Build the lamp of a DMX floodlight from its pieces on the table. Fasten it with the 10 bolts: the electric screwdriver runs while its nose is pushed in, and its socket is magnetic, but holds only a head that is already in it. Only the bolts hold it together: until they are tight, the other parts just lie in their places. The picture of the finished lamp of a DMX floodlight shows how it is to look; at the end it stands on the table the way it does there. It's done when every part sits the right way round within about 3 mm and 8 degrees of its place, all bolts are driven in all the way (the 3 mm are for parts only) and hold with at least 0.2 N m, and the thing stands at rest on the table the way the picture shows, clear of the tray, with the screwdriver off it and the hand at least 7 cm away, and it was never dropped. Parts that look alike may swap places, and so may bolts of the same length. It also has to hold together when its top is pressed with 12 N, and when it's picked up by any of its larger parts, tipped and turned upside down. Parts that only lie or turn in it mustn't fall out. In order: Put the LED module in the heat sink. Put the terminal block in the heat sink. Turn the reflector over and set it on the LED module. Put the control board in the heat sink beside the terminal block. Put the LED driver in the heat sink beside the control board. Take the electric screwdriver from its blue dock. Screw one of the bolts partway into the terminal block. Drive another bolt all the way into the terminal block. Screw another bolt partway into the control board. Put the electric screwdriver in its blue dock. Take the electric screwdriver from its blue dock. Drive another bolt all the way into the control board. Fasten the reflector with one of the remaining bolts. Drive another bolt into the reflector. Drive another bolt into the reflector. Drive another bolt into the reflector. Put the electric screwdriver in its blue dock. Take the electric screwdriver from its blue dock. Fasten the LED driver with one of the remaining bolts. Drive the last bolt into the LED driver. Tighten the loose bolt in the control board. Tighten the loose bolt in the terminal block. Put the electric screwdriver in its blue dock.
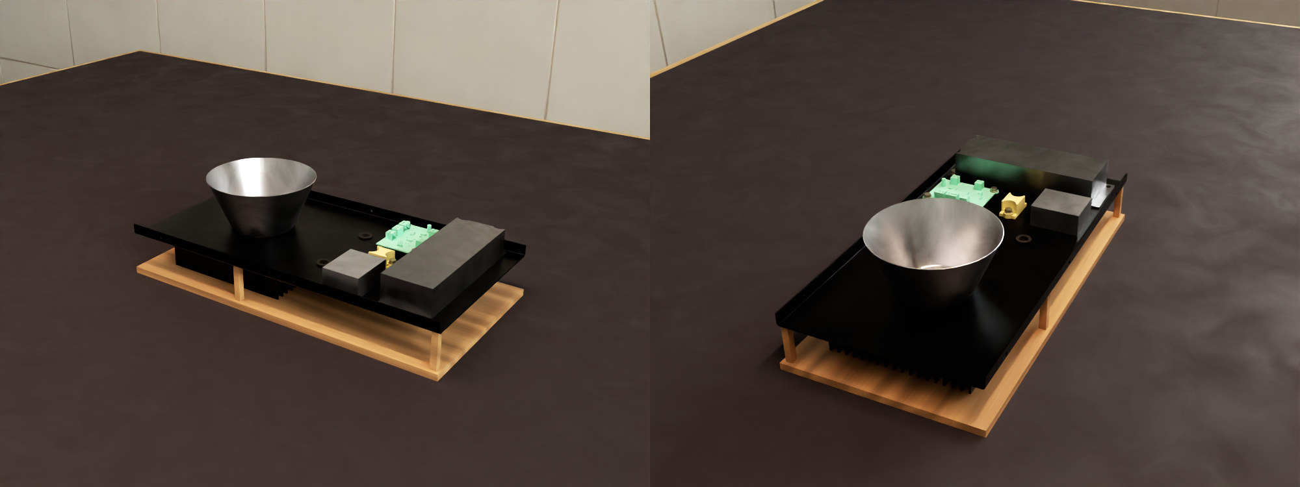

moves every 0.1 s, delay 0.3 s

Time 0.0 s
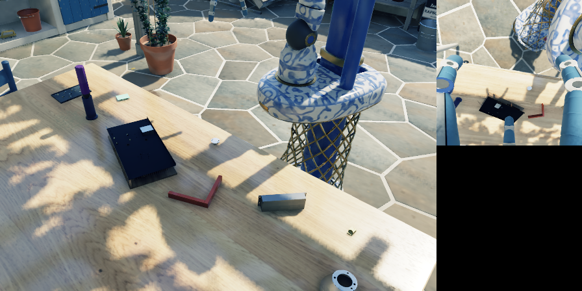C538 R507611595501600501546500411142t500418647i571541647m429541647e588542583

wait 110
Rt500501500i499500500m501500500
R496503497t500507500i494497500m506497500
R490507493500499500500t500512500i490494500m510494500
R481514486500497500500t500511500i490494500m510494500
R474520480500496500500t500509499i491495499m509495499
R472526474500496500500t500506500i491495500m509495500
R474531469500496501500t500505500i491495500m509495500
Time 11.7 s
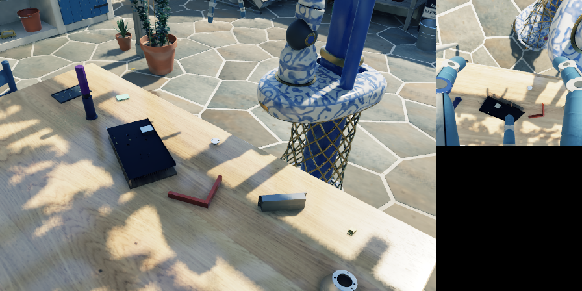C538 R505613594501600501546500411135t500425647i565538647m435538647e585542582

R481533465500495501500t500505500i490494500m510494500
R487534463499494501500t500507500i490494500m510494500
R493535462499494501500t500508500i490494500m510494500
R498535461500495501500t500508500i490494500m510494500
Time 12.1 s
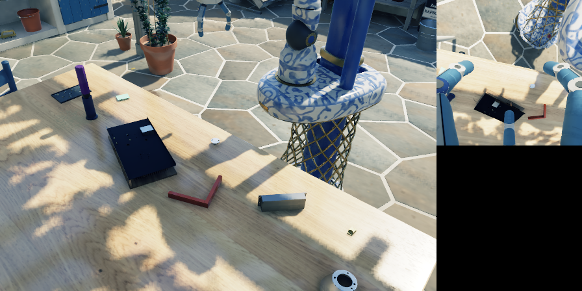C538 R494624583502600501552500415111t500435647i554531647m446531647e572541575

R503534460500495501500t500508500i490494496m510494496
R507533460499494501500t500508500i490494492m510494492
R509533460499494501500t500509500i490494488m510494488
R509533461499495500500t500510498i491495489m509495489
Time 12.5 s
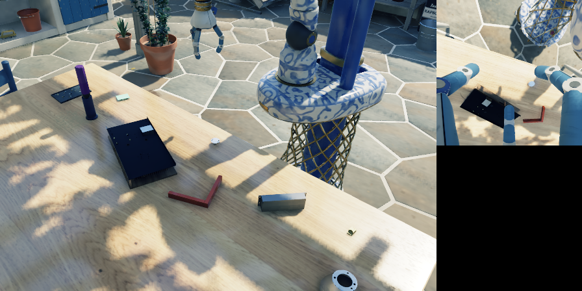C538 R490639567501600501559500419087t500443647i542524647m458524647e563542568

R508533461499495500500t500512492i496498494m504498494
R508534459499494500500t500512489i498499497m502499497
R507534459499494501500t500512490
R507534460500495501500t500510498i492495496m508495496
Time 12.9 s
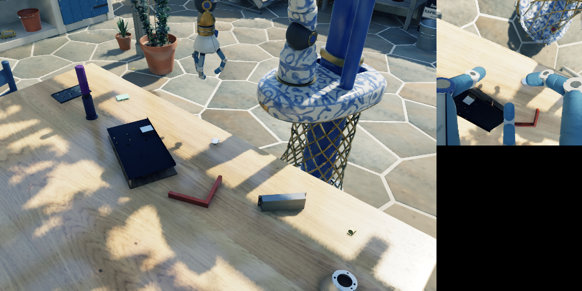C538 R493654549501600501565500424060t500454646i529517636m471517636e557544561

R508534460499495500500t500511500i484491491m516491491
R508534460499494500500t500516495i478487485m522487485
R507534465499495501500t500492501i506503503m494503503e487518470
R506534472499496501500t500492497
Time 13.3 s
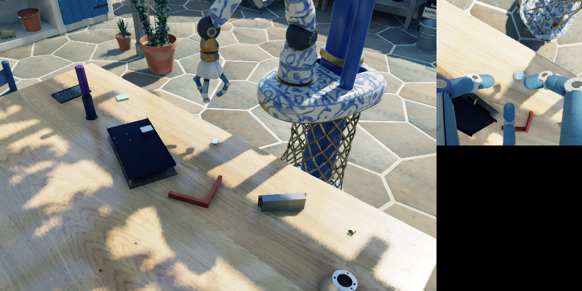C538 R496671530501600502572500431041t500470637i524514631m476514631e548551546

R503530483t500490500
R501523494t500499497
R501513500
R501504500t500500499
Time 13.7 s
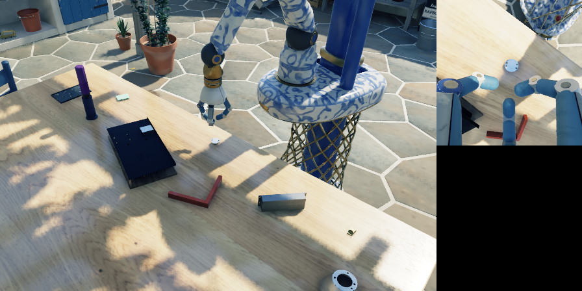C538 R499684517501600502577500436034t500470636i519511630m481511630e543557536

hold
hold
hold
hold
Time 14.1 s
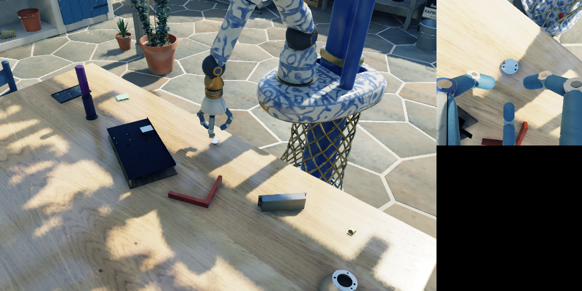C538 R499691515501600501577500436046t500469633i527515633m473515633e540561534

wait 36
R500501501
R501508504
R502515507500501500500
R502521507500502500500
R503525506500502500500
R502525504
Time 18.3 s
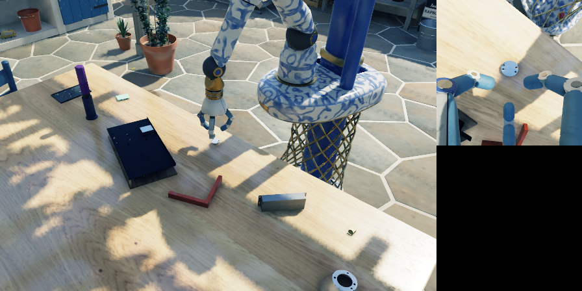C538 R499693516501600501577500436046t500469633i527515633m473515633e539561534

R502522500
R504515497
R506507495
R508501494
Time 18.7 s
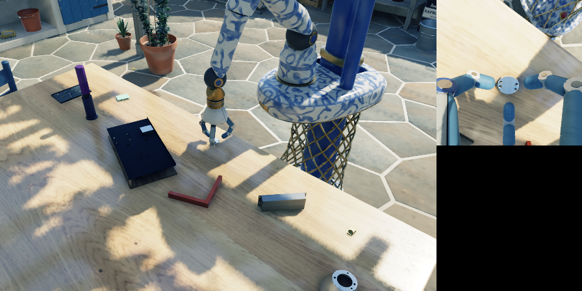C538 R500704518501600501575500434046t500469633i527515633m473515633e532567532

R509497493
R509494493
R509493493
R508493493
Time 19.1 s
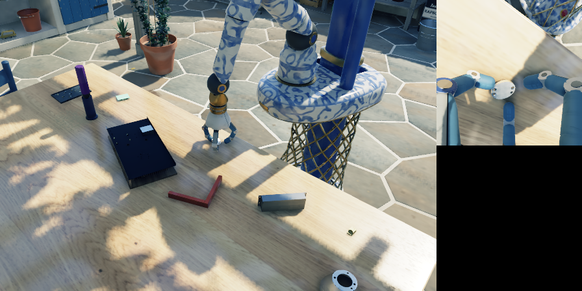C538 R503707516501600501575500434046t500469633i527515633m473515633e531570529

R508493493
R509495493
R509497493
R509498492e510499493
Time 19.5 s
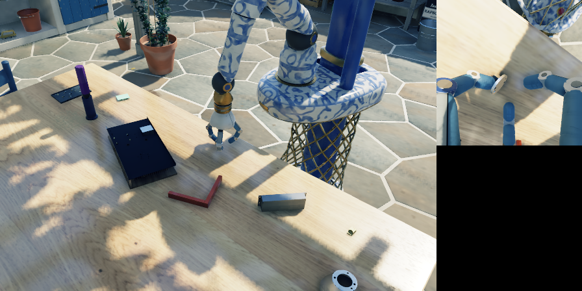C538 R507704513500600501575500434046t500469633i527515633m473515633e535567528

R510499492
R511501492
R510501492
R508497493
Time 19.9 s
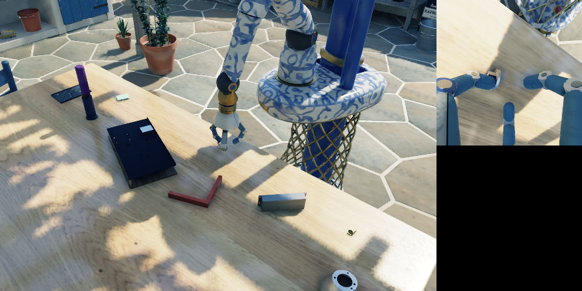C538 R511702509500600501575500434046t500469633i527515633m473515633e539566526

R504492495
R495486501
R486482505
R484484506
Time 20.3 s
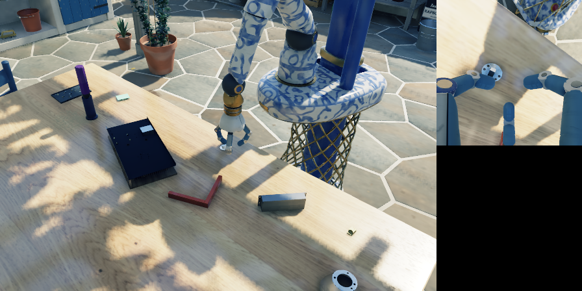C538 R515701506501600501575500434046t500469633i527515633m473515633e544565524

R486489505
R492494503
hold
hold
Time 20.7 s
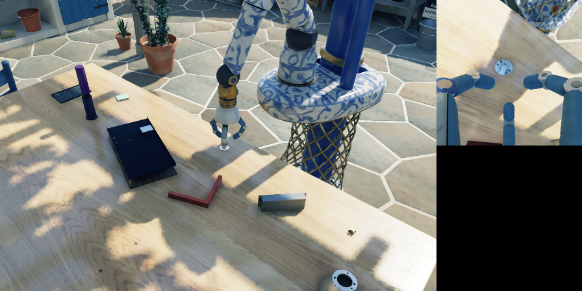C538 R509695508501600501575500434046t500469633i527515633m473515633e544562528

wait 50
R500501500
R500507502
R501514505500499500500
R501521508500498500500
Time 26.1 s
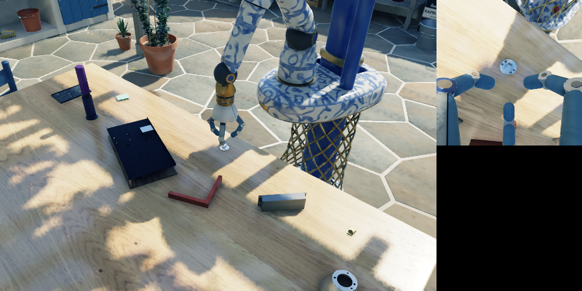C538 R508694508501600501575500434046t500469633i527515633m473515633e544562529

R500524509500498500500
R499521506
R500514502
R500507500
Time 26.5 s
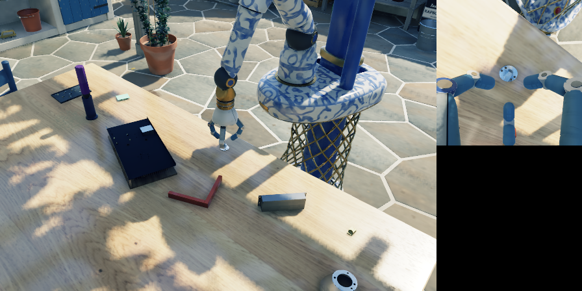C538 R508700510501600501576500435046t500469633i527515633m473515633e540565527

hold
hold
hold
R500500501500499500500
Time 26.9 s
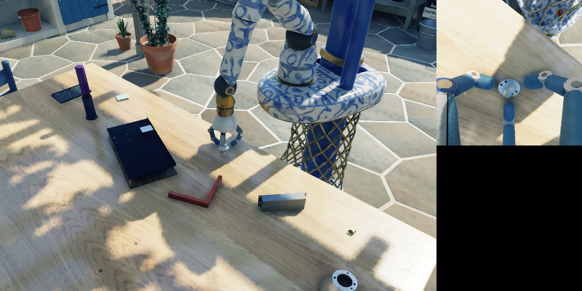C538 R508707512501600501577500436046t500469633i527515633m473515633e535569526

hold
hold
hold
R501500499
R501501499
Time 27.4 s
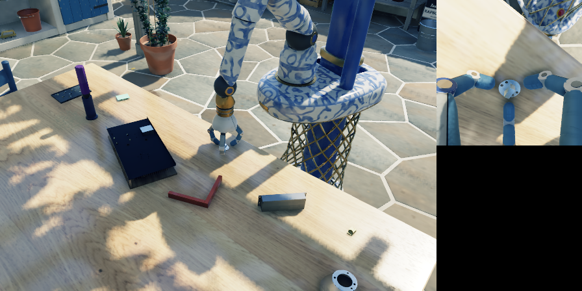C538 R508707512501600501577500436046t500469633i527515633m473515633e535569526

R500502500
R500502500
R500502500
hold
R500501500
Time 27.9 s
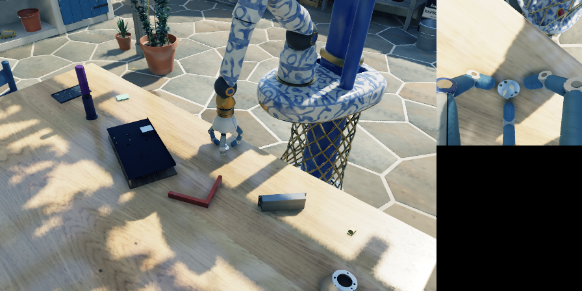C538 R508707512501600501577500436046t500469633i527515633m473515633e535569526

R500500500
Rm500501500
hold
hold
Ri500501500
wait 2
Rt500502500i497498500m503498500
Rt500503500i496497500m504497500
Rt500503500i496497500m504497500
Rt500505500i495498500m504497500
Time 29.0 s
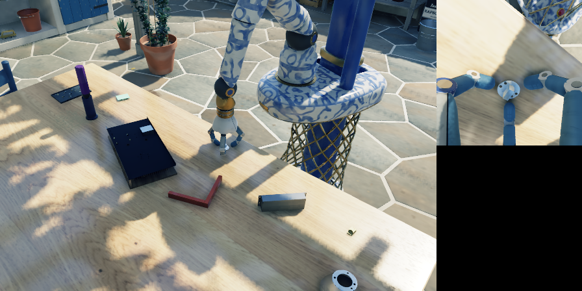C538 R508708512501600501577500436047t500469633i527516633m473516633e534570526

Rt500506500i495498500m504498500
Ri495498500m505498500
Rt500504500i496497500m505498500
Rt500503500i496497500m504497500
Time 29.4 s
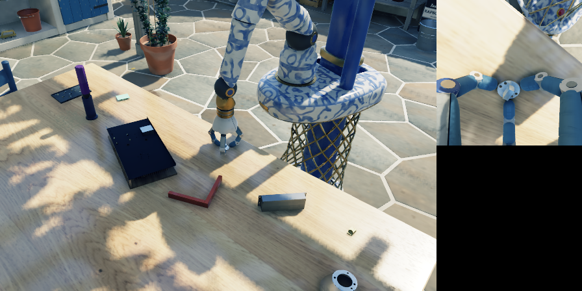C538 R508708512501600501577500436036t500474633i522513633m478513633e534570526

Rt500498500i498499500m504497500
Rt500500498i497498498m502498498
Rt500502497i495497496m505497496
Rt500503498
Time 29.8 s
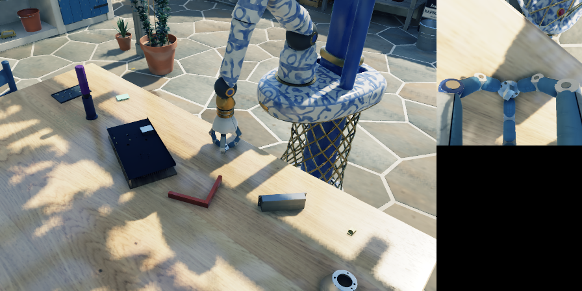C538 R508708512501600501577500436028t500478633i518511633m482511633e534570526

hold
Ri495497497
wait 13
R499499500
R499494500
R499488500
R500480501
R500474501
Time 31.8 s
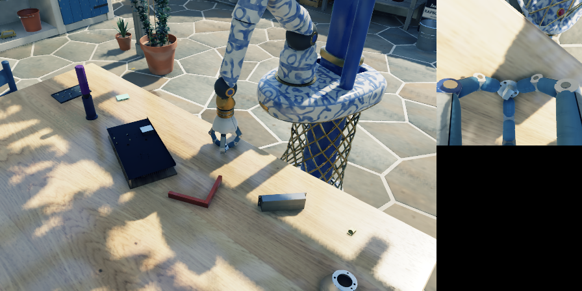C538 R508707512501600501577500436027t500477632i518510632m482510632e535569526

R500476501
R500482500
R500490500
hold
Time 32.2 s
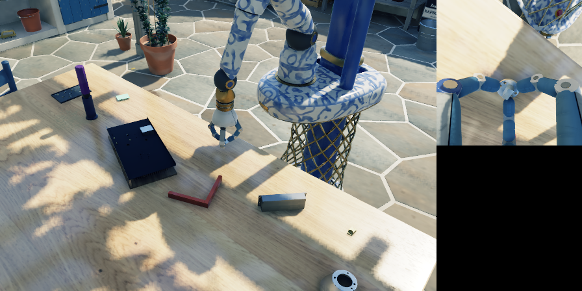C538 R508698512500600501577500436027t500477632i518510632m482510632e541562530

hold
hold
Rt500504498
hold
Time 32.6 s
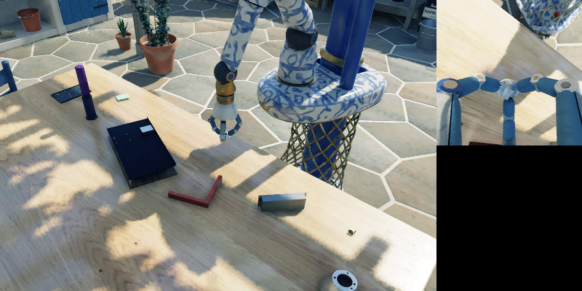C538 R508694512501600501577500436027t500477632i518510632m482510632e542561531

R500497500
R500491500e501491500
R500487500e499486499
R500489500m504498498
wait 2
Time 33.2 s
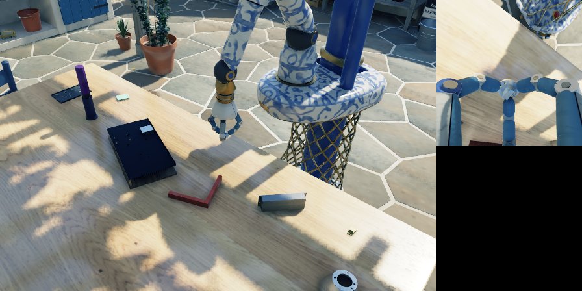C538 R508693512501600501577500436027t500477632i518510632m482510632e543559531

hold
hold
hold
hold
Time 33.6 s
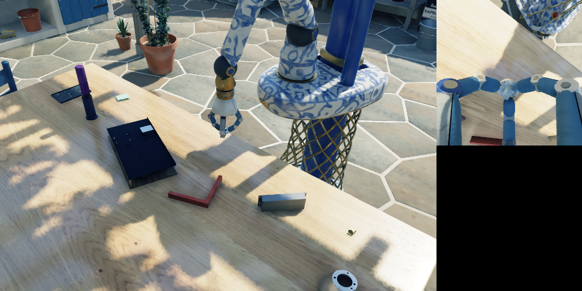C538 R508690512501600501577500436027t500477632i518510632m482510632e543557531

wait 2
B502502503
B508508509
B516517518
B524525527
B530531534
B534536540
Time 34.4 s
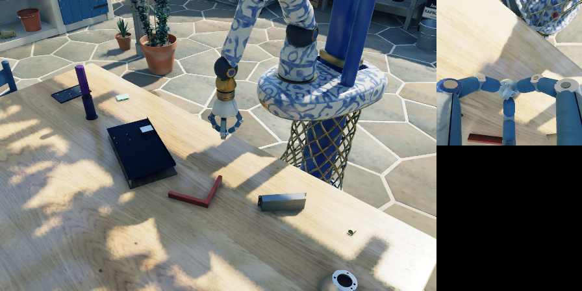C538 R508690508501600501578500438027t500477632i518510632m482510632e543557529

B537541544
B539543547
B540543547
B538541544
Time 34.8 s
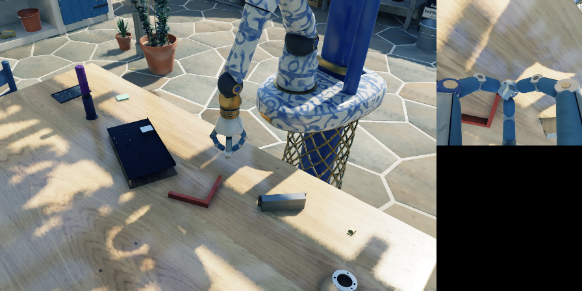C538 R512690480501600501585500447027t500477632i518510632m482510632e543557507

B535538540
B530532535
B524525528
B517517520
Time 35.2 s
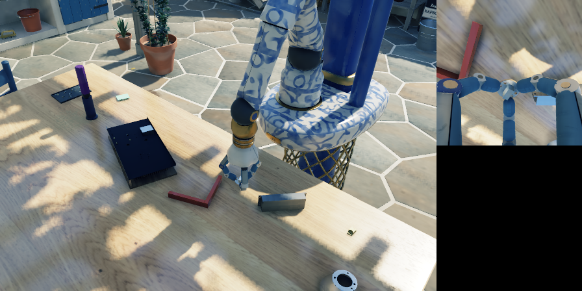C538 R521690445500600501591500459027t500477632i518510632m482510632e548557476

B509509510
hold
hold
hold
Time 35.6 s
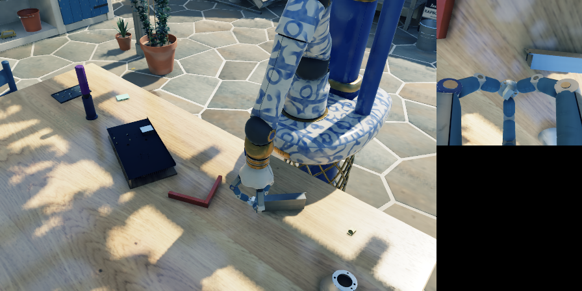C538 R528690427500600502594500466027t500477632i518510632m482510632e553557458

hold
hold
hold
hold
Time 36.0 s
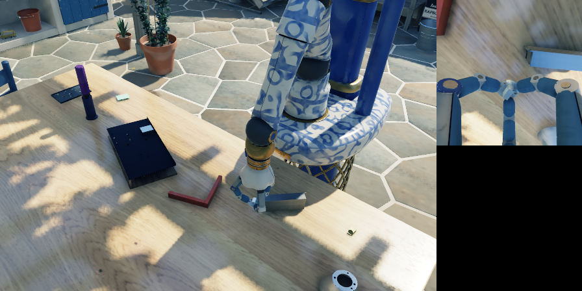C538 R528690427500600501594500466027t500477632i518510632m482510632e554557457

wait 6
R499500501500501500500
R494500504500505500500
R488500509500509500500
R480499515500515500500
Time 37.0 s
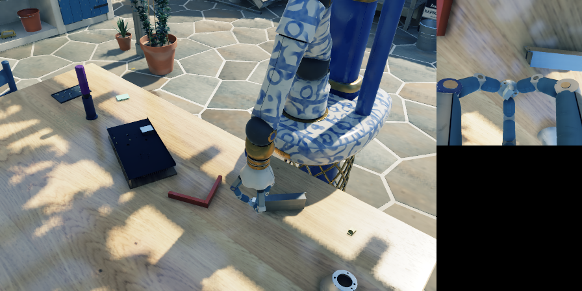C538 R528690427500600501594500466027t500477632i518510632m482510632e554557457

R474499519500521500500
R470499522500524500500m504497498
R468500522500525500500
R467499522500526500500
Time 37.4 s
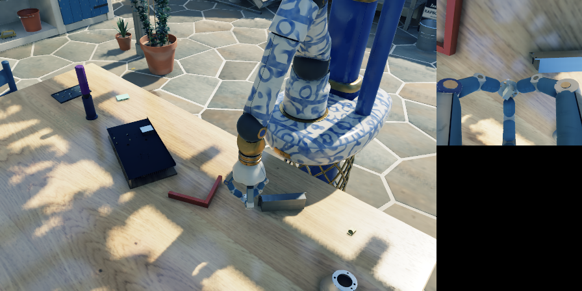C538 R521690432501600501586500450027t500477632i518510632m482510632e551556458

R467499522500526500500
R466498522500525501500e488505502
R466498522500525501500
R466499523500526500500
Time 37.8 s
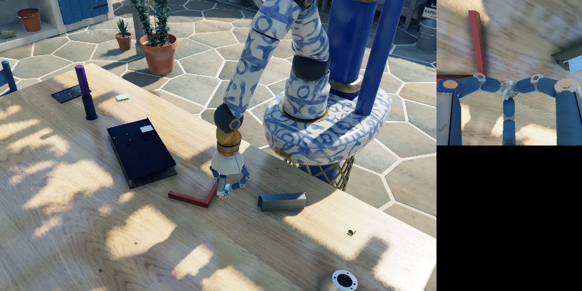C538 R507690442501600501561500421027t500477632i518510632m482510633e544557461

R466499524500526500500i496497498
R467499523501525501500
R468499523501525501500
R467499523500525500500
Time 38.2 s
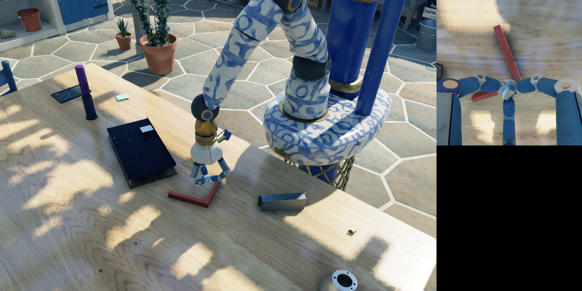C538 R492689452501600500526500403027t500477632i517510632m482510633e538559463

R466500524500526500500e483512500
R467500524500526501500
R467500522500525501500
R466499522500525501500
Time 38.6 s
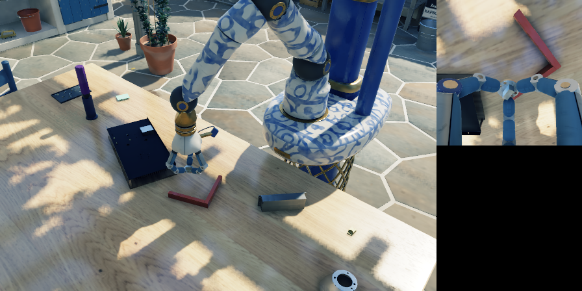C538 R478689462502600500487500401027t500477632i518510632m482510633e530563464

R466499522500525501500
R467500523500525500500e481518502
R468500523500526500500
R468500523500526501500
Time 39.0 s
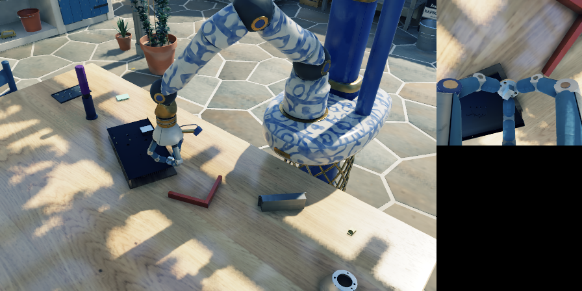C538 R461689474501600500446500416027t500477632i518510632m482510633e520571465

R469500522500525501500
R472503519500522501500
R478506515500517501500
R487511509499510501500e490516502
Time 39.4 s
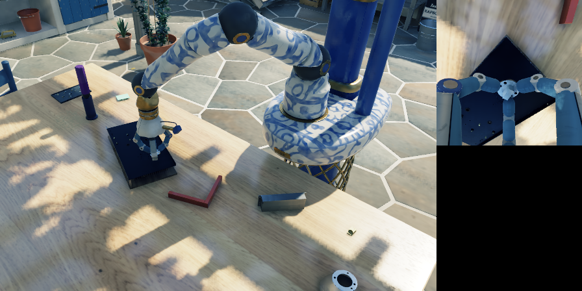C538 R449689483501600499421500439027t500477632i518510633m482510633e514577466

R495513503
R499508500
hold
hold
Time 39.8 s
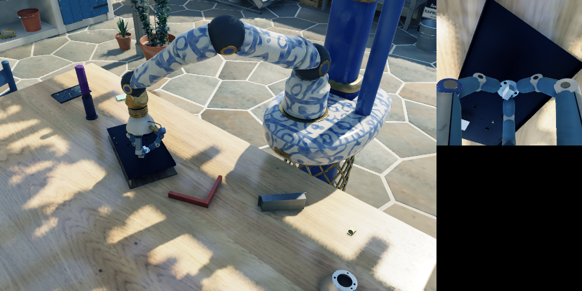C538 R441692488501600498410500457027t500477632i518510633m482510633e507586469

hold
hold
hold
hold
hold
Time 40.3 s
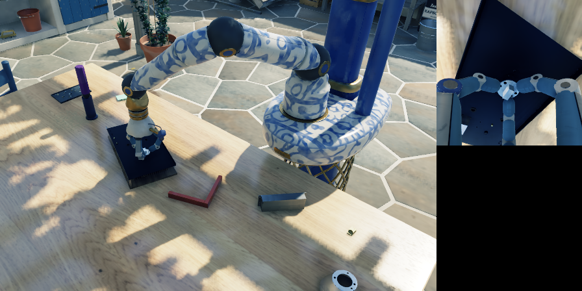C538 R441694488500600498410499457027t500477632i518510633m482510633e507587469

hold
hold
hold
hold
hold
hold
Rm504498498
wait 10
Ri495498498
hold
Ri495498497
hold
Rm505498497
hold
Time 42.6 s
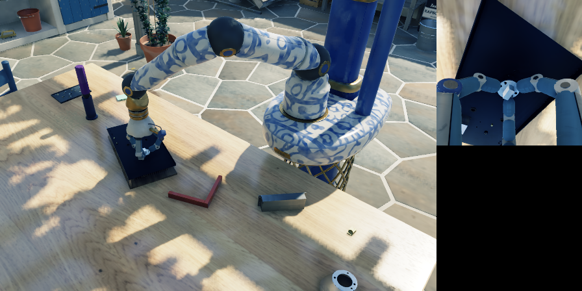C538 R441694488500600498410499457027t500477632i517510633m482510633e507587469

hold
Rt500503498
hold
hold
hold
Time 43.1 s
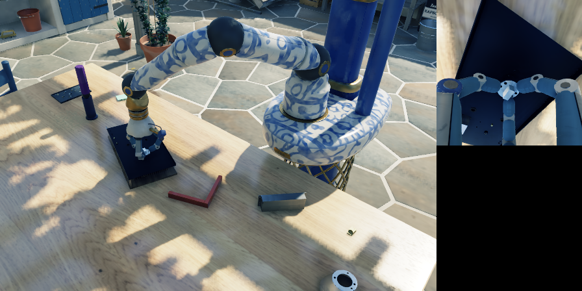C538 R441694488500600498410499457027t500477632i517511633m482510633e507587469

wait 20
Rm506497497
hold
hold
hold
hold
Rt500502499
hold
hold
hold
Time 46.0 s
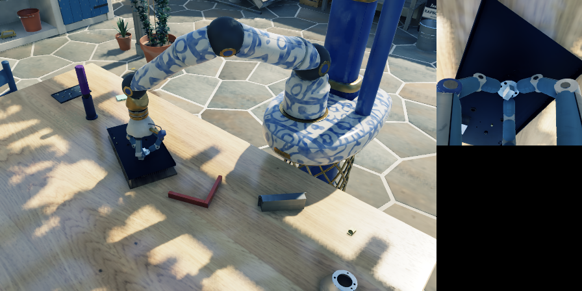C538 R441694488500600498410499457027t500477632i518510633m482510633e507587469

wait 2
R500501500m506498496
R499505498
R499508497500499499500
R499506498
R500503499
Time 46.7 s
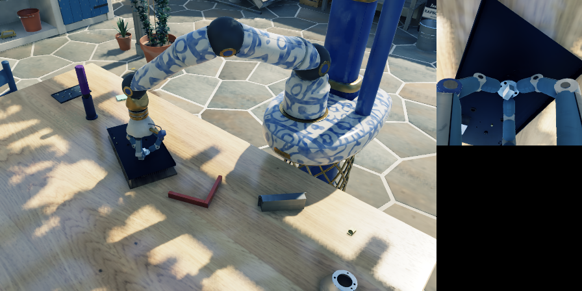C538 R441694488500600498410499457027t500477632i518510633m482510633e506588469

hold
hold
hold
hold
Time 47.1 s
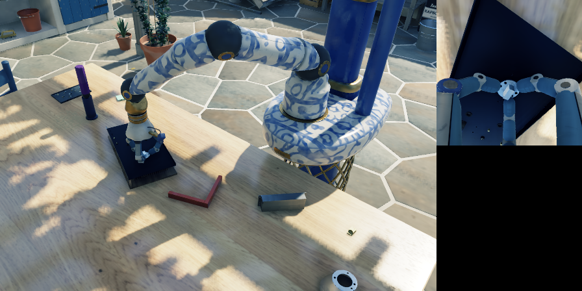C538 R441696487501600498410500456027t500477632i518510633m482510632e506589469

hold
Rm505497497
R499500500499499501500
hold
R500501500500499501500
hold
R500501500
R500501500
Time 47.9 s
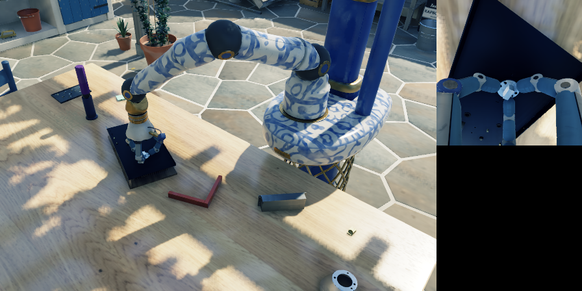C538 R440696487500600498410499455027t500477632i518510633m482510632e506589469

R500502500
hold
R500501501
R500500500
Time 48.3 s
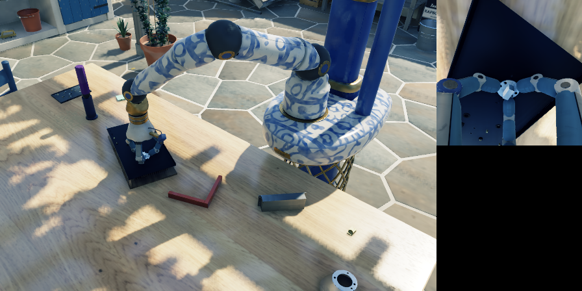C538 R440697487499600498411499455027t500477632i518510633m482510632e506589469

hold
hold
Ri494498497
hold
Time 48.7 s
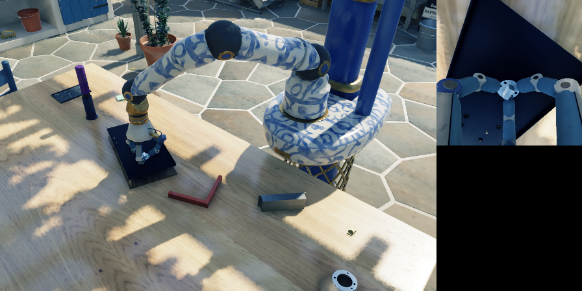C538 R440697487499600498411498455027t500477632i518510633m482510632e506589469

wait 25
Ri494499496
hold
Rm505498498
Ri494498497
hold
R500500501500501500500m506498497
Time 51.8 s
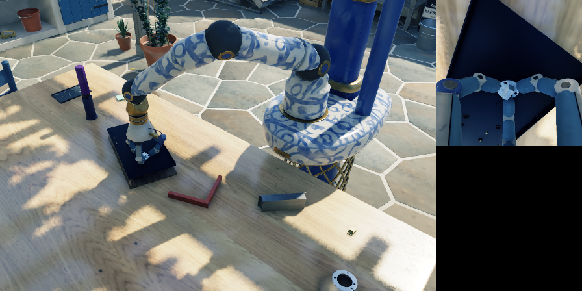C538 R440697487499600498411499455027t500477632i518510632m482510632e506589469

R500500502
hold
hold
hold
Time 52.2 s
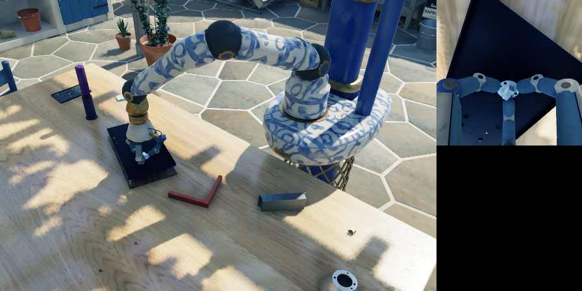C538 R440697487499600498411499455027t500477632i517510632m482510633e506589469

Ri495498497
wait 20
Ri495498498
Rm507498497
hold
hold
Ri495498497
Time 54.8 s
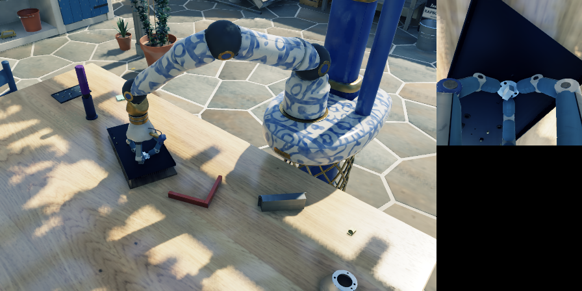C538 R440697487499600498410499456027t500477632i517510632m482510633e505589469

hold
hold
Rm506498496
hold
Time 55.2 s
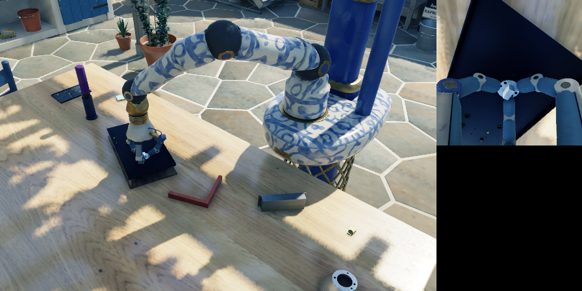C538 R440697487499600498410499456027t500477632i518510633m482510633e505589469

R501500499500499500500
hold
hold
hold
hold
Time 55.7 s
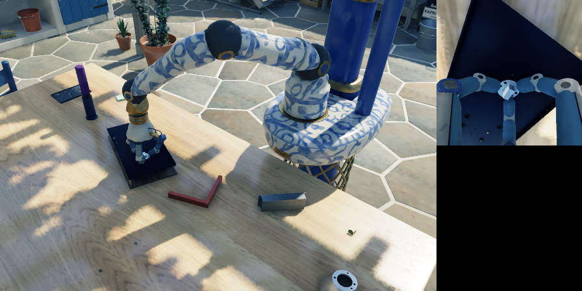C538 R441697487499600498411498455027t500477632i518510633m482510632e506589469

Rm505498497
hold
hold
Rm506498497
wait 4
Ri494499497
hold
hold
Rm505498497
hold
hold
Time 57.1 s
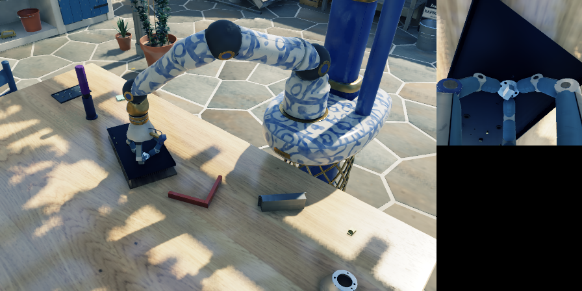C538 R441697487499600498411499455027t500477632i518510633m482510632e506589469

Rm506497497
hold
hold
hold
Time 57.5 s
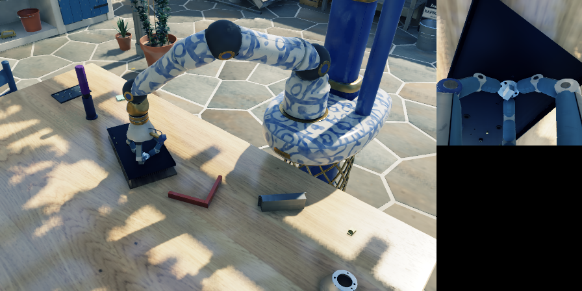C538 R441697487499600498411499455027t500477632i518511632m482510632e506589469

Rm506498497
hold
hold
hold
hold
hold
Ri495498497
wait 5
Rt500501499i497499498m504499498
Rt500501500i499500500m501500500
Rt500499500i501500500m499500500
Rt500498500i502501500m498501500
Rt500497500m497501500
Rt500495500i506503500m495503500
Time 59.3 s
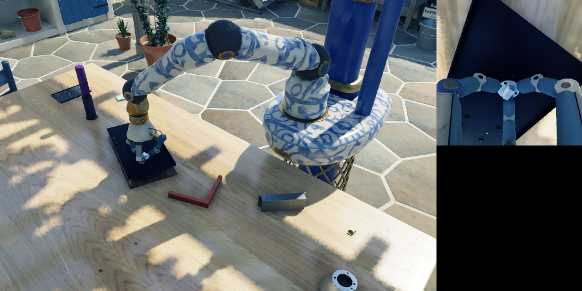C538 R441697487499600498411499455027t500477632i518511632m482510632e506589469

Rt500494500i507504500m493504500
Rm494504500
Rm495504500
Rt500499501
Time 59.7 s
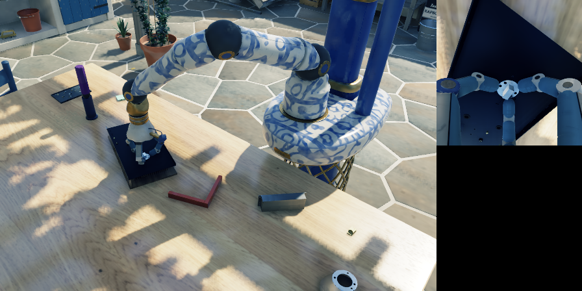C538 R441697487499600498411499455034t500473632i521512632m479512632e506589469

R499497500t500500501m499501500
R499489501
R498483502m501499500
R496481503
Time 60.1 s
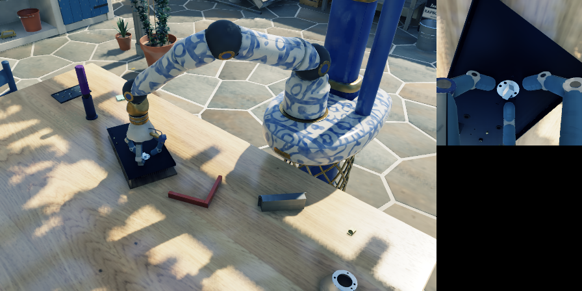C538 R441697487499600498411499455045t500470632i526515633m473516632e506589469

R495484503
R497492502
hold
hold
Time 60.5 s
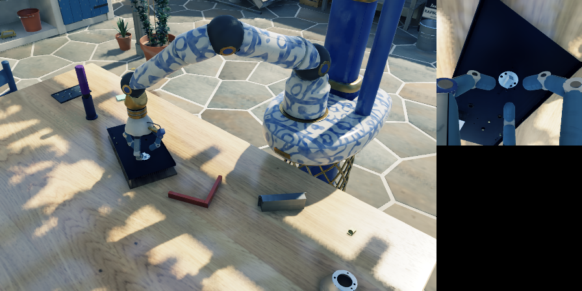C538 R440691488499600498411498455045t500470633i526515633m474515632e507586470

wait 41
R503499498t500506500i496498500m503498500
R509499494500502500500m504498500
R517500489500504500500t500506500i496497500m504498500
R527501483500506500500i496498500m504498500
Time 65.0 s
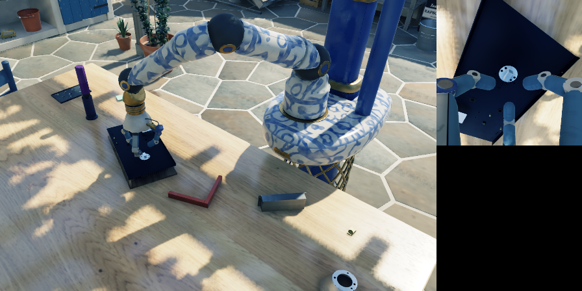C538 R439689488499600498411499455044t500470633i526515633m474515632e507585470

R535500478500509499500t500500499i498499499m502499499e524485480
R540500474500510499500t500502498i495497497m504497498
R542500472500510500500t500503498i495497497m505497497
R542500472500510499500
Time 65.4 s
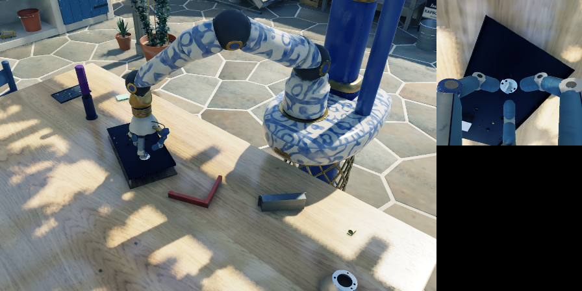C538 R446689483499600498408498460034t500476633i522512632m478513632e512581466

R542499473500510499500t500503499i497498499m503498499e531488482
R542499473500510499500t500498502i503502503m497502503
R542499473501510499500
R542500472500510499500
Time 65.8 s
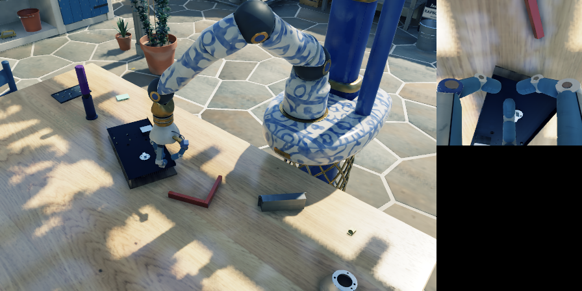C538 R464689472499600498403498474025t500479631i517510630m483510630e524573458

R542501473500510499500
R542501473500510499500e535495487
R541501473500510499500
R541501472500511499500
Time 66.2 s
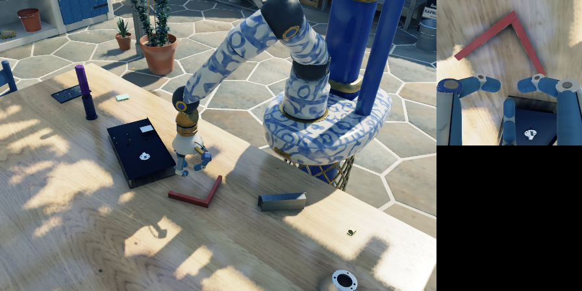C538 R485689458499600498400498492030t500477633i519511633m480512633e542567450

R541500472500510499500
R542499472500510500500
R542498474500510500500e539499495
R542499474500510499500
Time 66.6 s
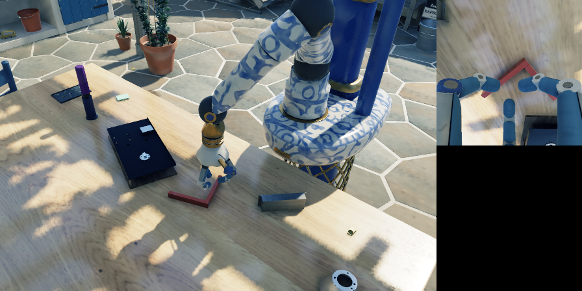C538 R501690447499600498400499506030t500477633i520512633m480512633e554566447

R542500475500510499500
R543501477500510500500
R545500480500510500500
R547499483500510499500
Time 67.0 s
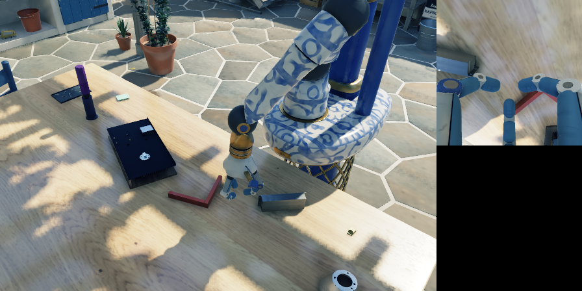C538 R519689435498600499402499521030t500477633i520512633m480512633e571565445

R549499486500511499500e538501510
R549499488500511500500
R549499490500510500500
R549500493499509499500
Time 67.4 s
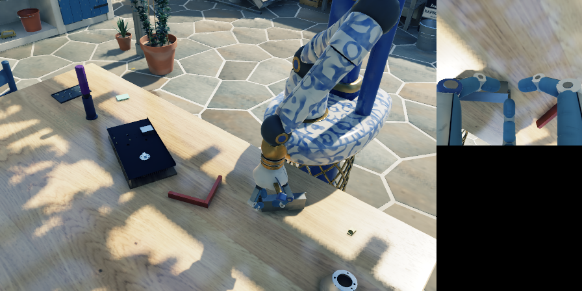C538 R539689426498600499407499536030t500477633i520512633m480512633e587565446

R549500495499510499500e533502517
R550500495500510500500
R550500495500510500500
R550499496500510499500
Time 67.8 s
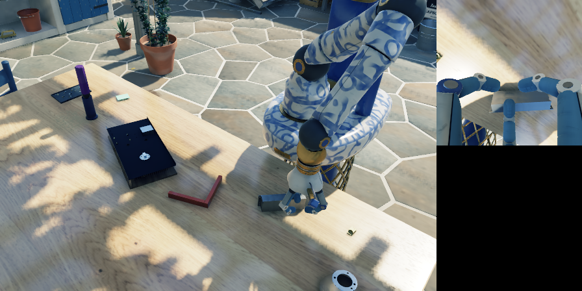C538 R561689421498600499413499550030t500477633i520512633m480512633e603565452

R548501496500509499500
R542508497500508500500
R531513498500506500500
R515516499500503499500
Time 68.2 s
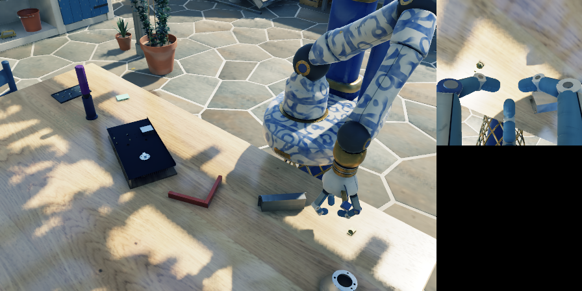C538 R583689419498600499422499563030t500477633i520512633m480512633e618567461

R504514500
R500507500
R499502500
hold
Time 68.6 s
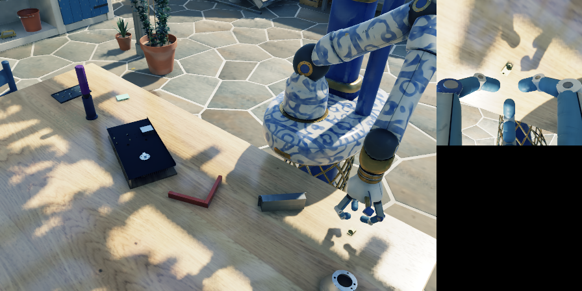C538 R596694418498600500428499570030t500477633i520512633m480512633e626572464

hold
hold
hold
hold
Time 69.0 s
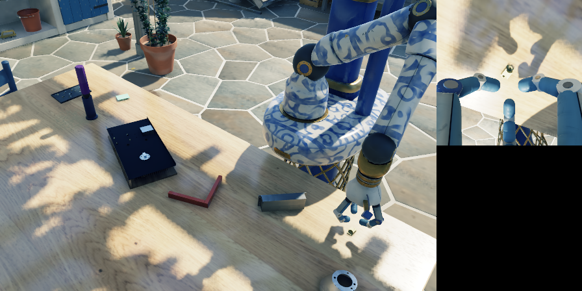C538 R596696418498600500428499570030t500477633i520512633m480512633e625572462

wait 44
R500501500500501500500
R500506499500504500500e505507497
R500512497500506500500
R500516496500506500500
R499516497500505500500
R499514499500503500500
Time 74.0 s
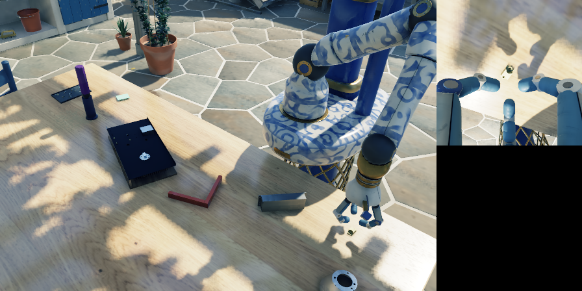C538 R596697418499600500430499572030t500477633i520512633m480512633e626574462

R501510500
R501505500
hold
hold
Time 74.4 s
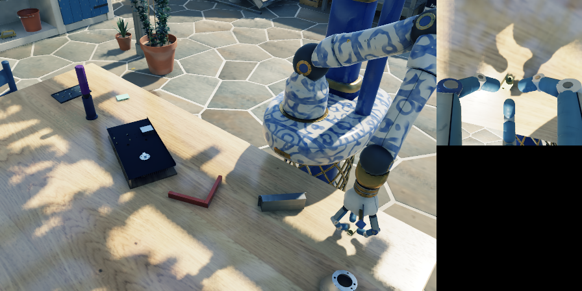C538 R596705417498600500436499577030t500477633i520512633m480512633e627580457

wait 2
Rt500504500i498498500m502498500
Rt500506500i496497500m504497500
hold
Rt500504500i495498500m505498500
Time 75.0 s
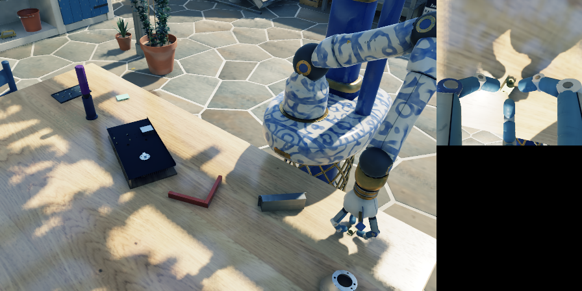C538 R596705417498600500436499576030t500477633i520512633m480512633e627580457

Rt500503500i495498500m505498500
Rt500503500i495498500m505498500
Rt500504500i496497500m504497500
Rt500499500i498498500m504497500
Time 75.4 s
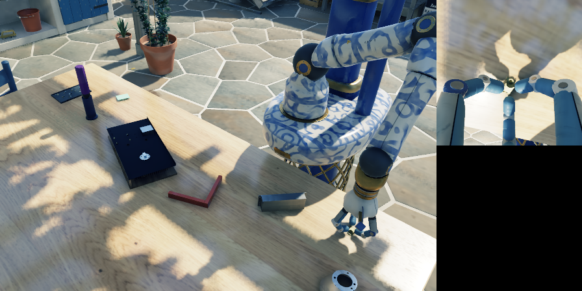C538 R596705417498600500436499576018t500484633i514508633m485509633e627580457

Rt500501499i498498498m502498498
Rt500502497i496498496m504498496
hold
Ri496498497m503498497
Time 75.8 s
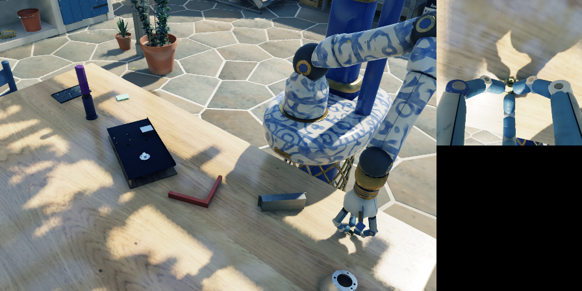C538 R596705417498600500436499576014t500484633i512507634m488507634e627580457

Rm503498498
hold
hold
hold
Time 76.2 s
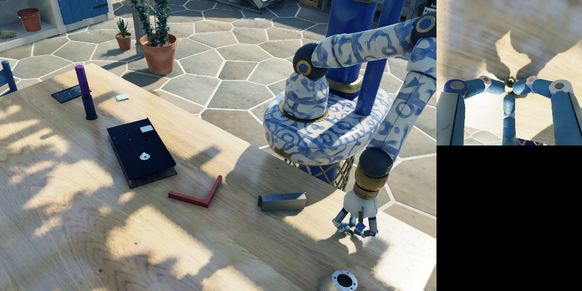C538 R596705417498600500436499576014t500484632i512507632m488507632e627580457

hold
hold
Rt500502499
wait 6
R500499500
R499494500
R499486500
R500477500
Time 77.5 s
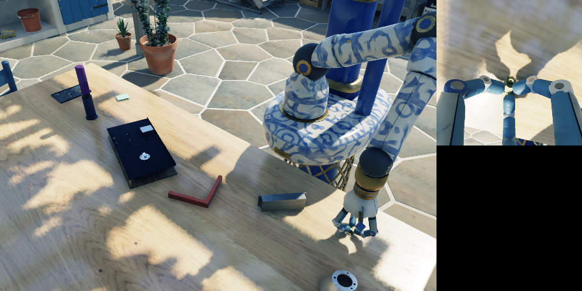C538 R596705417498600500436499576014t500484632i512507632m488507632e627580457

R500469500e500482518
R497460502500501500500
R490456503500503500500
R476462504500506500500
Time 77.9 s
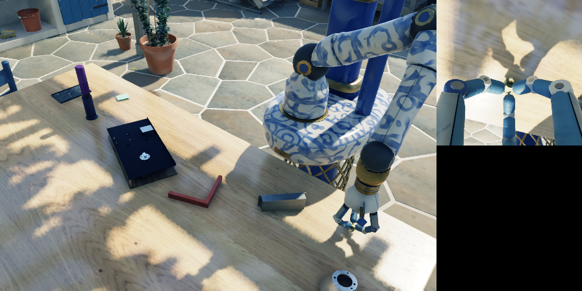C538 R596698416499600500435499576014t500484632i512507632m488507632e626574462

R462473505501509500500e486486503
R454485506501512500500
R451494507501513501500t500503499
R450498509501513501500
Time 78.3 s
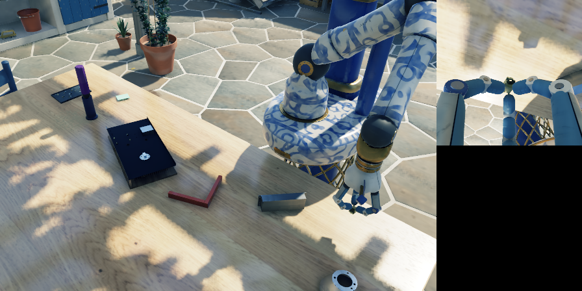C538 R591682418499600499439500579014t500484632i512507632m488507632e622565468

R450499510500512501500
R450498509500512501500
R450499508500513500500e478504478
R450500508500513500500
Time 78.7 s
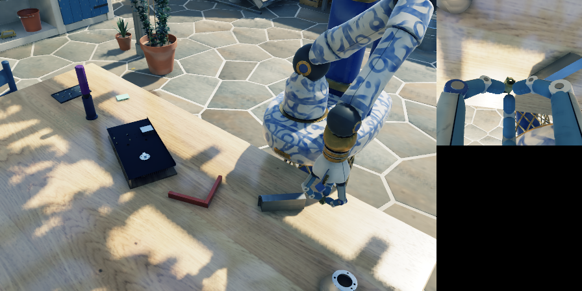C538 R570678421499600500455499589014t500484633i512507632m488507632e614562463

R450500510500512501500
R451499513500513501500t500503498
R453499516500513501500
R454499519500513501500i497498498
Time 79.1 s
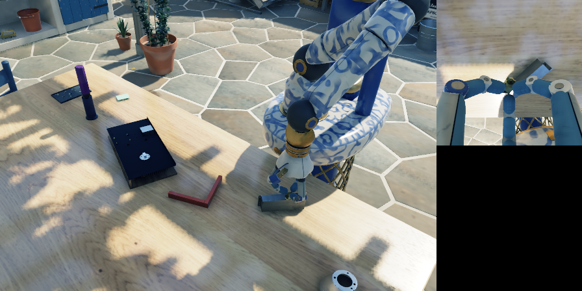C538 R548678425499600500473500596014t500484633i512507632m488507632e603563454

R456499523500513500500e471507486
R458499526500513500500
R459500529501513501500
R460500531501513501500
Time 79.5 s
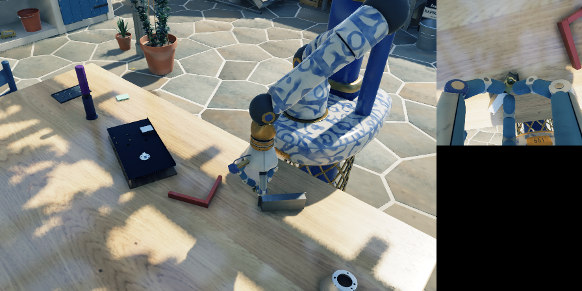C538 R525677433499600500495500600014t500484633i512507632m488507632e586566445

R461500531500513501500
R462500532500513500500
R463499533500513500500e464509496
R462499533500513501500
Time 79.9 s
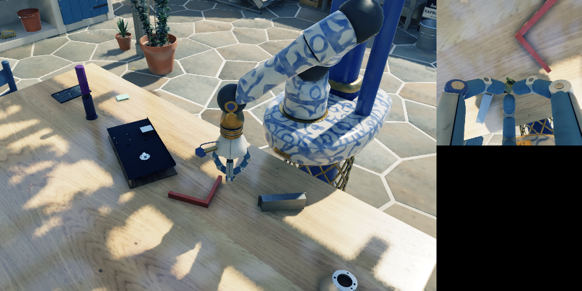C538 R509678444499600501512499599014t500484633i512507632m488507632e575568442

R462499533500513501500
R463499534500513501500
R463500535501513501500
R464500534501513500500e462515506
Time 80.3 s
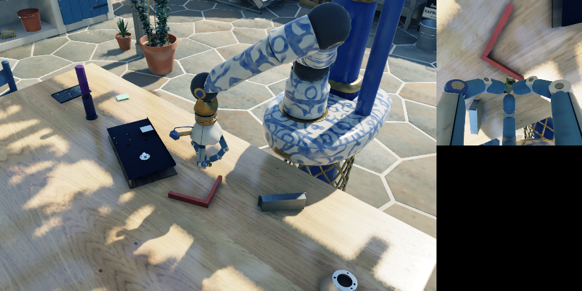C538 R492677459499600501532499595014t500484633i512507632m488507632e558571441

R464500534500513500500
R464500534500513501500
R463500535500514501500
R462501535500514501500e462518517
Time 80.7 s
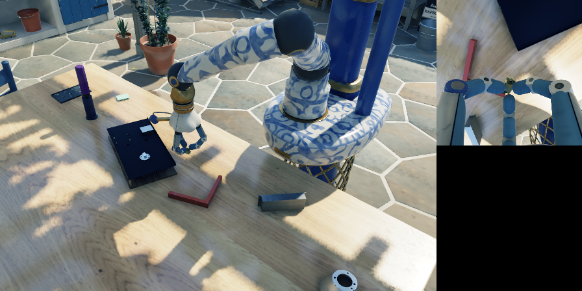C538 R476677474500600502550499587014t500484633i512507632m488507632e540576444

R461501534500513501500t500503498
R462500534500513501500
R463498534500513501500
R463498534500513501500
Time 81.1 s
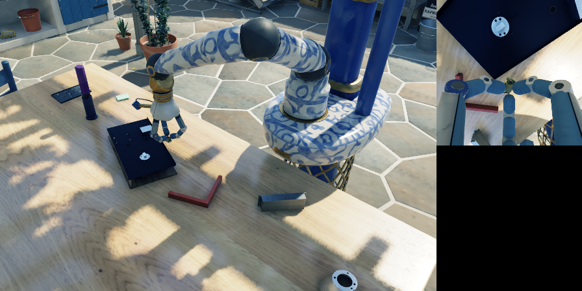C538 R460678489500600501567499574014t500485633i512507632m488507632e523583451

R463499533500513501500e471520529
R463501532500513501500
R467506529500511501500
R476517521500508502500
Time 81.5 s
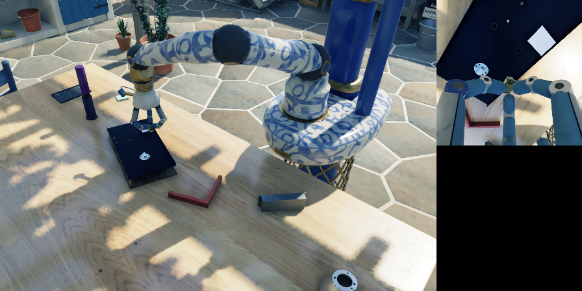C538 R444677505501600501580498560013t500485633i512507632m488507632e508590463

R486525511500505502500
R494525503
R499518500
R500509499
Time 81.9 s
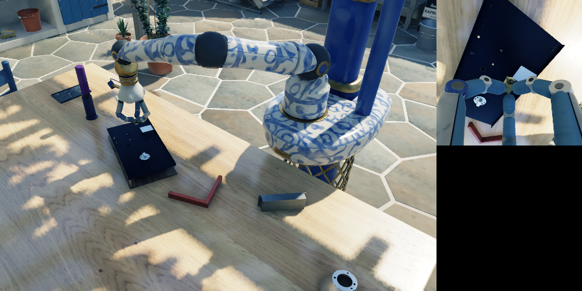C538 R430681517501600501589498546013t500485632i512507632m488507632e497600477

Rt500503498
hold
hold
hold
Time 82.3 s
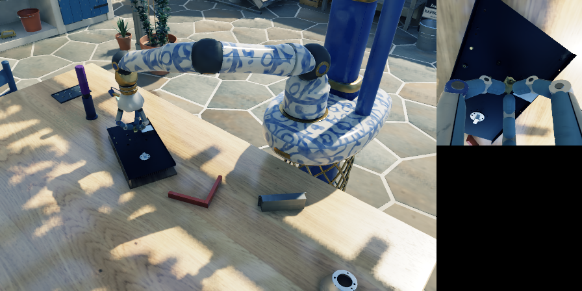C538 R429689518500600502590499544013t500485632i512507632m488507632e496604478

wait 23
Ri497498499
hold
hold
Ri497498498
hold
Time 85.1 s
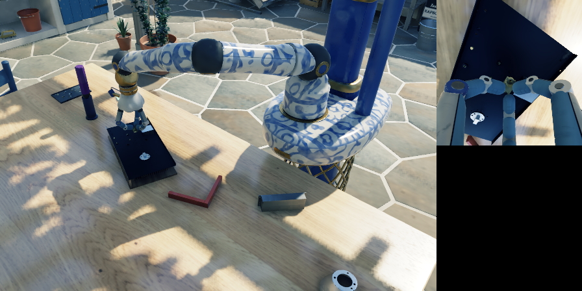C538 R429689518500600502590499544013t500485632i512507632m488507632e496604478

hold
hold
Rm502498499
hold
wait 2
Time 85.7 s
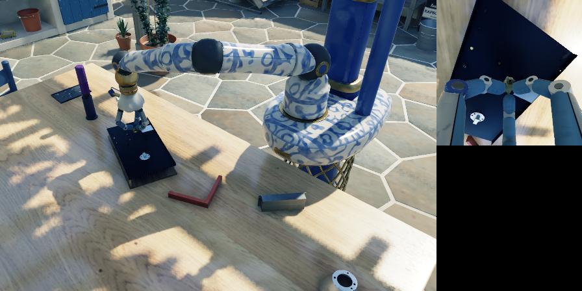C538 R429689518500600502590499544013t500485632i512507633m488507632e496604478

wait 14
Ri496498497
hold
hold
Rm503499498
hold
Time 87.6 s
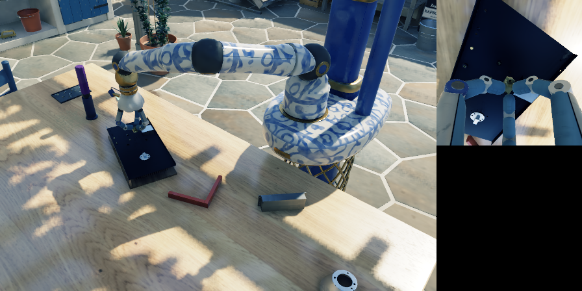C538 R429689518500600502590499544013t500485632i512507633m488507633e496604478

hold
hold
hold
hold
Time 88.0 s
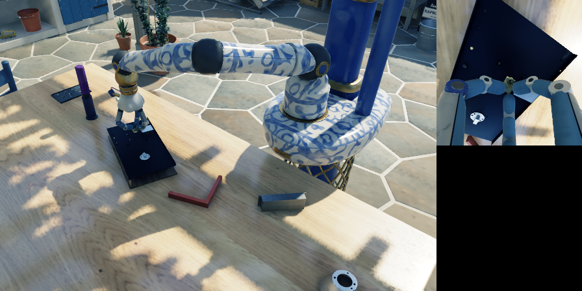C538 R429689518500600502590499544013t500485632i512507633m487507633e496604478

hold
hold
hold
hold
Rt500502498
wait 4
Rt500502499
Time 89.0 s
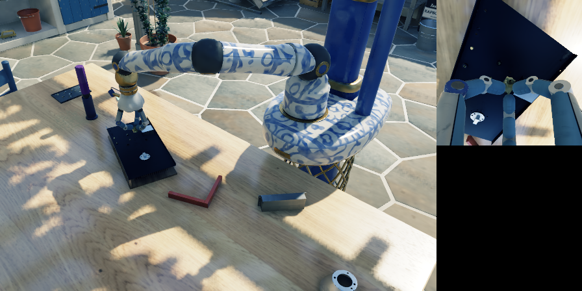C538 R429689518500600502590499544013t500485632i512507633m487507633e496604478

hold
hold
hold
hold
R500500500
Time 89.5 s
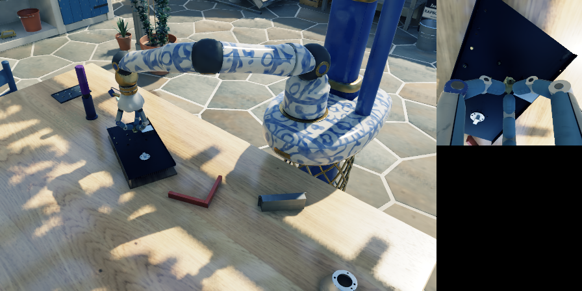C538 R429689518500600502590499544013t500485632i512507633m487507633e496604478

R501505500500501500500i497497497
R501511500499502500500
R500513500e498510499
R500512500
R500507500
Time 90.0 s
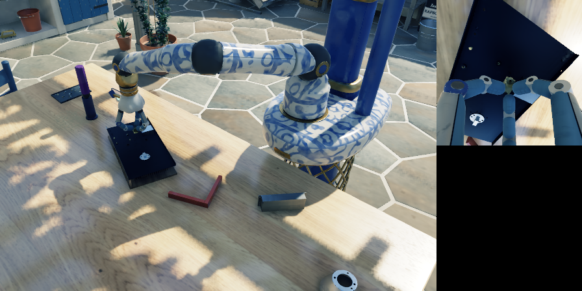C538 R429691518500600501590499543013t500485632i512507633m488507633e496605478

hold
R500500500
hold
hold
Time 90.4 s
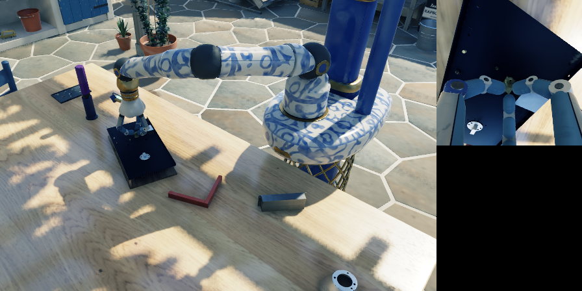C538 R429695518500600501591500543013t500485632i512507632m488507632e495608478

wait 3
R500500500
R500501500
hold
R500501500
R500501500
R500501500m503498498
R500501500
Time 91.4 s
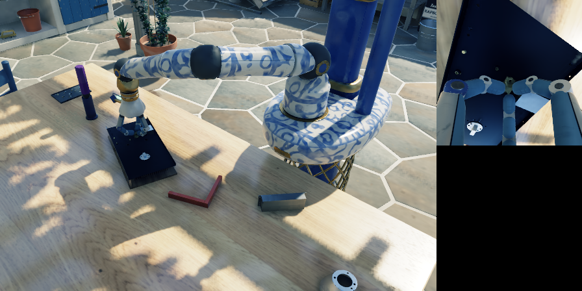C538 R429695518500600501591500543013t500485632i512507632m488507632e495608478

R500500500i496498498
Rt500502499
hold
hold
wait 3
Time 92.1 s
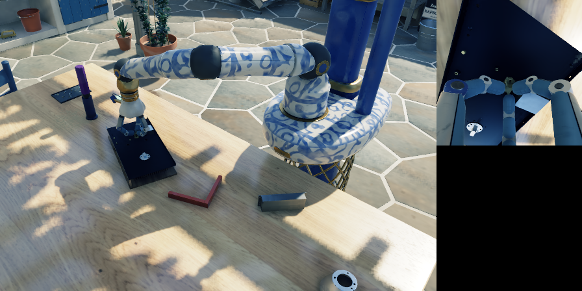C538 R429695518500600501590500543013t500484632i512507632m487507632e495608478

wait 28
Ri497498498
hold
hold
Rt500501500i498499499m502499499
Rt500501500i499500500m501500500
Rt500499500i501500500m499500500
Rt500498500i502501500m498501500
Rt500497500i503501500m497501500
Rt500496500i503502500m497502500
Rt500498500
hold
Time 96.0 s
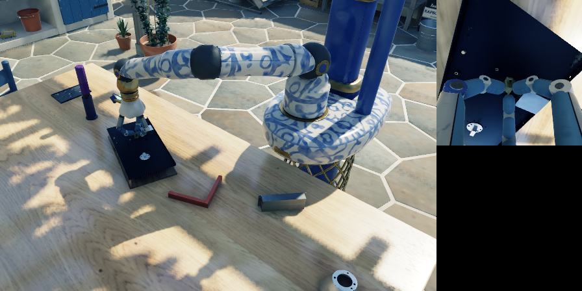C538 R429696518500600501590500543017t500483632i514507632m486508633e495608478

R500496500
R502489499
R504484498i501501500m499501500
R505482497
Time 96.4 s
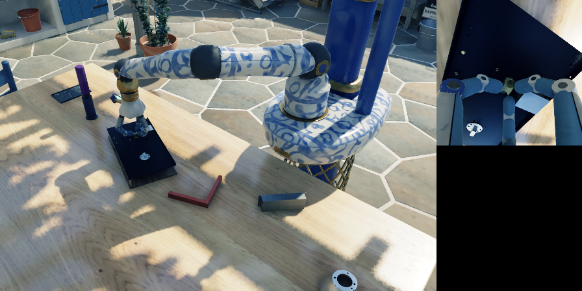C538 R429695518500600501590500543021t500481632i515508632m484509633e495608478

R504484497
hold
hold
R500500500
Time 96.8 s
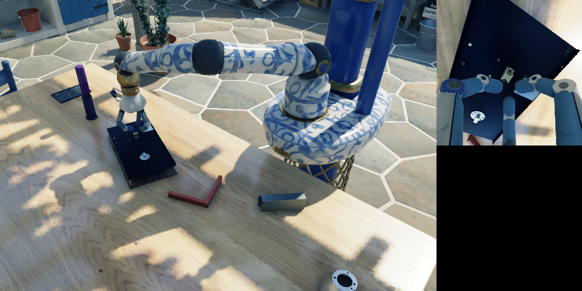C538 R430688517500600501591500543023t500481632i516509632m483510633e497603476

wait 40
Rt500497503i503502503m497502503
Rt500484511i516509512m485509512
Rt500460517i536521517m465520517
Rt500449512i544525512m457525512
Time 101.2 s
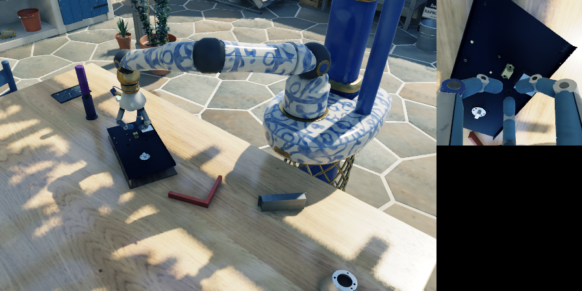C538 R431687517500600501590500543023t500481632i516509633m483510633e497603476

Rt500457504i538522503m462522503
Rt500472497i525514497m475514497
hold
hold
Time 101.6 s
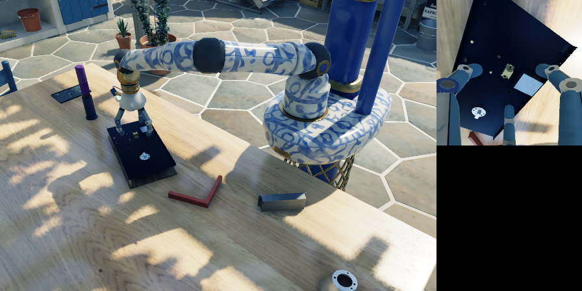C538 R431687517500600501590500543108t500437650i553531650m447530650e497603476

hold
Rm499501500
hold
hold
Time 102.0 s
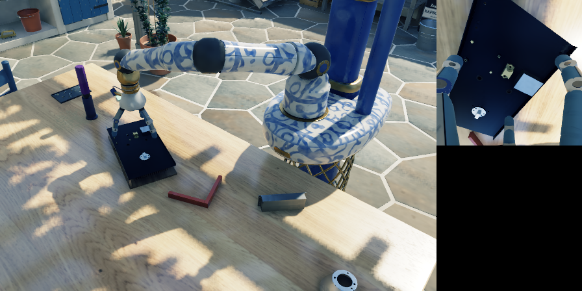C538 R431687517500600501590500543142t500418647i571540647m430540647e497603476

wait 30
R500498500t500504500i498499500m503498500
R500491500t500509500i493496500m507496500
R502483498500499500500t500513500i490494500m510494500
R511480489500495500500t500511500i490495499m509495499
R522482479501490500500t500508500i491495499m509495499e519480474
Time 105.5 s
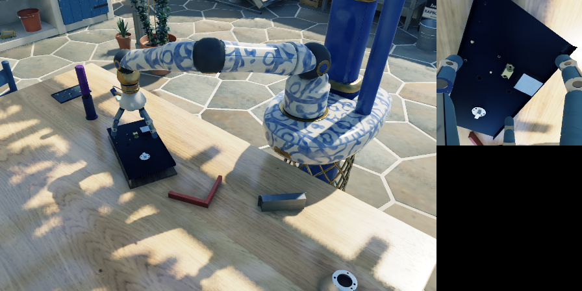C538 R431687517500600501590500543142t500420646i570540647m431540647e497602476

R529489471501486500500t500506500i490495500m509495500
R533496466500484500500t500504500i489494500m510494500
R534499465500483500500t500505500i489494500m511494500e529483469
R535499465500483499500t500506500i490494500m510494500
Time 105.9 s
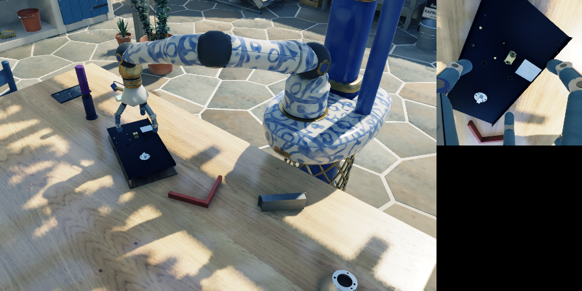C538 R437679510499600501586500552117t500433647i557533646m443533647e505593466

R535500465500483499500t500508500i489494500m510494500
R536500465500482499500t500508500i489494500m510494500
R536500464500483499500t500509500i490494500m510494500e535485479
R536499464500483499500t500509500i490494500m510494500
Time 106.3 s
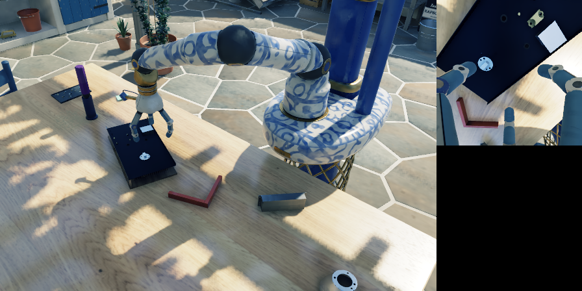C538 R450678497498600501572501569097t500439647i546527646m453527647e515587457

R535500463500483499500t500509500i490494500m510494500
R535501464500483499500t500511500i490494500m511494500e536488486
R535501465500483499500t500512500i491494500m510494500
R535500466500483499500t500512500i496497500m505497500
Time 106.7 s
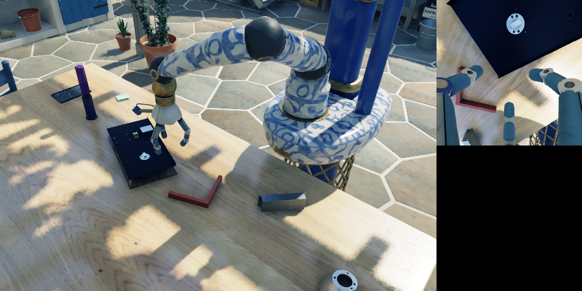C538 R465678481498600500552501586072t500449647i535520647m464521647e530579448

R534499467500483499500t500512500i496498500m504498500
R534500466500483499500t500506500i499500500e535491494
R534501465500484500500t500503499i493496498m507496498
R534501465500484500500t500502499i493496498m507496498
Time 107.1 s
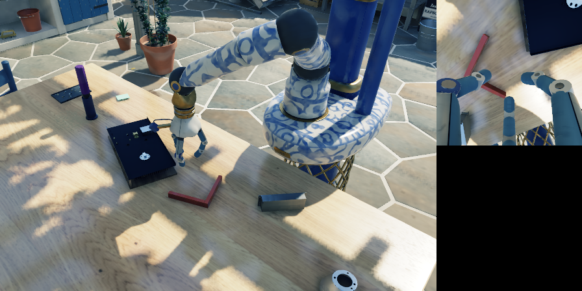C538 R482679464498600500525500597046t500465647i524514647m475514647e550572442

R534500466500483499500
R534499466500483499500t500502499e531495501
R534499465500483499500t500502499
R534499464500483500500
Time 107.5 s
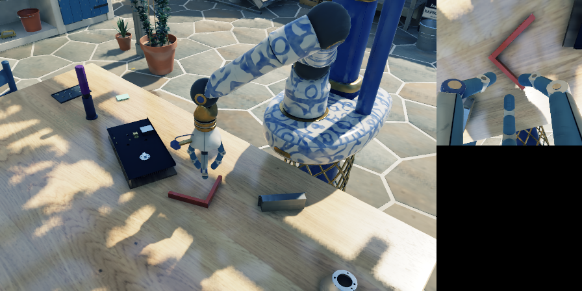C538 R495679450498600500503500600035t500470646i520511645m480511646e562570441

R534500464499484500500t500501500
R535500465499484499500e526500502
R535499466500483499500
R534499466500483500500t500501500
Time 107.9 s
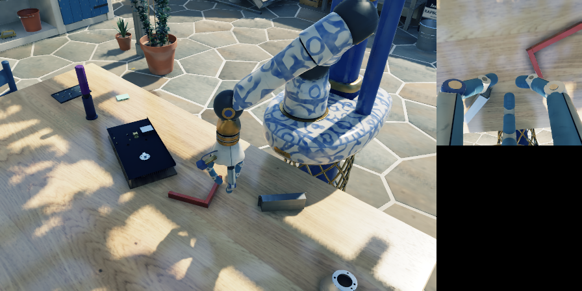C538 R510679435498600500477500597029t500472645i517510645m483510645e575567442

R534500466499483500500
R535500466500483500500
R535500466500483499500t500501502i506503502m494503502
R533501466499484499500e516507499
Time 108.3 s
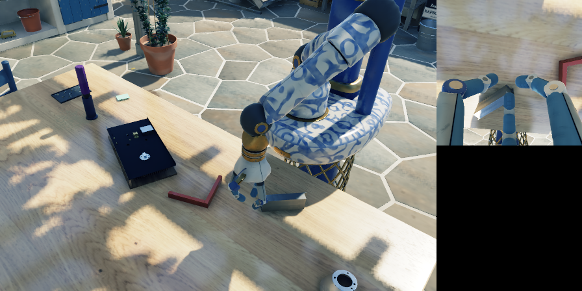C538 R526678419498600499453500588029t500473645i517510645m483510645e587568443

R533500466499484500500t500501501
R535498465500483500500
R536498465500483499500
R536499465499483499500
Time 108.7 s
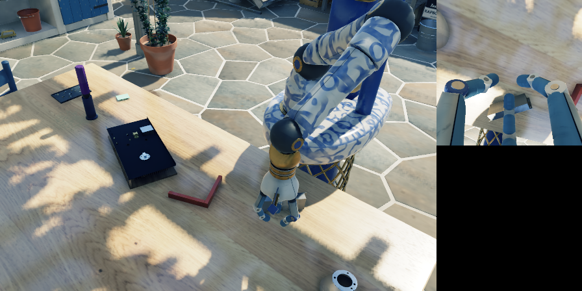C538 R542679402499600499430500571034t500474647i521512646m479512646e597571443

R535501466499483500500
R534503466499484500500e510516493
R531506469499485499500
R527509473499487499500
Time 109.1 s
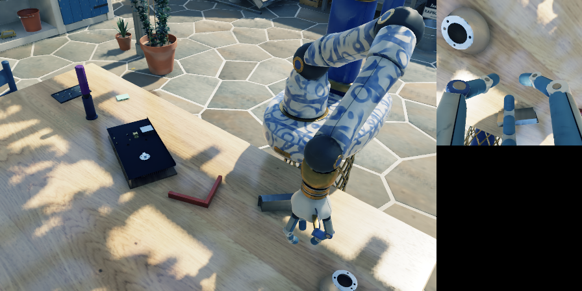C538 R556678389499600499415500553036t500474647i522513647m477513647e600574442

R516513484499492500500
R504515494499497500500
R499510500
hold
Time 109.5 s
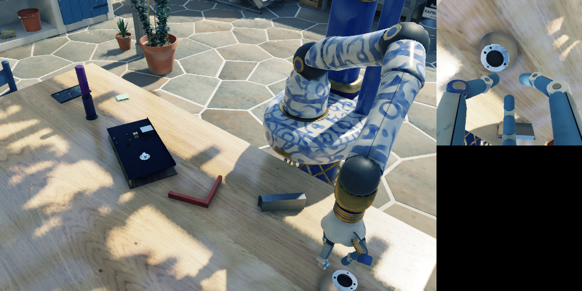C538 R570681375499600499406500533036t500474647i522513647m477513647e603581439

hold
hold
hold
hold
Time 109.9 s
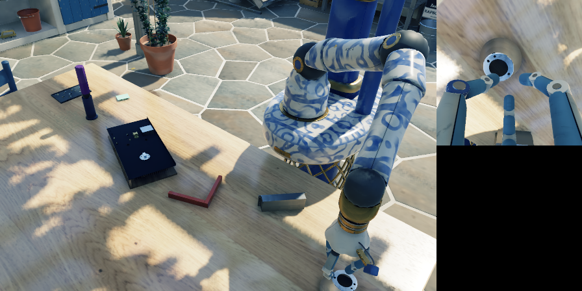C538 R571685374499600498405500530036t500474647i522513647m477513647e603584437

R500500500
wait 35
R500502499501500503500
R501507498503500508500
R502512498503500510500
R501514499502500509500
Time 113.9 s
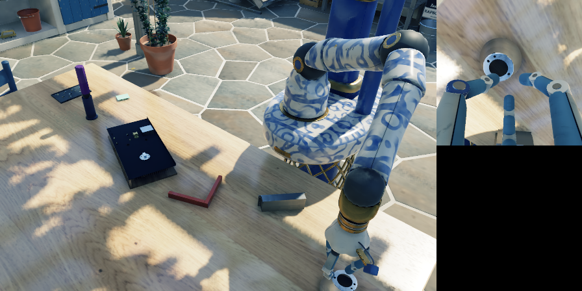C538 R571685374499600498405499530036t500474647i522513647m477513647e603584437

R498513500502500506500
R498513500501500503500
R498513501
R499512501
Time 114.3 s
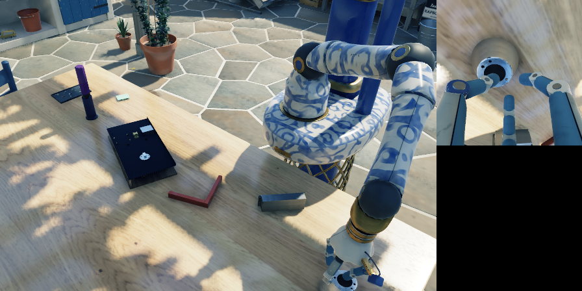C538 R571690373486599503406486530036t500474647i522513647m477513647e608590436

R499509500
hold
R500501500
hold
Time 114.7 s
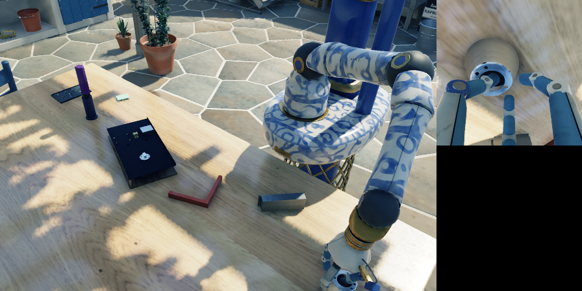C538 R570696373484599503406484530036t500474647i522513647m477513647e609595435

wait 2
Rt500504500i496498500m504498500
Rt500505500m505497500
Rt500505500i495498500
Rt500505500i495498500m505497500
Rt500505500i495497500m505497500
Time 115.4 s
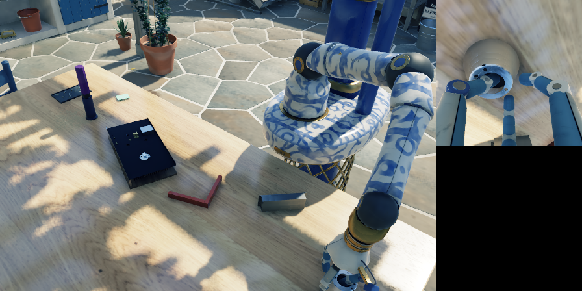C538 R570697373485599503406484530035t500475647i522512647m478513647e609595435

Rt500505500i496497500m505497500
Rt500505500i495497500m505497500
Rt500505500i495497500m505497500
Rt500505500i495497500m501500500
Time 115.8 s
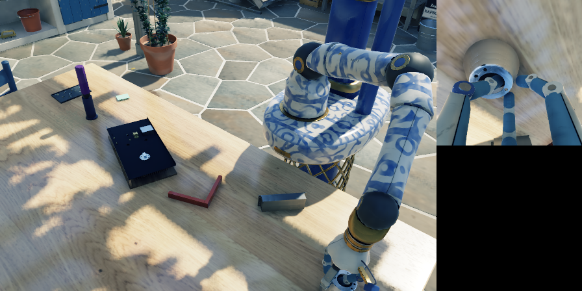C538 R570696373485599503406484530022t500482647i516510647m484509647e609595435

Rt500505500
Rt500502498i496497497m505497497
Rt500505497i493495495m510493495
Rt500507495i490493493m514491492
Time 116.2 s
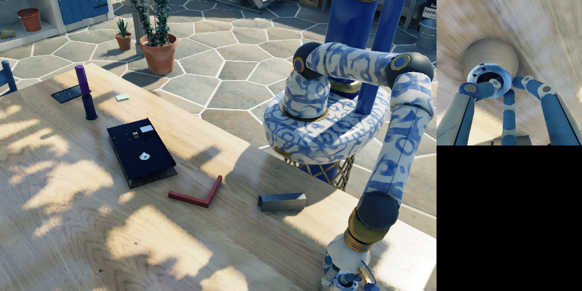C538 R570696373485599503406484530012t500487647i512507647m488507647e609595435

Rm509494495
Rt500506497m505497497
Rm504497498
hold
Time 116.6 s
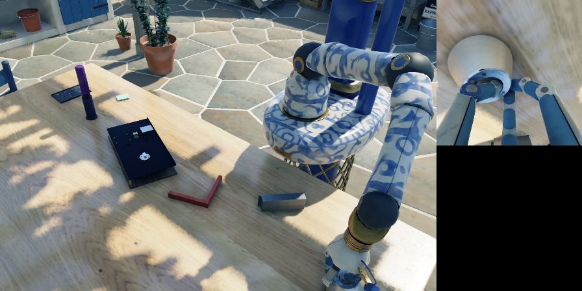C538 R570697373484599503406484530001t500490645i507504644m494504644e609595435

hold
Ri494495496
Rm504496498
hold
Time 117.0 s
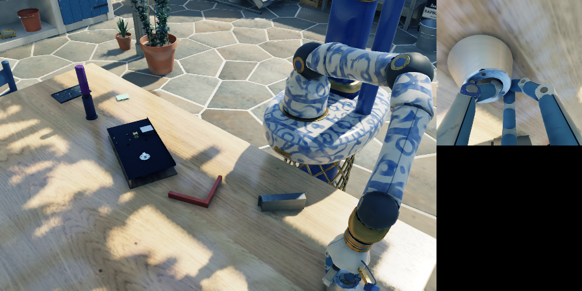C538 R570697373485599503406484530000t500491645i506504644m494504644e609595435

Rm503496498
Ri493495496
Rt500506497
Ri493494496
hold
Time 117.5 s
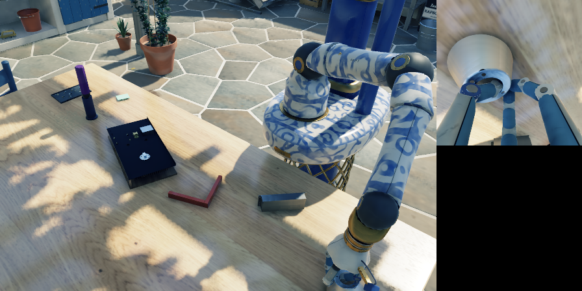C538 R570697373485599503406484530000t500491645i506504644m494503645e609595435

R500499500i494494495
R500494500m503497498e503499502
R500488500
R499486501499500497500i494494495
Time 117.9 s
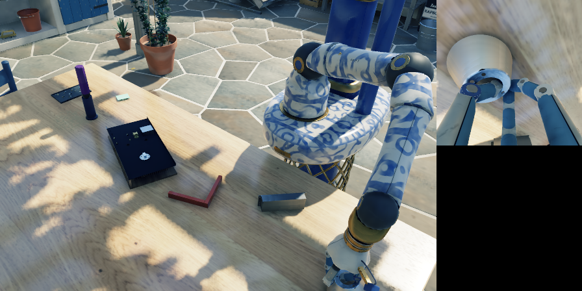C538 R570696373485599503406484530000t500490645i506503644m494503645e609595435

R497488501498500493500
R494494501496500485500i494493495
R492498502494500479500m502497499
R491500502493500476500
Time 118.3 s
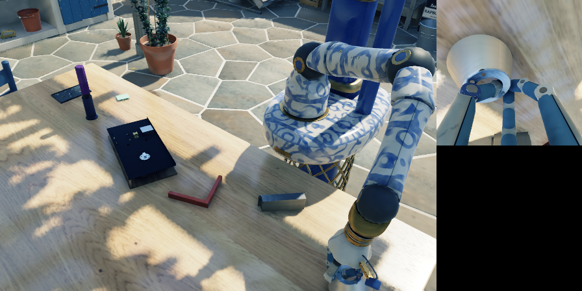C538 R570692373488599502406488530000t500490645i506503644m494503645e609593436

R491500502493500475500
R491500503493500474500e449494493
R491501503492500474500m503497498
R492502502492500474500
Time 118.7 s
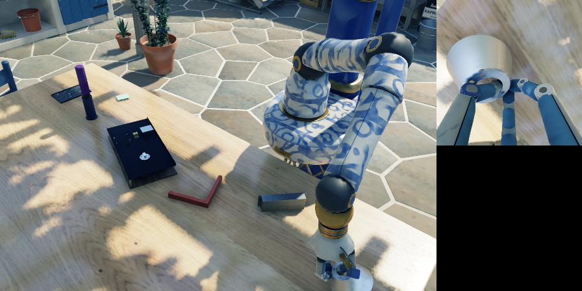C538 R567691374522597492407524530000t500490645i506503644m493503645e588582433

R492502502492500474500
R493504502493500475500
R494506502493500477500
R496509501494500479500
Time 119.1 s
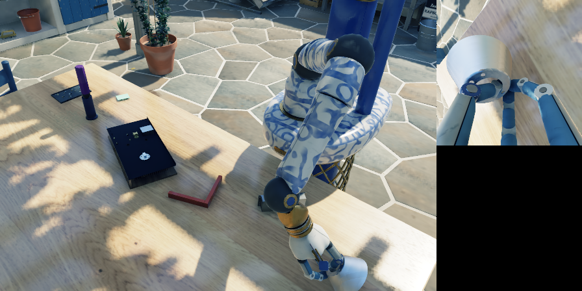C538 R565691374552584482420555526000t500490645i506503644m493503645e572583431

R497511501494500481500
R497512501495501483500
R498512501495501485500e478534499
R499511501497500490500
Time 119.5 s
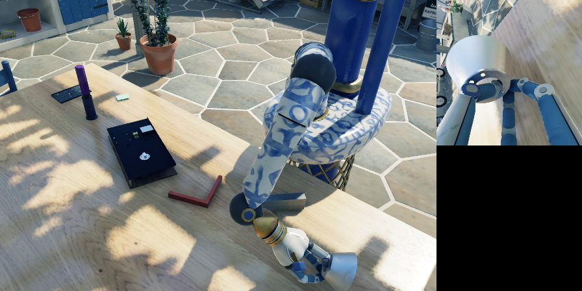C538 R563694375576561476442579519000t500490645i506503644m493503645e554594430

R500511501498500495500
R500510501
R500510501
R501506500
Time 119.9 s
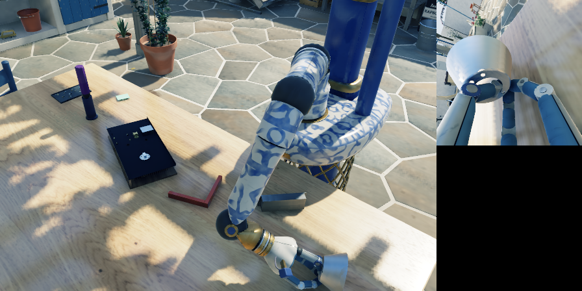C538 R563699375585545473457589514000t500490645i506503644m493503645e545607429

hold
R500500500
hold
hold
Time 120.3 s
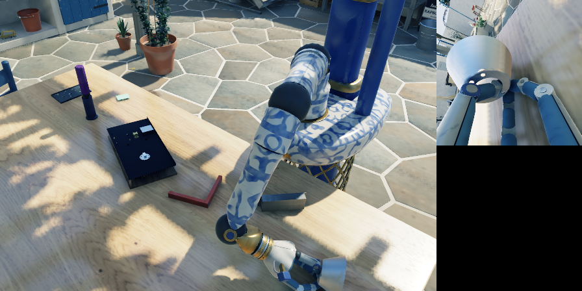C538 R563702375585544472458590514000t500490645i506503644m493503645e543611429

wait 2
Rt500505498i495495496m502498499
Rt500502500i498498499m501499500
Rt500499500i501500500m499500500
Ri501501500m499501500
Rt500498499i502501499m498501499
Rt500498500i502501500m498501500
Rt500495500i505503501m494503500
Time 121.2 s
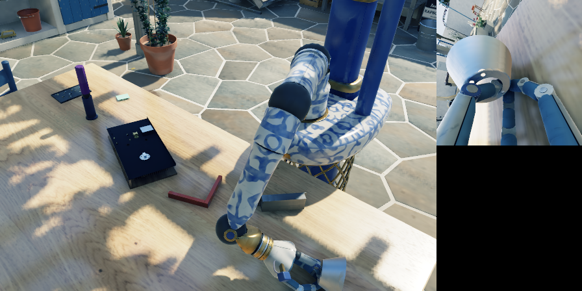C538 R563702375585544472458590514002t500489646i506503644m493503646e543611429

Rt500495501i506503502m494504501
Rt500495501i506503502
Rt500498501i505503502m497503501
Rm498502501
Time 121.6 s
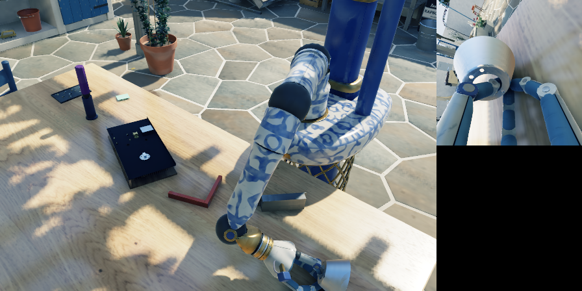C538 R563702375585544472458590514009t500485646i509505644m489505645e543611429

hold
R499500500
R495500502
R491500503
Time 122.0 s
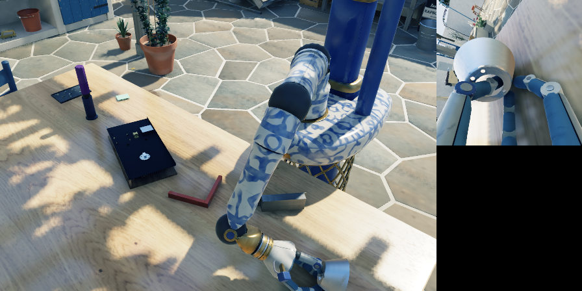C538 R563702375585544472458590514019t500482647i515508646m485509646e543611429

R490499503
R490499503
R489499503
R489500503
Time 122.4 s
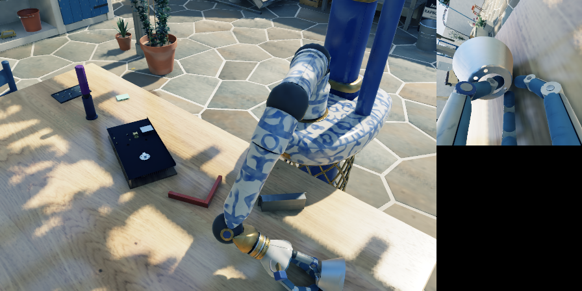C538 R560702376585544472458590514019t500482647i515509646m485509647e541611430

R490499503
R490497503501500501500
R492493502502500504500
R494488502502500508500
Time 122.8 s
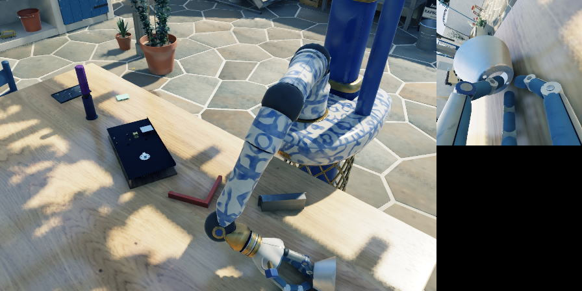C538 R555702377585544472458590514019t500482647i515509646m485509647e539612431

R495479502504499514500
R495470502506499520500t500497500i503501500m498501500e535450500
R499465501508500526500t500494500i505503500m495503500
R504465500509500530500t500495500
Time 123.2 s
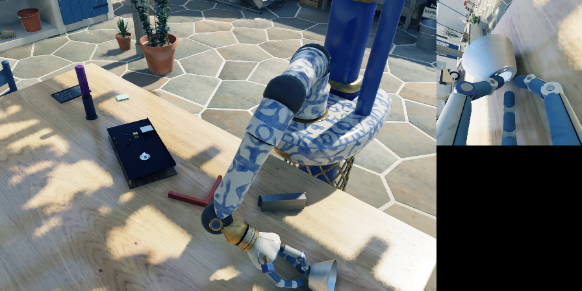C538 R552698378581552473450585516019t500483647i515509646m485509647e540607431

R511469500511499533500m497502500
R517474500511499535500
R519479499510500535500e575481515
R518482498509500532500
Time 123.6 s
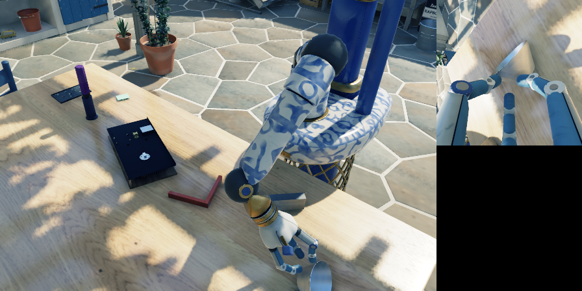C538 R552685379554582481422557525029t500477647i519511646m481511647e559584433

R514486498507500525500
R509491498505500517500
R505496499503500509500
hold
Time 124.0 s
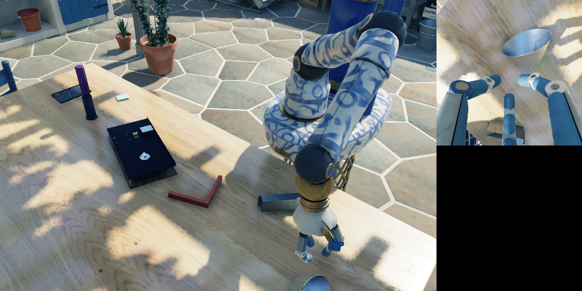C538 R559676379511599494405512530030t500477647i520512646m480512647e589574439

hold
hold
hold
hold
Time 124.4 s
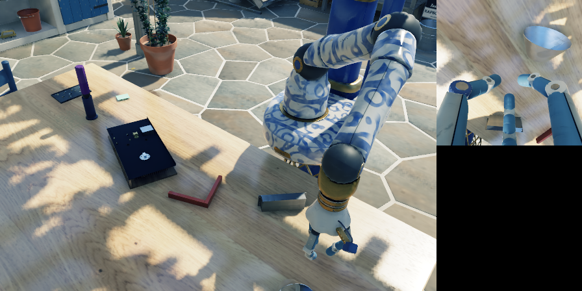C538 R560675379499600498405500531030t500477647i520512646m480512647e598575441

hold
hold
hold
hold
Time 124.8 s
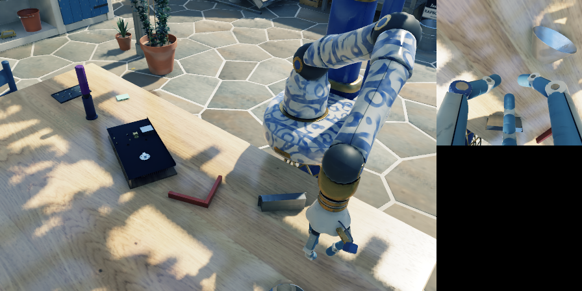C538 R560675378499600498405500531030t500477647i520512646m480512647e598575440

hold
hold
hold
hold
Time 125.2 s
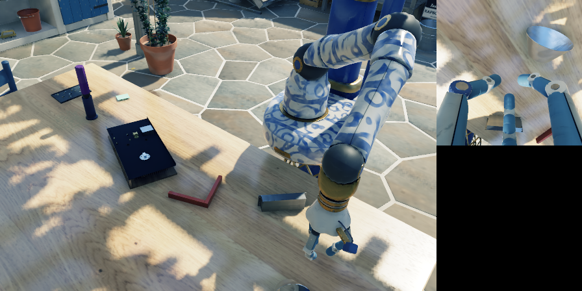C538 R560675378499600498405500531030t500477647i520512646m480512647e598575440

hold
hold
hold
hold
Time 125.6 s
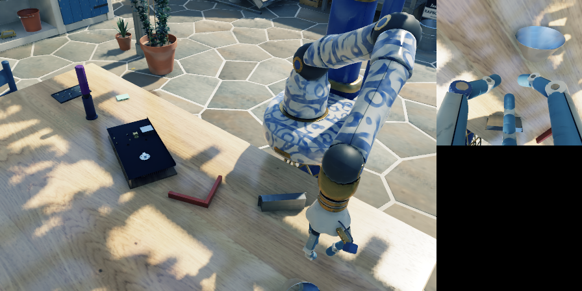C538 R560675378499600498405500531030t500477647i520512646m480512647e598575440

hold
hold
hold
hold
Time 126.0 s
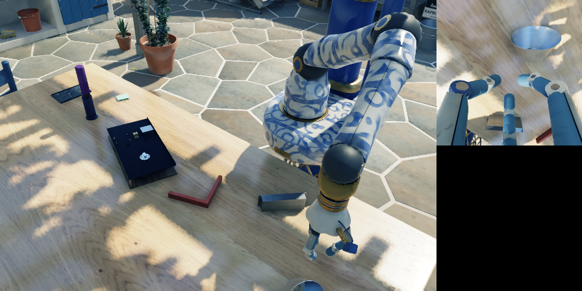C538 R560675378499600498405500531030t500477647i520512646m480512647e598575440

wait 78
R499500499500498500500
R497500498500492500500
R494500495500485500500
R490500492500478500500
R487500489500471500500
R486500488500467500500
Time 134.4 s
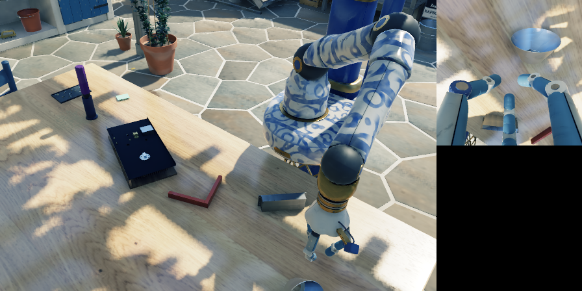C538 R559675378499600498403500523030t500477647i520512646m480512647e597575440

R485499487500465500500e482506491
R484499486500465500500
R485500487500466500500
R486500489500468499500
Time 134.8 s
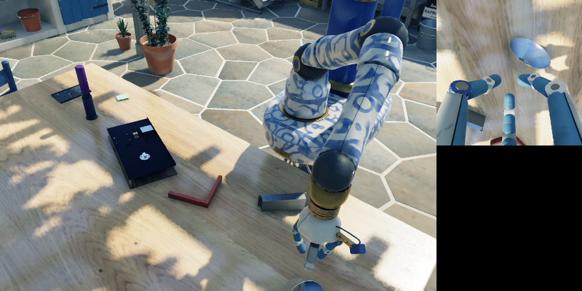C538 R553675372500600499404500471030t500477647i520512646m480512647e588577436

R489501491499473499500
R493504494499483500500
R496506497500491500500
R498503499500496500500
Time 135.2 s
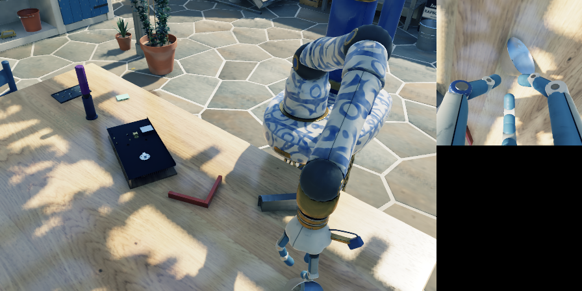C538 R547675367501600499428500431030t500477647i520512646m480512647e580580434

hold
hold
hold
hold
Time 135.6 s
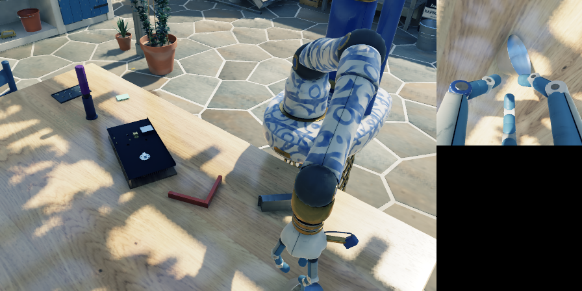C538 R545677366501600499434500424030t500477647i520512646m480512647e578581433

hold
hold
hold
hold
hold
R500500500
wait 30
R501500500
R505505499500501500500
R509510498
R508515498
R503517500
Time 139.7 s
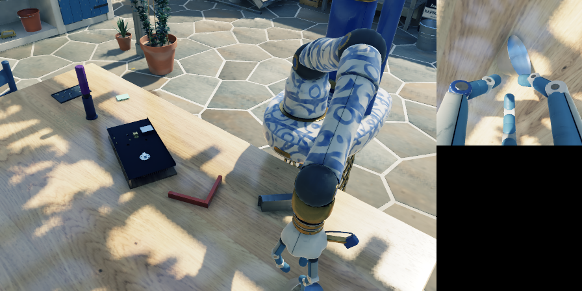C538 R546677366501600499434500425030t500477647i520512646m480512647e579581433

R498514506
R495508512
R494504516e503492504
R494503518
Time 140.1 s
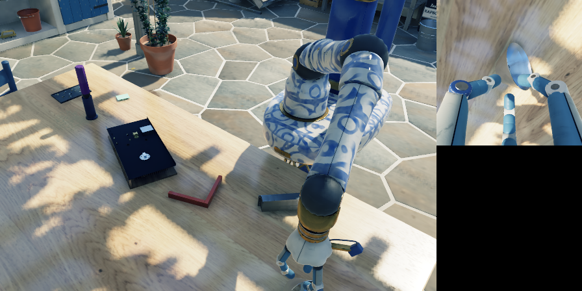C538 R549683366501600499434500425030t500477647i520512646m480512647e579584431

R494504518
R494506518
R495507516
R495509515
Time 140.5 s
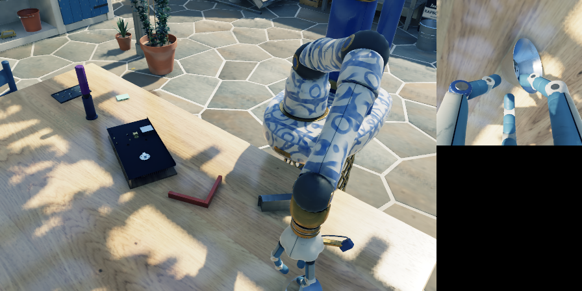C538 R546686373501600499434500425030t500477647i520512646m480512647e580580433

R494511515
R495512515
R496512513
R496510511t500498500i502501500m498501500
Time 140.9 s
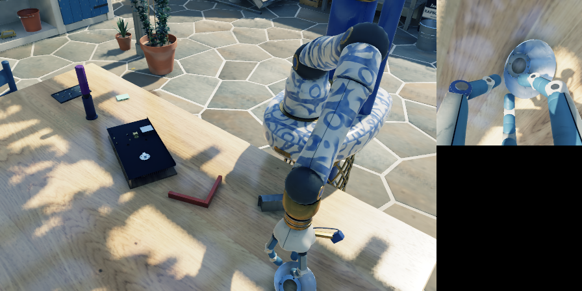C538 R544689379501600499434500425030t500477647i520512646m480512647e579578434

R497498506t500492500i507504500m493504500
R500483498t500487500i511506500m488507500
R502477485t500483500i515508500m485508500
R503478473t500482500i516509500m484509500
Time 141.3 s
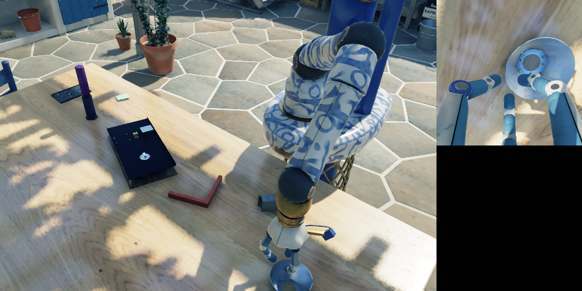C538 R542694385501600499434500425031t500477647i520512646m480512647e577578434

R503483473t500482500i517510500m483509500
R503488480t500482500i517510500m483510500
R502493489t500482500i517510500m483510500
Rt500486500i513508500m487508500
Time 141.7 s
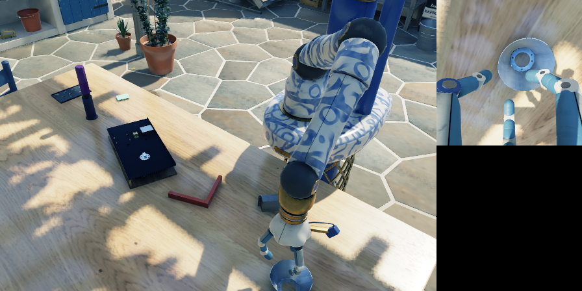C538 R542686379501600499433500425064t500459647i534519647m466520647e578577435

hold
hold
hold
hold
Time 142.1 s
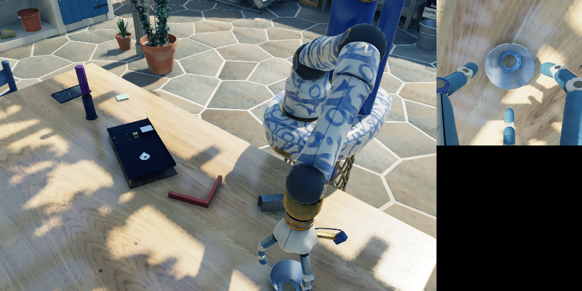C538 R543683374501600499433500425111t500436647i555532647m445532647e578579434

hold
hold
hold
hold
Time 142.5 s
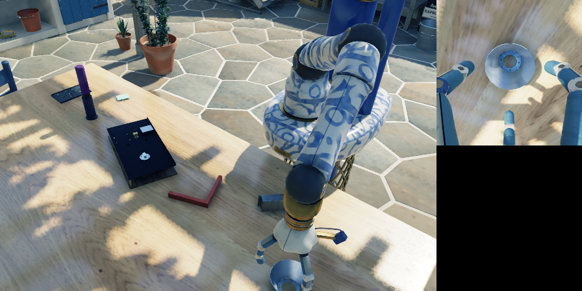C538 R543683374501600499434500425115t500435647i557533647m443533647e578579434

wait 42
R500502500
R503509499
R506516498500499500500e505510495
R506519498
R504520498500499500500
R501518499499499500500
R500517500
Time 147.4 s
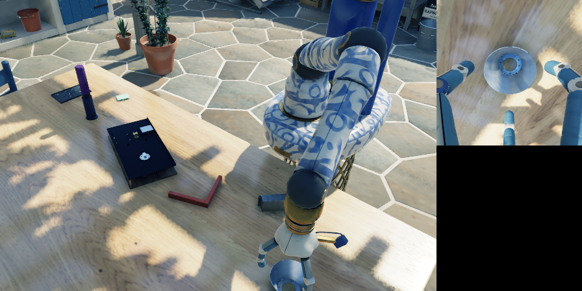C538 R545688373501600499434500425115t500435647i557533647m443533647e579583432

R500515500
R500513500
R500507500
hold
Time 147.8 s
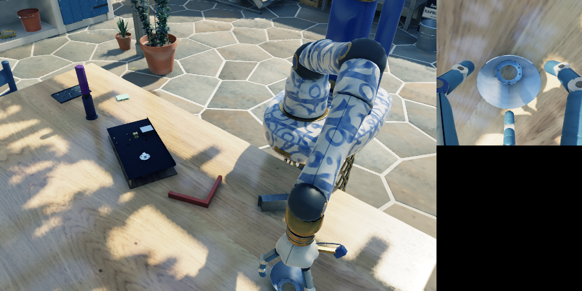C538 R546695373501600499435500424115t500435647i557533647m443533647e579586430

hold
hold
hold
Rt500501500
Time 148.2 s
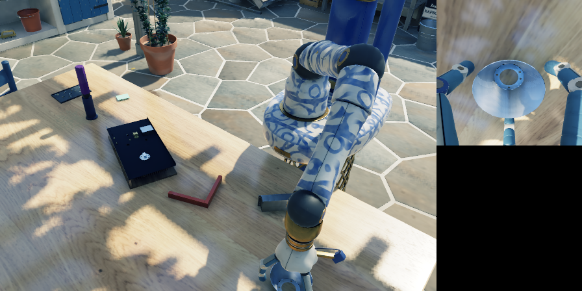C538 R546698373501600499435500424115t500435647i557533647m443533647e578588429

Rt500506500i496498500m503498500
Rt500505500
hold
Ri496498500m503498500
Rt500501500i496498500m503498500
Ri496497500m503498500
Rt500502500i496497500m503498500
Rt500503500i496497500m504498500
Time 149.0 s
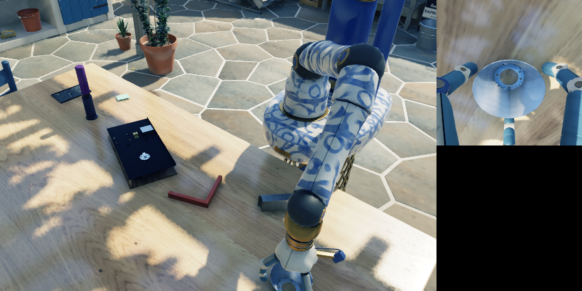C538 R546698373501600499435500424106t500440647i552531647m447531647e578588429

Rt500503500i496498500
Rt500503500i496498500m504498500
Rt500503500i496498500m504498500
Rt500503500i496498500m504498500
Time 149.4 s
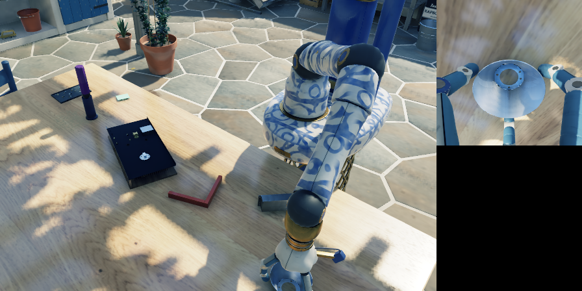C538 R546698373501600499435500424098t500442647i548527647m451528647e578588429

Rt500503500i496498500m504498500
Rt500503500i496497500m504498500
Rt500504500i496497500m504498500
Rt500499500i499499500m501499500
Rt500503499i495497499m505497499
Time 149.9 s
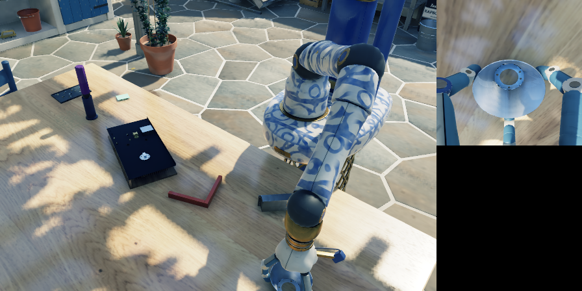C538 R546698373501600499435500424088t500446647i543525647m455526647e578588429

Rt500505500i492496499m508495499
Rm507496499
Rt500506500i492496499m508496499
hold
Ri492495499
Rt500504500
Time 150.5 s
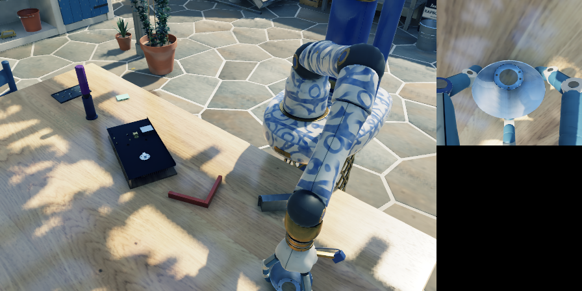C538 R546698373501600499435500424084t500448647i541524647m457525647e578588429

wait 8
R499496502
R497492504500501500500
R490491510500505500500i491496499
R482494518501509500500
R475496525501513500500
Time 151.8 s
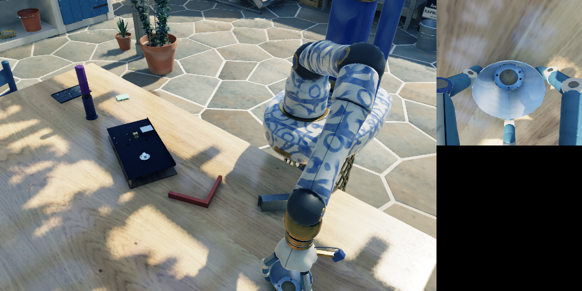C538 R545697373501600499435500424083t500449646i541524647m457525646e578587430

R471495531500516500500e491487507
R469495535500518500500
R467495536500518500500
R467494535501518500500
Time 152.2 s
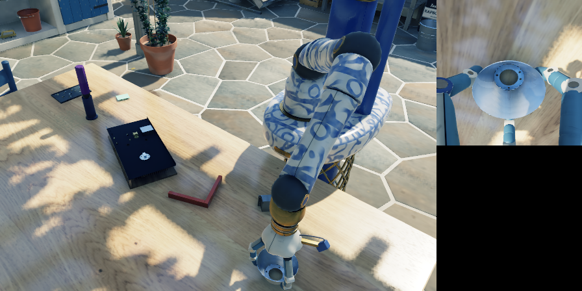C538 R535695384501600499422500438083t500449646i541524647m457525646e575581433

R467493535501518500500
R467494535501518500500
R467494535500518500500e486493506
R467494535500517500500
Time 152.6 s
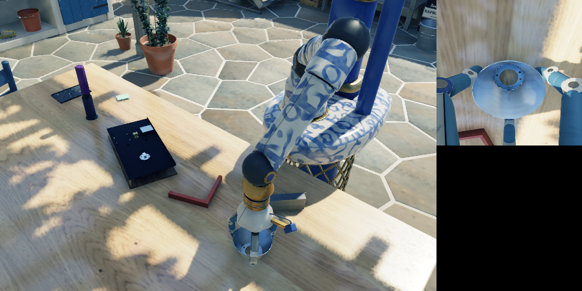C538 R523692398501600498409500459083t500449646i541524647m457525646e570576436

R467494536501517500500
R467494537501518500500
R468494536500518500500
R468494536500518500500
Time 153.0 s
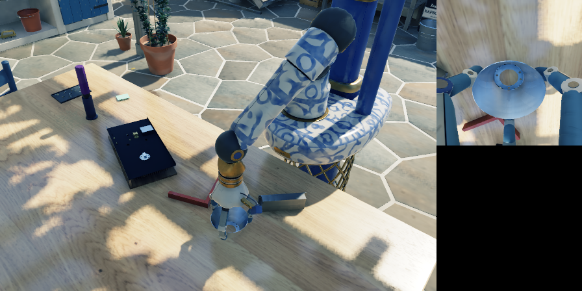C538 R508690413500600498401500485083t500449646i541524647m457525646e562572439

R467494535501518500500
R467494535501518501500e482503504
R467494535501517501500
R467494536500517500500i492495499
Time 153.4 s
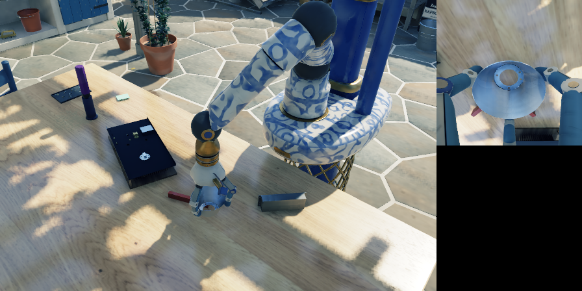C538 R492687431500600498401501516083t500449646i541524647m457525646e551570444

R467494536500518500500
R467494535500518500500
R466494535501518501500i492496499m508497499e477509506
R466494535501518501500
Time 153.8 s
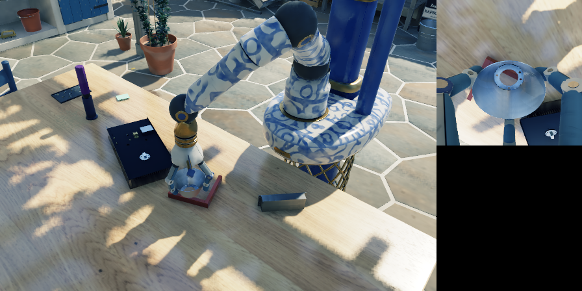C538 R478684447500600498409500541083t500449646i541524647m457525646e541571447

R468494535500517500500
R468494535500517500500
R467494535500518501500e474513511
R467494534500518501500
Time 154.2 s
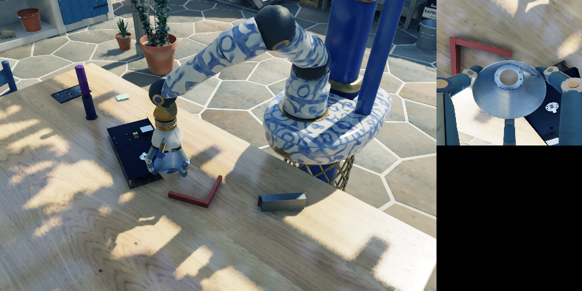C538 R465682460499600499422500562083t500449646i541524647m458525646e533574449

R467495535500518501500m508496500
R469497533500516501500
R472500529500514501500
R481508520500510500500
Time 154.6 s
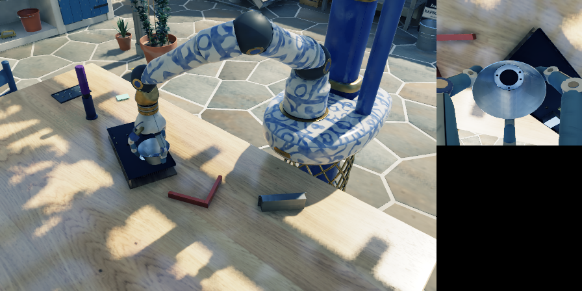C538 R451680476499600499441500581083t500449646i541524647m458525646e521579455

R491515509500505500500
R498512502
R500505500
hold
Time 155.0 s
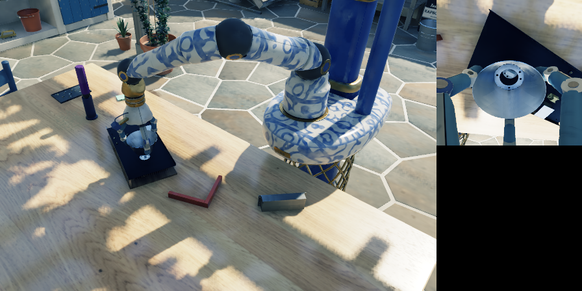C538 R440682487499600499457500590083t500449646i541524647m458525647e511586462

hold
hold
hold
hold
hold
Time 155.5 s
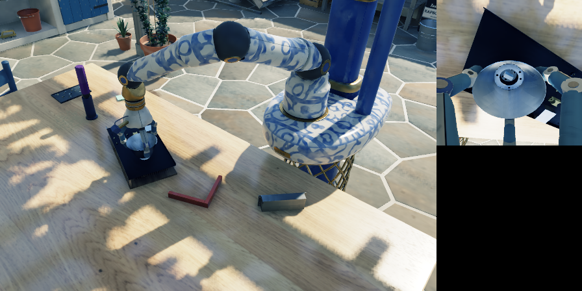C538 R440684487499600499457500590083t500449646i541524647m458525647e510588462

hold
hold
Ri491496499
hold
hold
hold
hold
hold
hold
hold
hold
hold
hold
hold
Rm508495499
hold
hold
Ri492496499m508496499
hold
hold
hold
hold
hold
hold
hold
hold
hold
hold
hold
hold
Rm508497499
hold
hold
Rm508496499
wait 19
Ri492495499
hold
hold
Ri492496499
hold
hold
hold
hold
hold
hold
hold
hold
hold
hold
R500500500
R501503500
R501506500501500501500e501505495
R501506501
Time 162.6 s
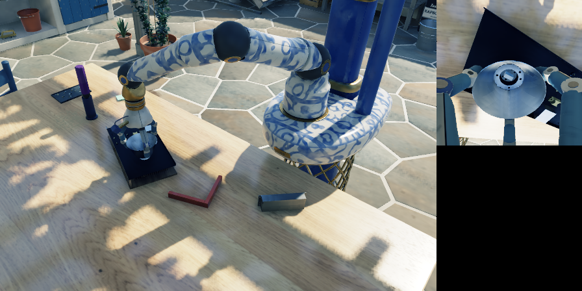C538 R440684487499600499457500590083t500449646i541524647m458525647e510588462

R501506501501500500500
hold
R500501500
hold
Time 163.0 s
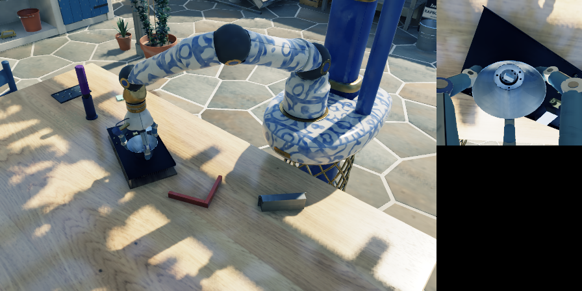C538 R441686487498600500457499590083t500449646i541524647m458525647e510589461

hold
R500500500
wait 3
R500501500
hold
R500501500
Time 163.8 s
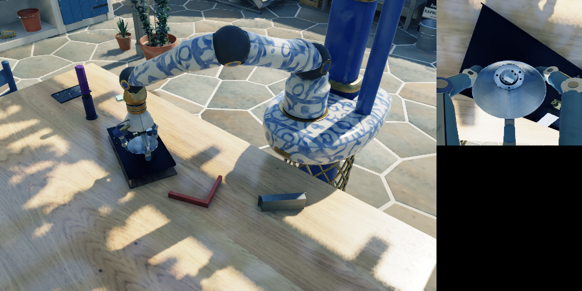C538 R441687487498600501457498590083t500449646i541524647m458525647e510590461

R501501500i491497499
R501501500
R500501500
Ri492496499
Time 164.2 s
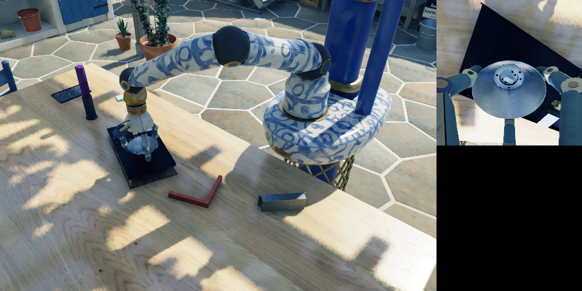C538 R441688487498600501457498590083t500449646i541524647m458525647e510590461

R500501500
R500501500
hold
R500501500
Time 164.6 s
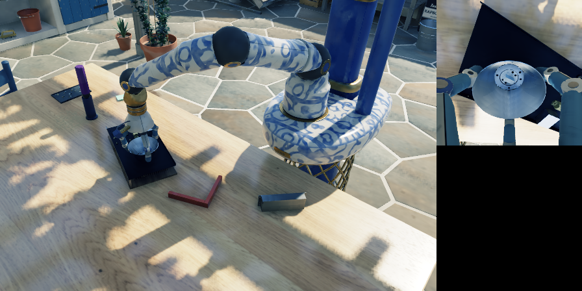C538 R441688487498600501457498590083t500449646i541525647m458525647e510590461

hold
R501501500
hold
R500501500
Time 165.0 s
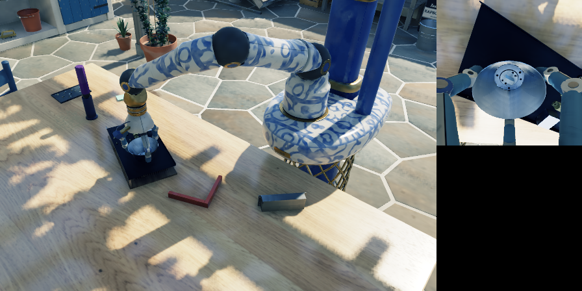C538 R441689487498600501457498590083t500449646i541524647m458525647e509590461

Ri493495499
R500502500
Rm506496499
hold
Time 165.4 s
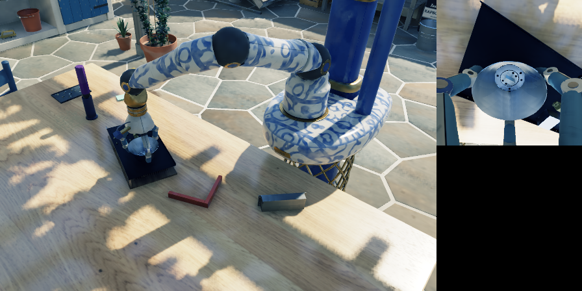C538 R441689487498600501457499590082t500449646i540525646m459525647e509591461

Rt500507499i493495499m507495499
hold
hold
Rt500506500i494496500m506496500
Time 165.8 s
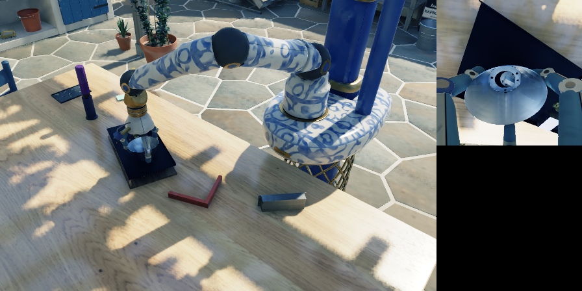C538 R441690487498600501457498590073t500452646i535521646m463522646e509591461

hold
Ri494497499
Rt500506500i493497499m507496499
Ri494497499
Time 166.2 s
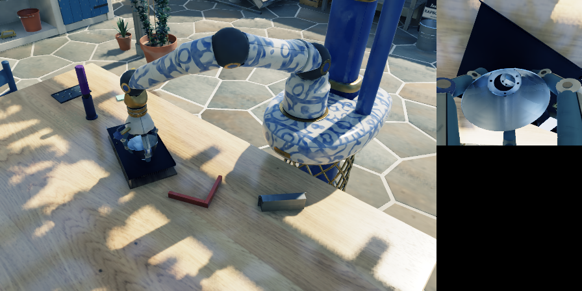C538 R441690487498600501457498590064t500456646i532519646m466520646e509591461

hold
Rt500505499
hold
hold
Rm506496499
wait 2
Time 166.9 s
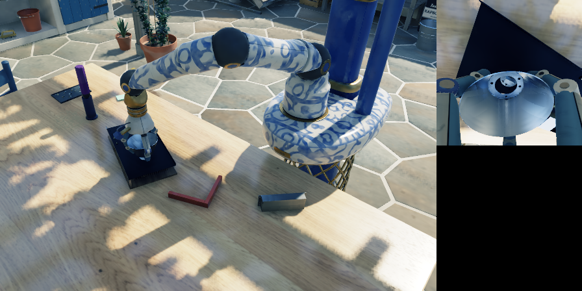C538 R441690487498600501457498590058t500460646i529518646m469519646e509591461

Ri494496499
hold
hold
Ri494497498
hold
hold
Rt500505500i494497499m506497499
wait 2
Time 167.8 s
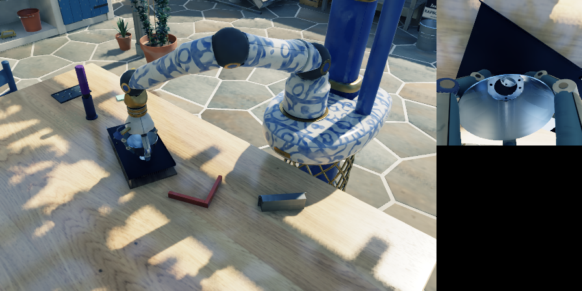C538 R441690487498600501457498590055t500461646i527517646m471518646e509591461

hold
Ri494496498
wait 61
Rt500505499
hold
hold
hold
hold
hold
hold
hold
hold
hold
hold
hold
hold
hold
Rt500504499
hold
hold
Ri494497499
hold
hold
hold
hold
hold
hold
hold
hold
hold
hold
hold
hold
hold
hold
hold
hold
hold
hold
hold
hold
hold
hold
Ri494496498
hold
hold
hold
hold
hold
hold
hold
hold
hold
hold
hold
hold
hold
hold
hold
hold
hold
hold
hold
hold
hold
hold
R499501501
R499502502
R499503502
hold
R499502501
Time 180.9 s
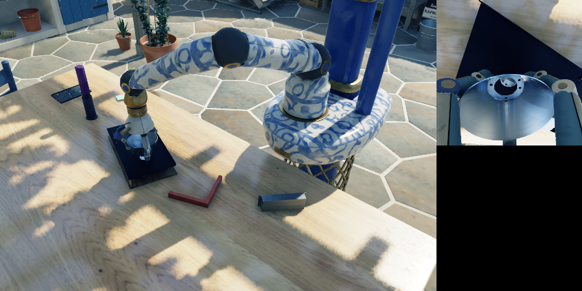C538 R441690487498600501457498590054t500462646i527517646m471518646e509591461

R499503501
hold
R500501500
R500502500
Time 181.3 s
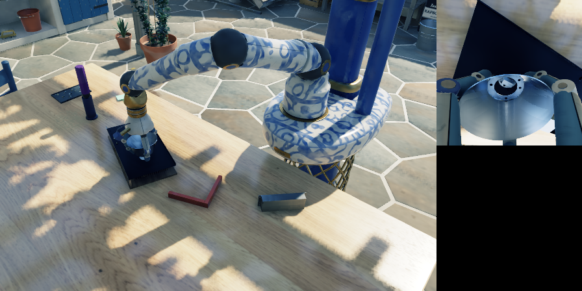C538 R440691488498600501457498590054t500462646i527517646m471518646e508592462

R500503500
R500502500
R500502500
hold
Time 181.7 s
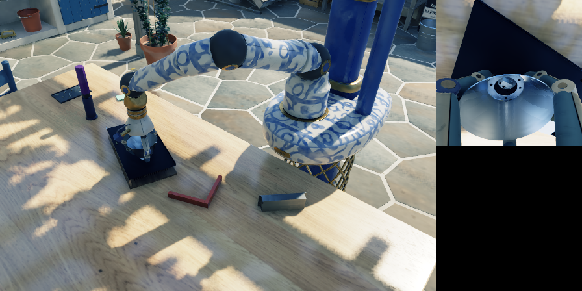C538 R440692488498600501457498590054t500462646i527517646m471518646e508592462

hold
hold
hold
hold
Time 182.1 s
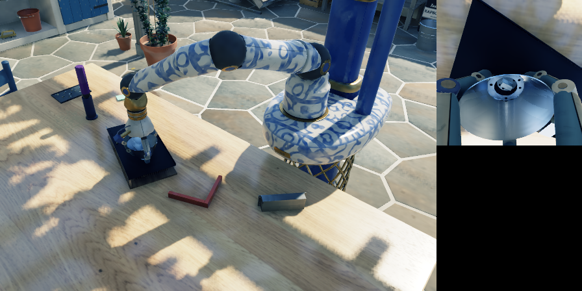C538 R440693488498600501457498590054t500461646i527517646m471518646e508593462

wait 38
Rt500503499i495497498m504497499
Rt500501500i498499500m502499500
R501500500t500499500i501500500m499500500
R501500499t500499500i501501500m499501500
R501500499
hold
hold
hold
hold
hold
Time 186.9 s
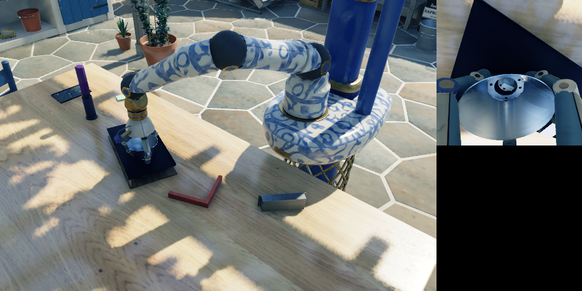C538 R441693488498600501457498590057t500460646i529517646m469519646e508593461

hold
hold
hold
hold
hold
hold
hold
hold
Ri500499500
hold
hold
hold
Ri499500500
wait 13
Rt500501500
hold
hold
hold
hold
hold
Rm500500499
Ri499500499
hold
hold
Ri499500500
Rm501500500
hold
Rt500499500m501500501
hold
Rt500498500i501500500m499500501
Ri502501500
Rm498501500
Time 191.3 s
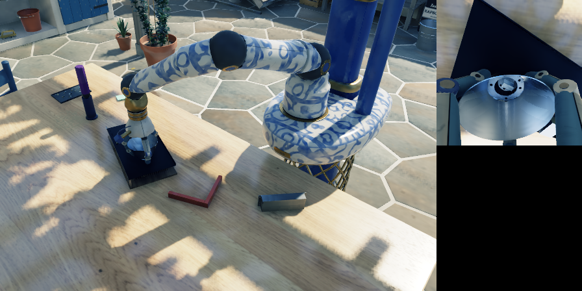C538 R441693488498600501457498590057t500460646i528518646m469519646e508593461

hold
Rt500498500i502501500m498501500
hold
hold
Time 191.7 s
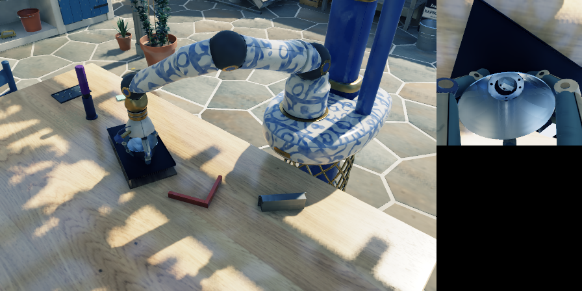C538 R441693488498600501457498590060t500458646i530519646m468520646e508593461

hold
hold
hold
hold
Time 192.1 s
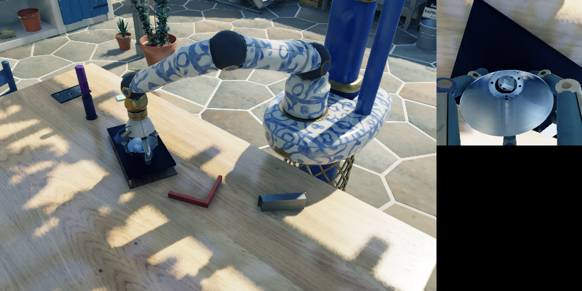C538 R441693488498600501457498590064t500457646i531519646m467520646e508593461

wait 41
R499500501
hold
R498500501t500498500i504501500m497502500
Ri505502500m496501500
hold
Ri503502500
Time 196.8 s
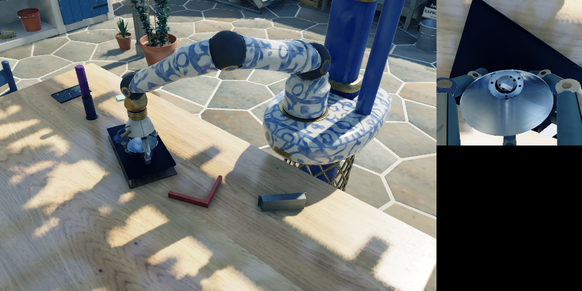C538 R440693488498600501457498590064t500457646i531519646m467520646e508593462

hold
hold
hold
hold
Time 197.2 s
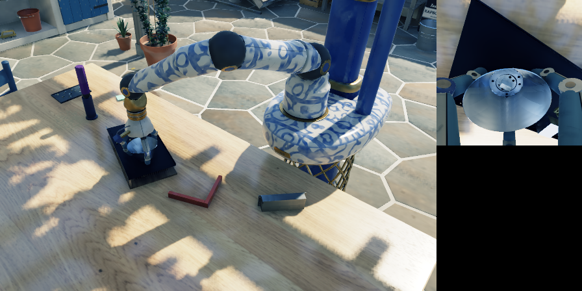C538 R440693488498600501457498590071t500455646i536522646m463521646e508593462

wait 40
Rt500497500i503501500m497502500
hold
Rt500495500i504502500m496502500
R501500500
Rt500496500i504502500m496502500
R501500499
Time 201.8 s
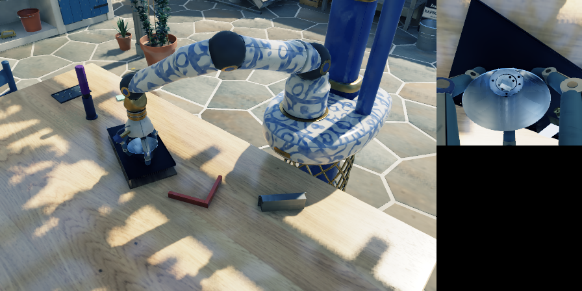C538 R440693488498600501457498590076t500452646i539523646m461523646e508593462

R501499499t500496500i504502500m496503500
R502498499t500495500i505503500m495503500
R502498499t500496500
R502498499t500493500i507504500m493504500
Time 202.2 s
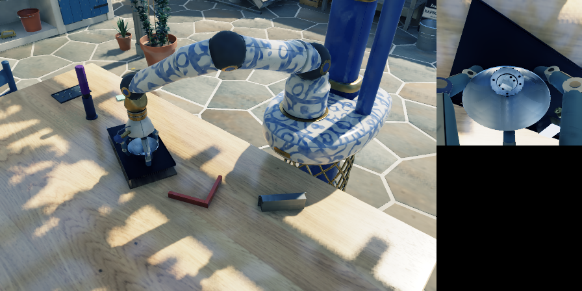C538 R440694488498600501457498590084t500448646i542524646m458525646e508593462

R501498499t500498500i503502500m497502500
R501498499t500493500i507504500m493504500
R500498499t500493500i507504500m493504500
R500498500t500494500
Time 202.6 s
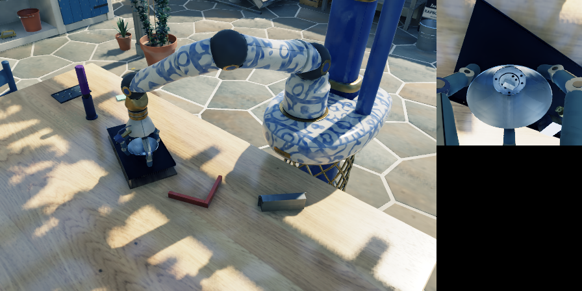C538 R441693487498600501457498590099t500441646i549528646m451529646e509592461

R501496501
R501490501
R501485500
R500482500
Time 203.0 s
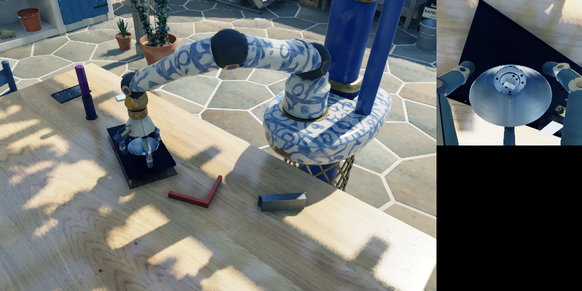C538 R441691487498600501457498590113t500435646i555532646m445532647e509591461

R500480500
R501479501e505491499
R502479503
R502481504
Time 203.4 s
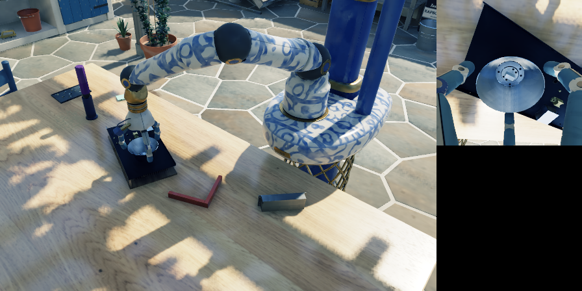C538 R441685487498600501457498590113t500435646i555532646m444532647e510588461

R502484505
R502491503
hold
hold
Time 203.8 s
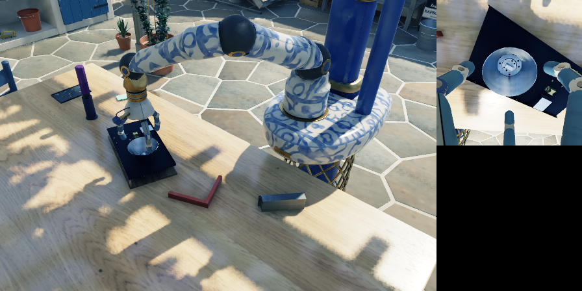C538 R442676488498600501457498590113t500435646i556532646m444532647e513583461

hold
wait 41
R500494500
R499485500
R499474499
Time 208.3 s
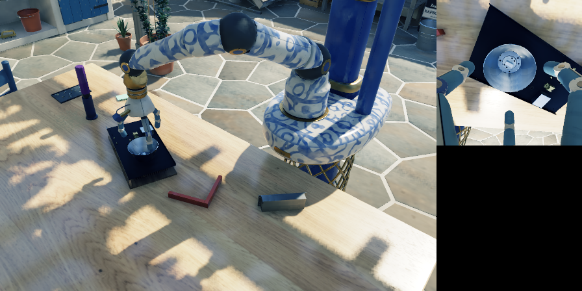C538 R442675489498600501457498590113t500435646i556532646m444532647e513582462

R499465499
R499457500e509485503
R500453500
R500454500
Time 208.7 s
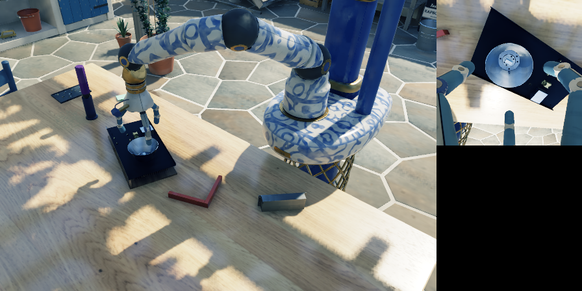C538 R442667489498600501457498590113t500435646i556532646m444532647e516577463

R499456501
R499465501
R500476500
R500487499
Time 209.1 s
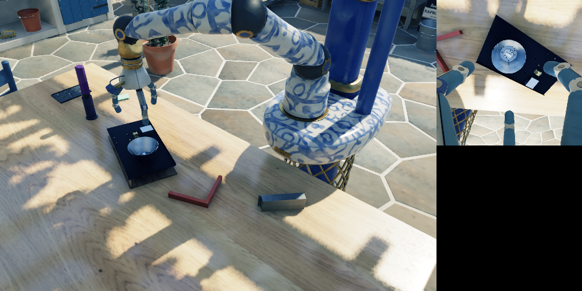C538 R442649489498600501457498590113t500435646i556532646m444532647e519572465

hold
hold
R500500501
hold
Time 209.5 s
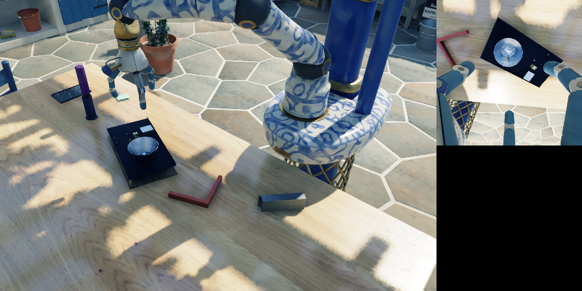C538 R442638489498600501457498590113t500435646i556532646m444532647e521568467

hold
hold
B500498500
B500492500
B500485500
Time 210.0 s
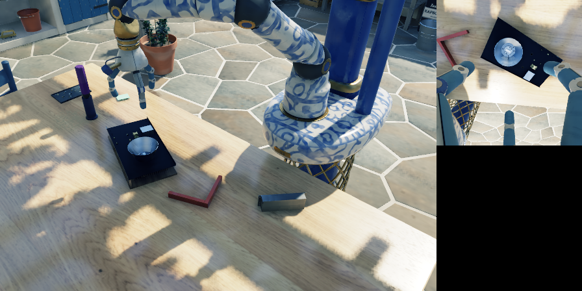C538 R442638489498600501457498590113t500435646i556532646m444532647e520568467

B500478500
B500472500
B500466501
B499460501
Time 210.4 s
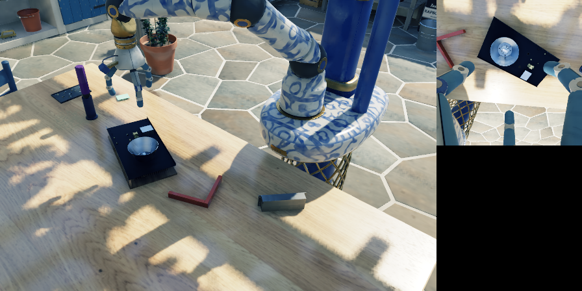C538 R437638493498600501457498590113t500435646i556532646m444532647e516568471

B499455500
B500451500
B500447501
B500445501
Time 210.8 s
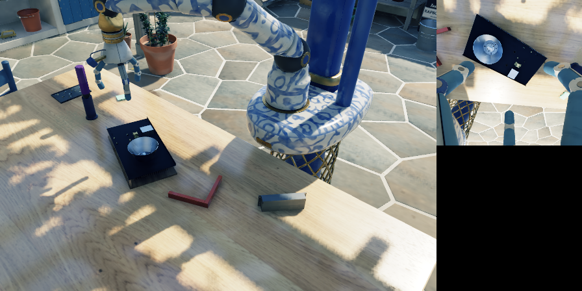C538 R427638502498600501457498590113t500435646i556532646m444532647e507568479

B499444500
B499444500
B500444501
B500446501
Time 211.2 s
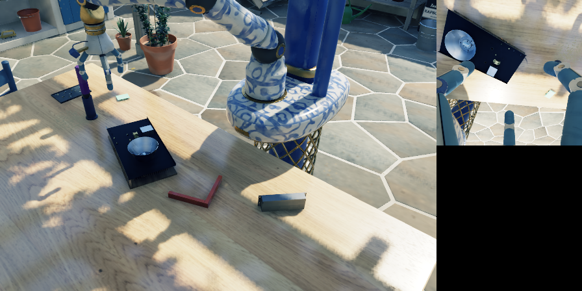C538 R407638520498600501457498590113t500435646i556532646m444532647e486568499

B499448500
B499452500
B500456501
B500460501
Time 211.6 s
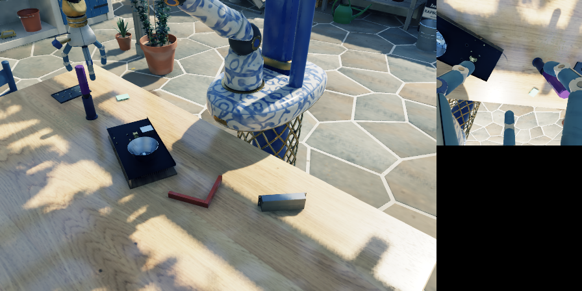C538 R392638534498600501457498590113t500435646i556532646m444532647e473568511

B500466500
B500473500
B500479500
B500486500
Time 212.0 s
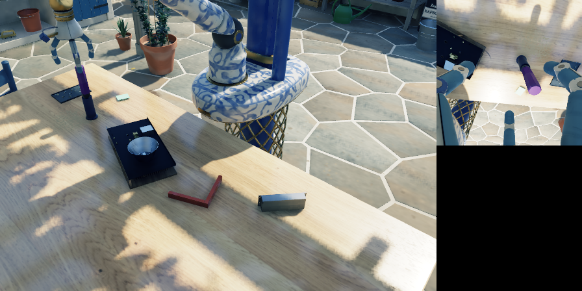C538 R378638547498600501457498590113t500435646i556532646m444532647e459568524

B500493500
hold
hold
hold
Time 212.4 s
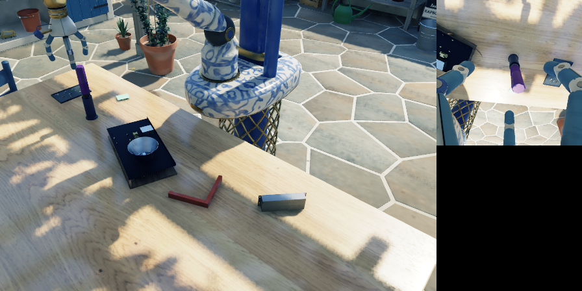C538 R372638552498600501457498590113t500435646i556532646m444532647e451568531

hold
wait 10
R503500499t500508500i495497500m504497500
R510502497t500513500i490494500m509495500
R520504496500501500500t500514500i488493500m511494500
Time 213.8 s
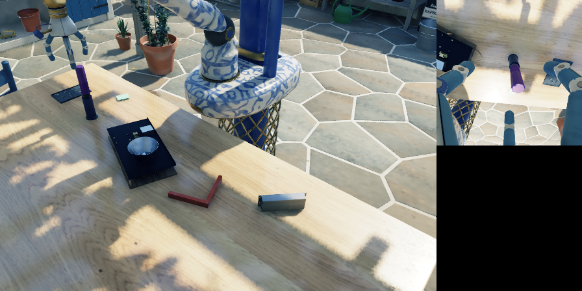C538 R372638552498600501457498590113t500435646i556532646m444532647e451568531

R531507494t500508500i488493500m511494500
R540509492500502500500i489493500m511494500
R546511492499502499500t500502500i490494500m510494500
R546515497499503499500t500504500i496498500m504497500e534485493
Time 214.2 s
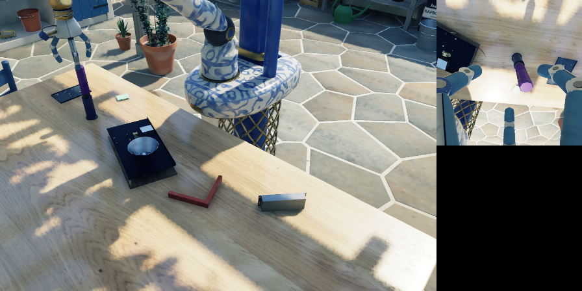C538 R380640550498600501458498591088t500449646i544526646m454527646e459564528

R542521506500504499500t500508500i496498500m504497500
R533526516500505499500t500501500i498499500m502499500
R521529528500505499500t500504500i493496499m507496499
R510529537500505499500t500504500i491495499m509495499
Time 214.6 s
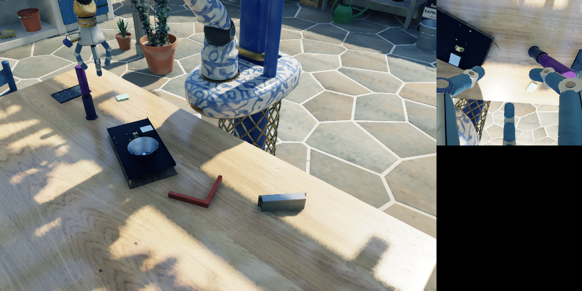C538 R400647549497600499462500592073t500453646i536521646m462522647e473557525

R501528542501505499500
R496527543501505500500t500506499m506497499
R494527542500505500500t500502500i506503501m495503501
R495527542500505500500
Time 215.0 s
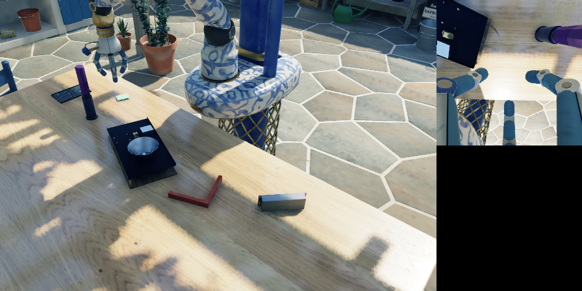C538 R406658562498600499468500595060t500457646i530517645m469518646e470556528

R495527542501505501500e467517516
R496526542501504501500
R496526542500504500500
R495528540500504500500
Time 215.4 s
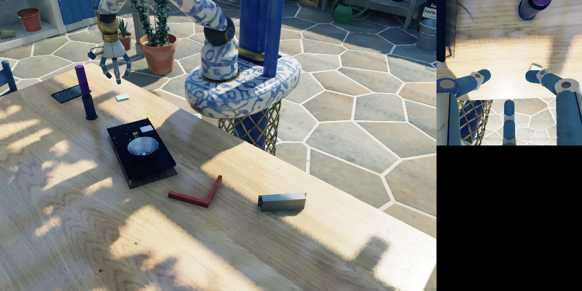C538 R404670580499600499476500597062t500460646i533519646m467519647e456562534

R496531533500504501500
R498529522
R499523510501501501500
R499515502e493511500
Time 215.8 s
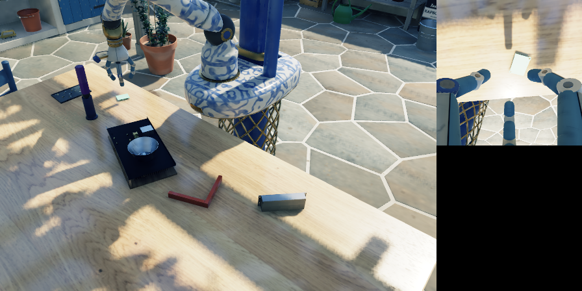C538 R402683598499600499482500598064t500460646i534519646m465520647e441571544

R499507500
hold
hold
hold
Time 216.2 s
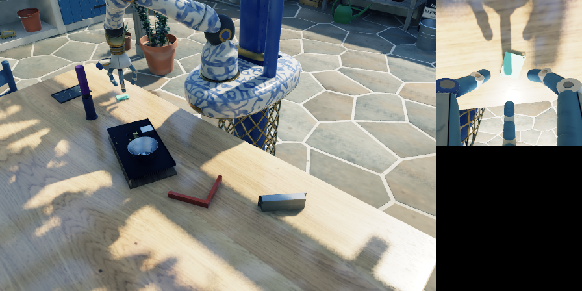C538 R401692602499600500483500599064t500460646i534519646m465520647e435577549

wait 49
R500502499t500501500i499500500m501499500
R500507496t500504499i494497499m506496499
R499512494t500506499i493496499m508495498
R497515493t500506499i493496499m508496498
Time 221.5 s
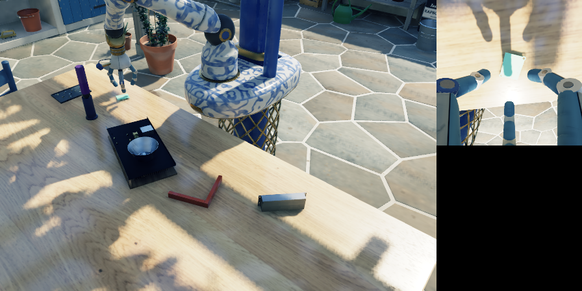C538 R401692602498600500483500599064t500460646i534519646m465520647e434578549

R497516495500499500500t500499501i502501501m498502501
R499514496
R500509498i505503501
hold
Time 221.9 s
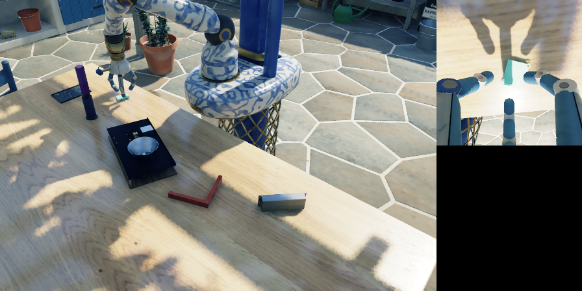C538 R400699599499600500483500599050t500466646i528516646m472516645e432582549

Rm499500500
R500500500
hold
hold
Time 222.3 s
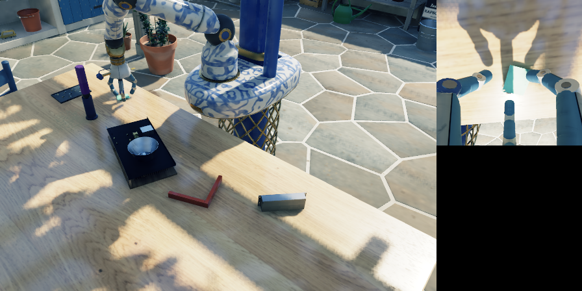C538 R400701599499600500482500598059t500462647i533519647m468519647e432583549

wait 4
R500501500
R499502500
R498503500
R498503500
R499502500
Rt500503500i498499500m502499500
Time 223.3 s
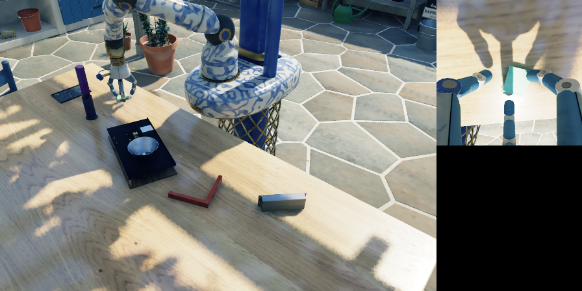C538 R400702599499600500482500598060t500462647i533519647m467519647e431584549

R499501500t500503499i497498499m504498499
R497500500t500506498i492496498m508495498
R497500501t500509498i488493497m512493497
R496500501t500506499i492496498m507496498
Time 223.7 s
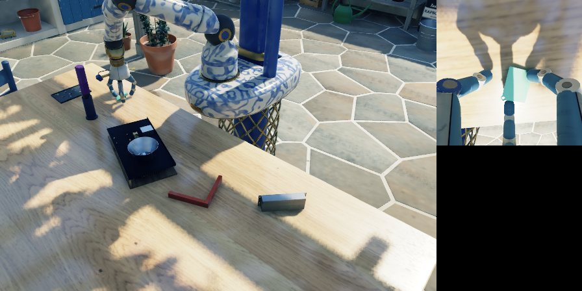C538 R399703599498600500482500598058t500464647i533519647m468519647e431584549

R496500501t500506499i492496498m507496498
R497500502t500506499i493496499m507496498
R498500502t500506499i494496499
Ri495497499m505497499
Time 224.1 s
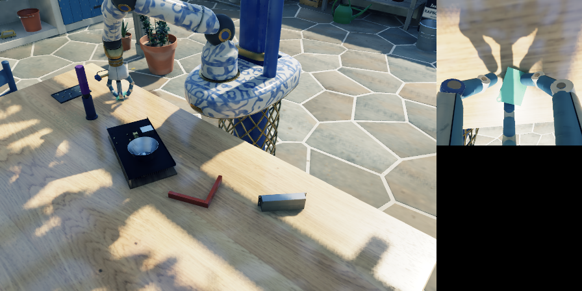C538 R398703599499600500483500598038t500472645i523513644m478513644e431585549

R498500499t500501500i499500500m501500500
R496499497t500495502i504503502m496503502
R494496497t500492502i508505503m491506503
R494493497t500492502i508505503
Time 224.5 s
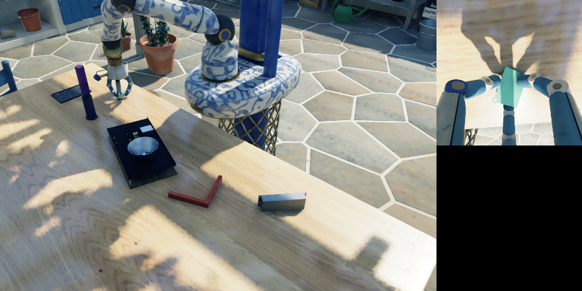C538 R397703600498600500483500598028t500477644i518511643m482509643e430585550

R494491497
R494491496i503501501
R494491496
R493490497i501500500
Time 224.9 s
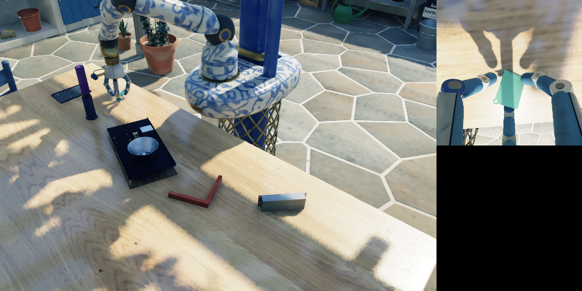C538 R394701598499600500483500598044t500469646i525515646m475514646e431585549

R492491497
R491493496
R490495495
R490497495
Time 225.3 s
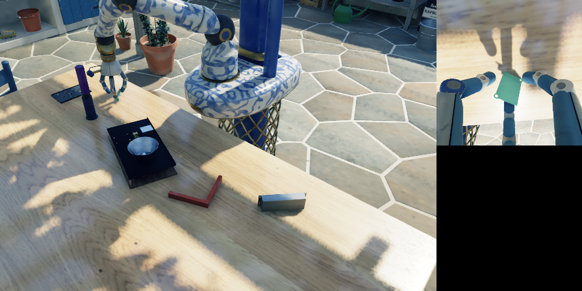C538 R391696597499600500483500598047t500468646i527516647m473515646e432584547

R490498496
R490499496e498507496
R490500495
R490499495
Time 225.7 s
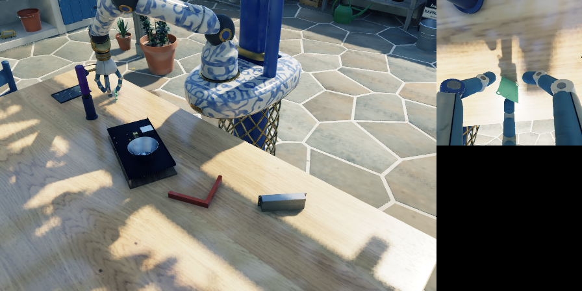C538 R387694595499600500483500598047t500468646i527516647m473515646e432584546

R493493497500499500500
R496488500500497500500
R502494505500490500500
R509504511500483500500
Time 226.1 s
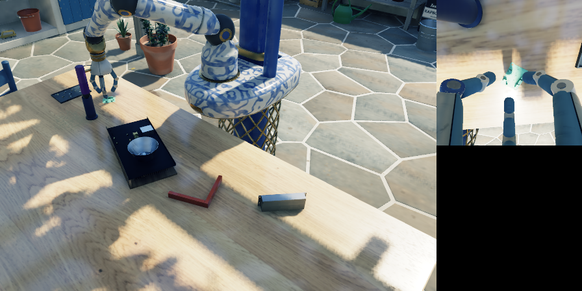C538 R383693593499600500482500598047t500468646i527516647m473515646e431586545

R510507511499484500500
R507506508500488500500
R504503504500494500500
R501501502500498500500
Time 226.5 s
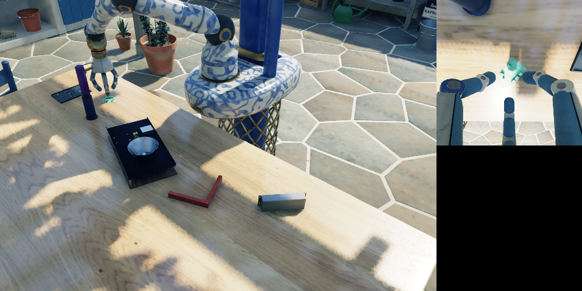C538 R385693596499600500465500594047t500468646i527516647m473515646e431584547

hold
R500500500
hold
hold
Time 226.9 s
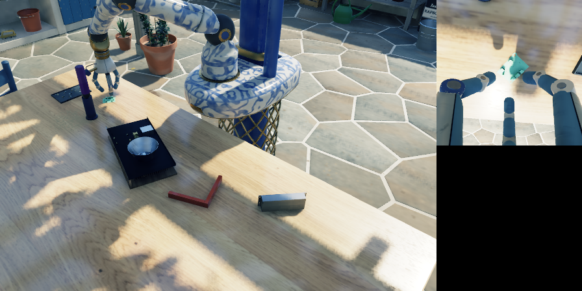C538 R386694598499600500458500591047t500468646i527516647m473515646e431584550

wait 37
Rm499501500
Rt500492503i507504503m492505503
Rt500479504i522513504m478513504
Rt500462503i536521502m468519503
Rt500460499i537521498m464521498
Rt500472497i525515496m474515496
Rt500483496i512507496
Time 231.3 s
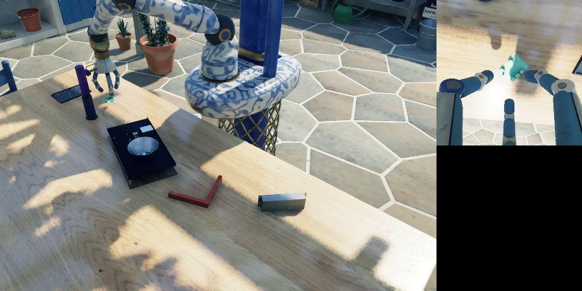C538 R386694598499600500458500591063t500461649i534519649m466520649e431584550

Rt500492497
hold
Rt500499499
Rt500501500
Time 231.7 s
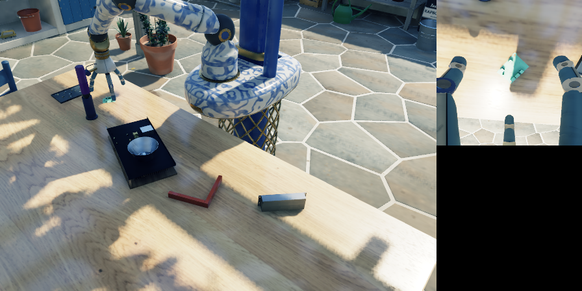C538 R386694598499600500458500591142t500421648i569540648m431540648e431584550

hold
R500500500500501500500t500505501i497498500m503498500
R500500501500505500500t500510500i492495500m508495500
R499500501500509500500t500512500i490494500m509494500
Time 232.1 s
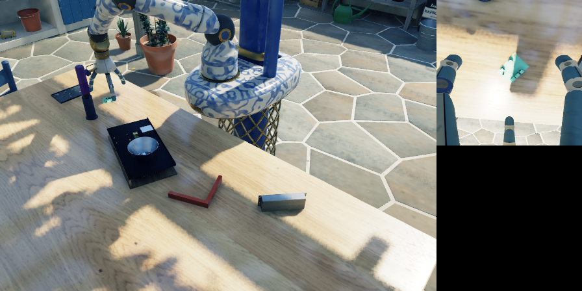C538 R386694598499600500458500591142t500417646i571541647m429541647e431584550

R498501502500513500500t500510499i491495499m509495499
R498503503500514500500t500507499i491495499m509495499
R499506502500509500500t500506500i490495500m509495500
R500507501500504500500t500506500i489494500m510494500
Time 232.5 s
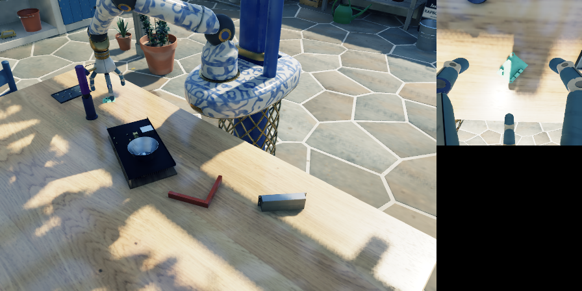C538 R386694598499600500467500594127t500429647i562535647m438536647e431584549

Rt500506500i489494500m510494500
Rt500507500i490494500m510494500
Rt500508500i490494500m510494500
Rt500508500i490494496m510494498
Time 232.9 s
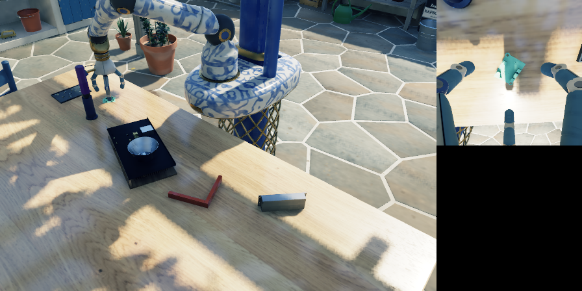C538 R385697599499600500478500598102t500437646i549528647m450529647e429587550

Rt500509500i490494493m510494494
Rt500509500i490494489m510494490
Rt500509500i489494489m511494488
Rt500511495i490494493m510494491
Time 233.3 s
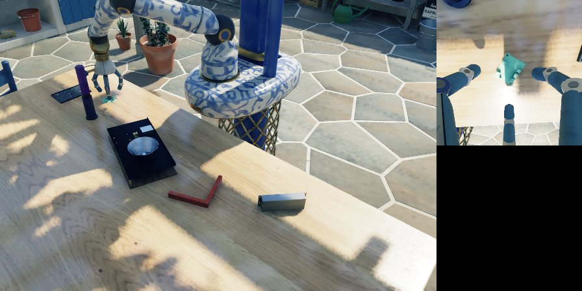C538 R385697599499600500478500598080t500446646i538522645m461523646e429587550

Rt500512490i490494496m510495495
Rt500511488i492495499m509495498
Rt500512490m505497499
Rt500509495i496498500m504497500
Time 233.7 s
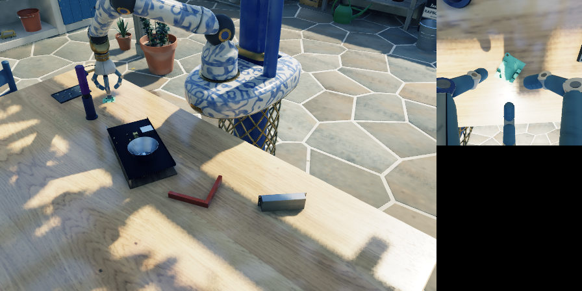C538 R385697599499600500478500598052t500458644i525515633m474515634e429587550

Rt500508498m503498500
Rt500505500
Rt500505500
Rt500506500
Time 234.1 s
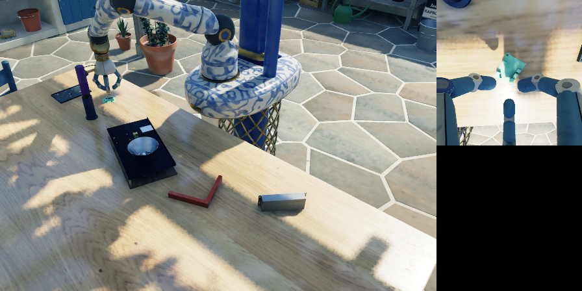C538 R385697599499600500478500598032t500472633i518511633m480511632e429587550

Rt500503499i497498499m502499499
Rt500504498i494496497m505497497
Rt500505497i492495495m508496496
Rt500501501i502501501m499501501
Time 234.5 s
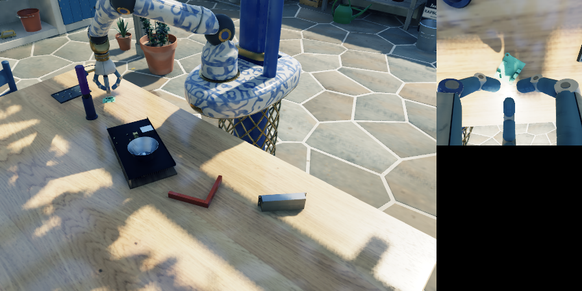C538 R385697599499600500478500598025t500479633i517510633m483510632e429587550

hold
hold
hold
Rt500499500
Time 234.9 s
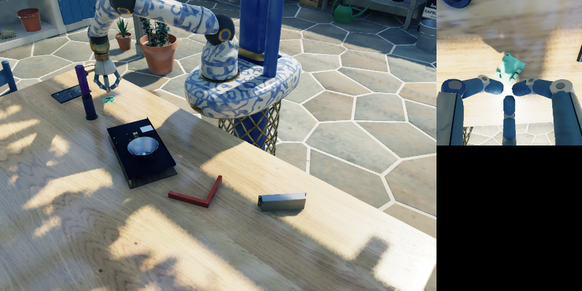C538 R385697599499600500478500598017t500482631i513507630m487508631e429587550

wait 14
R500502501
R498507503
R496512505
R495515506e493514504
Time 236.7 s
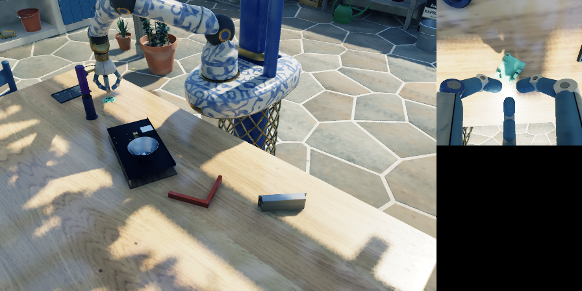C538 R385697599499600500478500598024t500480633i517510633m483510632e429587550

R496515505
R498513503500500501500
R500509501
R500504500
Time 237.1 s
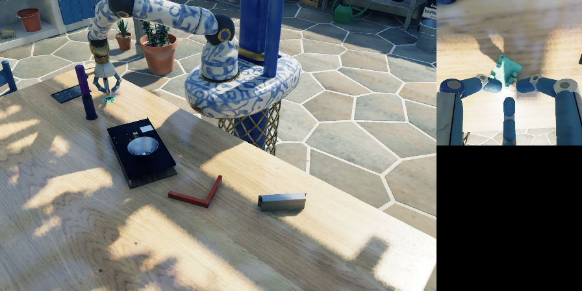C538 R384702601499600500478500598024t500480633i517510633m483510632e426593552

hold
hold
hold
hold
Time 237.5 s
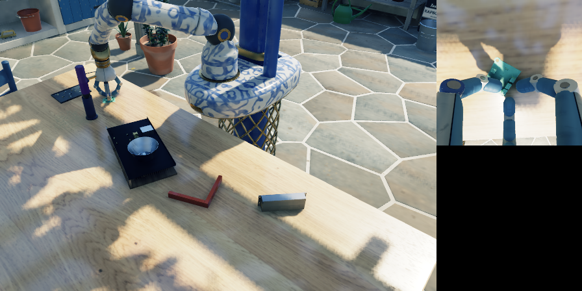C538 R383706601498600500478500598024t500480633i517510633m483510632e426594553

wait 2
R501500500
R501501499
R501501499
R501501500
R500501500
R500502500
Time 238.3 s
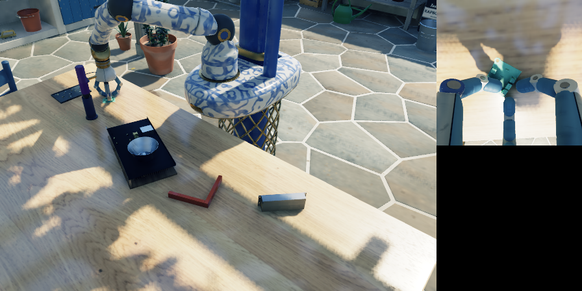C538 R384706601498600500478500598024t500480633i517510633m483510632e426594552

hold
R500501500
R500502500
R501502500
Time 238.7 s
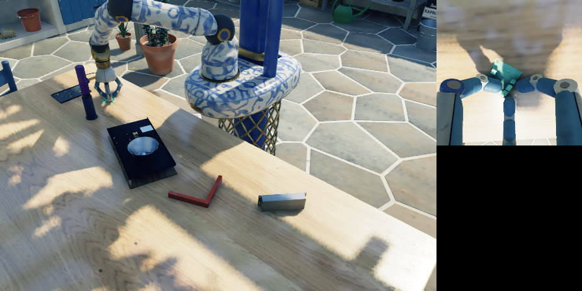C538 R384707601498600500478500598024t500480633i517510633m483510632e426594553

R500499500
R500499500
hold
hold
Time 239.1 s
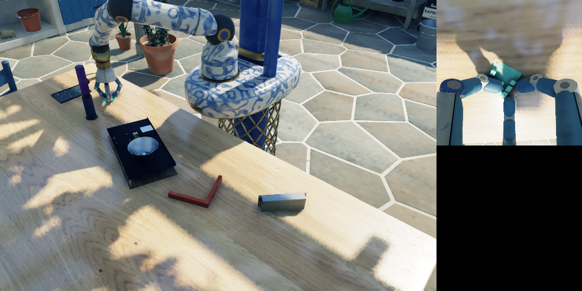C538 R384707601498600500478500598024t500480632i517510633m483510632e426594553

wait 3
Rt500501500i499499500m501499500
R501499500t500505500i495497500m504497500
hold
Rt500505500i495497500m504498500
Rt500504500i495497500m504498500
Rt500504500i495497500m504498500
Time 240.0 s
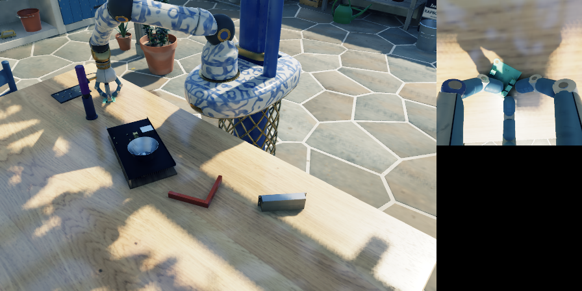C538 R384707601498600500478500598017t500484633i514508633m486508633e426594553

Rt500504500i495497500m504498500
Rt500499500i499500499m504498500
Rt500500499i498499498m501499499
Rt500503498i496497497m503498497
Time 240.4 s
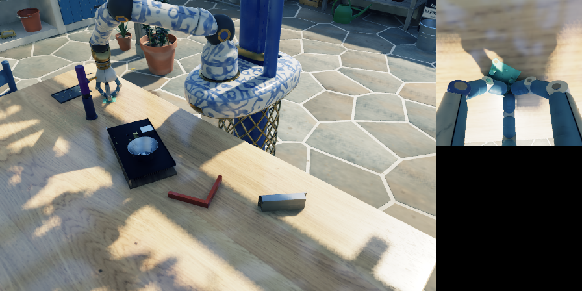C538 R384707601498600500478500598009t500487633i510506633m489506633e426594553

Ri495496496m504497496
Rt500504498
Ri497496497m502497498
hold
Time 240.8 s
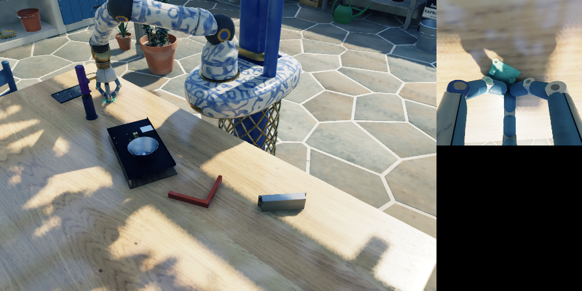C538 R384707601498600500478500598006t500488632i507506632m492506632e426594553

hold
hold
hold
Rm501497499
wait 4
R500499500
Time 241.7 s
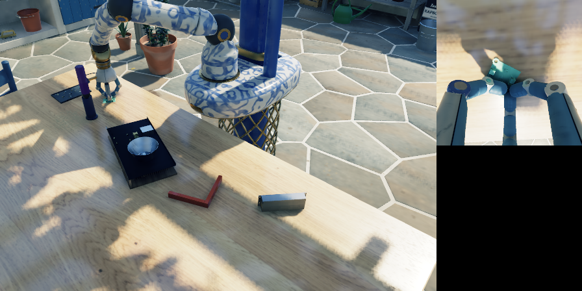C538 R384707601498600500478500598005t500487632i507506632m492506632e426594553

R500494500
R500487501i498496498
R500478501t500504497
R500470500
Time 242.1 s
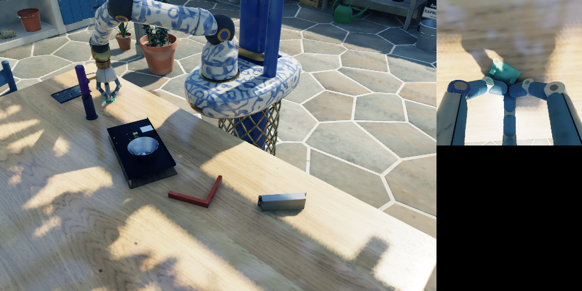C538 R384706601498600500478500598004t500488632i506505632m492505632e426594553

R501460499m501498499
R503454499500498499500
R508455493500491499500t500504498i497497498m502498498e519472490
R513461486500484499500
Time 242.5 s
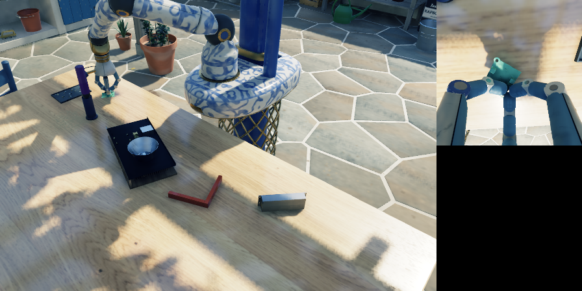C538 R384695601498600500478500598004t500487633i506505632m492505632e430585551

R519471480500477499500
R523482478500473499500
R525491477500471499500
R525496476500469499500
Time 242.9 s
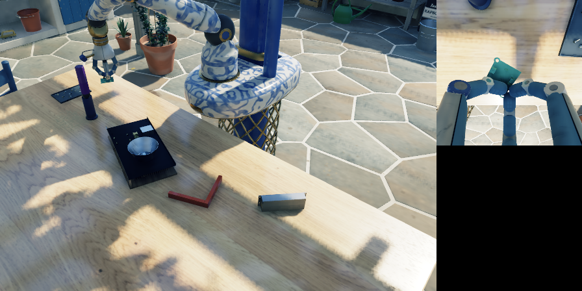C538 R388677597498600500462499592004t500488633i506505632m492505632e440572547

R525499476500469499500
R524500475500469499500e521482496
R521499474500469500500
R519499472500469500500
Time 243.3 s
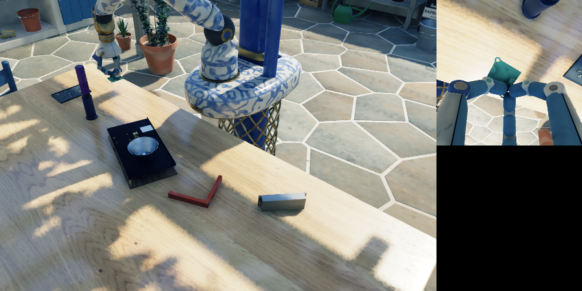C538 R398673588498600499430499571004t500488633i506505632m492505632e448563545

R516499471500469499500
R512500470500469499500
R509501469500469499500
R507501469499469499500e511496496
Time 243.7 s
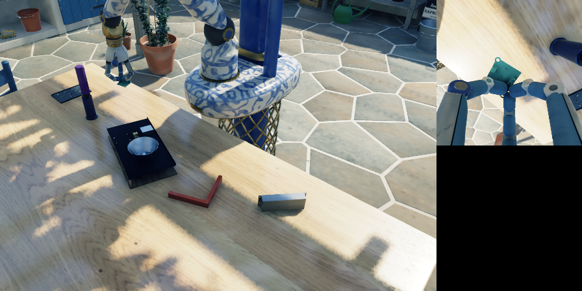C538 R407673577498600499405499531004t500488633i506505632m492505632e457555544

R506500468499469499500
R505499467500469500500
R504499467500469500500i498497498
R503500468499469500500
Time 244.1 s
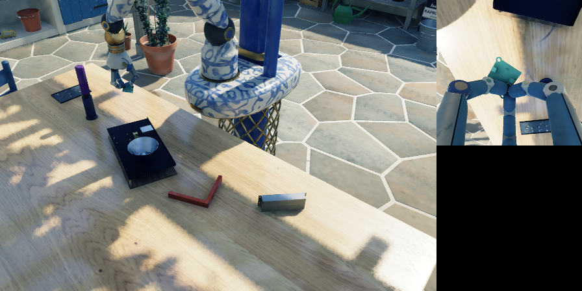C538 R411674563500600499401500484004t500488633i506505632m492505631e464552543

R503500468499469500500
R504500468500469500500
R504500468500469500500
R503500468499469499500
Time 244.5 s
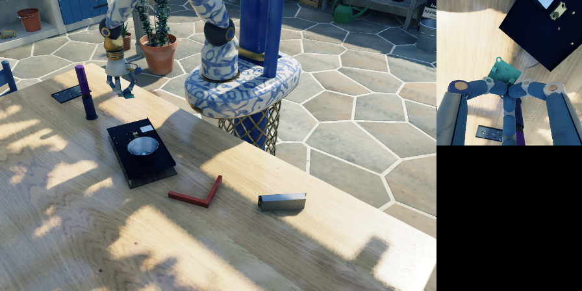C538 R413673547500600499424500435004t500488633i506505632m492505631e468551542

R503500468499469499500i499497498
R504500467500469500500i498497498
R503499467500469501500e503502490
R503500467499470500500
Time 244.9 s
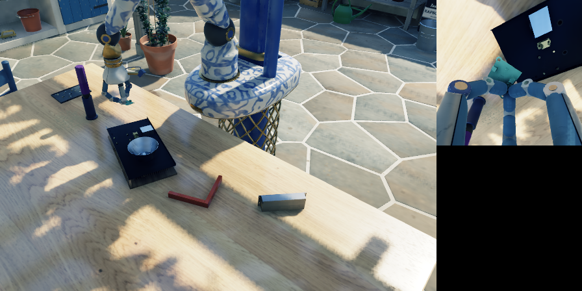C538 R414673533501600499462500407003t500488633i506505632m492505631e468551539

R503502467499470500500
R503505470500470500500
R503513475500475500500
R502522481499482500500
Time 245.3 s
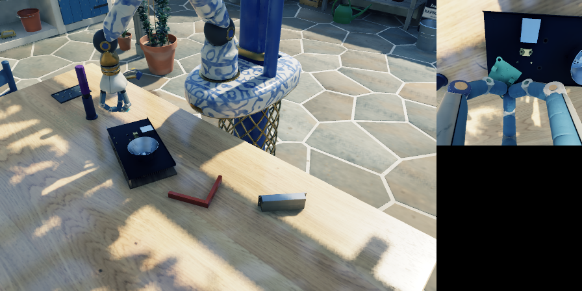C538 R416673520501600500503500400003t500488633i506505632m492505631e469552536

R501529488499490500500
R501531495
R500526498499499501500
R500518500
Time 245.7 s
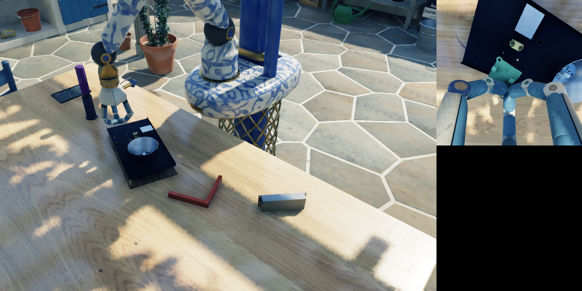C538 R417679509501600501539500408003t500488633i506505632m492505631e465556532

R500509501
hold
hold
hold
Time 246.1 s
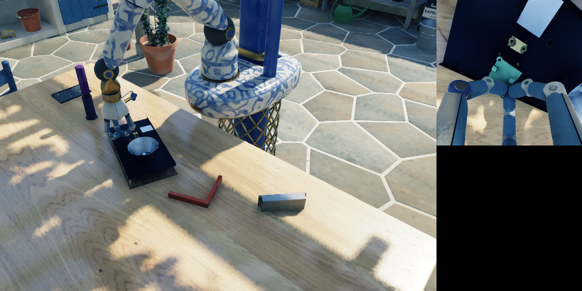C538 R417691507501600500543500410003t500488633i506505631m492505631e460563528

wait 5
R500500500501500500500
hold
hold
hold
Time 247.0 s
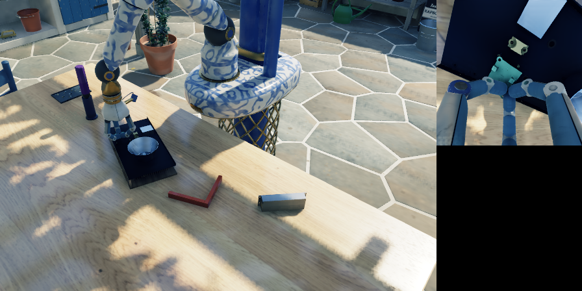C538 R417691507501600500543500410003t500488633i506505631m492505631e460563528

hold
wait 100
R501501500503499501500
R502502500506499502500
R502503499507499502500
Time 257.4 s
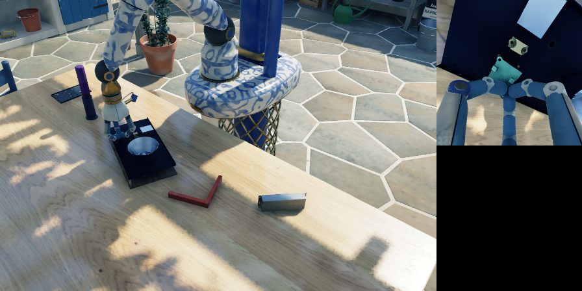C538 R417691507501600501543500410003t500488633i506505631m492505631e460563528

R502504499506499502500
R501504500
hold
R500500500501500500500
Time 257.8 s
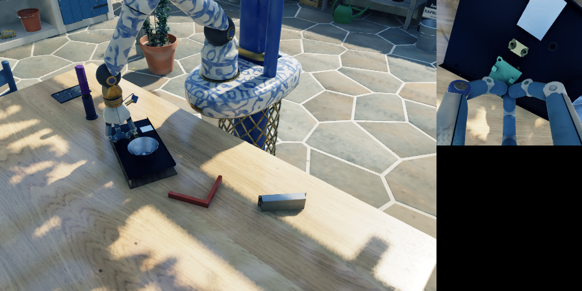C538 R418693507499600509544508411003t500488633i505505631m492505631e463565523

hold
hold
hold
hold
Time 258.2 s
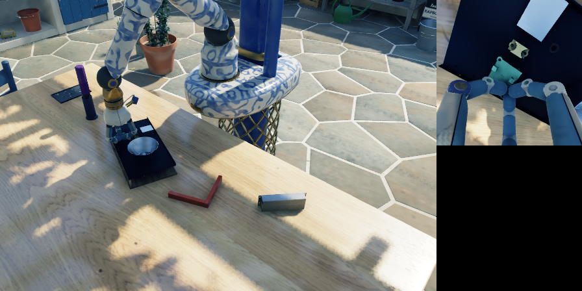C538 R418693507498599511544511411003t500488633i505505631m492505631e464566521

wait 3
R500501500
R500502500
hold
R500501500
hold
R499501500
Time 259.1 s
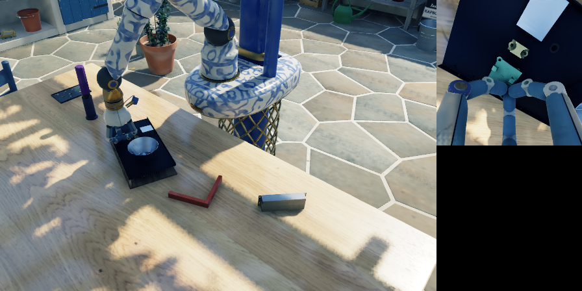C538 R418694507498599511544511411003t500488633i505505631m492505631e464566520

R499501501
R500501501
R500501501
R500501500
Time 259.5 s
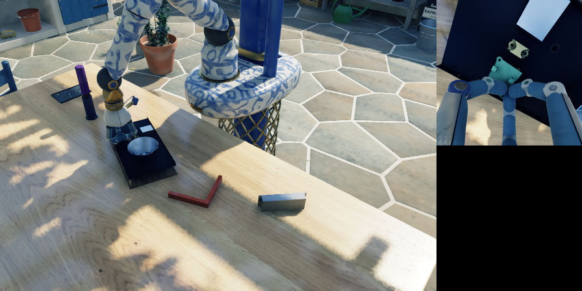C538 R417694507498599511544511411003t500488633i505505632m492505631e463567520

R500501500
R500501500
R501502500
hold
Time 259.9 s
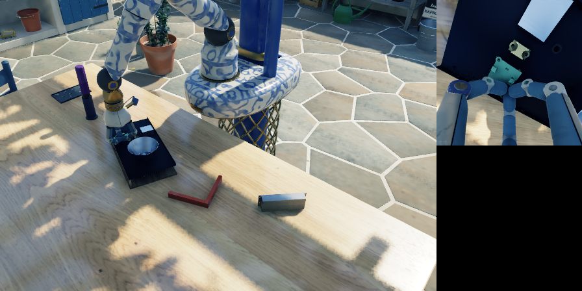C538 R417695507498599511544511411003t500488633i505505632m492505631e463567520

R500501500
R499501500
hold
Rt500503498
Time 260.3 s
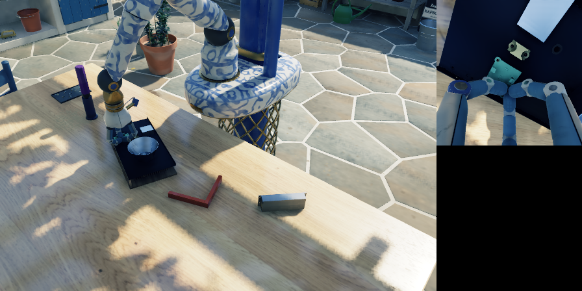C538 R418696507498599511544511411003t500488633i506505632m492505631e463567520

hold
hold
hold
hold
hold
hold
hold
hold
hold
hold
Ri498497497
hold
hold
hold
hold
hold
hold
hold
hold
hold
hold
hold
hold
hold
Rm502498498
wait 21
Rt500502499i498498498m502499499
Rt500501500i499499500m501500500
Rt500499500i501500500m499500500
Rt500498500i501501500m499501500
Rt500497500i502501500m498501500
Rt500497500i504502500m497502500
Rt500499500i505502501m497502501
Ri505502501m497501501
R500498500
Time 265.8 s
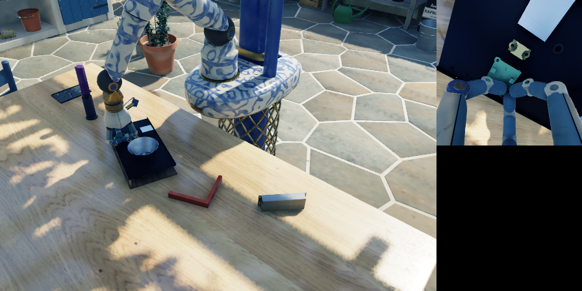C538 R417696507498599511544511411007t500486633i507506632m491506631e463568520

R500491499
R499485498i501500500
R498482497
R497483496
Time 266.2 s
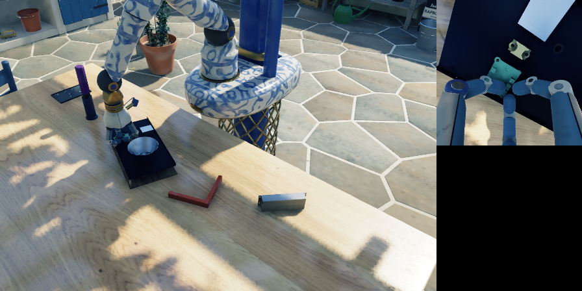C538 R417696507498599511544511411013t500485633i512508633m488507632e463567520

R498490497
R499497499
hold
R500500500
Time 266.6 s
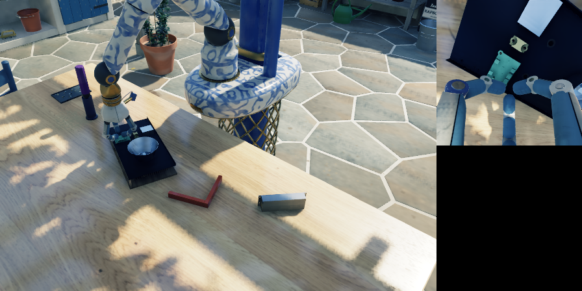C538 R417688506498599511544511411013t500485633i513508633m488507632e465564522

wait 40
Rt500498502i502501502m498502503
Rt500485510i513507510m487508511
Rt500464516i534519517m466520517
Rt500443513i550529513m450529513
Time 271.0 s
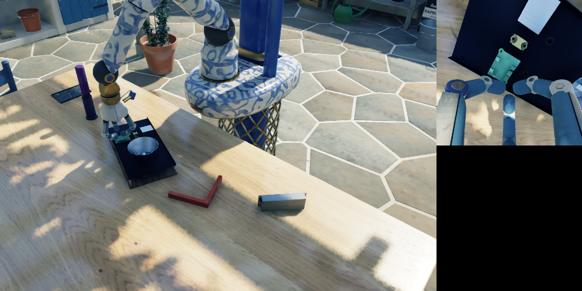C538 R416688506498599511544511411013t500485633i513508633m488507632e465564522

Rt500452505i547527504m453527504
Rt500468498
Rt500485497
hold
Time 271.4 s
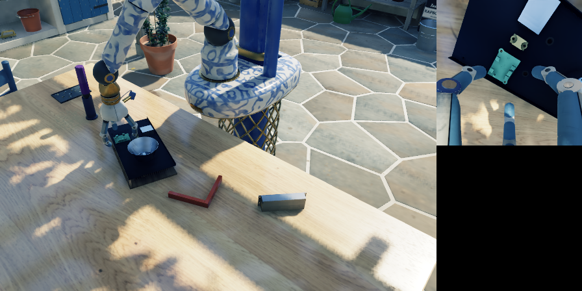C538 R416688506498599511544511411100t500441650i550529650m450529650e465564522

hold
hold
hold
hold
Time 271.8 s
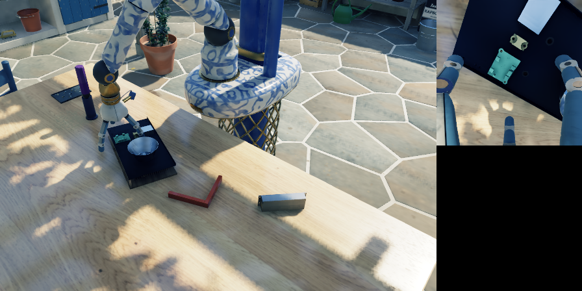C538 R416688506498599511544511411142t500418647i571541647m430541647e465564522

hold
R500499500t500502500i498499500m502499500
R500492500t500508500i493496500m506496500
R502484499t500512500i489494500m510494500
R514481494499501500500t500511500i490494500m510494500
R527481488499502500500t500509500i490494500m509495500
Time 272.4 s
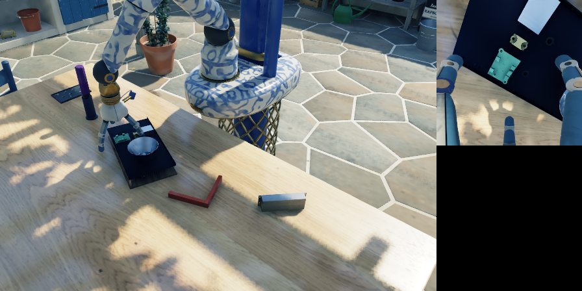C538 R416687506498599511544511411142t500419647i570540647m431540647e465563522

R538487483499503500500t500506500i490494500m509494500
R545495480499503499500t500505500i490494500m509494500
R547499479499504499500t500505500i490494500m509495500
R546499478499504499500t500507500i490494500m510495500
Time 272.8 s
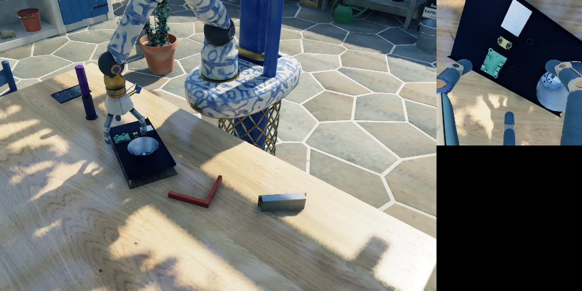C538 R424679502498600510542510410117t500433647i557533647m442533647e472558525

R546500478499503499500t500508500i490494500m510495500e527497493
R546500478499503500500t500508500i490494500m510494500
R545500479499504500500t500508500i490495500m510494500
R544500479499504499500t500508500i496498500m508495500
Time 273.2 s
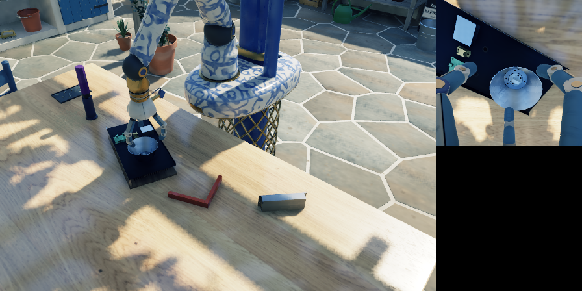C538 R445679492499600508537508407095t500440647i545526647m453527647e483554523

R546500479499504499500t500509500i496498500m505497500
R548499479499504499500t500510500m503498500
R548498479499503499500t500501499i497498499m503498499
R547499479499503499500t500504499i492495498m508496498
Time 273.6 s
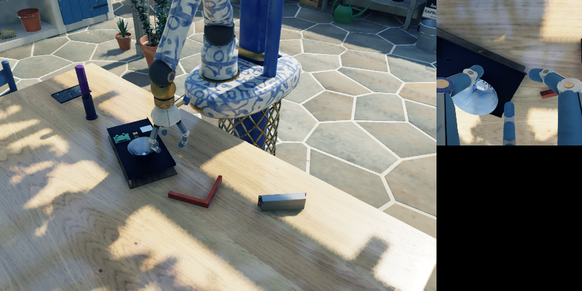C538 R465679483499600507532507405073t500450647i536521647m464521647e495554521

R547501479499504500500t500504499i492495498m508495498
R547501478499504500500
R546500479498503499500t500505499e525507495
R546499480498503499500t500502500i506504501m494504501
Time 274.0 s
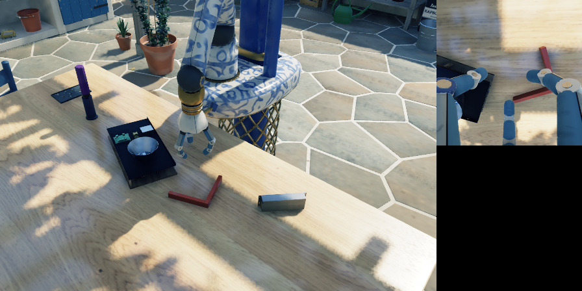C538 R488679472499600505525505403058t500457646i529517645m471517646e508555518

R546499478499504499500i507504502
R546500477499504499500t500500501
R546500477498504500500m497502501
R546499478498504500500
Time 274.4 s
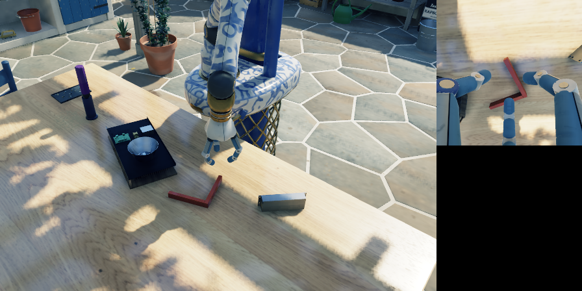C538 R506678464500600504521504402055t500461646i529517645m471517646e516557517

R546500478498503499500
R545501478499503499500
R546501478499504499500
R546501477498504499500e523521494
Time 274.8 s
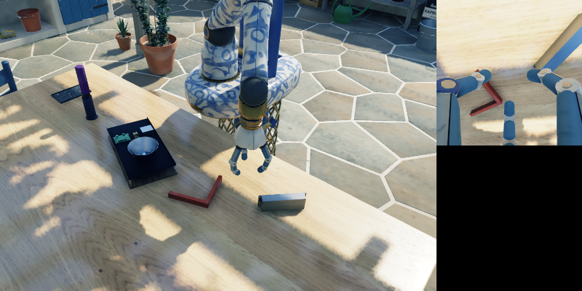C538 R527678453500600502515502401062t500461647i534519647m466520647e526563514

R542505479498503499500
R536510483498502499500
R521514490
R507515497499501500500
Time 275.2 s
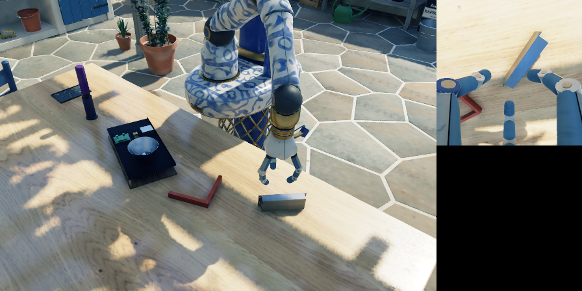C538 R547679443501600501509501400062t500461647i534519647m466520647e536571511

R500510500
hold
hold
hold
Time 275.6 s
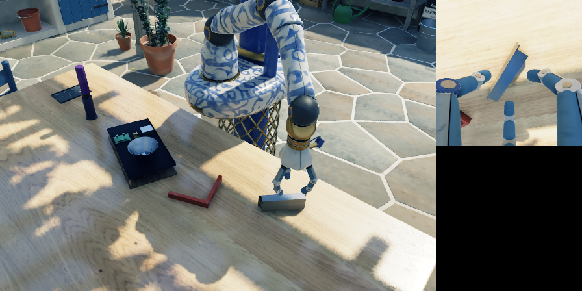C538 R554685440501600500507500400062t500461647i534519647m466520647e541579507

hold
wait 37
R499502499
R496507497
R493512496
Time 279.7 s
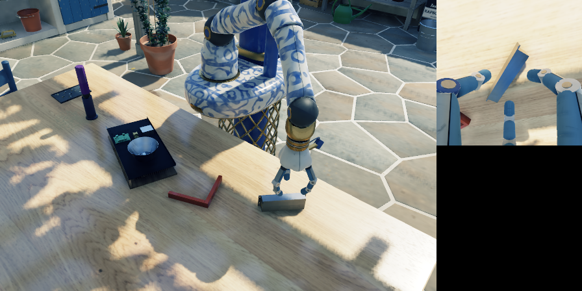C538 R554685440501600500507500400062t500461647i534519647m466520647e541580507

R492516496
R493517497
R496515498
R498513499
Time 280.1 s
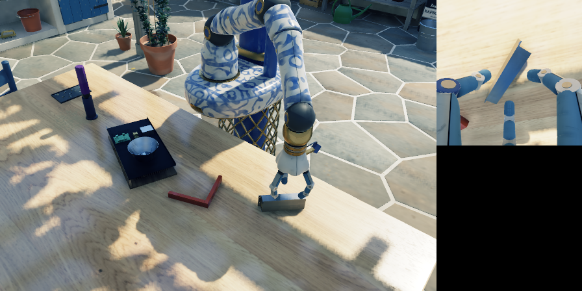C538 R552689438501600500507500400062t500461647i534519647m466520647e540582506

R500512500
R500509501
R500505501
hold
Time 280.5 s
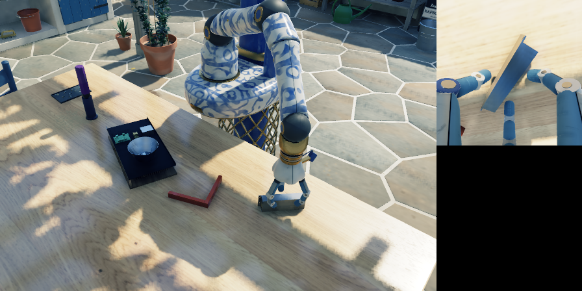C538 R551696438501600500507500400062t500461647i534519647m466520647e540586503

hold
R500499500
hold
Rt500503500i497498500m503498500
Rt500508500i492496500m507495500
Rt500512500i489494500m510494500
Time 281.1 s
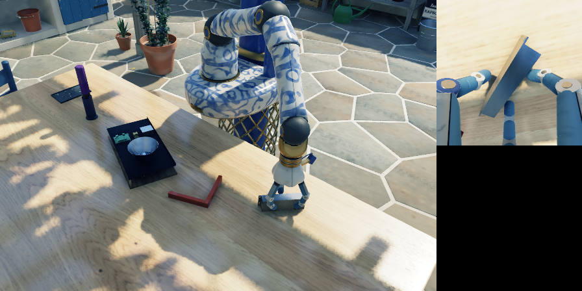C538 R551698438501600500507500400062t500461647i534519647m466520647e540587502

Rt500512500i489494500m511494500
Rt500509500
Rt500504499i494497498m506497498
Rt500507497i491494496m509494496
Rt500511495i487491493m512492493
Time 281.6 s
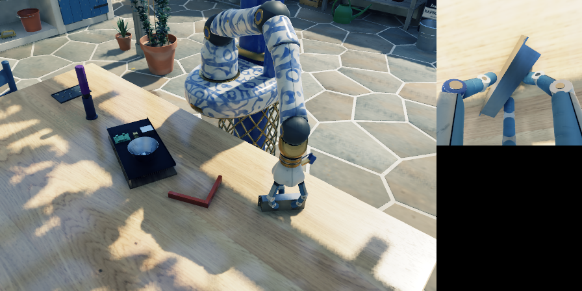C538 R551698438501600500507500400041t500472647i525514647m475514647e540587502

Ri490492495m510493495
Rt500513496m507493497
Rt500513495i497492498m503493499
Rm502492499
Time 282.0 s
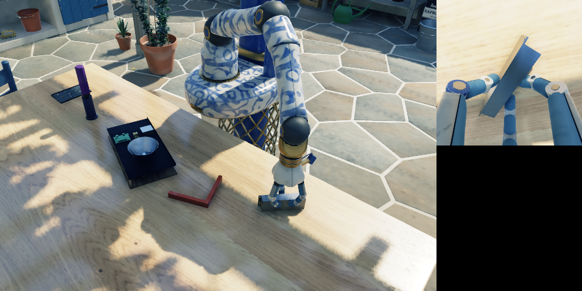C538 R551698438501600500507500400027t500475646i515512644m484512644e540587502

Rt500511495i498491498m501491498
hold
Ri498490498m501491498
Rt500512495
Rt500513495i499491497m500491498
Ri499491497
Rm499491498
Ri500490498
R500499501499500499500m499491499
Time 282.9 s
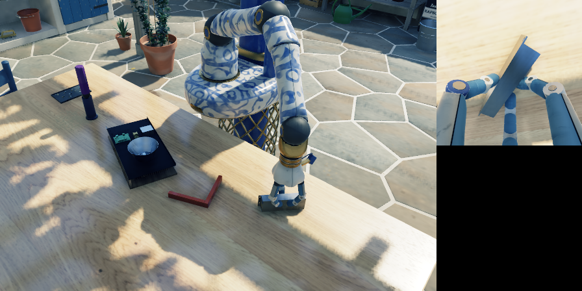C538 R551698438501600500507500400025t500474646i514511644m485511644e540587502

R499499502496500499500i501490499m498491499
R499498505492500499500
R500498507487500499500i500490498
R500498508484500499500
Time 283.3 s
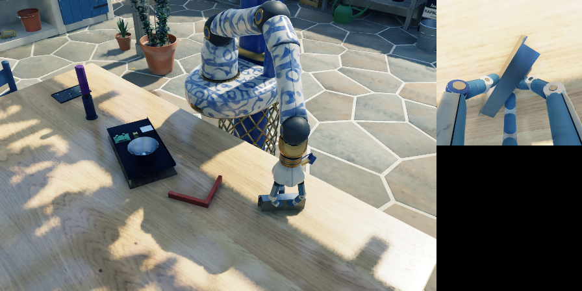C538 R551698438502600498507498400026t500474647i515510644m485510644e540586503

R500498509483500499500m499491499
R499498509482500498500
R499499510482500498500
R499500510482500498500t500514494
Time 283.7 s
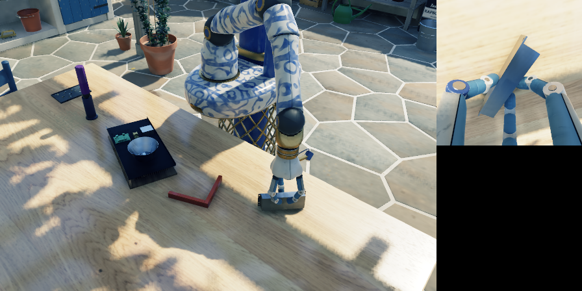C538 R551697440503598481507481402026t500474647i515510645m485510644e541578508

R499501509482500499500
R499501509482500499500i501491498
R499502509482500498500e499505495
R499503508483500498500t500512496i493495496m507496496
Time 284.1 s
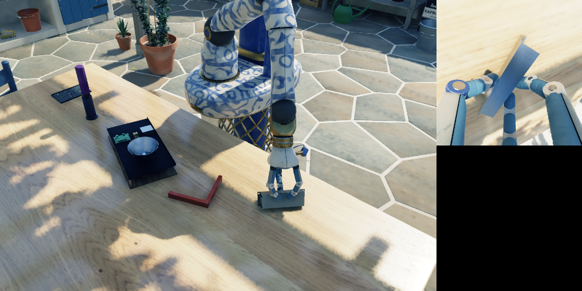C538 R550697443506589456507455411026t500474647i515510645m485510645e540572513

R499502506488500499500t500505498i501500499m499500499
R500502504494500499500t500494500i512506502m488506502
R500500501t500488500i520509503m481509503
Rt500487500i520509503m480509503
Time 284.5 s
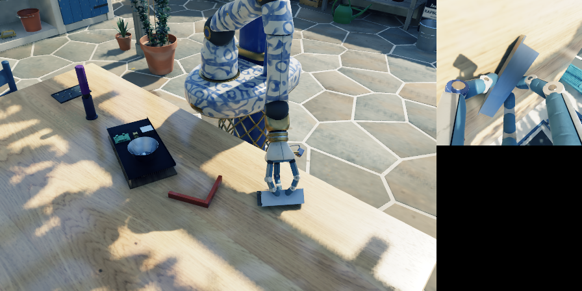C538 R550697446507574433505433426026t500473647i515509644m485510644e541573512

R500499501t500490500i512506501m489506501
R499499503t500495499i504503500
R499499505t500499499
R499500507
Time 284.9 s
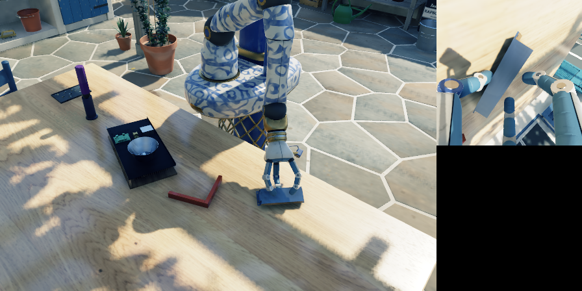C538 R550697447508571430505429430060t500460647i532518647m468518647e542575511

R499500508t500502500
R499500508t500503500
R500499508t500503500
R500496509
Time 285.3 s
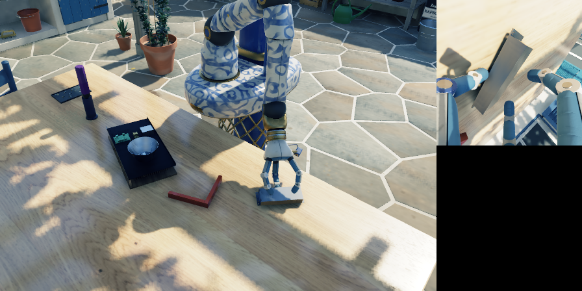C538 R550697449508571430505429429065t500457646i534520647m466520647e542574511

R499489509
R499483508500498502500t500496501i504502500m496502500
R499482507502491509500t500492501i508504500m493504500
R499485504504484516500t500492500m493504500
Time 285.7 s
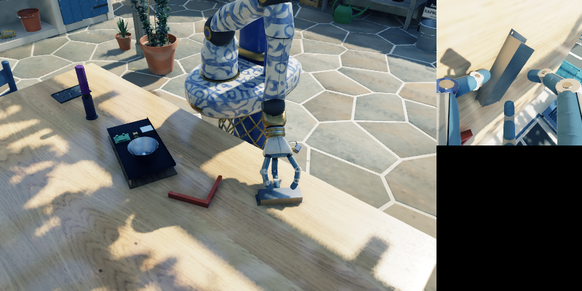C538 R550696453508571430505429429063t500460646i534520647m466520647e542573513

R499492500505479520500
R499497497506476522500
R498499496507474522500
R498499495507473521500
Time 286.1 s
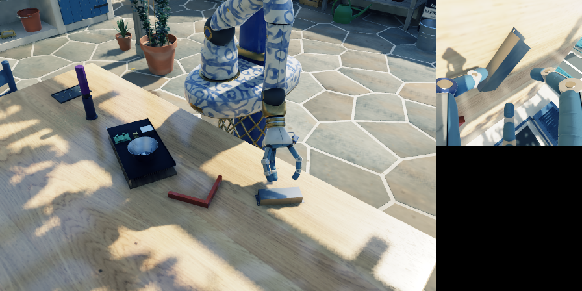C538 R549689456508575434528435430078t500453647i540523647m460523647e542565521

R499499495507472520500
R499499496507472520500
R499499496506472519500
R499499495506471517500
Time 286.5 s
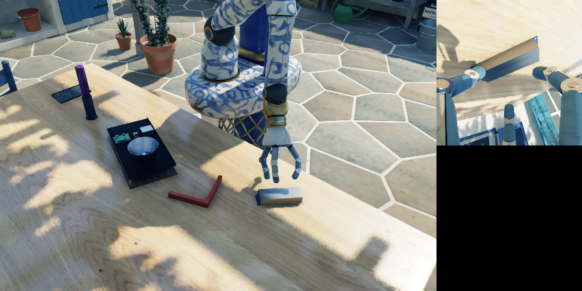C538 R549689454507582443568454442080t500452646i541524647m459524647e543564523

R499500495507470516500
R499500496508470515500
R499499496508469514500
R499499495507469513500
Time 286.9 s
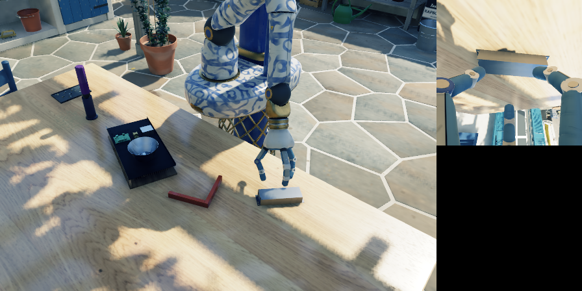C538 R548689452505589454596483476080t500452646i541524647m459524647e541563522

R499500495507469512500
R499500496508468511500
R499499495508467510500
R499500495508467509500e475510484
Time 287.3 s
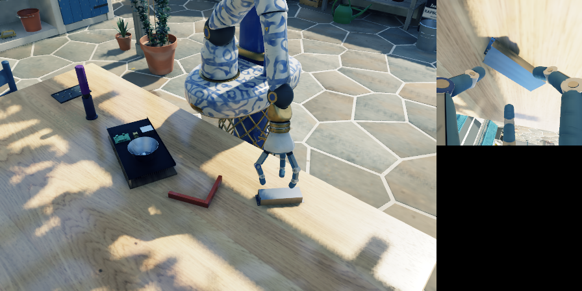C538 R548689451503594466597505522080t500452646i541524647m459524647e531563515

R499500496508467507500
R500500496508467506500
R499499495508467505500
R499500496508467505500
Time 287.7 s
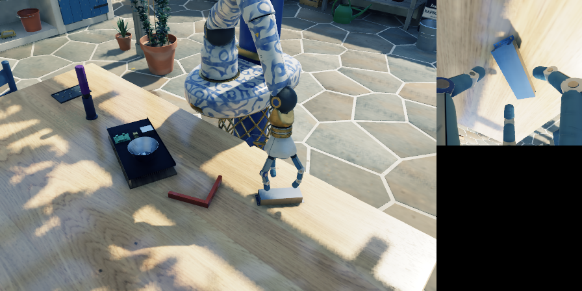C538 R547689449500598479573514567080t500452646i541524647m459524647e520567508

R499501496508467504500
R499501496507469502500
R499500497506476501500
R499500498504485500500
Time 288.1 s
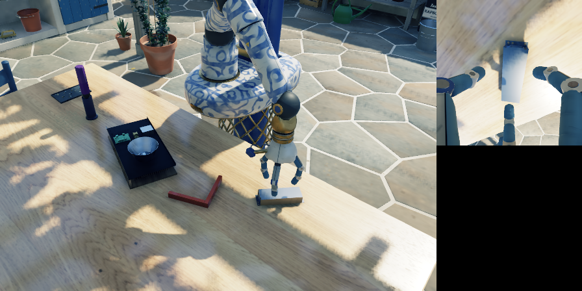C538 R547689447499600493524507597080t500452646i541524647m459524647e509575500

R500500499502493500500
hold
hold
hold
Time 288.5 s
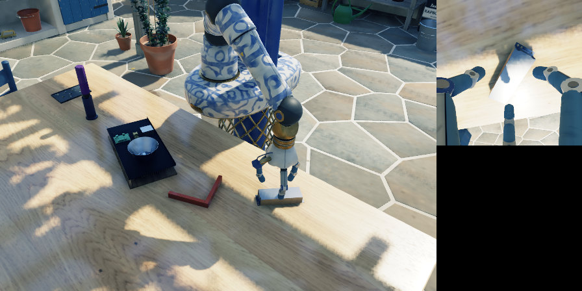C538 R547689446499600500494500600080t500452646i541524647m459524647e505579498

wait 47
R501502503
R505507507
R507513509
R507517510
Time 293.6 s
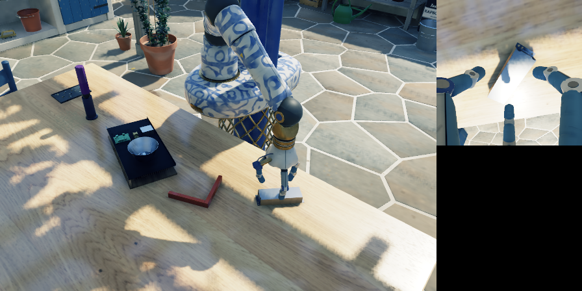C538 R547689446499600500493500600080t500452646i541524647m459524647e505579497

R505518508
R503517505
R501515502
R500513500
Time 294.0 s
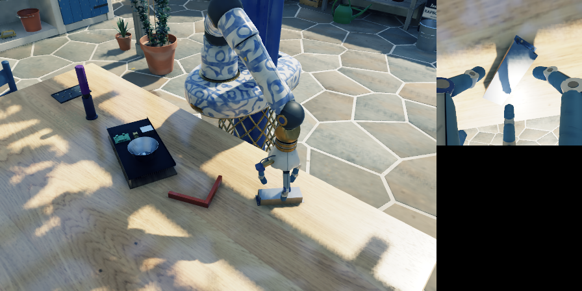C538 R549694449499600500493500600080t500452646i541524647m459524647e508581497

R499510500
hold
hold
hold
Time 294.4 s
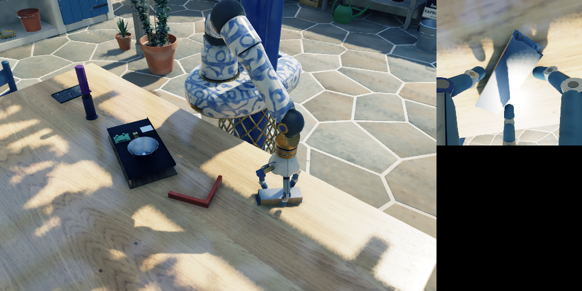C538 R550702451499600500493499600080t500452646i541524647m459524647e509585495

R500500500
hold
Rt500503500i498499500m503499500
Rt500509500i493496500m507496500
Rt500512500i490494500m510494500
Rt500512500i489494500m510494500
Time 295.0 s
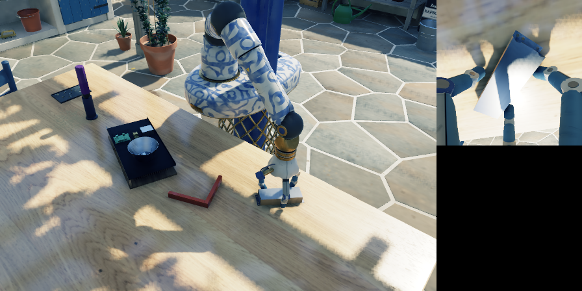C538 R550702451499600500493500600080t500452646i541524647m459524647e509585495

Rt500501500i498499500m502499500
Rt500505499i494496498m506496498
Rt500510497i490492496m511492496
Rt500514496i486490494m515489494
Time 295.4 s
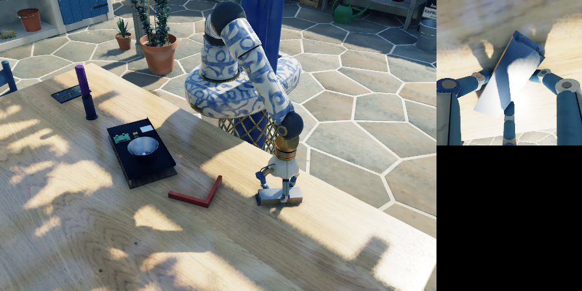C538 R550702451499600500493500600060t500462647i532519647m467520647e509585495

Ri489491496m512490496
Rt500517496i490490497m509489497
Ri494489498m506489498
Rt500516496i495489498m505488498
Ri496488498m505487497
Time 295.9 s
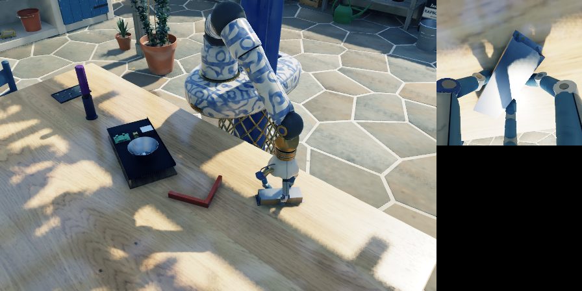C538 R550703451499600500493500600049t500462646i524518644m476518645e509585495

Rm504487497
Ri497487498
Ri497487497m503487497
Ri498487497
Rm502486497
hold
Ri499487497
Rm501486497
hold
Ri499487498
R500499499
R500494499
R500488500t500517495
R500478500i500488498
R500468500
R499458501499502500500
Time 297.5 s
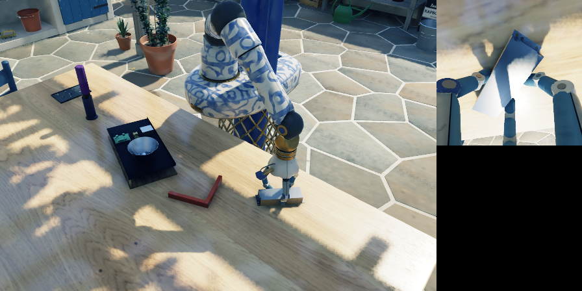C538 R550702451499600500493500600050t500461647i525516645m475516645e509585495

R495454503500506500500
R487461507500515500500i490493496m511493496e494471519
R479472510500525500500
R474483512501531500500m510493496
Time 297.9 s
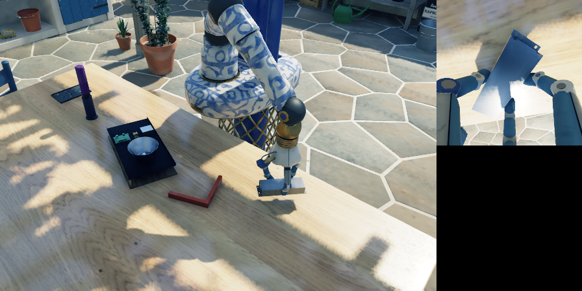C538 R550689451499600499494500600050t500460647i525515645m475515645e507577499

R472492511501533500500t500517496i493491496m507490496
R472496512501533500500i495490497m504489497
R472496513500533501500
R471497513500533501500i496489497m503488497
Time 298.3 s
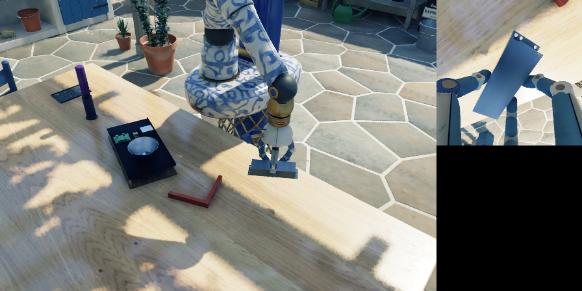C538 R542676455499600500527500596046t500462647i521517645m480517644e504565508

R472499513501533500500
R472499512501533500500i497489497
R471498511500533501500t500517495
R471498512500533501500m503489497
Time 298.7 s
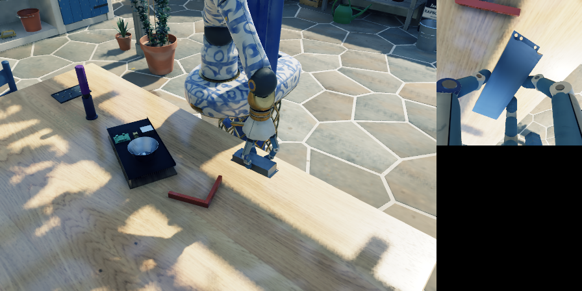C538 R528675461500600500575500566045t500461647i520516644m479516644e500558515

R472499512500533500500i498489497
R473500512500533500500
R473499513501533500500m502488497e501494509
R472499513501533501500
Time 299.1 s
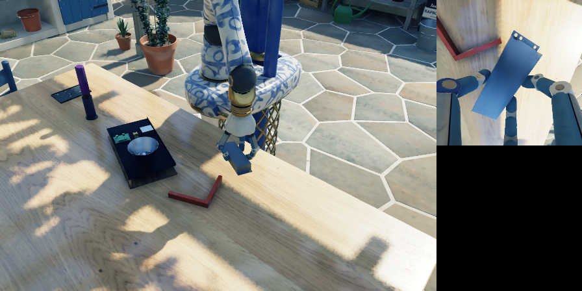C538 R515676466500600501598500521045t500461647i521516644m479516644e499553520

R472499513500533501500i499490497
R472499513500532500500i499490498m501489498
R472499513501533500500
R472499513501533501500i500490498
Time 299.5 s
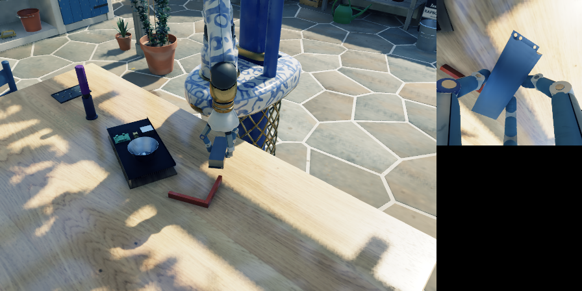C538 R503676472501600501596500471045t500460647i521515644m479515644e498551524

R472499513500533501500
R472498513500533500500i500489498m501488498
R472498513501533500500m500488498
R473498513501533501500
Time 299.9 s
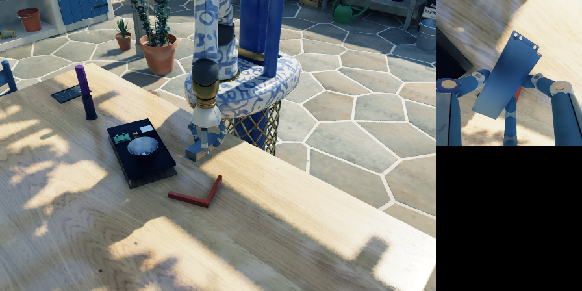C538 R493676477501600501574500432045t500460647i521516644m479516644e497549526

R474498512500533501500i501489498
R474498512500532500500
R473499512500532500500
R472500512501533501500m499488498
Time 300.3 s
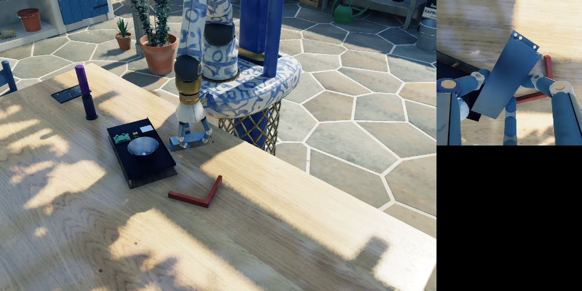C538 R480676482501600500531500405045t500460647i521515644m479515644e495548529

R472500512501533501500
R473499513500533500500
R474498515500533500500
R474498517500533500500e497501500
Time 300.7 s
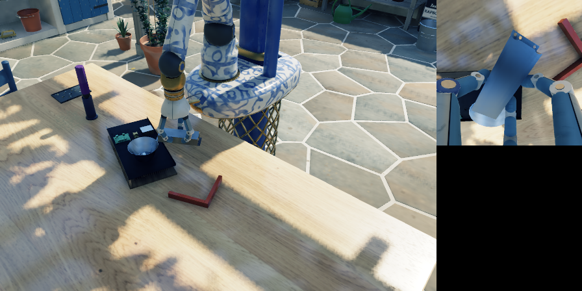C538 R467676488501600500475500403046t500460647i521515644m479515644e492548529

R474498518500533500500t500519495
R475498519500533501500
R476499520501533501500
R478499521500533500500
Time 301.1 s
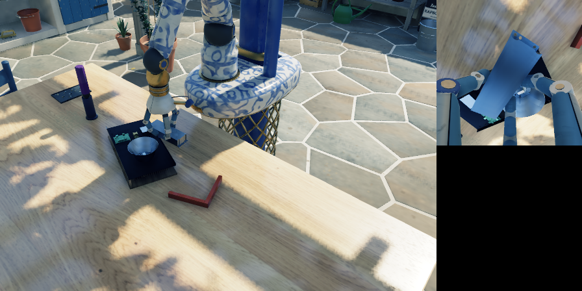C538 R457676494501600499436500423046t500460647i521515644m479515644e490548530

R479499522500532500500
R479498523500532500500
R479498523500533500500
R479499523501533500500
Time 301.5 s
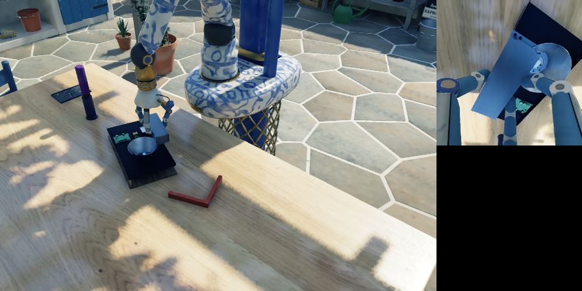C538 R446676503500600498407500464046t500460647i521515644m479515644e487549530

R479499523501532500500
R479499522500532500500m500489498
R479499522500533501500
R479499522500533501500
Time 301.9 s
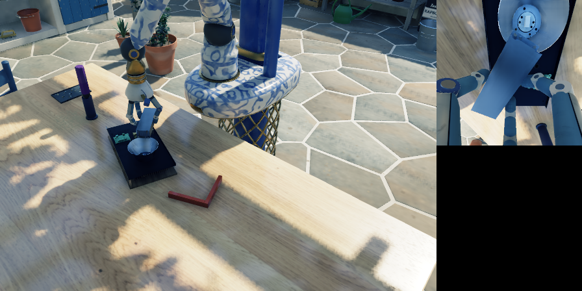C538 R437676513500600499401500514046t500460647i521515644m479515644e484550530

R479499523500533500500e490508493
R479501522500532500500i501490499
R480505519500529501500
R486514513500522501500
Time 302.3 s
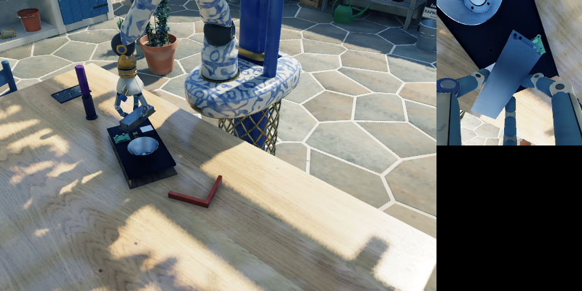C538 R428676523499600499420500560046t500460647i521515644m479515644e480551529

R492522508500513500500i501489498
R496523503500506500500
R499518501t500518495i493494496m507494496
R500509501
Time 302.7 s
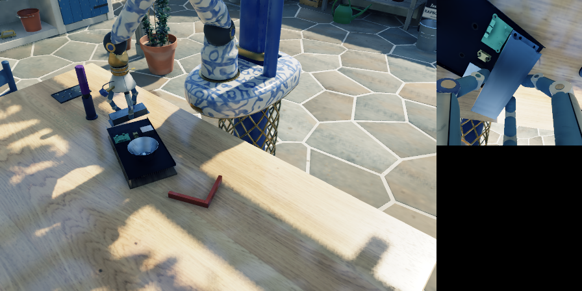C538 R420680531498600499453500588046t500460647i522515645m479515644e474556525

hold
Ri495492497m505491497
Ri496491497m504490497
hold
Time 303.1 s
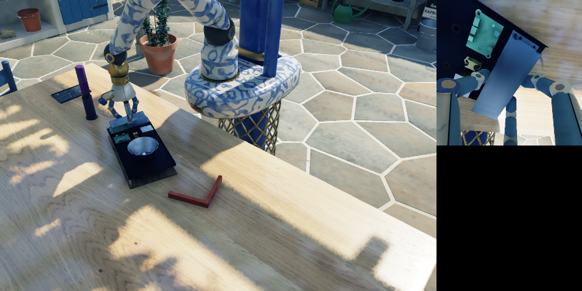C538 R419688532498600500457500591044t500461647i520516644m481517644e468561523

hold
Rm503490497
Ri497490497
Rm503489497
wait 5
Ri498490498m502489498
hold
hold
hold
hold
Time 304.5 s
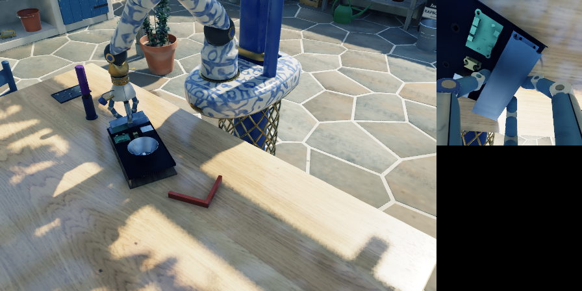C538 R419688532498600500457500590044t500461647i520516644m480516644e468561523

hold
hold
hold
Rm502488497
hold
Ri499490498
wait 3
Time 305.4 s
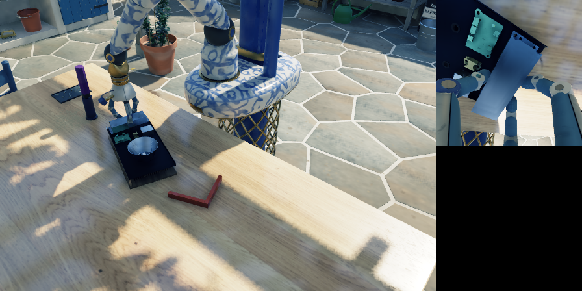C538 R419688532498600500457500590044t500461647i519516644m480516644e468561523

hold
Ri500490498
hold
hold
Rm501489498
Ri500490498
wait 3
Rt500518495
hold
hold
Rm501488497
Ri501490498
hold
Rm500488498
hold
hold
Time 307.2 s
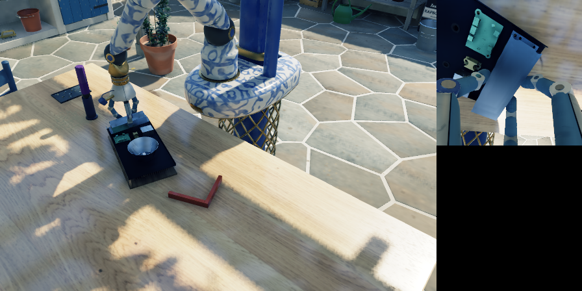C538 R419688532498600500457500590044t500461647i520516644m480516644e468561523

hold
hold
hold
Ri501490499
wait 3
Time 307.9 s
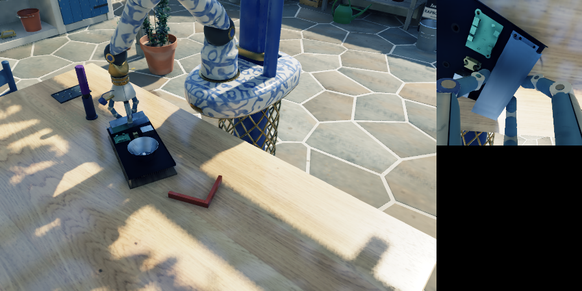C538 R419688532498600500457500590044t500461647i520516644m480516644e468561523

Ri501489498
hold
hold
Rm499488498
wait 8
Ri502489498
hold
hold
hold
hold
hold
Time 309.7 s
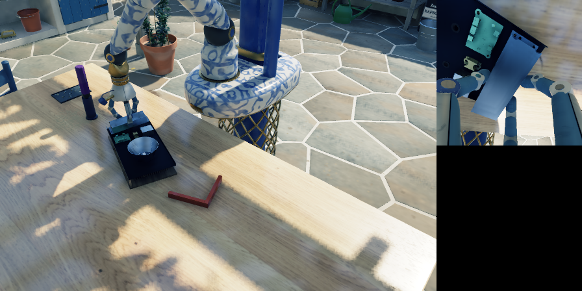C538 R419688532498600500457500590045t500460647i520515644m480515644e468561523

hold
hold
hold
Ri502490499
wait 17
R501499500499500500500
R501502500497500503500
R502504501497500506500
R502505502497500506500
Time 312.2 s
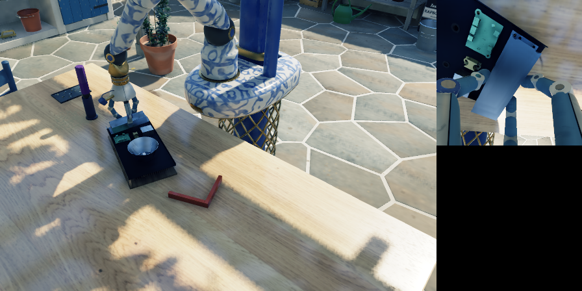C538 R419688532498600499457500590045t500460647i521515644m480515644e468561523

R502505501498500504500
R500503501
hold
hold
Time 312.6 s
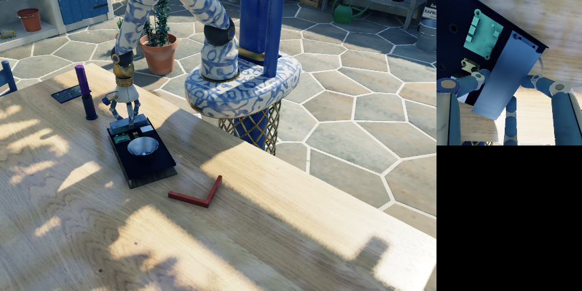C538 R419690532491599496457500590045t500460647i521515644m480515644e466559527

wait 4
R501499500
R501499500499500500500
R501499500
R500500500
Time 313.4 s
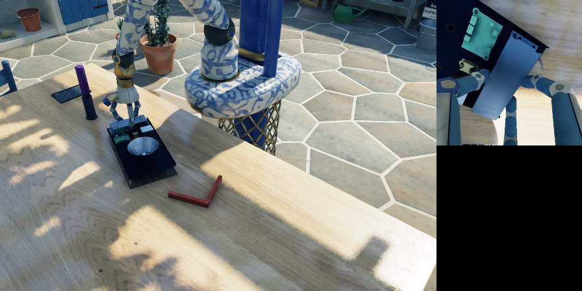C538 R419691532490599495457500590045t500460647i521515644m480515644e465559528

hold
hold
R500499500
R500500500
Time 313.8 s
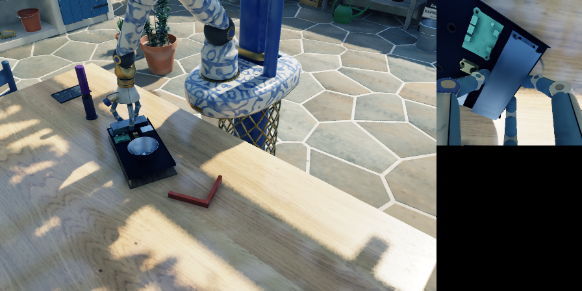C538 R419692532490599495457501590045t500460647i521515644m480515644e465559528

hold
R500500500
hold
hold
R500500500
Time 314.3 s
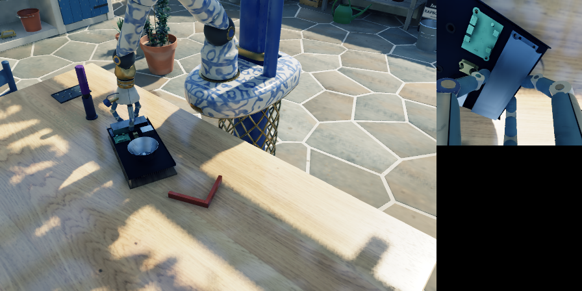C538 R419692532490599495457501590045t500460647i520515644m480515644e464559528

R500501500
hold
R500498500i501489499
Rm499489499
R500499500
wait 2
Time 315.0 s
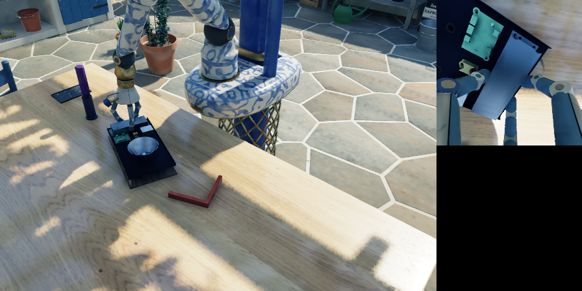C538 R419692532490599495457501590045t500460647i520515644m480515644e464559529

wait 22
Rm499488498
hold
hold
hold
hold
R500500500t500511497i501494499m500493499
Rt500502500i500499500m500499500
Rt500499500i501500500m499500500
Rt500499500i502501500m498501500
Rt500497499i504502500m496502500
Rt500497500i504502501m496502501
R500500500t500493500i513506501m487506501
Ri514506502m486505502
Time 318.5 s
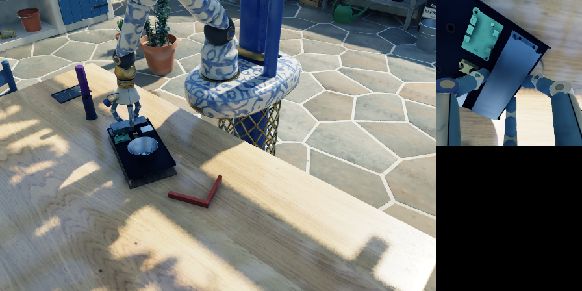C538 R419692532490599495457501590048t500458647i522516645m478516644e464559528

Rt500497500i513505501m487504501
Rt500501500i508502501
R500497500t500503500
R500491500
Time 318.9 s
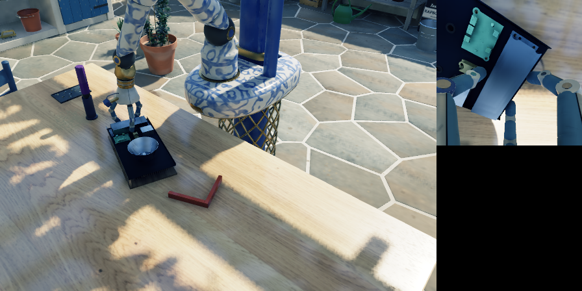C538 R419692532490599495457501590069t500452647i533521646m467521646e464560528

R500486501m499501501
R501482501
R502481502
R503482504
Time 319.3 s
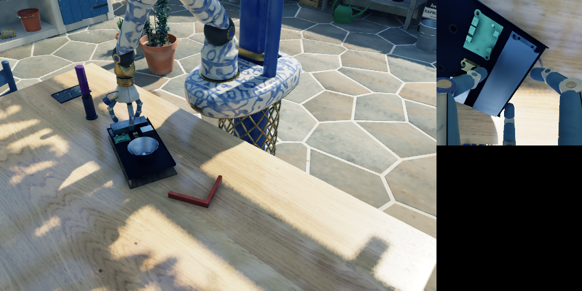C538 R419690532490599494457501590073t500455647i538522647m462522646e465559529

R503486504
R501493502
R500498500
hold
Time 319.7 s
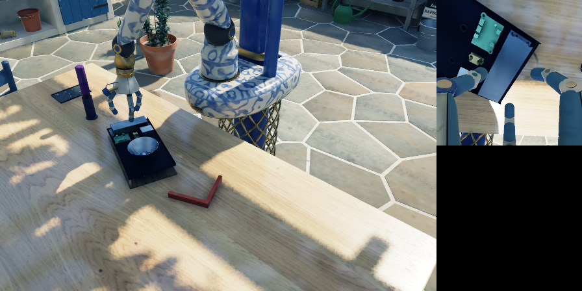C538 R420682534490599494457501590074t500455647i538522647m461523647e471554531

hold
hold
hold
hold
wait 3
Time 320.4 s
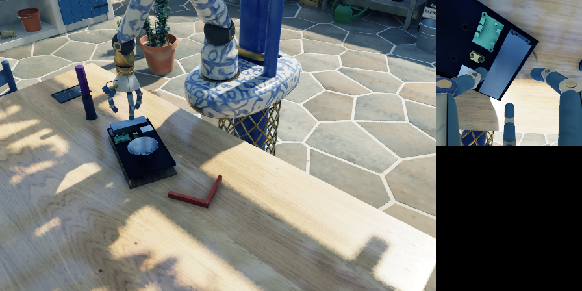C538 R420681534490599495457501590074t500455647i538522647m461523647e473553531

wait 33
Rt500497501i503502501m497501501
Rt500487502i512507502m488506502
Rt500474502i523513502m477513502
Rt500468499i528516499m472516499
Rt500478498i522513497m478513497
Rt500488498i513507497m488507497
Rt500494499
Rt500496499
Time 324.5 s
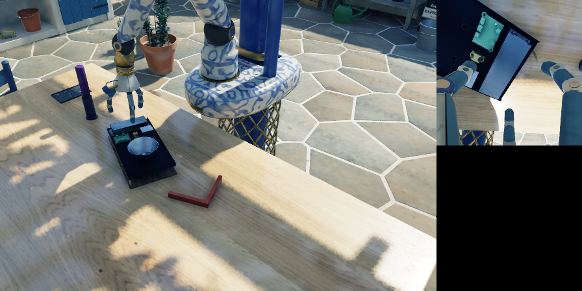C538 R420681534490599495457501590121t500431649i558534649m441534650e473553531

hold
Rt500501500
Rt500501500
hold
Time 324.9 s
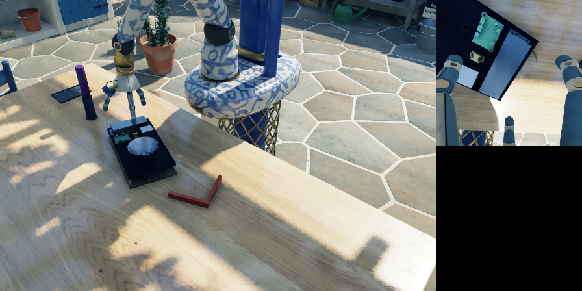C538 R420681534490599495457501590142t500417647i571541646m429541647e473553531

R499497501t500504500i496498500m503498500
R497490503t500509500i491495500m508495500
R493480505501500499500t500512500i489494500m510494500
R488468507502500498500t500510500i490494500m510495500
R484458508502500497500t500508500i490494500m509495500
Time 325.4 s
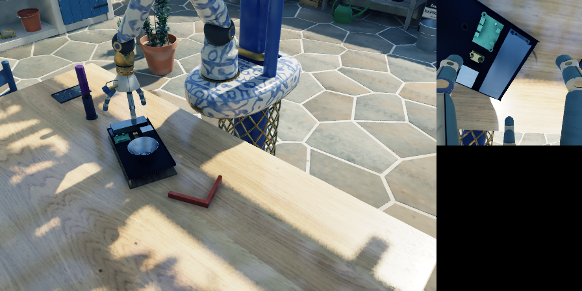C538 R420680534490599495457501590142t500419647i570540646m430540647e473553531

R483453510502500497500t500506500i490494500m510495500
R481452512502500497500t500505500i490494500m509494500
R477453514502499497500t500506500i490494500m509494500
R472457517502499497500t500507500i490494500m509494500
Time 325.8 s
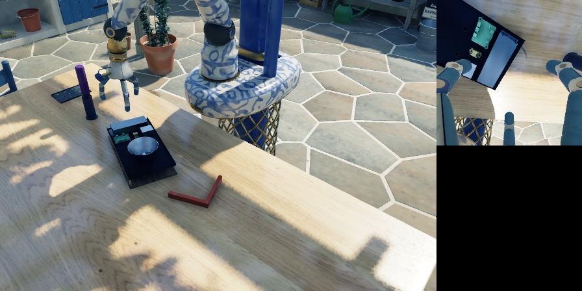C538 R415667537493600496457500590119t500432647i558533647m442534647e478549534

R466466521t500508500i490494500m510495500
R460476525501499498500t500508500i490494497m510495499
R455487527t500509500i496498500m509495496
R453495528t500509500i496498497m504497499e457523498
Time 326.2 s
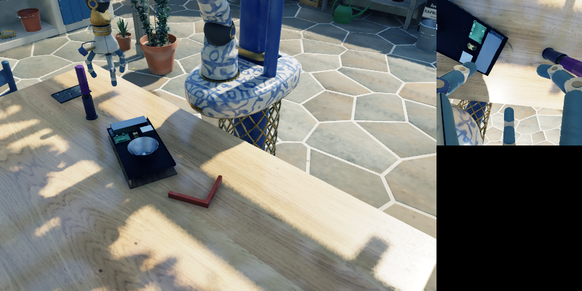C538 R406647543497600498456500590096t500439647i546526647m453527647e479547538

R455501527500499500500t500508499i498499498m503498497
R461503524t500505498i498499500m501499500
R471503518500499501500t500503499i493496498m507496497
R482501511t500508499i488493496m512493496
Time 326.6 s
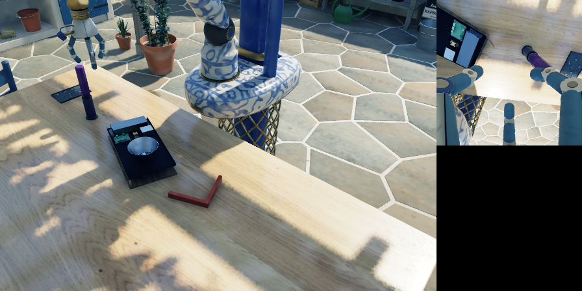C538 R385640556499600499455500590073t500451647i537521645m463521645e459557539

R492500505t500513498i483491493m516491494
R498500502t500499500i505503501m495503501
Rt500498498i510506503
hold
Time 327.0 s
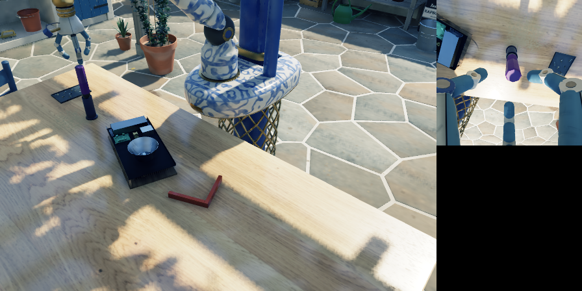C538 R374640563499600499454500589061t500456646i531518643m469518642e451562542

Rm495503501
Ri502501500
hold
hold
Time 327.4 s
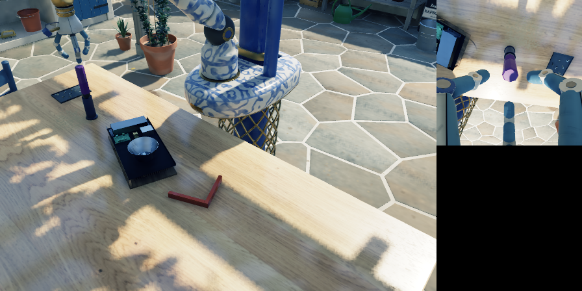C538 R374641563499600499454500589064t500459644i534520643m466519643e451562542

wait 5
R500501500500499500500
R499509500500498500500
R499518500500497500500
R500527500499497500500
R501532501499498500500
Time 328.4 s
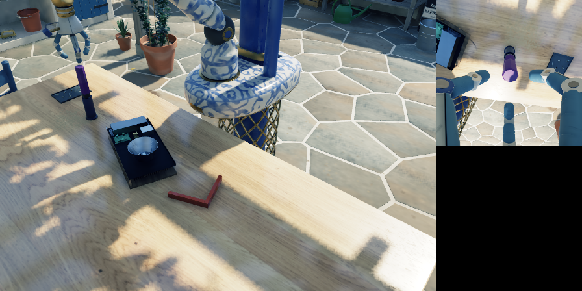C538 R374641563499600499453500588066t500459643i536521643m465520643e451562542

R501533501500499500500
R501533500
R500532500
R500532500
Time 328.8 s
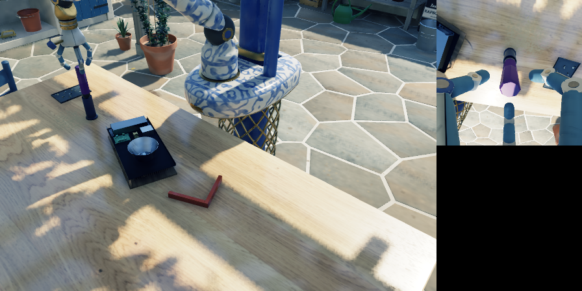C538 R374654563499600499450501587066t500459643i536521643m465520643e448565541

R500527500
R501520500
R501511500
hold
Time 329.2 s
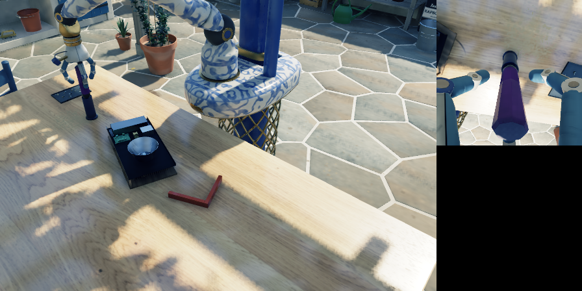C538 R374669563499600499450501587066t500459643i536521643m465520643e443571540

hold
hold
hold
hold
R500501500
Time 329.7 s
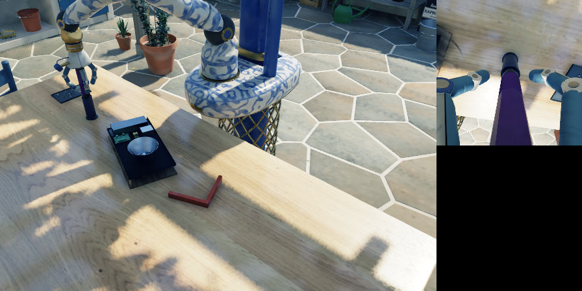C538 R374672563499600499450501587066t500459643i536521643m465520643e442572540

R500502500
R500503500
R500503500
R500503500
R499502500
R499503500e499504497
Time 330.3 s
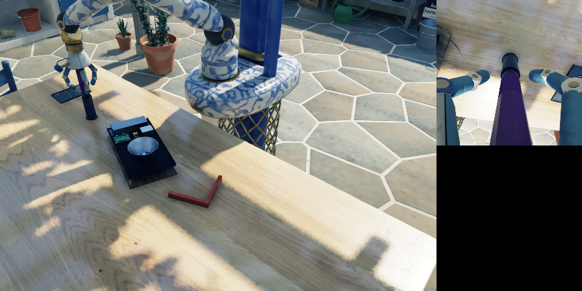C538 R374673563499600499450501587066t500459643i536521643m465520643e442573540

R500504500
R500500500
hold
hold
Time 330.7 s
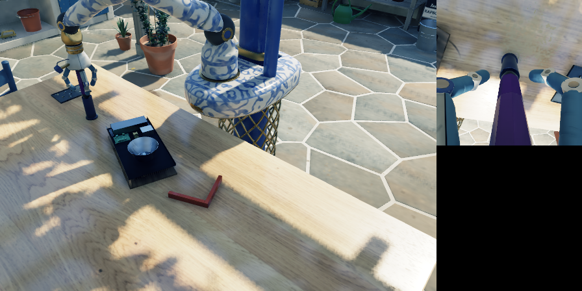C538 R374674563499600499450500587066t500459643i536521643m465520643e441573540

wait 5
Rt500504496i496497494m504498494
Rt500505494
Rt500505494i496498494m504498494
Rt500503495i496498494m504498494
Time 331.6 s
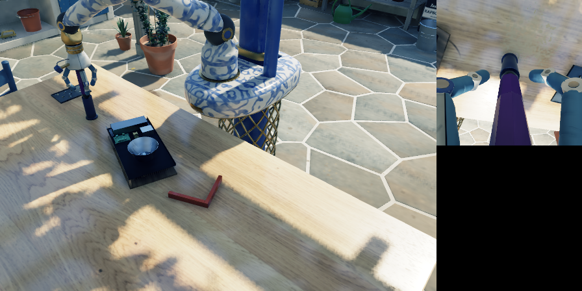C538 R374673563499600499450501587066t500459643i536521643m465520643e441573539

Rt500502498i496498495m504498495
Rt500501498i496498496m504498496
Rt500502498i496498498m504498498
Rt500502497i496498499m504498499
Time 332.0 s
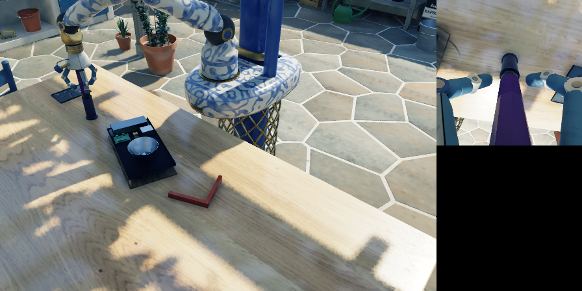C538 R374673563499600499450501587053t500465636i529517635m471517635e441573539

Rt500503498i496497500m504497500
Rt500504499i496498500m504497500
Ri496498500m504498500
Rt500503500i496498500m504498500
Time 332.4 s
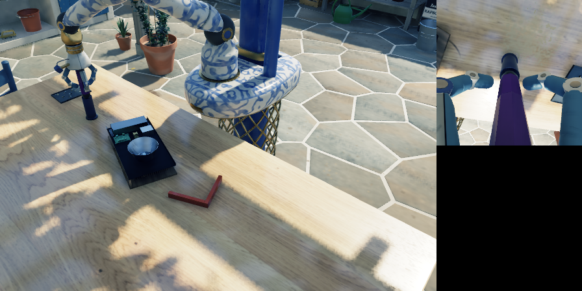C538 R374673563499600499450501587045t500467633i525515632m475515632e441573539

Rt500503500i496498500m504498500
Rt500506500i496497500m500500501
Ri501500500m499500500
Rt500505500i501500500
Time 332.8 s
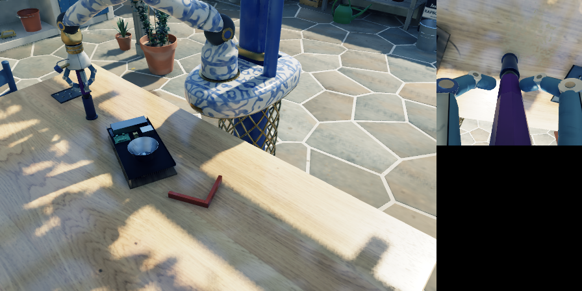C538 R374673563499600499450501587036t500471633i521512633m479512633e441573539

Rt500504500
Rt500504500
Rt500504500
Rt500501498i496498498m504498498
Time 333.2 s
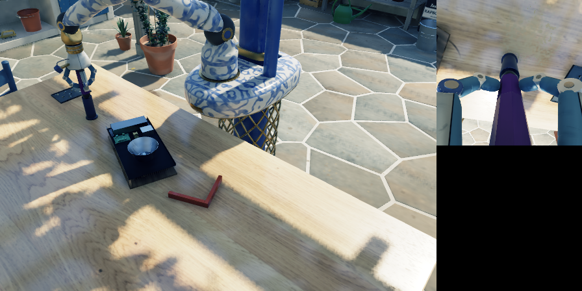C538 R374673563499600499450500587032t500478633i521512633m479512633e441573539

Rt500507495i487493492m512493493
Rt500513490i480488485m520489486
Rt500515490i478487483m521488484
Rt500515490
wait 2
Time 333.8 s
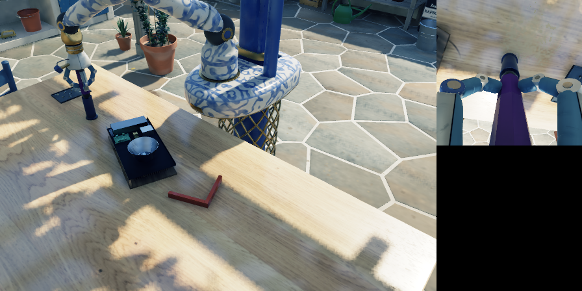C538 R374674563499600499450500587027t500480632i519511632m481511632e441573539

hold
hold
Ri480487484
hold
hold
hold
hold
hold
hold
hold
hold
hold
hold
hold
hold
Ri480486484
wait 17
Ri480485483
hold
hold
hold
hold
hold
hold
Ri481485483
R501498500
R501492500
R500482499m520488484
R499471499
R499463500
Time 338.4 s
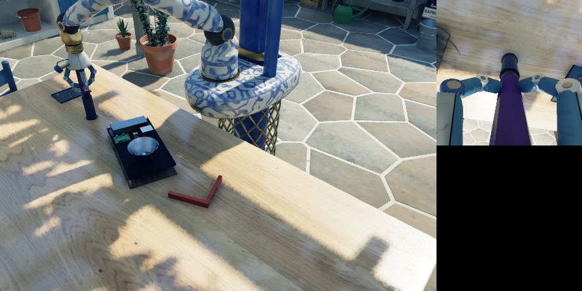C538 R374673563499600499450501587027t500480632i519511632m481511632e442573539

R500459500
R500459500
R500461500
R500465500
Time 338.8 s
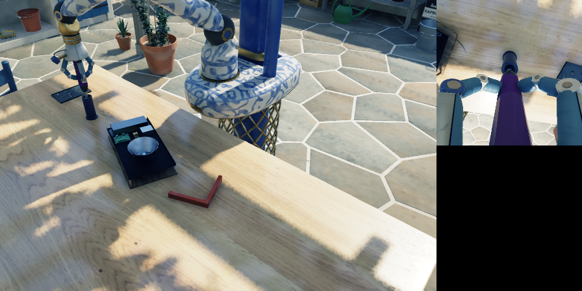C538 R374663563499600499450501587027t500480632i519511632m481511632e445569540

R500473500
R499481500
Rm519487484
R500497500
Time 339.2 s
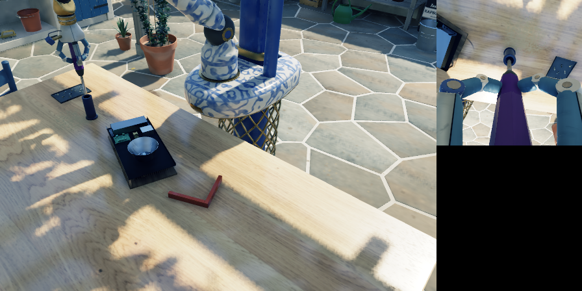C538 R374646563499600499450500587027t500480632i519511632m481511632e450563542

hold
hold
hold
hold
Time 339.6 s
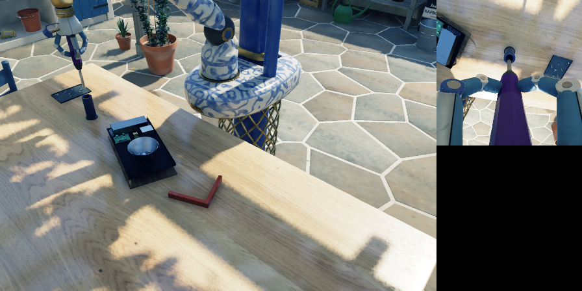C538 R373641563499600499450501587027t500480632i519511632m481511632e450562543

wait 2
B500499500
B500493500
B500484500
R499499502 B500474500
Rm519488485 B500465500
B500457500
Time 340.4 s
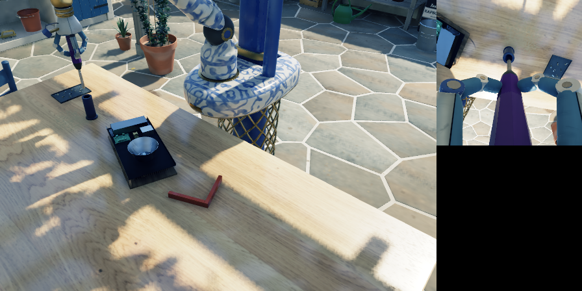C538 R372641564499600499450500587027t500480632i519511632m481511632e449562544

B500453500
B500452500
B500453500
B500457501
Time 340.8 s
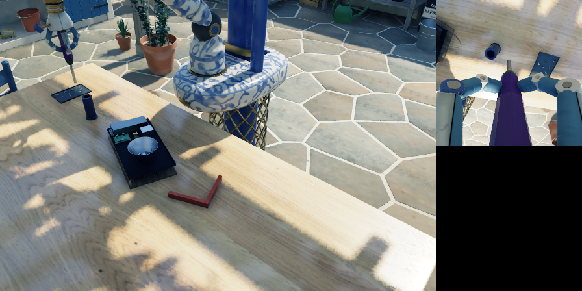C538 R360641575499600499450500587027t500480632i519511632m481511632e439562554

B500464501
B500472500
B500482500
hold
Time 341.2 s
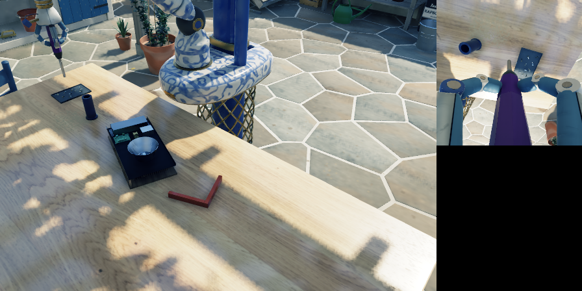C538 R345641588499600499450501587027t500480632i519511632m481511632e424562567

hold
hold
hold
hold
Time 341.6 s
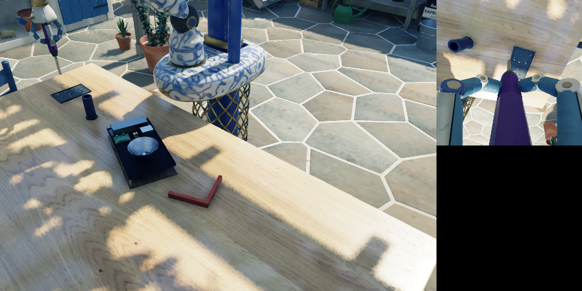C538 R341641593499600499450501587027t500480632i519511632m481511632e417562573

hold
hold
Rt500516489
hold
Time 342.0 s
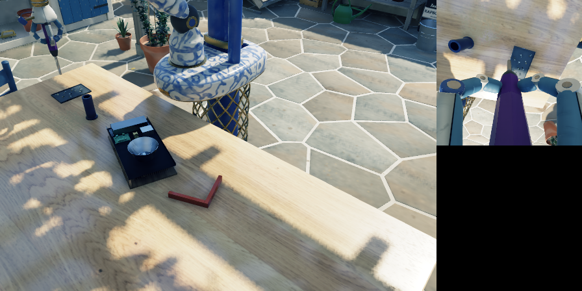C538 R341641592499600499450501587027t500480632i519511632m481511632e418562572

hold
Rm518487485
hold
hold
hold
hold
hold
hold
hold
Ri481485483
hold
hold
hold
hold
Rm518488486
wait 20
R500500501500498500500
R499502505500492500500m517487486
R498506509500484500500t500516488
R497510514500476500500
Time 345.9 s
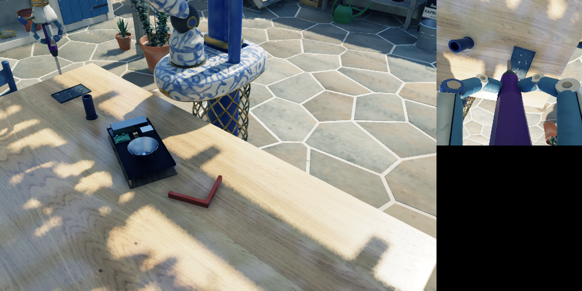C538 R341641592499600499450501586027t500480632i519511632m481511632e418562572

R496512518500469501500
R495513520500466501500
R495514521500464500500
R495515521501463500500
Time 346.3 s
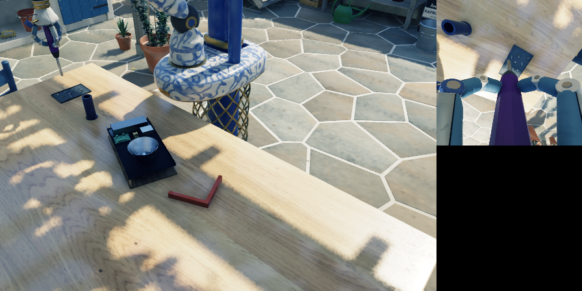C538 R340645597499600499427500569027t500480632i519511632m481510632e416562575

R495515520500464501500
R496515520500464500500i481484483
R496517519500467500500
R496524514500475501500
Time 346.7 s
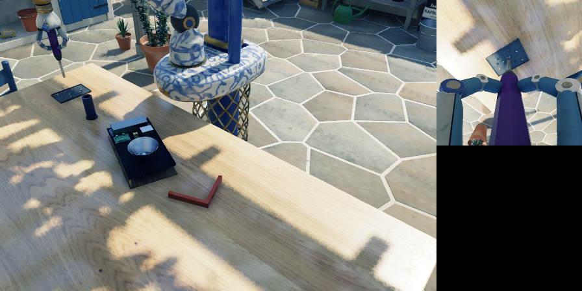C538 R337652606500600499402500521027t500480632i519511632m481510632e411563583

R497527509500484501500
R499524504500492500500
R501517501
R501507500e498504495
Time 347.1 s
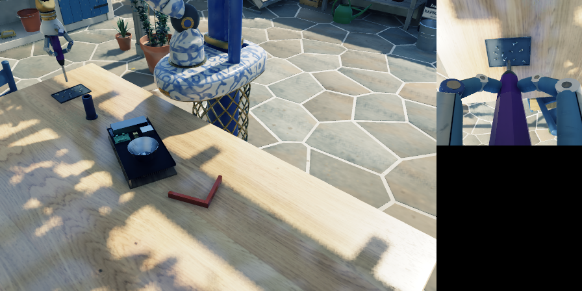C538 R335662614500600499403500477027t500480632i519510632m481510632e407567590

Rm517488487
hold
hold
hold
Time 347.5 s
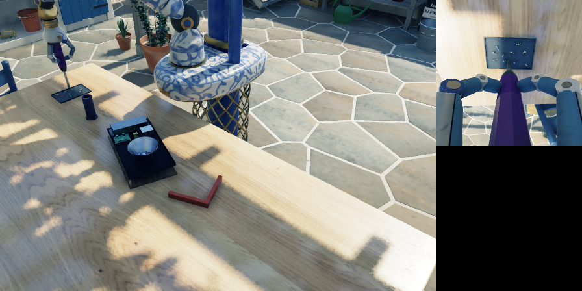C538 R335668614500600498404500473027t500480632i519510632m481510632e404570590

hold
hold
hold
hold
hold
hold
hold
hold
hold
hold
hold
Rm517489487
hold
hold
Rt500517488
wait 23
Ri481483483
hold
hold
hold
Rt500516488
hold
Rm516489488
Rt500517488
R502499497500504500500
R503498492500510500500
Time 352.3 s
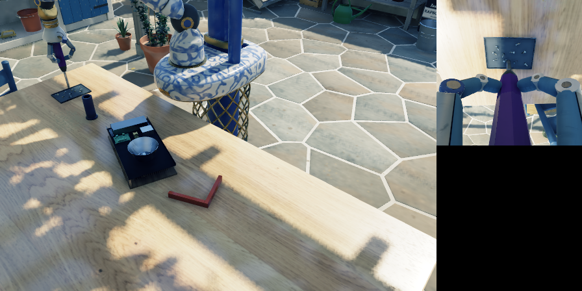C538 R335668614500600498404500473027t500480632i519510632m481510632e404570590

R504497486500517501500
R506497482500523501500
R507497483499522500500
R505497488499516500500
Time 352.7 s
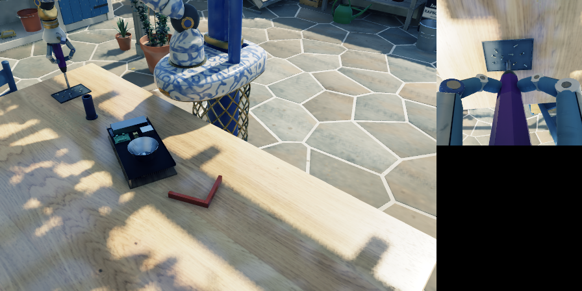C538 R336668612500600498401500484027t500480632i519510632m481510632e405570588

R503498494500509500500
R501499498
hold
hold
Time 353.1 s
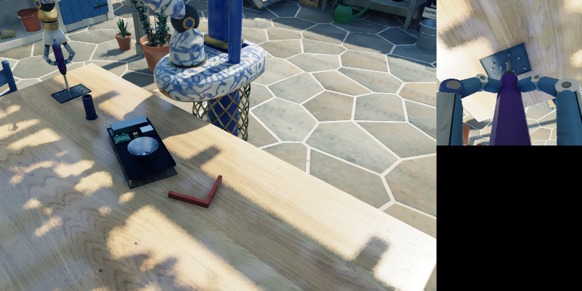C538 R338668605499600498401499512027t500480632i519510632m481510632e407568583

hold
hold
hold
hold
hold
hold
hold
hold
hold
hold
hold
hold
Ri481483482
hold
hold
hold
hold
hold
hold
hold
hold
hold
hold
hold
hold
hold
hold
Rm515489489
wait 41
R500499499
R501500498
R502502497
R502502497
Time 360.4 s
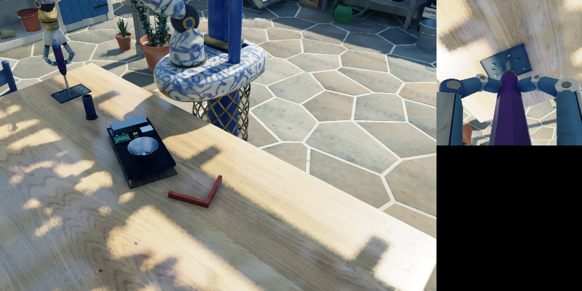C538 R339668605499600498401499513027t500480632i519510632m481510632e408568582

R502503497
R502503497
R502503497
R502503498
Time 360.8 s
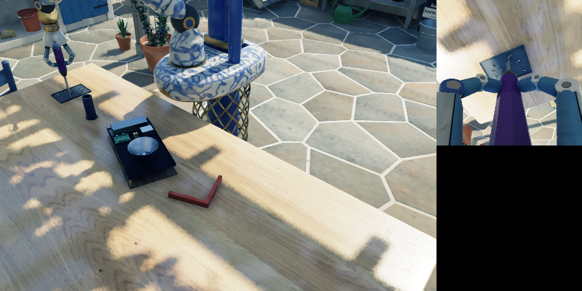C538 R339669604499600498401499513027t500480632i519510632m481510632e408568582

R501503499
R500502500m514490490
hold
R500500500i481482482
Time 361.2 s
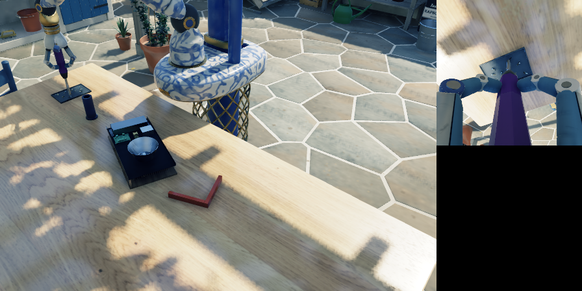C538 R340671603499600498401499513027t500480632i519510632m481510632e408568581

hold
R500500500
R500501500
R501501500
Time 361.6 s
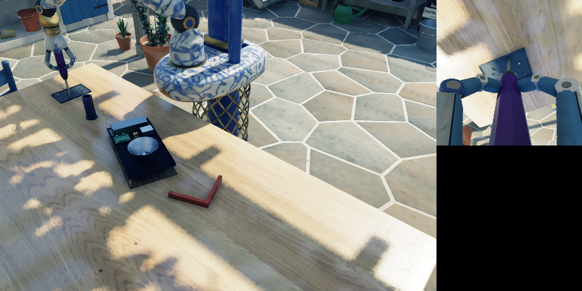C538 R340672603499600498401499513027t500480632i519510632m481510632e407569581

hold
R501500500
hold
R500499500t501516488
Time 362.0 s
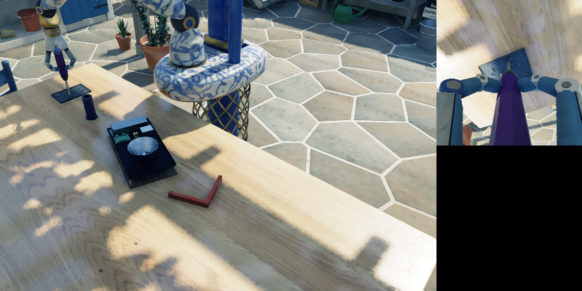C538 R340673603499600498401499513027t500480632i519510632m481510632e407569581

hold
Rt501517488
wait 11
R500500500
R497500495
R493500489500499500500t501516488
R493500487500498500500
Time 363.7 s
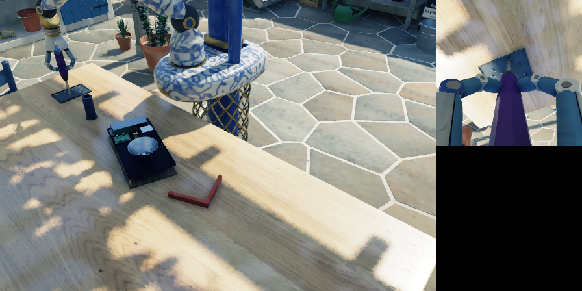C538 R340673603499600498401499513027t500480632i519510632m481510632e407569581

R495500488
R496500489t501517488
R497500490
R499500494
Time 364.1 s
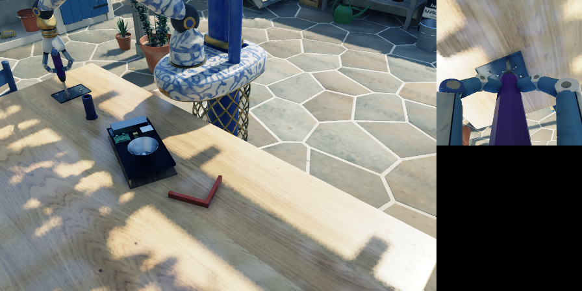C538 R338673599499600498401499512027t500479632i519510632m480510632e406571579

hold
hold
R500499500
hold
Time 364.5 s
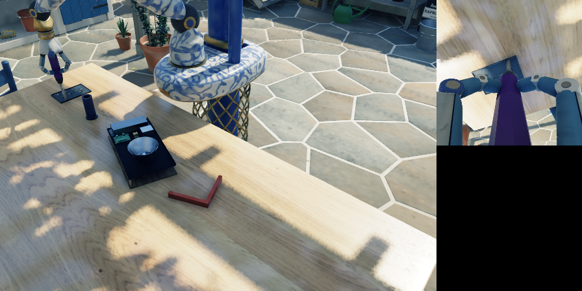C538 R336673595499600499401499511027t500479632i519510632m480510632e406572578

R500498500
R501493501498501501500
R503489506495502502500
R509492518488506506500
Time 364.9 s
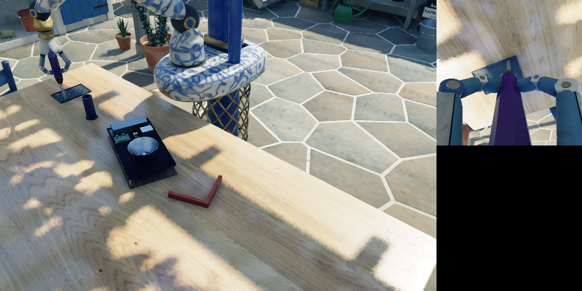C538 R336673595499600499401499511027t500479632i519510632m480510632e406572578

R515499531479511509500
R520506541471514511500t501517487
R522512546466515511500
R523519545463515510500e495515581
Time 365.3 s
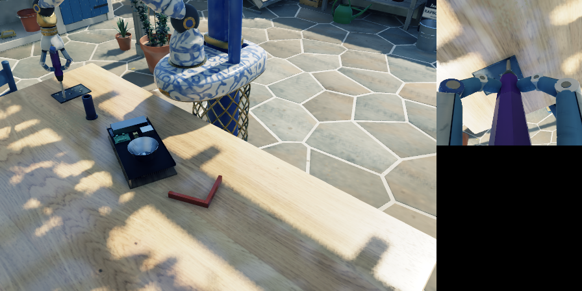C538 R339671600492599486402495518027t500479632i519510632m480510632e409564589

R523525541461515509500
R520529536462513508500t501517488
R517531532465509508500
R513527524473505508500
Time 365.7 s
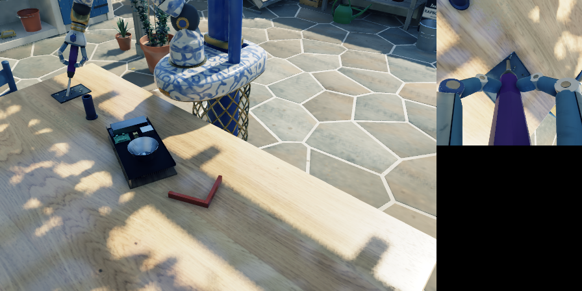C538 R347676615473582449408494540027t500479632i519509632m480510632e409565615

R509521515482503507500
R505512507491501504500
hold
Ri481484482
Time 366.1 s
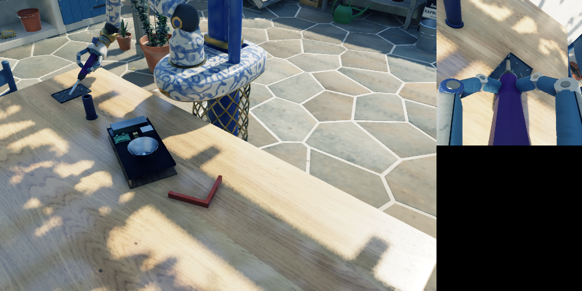C538 R354689629455542421415508552026t500480632i519508632m480510632e407593648

hold
hold
hold
Rm514490490
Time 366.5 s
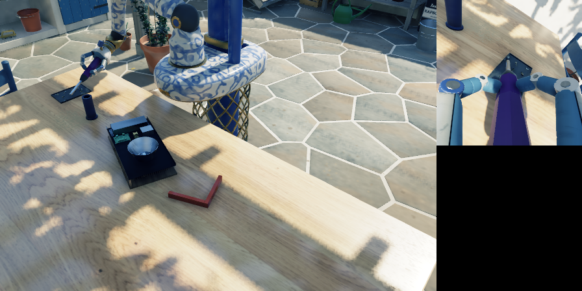C538 R355691630454537419415508552026t500480632i519508632m480510632e407595650

hold
hold
Ri481485482
hold
Rt501517488
Rt501517488
Rt501517488
Rt501517488
Rt501517488
Rt501517488m514489490
Rt501517488
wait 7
Rt501516488
Rt501516488
Rt501516488
Rt501517488
Rt501517488
Ri481486483
Rt501516489
Rm514489489
Rt501517488
Rt501517488
Rt501517488
Rt501517488
Rt501517488
Rt501517488
Rt501517488
Rt501517488
Rt501517488
Rt501517488
Rt501517488
Rt501517488
Rt501517488
Rt501517488
Rt501517488i480486483
Rt501517488
Rt501517488
Rt501517488m515489489
Rt501517488
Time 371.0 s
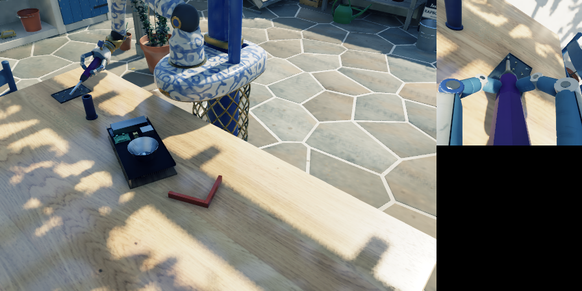C538 R355691630454537419415508552026t500480632i519509632m480509632e407595649

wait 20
Rt501517489
Rt501517489
hold
hold
R500499499
R498501495
R495503490i480487483
R493504488t501517488
R493504488t501517488
R494503490500499500500t501517488m516489488
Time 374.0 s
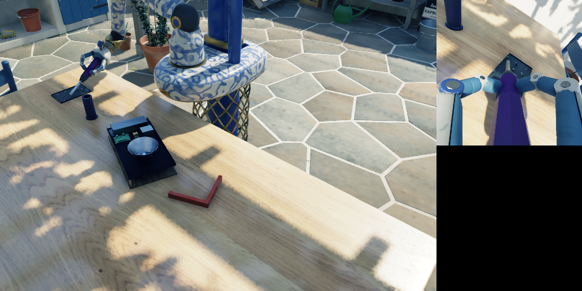C538 R354692628454537419415508552026t500480632i519509632m480509632e406596649

R495501492t501517488
R497500494t501517488
R498500494t501517488
R497500494t501517488
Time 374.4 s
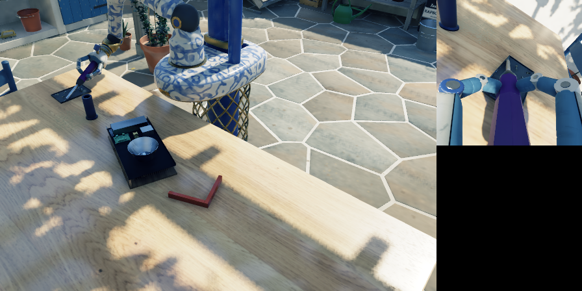C538 R351693624455537419415508551026t500480632i518509632m480509632e405597647

R497500494500500500500t501517488i481486483
hold
R500499498t501517488
Rt501517488
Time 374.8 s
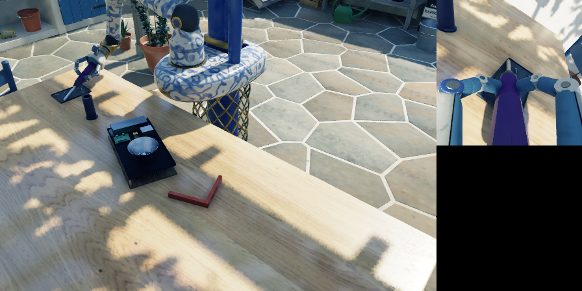C538 R350694621455537419415508552027t500480632i518509632m480509632e404597646

Rt501517488
Rt501517488
Rt501517488
Rt501517488
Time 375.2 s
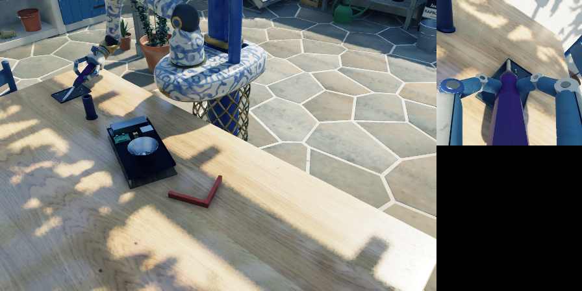C538 R350693621454537419415508552027t500480632i518509632m480509632e404597646

R500500498499501498500t501517488i481486484
R500500498494506488500t501517488
R500500498488511477500
R499500499484514469500
R499500499481517464500t501517488
R500500499479519460500t501517488
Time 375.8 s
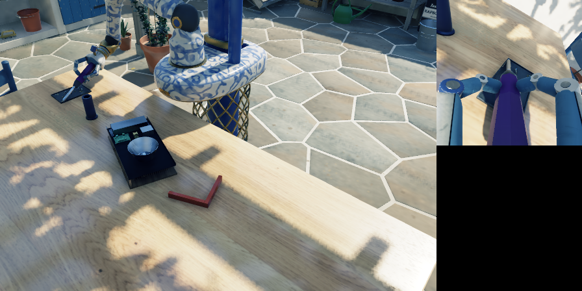C538 R350694621454537419418517555027t500480632i518509632m480509632e404596646

R500500499479519459500
R500499500479519459500
R501499500479519459500
R501500500480519460500t501517488
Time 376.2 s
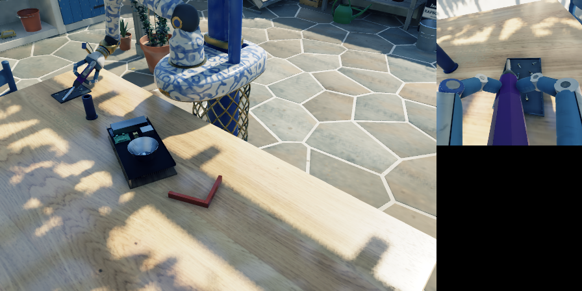C538 R349694620453538420455568559027t500480632i519509632m480509632e403596644

R501500500482517463500t501517488
R500499500485514471500e496500493
R500499500491509481500t501516489
R500499499499501496500t501517488m517489487
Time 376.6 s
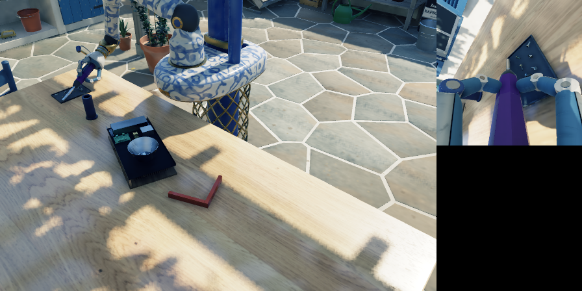C538 R350694621454540421520591535027t500480632i519509632m480509632e402596642

R500500499506495510500t501517488
R500500500511490521500t501517488
R500499499514487527500t501516489
R500499499514487526500t501517488
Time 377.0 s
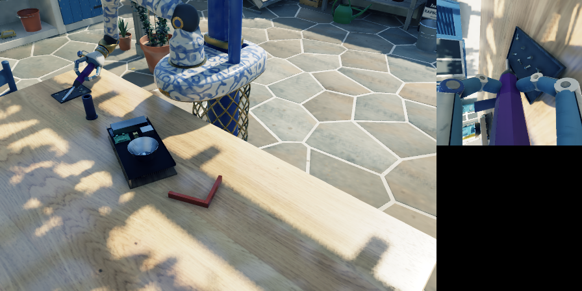C538 R349694620455541421546587519027t500480632i519509632m480510632e401596641

R500499500512489522500t501517488
R500498503509492515500t501517488
R501497506506495510500t501517488
R503495509505495509500t501517488
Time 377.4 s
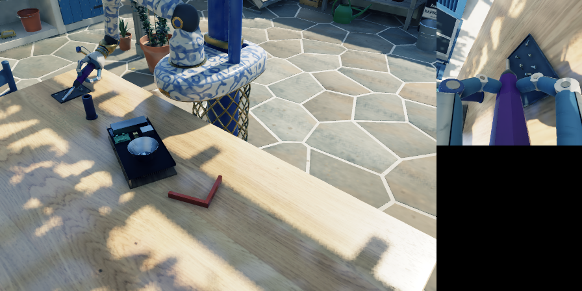C538 R349694620454540421512591539027t500480632i519509632m480510632e401596642

R506493512505494510500t501517488
R508492515506494512500t501517488
R509493516506495512500t501517488
R508495515505495510500t501517488
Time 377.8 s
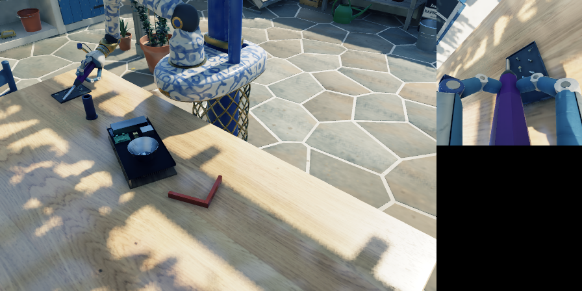C538 R350692623454540421488586550027t500480632i519509632m480510632e403595644

R506497512504496508500t501517488
R503498506
hold
hold
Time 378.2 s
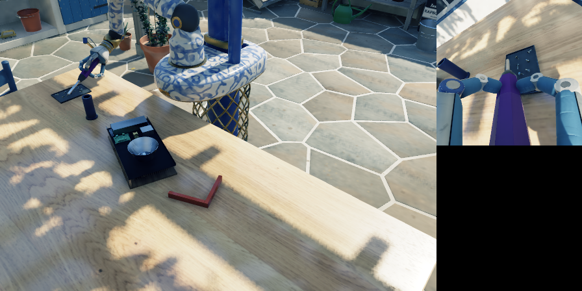C538 R354690629454539420472578555027t500480632i519509632m480510632e405594647

hold
hold
hold
hold
Rt501517489
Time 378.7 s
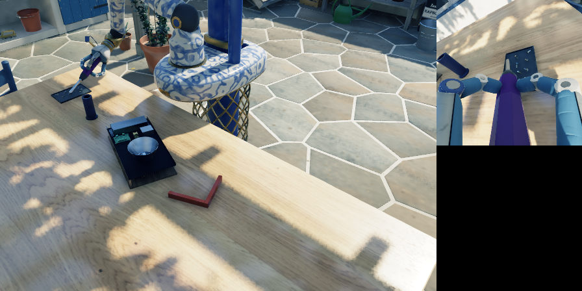C538 R354690631454539420468576556026t500480632i519509632m480510632e406594648

Rt501517489
Rt501517489
hold
hold
hold
Rt501517489
Rt501517489
Rt501517489
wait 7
Rm518489486
hold
hold
hold
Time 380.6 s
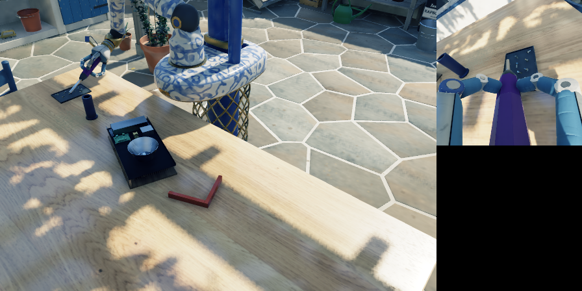C538 R354690631454539420468576556026t500480632i519509632m480510632e406594648

hold
hold
hold
hold
Rt501516489
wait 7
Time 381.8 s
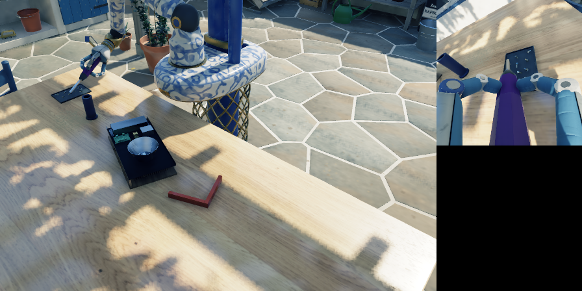C538 R354690631454539420468576556026t500480632i519509632m480510632e406594648

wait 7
R501498500
R502490499
R503479496501500500500
R508465489505499500500
R513455481511498499500m518489485
R517452471517496497500
R520454463522494495500
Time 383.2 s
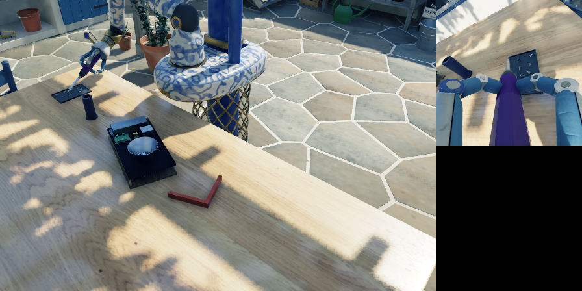C538 R356682629454542422468574559026t500480632i519509632m480510632e408585644

R521456457524493495500i480487484
R520457455524493494500
R520460453524492494500
R519464451523491495500
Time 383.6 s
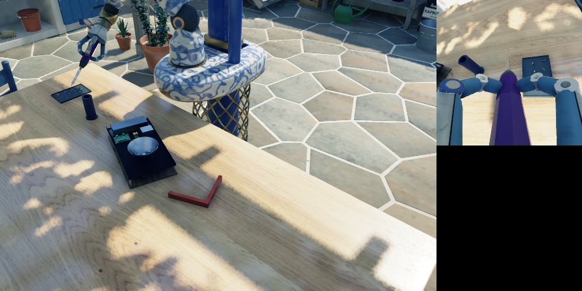C538 R363665616461563433468559574026t500480632i519509632m480510632e417562628

R518470450520490495500
R518476449518490495500
R518482446516490496500
R520486444514489498500
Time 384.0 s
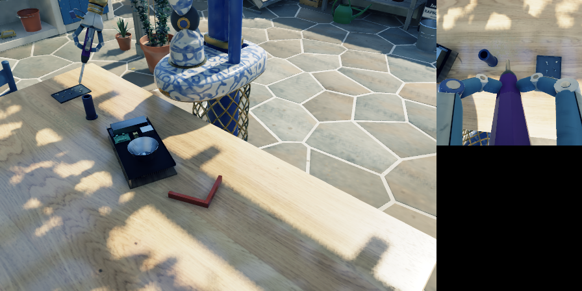C538 R373648593475587458460531587026t500480632i519509632m480510632e446540602

R521491444511489499500
R522495446508489499500
R525497449507489499500t501516490
R529498452507490499500
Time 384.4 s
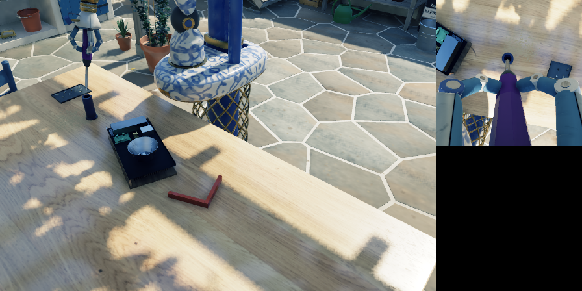C538 R380643573483595473449515585026t500480632i519509632m480509632e456538598

R532500454506490499500
R533503456506490498500m519489486
R535504459506490498500
R537505461505490498500
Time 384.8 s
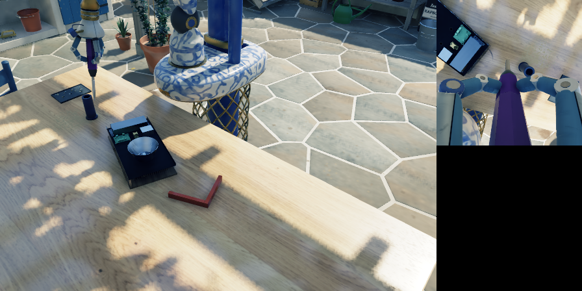C538 R392642551487598482437506577026t500480632i519509632m480509632e459537594

R539505464505490498500
R539504466505491498500
R539505466505491498500
R538508468504491497500
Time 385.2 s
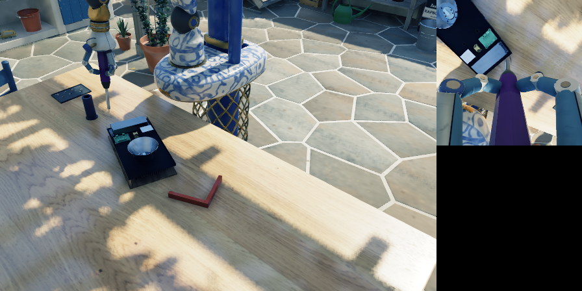C538 R408645533492599490426501567026t500480632i519509632m480510632e458538589

R531516474503493498500
R522523482502495499500
R511523491
R503518497i480487483
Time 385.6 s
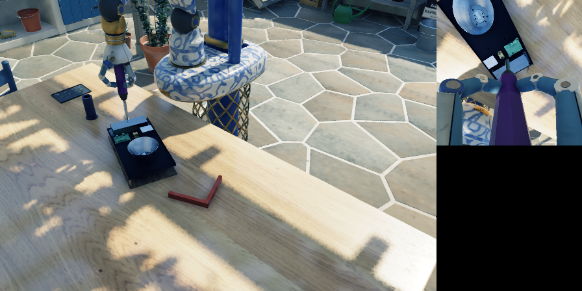C538 R426650517496600497417498556026t500480632i519509632m480510632e456541578

R499509501500500499500
hold
hold
hold
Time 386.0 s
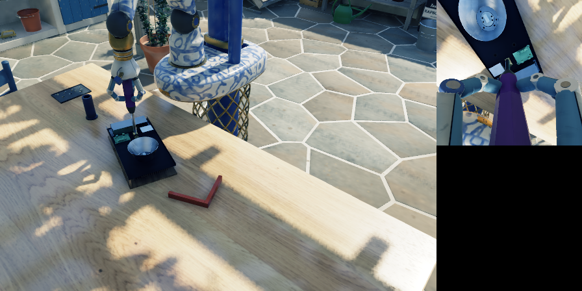C538 R429658515496600498416498554026t500480632i519509632m480510632e454543573

hold
hold
hold
hold
hold
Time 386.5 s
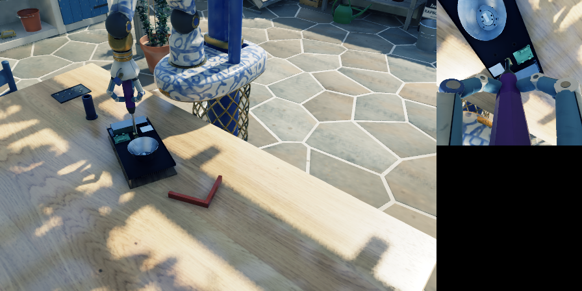C538 R428658515497600499416498554026t500480632i519509632m480510632e453543572

Rm519489485
hold
hold
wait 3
Ri480488483
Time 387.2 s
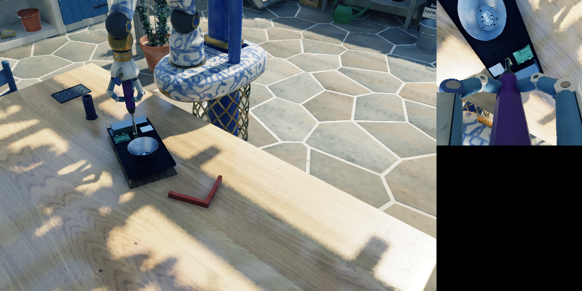C538 R428658515497600499416498554026t500480632i519509632m480510632e453543572

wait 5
Rt501515490
hold
hold
hold
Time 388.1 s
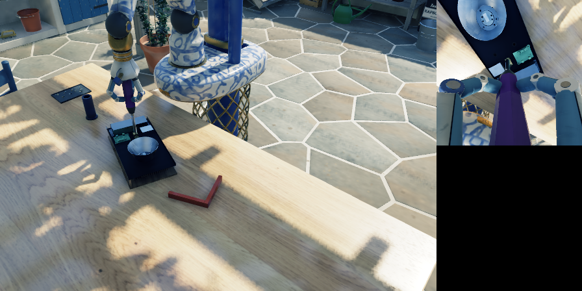C538 R428658515497600499416498554026t500480632i519509632m480510632e453543572

hold
hold
hold
hold
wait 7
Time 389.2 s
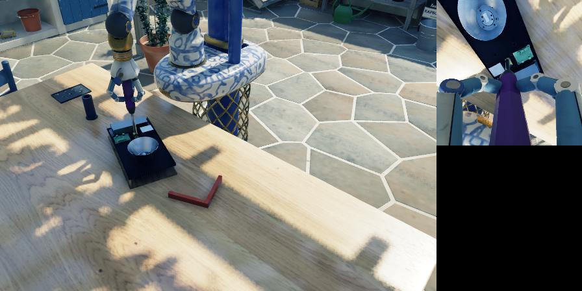C538 R428658515497600499416498554026t500480632i519509632m480510632e453543572

Rt501515491
hold
hold
hold
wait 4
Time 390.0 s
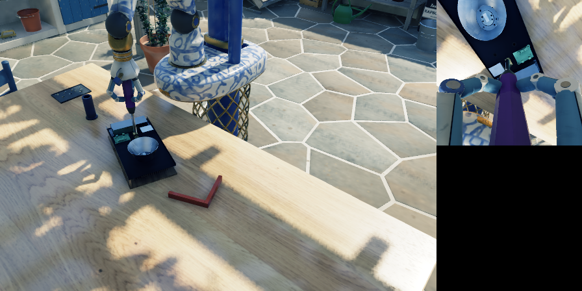C538 R428658515497600499416498554026t500480632i519509632m480510632e453543572

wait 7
Rt501515491
Rt501515491
Rt501515491
Rt501515491
Rt501515491
Rt501515491i479488483
Rt501515491
Rt501515491
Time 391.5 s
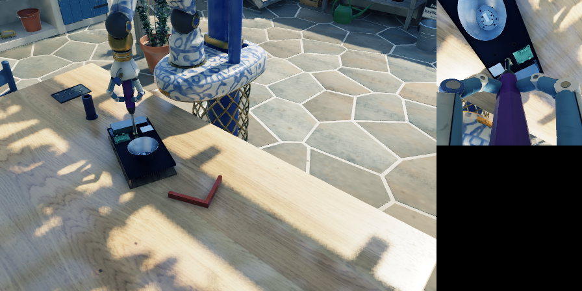C538 R428658515497600499416498554026t500480632i519509632m480510632e453543572

Rt501515491
Rt501515491
Rt501515491
Rt501515491
Rt501515491
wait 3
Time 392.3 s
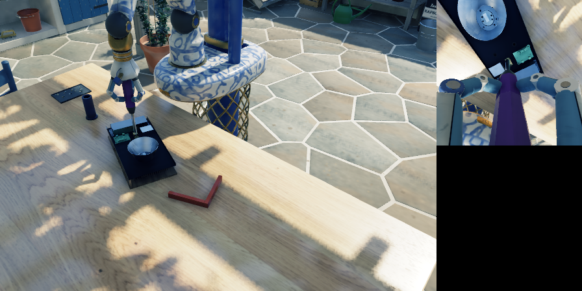C538 R428658515497600499416498554026t500480632i519509632m480510632e453543572

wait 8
R501501501
R501505503
R500506503
hold
hold
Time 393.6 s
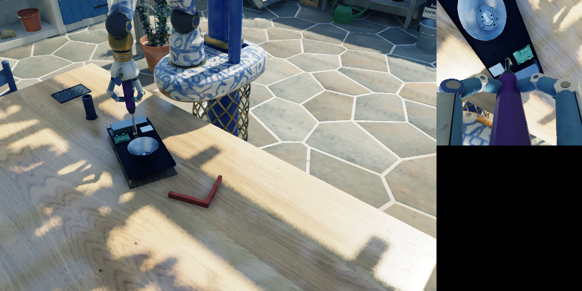C538 R429659515497600499416498554026t500480632i519509632m480510632e453543572

hold
hold
hold
hold
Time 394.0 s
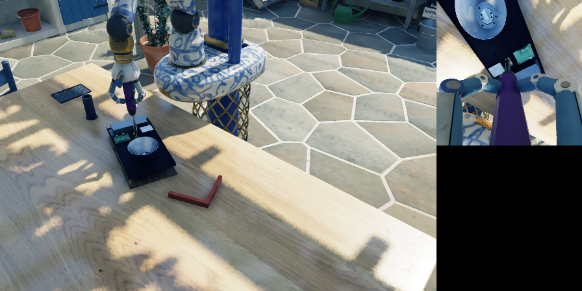C538 R429660516497600499416498554026t500480632i519509632m480510632e453544571

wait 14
Ri479489482
hold
hold
hold
hold
hold
hold
hold
Ri480488482
hold
hold
hold
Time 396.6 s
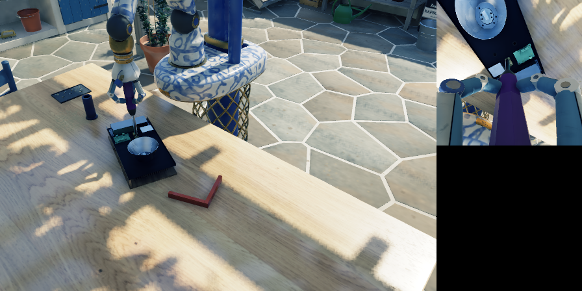C538 R429660516497600499416498554026t500480632i518509632m480509632e453544572

R500499500
R500500500
R500501500
R500501500m520489484
R500501500
R500501500
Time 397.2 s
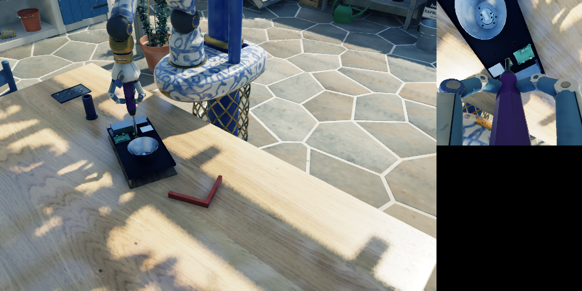C538 R429661516497600499416498554026t500480632i518509632m480509632e453544571

R500501500
R500501500
R500501501
R500501501
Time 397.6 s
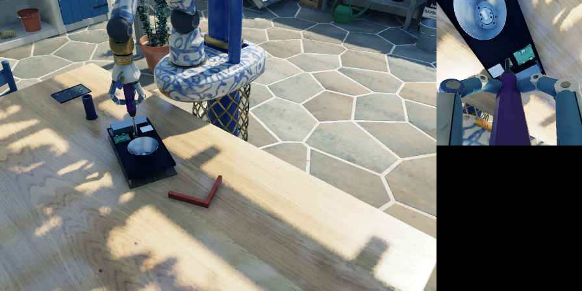C538 R429662516497600499416498554026t500480632i519509632m480510632e452544571

hold
R500499500
hold
hold
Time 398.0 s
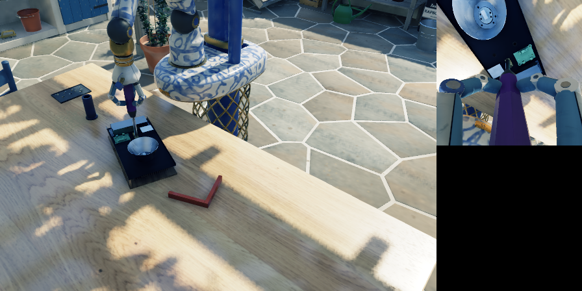C538 R429663516497600499416498554026t500480632i519509632m480510632e452544570

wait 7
Rt501514492
hold
hold
Rm520490484
R500500500
R499501500
R500502500
R500503500
R500504501m520489485
hold
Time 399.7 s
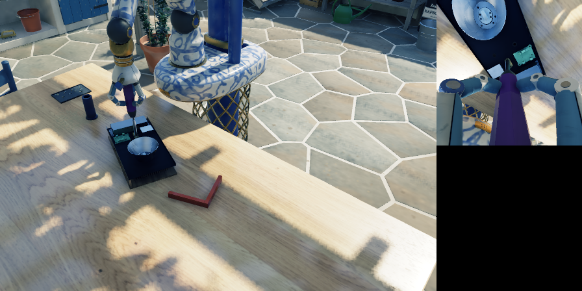C538 R428663516497600498416498554026t500480632i519509632m480510631e452544570

hold
Ri479489483
hold
hold
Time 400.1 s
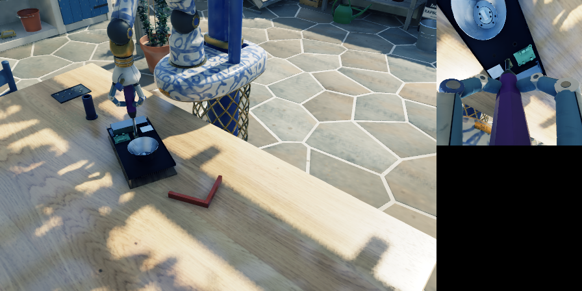C538 R428663516497600498416498554026t500480632i519509632m480510631e452544570

hold
hold
R500502500
hold
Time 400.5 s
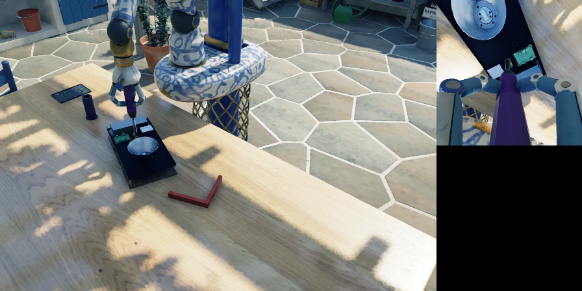C538 R428663516497600498416498554026t500480632i519509632m480510631e452544570

hold
hold
hold
hold
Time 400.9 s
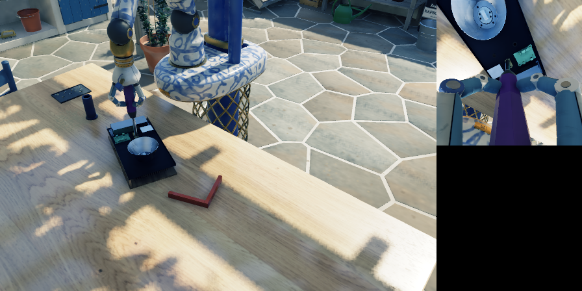C538 R428663516497600498416498554026t500480632i519509632m480510631e452545570

hold
hold
R500500500
R500499500
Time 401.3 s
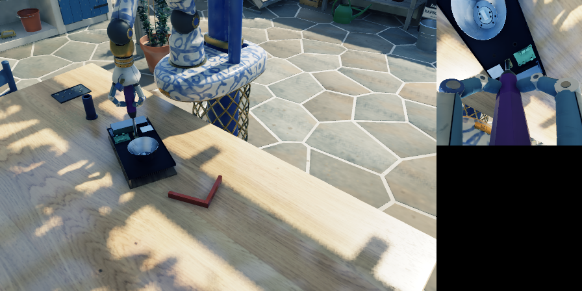C538 R428663516497600498416498554026t500480632i519509632m480510631e452545570

R500498500
hold
hold
hold
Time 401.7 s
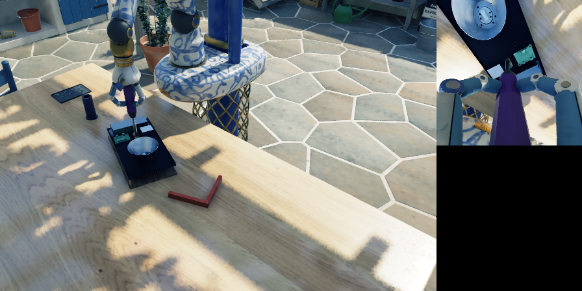C538 R428663516497600498416498554026t500480632i519509632m480510631e452544570

hold
hold
hold
hold
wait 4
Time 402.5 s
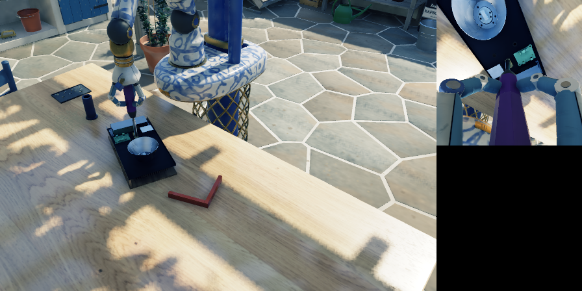C538 R428663516497600499416498554026t500480632i519509632m480510631e452544570

hold
hold
hold
hold
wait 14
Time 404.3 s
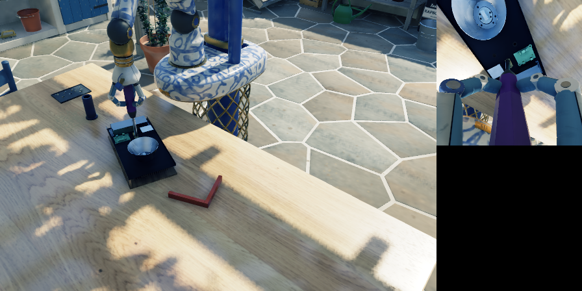C538 R428663516497600498416498554026t500480632i519509632m480510631e452544570

hold
hold
hold
hold
Ri479490483
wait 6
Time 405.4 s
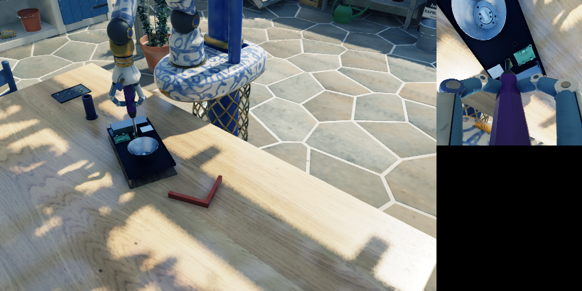C538 R428663516497600498416498554026t500480632i518509632m480510631e452544570

hold
hold
hold
hold
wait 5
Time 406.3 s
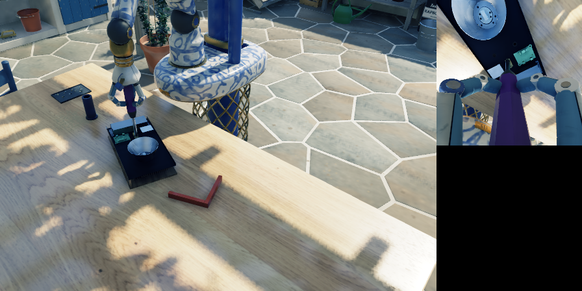C538 R428663516497600498416498554026t500480632i518509632m480510631e452544570

R500497501
R500495500
R500492500i479489482
R500491500
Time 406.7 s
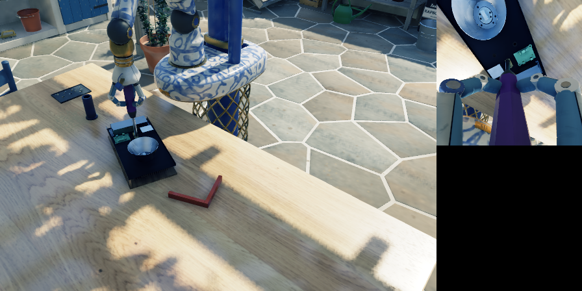C538 R428663516497600499416498554026t500480632i518509632m480510632e452544570

R500487500
R500479500
R495471506
R486465514
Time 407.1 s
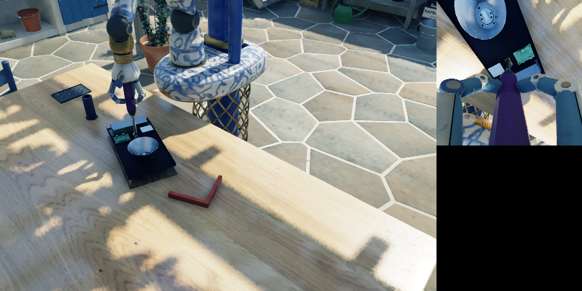C538 R428660516497600499416498554026t500480632i518509632m480509632e453544571

R476469523
R467480530500499500500
R462489534
R460492536501499501500
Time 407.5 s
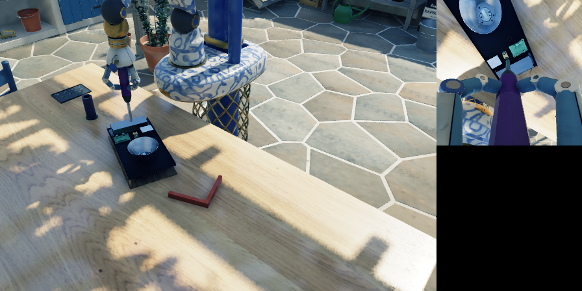C538 R424647520497600498416498554026t500480632i518510632m480509632e457540579

R459493537501499501500m521490485
R458494537
R458495535500499500500
R459497534501498500500m521490484
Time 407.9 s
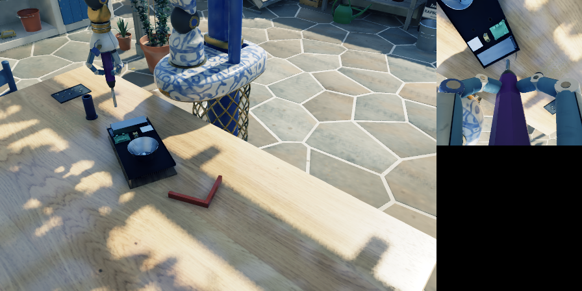C538 R408643535497600498415498552026t500480632i518510632m480509632e457539586

R458498533
R457499532
R458501533500499501500
R460503535
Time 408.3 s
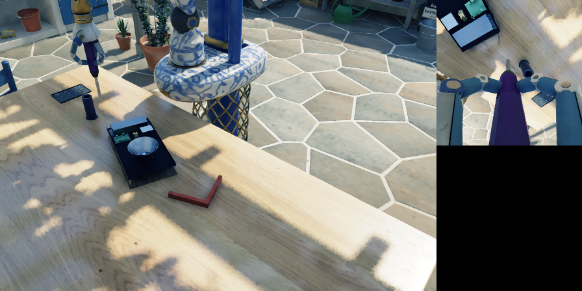C538 R387641552497600498414498551026t500480632i518510632m480510632e450540588

R461504536
R462505537501499501500
R463507539
R465509541
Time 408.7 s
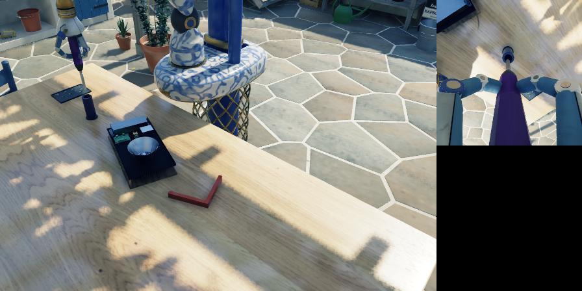C538 R372642566497600498413498550026t500480632i518510632m480510632e443542588

R466510541500499501500i480488483
R468511540
R469512540
R469512541e473518517
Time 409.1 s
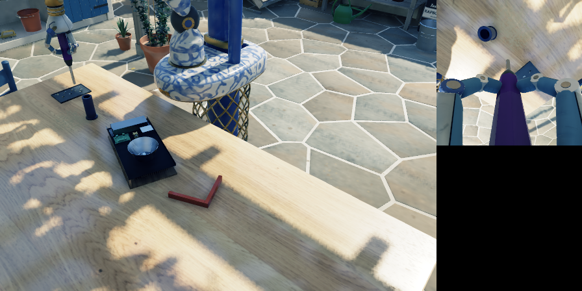C538 R356646583497600499413498549026t500480632i518510632m480510632e431547590

R469513541500499501500i479489483
R468515540
R472519534
R478526526501499501500
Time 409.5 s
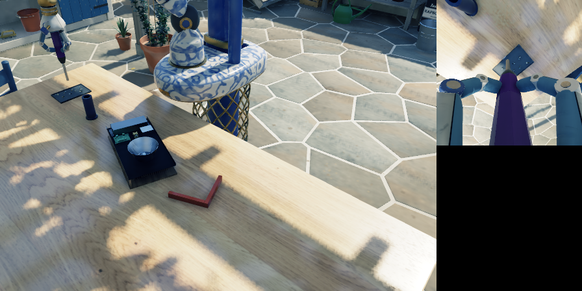C538 R342652601497600499412498548026t500480632i519509632m481510632e419555596

R487526515
R495522506
R499514500
R501505499
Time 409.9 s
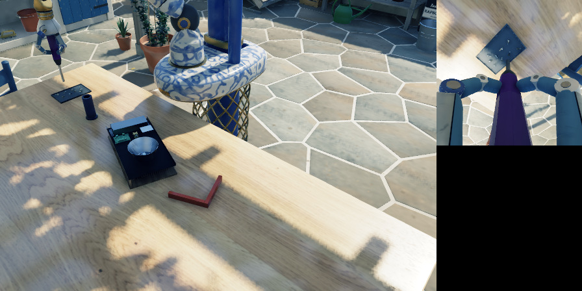C538 R330664616497600499411498546026t500480632i519509632m481510632e405568603

Rm519489485
hold
hold
hold
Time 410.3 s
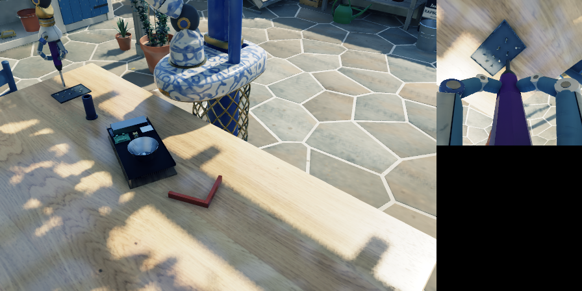C538 R330668616496600499411497546026t500480632i519509632m481510632e404569603

hold
R500499500
Rt501515491
hold
hold
Rm519488485
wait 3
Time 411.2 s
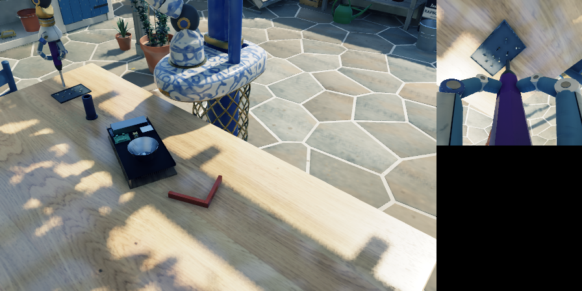C538 R330668616496600499411497546026t500480632i518509632m481510632e404569603

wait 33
Ri480488484
hold
hold
hold
hold
hold
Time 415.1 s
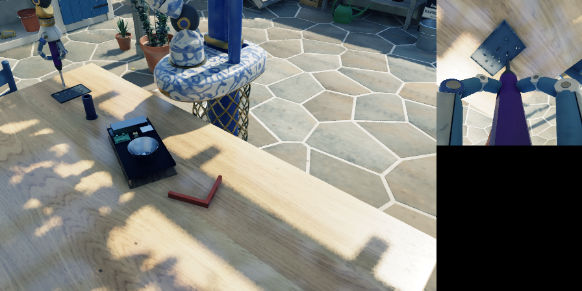C538 R330668616496600499411497546026t500480632i518509632m481510632e404569603

hold
hold
hold
hold
hold
hold
Rm519488485
hold
hold
hold
hold
Rt500515490
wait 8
R501500499
R501502497
R501502496
R501503496
R501503496
R501502496
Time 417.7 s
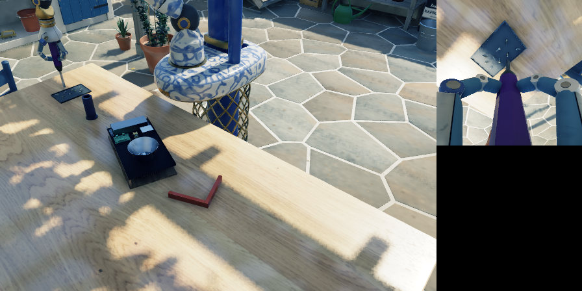C538 R330669615496600499411497546026t500480632i518509632m481510632e404569603

R501502497
R501502498
R500502499m518487485
R500502500
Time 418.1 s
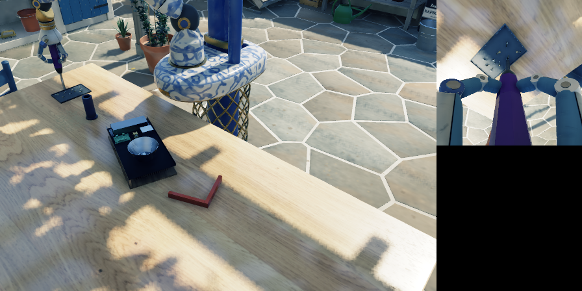C538 R331670613496600499411497546026t500480632i518509632m481510632e404570602

R500502500
R500501500
R500500500
R501500500
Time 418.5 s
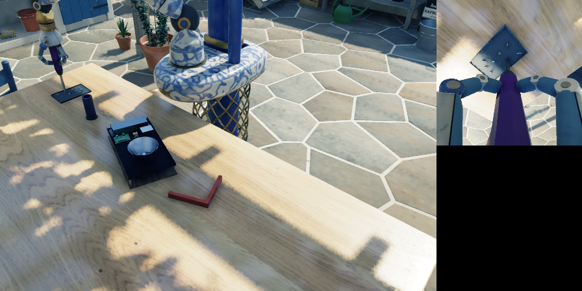C538 R331672613496600499411497546026t500480632i518509632m480510632e403570602

R501500500
R500500500i481488484
R500500500
R500500500
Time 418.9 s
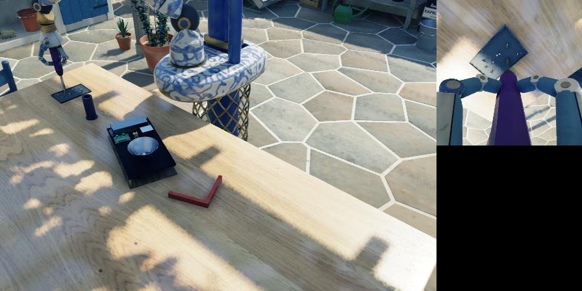C538 R331673613496600499411497546026t500480632i518509632m480510632e403571602

R500501500
hold
R500499500
hold
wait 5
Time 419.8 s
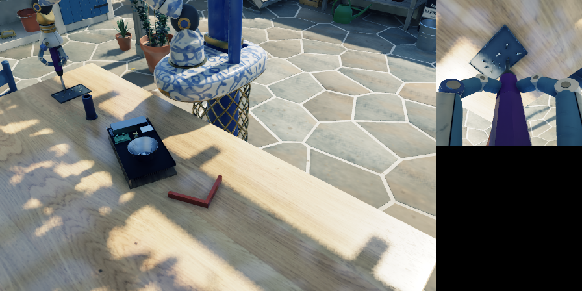C538 R331673613496600499411497546026t500480632i518509632m480510632e403571602

hold
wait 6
R501500498500501500500
R504501492500503500500
R507501487500504500500
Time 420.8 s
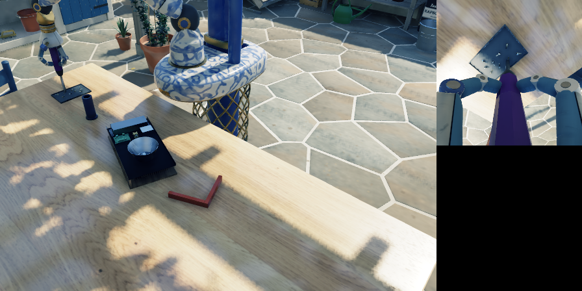C538 R331673613496600499411497546026t500480632i518509632m480510632e403571602

R509500484500504500500m518488486
R509500485499504500500
R509500485499504500500
R508500485500504500500t500516489
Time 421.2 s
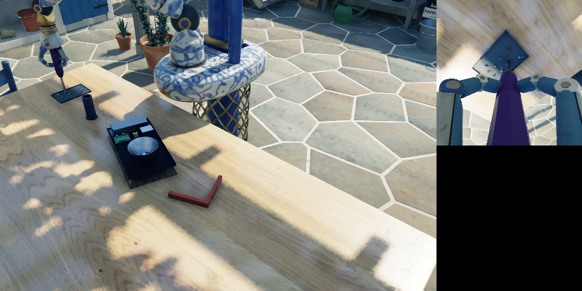C538 R333673608495600500414496551026t500480632i518509632m481510631e405569599

R507500484500504499500
R505500485500504499500
R502500487
R500500489499501500500
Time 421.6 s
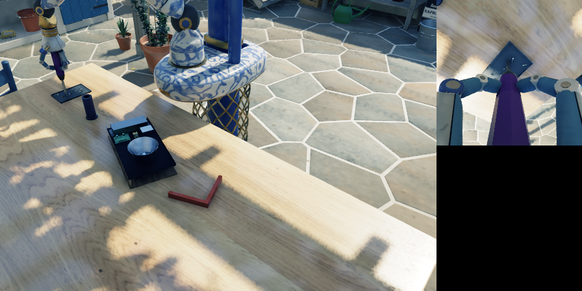C538 R336673602495600500417496556026t500480632i518509632m481510631e406567596

R498500490
R498500493
R499500496
R499499499
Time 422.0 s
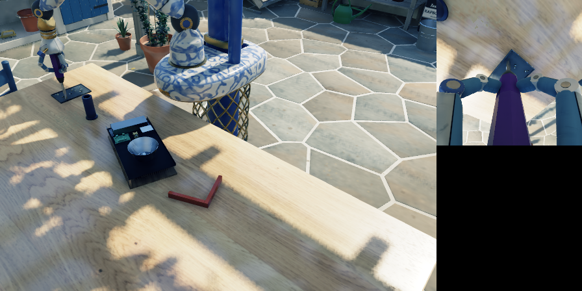C538 R337673597495600500419496558026t500480632i518509632m481510631e407566593

hold
R500499500
R500498500i481487484
R500496500
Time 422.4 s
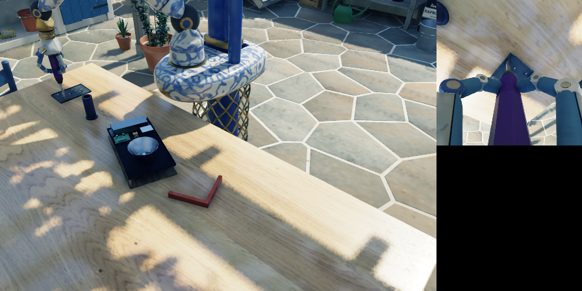C538 R336673595496600500419497558026t500480632i518509632m481510631e407567592

R501491503498500501500m518488486
R505491510493500503500
R511496523485499508500
R517503534477499512500
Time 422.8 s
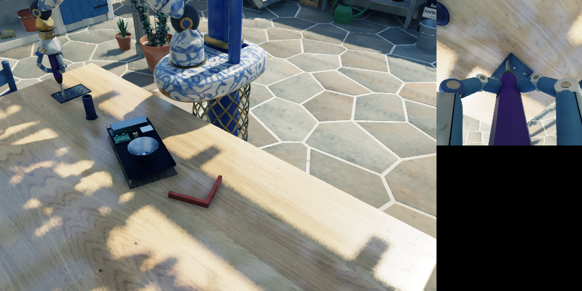C538 R336671596495600498419497558026t500480632i518509632m481510631e408566593

R522509542472499514500e517493573
R523515545469499516500
R522521545467499518500
R521525544466499519500
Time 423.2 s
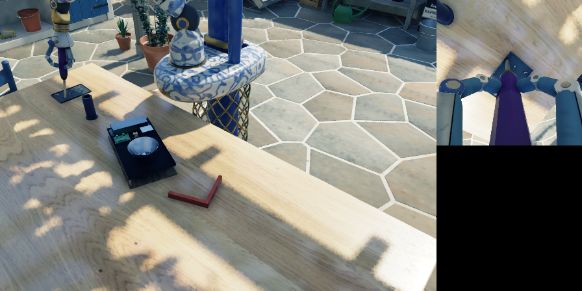C538 R343673608480593469418502557026t500480632i518509632m481510631e414560616

R518528537467500519500
R514529528471501517500
R510525519479500512500
R506519512486500508500
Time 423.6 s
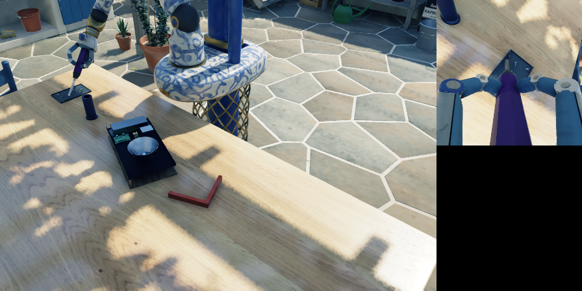C538 R351683625460560431416507554026t500480632i518509632m480509631e423579656

R503510505
R502502501498500501500
R501499500
hold
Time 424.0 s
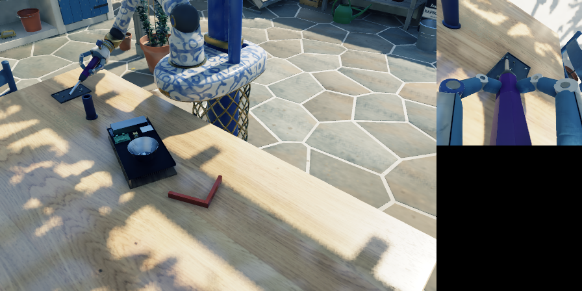C538 R354691630453537420416508553026t500480632i518510632m480509631e426597669

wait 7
Ri482486484m519489487
hold
hold
Rm519489486
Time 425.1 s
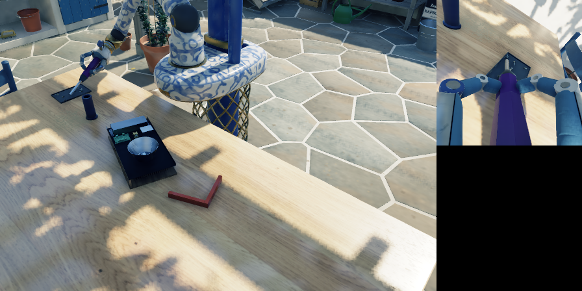C538 R354691630453537420415508553026t500480632i518510632m480509631e426599669

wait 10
Rm519490486
hold
Ri482486484
hold
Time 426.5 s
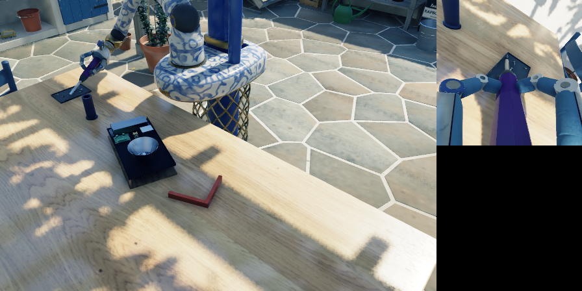C538 R354691630453537420415508553026t500480632i518509632m480509631e426599669

hold
hold
hold
hold
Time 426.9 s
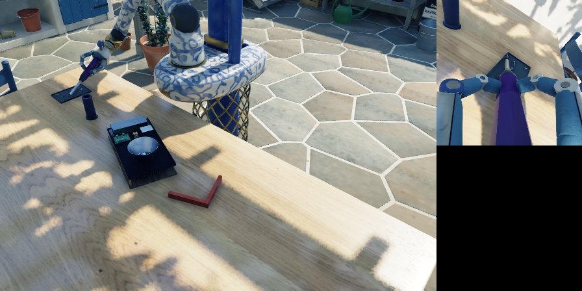C538 R354691630453537420415508553026t500480632i518509632m481510631e426599669

hold
hold
hold
hold
hold
hold
hold
hold
hold
hold
hold
hold
hold
Rm518489487
hold
Rm518489486
hold
hold
Ri482486484
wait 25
R499500497
R496502491500501500500
R493503487
R493503487
R494502489
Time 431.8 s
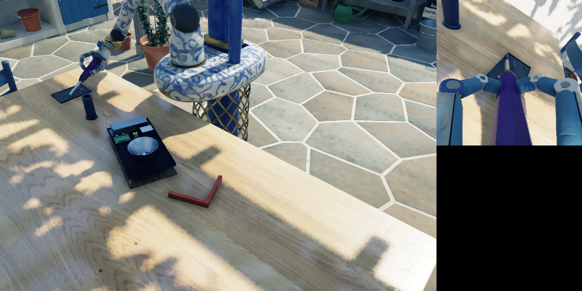C538 R353692629453537420416508553026t500480632i518509632m481510631e426600669

R497501490
R498500492
R498499493m518488487
R499499494
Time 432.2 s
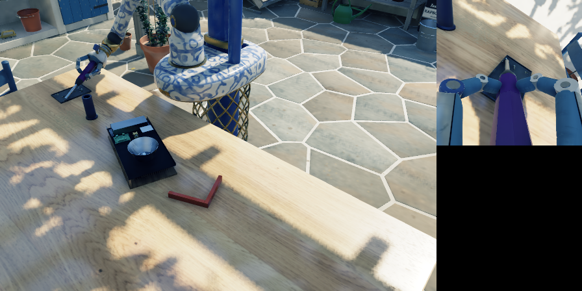C538 R351693624453537420416508553026t500480632i518509632m481510631e424601668

hold
hold
hold
hold
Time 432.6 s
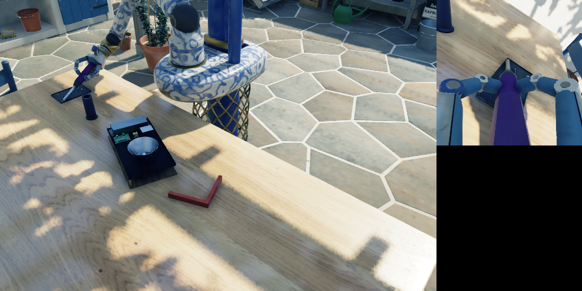C538 R350693621452537420416508554026t500480632i518509632m480510631e423601668

hold
hold
R500500499
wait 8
R500500499499501497500
R499500499494506487500
R499500499488511476500i483486485
R499499499484515468500
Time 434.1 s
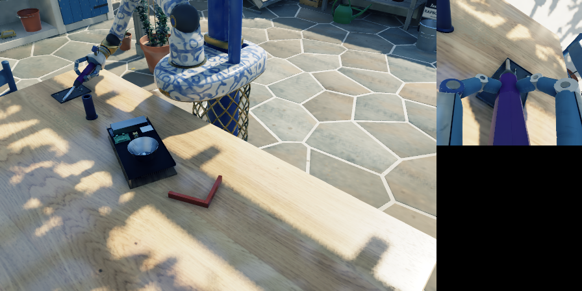C538 R350693621452537420416508554026t500480632i518509631m480509631e423601668

R499499499481518464500
R500500499480519460500
R500500499479519458500
R499500498479520458500m518488486
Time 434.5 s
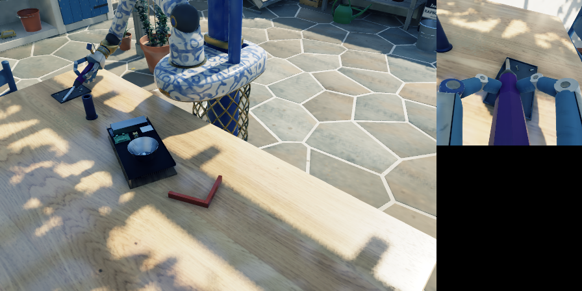C538 R350693621452539421432541561026t500480632i518509631m480510632e420599665

R500500498479520459500
R500500498480519460500
R500500499482517464500
R500500500486513472500t500515490
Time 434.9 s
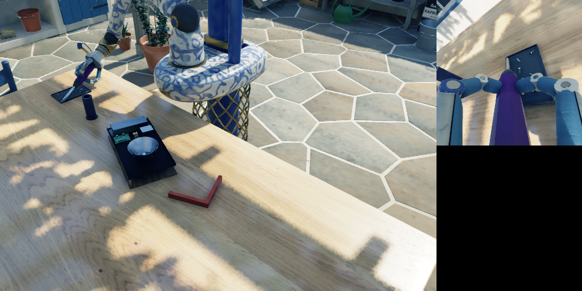C538 R350694621454542422490585552026t500480631i518509631m481510632e415596659

R500500500491508482500
R500500500499501497500
R500500499507494511500
R500499499512489522500
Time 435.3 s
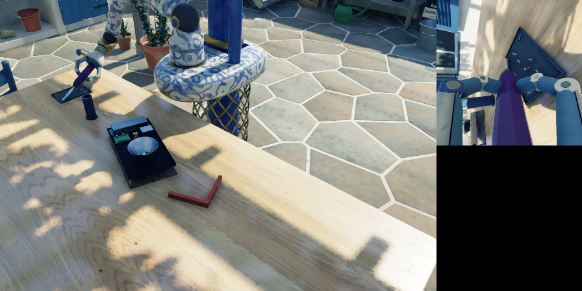C538 R350694621457544421546586523026t500480631i519509632m481510632e411595655

R500499499514487527500
R500499499514487526500t500516490
R500498500511489522500
R501498504508493515500
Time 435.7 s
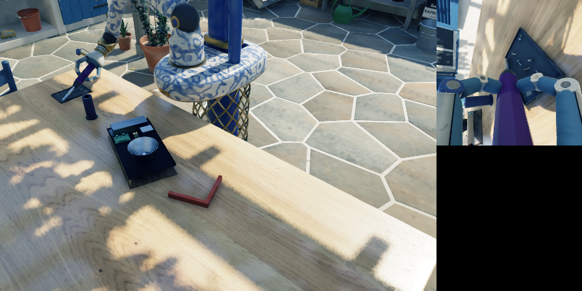C538 R350694621456544422534589531026t500480631i519509632m481510632e412595656

R503496509505495510500
R505493511505495509500
R506492512506495510500
R507492513506494512500
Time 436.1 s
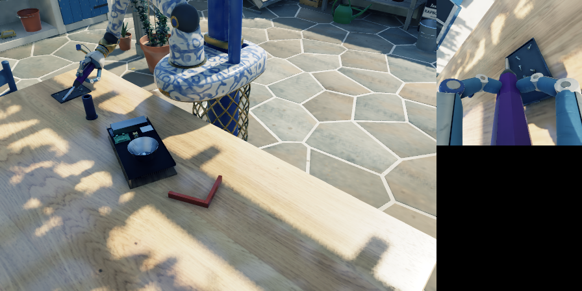C538 R350694621454542422498587549026t500480631i519509632m481510632e414595658

R508493515506494512500
R507494514505495510500
R506496511504496507500
R503498506
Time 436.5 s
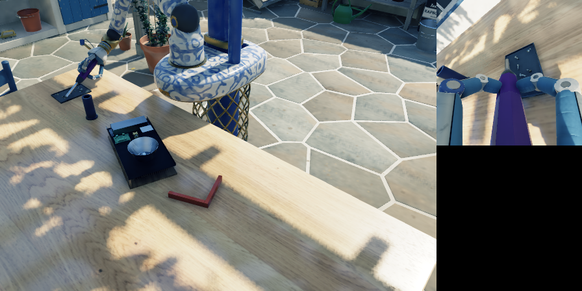C538 R352691626453542422481581555026t500480632i519509632m481510631e418594661

hold
Ri482487485m517487486
hold
hold
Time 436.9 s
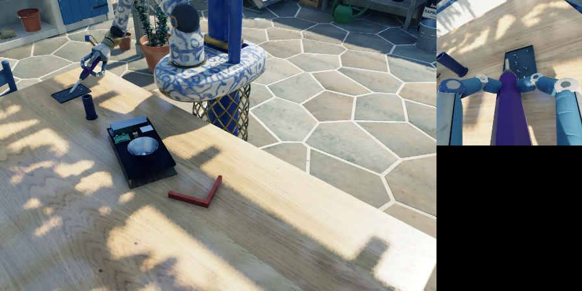C538 R355689631453541422469575558026t500480632i519509632m481510631e421593663

hold
hold
hold
hold
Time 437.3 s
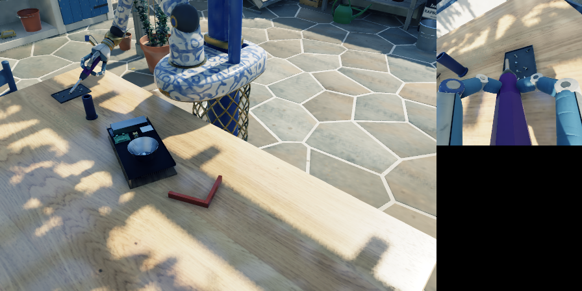C538 R355689631453541422469575558026t500480632i518509632m481510631e420593663

hold
hold
R501499500500500501500
hold
R500499500
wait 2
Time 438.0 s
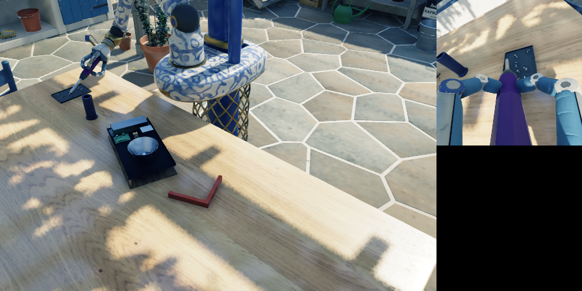C538 R355689631453541422468575558026t500480632i518509632m481510631e421593663

hold
hold
hold
hold
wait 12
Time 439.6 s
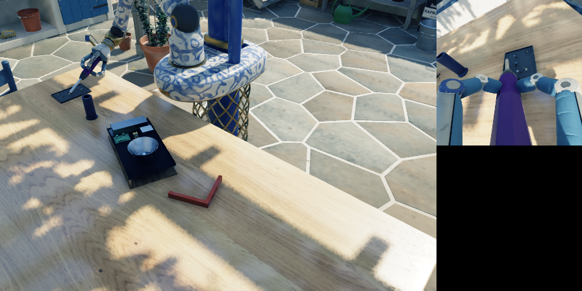C538 R355689631453541422468575558026t500480632i518509632m481510631e421593663

hold
hold
Rm518487486
hold
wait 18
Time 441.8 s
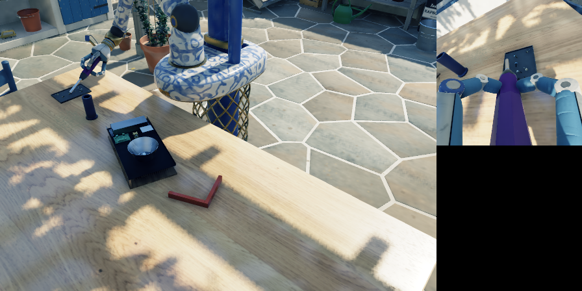C538 R355689631453541422468575558026t500480632i518509632m481510631e421593663

hold
hold
hold
Rm517486485
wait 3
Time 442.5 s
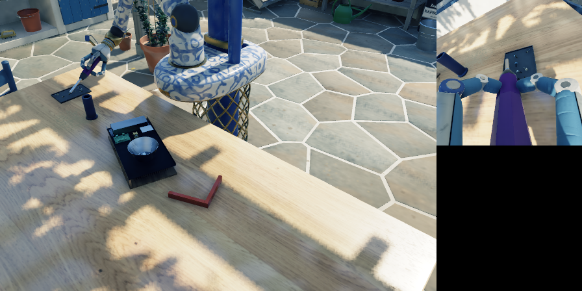C538 R355689631453541422468575558026t500480632i518509632m481510631e421593663

hold
hold
hold
hold
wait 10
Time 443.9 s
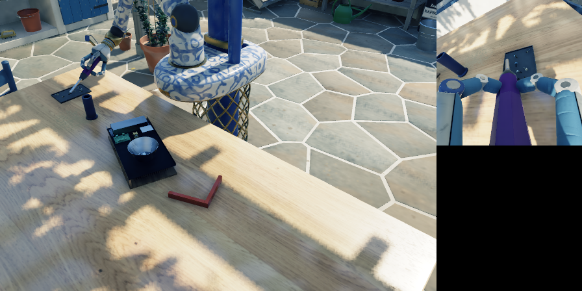C538 R355689631453541422468575558026t500480632i518509632m480510631e421593663

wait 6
Rm518487485
hold
hold
hold
R501493499
R503484498
R505474488502500500500
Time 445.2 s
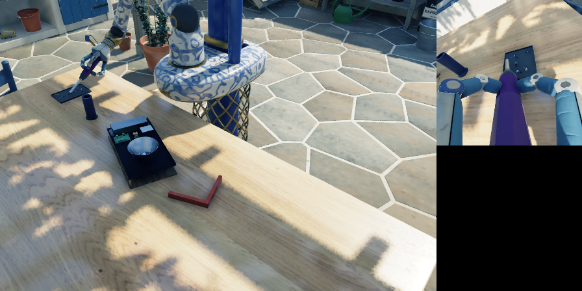C538 R355689631453541422468575558026t500480632i518509632m480510631e421593663

R507466476505499500500
R508469462509497501500
R508477451512496502500
R508482445513495501500
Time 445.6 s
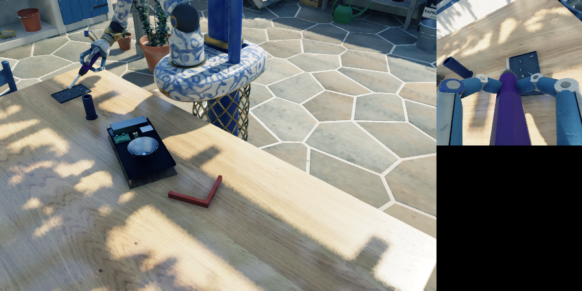C538 R356681627453543423468573560026t500480632i518509632m480510631e422586661

R508483443513495501500
R509483442514494501500e507468464
R510483442514493501500
R512483444514493501500
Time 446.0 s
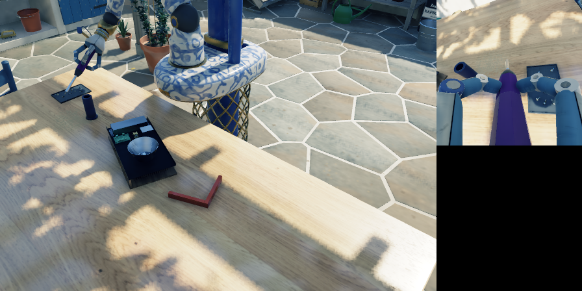C538 R359672606456555429463561570026t500480632i518509632m480510631e425568648

R515484445515493500500
R518483446516492500500
R520481446516491500500
R522482448516490499500
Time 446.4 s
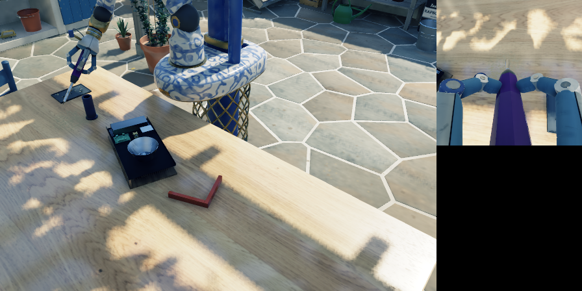C538 R364665581462569439456544578026t500480632i518509632m480510631e428554631

R525483452516490499500
R528484456516490499500
R533485459516490498500
R536486462515490497500
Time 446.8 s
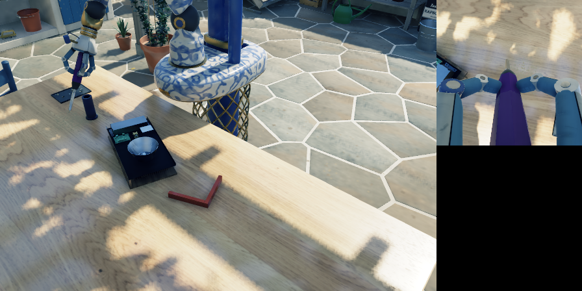C538 R373659558470583453445525580026t500480632i518509632m480509631e437544608

R538487466514491497500
R539488471513492497500
R540489475512492496500
R541491477512491496500
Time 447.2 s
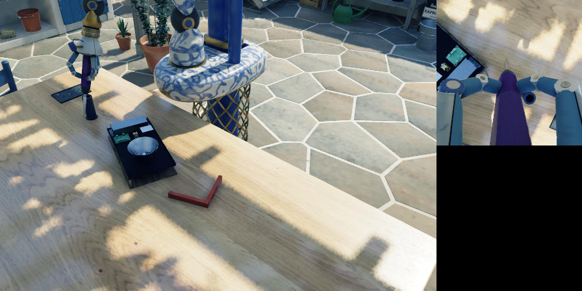C538 R388653540478593470433509574026t500480632i518509632m480509631e449539592

R543493477512491496500
R544494477511492495500
R546496479510492494500
R539505483509493495500
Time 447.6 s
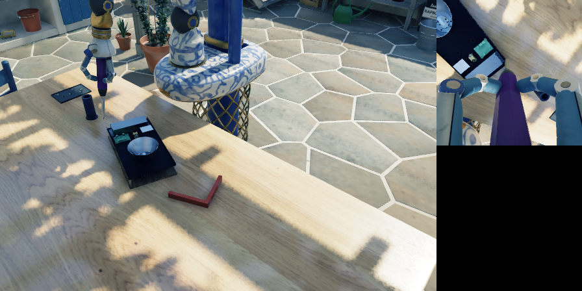C538 R406649529485598485424499565026t500480632i518509632m480509631e456539588

R528516487507494496500
R516522493504497497500
R506521497
R501513500
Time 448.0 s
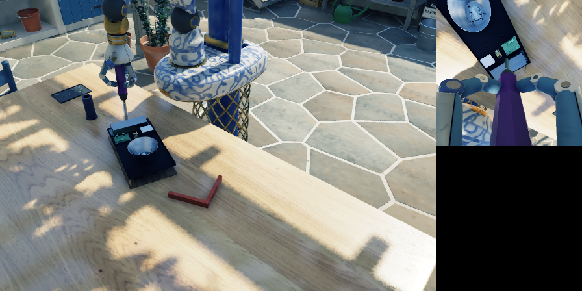C538 R424649520492600498417495556026t500480632i518509632m480509631e457539582

R500504501
hold
hold
R500499500
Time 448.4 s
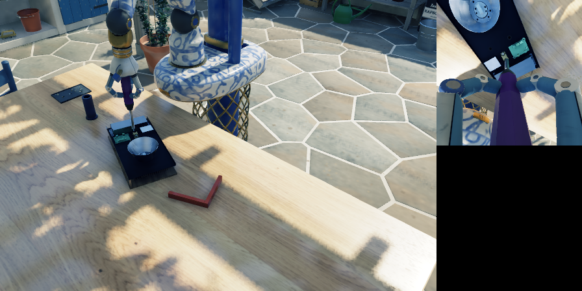C538 R426657519494600500416495554026t500480632i518509632m480509631e453542575

hold
hold
hold
hold
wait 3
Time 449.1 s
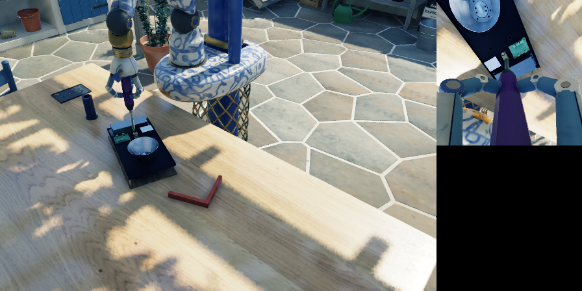C538 R427657519494600500416495554026t500480632i518509632m480509631e453542575

Ri483486485
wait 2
Rt500515490m518488485
Rt500515491
hold
Rt500515490
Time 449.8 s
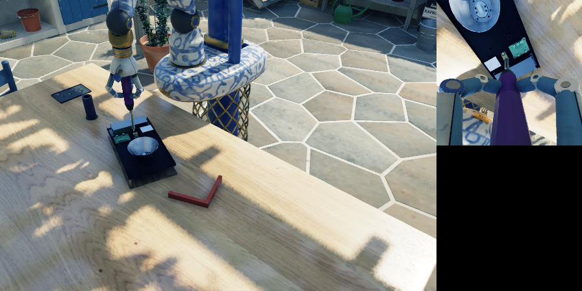C538 R427657519494600500416495554026t500480632i518509632m481509631e453542575

Rt500516490i482487485
hold
hold
hold
hold
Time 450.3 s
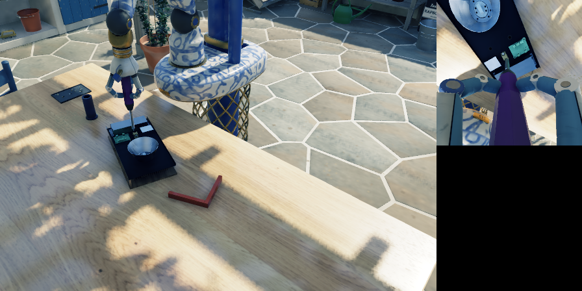C538 R427657519494600500416495554026t500480632i519508632m481509631e453542575

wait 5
Rm517487485
hold
Ri482488485
hold
hold
hold
hold
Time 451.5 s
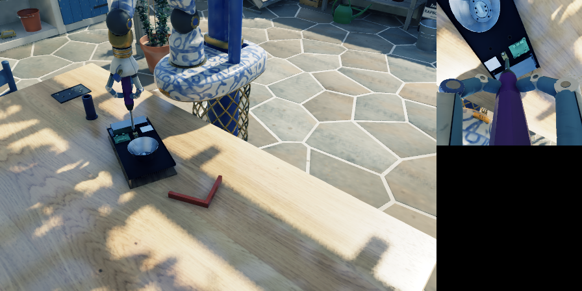C538 R427657519494600500416495554026t500480632i519509632m481509631e453542575

hold
hold
hold
hold
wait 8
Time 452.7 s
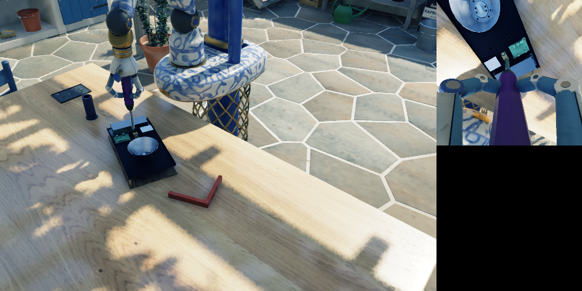C538 R427657519494600500416495554026t500480632i519509632m481509631e453542575

hold
hold
hold
hold
hold
hold
hold
hold
hold
hold
hold
hold
Rt500516489
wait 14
R500499501
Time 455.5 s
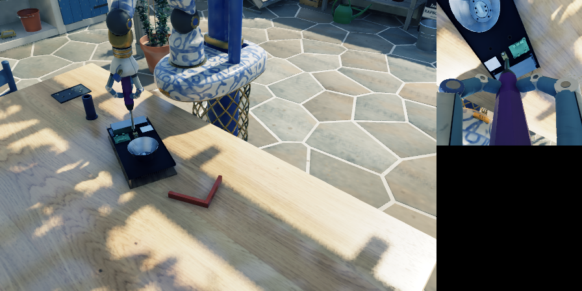C538 R427657519494600500416495554026t500480632i519509632m481509631e453542575

R500501503
R500503504
R500505503
R500505502
hold
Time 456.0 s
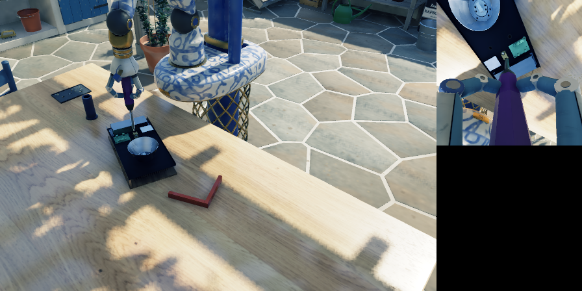C538 R427658520494600500416495554026t500480632i519509632m481509631e453542576

hold
hold
hold
hold
hold
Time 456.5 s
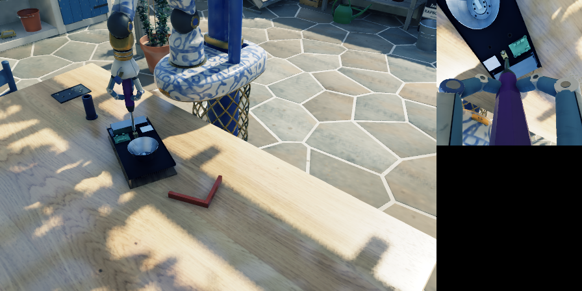C538 R427660521494600500416495554026t500480632i519509632m481509631e453542575

hold
hold
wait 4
R501499500m517487486
R501499499
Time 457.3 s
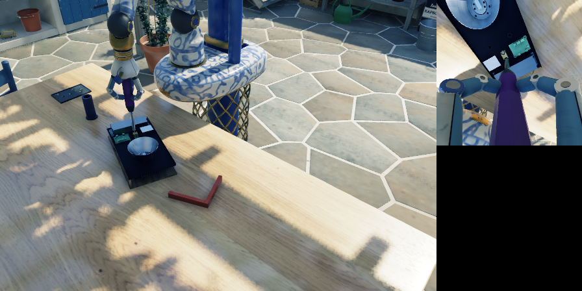C538 R427660521494600500416495554026t500480632i519509632m481509631e453542575

R501499499
R501500500i482488485
R500501500
R499501500
R499501500
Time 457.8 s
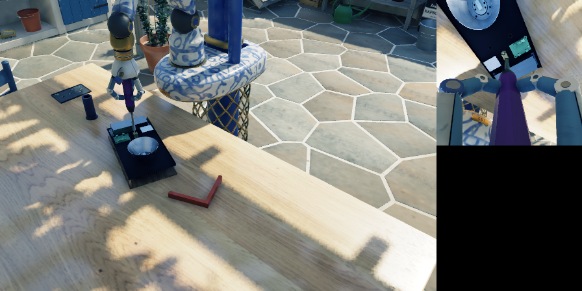C538 R427660520494600500416495554026t500480632i519509632m481509631e453542575

R500501500
R501501500
R500501500
R500501500
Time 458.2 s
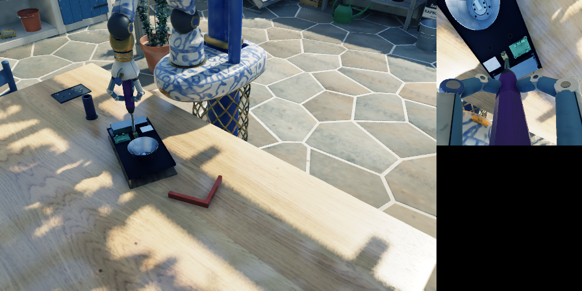C538 R427661520494600500416495554026t500480632i518509632m481509631e452543574

R500501500
R500501501
R500499500
hold
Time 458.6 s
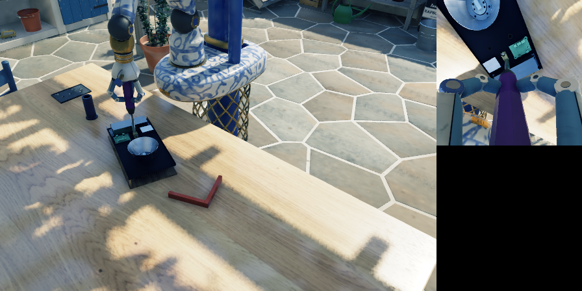C538 R427662520494600500416495554026t500480632i518509632m481509631e452543573

hold
hold
hold
hold
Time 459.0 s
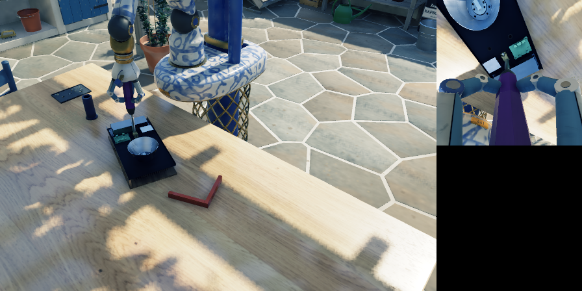C538 R427662520494600500416495554026t500480632i518509632m481509631e452543573

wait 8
R500498501
R501497502
R501498501
R500499500
R499500500
hold
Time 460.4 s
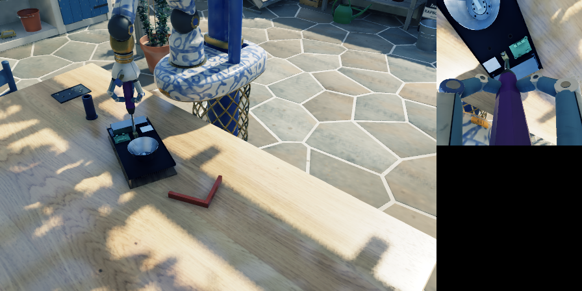C538 R427662520494600500416495554026t500480632i518509632m481509631e452543574

R500500501
hold
hold
hold
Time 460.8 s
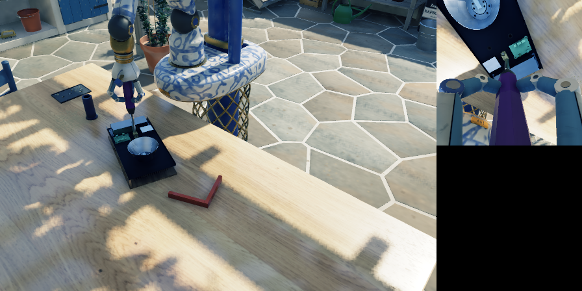C538 R427662520494600500416495554026t500480632i518509632m481509631e452543574

hold
hold
hold
hold
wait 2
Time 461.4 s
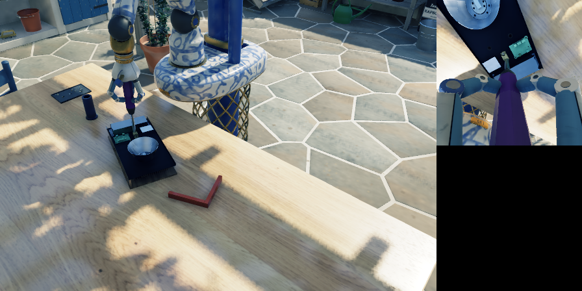C538 R427662521494600500416495554026t500480632i518509632m481509631e452543573

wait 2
R500500500
hold
R500502500
R500503500
R501504500t500515490
R501504500
hold
Rt500516490i482488486m518488486
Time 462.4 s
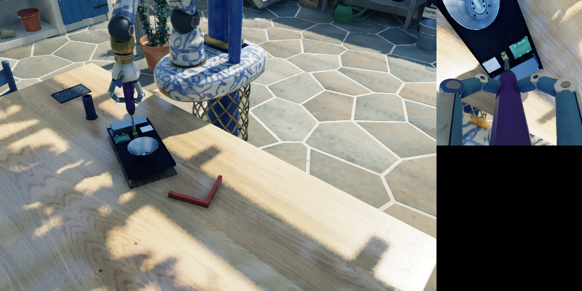C538 R427663520494600500416495554026t500480631i518509631m481509631e452543573

hold
hold
hold
hold
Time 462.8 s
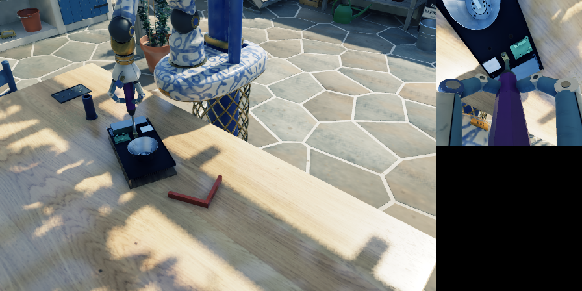C538 R427663520494600500416495554026t500480631i518509631m481509631e452543573

hold
hold
hold
hold
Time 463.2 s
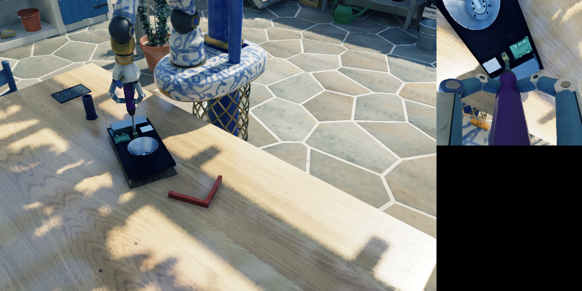C538 R427663520494600500416495554026t500480631i519509631m481509631e452543573

hold
hold
hold
R500501501
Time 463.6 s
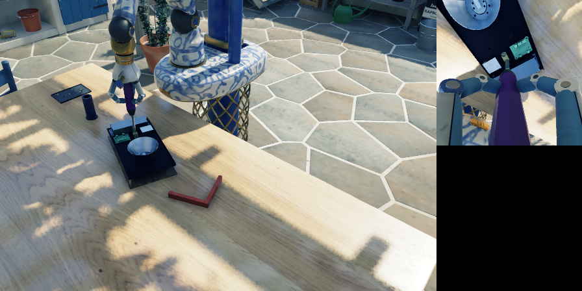C538 R427663520494600500416495554026t500480631i519509631m481509631e452543573

R499499501
R499498500
R500498500
Rt500516489
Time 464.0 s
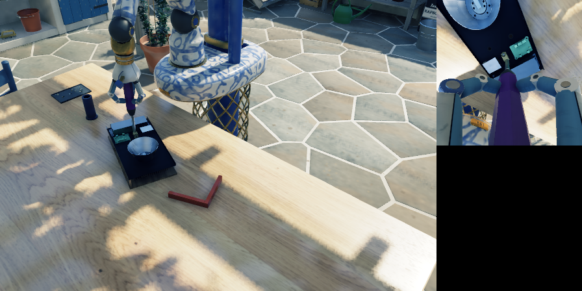C538 R427663520494600500416495554026t500480631i519509631m481509631e452543573

hold
hold
hold
hold
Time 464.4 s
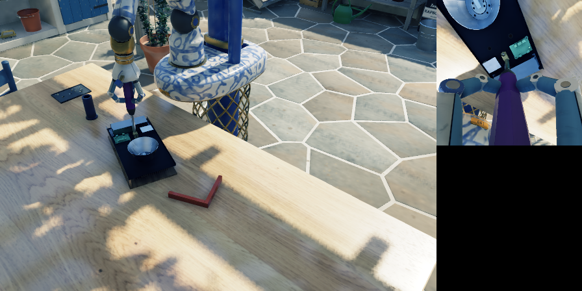C538 R427663520494600500416495554026t500480632i519509632m481509631e452543573

hold
hold
hold
hold
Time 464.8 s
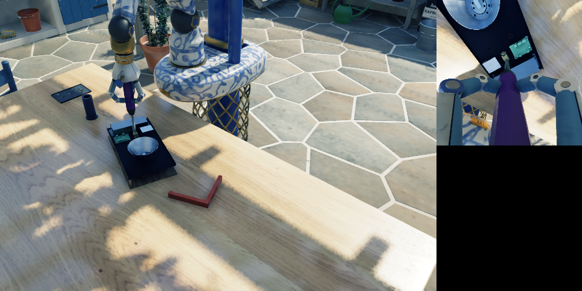C538 R427663520494600500416495554026t500480632i519509632m481509631e452543573

hold
hold
hold
hold
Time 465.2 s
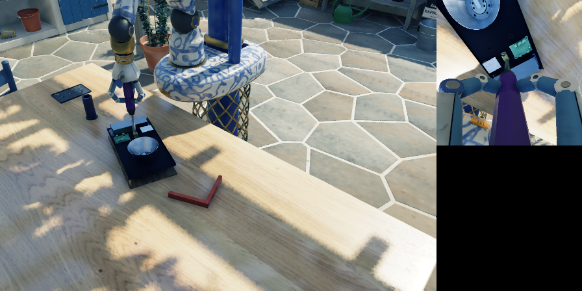C538 R427663520494600500416495554026t500480632i519509632m481509631e452543573

R500500500
R500504500
R500509500
R500511500
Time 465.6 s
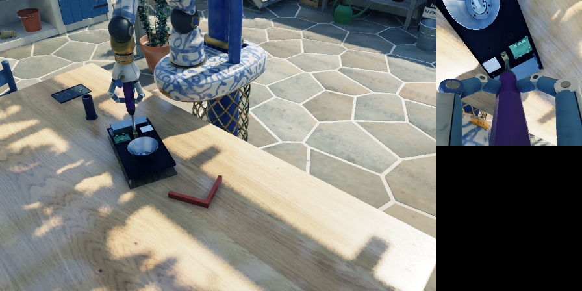C538 R427663520494600500416495554026t500480632i519509631m481509631e452543573

R500510501t500515491i479490485m520490486
R500511501
R499512501i479490486
hold
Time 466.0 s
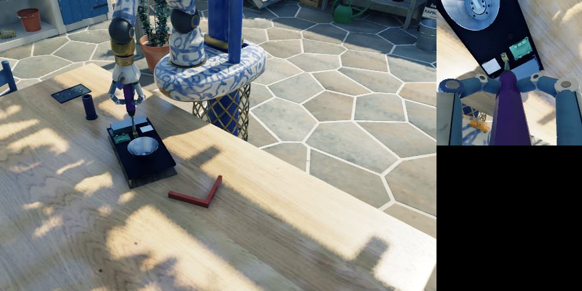C538 R427664520494600499416495554026t500480631i519509631m481509630e451544572

hold
hold
hold
R500511501
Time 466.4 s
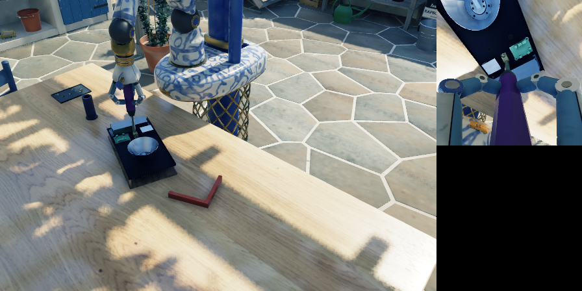C538 R427664520494600499416496554026t500480630i519509630m481510630e451544572

hold
R500511501
R499512501
hold
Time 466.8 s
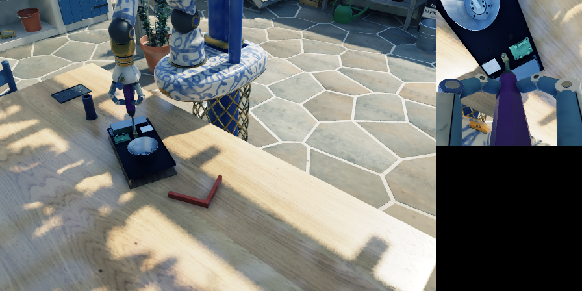C538 R427665520494600499416496554026t500480630i519509630m481510630e451544572

hold
hold
hold
hold
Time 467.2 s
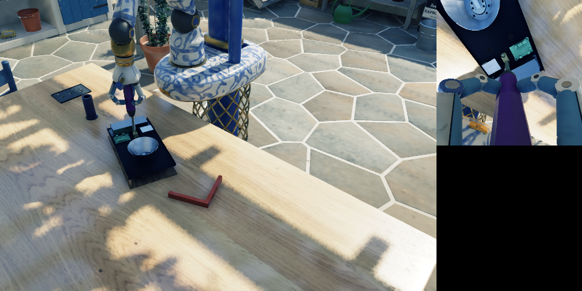C538 R427665520494600499416496554026t500480630i519509630m481510630e451544572

R500510501i476494485
R500511501
hold
R500512501
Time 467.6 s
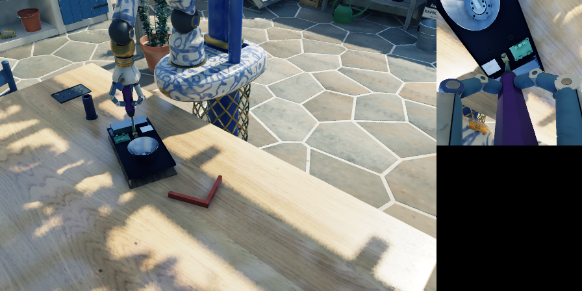C538 R427665520494600499416496554026t500480630i523503631m485515630e451544572

hold
hold
hold
hold
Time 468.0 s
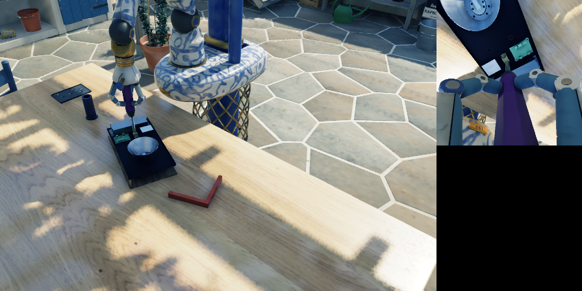C538 R427665520494600499416496554026t500480630i522504631m485515630e451544571

hold
hold
hold
Re513504484
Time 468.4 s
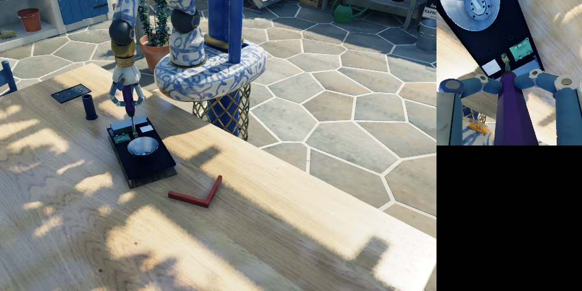C538 R427665520494600499416496554026t500480630i522504631m485515630e451544571

hold
hold
R499512502
hold
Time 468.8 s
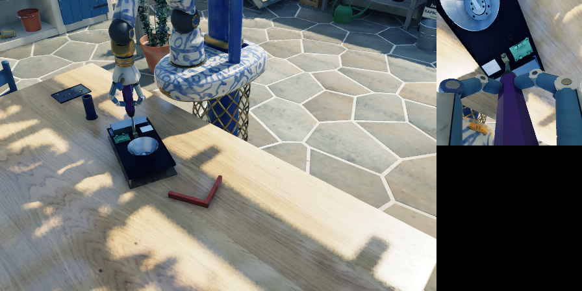C538 R427665520495600498416496554026t500480630i522504631m485515630e453544570

hold
hold
hold
hold
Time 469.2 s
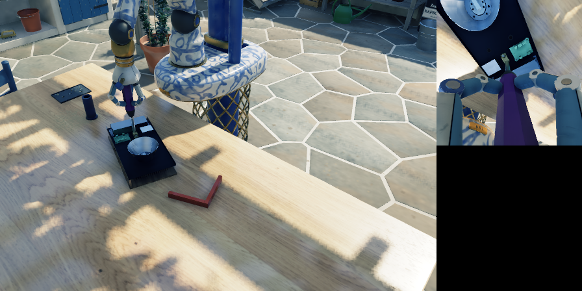C538 R427665520494600498416496554026t500481630i522504631m485515630e455544569

hold
hold
hold
hold
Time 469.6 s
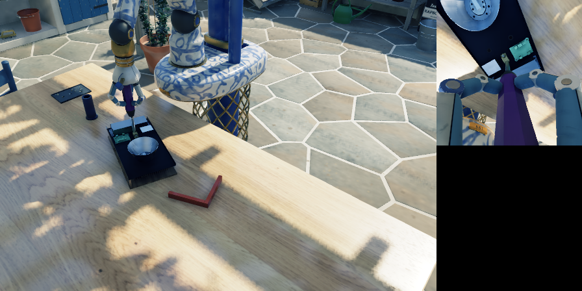C538 R427665520494600498416496554026t500481630i522504631m485515630e455544570

hold
hold
hold
hold
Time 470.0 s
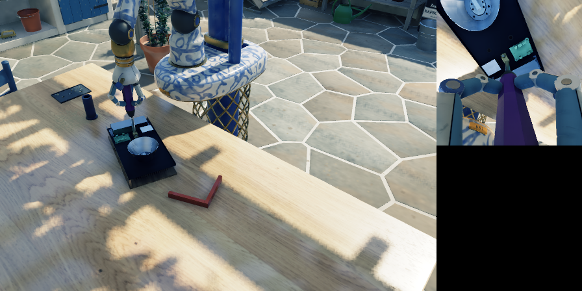C538 R427665520494600498416496554026t500481630i522504631m485515630e455544570

hold
hold
hold
hold
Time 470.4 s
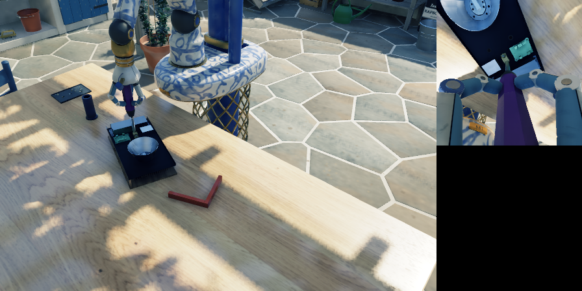C538 R427665520494600498416496554026t500481630i522504631m485515630e455544570

hold
hold
hold
hold
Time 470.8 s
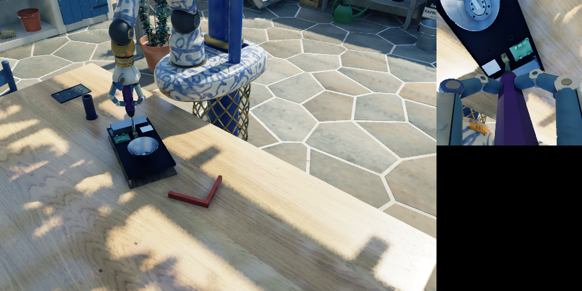C538 R427665520494600498416496554026t500481630i522504631m485515630e455544570

hold
hold
hold
hold
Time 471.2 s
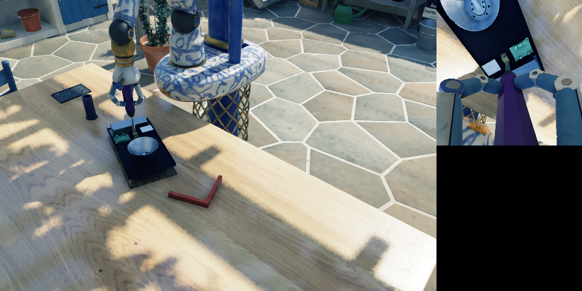C538 R427665520494600498416496554026t500481630i522504631m485515630e455544570

hold
hold
hold
hold
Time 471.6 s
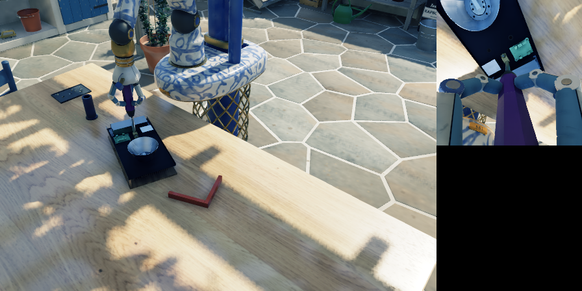C538 R427665520494600498416496554026t500481630i522504631m485515630e455544570

hold
hold
hold
hold
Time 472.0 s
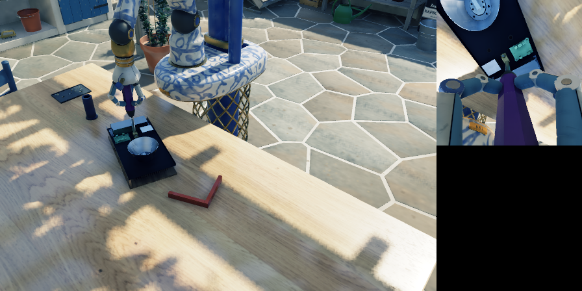C538 R427665520494600498416496554026t500481630i522504631m485515630e455544570

hold
hold
hold
hold
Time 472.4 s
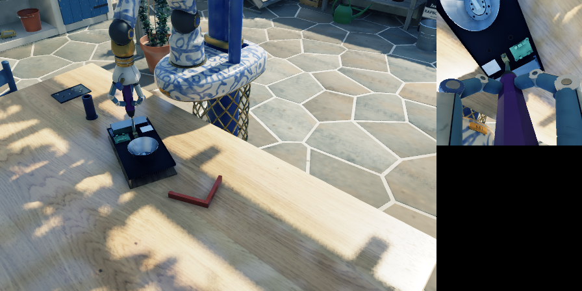C538 R427665520494600498416496554026t500481630i522504631m485515630e455544569

hold
hold
hold
hold
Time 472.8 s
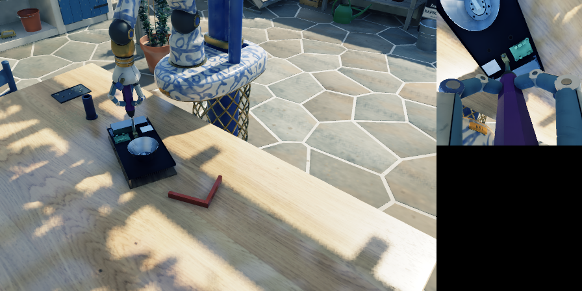C538 R427665520494600498416496554026t500481630i522504631m485515630e455544569

hold
hold
hold
hold
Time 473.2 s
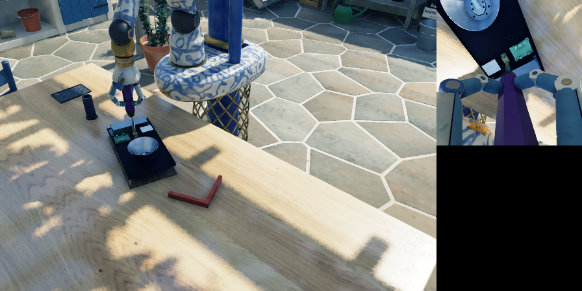C538 R427665520494600498416496554026t500481630i522504631m485515630e455544569

hold
hold
hold
hold
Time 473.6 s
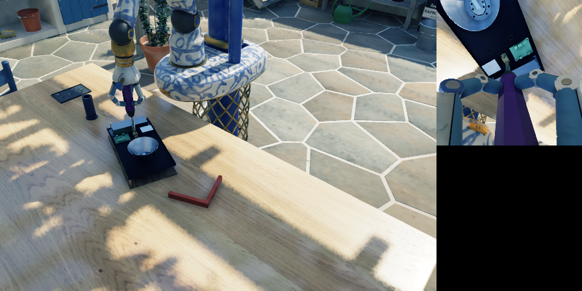C538 R427665520494600498416496554026t500481630i522504631m485515630e455544569

hold
hold
hold
hold
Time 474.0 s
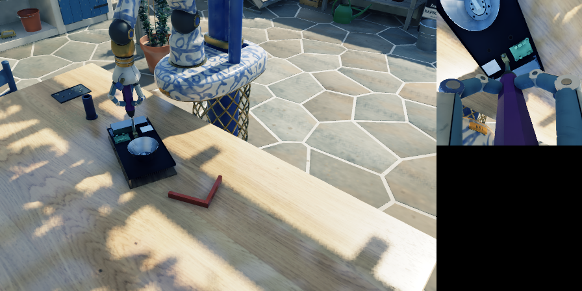C538 R427665520494600498416496554026t500481630i522504631m485515630e455544569

hold
hold
hold
hold
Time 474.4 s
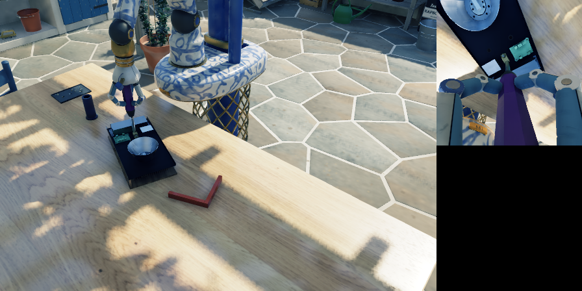C538 R427665520494600498416496554026t500481630i522504631m485515630e455544569

hold
hold
hold
hold
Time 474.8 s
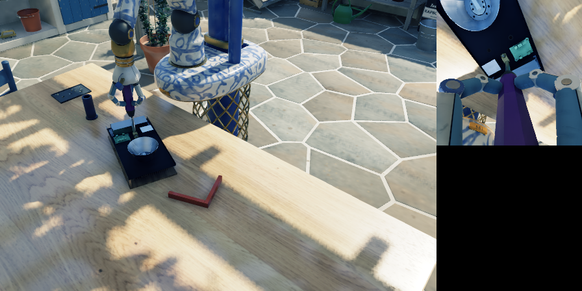C538 R427665520494600498416496554026t500481630i522504631m485515630e455544569

hold
hold
hold
hold
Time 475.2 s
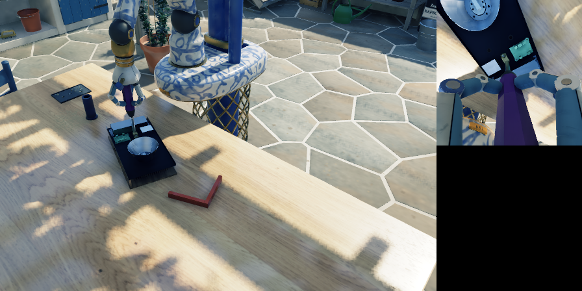C538 R427665520494600498416496554026t500481630i522504631m485515630e455544569

hold
hold
hold
hold
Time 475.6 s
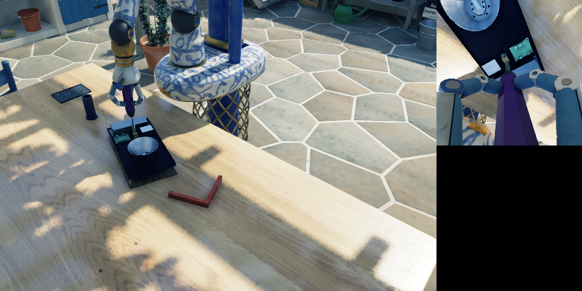C538 R427665520494600498416496554026t500481630i522504631m485515630e455544569

hold
hold
hold
hold
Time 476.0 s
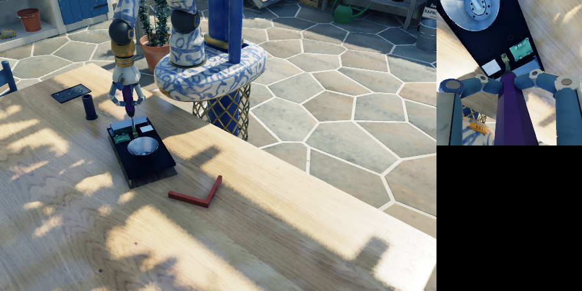C538 R427665520494600498416496554026t500481630i522504631m485515630e455544569

hold
hold
hold
hold
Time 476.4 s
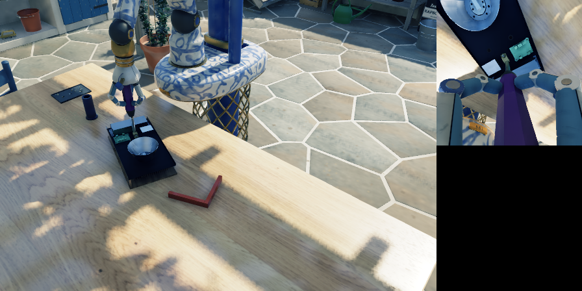C538 R427665520494600498416496554026t500481630i522504631m485515630e455544569

hold
hold
hold
hold
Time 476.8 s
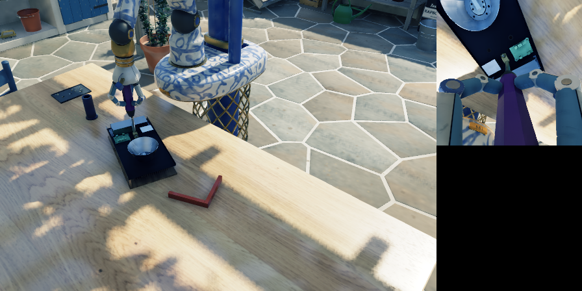C538 R427665520494600498416496554026t500481630i522504631m485515630e455544569

hold
hold
hold
hold
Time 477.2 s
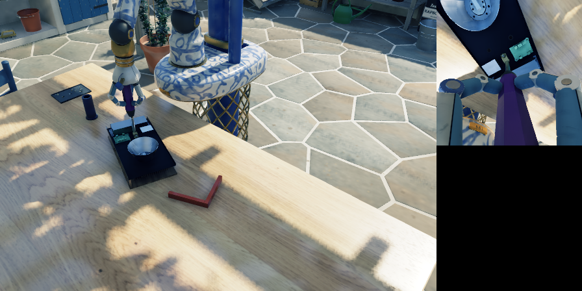C538 R427665520494600498416496554026t500481630i522504631m485515630e455544569

hold
hold
hold
hold
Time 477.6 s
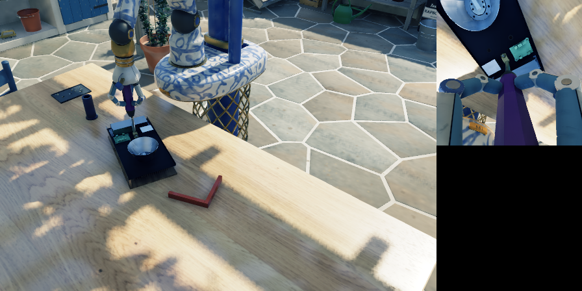C538 R427665520494600498416496554026t500481630i522504631m485514630e455544569

hold
hold
hold
hold
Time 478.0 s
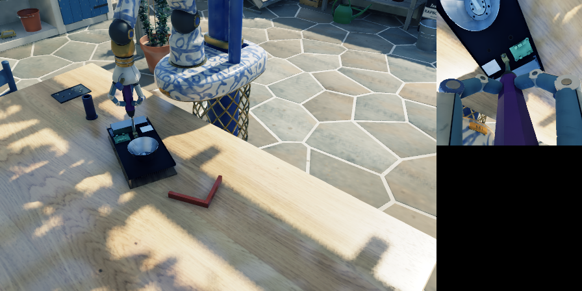C538 R427665520494600498416496554026t500481631i522504631m485514630e455544569

hold
hold
hold
hold
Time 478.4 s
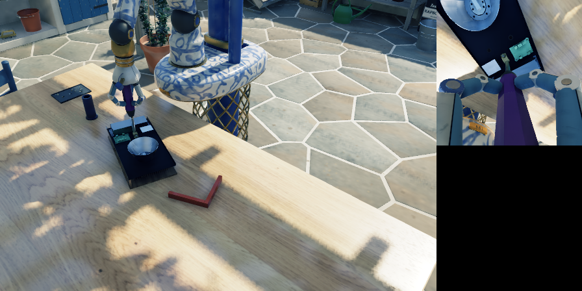C538 R427665520494600498416496554026t500481631i522504631m485514630e455544569

hold
hold
hold
hold
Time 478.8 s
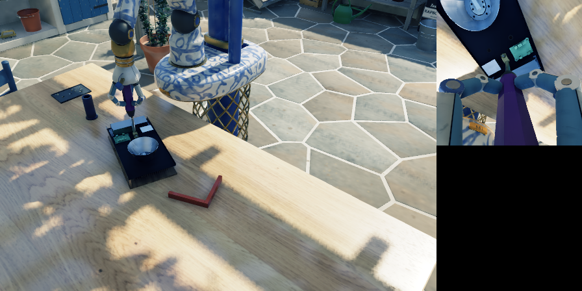C538 R427665520494600498416496554026t500481631i522504631m485514630e455544569

hold
hold
hold
hold
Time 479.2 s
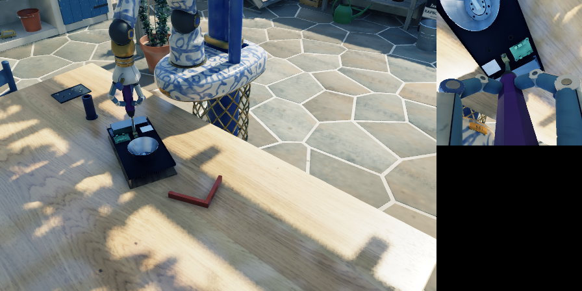C538 R427665520494600498416496554026t500481631i522504631m485514630e455544569

hold
hold
hold
hold
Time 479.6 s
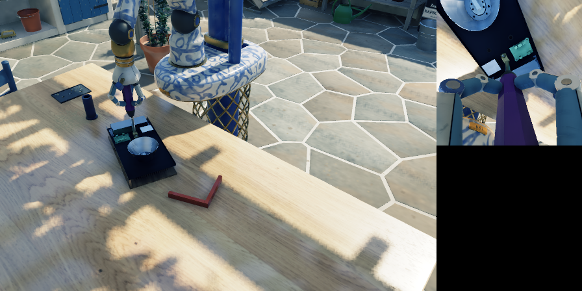C538 R427665520494600498416496554026t500481631i522504631m485514630e455544569

hold
hold
hold
R500508501
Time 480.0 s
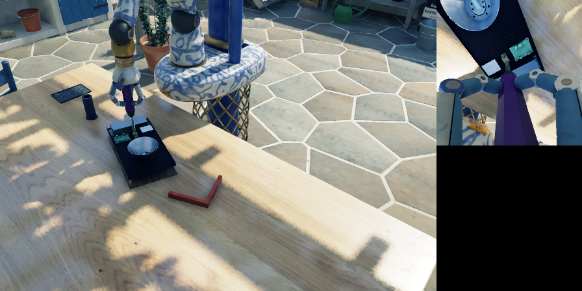C538 R427665520494600498416496554026t500481631i522504631m485514630e455544569

R500503501
R500499501
R500496502
R500495502
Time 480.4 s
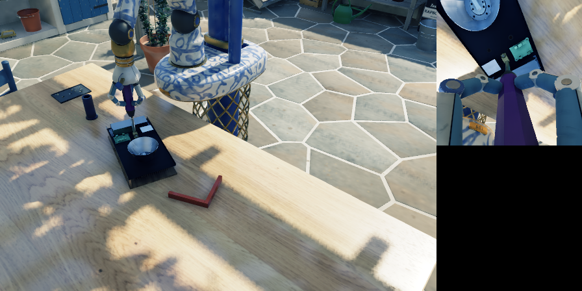C538 R427665520494600498416496554026t500481631i522504631m485514630e455544570

R500495500m518486485
R500487500i478493484m519486484
R500477500
R496469504500501500500
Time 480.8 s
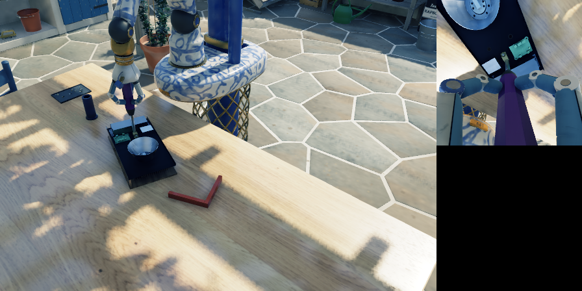C538 R427664520494600499416496554026t500481631i521505632m483513631e455543571

R489462509500503500500
R479466518500506500500i479492484m520487483
R469479528501509500500
R462489532501511500500
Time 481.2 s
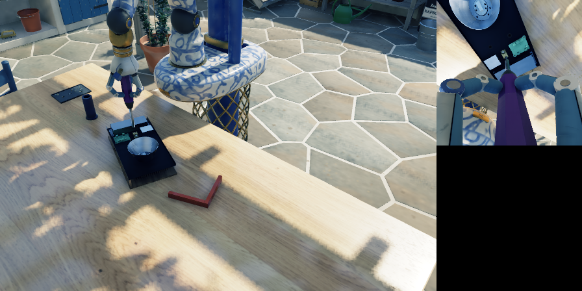C538 R426655521494600499416495555026t500481632i520506632m483513632e458541576

R460492533500512500500
R460492534500512500500i479492484
R461492535500512500500
R462493535501512500500m520487483
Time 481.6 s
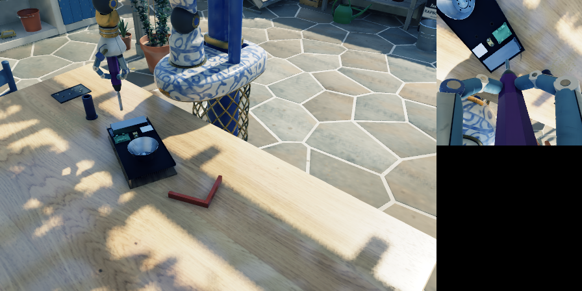C538 R414645532494600500424496565026t500481632i521505632m483514632e459539584

R462495534501512501500
R462497533500512501500
R461498533500512501500i479491484
R460498534501512501500m520487483
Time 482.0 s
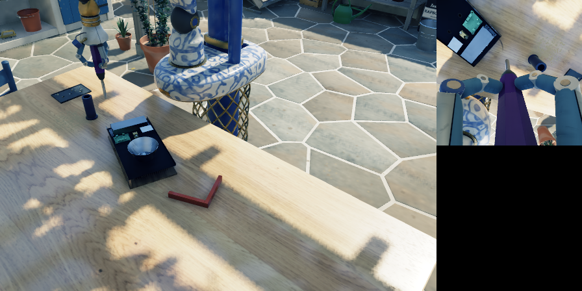C538 R397641547495600501437496577026t500481631i521505632m483514632e456539587

R460499534501511501500
R461500534500511501500
R461502534500512501500m519487483
R462505534500512501500
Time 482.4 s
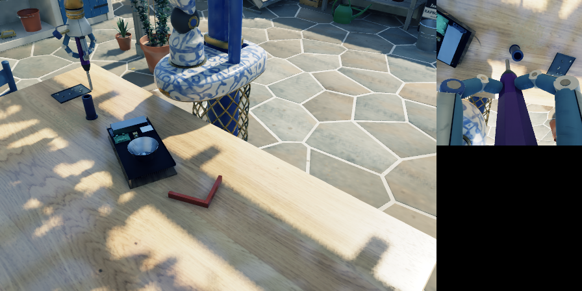C538 R380641562495600502452496588026t500481631i521505632m484514631e449540586

R461508535500512501500
R461511534500511501500
R462513534500511501500
R462514533501511501500
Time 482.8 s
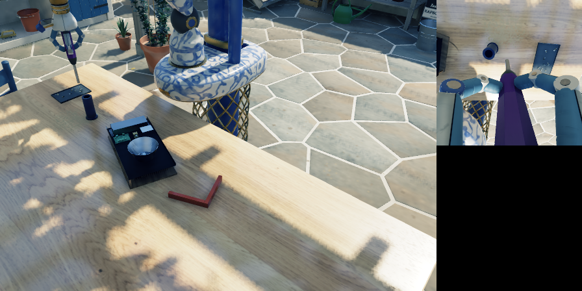C538 R363642577495600502468496595026t500481631i521504632m484514631e437545585

R462515532501511501500
R462517532500511501500
R462518533500511501500
R467522528500510502500
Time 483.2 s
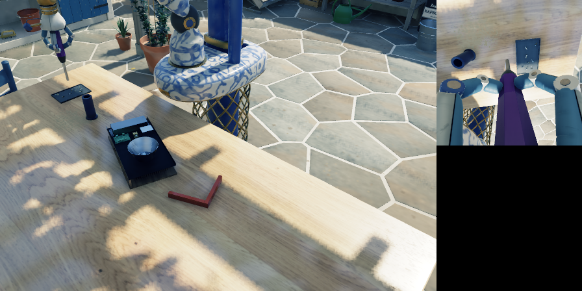C538 R346648592496600504485496599026t500481631i521504632m484514631e422554585

R476528519500507502500
R487527509500504501500i478493485
R495522503
R499514500
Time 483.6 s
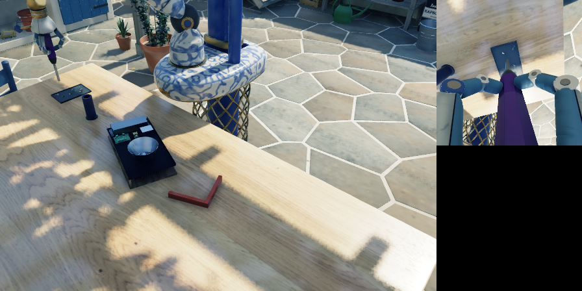C538 R328658607496600504503496600026t500481631i522504631m484515631e404570590

hold
hold
hold
hold
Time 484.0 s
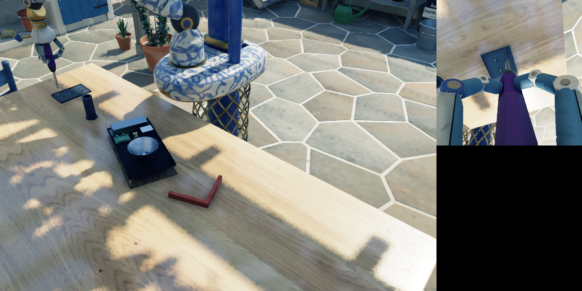C538 R326667609496600504505496600026t500481631i521504632m484515631e402574591

hold
hold
Rt500513491m519486482
hold
hold
hold
hold
hold
hold
hold
hold
hold
hold
hold
hold
Ri478494485
hold
hold
Rt500513492
hold
hold
hold
hold
hold
hold
hold
Rm519486481
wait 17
Rm520486481
hold
hold
hold
hold
hold
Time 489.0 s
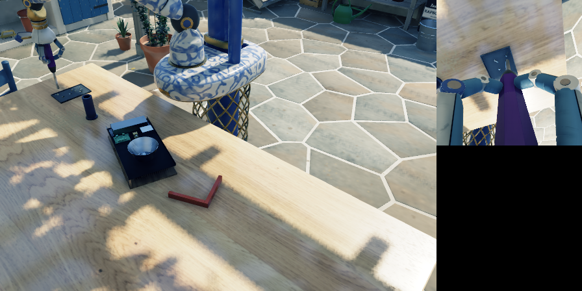C538 R326667609496600504505496600026t500481631i522504632m485515631e402574591

hold
hold
hold
hold
Rm520486480
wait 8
Ri478495485
Ri478495486
hold
hold
hold
R500500499
R499502499
R499503498
R499503498
R498504497
R498504497
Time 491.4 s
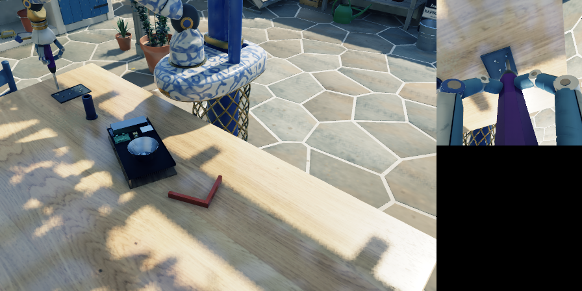C538 R326668609496600504505496600026t500481631i521504632m484515631e401574590

R498503497
R499503499
R500503500t499512493
R500503500
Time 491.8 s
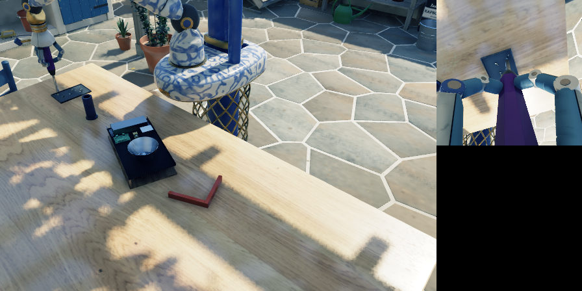C538 R325670608496600504505496600026t500481631i521504632m484515631e400576590

hold
R500500500m520485479
R500500500
R500500500
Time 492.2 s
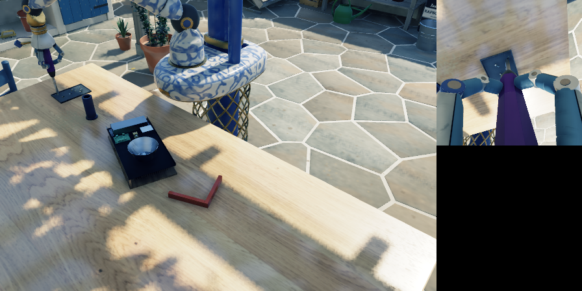C538 R325672607496600504505496600026t500481632i521504632m484515631e400577590

R501500500
R501500500
R500500500
R500500500
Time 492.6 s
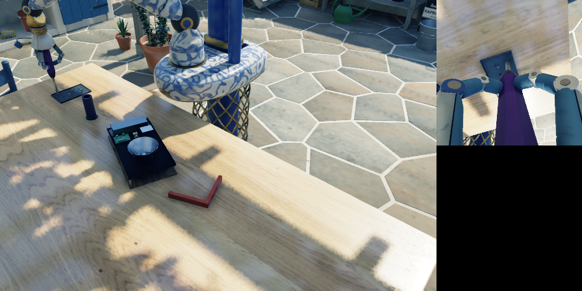C538 R325672607496600504505496600026t500481632i521504632m484515631e400577590

R500500500t499512493
R500501500t499512493
R500499500t499512493
Rt499512493
Rt499512493
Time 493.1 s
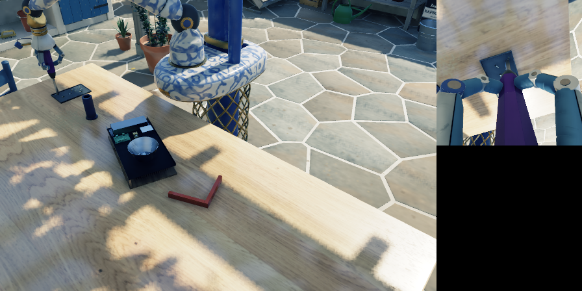C538 R325673607495600504505496600026t500481631i521504632m484515631e399577590

Rt499512493
Rt499512493
Rt499512493
Rt499512493
Rt499512493
Rt499512493
Rt499512493
Rt499512493
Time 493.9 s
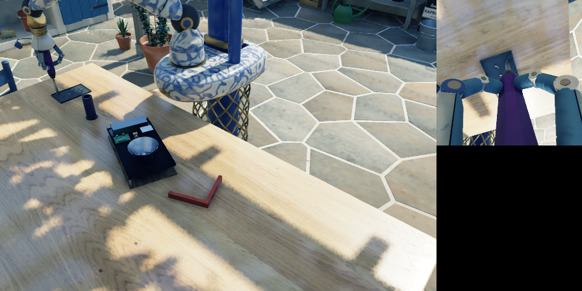C538 R325673607496600504505496600026t500481631i521504632m484515631e399577590

Rt499512493
Rt499512493
Rt499512493
R500500499t499512493i478495487
R502501496500493500500t499512493
R505501493500484500500t499512493m520485478
R508501490500480500500t499512493
R509500489499479500500t499512493
R509500488499478500500t499512493
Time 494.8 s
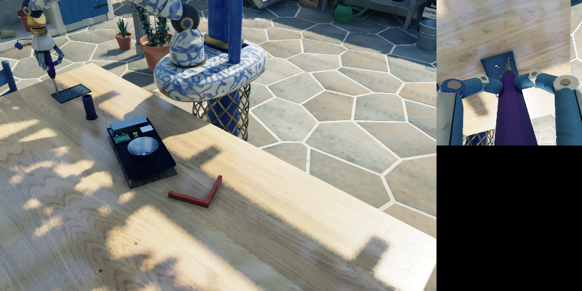C538 R325673606495600504497496600026t500481631i522504631m484515631e400577590

R510500489500477499500t499512493
R510500490500476499500t499512493
R510500492499475500500t499512493
R510500497500472500500t499512493
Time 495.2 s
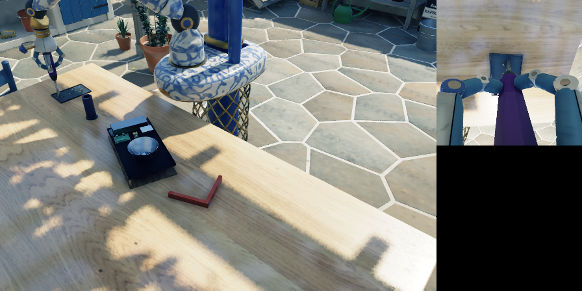C538 R329673601493600502465496594026t500481632i522504631m484515631e403572590

R510500501500470499500t499512493m521485478
R510500503500470499500t499512493i478496487
R511500503500471499500t499512493
R508500499500477499500t499512493
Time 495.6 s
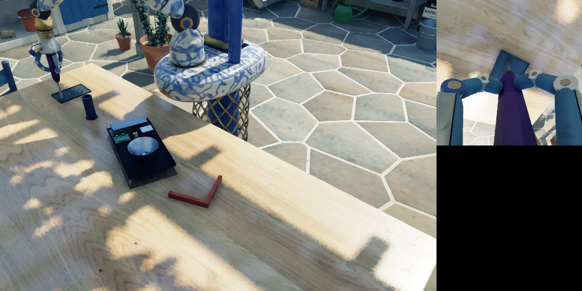C538 R333673599493600500430495572026t500481632i522504631m484515631e405568592

R503500494499485499500t499512493
R499500492499493500500t499512493m520485479
R498500491500498500500t499512493
R499500493t499512493
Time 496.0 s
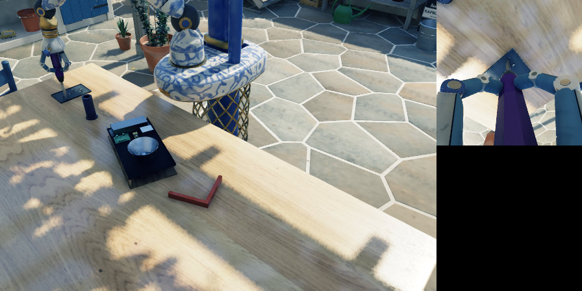C538 R337673599494600498409495540026t500481632i521504632m484515631e407565596

Rt499512493
R500499500t499512493
Rt499512493m521485478
Rt499512493
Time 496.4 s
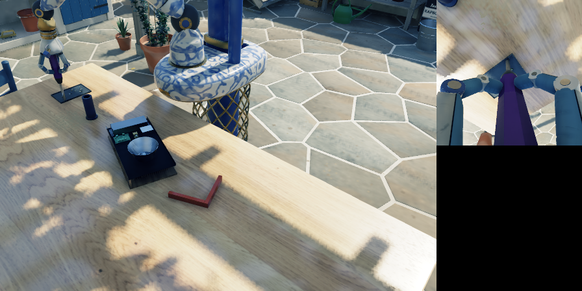C538 R336673596494600497407495537026t500481632i521504632m484515631e407566595

R500498500t499512493
R500493501499500500500t499512493
R502488504498500501500t499512493
R508491514490502505500t499512493
R515499526481504509500t499512493
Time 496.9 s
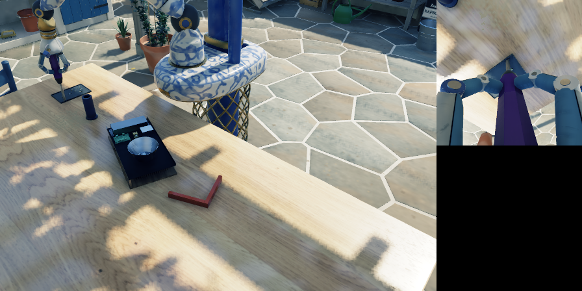C538 R336673596494600497407496537026t500481632i521504632m484515631e407565595

R520505538474506512500t499512493e519488564
R523510544470507513500t499512493
R523516545467507514500t499512493e521518593
R522522544464507514500t499512493
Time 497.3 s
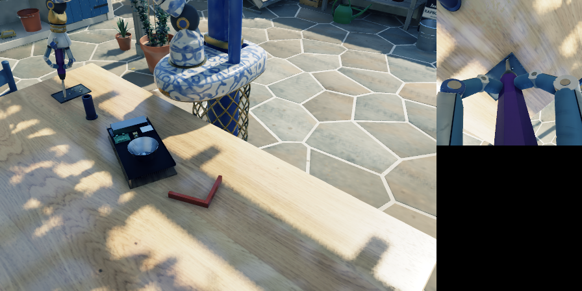C538 R341671603484596478409495541026t500481632i521504632m484515631e412560606

R519527539463506514500t499512493i479495487
R516530533465505514500t499512493
R512529525472504512500t499512493
R509525516481502509500t499512493m521486478
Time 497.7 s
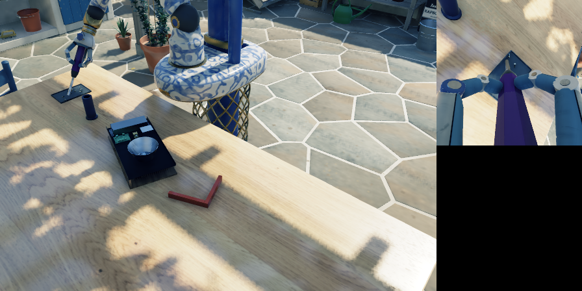C538 R350679621463570439415500552025t500481632i521504632m484514631e421568643

R506516508490501505500t499512493m521487479
R502506503496500502500t499512493
Rt499512493
Rt499512493
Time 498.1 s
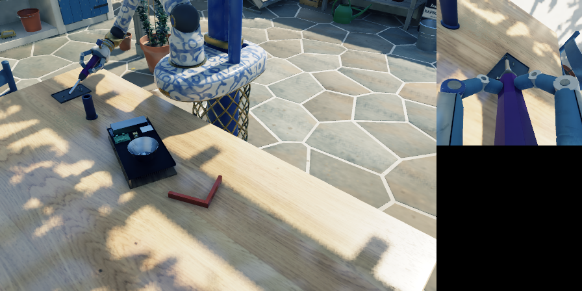C538 R354690630451537421416506554025t500481632i521504632m484514631e429599670

Rt499512493
Rt499512493
Rt499512493
Rt499512493
Rt499511493
Rt499511493
Rt499511493
Rt499511493
Rt499511493
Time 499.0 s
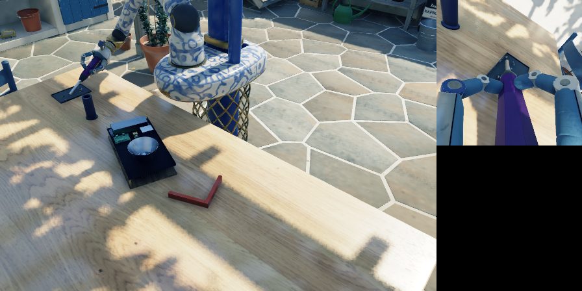C538 R354691630451536420416507554025t500482632i521504632m484515631e428599671

Rt499511493
Rt499511493
Rt499511493
Rt499511493
Rt499511494
Rt499511494
Rt499511493
Rt499511493
Rt499511493
Rt499511494
Rt499511494
Rt499511494
Rt499511493
Rt499511493
Rt499511493
Rt499511494
Rt499511494
Rt499511494i480495488
Rt499511494
Rt499511493m522487478
Rt499511493m522486478
Rt499511493
Rt499511494
Rt499511493
Rt499511493
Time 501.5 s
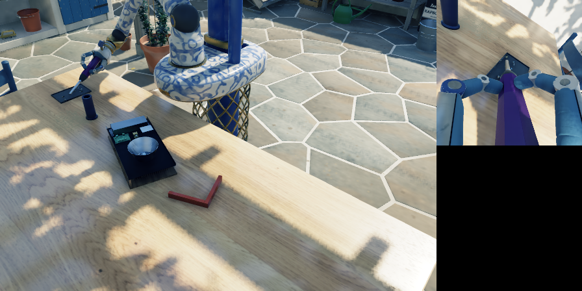C538 R354691630451536420416507554025t500482632i521504632m485515631e428599671

Rt499511493
Rt499511493
Rt499511493
Rt499511493
Rt499511493
Rt499511493
Rt499511493
Rt499511493
Rt499511493
Rt499511493
Rt499511493
Rt499511493
Rt499511494
Rt499511494
Rt499511494
Rt499511493
Rt499511493
Rt499511493
Rt499511494
Rt499511494
Rt499511494
Rt499511494
Rt499511494i479496488
Rt499511494
Rt499511494
Rt499511494
Rt499511494m521485479
Rt499511494
Rt499511494
Rt499511494
Rt499511494
Rt499511494
Rt499511494
Rt499511494
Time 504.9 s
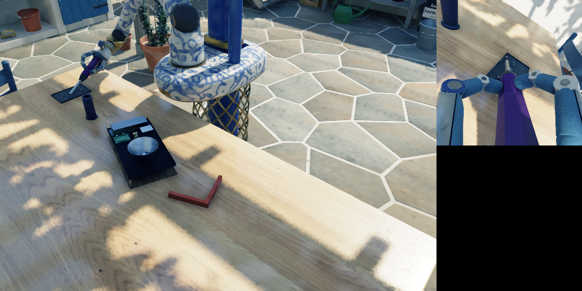C538 R354691630451536420416507554025t500482632i521504632m484515631e428599671

Rt499511494
Rt499511494
Rt499511494
Rt499511494
R500499499t499511494
R498501496t499511494
R495503491t499511494
R494504488t499511494
R494504487t499511493
R495503489t499511493
R496502492t499511493
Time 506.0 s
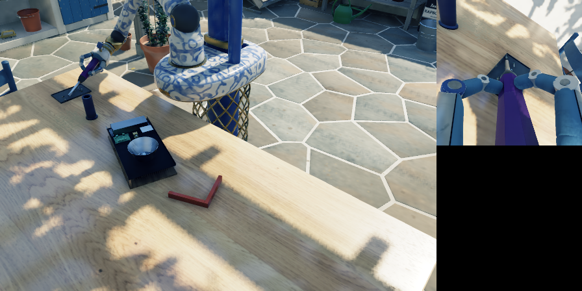C538 R353692628451536420416507554025t500482632i521504632m484515631e427600670

R497500494t499511494
R498500494t499511494
R499500493500500500500t499511494
R499500494t499511493m521485478
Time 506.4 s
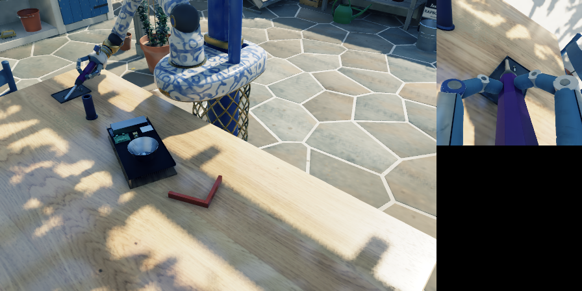C538 R351693623451536420416507554025t500482632i521504632m484515631e425602669

R499499496t499511493
Rt499511494m521486479
Rt499511494i479496488
Rt499511494
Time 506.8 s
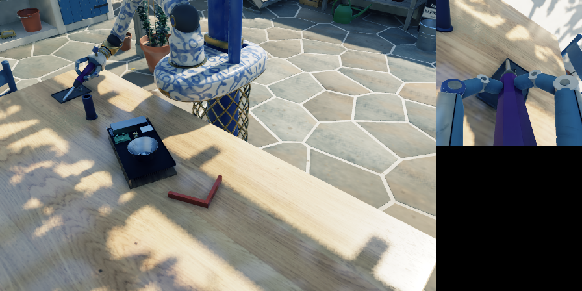C538 R350694621451535420416507554025t500481632i521504632m484515631e425602669

Rt499511493
Rt499511493
Rt499511493
R500499499499501497500t499511493
R500499499494506488500t499511493
R500499498488511478500t499511493
R500500498484514469500t499511494
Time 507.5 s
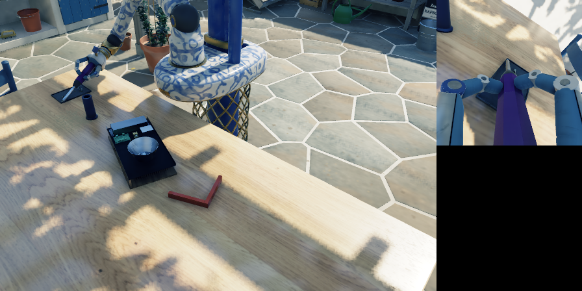C538 R350693621451536420417508555025t500481632i521504632m484515631e424602669

R499500499482517464500t499511493m520486480
R499499499480519460500t499511493
R499499499479519459500t499511494
R499500499479520458500t499511494m521485479
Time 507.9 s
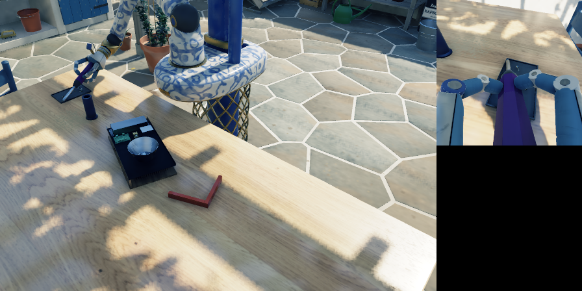C538 R350693621451538422437546562026t500482632i521504632m485515631e422599666

R499500500479520459500t499511494i479497488
R500499500480519460500t499511494
R500499500482517463500t499511493
R500500500485513471500t499511494
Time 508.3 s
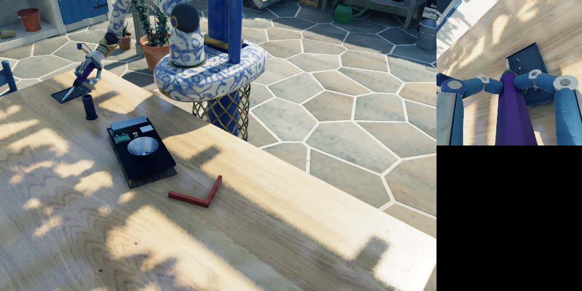C538 R350693620452543423497587550025t500482631i521504632m485515631e417595660

R500500500490508481500t499511494
R500500499499501496500t499511494
R500499499506495511500t499511494
R501499499511490521500t499511494
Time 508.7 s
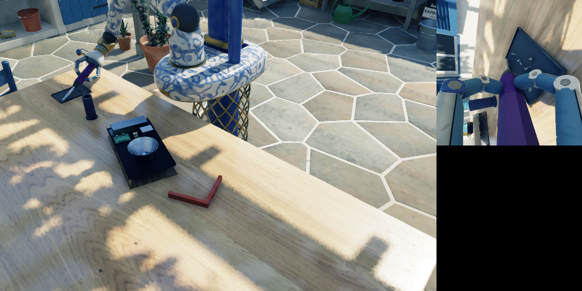C538 R350693620456545422551584520026t500482631i522504632m485516631e412594655

R501500499515487527500t499510494m520484479
R501499499514487526500t499510494
R501499500512489522500t499510494
R501498504508492516500t499510494
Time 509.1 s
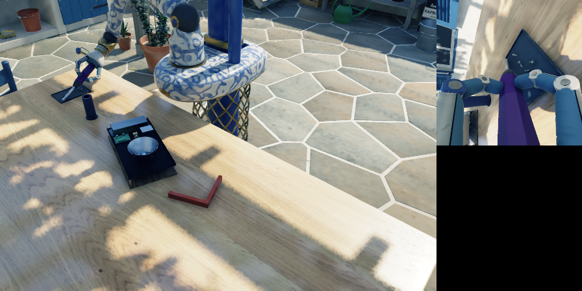C538 R350693620454544423530589534026t500482631i522504632m485516631e413594656

R502496507505494510500t499510494i479497487
R504493510505495509500t499510494m520485480e508498507
R506492512506495510500t499510494
R508492514506494512500t499510494
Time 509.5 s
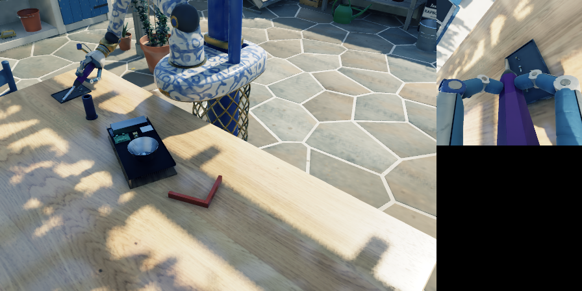C538 R350693621452543423497587550026t500482631i521504632m485516631e416594659

R508494515506494512500t499510494m520484480
R507495514505495510500t499510494
R506497511504496508500t499510494
R503498506t499510494m519485481
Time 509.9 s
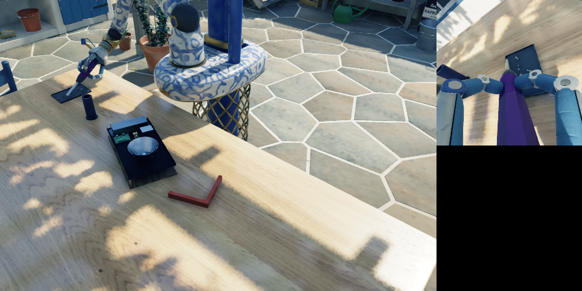C538 R353690627452542423476579557025t500482631i521504632m485516631e421593663

Rt499510494
Rt499510494m520485480
Rt499510494m520484480
Rt499510494
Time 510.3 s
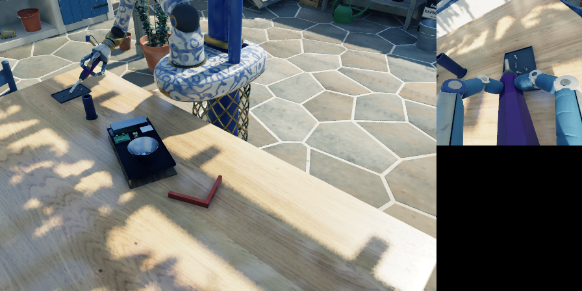C538 R355689631451541423469575559025t500482631i521505632m484516631e423593664

Rt499510494
Rt499510494m520485480
Rt499510494
Rt499510494
Rt499510494
Rt499510494
Rt499510494
Rt499510494
Rt499510494
Rt499510494
Rt499510494
Rt499510494
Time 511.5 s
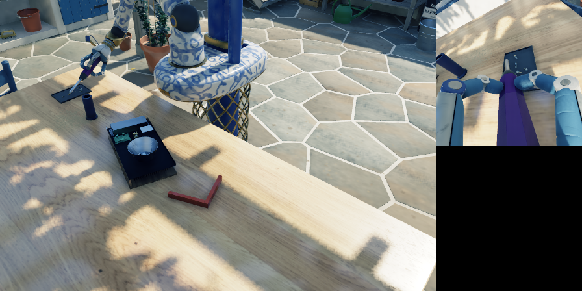C538 R355689630452541423469575559025t500482631i521505632m484516631e423593664

Rt499510494
Rt499510494
Rt499510494
Rt499510494i479496487
Rt499510494
Rt499510494
Rt499510494
Rt499510494
Rt499510494
Rt499510494
Rt499510494
Rt499510494
Rt499510494
Rt499510494
Rt499510494
Rt499510494
Rt499510494
Rt499510494
Rt499510494
Rt499510494i479496486
Rt499510494
Rt499510494
Rt499510494
Rt499510494
Rt499510494
Rt499510494
Rt499510494
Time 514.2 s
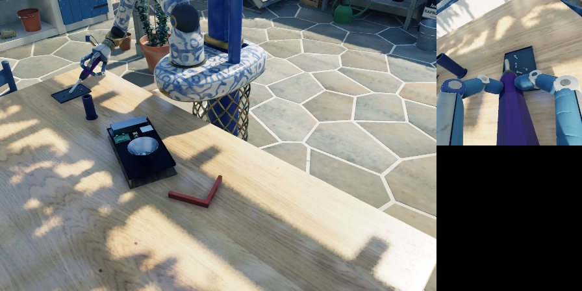C538 R355689630452541423469575559025t500482631i521505632m484516631e423593664

Rt499510494
Rt499510494
R501499500t499510494
R502492499t499510494
R503484497t499510494
R504473488503499501500t499510494
R505465476505498501500t499510494
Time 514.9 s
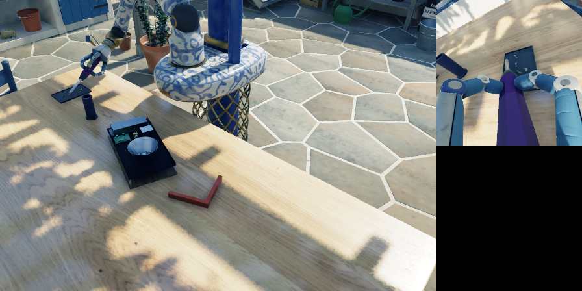C538 R355689630452541423469575559025t500482631i521505632m484516631e423593664

R507468462508497501500t499510494
R507477451512496501500t499510494
R507482446514495502500t499510494
R508482444514495502500t499510494m520484481
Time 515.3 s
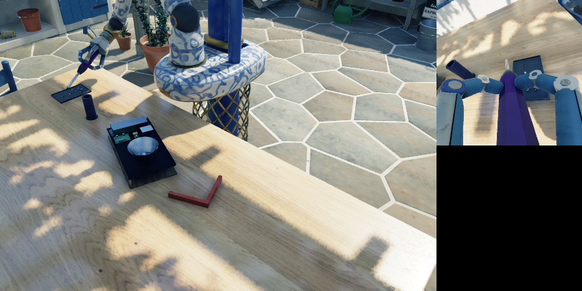C538 R357676620452546425467569564025t500482631i521505632m484516631e426576657

R509482445514494501500t499510494
R510482445514494500500t499510494
R511483446514493500500t499510494e509472460
R514484446515492501500t499510494
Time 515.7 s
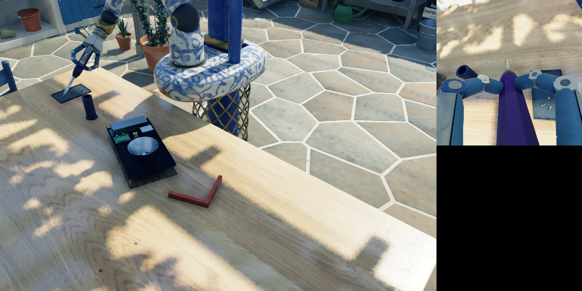C538 R360670599456559432462556574025t500482631i521505632m484515631e427564645

R516484447516492501500t499511494i479496486m520485481
R518484448516491500500t499511494
R521485451516490499500t499511494
R524485453516490498500t499511494
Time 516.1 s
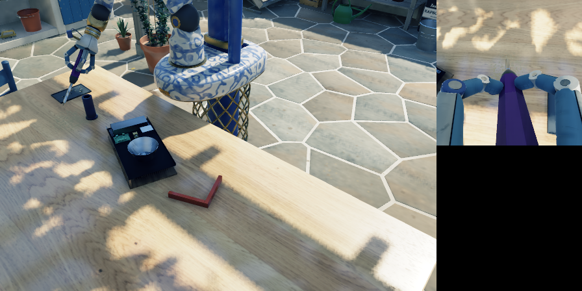C538 R365663576462573443453538580025t500482632i521505632m484515631e431551627

R528484456516490498500t499511494
R531485458516490498500t499511494
R533487462515491498500t499511494
R534489465514491497500t499511494
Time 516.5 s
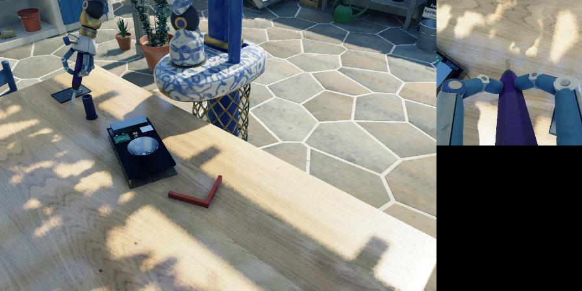C538 R375657554471586458442519579025t500482632i521505632m484515631e439542604

R536490469513491497500t499511494
R538492471513491496500t499511493
R539493473512491496500t499511493
R539493474511492496500t499511493m521485480
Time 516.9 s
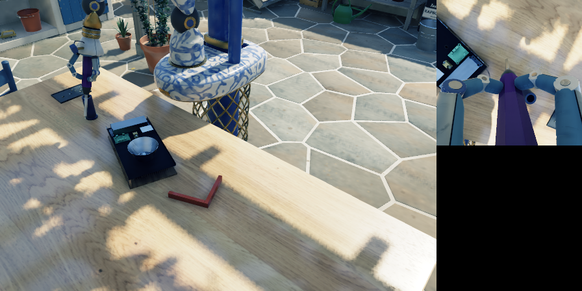C538 R392652536480595476429503571025t500482632i521505632m484515631e452539588

R540493474511492495500t499510494
R541495474511491495500t499510494
R535506479508493495500t499510494
R525518487505495496500t499510494
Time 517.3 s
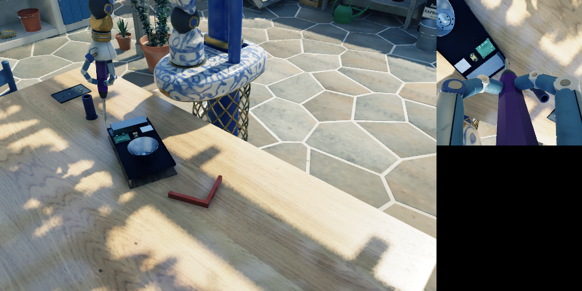C538 R407649526486598489422496562025t500482631i521505632m484515631e455539585

R513522494503497498500t499510494
R505519498t499510494m521485479
R501510500t499510494
Rt499510494
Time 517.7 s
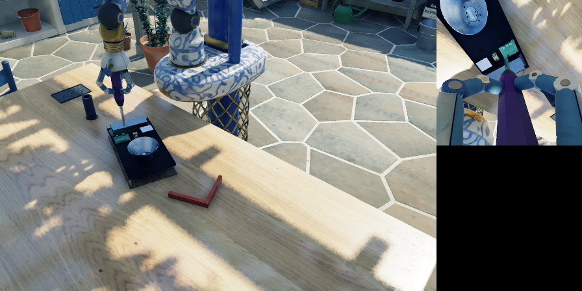C538 R420654518492600499416494554025t500482632i521505632m484515631e454541577

R500499501t499511494m521486480
Rt499511494
R500499500t499510494i479495486
Rt499510494
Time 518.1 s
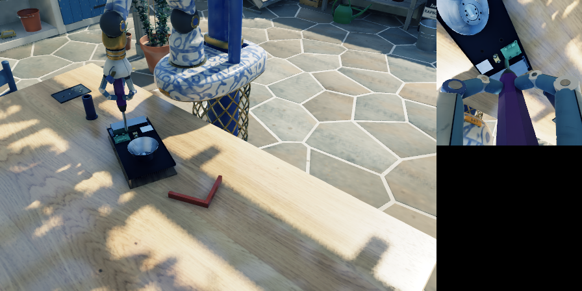C538 R421658518493600499416494554025t500482632i521505632m484515631e452543573

Rt499510494
Rt499510494m521485479
Rt499510494
Rt499510494
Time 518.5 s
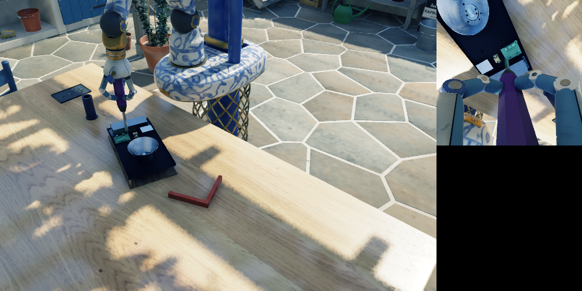C538 R421658518493600499416494554025t500482632i521505632m484515631e452543573

Rt499510494
Rt499510494
Rt499510494
Rt499510494
Rt499510494
Rt499510494
Rt499510494
Rt499510494
Rt499510494
Rt499510494
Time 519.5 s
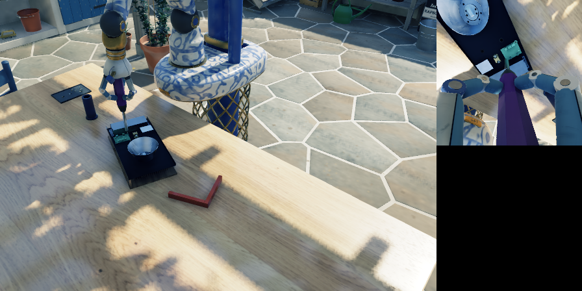C538 R421658518493600499416494554025t500482632i521505632m484515631e452543573

Rt499510494
Rt499510494m521486480
Rt499510494
Rt499510494
Rt499510494m522485479
Rt499510494
Rt499510493
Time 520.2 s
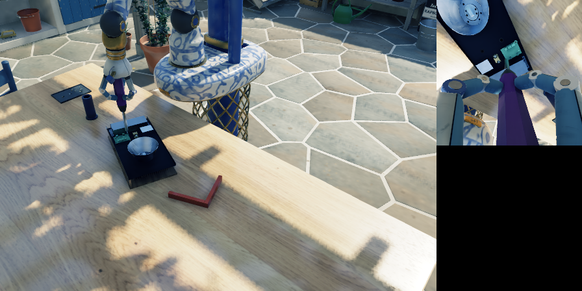C538 R421658518493600499416494554025t500482632i521505632m484515631e452543573

Rt499510494
Rt499510494
Rt499510494m521485480
Rt499510494
Rt499510494
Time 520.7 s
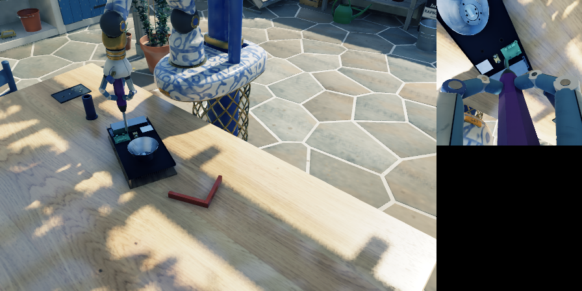C538 R421658518493600499416494554025t500482631i521505632m484515631e452543573

Rt499510494m521485479
Rt499510494
Rt499510494
Rt499510494
Rt499510494
Rt499510494
Rt499510494
Rt499510494
Rt499510494
Rt499510494
Rt499510494i478495485
Rt499510494
Rt499510494m521485480
Rt499510494
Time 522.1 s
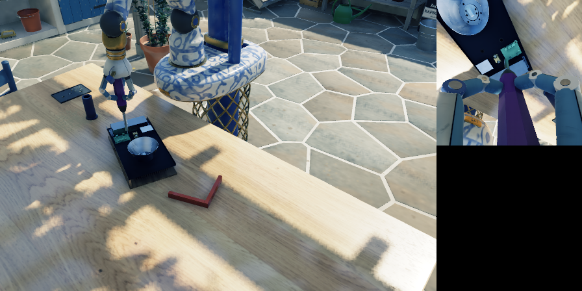C538 R421658518493600499416494554025t500482631i521505632m484515631e452543573

Rt499510494
Rt499510494
Rt499510494
Rt499510494
Rt499510494
Rt499510494
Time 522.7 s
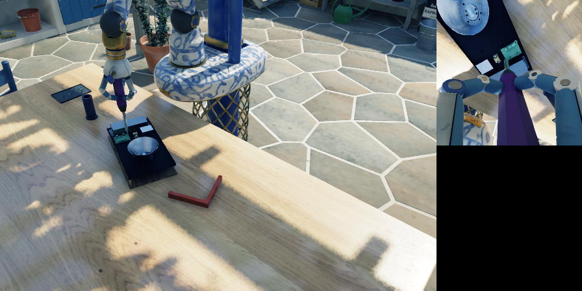C538 R421658518493600499416494554025t500482631i521505632m484515631e452543573

Rt499510494
Rt499510494
Rt499510494
Rt499510494
Rt499510494
Rt499510494
Rt499510494
Rt499510494
Rt499510494
Rt499510494
Rt499510494
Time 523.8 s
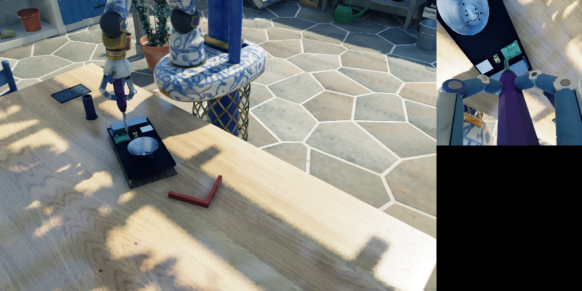C538 R421658518493600499416494554025t500482631i521505632m484515631e452543573

Rt499510494
Rt499510494
Rt499510494
Rt499510494
Rt499510494
Rt499510494
Rt499510494
Rt499510494
Rt499510494
Rt499510494
Rt499510494
Rt499510494
R500500500t499510494
R499503501502500500500t499510495
R499505502503500501500t499510495
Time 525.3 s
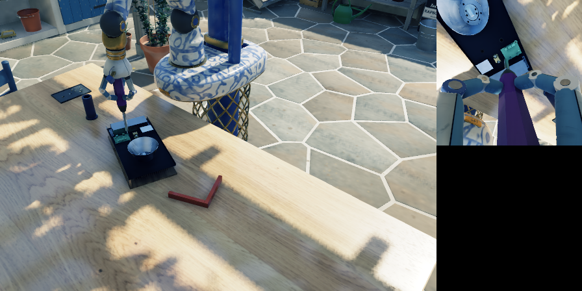C538 R421658518493600499416494554025t500482631i521505632m484515631e452543573

R499503501t499510494m521486480
R500500500t499510494
Rt499510494m522486479
Rt499510494m522485479
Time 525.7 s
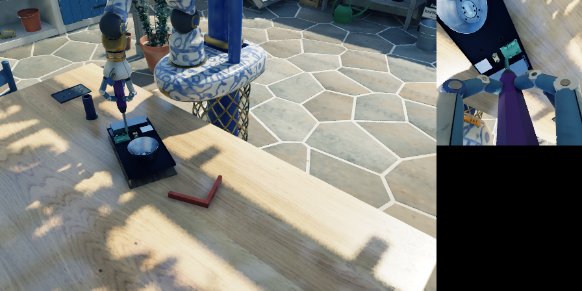C538 R421660518492600501416493554025t500482632i521505632m484515631e451544572

Rt499510494
Rt499510494
Rt499510494
Rt499510494
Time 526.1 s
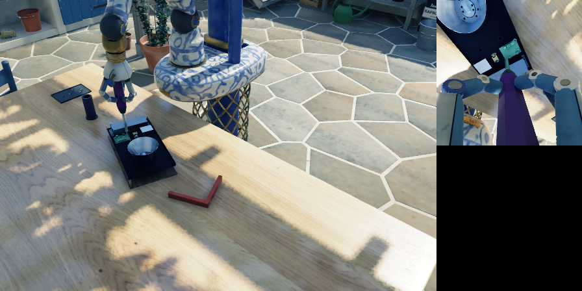C538 R420660518492600502416492554025t500482632i521504632m485515631e451544571

Rt499510494
Rt499510494
Rt499510494
Rt499510494m521485480
Rt499510494
Rt499510494
R501500500t499510494m522485479
R500501500t499510494
R500501500t499510494
R500501501t499510494m521485480
R500501501t499510494
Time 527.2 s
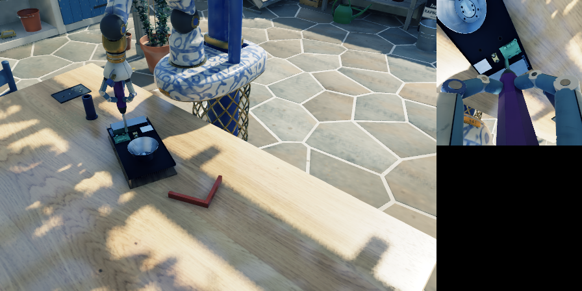C538 R421660518492600502416492554025t500482632i521504632m484515631e451544571

Rt499510494
R500500501t499510494
Rt499510494
R501500500t499510494
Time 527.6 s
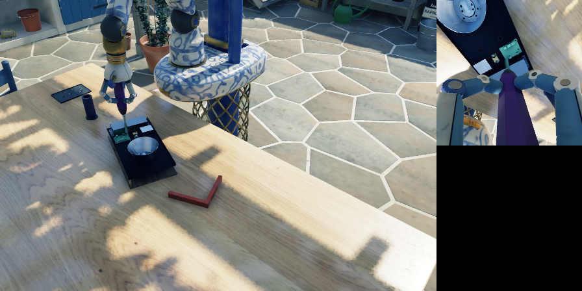C538 R421661518492600502416492554025t500482632i521504632m484515631e450544571

R501501500t499510494
R500501500t499510494
R500499500t499510494
Rt499510494
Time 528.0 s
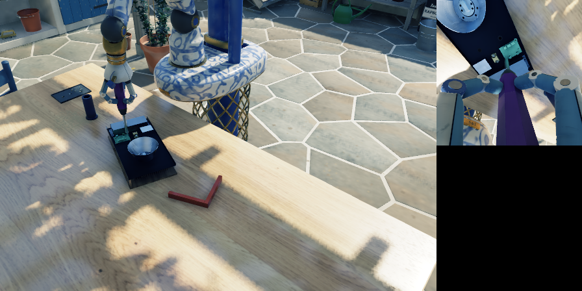C538 R421662519492600502416492554025t500482632i521504632m484515631e450544571

Rt499510494
Rt499510494
Rt499510494
Rt499510494
Rt499510494
Rt499510494
Rt499510494
Rt499510494
Rt499510494
Rt499510494i478496485
Rt499510494
Rt499510494
R500500500t499510494
R500501500t499510494
R500503501t499510494m521486481
R500504501t499510494
R500505501t499510494
R500505501t499510494
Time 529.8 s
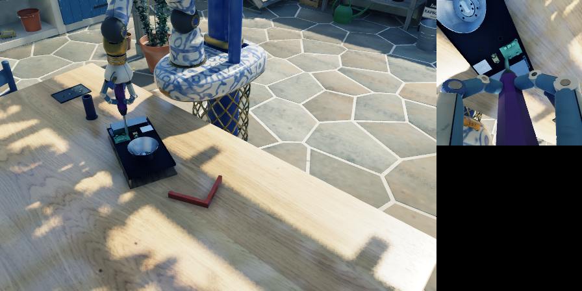C538 R421662518492600502416492554025t500482631i521504632m484515631e450544570

Rt499510494m520486482
Rt499510494
Rt499510494
Rt499510494
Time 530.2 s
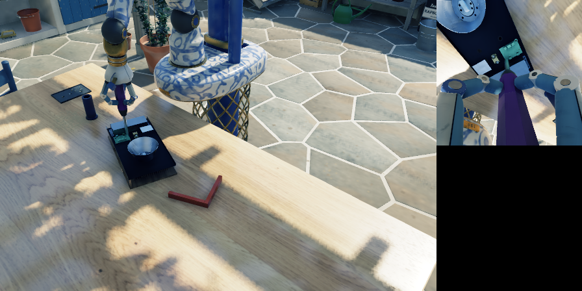C538 R421663519492600501416492554025t500482631i521504631m484516630e450545570

Rt499510494
Rt499510494
Rt499510494
Rt499510494
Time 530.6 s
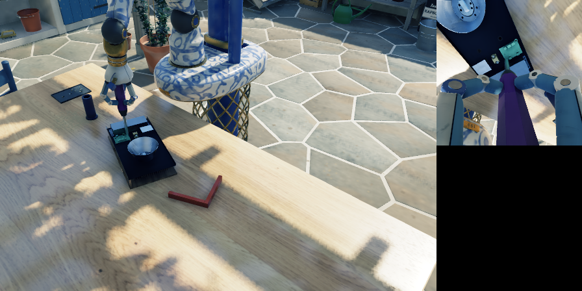C538 R421663519492600501416492554025t500482631i521504631m484516630e450545570

Rt499510494
Rt499510494
Rt499510494
Rt499510494
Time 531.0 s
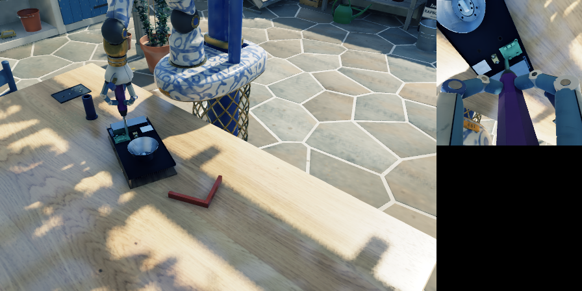C538 R421663519492600501416492553025t500482631i521504631m484515630e450545570

Rt499510494
Rt499510494
R500500500t499510494
R500498501t499510494
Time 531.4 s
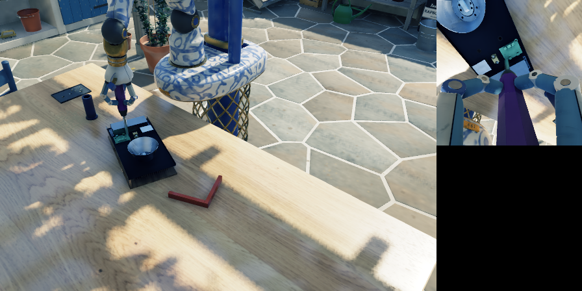C538 R421663519492600501416492553025t500482631i521504631m484516630e450545570

R500499501t499510494
R500499500t499510494
R500499500t499510494
Rt499510494m521486481
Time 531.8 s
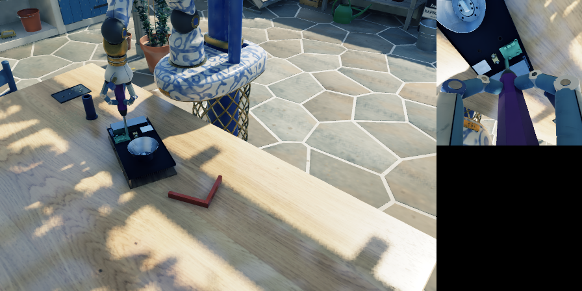C538 R421663519492600501416492554025t500482631i521504631m484515631e450545570

Rt499510494
Rt499510494
Rt499510494
Rt499510494
Rt499510494
Rt499510494
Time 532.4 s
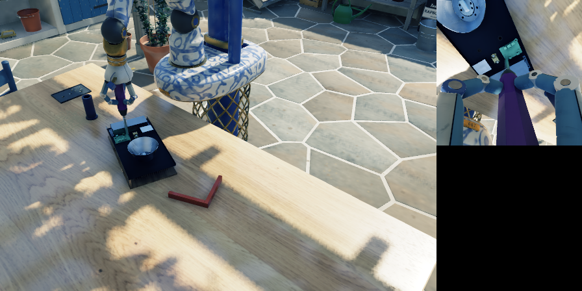C538 R421663519492600502416492554025t500482631i521504631m484515631e450545570

Rt499510494m520486482
Rt499510494
Rt499510494
Rt499510494m521485481
Rt499510494
Rt499510494m520486481
Rt499510494m520486482
Rt499510494
Rt499510494m521486481
Rt499510494
Rt499510494
Rt499510494
Rt499510494
Rt499510494
Rt499510494
Rt499510494
Rt499510494
Rt499510494
Rt499510494
Rt499510494
Rt499510494
Rt499510494
Rt499510494
Rt499510494
Rt499510494
Rt499510494
Rt499510494
Rt499510494
Rt499510494
Rt499510494
Rt499510494
Rt499510494m520485481
Rt499510494
Rt499510494
Rt499510494m520486482
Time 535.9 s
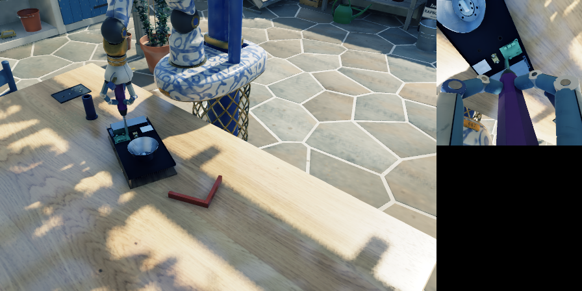C538 R421663519492600502416492554025t500482631i521504631m484515631e450545570

Rt499510494
Rt499510494
Rt499510494m521486481
Rt499510494
R500500500t499510494
R500501500t499510494
R500499500t499510494m520486482
Rt499510494
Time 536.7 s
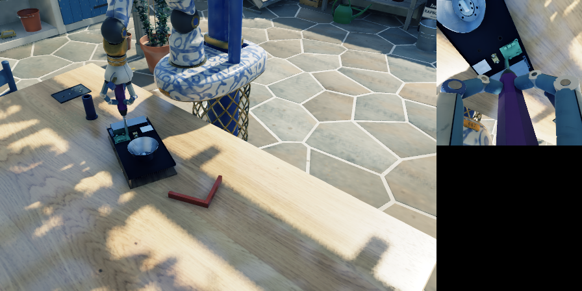C538 R421663519492600502416492554025t500482631i521504631m484515631e450545570

Rt499510494m521485481
Rt499510494
Rt499510494
Rt499510494m520486482
Rt499510494
Rt499510494
Rt499510494m521485481
Rt499510494
Rt499510494
Rt499510494m520486482
Rt499510494
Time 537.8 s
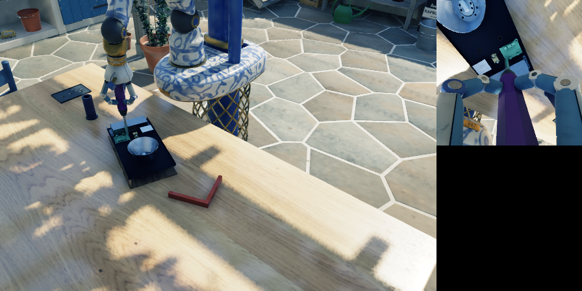C538 R421663519492600502416492554025t500482631i521504631m484515631e450545570

Rt499510494
Rt499510494m521485481
Rt499510494
Rt499510494
Rt499510494m520486482
Rt499510494
Rt499510494
Rt499510494m521485481
Rt499510494
Rt499510494
Rt499510494m520486482
Rt499510494
Rt499510494
Rt499510494m521486481
Rt499510494
Rt499510494
Rt499510494
Rt499510494
Rt499510494
Rt499510494
Rt499510494i478497485
Rt499510494
Rt499510494m520486482
Rt499510494
Rt499510494
Rt499510494
Rt499510494
Rt499510494
Rt499510494
Rt499510494
Rt499510494
R500498500t499510494
R500496500t499510494
R500494500t499510494m521486481
R500492501t499510494
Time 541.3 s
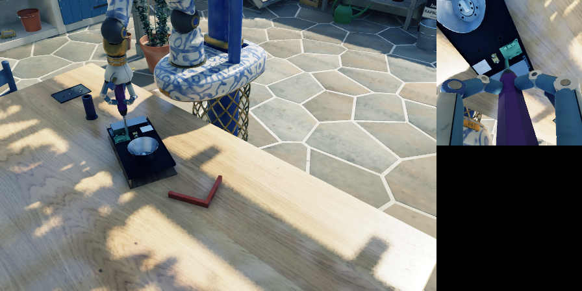C538 R421663519492600502416492554025t500482631i521505631m484515631e450545570

R500491501t499510494
R500484500t499510494m520486482
R498476501t499510494
R489469509500503499500t499510494
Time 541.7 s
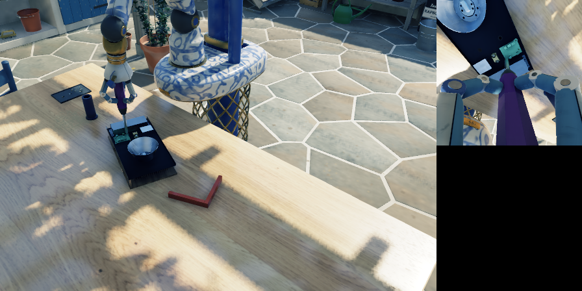C538 R421661519492600501416492554025t500482631i521505631m484515631e451544571

R480468519499505498500t499510494i478496485
R470477529499507498500t499510494
R464489535500509498500t499510493
R462494536500509499500t499510493
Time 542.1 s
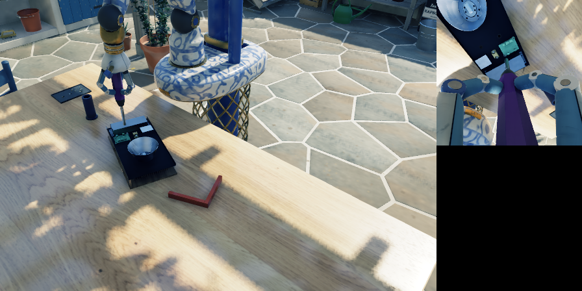C538 R419652520492600502417493555025t500482631i521505631m484515631e454541577

R462494537501508500500t499510494m521486481
R462493536501508501500t499510494
R462494534501508501500t499510494
R461494535501508501500t499510494
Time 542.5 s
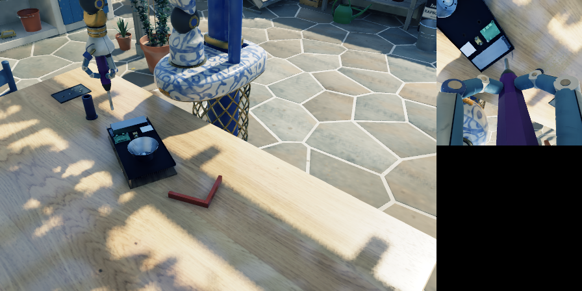C538 R404645534495600501424496565025t500482631i521505631m484515631e453540584

R461494536501507502500t499510494
R464495534501507502500t499510494
R469497530501507502500t499510494
R479504519t499510494
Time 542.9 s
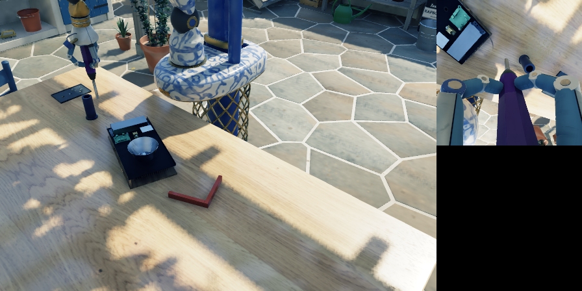C538 R387643550495600502432495573025t500482631i521505631m484515631e449540586

R490510508501502501500t499510494
R497507502t499510494
Rt499510494
R501499500t499510494
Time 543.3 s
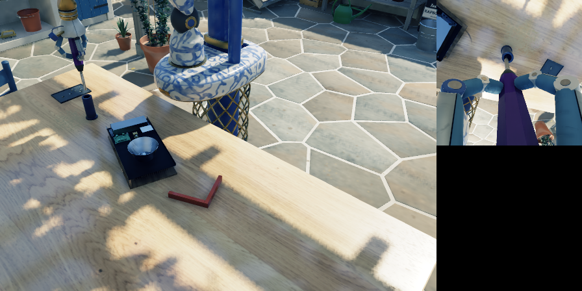C538 R374643563493600504439493579025t500482631i521505631m484515631e443542586

Rt499510494
Rt499510494
Rt499510494
Rt499510494
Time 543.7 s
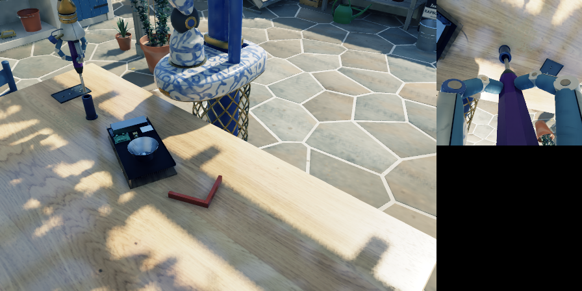C538 R373645563493600504440492579025t500482631i521505631m484515631e442542586

Rt499510494
Rt499510494
Rt499510494
Rt499510494
Rt499510494
Rt499510494
Rt499510494
Rt499510494
Rt499510494
Rt499510494
Rt499510494
Rt499510494
Rt499510494
Rt499510494
Rt499510494
Rt499510494
Rt499510494
Rt499510494
Rt499510494
Rt499510494
Rt499510494
Rt499510494
Rt499510494
Rt499510494
Rt499510494
Rt499510494
Rt499510494
Rt499510494
Rt499510494
Rt499510494
Rt499510494
Rt499510494
Rt499510494
Rt499510494
Rt499510494
Rt499510494
Rt499510494
Rt499510494
R501503500t499510494
R502511499t499510494
R501520499t499510494
R501529500t499510494
R501534501t499510494
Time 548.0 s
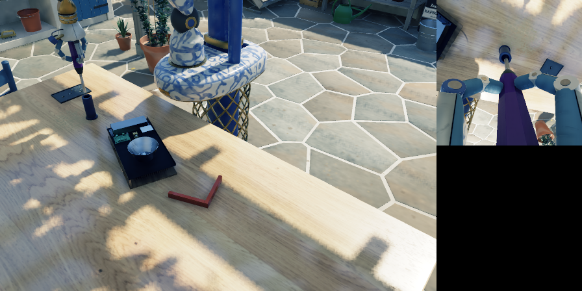C538 R374647563493600504440492579025t500482631i521505631m484515631e442543586

R500535501t499510494
R500532500t499510494
R501524500t499510494m521486480
R501514500t499510494
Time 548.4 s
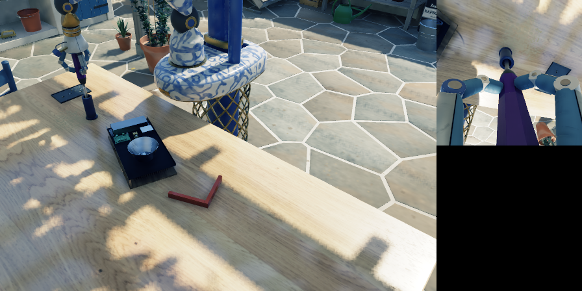C538 R374658563493600504440492580025t500482631i521505631m484515631e437545583

R501505500t499510494
Rt499510494m521486481
Rt499510494
Rt499510494
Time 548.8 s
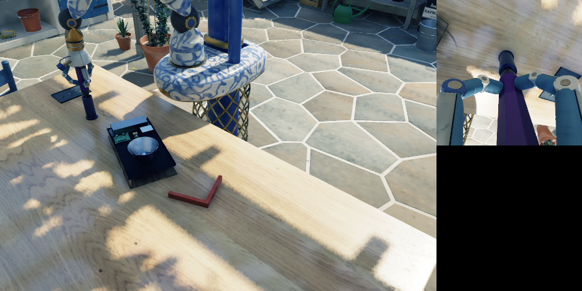C538 R374669563493600504440492579025t500482631i521505631m484515631e431549580

Rt499510494
Rt499510494
Rt499510494
R500500500t499510494
R499502500t499510494e496502502
R499503500t499510494
R500502501t499510494
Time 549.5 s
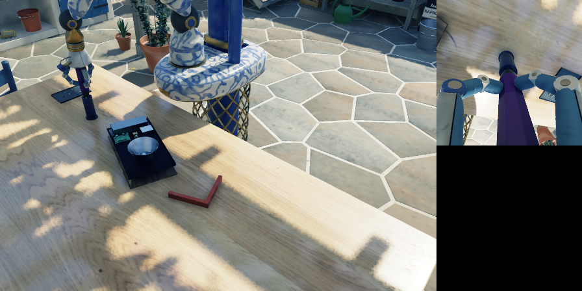C538 R374670563493600504440492579025t500482631i521505631m484515631e431549580

R501502500t499510494
R500503500t499510494
R500503499t499510494
R501503499t499510494i478495485
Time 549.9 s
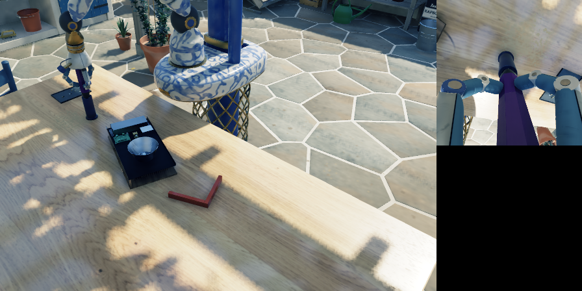C538 R374672563493600504440492579025t500482631i521505631m484515631e429550580

R500498500t499510494m520486482
R500497500t499510494
Rt499510494m521486481
Rt499510494
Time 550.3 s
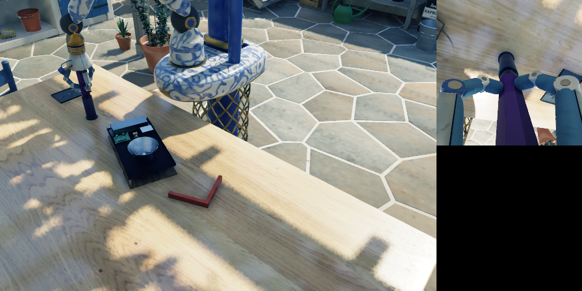C538 R374673563493600505440492579025t500482631i521505631m484515631e429551579

Rt499510494
Rt499510494
Rt499510494
R500499499t499510494i480494485m520486482
R500500499t500505497i489497494m511493492
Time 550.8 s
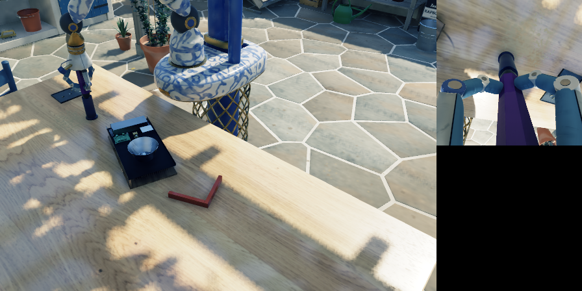C538 R374673563493600504440492579025t500482631i521504631m485515631e429550579

Rt500499500i499500500m501500500
Ri501501500m499500500
Rt500498500m498500500
Rt500498500i501502500m498500500
Rt500497500i502502500m497501500
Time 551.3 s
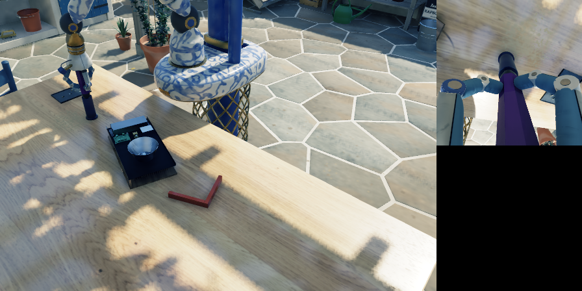C538 R374673563493600504440492579026t500481631i521504632m485516631e429551579

Rt500489501i507508500m490503502
Rt500487504i510511506m485504509
Rt500485510i511512511m486503512
Rt500489509i508509510m490502509
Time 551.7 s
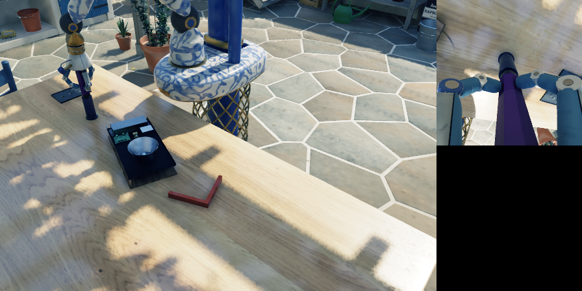C538 R374673563493600504440492579035t500476632i525507632m480517632e429551579

hold
Rt500495503m498500501
Rt500499501
Rt500501500
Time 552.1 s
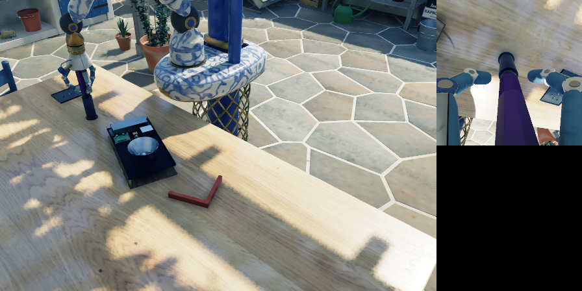C538 R374673563493600504440492579064t500461641i535519642m466521643e429551579

Rt500500499
hold
Rt500499500
hold
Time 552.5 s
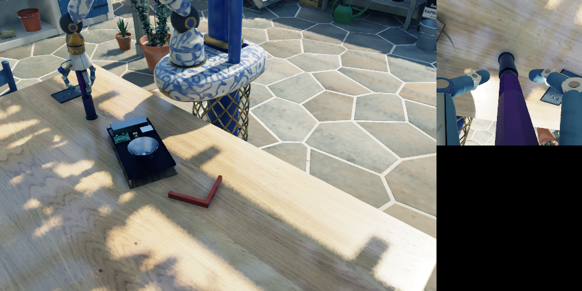C538 R374673563493600504440492579066t500459643i536520643m465521643e429551579

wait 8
R500496500
R501490500
R501481500
R499472500
R499465500
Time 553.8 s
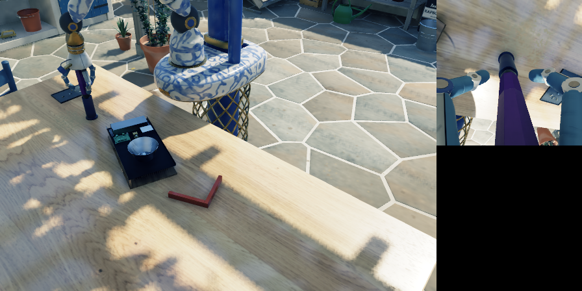C538 R374671563493600504440492579066t500459643i536520643m465521643e429550580

R500462500
R500462500
R499464500
R499469500501500499500
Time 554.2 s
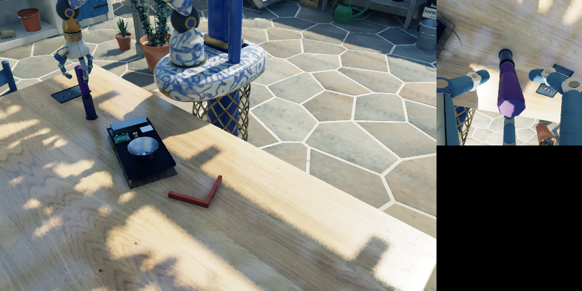C538 R374656563492600504440492579066t500459643i536520643m465521643e438545584

R500477501
R499485501
hold
R500499500
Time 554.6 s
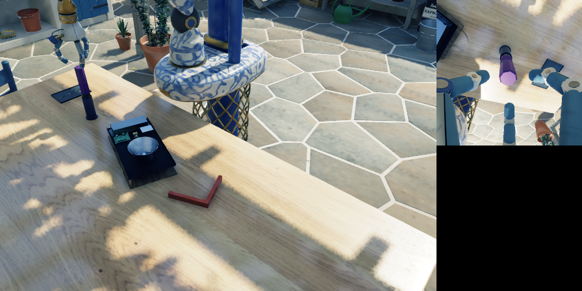C538 R374643563493600505440492579066t500459643i536520643m465521643e444542587

hold
hold
hold
hold
hold
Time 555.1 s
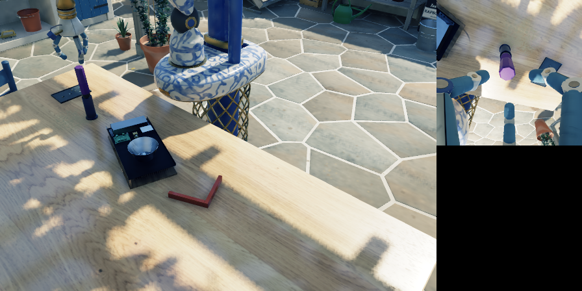C538 R374641563493600505440492579066t500459643i536520643m465521643e444542587

hold
R499500500498500499500
R499501500497500497500
R499502501496500496500
R499502501496500496500
R499501501
hold
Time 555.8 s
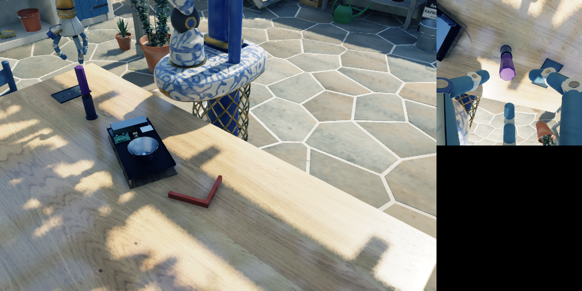C538 R374641563495600503440495580066t500459643i536520643m465521643e443542587

hold
hold
hold
hold
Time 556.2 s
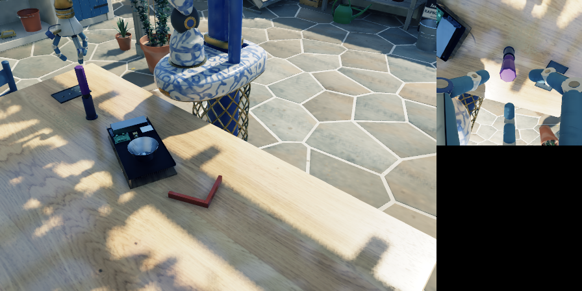C538 R373642563499600499439500580066t500459643i536520643m465521643e441543587

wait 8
R500501500
R500507498501503500500
R501515497502506500500
R501525497503507500500
R501532498502505500500
R501534500501503500500
R500532501
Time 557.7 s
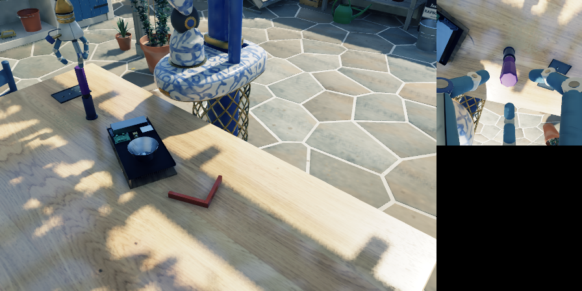C538 R373647562499600501444498583066t500459643i536520643m465521643e440543586

R500532501
R500532501
R500526501
R501519501
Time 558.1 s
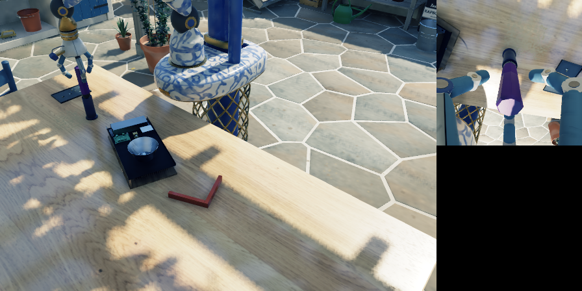C538 R374661562499600503448497585066t500459643i536520643m465521643e433547582

R501510501
hold
hold
hold
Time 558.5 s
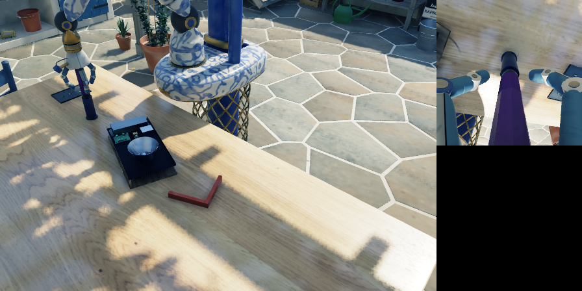C538 R374672563499600503448497585066t500459643i536520643m465521643e428552579

R500500500
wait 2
R500501500
R500503500
R500503500
R500503501
R500503501
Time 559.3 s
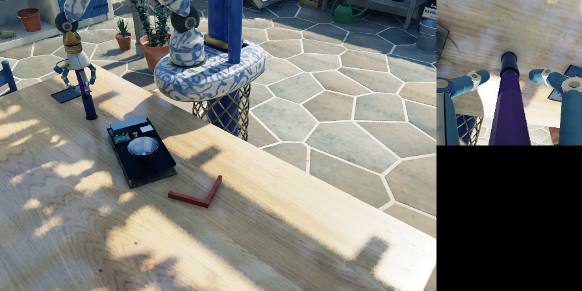C538 R374673563499600503448497585066t500459643i536520643m465521643e427552579

R500503500
R500500500
hold
hold
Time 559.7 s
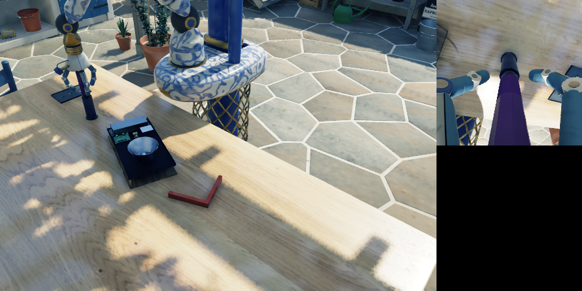C538 R374674563499600503448497585066t500459643i536520643m465521643e426552579

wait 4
Rt500501499i499500499m500500499
Rt500505495i495498494m504497494
Rt500506493
Ri496498494m504497494
Rt500502497i496498494m504498494
Ri496498495m504498495
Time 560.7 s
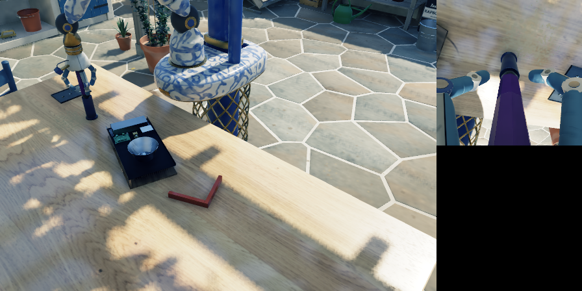C538 R374673563499600503448497585060t500462640i533519640m467519640e427552579

Rt500501499i496497497m504498497
Rt500502498i496497499m504498499
Rt500503497i496497500m504497500
Rt500504498i496498500m504497500
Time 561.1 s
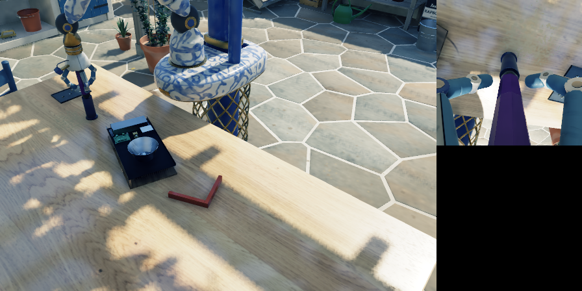C538 R374673563499600503448497585051t500465636i528516634m472516634e427552579

Rt500504499i495498500m504498500
Ri495498500m505498500
Rt500503500i496497500m505498500
Rt500505500i496497500m504497500
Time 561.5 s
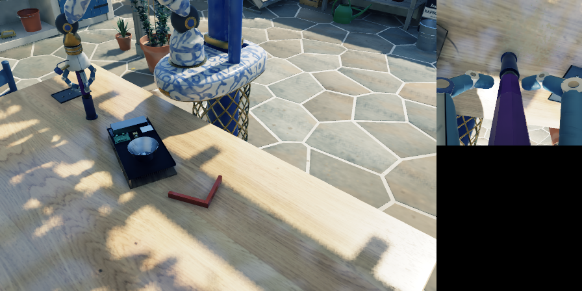C538 R374673563499600503448497585042t500468633i524513633m476513633e427552579

Rt500506500i500499500m500500499
Rt500505500m499500500
Rt500504499i500500499
Rt500504500
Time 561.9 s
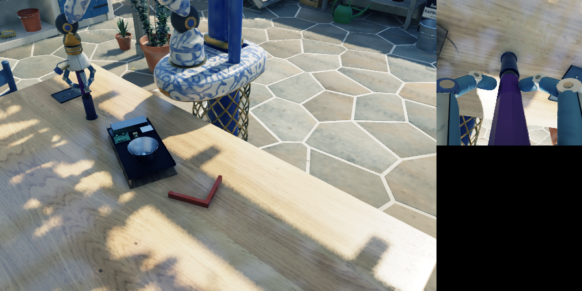C538 R374673563499600503448497585034t500473633i520512633m480512633e427552579

Rt500504500
Rt500499500i499499499m502499499
Rt500505496i489494494m511494494
Rt500511492i482489487m519489487
Rt500516489i478487482m522487482
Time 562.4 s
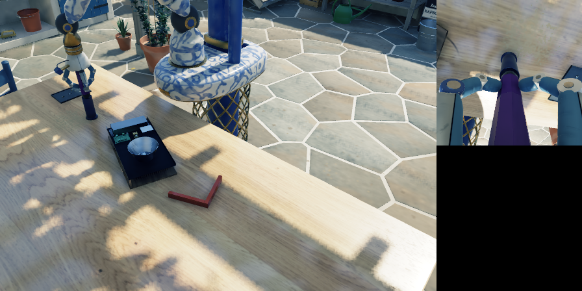C538 R374673563499600503448497585030t500478633i520512633m479512633e427552579

Rt500515490i479488483m521488483
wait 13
Ri479487483
hold
hold
hold
hold
hold
hold
hold
hold
hold
hold
hold
Rm521487483
hold
hold
hold
hold
hold
hold
hold
hold
hold
hold
hold
Ri480486484
hold
hold
hold
hold
hold
hold
hold
hold
hold
hold
hold
hold
Rm520487484
hold
hold
hold
hold
R500498499
R500490499
R500479499
R500465500
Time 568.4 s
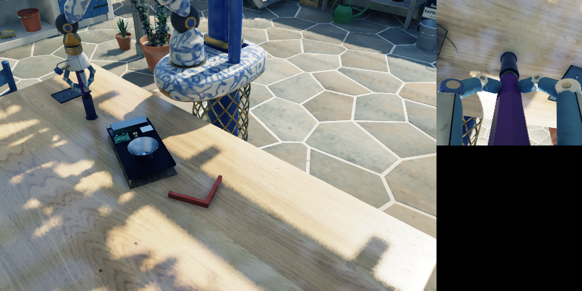C538 R374674563499600503448497585027t500480632i519511632m481511632e427552578

R500456500m520487483
R500453500
R497457503500502499500
R488473510500512500500
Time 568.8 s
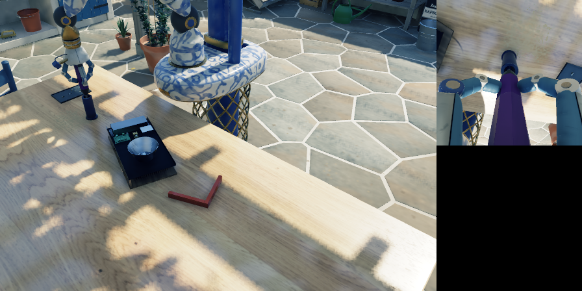C538 R374665563499600503448497585027t500480632i518511632m481511632e431549580

R479490517500522500500
R474501522500527500500
R472506526500529501500
R472507527499529501500
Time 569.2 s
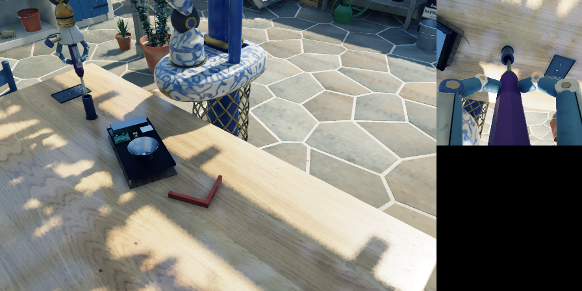C538 R372649564499600503454497589027t500480632i518511632m481511632e438545584

R472507527499529501500
R471507527500529501500
R471508527500528501500
R472507528500528502500
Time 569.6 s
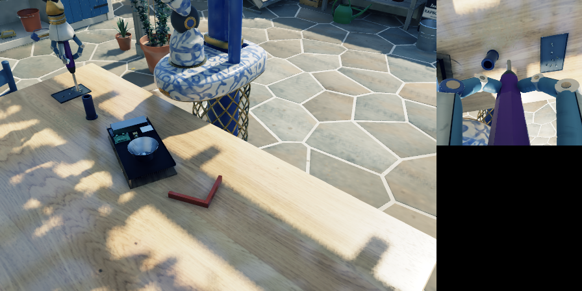C538 R360651575500600502495498600027t500480632i518511632m481511632e430549584

R473507529499528501500
R474507531499527501500
R475510530500525501500
R481517523500520501500
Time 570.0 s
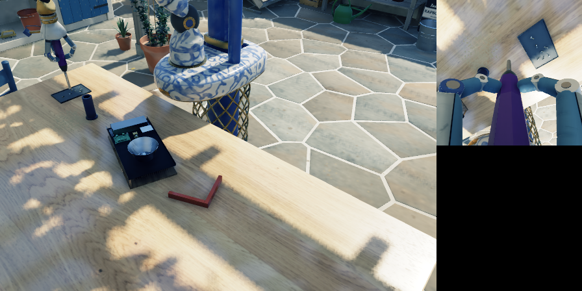C538 R347654587500600502538499592027t500480632i518511632m481511632e419556584

R487524516500514501500e483517507
R493523508500507501500
R498518503
R500508500
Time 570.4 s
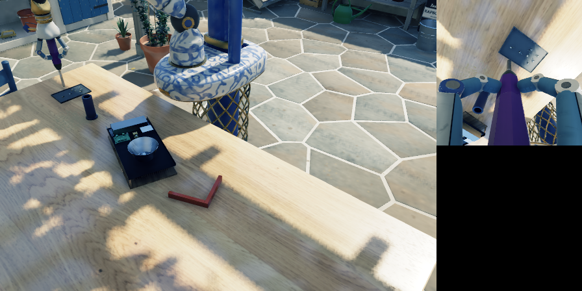C538 R337660599500600501569500572027t500480632i518511632m481511632e410564587

R501502500
hold
hold
hold
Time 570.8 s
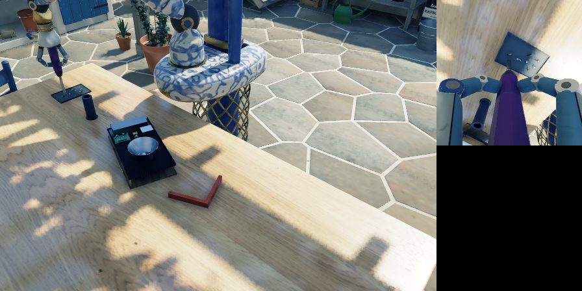C538 R335668602499600501574500568027t500480632i518511632m481511632e406569588

hold
Ri481486483
hold
Rm520487484
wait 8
Rt500515489
hold
hold
hold
hold
hold
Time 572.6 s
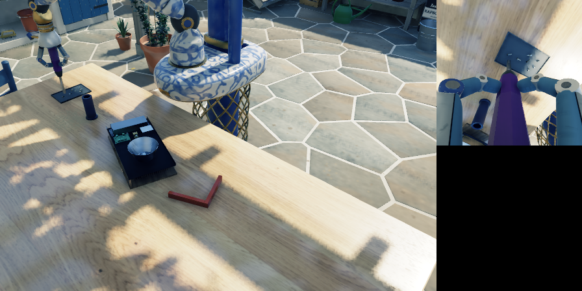C538 R335668602499600501573500568027t500479632i519510632m481510632e406568588

hold
hold
hold
hold
hold
Ri481486484
hold
hold
hold
hold
hold
hold
hold
Rm519487484
hold
hold
Rt500516489
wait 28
Rm519487485
hold
hold
hold
hold
hold
R499500500
R497502500
R495502500
R495501501
R496502501
R497503500t500516488
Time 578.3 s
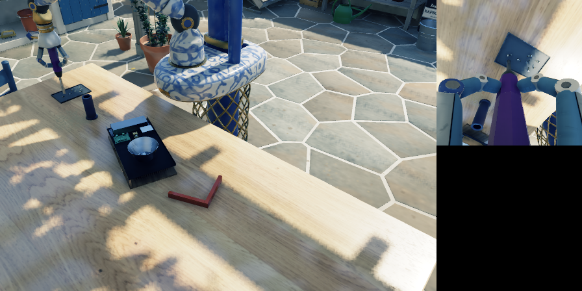C538 R334669602499600501573500568027t500479632i519510632m481510632e405570588

R497502500
R497501500
R499501500
R500502500
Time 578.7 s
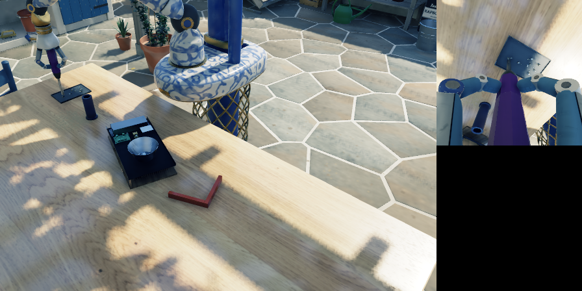C538 R332671602499600501573500568027t500479632i519510632m481510632e404571588

R500502500
R500501500
hold
R501500500m518487485
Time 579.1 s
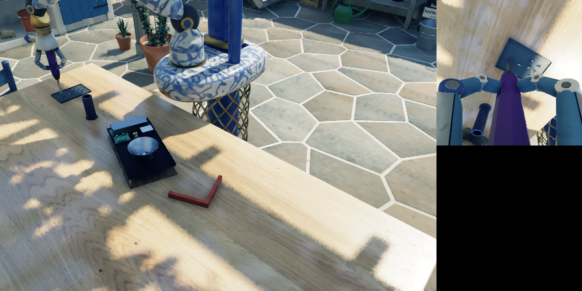C538 R332672602499600501573500568027t500479632i519510632m481510632e403573588

hold
R500500500
R500500500
R500500501
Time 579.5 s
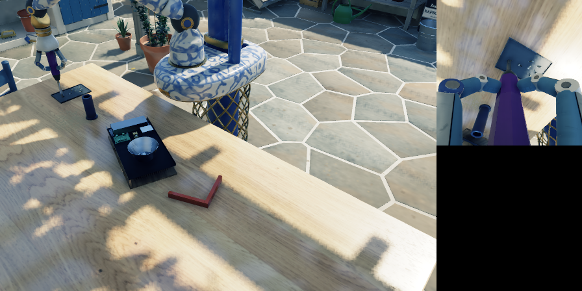C538 R332673602499600501573500568027t500479632i519510632m481510632e403573588

R500501501
hold
R500499500
hold
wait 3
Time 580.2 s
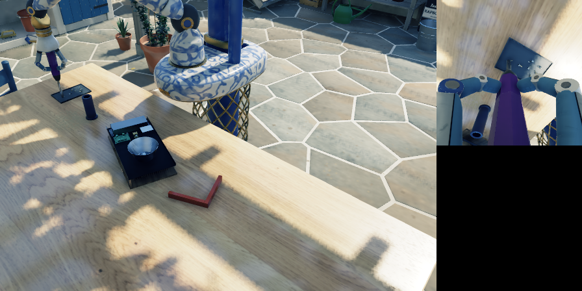C538 R332673602499600500573500568027t500479632i518510632m481510632e402573588

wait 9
R501499500
R501500500500499500500
R501500500500487500500
R502500499500473500500
R502500499500465500500i481485484
R502499499500461500500
R502500498500461500500t500517488
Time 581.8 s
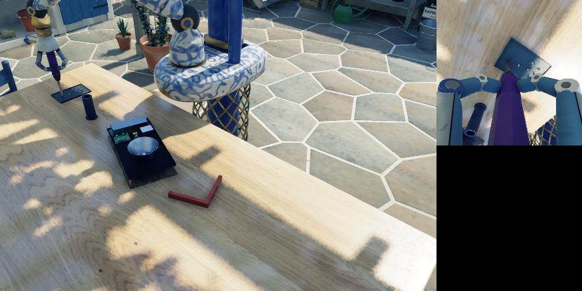C538 R332673602499600500563500577027t500479632i518510632m481510632e402573589

R502500498500461500500
R502500498500461500500
R502500498500460500500
R503500499500460499500
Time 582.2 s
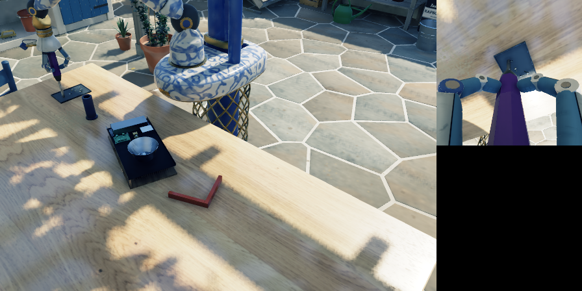C538 R333673601499600500503500600027t500479632i519510632m481510632e403571593

R503500499500461499500
R503500499500461500500
R504500498499461500500
R504500498499461500500
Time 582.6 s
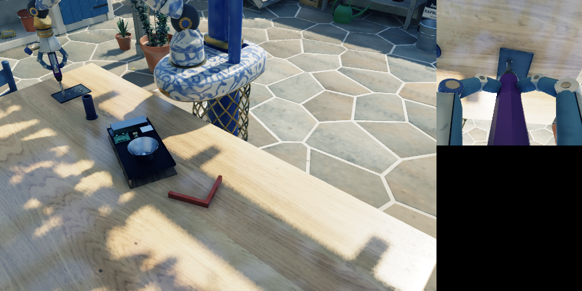C538 R334673601499600500452500588027t500479632i519510632m481510632e404570596

R503500499500461500500e501499513
R503500499500461500500
R503500499500461499500
R503500498500461499500
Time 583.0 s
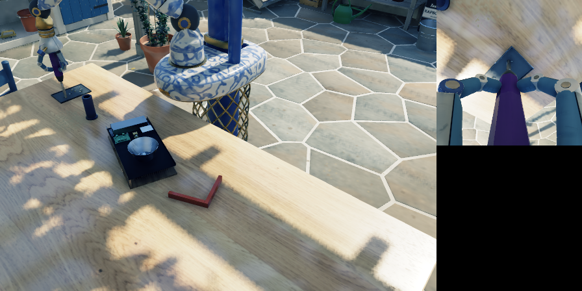C538 R335673600499600499411499545027t500479632i519510632m481510632e405568600

R503500498500461500500
R503500498500461500500
R503500498500462500500
R501500496500472500500
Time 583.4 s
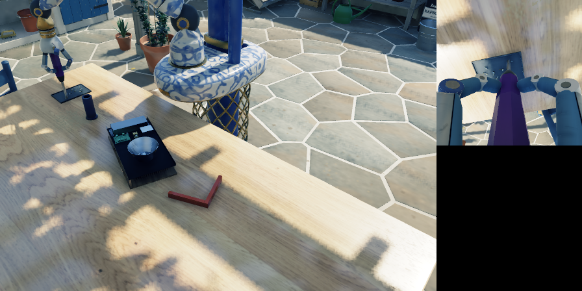C538 R337673599500600499401500487027t500479632i519510632m481510632e405568605

R500500493500484500500
R498500490500493499500
R498500490
hold
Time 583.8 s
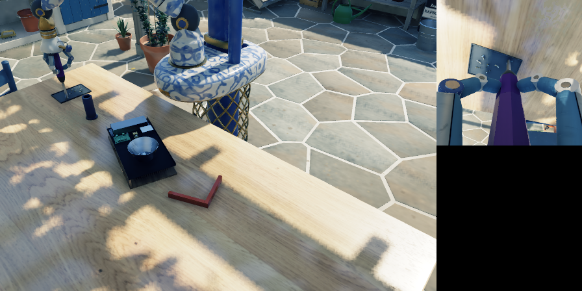C538 R337673598500600500418500443027t500479632i519510632m481510632e406568609

Rm518487486
R499499500
Rt500516488
R500498500
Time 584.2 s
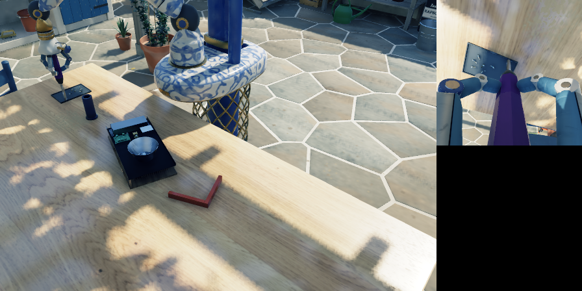C538 R337673595501600500420500440027t500479632i519510632m481510632e405569607

R500497500
R500493501499501501500t500517488
R501489503497503502500
R505491510493509503500
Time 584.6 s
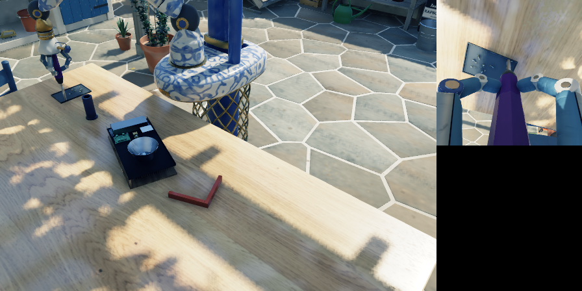C538 R337673595501600500420500440027t500479632i519510632m481510632e405569607

R509496518487516505500
R512500526481522506500
R516503532477527505500e523493554
R516506533474528503500
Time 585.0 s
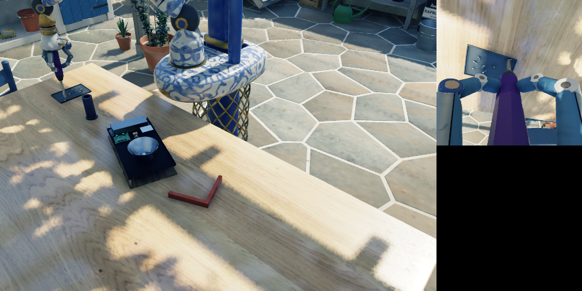C538 R338670598497600492415493448027t500479632i518510632m481510632e408566610

R515509532472528501500
R515512531470527499500
R515515530469525497500
R514518528468523495500
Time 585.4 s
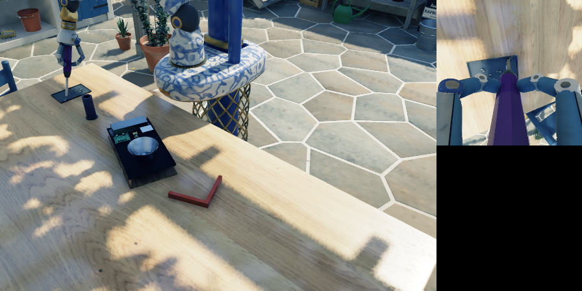C538 R344672610481591463403476491026t500479632i518510632m481510632e417563631

R512521525468521494500i482486484
R511523522469518494500
R510524520471513496500
R508523516477507500500
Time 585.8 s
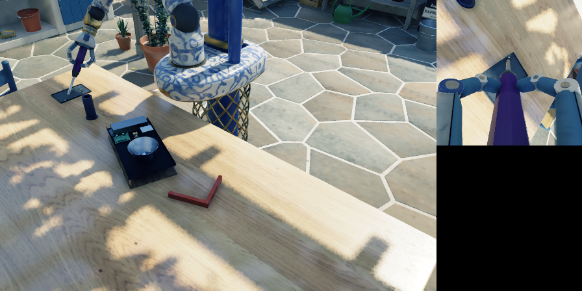C538 R350679622466569436407488536026t500479632i518509632m481510632e427576658

R506519511485503503500
R503511505492501503500
hold
hold
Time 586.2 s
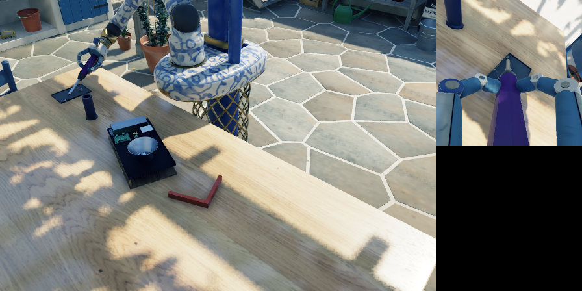C538 R353690629456540419414509551026t500479632i518509632m481510632e436604676

hold
hold
hold
hold
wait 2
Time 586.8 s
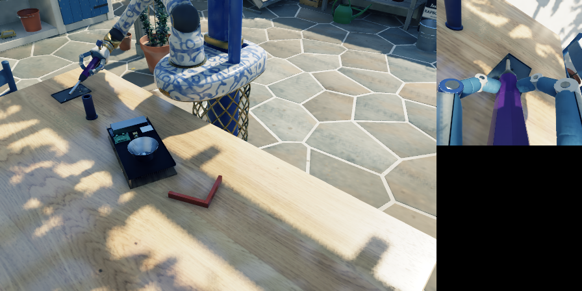C538 R354691630456537419414509551026t500479632i518509632m481510632e436607677

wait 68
R500501496
R499503491
R497504487
R496504487501501500500
R496504490
R497502493
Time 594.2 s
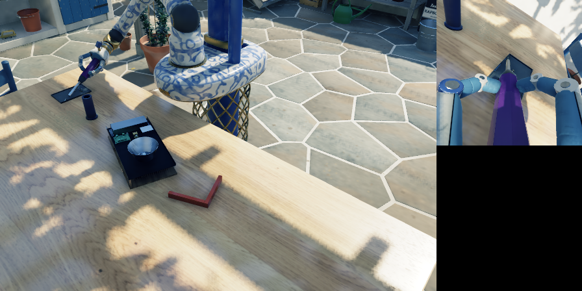C538 R353692626456537419414509551026t500479632i518509632m481510632e435608676

R497500494
R497500494i482486485m519488485
R496500494
R496499494
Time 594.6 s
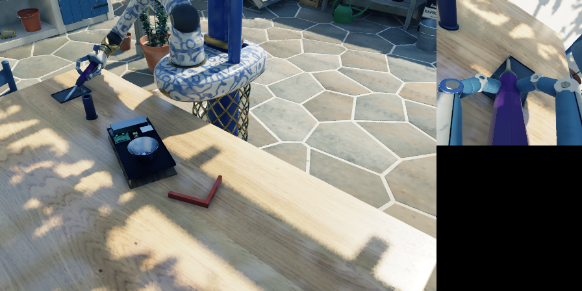C538 R351693623455538419415508552026t500479632i518509632m481510632e434609676

R498499495
hold
hold
hold
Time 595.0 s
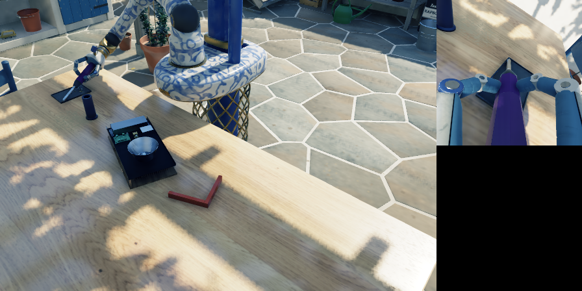C538 R349694621455538419415508552026t500479632i518509632m481510632e433609675

hold
hold
hold
R500500499500499500500
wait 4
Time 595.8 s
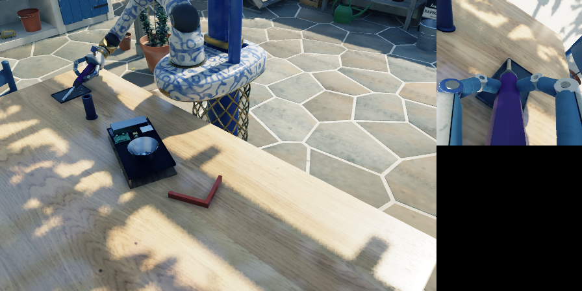C538 R349694620454538419415508552026t500479632i518509632m481510632e433610675

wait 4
R500500499498502495500
R501500499492507484500
R501500499487512474500
R500500499484515467500
R499500500481517462500
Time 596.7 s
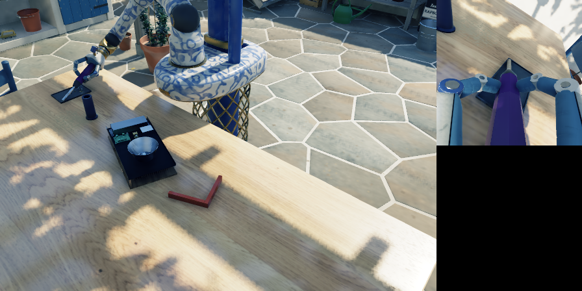C538 R349694620454538419416511553026t500479632i518509632m481510632e432610675

R499500499479519460500i482487486
R499500499479519459500e486491488
R500500499479519458500
R500500499480519458500
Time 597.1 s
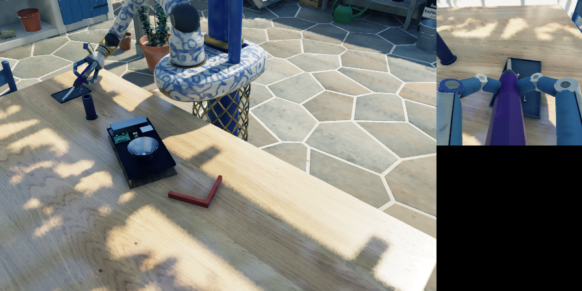C538 R350694621454539420452565559026t500479632i519509632m481510632e426604670

R499500499481518460500
R499500499483516465500
R500500498487513473500
R500499498493507485500
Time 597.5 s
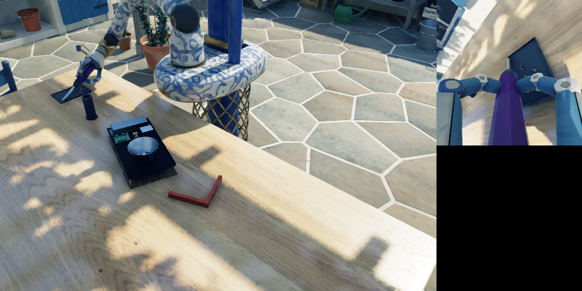C538 R350694620455540420509591541026t500479631i519509632m481510632e422601666

R499500499501499501500
R498500499508493514500
R499499498512489523500
R499499498514487527500e509505510
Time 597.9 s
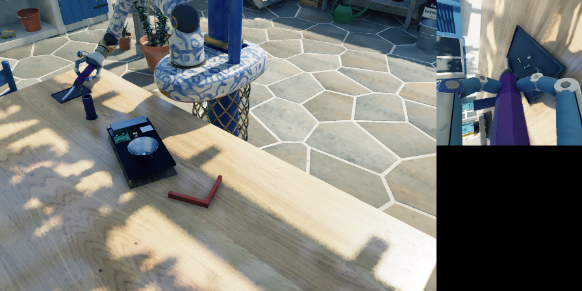C538 R350694620456541420550585517026t500480631i519509632m481511632e418599663

R499499498514487526500
R500498501511489521500
R502496504507493515500m518486484
R504494508505495511500
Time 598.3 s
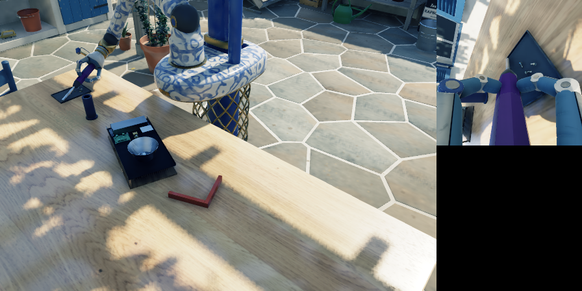C538 R350694620455541420520591536026t500480631i519509632m481511632e421600666

R505493511505495510500
R506493513506494511500
R507493515506494512500
R508493516506494512500
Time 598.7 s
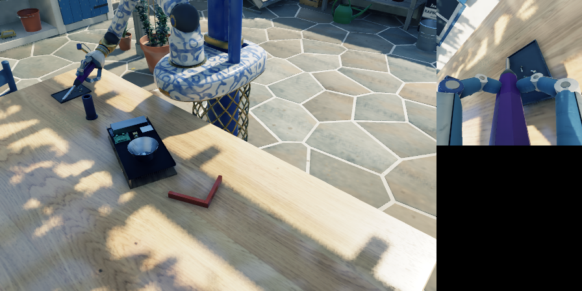C538 R350693622455540420493587548026t500480631i519509632m481510632e424601668

R507495514505495510500
R505497510504497506500
hold
R501499501500499501500i481487485
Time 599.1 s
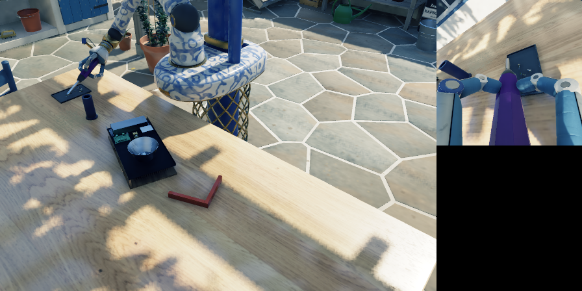C538 R353690628455540420474580554026t500479631i518509632m481510632e428599671

hold
hold
hold
hold
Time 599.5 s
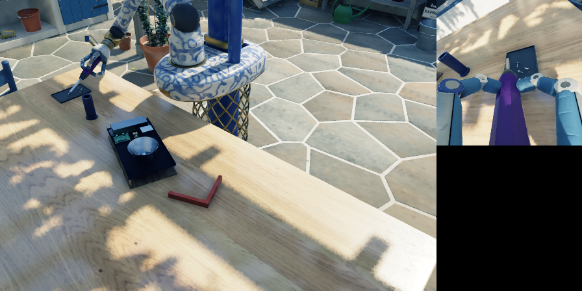C538 R355689631455540420467576556026t500479631i518509632m481510632e430599671

hold
hold
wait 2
Rt500516489
hold
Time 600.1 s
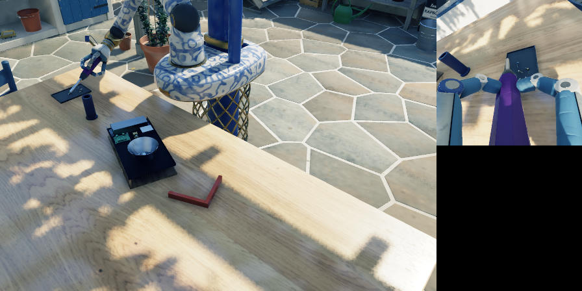C538 R355690631455539420467576556026t500479631i518510632m481510632e430599672

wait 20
Rm519486484
hold
hold
hold
hold
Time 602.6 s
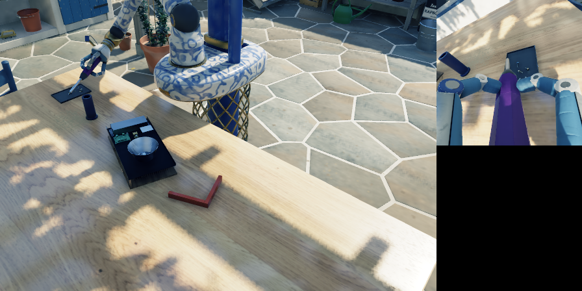C538 R355690631455539420467576556026t500479631i518510632m481510632e430599672

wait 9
R500496500i481488485
R502488498
R503478491502500500500t500516490m519485483
R503468480504499501500
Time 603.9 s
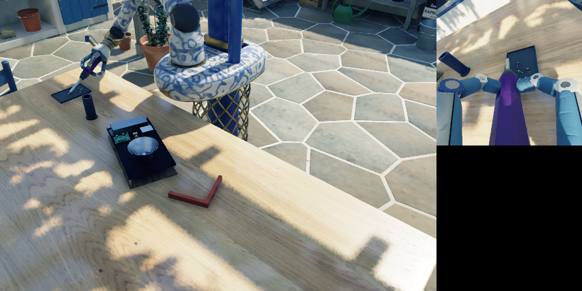C538 R355689631455540420467576556026t500479631i518510632m481510632e430599671

R501465467507498501500
R499472454511496501500m519486483
R497479445514495502500
R497482441515495502500
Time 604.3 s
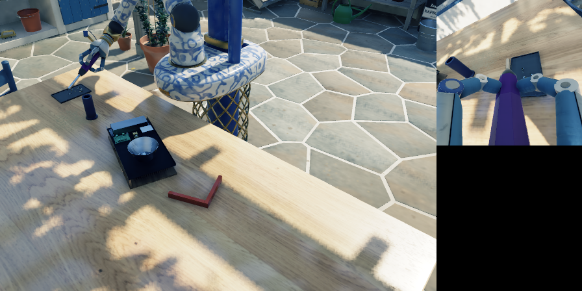C538 R355681627455542421466574558026t500479631i518510632m481510632e432590669

R498482440515494501500e492468464
R500482440515493501500
R503482441515493501500i482487485
R507482442516493500500
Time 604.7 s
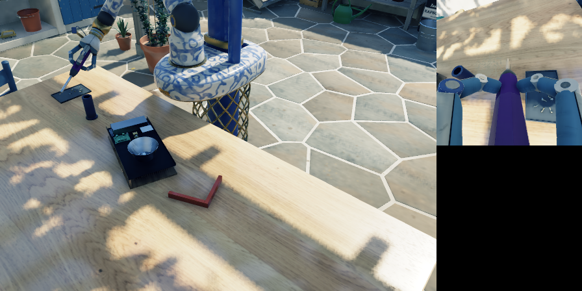C538 R354671604459556428461561569026t500479631i518510632m481510632e429573657

R510482443516492500500
R514482444516491500500
R519483446516491500500
R523483447516491499500
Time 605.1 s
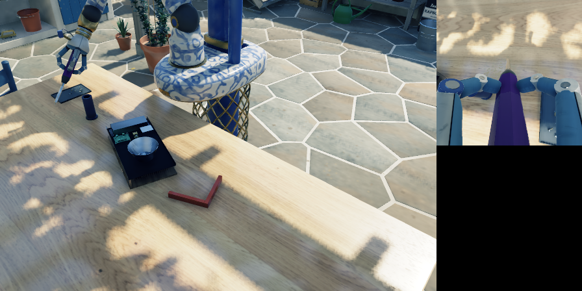C538 R355664578465571439453543577026t500479632i518510632m481510632e426559636

R526483449516490498500
R531485453515490498500
R534487457514491498500
R536488459513491497500
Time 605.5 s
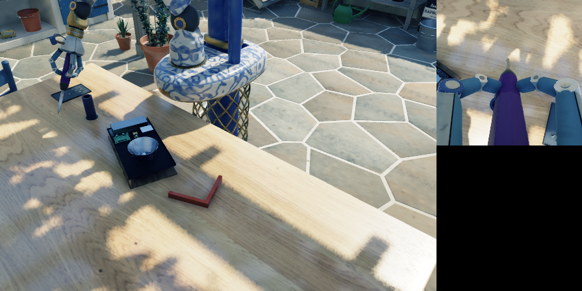C538 R364657551474586456441522578026t500479632i518510632m481510632e434545599

R536489461513491497500
R537491464513491497500
R539493466512491497500
R540495466511492496500
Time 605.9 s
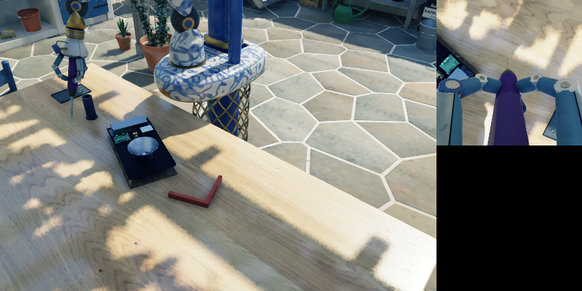C538 R378652535482593469432511573026t500479632i518510632m481509632e441543588

R541496467510492495500
R541495468510491495500
R538499470509492496500
R530512476507494497500
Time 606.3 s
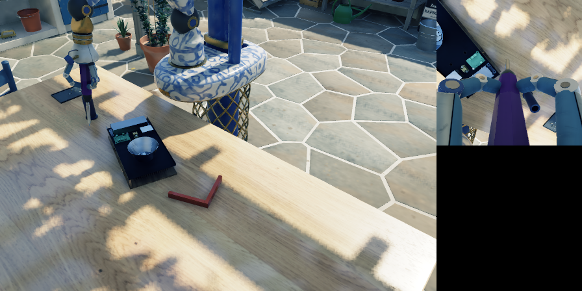C538 R395650519489598485424501565026t500479632i518510632m481509632e446543578

R519521485504496497500m519487484
R509521494
R503516500i482487485
R501507501500500500500
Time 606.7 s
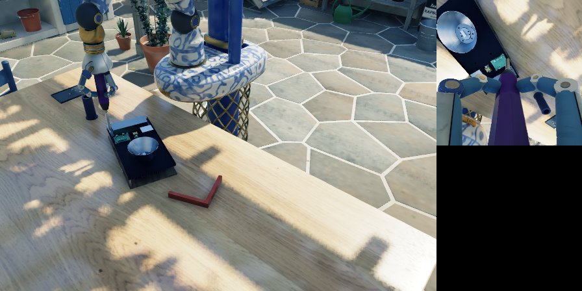C538 R411651507496600498417498555026t500479632i518509632m481509632e446547568

hold
hold
hold
hold
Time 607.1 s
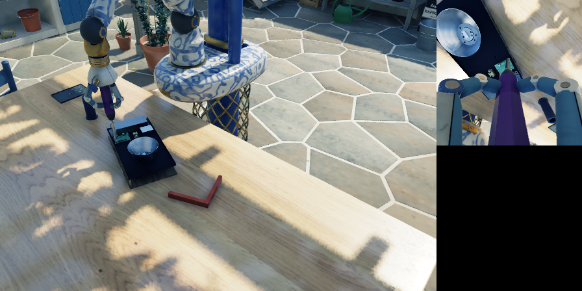C538 R413658505497600500416498554026t500479632i518509632m481509632e444549564

hold
hold
hold
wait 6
Rm519488484
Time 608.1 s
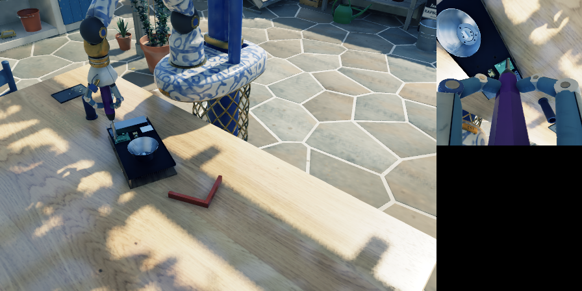C538 R413658505497600500416498554026t500479632i518509632m481509632e444549564

hold
hold
hold
hold
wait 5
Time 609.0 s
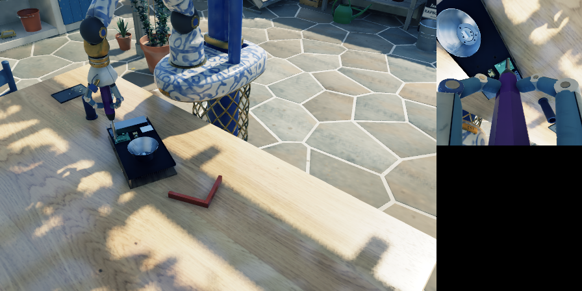C538 R413658505497600500416498554026t500479631i518509632m481510632e444549564

hold
hold
hold
hold
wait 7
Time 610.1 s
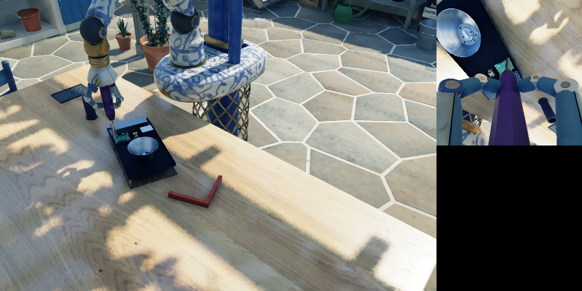C538 R413658505497600500416498554026t500479631i518509632m481510632e444549564

hold
hold
hold
hold
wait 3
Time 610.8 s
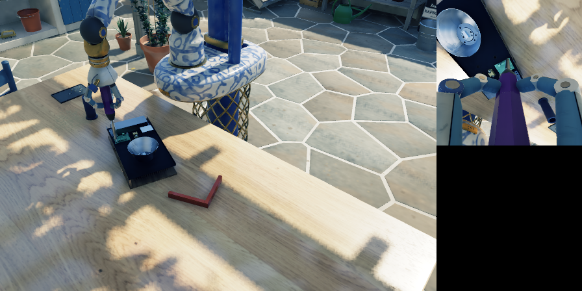C538 R413658505497600500416498554026t500479631i518509632m481510632e444549564

hold
Ri481487484
hold
hold
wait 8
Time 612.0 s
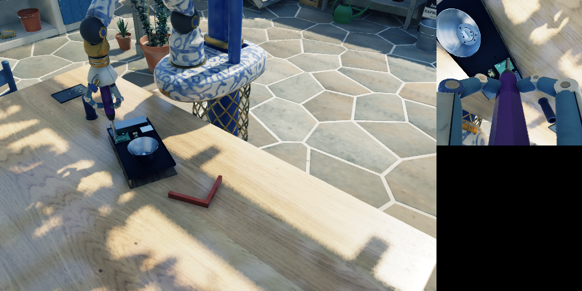C538 R413658505497600500416498554026t500479631i518509632m481510632e444549564

hold
hold
hold
hold
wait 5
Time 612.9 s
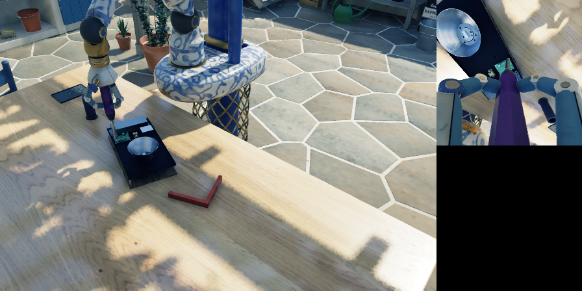C538 R413658505497600500416498554026t500479631i518509632m481510632e444549564

hold
hold
hold
hold
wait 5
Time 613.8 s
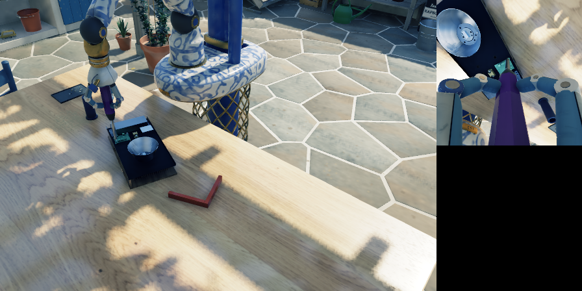C538 R413658505497600500416498554026t500479631i518509632m481510632e444549564

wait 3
R499501502
R498504504e494501501
R498504503
hold
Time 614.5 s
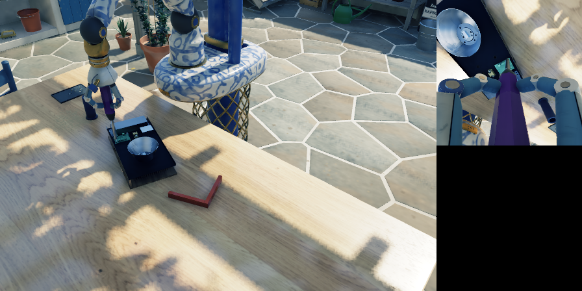C538 R413658505497600500416498554026t500479631i518509632m481510632e444549564

hold
hold
R500499501
hold
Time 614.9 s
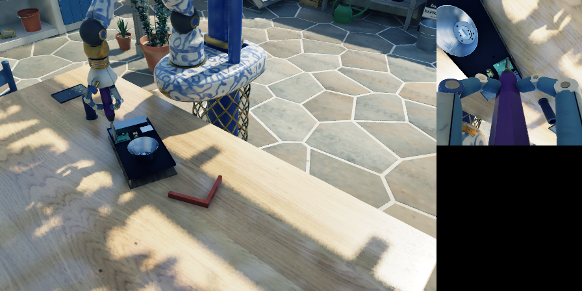C538 R412660506498600500416498554026t500479631i518509632m481510632e443550565

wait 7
R500499500
R500500500
R500500500m520488484
R500500500
R500501500
R500501500
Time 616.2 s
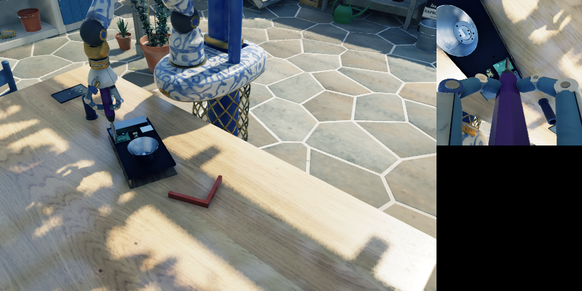C538 R412661506498600500416498554026t500479631i518509632m481510632e443550564

R500501500
hold
R500500500
R500501501
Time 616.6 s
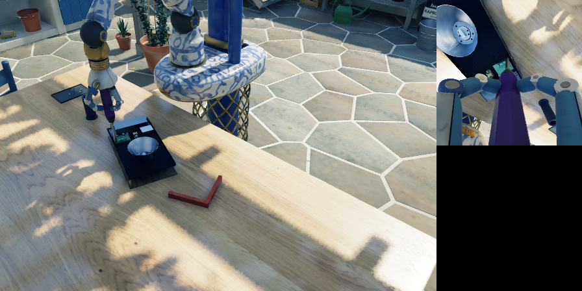C538 R412661506497600500416498554026t500479631i518509632m481510632e442550564

R500501501
R500501501
R500499500
hold
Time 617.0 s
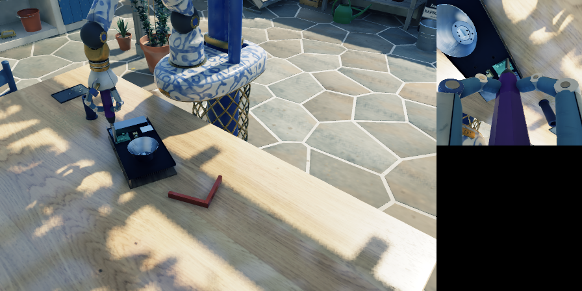C538 R412662506497600500416498554026t500479631i518509632m481510632e442550564

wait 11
R500498501
R501497501t500515490
hold
R500499500
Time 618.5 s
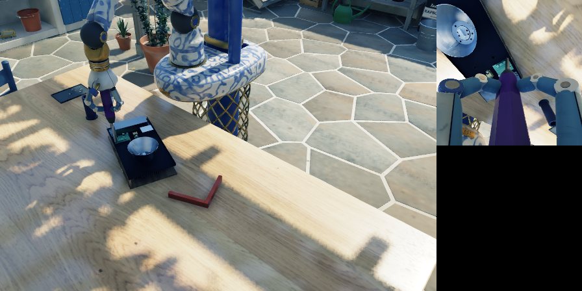C538 R412662506498600500416498554026t500479631i518509632m481510632e442550564

R500500500
R500500500
hold
hold
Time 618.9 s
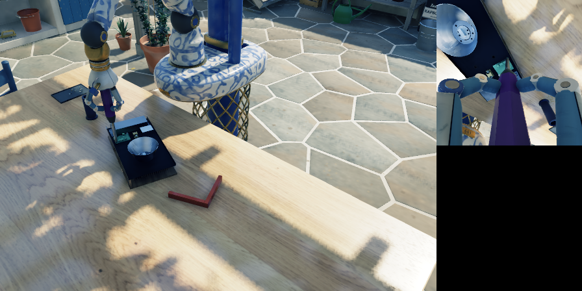C538 R412662507498600500416498554026t500479631i518509632m481510632e442550564

hold
hold
Rm519488484
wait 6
R500500500
R500501500
R500502500
R500503500m519488485
R500504500
R500504501
hold
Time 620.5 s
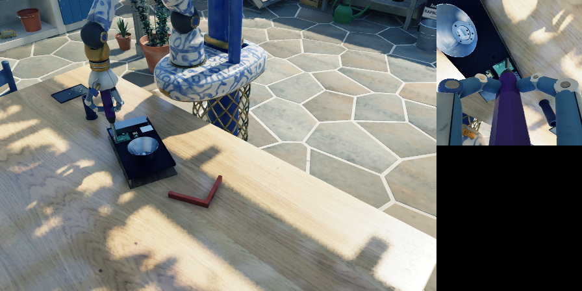C538 R413662506497600499416498554026t500479631i519509632m481510632e442550564

hold
hold
hold
hold
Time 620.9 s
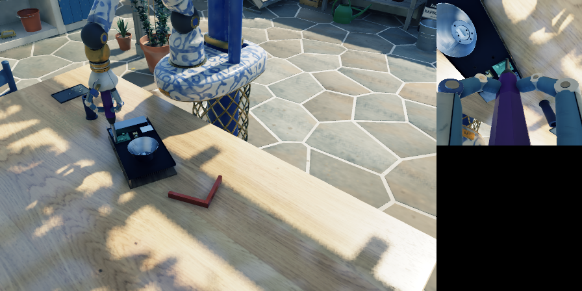C538 R412663507497600499416498554026t500479631i519509632m481510632e442551563

hold
hold
R500502500
R500501500
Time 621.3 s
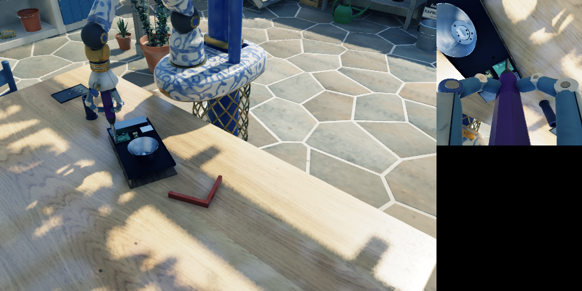C538 R412663507497600499416498554026t500479631i519509632m481510632e442551563

R500499500
R500499500
R500499501
hold
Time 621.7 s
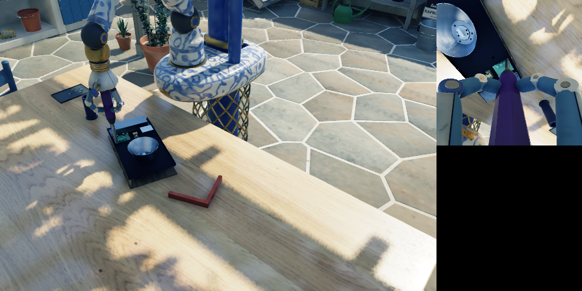C538 R412663507497600499416498554026t500479631i519509632m481510632e442551564

hold
Ri480488483
hold
hold
hold
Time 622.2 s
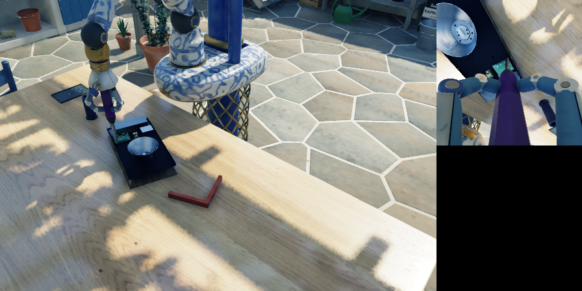C538 R412663507497600499416498554026t500479631i518509632m481510632e442550564

hold
hold
hold
hold
hold
R500499500
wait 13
Rt500515491
hold
hold
hold
hold
hold
R500500500
R500504500
R500509500
R500511500
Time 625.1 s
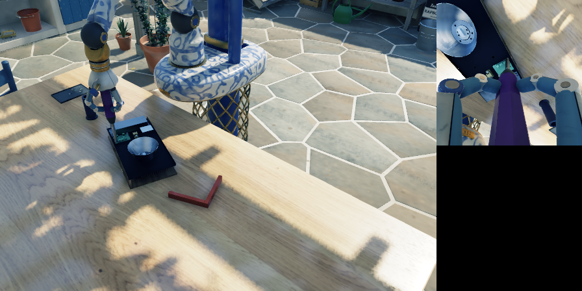C538 R412663507498600499416498554026t500479631i518509632m481510632e442550564

R500511501i479489484m521489484
R500512501
hold
hold
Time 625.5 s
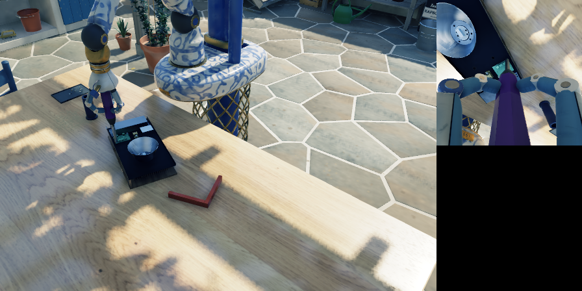C538 R412664507497600499416498554026t500479631i518509631m481510631e442551563

hold
hold
hold
R499512500
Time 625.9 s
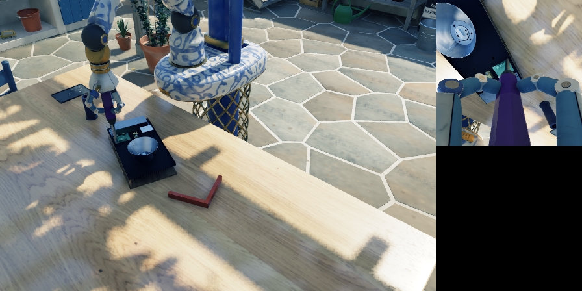C538 R412664507497600499416498554026t500479630i519510631m481510631e442551563

hold
R500511501
R500511501
hold
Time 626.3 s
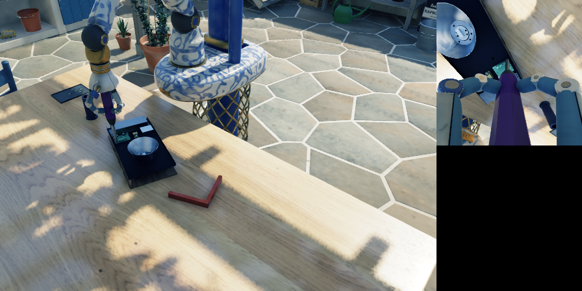C538 R412664507497600499416498554026t500479630i518510631m481510631e442551563

hold
hold
R500512501
hold
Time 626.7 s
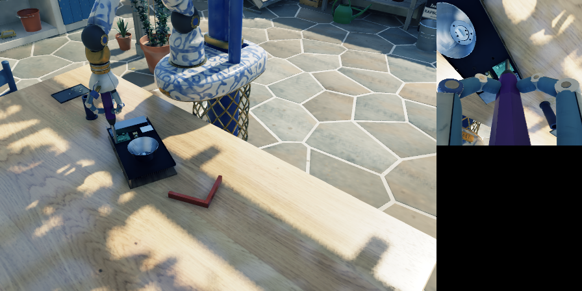C538 R412664507498600499416498554026t500479630i518510631m481510631e441551563

hold
hold
hold
hold
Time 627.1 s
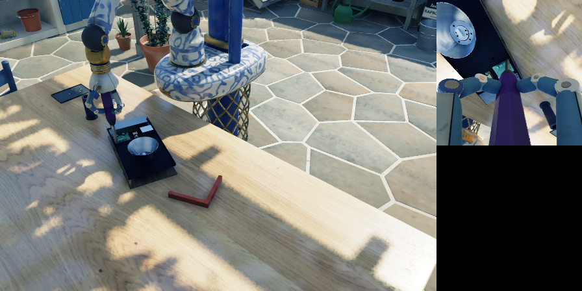C538 R413665507497600499416498554026t500479630i519510631m481510631e442551563

hold
hold
R499512500
hold
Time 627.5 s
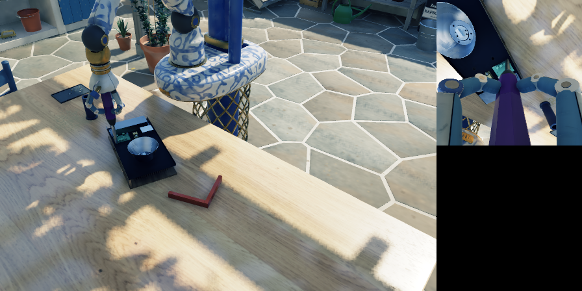C538 R413665507497600499416498554026t500479630i519509631m481510631e442551563

hold
R499511501
hold
Re519503483
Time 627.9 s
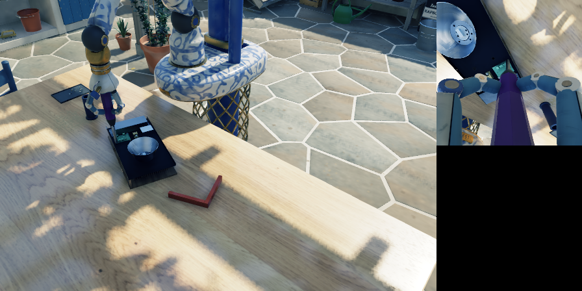C538 R413665506498600499416499553027t500479631i520508631m484512631e441552562

hold
hold
hold
hold
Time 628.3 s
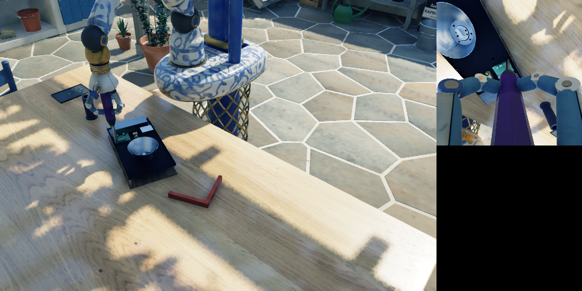C538 R413665507498600499416499554027t500479631i520508631m483512631e446551559

hold
hold
hold
hold
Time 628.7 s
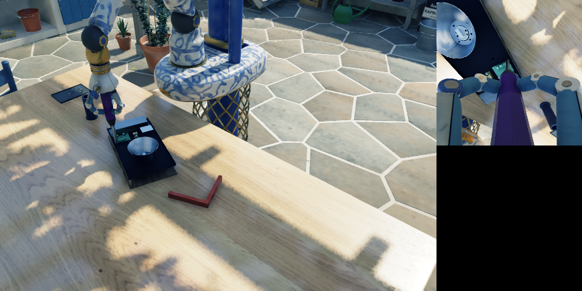C538 R412665507498600499416499554027t500479631i520508631m483512631e446551559

hold
hold
hold
hold
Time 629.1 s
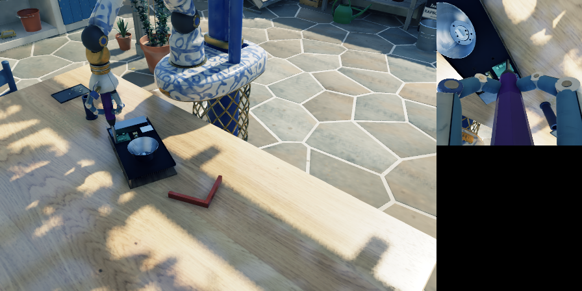C538 R412665507498600499416499554027t500479631i520508631m483512631e446551559

hold
hold
hold
hold
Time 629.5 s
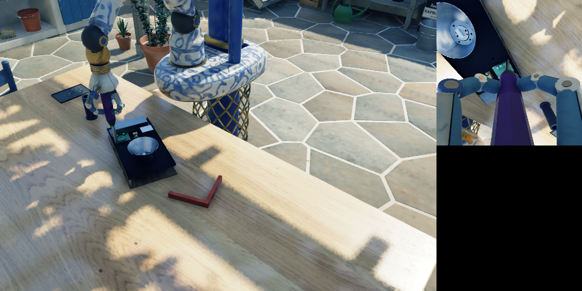C538 R412665507498600499416499554027t500479631i520508631m483512631e446551559

hold
hold
hold
hold
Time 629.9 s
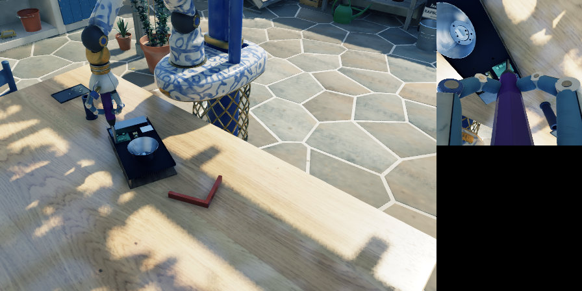C538 R412665507498600499416499554027t500479631i520508631m483512631e446551559

hold
hold
hold
hold
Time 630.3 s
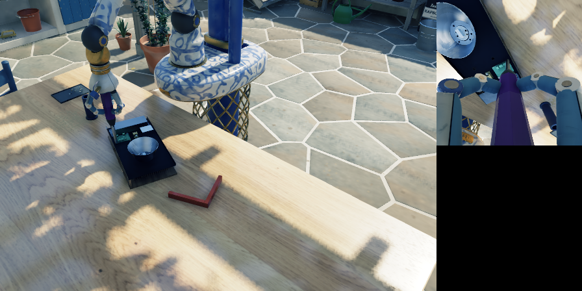C538 R412665507498600499416499554027t500479631i520508631m483512631e446551559

hold
hold
hold
hold
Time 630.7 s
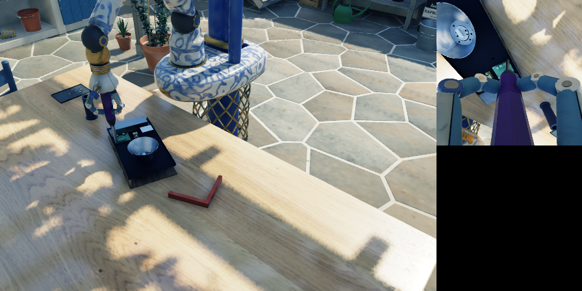C538 R412665507498600499416499554027t500479631i520508631m483512631e446551559

hold
hold
hold
hold
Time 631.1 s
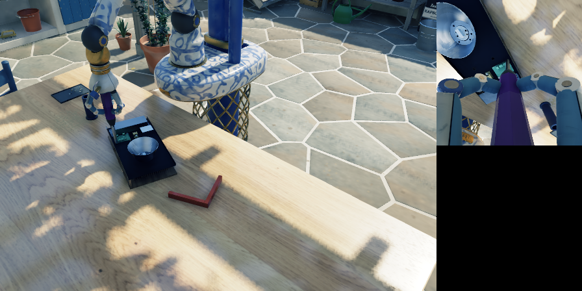C538 R412665507498600499416499554027t500479631i520508631m483512631e446551559

hold
hold
hold
hold
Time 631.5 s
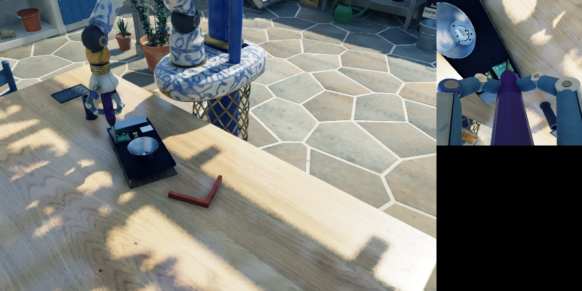C538 R412665507498600499416499554027t500479631i520508631m483512631e446551559

hold
R500507501
R500502501
R500498500
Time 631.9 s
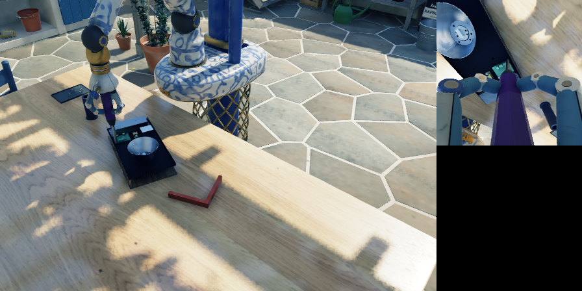C538 R412665507498600499416499554027t500479631i520508631m483512631e446551559

R500495500
R500495500
R500493500
R500484500t500515490i479489483m520488483
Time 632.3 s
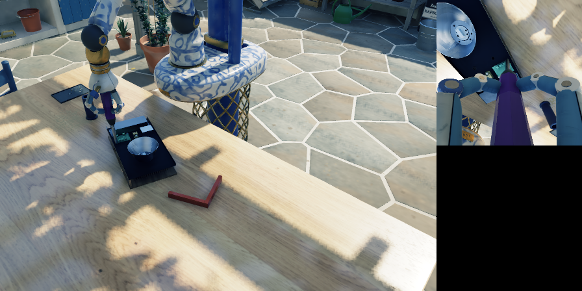C538 R412664507498600499416499554026t500479631i520508632m483512631e447551560

R499475501
R495468507
R490462515500499500500m521489483
R483469527500497500500
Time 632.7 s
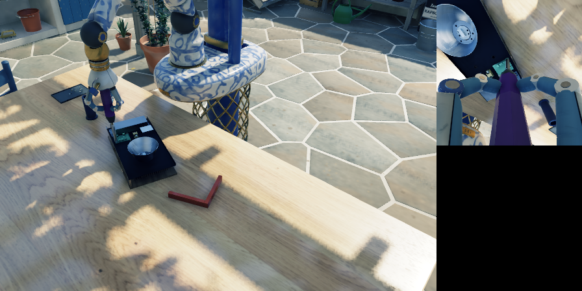C538 R412659506497600499416498554026t500479632i519509632m482511632e449549563

R475482538500496500500
R471489543501496499500i479488483
R470490543501496499500
R470492544500496500500
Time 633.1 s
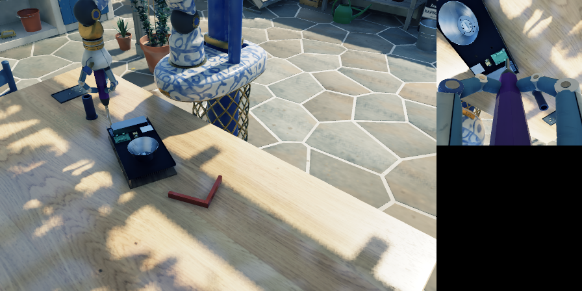C538 R408646513497600499415498552026t500479632i519509632m482511632e451544570

R470494544500496500500
R470496544501496500500
R469497543501496500500m521489483
R468497542501495500500
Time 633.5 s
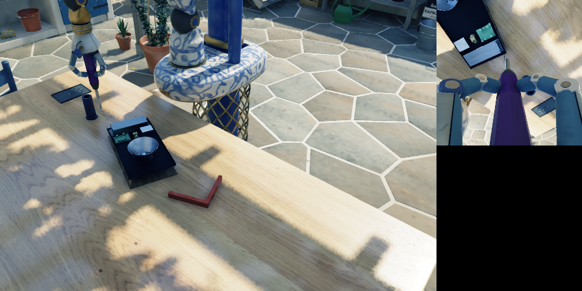C538 R394642535498600498411499546026t500479632i519509632m482511632e450541581

R467498543501495501500i480488483
R467500543500496501500
R468502544500496501500
R469504544501496501500i479488483
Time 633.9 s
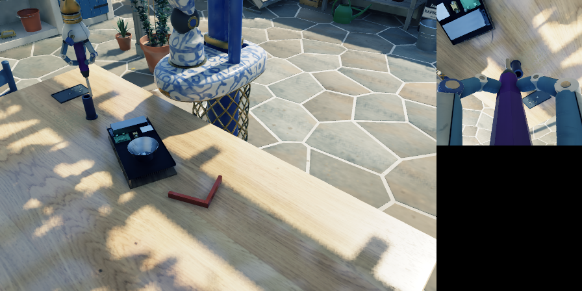C538 R380641554498600499408499539026t500479632i519509632m483512632e445542585

R469506544501497501500
R470509544501497501500
R471511544501497501500
R472512543501497501500
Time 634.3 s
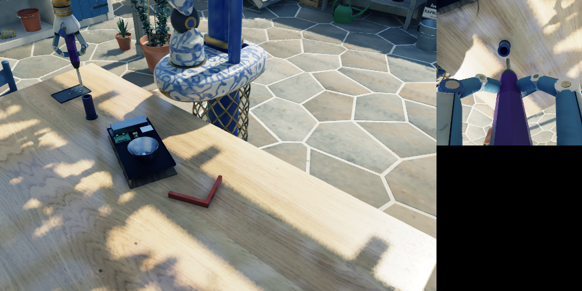C538 R366643573498600499406498534026t500479632i519509632m483512632e437545588

R472512543501496501500
R473513543501496501500
R473513542500497501500
R473514542500497501500
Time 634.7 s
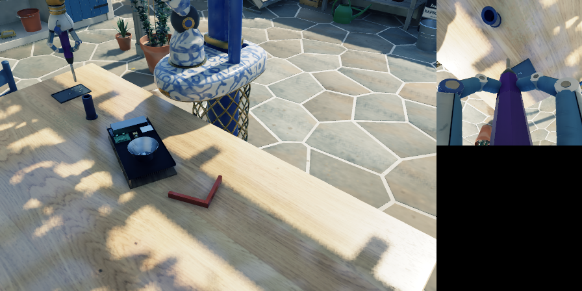C538 R355647590497600500405497530026t500479632i519509632m483512632e429548590

R474515542501497502500i479487483
R479520534501498502500m520489483
R485526524
R492526513500499501500
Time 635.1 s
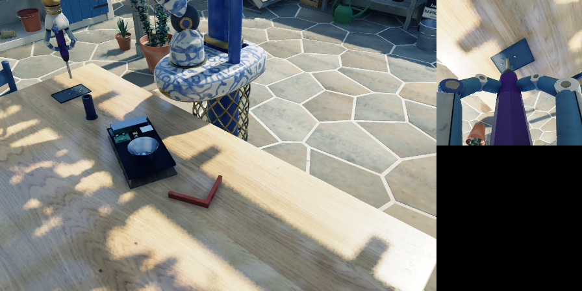C538 R343654609497600500403497524026t500479632i519509632m483512632e417556597

R498521504
R501511499
R501503499
hold
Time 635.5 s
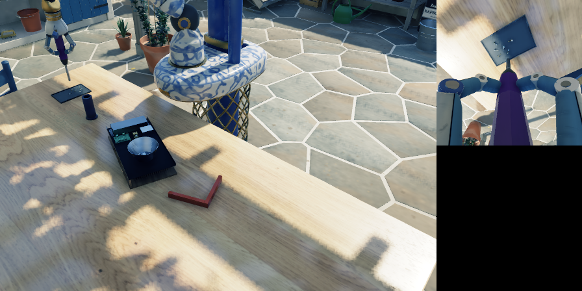C538 R336665621496600500402496522026t500479632i520508632m484512632e407565603

hold
hold
hold
hold
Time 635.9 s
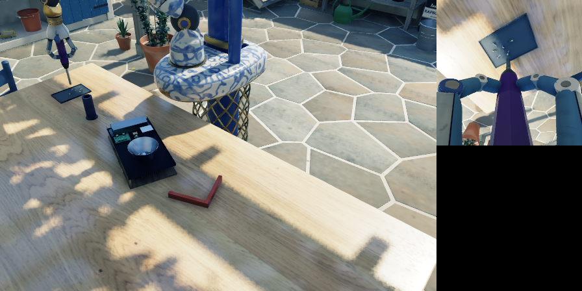C538 R336668621495600500402495522026t500479632i520508632m484512632e407565603

hold
Rm519488483
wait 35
Rm519487483
hold
hold
hold
hold
hold
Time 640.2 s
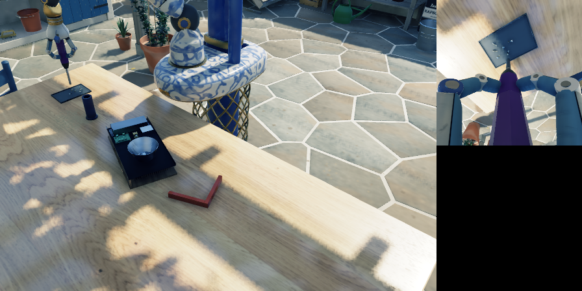C538 R336668621495600500403495522026t500479632i520508632m483512632e407565603

hold
hold
hold
Ri480487482
hold
hold
Rm519487484
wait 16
R500499499
R501501498
R502502497
R502503496
R502503496
R502503496i480487483
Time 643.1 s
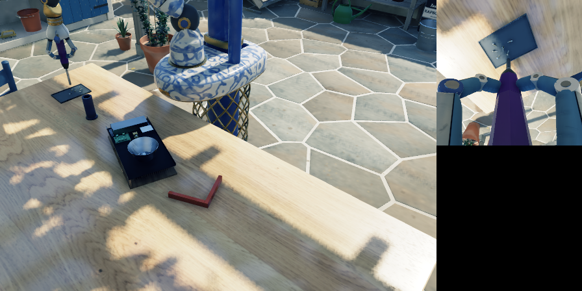C538 R336668620495600500403495522026t500479632i520508632m484512632e407565602

R502502496
R501502497
R500503498
R500503500
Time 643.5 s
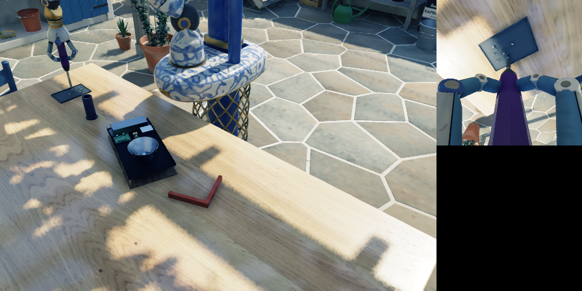C538 R337670619495600500403495522026t500479632i520508632m484512632e407565602

hold
R501500500
hold
R500500499
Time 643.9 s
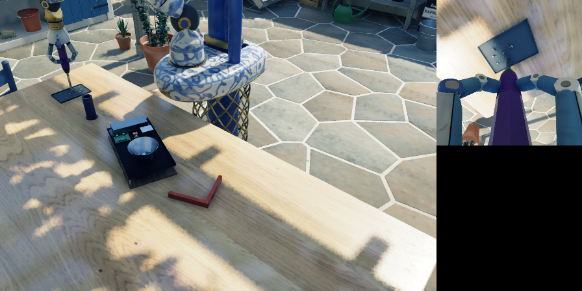C538 R337672618495600500403495522026t500479632i520508632m484512632e407566601

R500500499
R500500500
R501500500
R501501500
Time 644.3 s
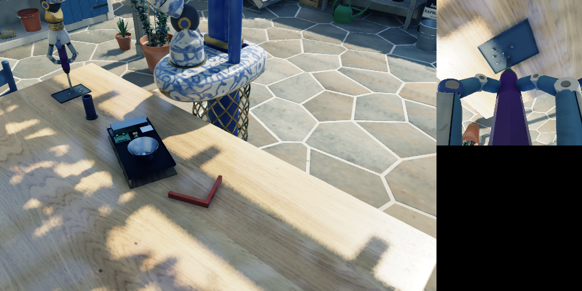C538 R337672618495600500403495522026t500479632i520508632m484512632e407566601

hold
R500499500
hold
Rm518487484
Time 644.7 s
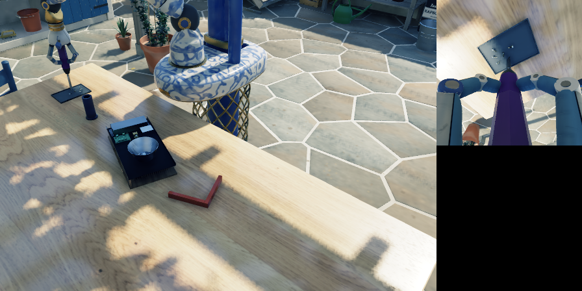C538 R337673618495600500403495522026t500479632i520508632m484512632e406566601

hold
hold
hold
hold
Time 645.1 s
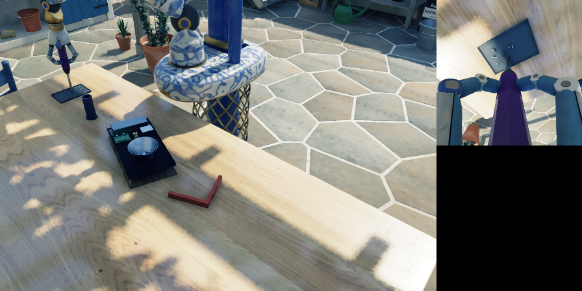C538 R337673618495600500403495522026t500479632i520508632m484512632e406566601

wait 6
R501500500
R500500497500502500500
R497500492500505500500
R495500488500507500500i480487483
R494501486500508500500
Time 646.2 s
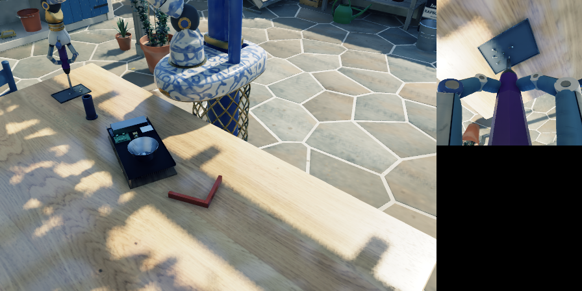C538 R337673617495600500403495523026t500479632i520508632m484512632e406566601

R493501485500508500500
R493500484500508500500m518487485
R495500484500509500500
R500500485500510500500
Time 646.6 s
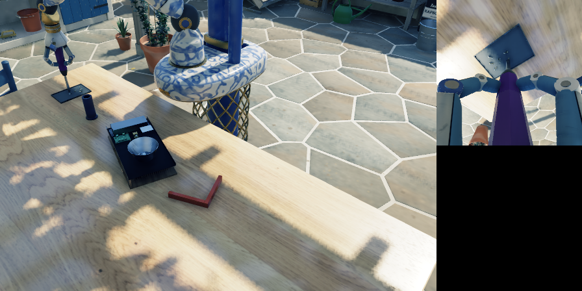C538 R335673613495600501406495533026t500479632i520508632m484512631e405567598

R505500485499510500500
R508500486499510500500
R509500487500510500500
R508500487500509500500t500516489
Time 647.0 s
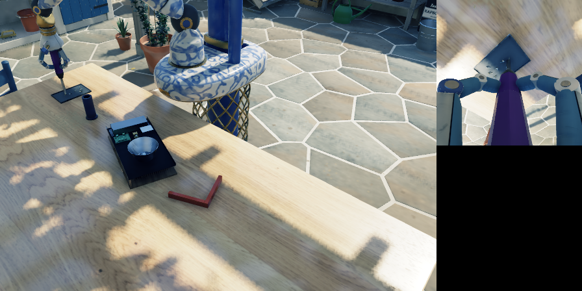C538 R334673605496600502412495547026t500479632i520508632m484512631e405569592

R506500487500507500500
R502500489500504500500
R500500490m517487486
R498500490
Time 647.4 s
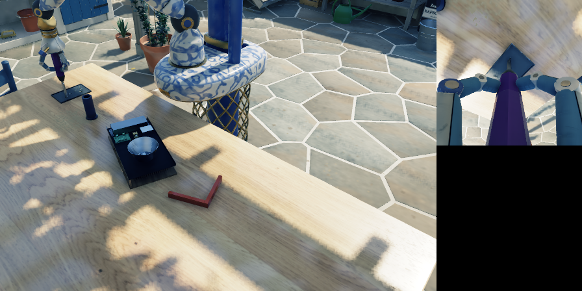C538 R337673600496600503419495558026t500478632i520507632m484512631e407567588

R498500492499500500500
hold
R500499500
hold
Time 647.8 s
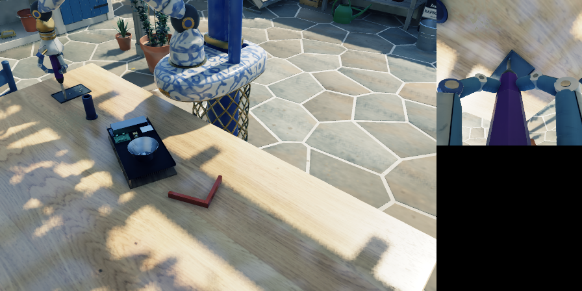C538 R337673595496600503420495560026t500478632i520507632m484512631e408567585

hold
R500498500
R500495501499500500500
R501490504498500501500
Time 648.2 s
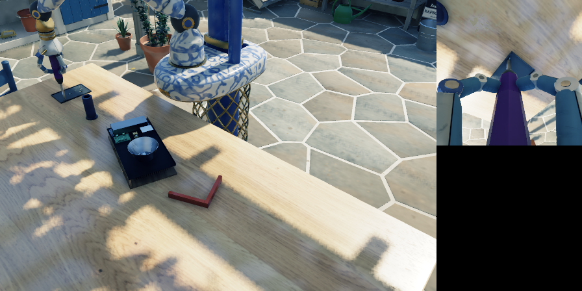C538 R337673595496600503420495560026t500479632i520508632m484512631e408567585

R505490512493500503500
R513496524484499507500m517487485
R518503536476498512500
R521509543471498515500e514491580
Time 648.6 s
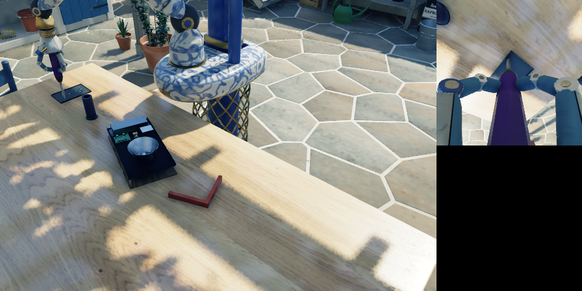C538 R337670596494600500420496560026t500479632i520508632m484512632e408566587

R522516545468498516500
R522522544466498518500t500516489
R520526542466498519500
R517529537467499519500
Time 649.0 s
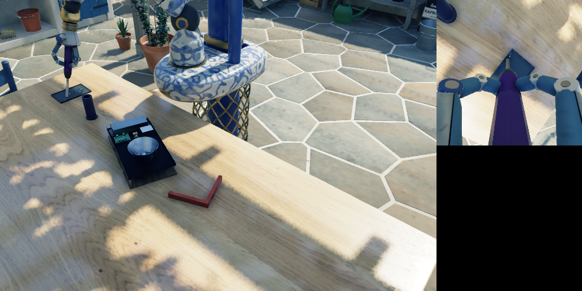C538 R345673611478591465419502558026t500479632i519508632m483511632e414559611

R513531530471500516500
R509526521479500512500m518487485
R506518511487500508500
R503509504494500504500
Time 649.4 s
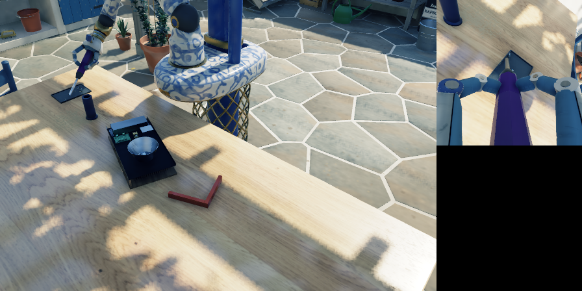C538 R352685626459555428416507554026t500479631i519508632m483511632e419578651

hold
hold
hold
hold
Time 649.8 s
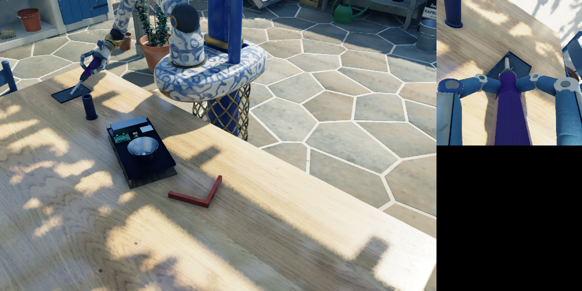C538 R354691631454538420415508552026t500479631i519508632m483511632e421597665

hold
hold
Rm518488485
Rt500516490
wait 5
Ri481486484
hold
hold
hold
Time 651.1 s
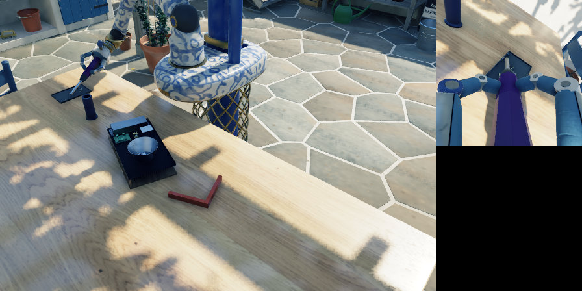C538 R354691631454539420415508552026t500479631i519508632m483511632e421597665

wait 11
Rm518488485
hold
hold
hold
hold
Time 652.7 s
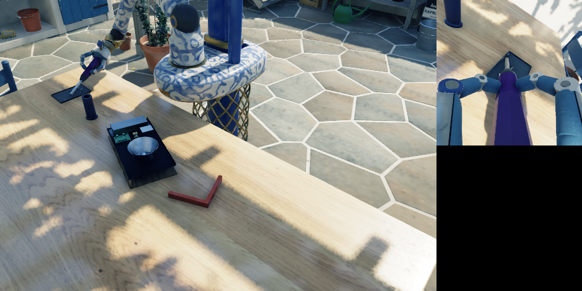C538 R354691631454539420415508552026t500479631i520508632m484512632e421597665

hold
hold
hold
hold
hold
hold
hold
Ri480487484
hold
hold
hold
hold
hold
hold
hold
hold
hold
hold
hold
hold
hold
Rt500515491
hold
hold
hold
hold
hold
Rm518487484
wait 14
R499500499
R497502494500501500500
R495503489
R494504487501502500500
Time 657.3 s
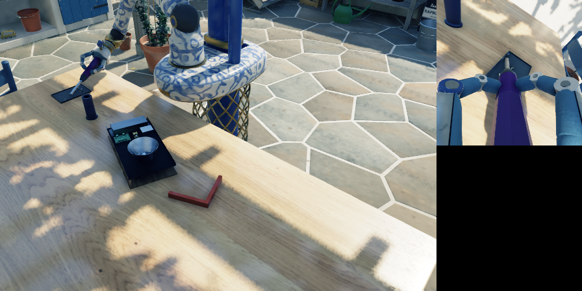C538 R354691631454539420415508552026t500479631i520508632m483511631e421597665

R494504487
R495503489
R496501492
R498500494
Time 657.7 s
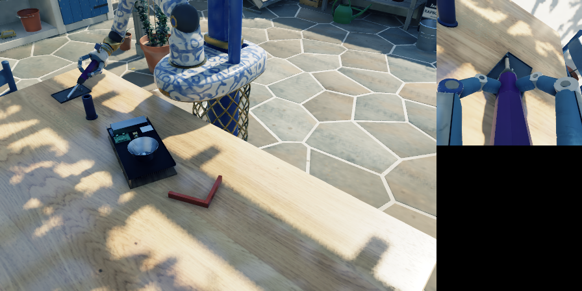C538 R351693625453539421416507554026t500479631i520508632m483511632e420598664

R498500494
R498500493
R498499494501500500500
R499499497i481488485
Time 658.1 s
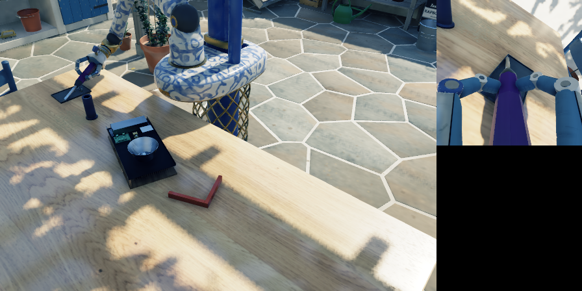C538 R350694622452539421416507554026t500479631i520508632m483511632e418598663

hold
hold
hold
hold
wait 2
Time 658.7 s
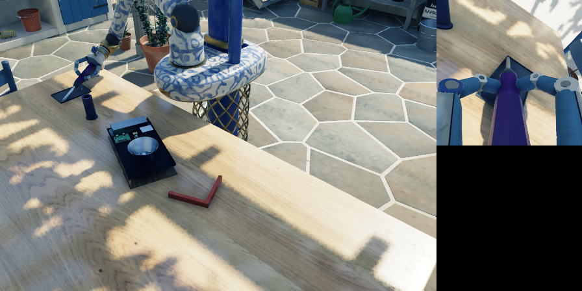C538 R350694621452539421416507554026t500479631i519508631m483511631e418598663

R500500498497503494500
R500500498492508483500
R500499498487512473500
R499500498483516466500
R499500498481518462500
R500500498480519460500
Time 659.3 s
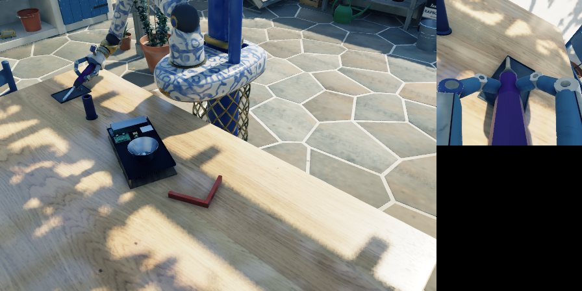C538 R350694621452540422421519558026t500479631i520508631m483511631e417597662

R500500498479520458500
R500500498478520458500
R501500499479519459500m519487483
R501500499480518460500
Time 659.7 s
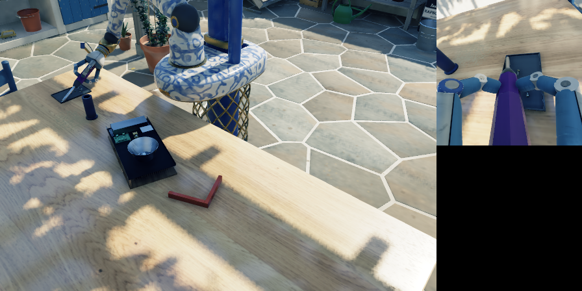C538 R350694621454543422462570561026t500479631i520508631m483512632e413595657

R500500499483516466500
R500500499488512474500
R500499499494506487500
R500499499502498502500
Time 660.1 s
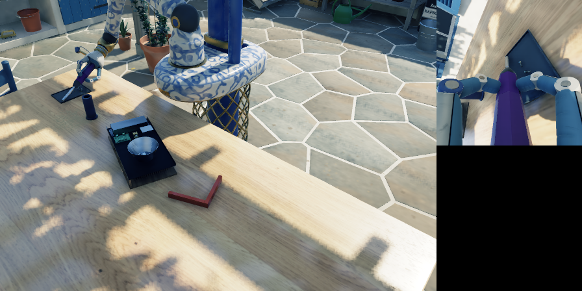C538 R350694621458544420528590534026t500479631i520508631m484512632e409595652

R500500499509492515500
R499500499513488524500
R500499499514487527500
R500499499514487526500
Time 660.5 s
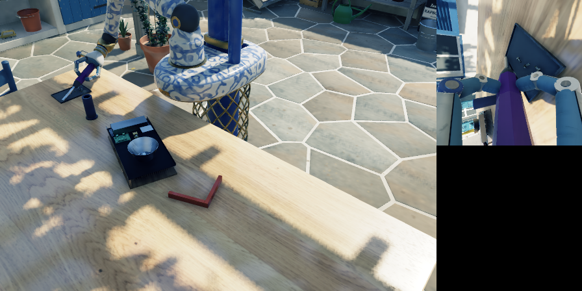C538 R350694620459544420549585522026t500479631i520508632m484512631e408595651

R500498501511490520500
R501498505507493513500
R503495509505495509500m518486483
R504493511505495510500
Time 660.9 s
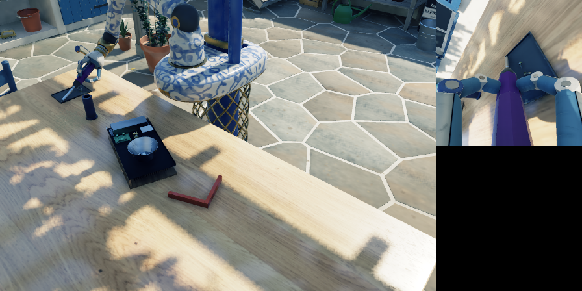C538 R350694621457544421509589545026t500479631i520508632m484512631e410594653

R506493513506494511500
R508493515506494512500
R509494515506494512500
R508495514505495509500
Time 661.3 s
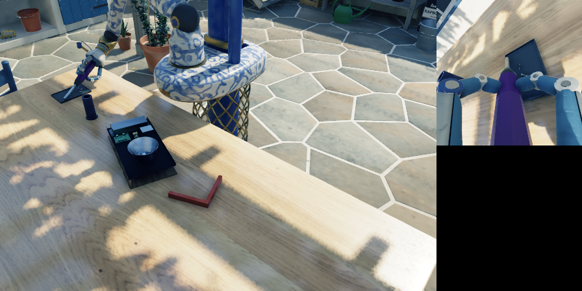C538 R351692624456544422489584553026t500479631i520508632m484512631e412593655

R505497509503497506500
R502499504
hold
R500499500
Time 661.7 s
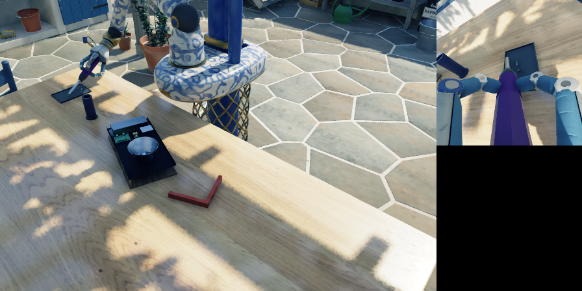C538 R354690630455543422471576558026t500479631i520508632m484512631e416592658

hold
hold
hold
hold
hold
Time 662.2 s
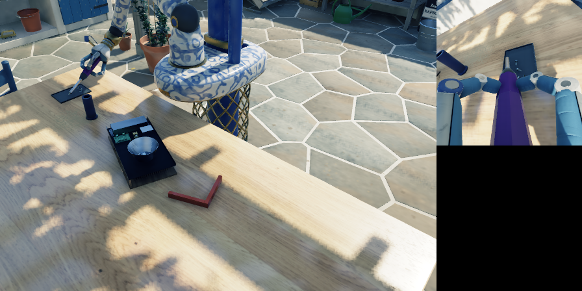C538 R355690631455543422469575559026t500479631i520508632m484512631e416592659

hold
hold
hold
hold
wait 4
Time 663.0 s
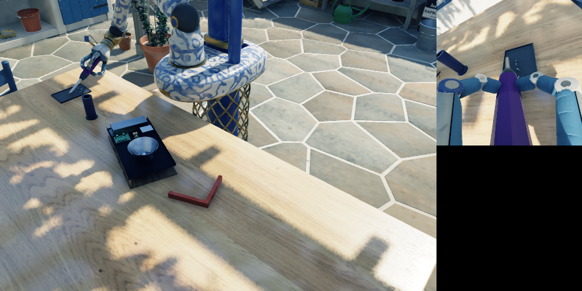C538 R355690631455543422469575559026t500479631i520508632m484512631e416592659

Ri481489485
hold
hold
Rm518486483
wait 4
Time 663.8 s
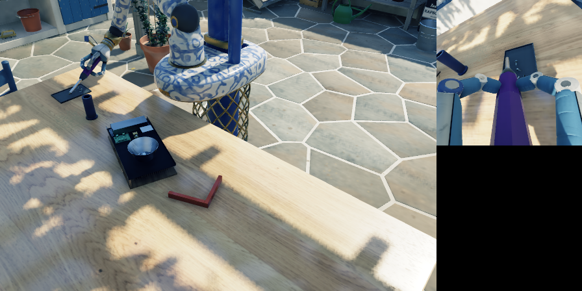C538 R355690631455543422469575559026t500479631i520508632m484512631e416592659

hold
hold
Ri481488486
hold
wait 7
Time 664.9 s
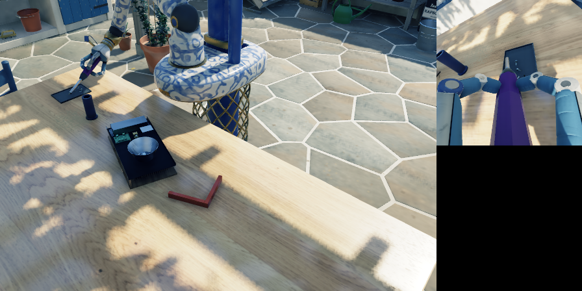C538 R355690631455543422469575559026t500479631i520508632m484512631e416592659

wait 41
Rt500516490
hold
hold
hold
hold
hold
hold
R501498500i482488486
R502491499
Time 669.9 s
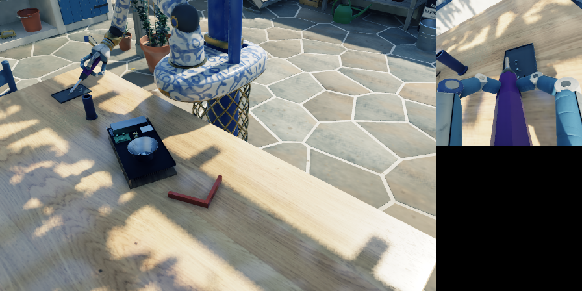C538 R355690631455543422469575559026t500479631i520508632m484512631e416592659

R502482496
R502472485503499501500
R501466471506498501500
R499469458509497502500
R496478449511496503500
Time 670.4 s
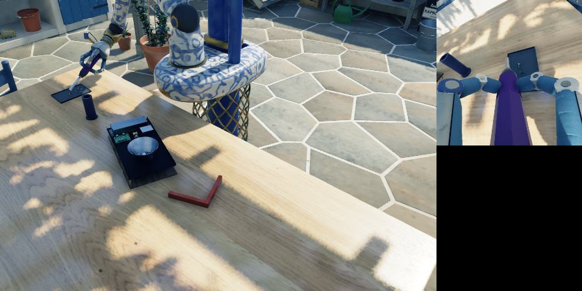C538 R355685630455544422469574559026t500479631i520508632m484512631e417589658

R495482444512495503500
R496482442512494502500
R502482442513494502500
R508482444514493502500
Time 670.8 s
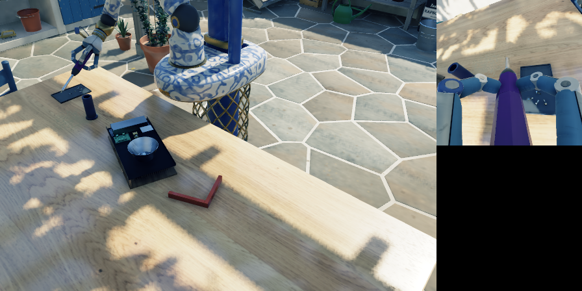C538 R354674610457553427464564568026t500479631i520508632m484512631e419571646

R513482445514493502500
R515482446514493502500
R519482447514492502500
R522482449514491501500
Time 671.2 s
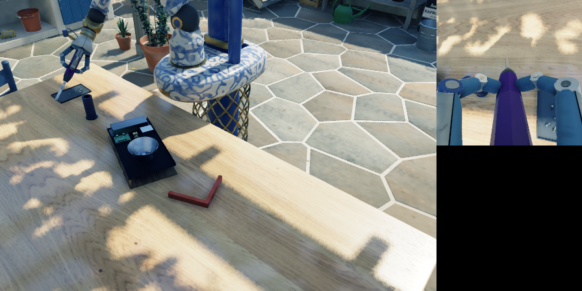C538 R355667585462566436455548576026t500479631i520508632m484512631e422558628

R525483450514491501500
R528484452514491501500
R530484453513491500500
R531485454513491499500
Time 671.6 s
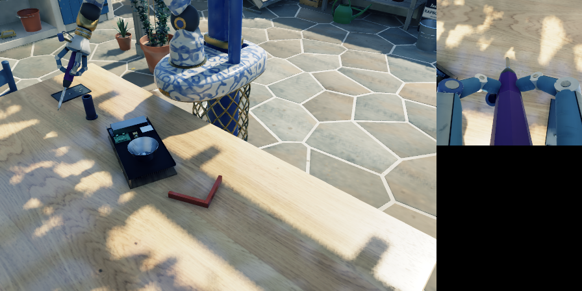C538 R364660562467578447445530578026t500479631i520508632m484512631e430547610

R531487455513491499500m518486482
R531489455512491499500
R532489456512491499500
R533488457512491498500
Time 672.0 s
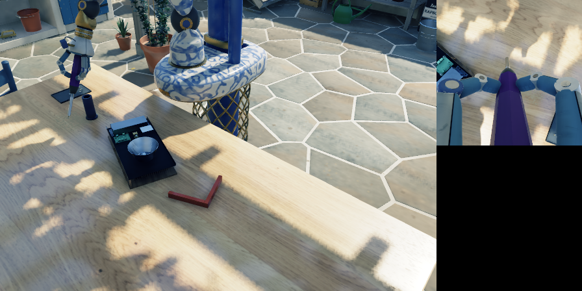C538 R377654542473588460434514574026t500479631i520508632m484512631e443542594

R535488458511491498500
R536490459510491498500
R537491461510491498500m518486483
R539493463510491497500
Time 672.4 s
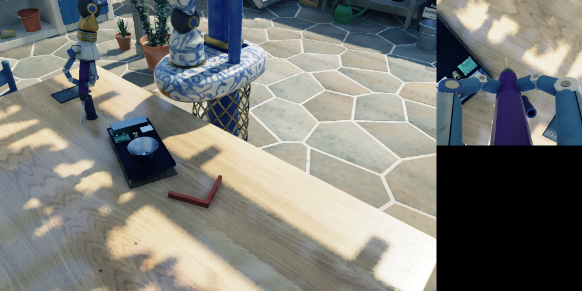C538 R391649523480594473424503565026t500479631i520508632m484512631e450541583

R541493465509492497500
R543494467508493497500
R544494469507493497500
R544495471507492497500
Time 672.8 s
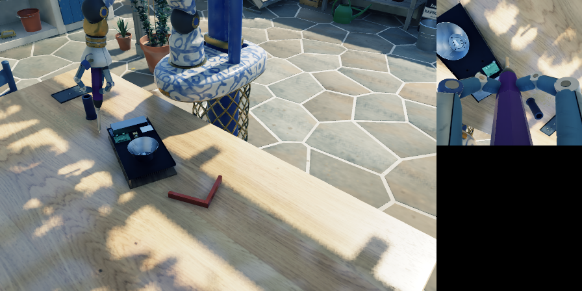C538 R408646506486598486416496555026t500479631i520508632m484511631e453543574

R542498472507492496500
R540504474506493496500
R527517482504496497500
R514529491502498499500i481489486
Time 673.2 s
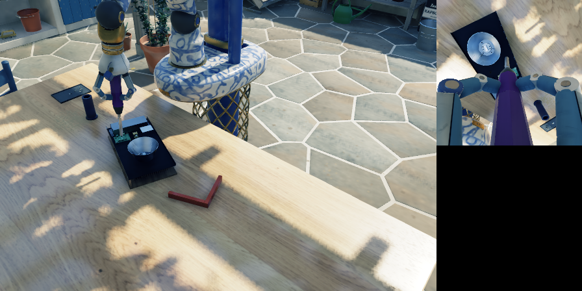C538 R427644493491600496411494544026t500479631i520507632m484511631e456546565

R505529497
R502521500
R500510501
hold
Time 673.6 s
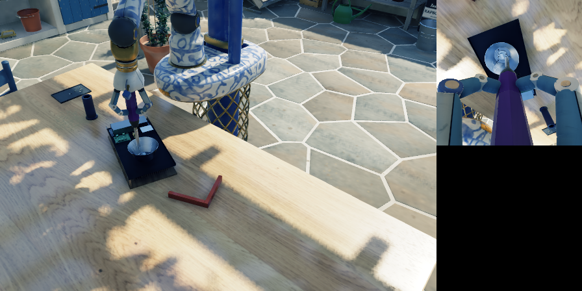C538 R438653486494600502408494539026t500479631i520508632m484511631e457552554

R500499501
hold
hold
hold
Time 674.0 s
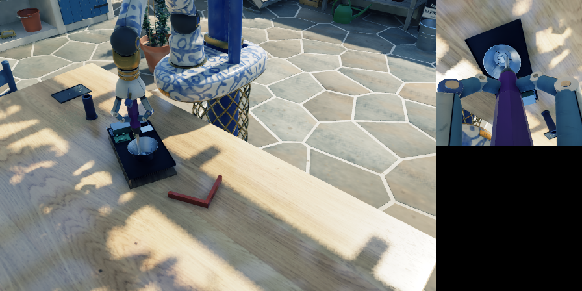C538 R438658486494600502408494539026t500479631i520508632m484511631e456554552

hold
hold
hold
hold
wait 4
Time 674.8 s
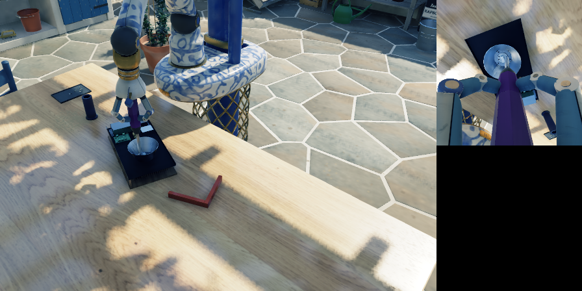C538 R438658486494600502408494539026t500479631i520508632m484511631e456553552

hold
hold
hold
hold
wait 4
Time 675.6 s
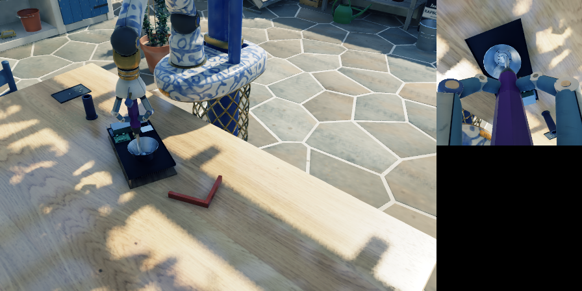C538 R438658486494600502408494539026t500479631i520508632m484511631e456553552

hold
hold
hold
hold
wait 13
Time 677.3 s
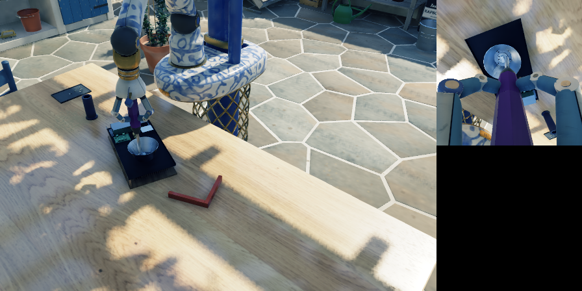C538 R438658486494600502408494539026t500479631i520508632m484511631e456553552

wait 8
Ri481489485
hold
hold
hold
hold
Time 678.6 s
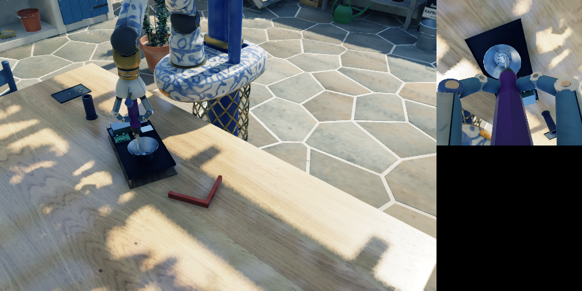C538 R438658486494600502408494539026t500479631i520508632m484511631e456553552

hold
hold
hold
hold
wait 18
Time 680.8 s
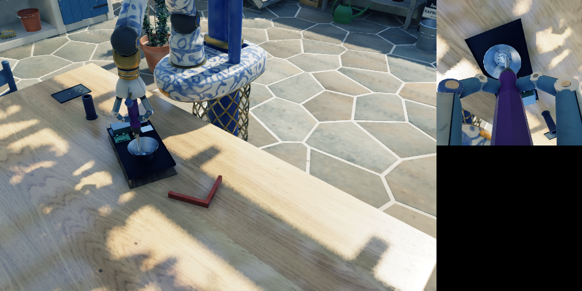C538 R438658486494600502408494539026t500479631i520508632m484511631e456553552

hold
hold
Rm517485484
hold
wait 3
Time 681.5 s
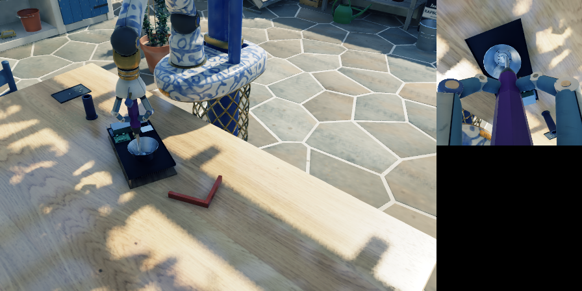C538 R438658486494600502408494539026t500479631i520508632m484511631e456553552

hold
hold
Rm518486484
hold
hold
hold
hold
Ri481488485
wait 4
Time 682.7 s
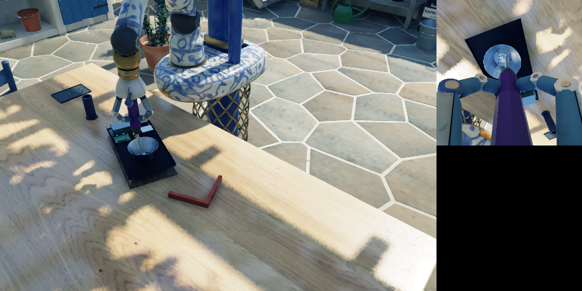C538 R438658486494600502408494539025t500479631i520508632m484511631e456553552

hold
hold
hold
hold
hold
hold
hold
Rm518487484
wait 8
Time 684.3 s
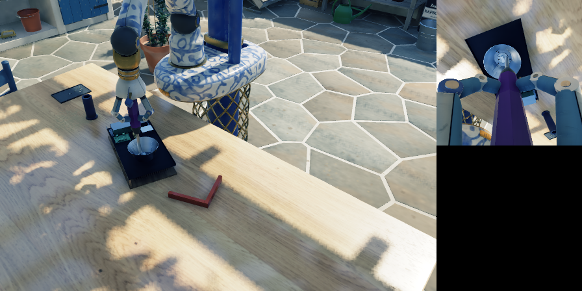C538 R438658486494600502408494539025t500479631i520508632m484511631e456553552

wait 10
R499501501
R499503503
R499505503
R499505502
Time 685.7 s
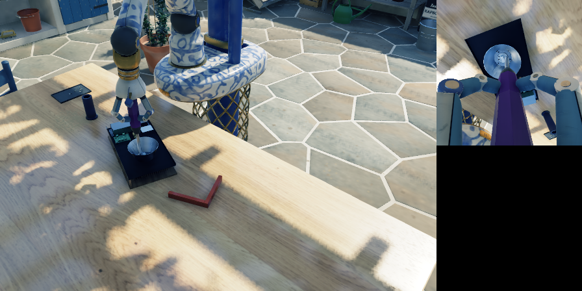C538 R438658486494600501408494539025t500479631i520508632m484511631e456554552

R500503501
hold
R500499500
hold
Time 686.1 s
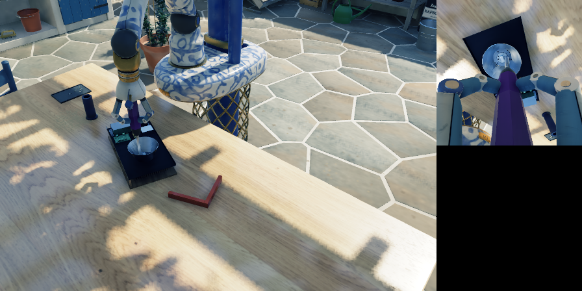C538 R437660487494600502408494539025t500479631i520508632m484511631e456554552

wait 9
R500499501
R501500501
R501501500
R500501500
hold
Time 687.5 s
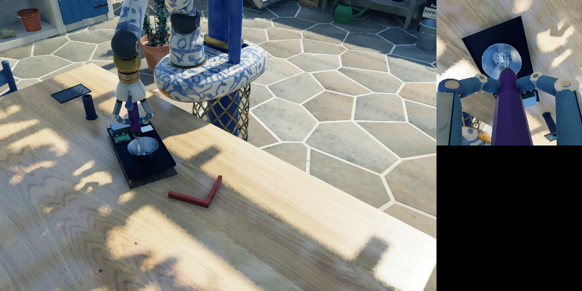C538 R437661487494600502408494539025t500479631i520508632m484511631e456554551

R500500500
R500501500
R500501500
R500500500
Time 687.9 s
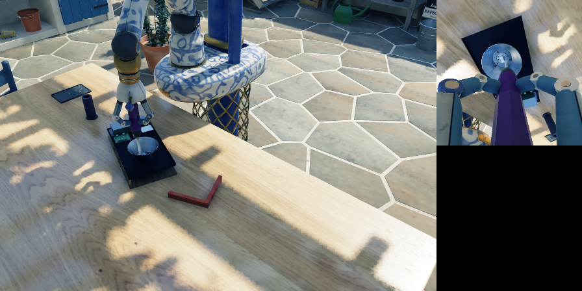C538 R437662487494600502408494539025t500479631i520508632m484511631e456554551

R500500500
R500501500
R500501501
R500499500t500516491i481487484
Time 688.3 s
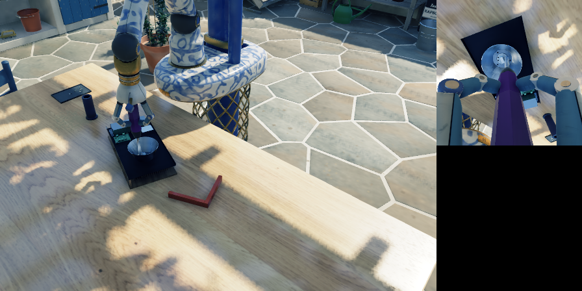C538 R437663487494600502408494539025t500479631i520508632m484511631e456555550

R500499500
hold
hold
hold
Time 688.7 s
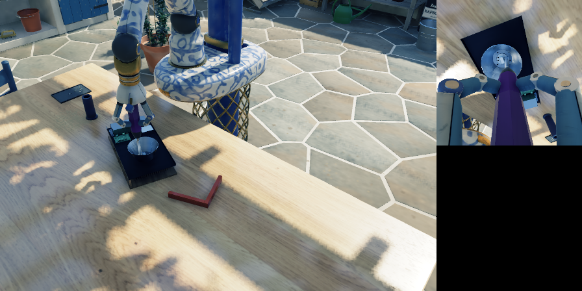C538 R437663487494600502408494539026t500479631i520508632m484511631e456555550

hold
hold
Ri481488484
hold
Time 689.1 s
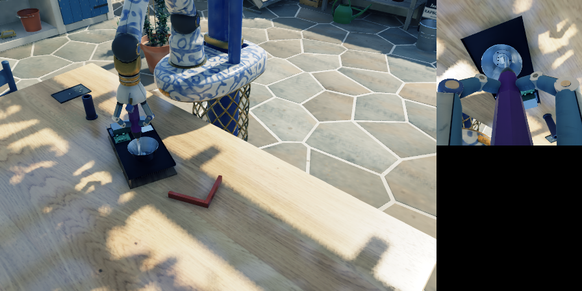C538 R437663487495600502408494539026t500479631i520507632m484511631e456555550

hold
hold
hold
hold
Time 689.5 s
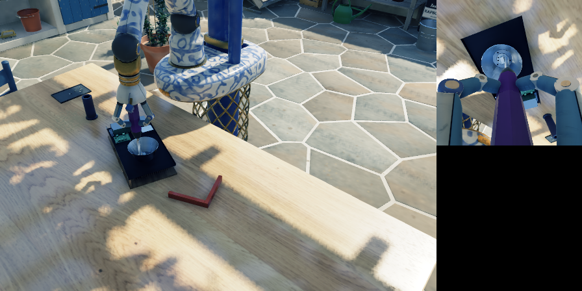C538 R437663487495600502408494539026t500479631i520507632m484511631e456555550

hold
hold
hold
hold
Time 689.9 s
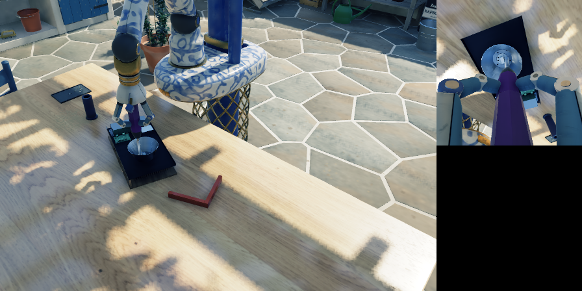C538 R437663487495600502408494539026t500479631i520507632m484511631e456555550

hold
hold
hold
hold
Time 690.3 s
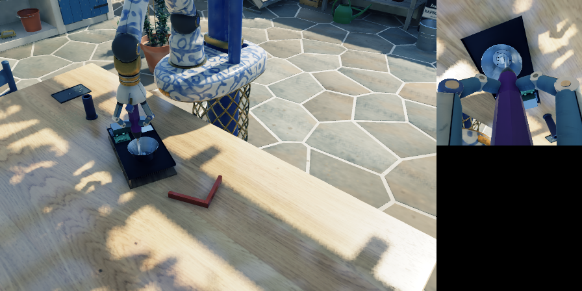C538 R437663487495600502408494539026t500479631i520507632m484511631e456555550

hold
hold
hold
hold
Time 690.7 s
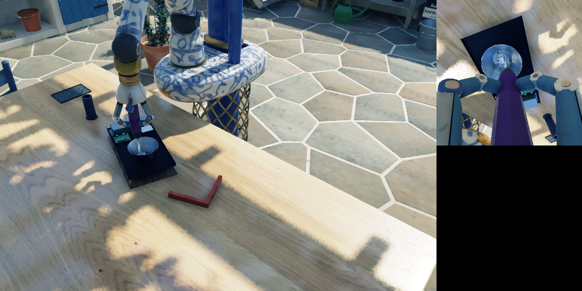C538 R437663487495600502408494539026t500479631i520507632m484511631e456555550

hold
hold
hold
hold
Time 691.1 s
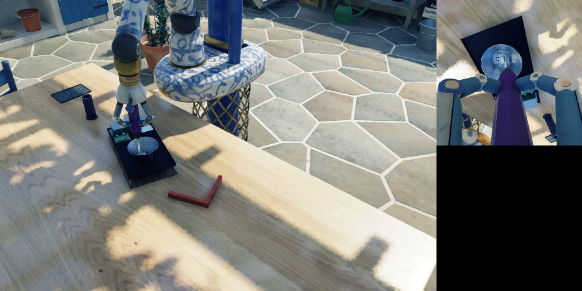C538 R437663487495600502408494539026t500479631i520507632m484511631e456555550

hold
hold
hold
Ri480489484
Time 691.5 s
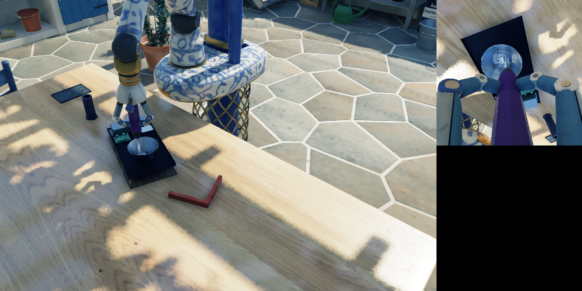C538 R437663487495600502408494539026t500479631i520507632m484511631e456555550

R500500501
R500501501m517486484
R500503500
R500504500
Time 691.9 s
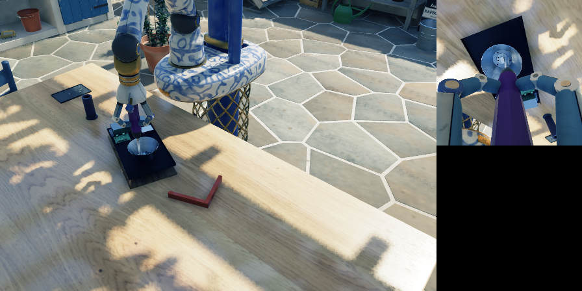C538 R437663487495600501408494539026t500479631i520508632m484511631e456555551

R500504500
R500504501i481488485
Rt500515491m517486485
hold
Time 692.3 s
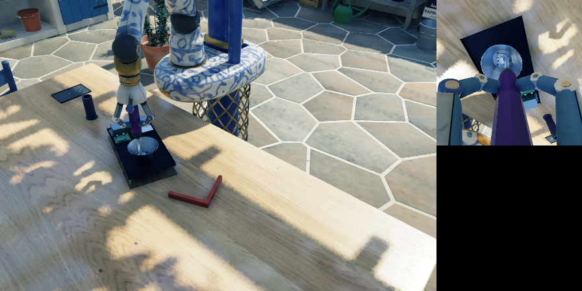C538 R437663487494600501408494539026t500479631i520508632m484511631e455555550

hold
hold
hold
hold
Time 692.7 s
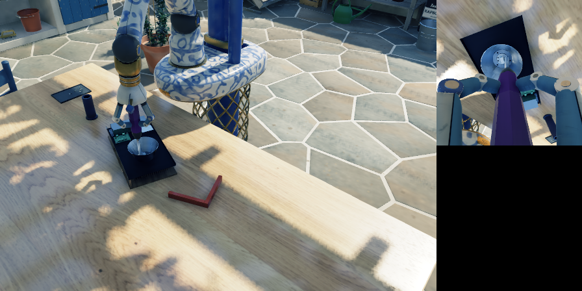C538 R437664487494600501408494539026t500479631i520508632m484511631e455555550

hold
R500501500
R500500500
R500499500
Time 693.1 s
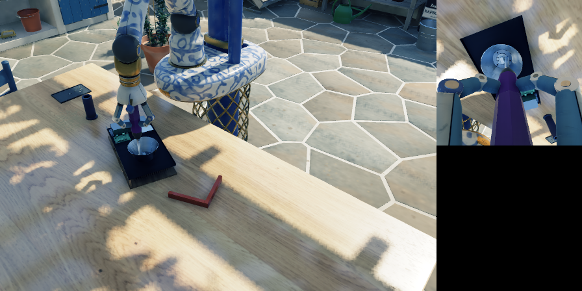C538 R437664487494600501408494539026t500479631i520508632m484511631e455555550

R500499500
hold
hold
hold
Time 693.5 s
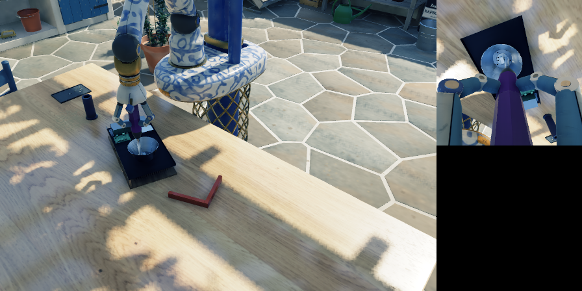C538 R437663487494600501408494539026t500479631i520508632m484511631e456555550

hold
hold
hold
hold
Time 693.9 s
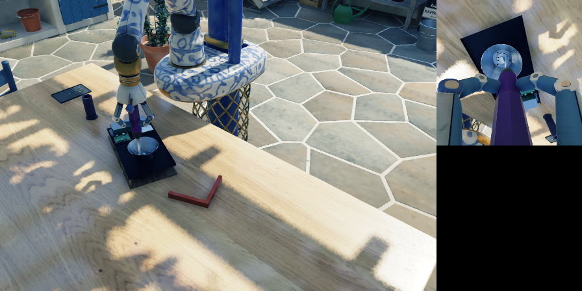C538 R437663487494600501408494539026t500479631i520508632m484511631e456555550

hold
hold
hold
hold
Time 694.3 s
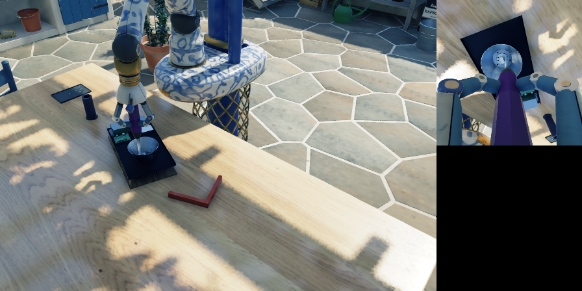C538 R437663487494600501408494539026t500479631i520508632m484511631e456555550

hold
hold
hold
hold
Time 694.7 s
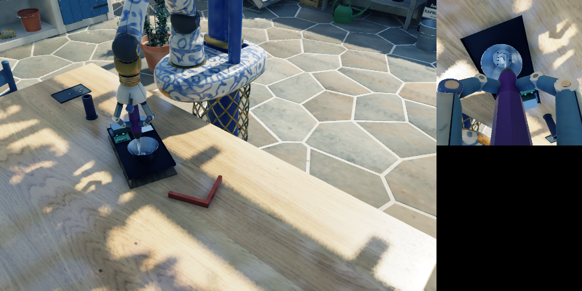C538 R437663487494600501408494539026t500479631i520508632m484511631e456555550

hold
hold
hold
hold
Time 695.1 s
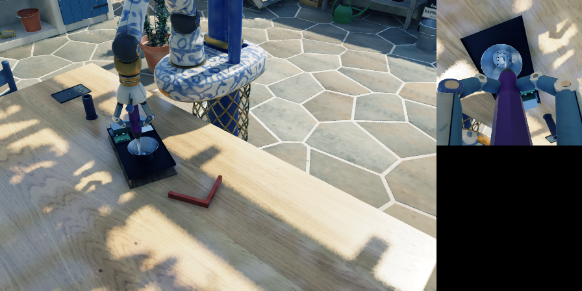C538 R437663487494600501408494539026t500479631i520508632m484511631e456555550

hold
hold
hold
hold
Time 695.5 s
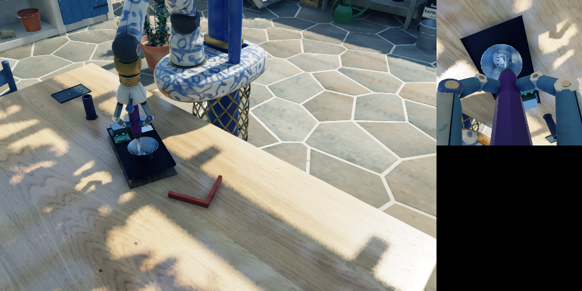C538 R437663487494600501408494539026t500479631i520508632m484511631e456555550

hold
hold
hold
hold
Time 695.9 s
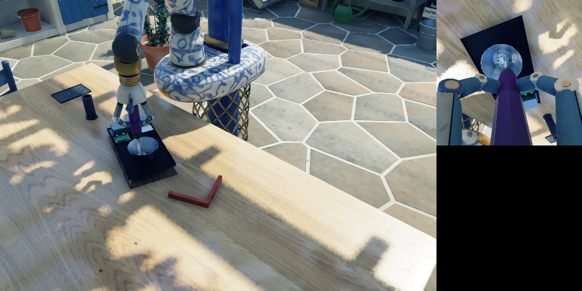C538 R437663487494600501408494539026t500479631i520508632m484511631e456555550

hold
hold
hold
hold
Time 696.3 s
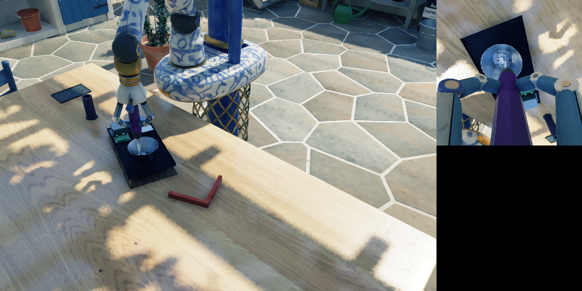C538 R437663487494600501408494539026t500479631i520508632m484511631e456555550

hold
hold
hold
R500501500
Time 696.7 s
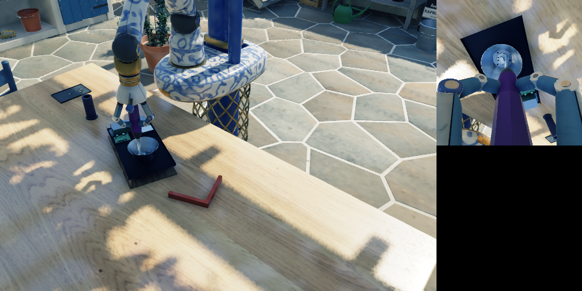C538 R437663487494600501408494539026t500479631i520508632m484511631e456555550

R500506500m517487485
R500510500
R500511500
R500512500
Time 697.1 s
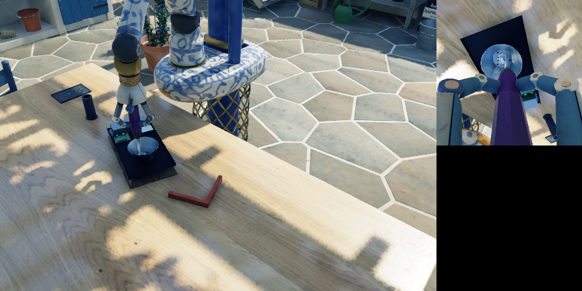C538 R437663487494600501408494539026t500479631i520508632m484511631e456555550

R500513500i478491485m518488486
hold
R499512501
R499512501
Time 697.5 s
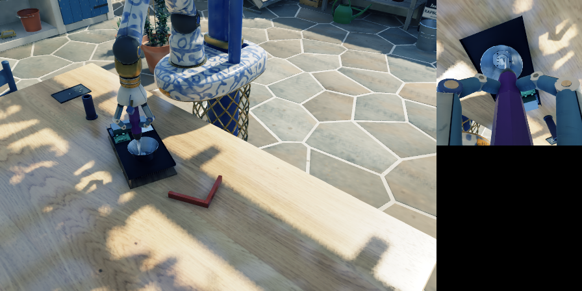C538 R438665487494600501408494539026t500479630i520508630m484512630e455556549

hold
R500513501
hold
hold
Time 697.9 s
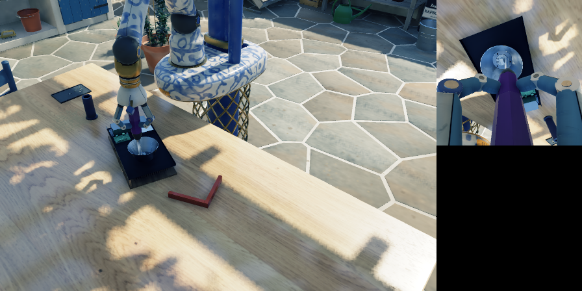C538 R437665487495600501408495539026t500479630i520508630m484512630e455556549

hold
hold
hold
hold
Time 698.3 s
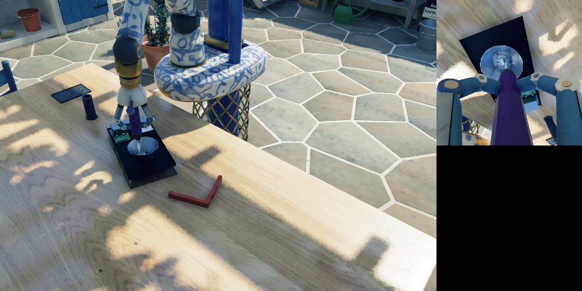C538 R438665487494600500408495539026t500479630i520508630m483512630e455556549

R499513501
hold
hold
hold
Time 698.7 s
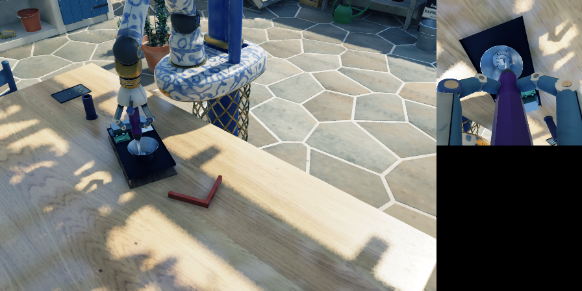C538 R438665487494600501408495539026t500479630i520508630m483512630e455556549

hold
R500513501
hold
Rm518487487
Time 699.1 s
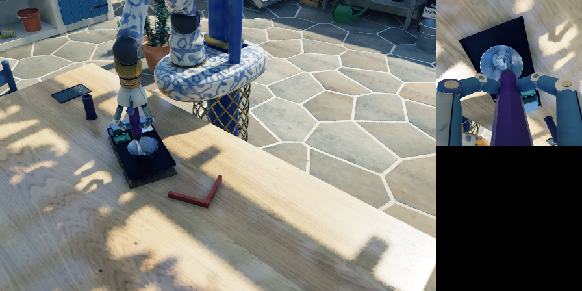C538 R437665487495600500408495539026t500479630i520508630m483512630e455556549

R498513501
hold
R499513501
hold
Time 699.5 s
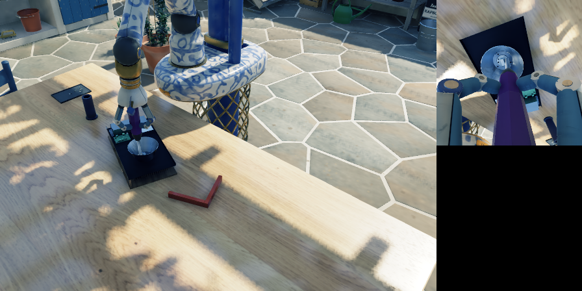C538 R438666487495600500408495538026t500479630i521507631m486513629e455556549

hold
hold
Re517505489
hold
hold
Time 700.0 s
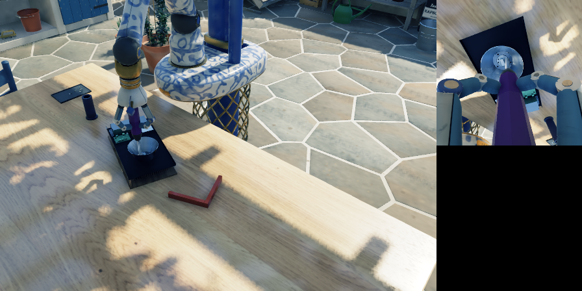C538 R438666487495600500408495539026t500479630i521507631m485513629e455556549

hold
hold
hold
hold
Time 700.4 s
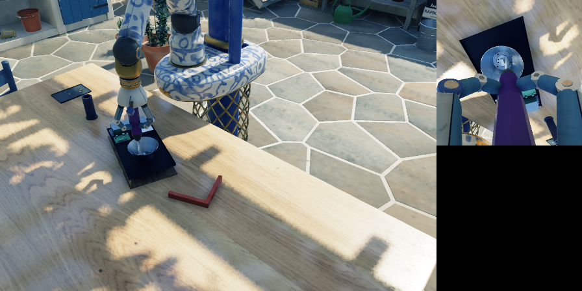C538 R438666487495600500408495539026t500479630i521507630m485513629e459556548

hold
hold
hold
hold
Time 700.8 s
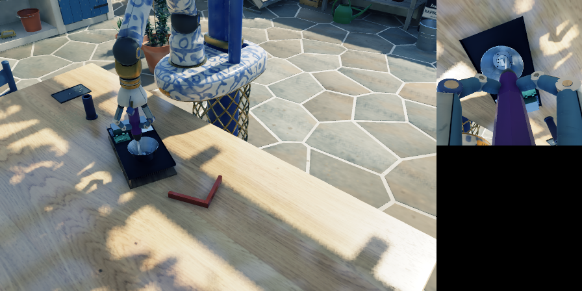C538 R438666487495600500408495539026t500479630i521507630m485513629e459556548

hold
hold
hold
hold
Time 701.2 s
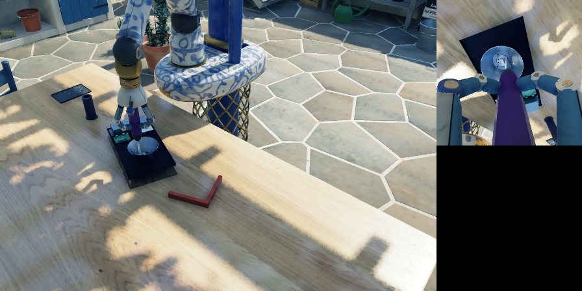C538 R438666487495600500408495539026t500479630i521507630m485513629e459556548

hold
hold
hold
hold
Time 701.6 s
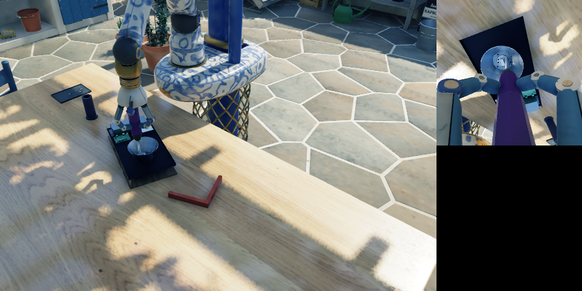C538 R438666487495600500408495539026t500479630i521507630m485513629e459556548

hold
hold
hold
hold
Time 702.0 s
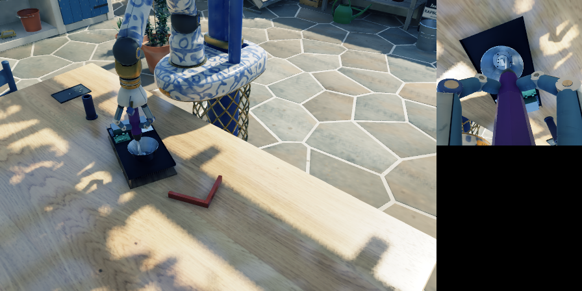C538 R438666487495600500408495539026t500479630i521507630m485513629e459556548

hold
hold
hold
hold
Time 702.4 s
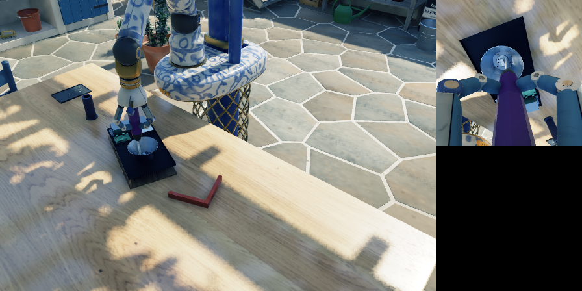C538 R438666487495600500408495539026t500479630i521508630m485513630e459556548

hold
hold
hold
hold
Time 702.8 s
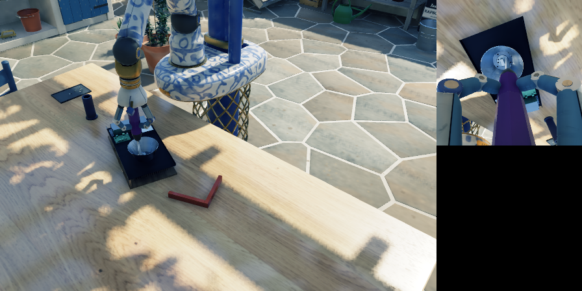C538 R438666487495600500408495539026t500479630i521508630m485513630e459556548

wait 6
R499511501
R499506501
R499502501
R499498501
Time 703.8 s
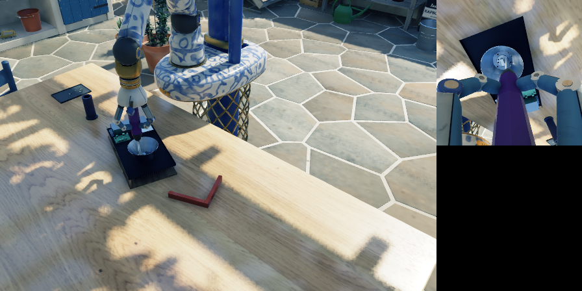C538 R438666487495600500408495539026t500479630i521508630m485513630e459556548

R500495501
R500496501
R499493500m519488484
R499484501i479489484
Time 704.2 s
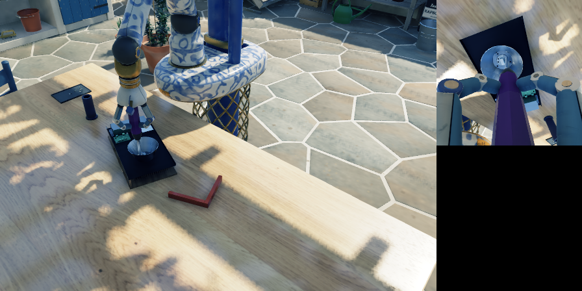C538 R437665487495600501408495539026t500479631i520508631m484512630e460555549

R500474501
R501463500
R497458504500497500500
R486465517500492499500
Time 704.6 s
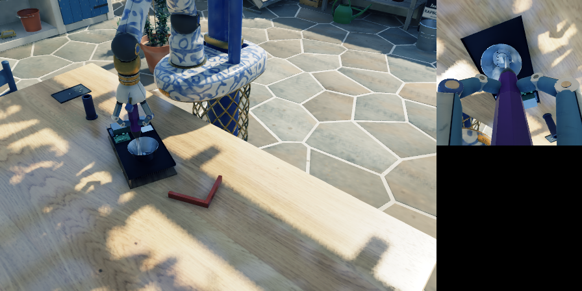C538 R437661487495600501408494539026t500479631i519509632m483511631e460554550

R476477528501487499500m520489484
R471488534501484499500i479488484
R470495536500483499500m520489483
R469497537500482499500i479488483
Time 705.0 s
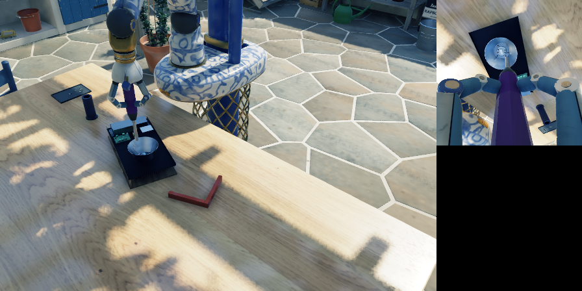C538 R435645490495600501406495533026t500479631i519509632m484512631e461548559

R469497538501482499500
R468498538501483499500
R468498537500483499500
R469497536500482499500
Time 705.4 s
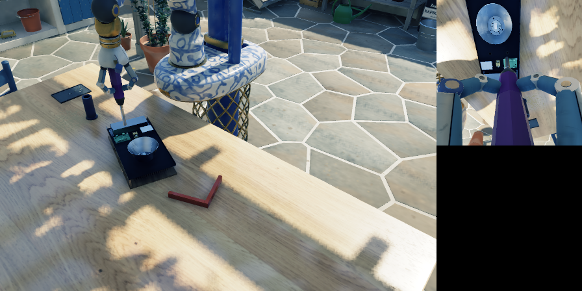C538 R422642506496600499400496508026t500479631i520508632m484512631e457543570

R469497536500482500500i479488483
R469497536501483500500
R469498536501483500500
R468498535500483500500
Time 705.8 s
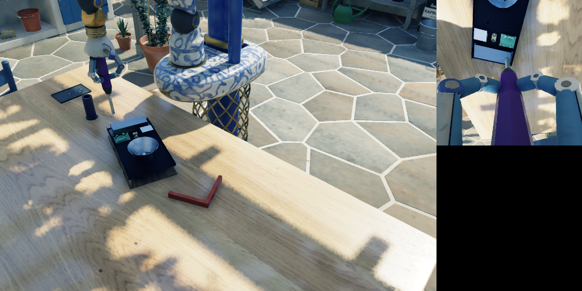C538 R406641524498600498402498478026t500479631i520508632m485512631e454541579

R468498535500483500500m518488484
R469498536500483500500
R470498536500483500500
R470498536501483501500
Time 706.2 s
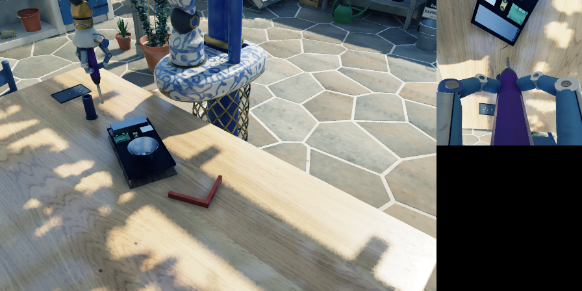C538 R394641538499600498410498457026t500479631i520508632m485513631e452540583

R471500535501483501500
R471502535500483501500
R470504535500483500500
R470506535500483500500
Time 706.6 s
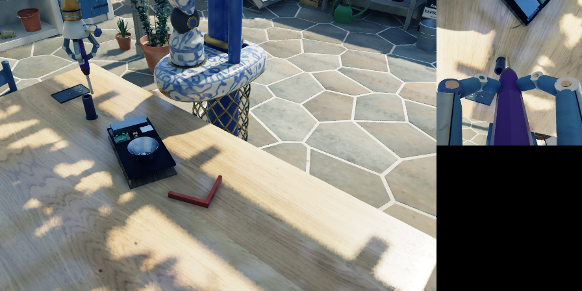C538 R381641554499600498424498435026t500479631i520508632m485513631e447541586

R470509534500483501500i479488483
R470511535499483502500
R470512535499483501500m519489484
R469513534500483501500
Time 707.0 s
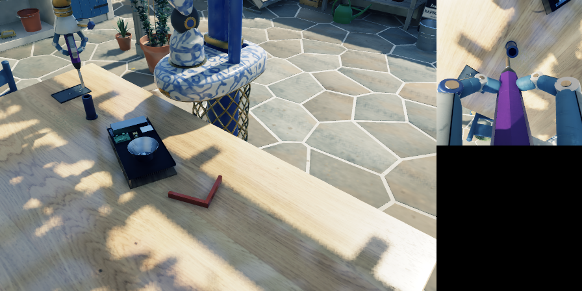C538 R368643569500600497444498417026t500479631i520508632m485513631e439544588

R469514533500483502500
R469513533499483502500m518488484
R469513534499484501500
R469515534499484501500
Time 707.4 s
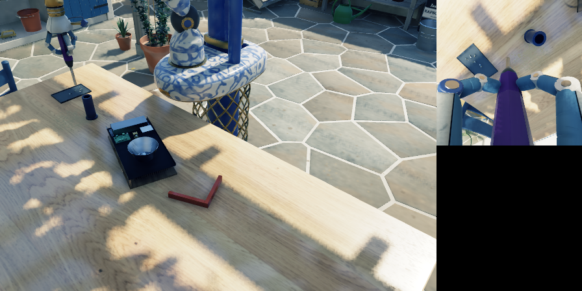C538 R354648585500600496467496406026t500479632i521507632m486513631e427549592

R471518531499485502500
R479523522500488502500
R487527512500492502500m517488484
R494523504
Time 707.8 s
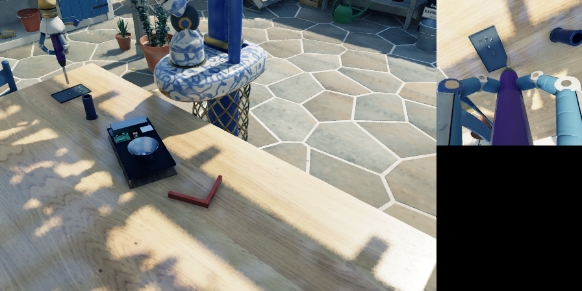C538 R339656602500600494494494400026t500479632i521507632m486513631e412560601

R498516501
R501507500
R501501499
Rm517487484
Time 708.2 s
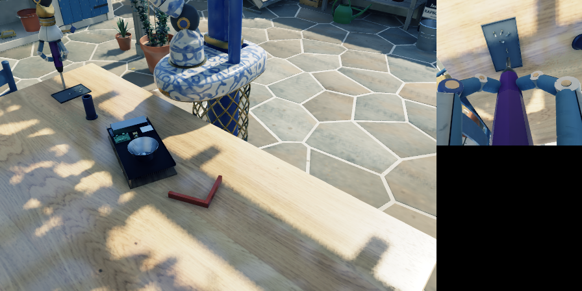C538 R334666607499600493505493400026t500479632i521507632m486513631e407566604

hold
hold
hold
hold
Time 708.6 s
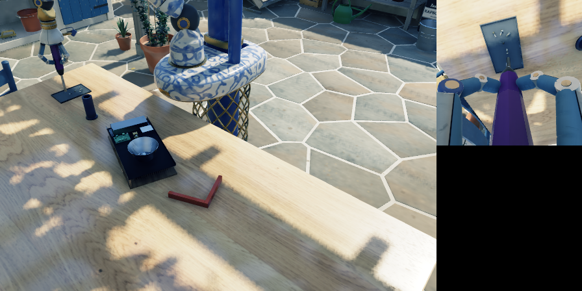C538 R334668607499600493504493400026t500479632i521507632m486513631e406566604

hold
hold
hold
hold
hold
hold
hold
hold
Rt500516490
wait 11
Rm516486485
hold
hold
hold
Rm517487484
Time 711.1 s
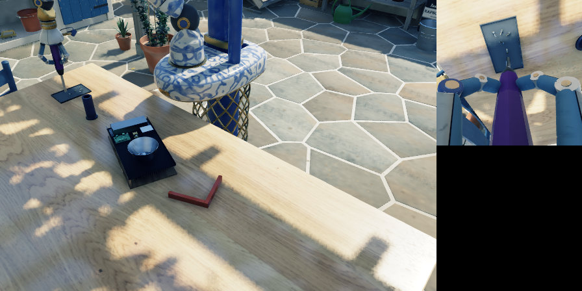C538 R334668607499600493504494400026t500479632i521507632m485513631e406566604

hold
hold
hold
hold
hold
Ri479488484
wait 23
Rt500516489
hold
hold
hold
hold
hold
hold
hold
hold
hold
hold
hold
R501500501501500500500m517486484
R503501502503500499500
R504502501503500499500
R503502501
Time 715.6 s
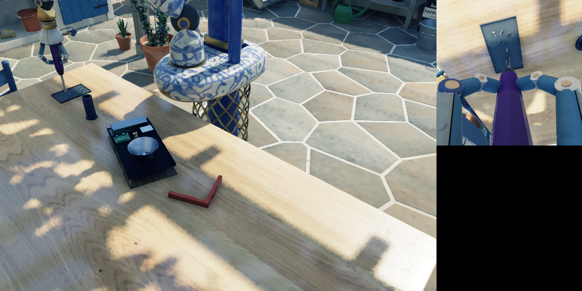C538 R334668607499600494504494400026t500479632i521507632m485513631e406566604

R503502502
R503502502
R502502501
R501502500
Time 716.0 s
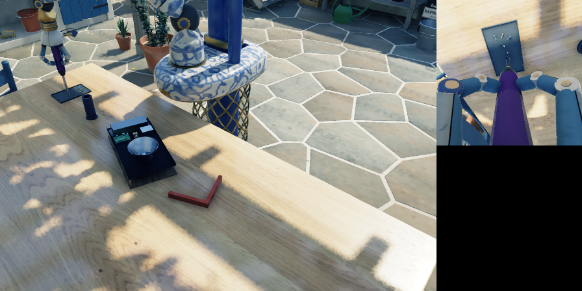C538 R335670607500600497504497400026t500479632i521507632m485513631e406566603

R501502500
hold
R500500500
hold
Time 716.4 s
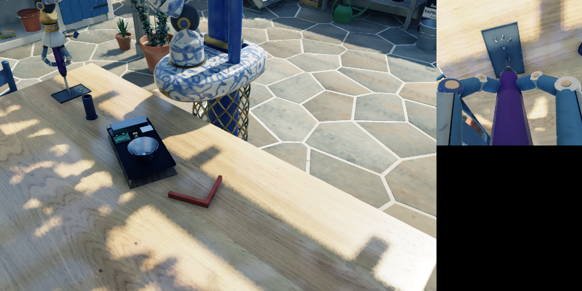C538 R336671608500600497504497400026t500479632i521507632m485513631e406566603

R500500500
Ri480487484
R501500500
R501500500
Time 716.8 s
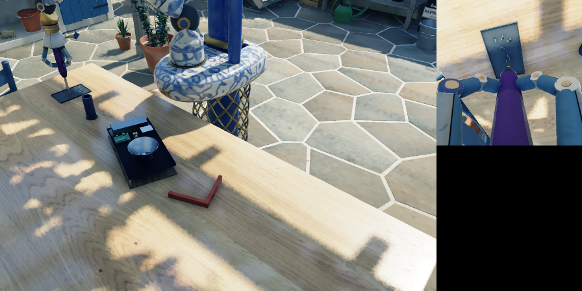C538 R336672608500600497504497400026t500479632i521507632m485513631e406567603

R500500500
R500500500
R500501500
hold
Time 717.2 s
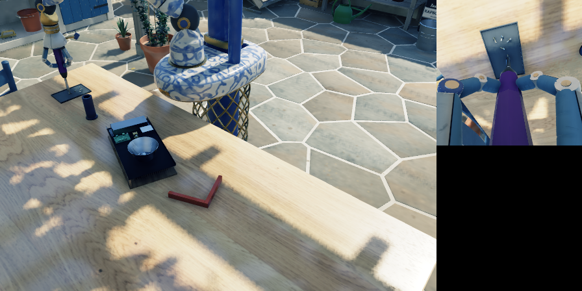C538 R336673608500600497504497400026t500479632i521507632m486513631e406567603

R500499500
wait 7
Rm516486484
hold
hold
hold
hold
R500500500
R500500500500505500500
R500500499500517500500
R500500498500528500500
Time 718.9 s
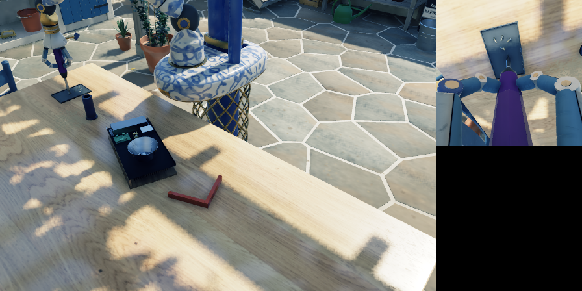C538 R336673608500600497504497400026t500479632i521507632m485513631e406567603

R500500496500534500500m516486485
R500500497500536500500
R501500497500536500500
R501500497500536500500
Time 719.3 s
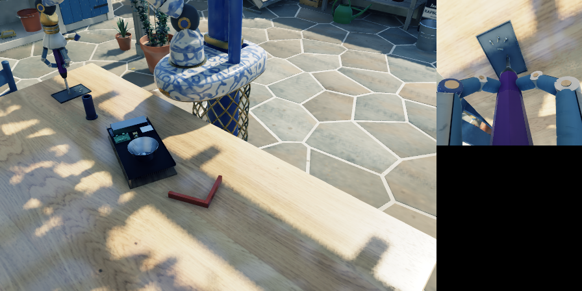C538 R336673607499600497481497402026t500479632i521507632m486513631e406567601

R500500497500537500500
R500500497500537500500
R501500497500536500500
R502500496500536500500
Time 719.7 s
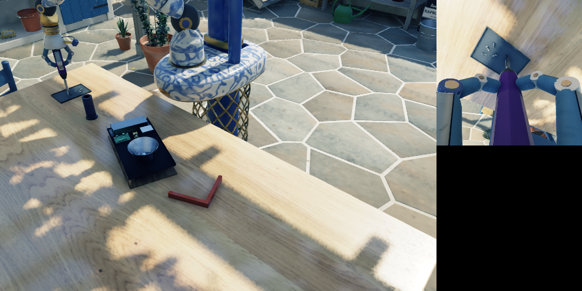C538 R336673606497600498432497427026t500479632i521507632m485513631e406567595

R502500496500536500500
R502500497500536500500
R502500497500536500500
R501500496500537500500
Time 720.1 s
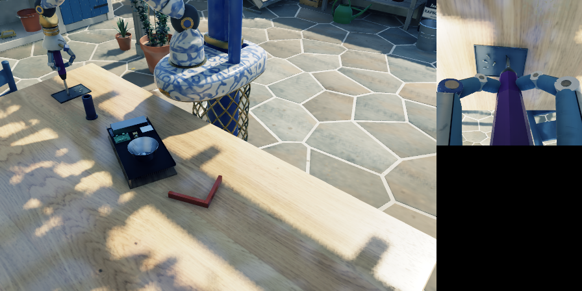C538 R337673604496600500402496481026t500479632i521507632m486512631e407568587

R501500496500537500500
R501500496500536500500e499507484
R501500496500536500500
R501500495500536500500
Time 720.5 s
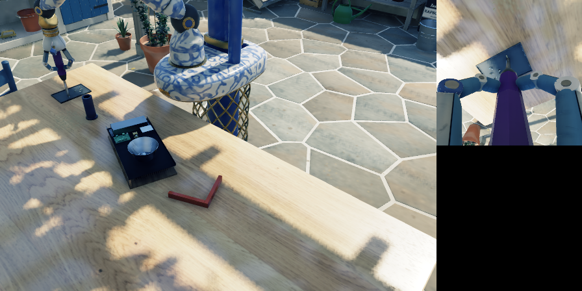C538 R337673603497600502404496529026t500479632i521507632m486512631e407569583

R501500495500535500500
R501500494500529500500
R500500492500518500500i479488485
R498500492500508500500
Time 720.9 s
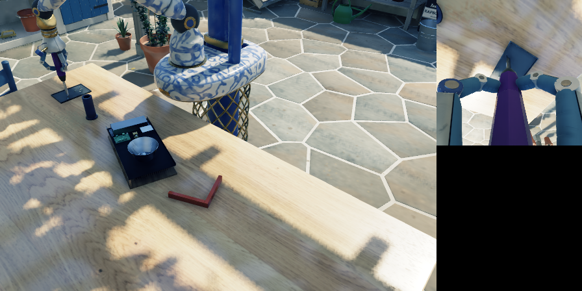C538 R338673601498600503434496575026t500479632i521507632m486512631e406572576

R497500492
R498500493
R499499496
R500499499499500501500m515486486
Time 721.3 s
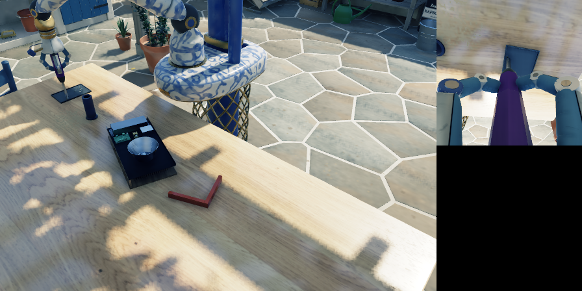C538 R338673598499600504459496591026t500479632i521507632m486512631e406574573

R500499500
hold
R500498500t500517488
R501496500
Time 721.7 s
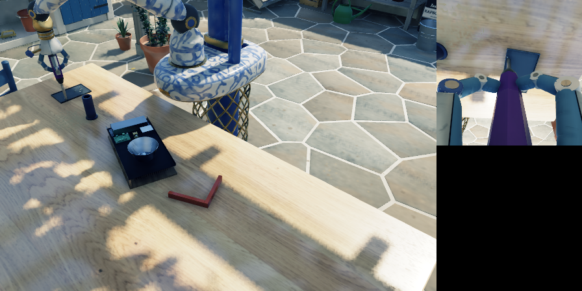C538 R337673596499600503459496591026t500479632i521507632m486512631e407574572

R501491502499500500500
R503490506496498502500m516486485
R507494516490494506500
R513499526483489510500
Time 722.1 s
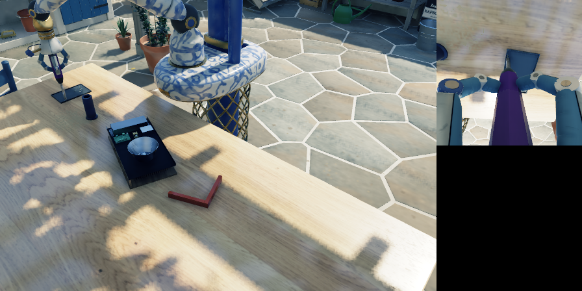C538 R337672596498600503459497591026t500479632i521507632m485512631e407573573

R517504534478486514500
R520509538475484518500e503485571
R520514539475484521500
R520518538476485523500
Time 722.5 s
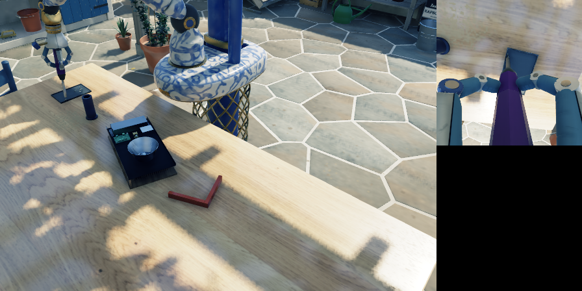C538 R341671604488598484449508585026t500479632i521507632m485512631e410563590

R518522537476486525500
R516525533477488525500
R512527528479491523500t500516489
R509526522481495519500
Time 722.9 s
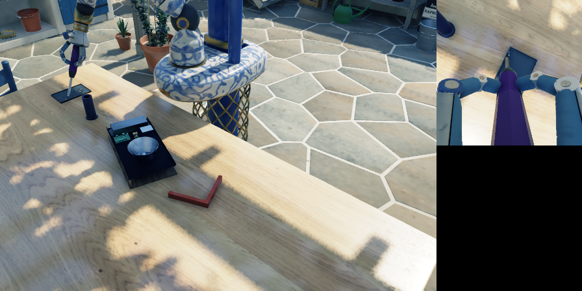C538 R349678619468578447426515566025t500479631i520507632m485512631e409568623

R507522515485498513500i481487484
R505515509490500508500m517487485
R503507504495500503500
hold
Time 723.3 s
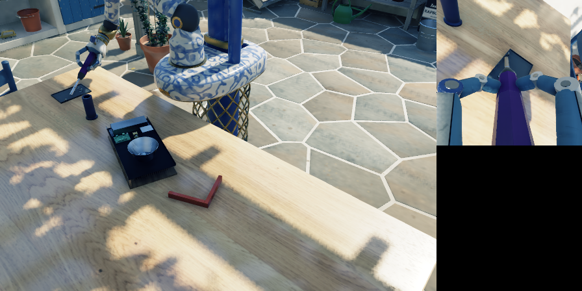C538 R353687629457550425416508554025t500479631i520507632m485512631e407585643

hold
hold
hold
hold
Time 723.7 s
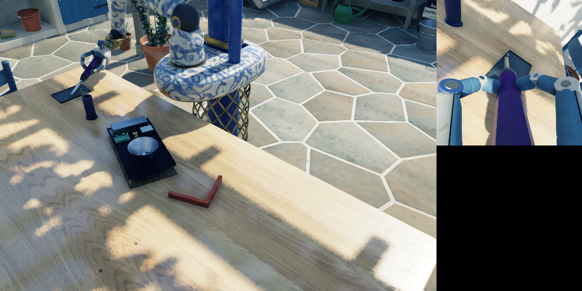C538 R355691631454540421415508553025t500479631i520507632m485512631e408594650

hold
hold
hold
hold
hold
Rt500516490
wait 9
Rm517488485
hold
hold
Rm517487485
hold
hold
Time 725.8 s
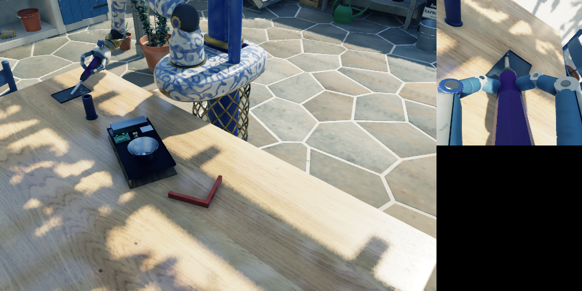C538 R355691631454540421415508553025t500479631i521507632m485512631e408594650

Ri480487484
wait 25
Rm517487484
hold
hold
hold
hold
hold
hold
hold
hold
hold
hold
hold
hold
hold
hold
hold
hold
hold
hold
hold
hold
hold
hold
R499500498
R497502493501501501500
R496503488501502501500
R495504486500503501500
R495504487
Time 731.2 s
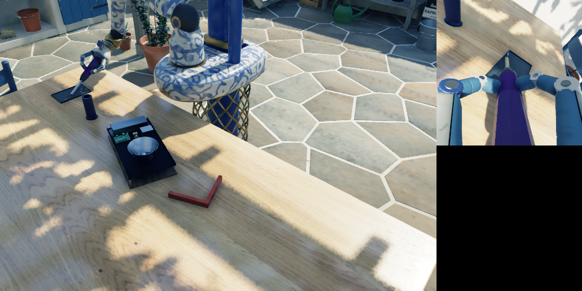C538 R354692631454540421415507553026t500479631i521507632m485512631e408594650

R495502490
R496501492
R496500493
R497500494
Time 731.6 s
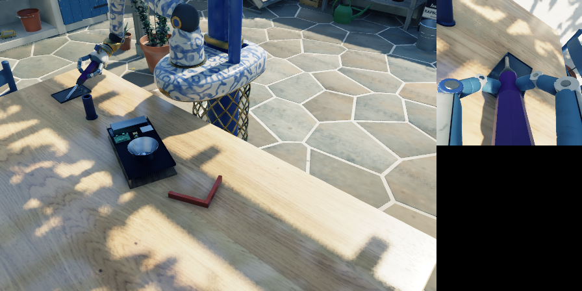C538 R352694625451539422417506555026t500479631i521507632m485512631e406594648

R497500494t500515491
R498500495
R499499497501500500500
hold
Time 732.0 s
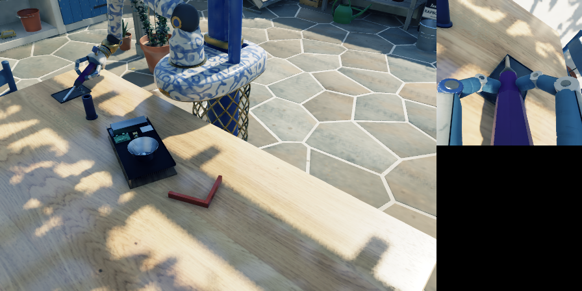C538 R350694622451539422417506555026t500479631i521507632m485512631e405595647

hold
R500500499
hold
hold
hold
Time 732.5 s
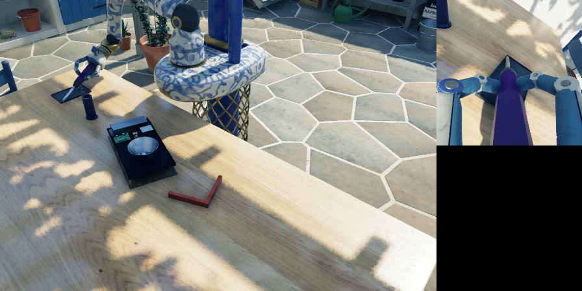C538 R350694621451540422417506556026t500479631i521507632m485512631e405594646

R500500499497503493500
R500500499491509482500
R500499499486513472500t500516490
R500500498483516466500
R500500498481518462500
R500500498479519459500
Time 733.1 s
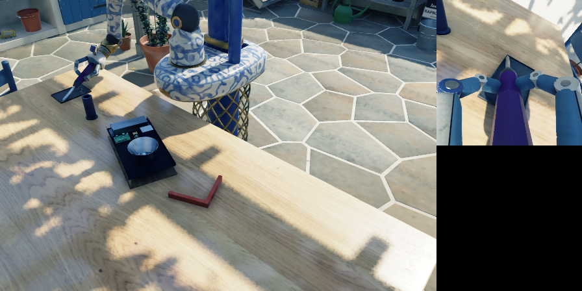C538 R350694621451541423425525561026t500479631i521506632m486512631e404593645

R500499499479520458500
R501499499479520458500
R501499499480519460500
R500500499481518461500
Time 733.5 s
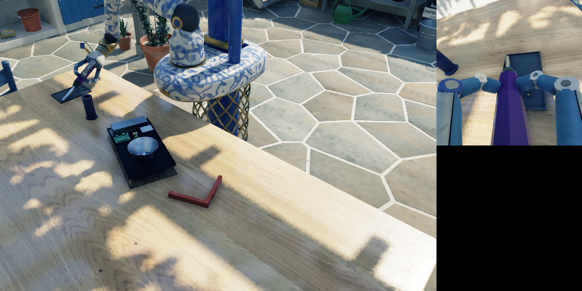C538 R350694621454544423465571561026t500479631i521507632m486513631e403593643

R500499499483515467500
R500499500487512475500t500515491
hold
R500499500503498504500
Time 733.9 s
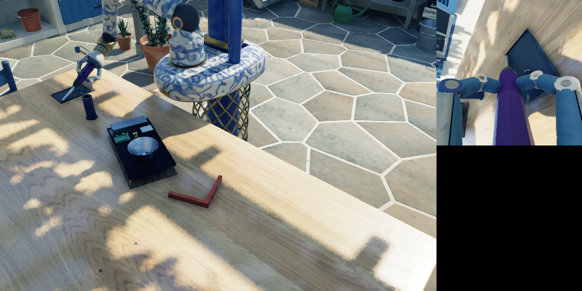C538 R350694621459546421530589535026t500479631i521507632m486513631e401594641

R500499500510491517500e499498497
R500500500513488525500m516486484
R500500499514487526500
R500499499513488524500
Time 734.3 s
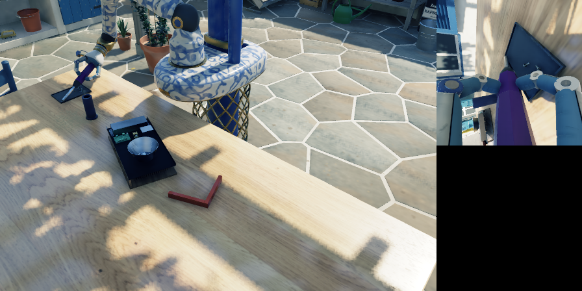C538 R350694621460545420548584523026t500479631i521507632m486513631e401595640

R501499502511490519500
R501497505507494513500
R502495509505495509500
R504493511505495509500
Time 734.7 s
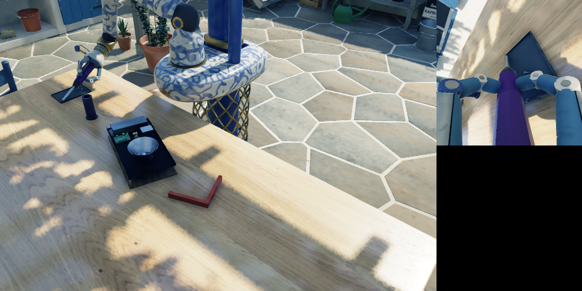C538 R350694621457545422509588546026t500479631i521507632m486513631e402594641

R507493513506494511500i479488484
R508493516506494512500
R508494516506495511500
R507496513505496509500
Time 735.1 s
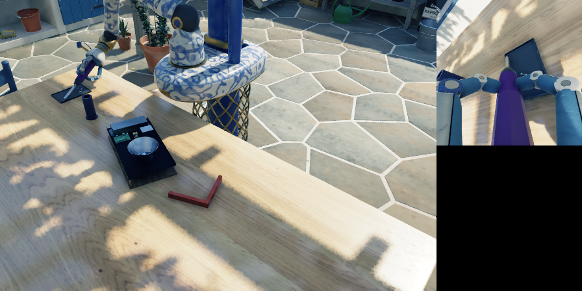C538 R351692624456545422490583554026t500479631i521507632m486513631e403592642

R505497508503497506500
R502498504
hold
hold
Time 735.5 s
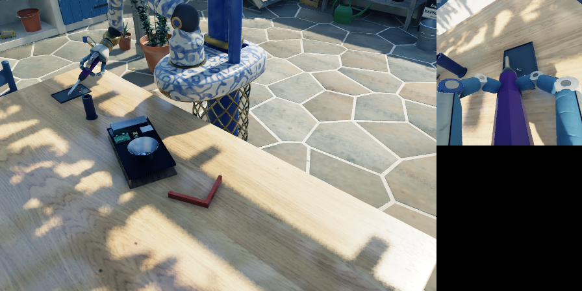C538 R354690630455545423472575560026t500479631i521507632m486513631e406591646

hold
hold
hold
hold
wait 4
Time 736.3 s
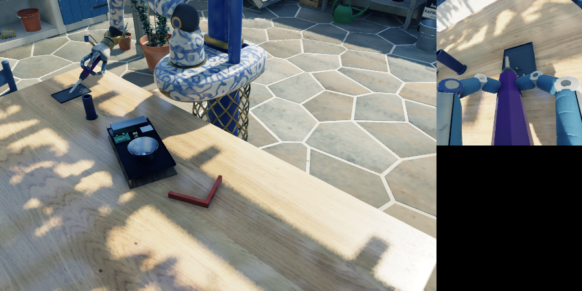C538 R355690631455545423470574561026t500479631i521507632m485513631e406591646

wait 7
Rm516486485
hold
hold
hold
hold
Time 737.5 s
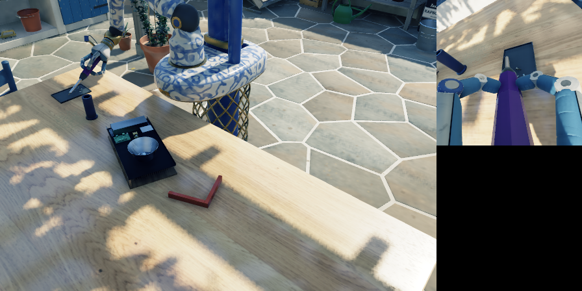C538 R355690631455545423470574561026t500479631i521507632m485512631e406591646

hold
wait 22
R501494499
R502485497
R504476490501499501500
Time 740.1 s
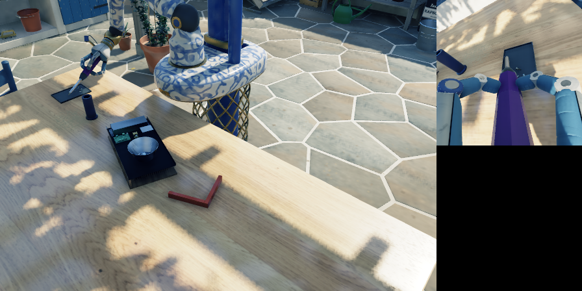C538 R355690631455545423470574561026t500479631i521507632m485512631e406591646

R507468478504498501500
R508468465507497502500
R508475454510496503500
R507481447512495502500
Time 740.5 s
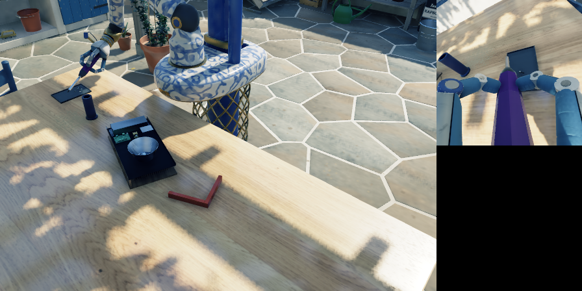C538 R356684629455545423469573561026t500479631i521507632m485512631e408585644

R507484444513495502500
R507484443513494502500
R508484443512494502500
R509483443512493502500
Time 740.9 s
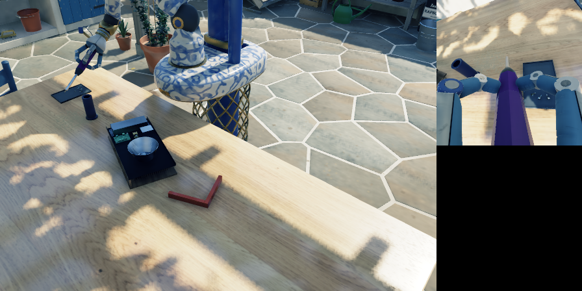C538 R359674611457555428464562569026t500479631i521507632m485512631e413567630

R511482445513493502500
R513482447514493502500
R516483448514492501500
R519483449514491501500
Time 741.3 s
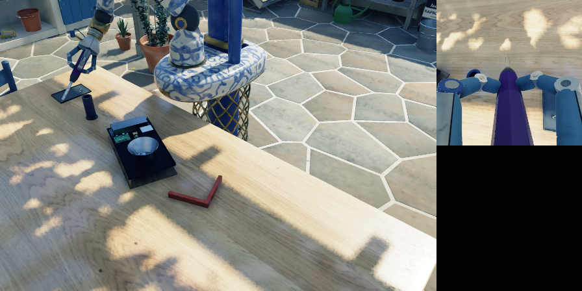C538 R362666583461568438454545577026t500479631i521507632m485512631e425551608

R523482450514491501500
R528482452514491500500
R531483455514490500500
R533485457513490500500
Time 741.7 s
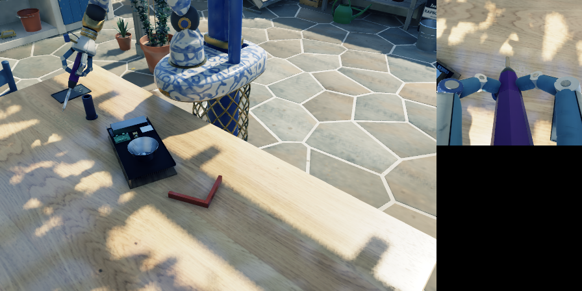C538 R369661563466578448446529579026t500479631i520507632m485512631e435544598

R535486458512490499500
R536487459512491498500t500516490
R536488461512492498500
R537489463511492499500
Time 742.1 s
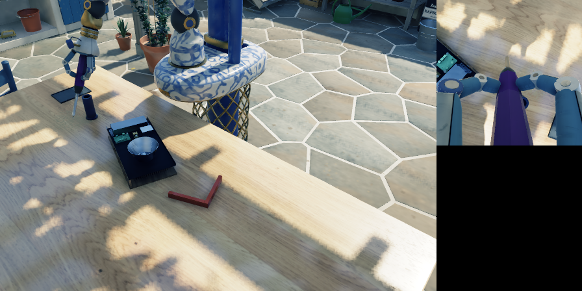C538 R382654542472588461434512574026t500479631i520507632m485512631e449540590

R539489465510491498500
R540490466510491498500
R540492467510492497500
R541493467509492497500
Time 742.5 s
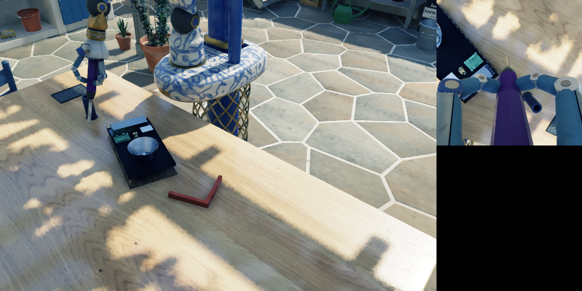C538 R398649525479594474425501566026t500479631i520507632m485512631e457539584

R543494467508492497500
R543494467508492497500
R541494467508492496500
R540496468508493496500
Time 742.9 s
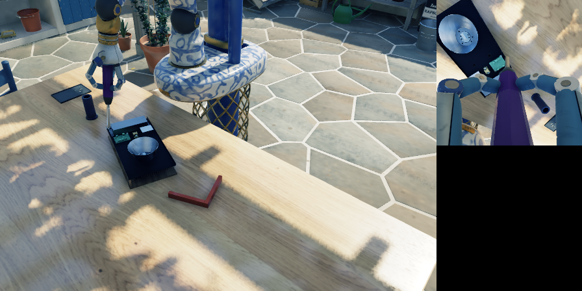C538 R416646510484598486417495555026t500479631i520507632m485512631e460540577

R539500470507493496500
R531511476506494497500
R517525486503496498500
R507530494501498499500
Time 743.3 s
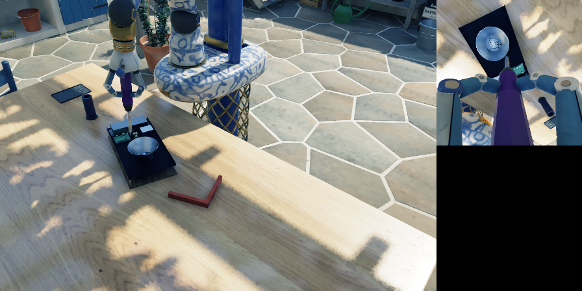C538 R436644494491600499410492543026t500479631i521507632m485512631e462546563

R502524499
R500515501
hold
hold
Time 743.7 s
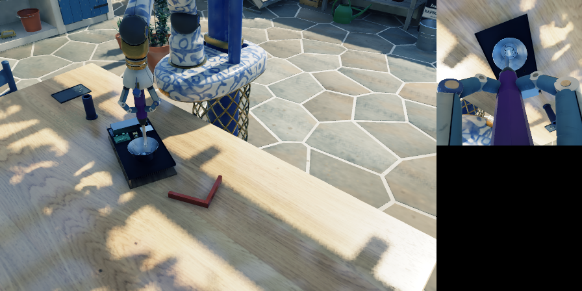C538 R443653489493600503408492538026t500479631i521507632m485512631e462550555

hold
hold
hold
hold
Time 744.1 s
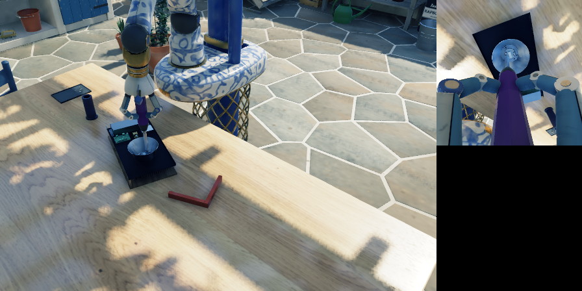C538 R443657489493600503408493538026t500479631i521507632m485512631e462551554

hold
hold
hold
hold
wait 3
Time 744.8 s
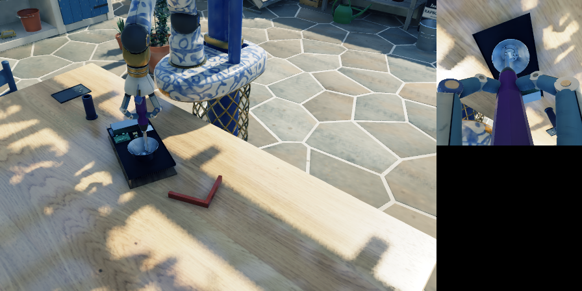C538 R443657489493600503408493538026t500479631i521507632m485512631e462551554

hold
hold
hold
hold
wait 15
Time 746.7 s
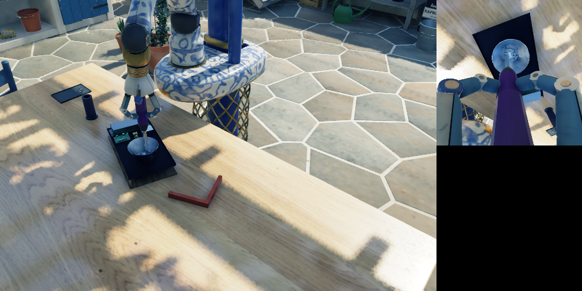C538 R443657489493600503408493538026t500479631i521507632m485512631e462551554

hold
hold
hold
hold
hold
hold
Rm516487486
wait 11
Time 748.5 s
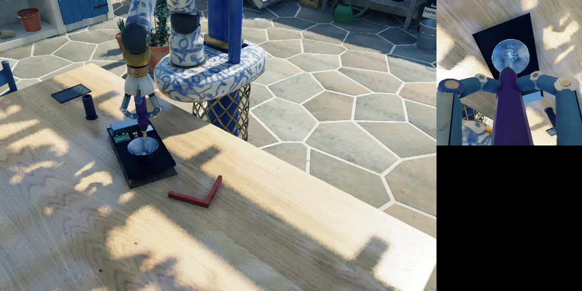C538 R443657489493600503408493538026t500479631i521507632m485512631e462551554

hold
hold
hold
Ri480487483
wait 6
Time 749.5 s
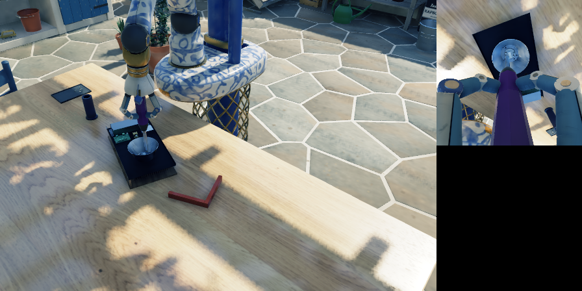C538 R443657489493600503408493538026t500479631i521507632m486512631e462551554

hold
hold
hold
hold
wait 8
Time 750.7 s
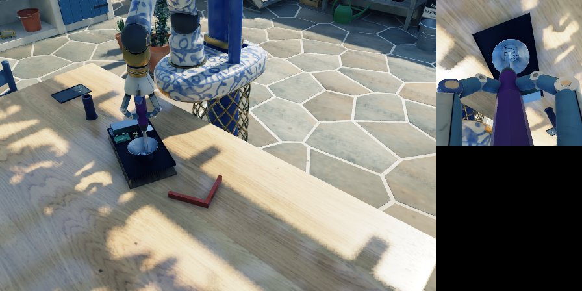C538 R443657489493600503408493538026t500479631i521507632m486512631e462551554

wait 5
R500500501
R502503502
R502505502
R501506502
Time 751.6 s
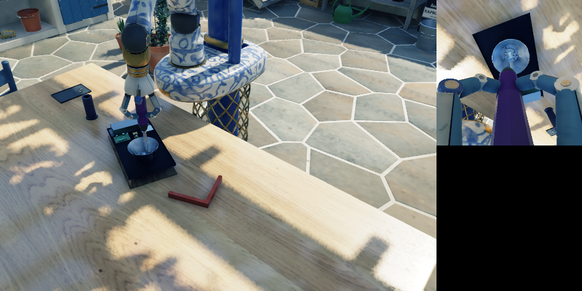C538 R443657489493600503408493538026t500479631i521507632m486512631e462551554

R500505501
R500502500
hold
hold
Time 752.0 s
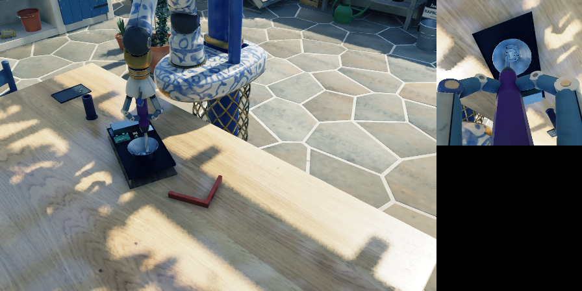C538 R444659490493600503408493538026t500479631i521507632m486512631e462552553

hold
hold
hold
Rm515486486
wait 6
R501500500
R501501500
R500502500
hold
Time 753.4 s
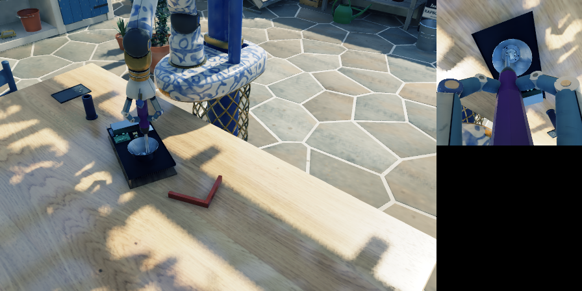C538 R444660490493600503408493538026t500479631i521507632m486512631e462552553

R500501500
R500501500
R500501500
R500501500
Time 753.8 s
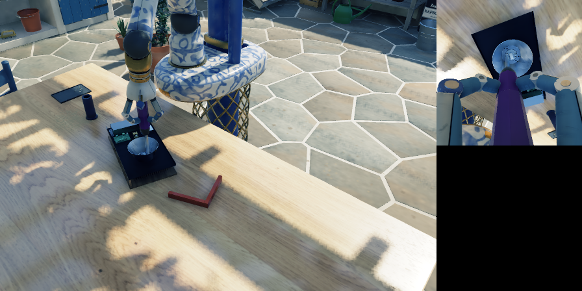C538 R444661490493600503408493538026t500479631i521507632m486512631e462553552

hold
R500500500
R500499500
hold
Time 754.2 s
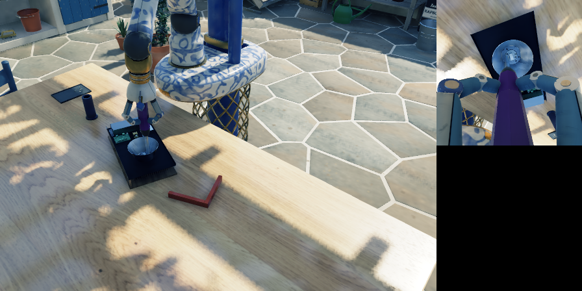C538 R444662489493600503408493538026t500479631i521507632m486512631e461553551

hold
hold
hold
hold
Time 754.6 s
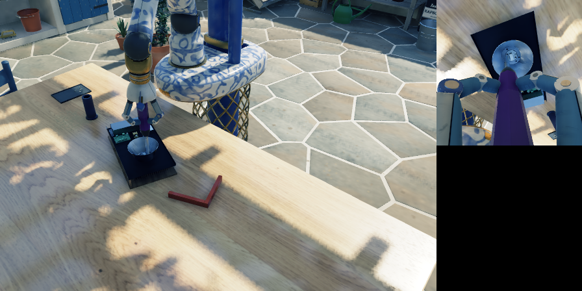C538 R444663489493600503408493538026t500479631i521507632m486512631e461553551

hold
hold
hold
hold
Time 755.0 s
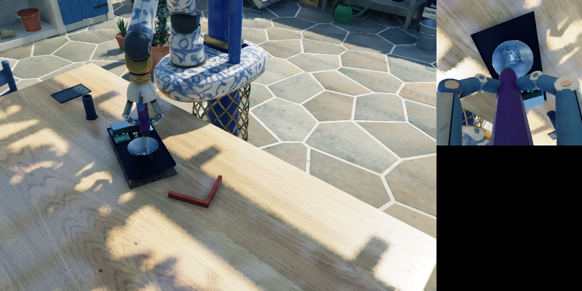C538 R444663489493600503408493538026t500479631i521507632m486512631e461553551

hold
hold
Rm515486487
R500500501
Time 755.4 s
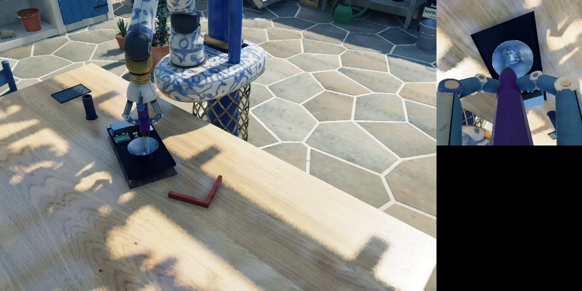C538 R444663489493600503408493538026t500479631i521507632m486512631e461553551

R500501501
R500502500
R500503500
R500505500
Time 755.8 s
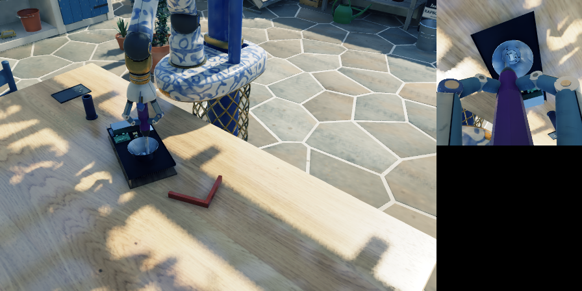C538 R444663490493600503408493538026t500479631i521507632m486512631e461553551

R500506500i480488484
hold
hold
hold
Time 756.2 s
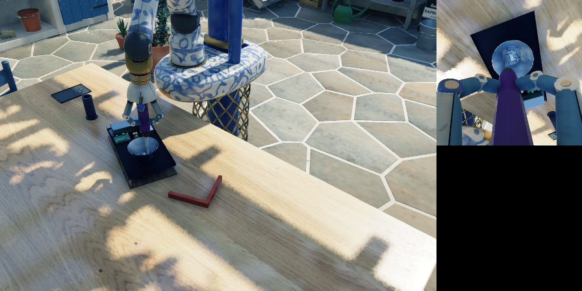C538 R444663489493600503408493538026t500479631i521507632m485512631e461553551

hold
hold
hold
hold
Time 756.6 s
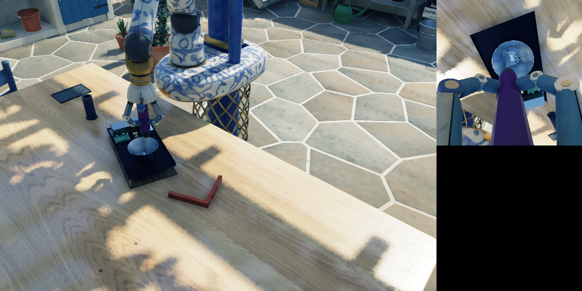C538 R444664489493600503408493538026t500479631i521507632m485512631e461553551

hold
R499500501
R499498501
R500498500
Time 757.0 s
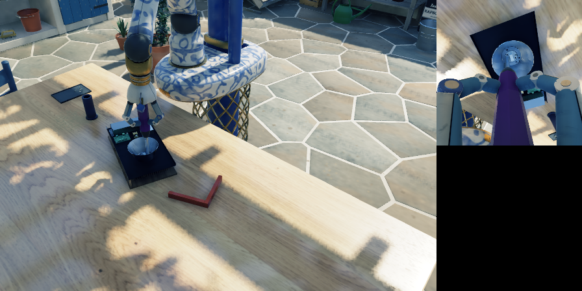C538 R444664489493600503408493538026t500479631i521507632m485512631e461553551

hold
hold
hold
hold
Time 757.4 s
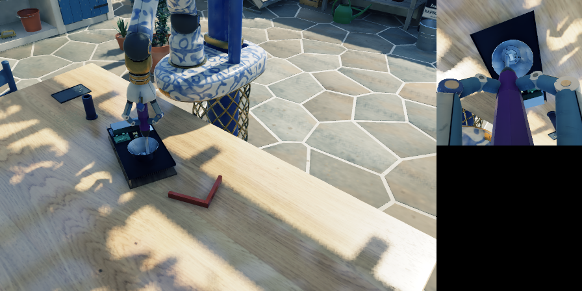C538 R444663490493600503408493538026t500479631i521507632m485512631e461553551

hold
hold
hold
hold
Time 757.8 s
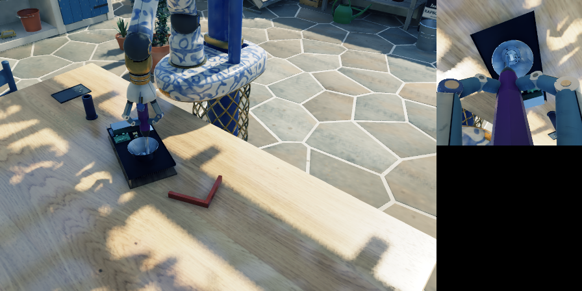C538 R444663489493600503408493538026t500479631i521507632m485512631e461553551

hold
hold
hold
hold
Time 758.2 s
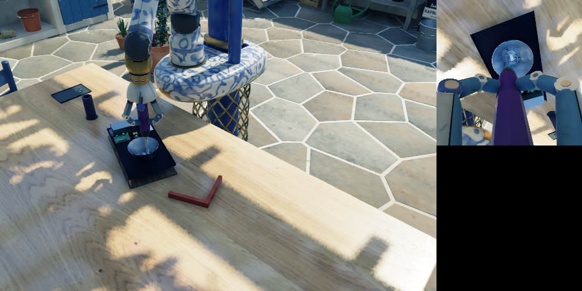C538 R444663489493600503408493538026t500479631i521507632m485512631e461553551

hold
hold
R500504501
R500509501
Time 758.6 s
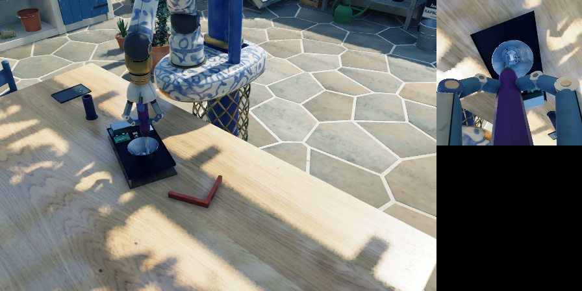C538 R444663489493600503408493538026t500479631i521507632m485512631e461553551

R499512500
R499512500
R500513501i477492485m516487487
R500514501t500516492
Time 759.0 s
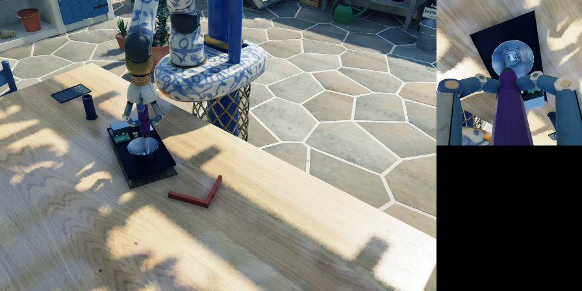C538 R444664490493600503408493538026t500479631i521507631m485512631e461553551

hold
hold
R499514502
hold
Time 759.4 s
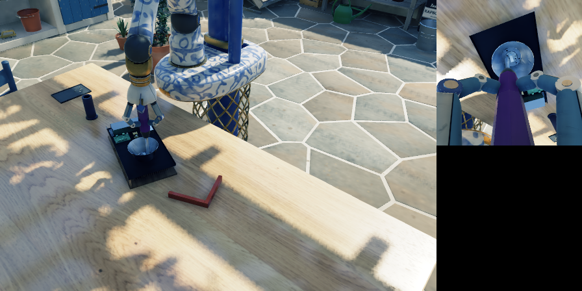C538 R444665489493600502408493538026t500479630i521507630m485513629e461554550

hold
R500514501
hold
hold
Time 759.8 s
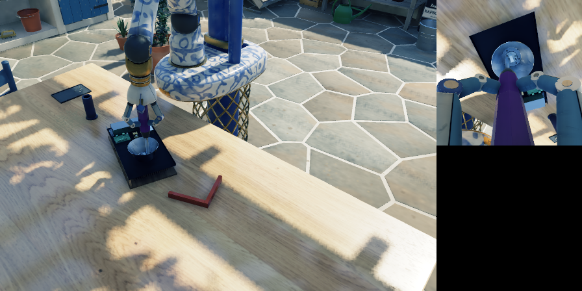C538 R444665489493600501408493538026t500479630i521507630m485513629e461554550

R499514502
hold
R499514501
hold
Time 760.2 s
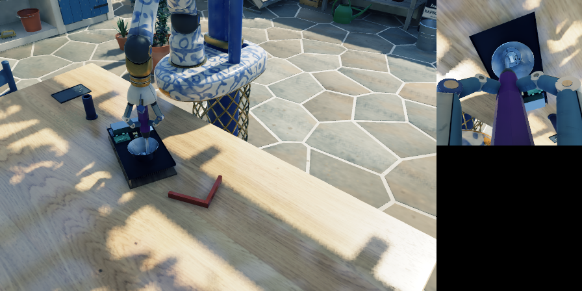C538 R444665489493600501408493538026t500479630i521507630m485513629e461554550

R500515502
hold
Rt500515493
R499514501
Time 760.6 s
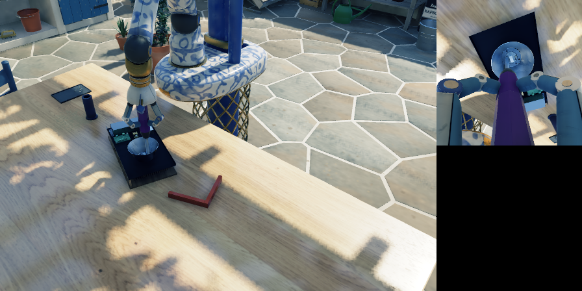C538 R444665489493600501408493538026t500479630i521508630m485512629e461554550

hold
hold
R499514501
hold
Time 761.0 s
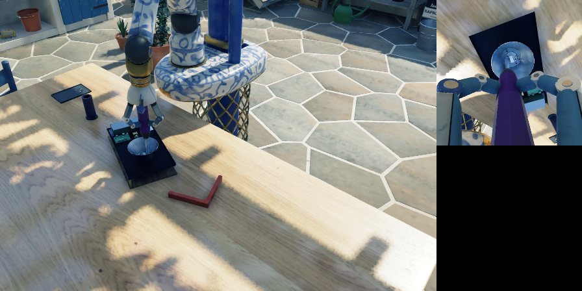C538 R444665489493600501408493538026t500479630i522507630m486514629e461554550

hold
hold
hold
hold
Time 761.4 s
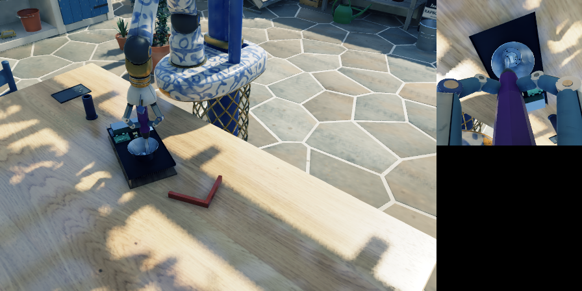C538 R444666489494600501408494538026t500479630i521507630m486513629e461554550

Re514506490
hold
hold
R499515502
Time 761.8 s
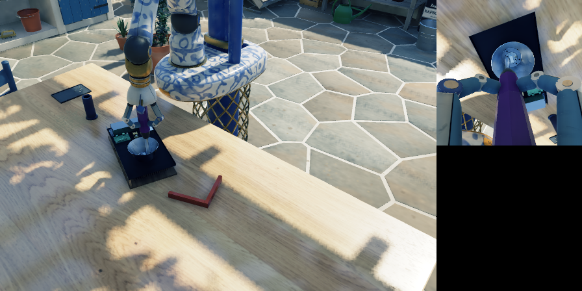C538 R444666489494600501408494538026t500479630i521507630m486513629e461554550

hold
hold
hold
hold
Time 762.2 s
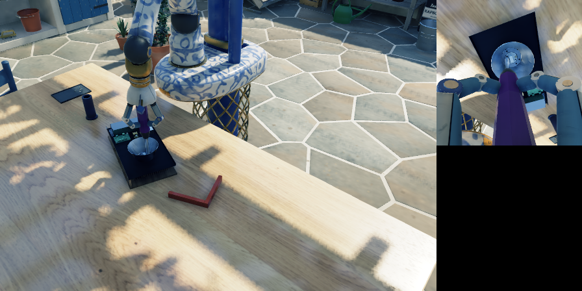C538 R444666489494600501408494538026t500479630i521507630m486513629e464554549

hold
hold
hold
hold
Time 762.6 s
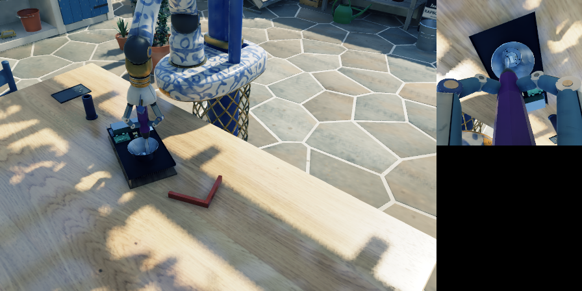C538 R444666489494600501408494538026t500479630i521507630m486513629e464554549

hold
hold
hold
hold
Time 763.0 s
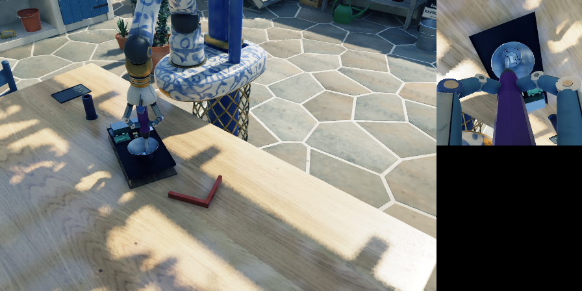C538 R444666489494600501408494538026t500479630i521507630m486513629e464554549

hold
hold
hold
hold
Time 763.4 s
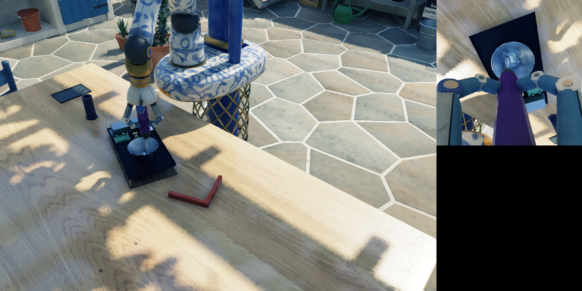C538 R444666489494600501408494538026t500479630i521507630m486513629e464554549

hold
hold
hold
hold
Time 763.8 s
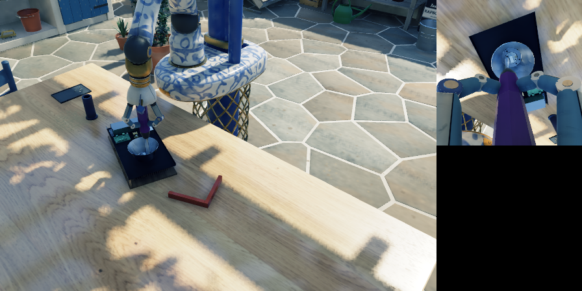C538 R444666489494600501408494538026t500479630i521507630m486513629e464554549

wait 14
R500512501
R500507502
R499503502
R499499502
R499497501t500515492
R500496501m518487486
R501493500
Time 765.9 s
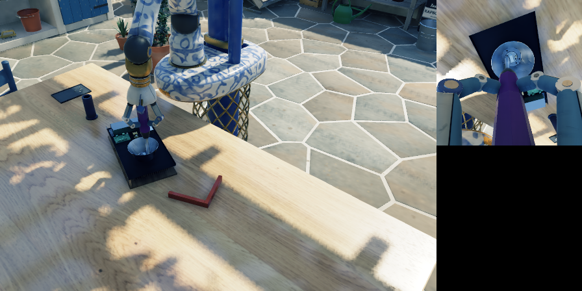C538 R444665490494600502408493538026t500479630i520508631m485513630e465554550

R501486500m519488484
R500475500i479488483
R499464500
R494461506500502500500
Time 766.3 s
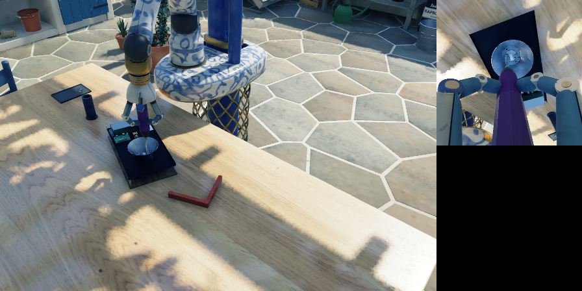C538 R444663490493600503408493538026t500479631i519509632m484512631e465553551

R486468519500506500500
R477481530500509499500
R471494538500511499500
R468502541500512500500
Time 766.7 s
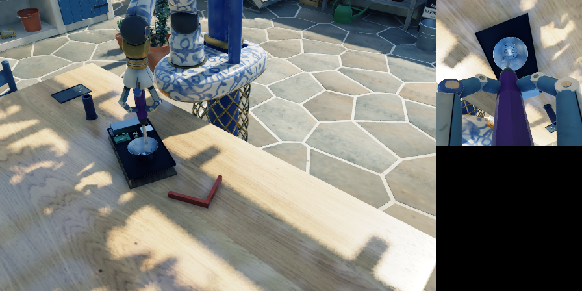C538 R443650491493600503408493539026t500479631i520509632m485512631e465549557

R468503540500513500500
R469503539500513500500i479488483m519488484
R469503539500512500500
R470503539500512500500
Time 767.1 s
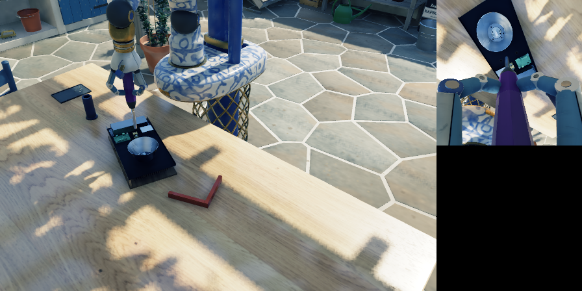C538 R431646506494600503416494553026t500479631i520509632m485512631e463543568

R471502539500513500500
R470503539500514500500
R469503539501514500500
R469504539501514500500
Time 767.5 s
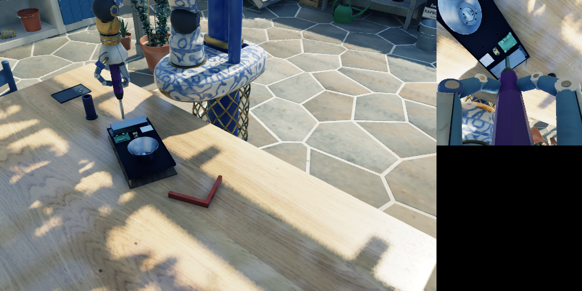C538 R418647523495600503427495569026t500479631i520508632m485513631e461541576

R470504540500514500500
R470504540500514500500i479488483m518488484
R470504539501514500500
R470505539501514500500
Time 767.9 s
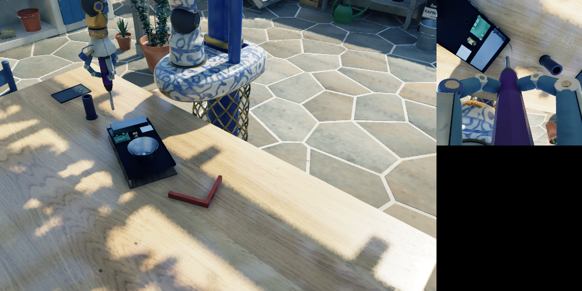C538 R403649543497600504446495584026t500479631i520508632m485513631e456540580

R470504539500514500500
R471503539500514500500
R471503539501513501500
R471503540501513501500
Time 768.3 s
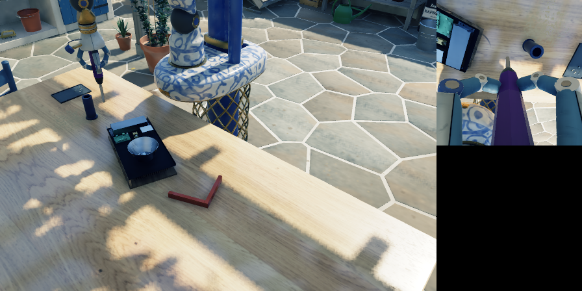C538 R391652558498600504462496593026t500479632i520508632m486513631e452541580

R472503540501513500500
R471503541501512500500
R470504540501512501500
R470504540500512501500
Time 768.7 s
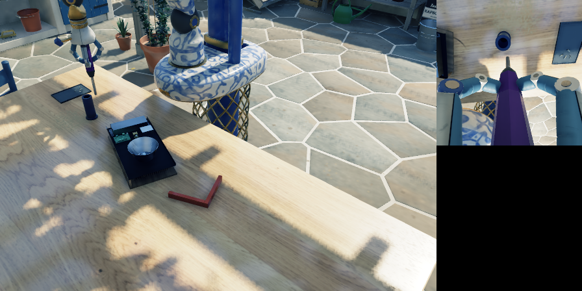C538 R377654578500600505485495599026t500479632i520508632m486513631e441545580

R471503540500511500500
R472503540501511500500
R472503539501511501500
R475508535501510501500
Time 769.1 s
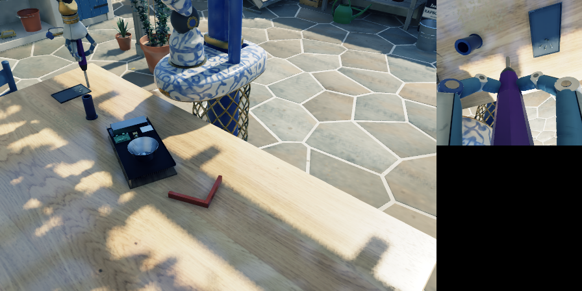C538 R366655594501600505501495600026t500479632i520508632m486513631e432549580

R481518527501508501500
R488523516501505501500
R495521507500502501500
R500515502
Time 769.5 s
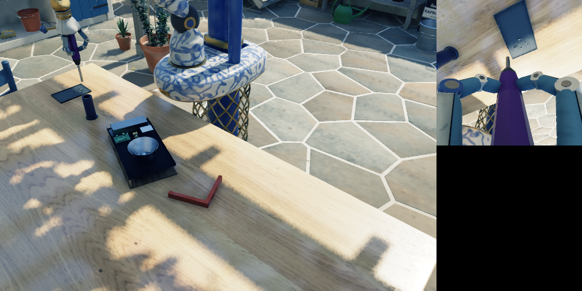C538 R354658611502600505517494598026t500479632i520508632m486513631e419556584

hold
hold
hold
Ri479488484
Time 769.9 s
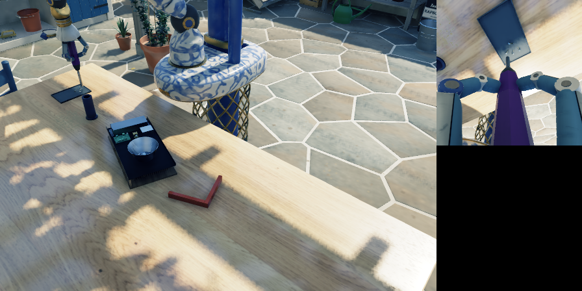C538 R351667615502600506522494597026t500479632i520508632m486513631e412562585

R500499500
hold
hold
hold
hold
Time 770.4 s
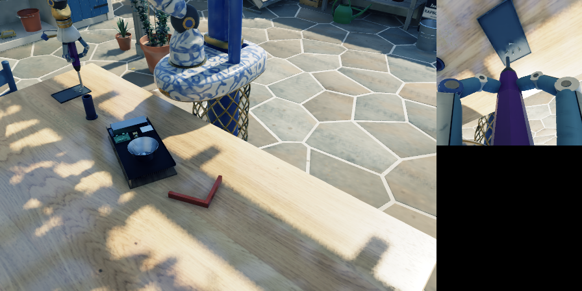C538 R351668615502600506522494597026t500479632i521508632m486513631e412562585

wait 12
Rm517487483
hold
hold
hold
Ri479488484
hold
hold
hold
hold
hold
hold
hold
hold
hold
hold
hold
Ri479487484
hold
hold
Rm517487484
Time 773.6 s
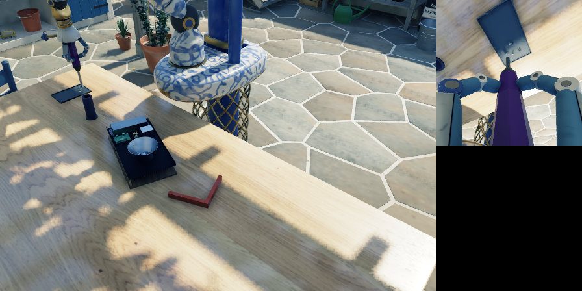C538 R351668615502600506522494597026t500479632i521507632m486513631e412562585

hold
hold
hold
Rt500516490
hold
hold
hold
Rm517486484
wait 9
Rm516486484
hold
hold
hold
hold
hold
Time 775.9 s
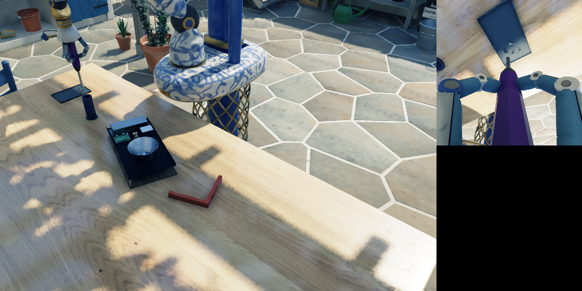C538 R351668615502600506522494597026t500479632i521507632m486513631e412562585

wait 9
R499500499
R498502498
R497503498
R497503498
R498503498
R498502498
R499502499
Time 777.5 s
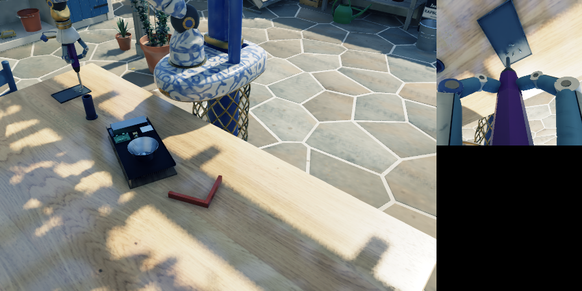C538 R350669615502600506522494597026t500479632i521507632m486513631e411563585

R500503500i480488484
hold
R500500500
R500500500m516485484
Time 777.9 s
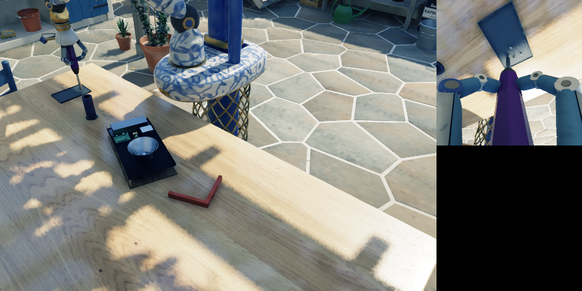C538 R349671614502600506522494597026t500479632i521507632m486513631e410565585

R500500500
R500500500
hold
R500500500
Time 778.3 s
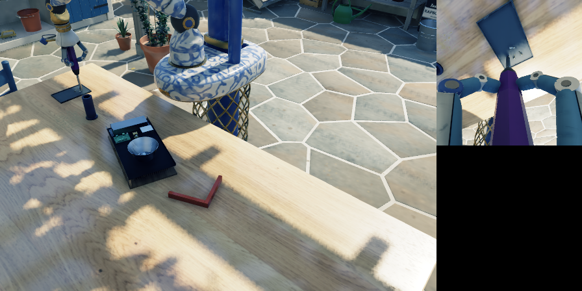C538 R349672614502600506522494597026t500479632i521507632m486513631e410565585

hold
R500500500
hold
R501501500
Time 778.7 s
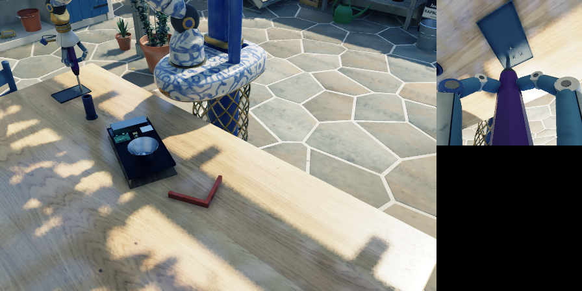C538 R349672614502600506522494597026t500479632i521507632m486513631e410565585

hold
R500499500
hold
hold
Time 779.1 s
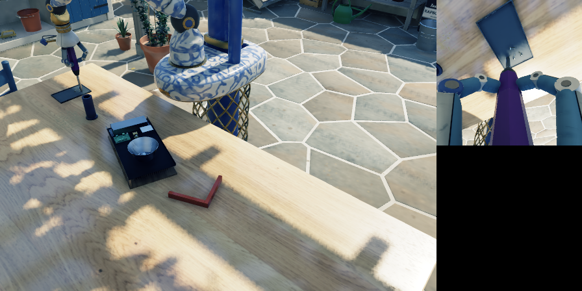C538 R349672614502600506522494597026t500479632i521507632m486513631e410565585

hold
R500499500i480487485m516486484
hold
hold
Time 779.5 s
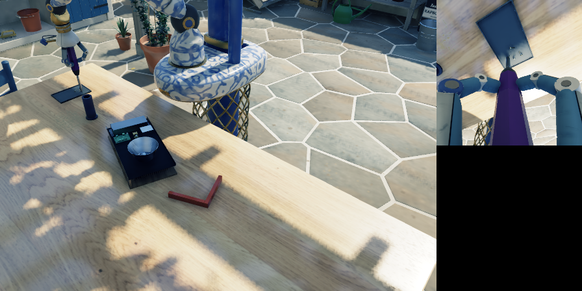C538 R349672614502600506522494597026t500479632i521507632m486513631e410565585

hold
hold
Rt500516489
hold
hold
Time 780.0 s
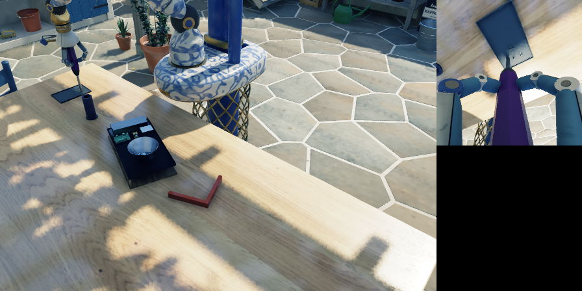C538 R349672614502600506522494597026t500479632i521507632m486513631e410565585

hold
hold
R500500499500498500500
R497500497500488500500
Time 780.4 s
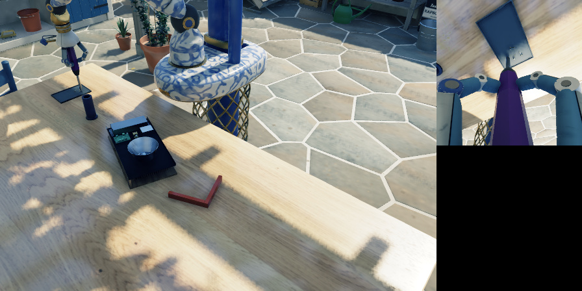C538 R349672614502600506522494597026t500479632i521507632m486513631e410565585

R495500494500478500500
R494500492500474500500
R493500491499472500500m516486485
R492500491499471500500
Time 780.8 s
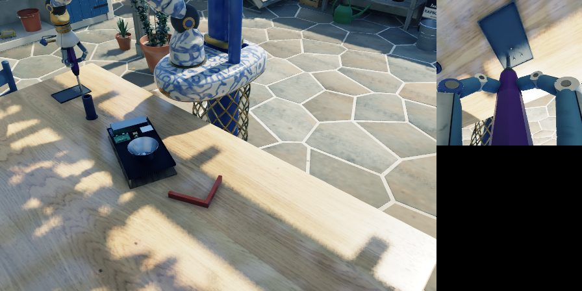C538 R349672613501600506514494599026t500479632i521507632m486513630e410565585

R492500491500471500500
R492500490500471501500
R493500491500471501500
R493500491499472500500m515486485
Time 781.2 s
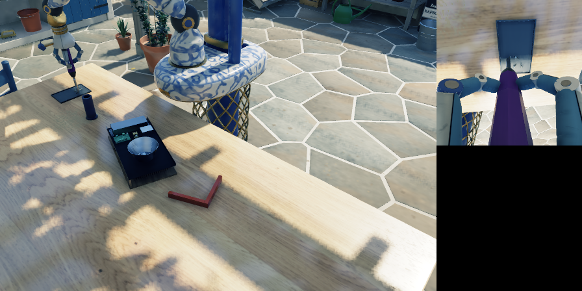C538 R345672610499600506473494596026t500478632i521507632m486513630e409565587

R493500491499472500500
R493500491499471500500
R492499490500471500500m515486486
R492499490500472500500
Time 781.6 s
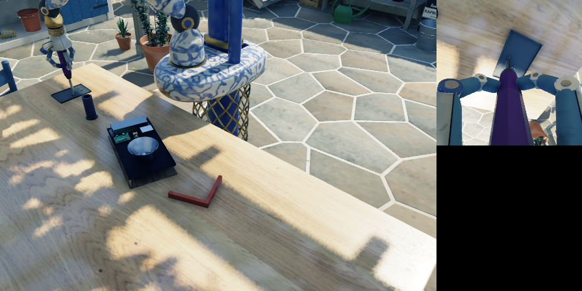C538 R342672606497600505434494575026t500479632i521507632m486513630e409564589

R494500489500476500500
R495500490500484501500
R496499490499492501500
R497499490
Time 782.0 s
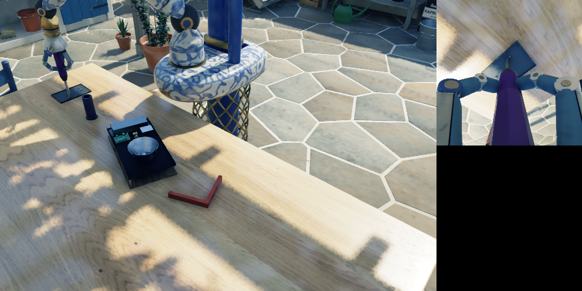C538 R339672602495600503408494540026t500479632i521507632m486513630e408565591

R498499492
R499499495
hold
R500498500
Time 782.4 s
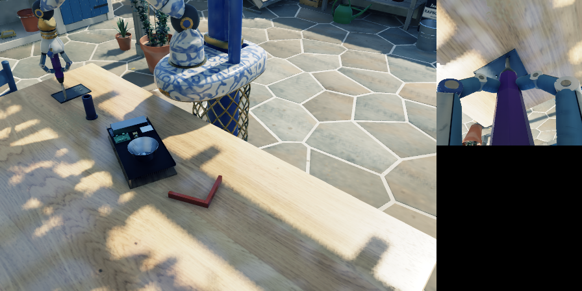C538 R337672597494600502403494525026t500479632i521507632m486513630e408565591

hold
Rt500517489
R500497501
R501492502499501500500
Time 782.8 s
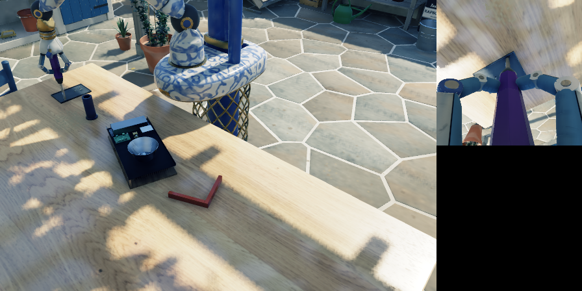C538 R336672596494600502403494525026t500479632i521507632m486513630e408566590

R503488507496502502500
R510493520487504506500
R517501532478507509500
R521508542471509511500
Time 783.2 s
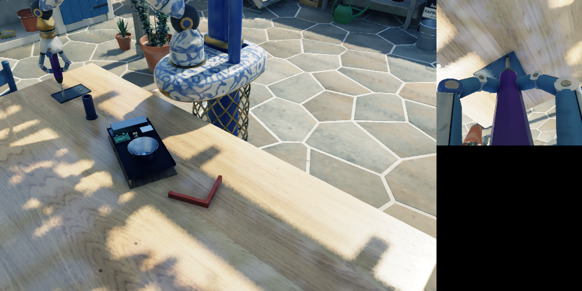C538 R337670596493600501404493526026t500479632i521507632m486513631e409564592

R522514545467510512500
R522521547465510512500i480488485e516523597
R522526545463510511500
R519530538463509511500
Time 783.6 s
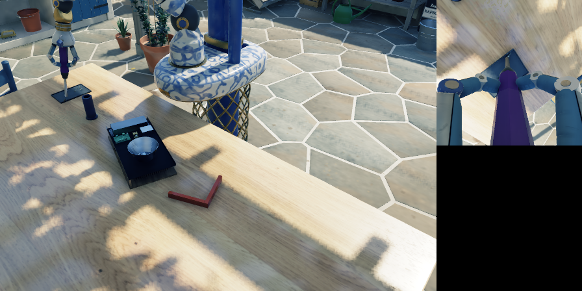C538 R342672608481595474408491537026t500479632i521507632m486512631e415559612

R515531532465507511500
R511527522473503509500
R507522512483501507500
R503513505492501504500
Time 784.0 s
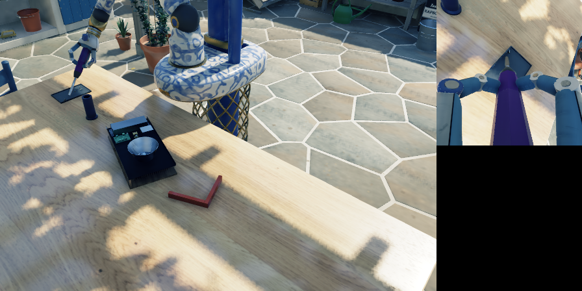C538 R351682625460566436415500553026t500479632i520507632m485512631e422575652

R501504502497501502500
Rm517487485
R501499499
hold
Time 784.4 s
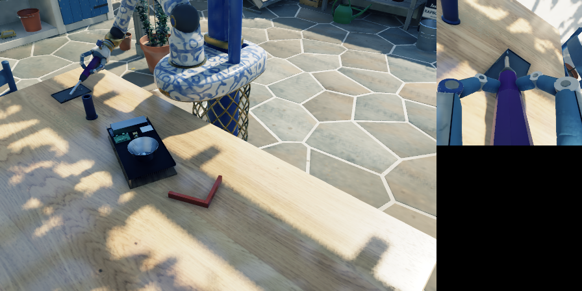C538 R354691631453541422416507554026t500479632i520507632m485512631e425596667

hold
hold
Ri481487485
hold
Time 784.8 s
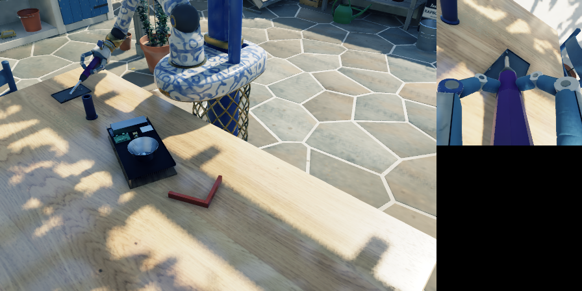C538 R354691631452540422417506555026t500479632i520507632m485512631e426597668

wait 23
Rm517488484
hold
Ri481487485
hold
hold
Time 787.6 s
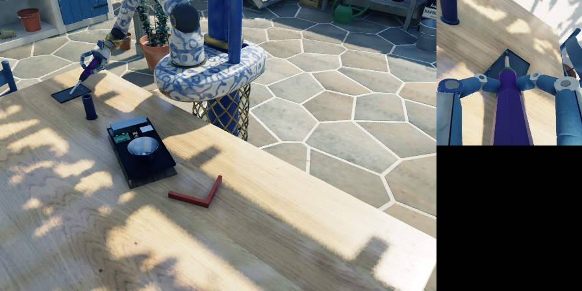C538 R354691631452540422417506555026t500479632i520507632m485512631e426597668

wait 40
R498501496
R496503490
R494504487
R494503488
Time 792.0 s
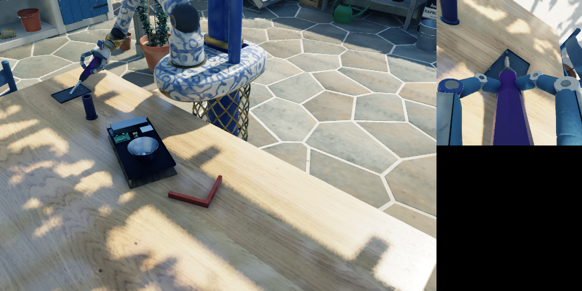C538 R354691631452540422417506555026t500479632i521507632m486512631e426597668

R495502490
R496502492
R497501493
R498499493
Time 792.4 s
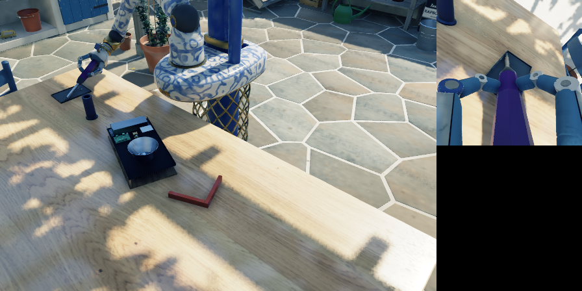C538 R352693627452540422417506555026t500479632i521507632m486512631e424598667

R499499493500501500500
R499499494
R500499496
hold
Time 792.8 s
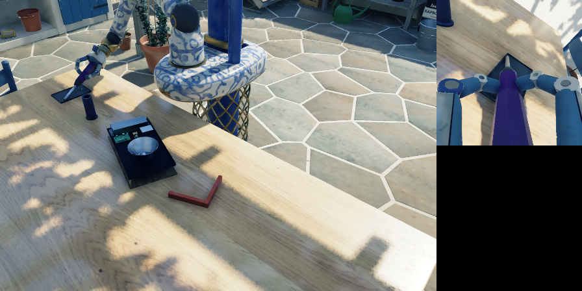C538 R350694623452540422416506555026t500479632i521507632m486513631e422599666

hold
hold
hold
Ri480488485
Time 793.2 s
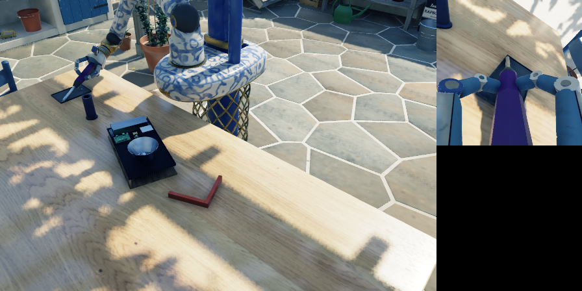C538 R350694622451540422417506555026t500479632i521507632m486513631e422599666

hold
R500500500499500498500
R500500499494505489500
R500500499489510478500
R500500498485514470500
R500500498482517464500
R500500498480519460500
R501500499480519459500
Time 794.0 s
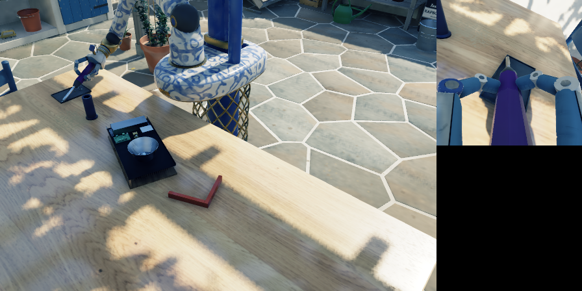C538 R350694622452541422424525560026t500479632i521507632m486513631e420598665

R501499499479519459500
R501499499479519459500m517487484
R500499499480519460500
R501499498481518463500
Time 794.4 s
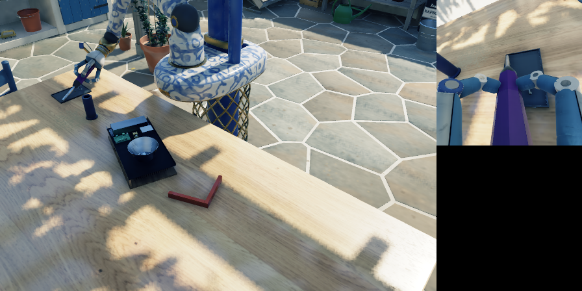C538 R350694621455544422471575559026t500479631i521507632m486513631e415595659

R501499499485514470500
R500500499490509479500
R500500499498502495500m516486484
R500500499505495509500
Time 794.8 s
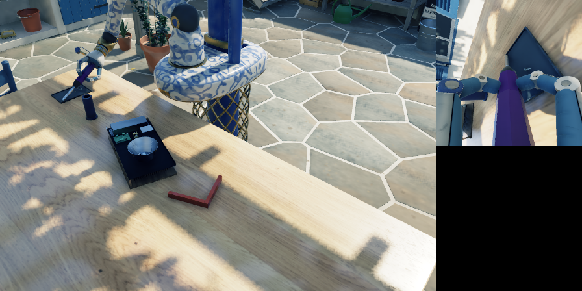C538 R351694621459544420535588531026t500479631i521507632m486513631e411595654

R500500499511490520500t500516490
R499500499514487527500
R499500499514487527500
R500500499513488523500
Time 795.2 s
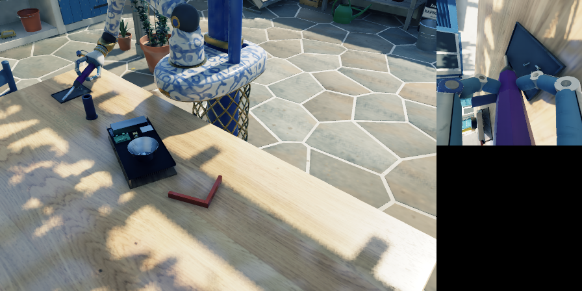C538 R351694621460544420546586524026t500479631i521507632m486513631e410595653

R501498502510491517500
R502496506506494511500
R504494510505495510500
R505493513506495511500
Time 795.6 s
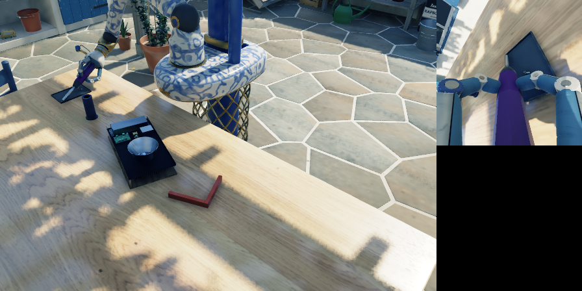C538 R350694621457545422506588547026t500479631i521507632m486513631e412594655

R506493515506494512500
R507493516506494512500
R508495514505495510500
R507496511504496508500
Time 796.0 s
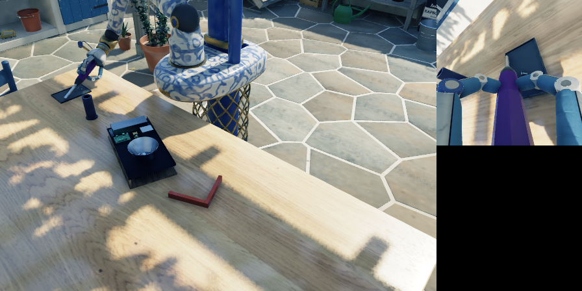C538 R352692625456545422485582556026t500479631i521507632m486513631e416593658

R504498506
R501499502501499501500
hold
Ri480488485
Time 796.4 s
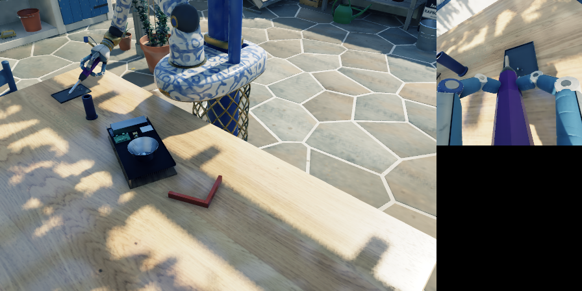C538 R355690631455544422471575559026t500479631i521507632m486513631e419592661

hold
hold
hold
hold
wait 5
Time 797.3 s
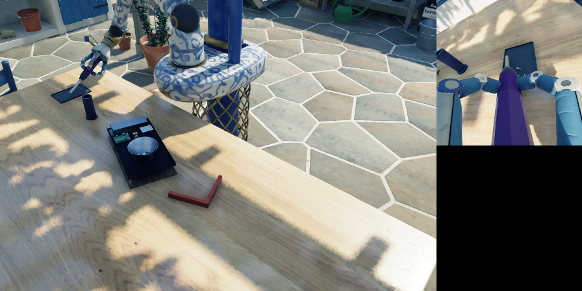C538 R355690631455544422470574560026t500479631i521507632m486513631e419592661

hold
hold
hold
hold
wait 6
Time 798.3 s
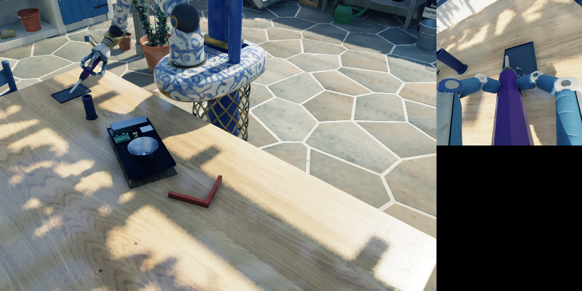C538 R355690631455544422470574560026t500479631i521507632m486513631e419592661

hold
hold
hold
hold
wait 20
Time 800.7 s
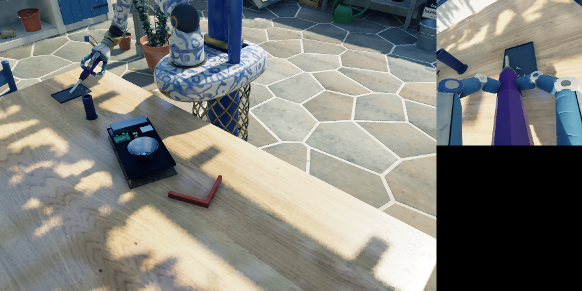C538 R355690631455544422470574560026t500479631i521507632m486513631e419592661

R501493499
R503484497500500501500
R503474488502499501500
R502466476505498501500
R499469461508497502500e506460477
R496478448510496503500
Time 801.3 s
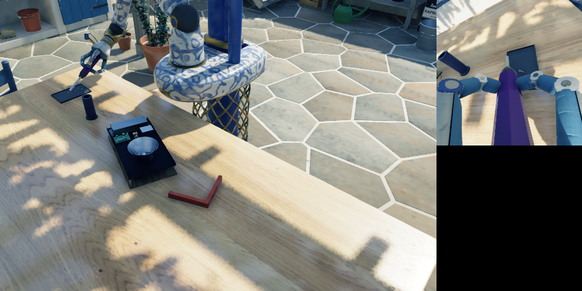C538 R356686630455544423469574560026t500479631i521507632m486513631e420589660

R495483444512495502500
R496483444513494502500
R501482445513494503500
R508482446514494503500
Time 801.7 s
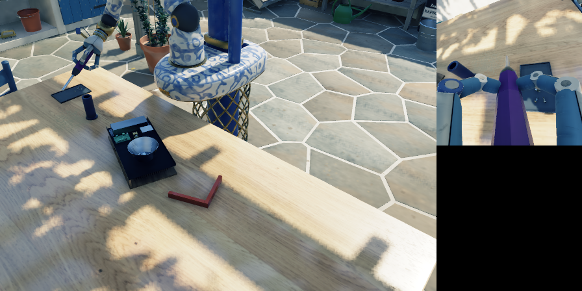C538 R355675612457553427464564568026t500479631i521507632m486513631e422573650

R514481446514493502500
R517480447514492502500m517486483
R519481448514492502500
R521481448514492501500
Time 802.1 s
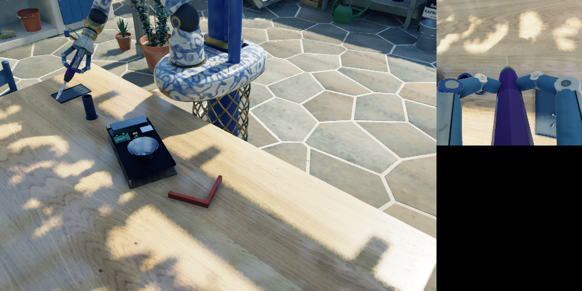C538 R356668587461566436455547576026t500479631i521507632m486513631e423559634

R523481449514491501500
R525482450514491501500
R527483453513491500500
R529483454513491499500
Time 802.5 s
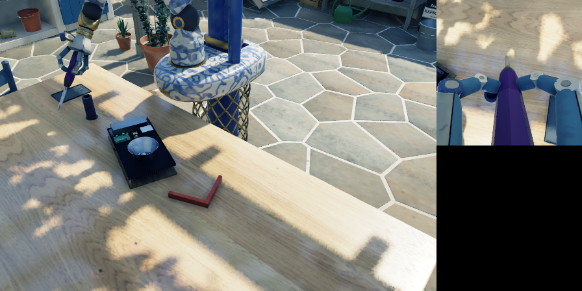C538 R365660565467578447445529578026t500479631i521507632m486513631e430548614

R530485455513491499500
R530488456513490499500
R530489457512490499500i479489485
R532489456512491498500
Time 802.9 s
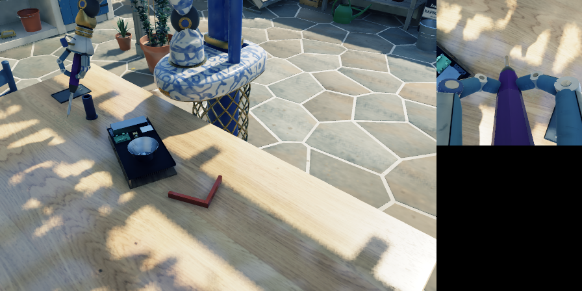C538 R377653544473588460434514574026t500479631i521507632m486513631e442541596

R533489456511491498500
R533490457511491498500
R535491460510491497500t500515490
R537492462509492497500
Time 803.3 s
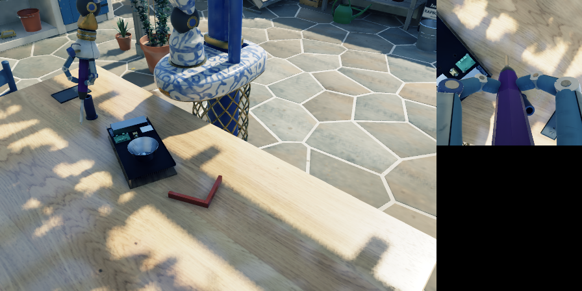C538 R390649525480594474424502565025t500479631i521507632m486512631e450540585

R540492466509492497500i480488485
R542493468508492497500
R542494469508493497500
R541494470507492497500m517487483e501510479
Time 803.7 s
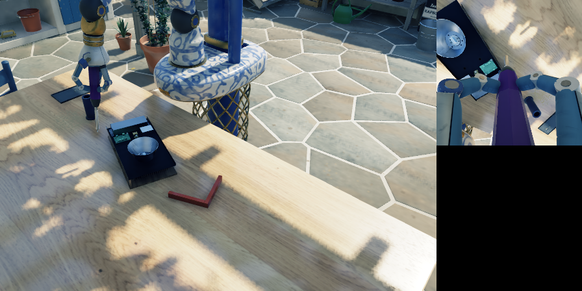C538 R406646508486598487416496555025t500479631i521507632m486512631e452542575

R540500472507493497500
R538507476506494497500
R528519482504495497500
R514530491
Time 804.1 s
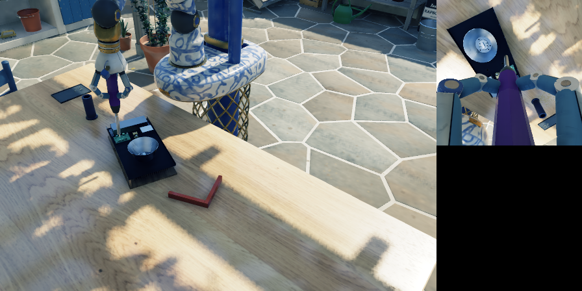C538 R424643494491600497410493544025t500479631i521507632m486512631e453546566

R505530498
R501522501t500515491
R500512502500500500500
hold
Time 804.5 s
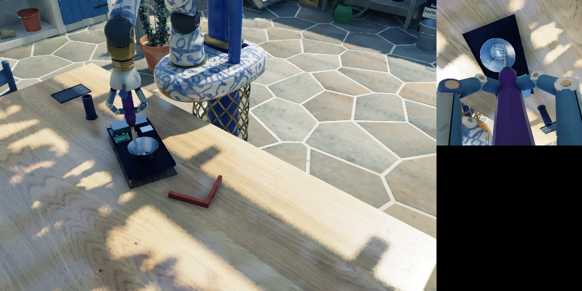C538 R434654488494600503408493538025t500479631i521507632m486512630e453552556

hold
hold
hold
R500499500
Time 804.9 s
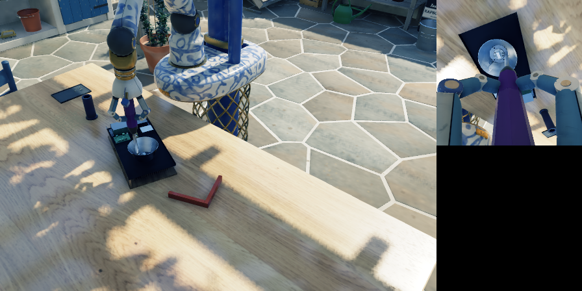C538 R435658488494600503408493538025t500479631i521507632m486512630e453553553

hold
hold
hold
hold
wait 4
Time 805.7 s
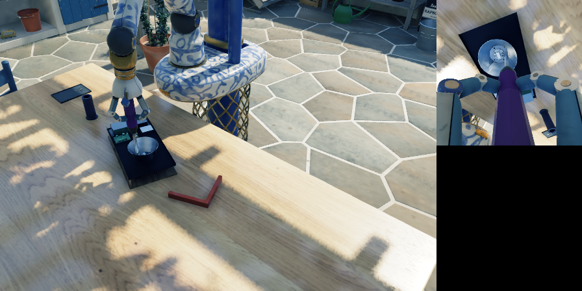C538 R435659488494600503408493538025t500479631i521507632m486512630e453553553

hold
hold
hold
Rm517487484
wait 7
Ri479489484
hold
hold
hold
hold
hold
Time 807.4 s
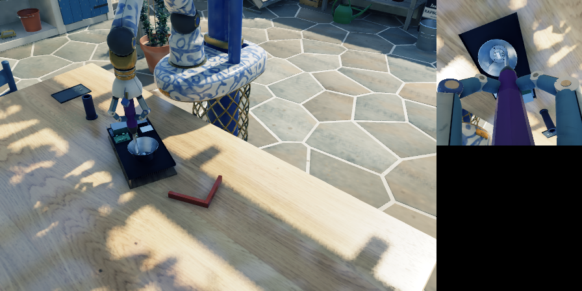C538 R435659488494600503408493538025t500479631i521507632m486512630e453553553

hold
hold
Ri479488484
hold
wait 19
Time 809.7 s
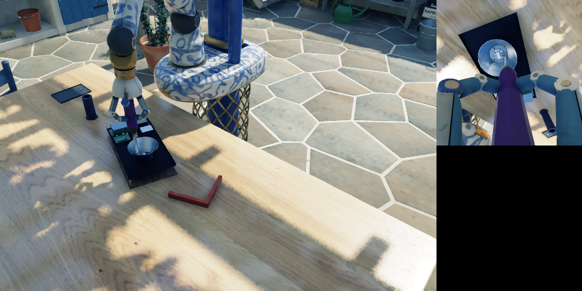C538 R435659488494600503408493538025t500479631i521507632m486512630e453553553

hold
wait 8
Rm517488484
hold
hold
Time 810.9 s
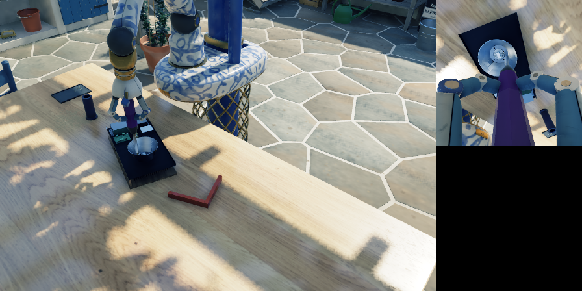C538 R435659488494600503408493538025t500479631i521507632m486512630e453553553

hold
Rm517487484
hold
hold
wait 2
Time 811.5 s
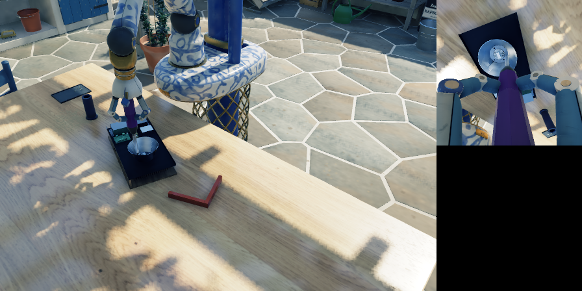C538 R435659488494600503408493538025t500479631i521507632m486513630e453553553

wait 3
Ri478489484
hold
hold
R499501501
R499505502
R499504502
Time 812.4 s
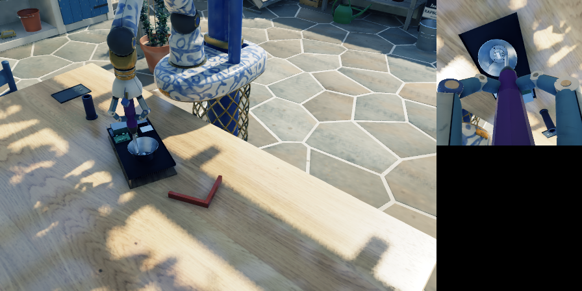C538 R435659488494600503408493538025t500479631i521507632m486513630e453553553

hold
hold
Rt500515492
hold
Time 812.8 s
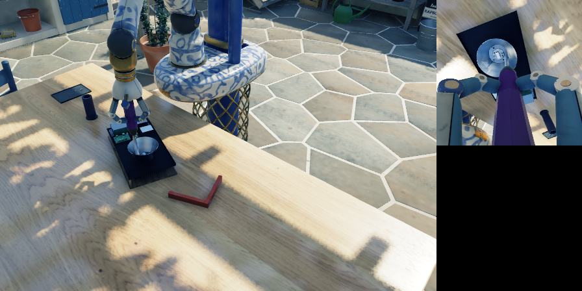C538 R434660489494600503408493538025t500479631i521507632m486513630e452554553

hold
Rt500515491
hold
hold
hold
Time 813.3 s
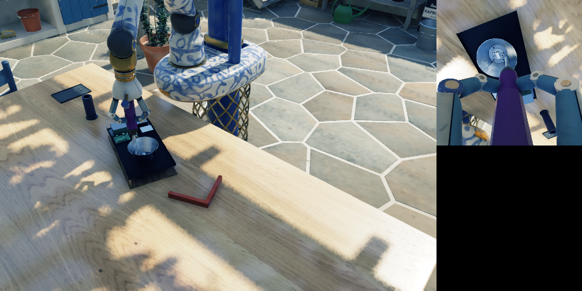C538 R434660489494600503408493539026t500479632i521507632m486513630e452554553

hold
hold
hold
hold
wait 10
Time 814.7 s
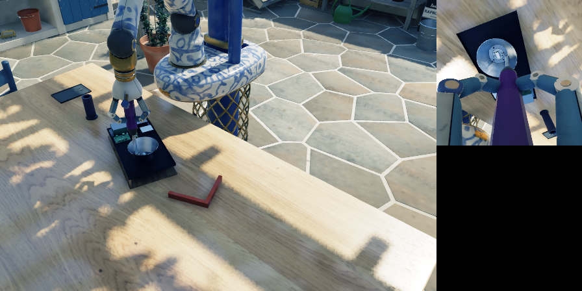C538 R434660489494600503408493538026t500479632i521507632m486512630e452554553

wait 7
R500499501
hold
R500499501
R501500501
hold
R500501500
R500501500
R500501500
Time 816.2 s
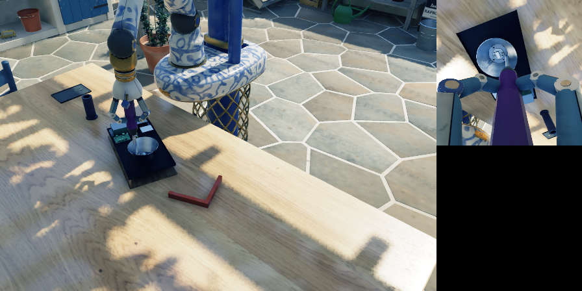C538 R434661489494600503408494539026t500479632i521507632m486512630e452554553

R500499500
Rm517487485
Rt500516490
hold
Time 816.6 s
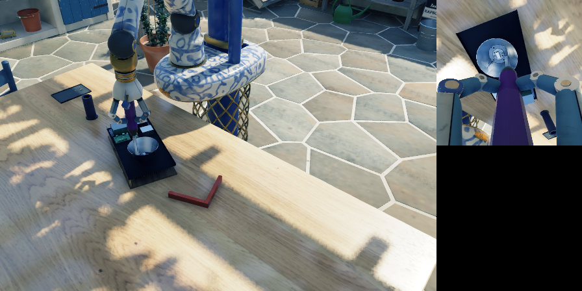C538 R434661489494600503408493539026t500479632i521507632m486513630e452554553

hold
hold
hold
hold
R501497500
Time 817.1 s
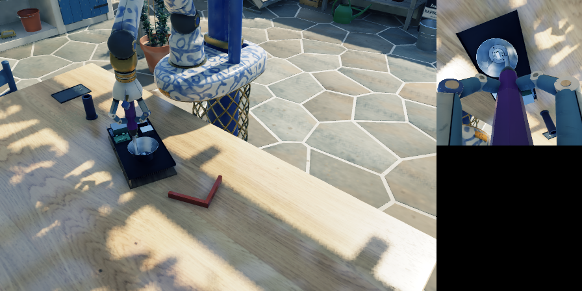C538 R434661489494600503408493538026t500479632i521507632m486513630e452554553

R501496500
hold
hold
hold
R501498500
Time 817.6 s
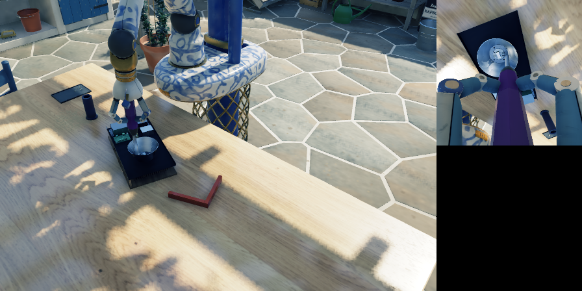C538 R435660489494600503408493538026t500479632i521507632m486512631e452554553

Ri479489483
hold
hold
hold
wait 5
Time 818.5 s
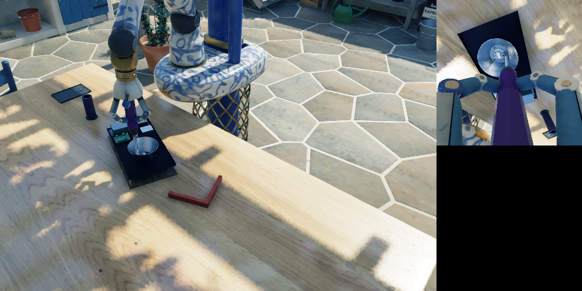C538 R435660489494600503408493538026t500479632i521507632m486512631e453554553

hold
hold
hold
hold
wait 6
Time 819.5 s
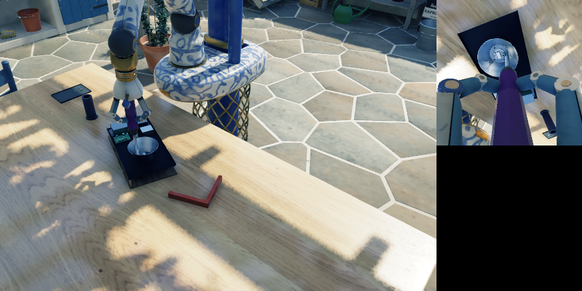C538 R435660489494600503408493538026t500479632i521507632m486512631e453554553

hold
hold
hold
hold
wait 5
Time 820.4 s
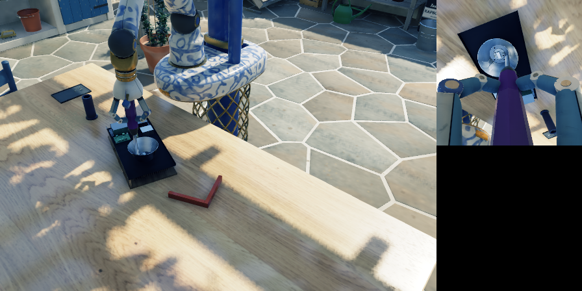C538 R435660489494600503408493538026t500479632i521507632m486512631e453554553

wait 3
R501499501
hold
R501500500
R500501500
R499502501
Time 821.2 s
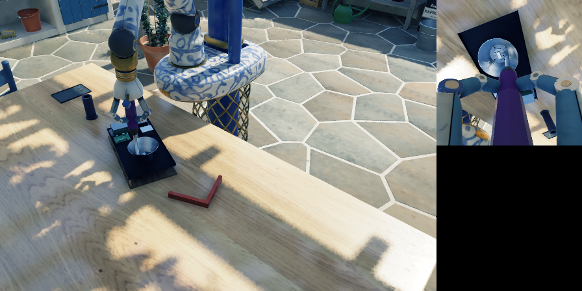C538 R435660489494600503408493538026t500479632i521507632m486512631e453554553

R500501501
R500501501
R500501500
R500501500
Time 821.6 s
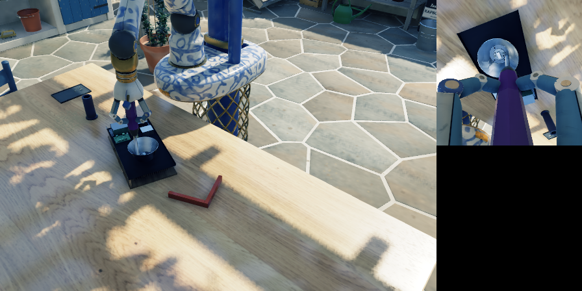C538 R435661489494600503408493539026t500479632i521507632m486512631e453554552

R500501500
hold
R500500501
R500501500
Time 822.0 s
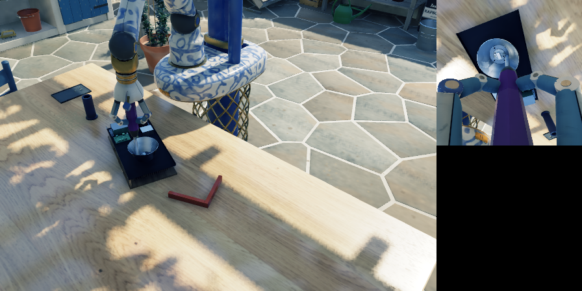C538 R435663489494600503408493538026t500479632i521507632m486512631e452554552

R500499500i479488484
Rm517488485
hold
hold
hold
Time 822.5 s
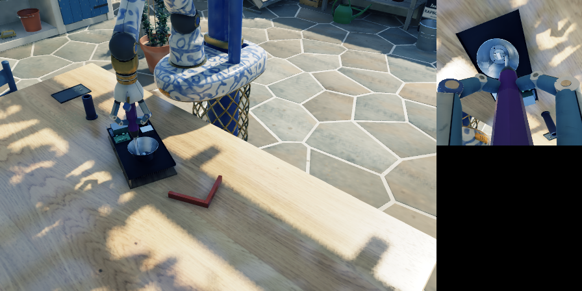C538 R435663489494600503408493539026t500479631i521507632m486512631e452554552

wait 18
Ri479489484
Rm516487485
hold
hold
hold
hold
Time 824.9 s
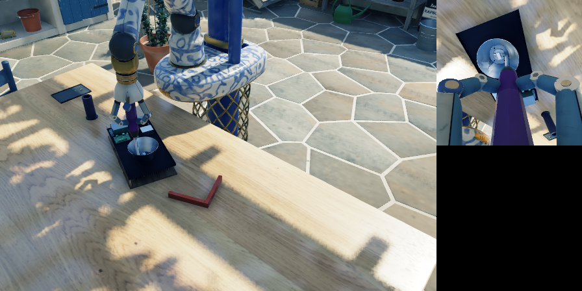C538 R435663489494600503408494538026t500479631i521507632m486513631e452554552

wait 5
R500500500
R500501500
R500503501
R500504501
R500505500
R501505500
hold
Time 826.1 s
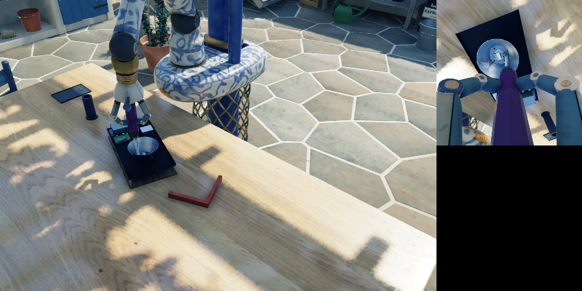C538 R435663489494600503408494538026t500479631i521507632m486512630e452554552

R500504501
hold
hold
R500503500
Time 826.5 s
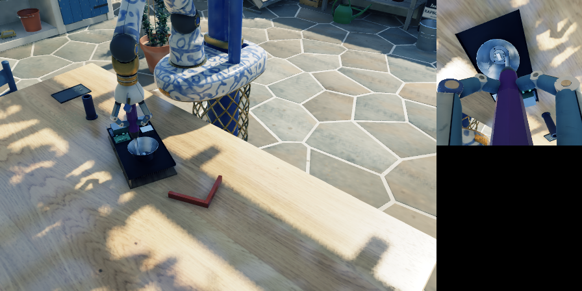C538 R435664489494600502408493539026t500479631i521507632m486513630e452555551

hold
hold
R500501500
R500499500
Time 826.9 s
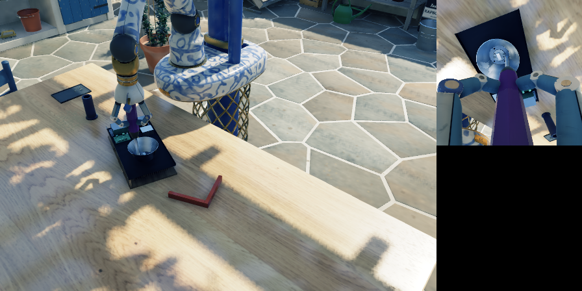C538 R435664489494600502408494538026t500479631i521507632m486513630e452555552

R500498500
R500498500
hold
hold
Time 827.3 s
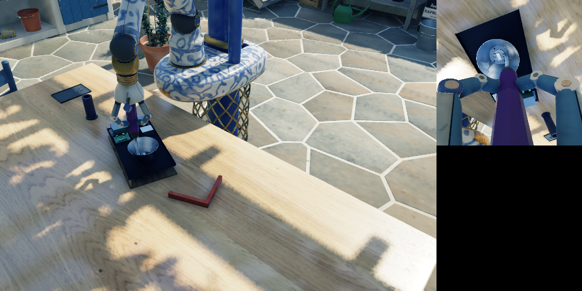C538 R435663489494600502408494538026t500479631i521507632m486513630e452554552

R500499501
hold
hold
hold
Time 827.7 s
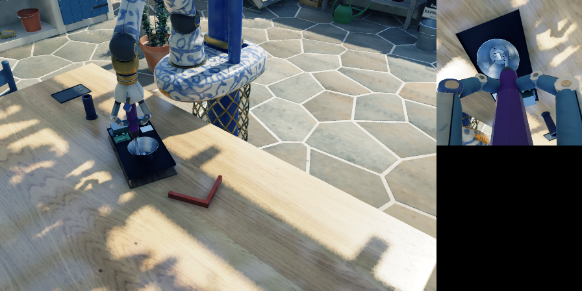C538 R435663489494600503408494538026t500479631i521507632m486513630e452554552

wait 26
R500503500
R500508500
R499512500
R499513501
R500514501i476492484m515486487
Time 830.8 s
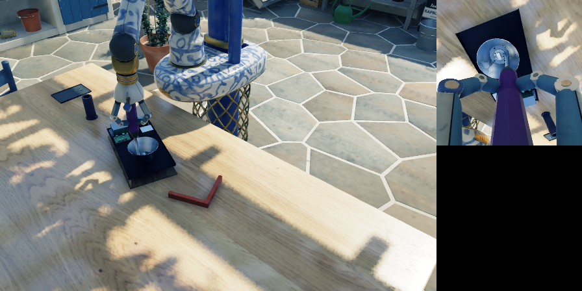C538 R435663489494600503408494539026t500479631i521507632m486513630e452554552

R500515501t500515492i476492485m515486488
hold
R499515501
hold
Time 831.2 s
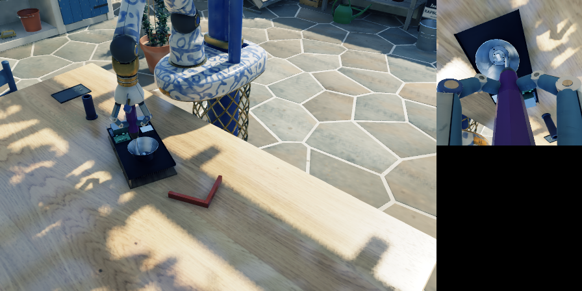C538 R435665489494600502408494539026t500479630i521507630m486514629e452555551

R500515501
hold
R500515501
hold
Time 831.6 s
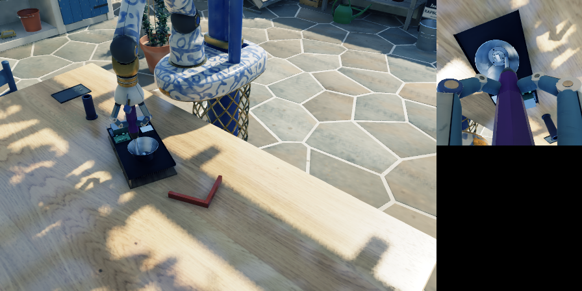C538 R435665489494600501408494539026t500480629i520509630m484513628e452555551

R500516501
hold
hold
hold
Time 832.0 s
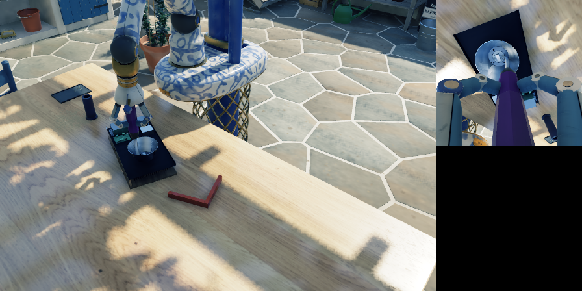C538 R435665489494600501408494539026t500480629i520509630m484513628e452555551

hold
hold
R500516501
hold
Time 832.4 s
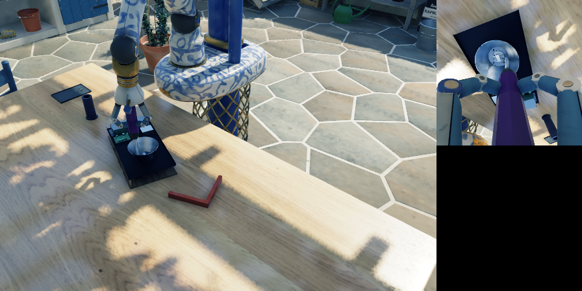C538 R435665489494600501408494539026t500480629i520509630m484513628e452555551

hold
R500516502
Rt500514494
R499515502
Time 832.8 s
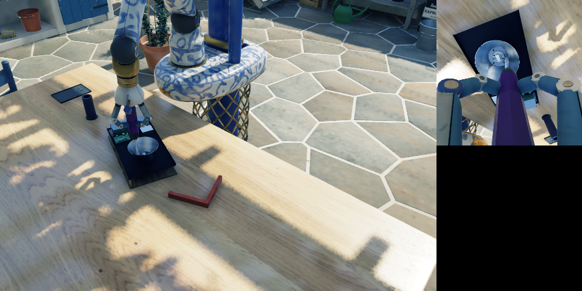C538 R435666489494600501408494539026t500480629i520509630m484513628e452555551

R499516501
hold
hold
R499516502
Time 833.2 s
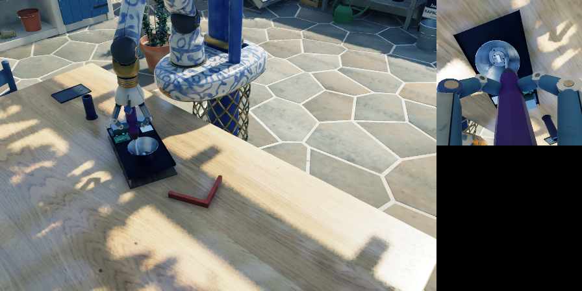C538 R435666489494600501408494538026t500480629i521509630m486514628e452555551

hold
Re521506487
hold
hold
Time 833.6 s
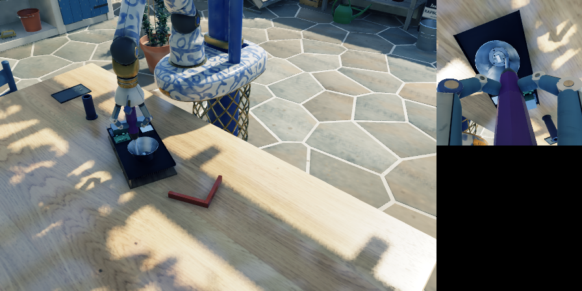C538 R435666489494600501408494538026t500480629i521509630m486514628e452555551

hold
hold
hold
hold
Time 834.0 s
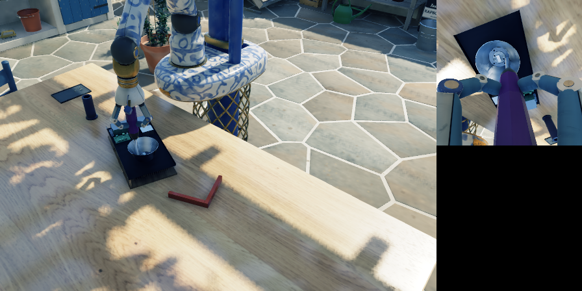C538 R435666489494600501408494539026t500480629i521509630m486513628e457555549

hold
hold
hold
hold
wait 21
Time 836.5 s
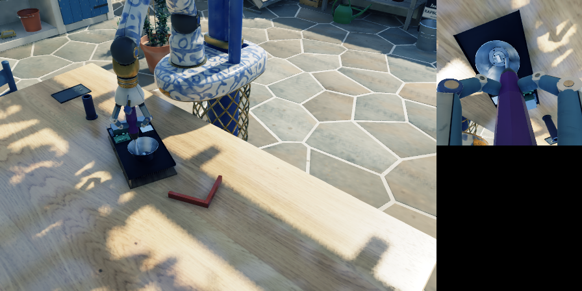C538 R435666489494600501408494539026t500480629i521509630m485513628e457555549

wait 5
R499514502
R499509502
R499504501
R499500501
R499497501t500514493
R499496501m517487486
R499495501t500514492m518487486
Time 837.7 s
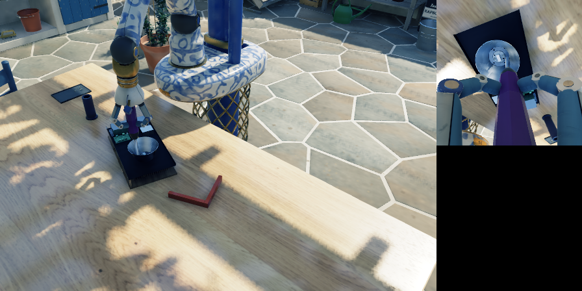C538 R435666489494600502408494538026t500480630i521509631m485513629e458555550

R500489500i479488484m519488485
R500478500
R501467500
R498461503500501500500
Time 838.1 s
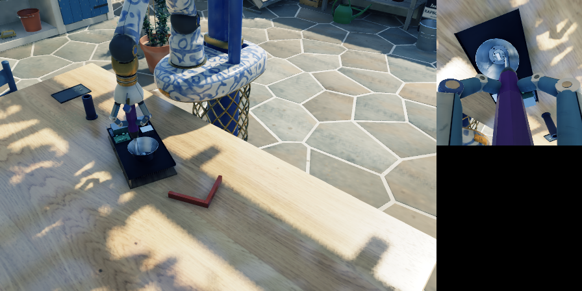C538 R435664489494600503408494538026t500480631i519510632m484512631e458555550

R491462513500503500500t500515491
R483472525500505499500
R476489536500507499500
R473501542500509500500i479488483
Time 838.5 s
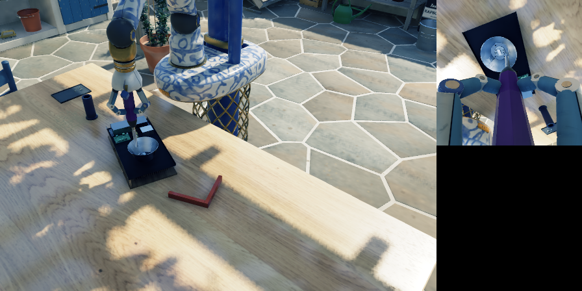C538 R435651490494600502408494539026t500480631i520509632m484512631e459550556

R472505543501509500500
R472504543501509500500m519489484
R471503542500509500500
R470503543500509500500
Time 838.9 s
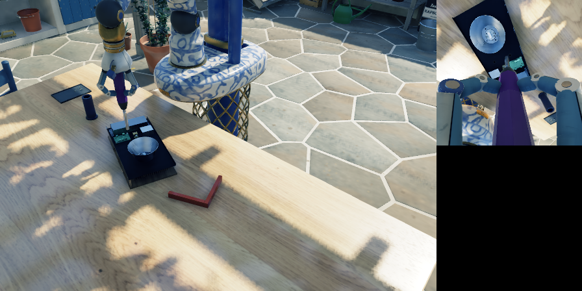C538 R425645504495600502412494548026t500480631i520509632m484512631e459545567

R470504543501509500500i479488483
R471504542501509500500
R472503542501509500500
R472503543500509500500
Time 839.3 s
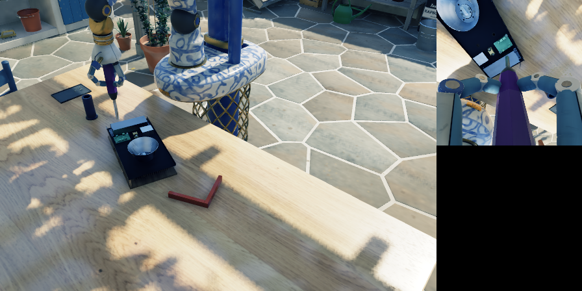C538 R413647523496600503420495560026t500480631i520509632m485512631e457542575

R472503543500509500500
R472504543501509500500
R472504543501509500500
R472504542501509500500i479488483
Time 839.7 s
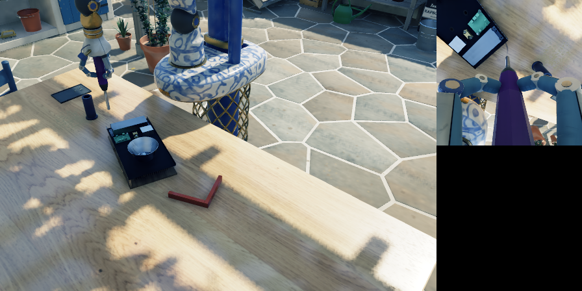C538 R400649542497600503429495570026t500480631i520509632m485513631e454541580

R474503542501509500500
R474503542501509500500
R473503543500509501500
R472504543500509501500
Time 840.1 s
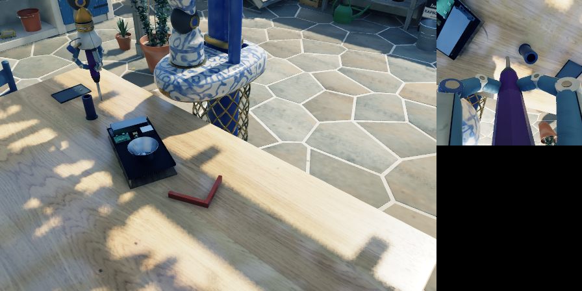C538 R388651561498600504439495579026t500480631i520509632m485513631e449541583

R471505543501509500500m518488485
R471505543501509500500
R472503542501509500500i479488483
R473502542501508501500
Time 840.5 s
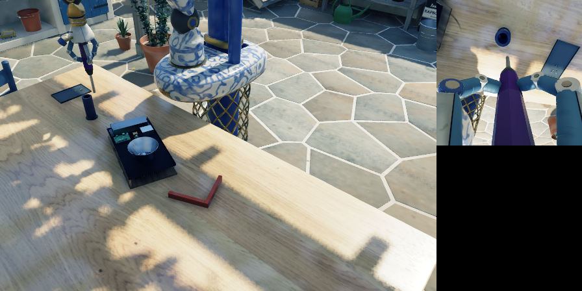C538 R376653580498600504451495587026t500480631i520509632m485513631e442543584

R473503542501508501500
R473504543501509501500t500515490
R473505543500509500500
R475509539500508500500
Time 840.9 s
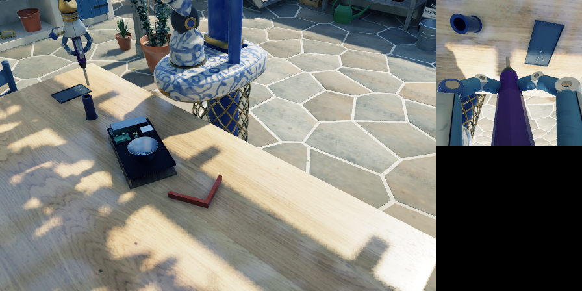C538 R364655598500600506463495593026t500479631i520508632m486513631e431548586

R480518529501506501500
R488523518501504501500
R495521508i479488483
R499515501
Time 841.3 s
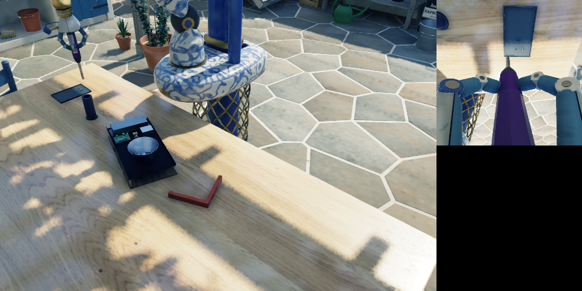C538 R352658617501600506475495597026t500479631i521508632m486513631e418556591

R501507499m517488485
hold
R500498499500500501500
R500498499
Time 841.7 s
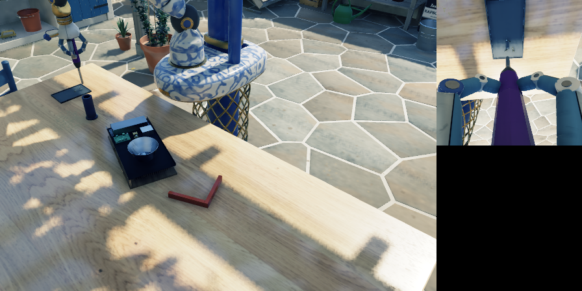C538 R349668622501600506478494597026t500479631i521508632m486513631e411562592

hold
hold
hold
hold
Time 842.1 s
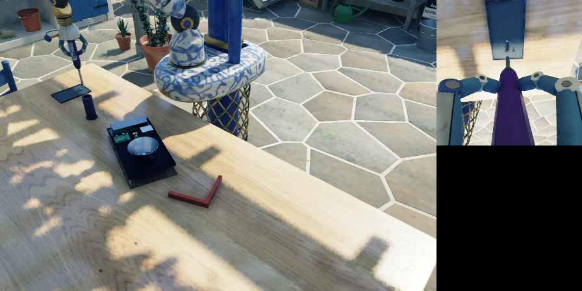C538 R349668622500600506478494597026t500479631i521508632m486513631e411562592

hold
Ri479487484
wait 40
Rt500516489
hold
hold
hold
hold
hold
Ri480486484
hold
hold
Rm516487486
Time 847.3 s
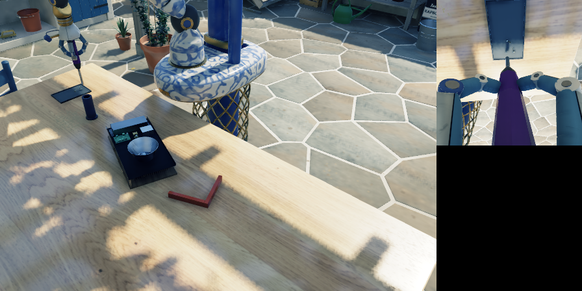C538 R349668622500600506478494597025t500479631i521508632m486513631e412562592

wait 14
R499500499
R498501498
R498501497
R498501496
R498501495
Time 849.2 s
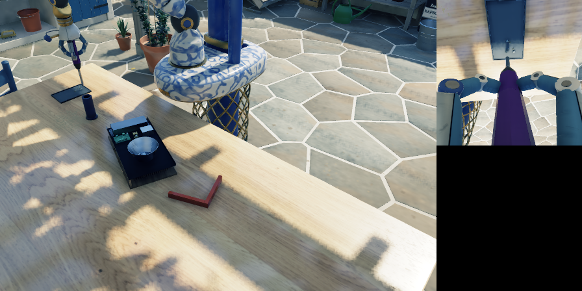C538 R349668622500600506478494597026t500479631i521508632m486512631e411562592

R498502496
R498502497
R498502498
R500502498
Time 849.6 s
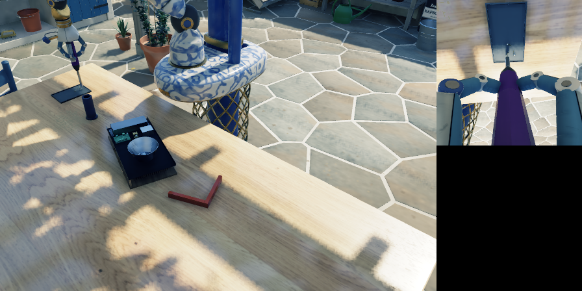C538 R348669620500600506478494597026t500479631i521508632m486512631e411563591

R500501499
R500500500
R500500501
R500501501
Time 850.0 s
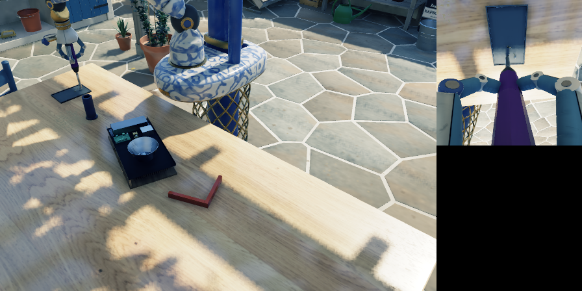C538 R347671619500600506478494597026t500479631i521508632m486512631e410564591

R500501500
hold
R501500500
hold
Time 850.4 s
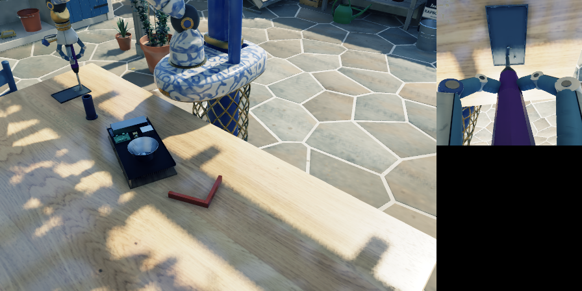C538 R347672619500600506478494597026t500479631i521508632m486512631e409564591

R500500500
R500501500
R500501500
R500499500
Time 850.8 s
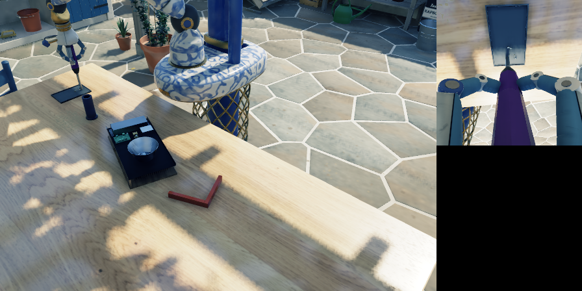C538 R347672619500600506478494597026t500479631i521508632m486512631e409564591

hold
R500499500
hold
hold
hold
hold
Rm515487487
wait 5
R500500500
R500500500500499500500
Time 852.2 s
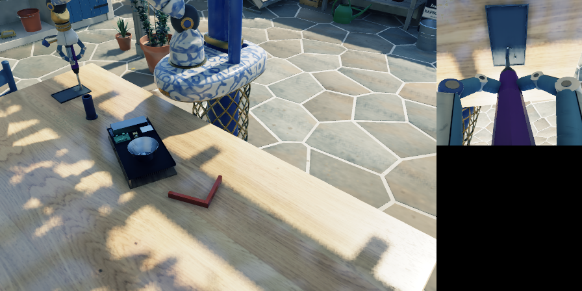C538 R347672619500600506478494597025t500479631i521508632m486512631e409564591

R499500496500492500500
R497500491500483500500
R495500488500479500500
R494500488500477500500t500516488
R494500487499477500500
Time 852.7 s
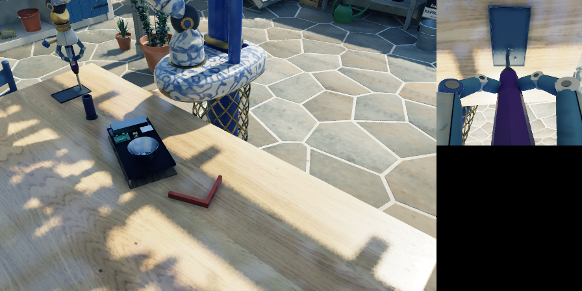C538 R347672618500600507470494595026t500479631i521508632m486512631e409564591

R495500487499477500500
R494500487500479500500
R493500487500480500500
R493499487499481500500
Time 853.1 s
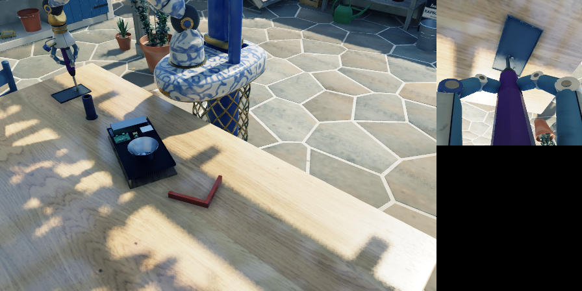C538 R344672612498600506440494579026t500479631i521508632m486512630e409564591

R493499487499482500500
R493499487499482501500m515487487
R494499487500482501500
R495500486500483500500
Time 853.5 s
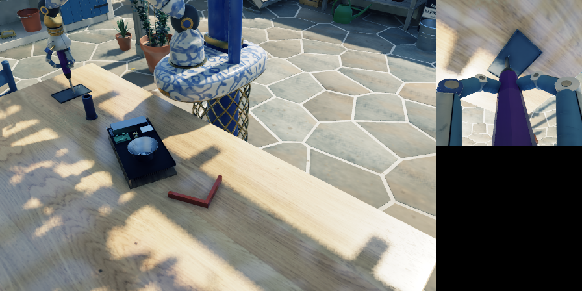C538 R341672607497600505418494558026t500479631i521508632m486512630e409564592

R494500486500485500500
R495500488500490500500
R497500490499495500500
R498500491
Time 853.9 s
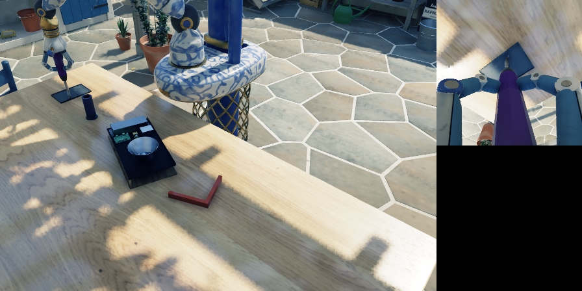C538 R338672600495600504405494532026t500479631i521508632m486512630e408565591

R497500492
R498500495
R499499498t500516489
hold
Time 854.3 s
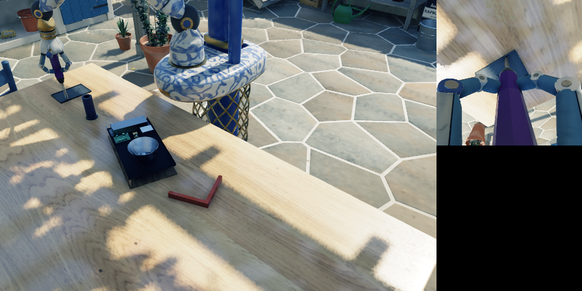C538 R337672596495600504404494527026t500479631i521508632m486512630e408566590

R500498500
hold
R500497501
R501493503499501501500
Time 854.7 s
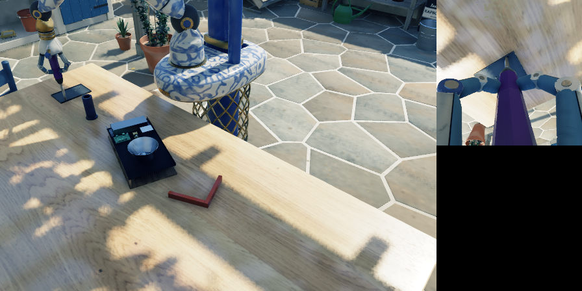C538 R336672596495600503404494527026t500479631i521508632m486512631e408566590

R503489507496502502500
R510492519487504506500
R517500532478506510500
R521507541472508511500
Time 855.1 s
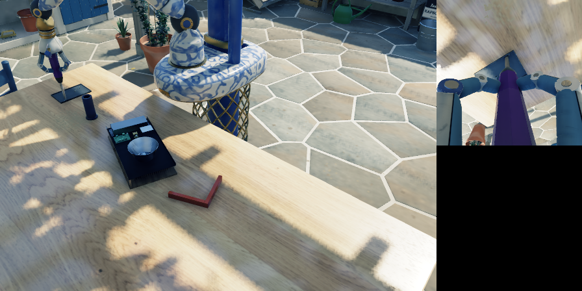C538 R337671596494600502404493528026t500479631i521508632m486512631e408565590

R522514545468509512500
R523521546465509512500
R522526546462509512500e518542602
R518530540462508512500
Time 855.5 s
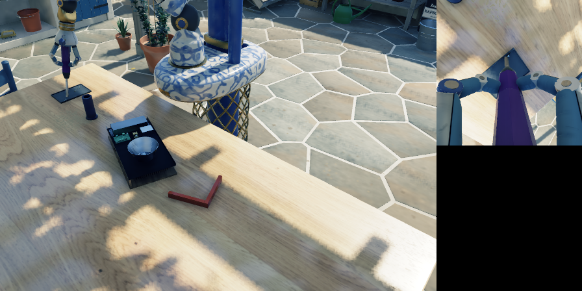C538 R343672609479593471409492540025t500479631i521507632m486512631e415559611

R515531533465506511500
R512527523473504510500
R508522514482502508500
R504513506491501505500
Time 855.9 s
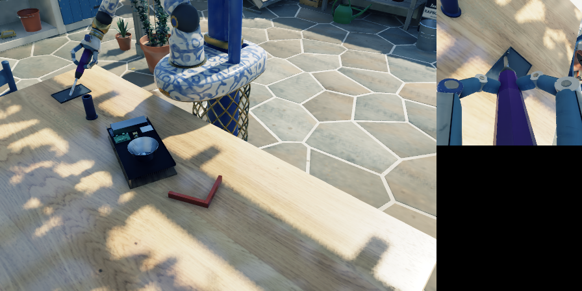C538 R352684626459561432416502554025t500479631i521507632m485512631e422575652

R501505502
hold
hold
hold
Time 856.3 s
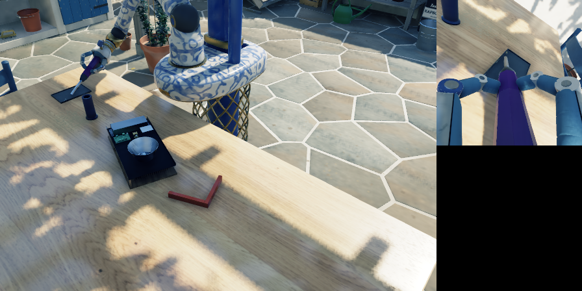C538 R354691632452540422416506555025t500479631i521507632m485512631e427597669

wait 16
Ri479488483
hold
hold
hold
hold
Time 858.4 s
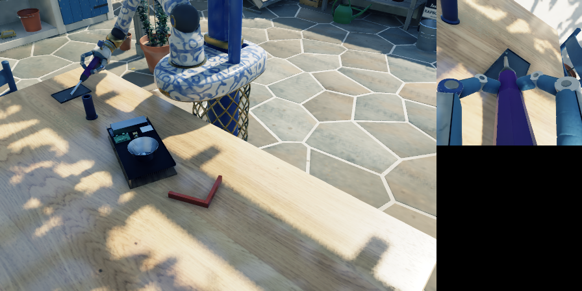C538 R354691632452540422417506555025t500479631i521508632m485512631e427597669

hold
Rt500516490
hold
hold
hold
hold
hold
hold
hold
hold
hold
hold
hold
hold
Rm516488486
hold
Ri479487483
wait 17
Rm517488486
hold
hold
hold
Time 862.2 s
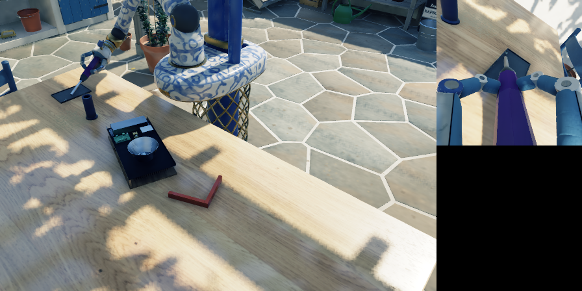C538 R354691632452540422417506555025t500479631i521508632m485512631e427597669

hold
hold
Rt500515491
hold
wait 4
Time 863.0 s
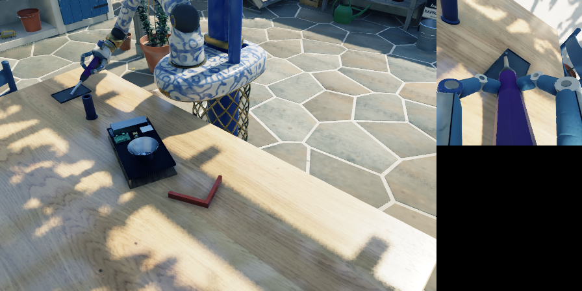C538 R354691632452540422417506555025t500479631i521507632m486512631e427597669

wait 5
R499501496499500500500
R496502491499501500500
R494504488499501501500
R495505486500501501500
R496504488500501501500
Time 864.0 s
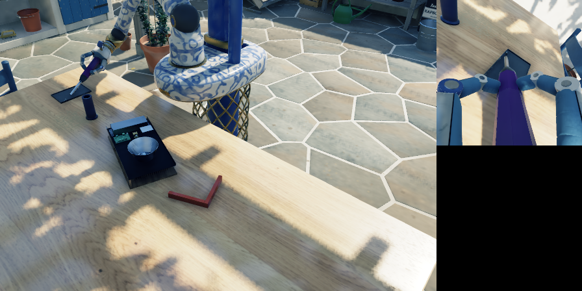C538 R354692630452540422417507555025t500479631i521507632m485512631e426597669

R497502490
R498501492i479488483
R497500493
R497499494
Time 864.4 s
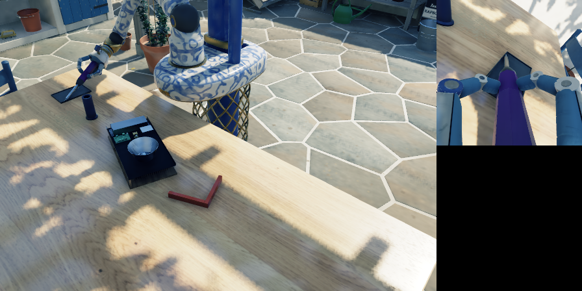C538 R352694625450538422417506556025t500479631i521507632m486512631e425600669

R497499495
R498500496
hold
hold
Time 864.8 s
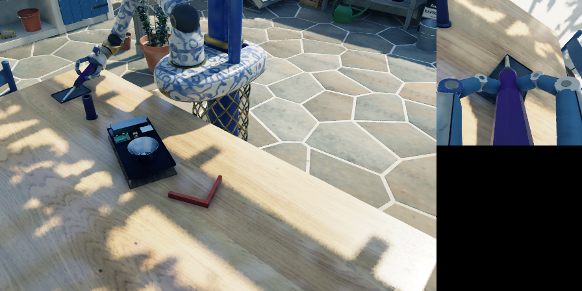C538 R350694622450538422417506556025t500479631i521507632m485512631e424600668

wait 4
R499499498499501498500i479488484
R500499498494506489500
R501499499489510478500
R500499498485514469500
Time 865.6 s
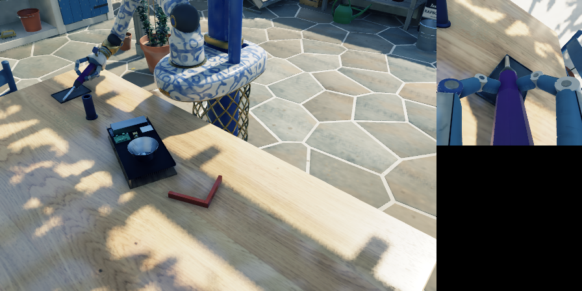C538 R350694622450538423418506556025t500479631i521507632m485512631e424600668

R500500498482517464500
R501499497480519461500
R501499497479519459500
R500499497478520458500
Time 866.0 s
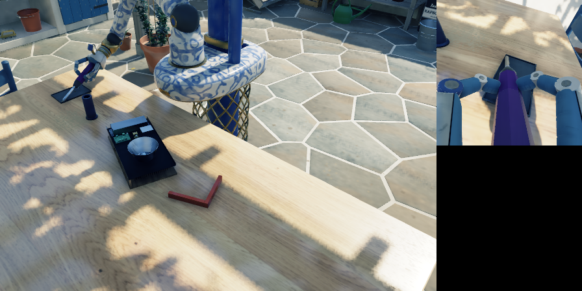C538 R350694622450541424432537564025t500479631i521507632m486512631e421597665

R500499498479520458500
R500499499480519460500
R500499499481517463500
R500498499485514470500
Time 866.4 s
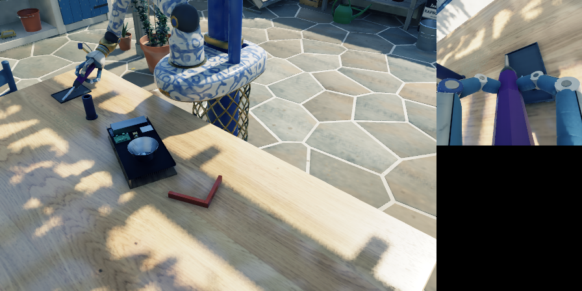C538 R351694621454545423488582556025t500479631i521508632m486512631e415594658

R500498499490509479500
R501499499498502495500
R500500500505495509500
R500500500511490520500m517487485
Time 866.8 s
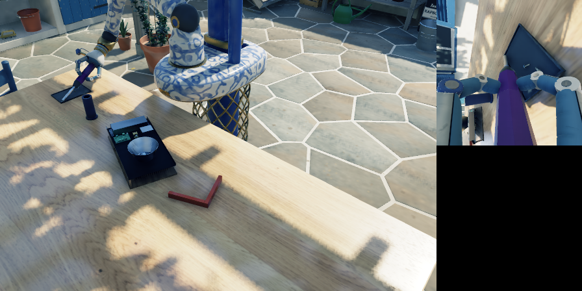C538 R351694621459546421546585526025t500479631i521508632m486512631e411593653

R500500500514487527500
R500501500514487527500
R500500500512489523500
R501498503509492516500
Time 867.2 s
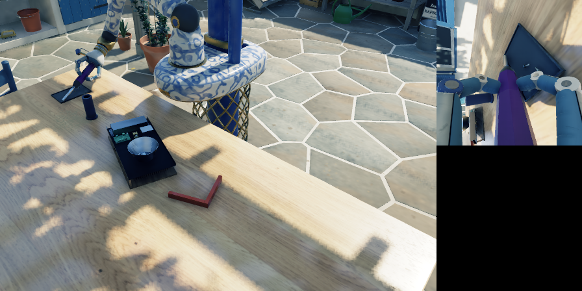C538 R351694621459547422537587532025t500479631i521508632m486512631e411593654

R502496507506495510500
R503495510505495509500
R505494511505495510500
R507493513506494511500e512498510
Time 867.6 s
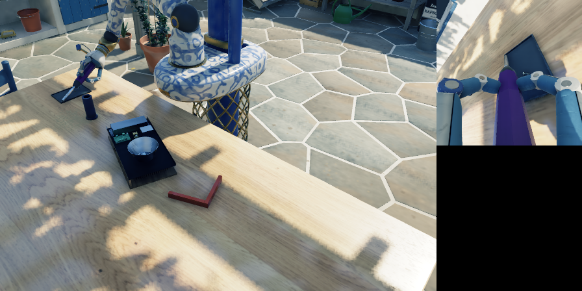C538 R351694621455546423501586551025t500479631i521508632m486512631e414593657

R508493515506494512500
R507495515505495511500
R506498512504496508500
R503499506502498504500
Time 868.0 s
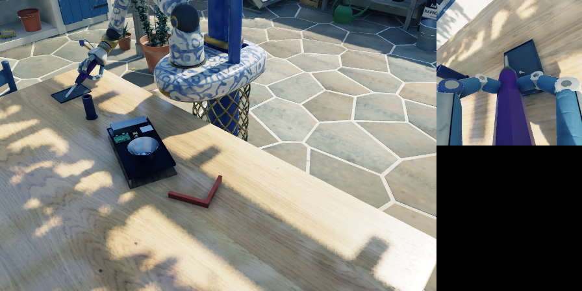C538 R353692626454546424483580558025t500479631i521508632m486512631e418592660

hold
hold
hold
R501499500
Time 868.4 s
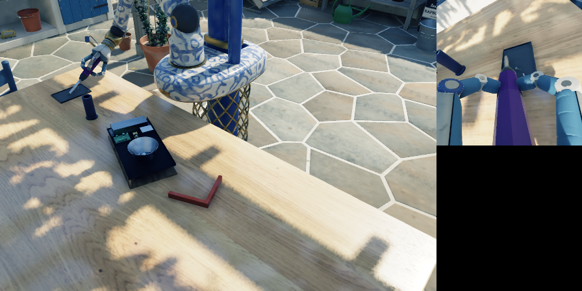C538 R355691631453545424471574561025t500479631i521508632m485512631e421592663

hold
hold
R500499500
hold
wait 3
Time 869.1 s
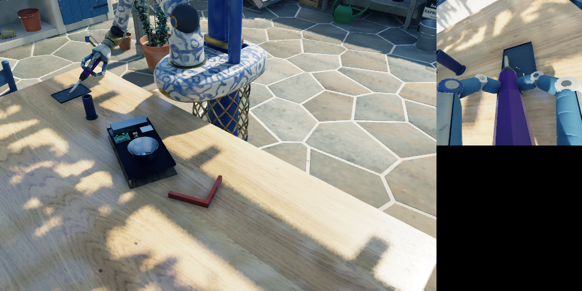C538 R355691631453545424471574561025t500479631i521508632m485512631e421592663

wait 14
Rm517487484
hold
hold
hold
hold
hold
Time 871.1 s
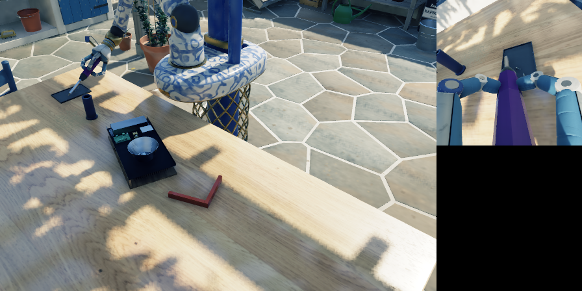C538 R355691631453545424471574561025t500479631i521508632m486512631e421592663

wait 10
Ri479488484
hold
hold
hold
hold
R501492498
R503482496
R504472486503499501500
R505466472506498502500
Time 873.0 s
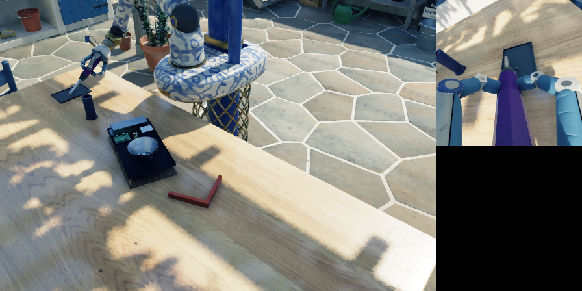C538 R355691631453545424471574561025t500479631i521508632m486512631e421592663

R506470458508497502500
R507478450511495502500
R506482446512494503500
R506482444512494503500
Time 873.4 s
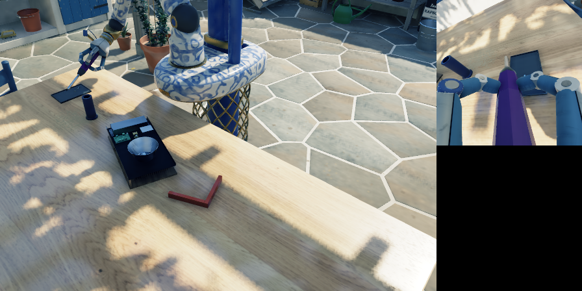C538 R357680624453547425469570564025t500479631i521508632m486512631e424580658

R506483444513494502500
R506483444513494502500
R509482444513494502500
R513481445513493502500
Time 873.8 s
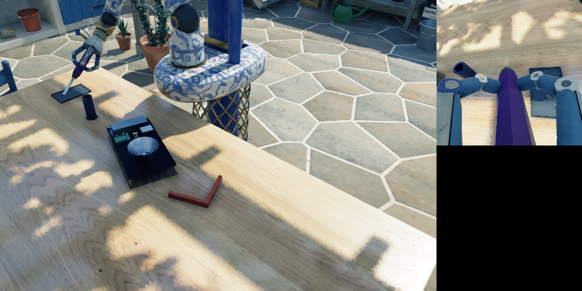C538 R359671598457560432461555574025t500479631i521508632m486512631e426561639

R516481446513492501500
R519482446514492501500
R523483448514491501500
R525483450514490501500
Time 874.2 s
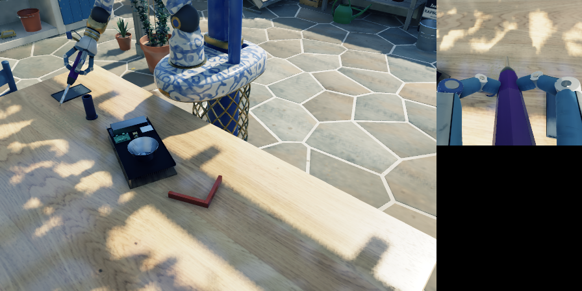C538 R363665577461570441453540579025t500479631i521508632m486512631e429552626

R527484453514491500500
R530485455513491500500
R532486458512491500500
R534486460512491499500
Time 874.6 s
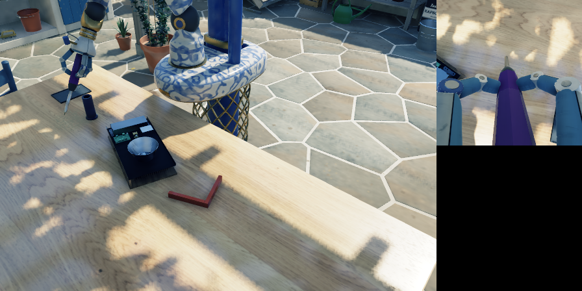C538 R372658554467582452442522578025t500479631i521508632m486512631e438544606

R537487462512491498500
R539488463512491498500
R540489465511491498500
R541490466511491498500
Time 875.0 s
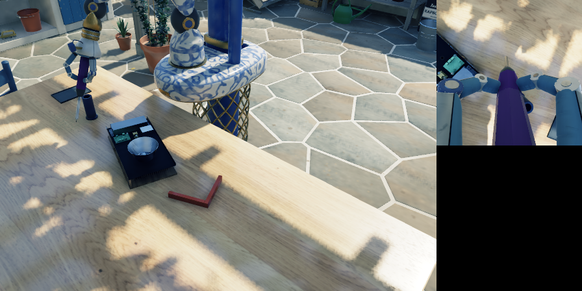C538 R386652535473590465431508572025t500479631i521508632m486512631e450540590

R542491468510492498500
R543492470509492498500
R543493470509492497500
R543493469509492496500
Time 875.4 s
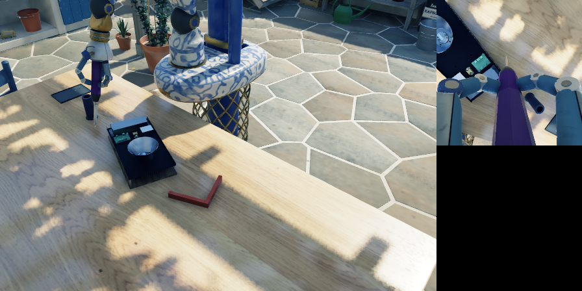C538 R404648520480595478422498563025t500479631i521508632m486512631e456540584

R543493470508492496500
R544494471508492497500
R542499473507492496500
R538506475507492496500
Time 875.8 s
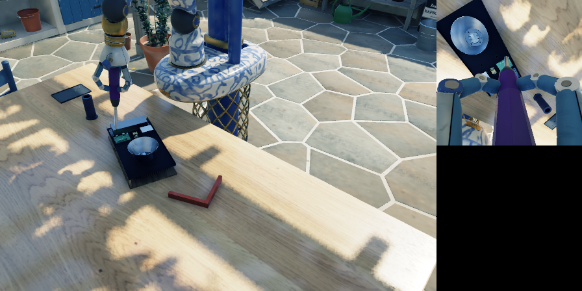C538 R425644505486599491414492551025t500479631i521508632m486512631e458542574

R526518482505495497500e494513474
R513530491
R503530497500499499500
R500523500
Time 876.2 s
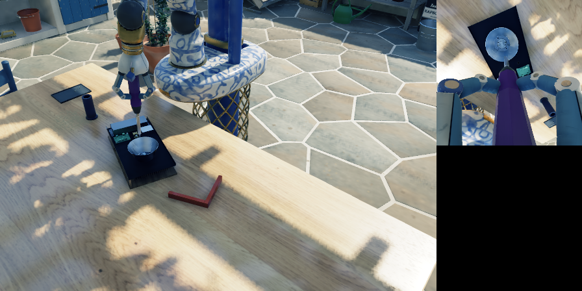C538 R440645495491600500409491541025t500479631i521508632m486512631e458546565

R499513501
hold
hold
hold
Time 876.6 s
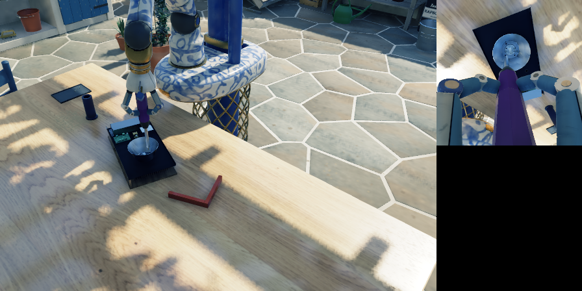C538 R444657492492600502408492538025t500479631i521508632m486512631e456550557

hold
hold
hold
hold
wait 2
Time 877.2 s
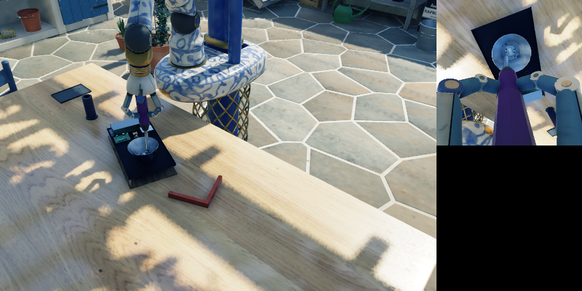C538 R444658492492600502408492538025t500479631i521508632m486512631e456550557

hold
hold
hold
hold
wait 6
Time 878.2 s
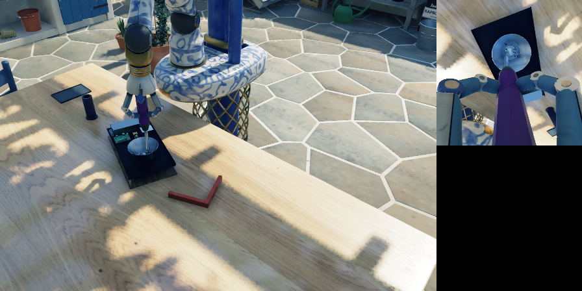C538 R444658492492600502408492538025t500479631i521508632m486512631e456550557

hold
hold
hold
hold
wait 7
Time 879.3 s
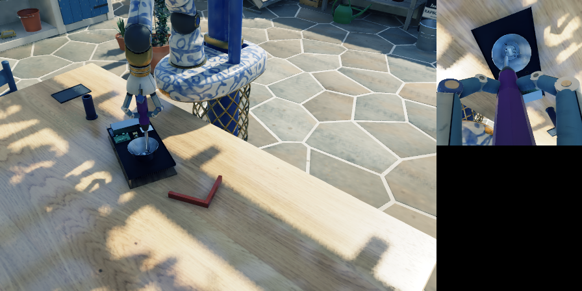C538 R444658492492600502408492538025t500479631i521508632m486512631e456550557

hold
hold
hold
hold
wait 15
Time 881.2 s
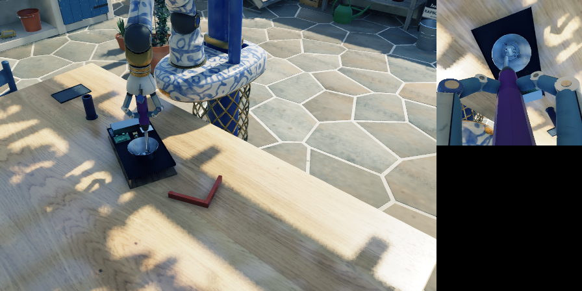C538 R444658492492600502408492538025t500479631i521508632m486512631e456550557

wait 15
Ri479487483
hold
hold
hold
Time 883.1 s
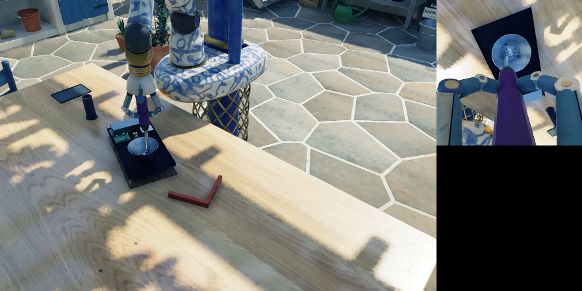C538 R444658492492600502408492538025t500479631i521508632m486512631e456550557

hold
hold
hold
hold
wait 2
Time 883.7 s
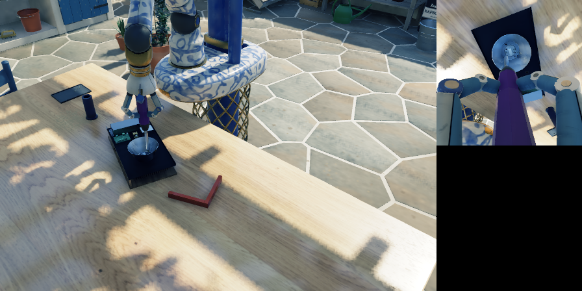C538 R444658492492600502408492538025t500479631i521507632m486512631e456550557

hold
hold
R501499500
R501502502
R501505503
hold
R500500501
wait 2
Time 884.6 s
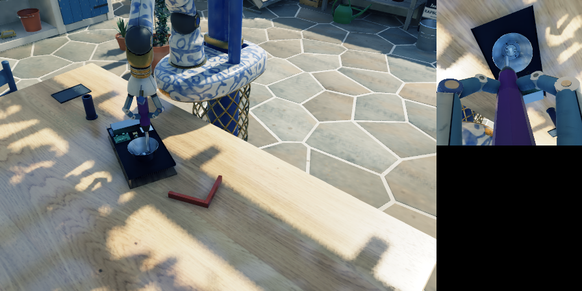C538 R444660493492600502408492538025t500479631i521507632m486512631e456551557

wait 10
R501500500
R501501500
R500501501
R500501501
R500501500
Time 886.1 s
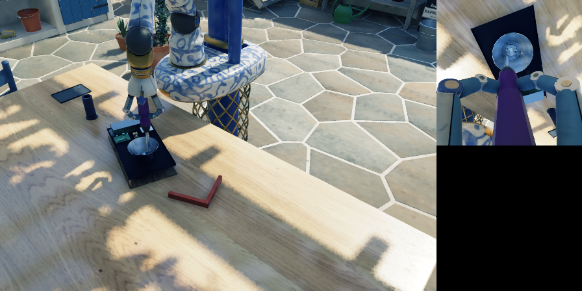C538 R444661493492600502408492538025t500479631i521507632m486512631e456551557

R500501500
R500501500
R500501501
R500501501
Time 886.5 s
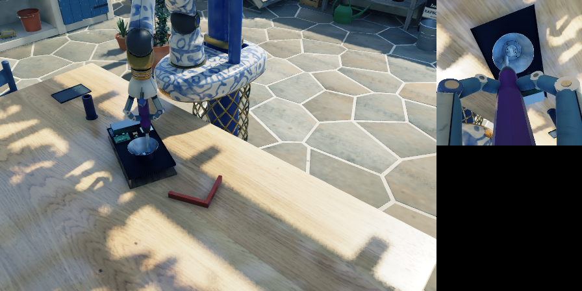C538 R444662493492600502408492538025t500479631i521507632m486512631e455551556

hold
R500499500
hold
hold
hold
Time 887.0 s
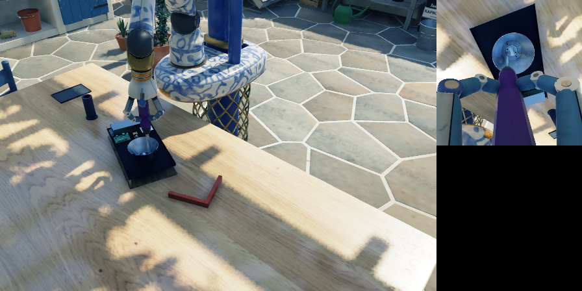C538 R444662493492600502408492538025t500479631i521507632m486512630e455551556

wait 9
R500500501
R500501501m516487485
R500502501
R500504500
R500505500
R500506500
R500505500
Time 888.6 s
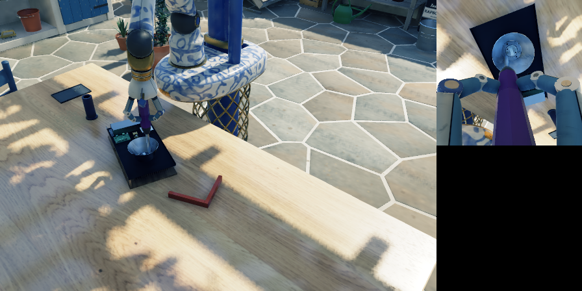C538 R444663493492600502408492538025t500479631i521507632m486512630e455551556

Ri479488484
Rt500515492
hold
hold
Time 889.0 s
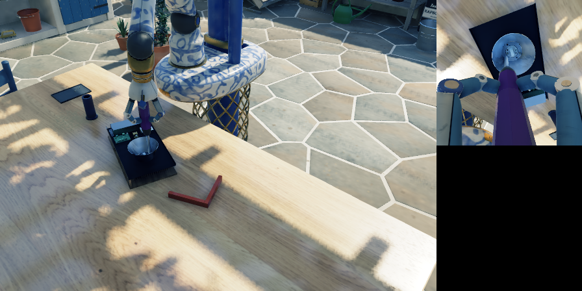C538 R444664493492600501408492538025t500479631i521507632m486512630e455552555

Rm514486486
Rt500515491i475491483m513487488
hold
R500500501
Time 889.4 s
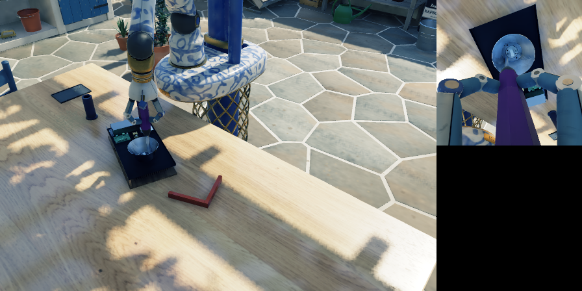C538 R444664493492600501408492538026t500479631i524505632m488512629e455552555

R500498501i475490483
R500498500
R500499500
hold
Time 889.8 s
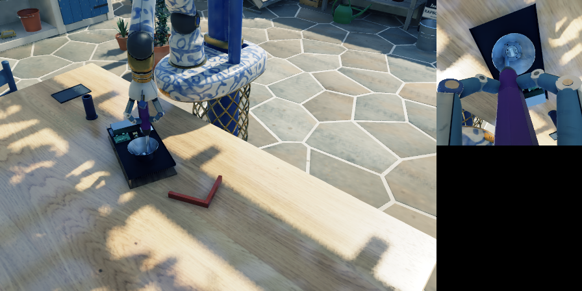C538 R444663493492600501408492538026t500479631i523506632m487511629e455552555

hold
Ri476490482
hold
hold
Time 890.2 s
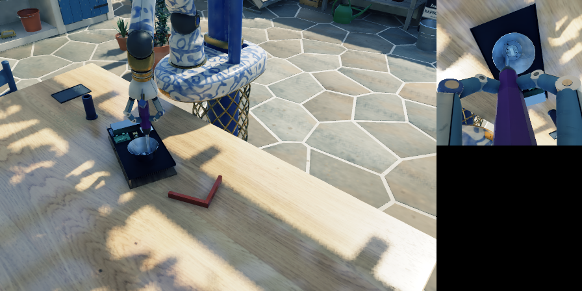C538 R444663493492600502408492538025t500479631i522507632m486511630e455551556

hold
Rm515489487
Rm515489488
hold
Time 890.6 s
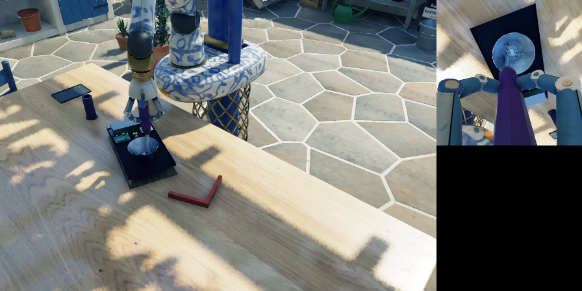C538 R444663493492600502408492538025t500479631i522507632m486511630e455551556

hold
Ri476490482
hold
hold
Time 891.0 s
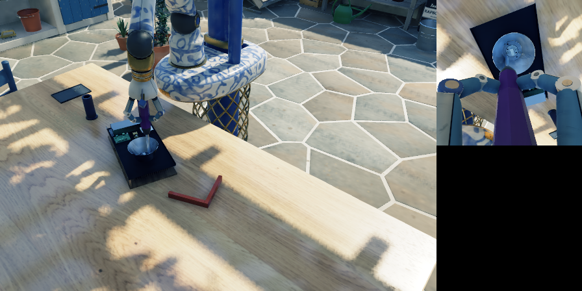C538 R444663493492600502408492538025t500479631i522507632m486511630e455551556

Rm515490488
hold
hold
hold
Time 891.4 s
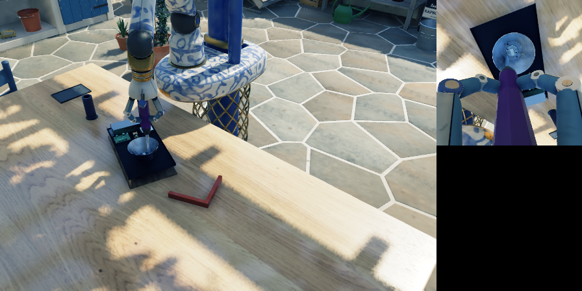C538 R444663493492600502408492538025t500479631i522507632m486511630e455551556

hold
hold
hold
hold
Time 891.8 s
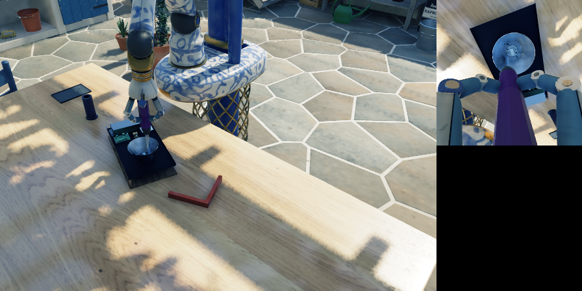C538 R444663493492600502408492538025t500479631i522507632m486511630e455551556

hold
hold
Ri475490482
hold
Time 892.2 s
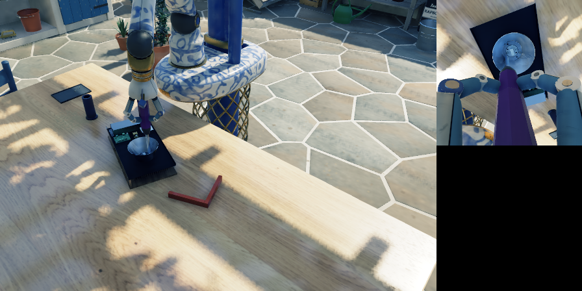C538 R444663493492600502408492538025t500479631i522507632m486511630e455551556

hold
Rm516490488
hold
hold
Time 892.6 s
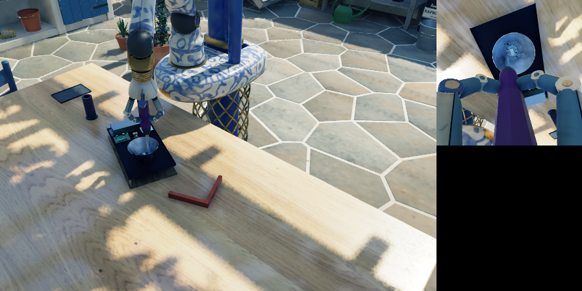C538 R444663493492600502408492538025t500480631i522507632m486511630e455551556

R499503500
R499508500m516491488
R499511500m516491489
R500512501
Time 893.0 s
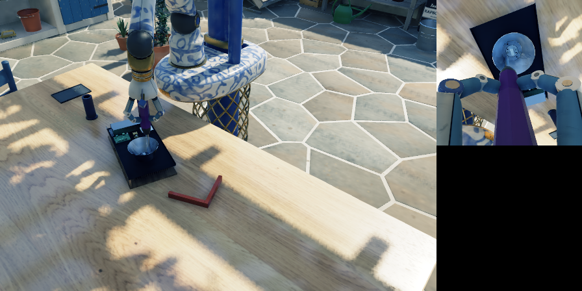C538 R444663493492600502408492538025t500480631i522507632m486511630e455551556

R500514501t500514492i476491484m516488488
R500515501
Rt500513494m516487488
R500514501m516487489
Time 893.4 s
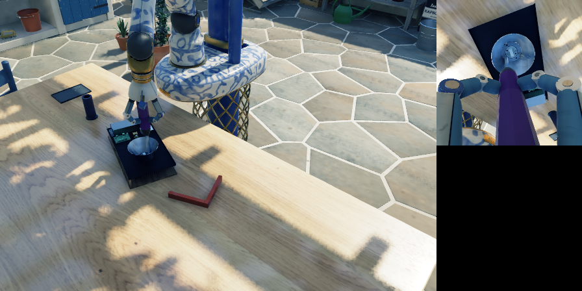C538 R444664493492600501408492539026t500480630i522508631m486512629e455552555

hold
R499515501
hold
hold
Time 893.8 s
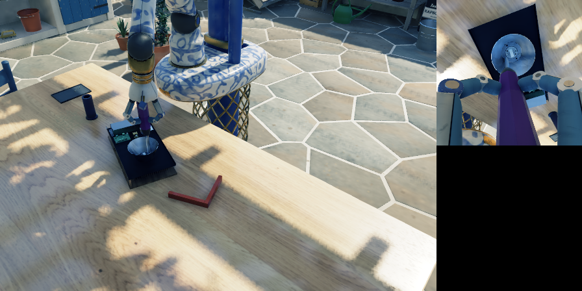C538 R444665493492600500408492539026t500481629i522509630m485513628e455552554

hold
R500515501
hold
hold
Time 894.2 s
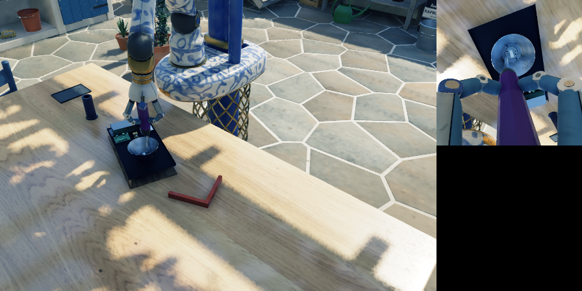C538 R444665493492600500408492539026t500481628i522509630m485513628e455552554

hold
R500515501
hold
R499515501
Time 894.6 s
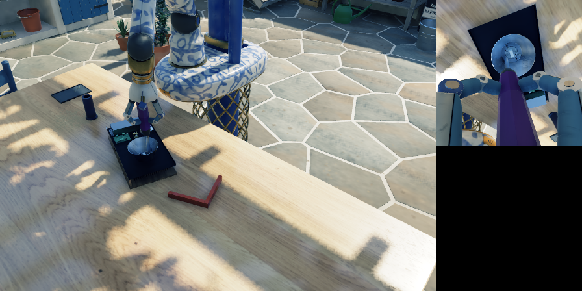C538 R444665493492600500408492539026t500481628i522509630m485513628e455552554

hold
hold
R500515502
R500516502
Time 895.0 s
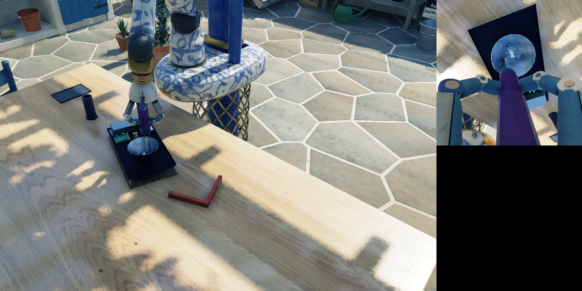C538 R444665493492600500408492539026t500481628i522509630m485513628e455552554

hold
R499514501
hold
hold
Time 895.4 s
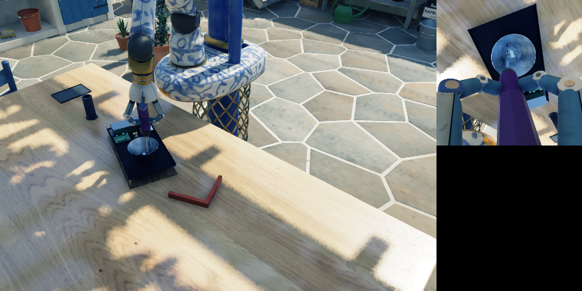C538 R444666493492600500408492538026t500481628i524509631m487513628e455552554

hold
hold
hold
Re523505488
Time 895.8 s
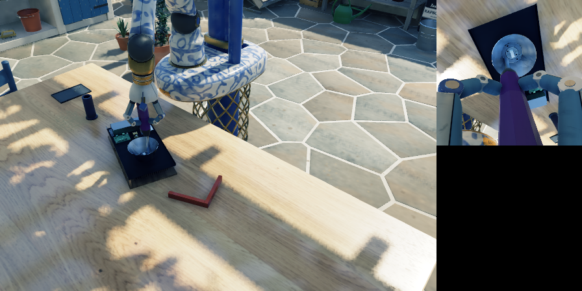C538 R444666493492600500408493538026t500481628i523509631m486512628e455552554

hold
hold
hold
hold
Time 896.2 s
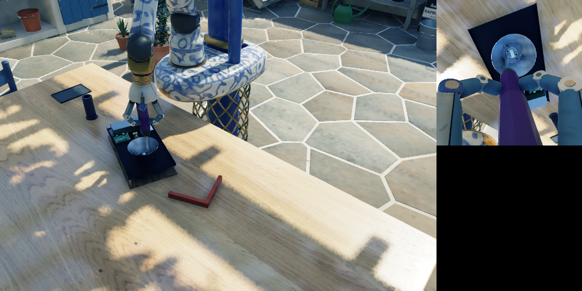C538 R444666493492600500408493538026t500481628i523510631m486512628e459552553

R499514501
hold
hold
hold
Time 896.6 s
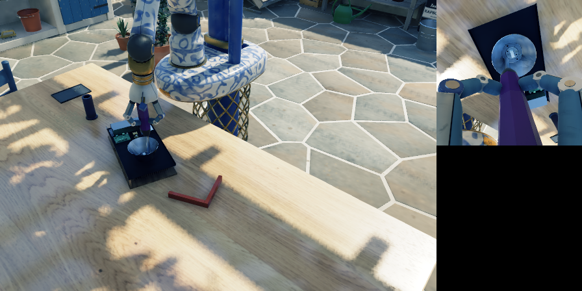C538 R444666493492600500408493539026t500481628i523510631m486512628e461552553

hold
hold
hold
hold
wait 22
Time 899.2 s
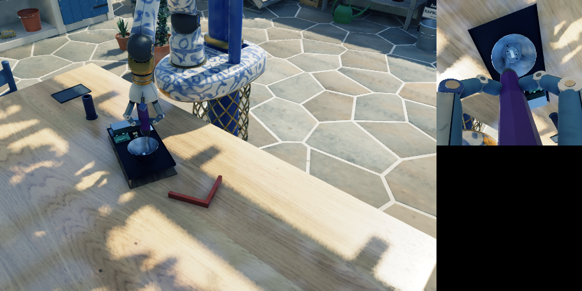C538 R444666493492600500408493539026t500481628i523510631m486512628e461552553

hold
R499513501
R499509501
R499503501
R500499501i475489484
R500496500m516488487
R500495500t500513493m517489487
R500495500m518489486
R500489500
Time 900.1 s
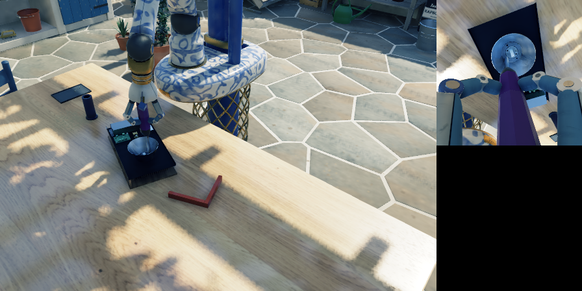C538 R444665493492600501408492539025t500481630i521510632m485511630e461552554

R500480500i478488483
R499469500t500514491m519490484
R497460502
R489460511500503500500
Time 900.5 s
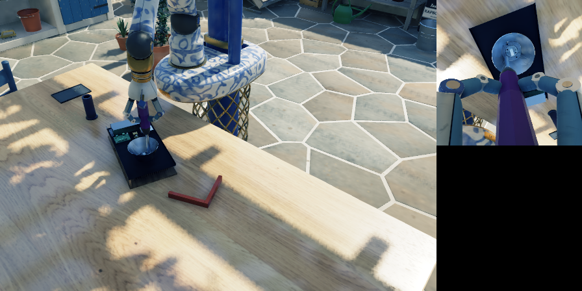C538 R444662493492600502408492538025t500481630i520510632m484510631e462551555

R479467522499505499500
R469480531499506498500
R464492536500508498500i478487483
R462498537500509499500m519491484
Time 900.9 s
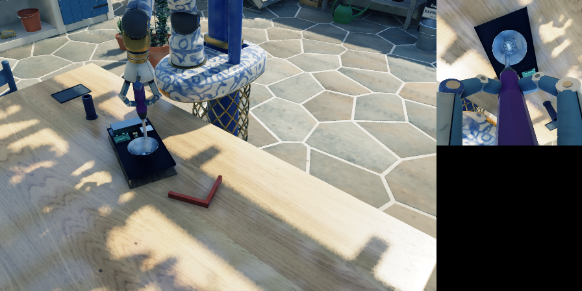C538 R442647495492600501409492540025t500481630i521510632m484510631e463546563

R462499538500508500500
R462498538501508500500
R462498536501508500500
R463498536501508501500
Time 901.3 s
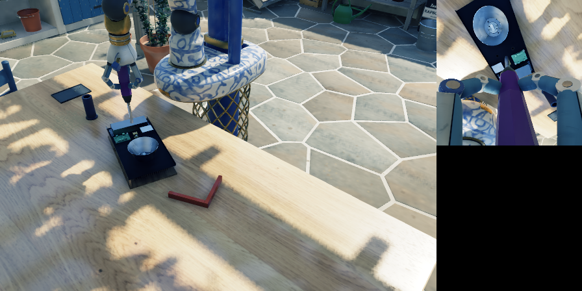C538 R425642512495600501414495551025t500481630i521510633m484510631e460541576

R464497537501508501500
R464497536501508501500
R464499536501508501500
R464499536501508501500
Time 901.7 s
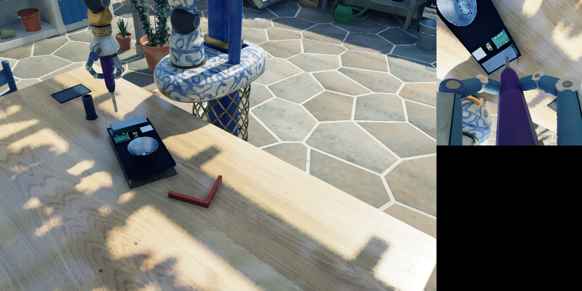C538 R411642526495600502420495560025t500481630i521510633m485510631e458540580

R464498536501508501500i478487483
R464498536501508502500
R464498535501507502500
R466499534501507502500
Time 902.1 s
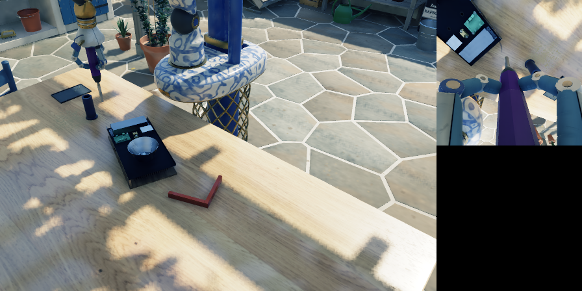C538 R395641543494600503428494569025t500481630i521509633m485510631e455540583

R471501530501507502500
R482506520
R491510509500502501500
R498507503i478487483m519491484
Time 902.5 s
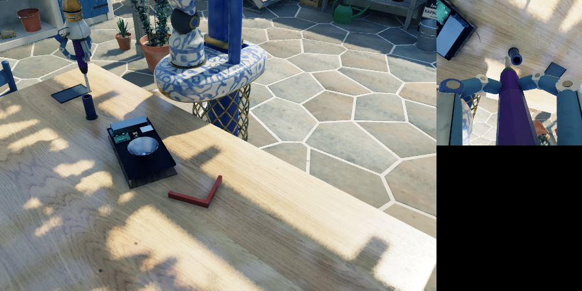C538 R379641558493600505436492577025t500481630i521509633m485510631e449541583

R500502500
hold
hold
Rm518491485
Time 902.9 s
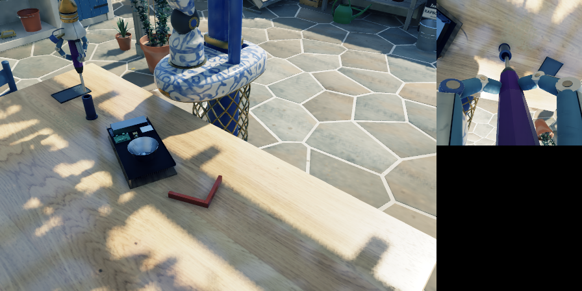C538 R374644564492600506440491580025t500481630i522509633m485511631e446543582

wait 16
Rm519492485
hold
hold
Ri477487483m518491485
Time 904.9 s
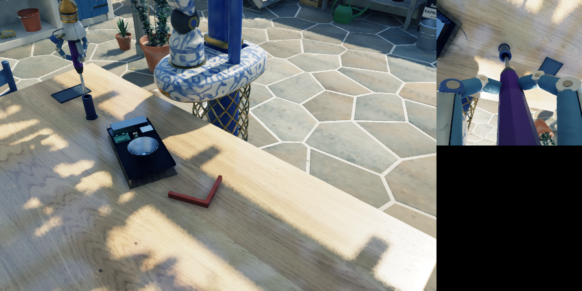C538 R374645564492600506440491580025t500481630i522509633m485511630e446543582

hold
hold
hold
hold
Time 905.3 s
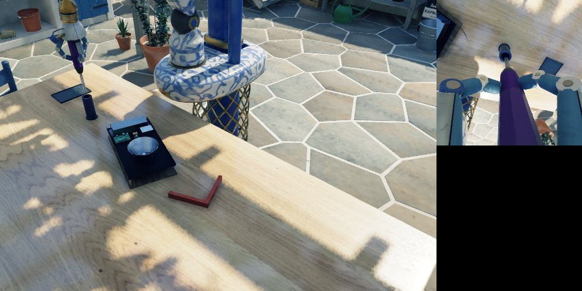C538 R374645564492600506440491580025t500481630i523509633m486511630e446543582

hold
hold
hold
Ri476488483
Rm517491485
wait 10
R500500501
R500506501
R501515502499500499500
R501526501
R501534500
R500537499
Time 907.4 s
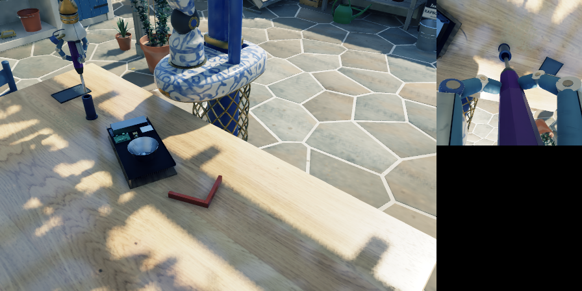C538 R374647564492600505440491580025t500481630i523509633m486511630e444543581

R501535499
R501528499
R500520500
R500510500
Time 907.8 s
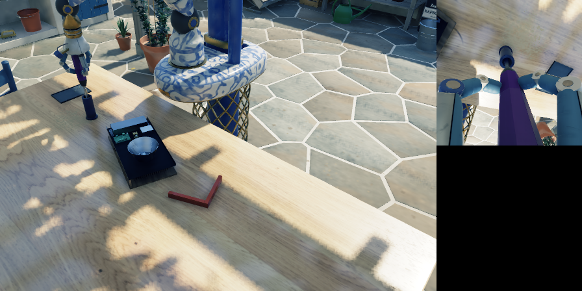C538 R374662564493600505440492580025t500481630i523509633m486511630e437548576

hold
hold
hold
hold
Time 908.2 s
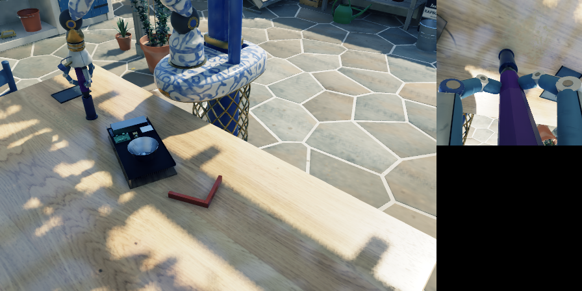C538 R374670564493600505440492580025t500481630i523509633m486511630e434550574

Rm517490486
hold
R500499501
R500501501i476489483
R501503500
R501503500m517490485
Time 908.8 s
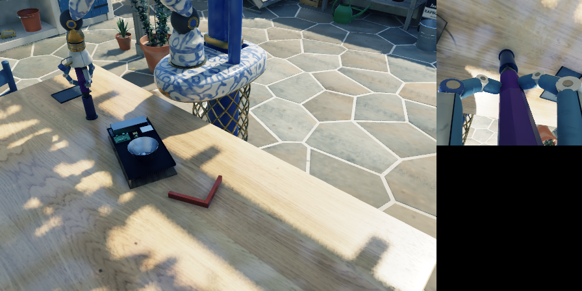C538 R375670564493600505440492580025t500481630i523509633m486511630e434550574

R500503501
R500503501
R500503500
R500503499
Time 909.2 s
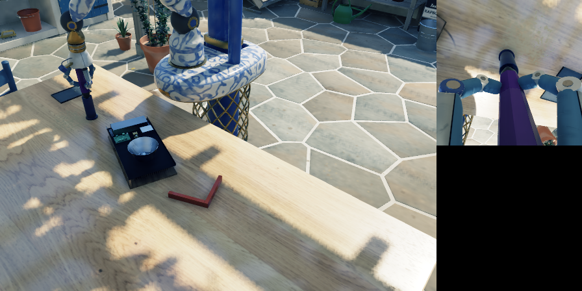C538 R375672564493600505440492580025t500481630i523509633m486511631e433551574

R500503499
R500498500
hold
hold
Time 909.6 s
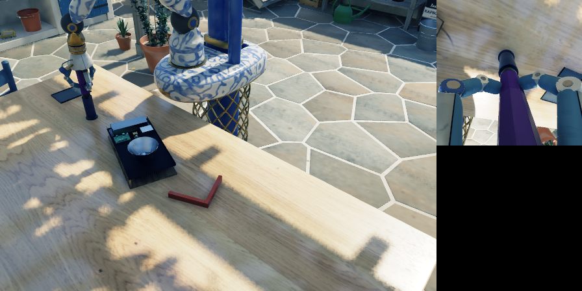C538 R374673564493600505440492580025t500481630i523509633m486511630e432551573

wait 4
R501500500t500511493i481491488m513492490
Rt500504498i493496497m505497497
Rt500499500i500500501m500500501
Rt500498500i501500500m499501500
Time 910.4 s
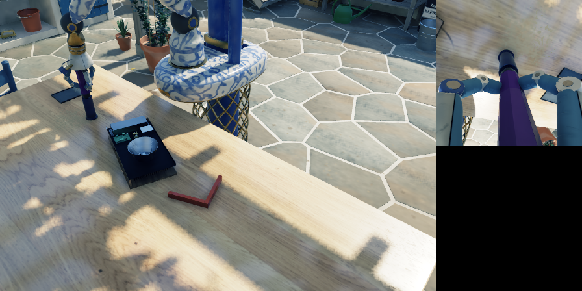C538 R374673564493600505440492580025t500481630i523509633m486511630e432551573

R500500500t500498500i501501500m498501500
Rt500498499i501501499m498501499
Rt500494500i504503499m493503500
Rt500489503i508507503m488505504
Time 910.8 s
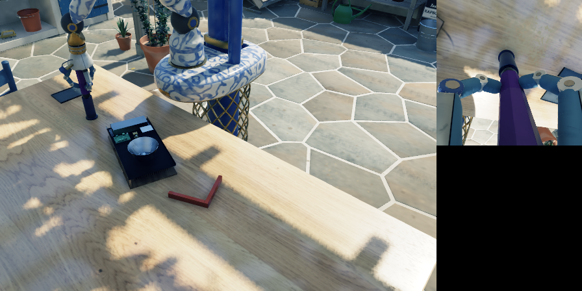C538 R375673564493600505440492580029t500479631i525510634m485512631e432551573

Rt500487508i512510510m484507511
Rt500486512i509508510m486506512
Ri504504506m490504508
Ri500501502
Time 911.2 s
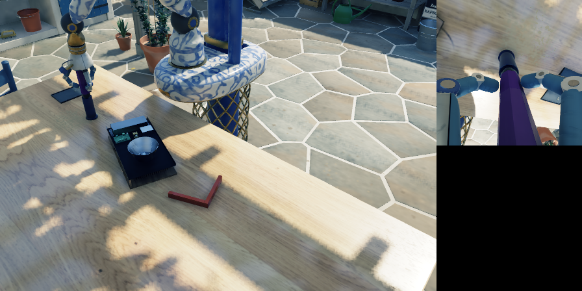C538 R375673564493600505440492580039t500473631i528512634m479514631e432551573

Rt500498502
Rt500496501
Rt500499499
hold
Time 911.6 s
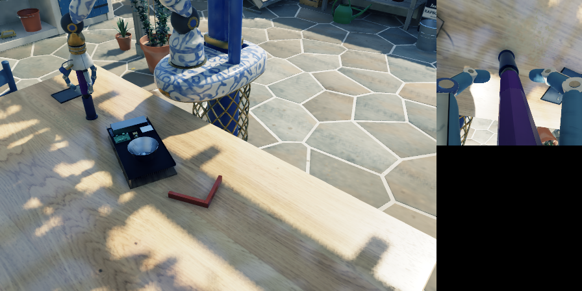C538 R374673564493600505440492580066t500460643i536520643m465520643e432551573

hold
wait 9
R500498500
R500492500
R500484500
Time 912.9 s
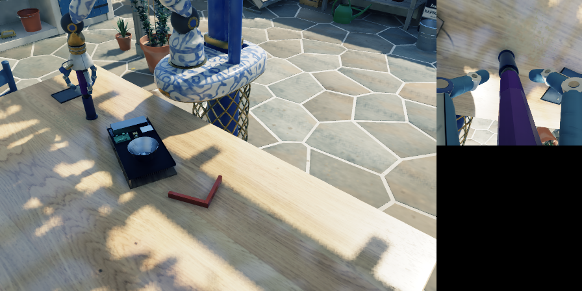C538 R374673564493600505440492580066t500459643i536520643m465520643e432551573

R500474500
R500466500
R499462500
R499461500
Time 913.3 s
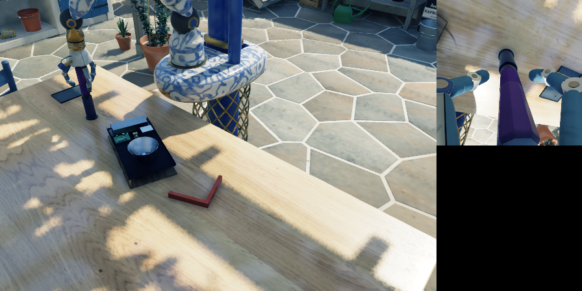C538 R375668564493600505440492580066t500459643i536520643m465520643e434550574

R500462500
R500466500
R500475500
R500484500
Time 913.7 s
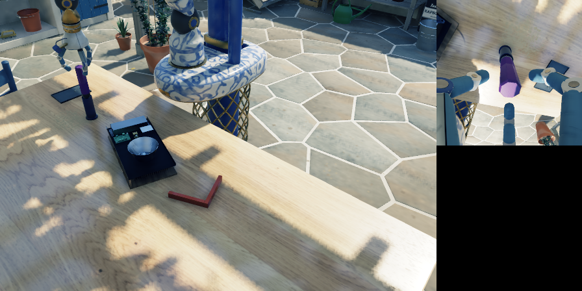C538 R374649564493600504440492579066t500459643i536520643m465520643e444544581

R499492500
hold
hold
hold
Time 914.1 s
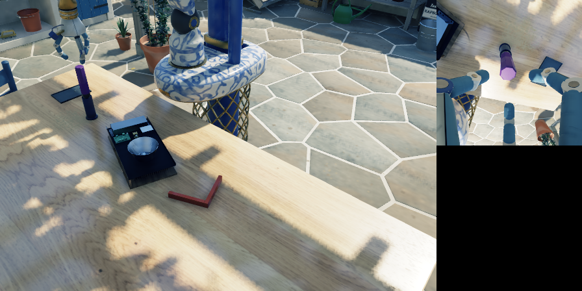C538 R374641564493600505440492580066t500459643i536520643m465520643e447542583

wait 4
R499500499499500499500
R498501499497500497500
R498502499496499496500
R498502499496500496500
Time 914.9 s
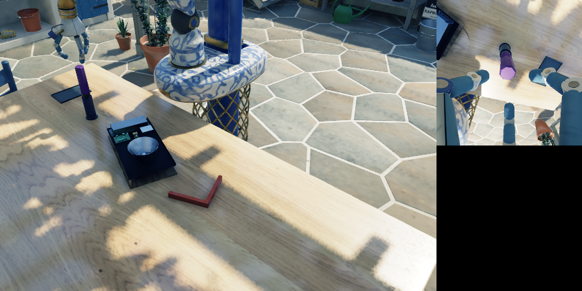C538 R374641564493600505440492580066t500459643i536520643m465520643e447542583

hold
R499500500
hold
hold
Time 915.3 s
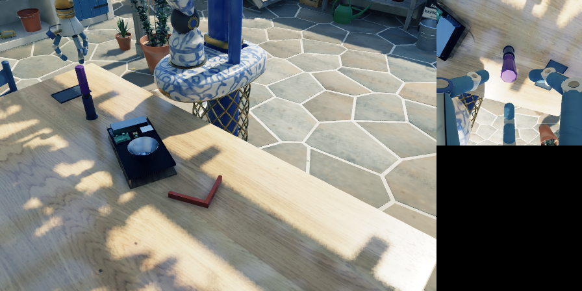C538 R374642563498600499440500580066t500459643i536520643m465520643e444543583

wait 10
R500502500500496500500
R500505500500491500500
R500509499500485500500
R501514499500477500500
R501520499501478500500
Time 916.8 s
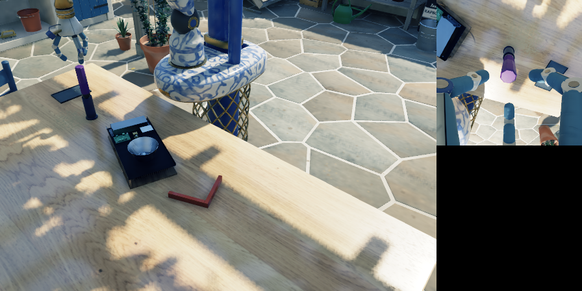C538 R373643563499600499436500577066t500459643i536520643m465520643e443544583

R501526500500487500500
R501530500500494500500
R501530501
R501530501
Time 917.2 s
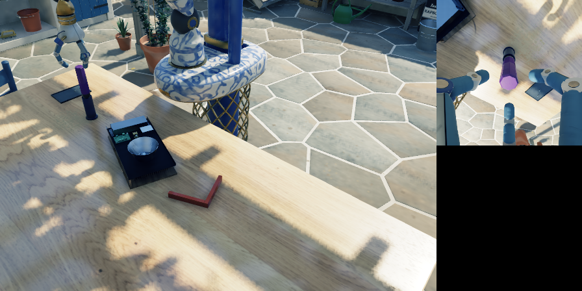C538 R374649563499600500418499558066t500459643i536520643m465520643e441545582

R501530501
R500527500
R499522501
R500514501
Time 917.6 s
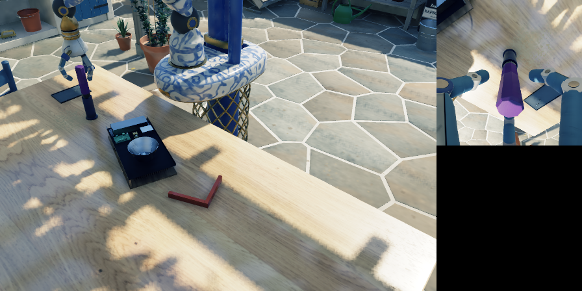C538 R374662563499600500415499553066t500459643i536520643m465520643e435548578

hold
R500500500
hold
hold
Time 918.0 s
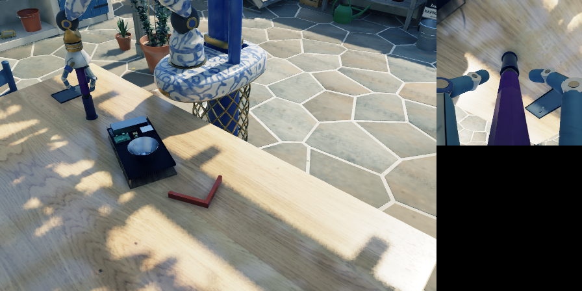C538 R374672564499600500415500553066t500459643i536520643m465520643e430552576

hold
R500500500
R500501500
R500503500
R500503500
R500503500
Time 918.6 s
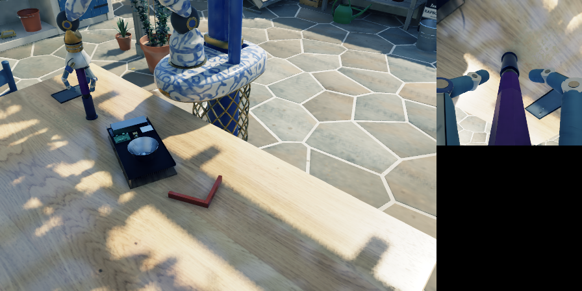C538 R374672564499600499415499553066t500459643i536520643m465520643e430552576

R500503500
R500503499
R500504499
R500500500
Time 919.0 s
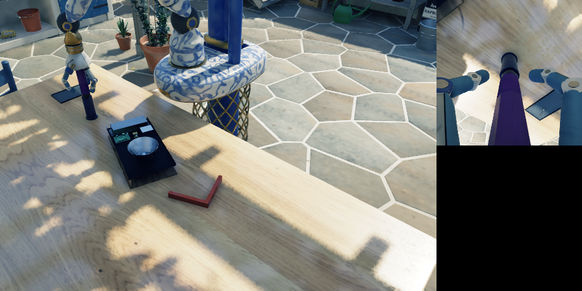C538 R374673564499600499415499553066t500459643i536520643m465520643e429552576

hold
hold
hold
hold
hold
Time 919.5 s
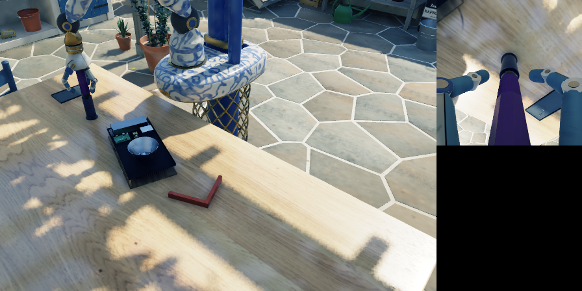C538 R374674563499600499415499553066t500459643i536520643m465520643e429553575

hold
Rt500502498i498499497m502499497
Rt500505494i495498494m504498494
Rt500506493m504498494
Ri496498494m504498494
Ri496498494m504497494
Rt500501499i496498495m504497496
Rt500501499i496498497m504497498
Rt500502498i496497500m504498500
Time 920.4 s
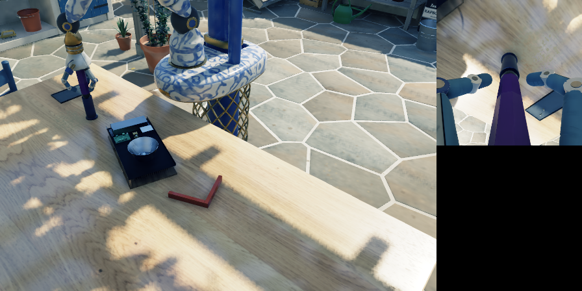C538 R374673563499600499415499553054t500465636i530518636m470517636e429553575

Rt500503497i496497500m505498500
Rt500504498i496497500m505498500
Rt500504499i495497500m505497500
Rt500504500i495498500m504497500
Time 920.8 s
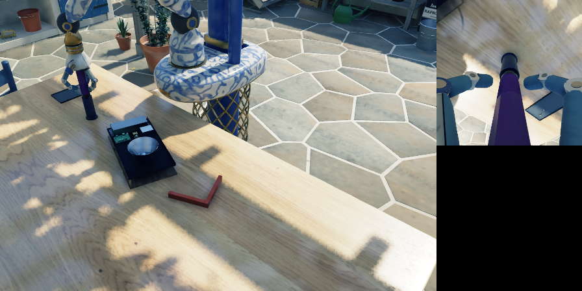C538 R374673563499600499415499553047t500466635i526515633m474515633e429553575

Ri495498500m504497500
Rt500504500i499500500m505497500
Rt500505500m500500499
R501500500t500505500m500500499
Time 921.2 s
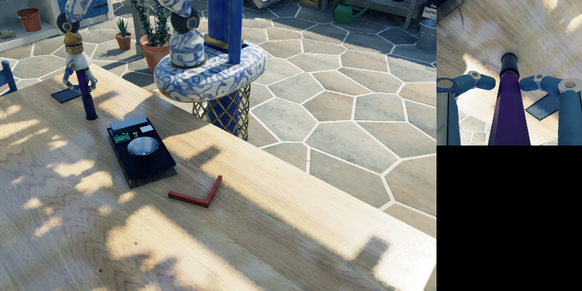C538 R374673563499600499415499553036t500471633i521512633m479512633e429553575

Rt500505500
Rt500504500
Rt500504500
Rt500501499i496497498m503498498
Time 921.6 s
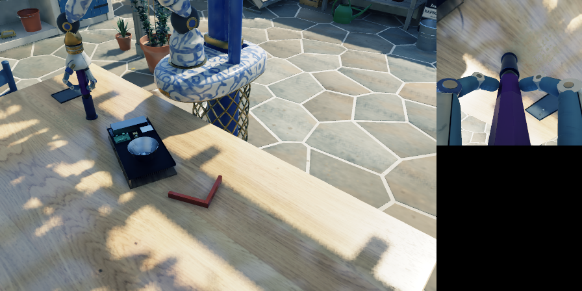C538 R374673563499600500415499553032t500476633i521512633m480512633e429553575

Rt500507495i487492492m512493492
Rt500513491i480488485m520488486
Rt500516489i478487482m522487483
Rt500515490
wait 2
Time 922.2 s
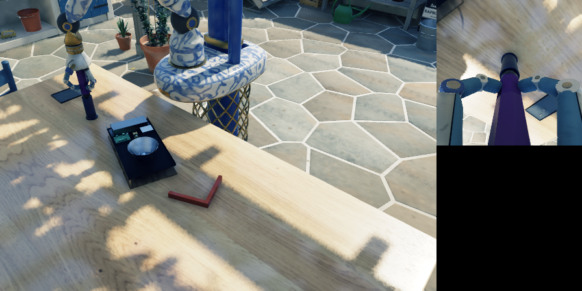C538 R374674563499600500415499553027t500480632i519511632m481511632e429553575

hold
hold
hold
hold
hold
hold
hold
hold
hold
hold
hold
hold
hold
hold
hold
hold
hold
Rm520487484
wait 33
R500499500
R500492500m520486484
R500482500
R500468501
R500459500
R500455500
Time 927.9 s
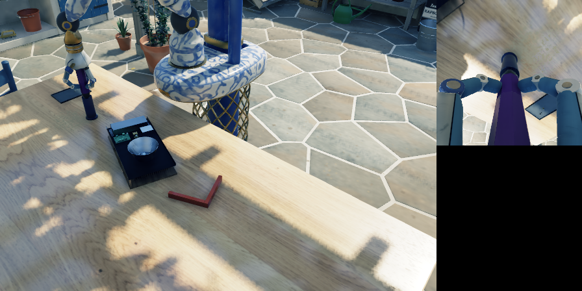C538 R374672563499600500415499553027t500480632i519511632m482511632e429552576

R498457501500501500500
R494469509500509499500
R489483518500518499500
R484496525500525500500
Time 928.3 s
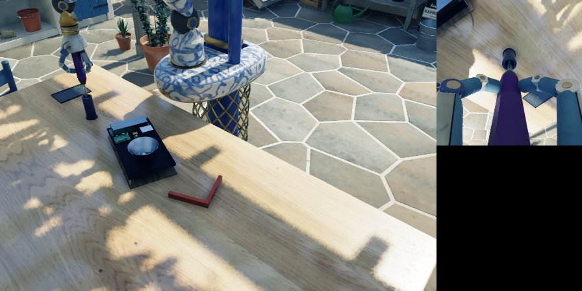C538 R374654563498600499415499553027t500480632i519511632m482511632e438546580

R482503529500529500500
R481506531500530500500
R480506531500529500500
R480506531500529501500
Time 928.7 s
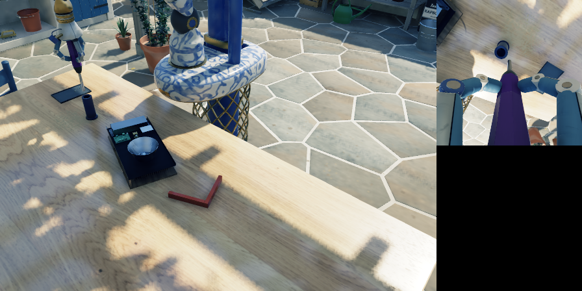C538 R369649572499600499435500576027t500480632i519511632m482511632e439545583

R480506531500529501500
R481507531500528500500
R481507531501528500500
R481506533501528501500
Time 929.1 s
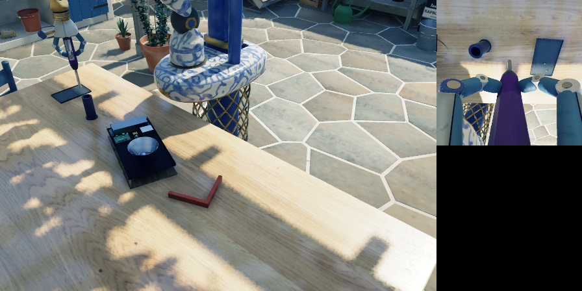C538 R360652586499600499474500597027t500480632i519511632m482511632e431549582

R481505534500528501500
R482505534500527501500t500515489
R484507534500526500500
R487515528500521500500
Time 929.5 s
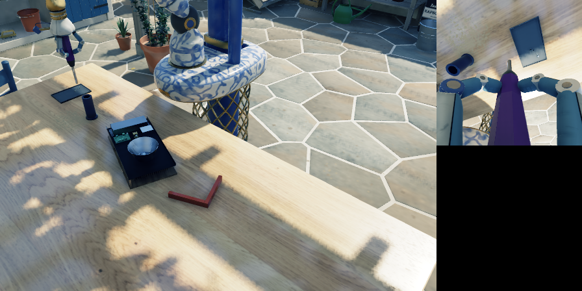C538 R351655600499600500517500599027t500480632i519511632m482511632e422554583

R490523520501514501500
R494523510501508501500i479488483
R499518502
R501510500
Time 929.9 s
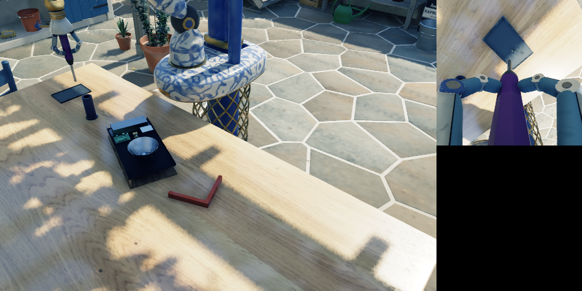C538 R345661613500600500550500586027t500480632i519511632m482511632e413561586

hold
hold
hold
hold
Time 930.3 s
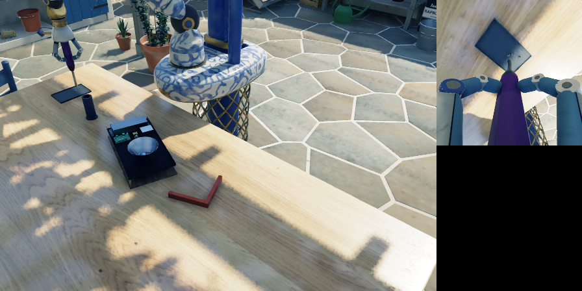C538 R344668615499600501554500584027t500480632i519511632m482511632e409566586

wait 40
Ri479487484
hold
hold
hold
hold
hold
hold
hold
hold
hold
hold
hold
hold
hold
hold
hold
hold
hold
hold
hold
hold
hold
hold
hold
hold
hold
hold
hold
R499499500
R498501499
R497502499
R497502499
R497502499
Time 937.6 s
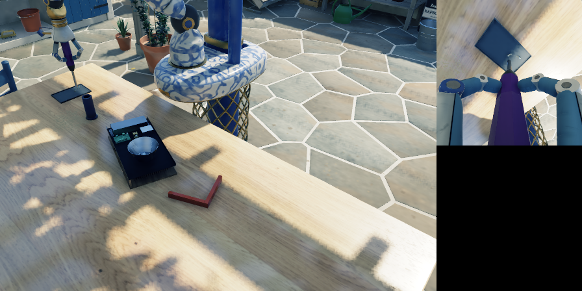C538 R344668615499600501554500584027t500480632i519511633m482510632e409566586

R496503499
R496503499
R497502499
R498502499
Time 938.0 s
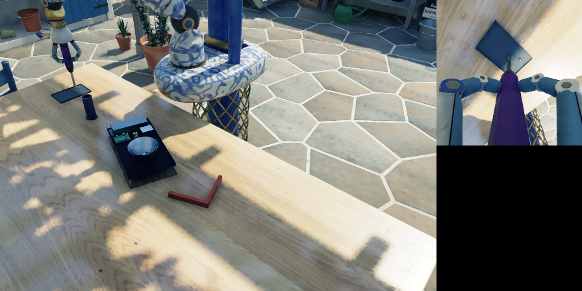C538 R342670614499600501554500584027t500480632i519511633m482510632e408567586

R499501500
R500501500
hold
R500500500
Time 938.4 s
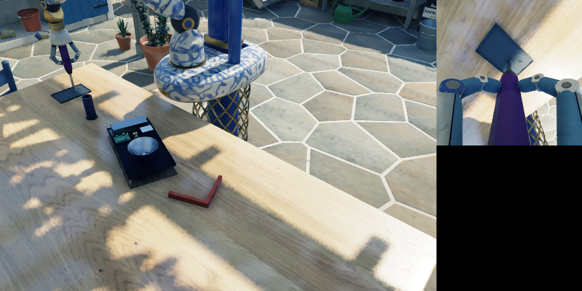C538 R341672614499600501554500584027t500480632i519511633m482510632e406569586

R500500501
R500500501
R500501500
hold
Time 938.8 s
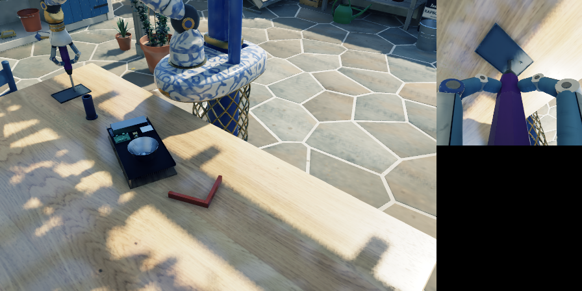C538 R341672614499600501554500584027t500480632i519511633m482510632e406569586

R501500500
hold
R501500500
hold
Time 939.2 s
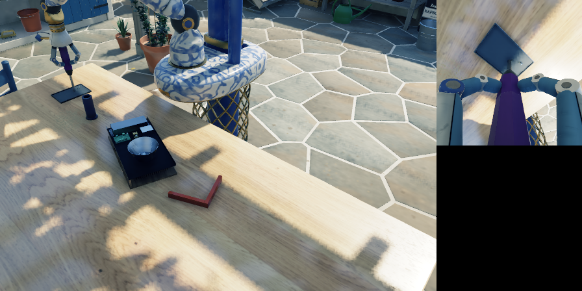C538 R341673614499600501554500584027t500480632i519511633m482510632e406570586

R500499500
hold
hold
hold
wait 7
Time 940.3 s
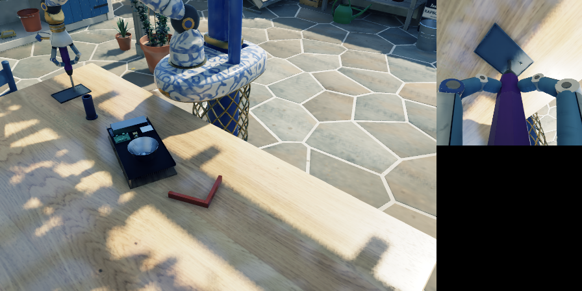C538 R341673614499600501554500584027t500480632i519511633m482510632e406570586

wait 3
R500500500500499500500
R499500498500489500500
R498500495500476500500
R498500493500468500500
R499500492500466500500
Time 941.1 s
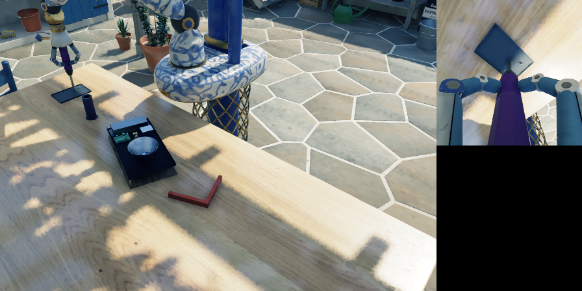C538 R341673614499600501554500584027t500480632i519511632m482510632e406570586

R499500492499465500500
R498500492499465500500
R498500493500465500500
R498500493500465500500i480487484
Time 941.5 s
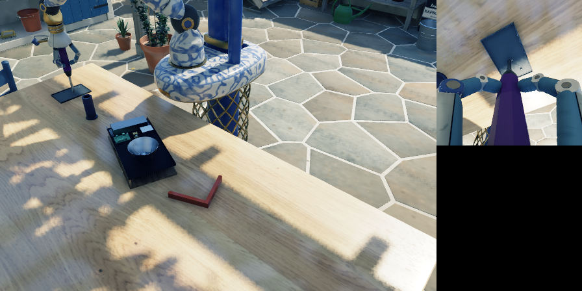C538 R340673611499600501506500600027t500480632i519511632m482510632e406568589

R498500492499465500500
R498499492499464500500
R499499492500464500500
R499499492500465500500
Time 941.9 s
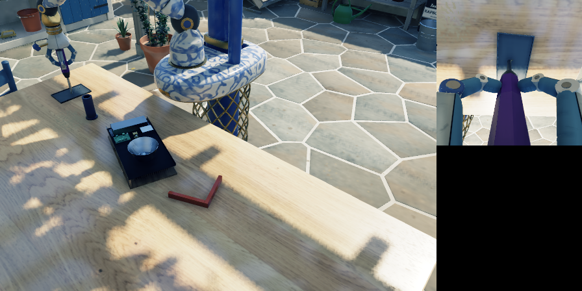C538 R339673608499600500454500589027t500480632i519511632m481510632e406568592

R499499493499465500500
R499499494499465500500
R499500493500465500500
R498500492500465500500
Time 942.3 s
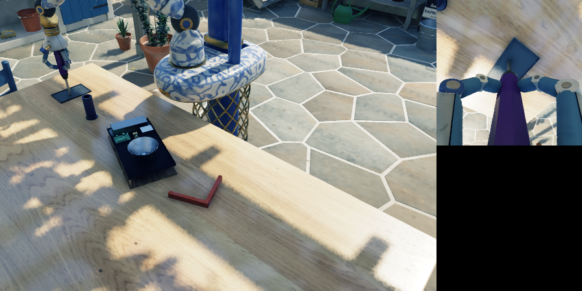C538 R339673605499600500418500558027t500480632i519511633m482510632e407567594

R498500492500465500500
R498499492500467500500
R498499491499476500500
R498500491499487500500
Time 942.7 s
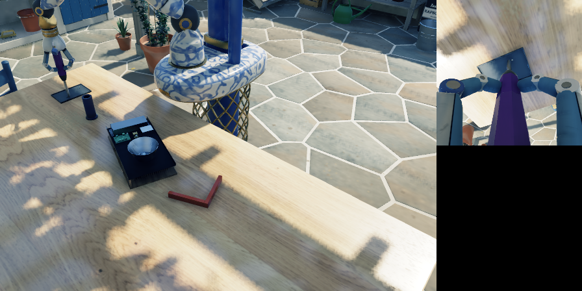C538 R338673602500600499400500508027t500480632i519511632m482510632e406567597

R498500491500495500500
R498500490
R499499493m519486484
hold
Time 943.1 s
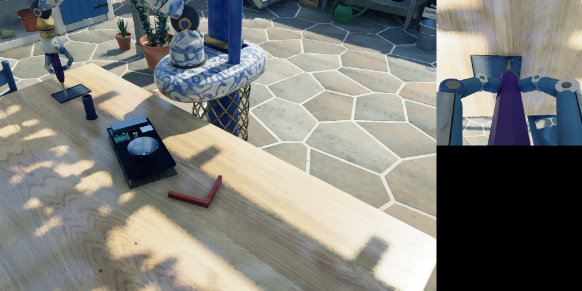C538 R337673598500600499404500471027t500479632i519511632m482510632e406567598

R500499500
hold
hold
R500498500
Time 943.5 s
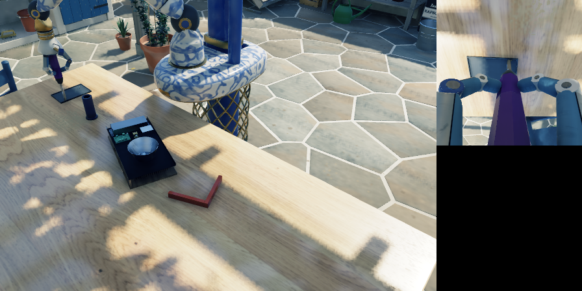C538 R336673595500600499404500470027t500479632i519511633m481510632e406568596

R501494501499500500500
R502488503498502501500
R506490512492507503500
R510496522485513506500
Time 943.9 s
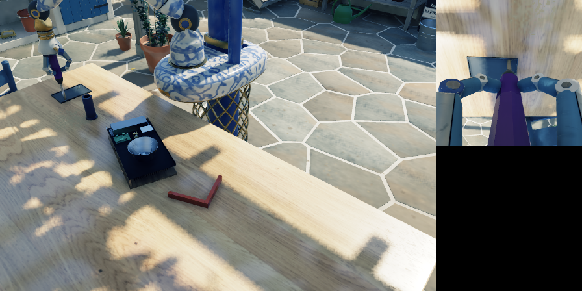C538 R336672595500600499405500470027t500479632i519511633m481510632e406567597

R515503531478519507500
R519507536472523507500
R520512538469524506500
R519515539467524504500
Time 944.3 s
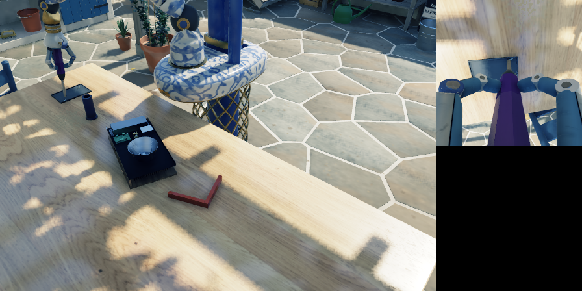C538 R339670601493598484402490485027t500479632i519511632m481510632e410563604

R517519537465522501500
R516523534464520499500
R514526530465517499500
R512528526468513500500
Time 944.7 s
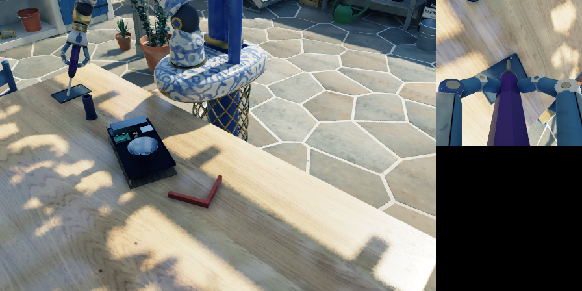C538 R348677618472577443406488531026t500479632i518511632m481509632e419568641

R509525520475507502500i482487485m521488484
R506521513483503504500
R504513506491501503500
hold
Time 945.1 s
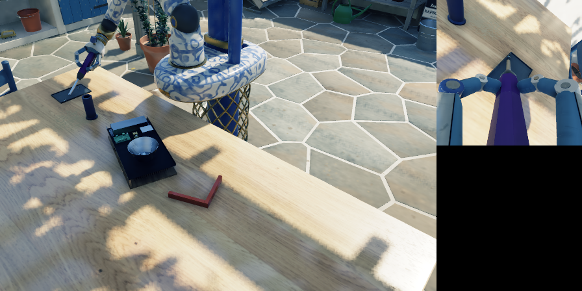C538 R353687628459549423413506549026t500479632i517511632m481509632e423586661

R500500500500500501500
R500499500i482486485m521489484
hold
hold
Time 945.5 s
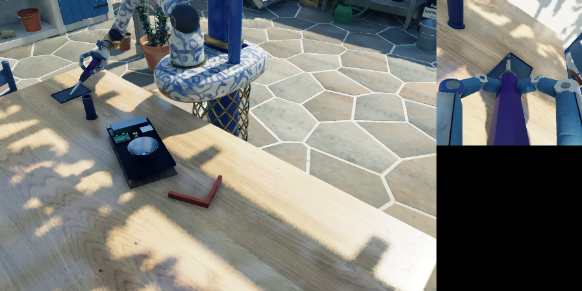C538 R354692630457538418413508549026t500479632i518511632m481509632e424600668

Rt500516489
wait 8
Ri482486485
hold
hold
hold
hold
hold
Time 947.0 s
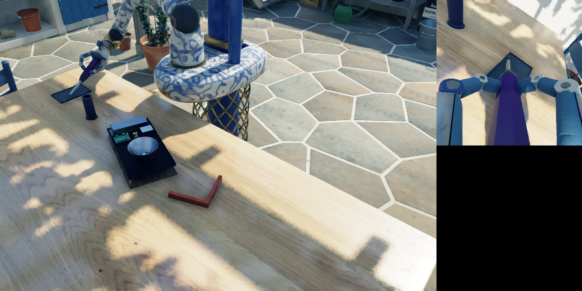C538 R354691630457538418413508549026t500479632i518511632m481509632e424600668

hold
hold
Ri482485485
Rm521489484
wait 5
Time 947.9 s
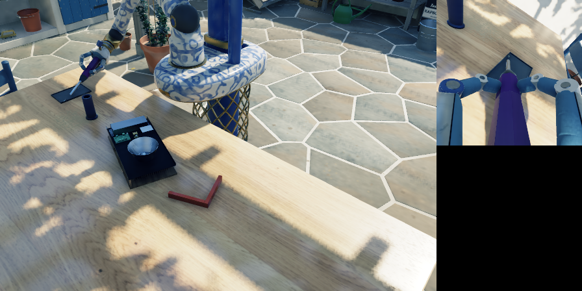C538 R354691630457538418413508549026t500479632i518510632m481509632e424600668

hold
hold
hold
Rm521489484
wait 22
Rm521490484
hold
Ri482485484
Rm521489484
hold
hold
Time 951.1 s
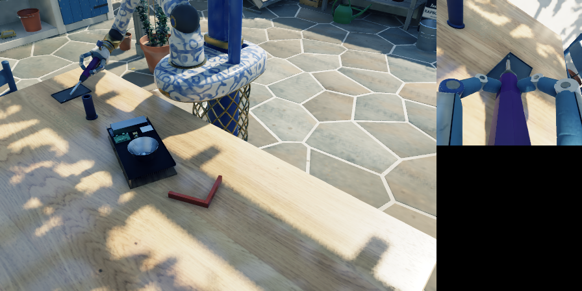C538 R354691630457538418413508549026t500479632i519510633m482510632e424600668

hold
hold
hold
hold
hold
Rt500516488
Rm520489484
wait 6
R500499499
R498501494
R496502490500501500500
R495503488
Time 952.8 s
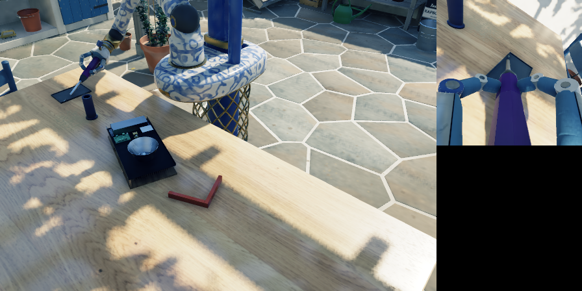C538 R354691630457538418413508549026t500479632i519510633m482510632e424600668

R495503488500501500500
R496502490
R497501492e500503501
R497500493
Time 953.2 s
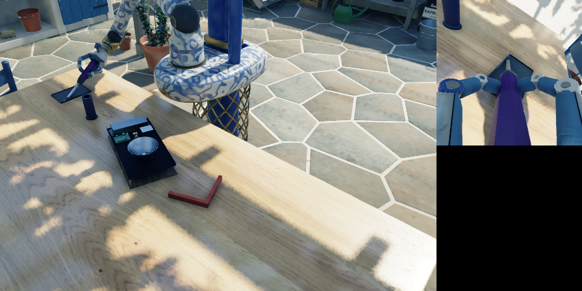C538 R352693625456538419414508551026t500479632i519510633m482510632e423601667

R497499494
R498499493
R499499494
R499499497
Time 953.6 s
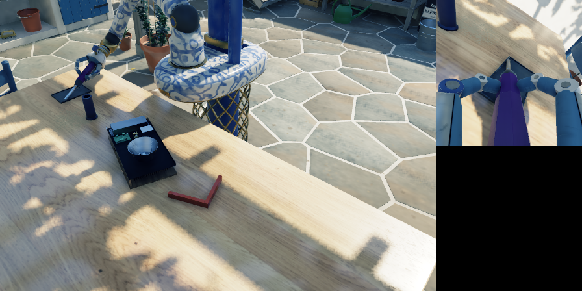C538 R350693622455537419414508551026t500479632i519510632m482510632e422602667

hold
Rm520488484
Ri481486484
hold
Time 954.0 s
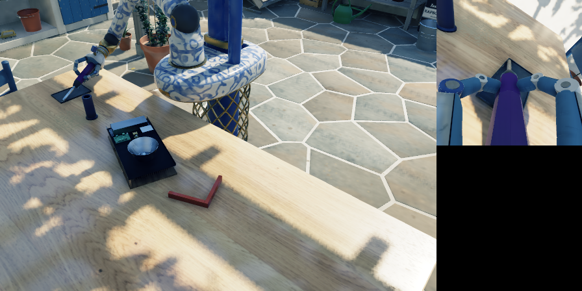C538 R350693621455537419414508551026t500479632i519510632m482510632e422602667

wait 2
R500500499497503494500
R500500499491508483500
R500500498486512473500
R499500498483515467500
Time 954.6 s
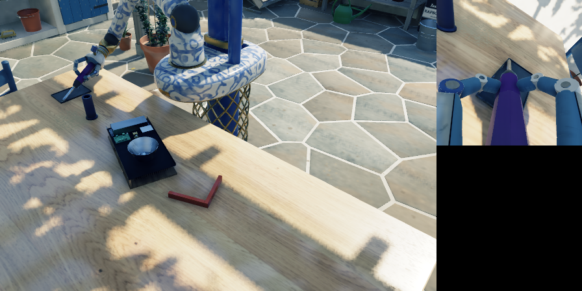C538 R350693621455537419415509551026t500479632i519510632m482510632e422601667

R500500500481517463500i481487485
R500500500480519460500
R500500500480520458500m519488484
R500500499479519458500
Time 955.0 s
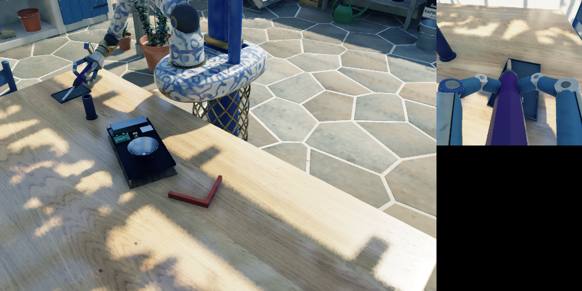C538 R349694620455538419439553559026t500479632i519510632m482510632e419600664

R500500499479519460500
R501500499480518461500
R501499499483516466500t500516489
R500499499488512474500
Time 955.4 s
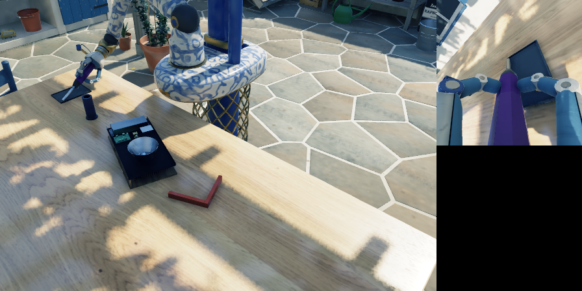C538 R349694621455540420510591539026t500479632i519510632m482510632e414598658

R500500499494505487500
R500500499501498503500m519487484
R500499499508492516500
R500499499513488524500
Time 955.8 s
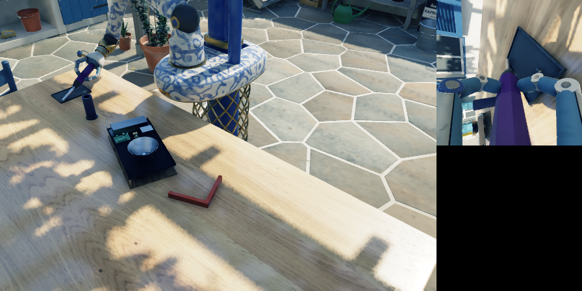C538 R350694620456541420549586517026t500479631i519510632m482510632e412597656

R500499499515487527500
R500499499513488525500
R500498501510490520500
R501496505507493513500
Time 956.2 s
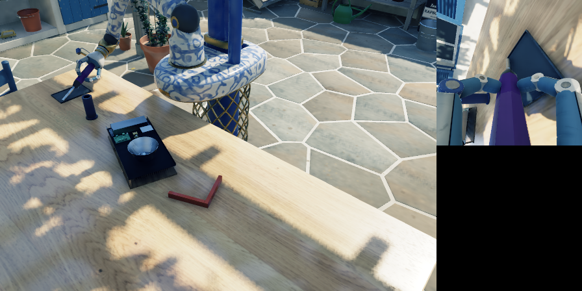C538 R350694620455540420523591533026t500479631i519510632m482510632e412597657

R502494509505495509500
R504493511505495510500
R506493513505494511500
R508493515506494512500
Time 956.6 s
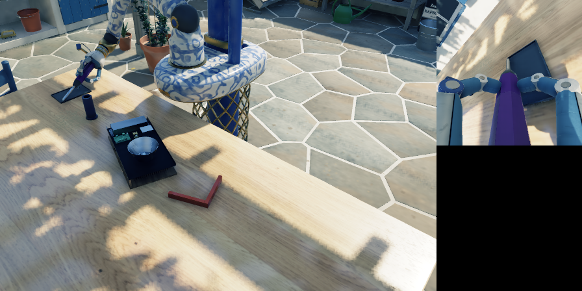C538 R350693622455540420494588547026t500479632i519510632m482510632e414597659

R508494516506495512500
R508496513505495510500
R505498509503497506500
hold
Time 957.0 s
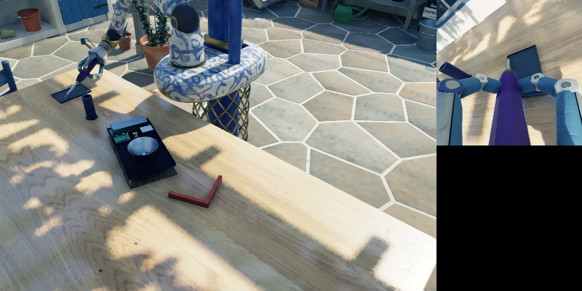C538 R353690628455539420475581554026t500479632i519510632m482510632e418596661

R501499501
hold
Rm519486483
hold
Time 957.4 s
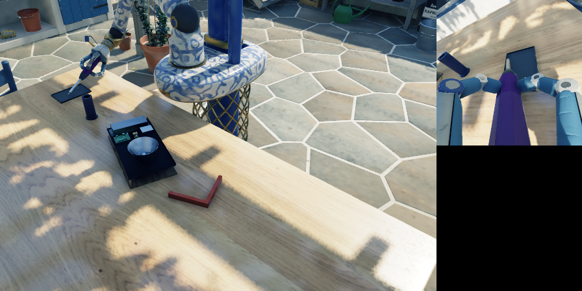C538 R354690631455539420467576556026t500479632i519510632m482510632e420595663

hold
hold
hold
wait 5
Ri481487484
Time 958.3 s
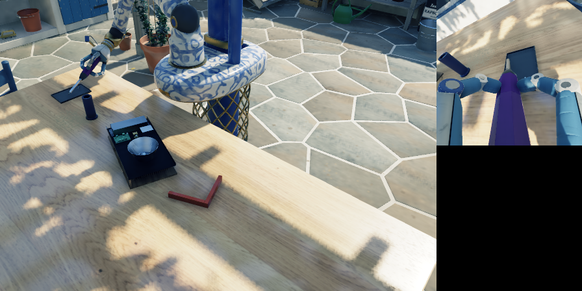C538 R354690631455539420467576556026t500479632i519510632m482510632e420595663

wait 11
Rt500516490
hold
hold
hold
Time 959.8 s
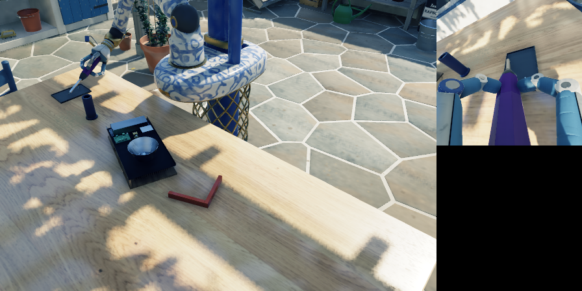C538 R354690631455539420467576556026t500479632i519510632m482510632e420595663

hold
hold
hold
hold
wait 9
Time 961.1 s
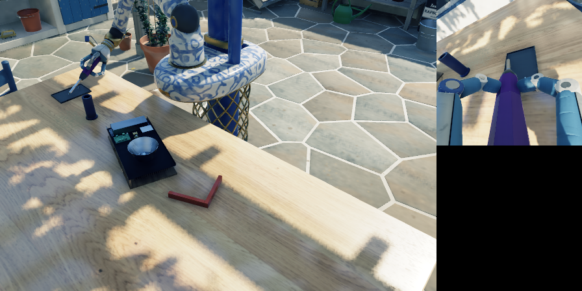C538 R354690631455539420467576556026t500479632i519510632m482510632e420595663

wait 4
R501495499
R503486498
R504476491502499500500e508476495
R503467478505499500500
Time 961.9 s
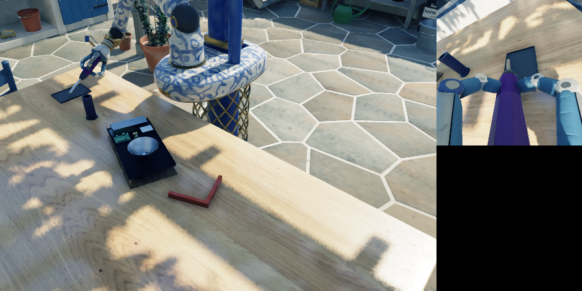C538 R355690631455539420467576555026t500479632i519510632m482510632e420595663

R502465464509498501500i481488485
R500471451513496501500
R498477444515495500500
R498479443516495499500
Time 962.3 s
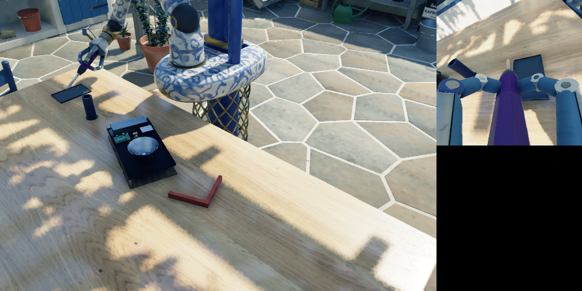C538 R356679624455543422467573559026t500479632i519510632m482510632e423585660

R500479443516494499500
R502479441517493500500
R504480440517493499500
R509479440518492498500
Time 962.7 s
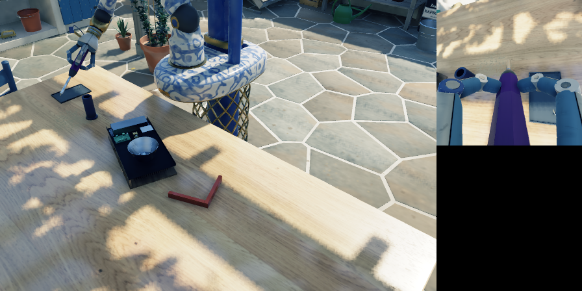C538 R355669600461560431462558572026t500479632i518510632m482510632e423565643

R513477442518492498500
R516476445518491498500
R521478448518490498500
R527482452517491497500
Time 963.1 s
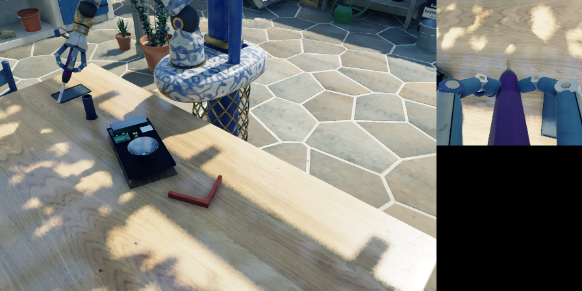C538 R358661574469578445454538580026t500479632i518510632m482510632e427551619

R531486457516491496500i482487485
R534488462516491496500
R536489466515492496500
R540491469514492495500
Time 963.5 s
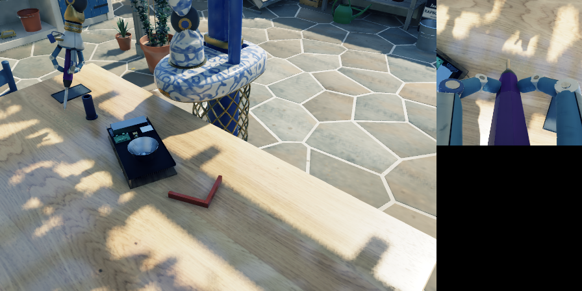C538 R370652550480592466443517580026t500479632i518510632m482509632e440543593

R541492471513492495500
R541493472512492494500
R540497474511493494500
R536504476510494495500
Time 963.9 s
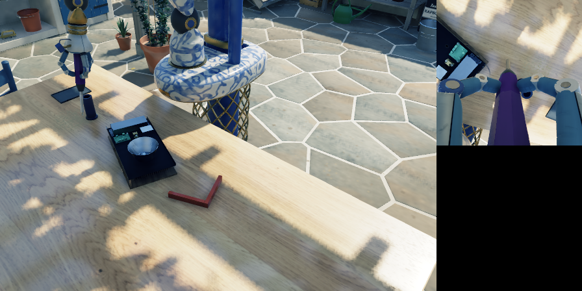C538 R384649537488598482435506575026t500479632i518510632m482509632e446542587

R526510482508495496500
R512515491
R503514498
hold
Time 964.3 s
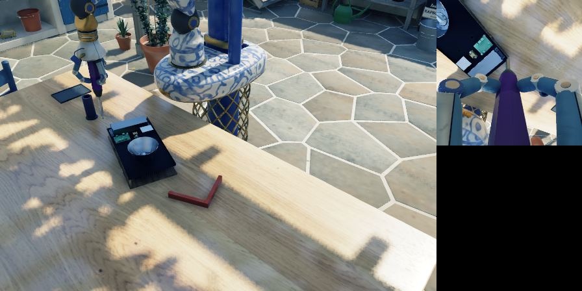C538 R401649526496600497427499569026t500479632i518510632m482509632e448543580

hold
hold
hold
R500499500
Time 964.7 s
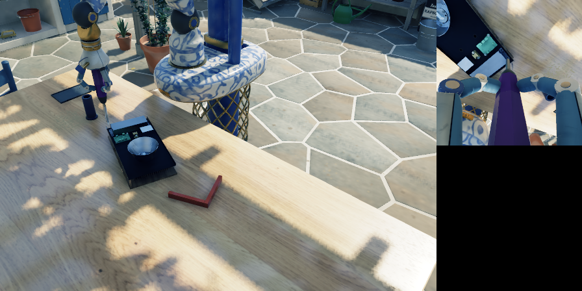C538 R403654525497600499427498568026t500479632i518510632m482509632e446544576

hold
hold
hold
hold
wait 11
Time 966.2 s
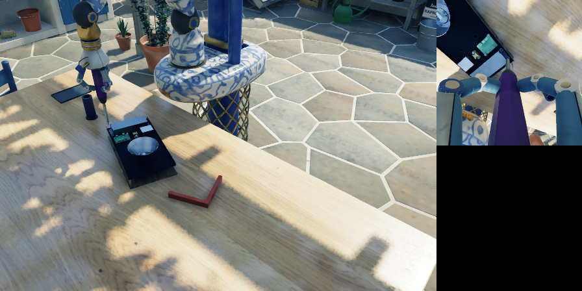C538 R403654525497600499427499568026t500479632i518510632m482509632e446544576

hold
hold
hold
hold
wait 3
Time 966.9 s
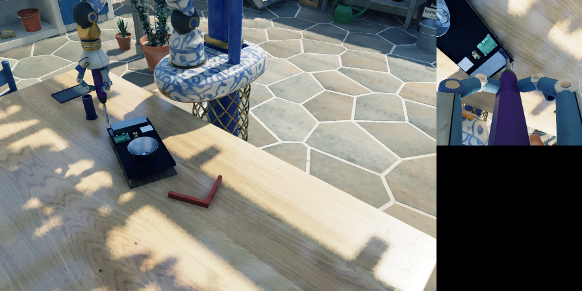C538 R403654525497600499427499568026t500479632i518510632m482509632e446544576

hold
hold
hold
hold
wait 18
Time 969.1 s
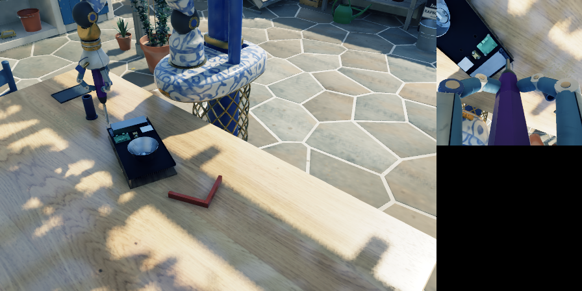C538 R403654525497600499427499568026t500479632i518510632m482509632e446544576

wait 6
Ri482487484
hold
hold
hold
hold
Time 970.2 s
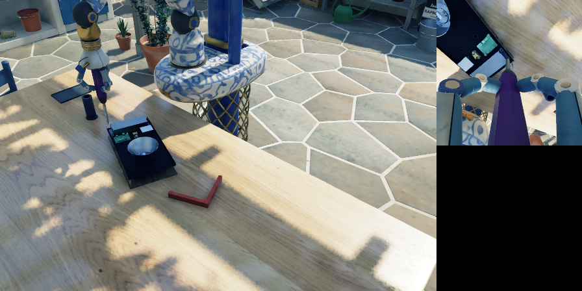C538 R403654525497600499427499568026t500479632i519510632m482509632e446544576

hold
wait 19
R500500501
R499504503
R498508504
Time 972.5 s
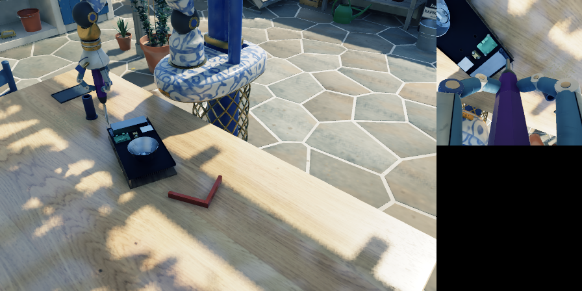C538 R403654525497600499427499568026t500479632i519510632m482509632e446544576

R499509502
R500509501
R502509501
R502508501
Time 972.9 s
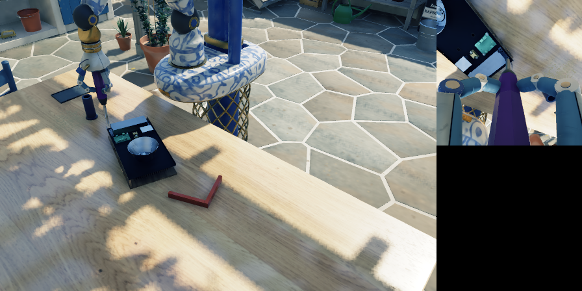C538 R402657526497600499427499568026t500479632i519510632m482509632e445545575

hold
hold
hold
hold
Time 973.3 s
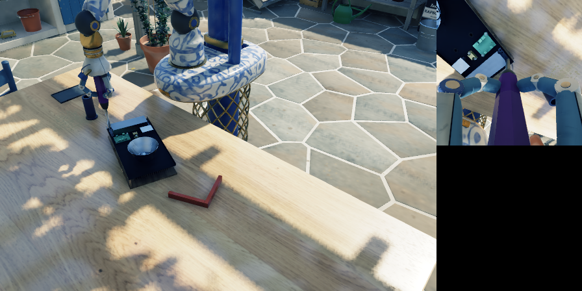C538 R403661526497600499427499568026t500479632i519510632m482509632e444546574

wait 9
R500500500
R500501500
R500501500
R500501500
hold
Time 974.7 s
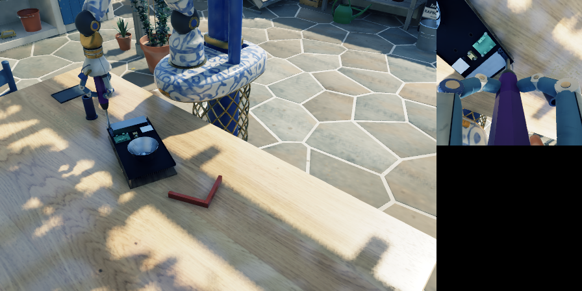C538 R403661526497600499427499568026t500479632i519510632m482509632e443546574

R501500500
R501501501
R500501501
R499501501
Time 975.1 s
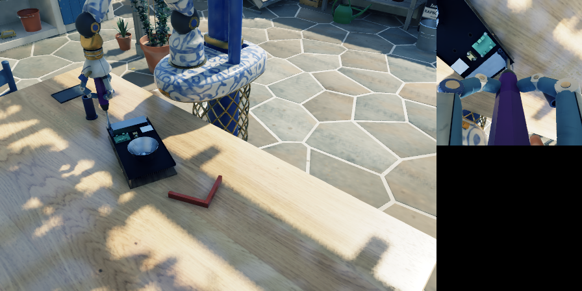C538 R403662526497600499427499568026t500479632i519510632m482509632e443546573

R500501501
R501501500
R500499500
hold
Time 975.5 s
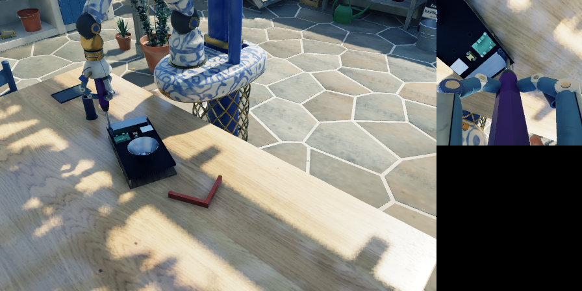C538 R403663527497600499427499568026t500479632i519510632m482509632e443547573

hold
hold
hold
hold
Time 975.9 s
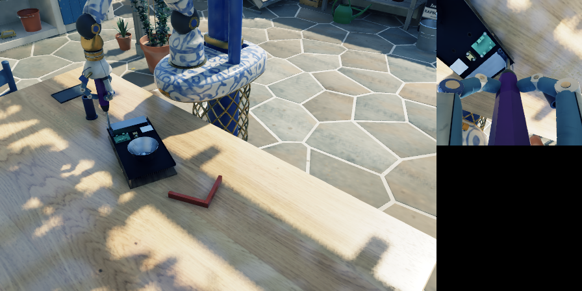C538 R403663527497600499427499568026t500479632i519510632m482509632e443547573

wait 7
R500500500
R501501500
R501502500
R500503500
R500504500t500516490
R500505500t500515491
Ri482487485
hold
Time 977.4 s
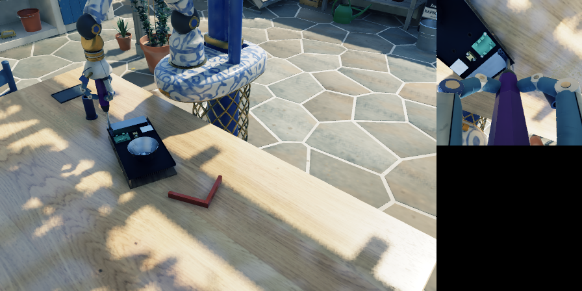C538 R403663526497600499427499568026t500479632i519510632m482509632e442547573

hold
hold
hold
hold
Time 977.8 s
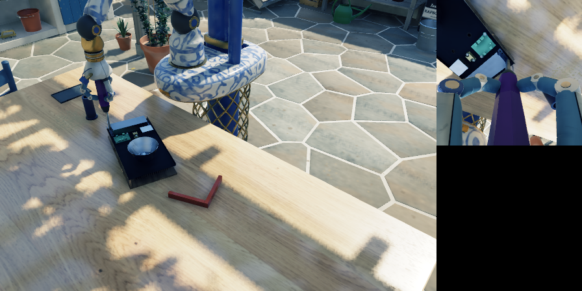C538 R403664526497600499427499568026t500479632i519510632m482509632e442547572

hold
hold
R500501500
R500499500
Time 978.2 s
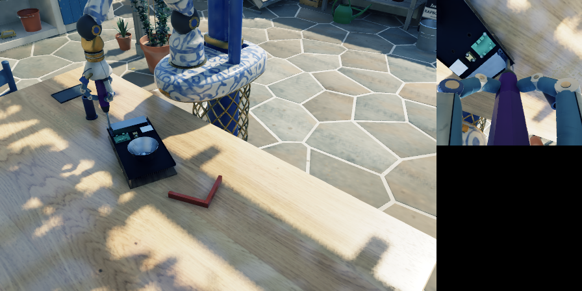C538 R403664526497600499427499568026t500479632i519510632m482509632e442547572

R500499500
R500499500t500516490
hold
hold
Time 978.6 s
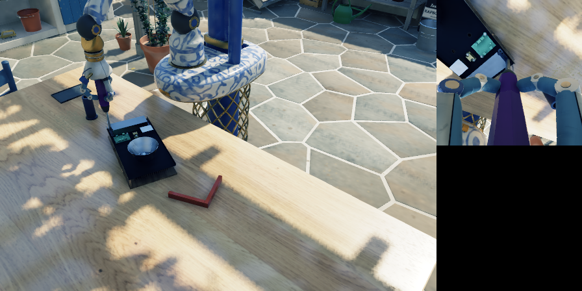C538 R403663526497600499427499568026t500479632i519510632m482509632e443547573

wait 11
R500502500
R500506500
R500510501
R500511501
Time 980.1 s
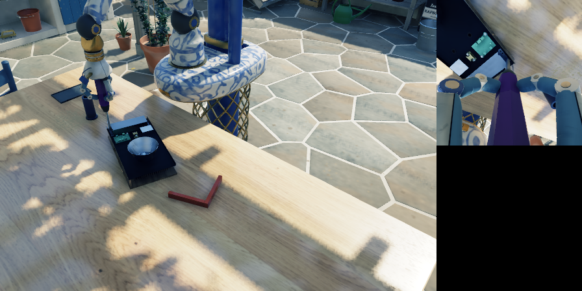C538 R403663526497600499427499568026t500479632i519510632m482509632e443547573

R500511500i479489484m520489485
R500512500
hold
hold
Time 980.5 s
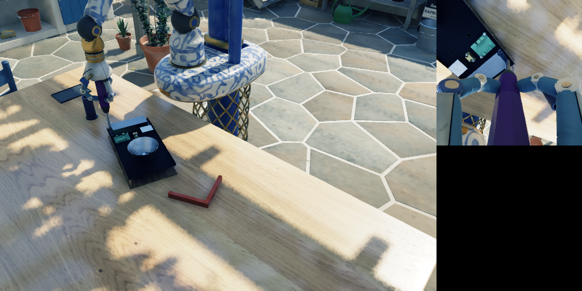C538 R403665526497600499426499568026t500479631i519510631m482509631e442547572

hold
hold
hold
hold
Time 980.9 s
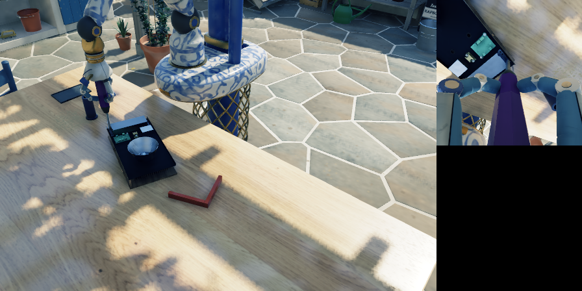C538 R403665526497600498426499568026t500479631i519510631m482510631e442547572

hold
hold
hold
hold
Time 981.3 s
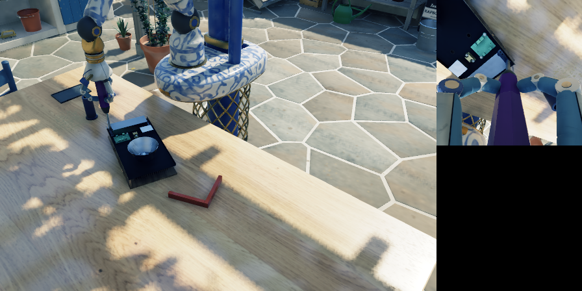C538 R403665526497600498426499568026t500479631i519510631m482510631e442548572

R500511501
hold
hold
R500511500
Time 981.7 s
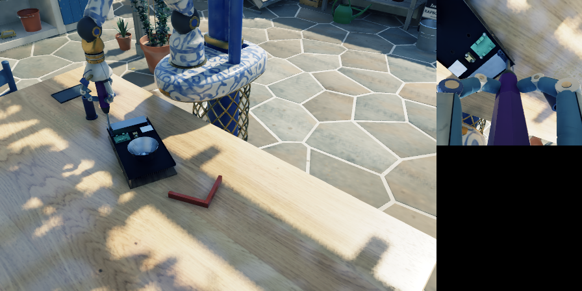C538 R403665526497600498426499568026t500479631i519510631m482510631e442548572

hold
hold
R500511501
hold
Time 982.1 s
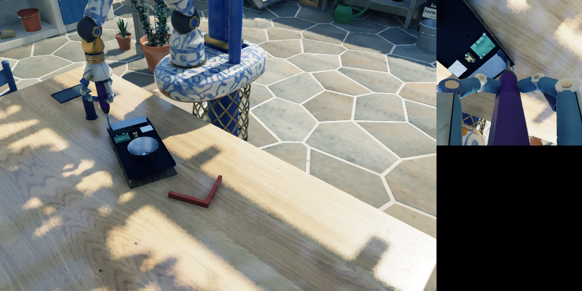C538 R403665526497600498426499568026t500479631i519510631m482510631e441548572

R499511501m518487486
hold
hold
hold
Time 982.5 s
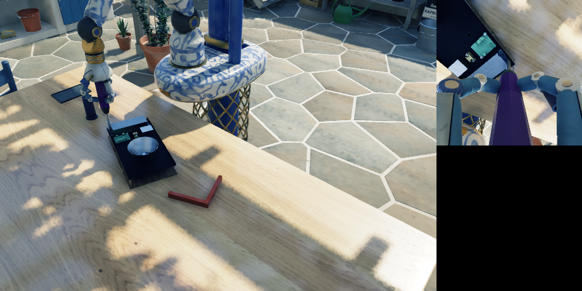C538 R403666526497600498426499567027t500479631i521509631m484512630e441548572

hold
R500511501501500500500
hold
Re511504481
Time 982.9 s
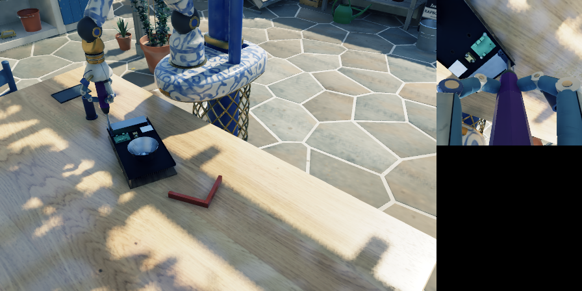C538 R403666526497600498426499568027t500479631i521509631m484512630e441548572

hold
R500511500
hold
hold
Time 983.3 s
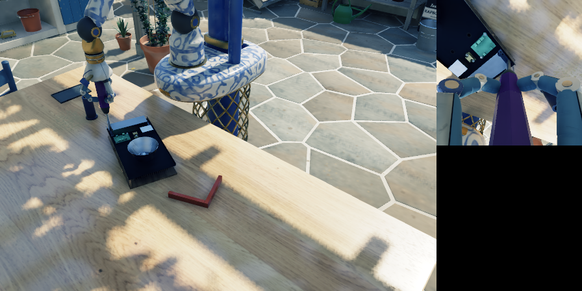C538 R403666526497600498426499567027t500479631i521509631m484512630e445548568

hold
hold
hold
hold
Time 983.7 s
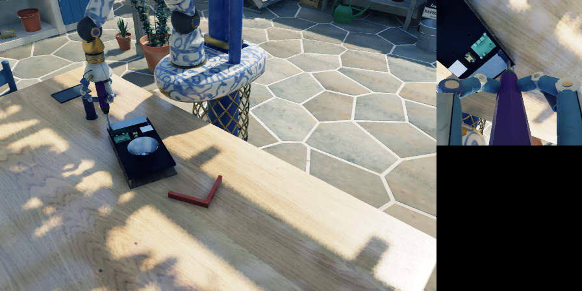C538 R403666526497600498426499567027t500479631i520509631m484512630e445548568

hold
hold
hold
hold
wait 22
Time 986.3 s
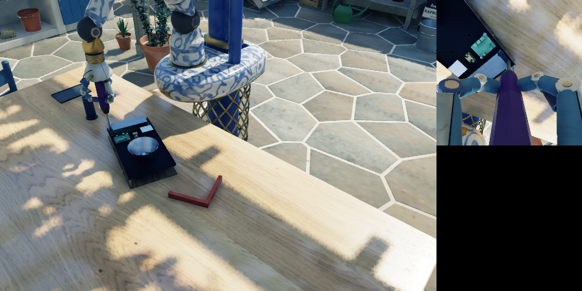C538 R403666526497600498426499567027t500479631i520509631m484512630e445548568

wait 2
R500507501
R500502500
R499498500
R499496501
R500495501m519487485
R500493500m519488484
R500483500i478489483m520488483
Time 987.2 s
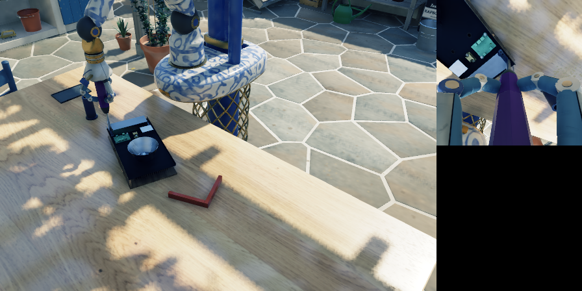C538 R403665526498600499426499567026t500479631i520509632m484511631e446547569

R499474501i479488483
R496467506
R491461513
R483468526
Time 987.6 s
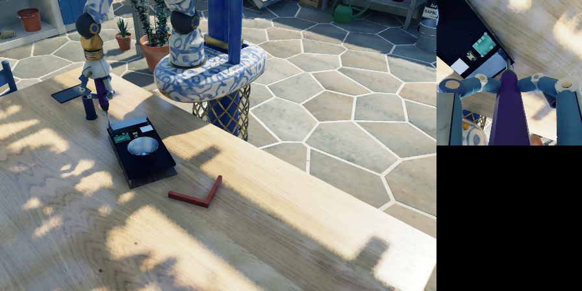C538 R403661526498600499426499568026t500479632i519510632m483511632e447546571

R475482539
R471490545
R471491546m521489483
R472492546
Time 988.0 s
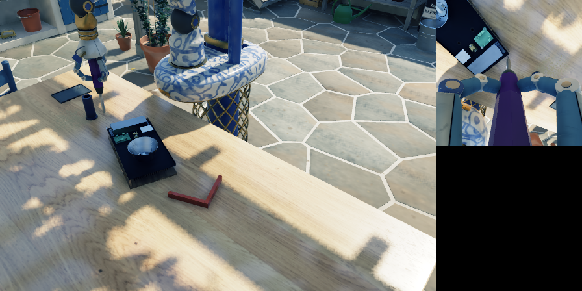C538 R399647533497600499426499567026t500479632i519510632m483511632e451542579

R471495545
R471499545
R472502546i479487483
R472504546
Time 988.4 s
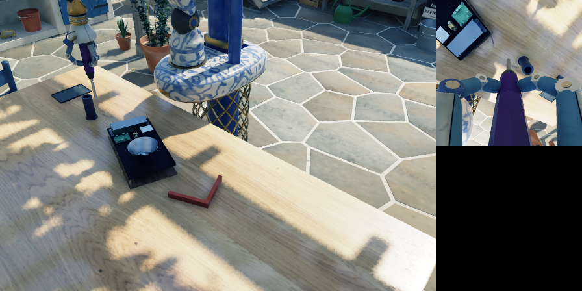C538 R386643553498600499426499568026t500479632i519510632m483511632e450541585

R472506547
R472507546
R473508545
R474510545501500501500
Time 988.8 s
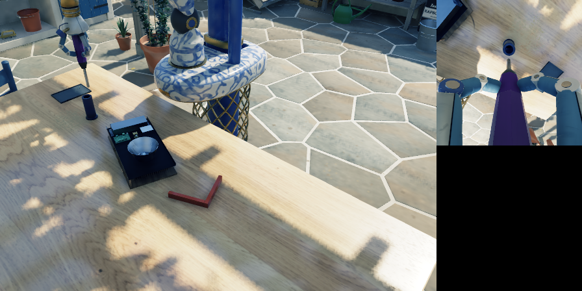C538 R374644573498600499426499567026t500479632i520509632m484511632e444542588

R475513545
R475514545
R474513545
R474512545
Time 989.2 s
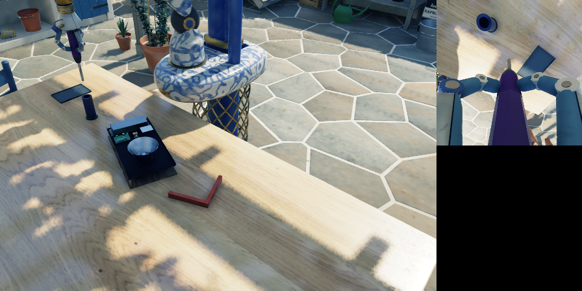C538 R362648593498600499426499567026t500479632i520509632m484512632e434546590

R475513544
R480519537501500501500
R485526527
R491525515
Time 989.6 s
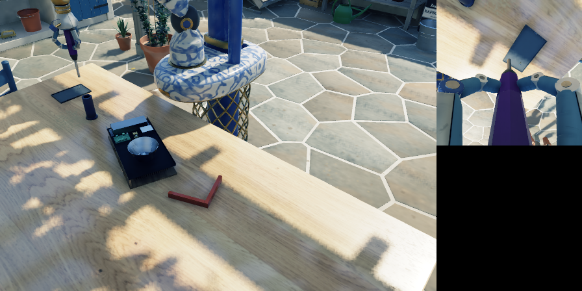C538 R351654613498600499426499567026t500479632i520509632m484512632e421553596

R497520505
R500511500
R501503499
hold
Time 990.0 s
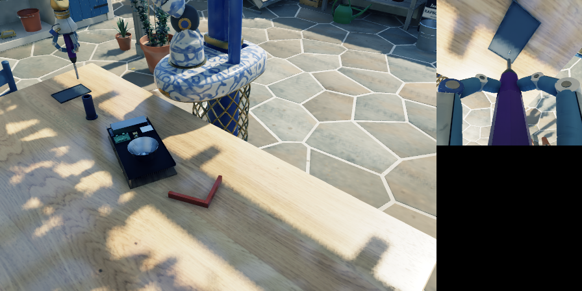C538 R344664626498600500426498567026t500479632i520509632m484512632e411561601

hold
hold
R500499500
hold
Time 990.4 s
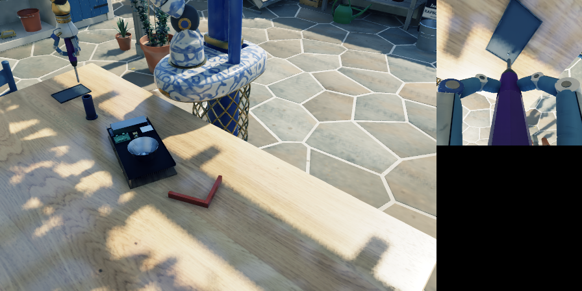C538 R344668626497600500426498567026t500479632i520509632m484512632e410562601

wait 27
Ri479487483
hold
hold
hold
hold
Rm519487483
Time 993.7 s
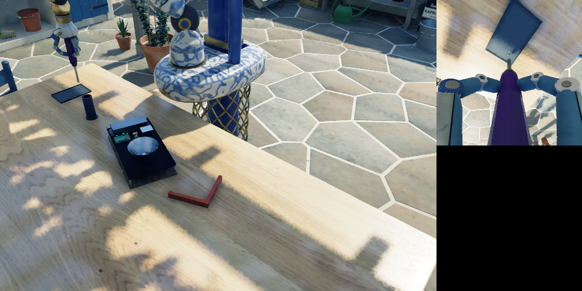C538 R344668626497600500426498567026t500479632i520509632m484512632e410563601

hold
hold
hold
hold
hold
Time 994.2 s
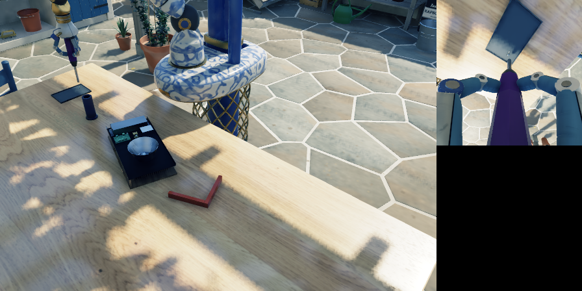C538 R344668626497600500426498567026t500479632i520509632m484512632e410563601

hold
hold
hold
hold
hold
hold
hold
hold
hold
hold
Ri479488483
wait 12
Rm518487483
hold
hold
hold
hold
R500499499
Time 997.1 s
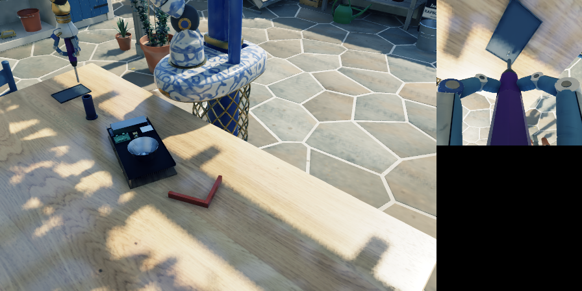C538 R344668626497600500426498567026t500479632i520509632m484511632e410563601

R500501498
R500502496
R501503496
R501503496i479488484
R500503496
R500503496
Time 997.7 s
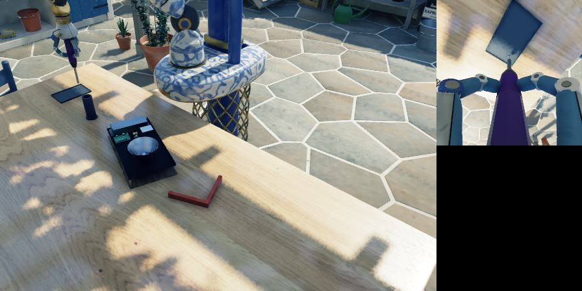C538 R344669625497600500426498567026t500479632i520509632m484511632e410563601

R500503498
R500503500
R500502500
hold
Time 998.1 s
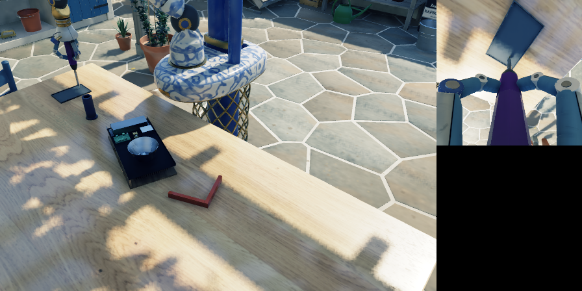C538 R344671623497600500426498567026t500479632i520509632m484511632e409564600

R501500500
R501500500
R500500500
hold
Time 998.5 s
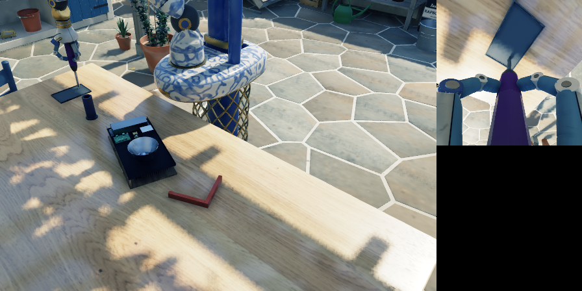C538 R344672623497600500426498567026t500479632i520509632m484511632e409564600

R500500500
hold
R500500500
R500500500
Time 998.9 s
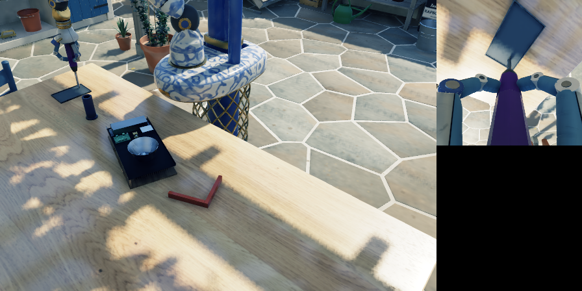C538 R344672623497600500426498567026t500479632i520509632m484511632e409564600

R500501500m519487483
hold
R500499500
hold
R500499500
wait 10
R500500499
R499501495500499500500
R497501489500498500500
R496500485500497500500i479487484
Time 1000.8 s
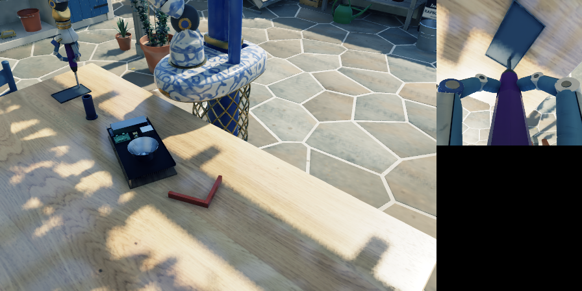C538 R344673623497600500426498567026t500479632i520509632m484511632e408564600

R496500484500496500500
R497500484500496500500t500516489
R497500484499496500500m518486483
R497500484499496500500
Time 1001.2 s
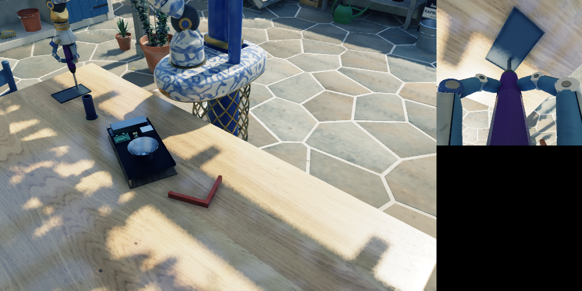C538 R343673619497600501424497565026t500479632i520509632m484512631e408565598

R496500485500497500500
R496500485500497500500i479488484
R496501484499496500500
R496500483499496500500
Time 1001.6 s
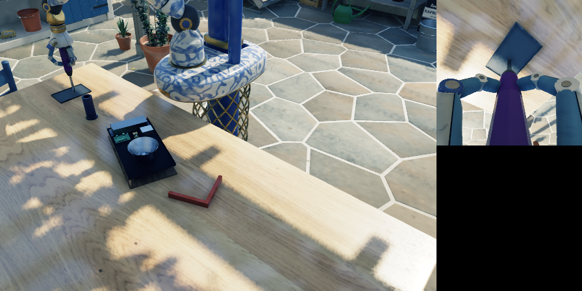C538 R341673611497600500420497560026t500479632i520508632m484511631e408565595

R496500484500497500500
R496500484500497500500
R496500484499497500500
R496500487499498500500
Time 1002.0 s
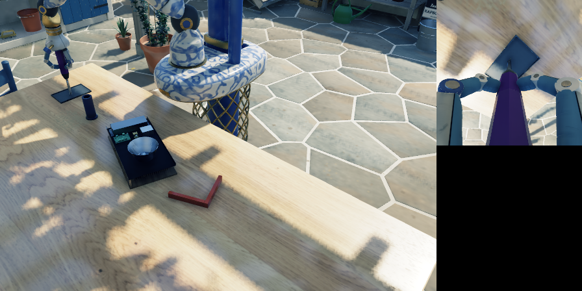C538 R339673604497600500417498556026t500479632i520508632m484511631e407566592

R498500489
R498500491
R498500492m518486484
hold
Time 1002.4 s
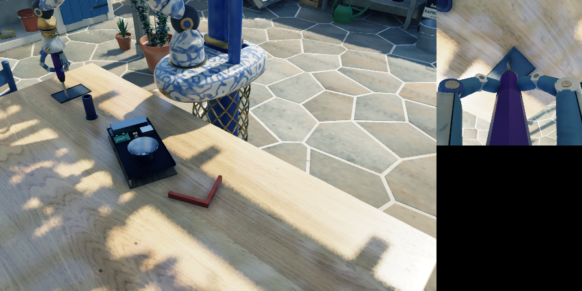C538 R337673599497600500415498553026t500479632i520508632m484511631e407567590

R500499498
hold
hold
R500498500
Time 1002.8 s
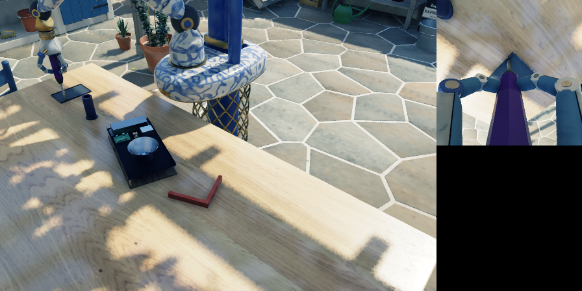C538 R337673596497600500415498553026t500479632i520508632m484511631e407568589

R500497501
R500494502499500501500
R502489505497500502500
R508492515490500505500
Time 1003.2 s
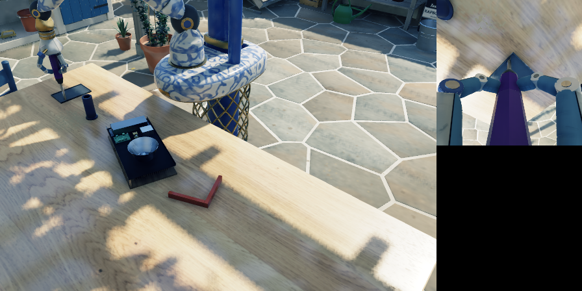C538 R337673595497600500415498553026t500479632i520509632m484511632e407567589

R514499528481500509500
R519507540473500512500
R522513546469501515500
R523519547466501516500i480487484m519487483e513517594
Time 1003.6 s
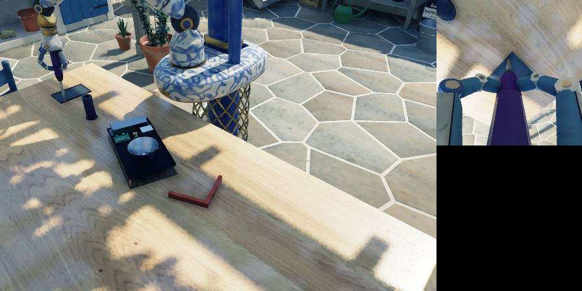C538 R338670598493600493415498553026t500479632i520509632m484511632e409564594

R523523546464501517500
R519528540465501517500
R515530534468501517500
R511528524475501514500
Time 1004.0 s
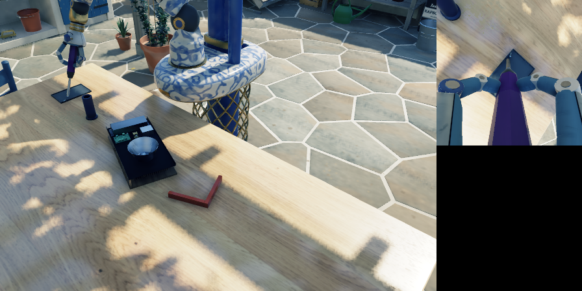C538 R347676615474584452415504553025t500479632i519509632m484510632e415564628

R508523515483501509500m519488483
R504514507490500505500
R502505502
hold
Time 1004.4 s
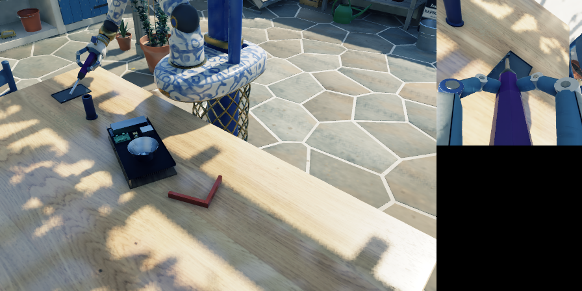C538 R353688629458547422415508551025t500479632i519509632m484511632e421589661

hold
hold
hold
hold
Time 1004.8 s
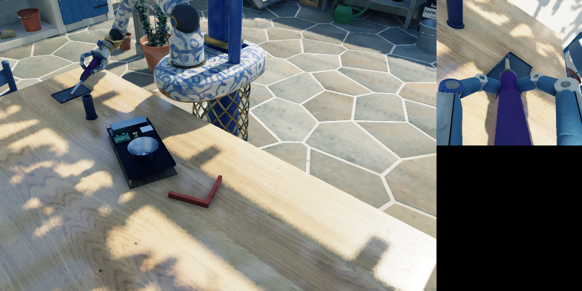C538 R354691631456538419414509551025t500479631i520509632m484511631e422598665

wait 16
Ri481487484
hold
hold
hold
hold
hold
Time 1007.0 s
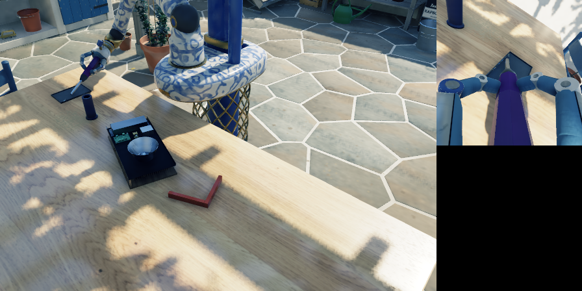C538 R354691631456538419414509551025t500479631i520508632m484511631e421597665

hold
hold
hold
hold
Rt500515490
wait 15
Ri480487483
hold
Rm519488483
hold
hold
hold
hold
hold
hold
hold
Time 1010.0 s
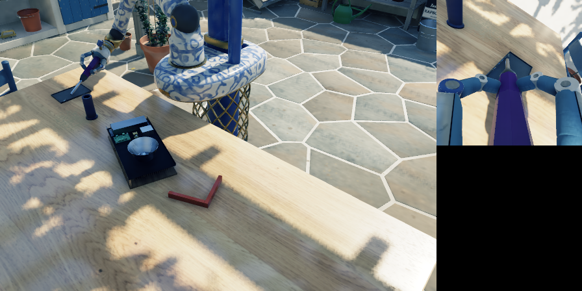C538 R354691631456538419414509551025t500479632i520508632m484511631e421597665

hold
Rt500515491
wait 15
R500500499
R498501495500501500500
R496503490
R495504487500502501500
R494504486
R495503488500501501500
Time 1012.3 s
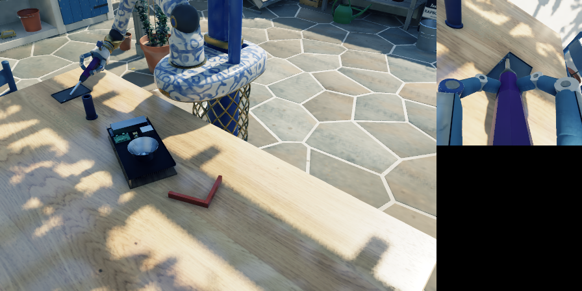C538 R354692629455538419415509551025t500479632i520508632m484511631e421598665

R496502491
R497501493
R497500494m518487483
R497500494
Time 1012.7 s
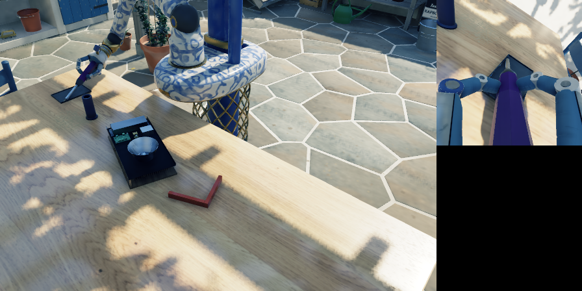C538 R351694624453537420415508553025t500479632i520508632m484511631e420599664

R498499494
R499499496
Ri480488484
hold
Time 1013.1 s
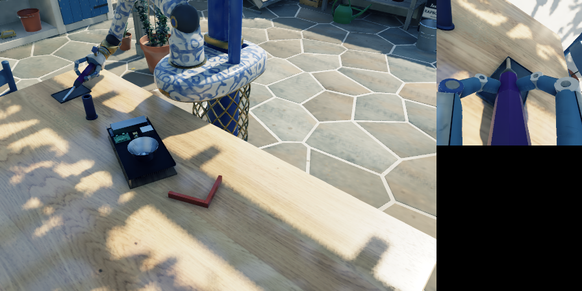C538 R350694621453537420415507553025t500479632i520508632m484511631e419600664

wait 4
R500500499499502496500
R500500499494507486500
R500500499488511476500
R500500499484515469500
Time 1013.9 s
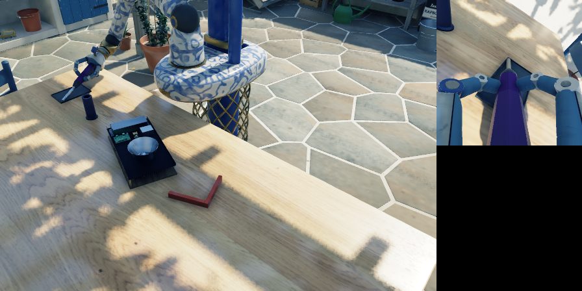C538 R349694621453537420416507553025t500479632i520508632m484511631e419600664

R500499499482517464500
R500499499480518460500
R500500499479519458500
R500499499479520458500
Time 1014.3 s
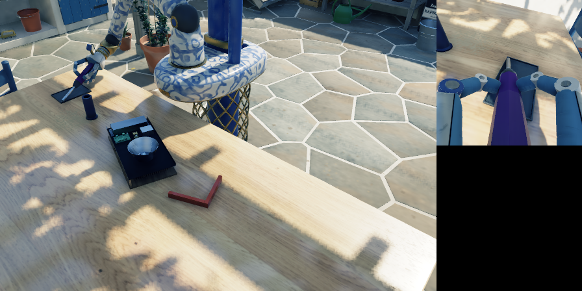C538 R350694621453539421432541561025t500479632i520508632m484511631e417598661

R500499499479520458500
R500499499480519459500
R500499498482517464500
R500499498486513472500
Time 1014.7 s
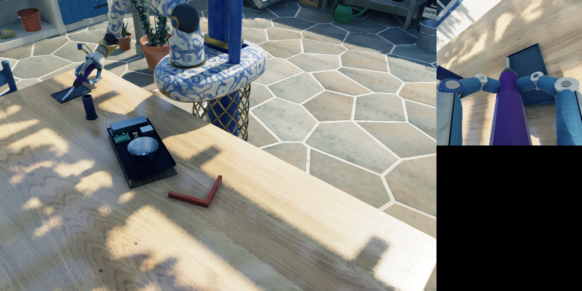C538 R350694620455542421498588548025t500479631i520508632m484511631e411595655

R500499499491508482500i479488484
R500500499500501497500
R500500499507494512500
R500500499512489522500
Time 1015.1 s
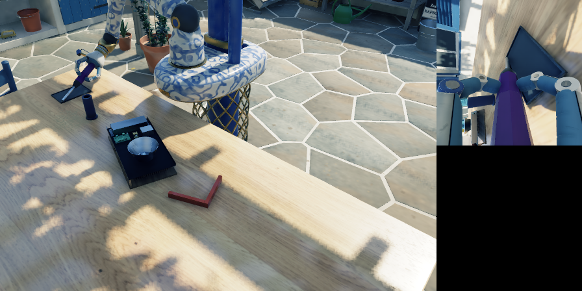C538 R350694620457543421548585520025t500479631i520508632m484511631e409595652

R500500499514486527500
R500500499514487526500
R500500500512489522500
R501498504508492515500
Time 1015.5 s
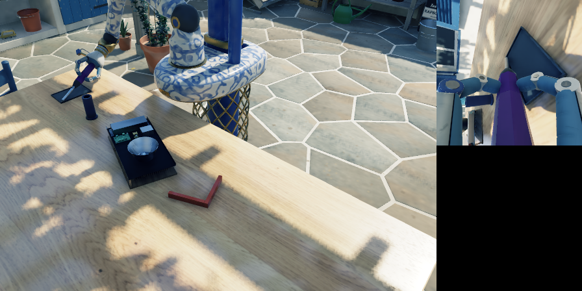C538 R350694620456543421528590533025t500479631i520509632m484511631e410595653

R502496508506495510500
R504494511505495510500
R506493512505494511500
R508493514506494512500
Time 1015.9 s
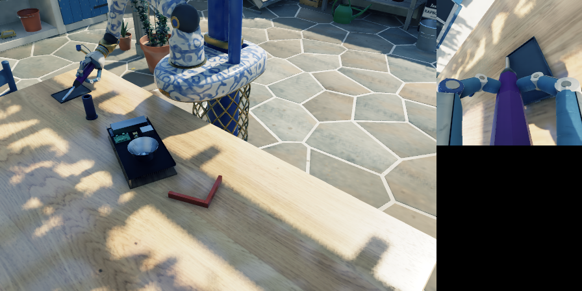C538 R350694621455542421498588548025t500479631i520509632m484511631e412595655

R509493516507495512500
R508494514505495510500
R505497510503496507500
R502499505502498503500
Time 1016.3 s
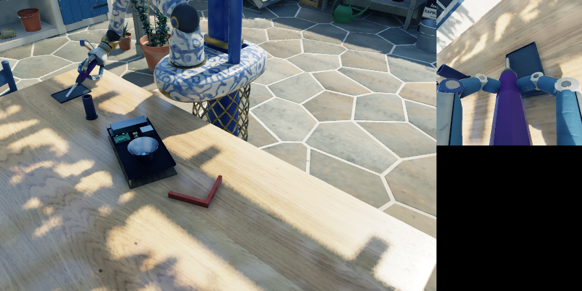C538 R353691627454542421478580556025t500479632i520509632m484511631e416593659

hold
R501499500500500500500
hold
hold
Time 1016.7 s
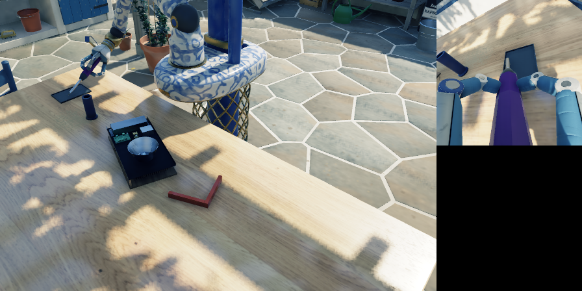C538 R355690631454541421469575558025t500479632i520509632m484511631e417593660

hold
hold
hold
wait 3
R500499500
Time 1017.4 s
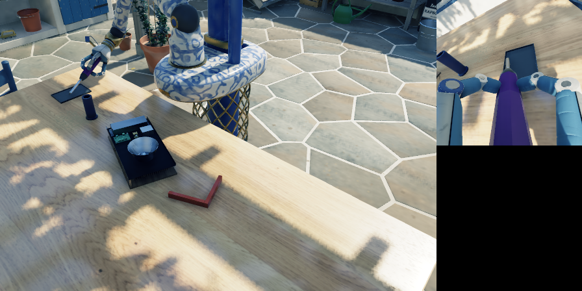C538 R355690631454541421469575558025t500479632i520509632m484511631e417593660

hold
hold
hold
hold
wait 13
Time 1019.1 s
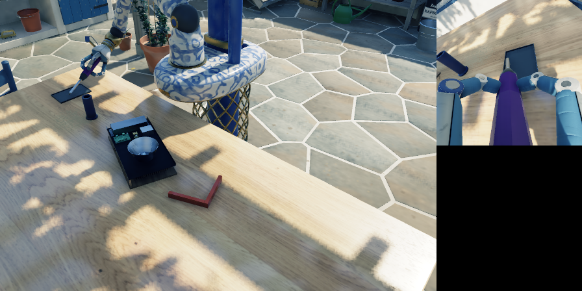C538 R355690631454541421469575558025t500479632i520509632m484511631e417593660

hold
hold
hold
Ri480487484
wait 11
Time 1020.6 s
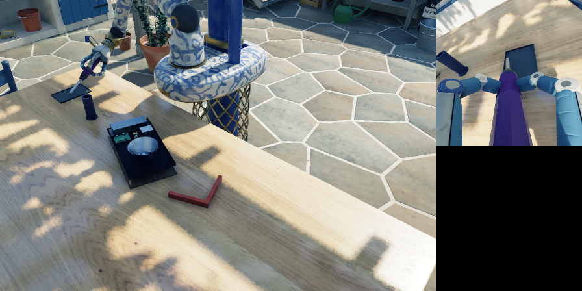C538 R355690631454541421469575558025t500479632i520508632m484511631e417593660

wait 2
Rm518486483
R501492499
R503482496
R505472485503499501500
R507465472506499501500
R508467459509498500500
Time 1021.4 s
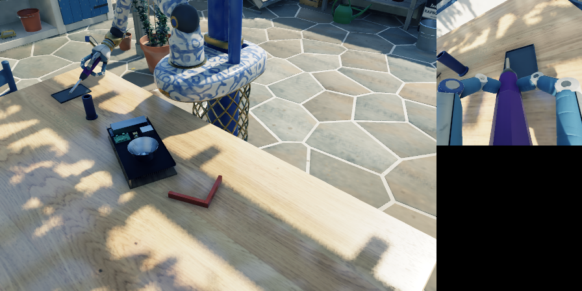C538 R355688630454541421469575558025t500479632i520508632m484511631e418590659

R509475450512496500500
R510480445514495500500e509459463
R511481444514495500500
R513481444515494499500
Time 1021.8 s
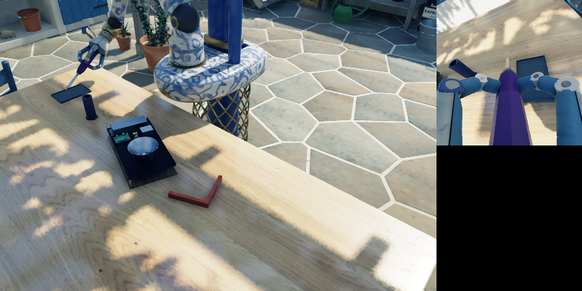C538 R358676619455548425467570564025t500479632i520508632m484511631e421575651

R514480444515494499500
R515479445516494499500
R516479447517493499500
R517479447518491498500
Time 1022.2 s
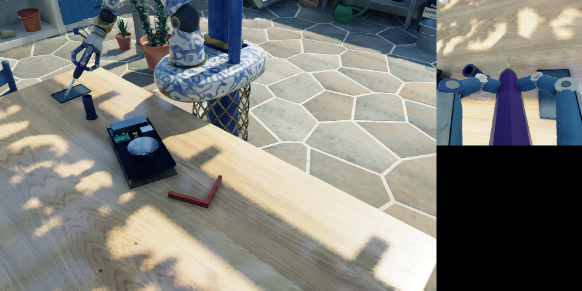C538 R363668592461566435462552576025t500479632i520508632m484511631e427554628

R519479448518491497500
R522480449518490497500
R525481451518490497500
R527483453517491496500
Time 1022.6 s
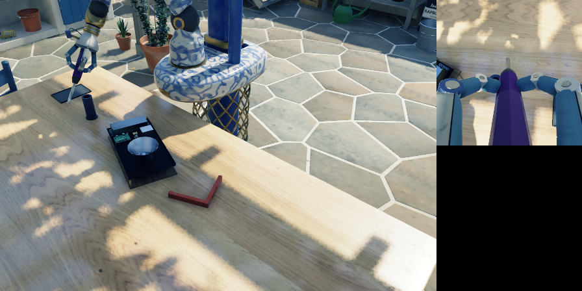C538 R370659569469582451454532583025t500479632i520508632m484511631e439543606

R528484455516491496500
R530486458515491496500
R532489460515491495500
R534491460514492495500
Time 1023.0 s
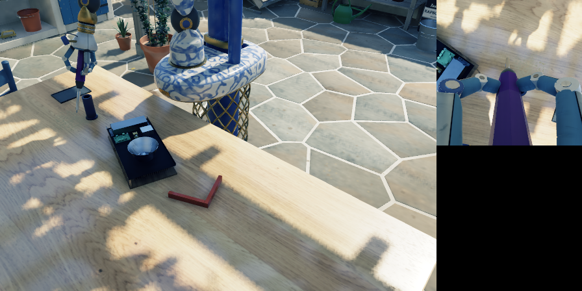C538 R382652547480593470443513581025t500479632i520508632m484511631e449540592

R535492459513492495500
R533499463512492494500
R528507469510493494500
R517513480506496496500
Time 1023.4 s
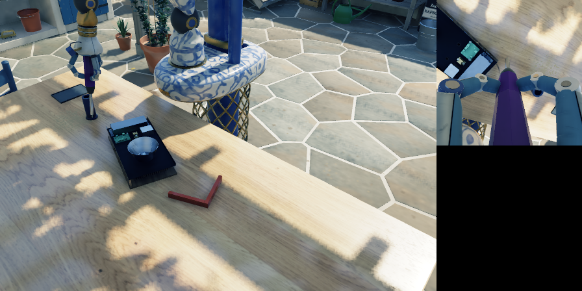C538 R394648532488598487434502575025t500479632i520508632m484511631e450541585

R506515492m518487483
R501511499
hold
hold
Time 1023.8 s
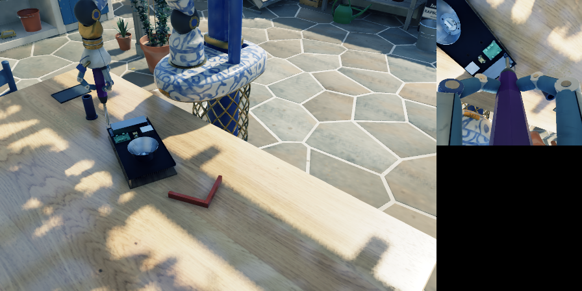C538 R406652518496600502427496568025t500479632i520508632m484511631e446545573

hold
hold
hold
hold
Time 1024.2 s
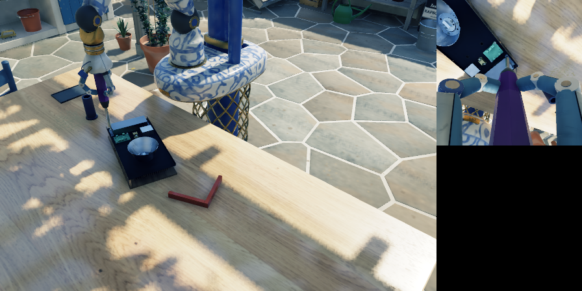C538 R406654518496600501427496568025t500479632i520508632m484511631e445545573

hold
hold
hold
hold
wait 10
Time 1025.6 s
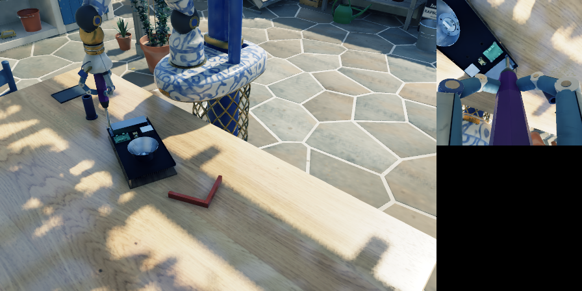C538 R406654518496600501427496568025t500479632i520508632m484511631e445545573

hold
hold
hold
hold
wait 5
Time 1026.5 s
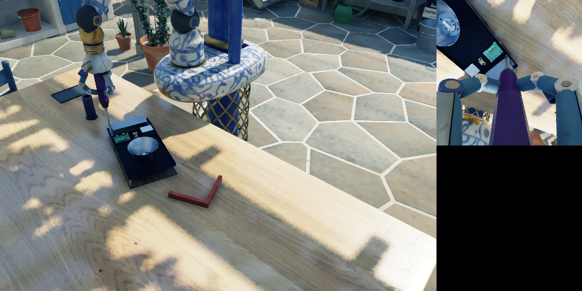C538 R406654518496600501427496568025t500479632i520508632m484511631e445545573

hold
hold
hold
hold
Rm518486483
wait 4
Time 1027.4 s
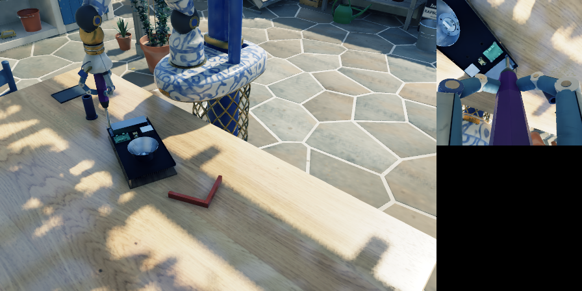C538 R406654518496600501427496568025t500479632i520508632m484511631e445545573

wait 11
Ri479488484
hold
hold
hold
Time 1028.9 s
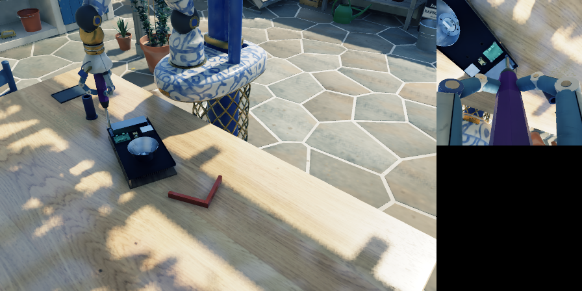C538 R406654518496600501427496568025t500479632i520508632m484511631e445545573

hold
hold
hold
hold
hold
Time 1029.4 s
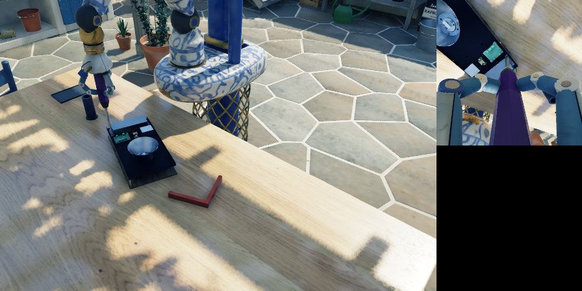C538 R406654518496600501427496568025t500479632i520508632m484511631e445545573

hold
hold
hold
hold
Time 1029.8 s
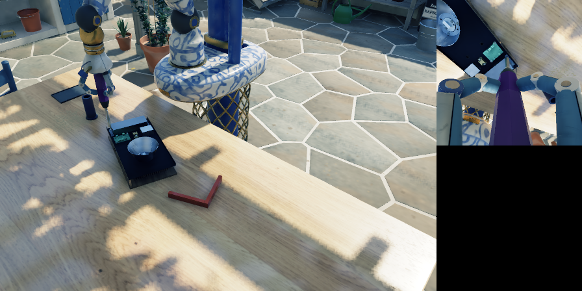C538 R406654518496600501427496568025t500479632i520508632m484511631e445545573

hold
hold
hold
hold
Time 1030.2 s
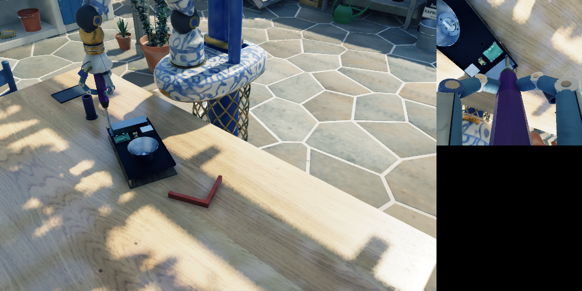C538 R406654518496600501427496568025t500479632i520508632m484511631e445545573

hold
hold
hold
hold
hold
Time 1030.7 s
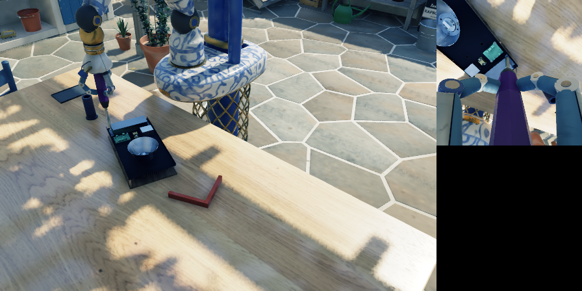C538 R406654518496600501427496568025t500479632i520508632m484511631e445545573

hold
Ri480488484
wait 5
R500500501
R500504503
R500508503
R500509502e494503499
R501510501
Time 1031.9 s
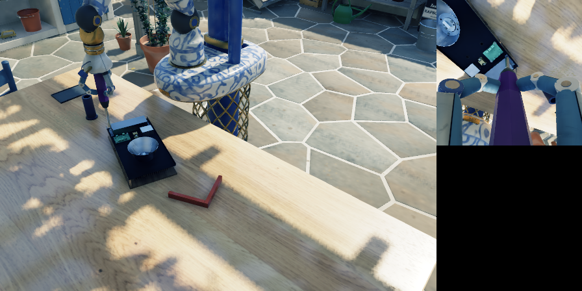C538 R406654518496600501427496568025t500479632i520508632m484511631e445546573

R501509502
R502507501
hold
hold
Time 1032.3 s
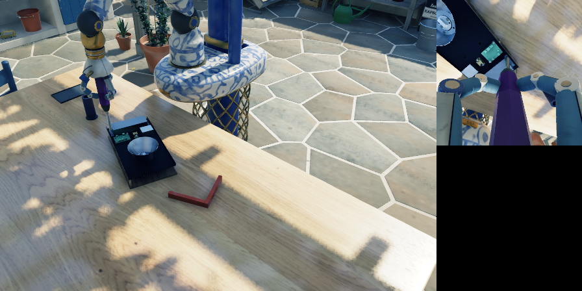C538 R406658519496600501427496568025t500479632i520508632m484511631e443547572

hold
hold
hold
hold
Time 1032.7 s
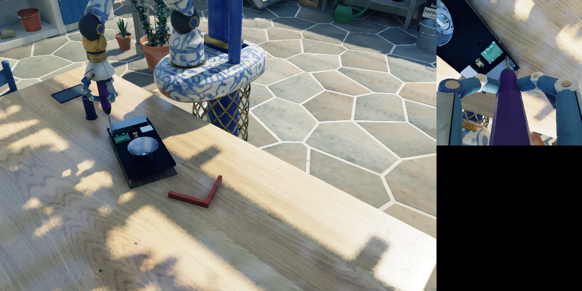C538 R407661519496600501427496568025t500479632i520508632m484511631e443547571

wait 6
R500500501
R500501501
R500501501
R501501500
R501501500
R500501500
R500501500
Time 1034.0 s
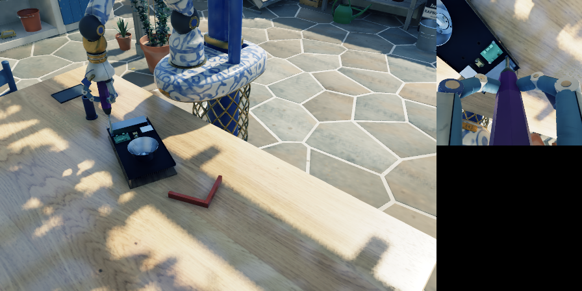C538 R407661520496600501427496568025t500479632i520508632m484511631e443547571

R500501500
hold
R500500500
R500501500
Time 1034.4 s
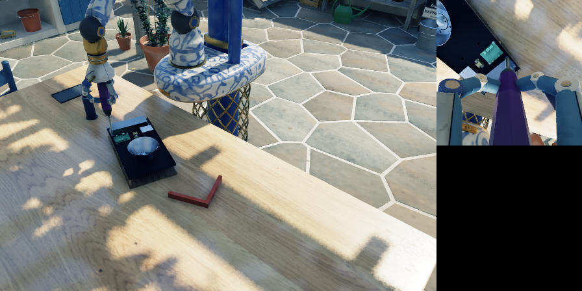C538 R407662519496600501427496568025t500479632i520508632m484511631e442548571

R500502500
R500499500
hold
hold
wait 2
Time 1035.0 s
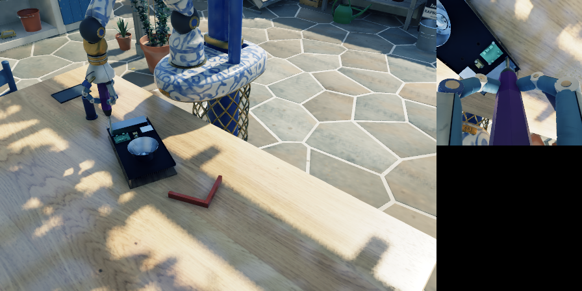C538 R407663519496600501427496568025t500479632i520508632m484511631e442548570

hold
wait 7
R500500501
R500501501
R500502500
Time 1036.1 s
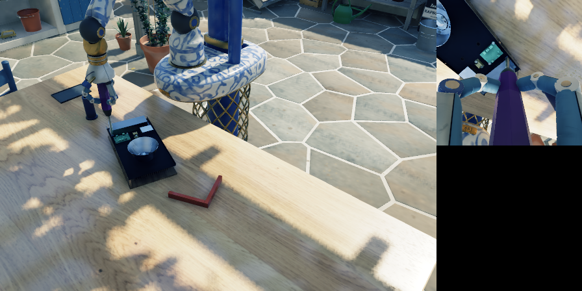C538 R407663519496600501427496568025t500479632i520508632m484511631e442548570

R501503500
R501504500
R500505500
hold
hold
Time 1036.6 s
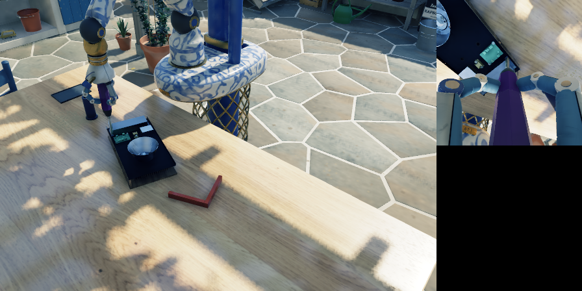C538 R407663519496600501427496568025t500479632i520508632m484511631e442548570

hold
hold
hold
hold
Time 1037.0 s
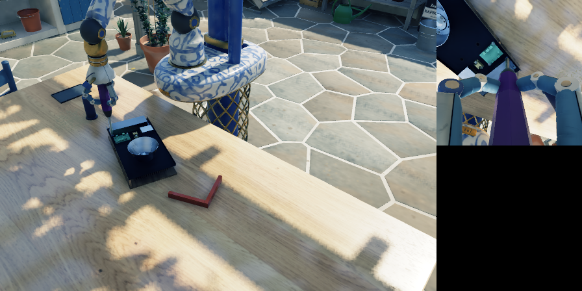C538 R407664519496600501427496568025t500479631i520508632m484511631e442548570

Rm517486484
hold
R500500501
R500499501
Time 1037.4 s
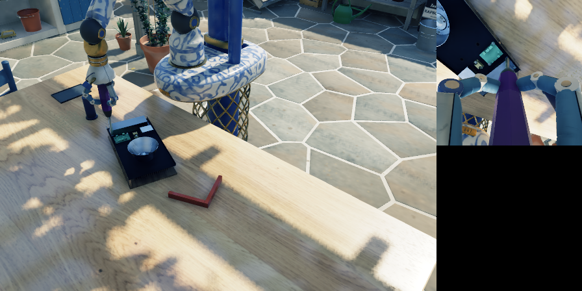C538 R407664519496600501427496568025t500479631i520508632m485511631e442548570

R501499500
R501499500
hold
hold
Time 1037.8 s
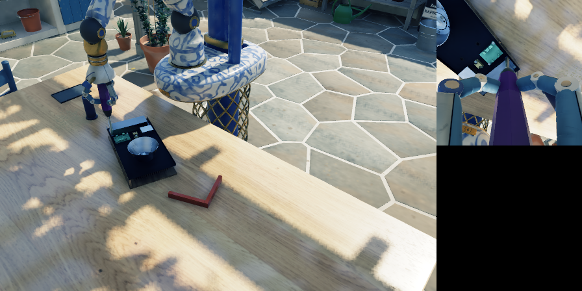C538 R407663520496600501427496568025t500479631i520508632m484511631e442548570

hold
hold
hold
hold
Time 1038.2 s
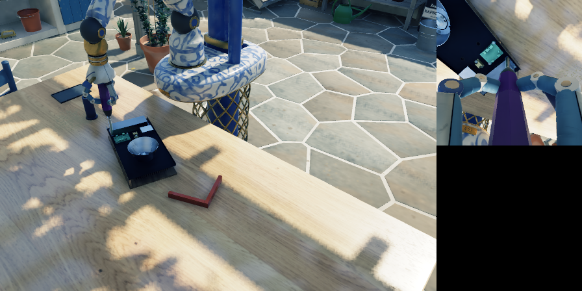C538 R407663520496600501427496568025t500479632i520508632m484511631e442548570

hold
hold
hold
hold
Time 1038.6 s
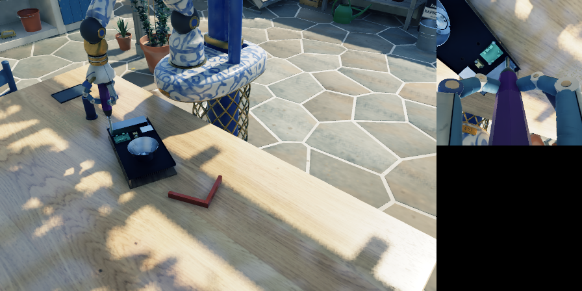C538 R407663520496600501427496568025t500479632i520508632m484511631e442548570

hold
hold
hold
R500502500
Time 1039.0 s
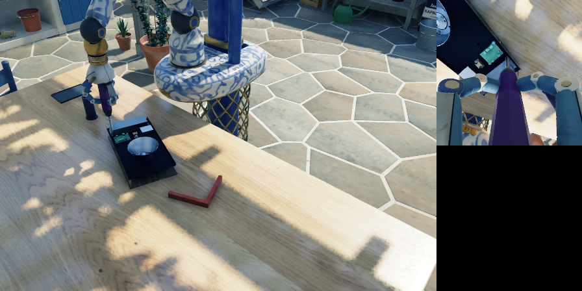C538 R407663520496600501427496568025t500479632i520508632m484511631e442548570

R500507500
R500511500
R500511500
R500511501t500516491i477491484m517488486
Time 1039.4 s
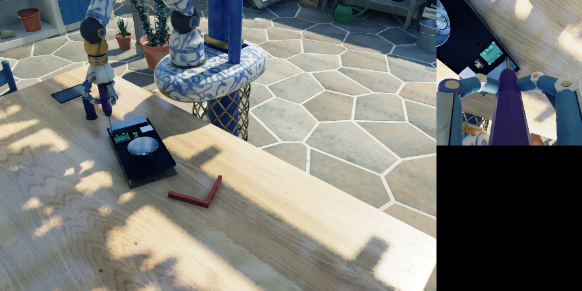C538 R407663520496600501427496568025t500479632i520508632m484511631e442548570

R500512501
hold
hold
R500512501
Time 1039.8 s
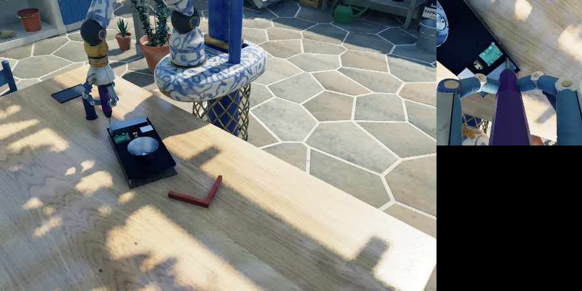C538 R407665519495600500427497568026t500479631i520508631m484511630e441548569

hold
Ri478490485
hold
hold
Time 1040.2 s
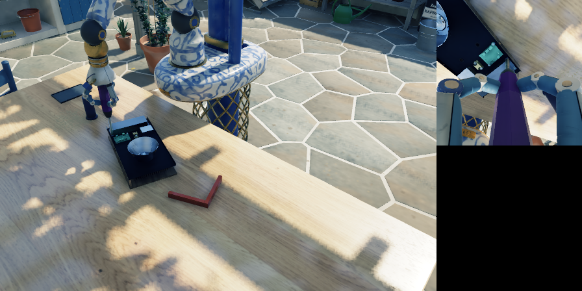C538 R407665519496600500427497568026t500479630i520508631m484511630e441549569

hold
hold
R500511501
R500512501
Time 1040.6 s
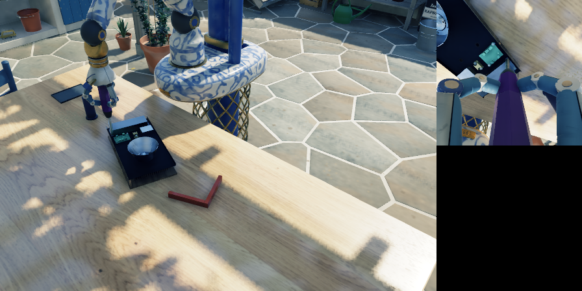C538 R407665519496600500427497568026t500479630i520509631m484511630e441549569

hold
hold
hold
hold
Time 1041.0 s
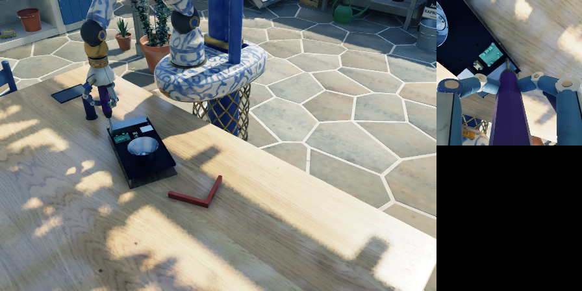C538 R407665519496600500427497568026t500479630i520509631m484511630e441549569

hold
hold
R500512501
hold
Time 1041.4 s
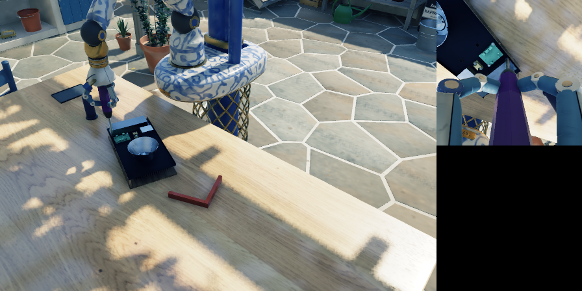C538 R407666519496600500427497568026t500479630i520509631m484511630e441549569

hold
hold
hold
hold
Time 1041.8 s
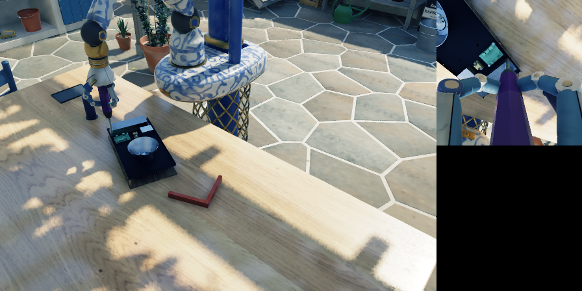C538 R407666519496600500427497568026t500479631i521508631m485512629e441549569

hold
hold
Re517504478
hold
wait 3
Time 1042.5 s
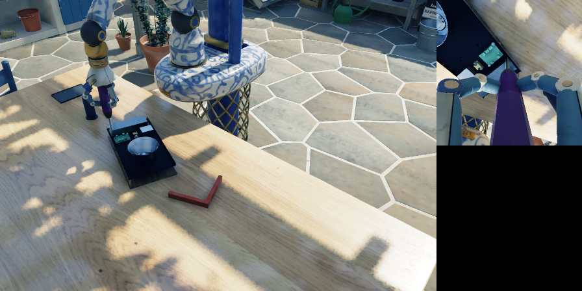C538 R407666519496600500427497568026t500479631i521508631m485512629e446548565

hold
hold
hold
hold
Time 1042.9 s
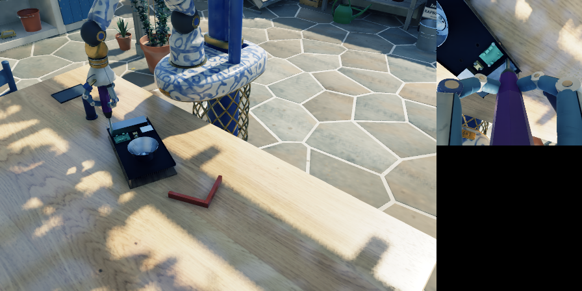C538 R407666519496600500427497568026t500479631i521508631m485512629e446549565

hold
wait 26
R500511501
R500507501
R500503501
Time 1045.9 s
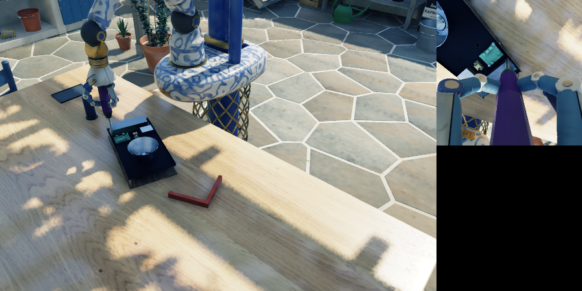C538 R407666519496600500427497568026t500479631i521508631m485512629e446549565

R500500500
R501498498
R502499497m517487486
R503500497
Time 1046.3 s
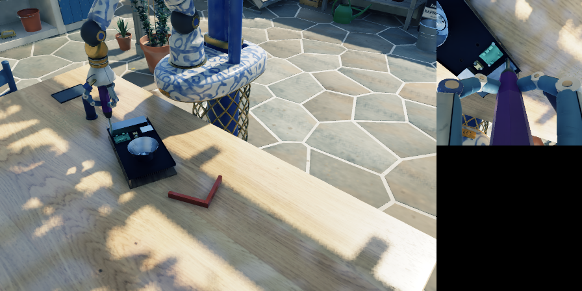C538 R407665519496600500427497568026t500479631i520508631m485512630e446548566

R502498498
R502496499
R501493500i478488483
R501488500m518487484
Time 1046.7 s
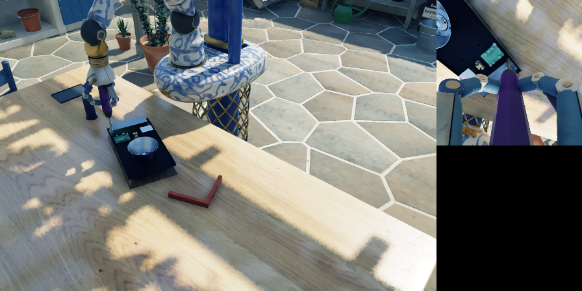C538 R408664518496600501427496568025t500480631i520510632m485512630e447548565

R503481500
R508479500
R520485501501500499500
R531494502502500499500
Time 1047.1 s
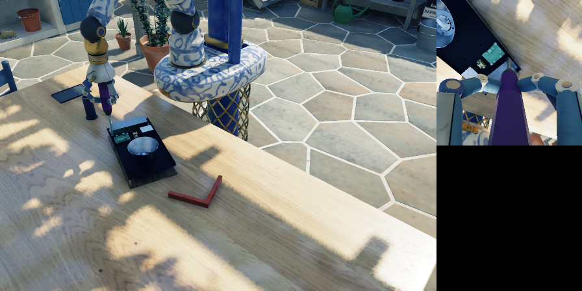C538 R408661518496600501427496568025t500480632i520510632m484512631e448547566

R526502502
R515506501
R506505500500500499500i479487483m519488484
hold
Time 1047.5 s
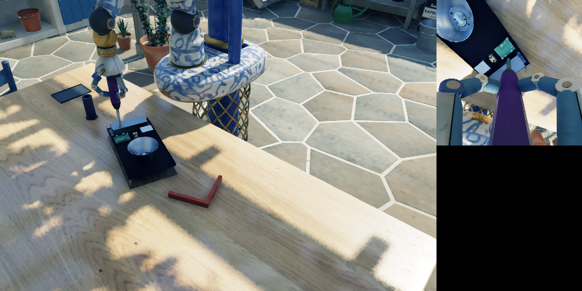C538 R419656519496600503427495568025t500480632i520510632m484512631e454544571

hold
hold
hold
hold
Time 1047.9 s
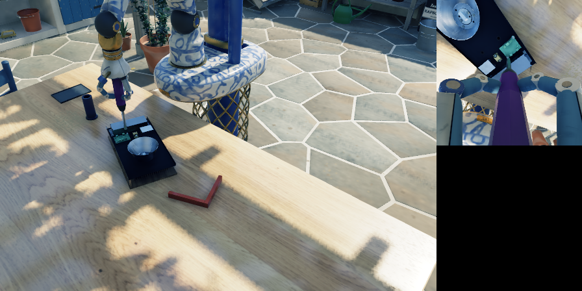C538 R420658519497600503427496568025t500480632i520510632m485512631e454544570

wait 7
Rm519488484
hold
Ri479487483
hold
hold
hold
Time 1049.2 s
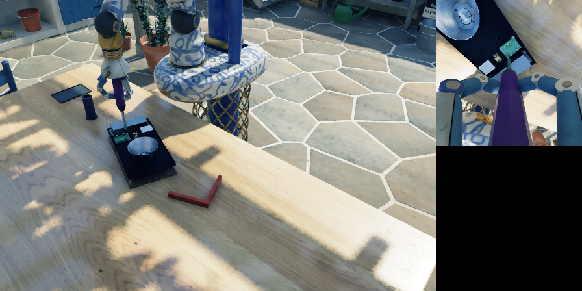C538 R420658519497600503427496568025t500480632i520509632m485512631e454544570

hold
hold
hold
hold
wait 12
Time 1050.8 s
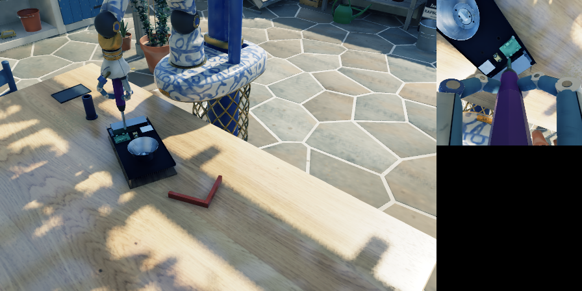C538 R420658519497600503427496568025t500480632i521509632m486512631e454544570

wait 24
Rt500515490
hold
hold
hold
hold
hold
hold
hold
hold
hold
hold
hold
hold
hold
hold
hold
R500499501
R501501502498500499500
R501504503
R501506502
R501505500
hold
hold
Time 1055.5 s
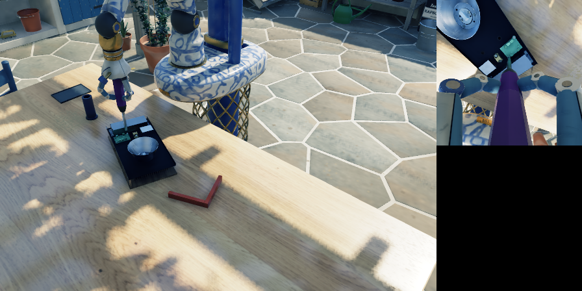C538 R420660520498600501427498568025t500480632i521509632m486512631e454544571

R500499501499500500500
hold
hold
hold
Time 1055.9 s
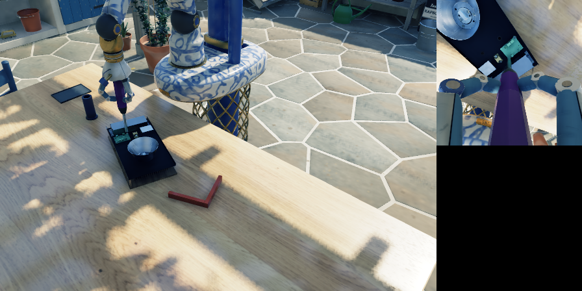C538 R421661519498600501427498568025t500480632i521509632m486512631e453544570

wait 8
R501498499
R501499499
R500500500i479487484
R500501500
R500501500
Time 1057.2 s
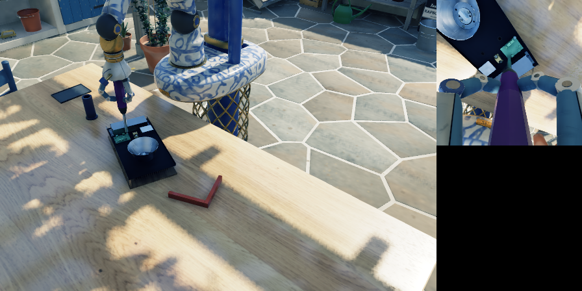C538 R421661519498600500427498568025t500480632i521509632m486512631e453544570

R500501501
R500501501
Rm517487484
R500500500
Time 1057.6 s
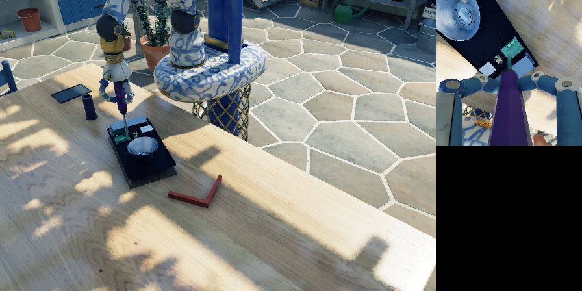C538 R421662519498600500427498568025t500480632i521509632m486513631e453545569

R500501500
R500499500
hold
hold
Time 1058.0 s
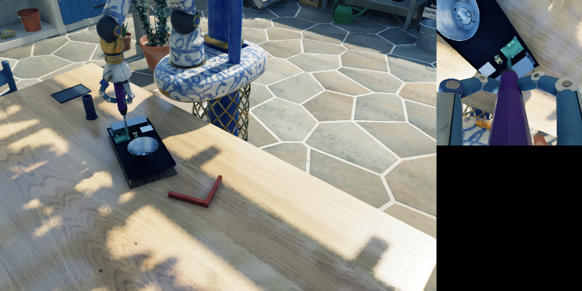C538 R421662519498600500427498568026t500480632i521508632m486512631e453545569

hold
hold
hold
hold
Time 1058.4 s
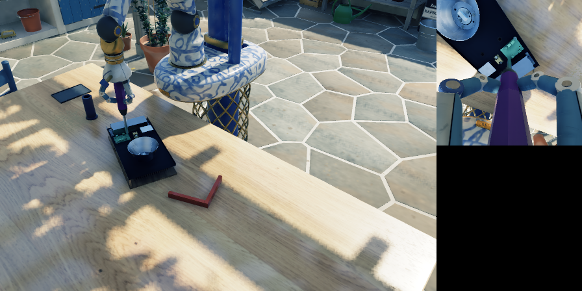C538 R421662519498600500427498568025t500479632i521508632m486512631e453545569

hold
hold
hold
hold
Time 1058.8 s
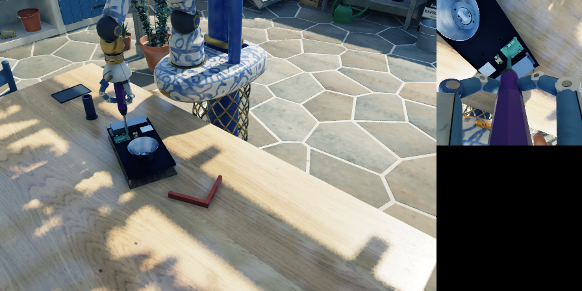C538 R421662519498600500427498568025t500479632i521508632m486512631e453545569

hold
hold
hold
R500501500
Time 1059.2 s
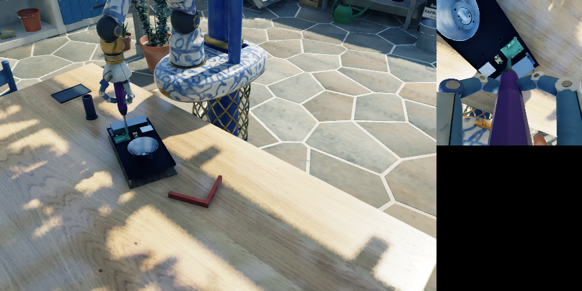C538 R421662519498600500427498568025t500479632i521508632m486512631e453545569

R500502500
R500504500
R501504501i478488484
hold
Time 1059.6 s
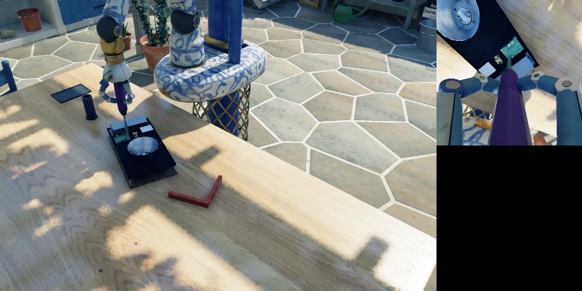C538 R421662519498600500427498568026t500479632i521508632m486512631e453545569

R500502500
hold
R500501501
R500499501
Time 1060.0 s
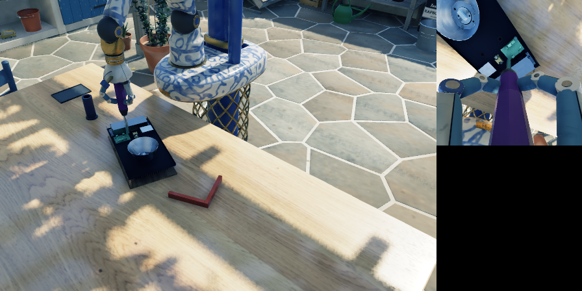C538 R421663519498600500427498568026t500479632i521509632m486512631e453545569

R500498500
hold
R500499500m517487484
hold
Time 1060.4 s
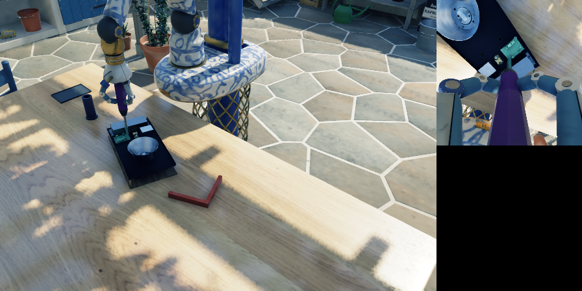C538 R421663519498600500427498568026t500479632i521508632m486512631e453545569

hold
Rt500516489
hold
hold
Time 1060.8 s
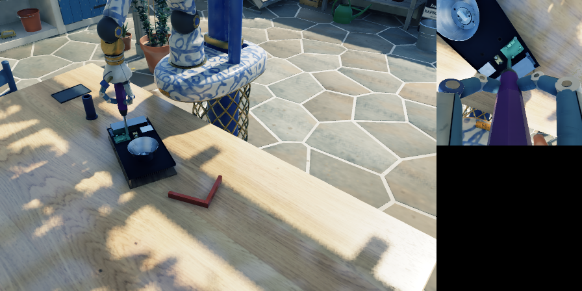C538 R421663519498600500427498568026t500479632i521508632m486512631e453545569

hold
hold
hold
hold
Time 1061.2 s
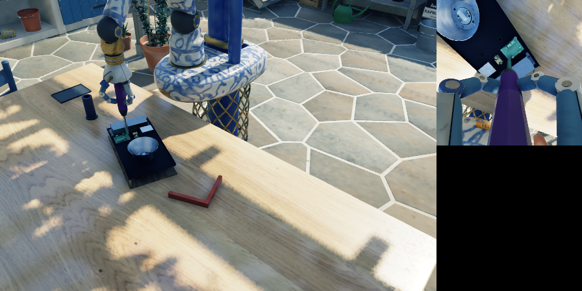C538 R421663519498600500427498568026t500479632i521508632m486512631e453545569

hold
hold
hold
hold
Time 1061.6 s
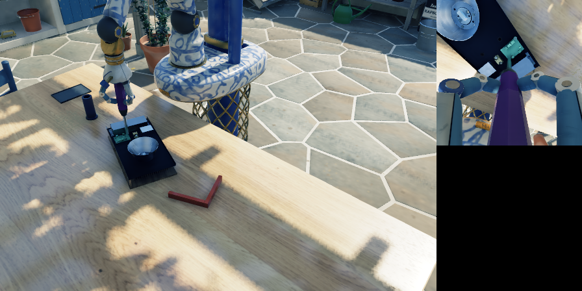C538 R421663519498600500427498568026t500479632i521508632m486512631e453545569

hold
hold
hold
hold
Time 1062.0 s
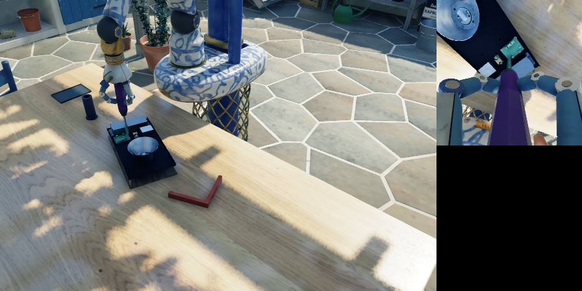C538 R421663519498600500427498568026t500479632i521508632m486512631e453545569

hold
hold
hold
hold
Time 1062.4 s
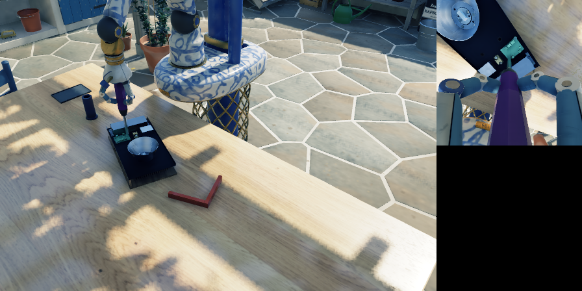C538 R421663519498600500427498568026t500479632i521508632m486512631e453545569

hold
hold
hold
hold
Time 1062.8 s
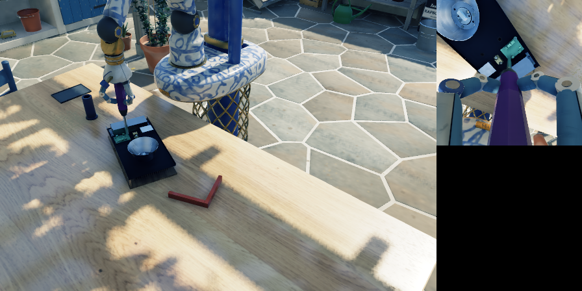C538 R421663519498600500427498568026t500479632i521508632m486512631e453545569

Rm517486484
hold
hold
hold
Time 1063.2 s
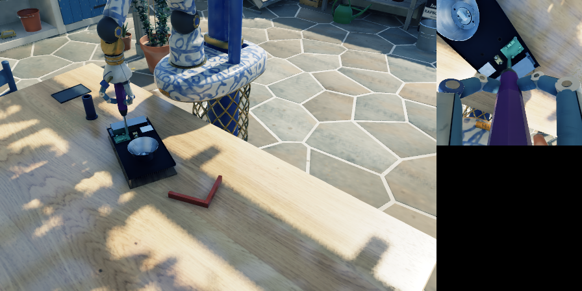C538 R421663519498600500427498568026t500479632i521508632m486512631e453545569

hold
hold
hold
hold
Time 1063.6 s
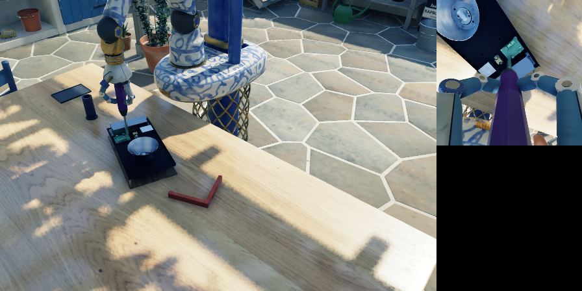C538 R421663519498600500427498568025t500479632i521509632m486512631e453545569

hold
hold
hold
hold
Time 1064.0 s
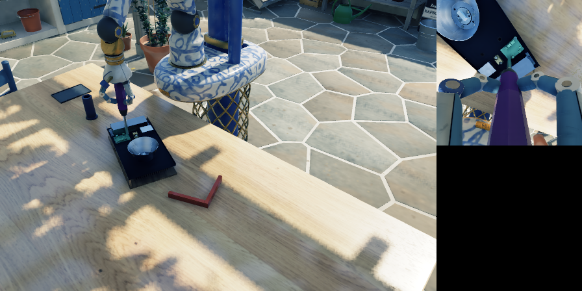C538 R421663519498600500427498568025t500479632i521509632m486512631e453545569

hold
hold
hold
hold
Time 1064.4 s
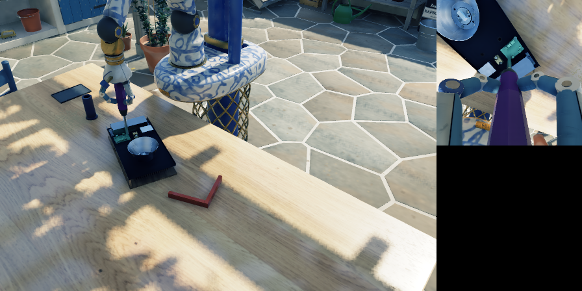C538 R421663519498600500427498568025t500479632i521509632m486512631e453545569

hold
hold
R500503500
R500508501
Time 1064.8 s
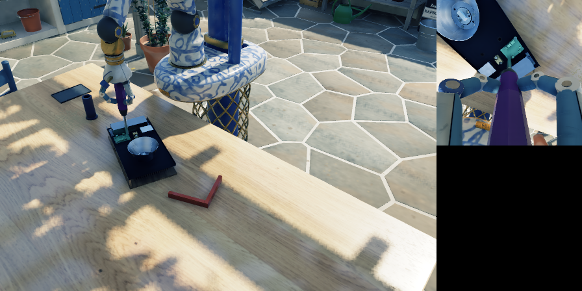C538 R421663519498600500427498568025t500479632i521509632m486512631e453545569

R500511501
R500511501
R500511501t500516491i477490484m516487487
R500511500t500516491
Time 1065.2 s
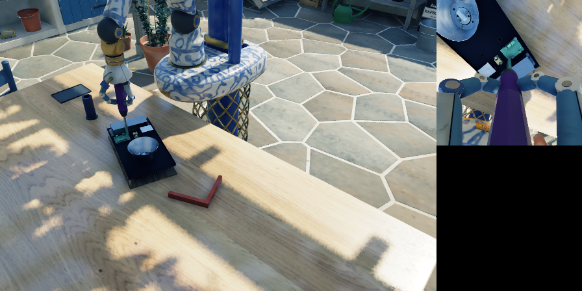C538 R421664519498600500427498568026t500479632i521509632m486512631e453545568

hold
Rm517487487
hold
R500511501
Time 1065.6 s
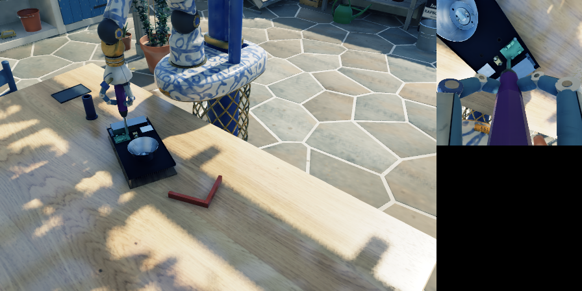C538 R421664519497600499427498568026t500479631i521509631m485512630e452545568

hold
hold
hold
R501511501
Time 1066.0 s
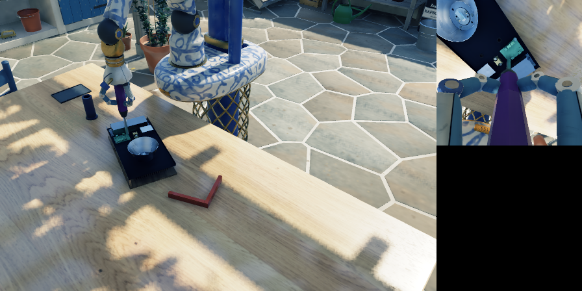C538 R421665519497600499427498568026t500479631i520509631m485512630e452545568

hold
hold
hold
hold
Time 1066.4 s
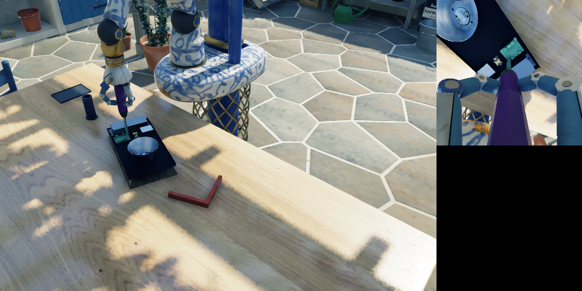C538 R421665519497600499427499568026t500479631i521509631m485512630e452546568

hold
hold
hold
hold
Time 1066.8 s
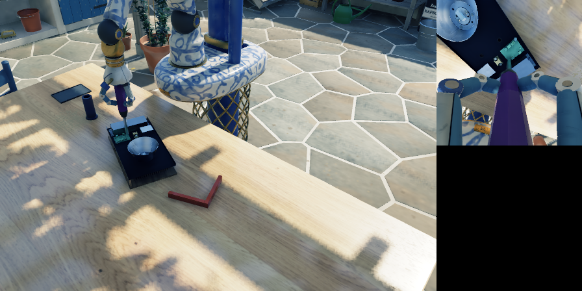C538 R421665519497600499426499568026t500479631i521508631m486513630e452546568

hold
hold
hold
hold
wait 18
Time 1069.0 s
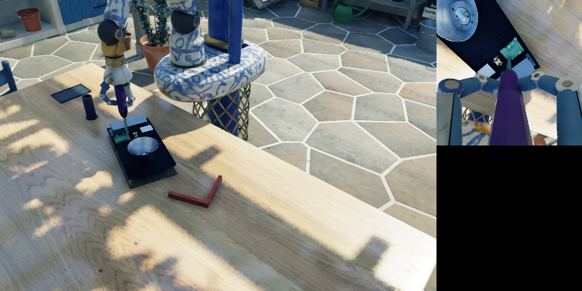C538 R421665519497600499427499568026t500479631i521508631m486512630e452545568

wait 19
R500508500
R500504501
R501500501
R501497501
R500496501
R500496501m517487486
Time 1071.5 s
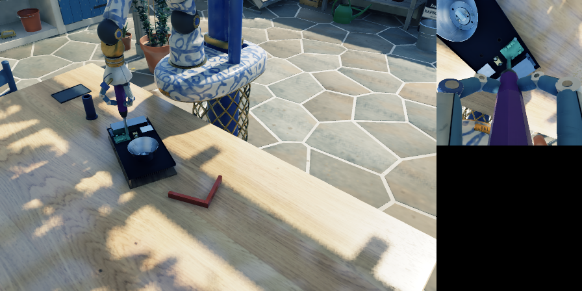C538 R421665519498600500427499568026t500479631i521508632m486512630e452545568

R500493500m517487485
R500487500m518487484
R505485498
R514489493500500499500i479488483m519488484
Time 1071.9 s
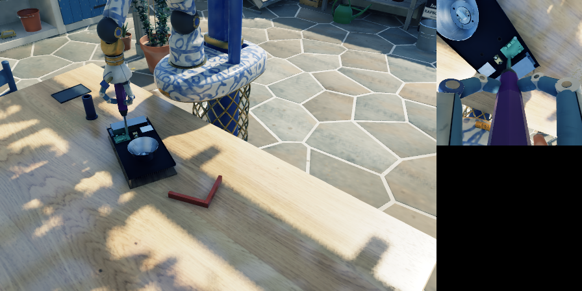C538 R421663520498600500427498568025t500479632i520510632m485512631e453545569

R519493490
R518497492
R512499495
hold
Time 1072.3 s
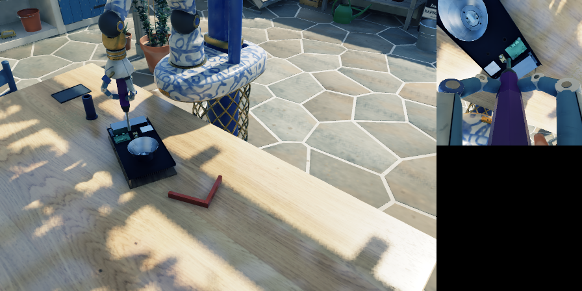C538 R425658517498600500427499568025t500479632i519510632m484511631e455543571

R501499500i479487483
hold
Rm519489483
hold
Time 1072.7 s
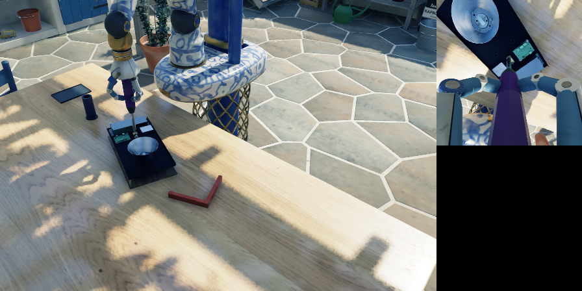C538 R429658516498600500427499568025t500479632i519510632m485512631e457543571

hold
Rm518488484
hold
hold
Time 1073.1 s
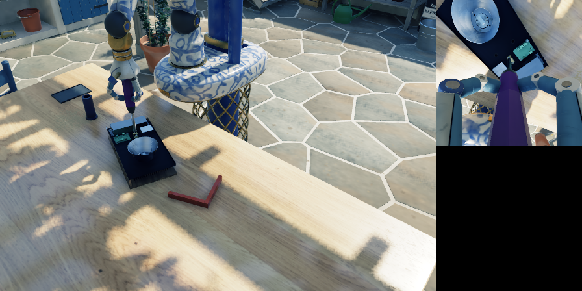C538 R429658516499600500427499568026t500479632i520509632m485512631e457543571

hold
hold
hold
Rm519489484
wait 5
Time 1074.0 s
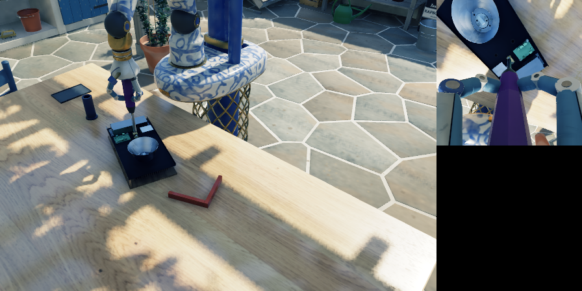C538 R429658516499600500427499568026t500479632i520509632m486512631e457543571

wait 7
Ri479487483
hold
hold
Ri478488483
hold
hold
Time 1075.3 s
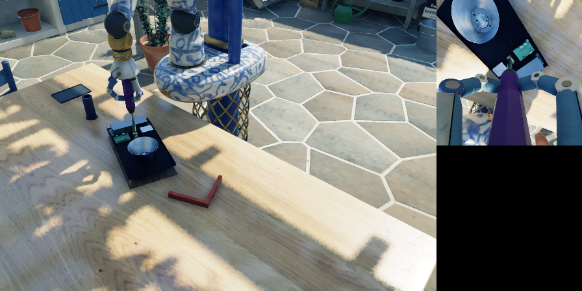C538 R429658516499600500427499568026t500479632i521508632m486512631e457543571

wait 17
Rm517488484
hold
hold
hold
hold
hold
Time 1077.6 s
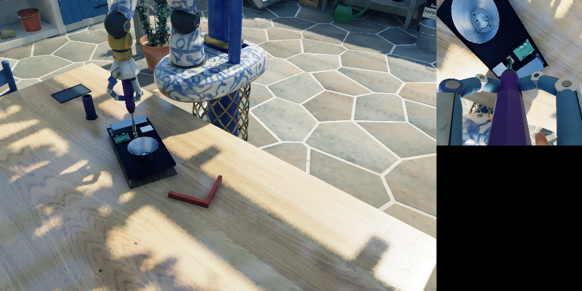C538 R429658516499600500427499568026t500479632i521508632m486512631e457543571

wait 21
R501501500t500516489
R502504500
R502506500
R501506500
R500503500
R500500500
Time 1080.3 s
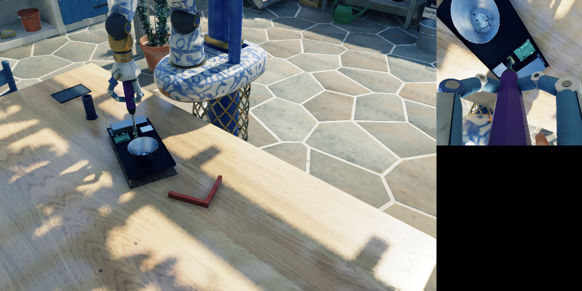C538 R429660516499600500427499568026t500479632i521508632m486512631e457544570

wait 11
R501499500
R502499500
R502500500
hold
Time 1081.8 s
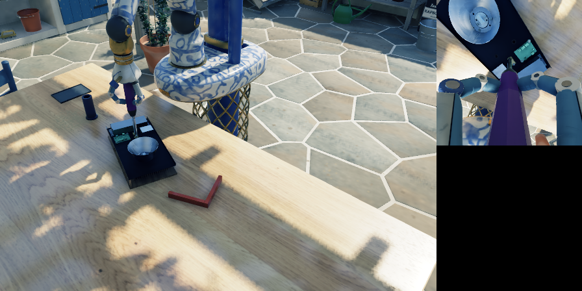C538 R430661516499600500427499568026t500479632i521508632m486512631e456544569

R500501501
R500501501
R500501500
R500501500
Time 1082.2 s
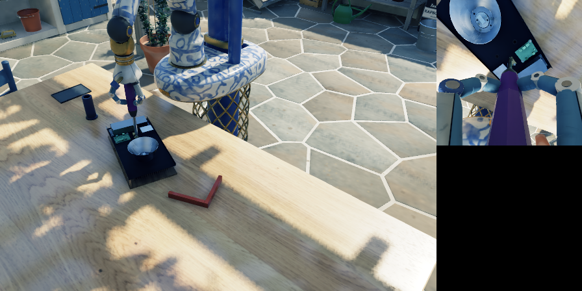C538 R430661515499600500427499568026t500479632i521508632m486512631e456544569

R500499500
hold
hold
hold
hold
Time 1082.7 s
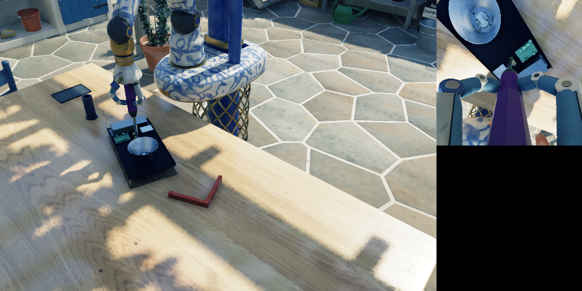C538 R430662515499600500427499568026t500479632i521508632m486512631e456544568

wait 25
R500499501
R499499501m517488485
R499499501
hold
hold
hold
hold
hold
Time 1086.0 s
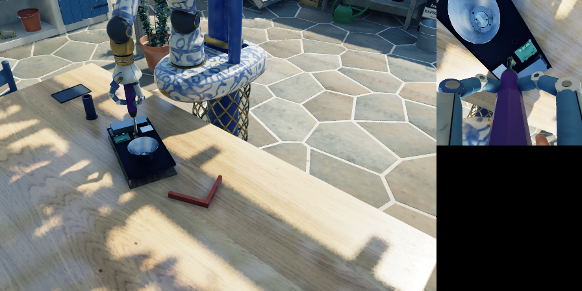C538 R430662516499600500427499568026t500479632i521509632m486512631e456544569

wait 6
R498499500
hold
hold
R499499500
hold
hold
hold
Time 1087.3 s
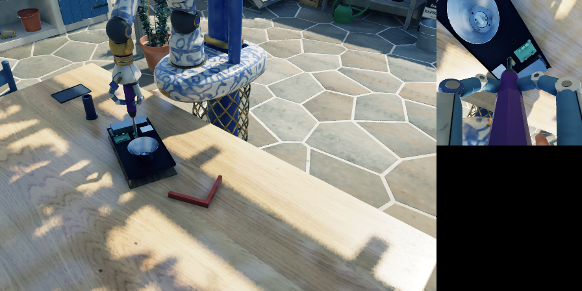C538 R429662516499600500427499568026t500479632i521509632m486512631e456544568

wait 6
R501499501
R502499501i479487483
hold
hold
hold
hold
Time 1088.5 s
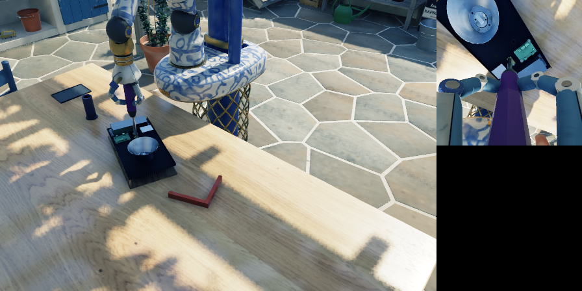C538 R430662516499600500427499568026t500479632i521508632m486512631e456544569

hold
hold
hold
hold
hold
hold
hold
Rm517487485
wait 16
R501500501
hold
R501499500i479488484m517487484
hold
hold
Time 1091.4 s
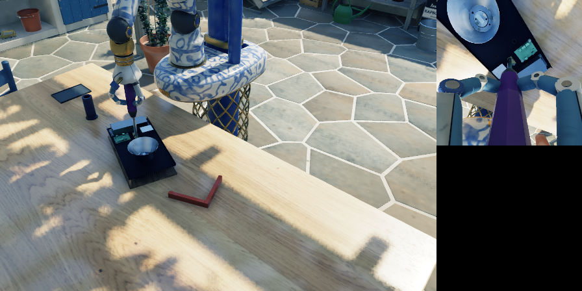C538 R430662516499600500427499568026t500479632i521508632m486512631e456544569

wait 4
R500501501
R500502501
R500502500
R500503500
hold
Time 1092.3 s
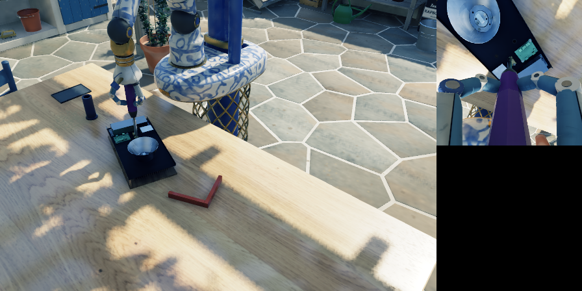C538 R430662516499600500427499568026t500479632i521508632m486512631e456544568

hold
hold
R500500501
R500499500
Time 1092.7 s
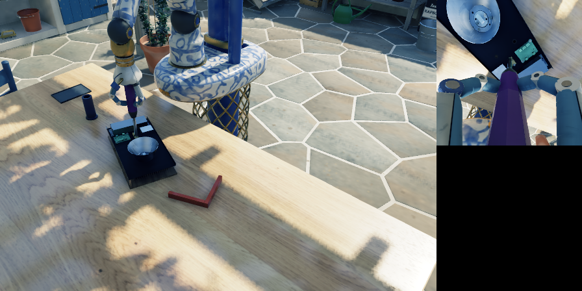C538 R430663516498600500427499568026t500479632i521508632m486512631e456544568

R500499500500500499500
hold
hold
hold
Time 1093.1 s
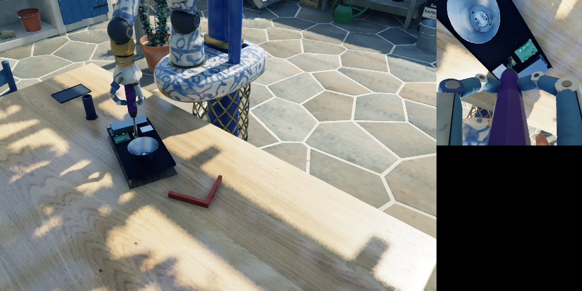C538 R430662516499600500427499568026t500479632i521508632m486512631e456544569

hold
hold
hold
hold
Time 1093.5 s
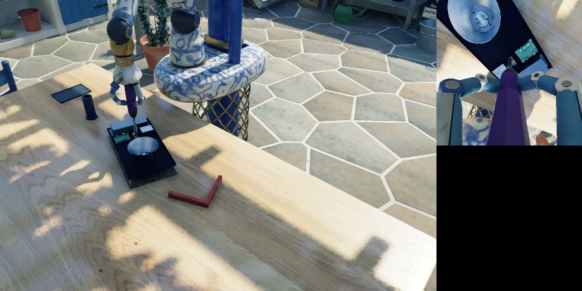C538 R430662516499600500427500568026t500479632i521508632m486512631e456544569

hold
hold
hold
hold
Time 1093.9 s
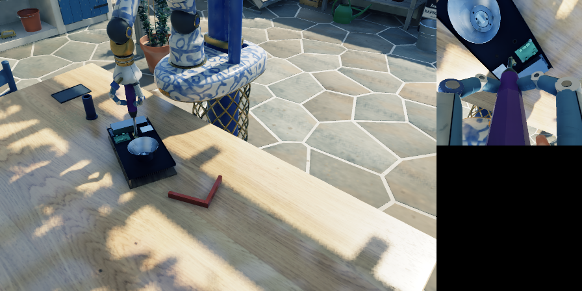C538 R430662516499600500427500568026t500479632i521508632m486512631e456544569

hold
hold
hold
hold
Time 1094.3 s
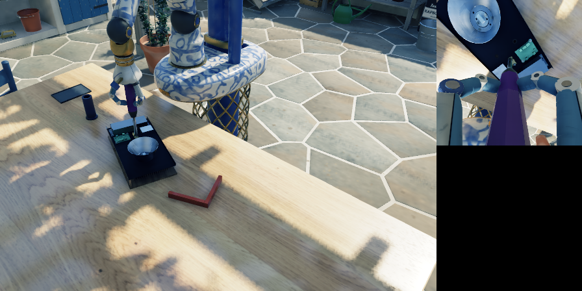C538 R430662516499600500427500568026t500479632i521508632m486512631e456544569

hold
hold
hold
hold
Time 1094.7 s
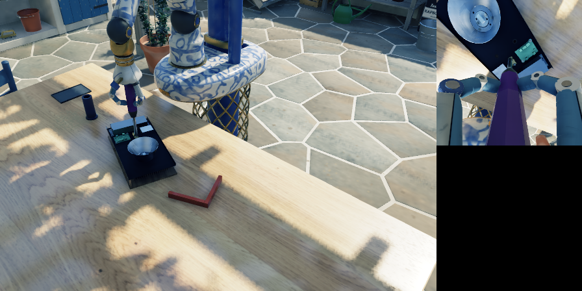C538 R430662516499600500427500568026t500479632i521508632m486512631e456544569

hold
hold
hold
hold
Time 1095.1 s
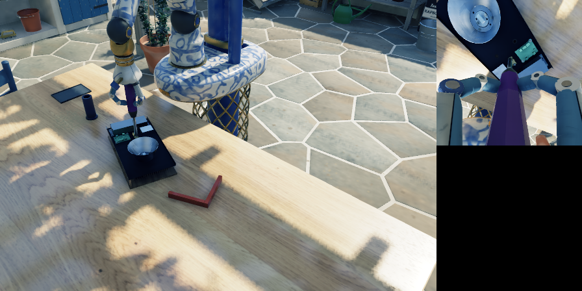C538 R430662516499600500427500568026t500479632i521508632m486512631e456544569

hold
hold
hold
hold
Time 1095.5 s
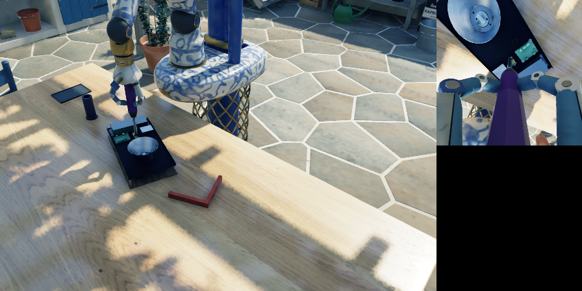C538 R430662516499600500427500568026t500479632i521508632m486512631e456544569

hold
hold
hold
hold
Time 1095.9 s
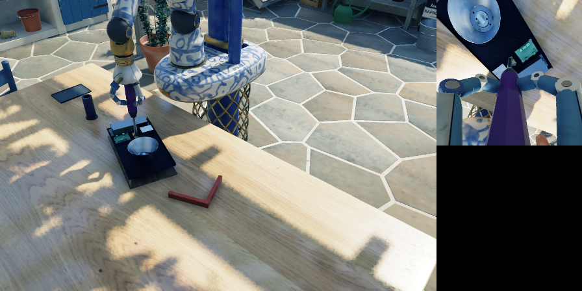C538 R430662516499600500427500568026t500479632i521508632m486512631e456544569

hold
hold
hold
hold
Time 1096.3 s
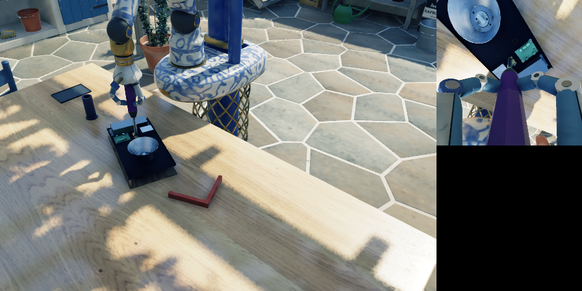C538 R430662516499600500427500568026t500479632i521508632m486512631e456544569

hold
hold
hold
hold
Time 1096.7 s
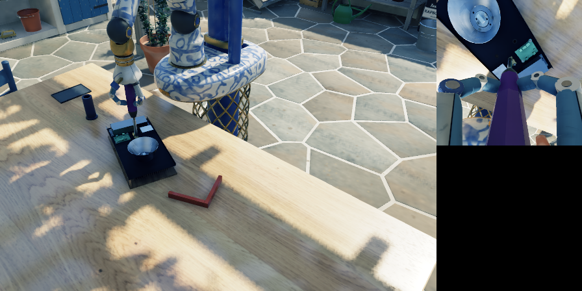C538 R430662516499600500427500568026t500479632i521508632m486512631e456544569

hold
hold
Ri479488485
hold
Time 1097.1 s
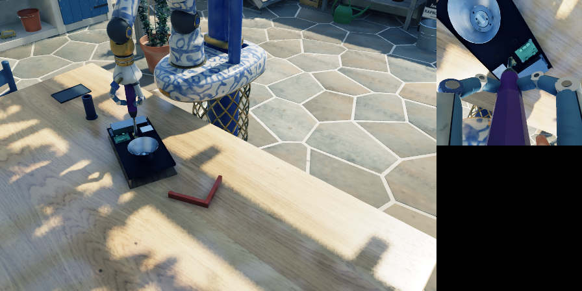C538 R430662516499600500427500568026t500479632i521508632m486512631e456544569

hold
hold
hold
R500502500
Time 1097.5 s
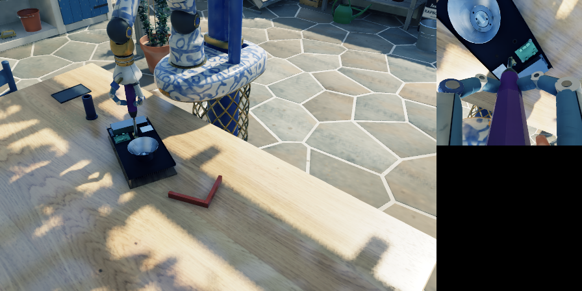C538 R430662516499600500427500568026t500479632i521508632m486512631e456544569

R500503500
R500503500
hold
hold
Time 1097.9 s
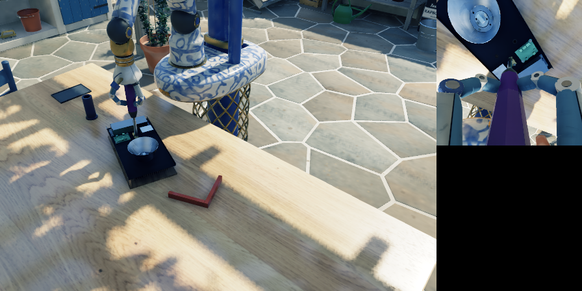C538 R430663516499600500427500568026t500479632i521508632m486512631e456544568

hold
hold
hold
R500499501
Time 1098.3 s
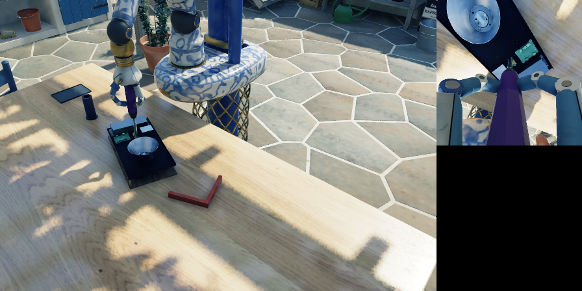C538 R430663516499600500427500568026t500479632i521508632m486512631e456545568

hold
hold
R500499500
hold
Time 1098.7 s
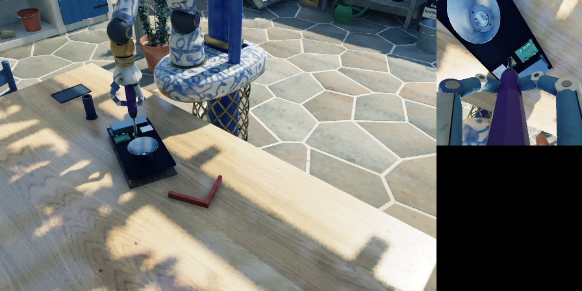C538 R430663516499600500427500568026t500479632i521508632m486512631e456544568

hold
Rm516486484
hold
hold
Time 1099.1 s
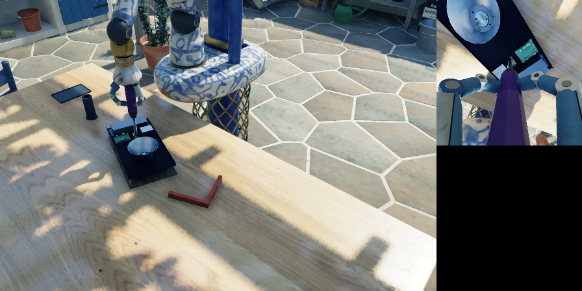C538 R430663516499600500427500568026t500479632i521508632m486512631e456544568

Rt500517488
hold
hold
hold
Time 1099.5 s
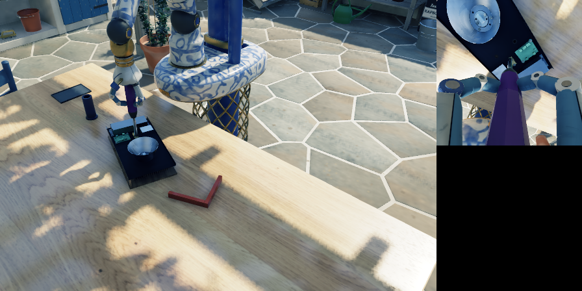C538 R430663516499600500427500568026t500479632i521508632m486512631e456544568

hold
hold
hold
hold
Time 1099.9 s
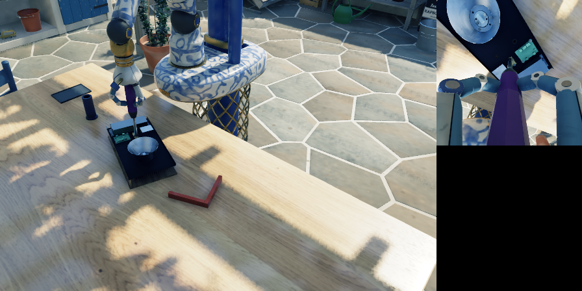C538 R430663516499600500427500568026t500479632i521508632m486512631e456544568

hold
hold
hold
Rm517487484
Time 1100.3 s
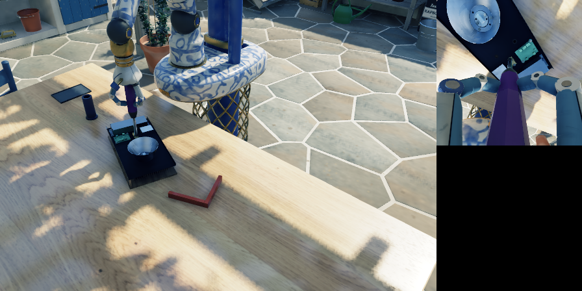C538 R430663516499600500427500568026t500479632i521508632m486512631e456544568

hold
hold
hold
hold
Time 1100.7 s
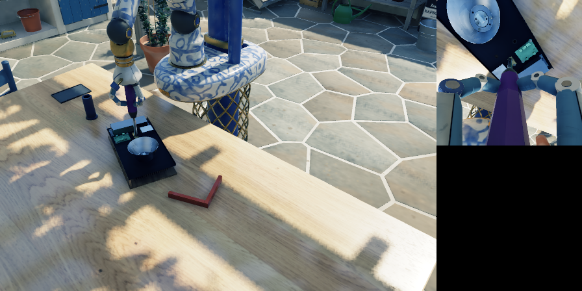C538 R430663516499600500427500568026t500479632i521508632m486512631e456544568

hold
hold
hold
hold
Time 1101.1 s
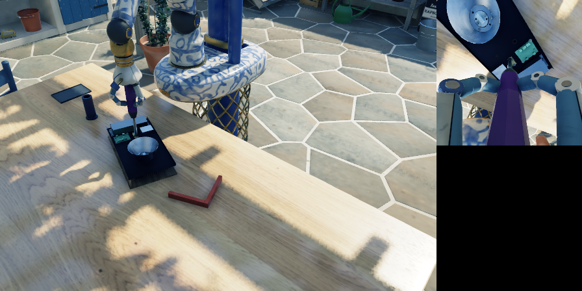C538 R430663516499600500427500568026t500479632i521508632m486512631e456544568

hold
hold
hold
hold
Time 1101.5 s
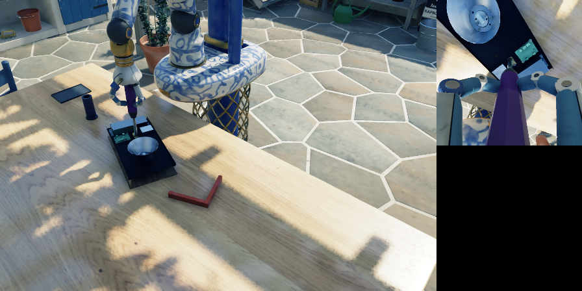C538 R430663516499600500427500568026t500479632i521508632m486512631e456544568

hold
hold
hold
hold
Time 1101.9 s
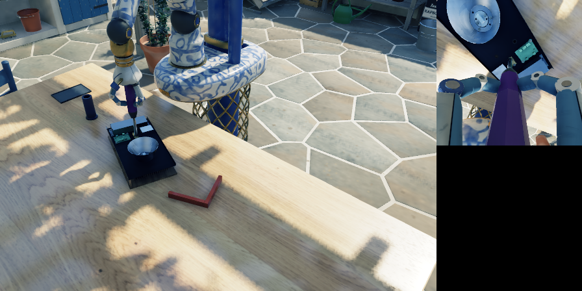C538 R430663516499600500427500568026t500479632i521508632m486512631e456544568

hold
hold
hold
hold
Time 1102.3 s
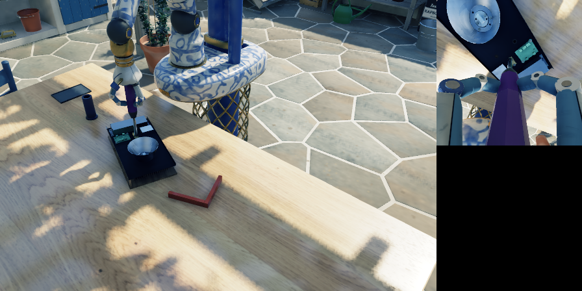C538 R430663516499600500427500568026t500479632i521508632m486512631e456544568

hold
hold
hold
hold
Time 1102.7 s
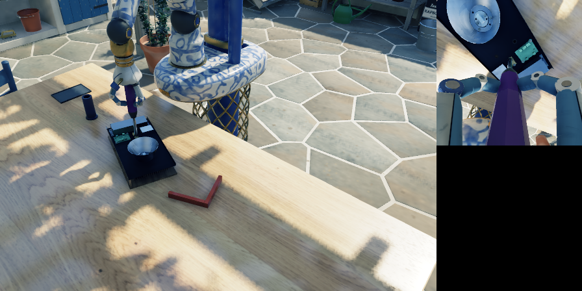C538 R430663516499600500427500568026t500479632i521508632m486512631e456544568

hold
hold
hold
R500503500
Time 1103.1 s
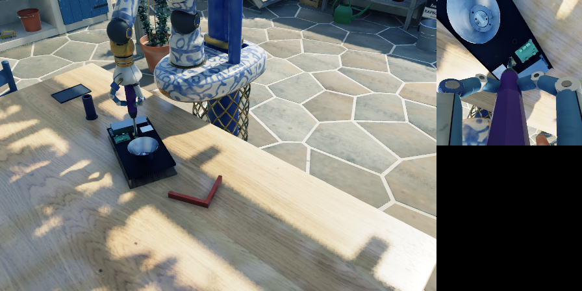C538 R430663516499600500427500568026t500479632i521508632m486512631e456544568

R500509500
R500511500
R500510501t500516490i476490483m516486486
R500511501
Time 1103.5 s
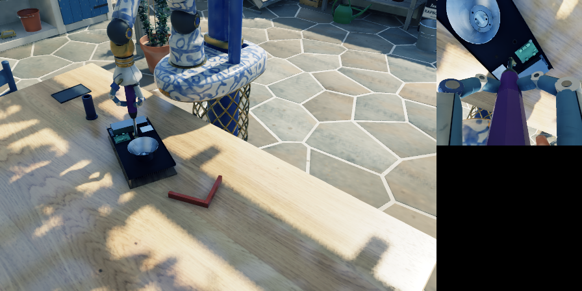C538 R430664516499600499427500568026t500479632i521508632m486512630e455545567

hold
Ri477490484
R500511501
Rm516487487
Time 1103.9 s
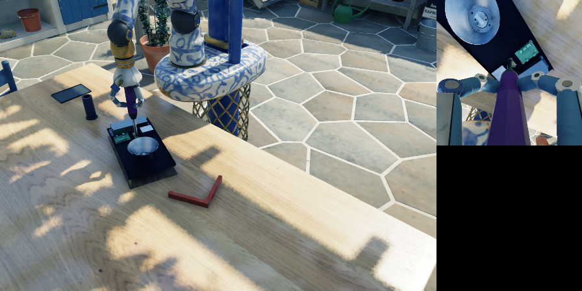C538 R430664516499600499427500568026t500479631i521508631m486512630e455545567

R501511501
hold
hold
hold
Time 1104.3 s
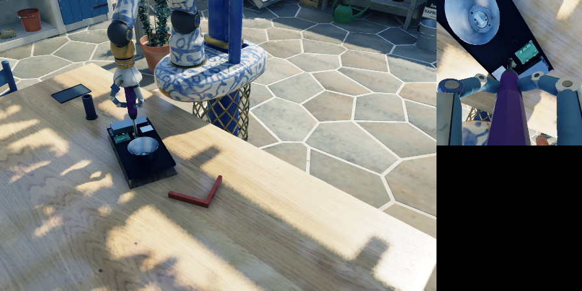C538 R430665516499600499427500568026t500479631i521509631m486512630e455545567

hold
R500511501
hold
hold
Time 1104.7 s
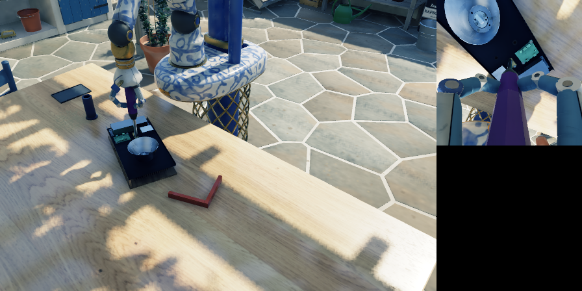C538 R430665516499600499427500568026t500479631i521509631m486512630e455545567

R500511501
hold
hold
hold
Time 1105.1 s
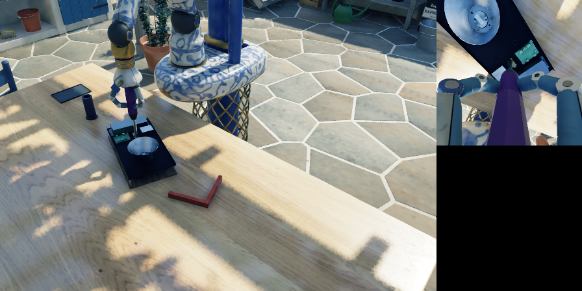C538 R430665516499600499427500568026t500479631i521509631m486512630e455545567

hold
hold
R501511501
hold
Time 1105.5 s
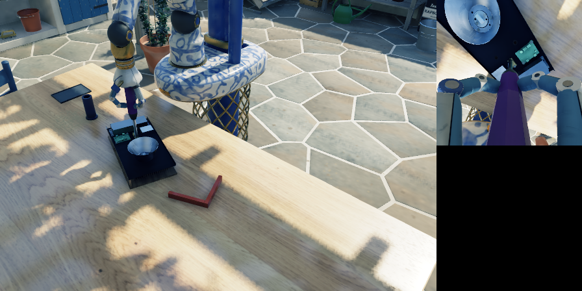C538 R430665516499600499426500567026t500479631i521509631m486513630e455545567

hold
hold
hold
hold
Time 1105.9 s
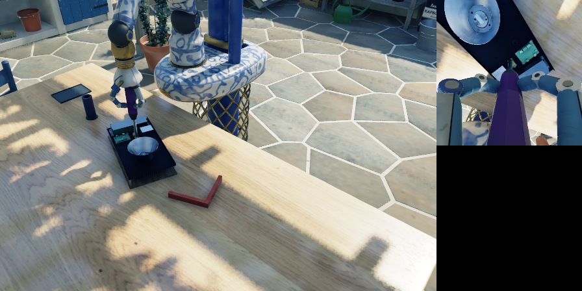C538 R430665516499600499426500568026t500479631i521509631m486513630e455545567

hold
hold
hold
hold
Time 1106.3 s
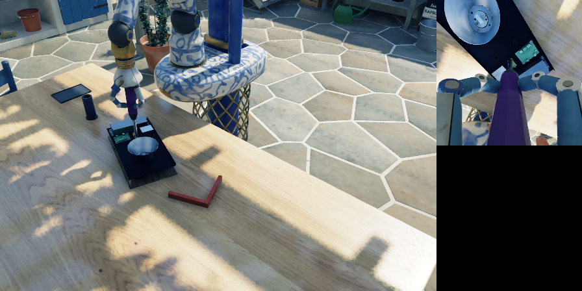C538 R430665516499600499427500568026t500479631i521509631m486513630e455545567

hold
hold
hold
hold
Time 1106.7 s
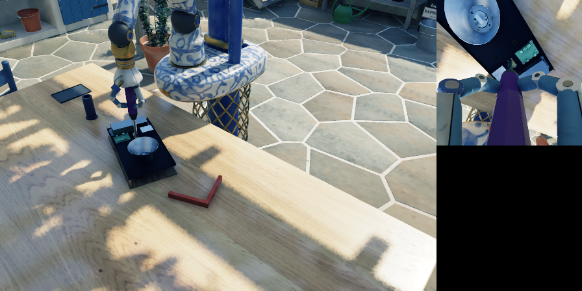C538 R430665516499600499427500568026t500479631i521509631m486513630e455545567

hold
hold
hold
hold
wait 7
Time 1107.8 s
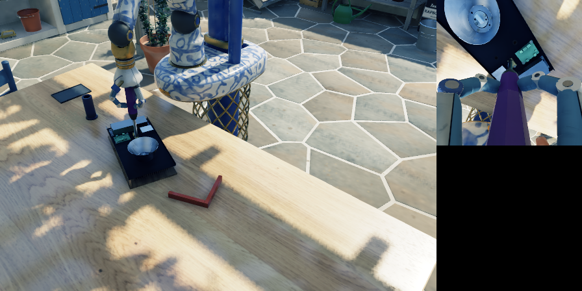C538 R430665516499600499427500568026t500479631i521509631m486513630e455545567

hold
hold
hold
hold
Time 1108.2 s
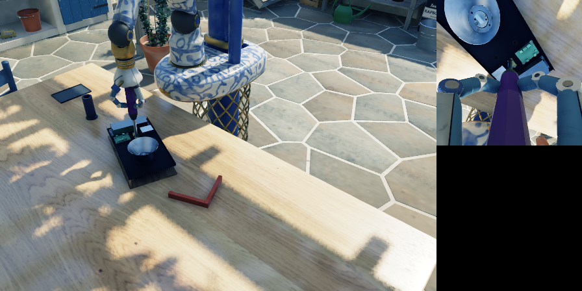C538 R430665516499600499427500568026t500479631i521509631m486513630e455545567

hold
hold
hold
hold
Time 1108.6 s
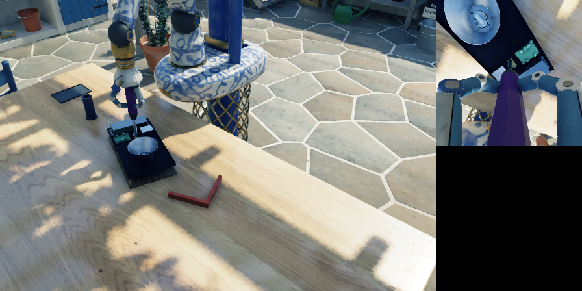C538 R430665516499600499427500568026t500479631i521509631m486513630e455545567

hold
hold
hold
hold
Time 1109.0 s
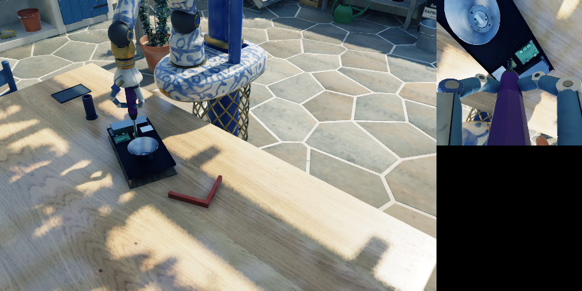C538 R430665516499600499427500568026t500479631i521509631m486513630e455545567

hold
hold
hold
hold
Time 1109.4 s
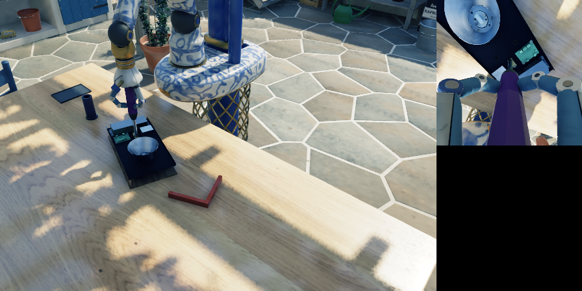C538 R430665516499600499427500568026t500479631i521509631m486513630e455545567

hold
hold
hold
hold
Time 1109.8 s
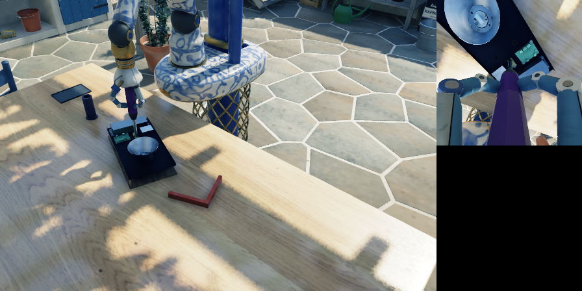C538 R430665516499600499427500568026t500479631i521509631m486513630e455545567

R500507501
R501502501
R501499501
R501496501
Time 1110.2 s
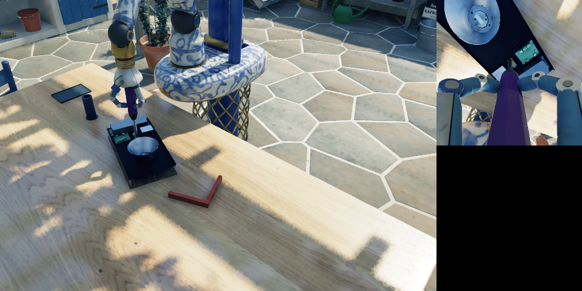C538 R430665516499600499427500568026t500479631i521509631m486513630e455545567

R500496501
R500495500m516486486
R500488500m516487485
R500478500m517487484
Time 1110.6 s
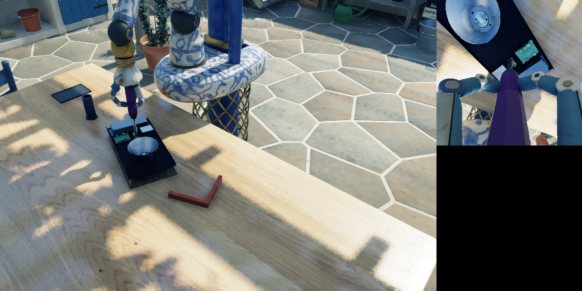C538 R430664516499600499427500568026t500479632i521509632m486512630e456545568

R501467497m518487484
R501460491
R502464480i479488483
R504477468m519488484
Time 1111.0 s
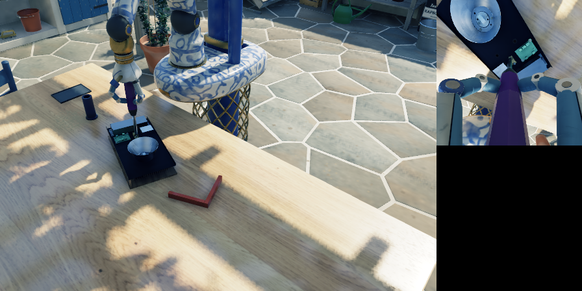C538 R430659516499600500427500568026t500479632i520510632m485512631e457543571

R505489466i479487483
R504494474m519488483
R503496487
R501498496
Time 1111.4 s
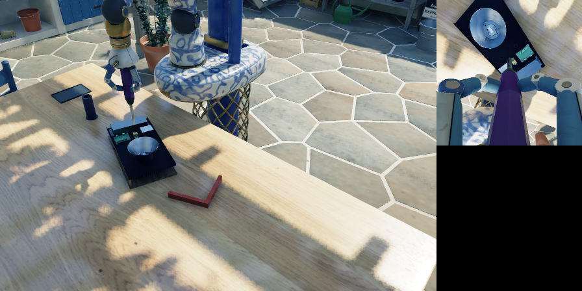C538 R431644506499600500427499568026t500479632i520510632m485512631e459543570

Rm518488484
hold
R500499500
hold
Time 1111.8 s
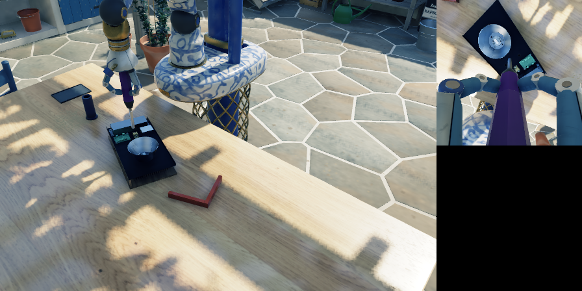C538 R432643500499600500427499568026t500479632i520509632m485512631e458544567

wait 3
Ri479487483
hold
hold
Rm518489484
hold
hold
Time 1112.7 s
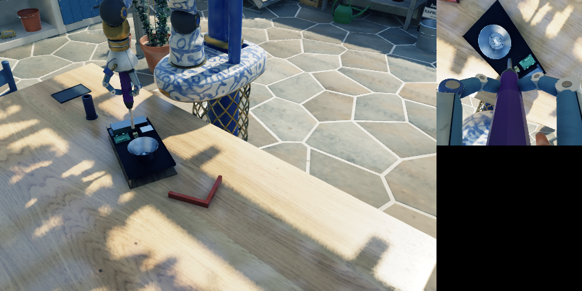C538 R432643500499600500427500568026t500479632i520509632m486512631e458544567

hold
hold
hold
hold
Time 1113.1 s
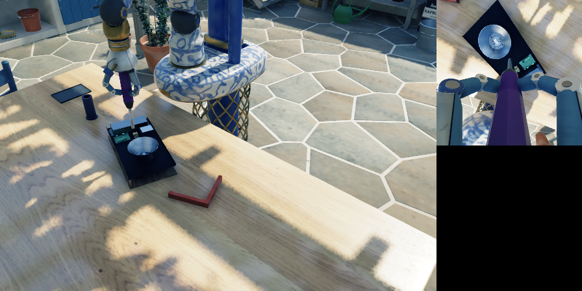C538 R432643500499600500427500568026t500479632i521509632m486512631e458544567

hold
hold
hold
Ri479487483
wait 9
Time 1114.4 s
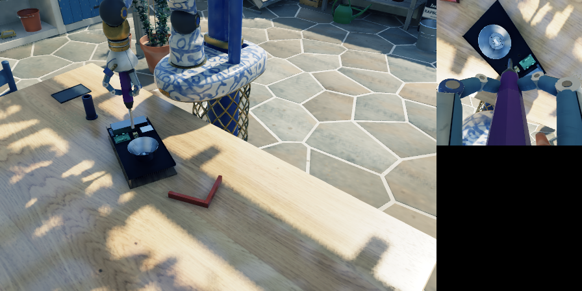C538 R432643500499600500427500568026t500479632i521509632m486512631e458544567

hold
hold
hold
hold
hold
Ri479486483
hold
hold
hold
Ri478487482
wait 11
R498499503
R492499509500501500500
R483498517500503500500
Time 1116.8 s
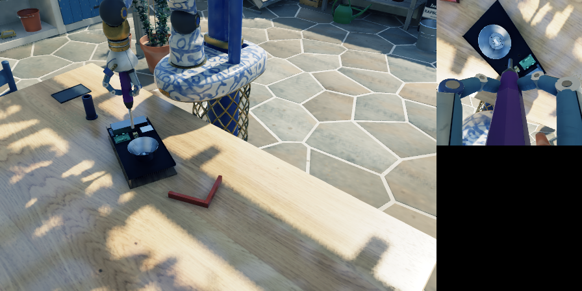C538 R432644500499600500427500568026t500479632i521509632m487513631e458544567

R473498526499504500500
R467498533499505500500
R464498538500506500500
R464498539500506500500
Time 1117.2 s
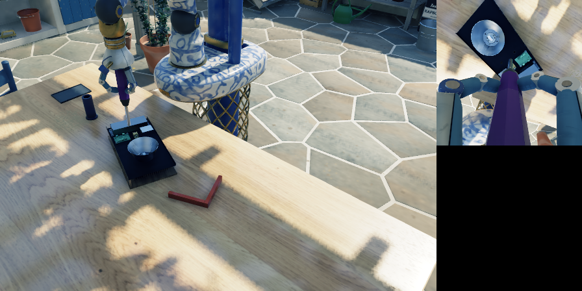C538 R425644507499600499429500571026t500479632i521508632m487513631e457543571

R463498539500506500500
R463497539501506500500
R463497539501506500500
R464497539500507500500
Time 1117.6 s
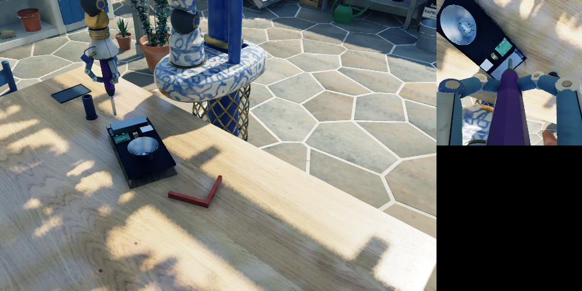C538 R411643522500600498435501576026t500479632i521508632m487513631e456541577

R464496541500507500500
R464496541501506500500
R463497539501506500500
R464498538500506500500
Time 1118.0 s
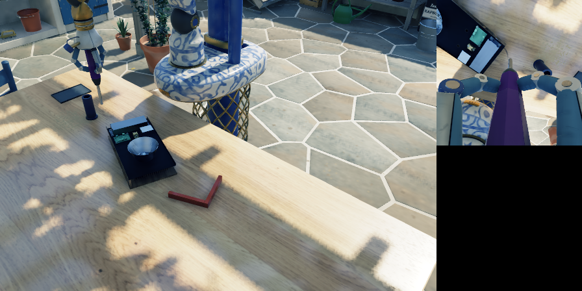C538 R395642540500600498443501582026t500479632i521508632m487513631e452541581

R467499537500506500500
R474501531501505500500m517488484
R485507518
R494509507500501501500
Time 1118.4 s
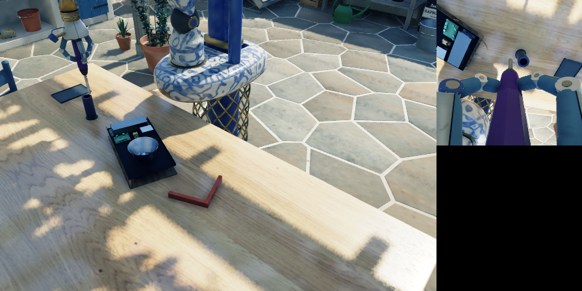C538 R378642559501600498452502587026t500479632i521508632m487513631e445543583

R499505502
R500500501
hold
hold
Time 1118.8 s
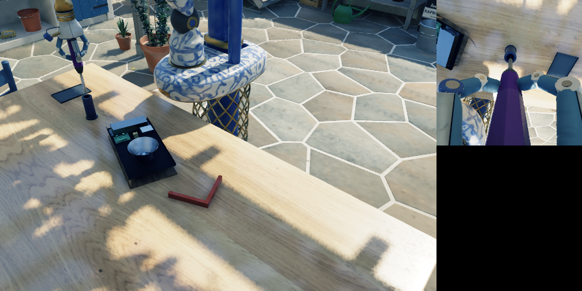C538 R374645564501600499454501589026t500479632i521508632m487513631e441544583

hold
hold
hold
hold
hold
hold
Rm517487484
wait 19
Rm516487484
hold
Rm516487485
hold
hold
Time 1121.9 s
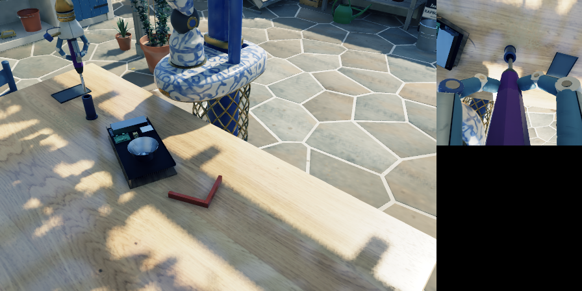C538 R374645564501600499454501589026t500479633i521508632m486512631e442544583

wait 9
R500501500
R501509500499500500500
R502518500
R501528500499500500500
R500534500
R499536500
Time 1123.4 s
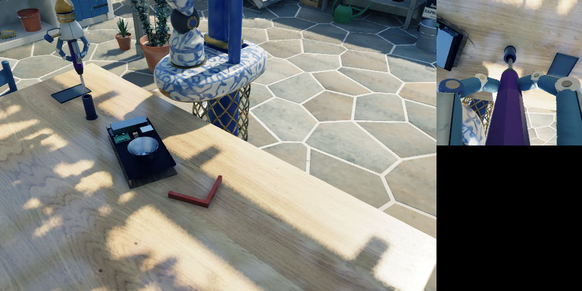C538 R374648564501600498454502589026t500479633i521508632m486512631e440545582

R500534500
R500527500
R500517500
R501507500
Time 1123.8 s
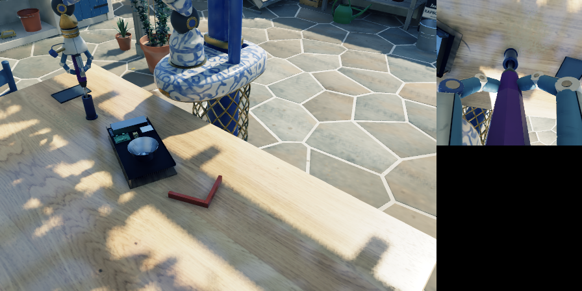C538 R374661564501600498454503589026t500479633i521508632m486512631e434548579

R501501500
hold
hold
hold
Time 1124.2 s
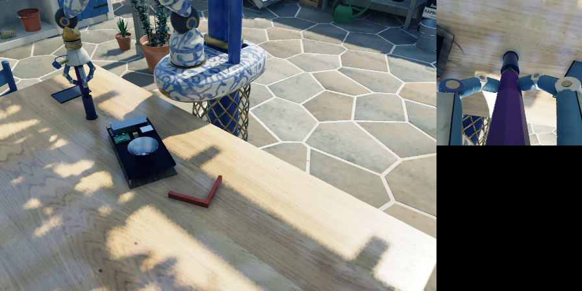C538 R374670564501600498454503589026t500479633i521508632m486512631e430551577

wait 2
R500500500
R500501500t500516489
R500502500
R500503500
R500503500m516486485
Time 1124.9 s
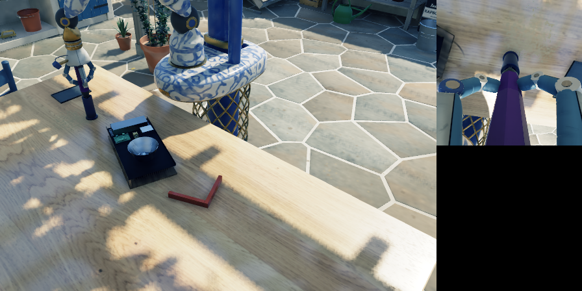C538 R374671564501600498454503589026t500479633i521508632m486512631e430551577

R500503500
R500503500
R500503499
R500499500m516487485
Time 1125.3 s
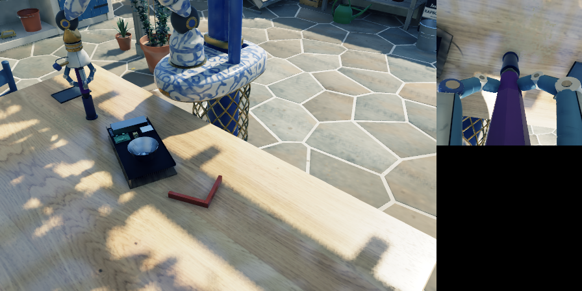C538 R374672564501600498454502589026t500479633i521508632m486512631e429552576

hold
R500498499
hold
hold
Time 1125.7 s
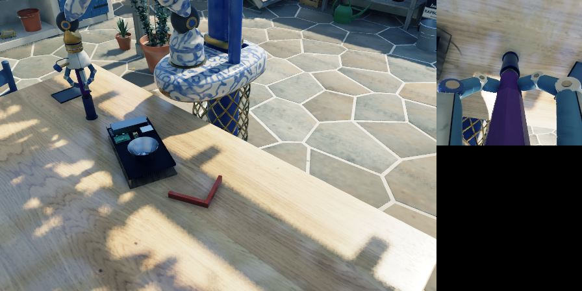C538 R374673564501600498454502589026t500479633i521508632m486512631e428552576

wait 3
R500500499t500511493i485491489m511491491
Rt500503498i496498498m503498498
Rt500499500i501500500m500500501
Rt500498500i501500500m499501500
Rt500498500i502500500m498501500
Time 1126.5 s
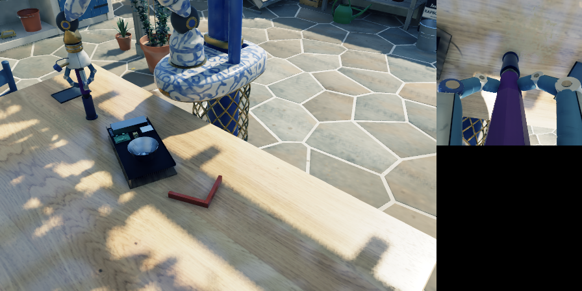C538 R374673564501600498454502589026t500479633i521509632m486512631e428552576

Rt500498500i502501500m497501500
Rt500493500i505504499m492503500
Rt500490502i509508504m487505505
Rt500488506i512509510m484506510
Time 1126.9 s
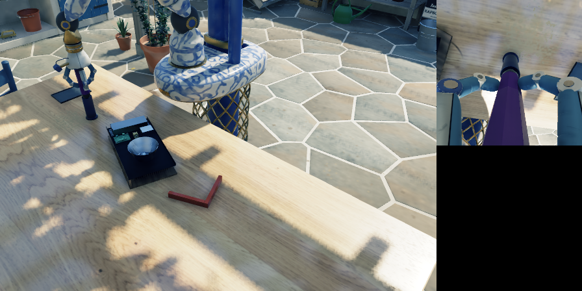C538 R374673564501600498454502589030t500476633i522510633m485513631e428552576

Rt500489509i509507510m487505510
Ri505504506m491503507
Rt500496505i501502502m496501504
Rt500498502
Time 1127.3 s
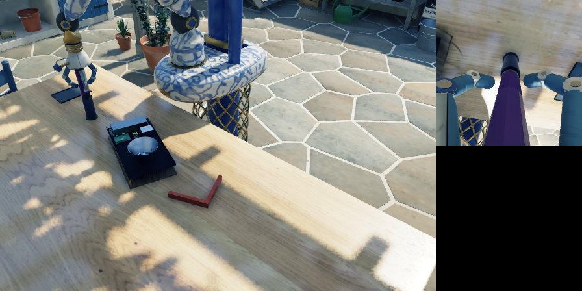C538 R374673564501600497454503589051t500467635i530516637m473517636e428552576

Rt500497502
Rt500500499
hold
Rt500501499
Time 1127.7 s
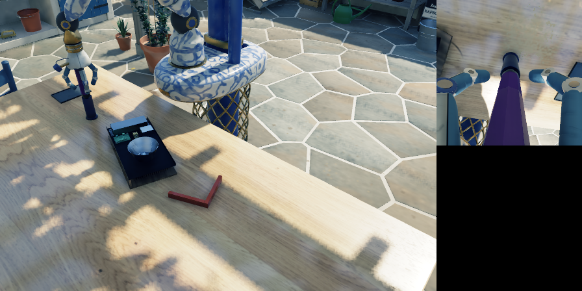C538 R374673564501600497454503589066t500459644i536520643m465520643e428552576

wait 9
R500498500
R500492500
R501484500
R501474500
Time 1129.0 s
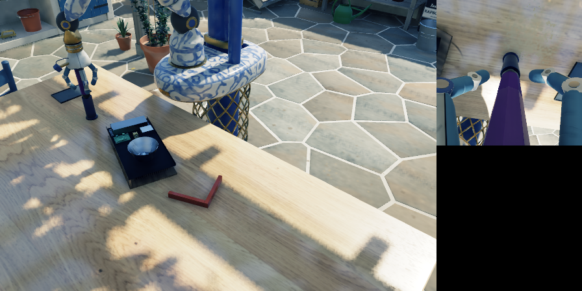C538 R374673564501600498454503589066t500459643i536521643m465520643e428552576

R501466500
R501462500
R500462500
R500463500
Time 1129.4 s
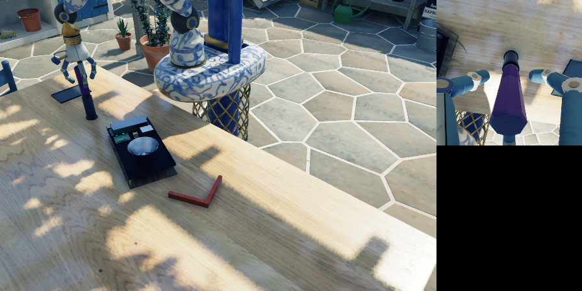C538 R374664564500600497454503589066t500459643i536521643m465520643e432550578

R500466500
R500474500
R500484500
R500493500
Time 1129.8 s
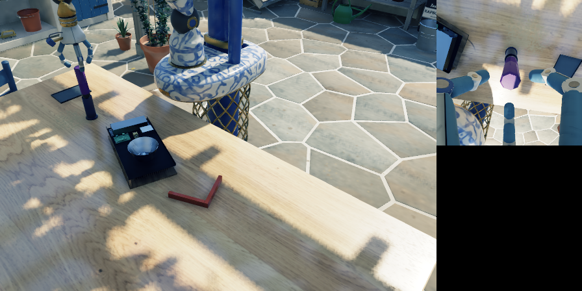C538 R374648564500600497454502589066t500459643i536521643m465520643e440544582

hold
hold
hold
hold
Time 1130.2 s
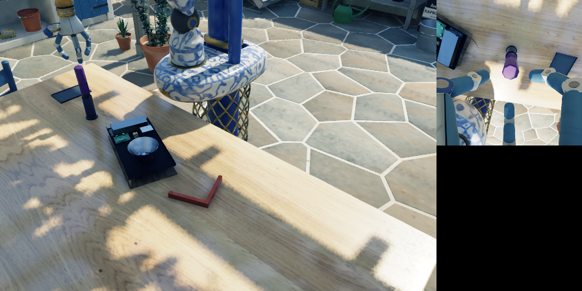C538 R375642564500600497454503589066t500459643i536521643m465520643e444543584

hold
hold
hold
hold
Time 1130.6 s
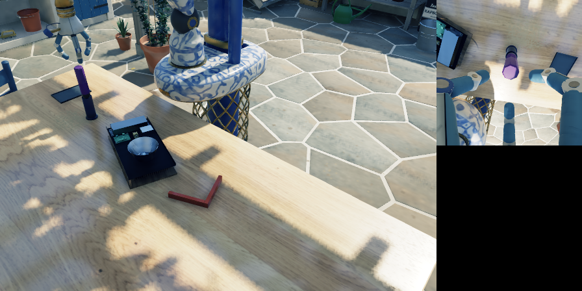C538 R375642564501600498454503589066t500459643i536521643m465520643e443543584

hold
R500499500
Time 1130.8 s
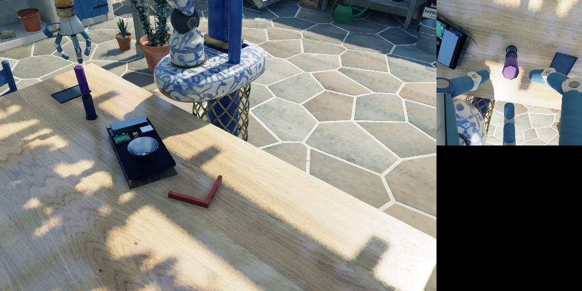C538 R375642564501600498454503589066t500459643i536521643m465520643e443543584

done
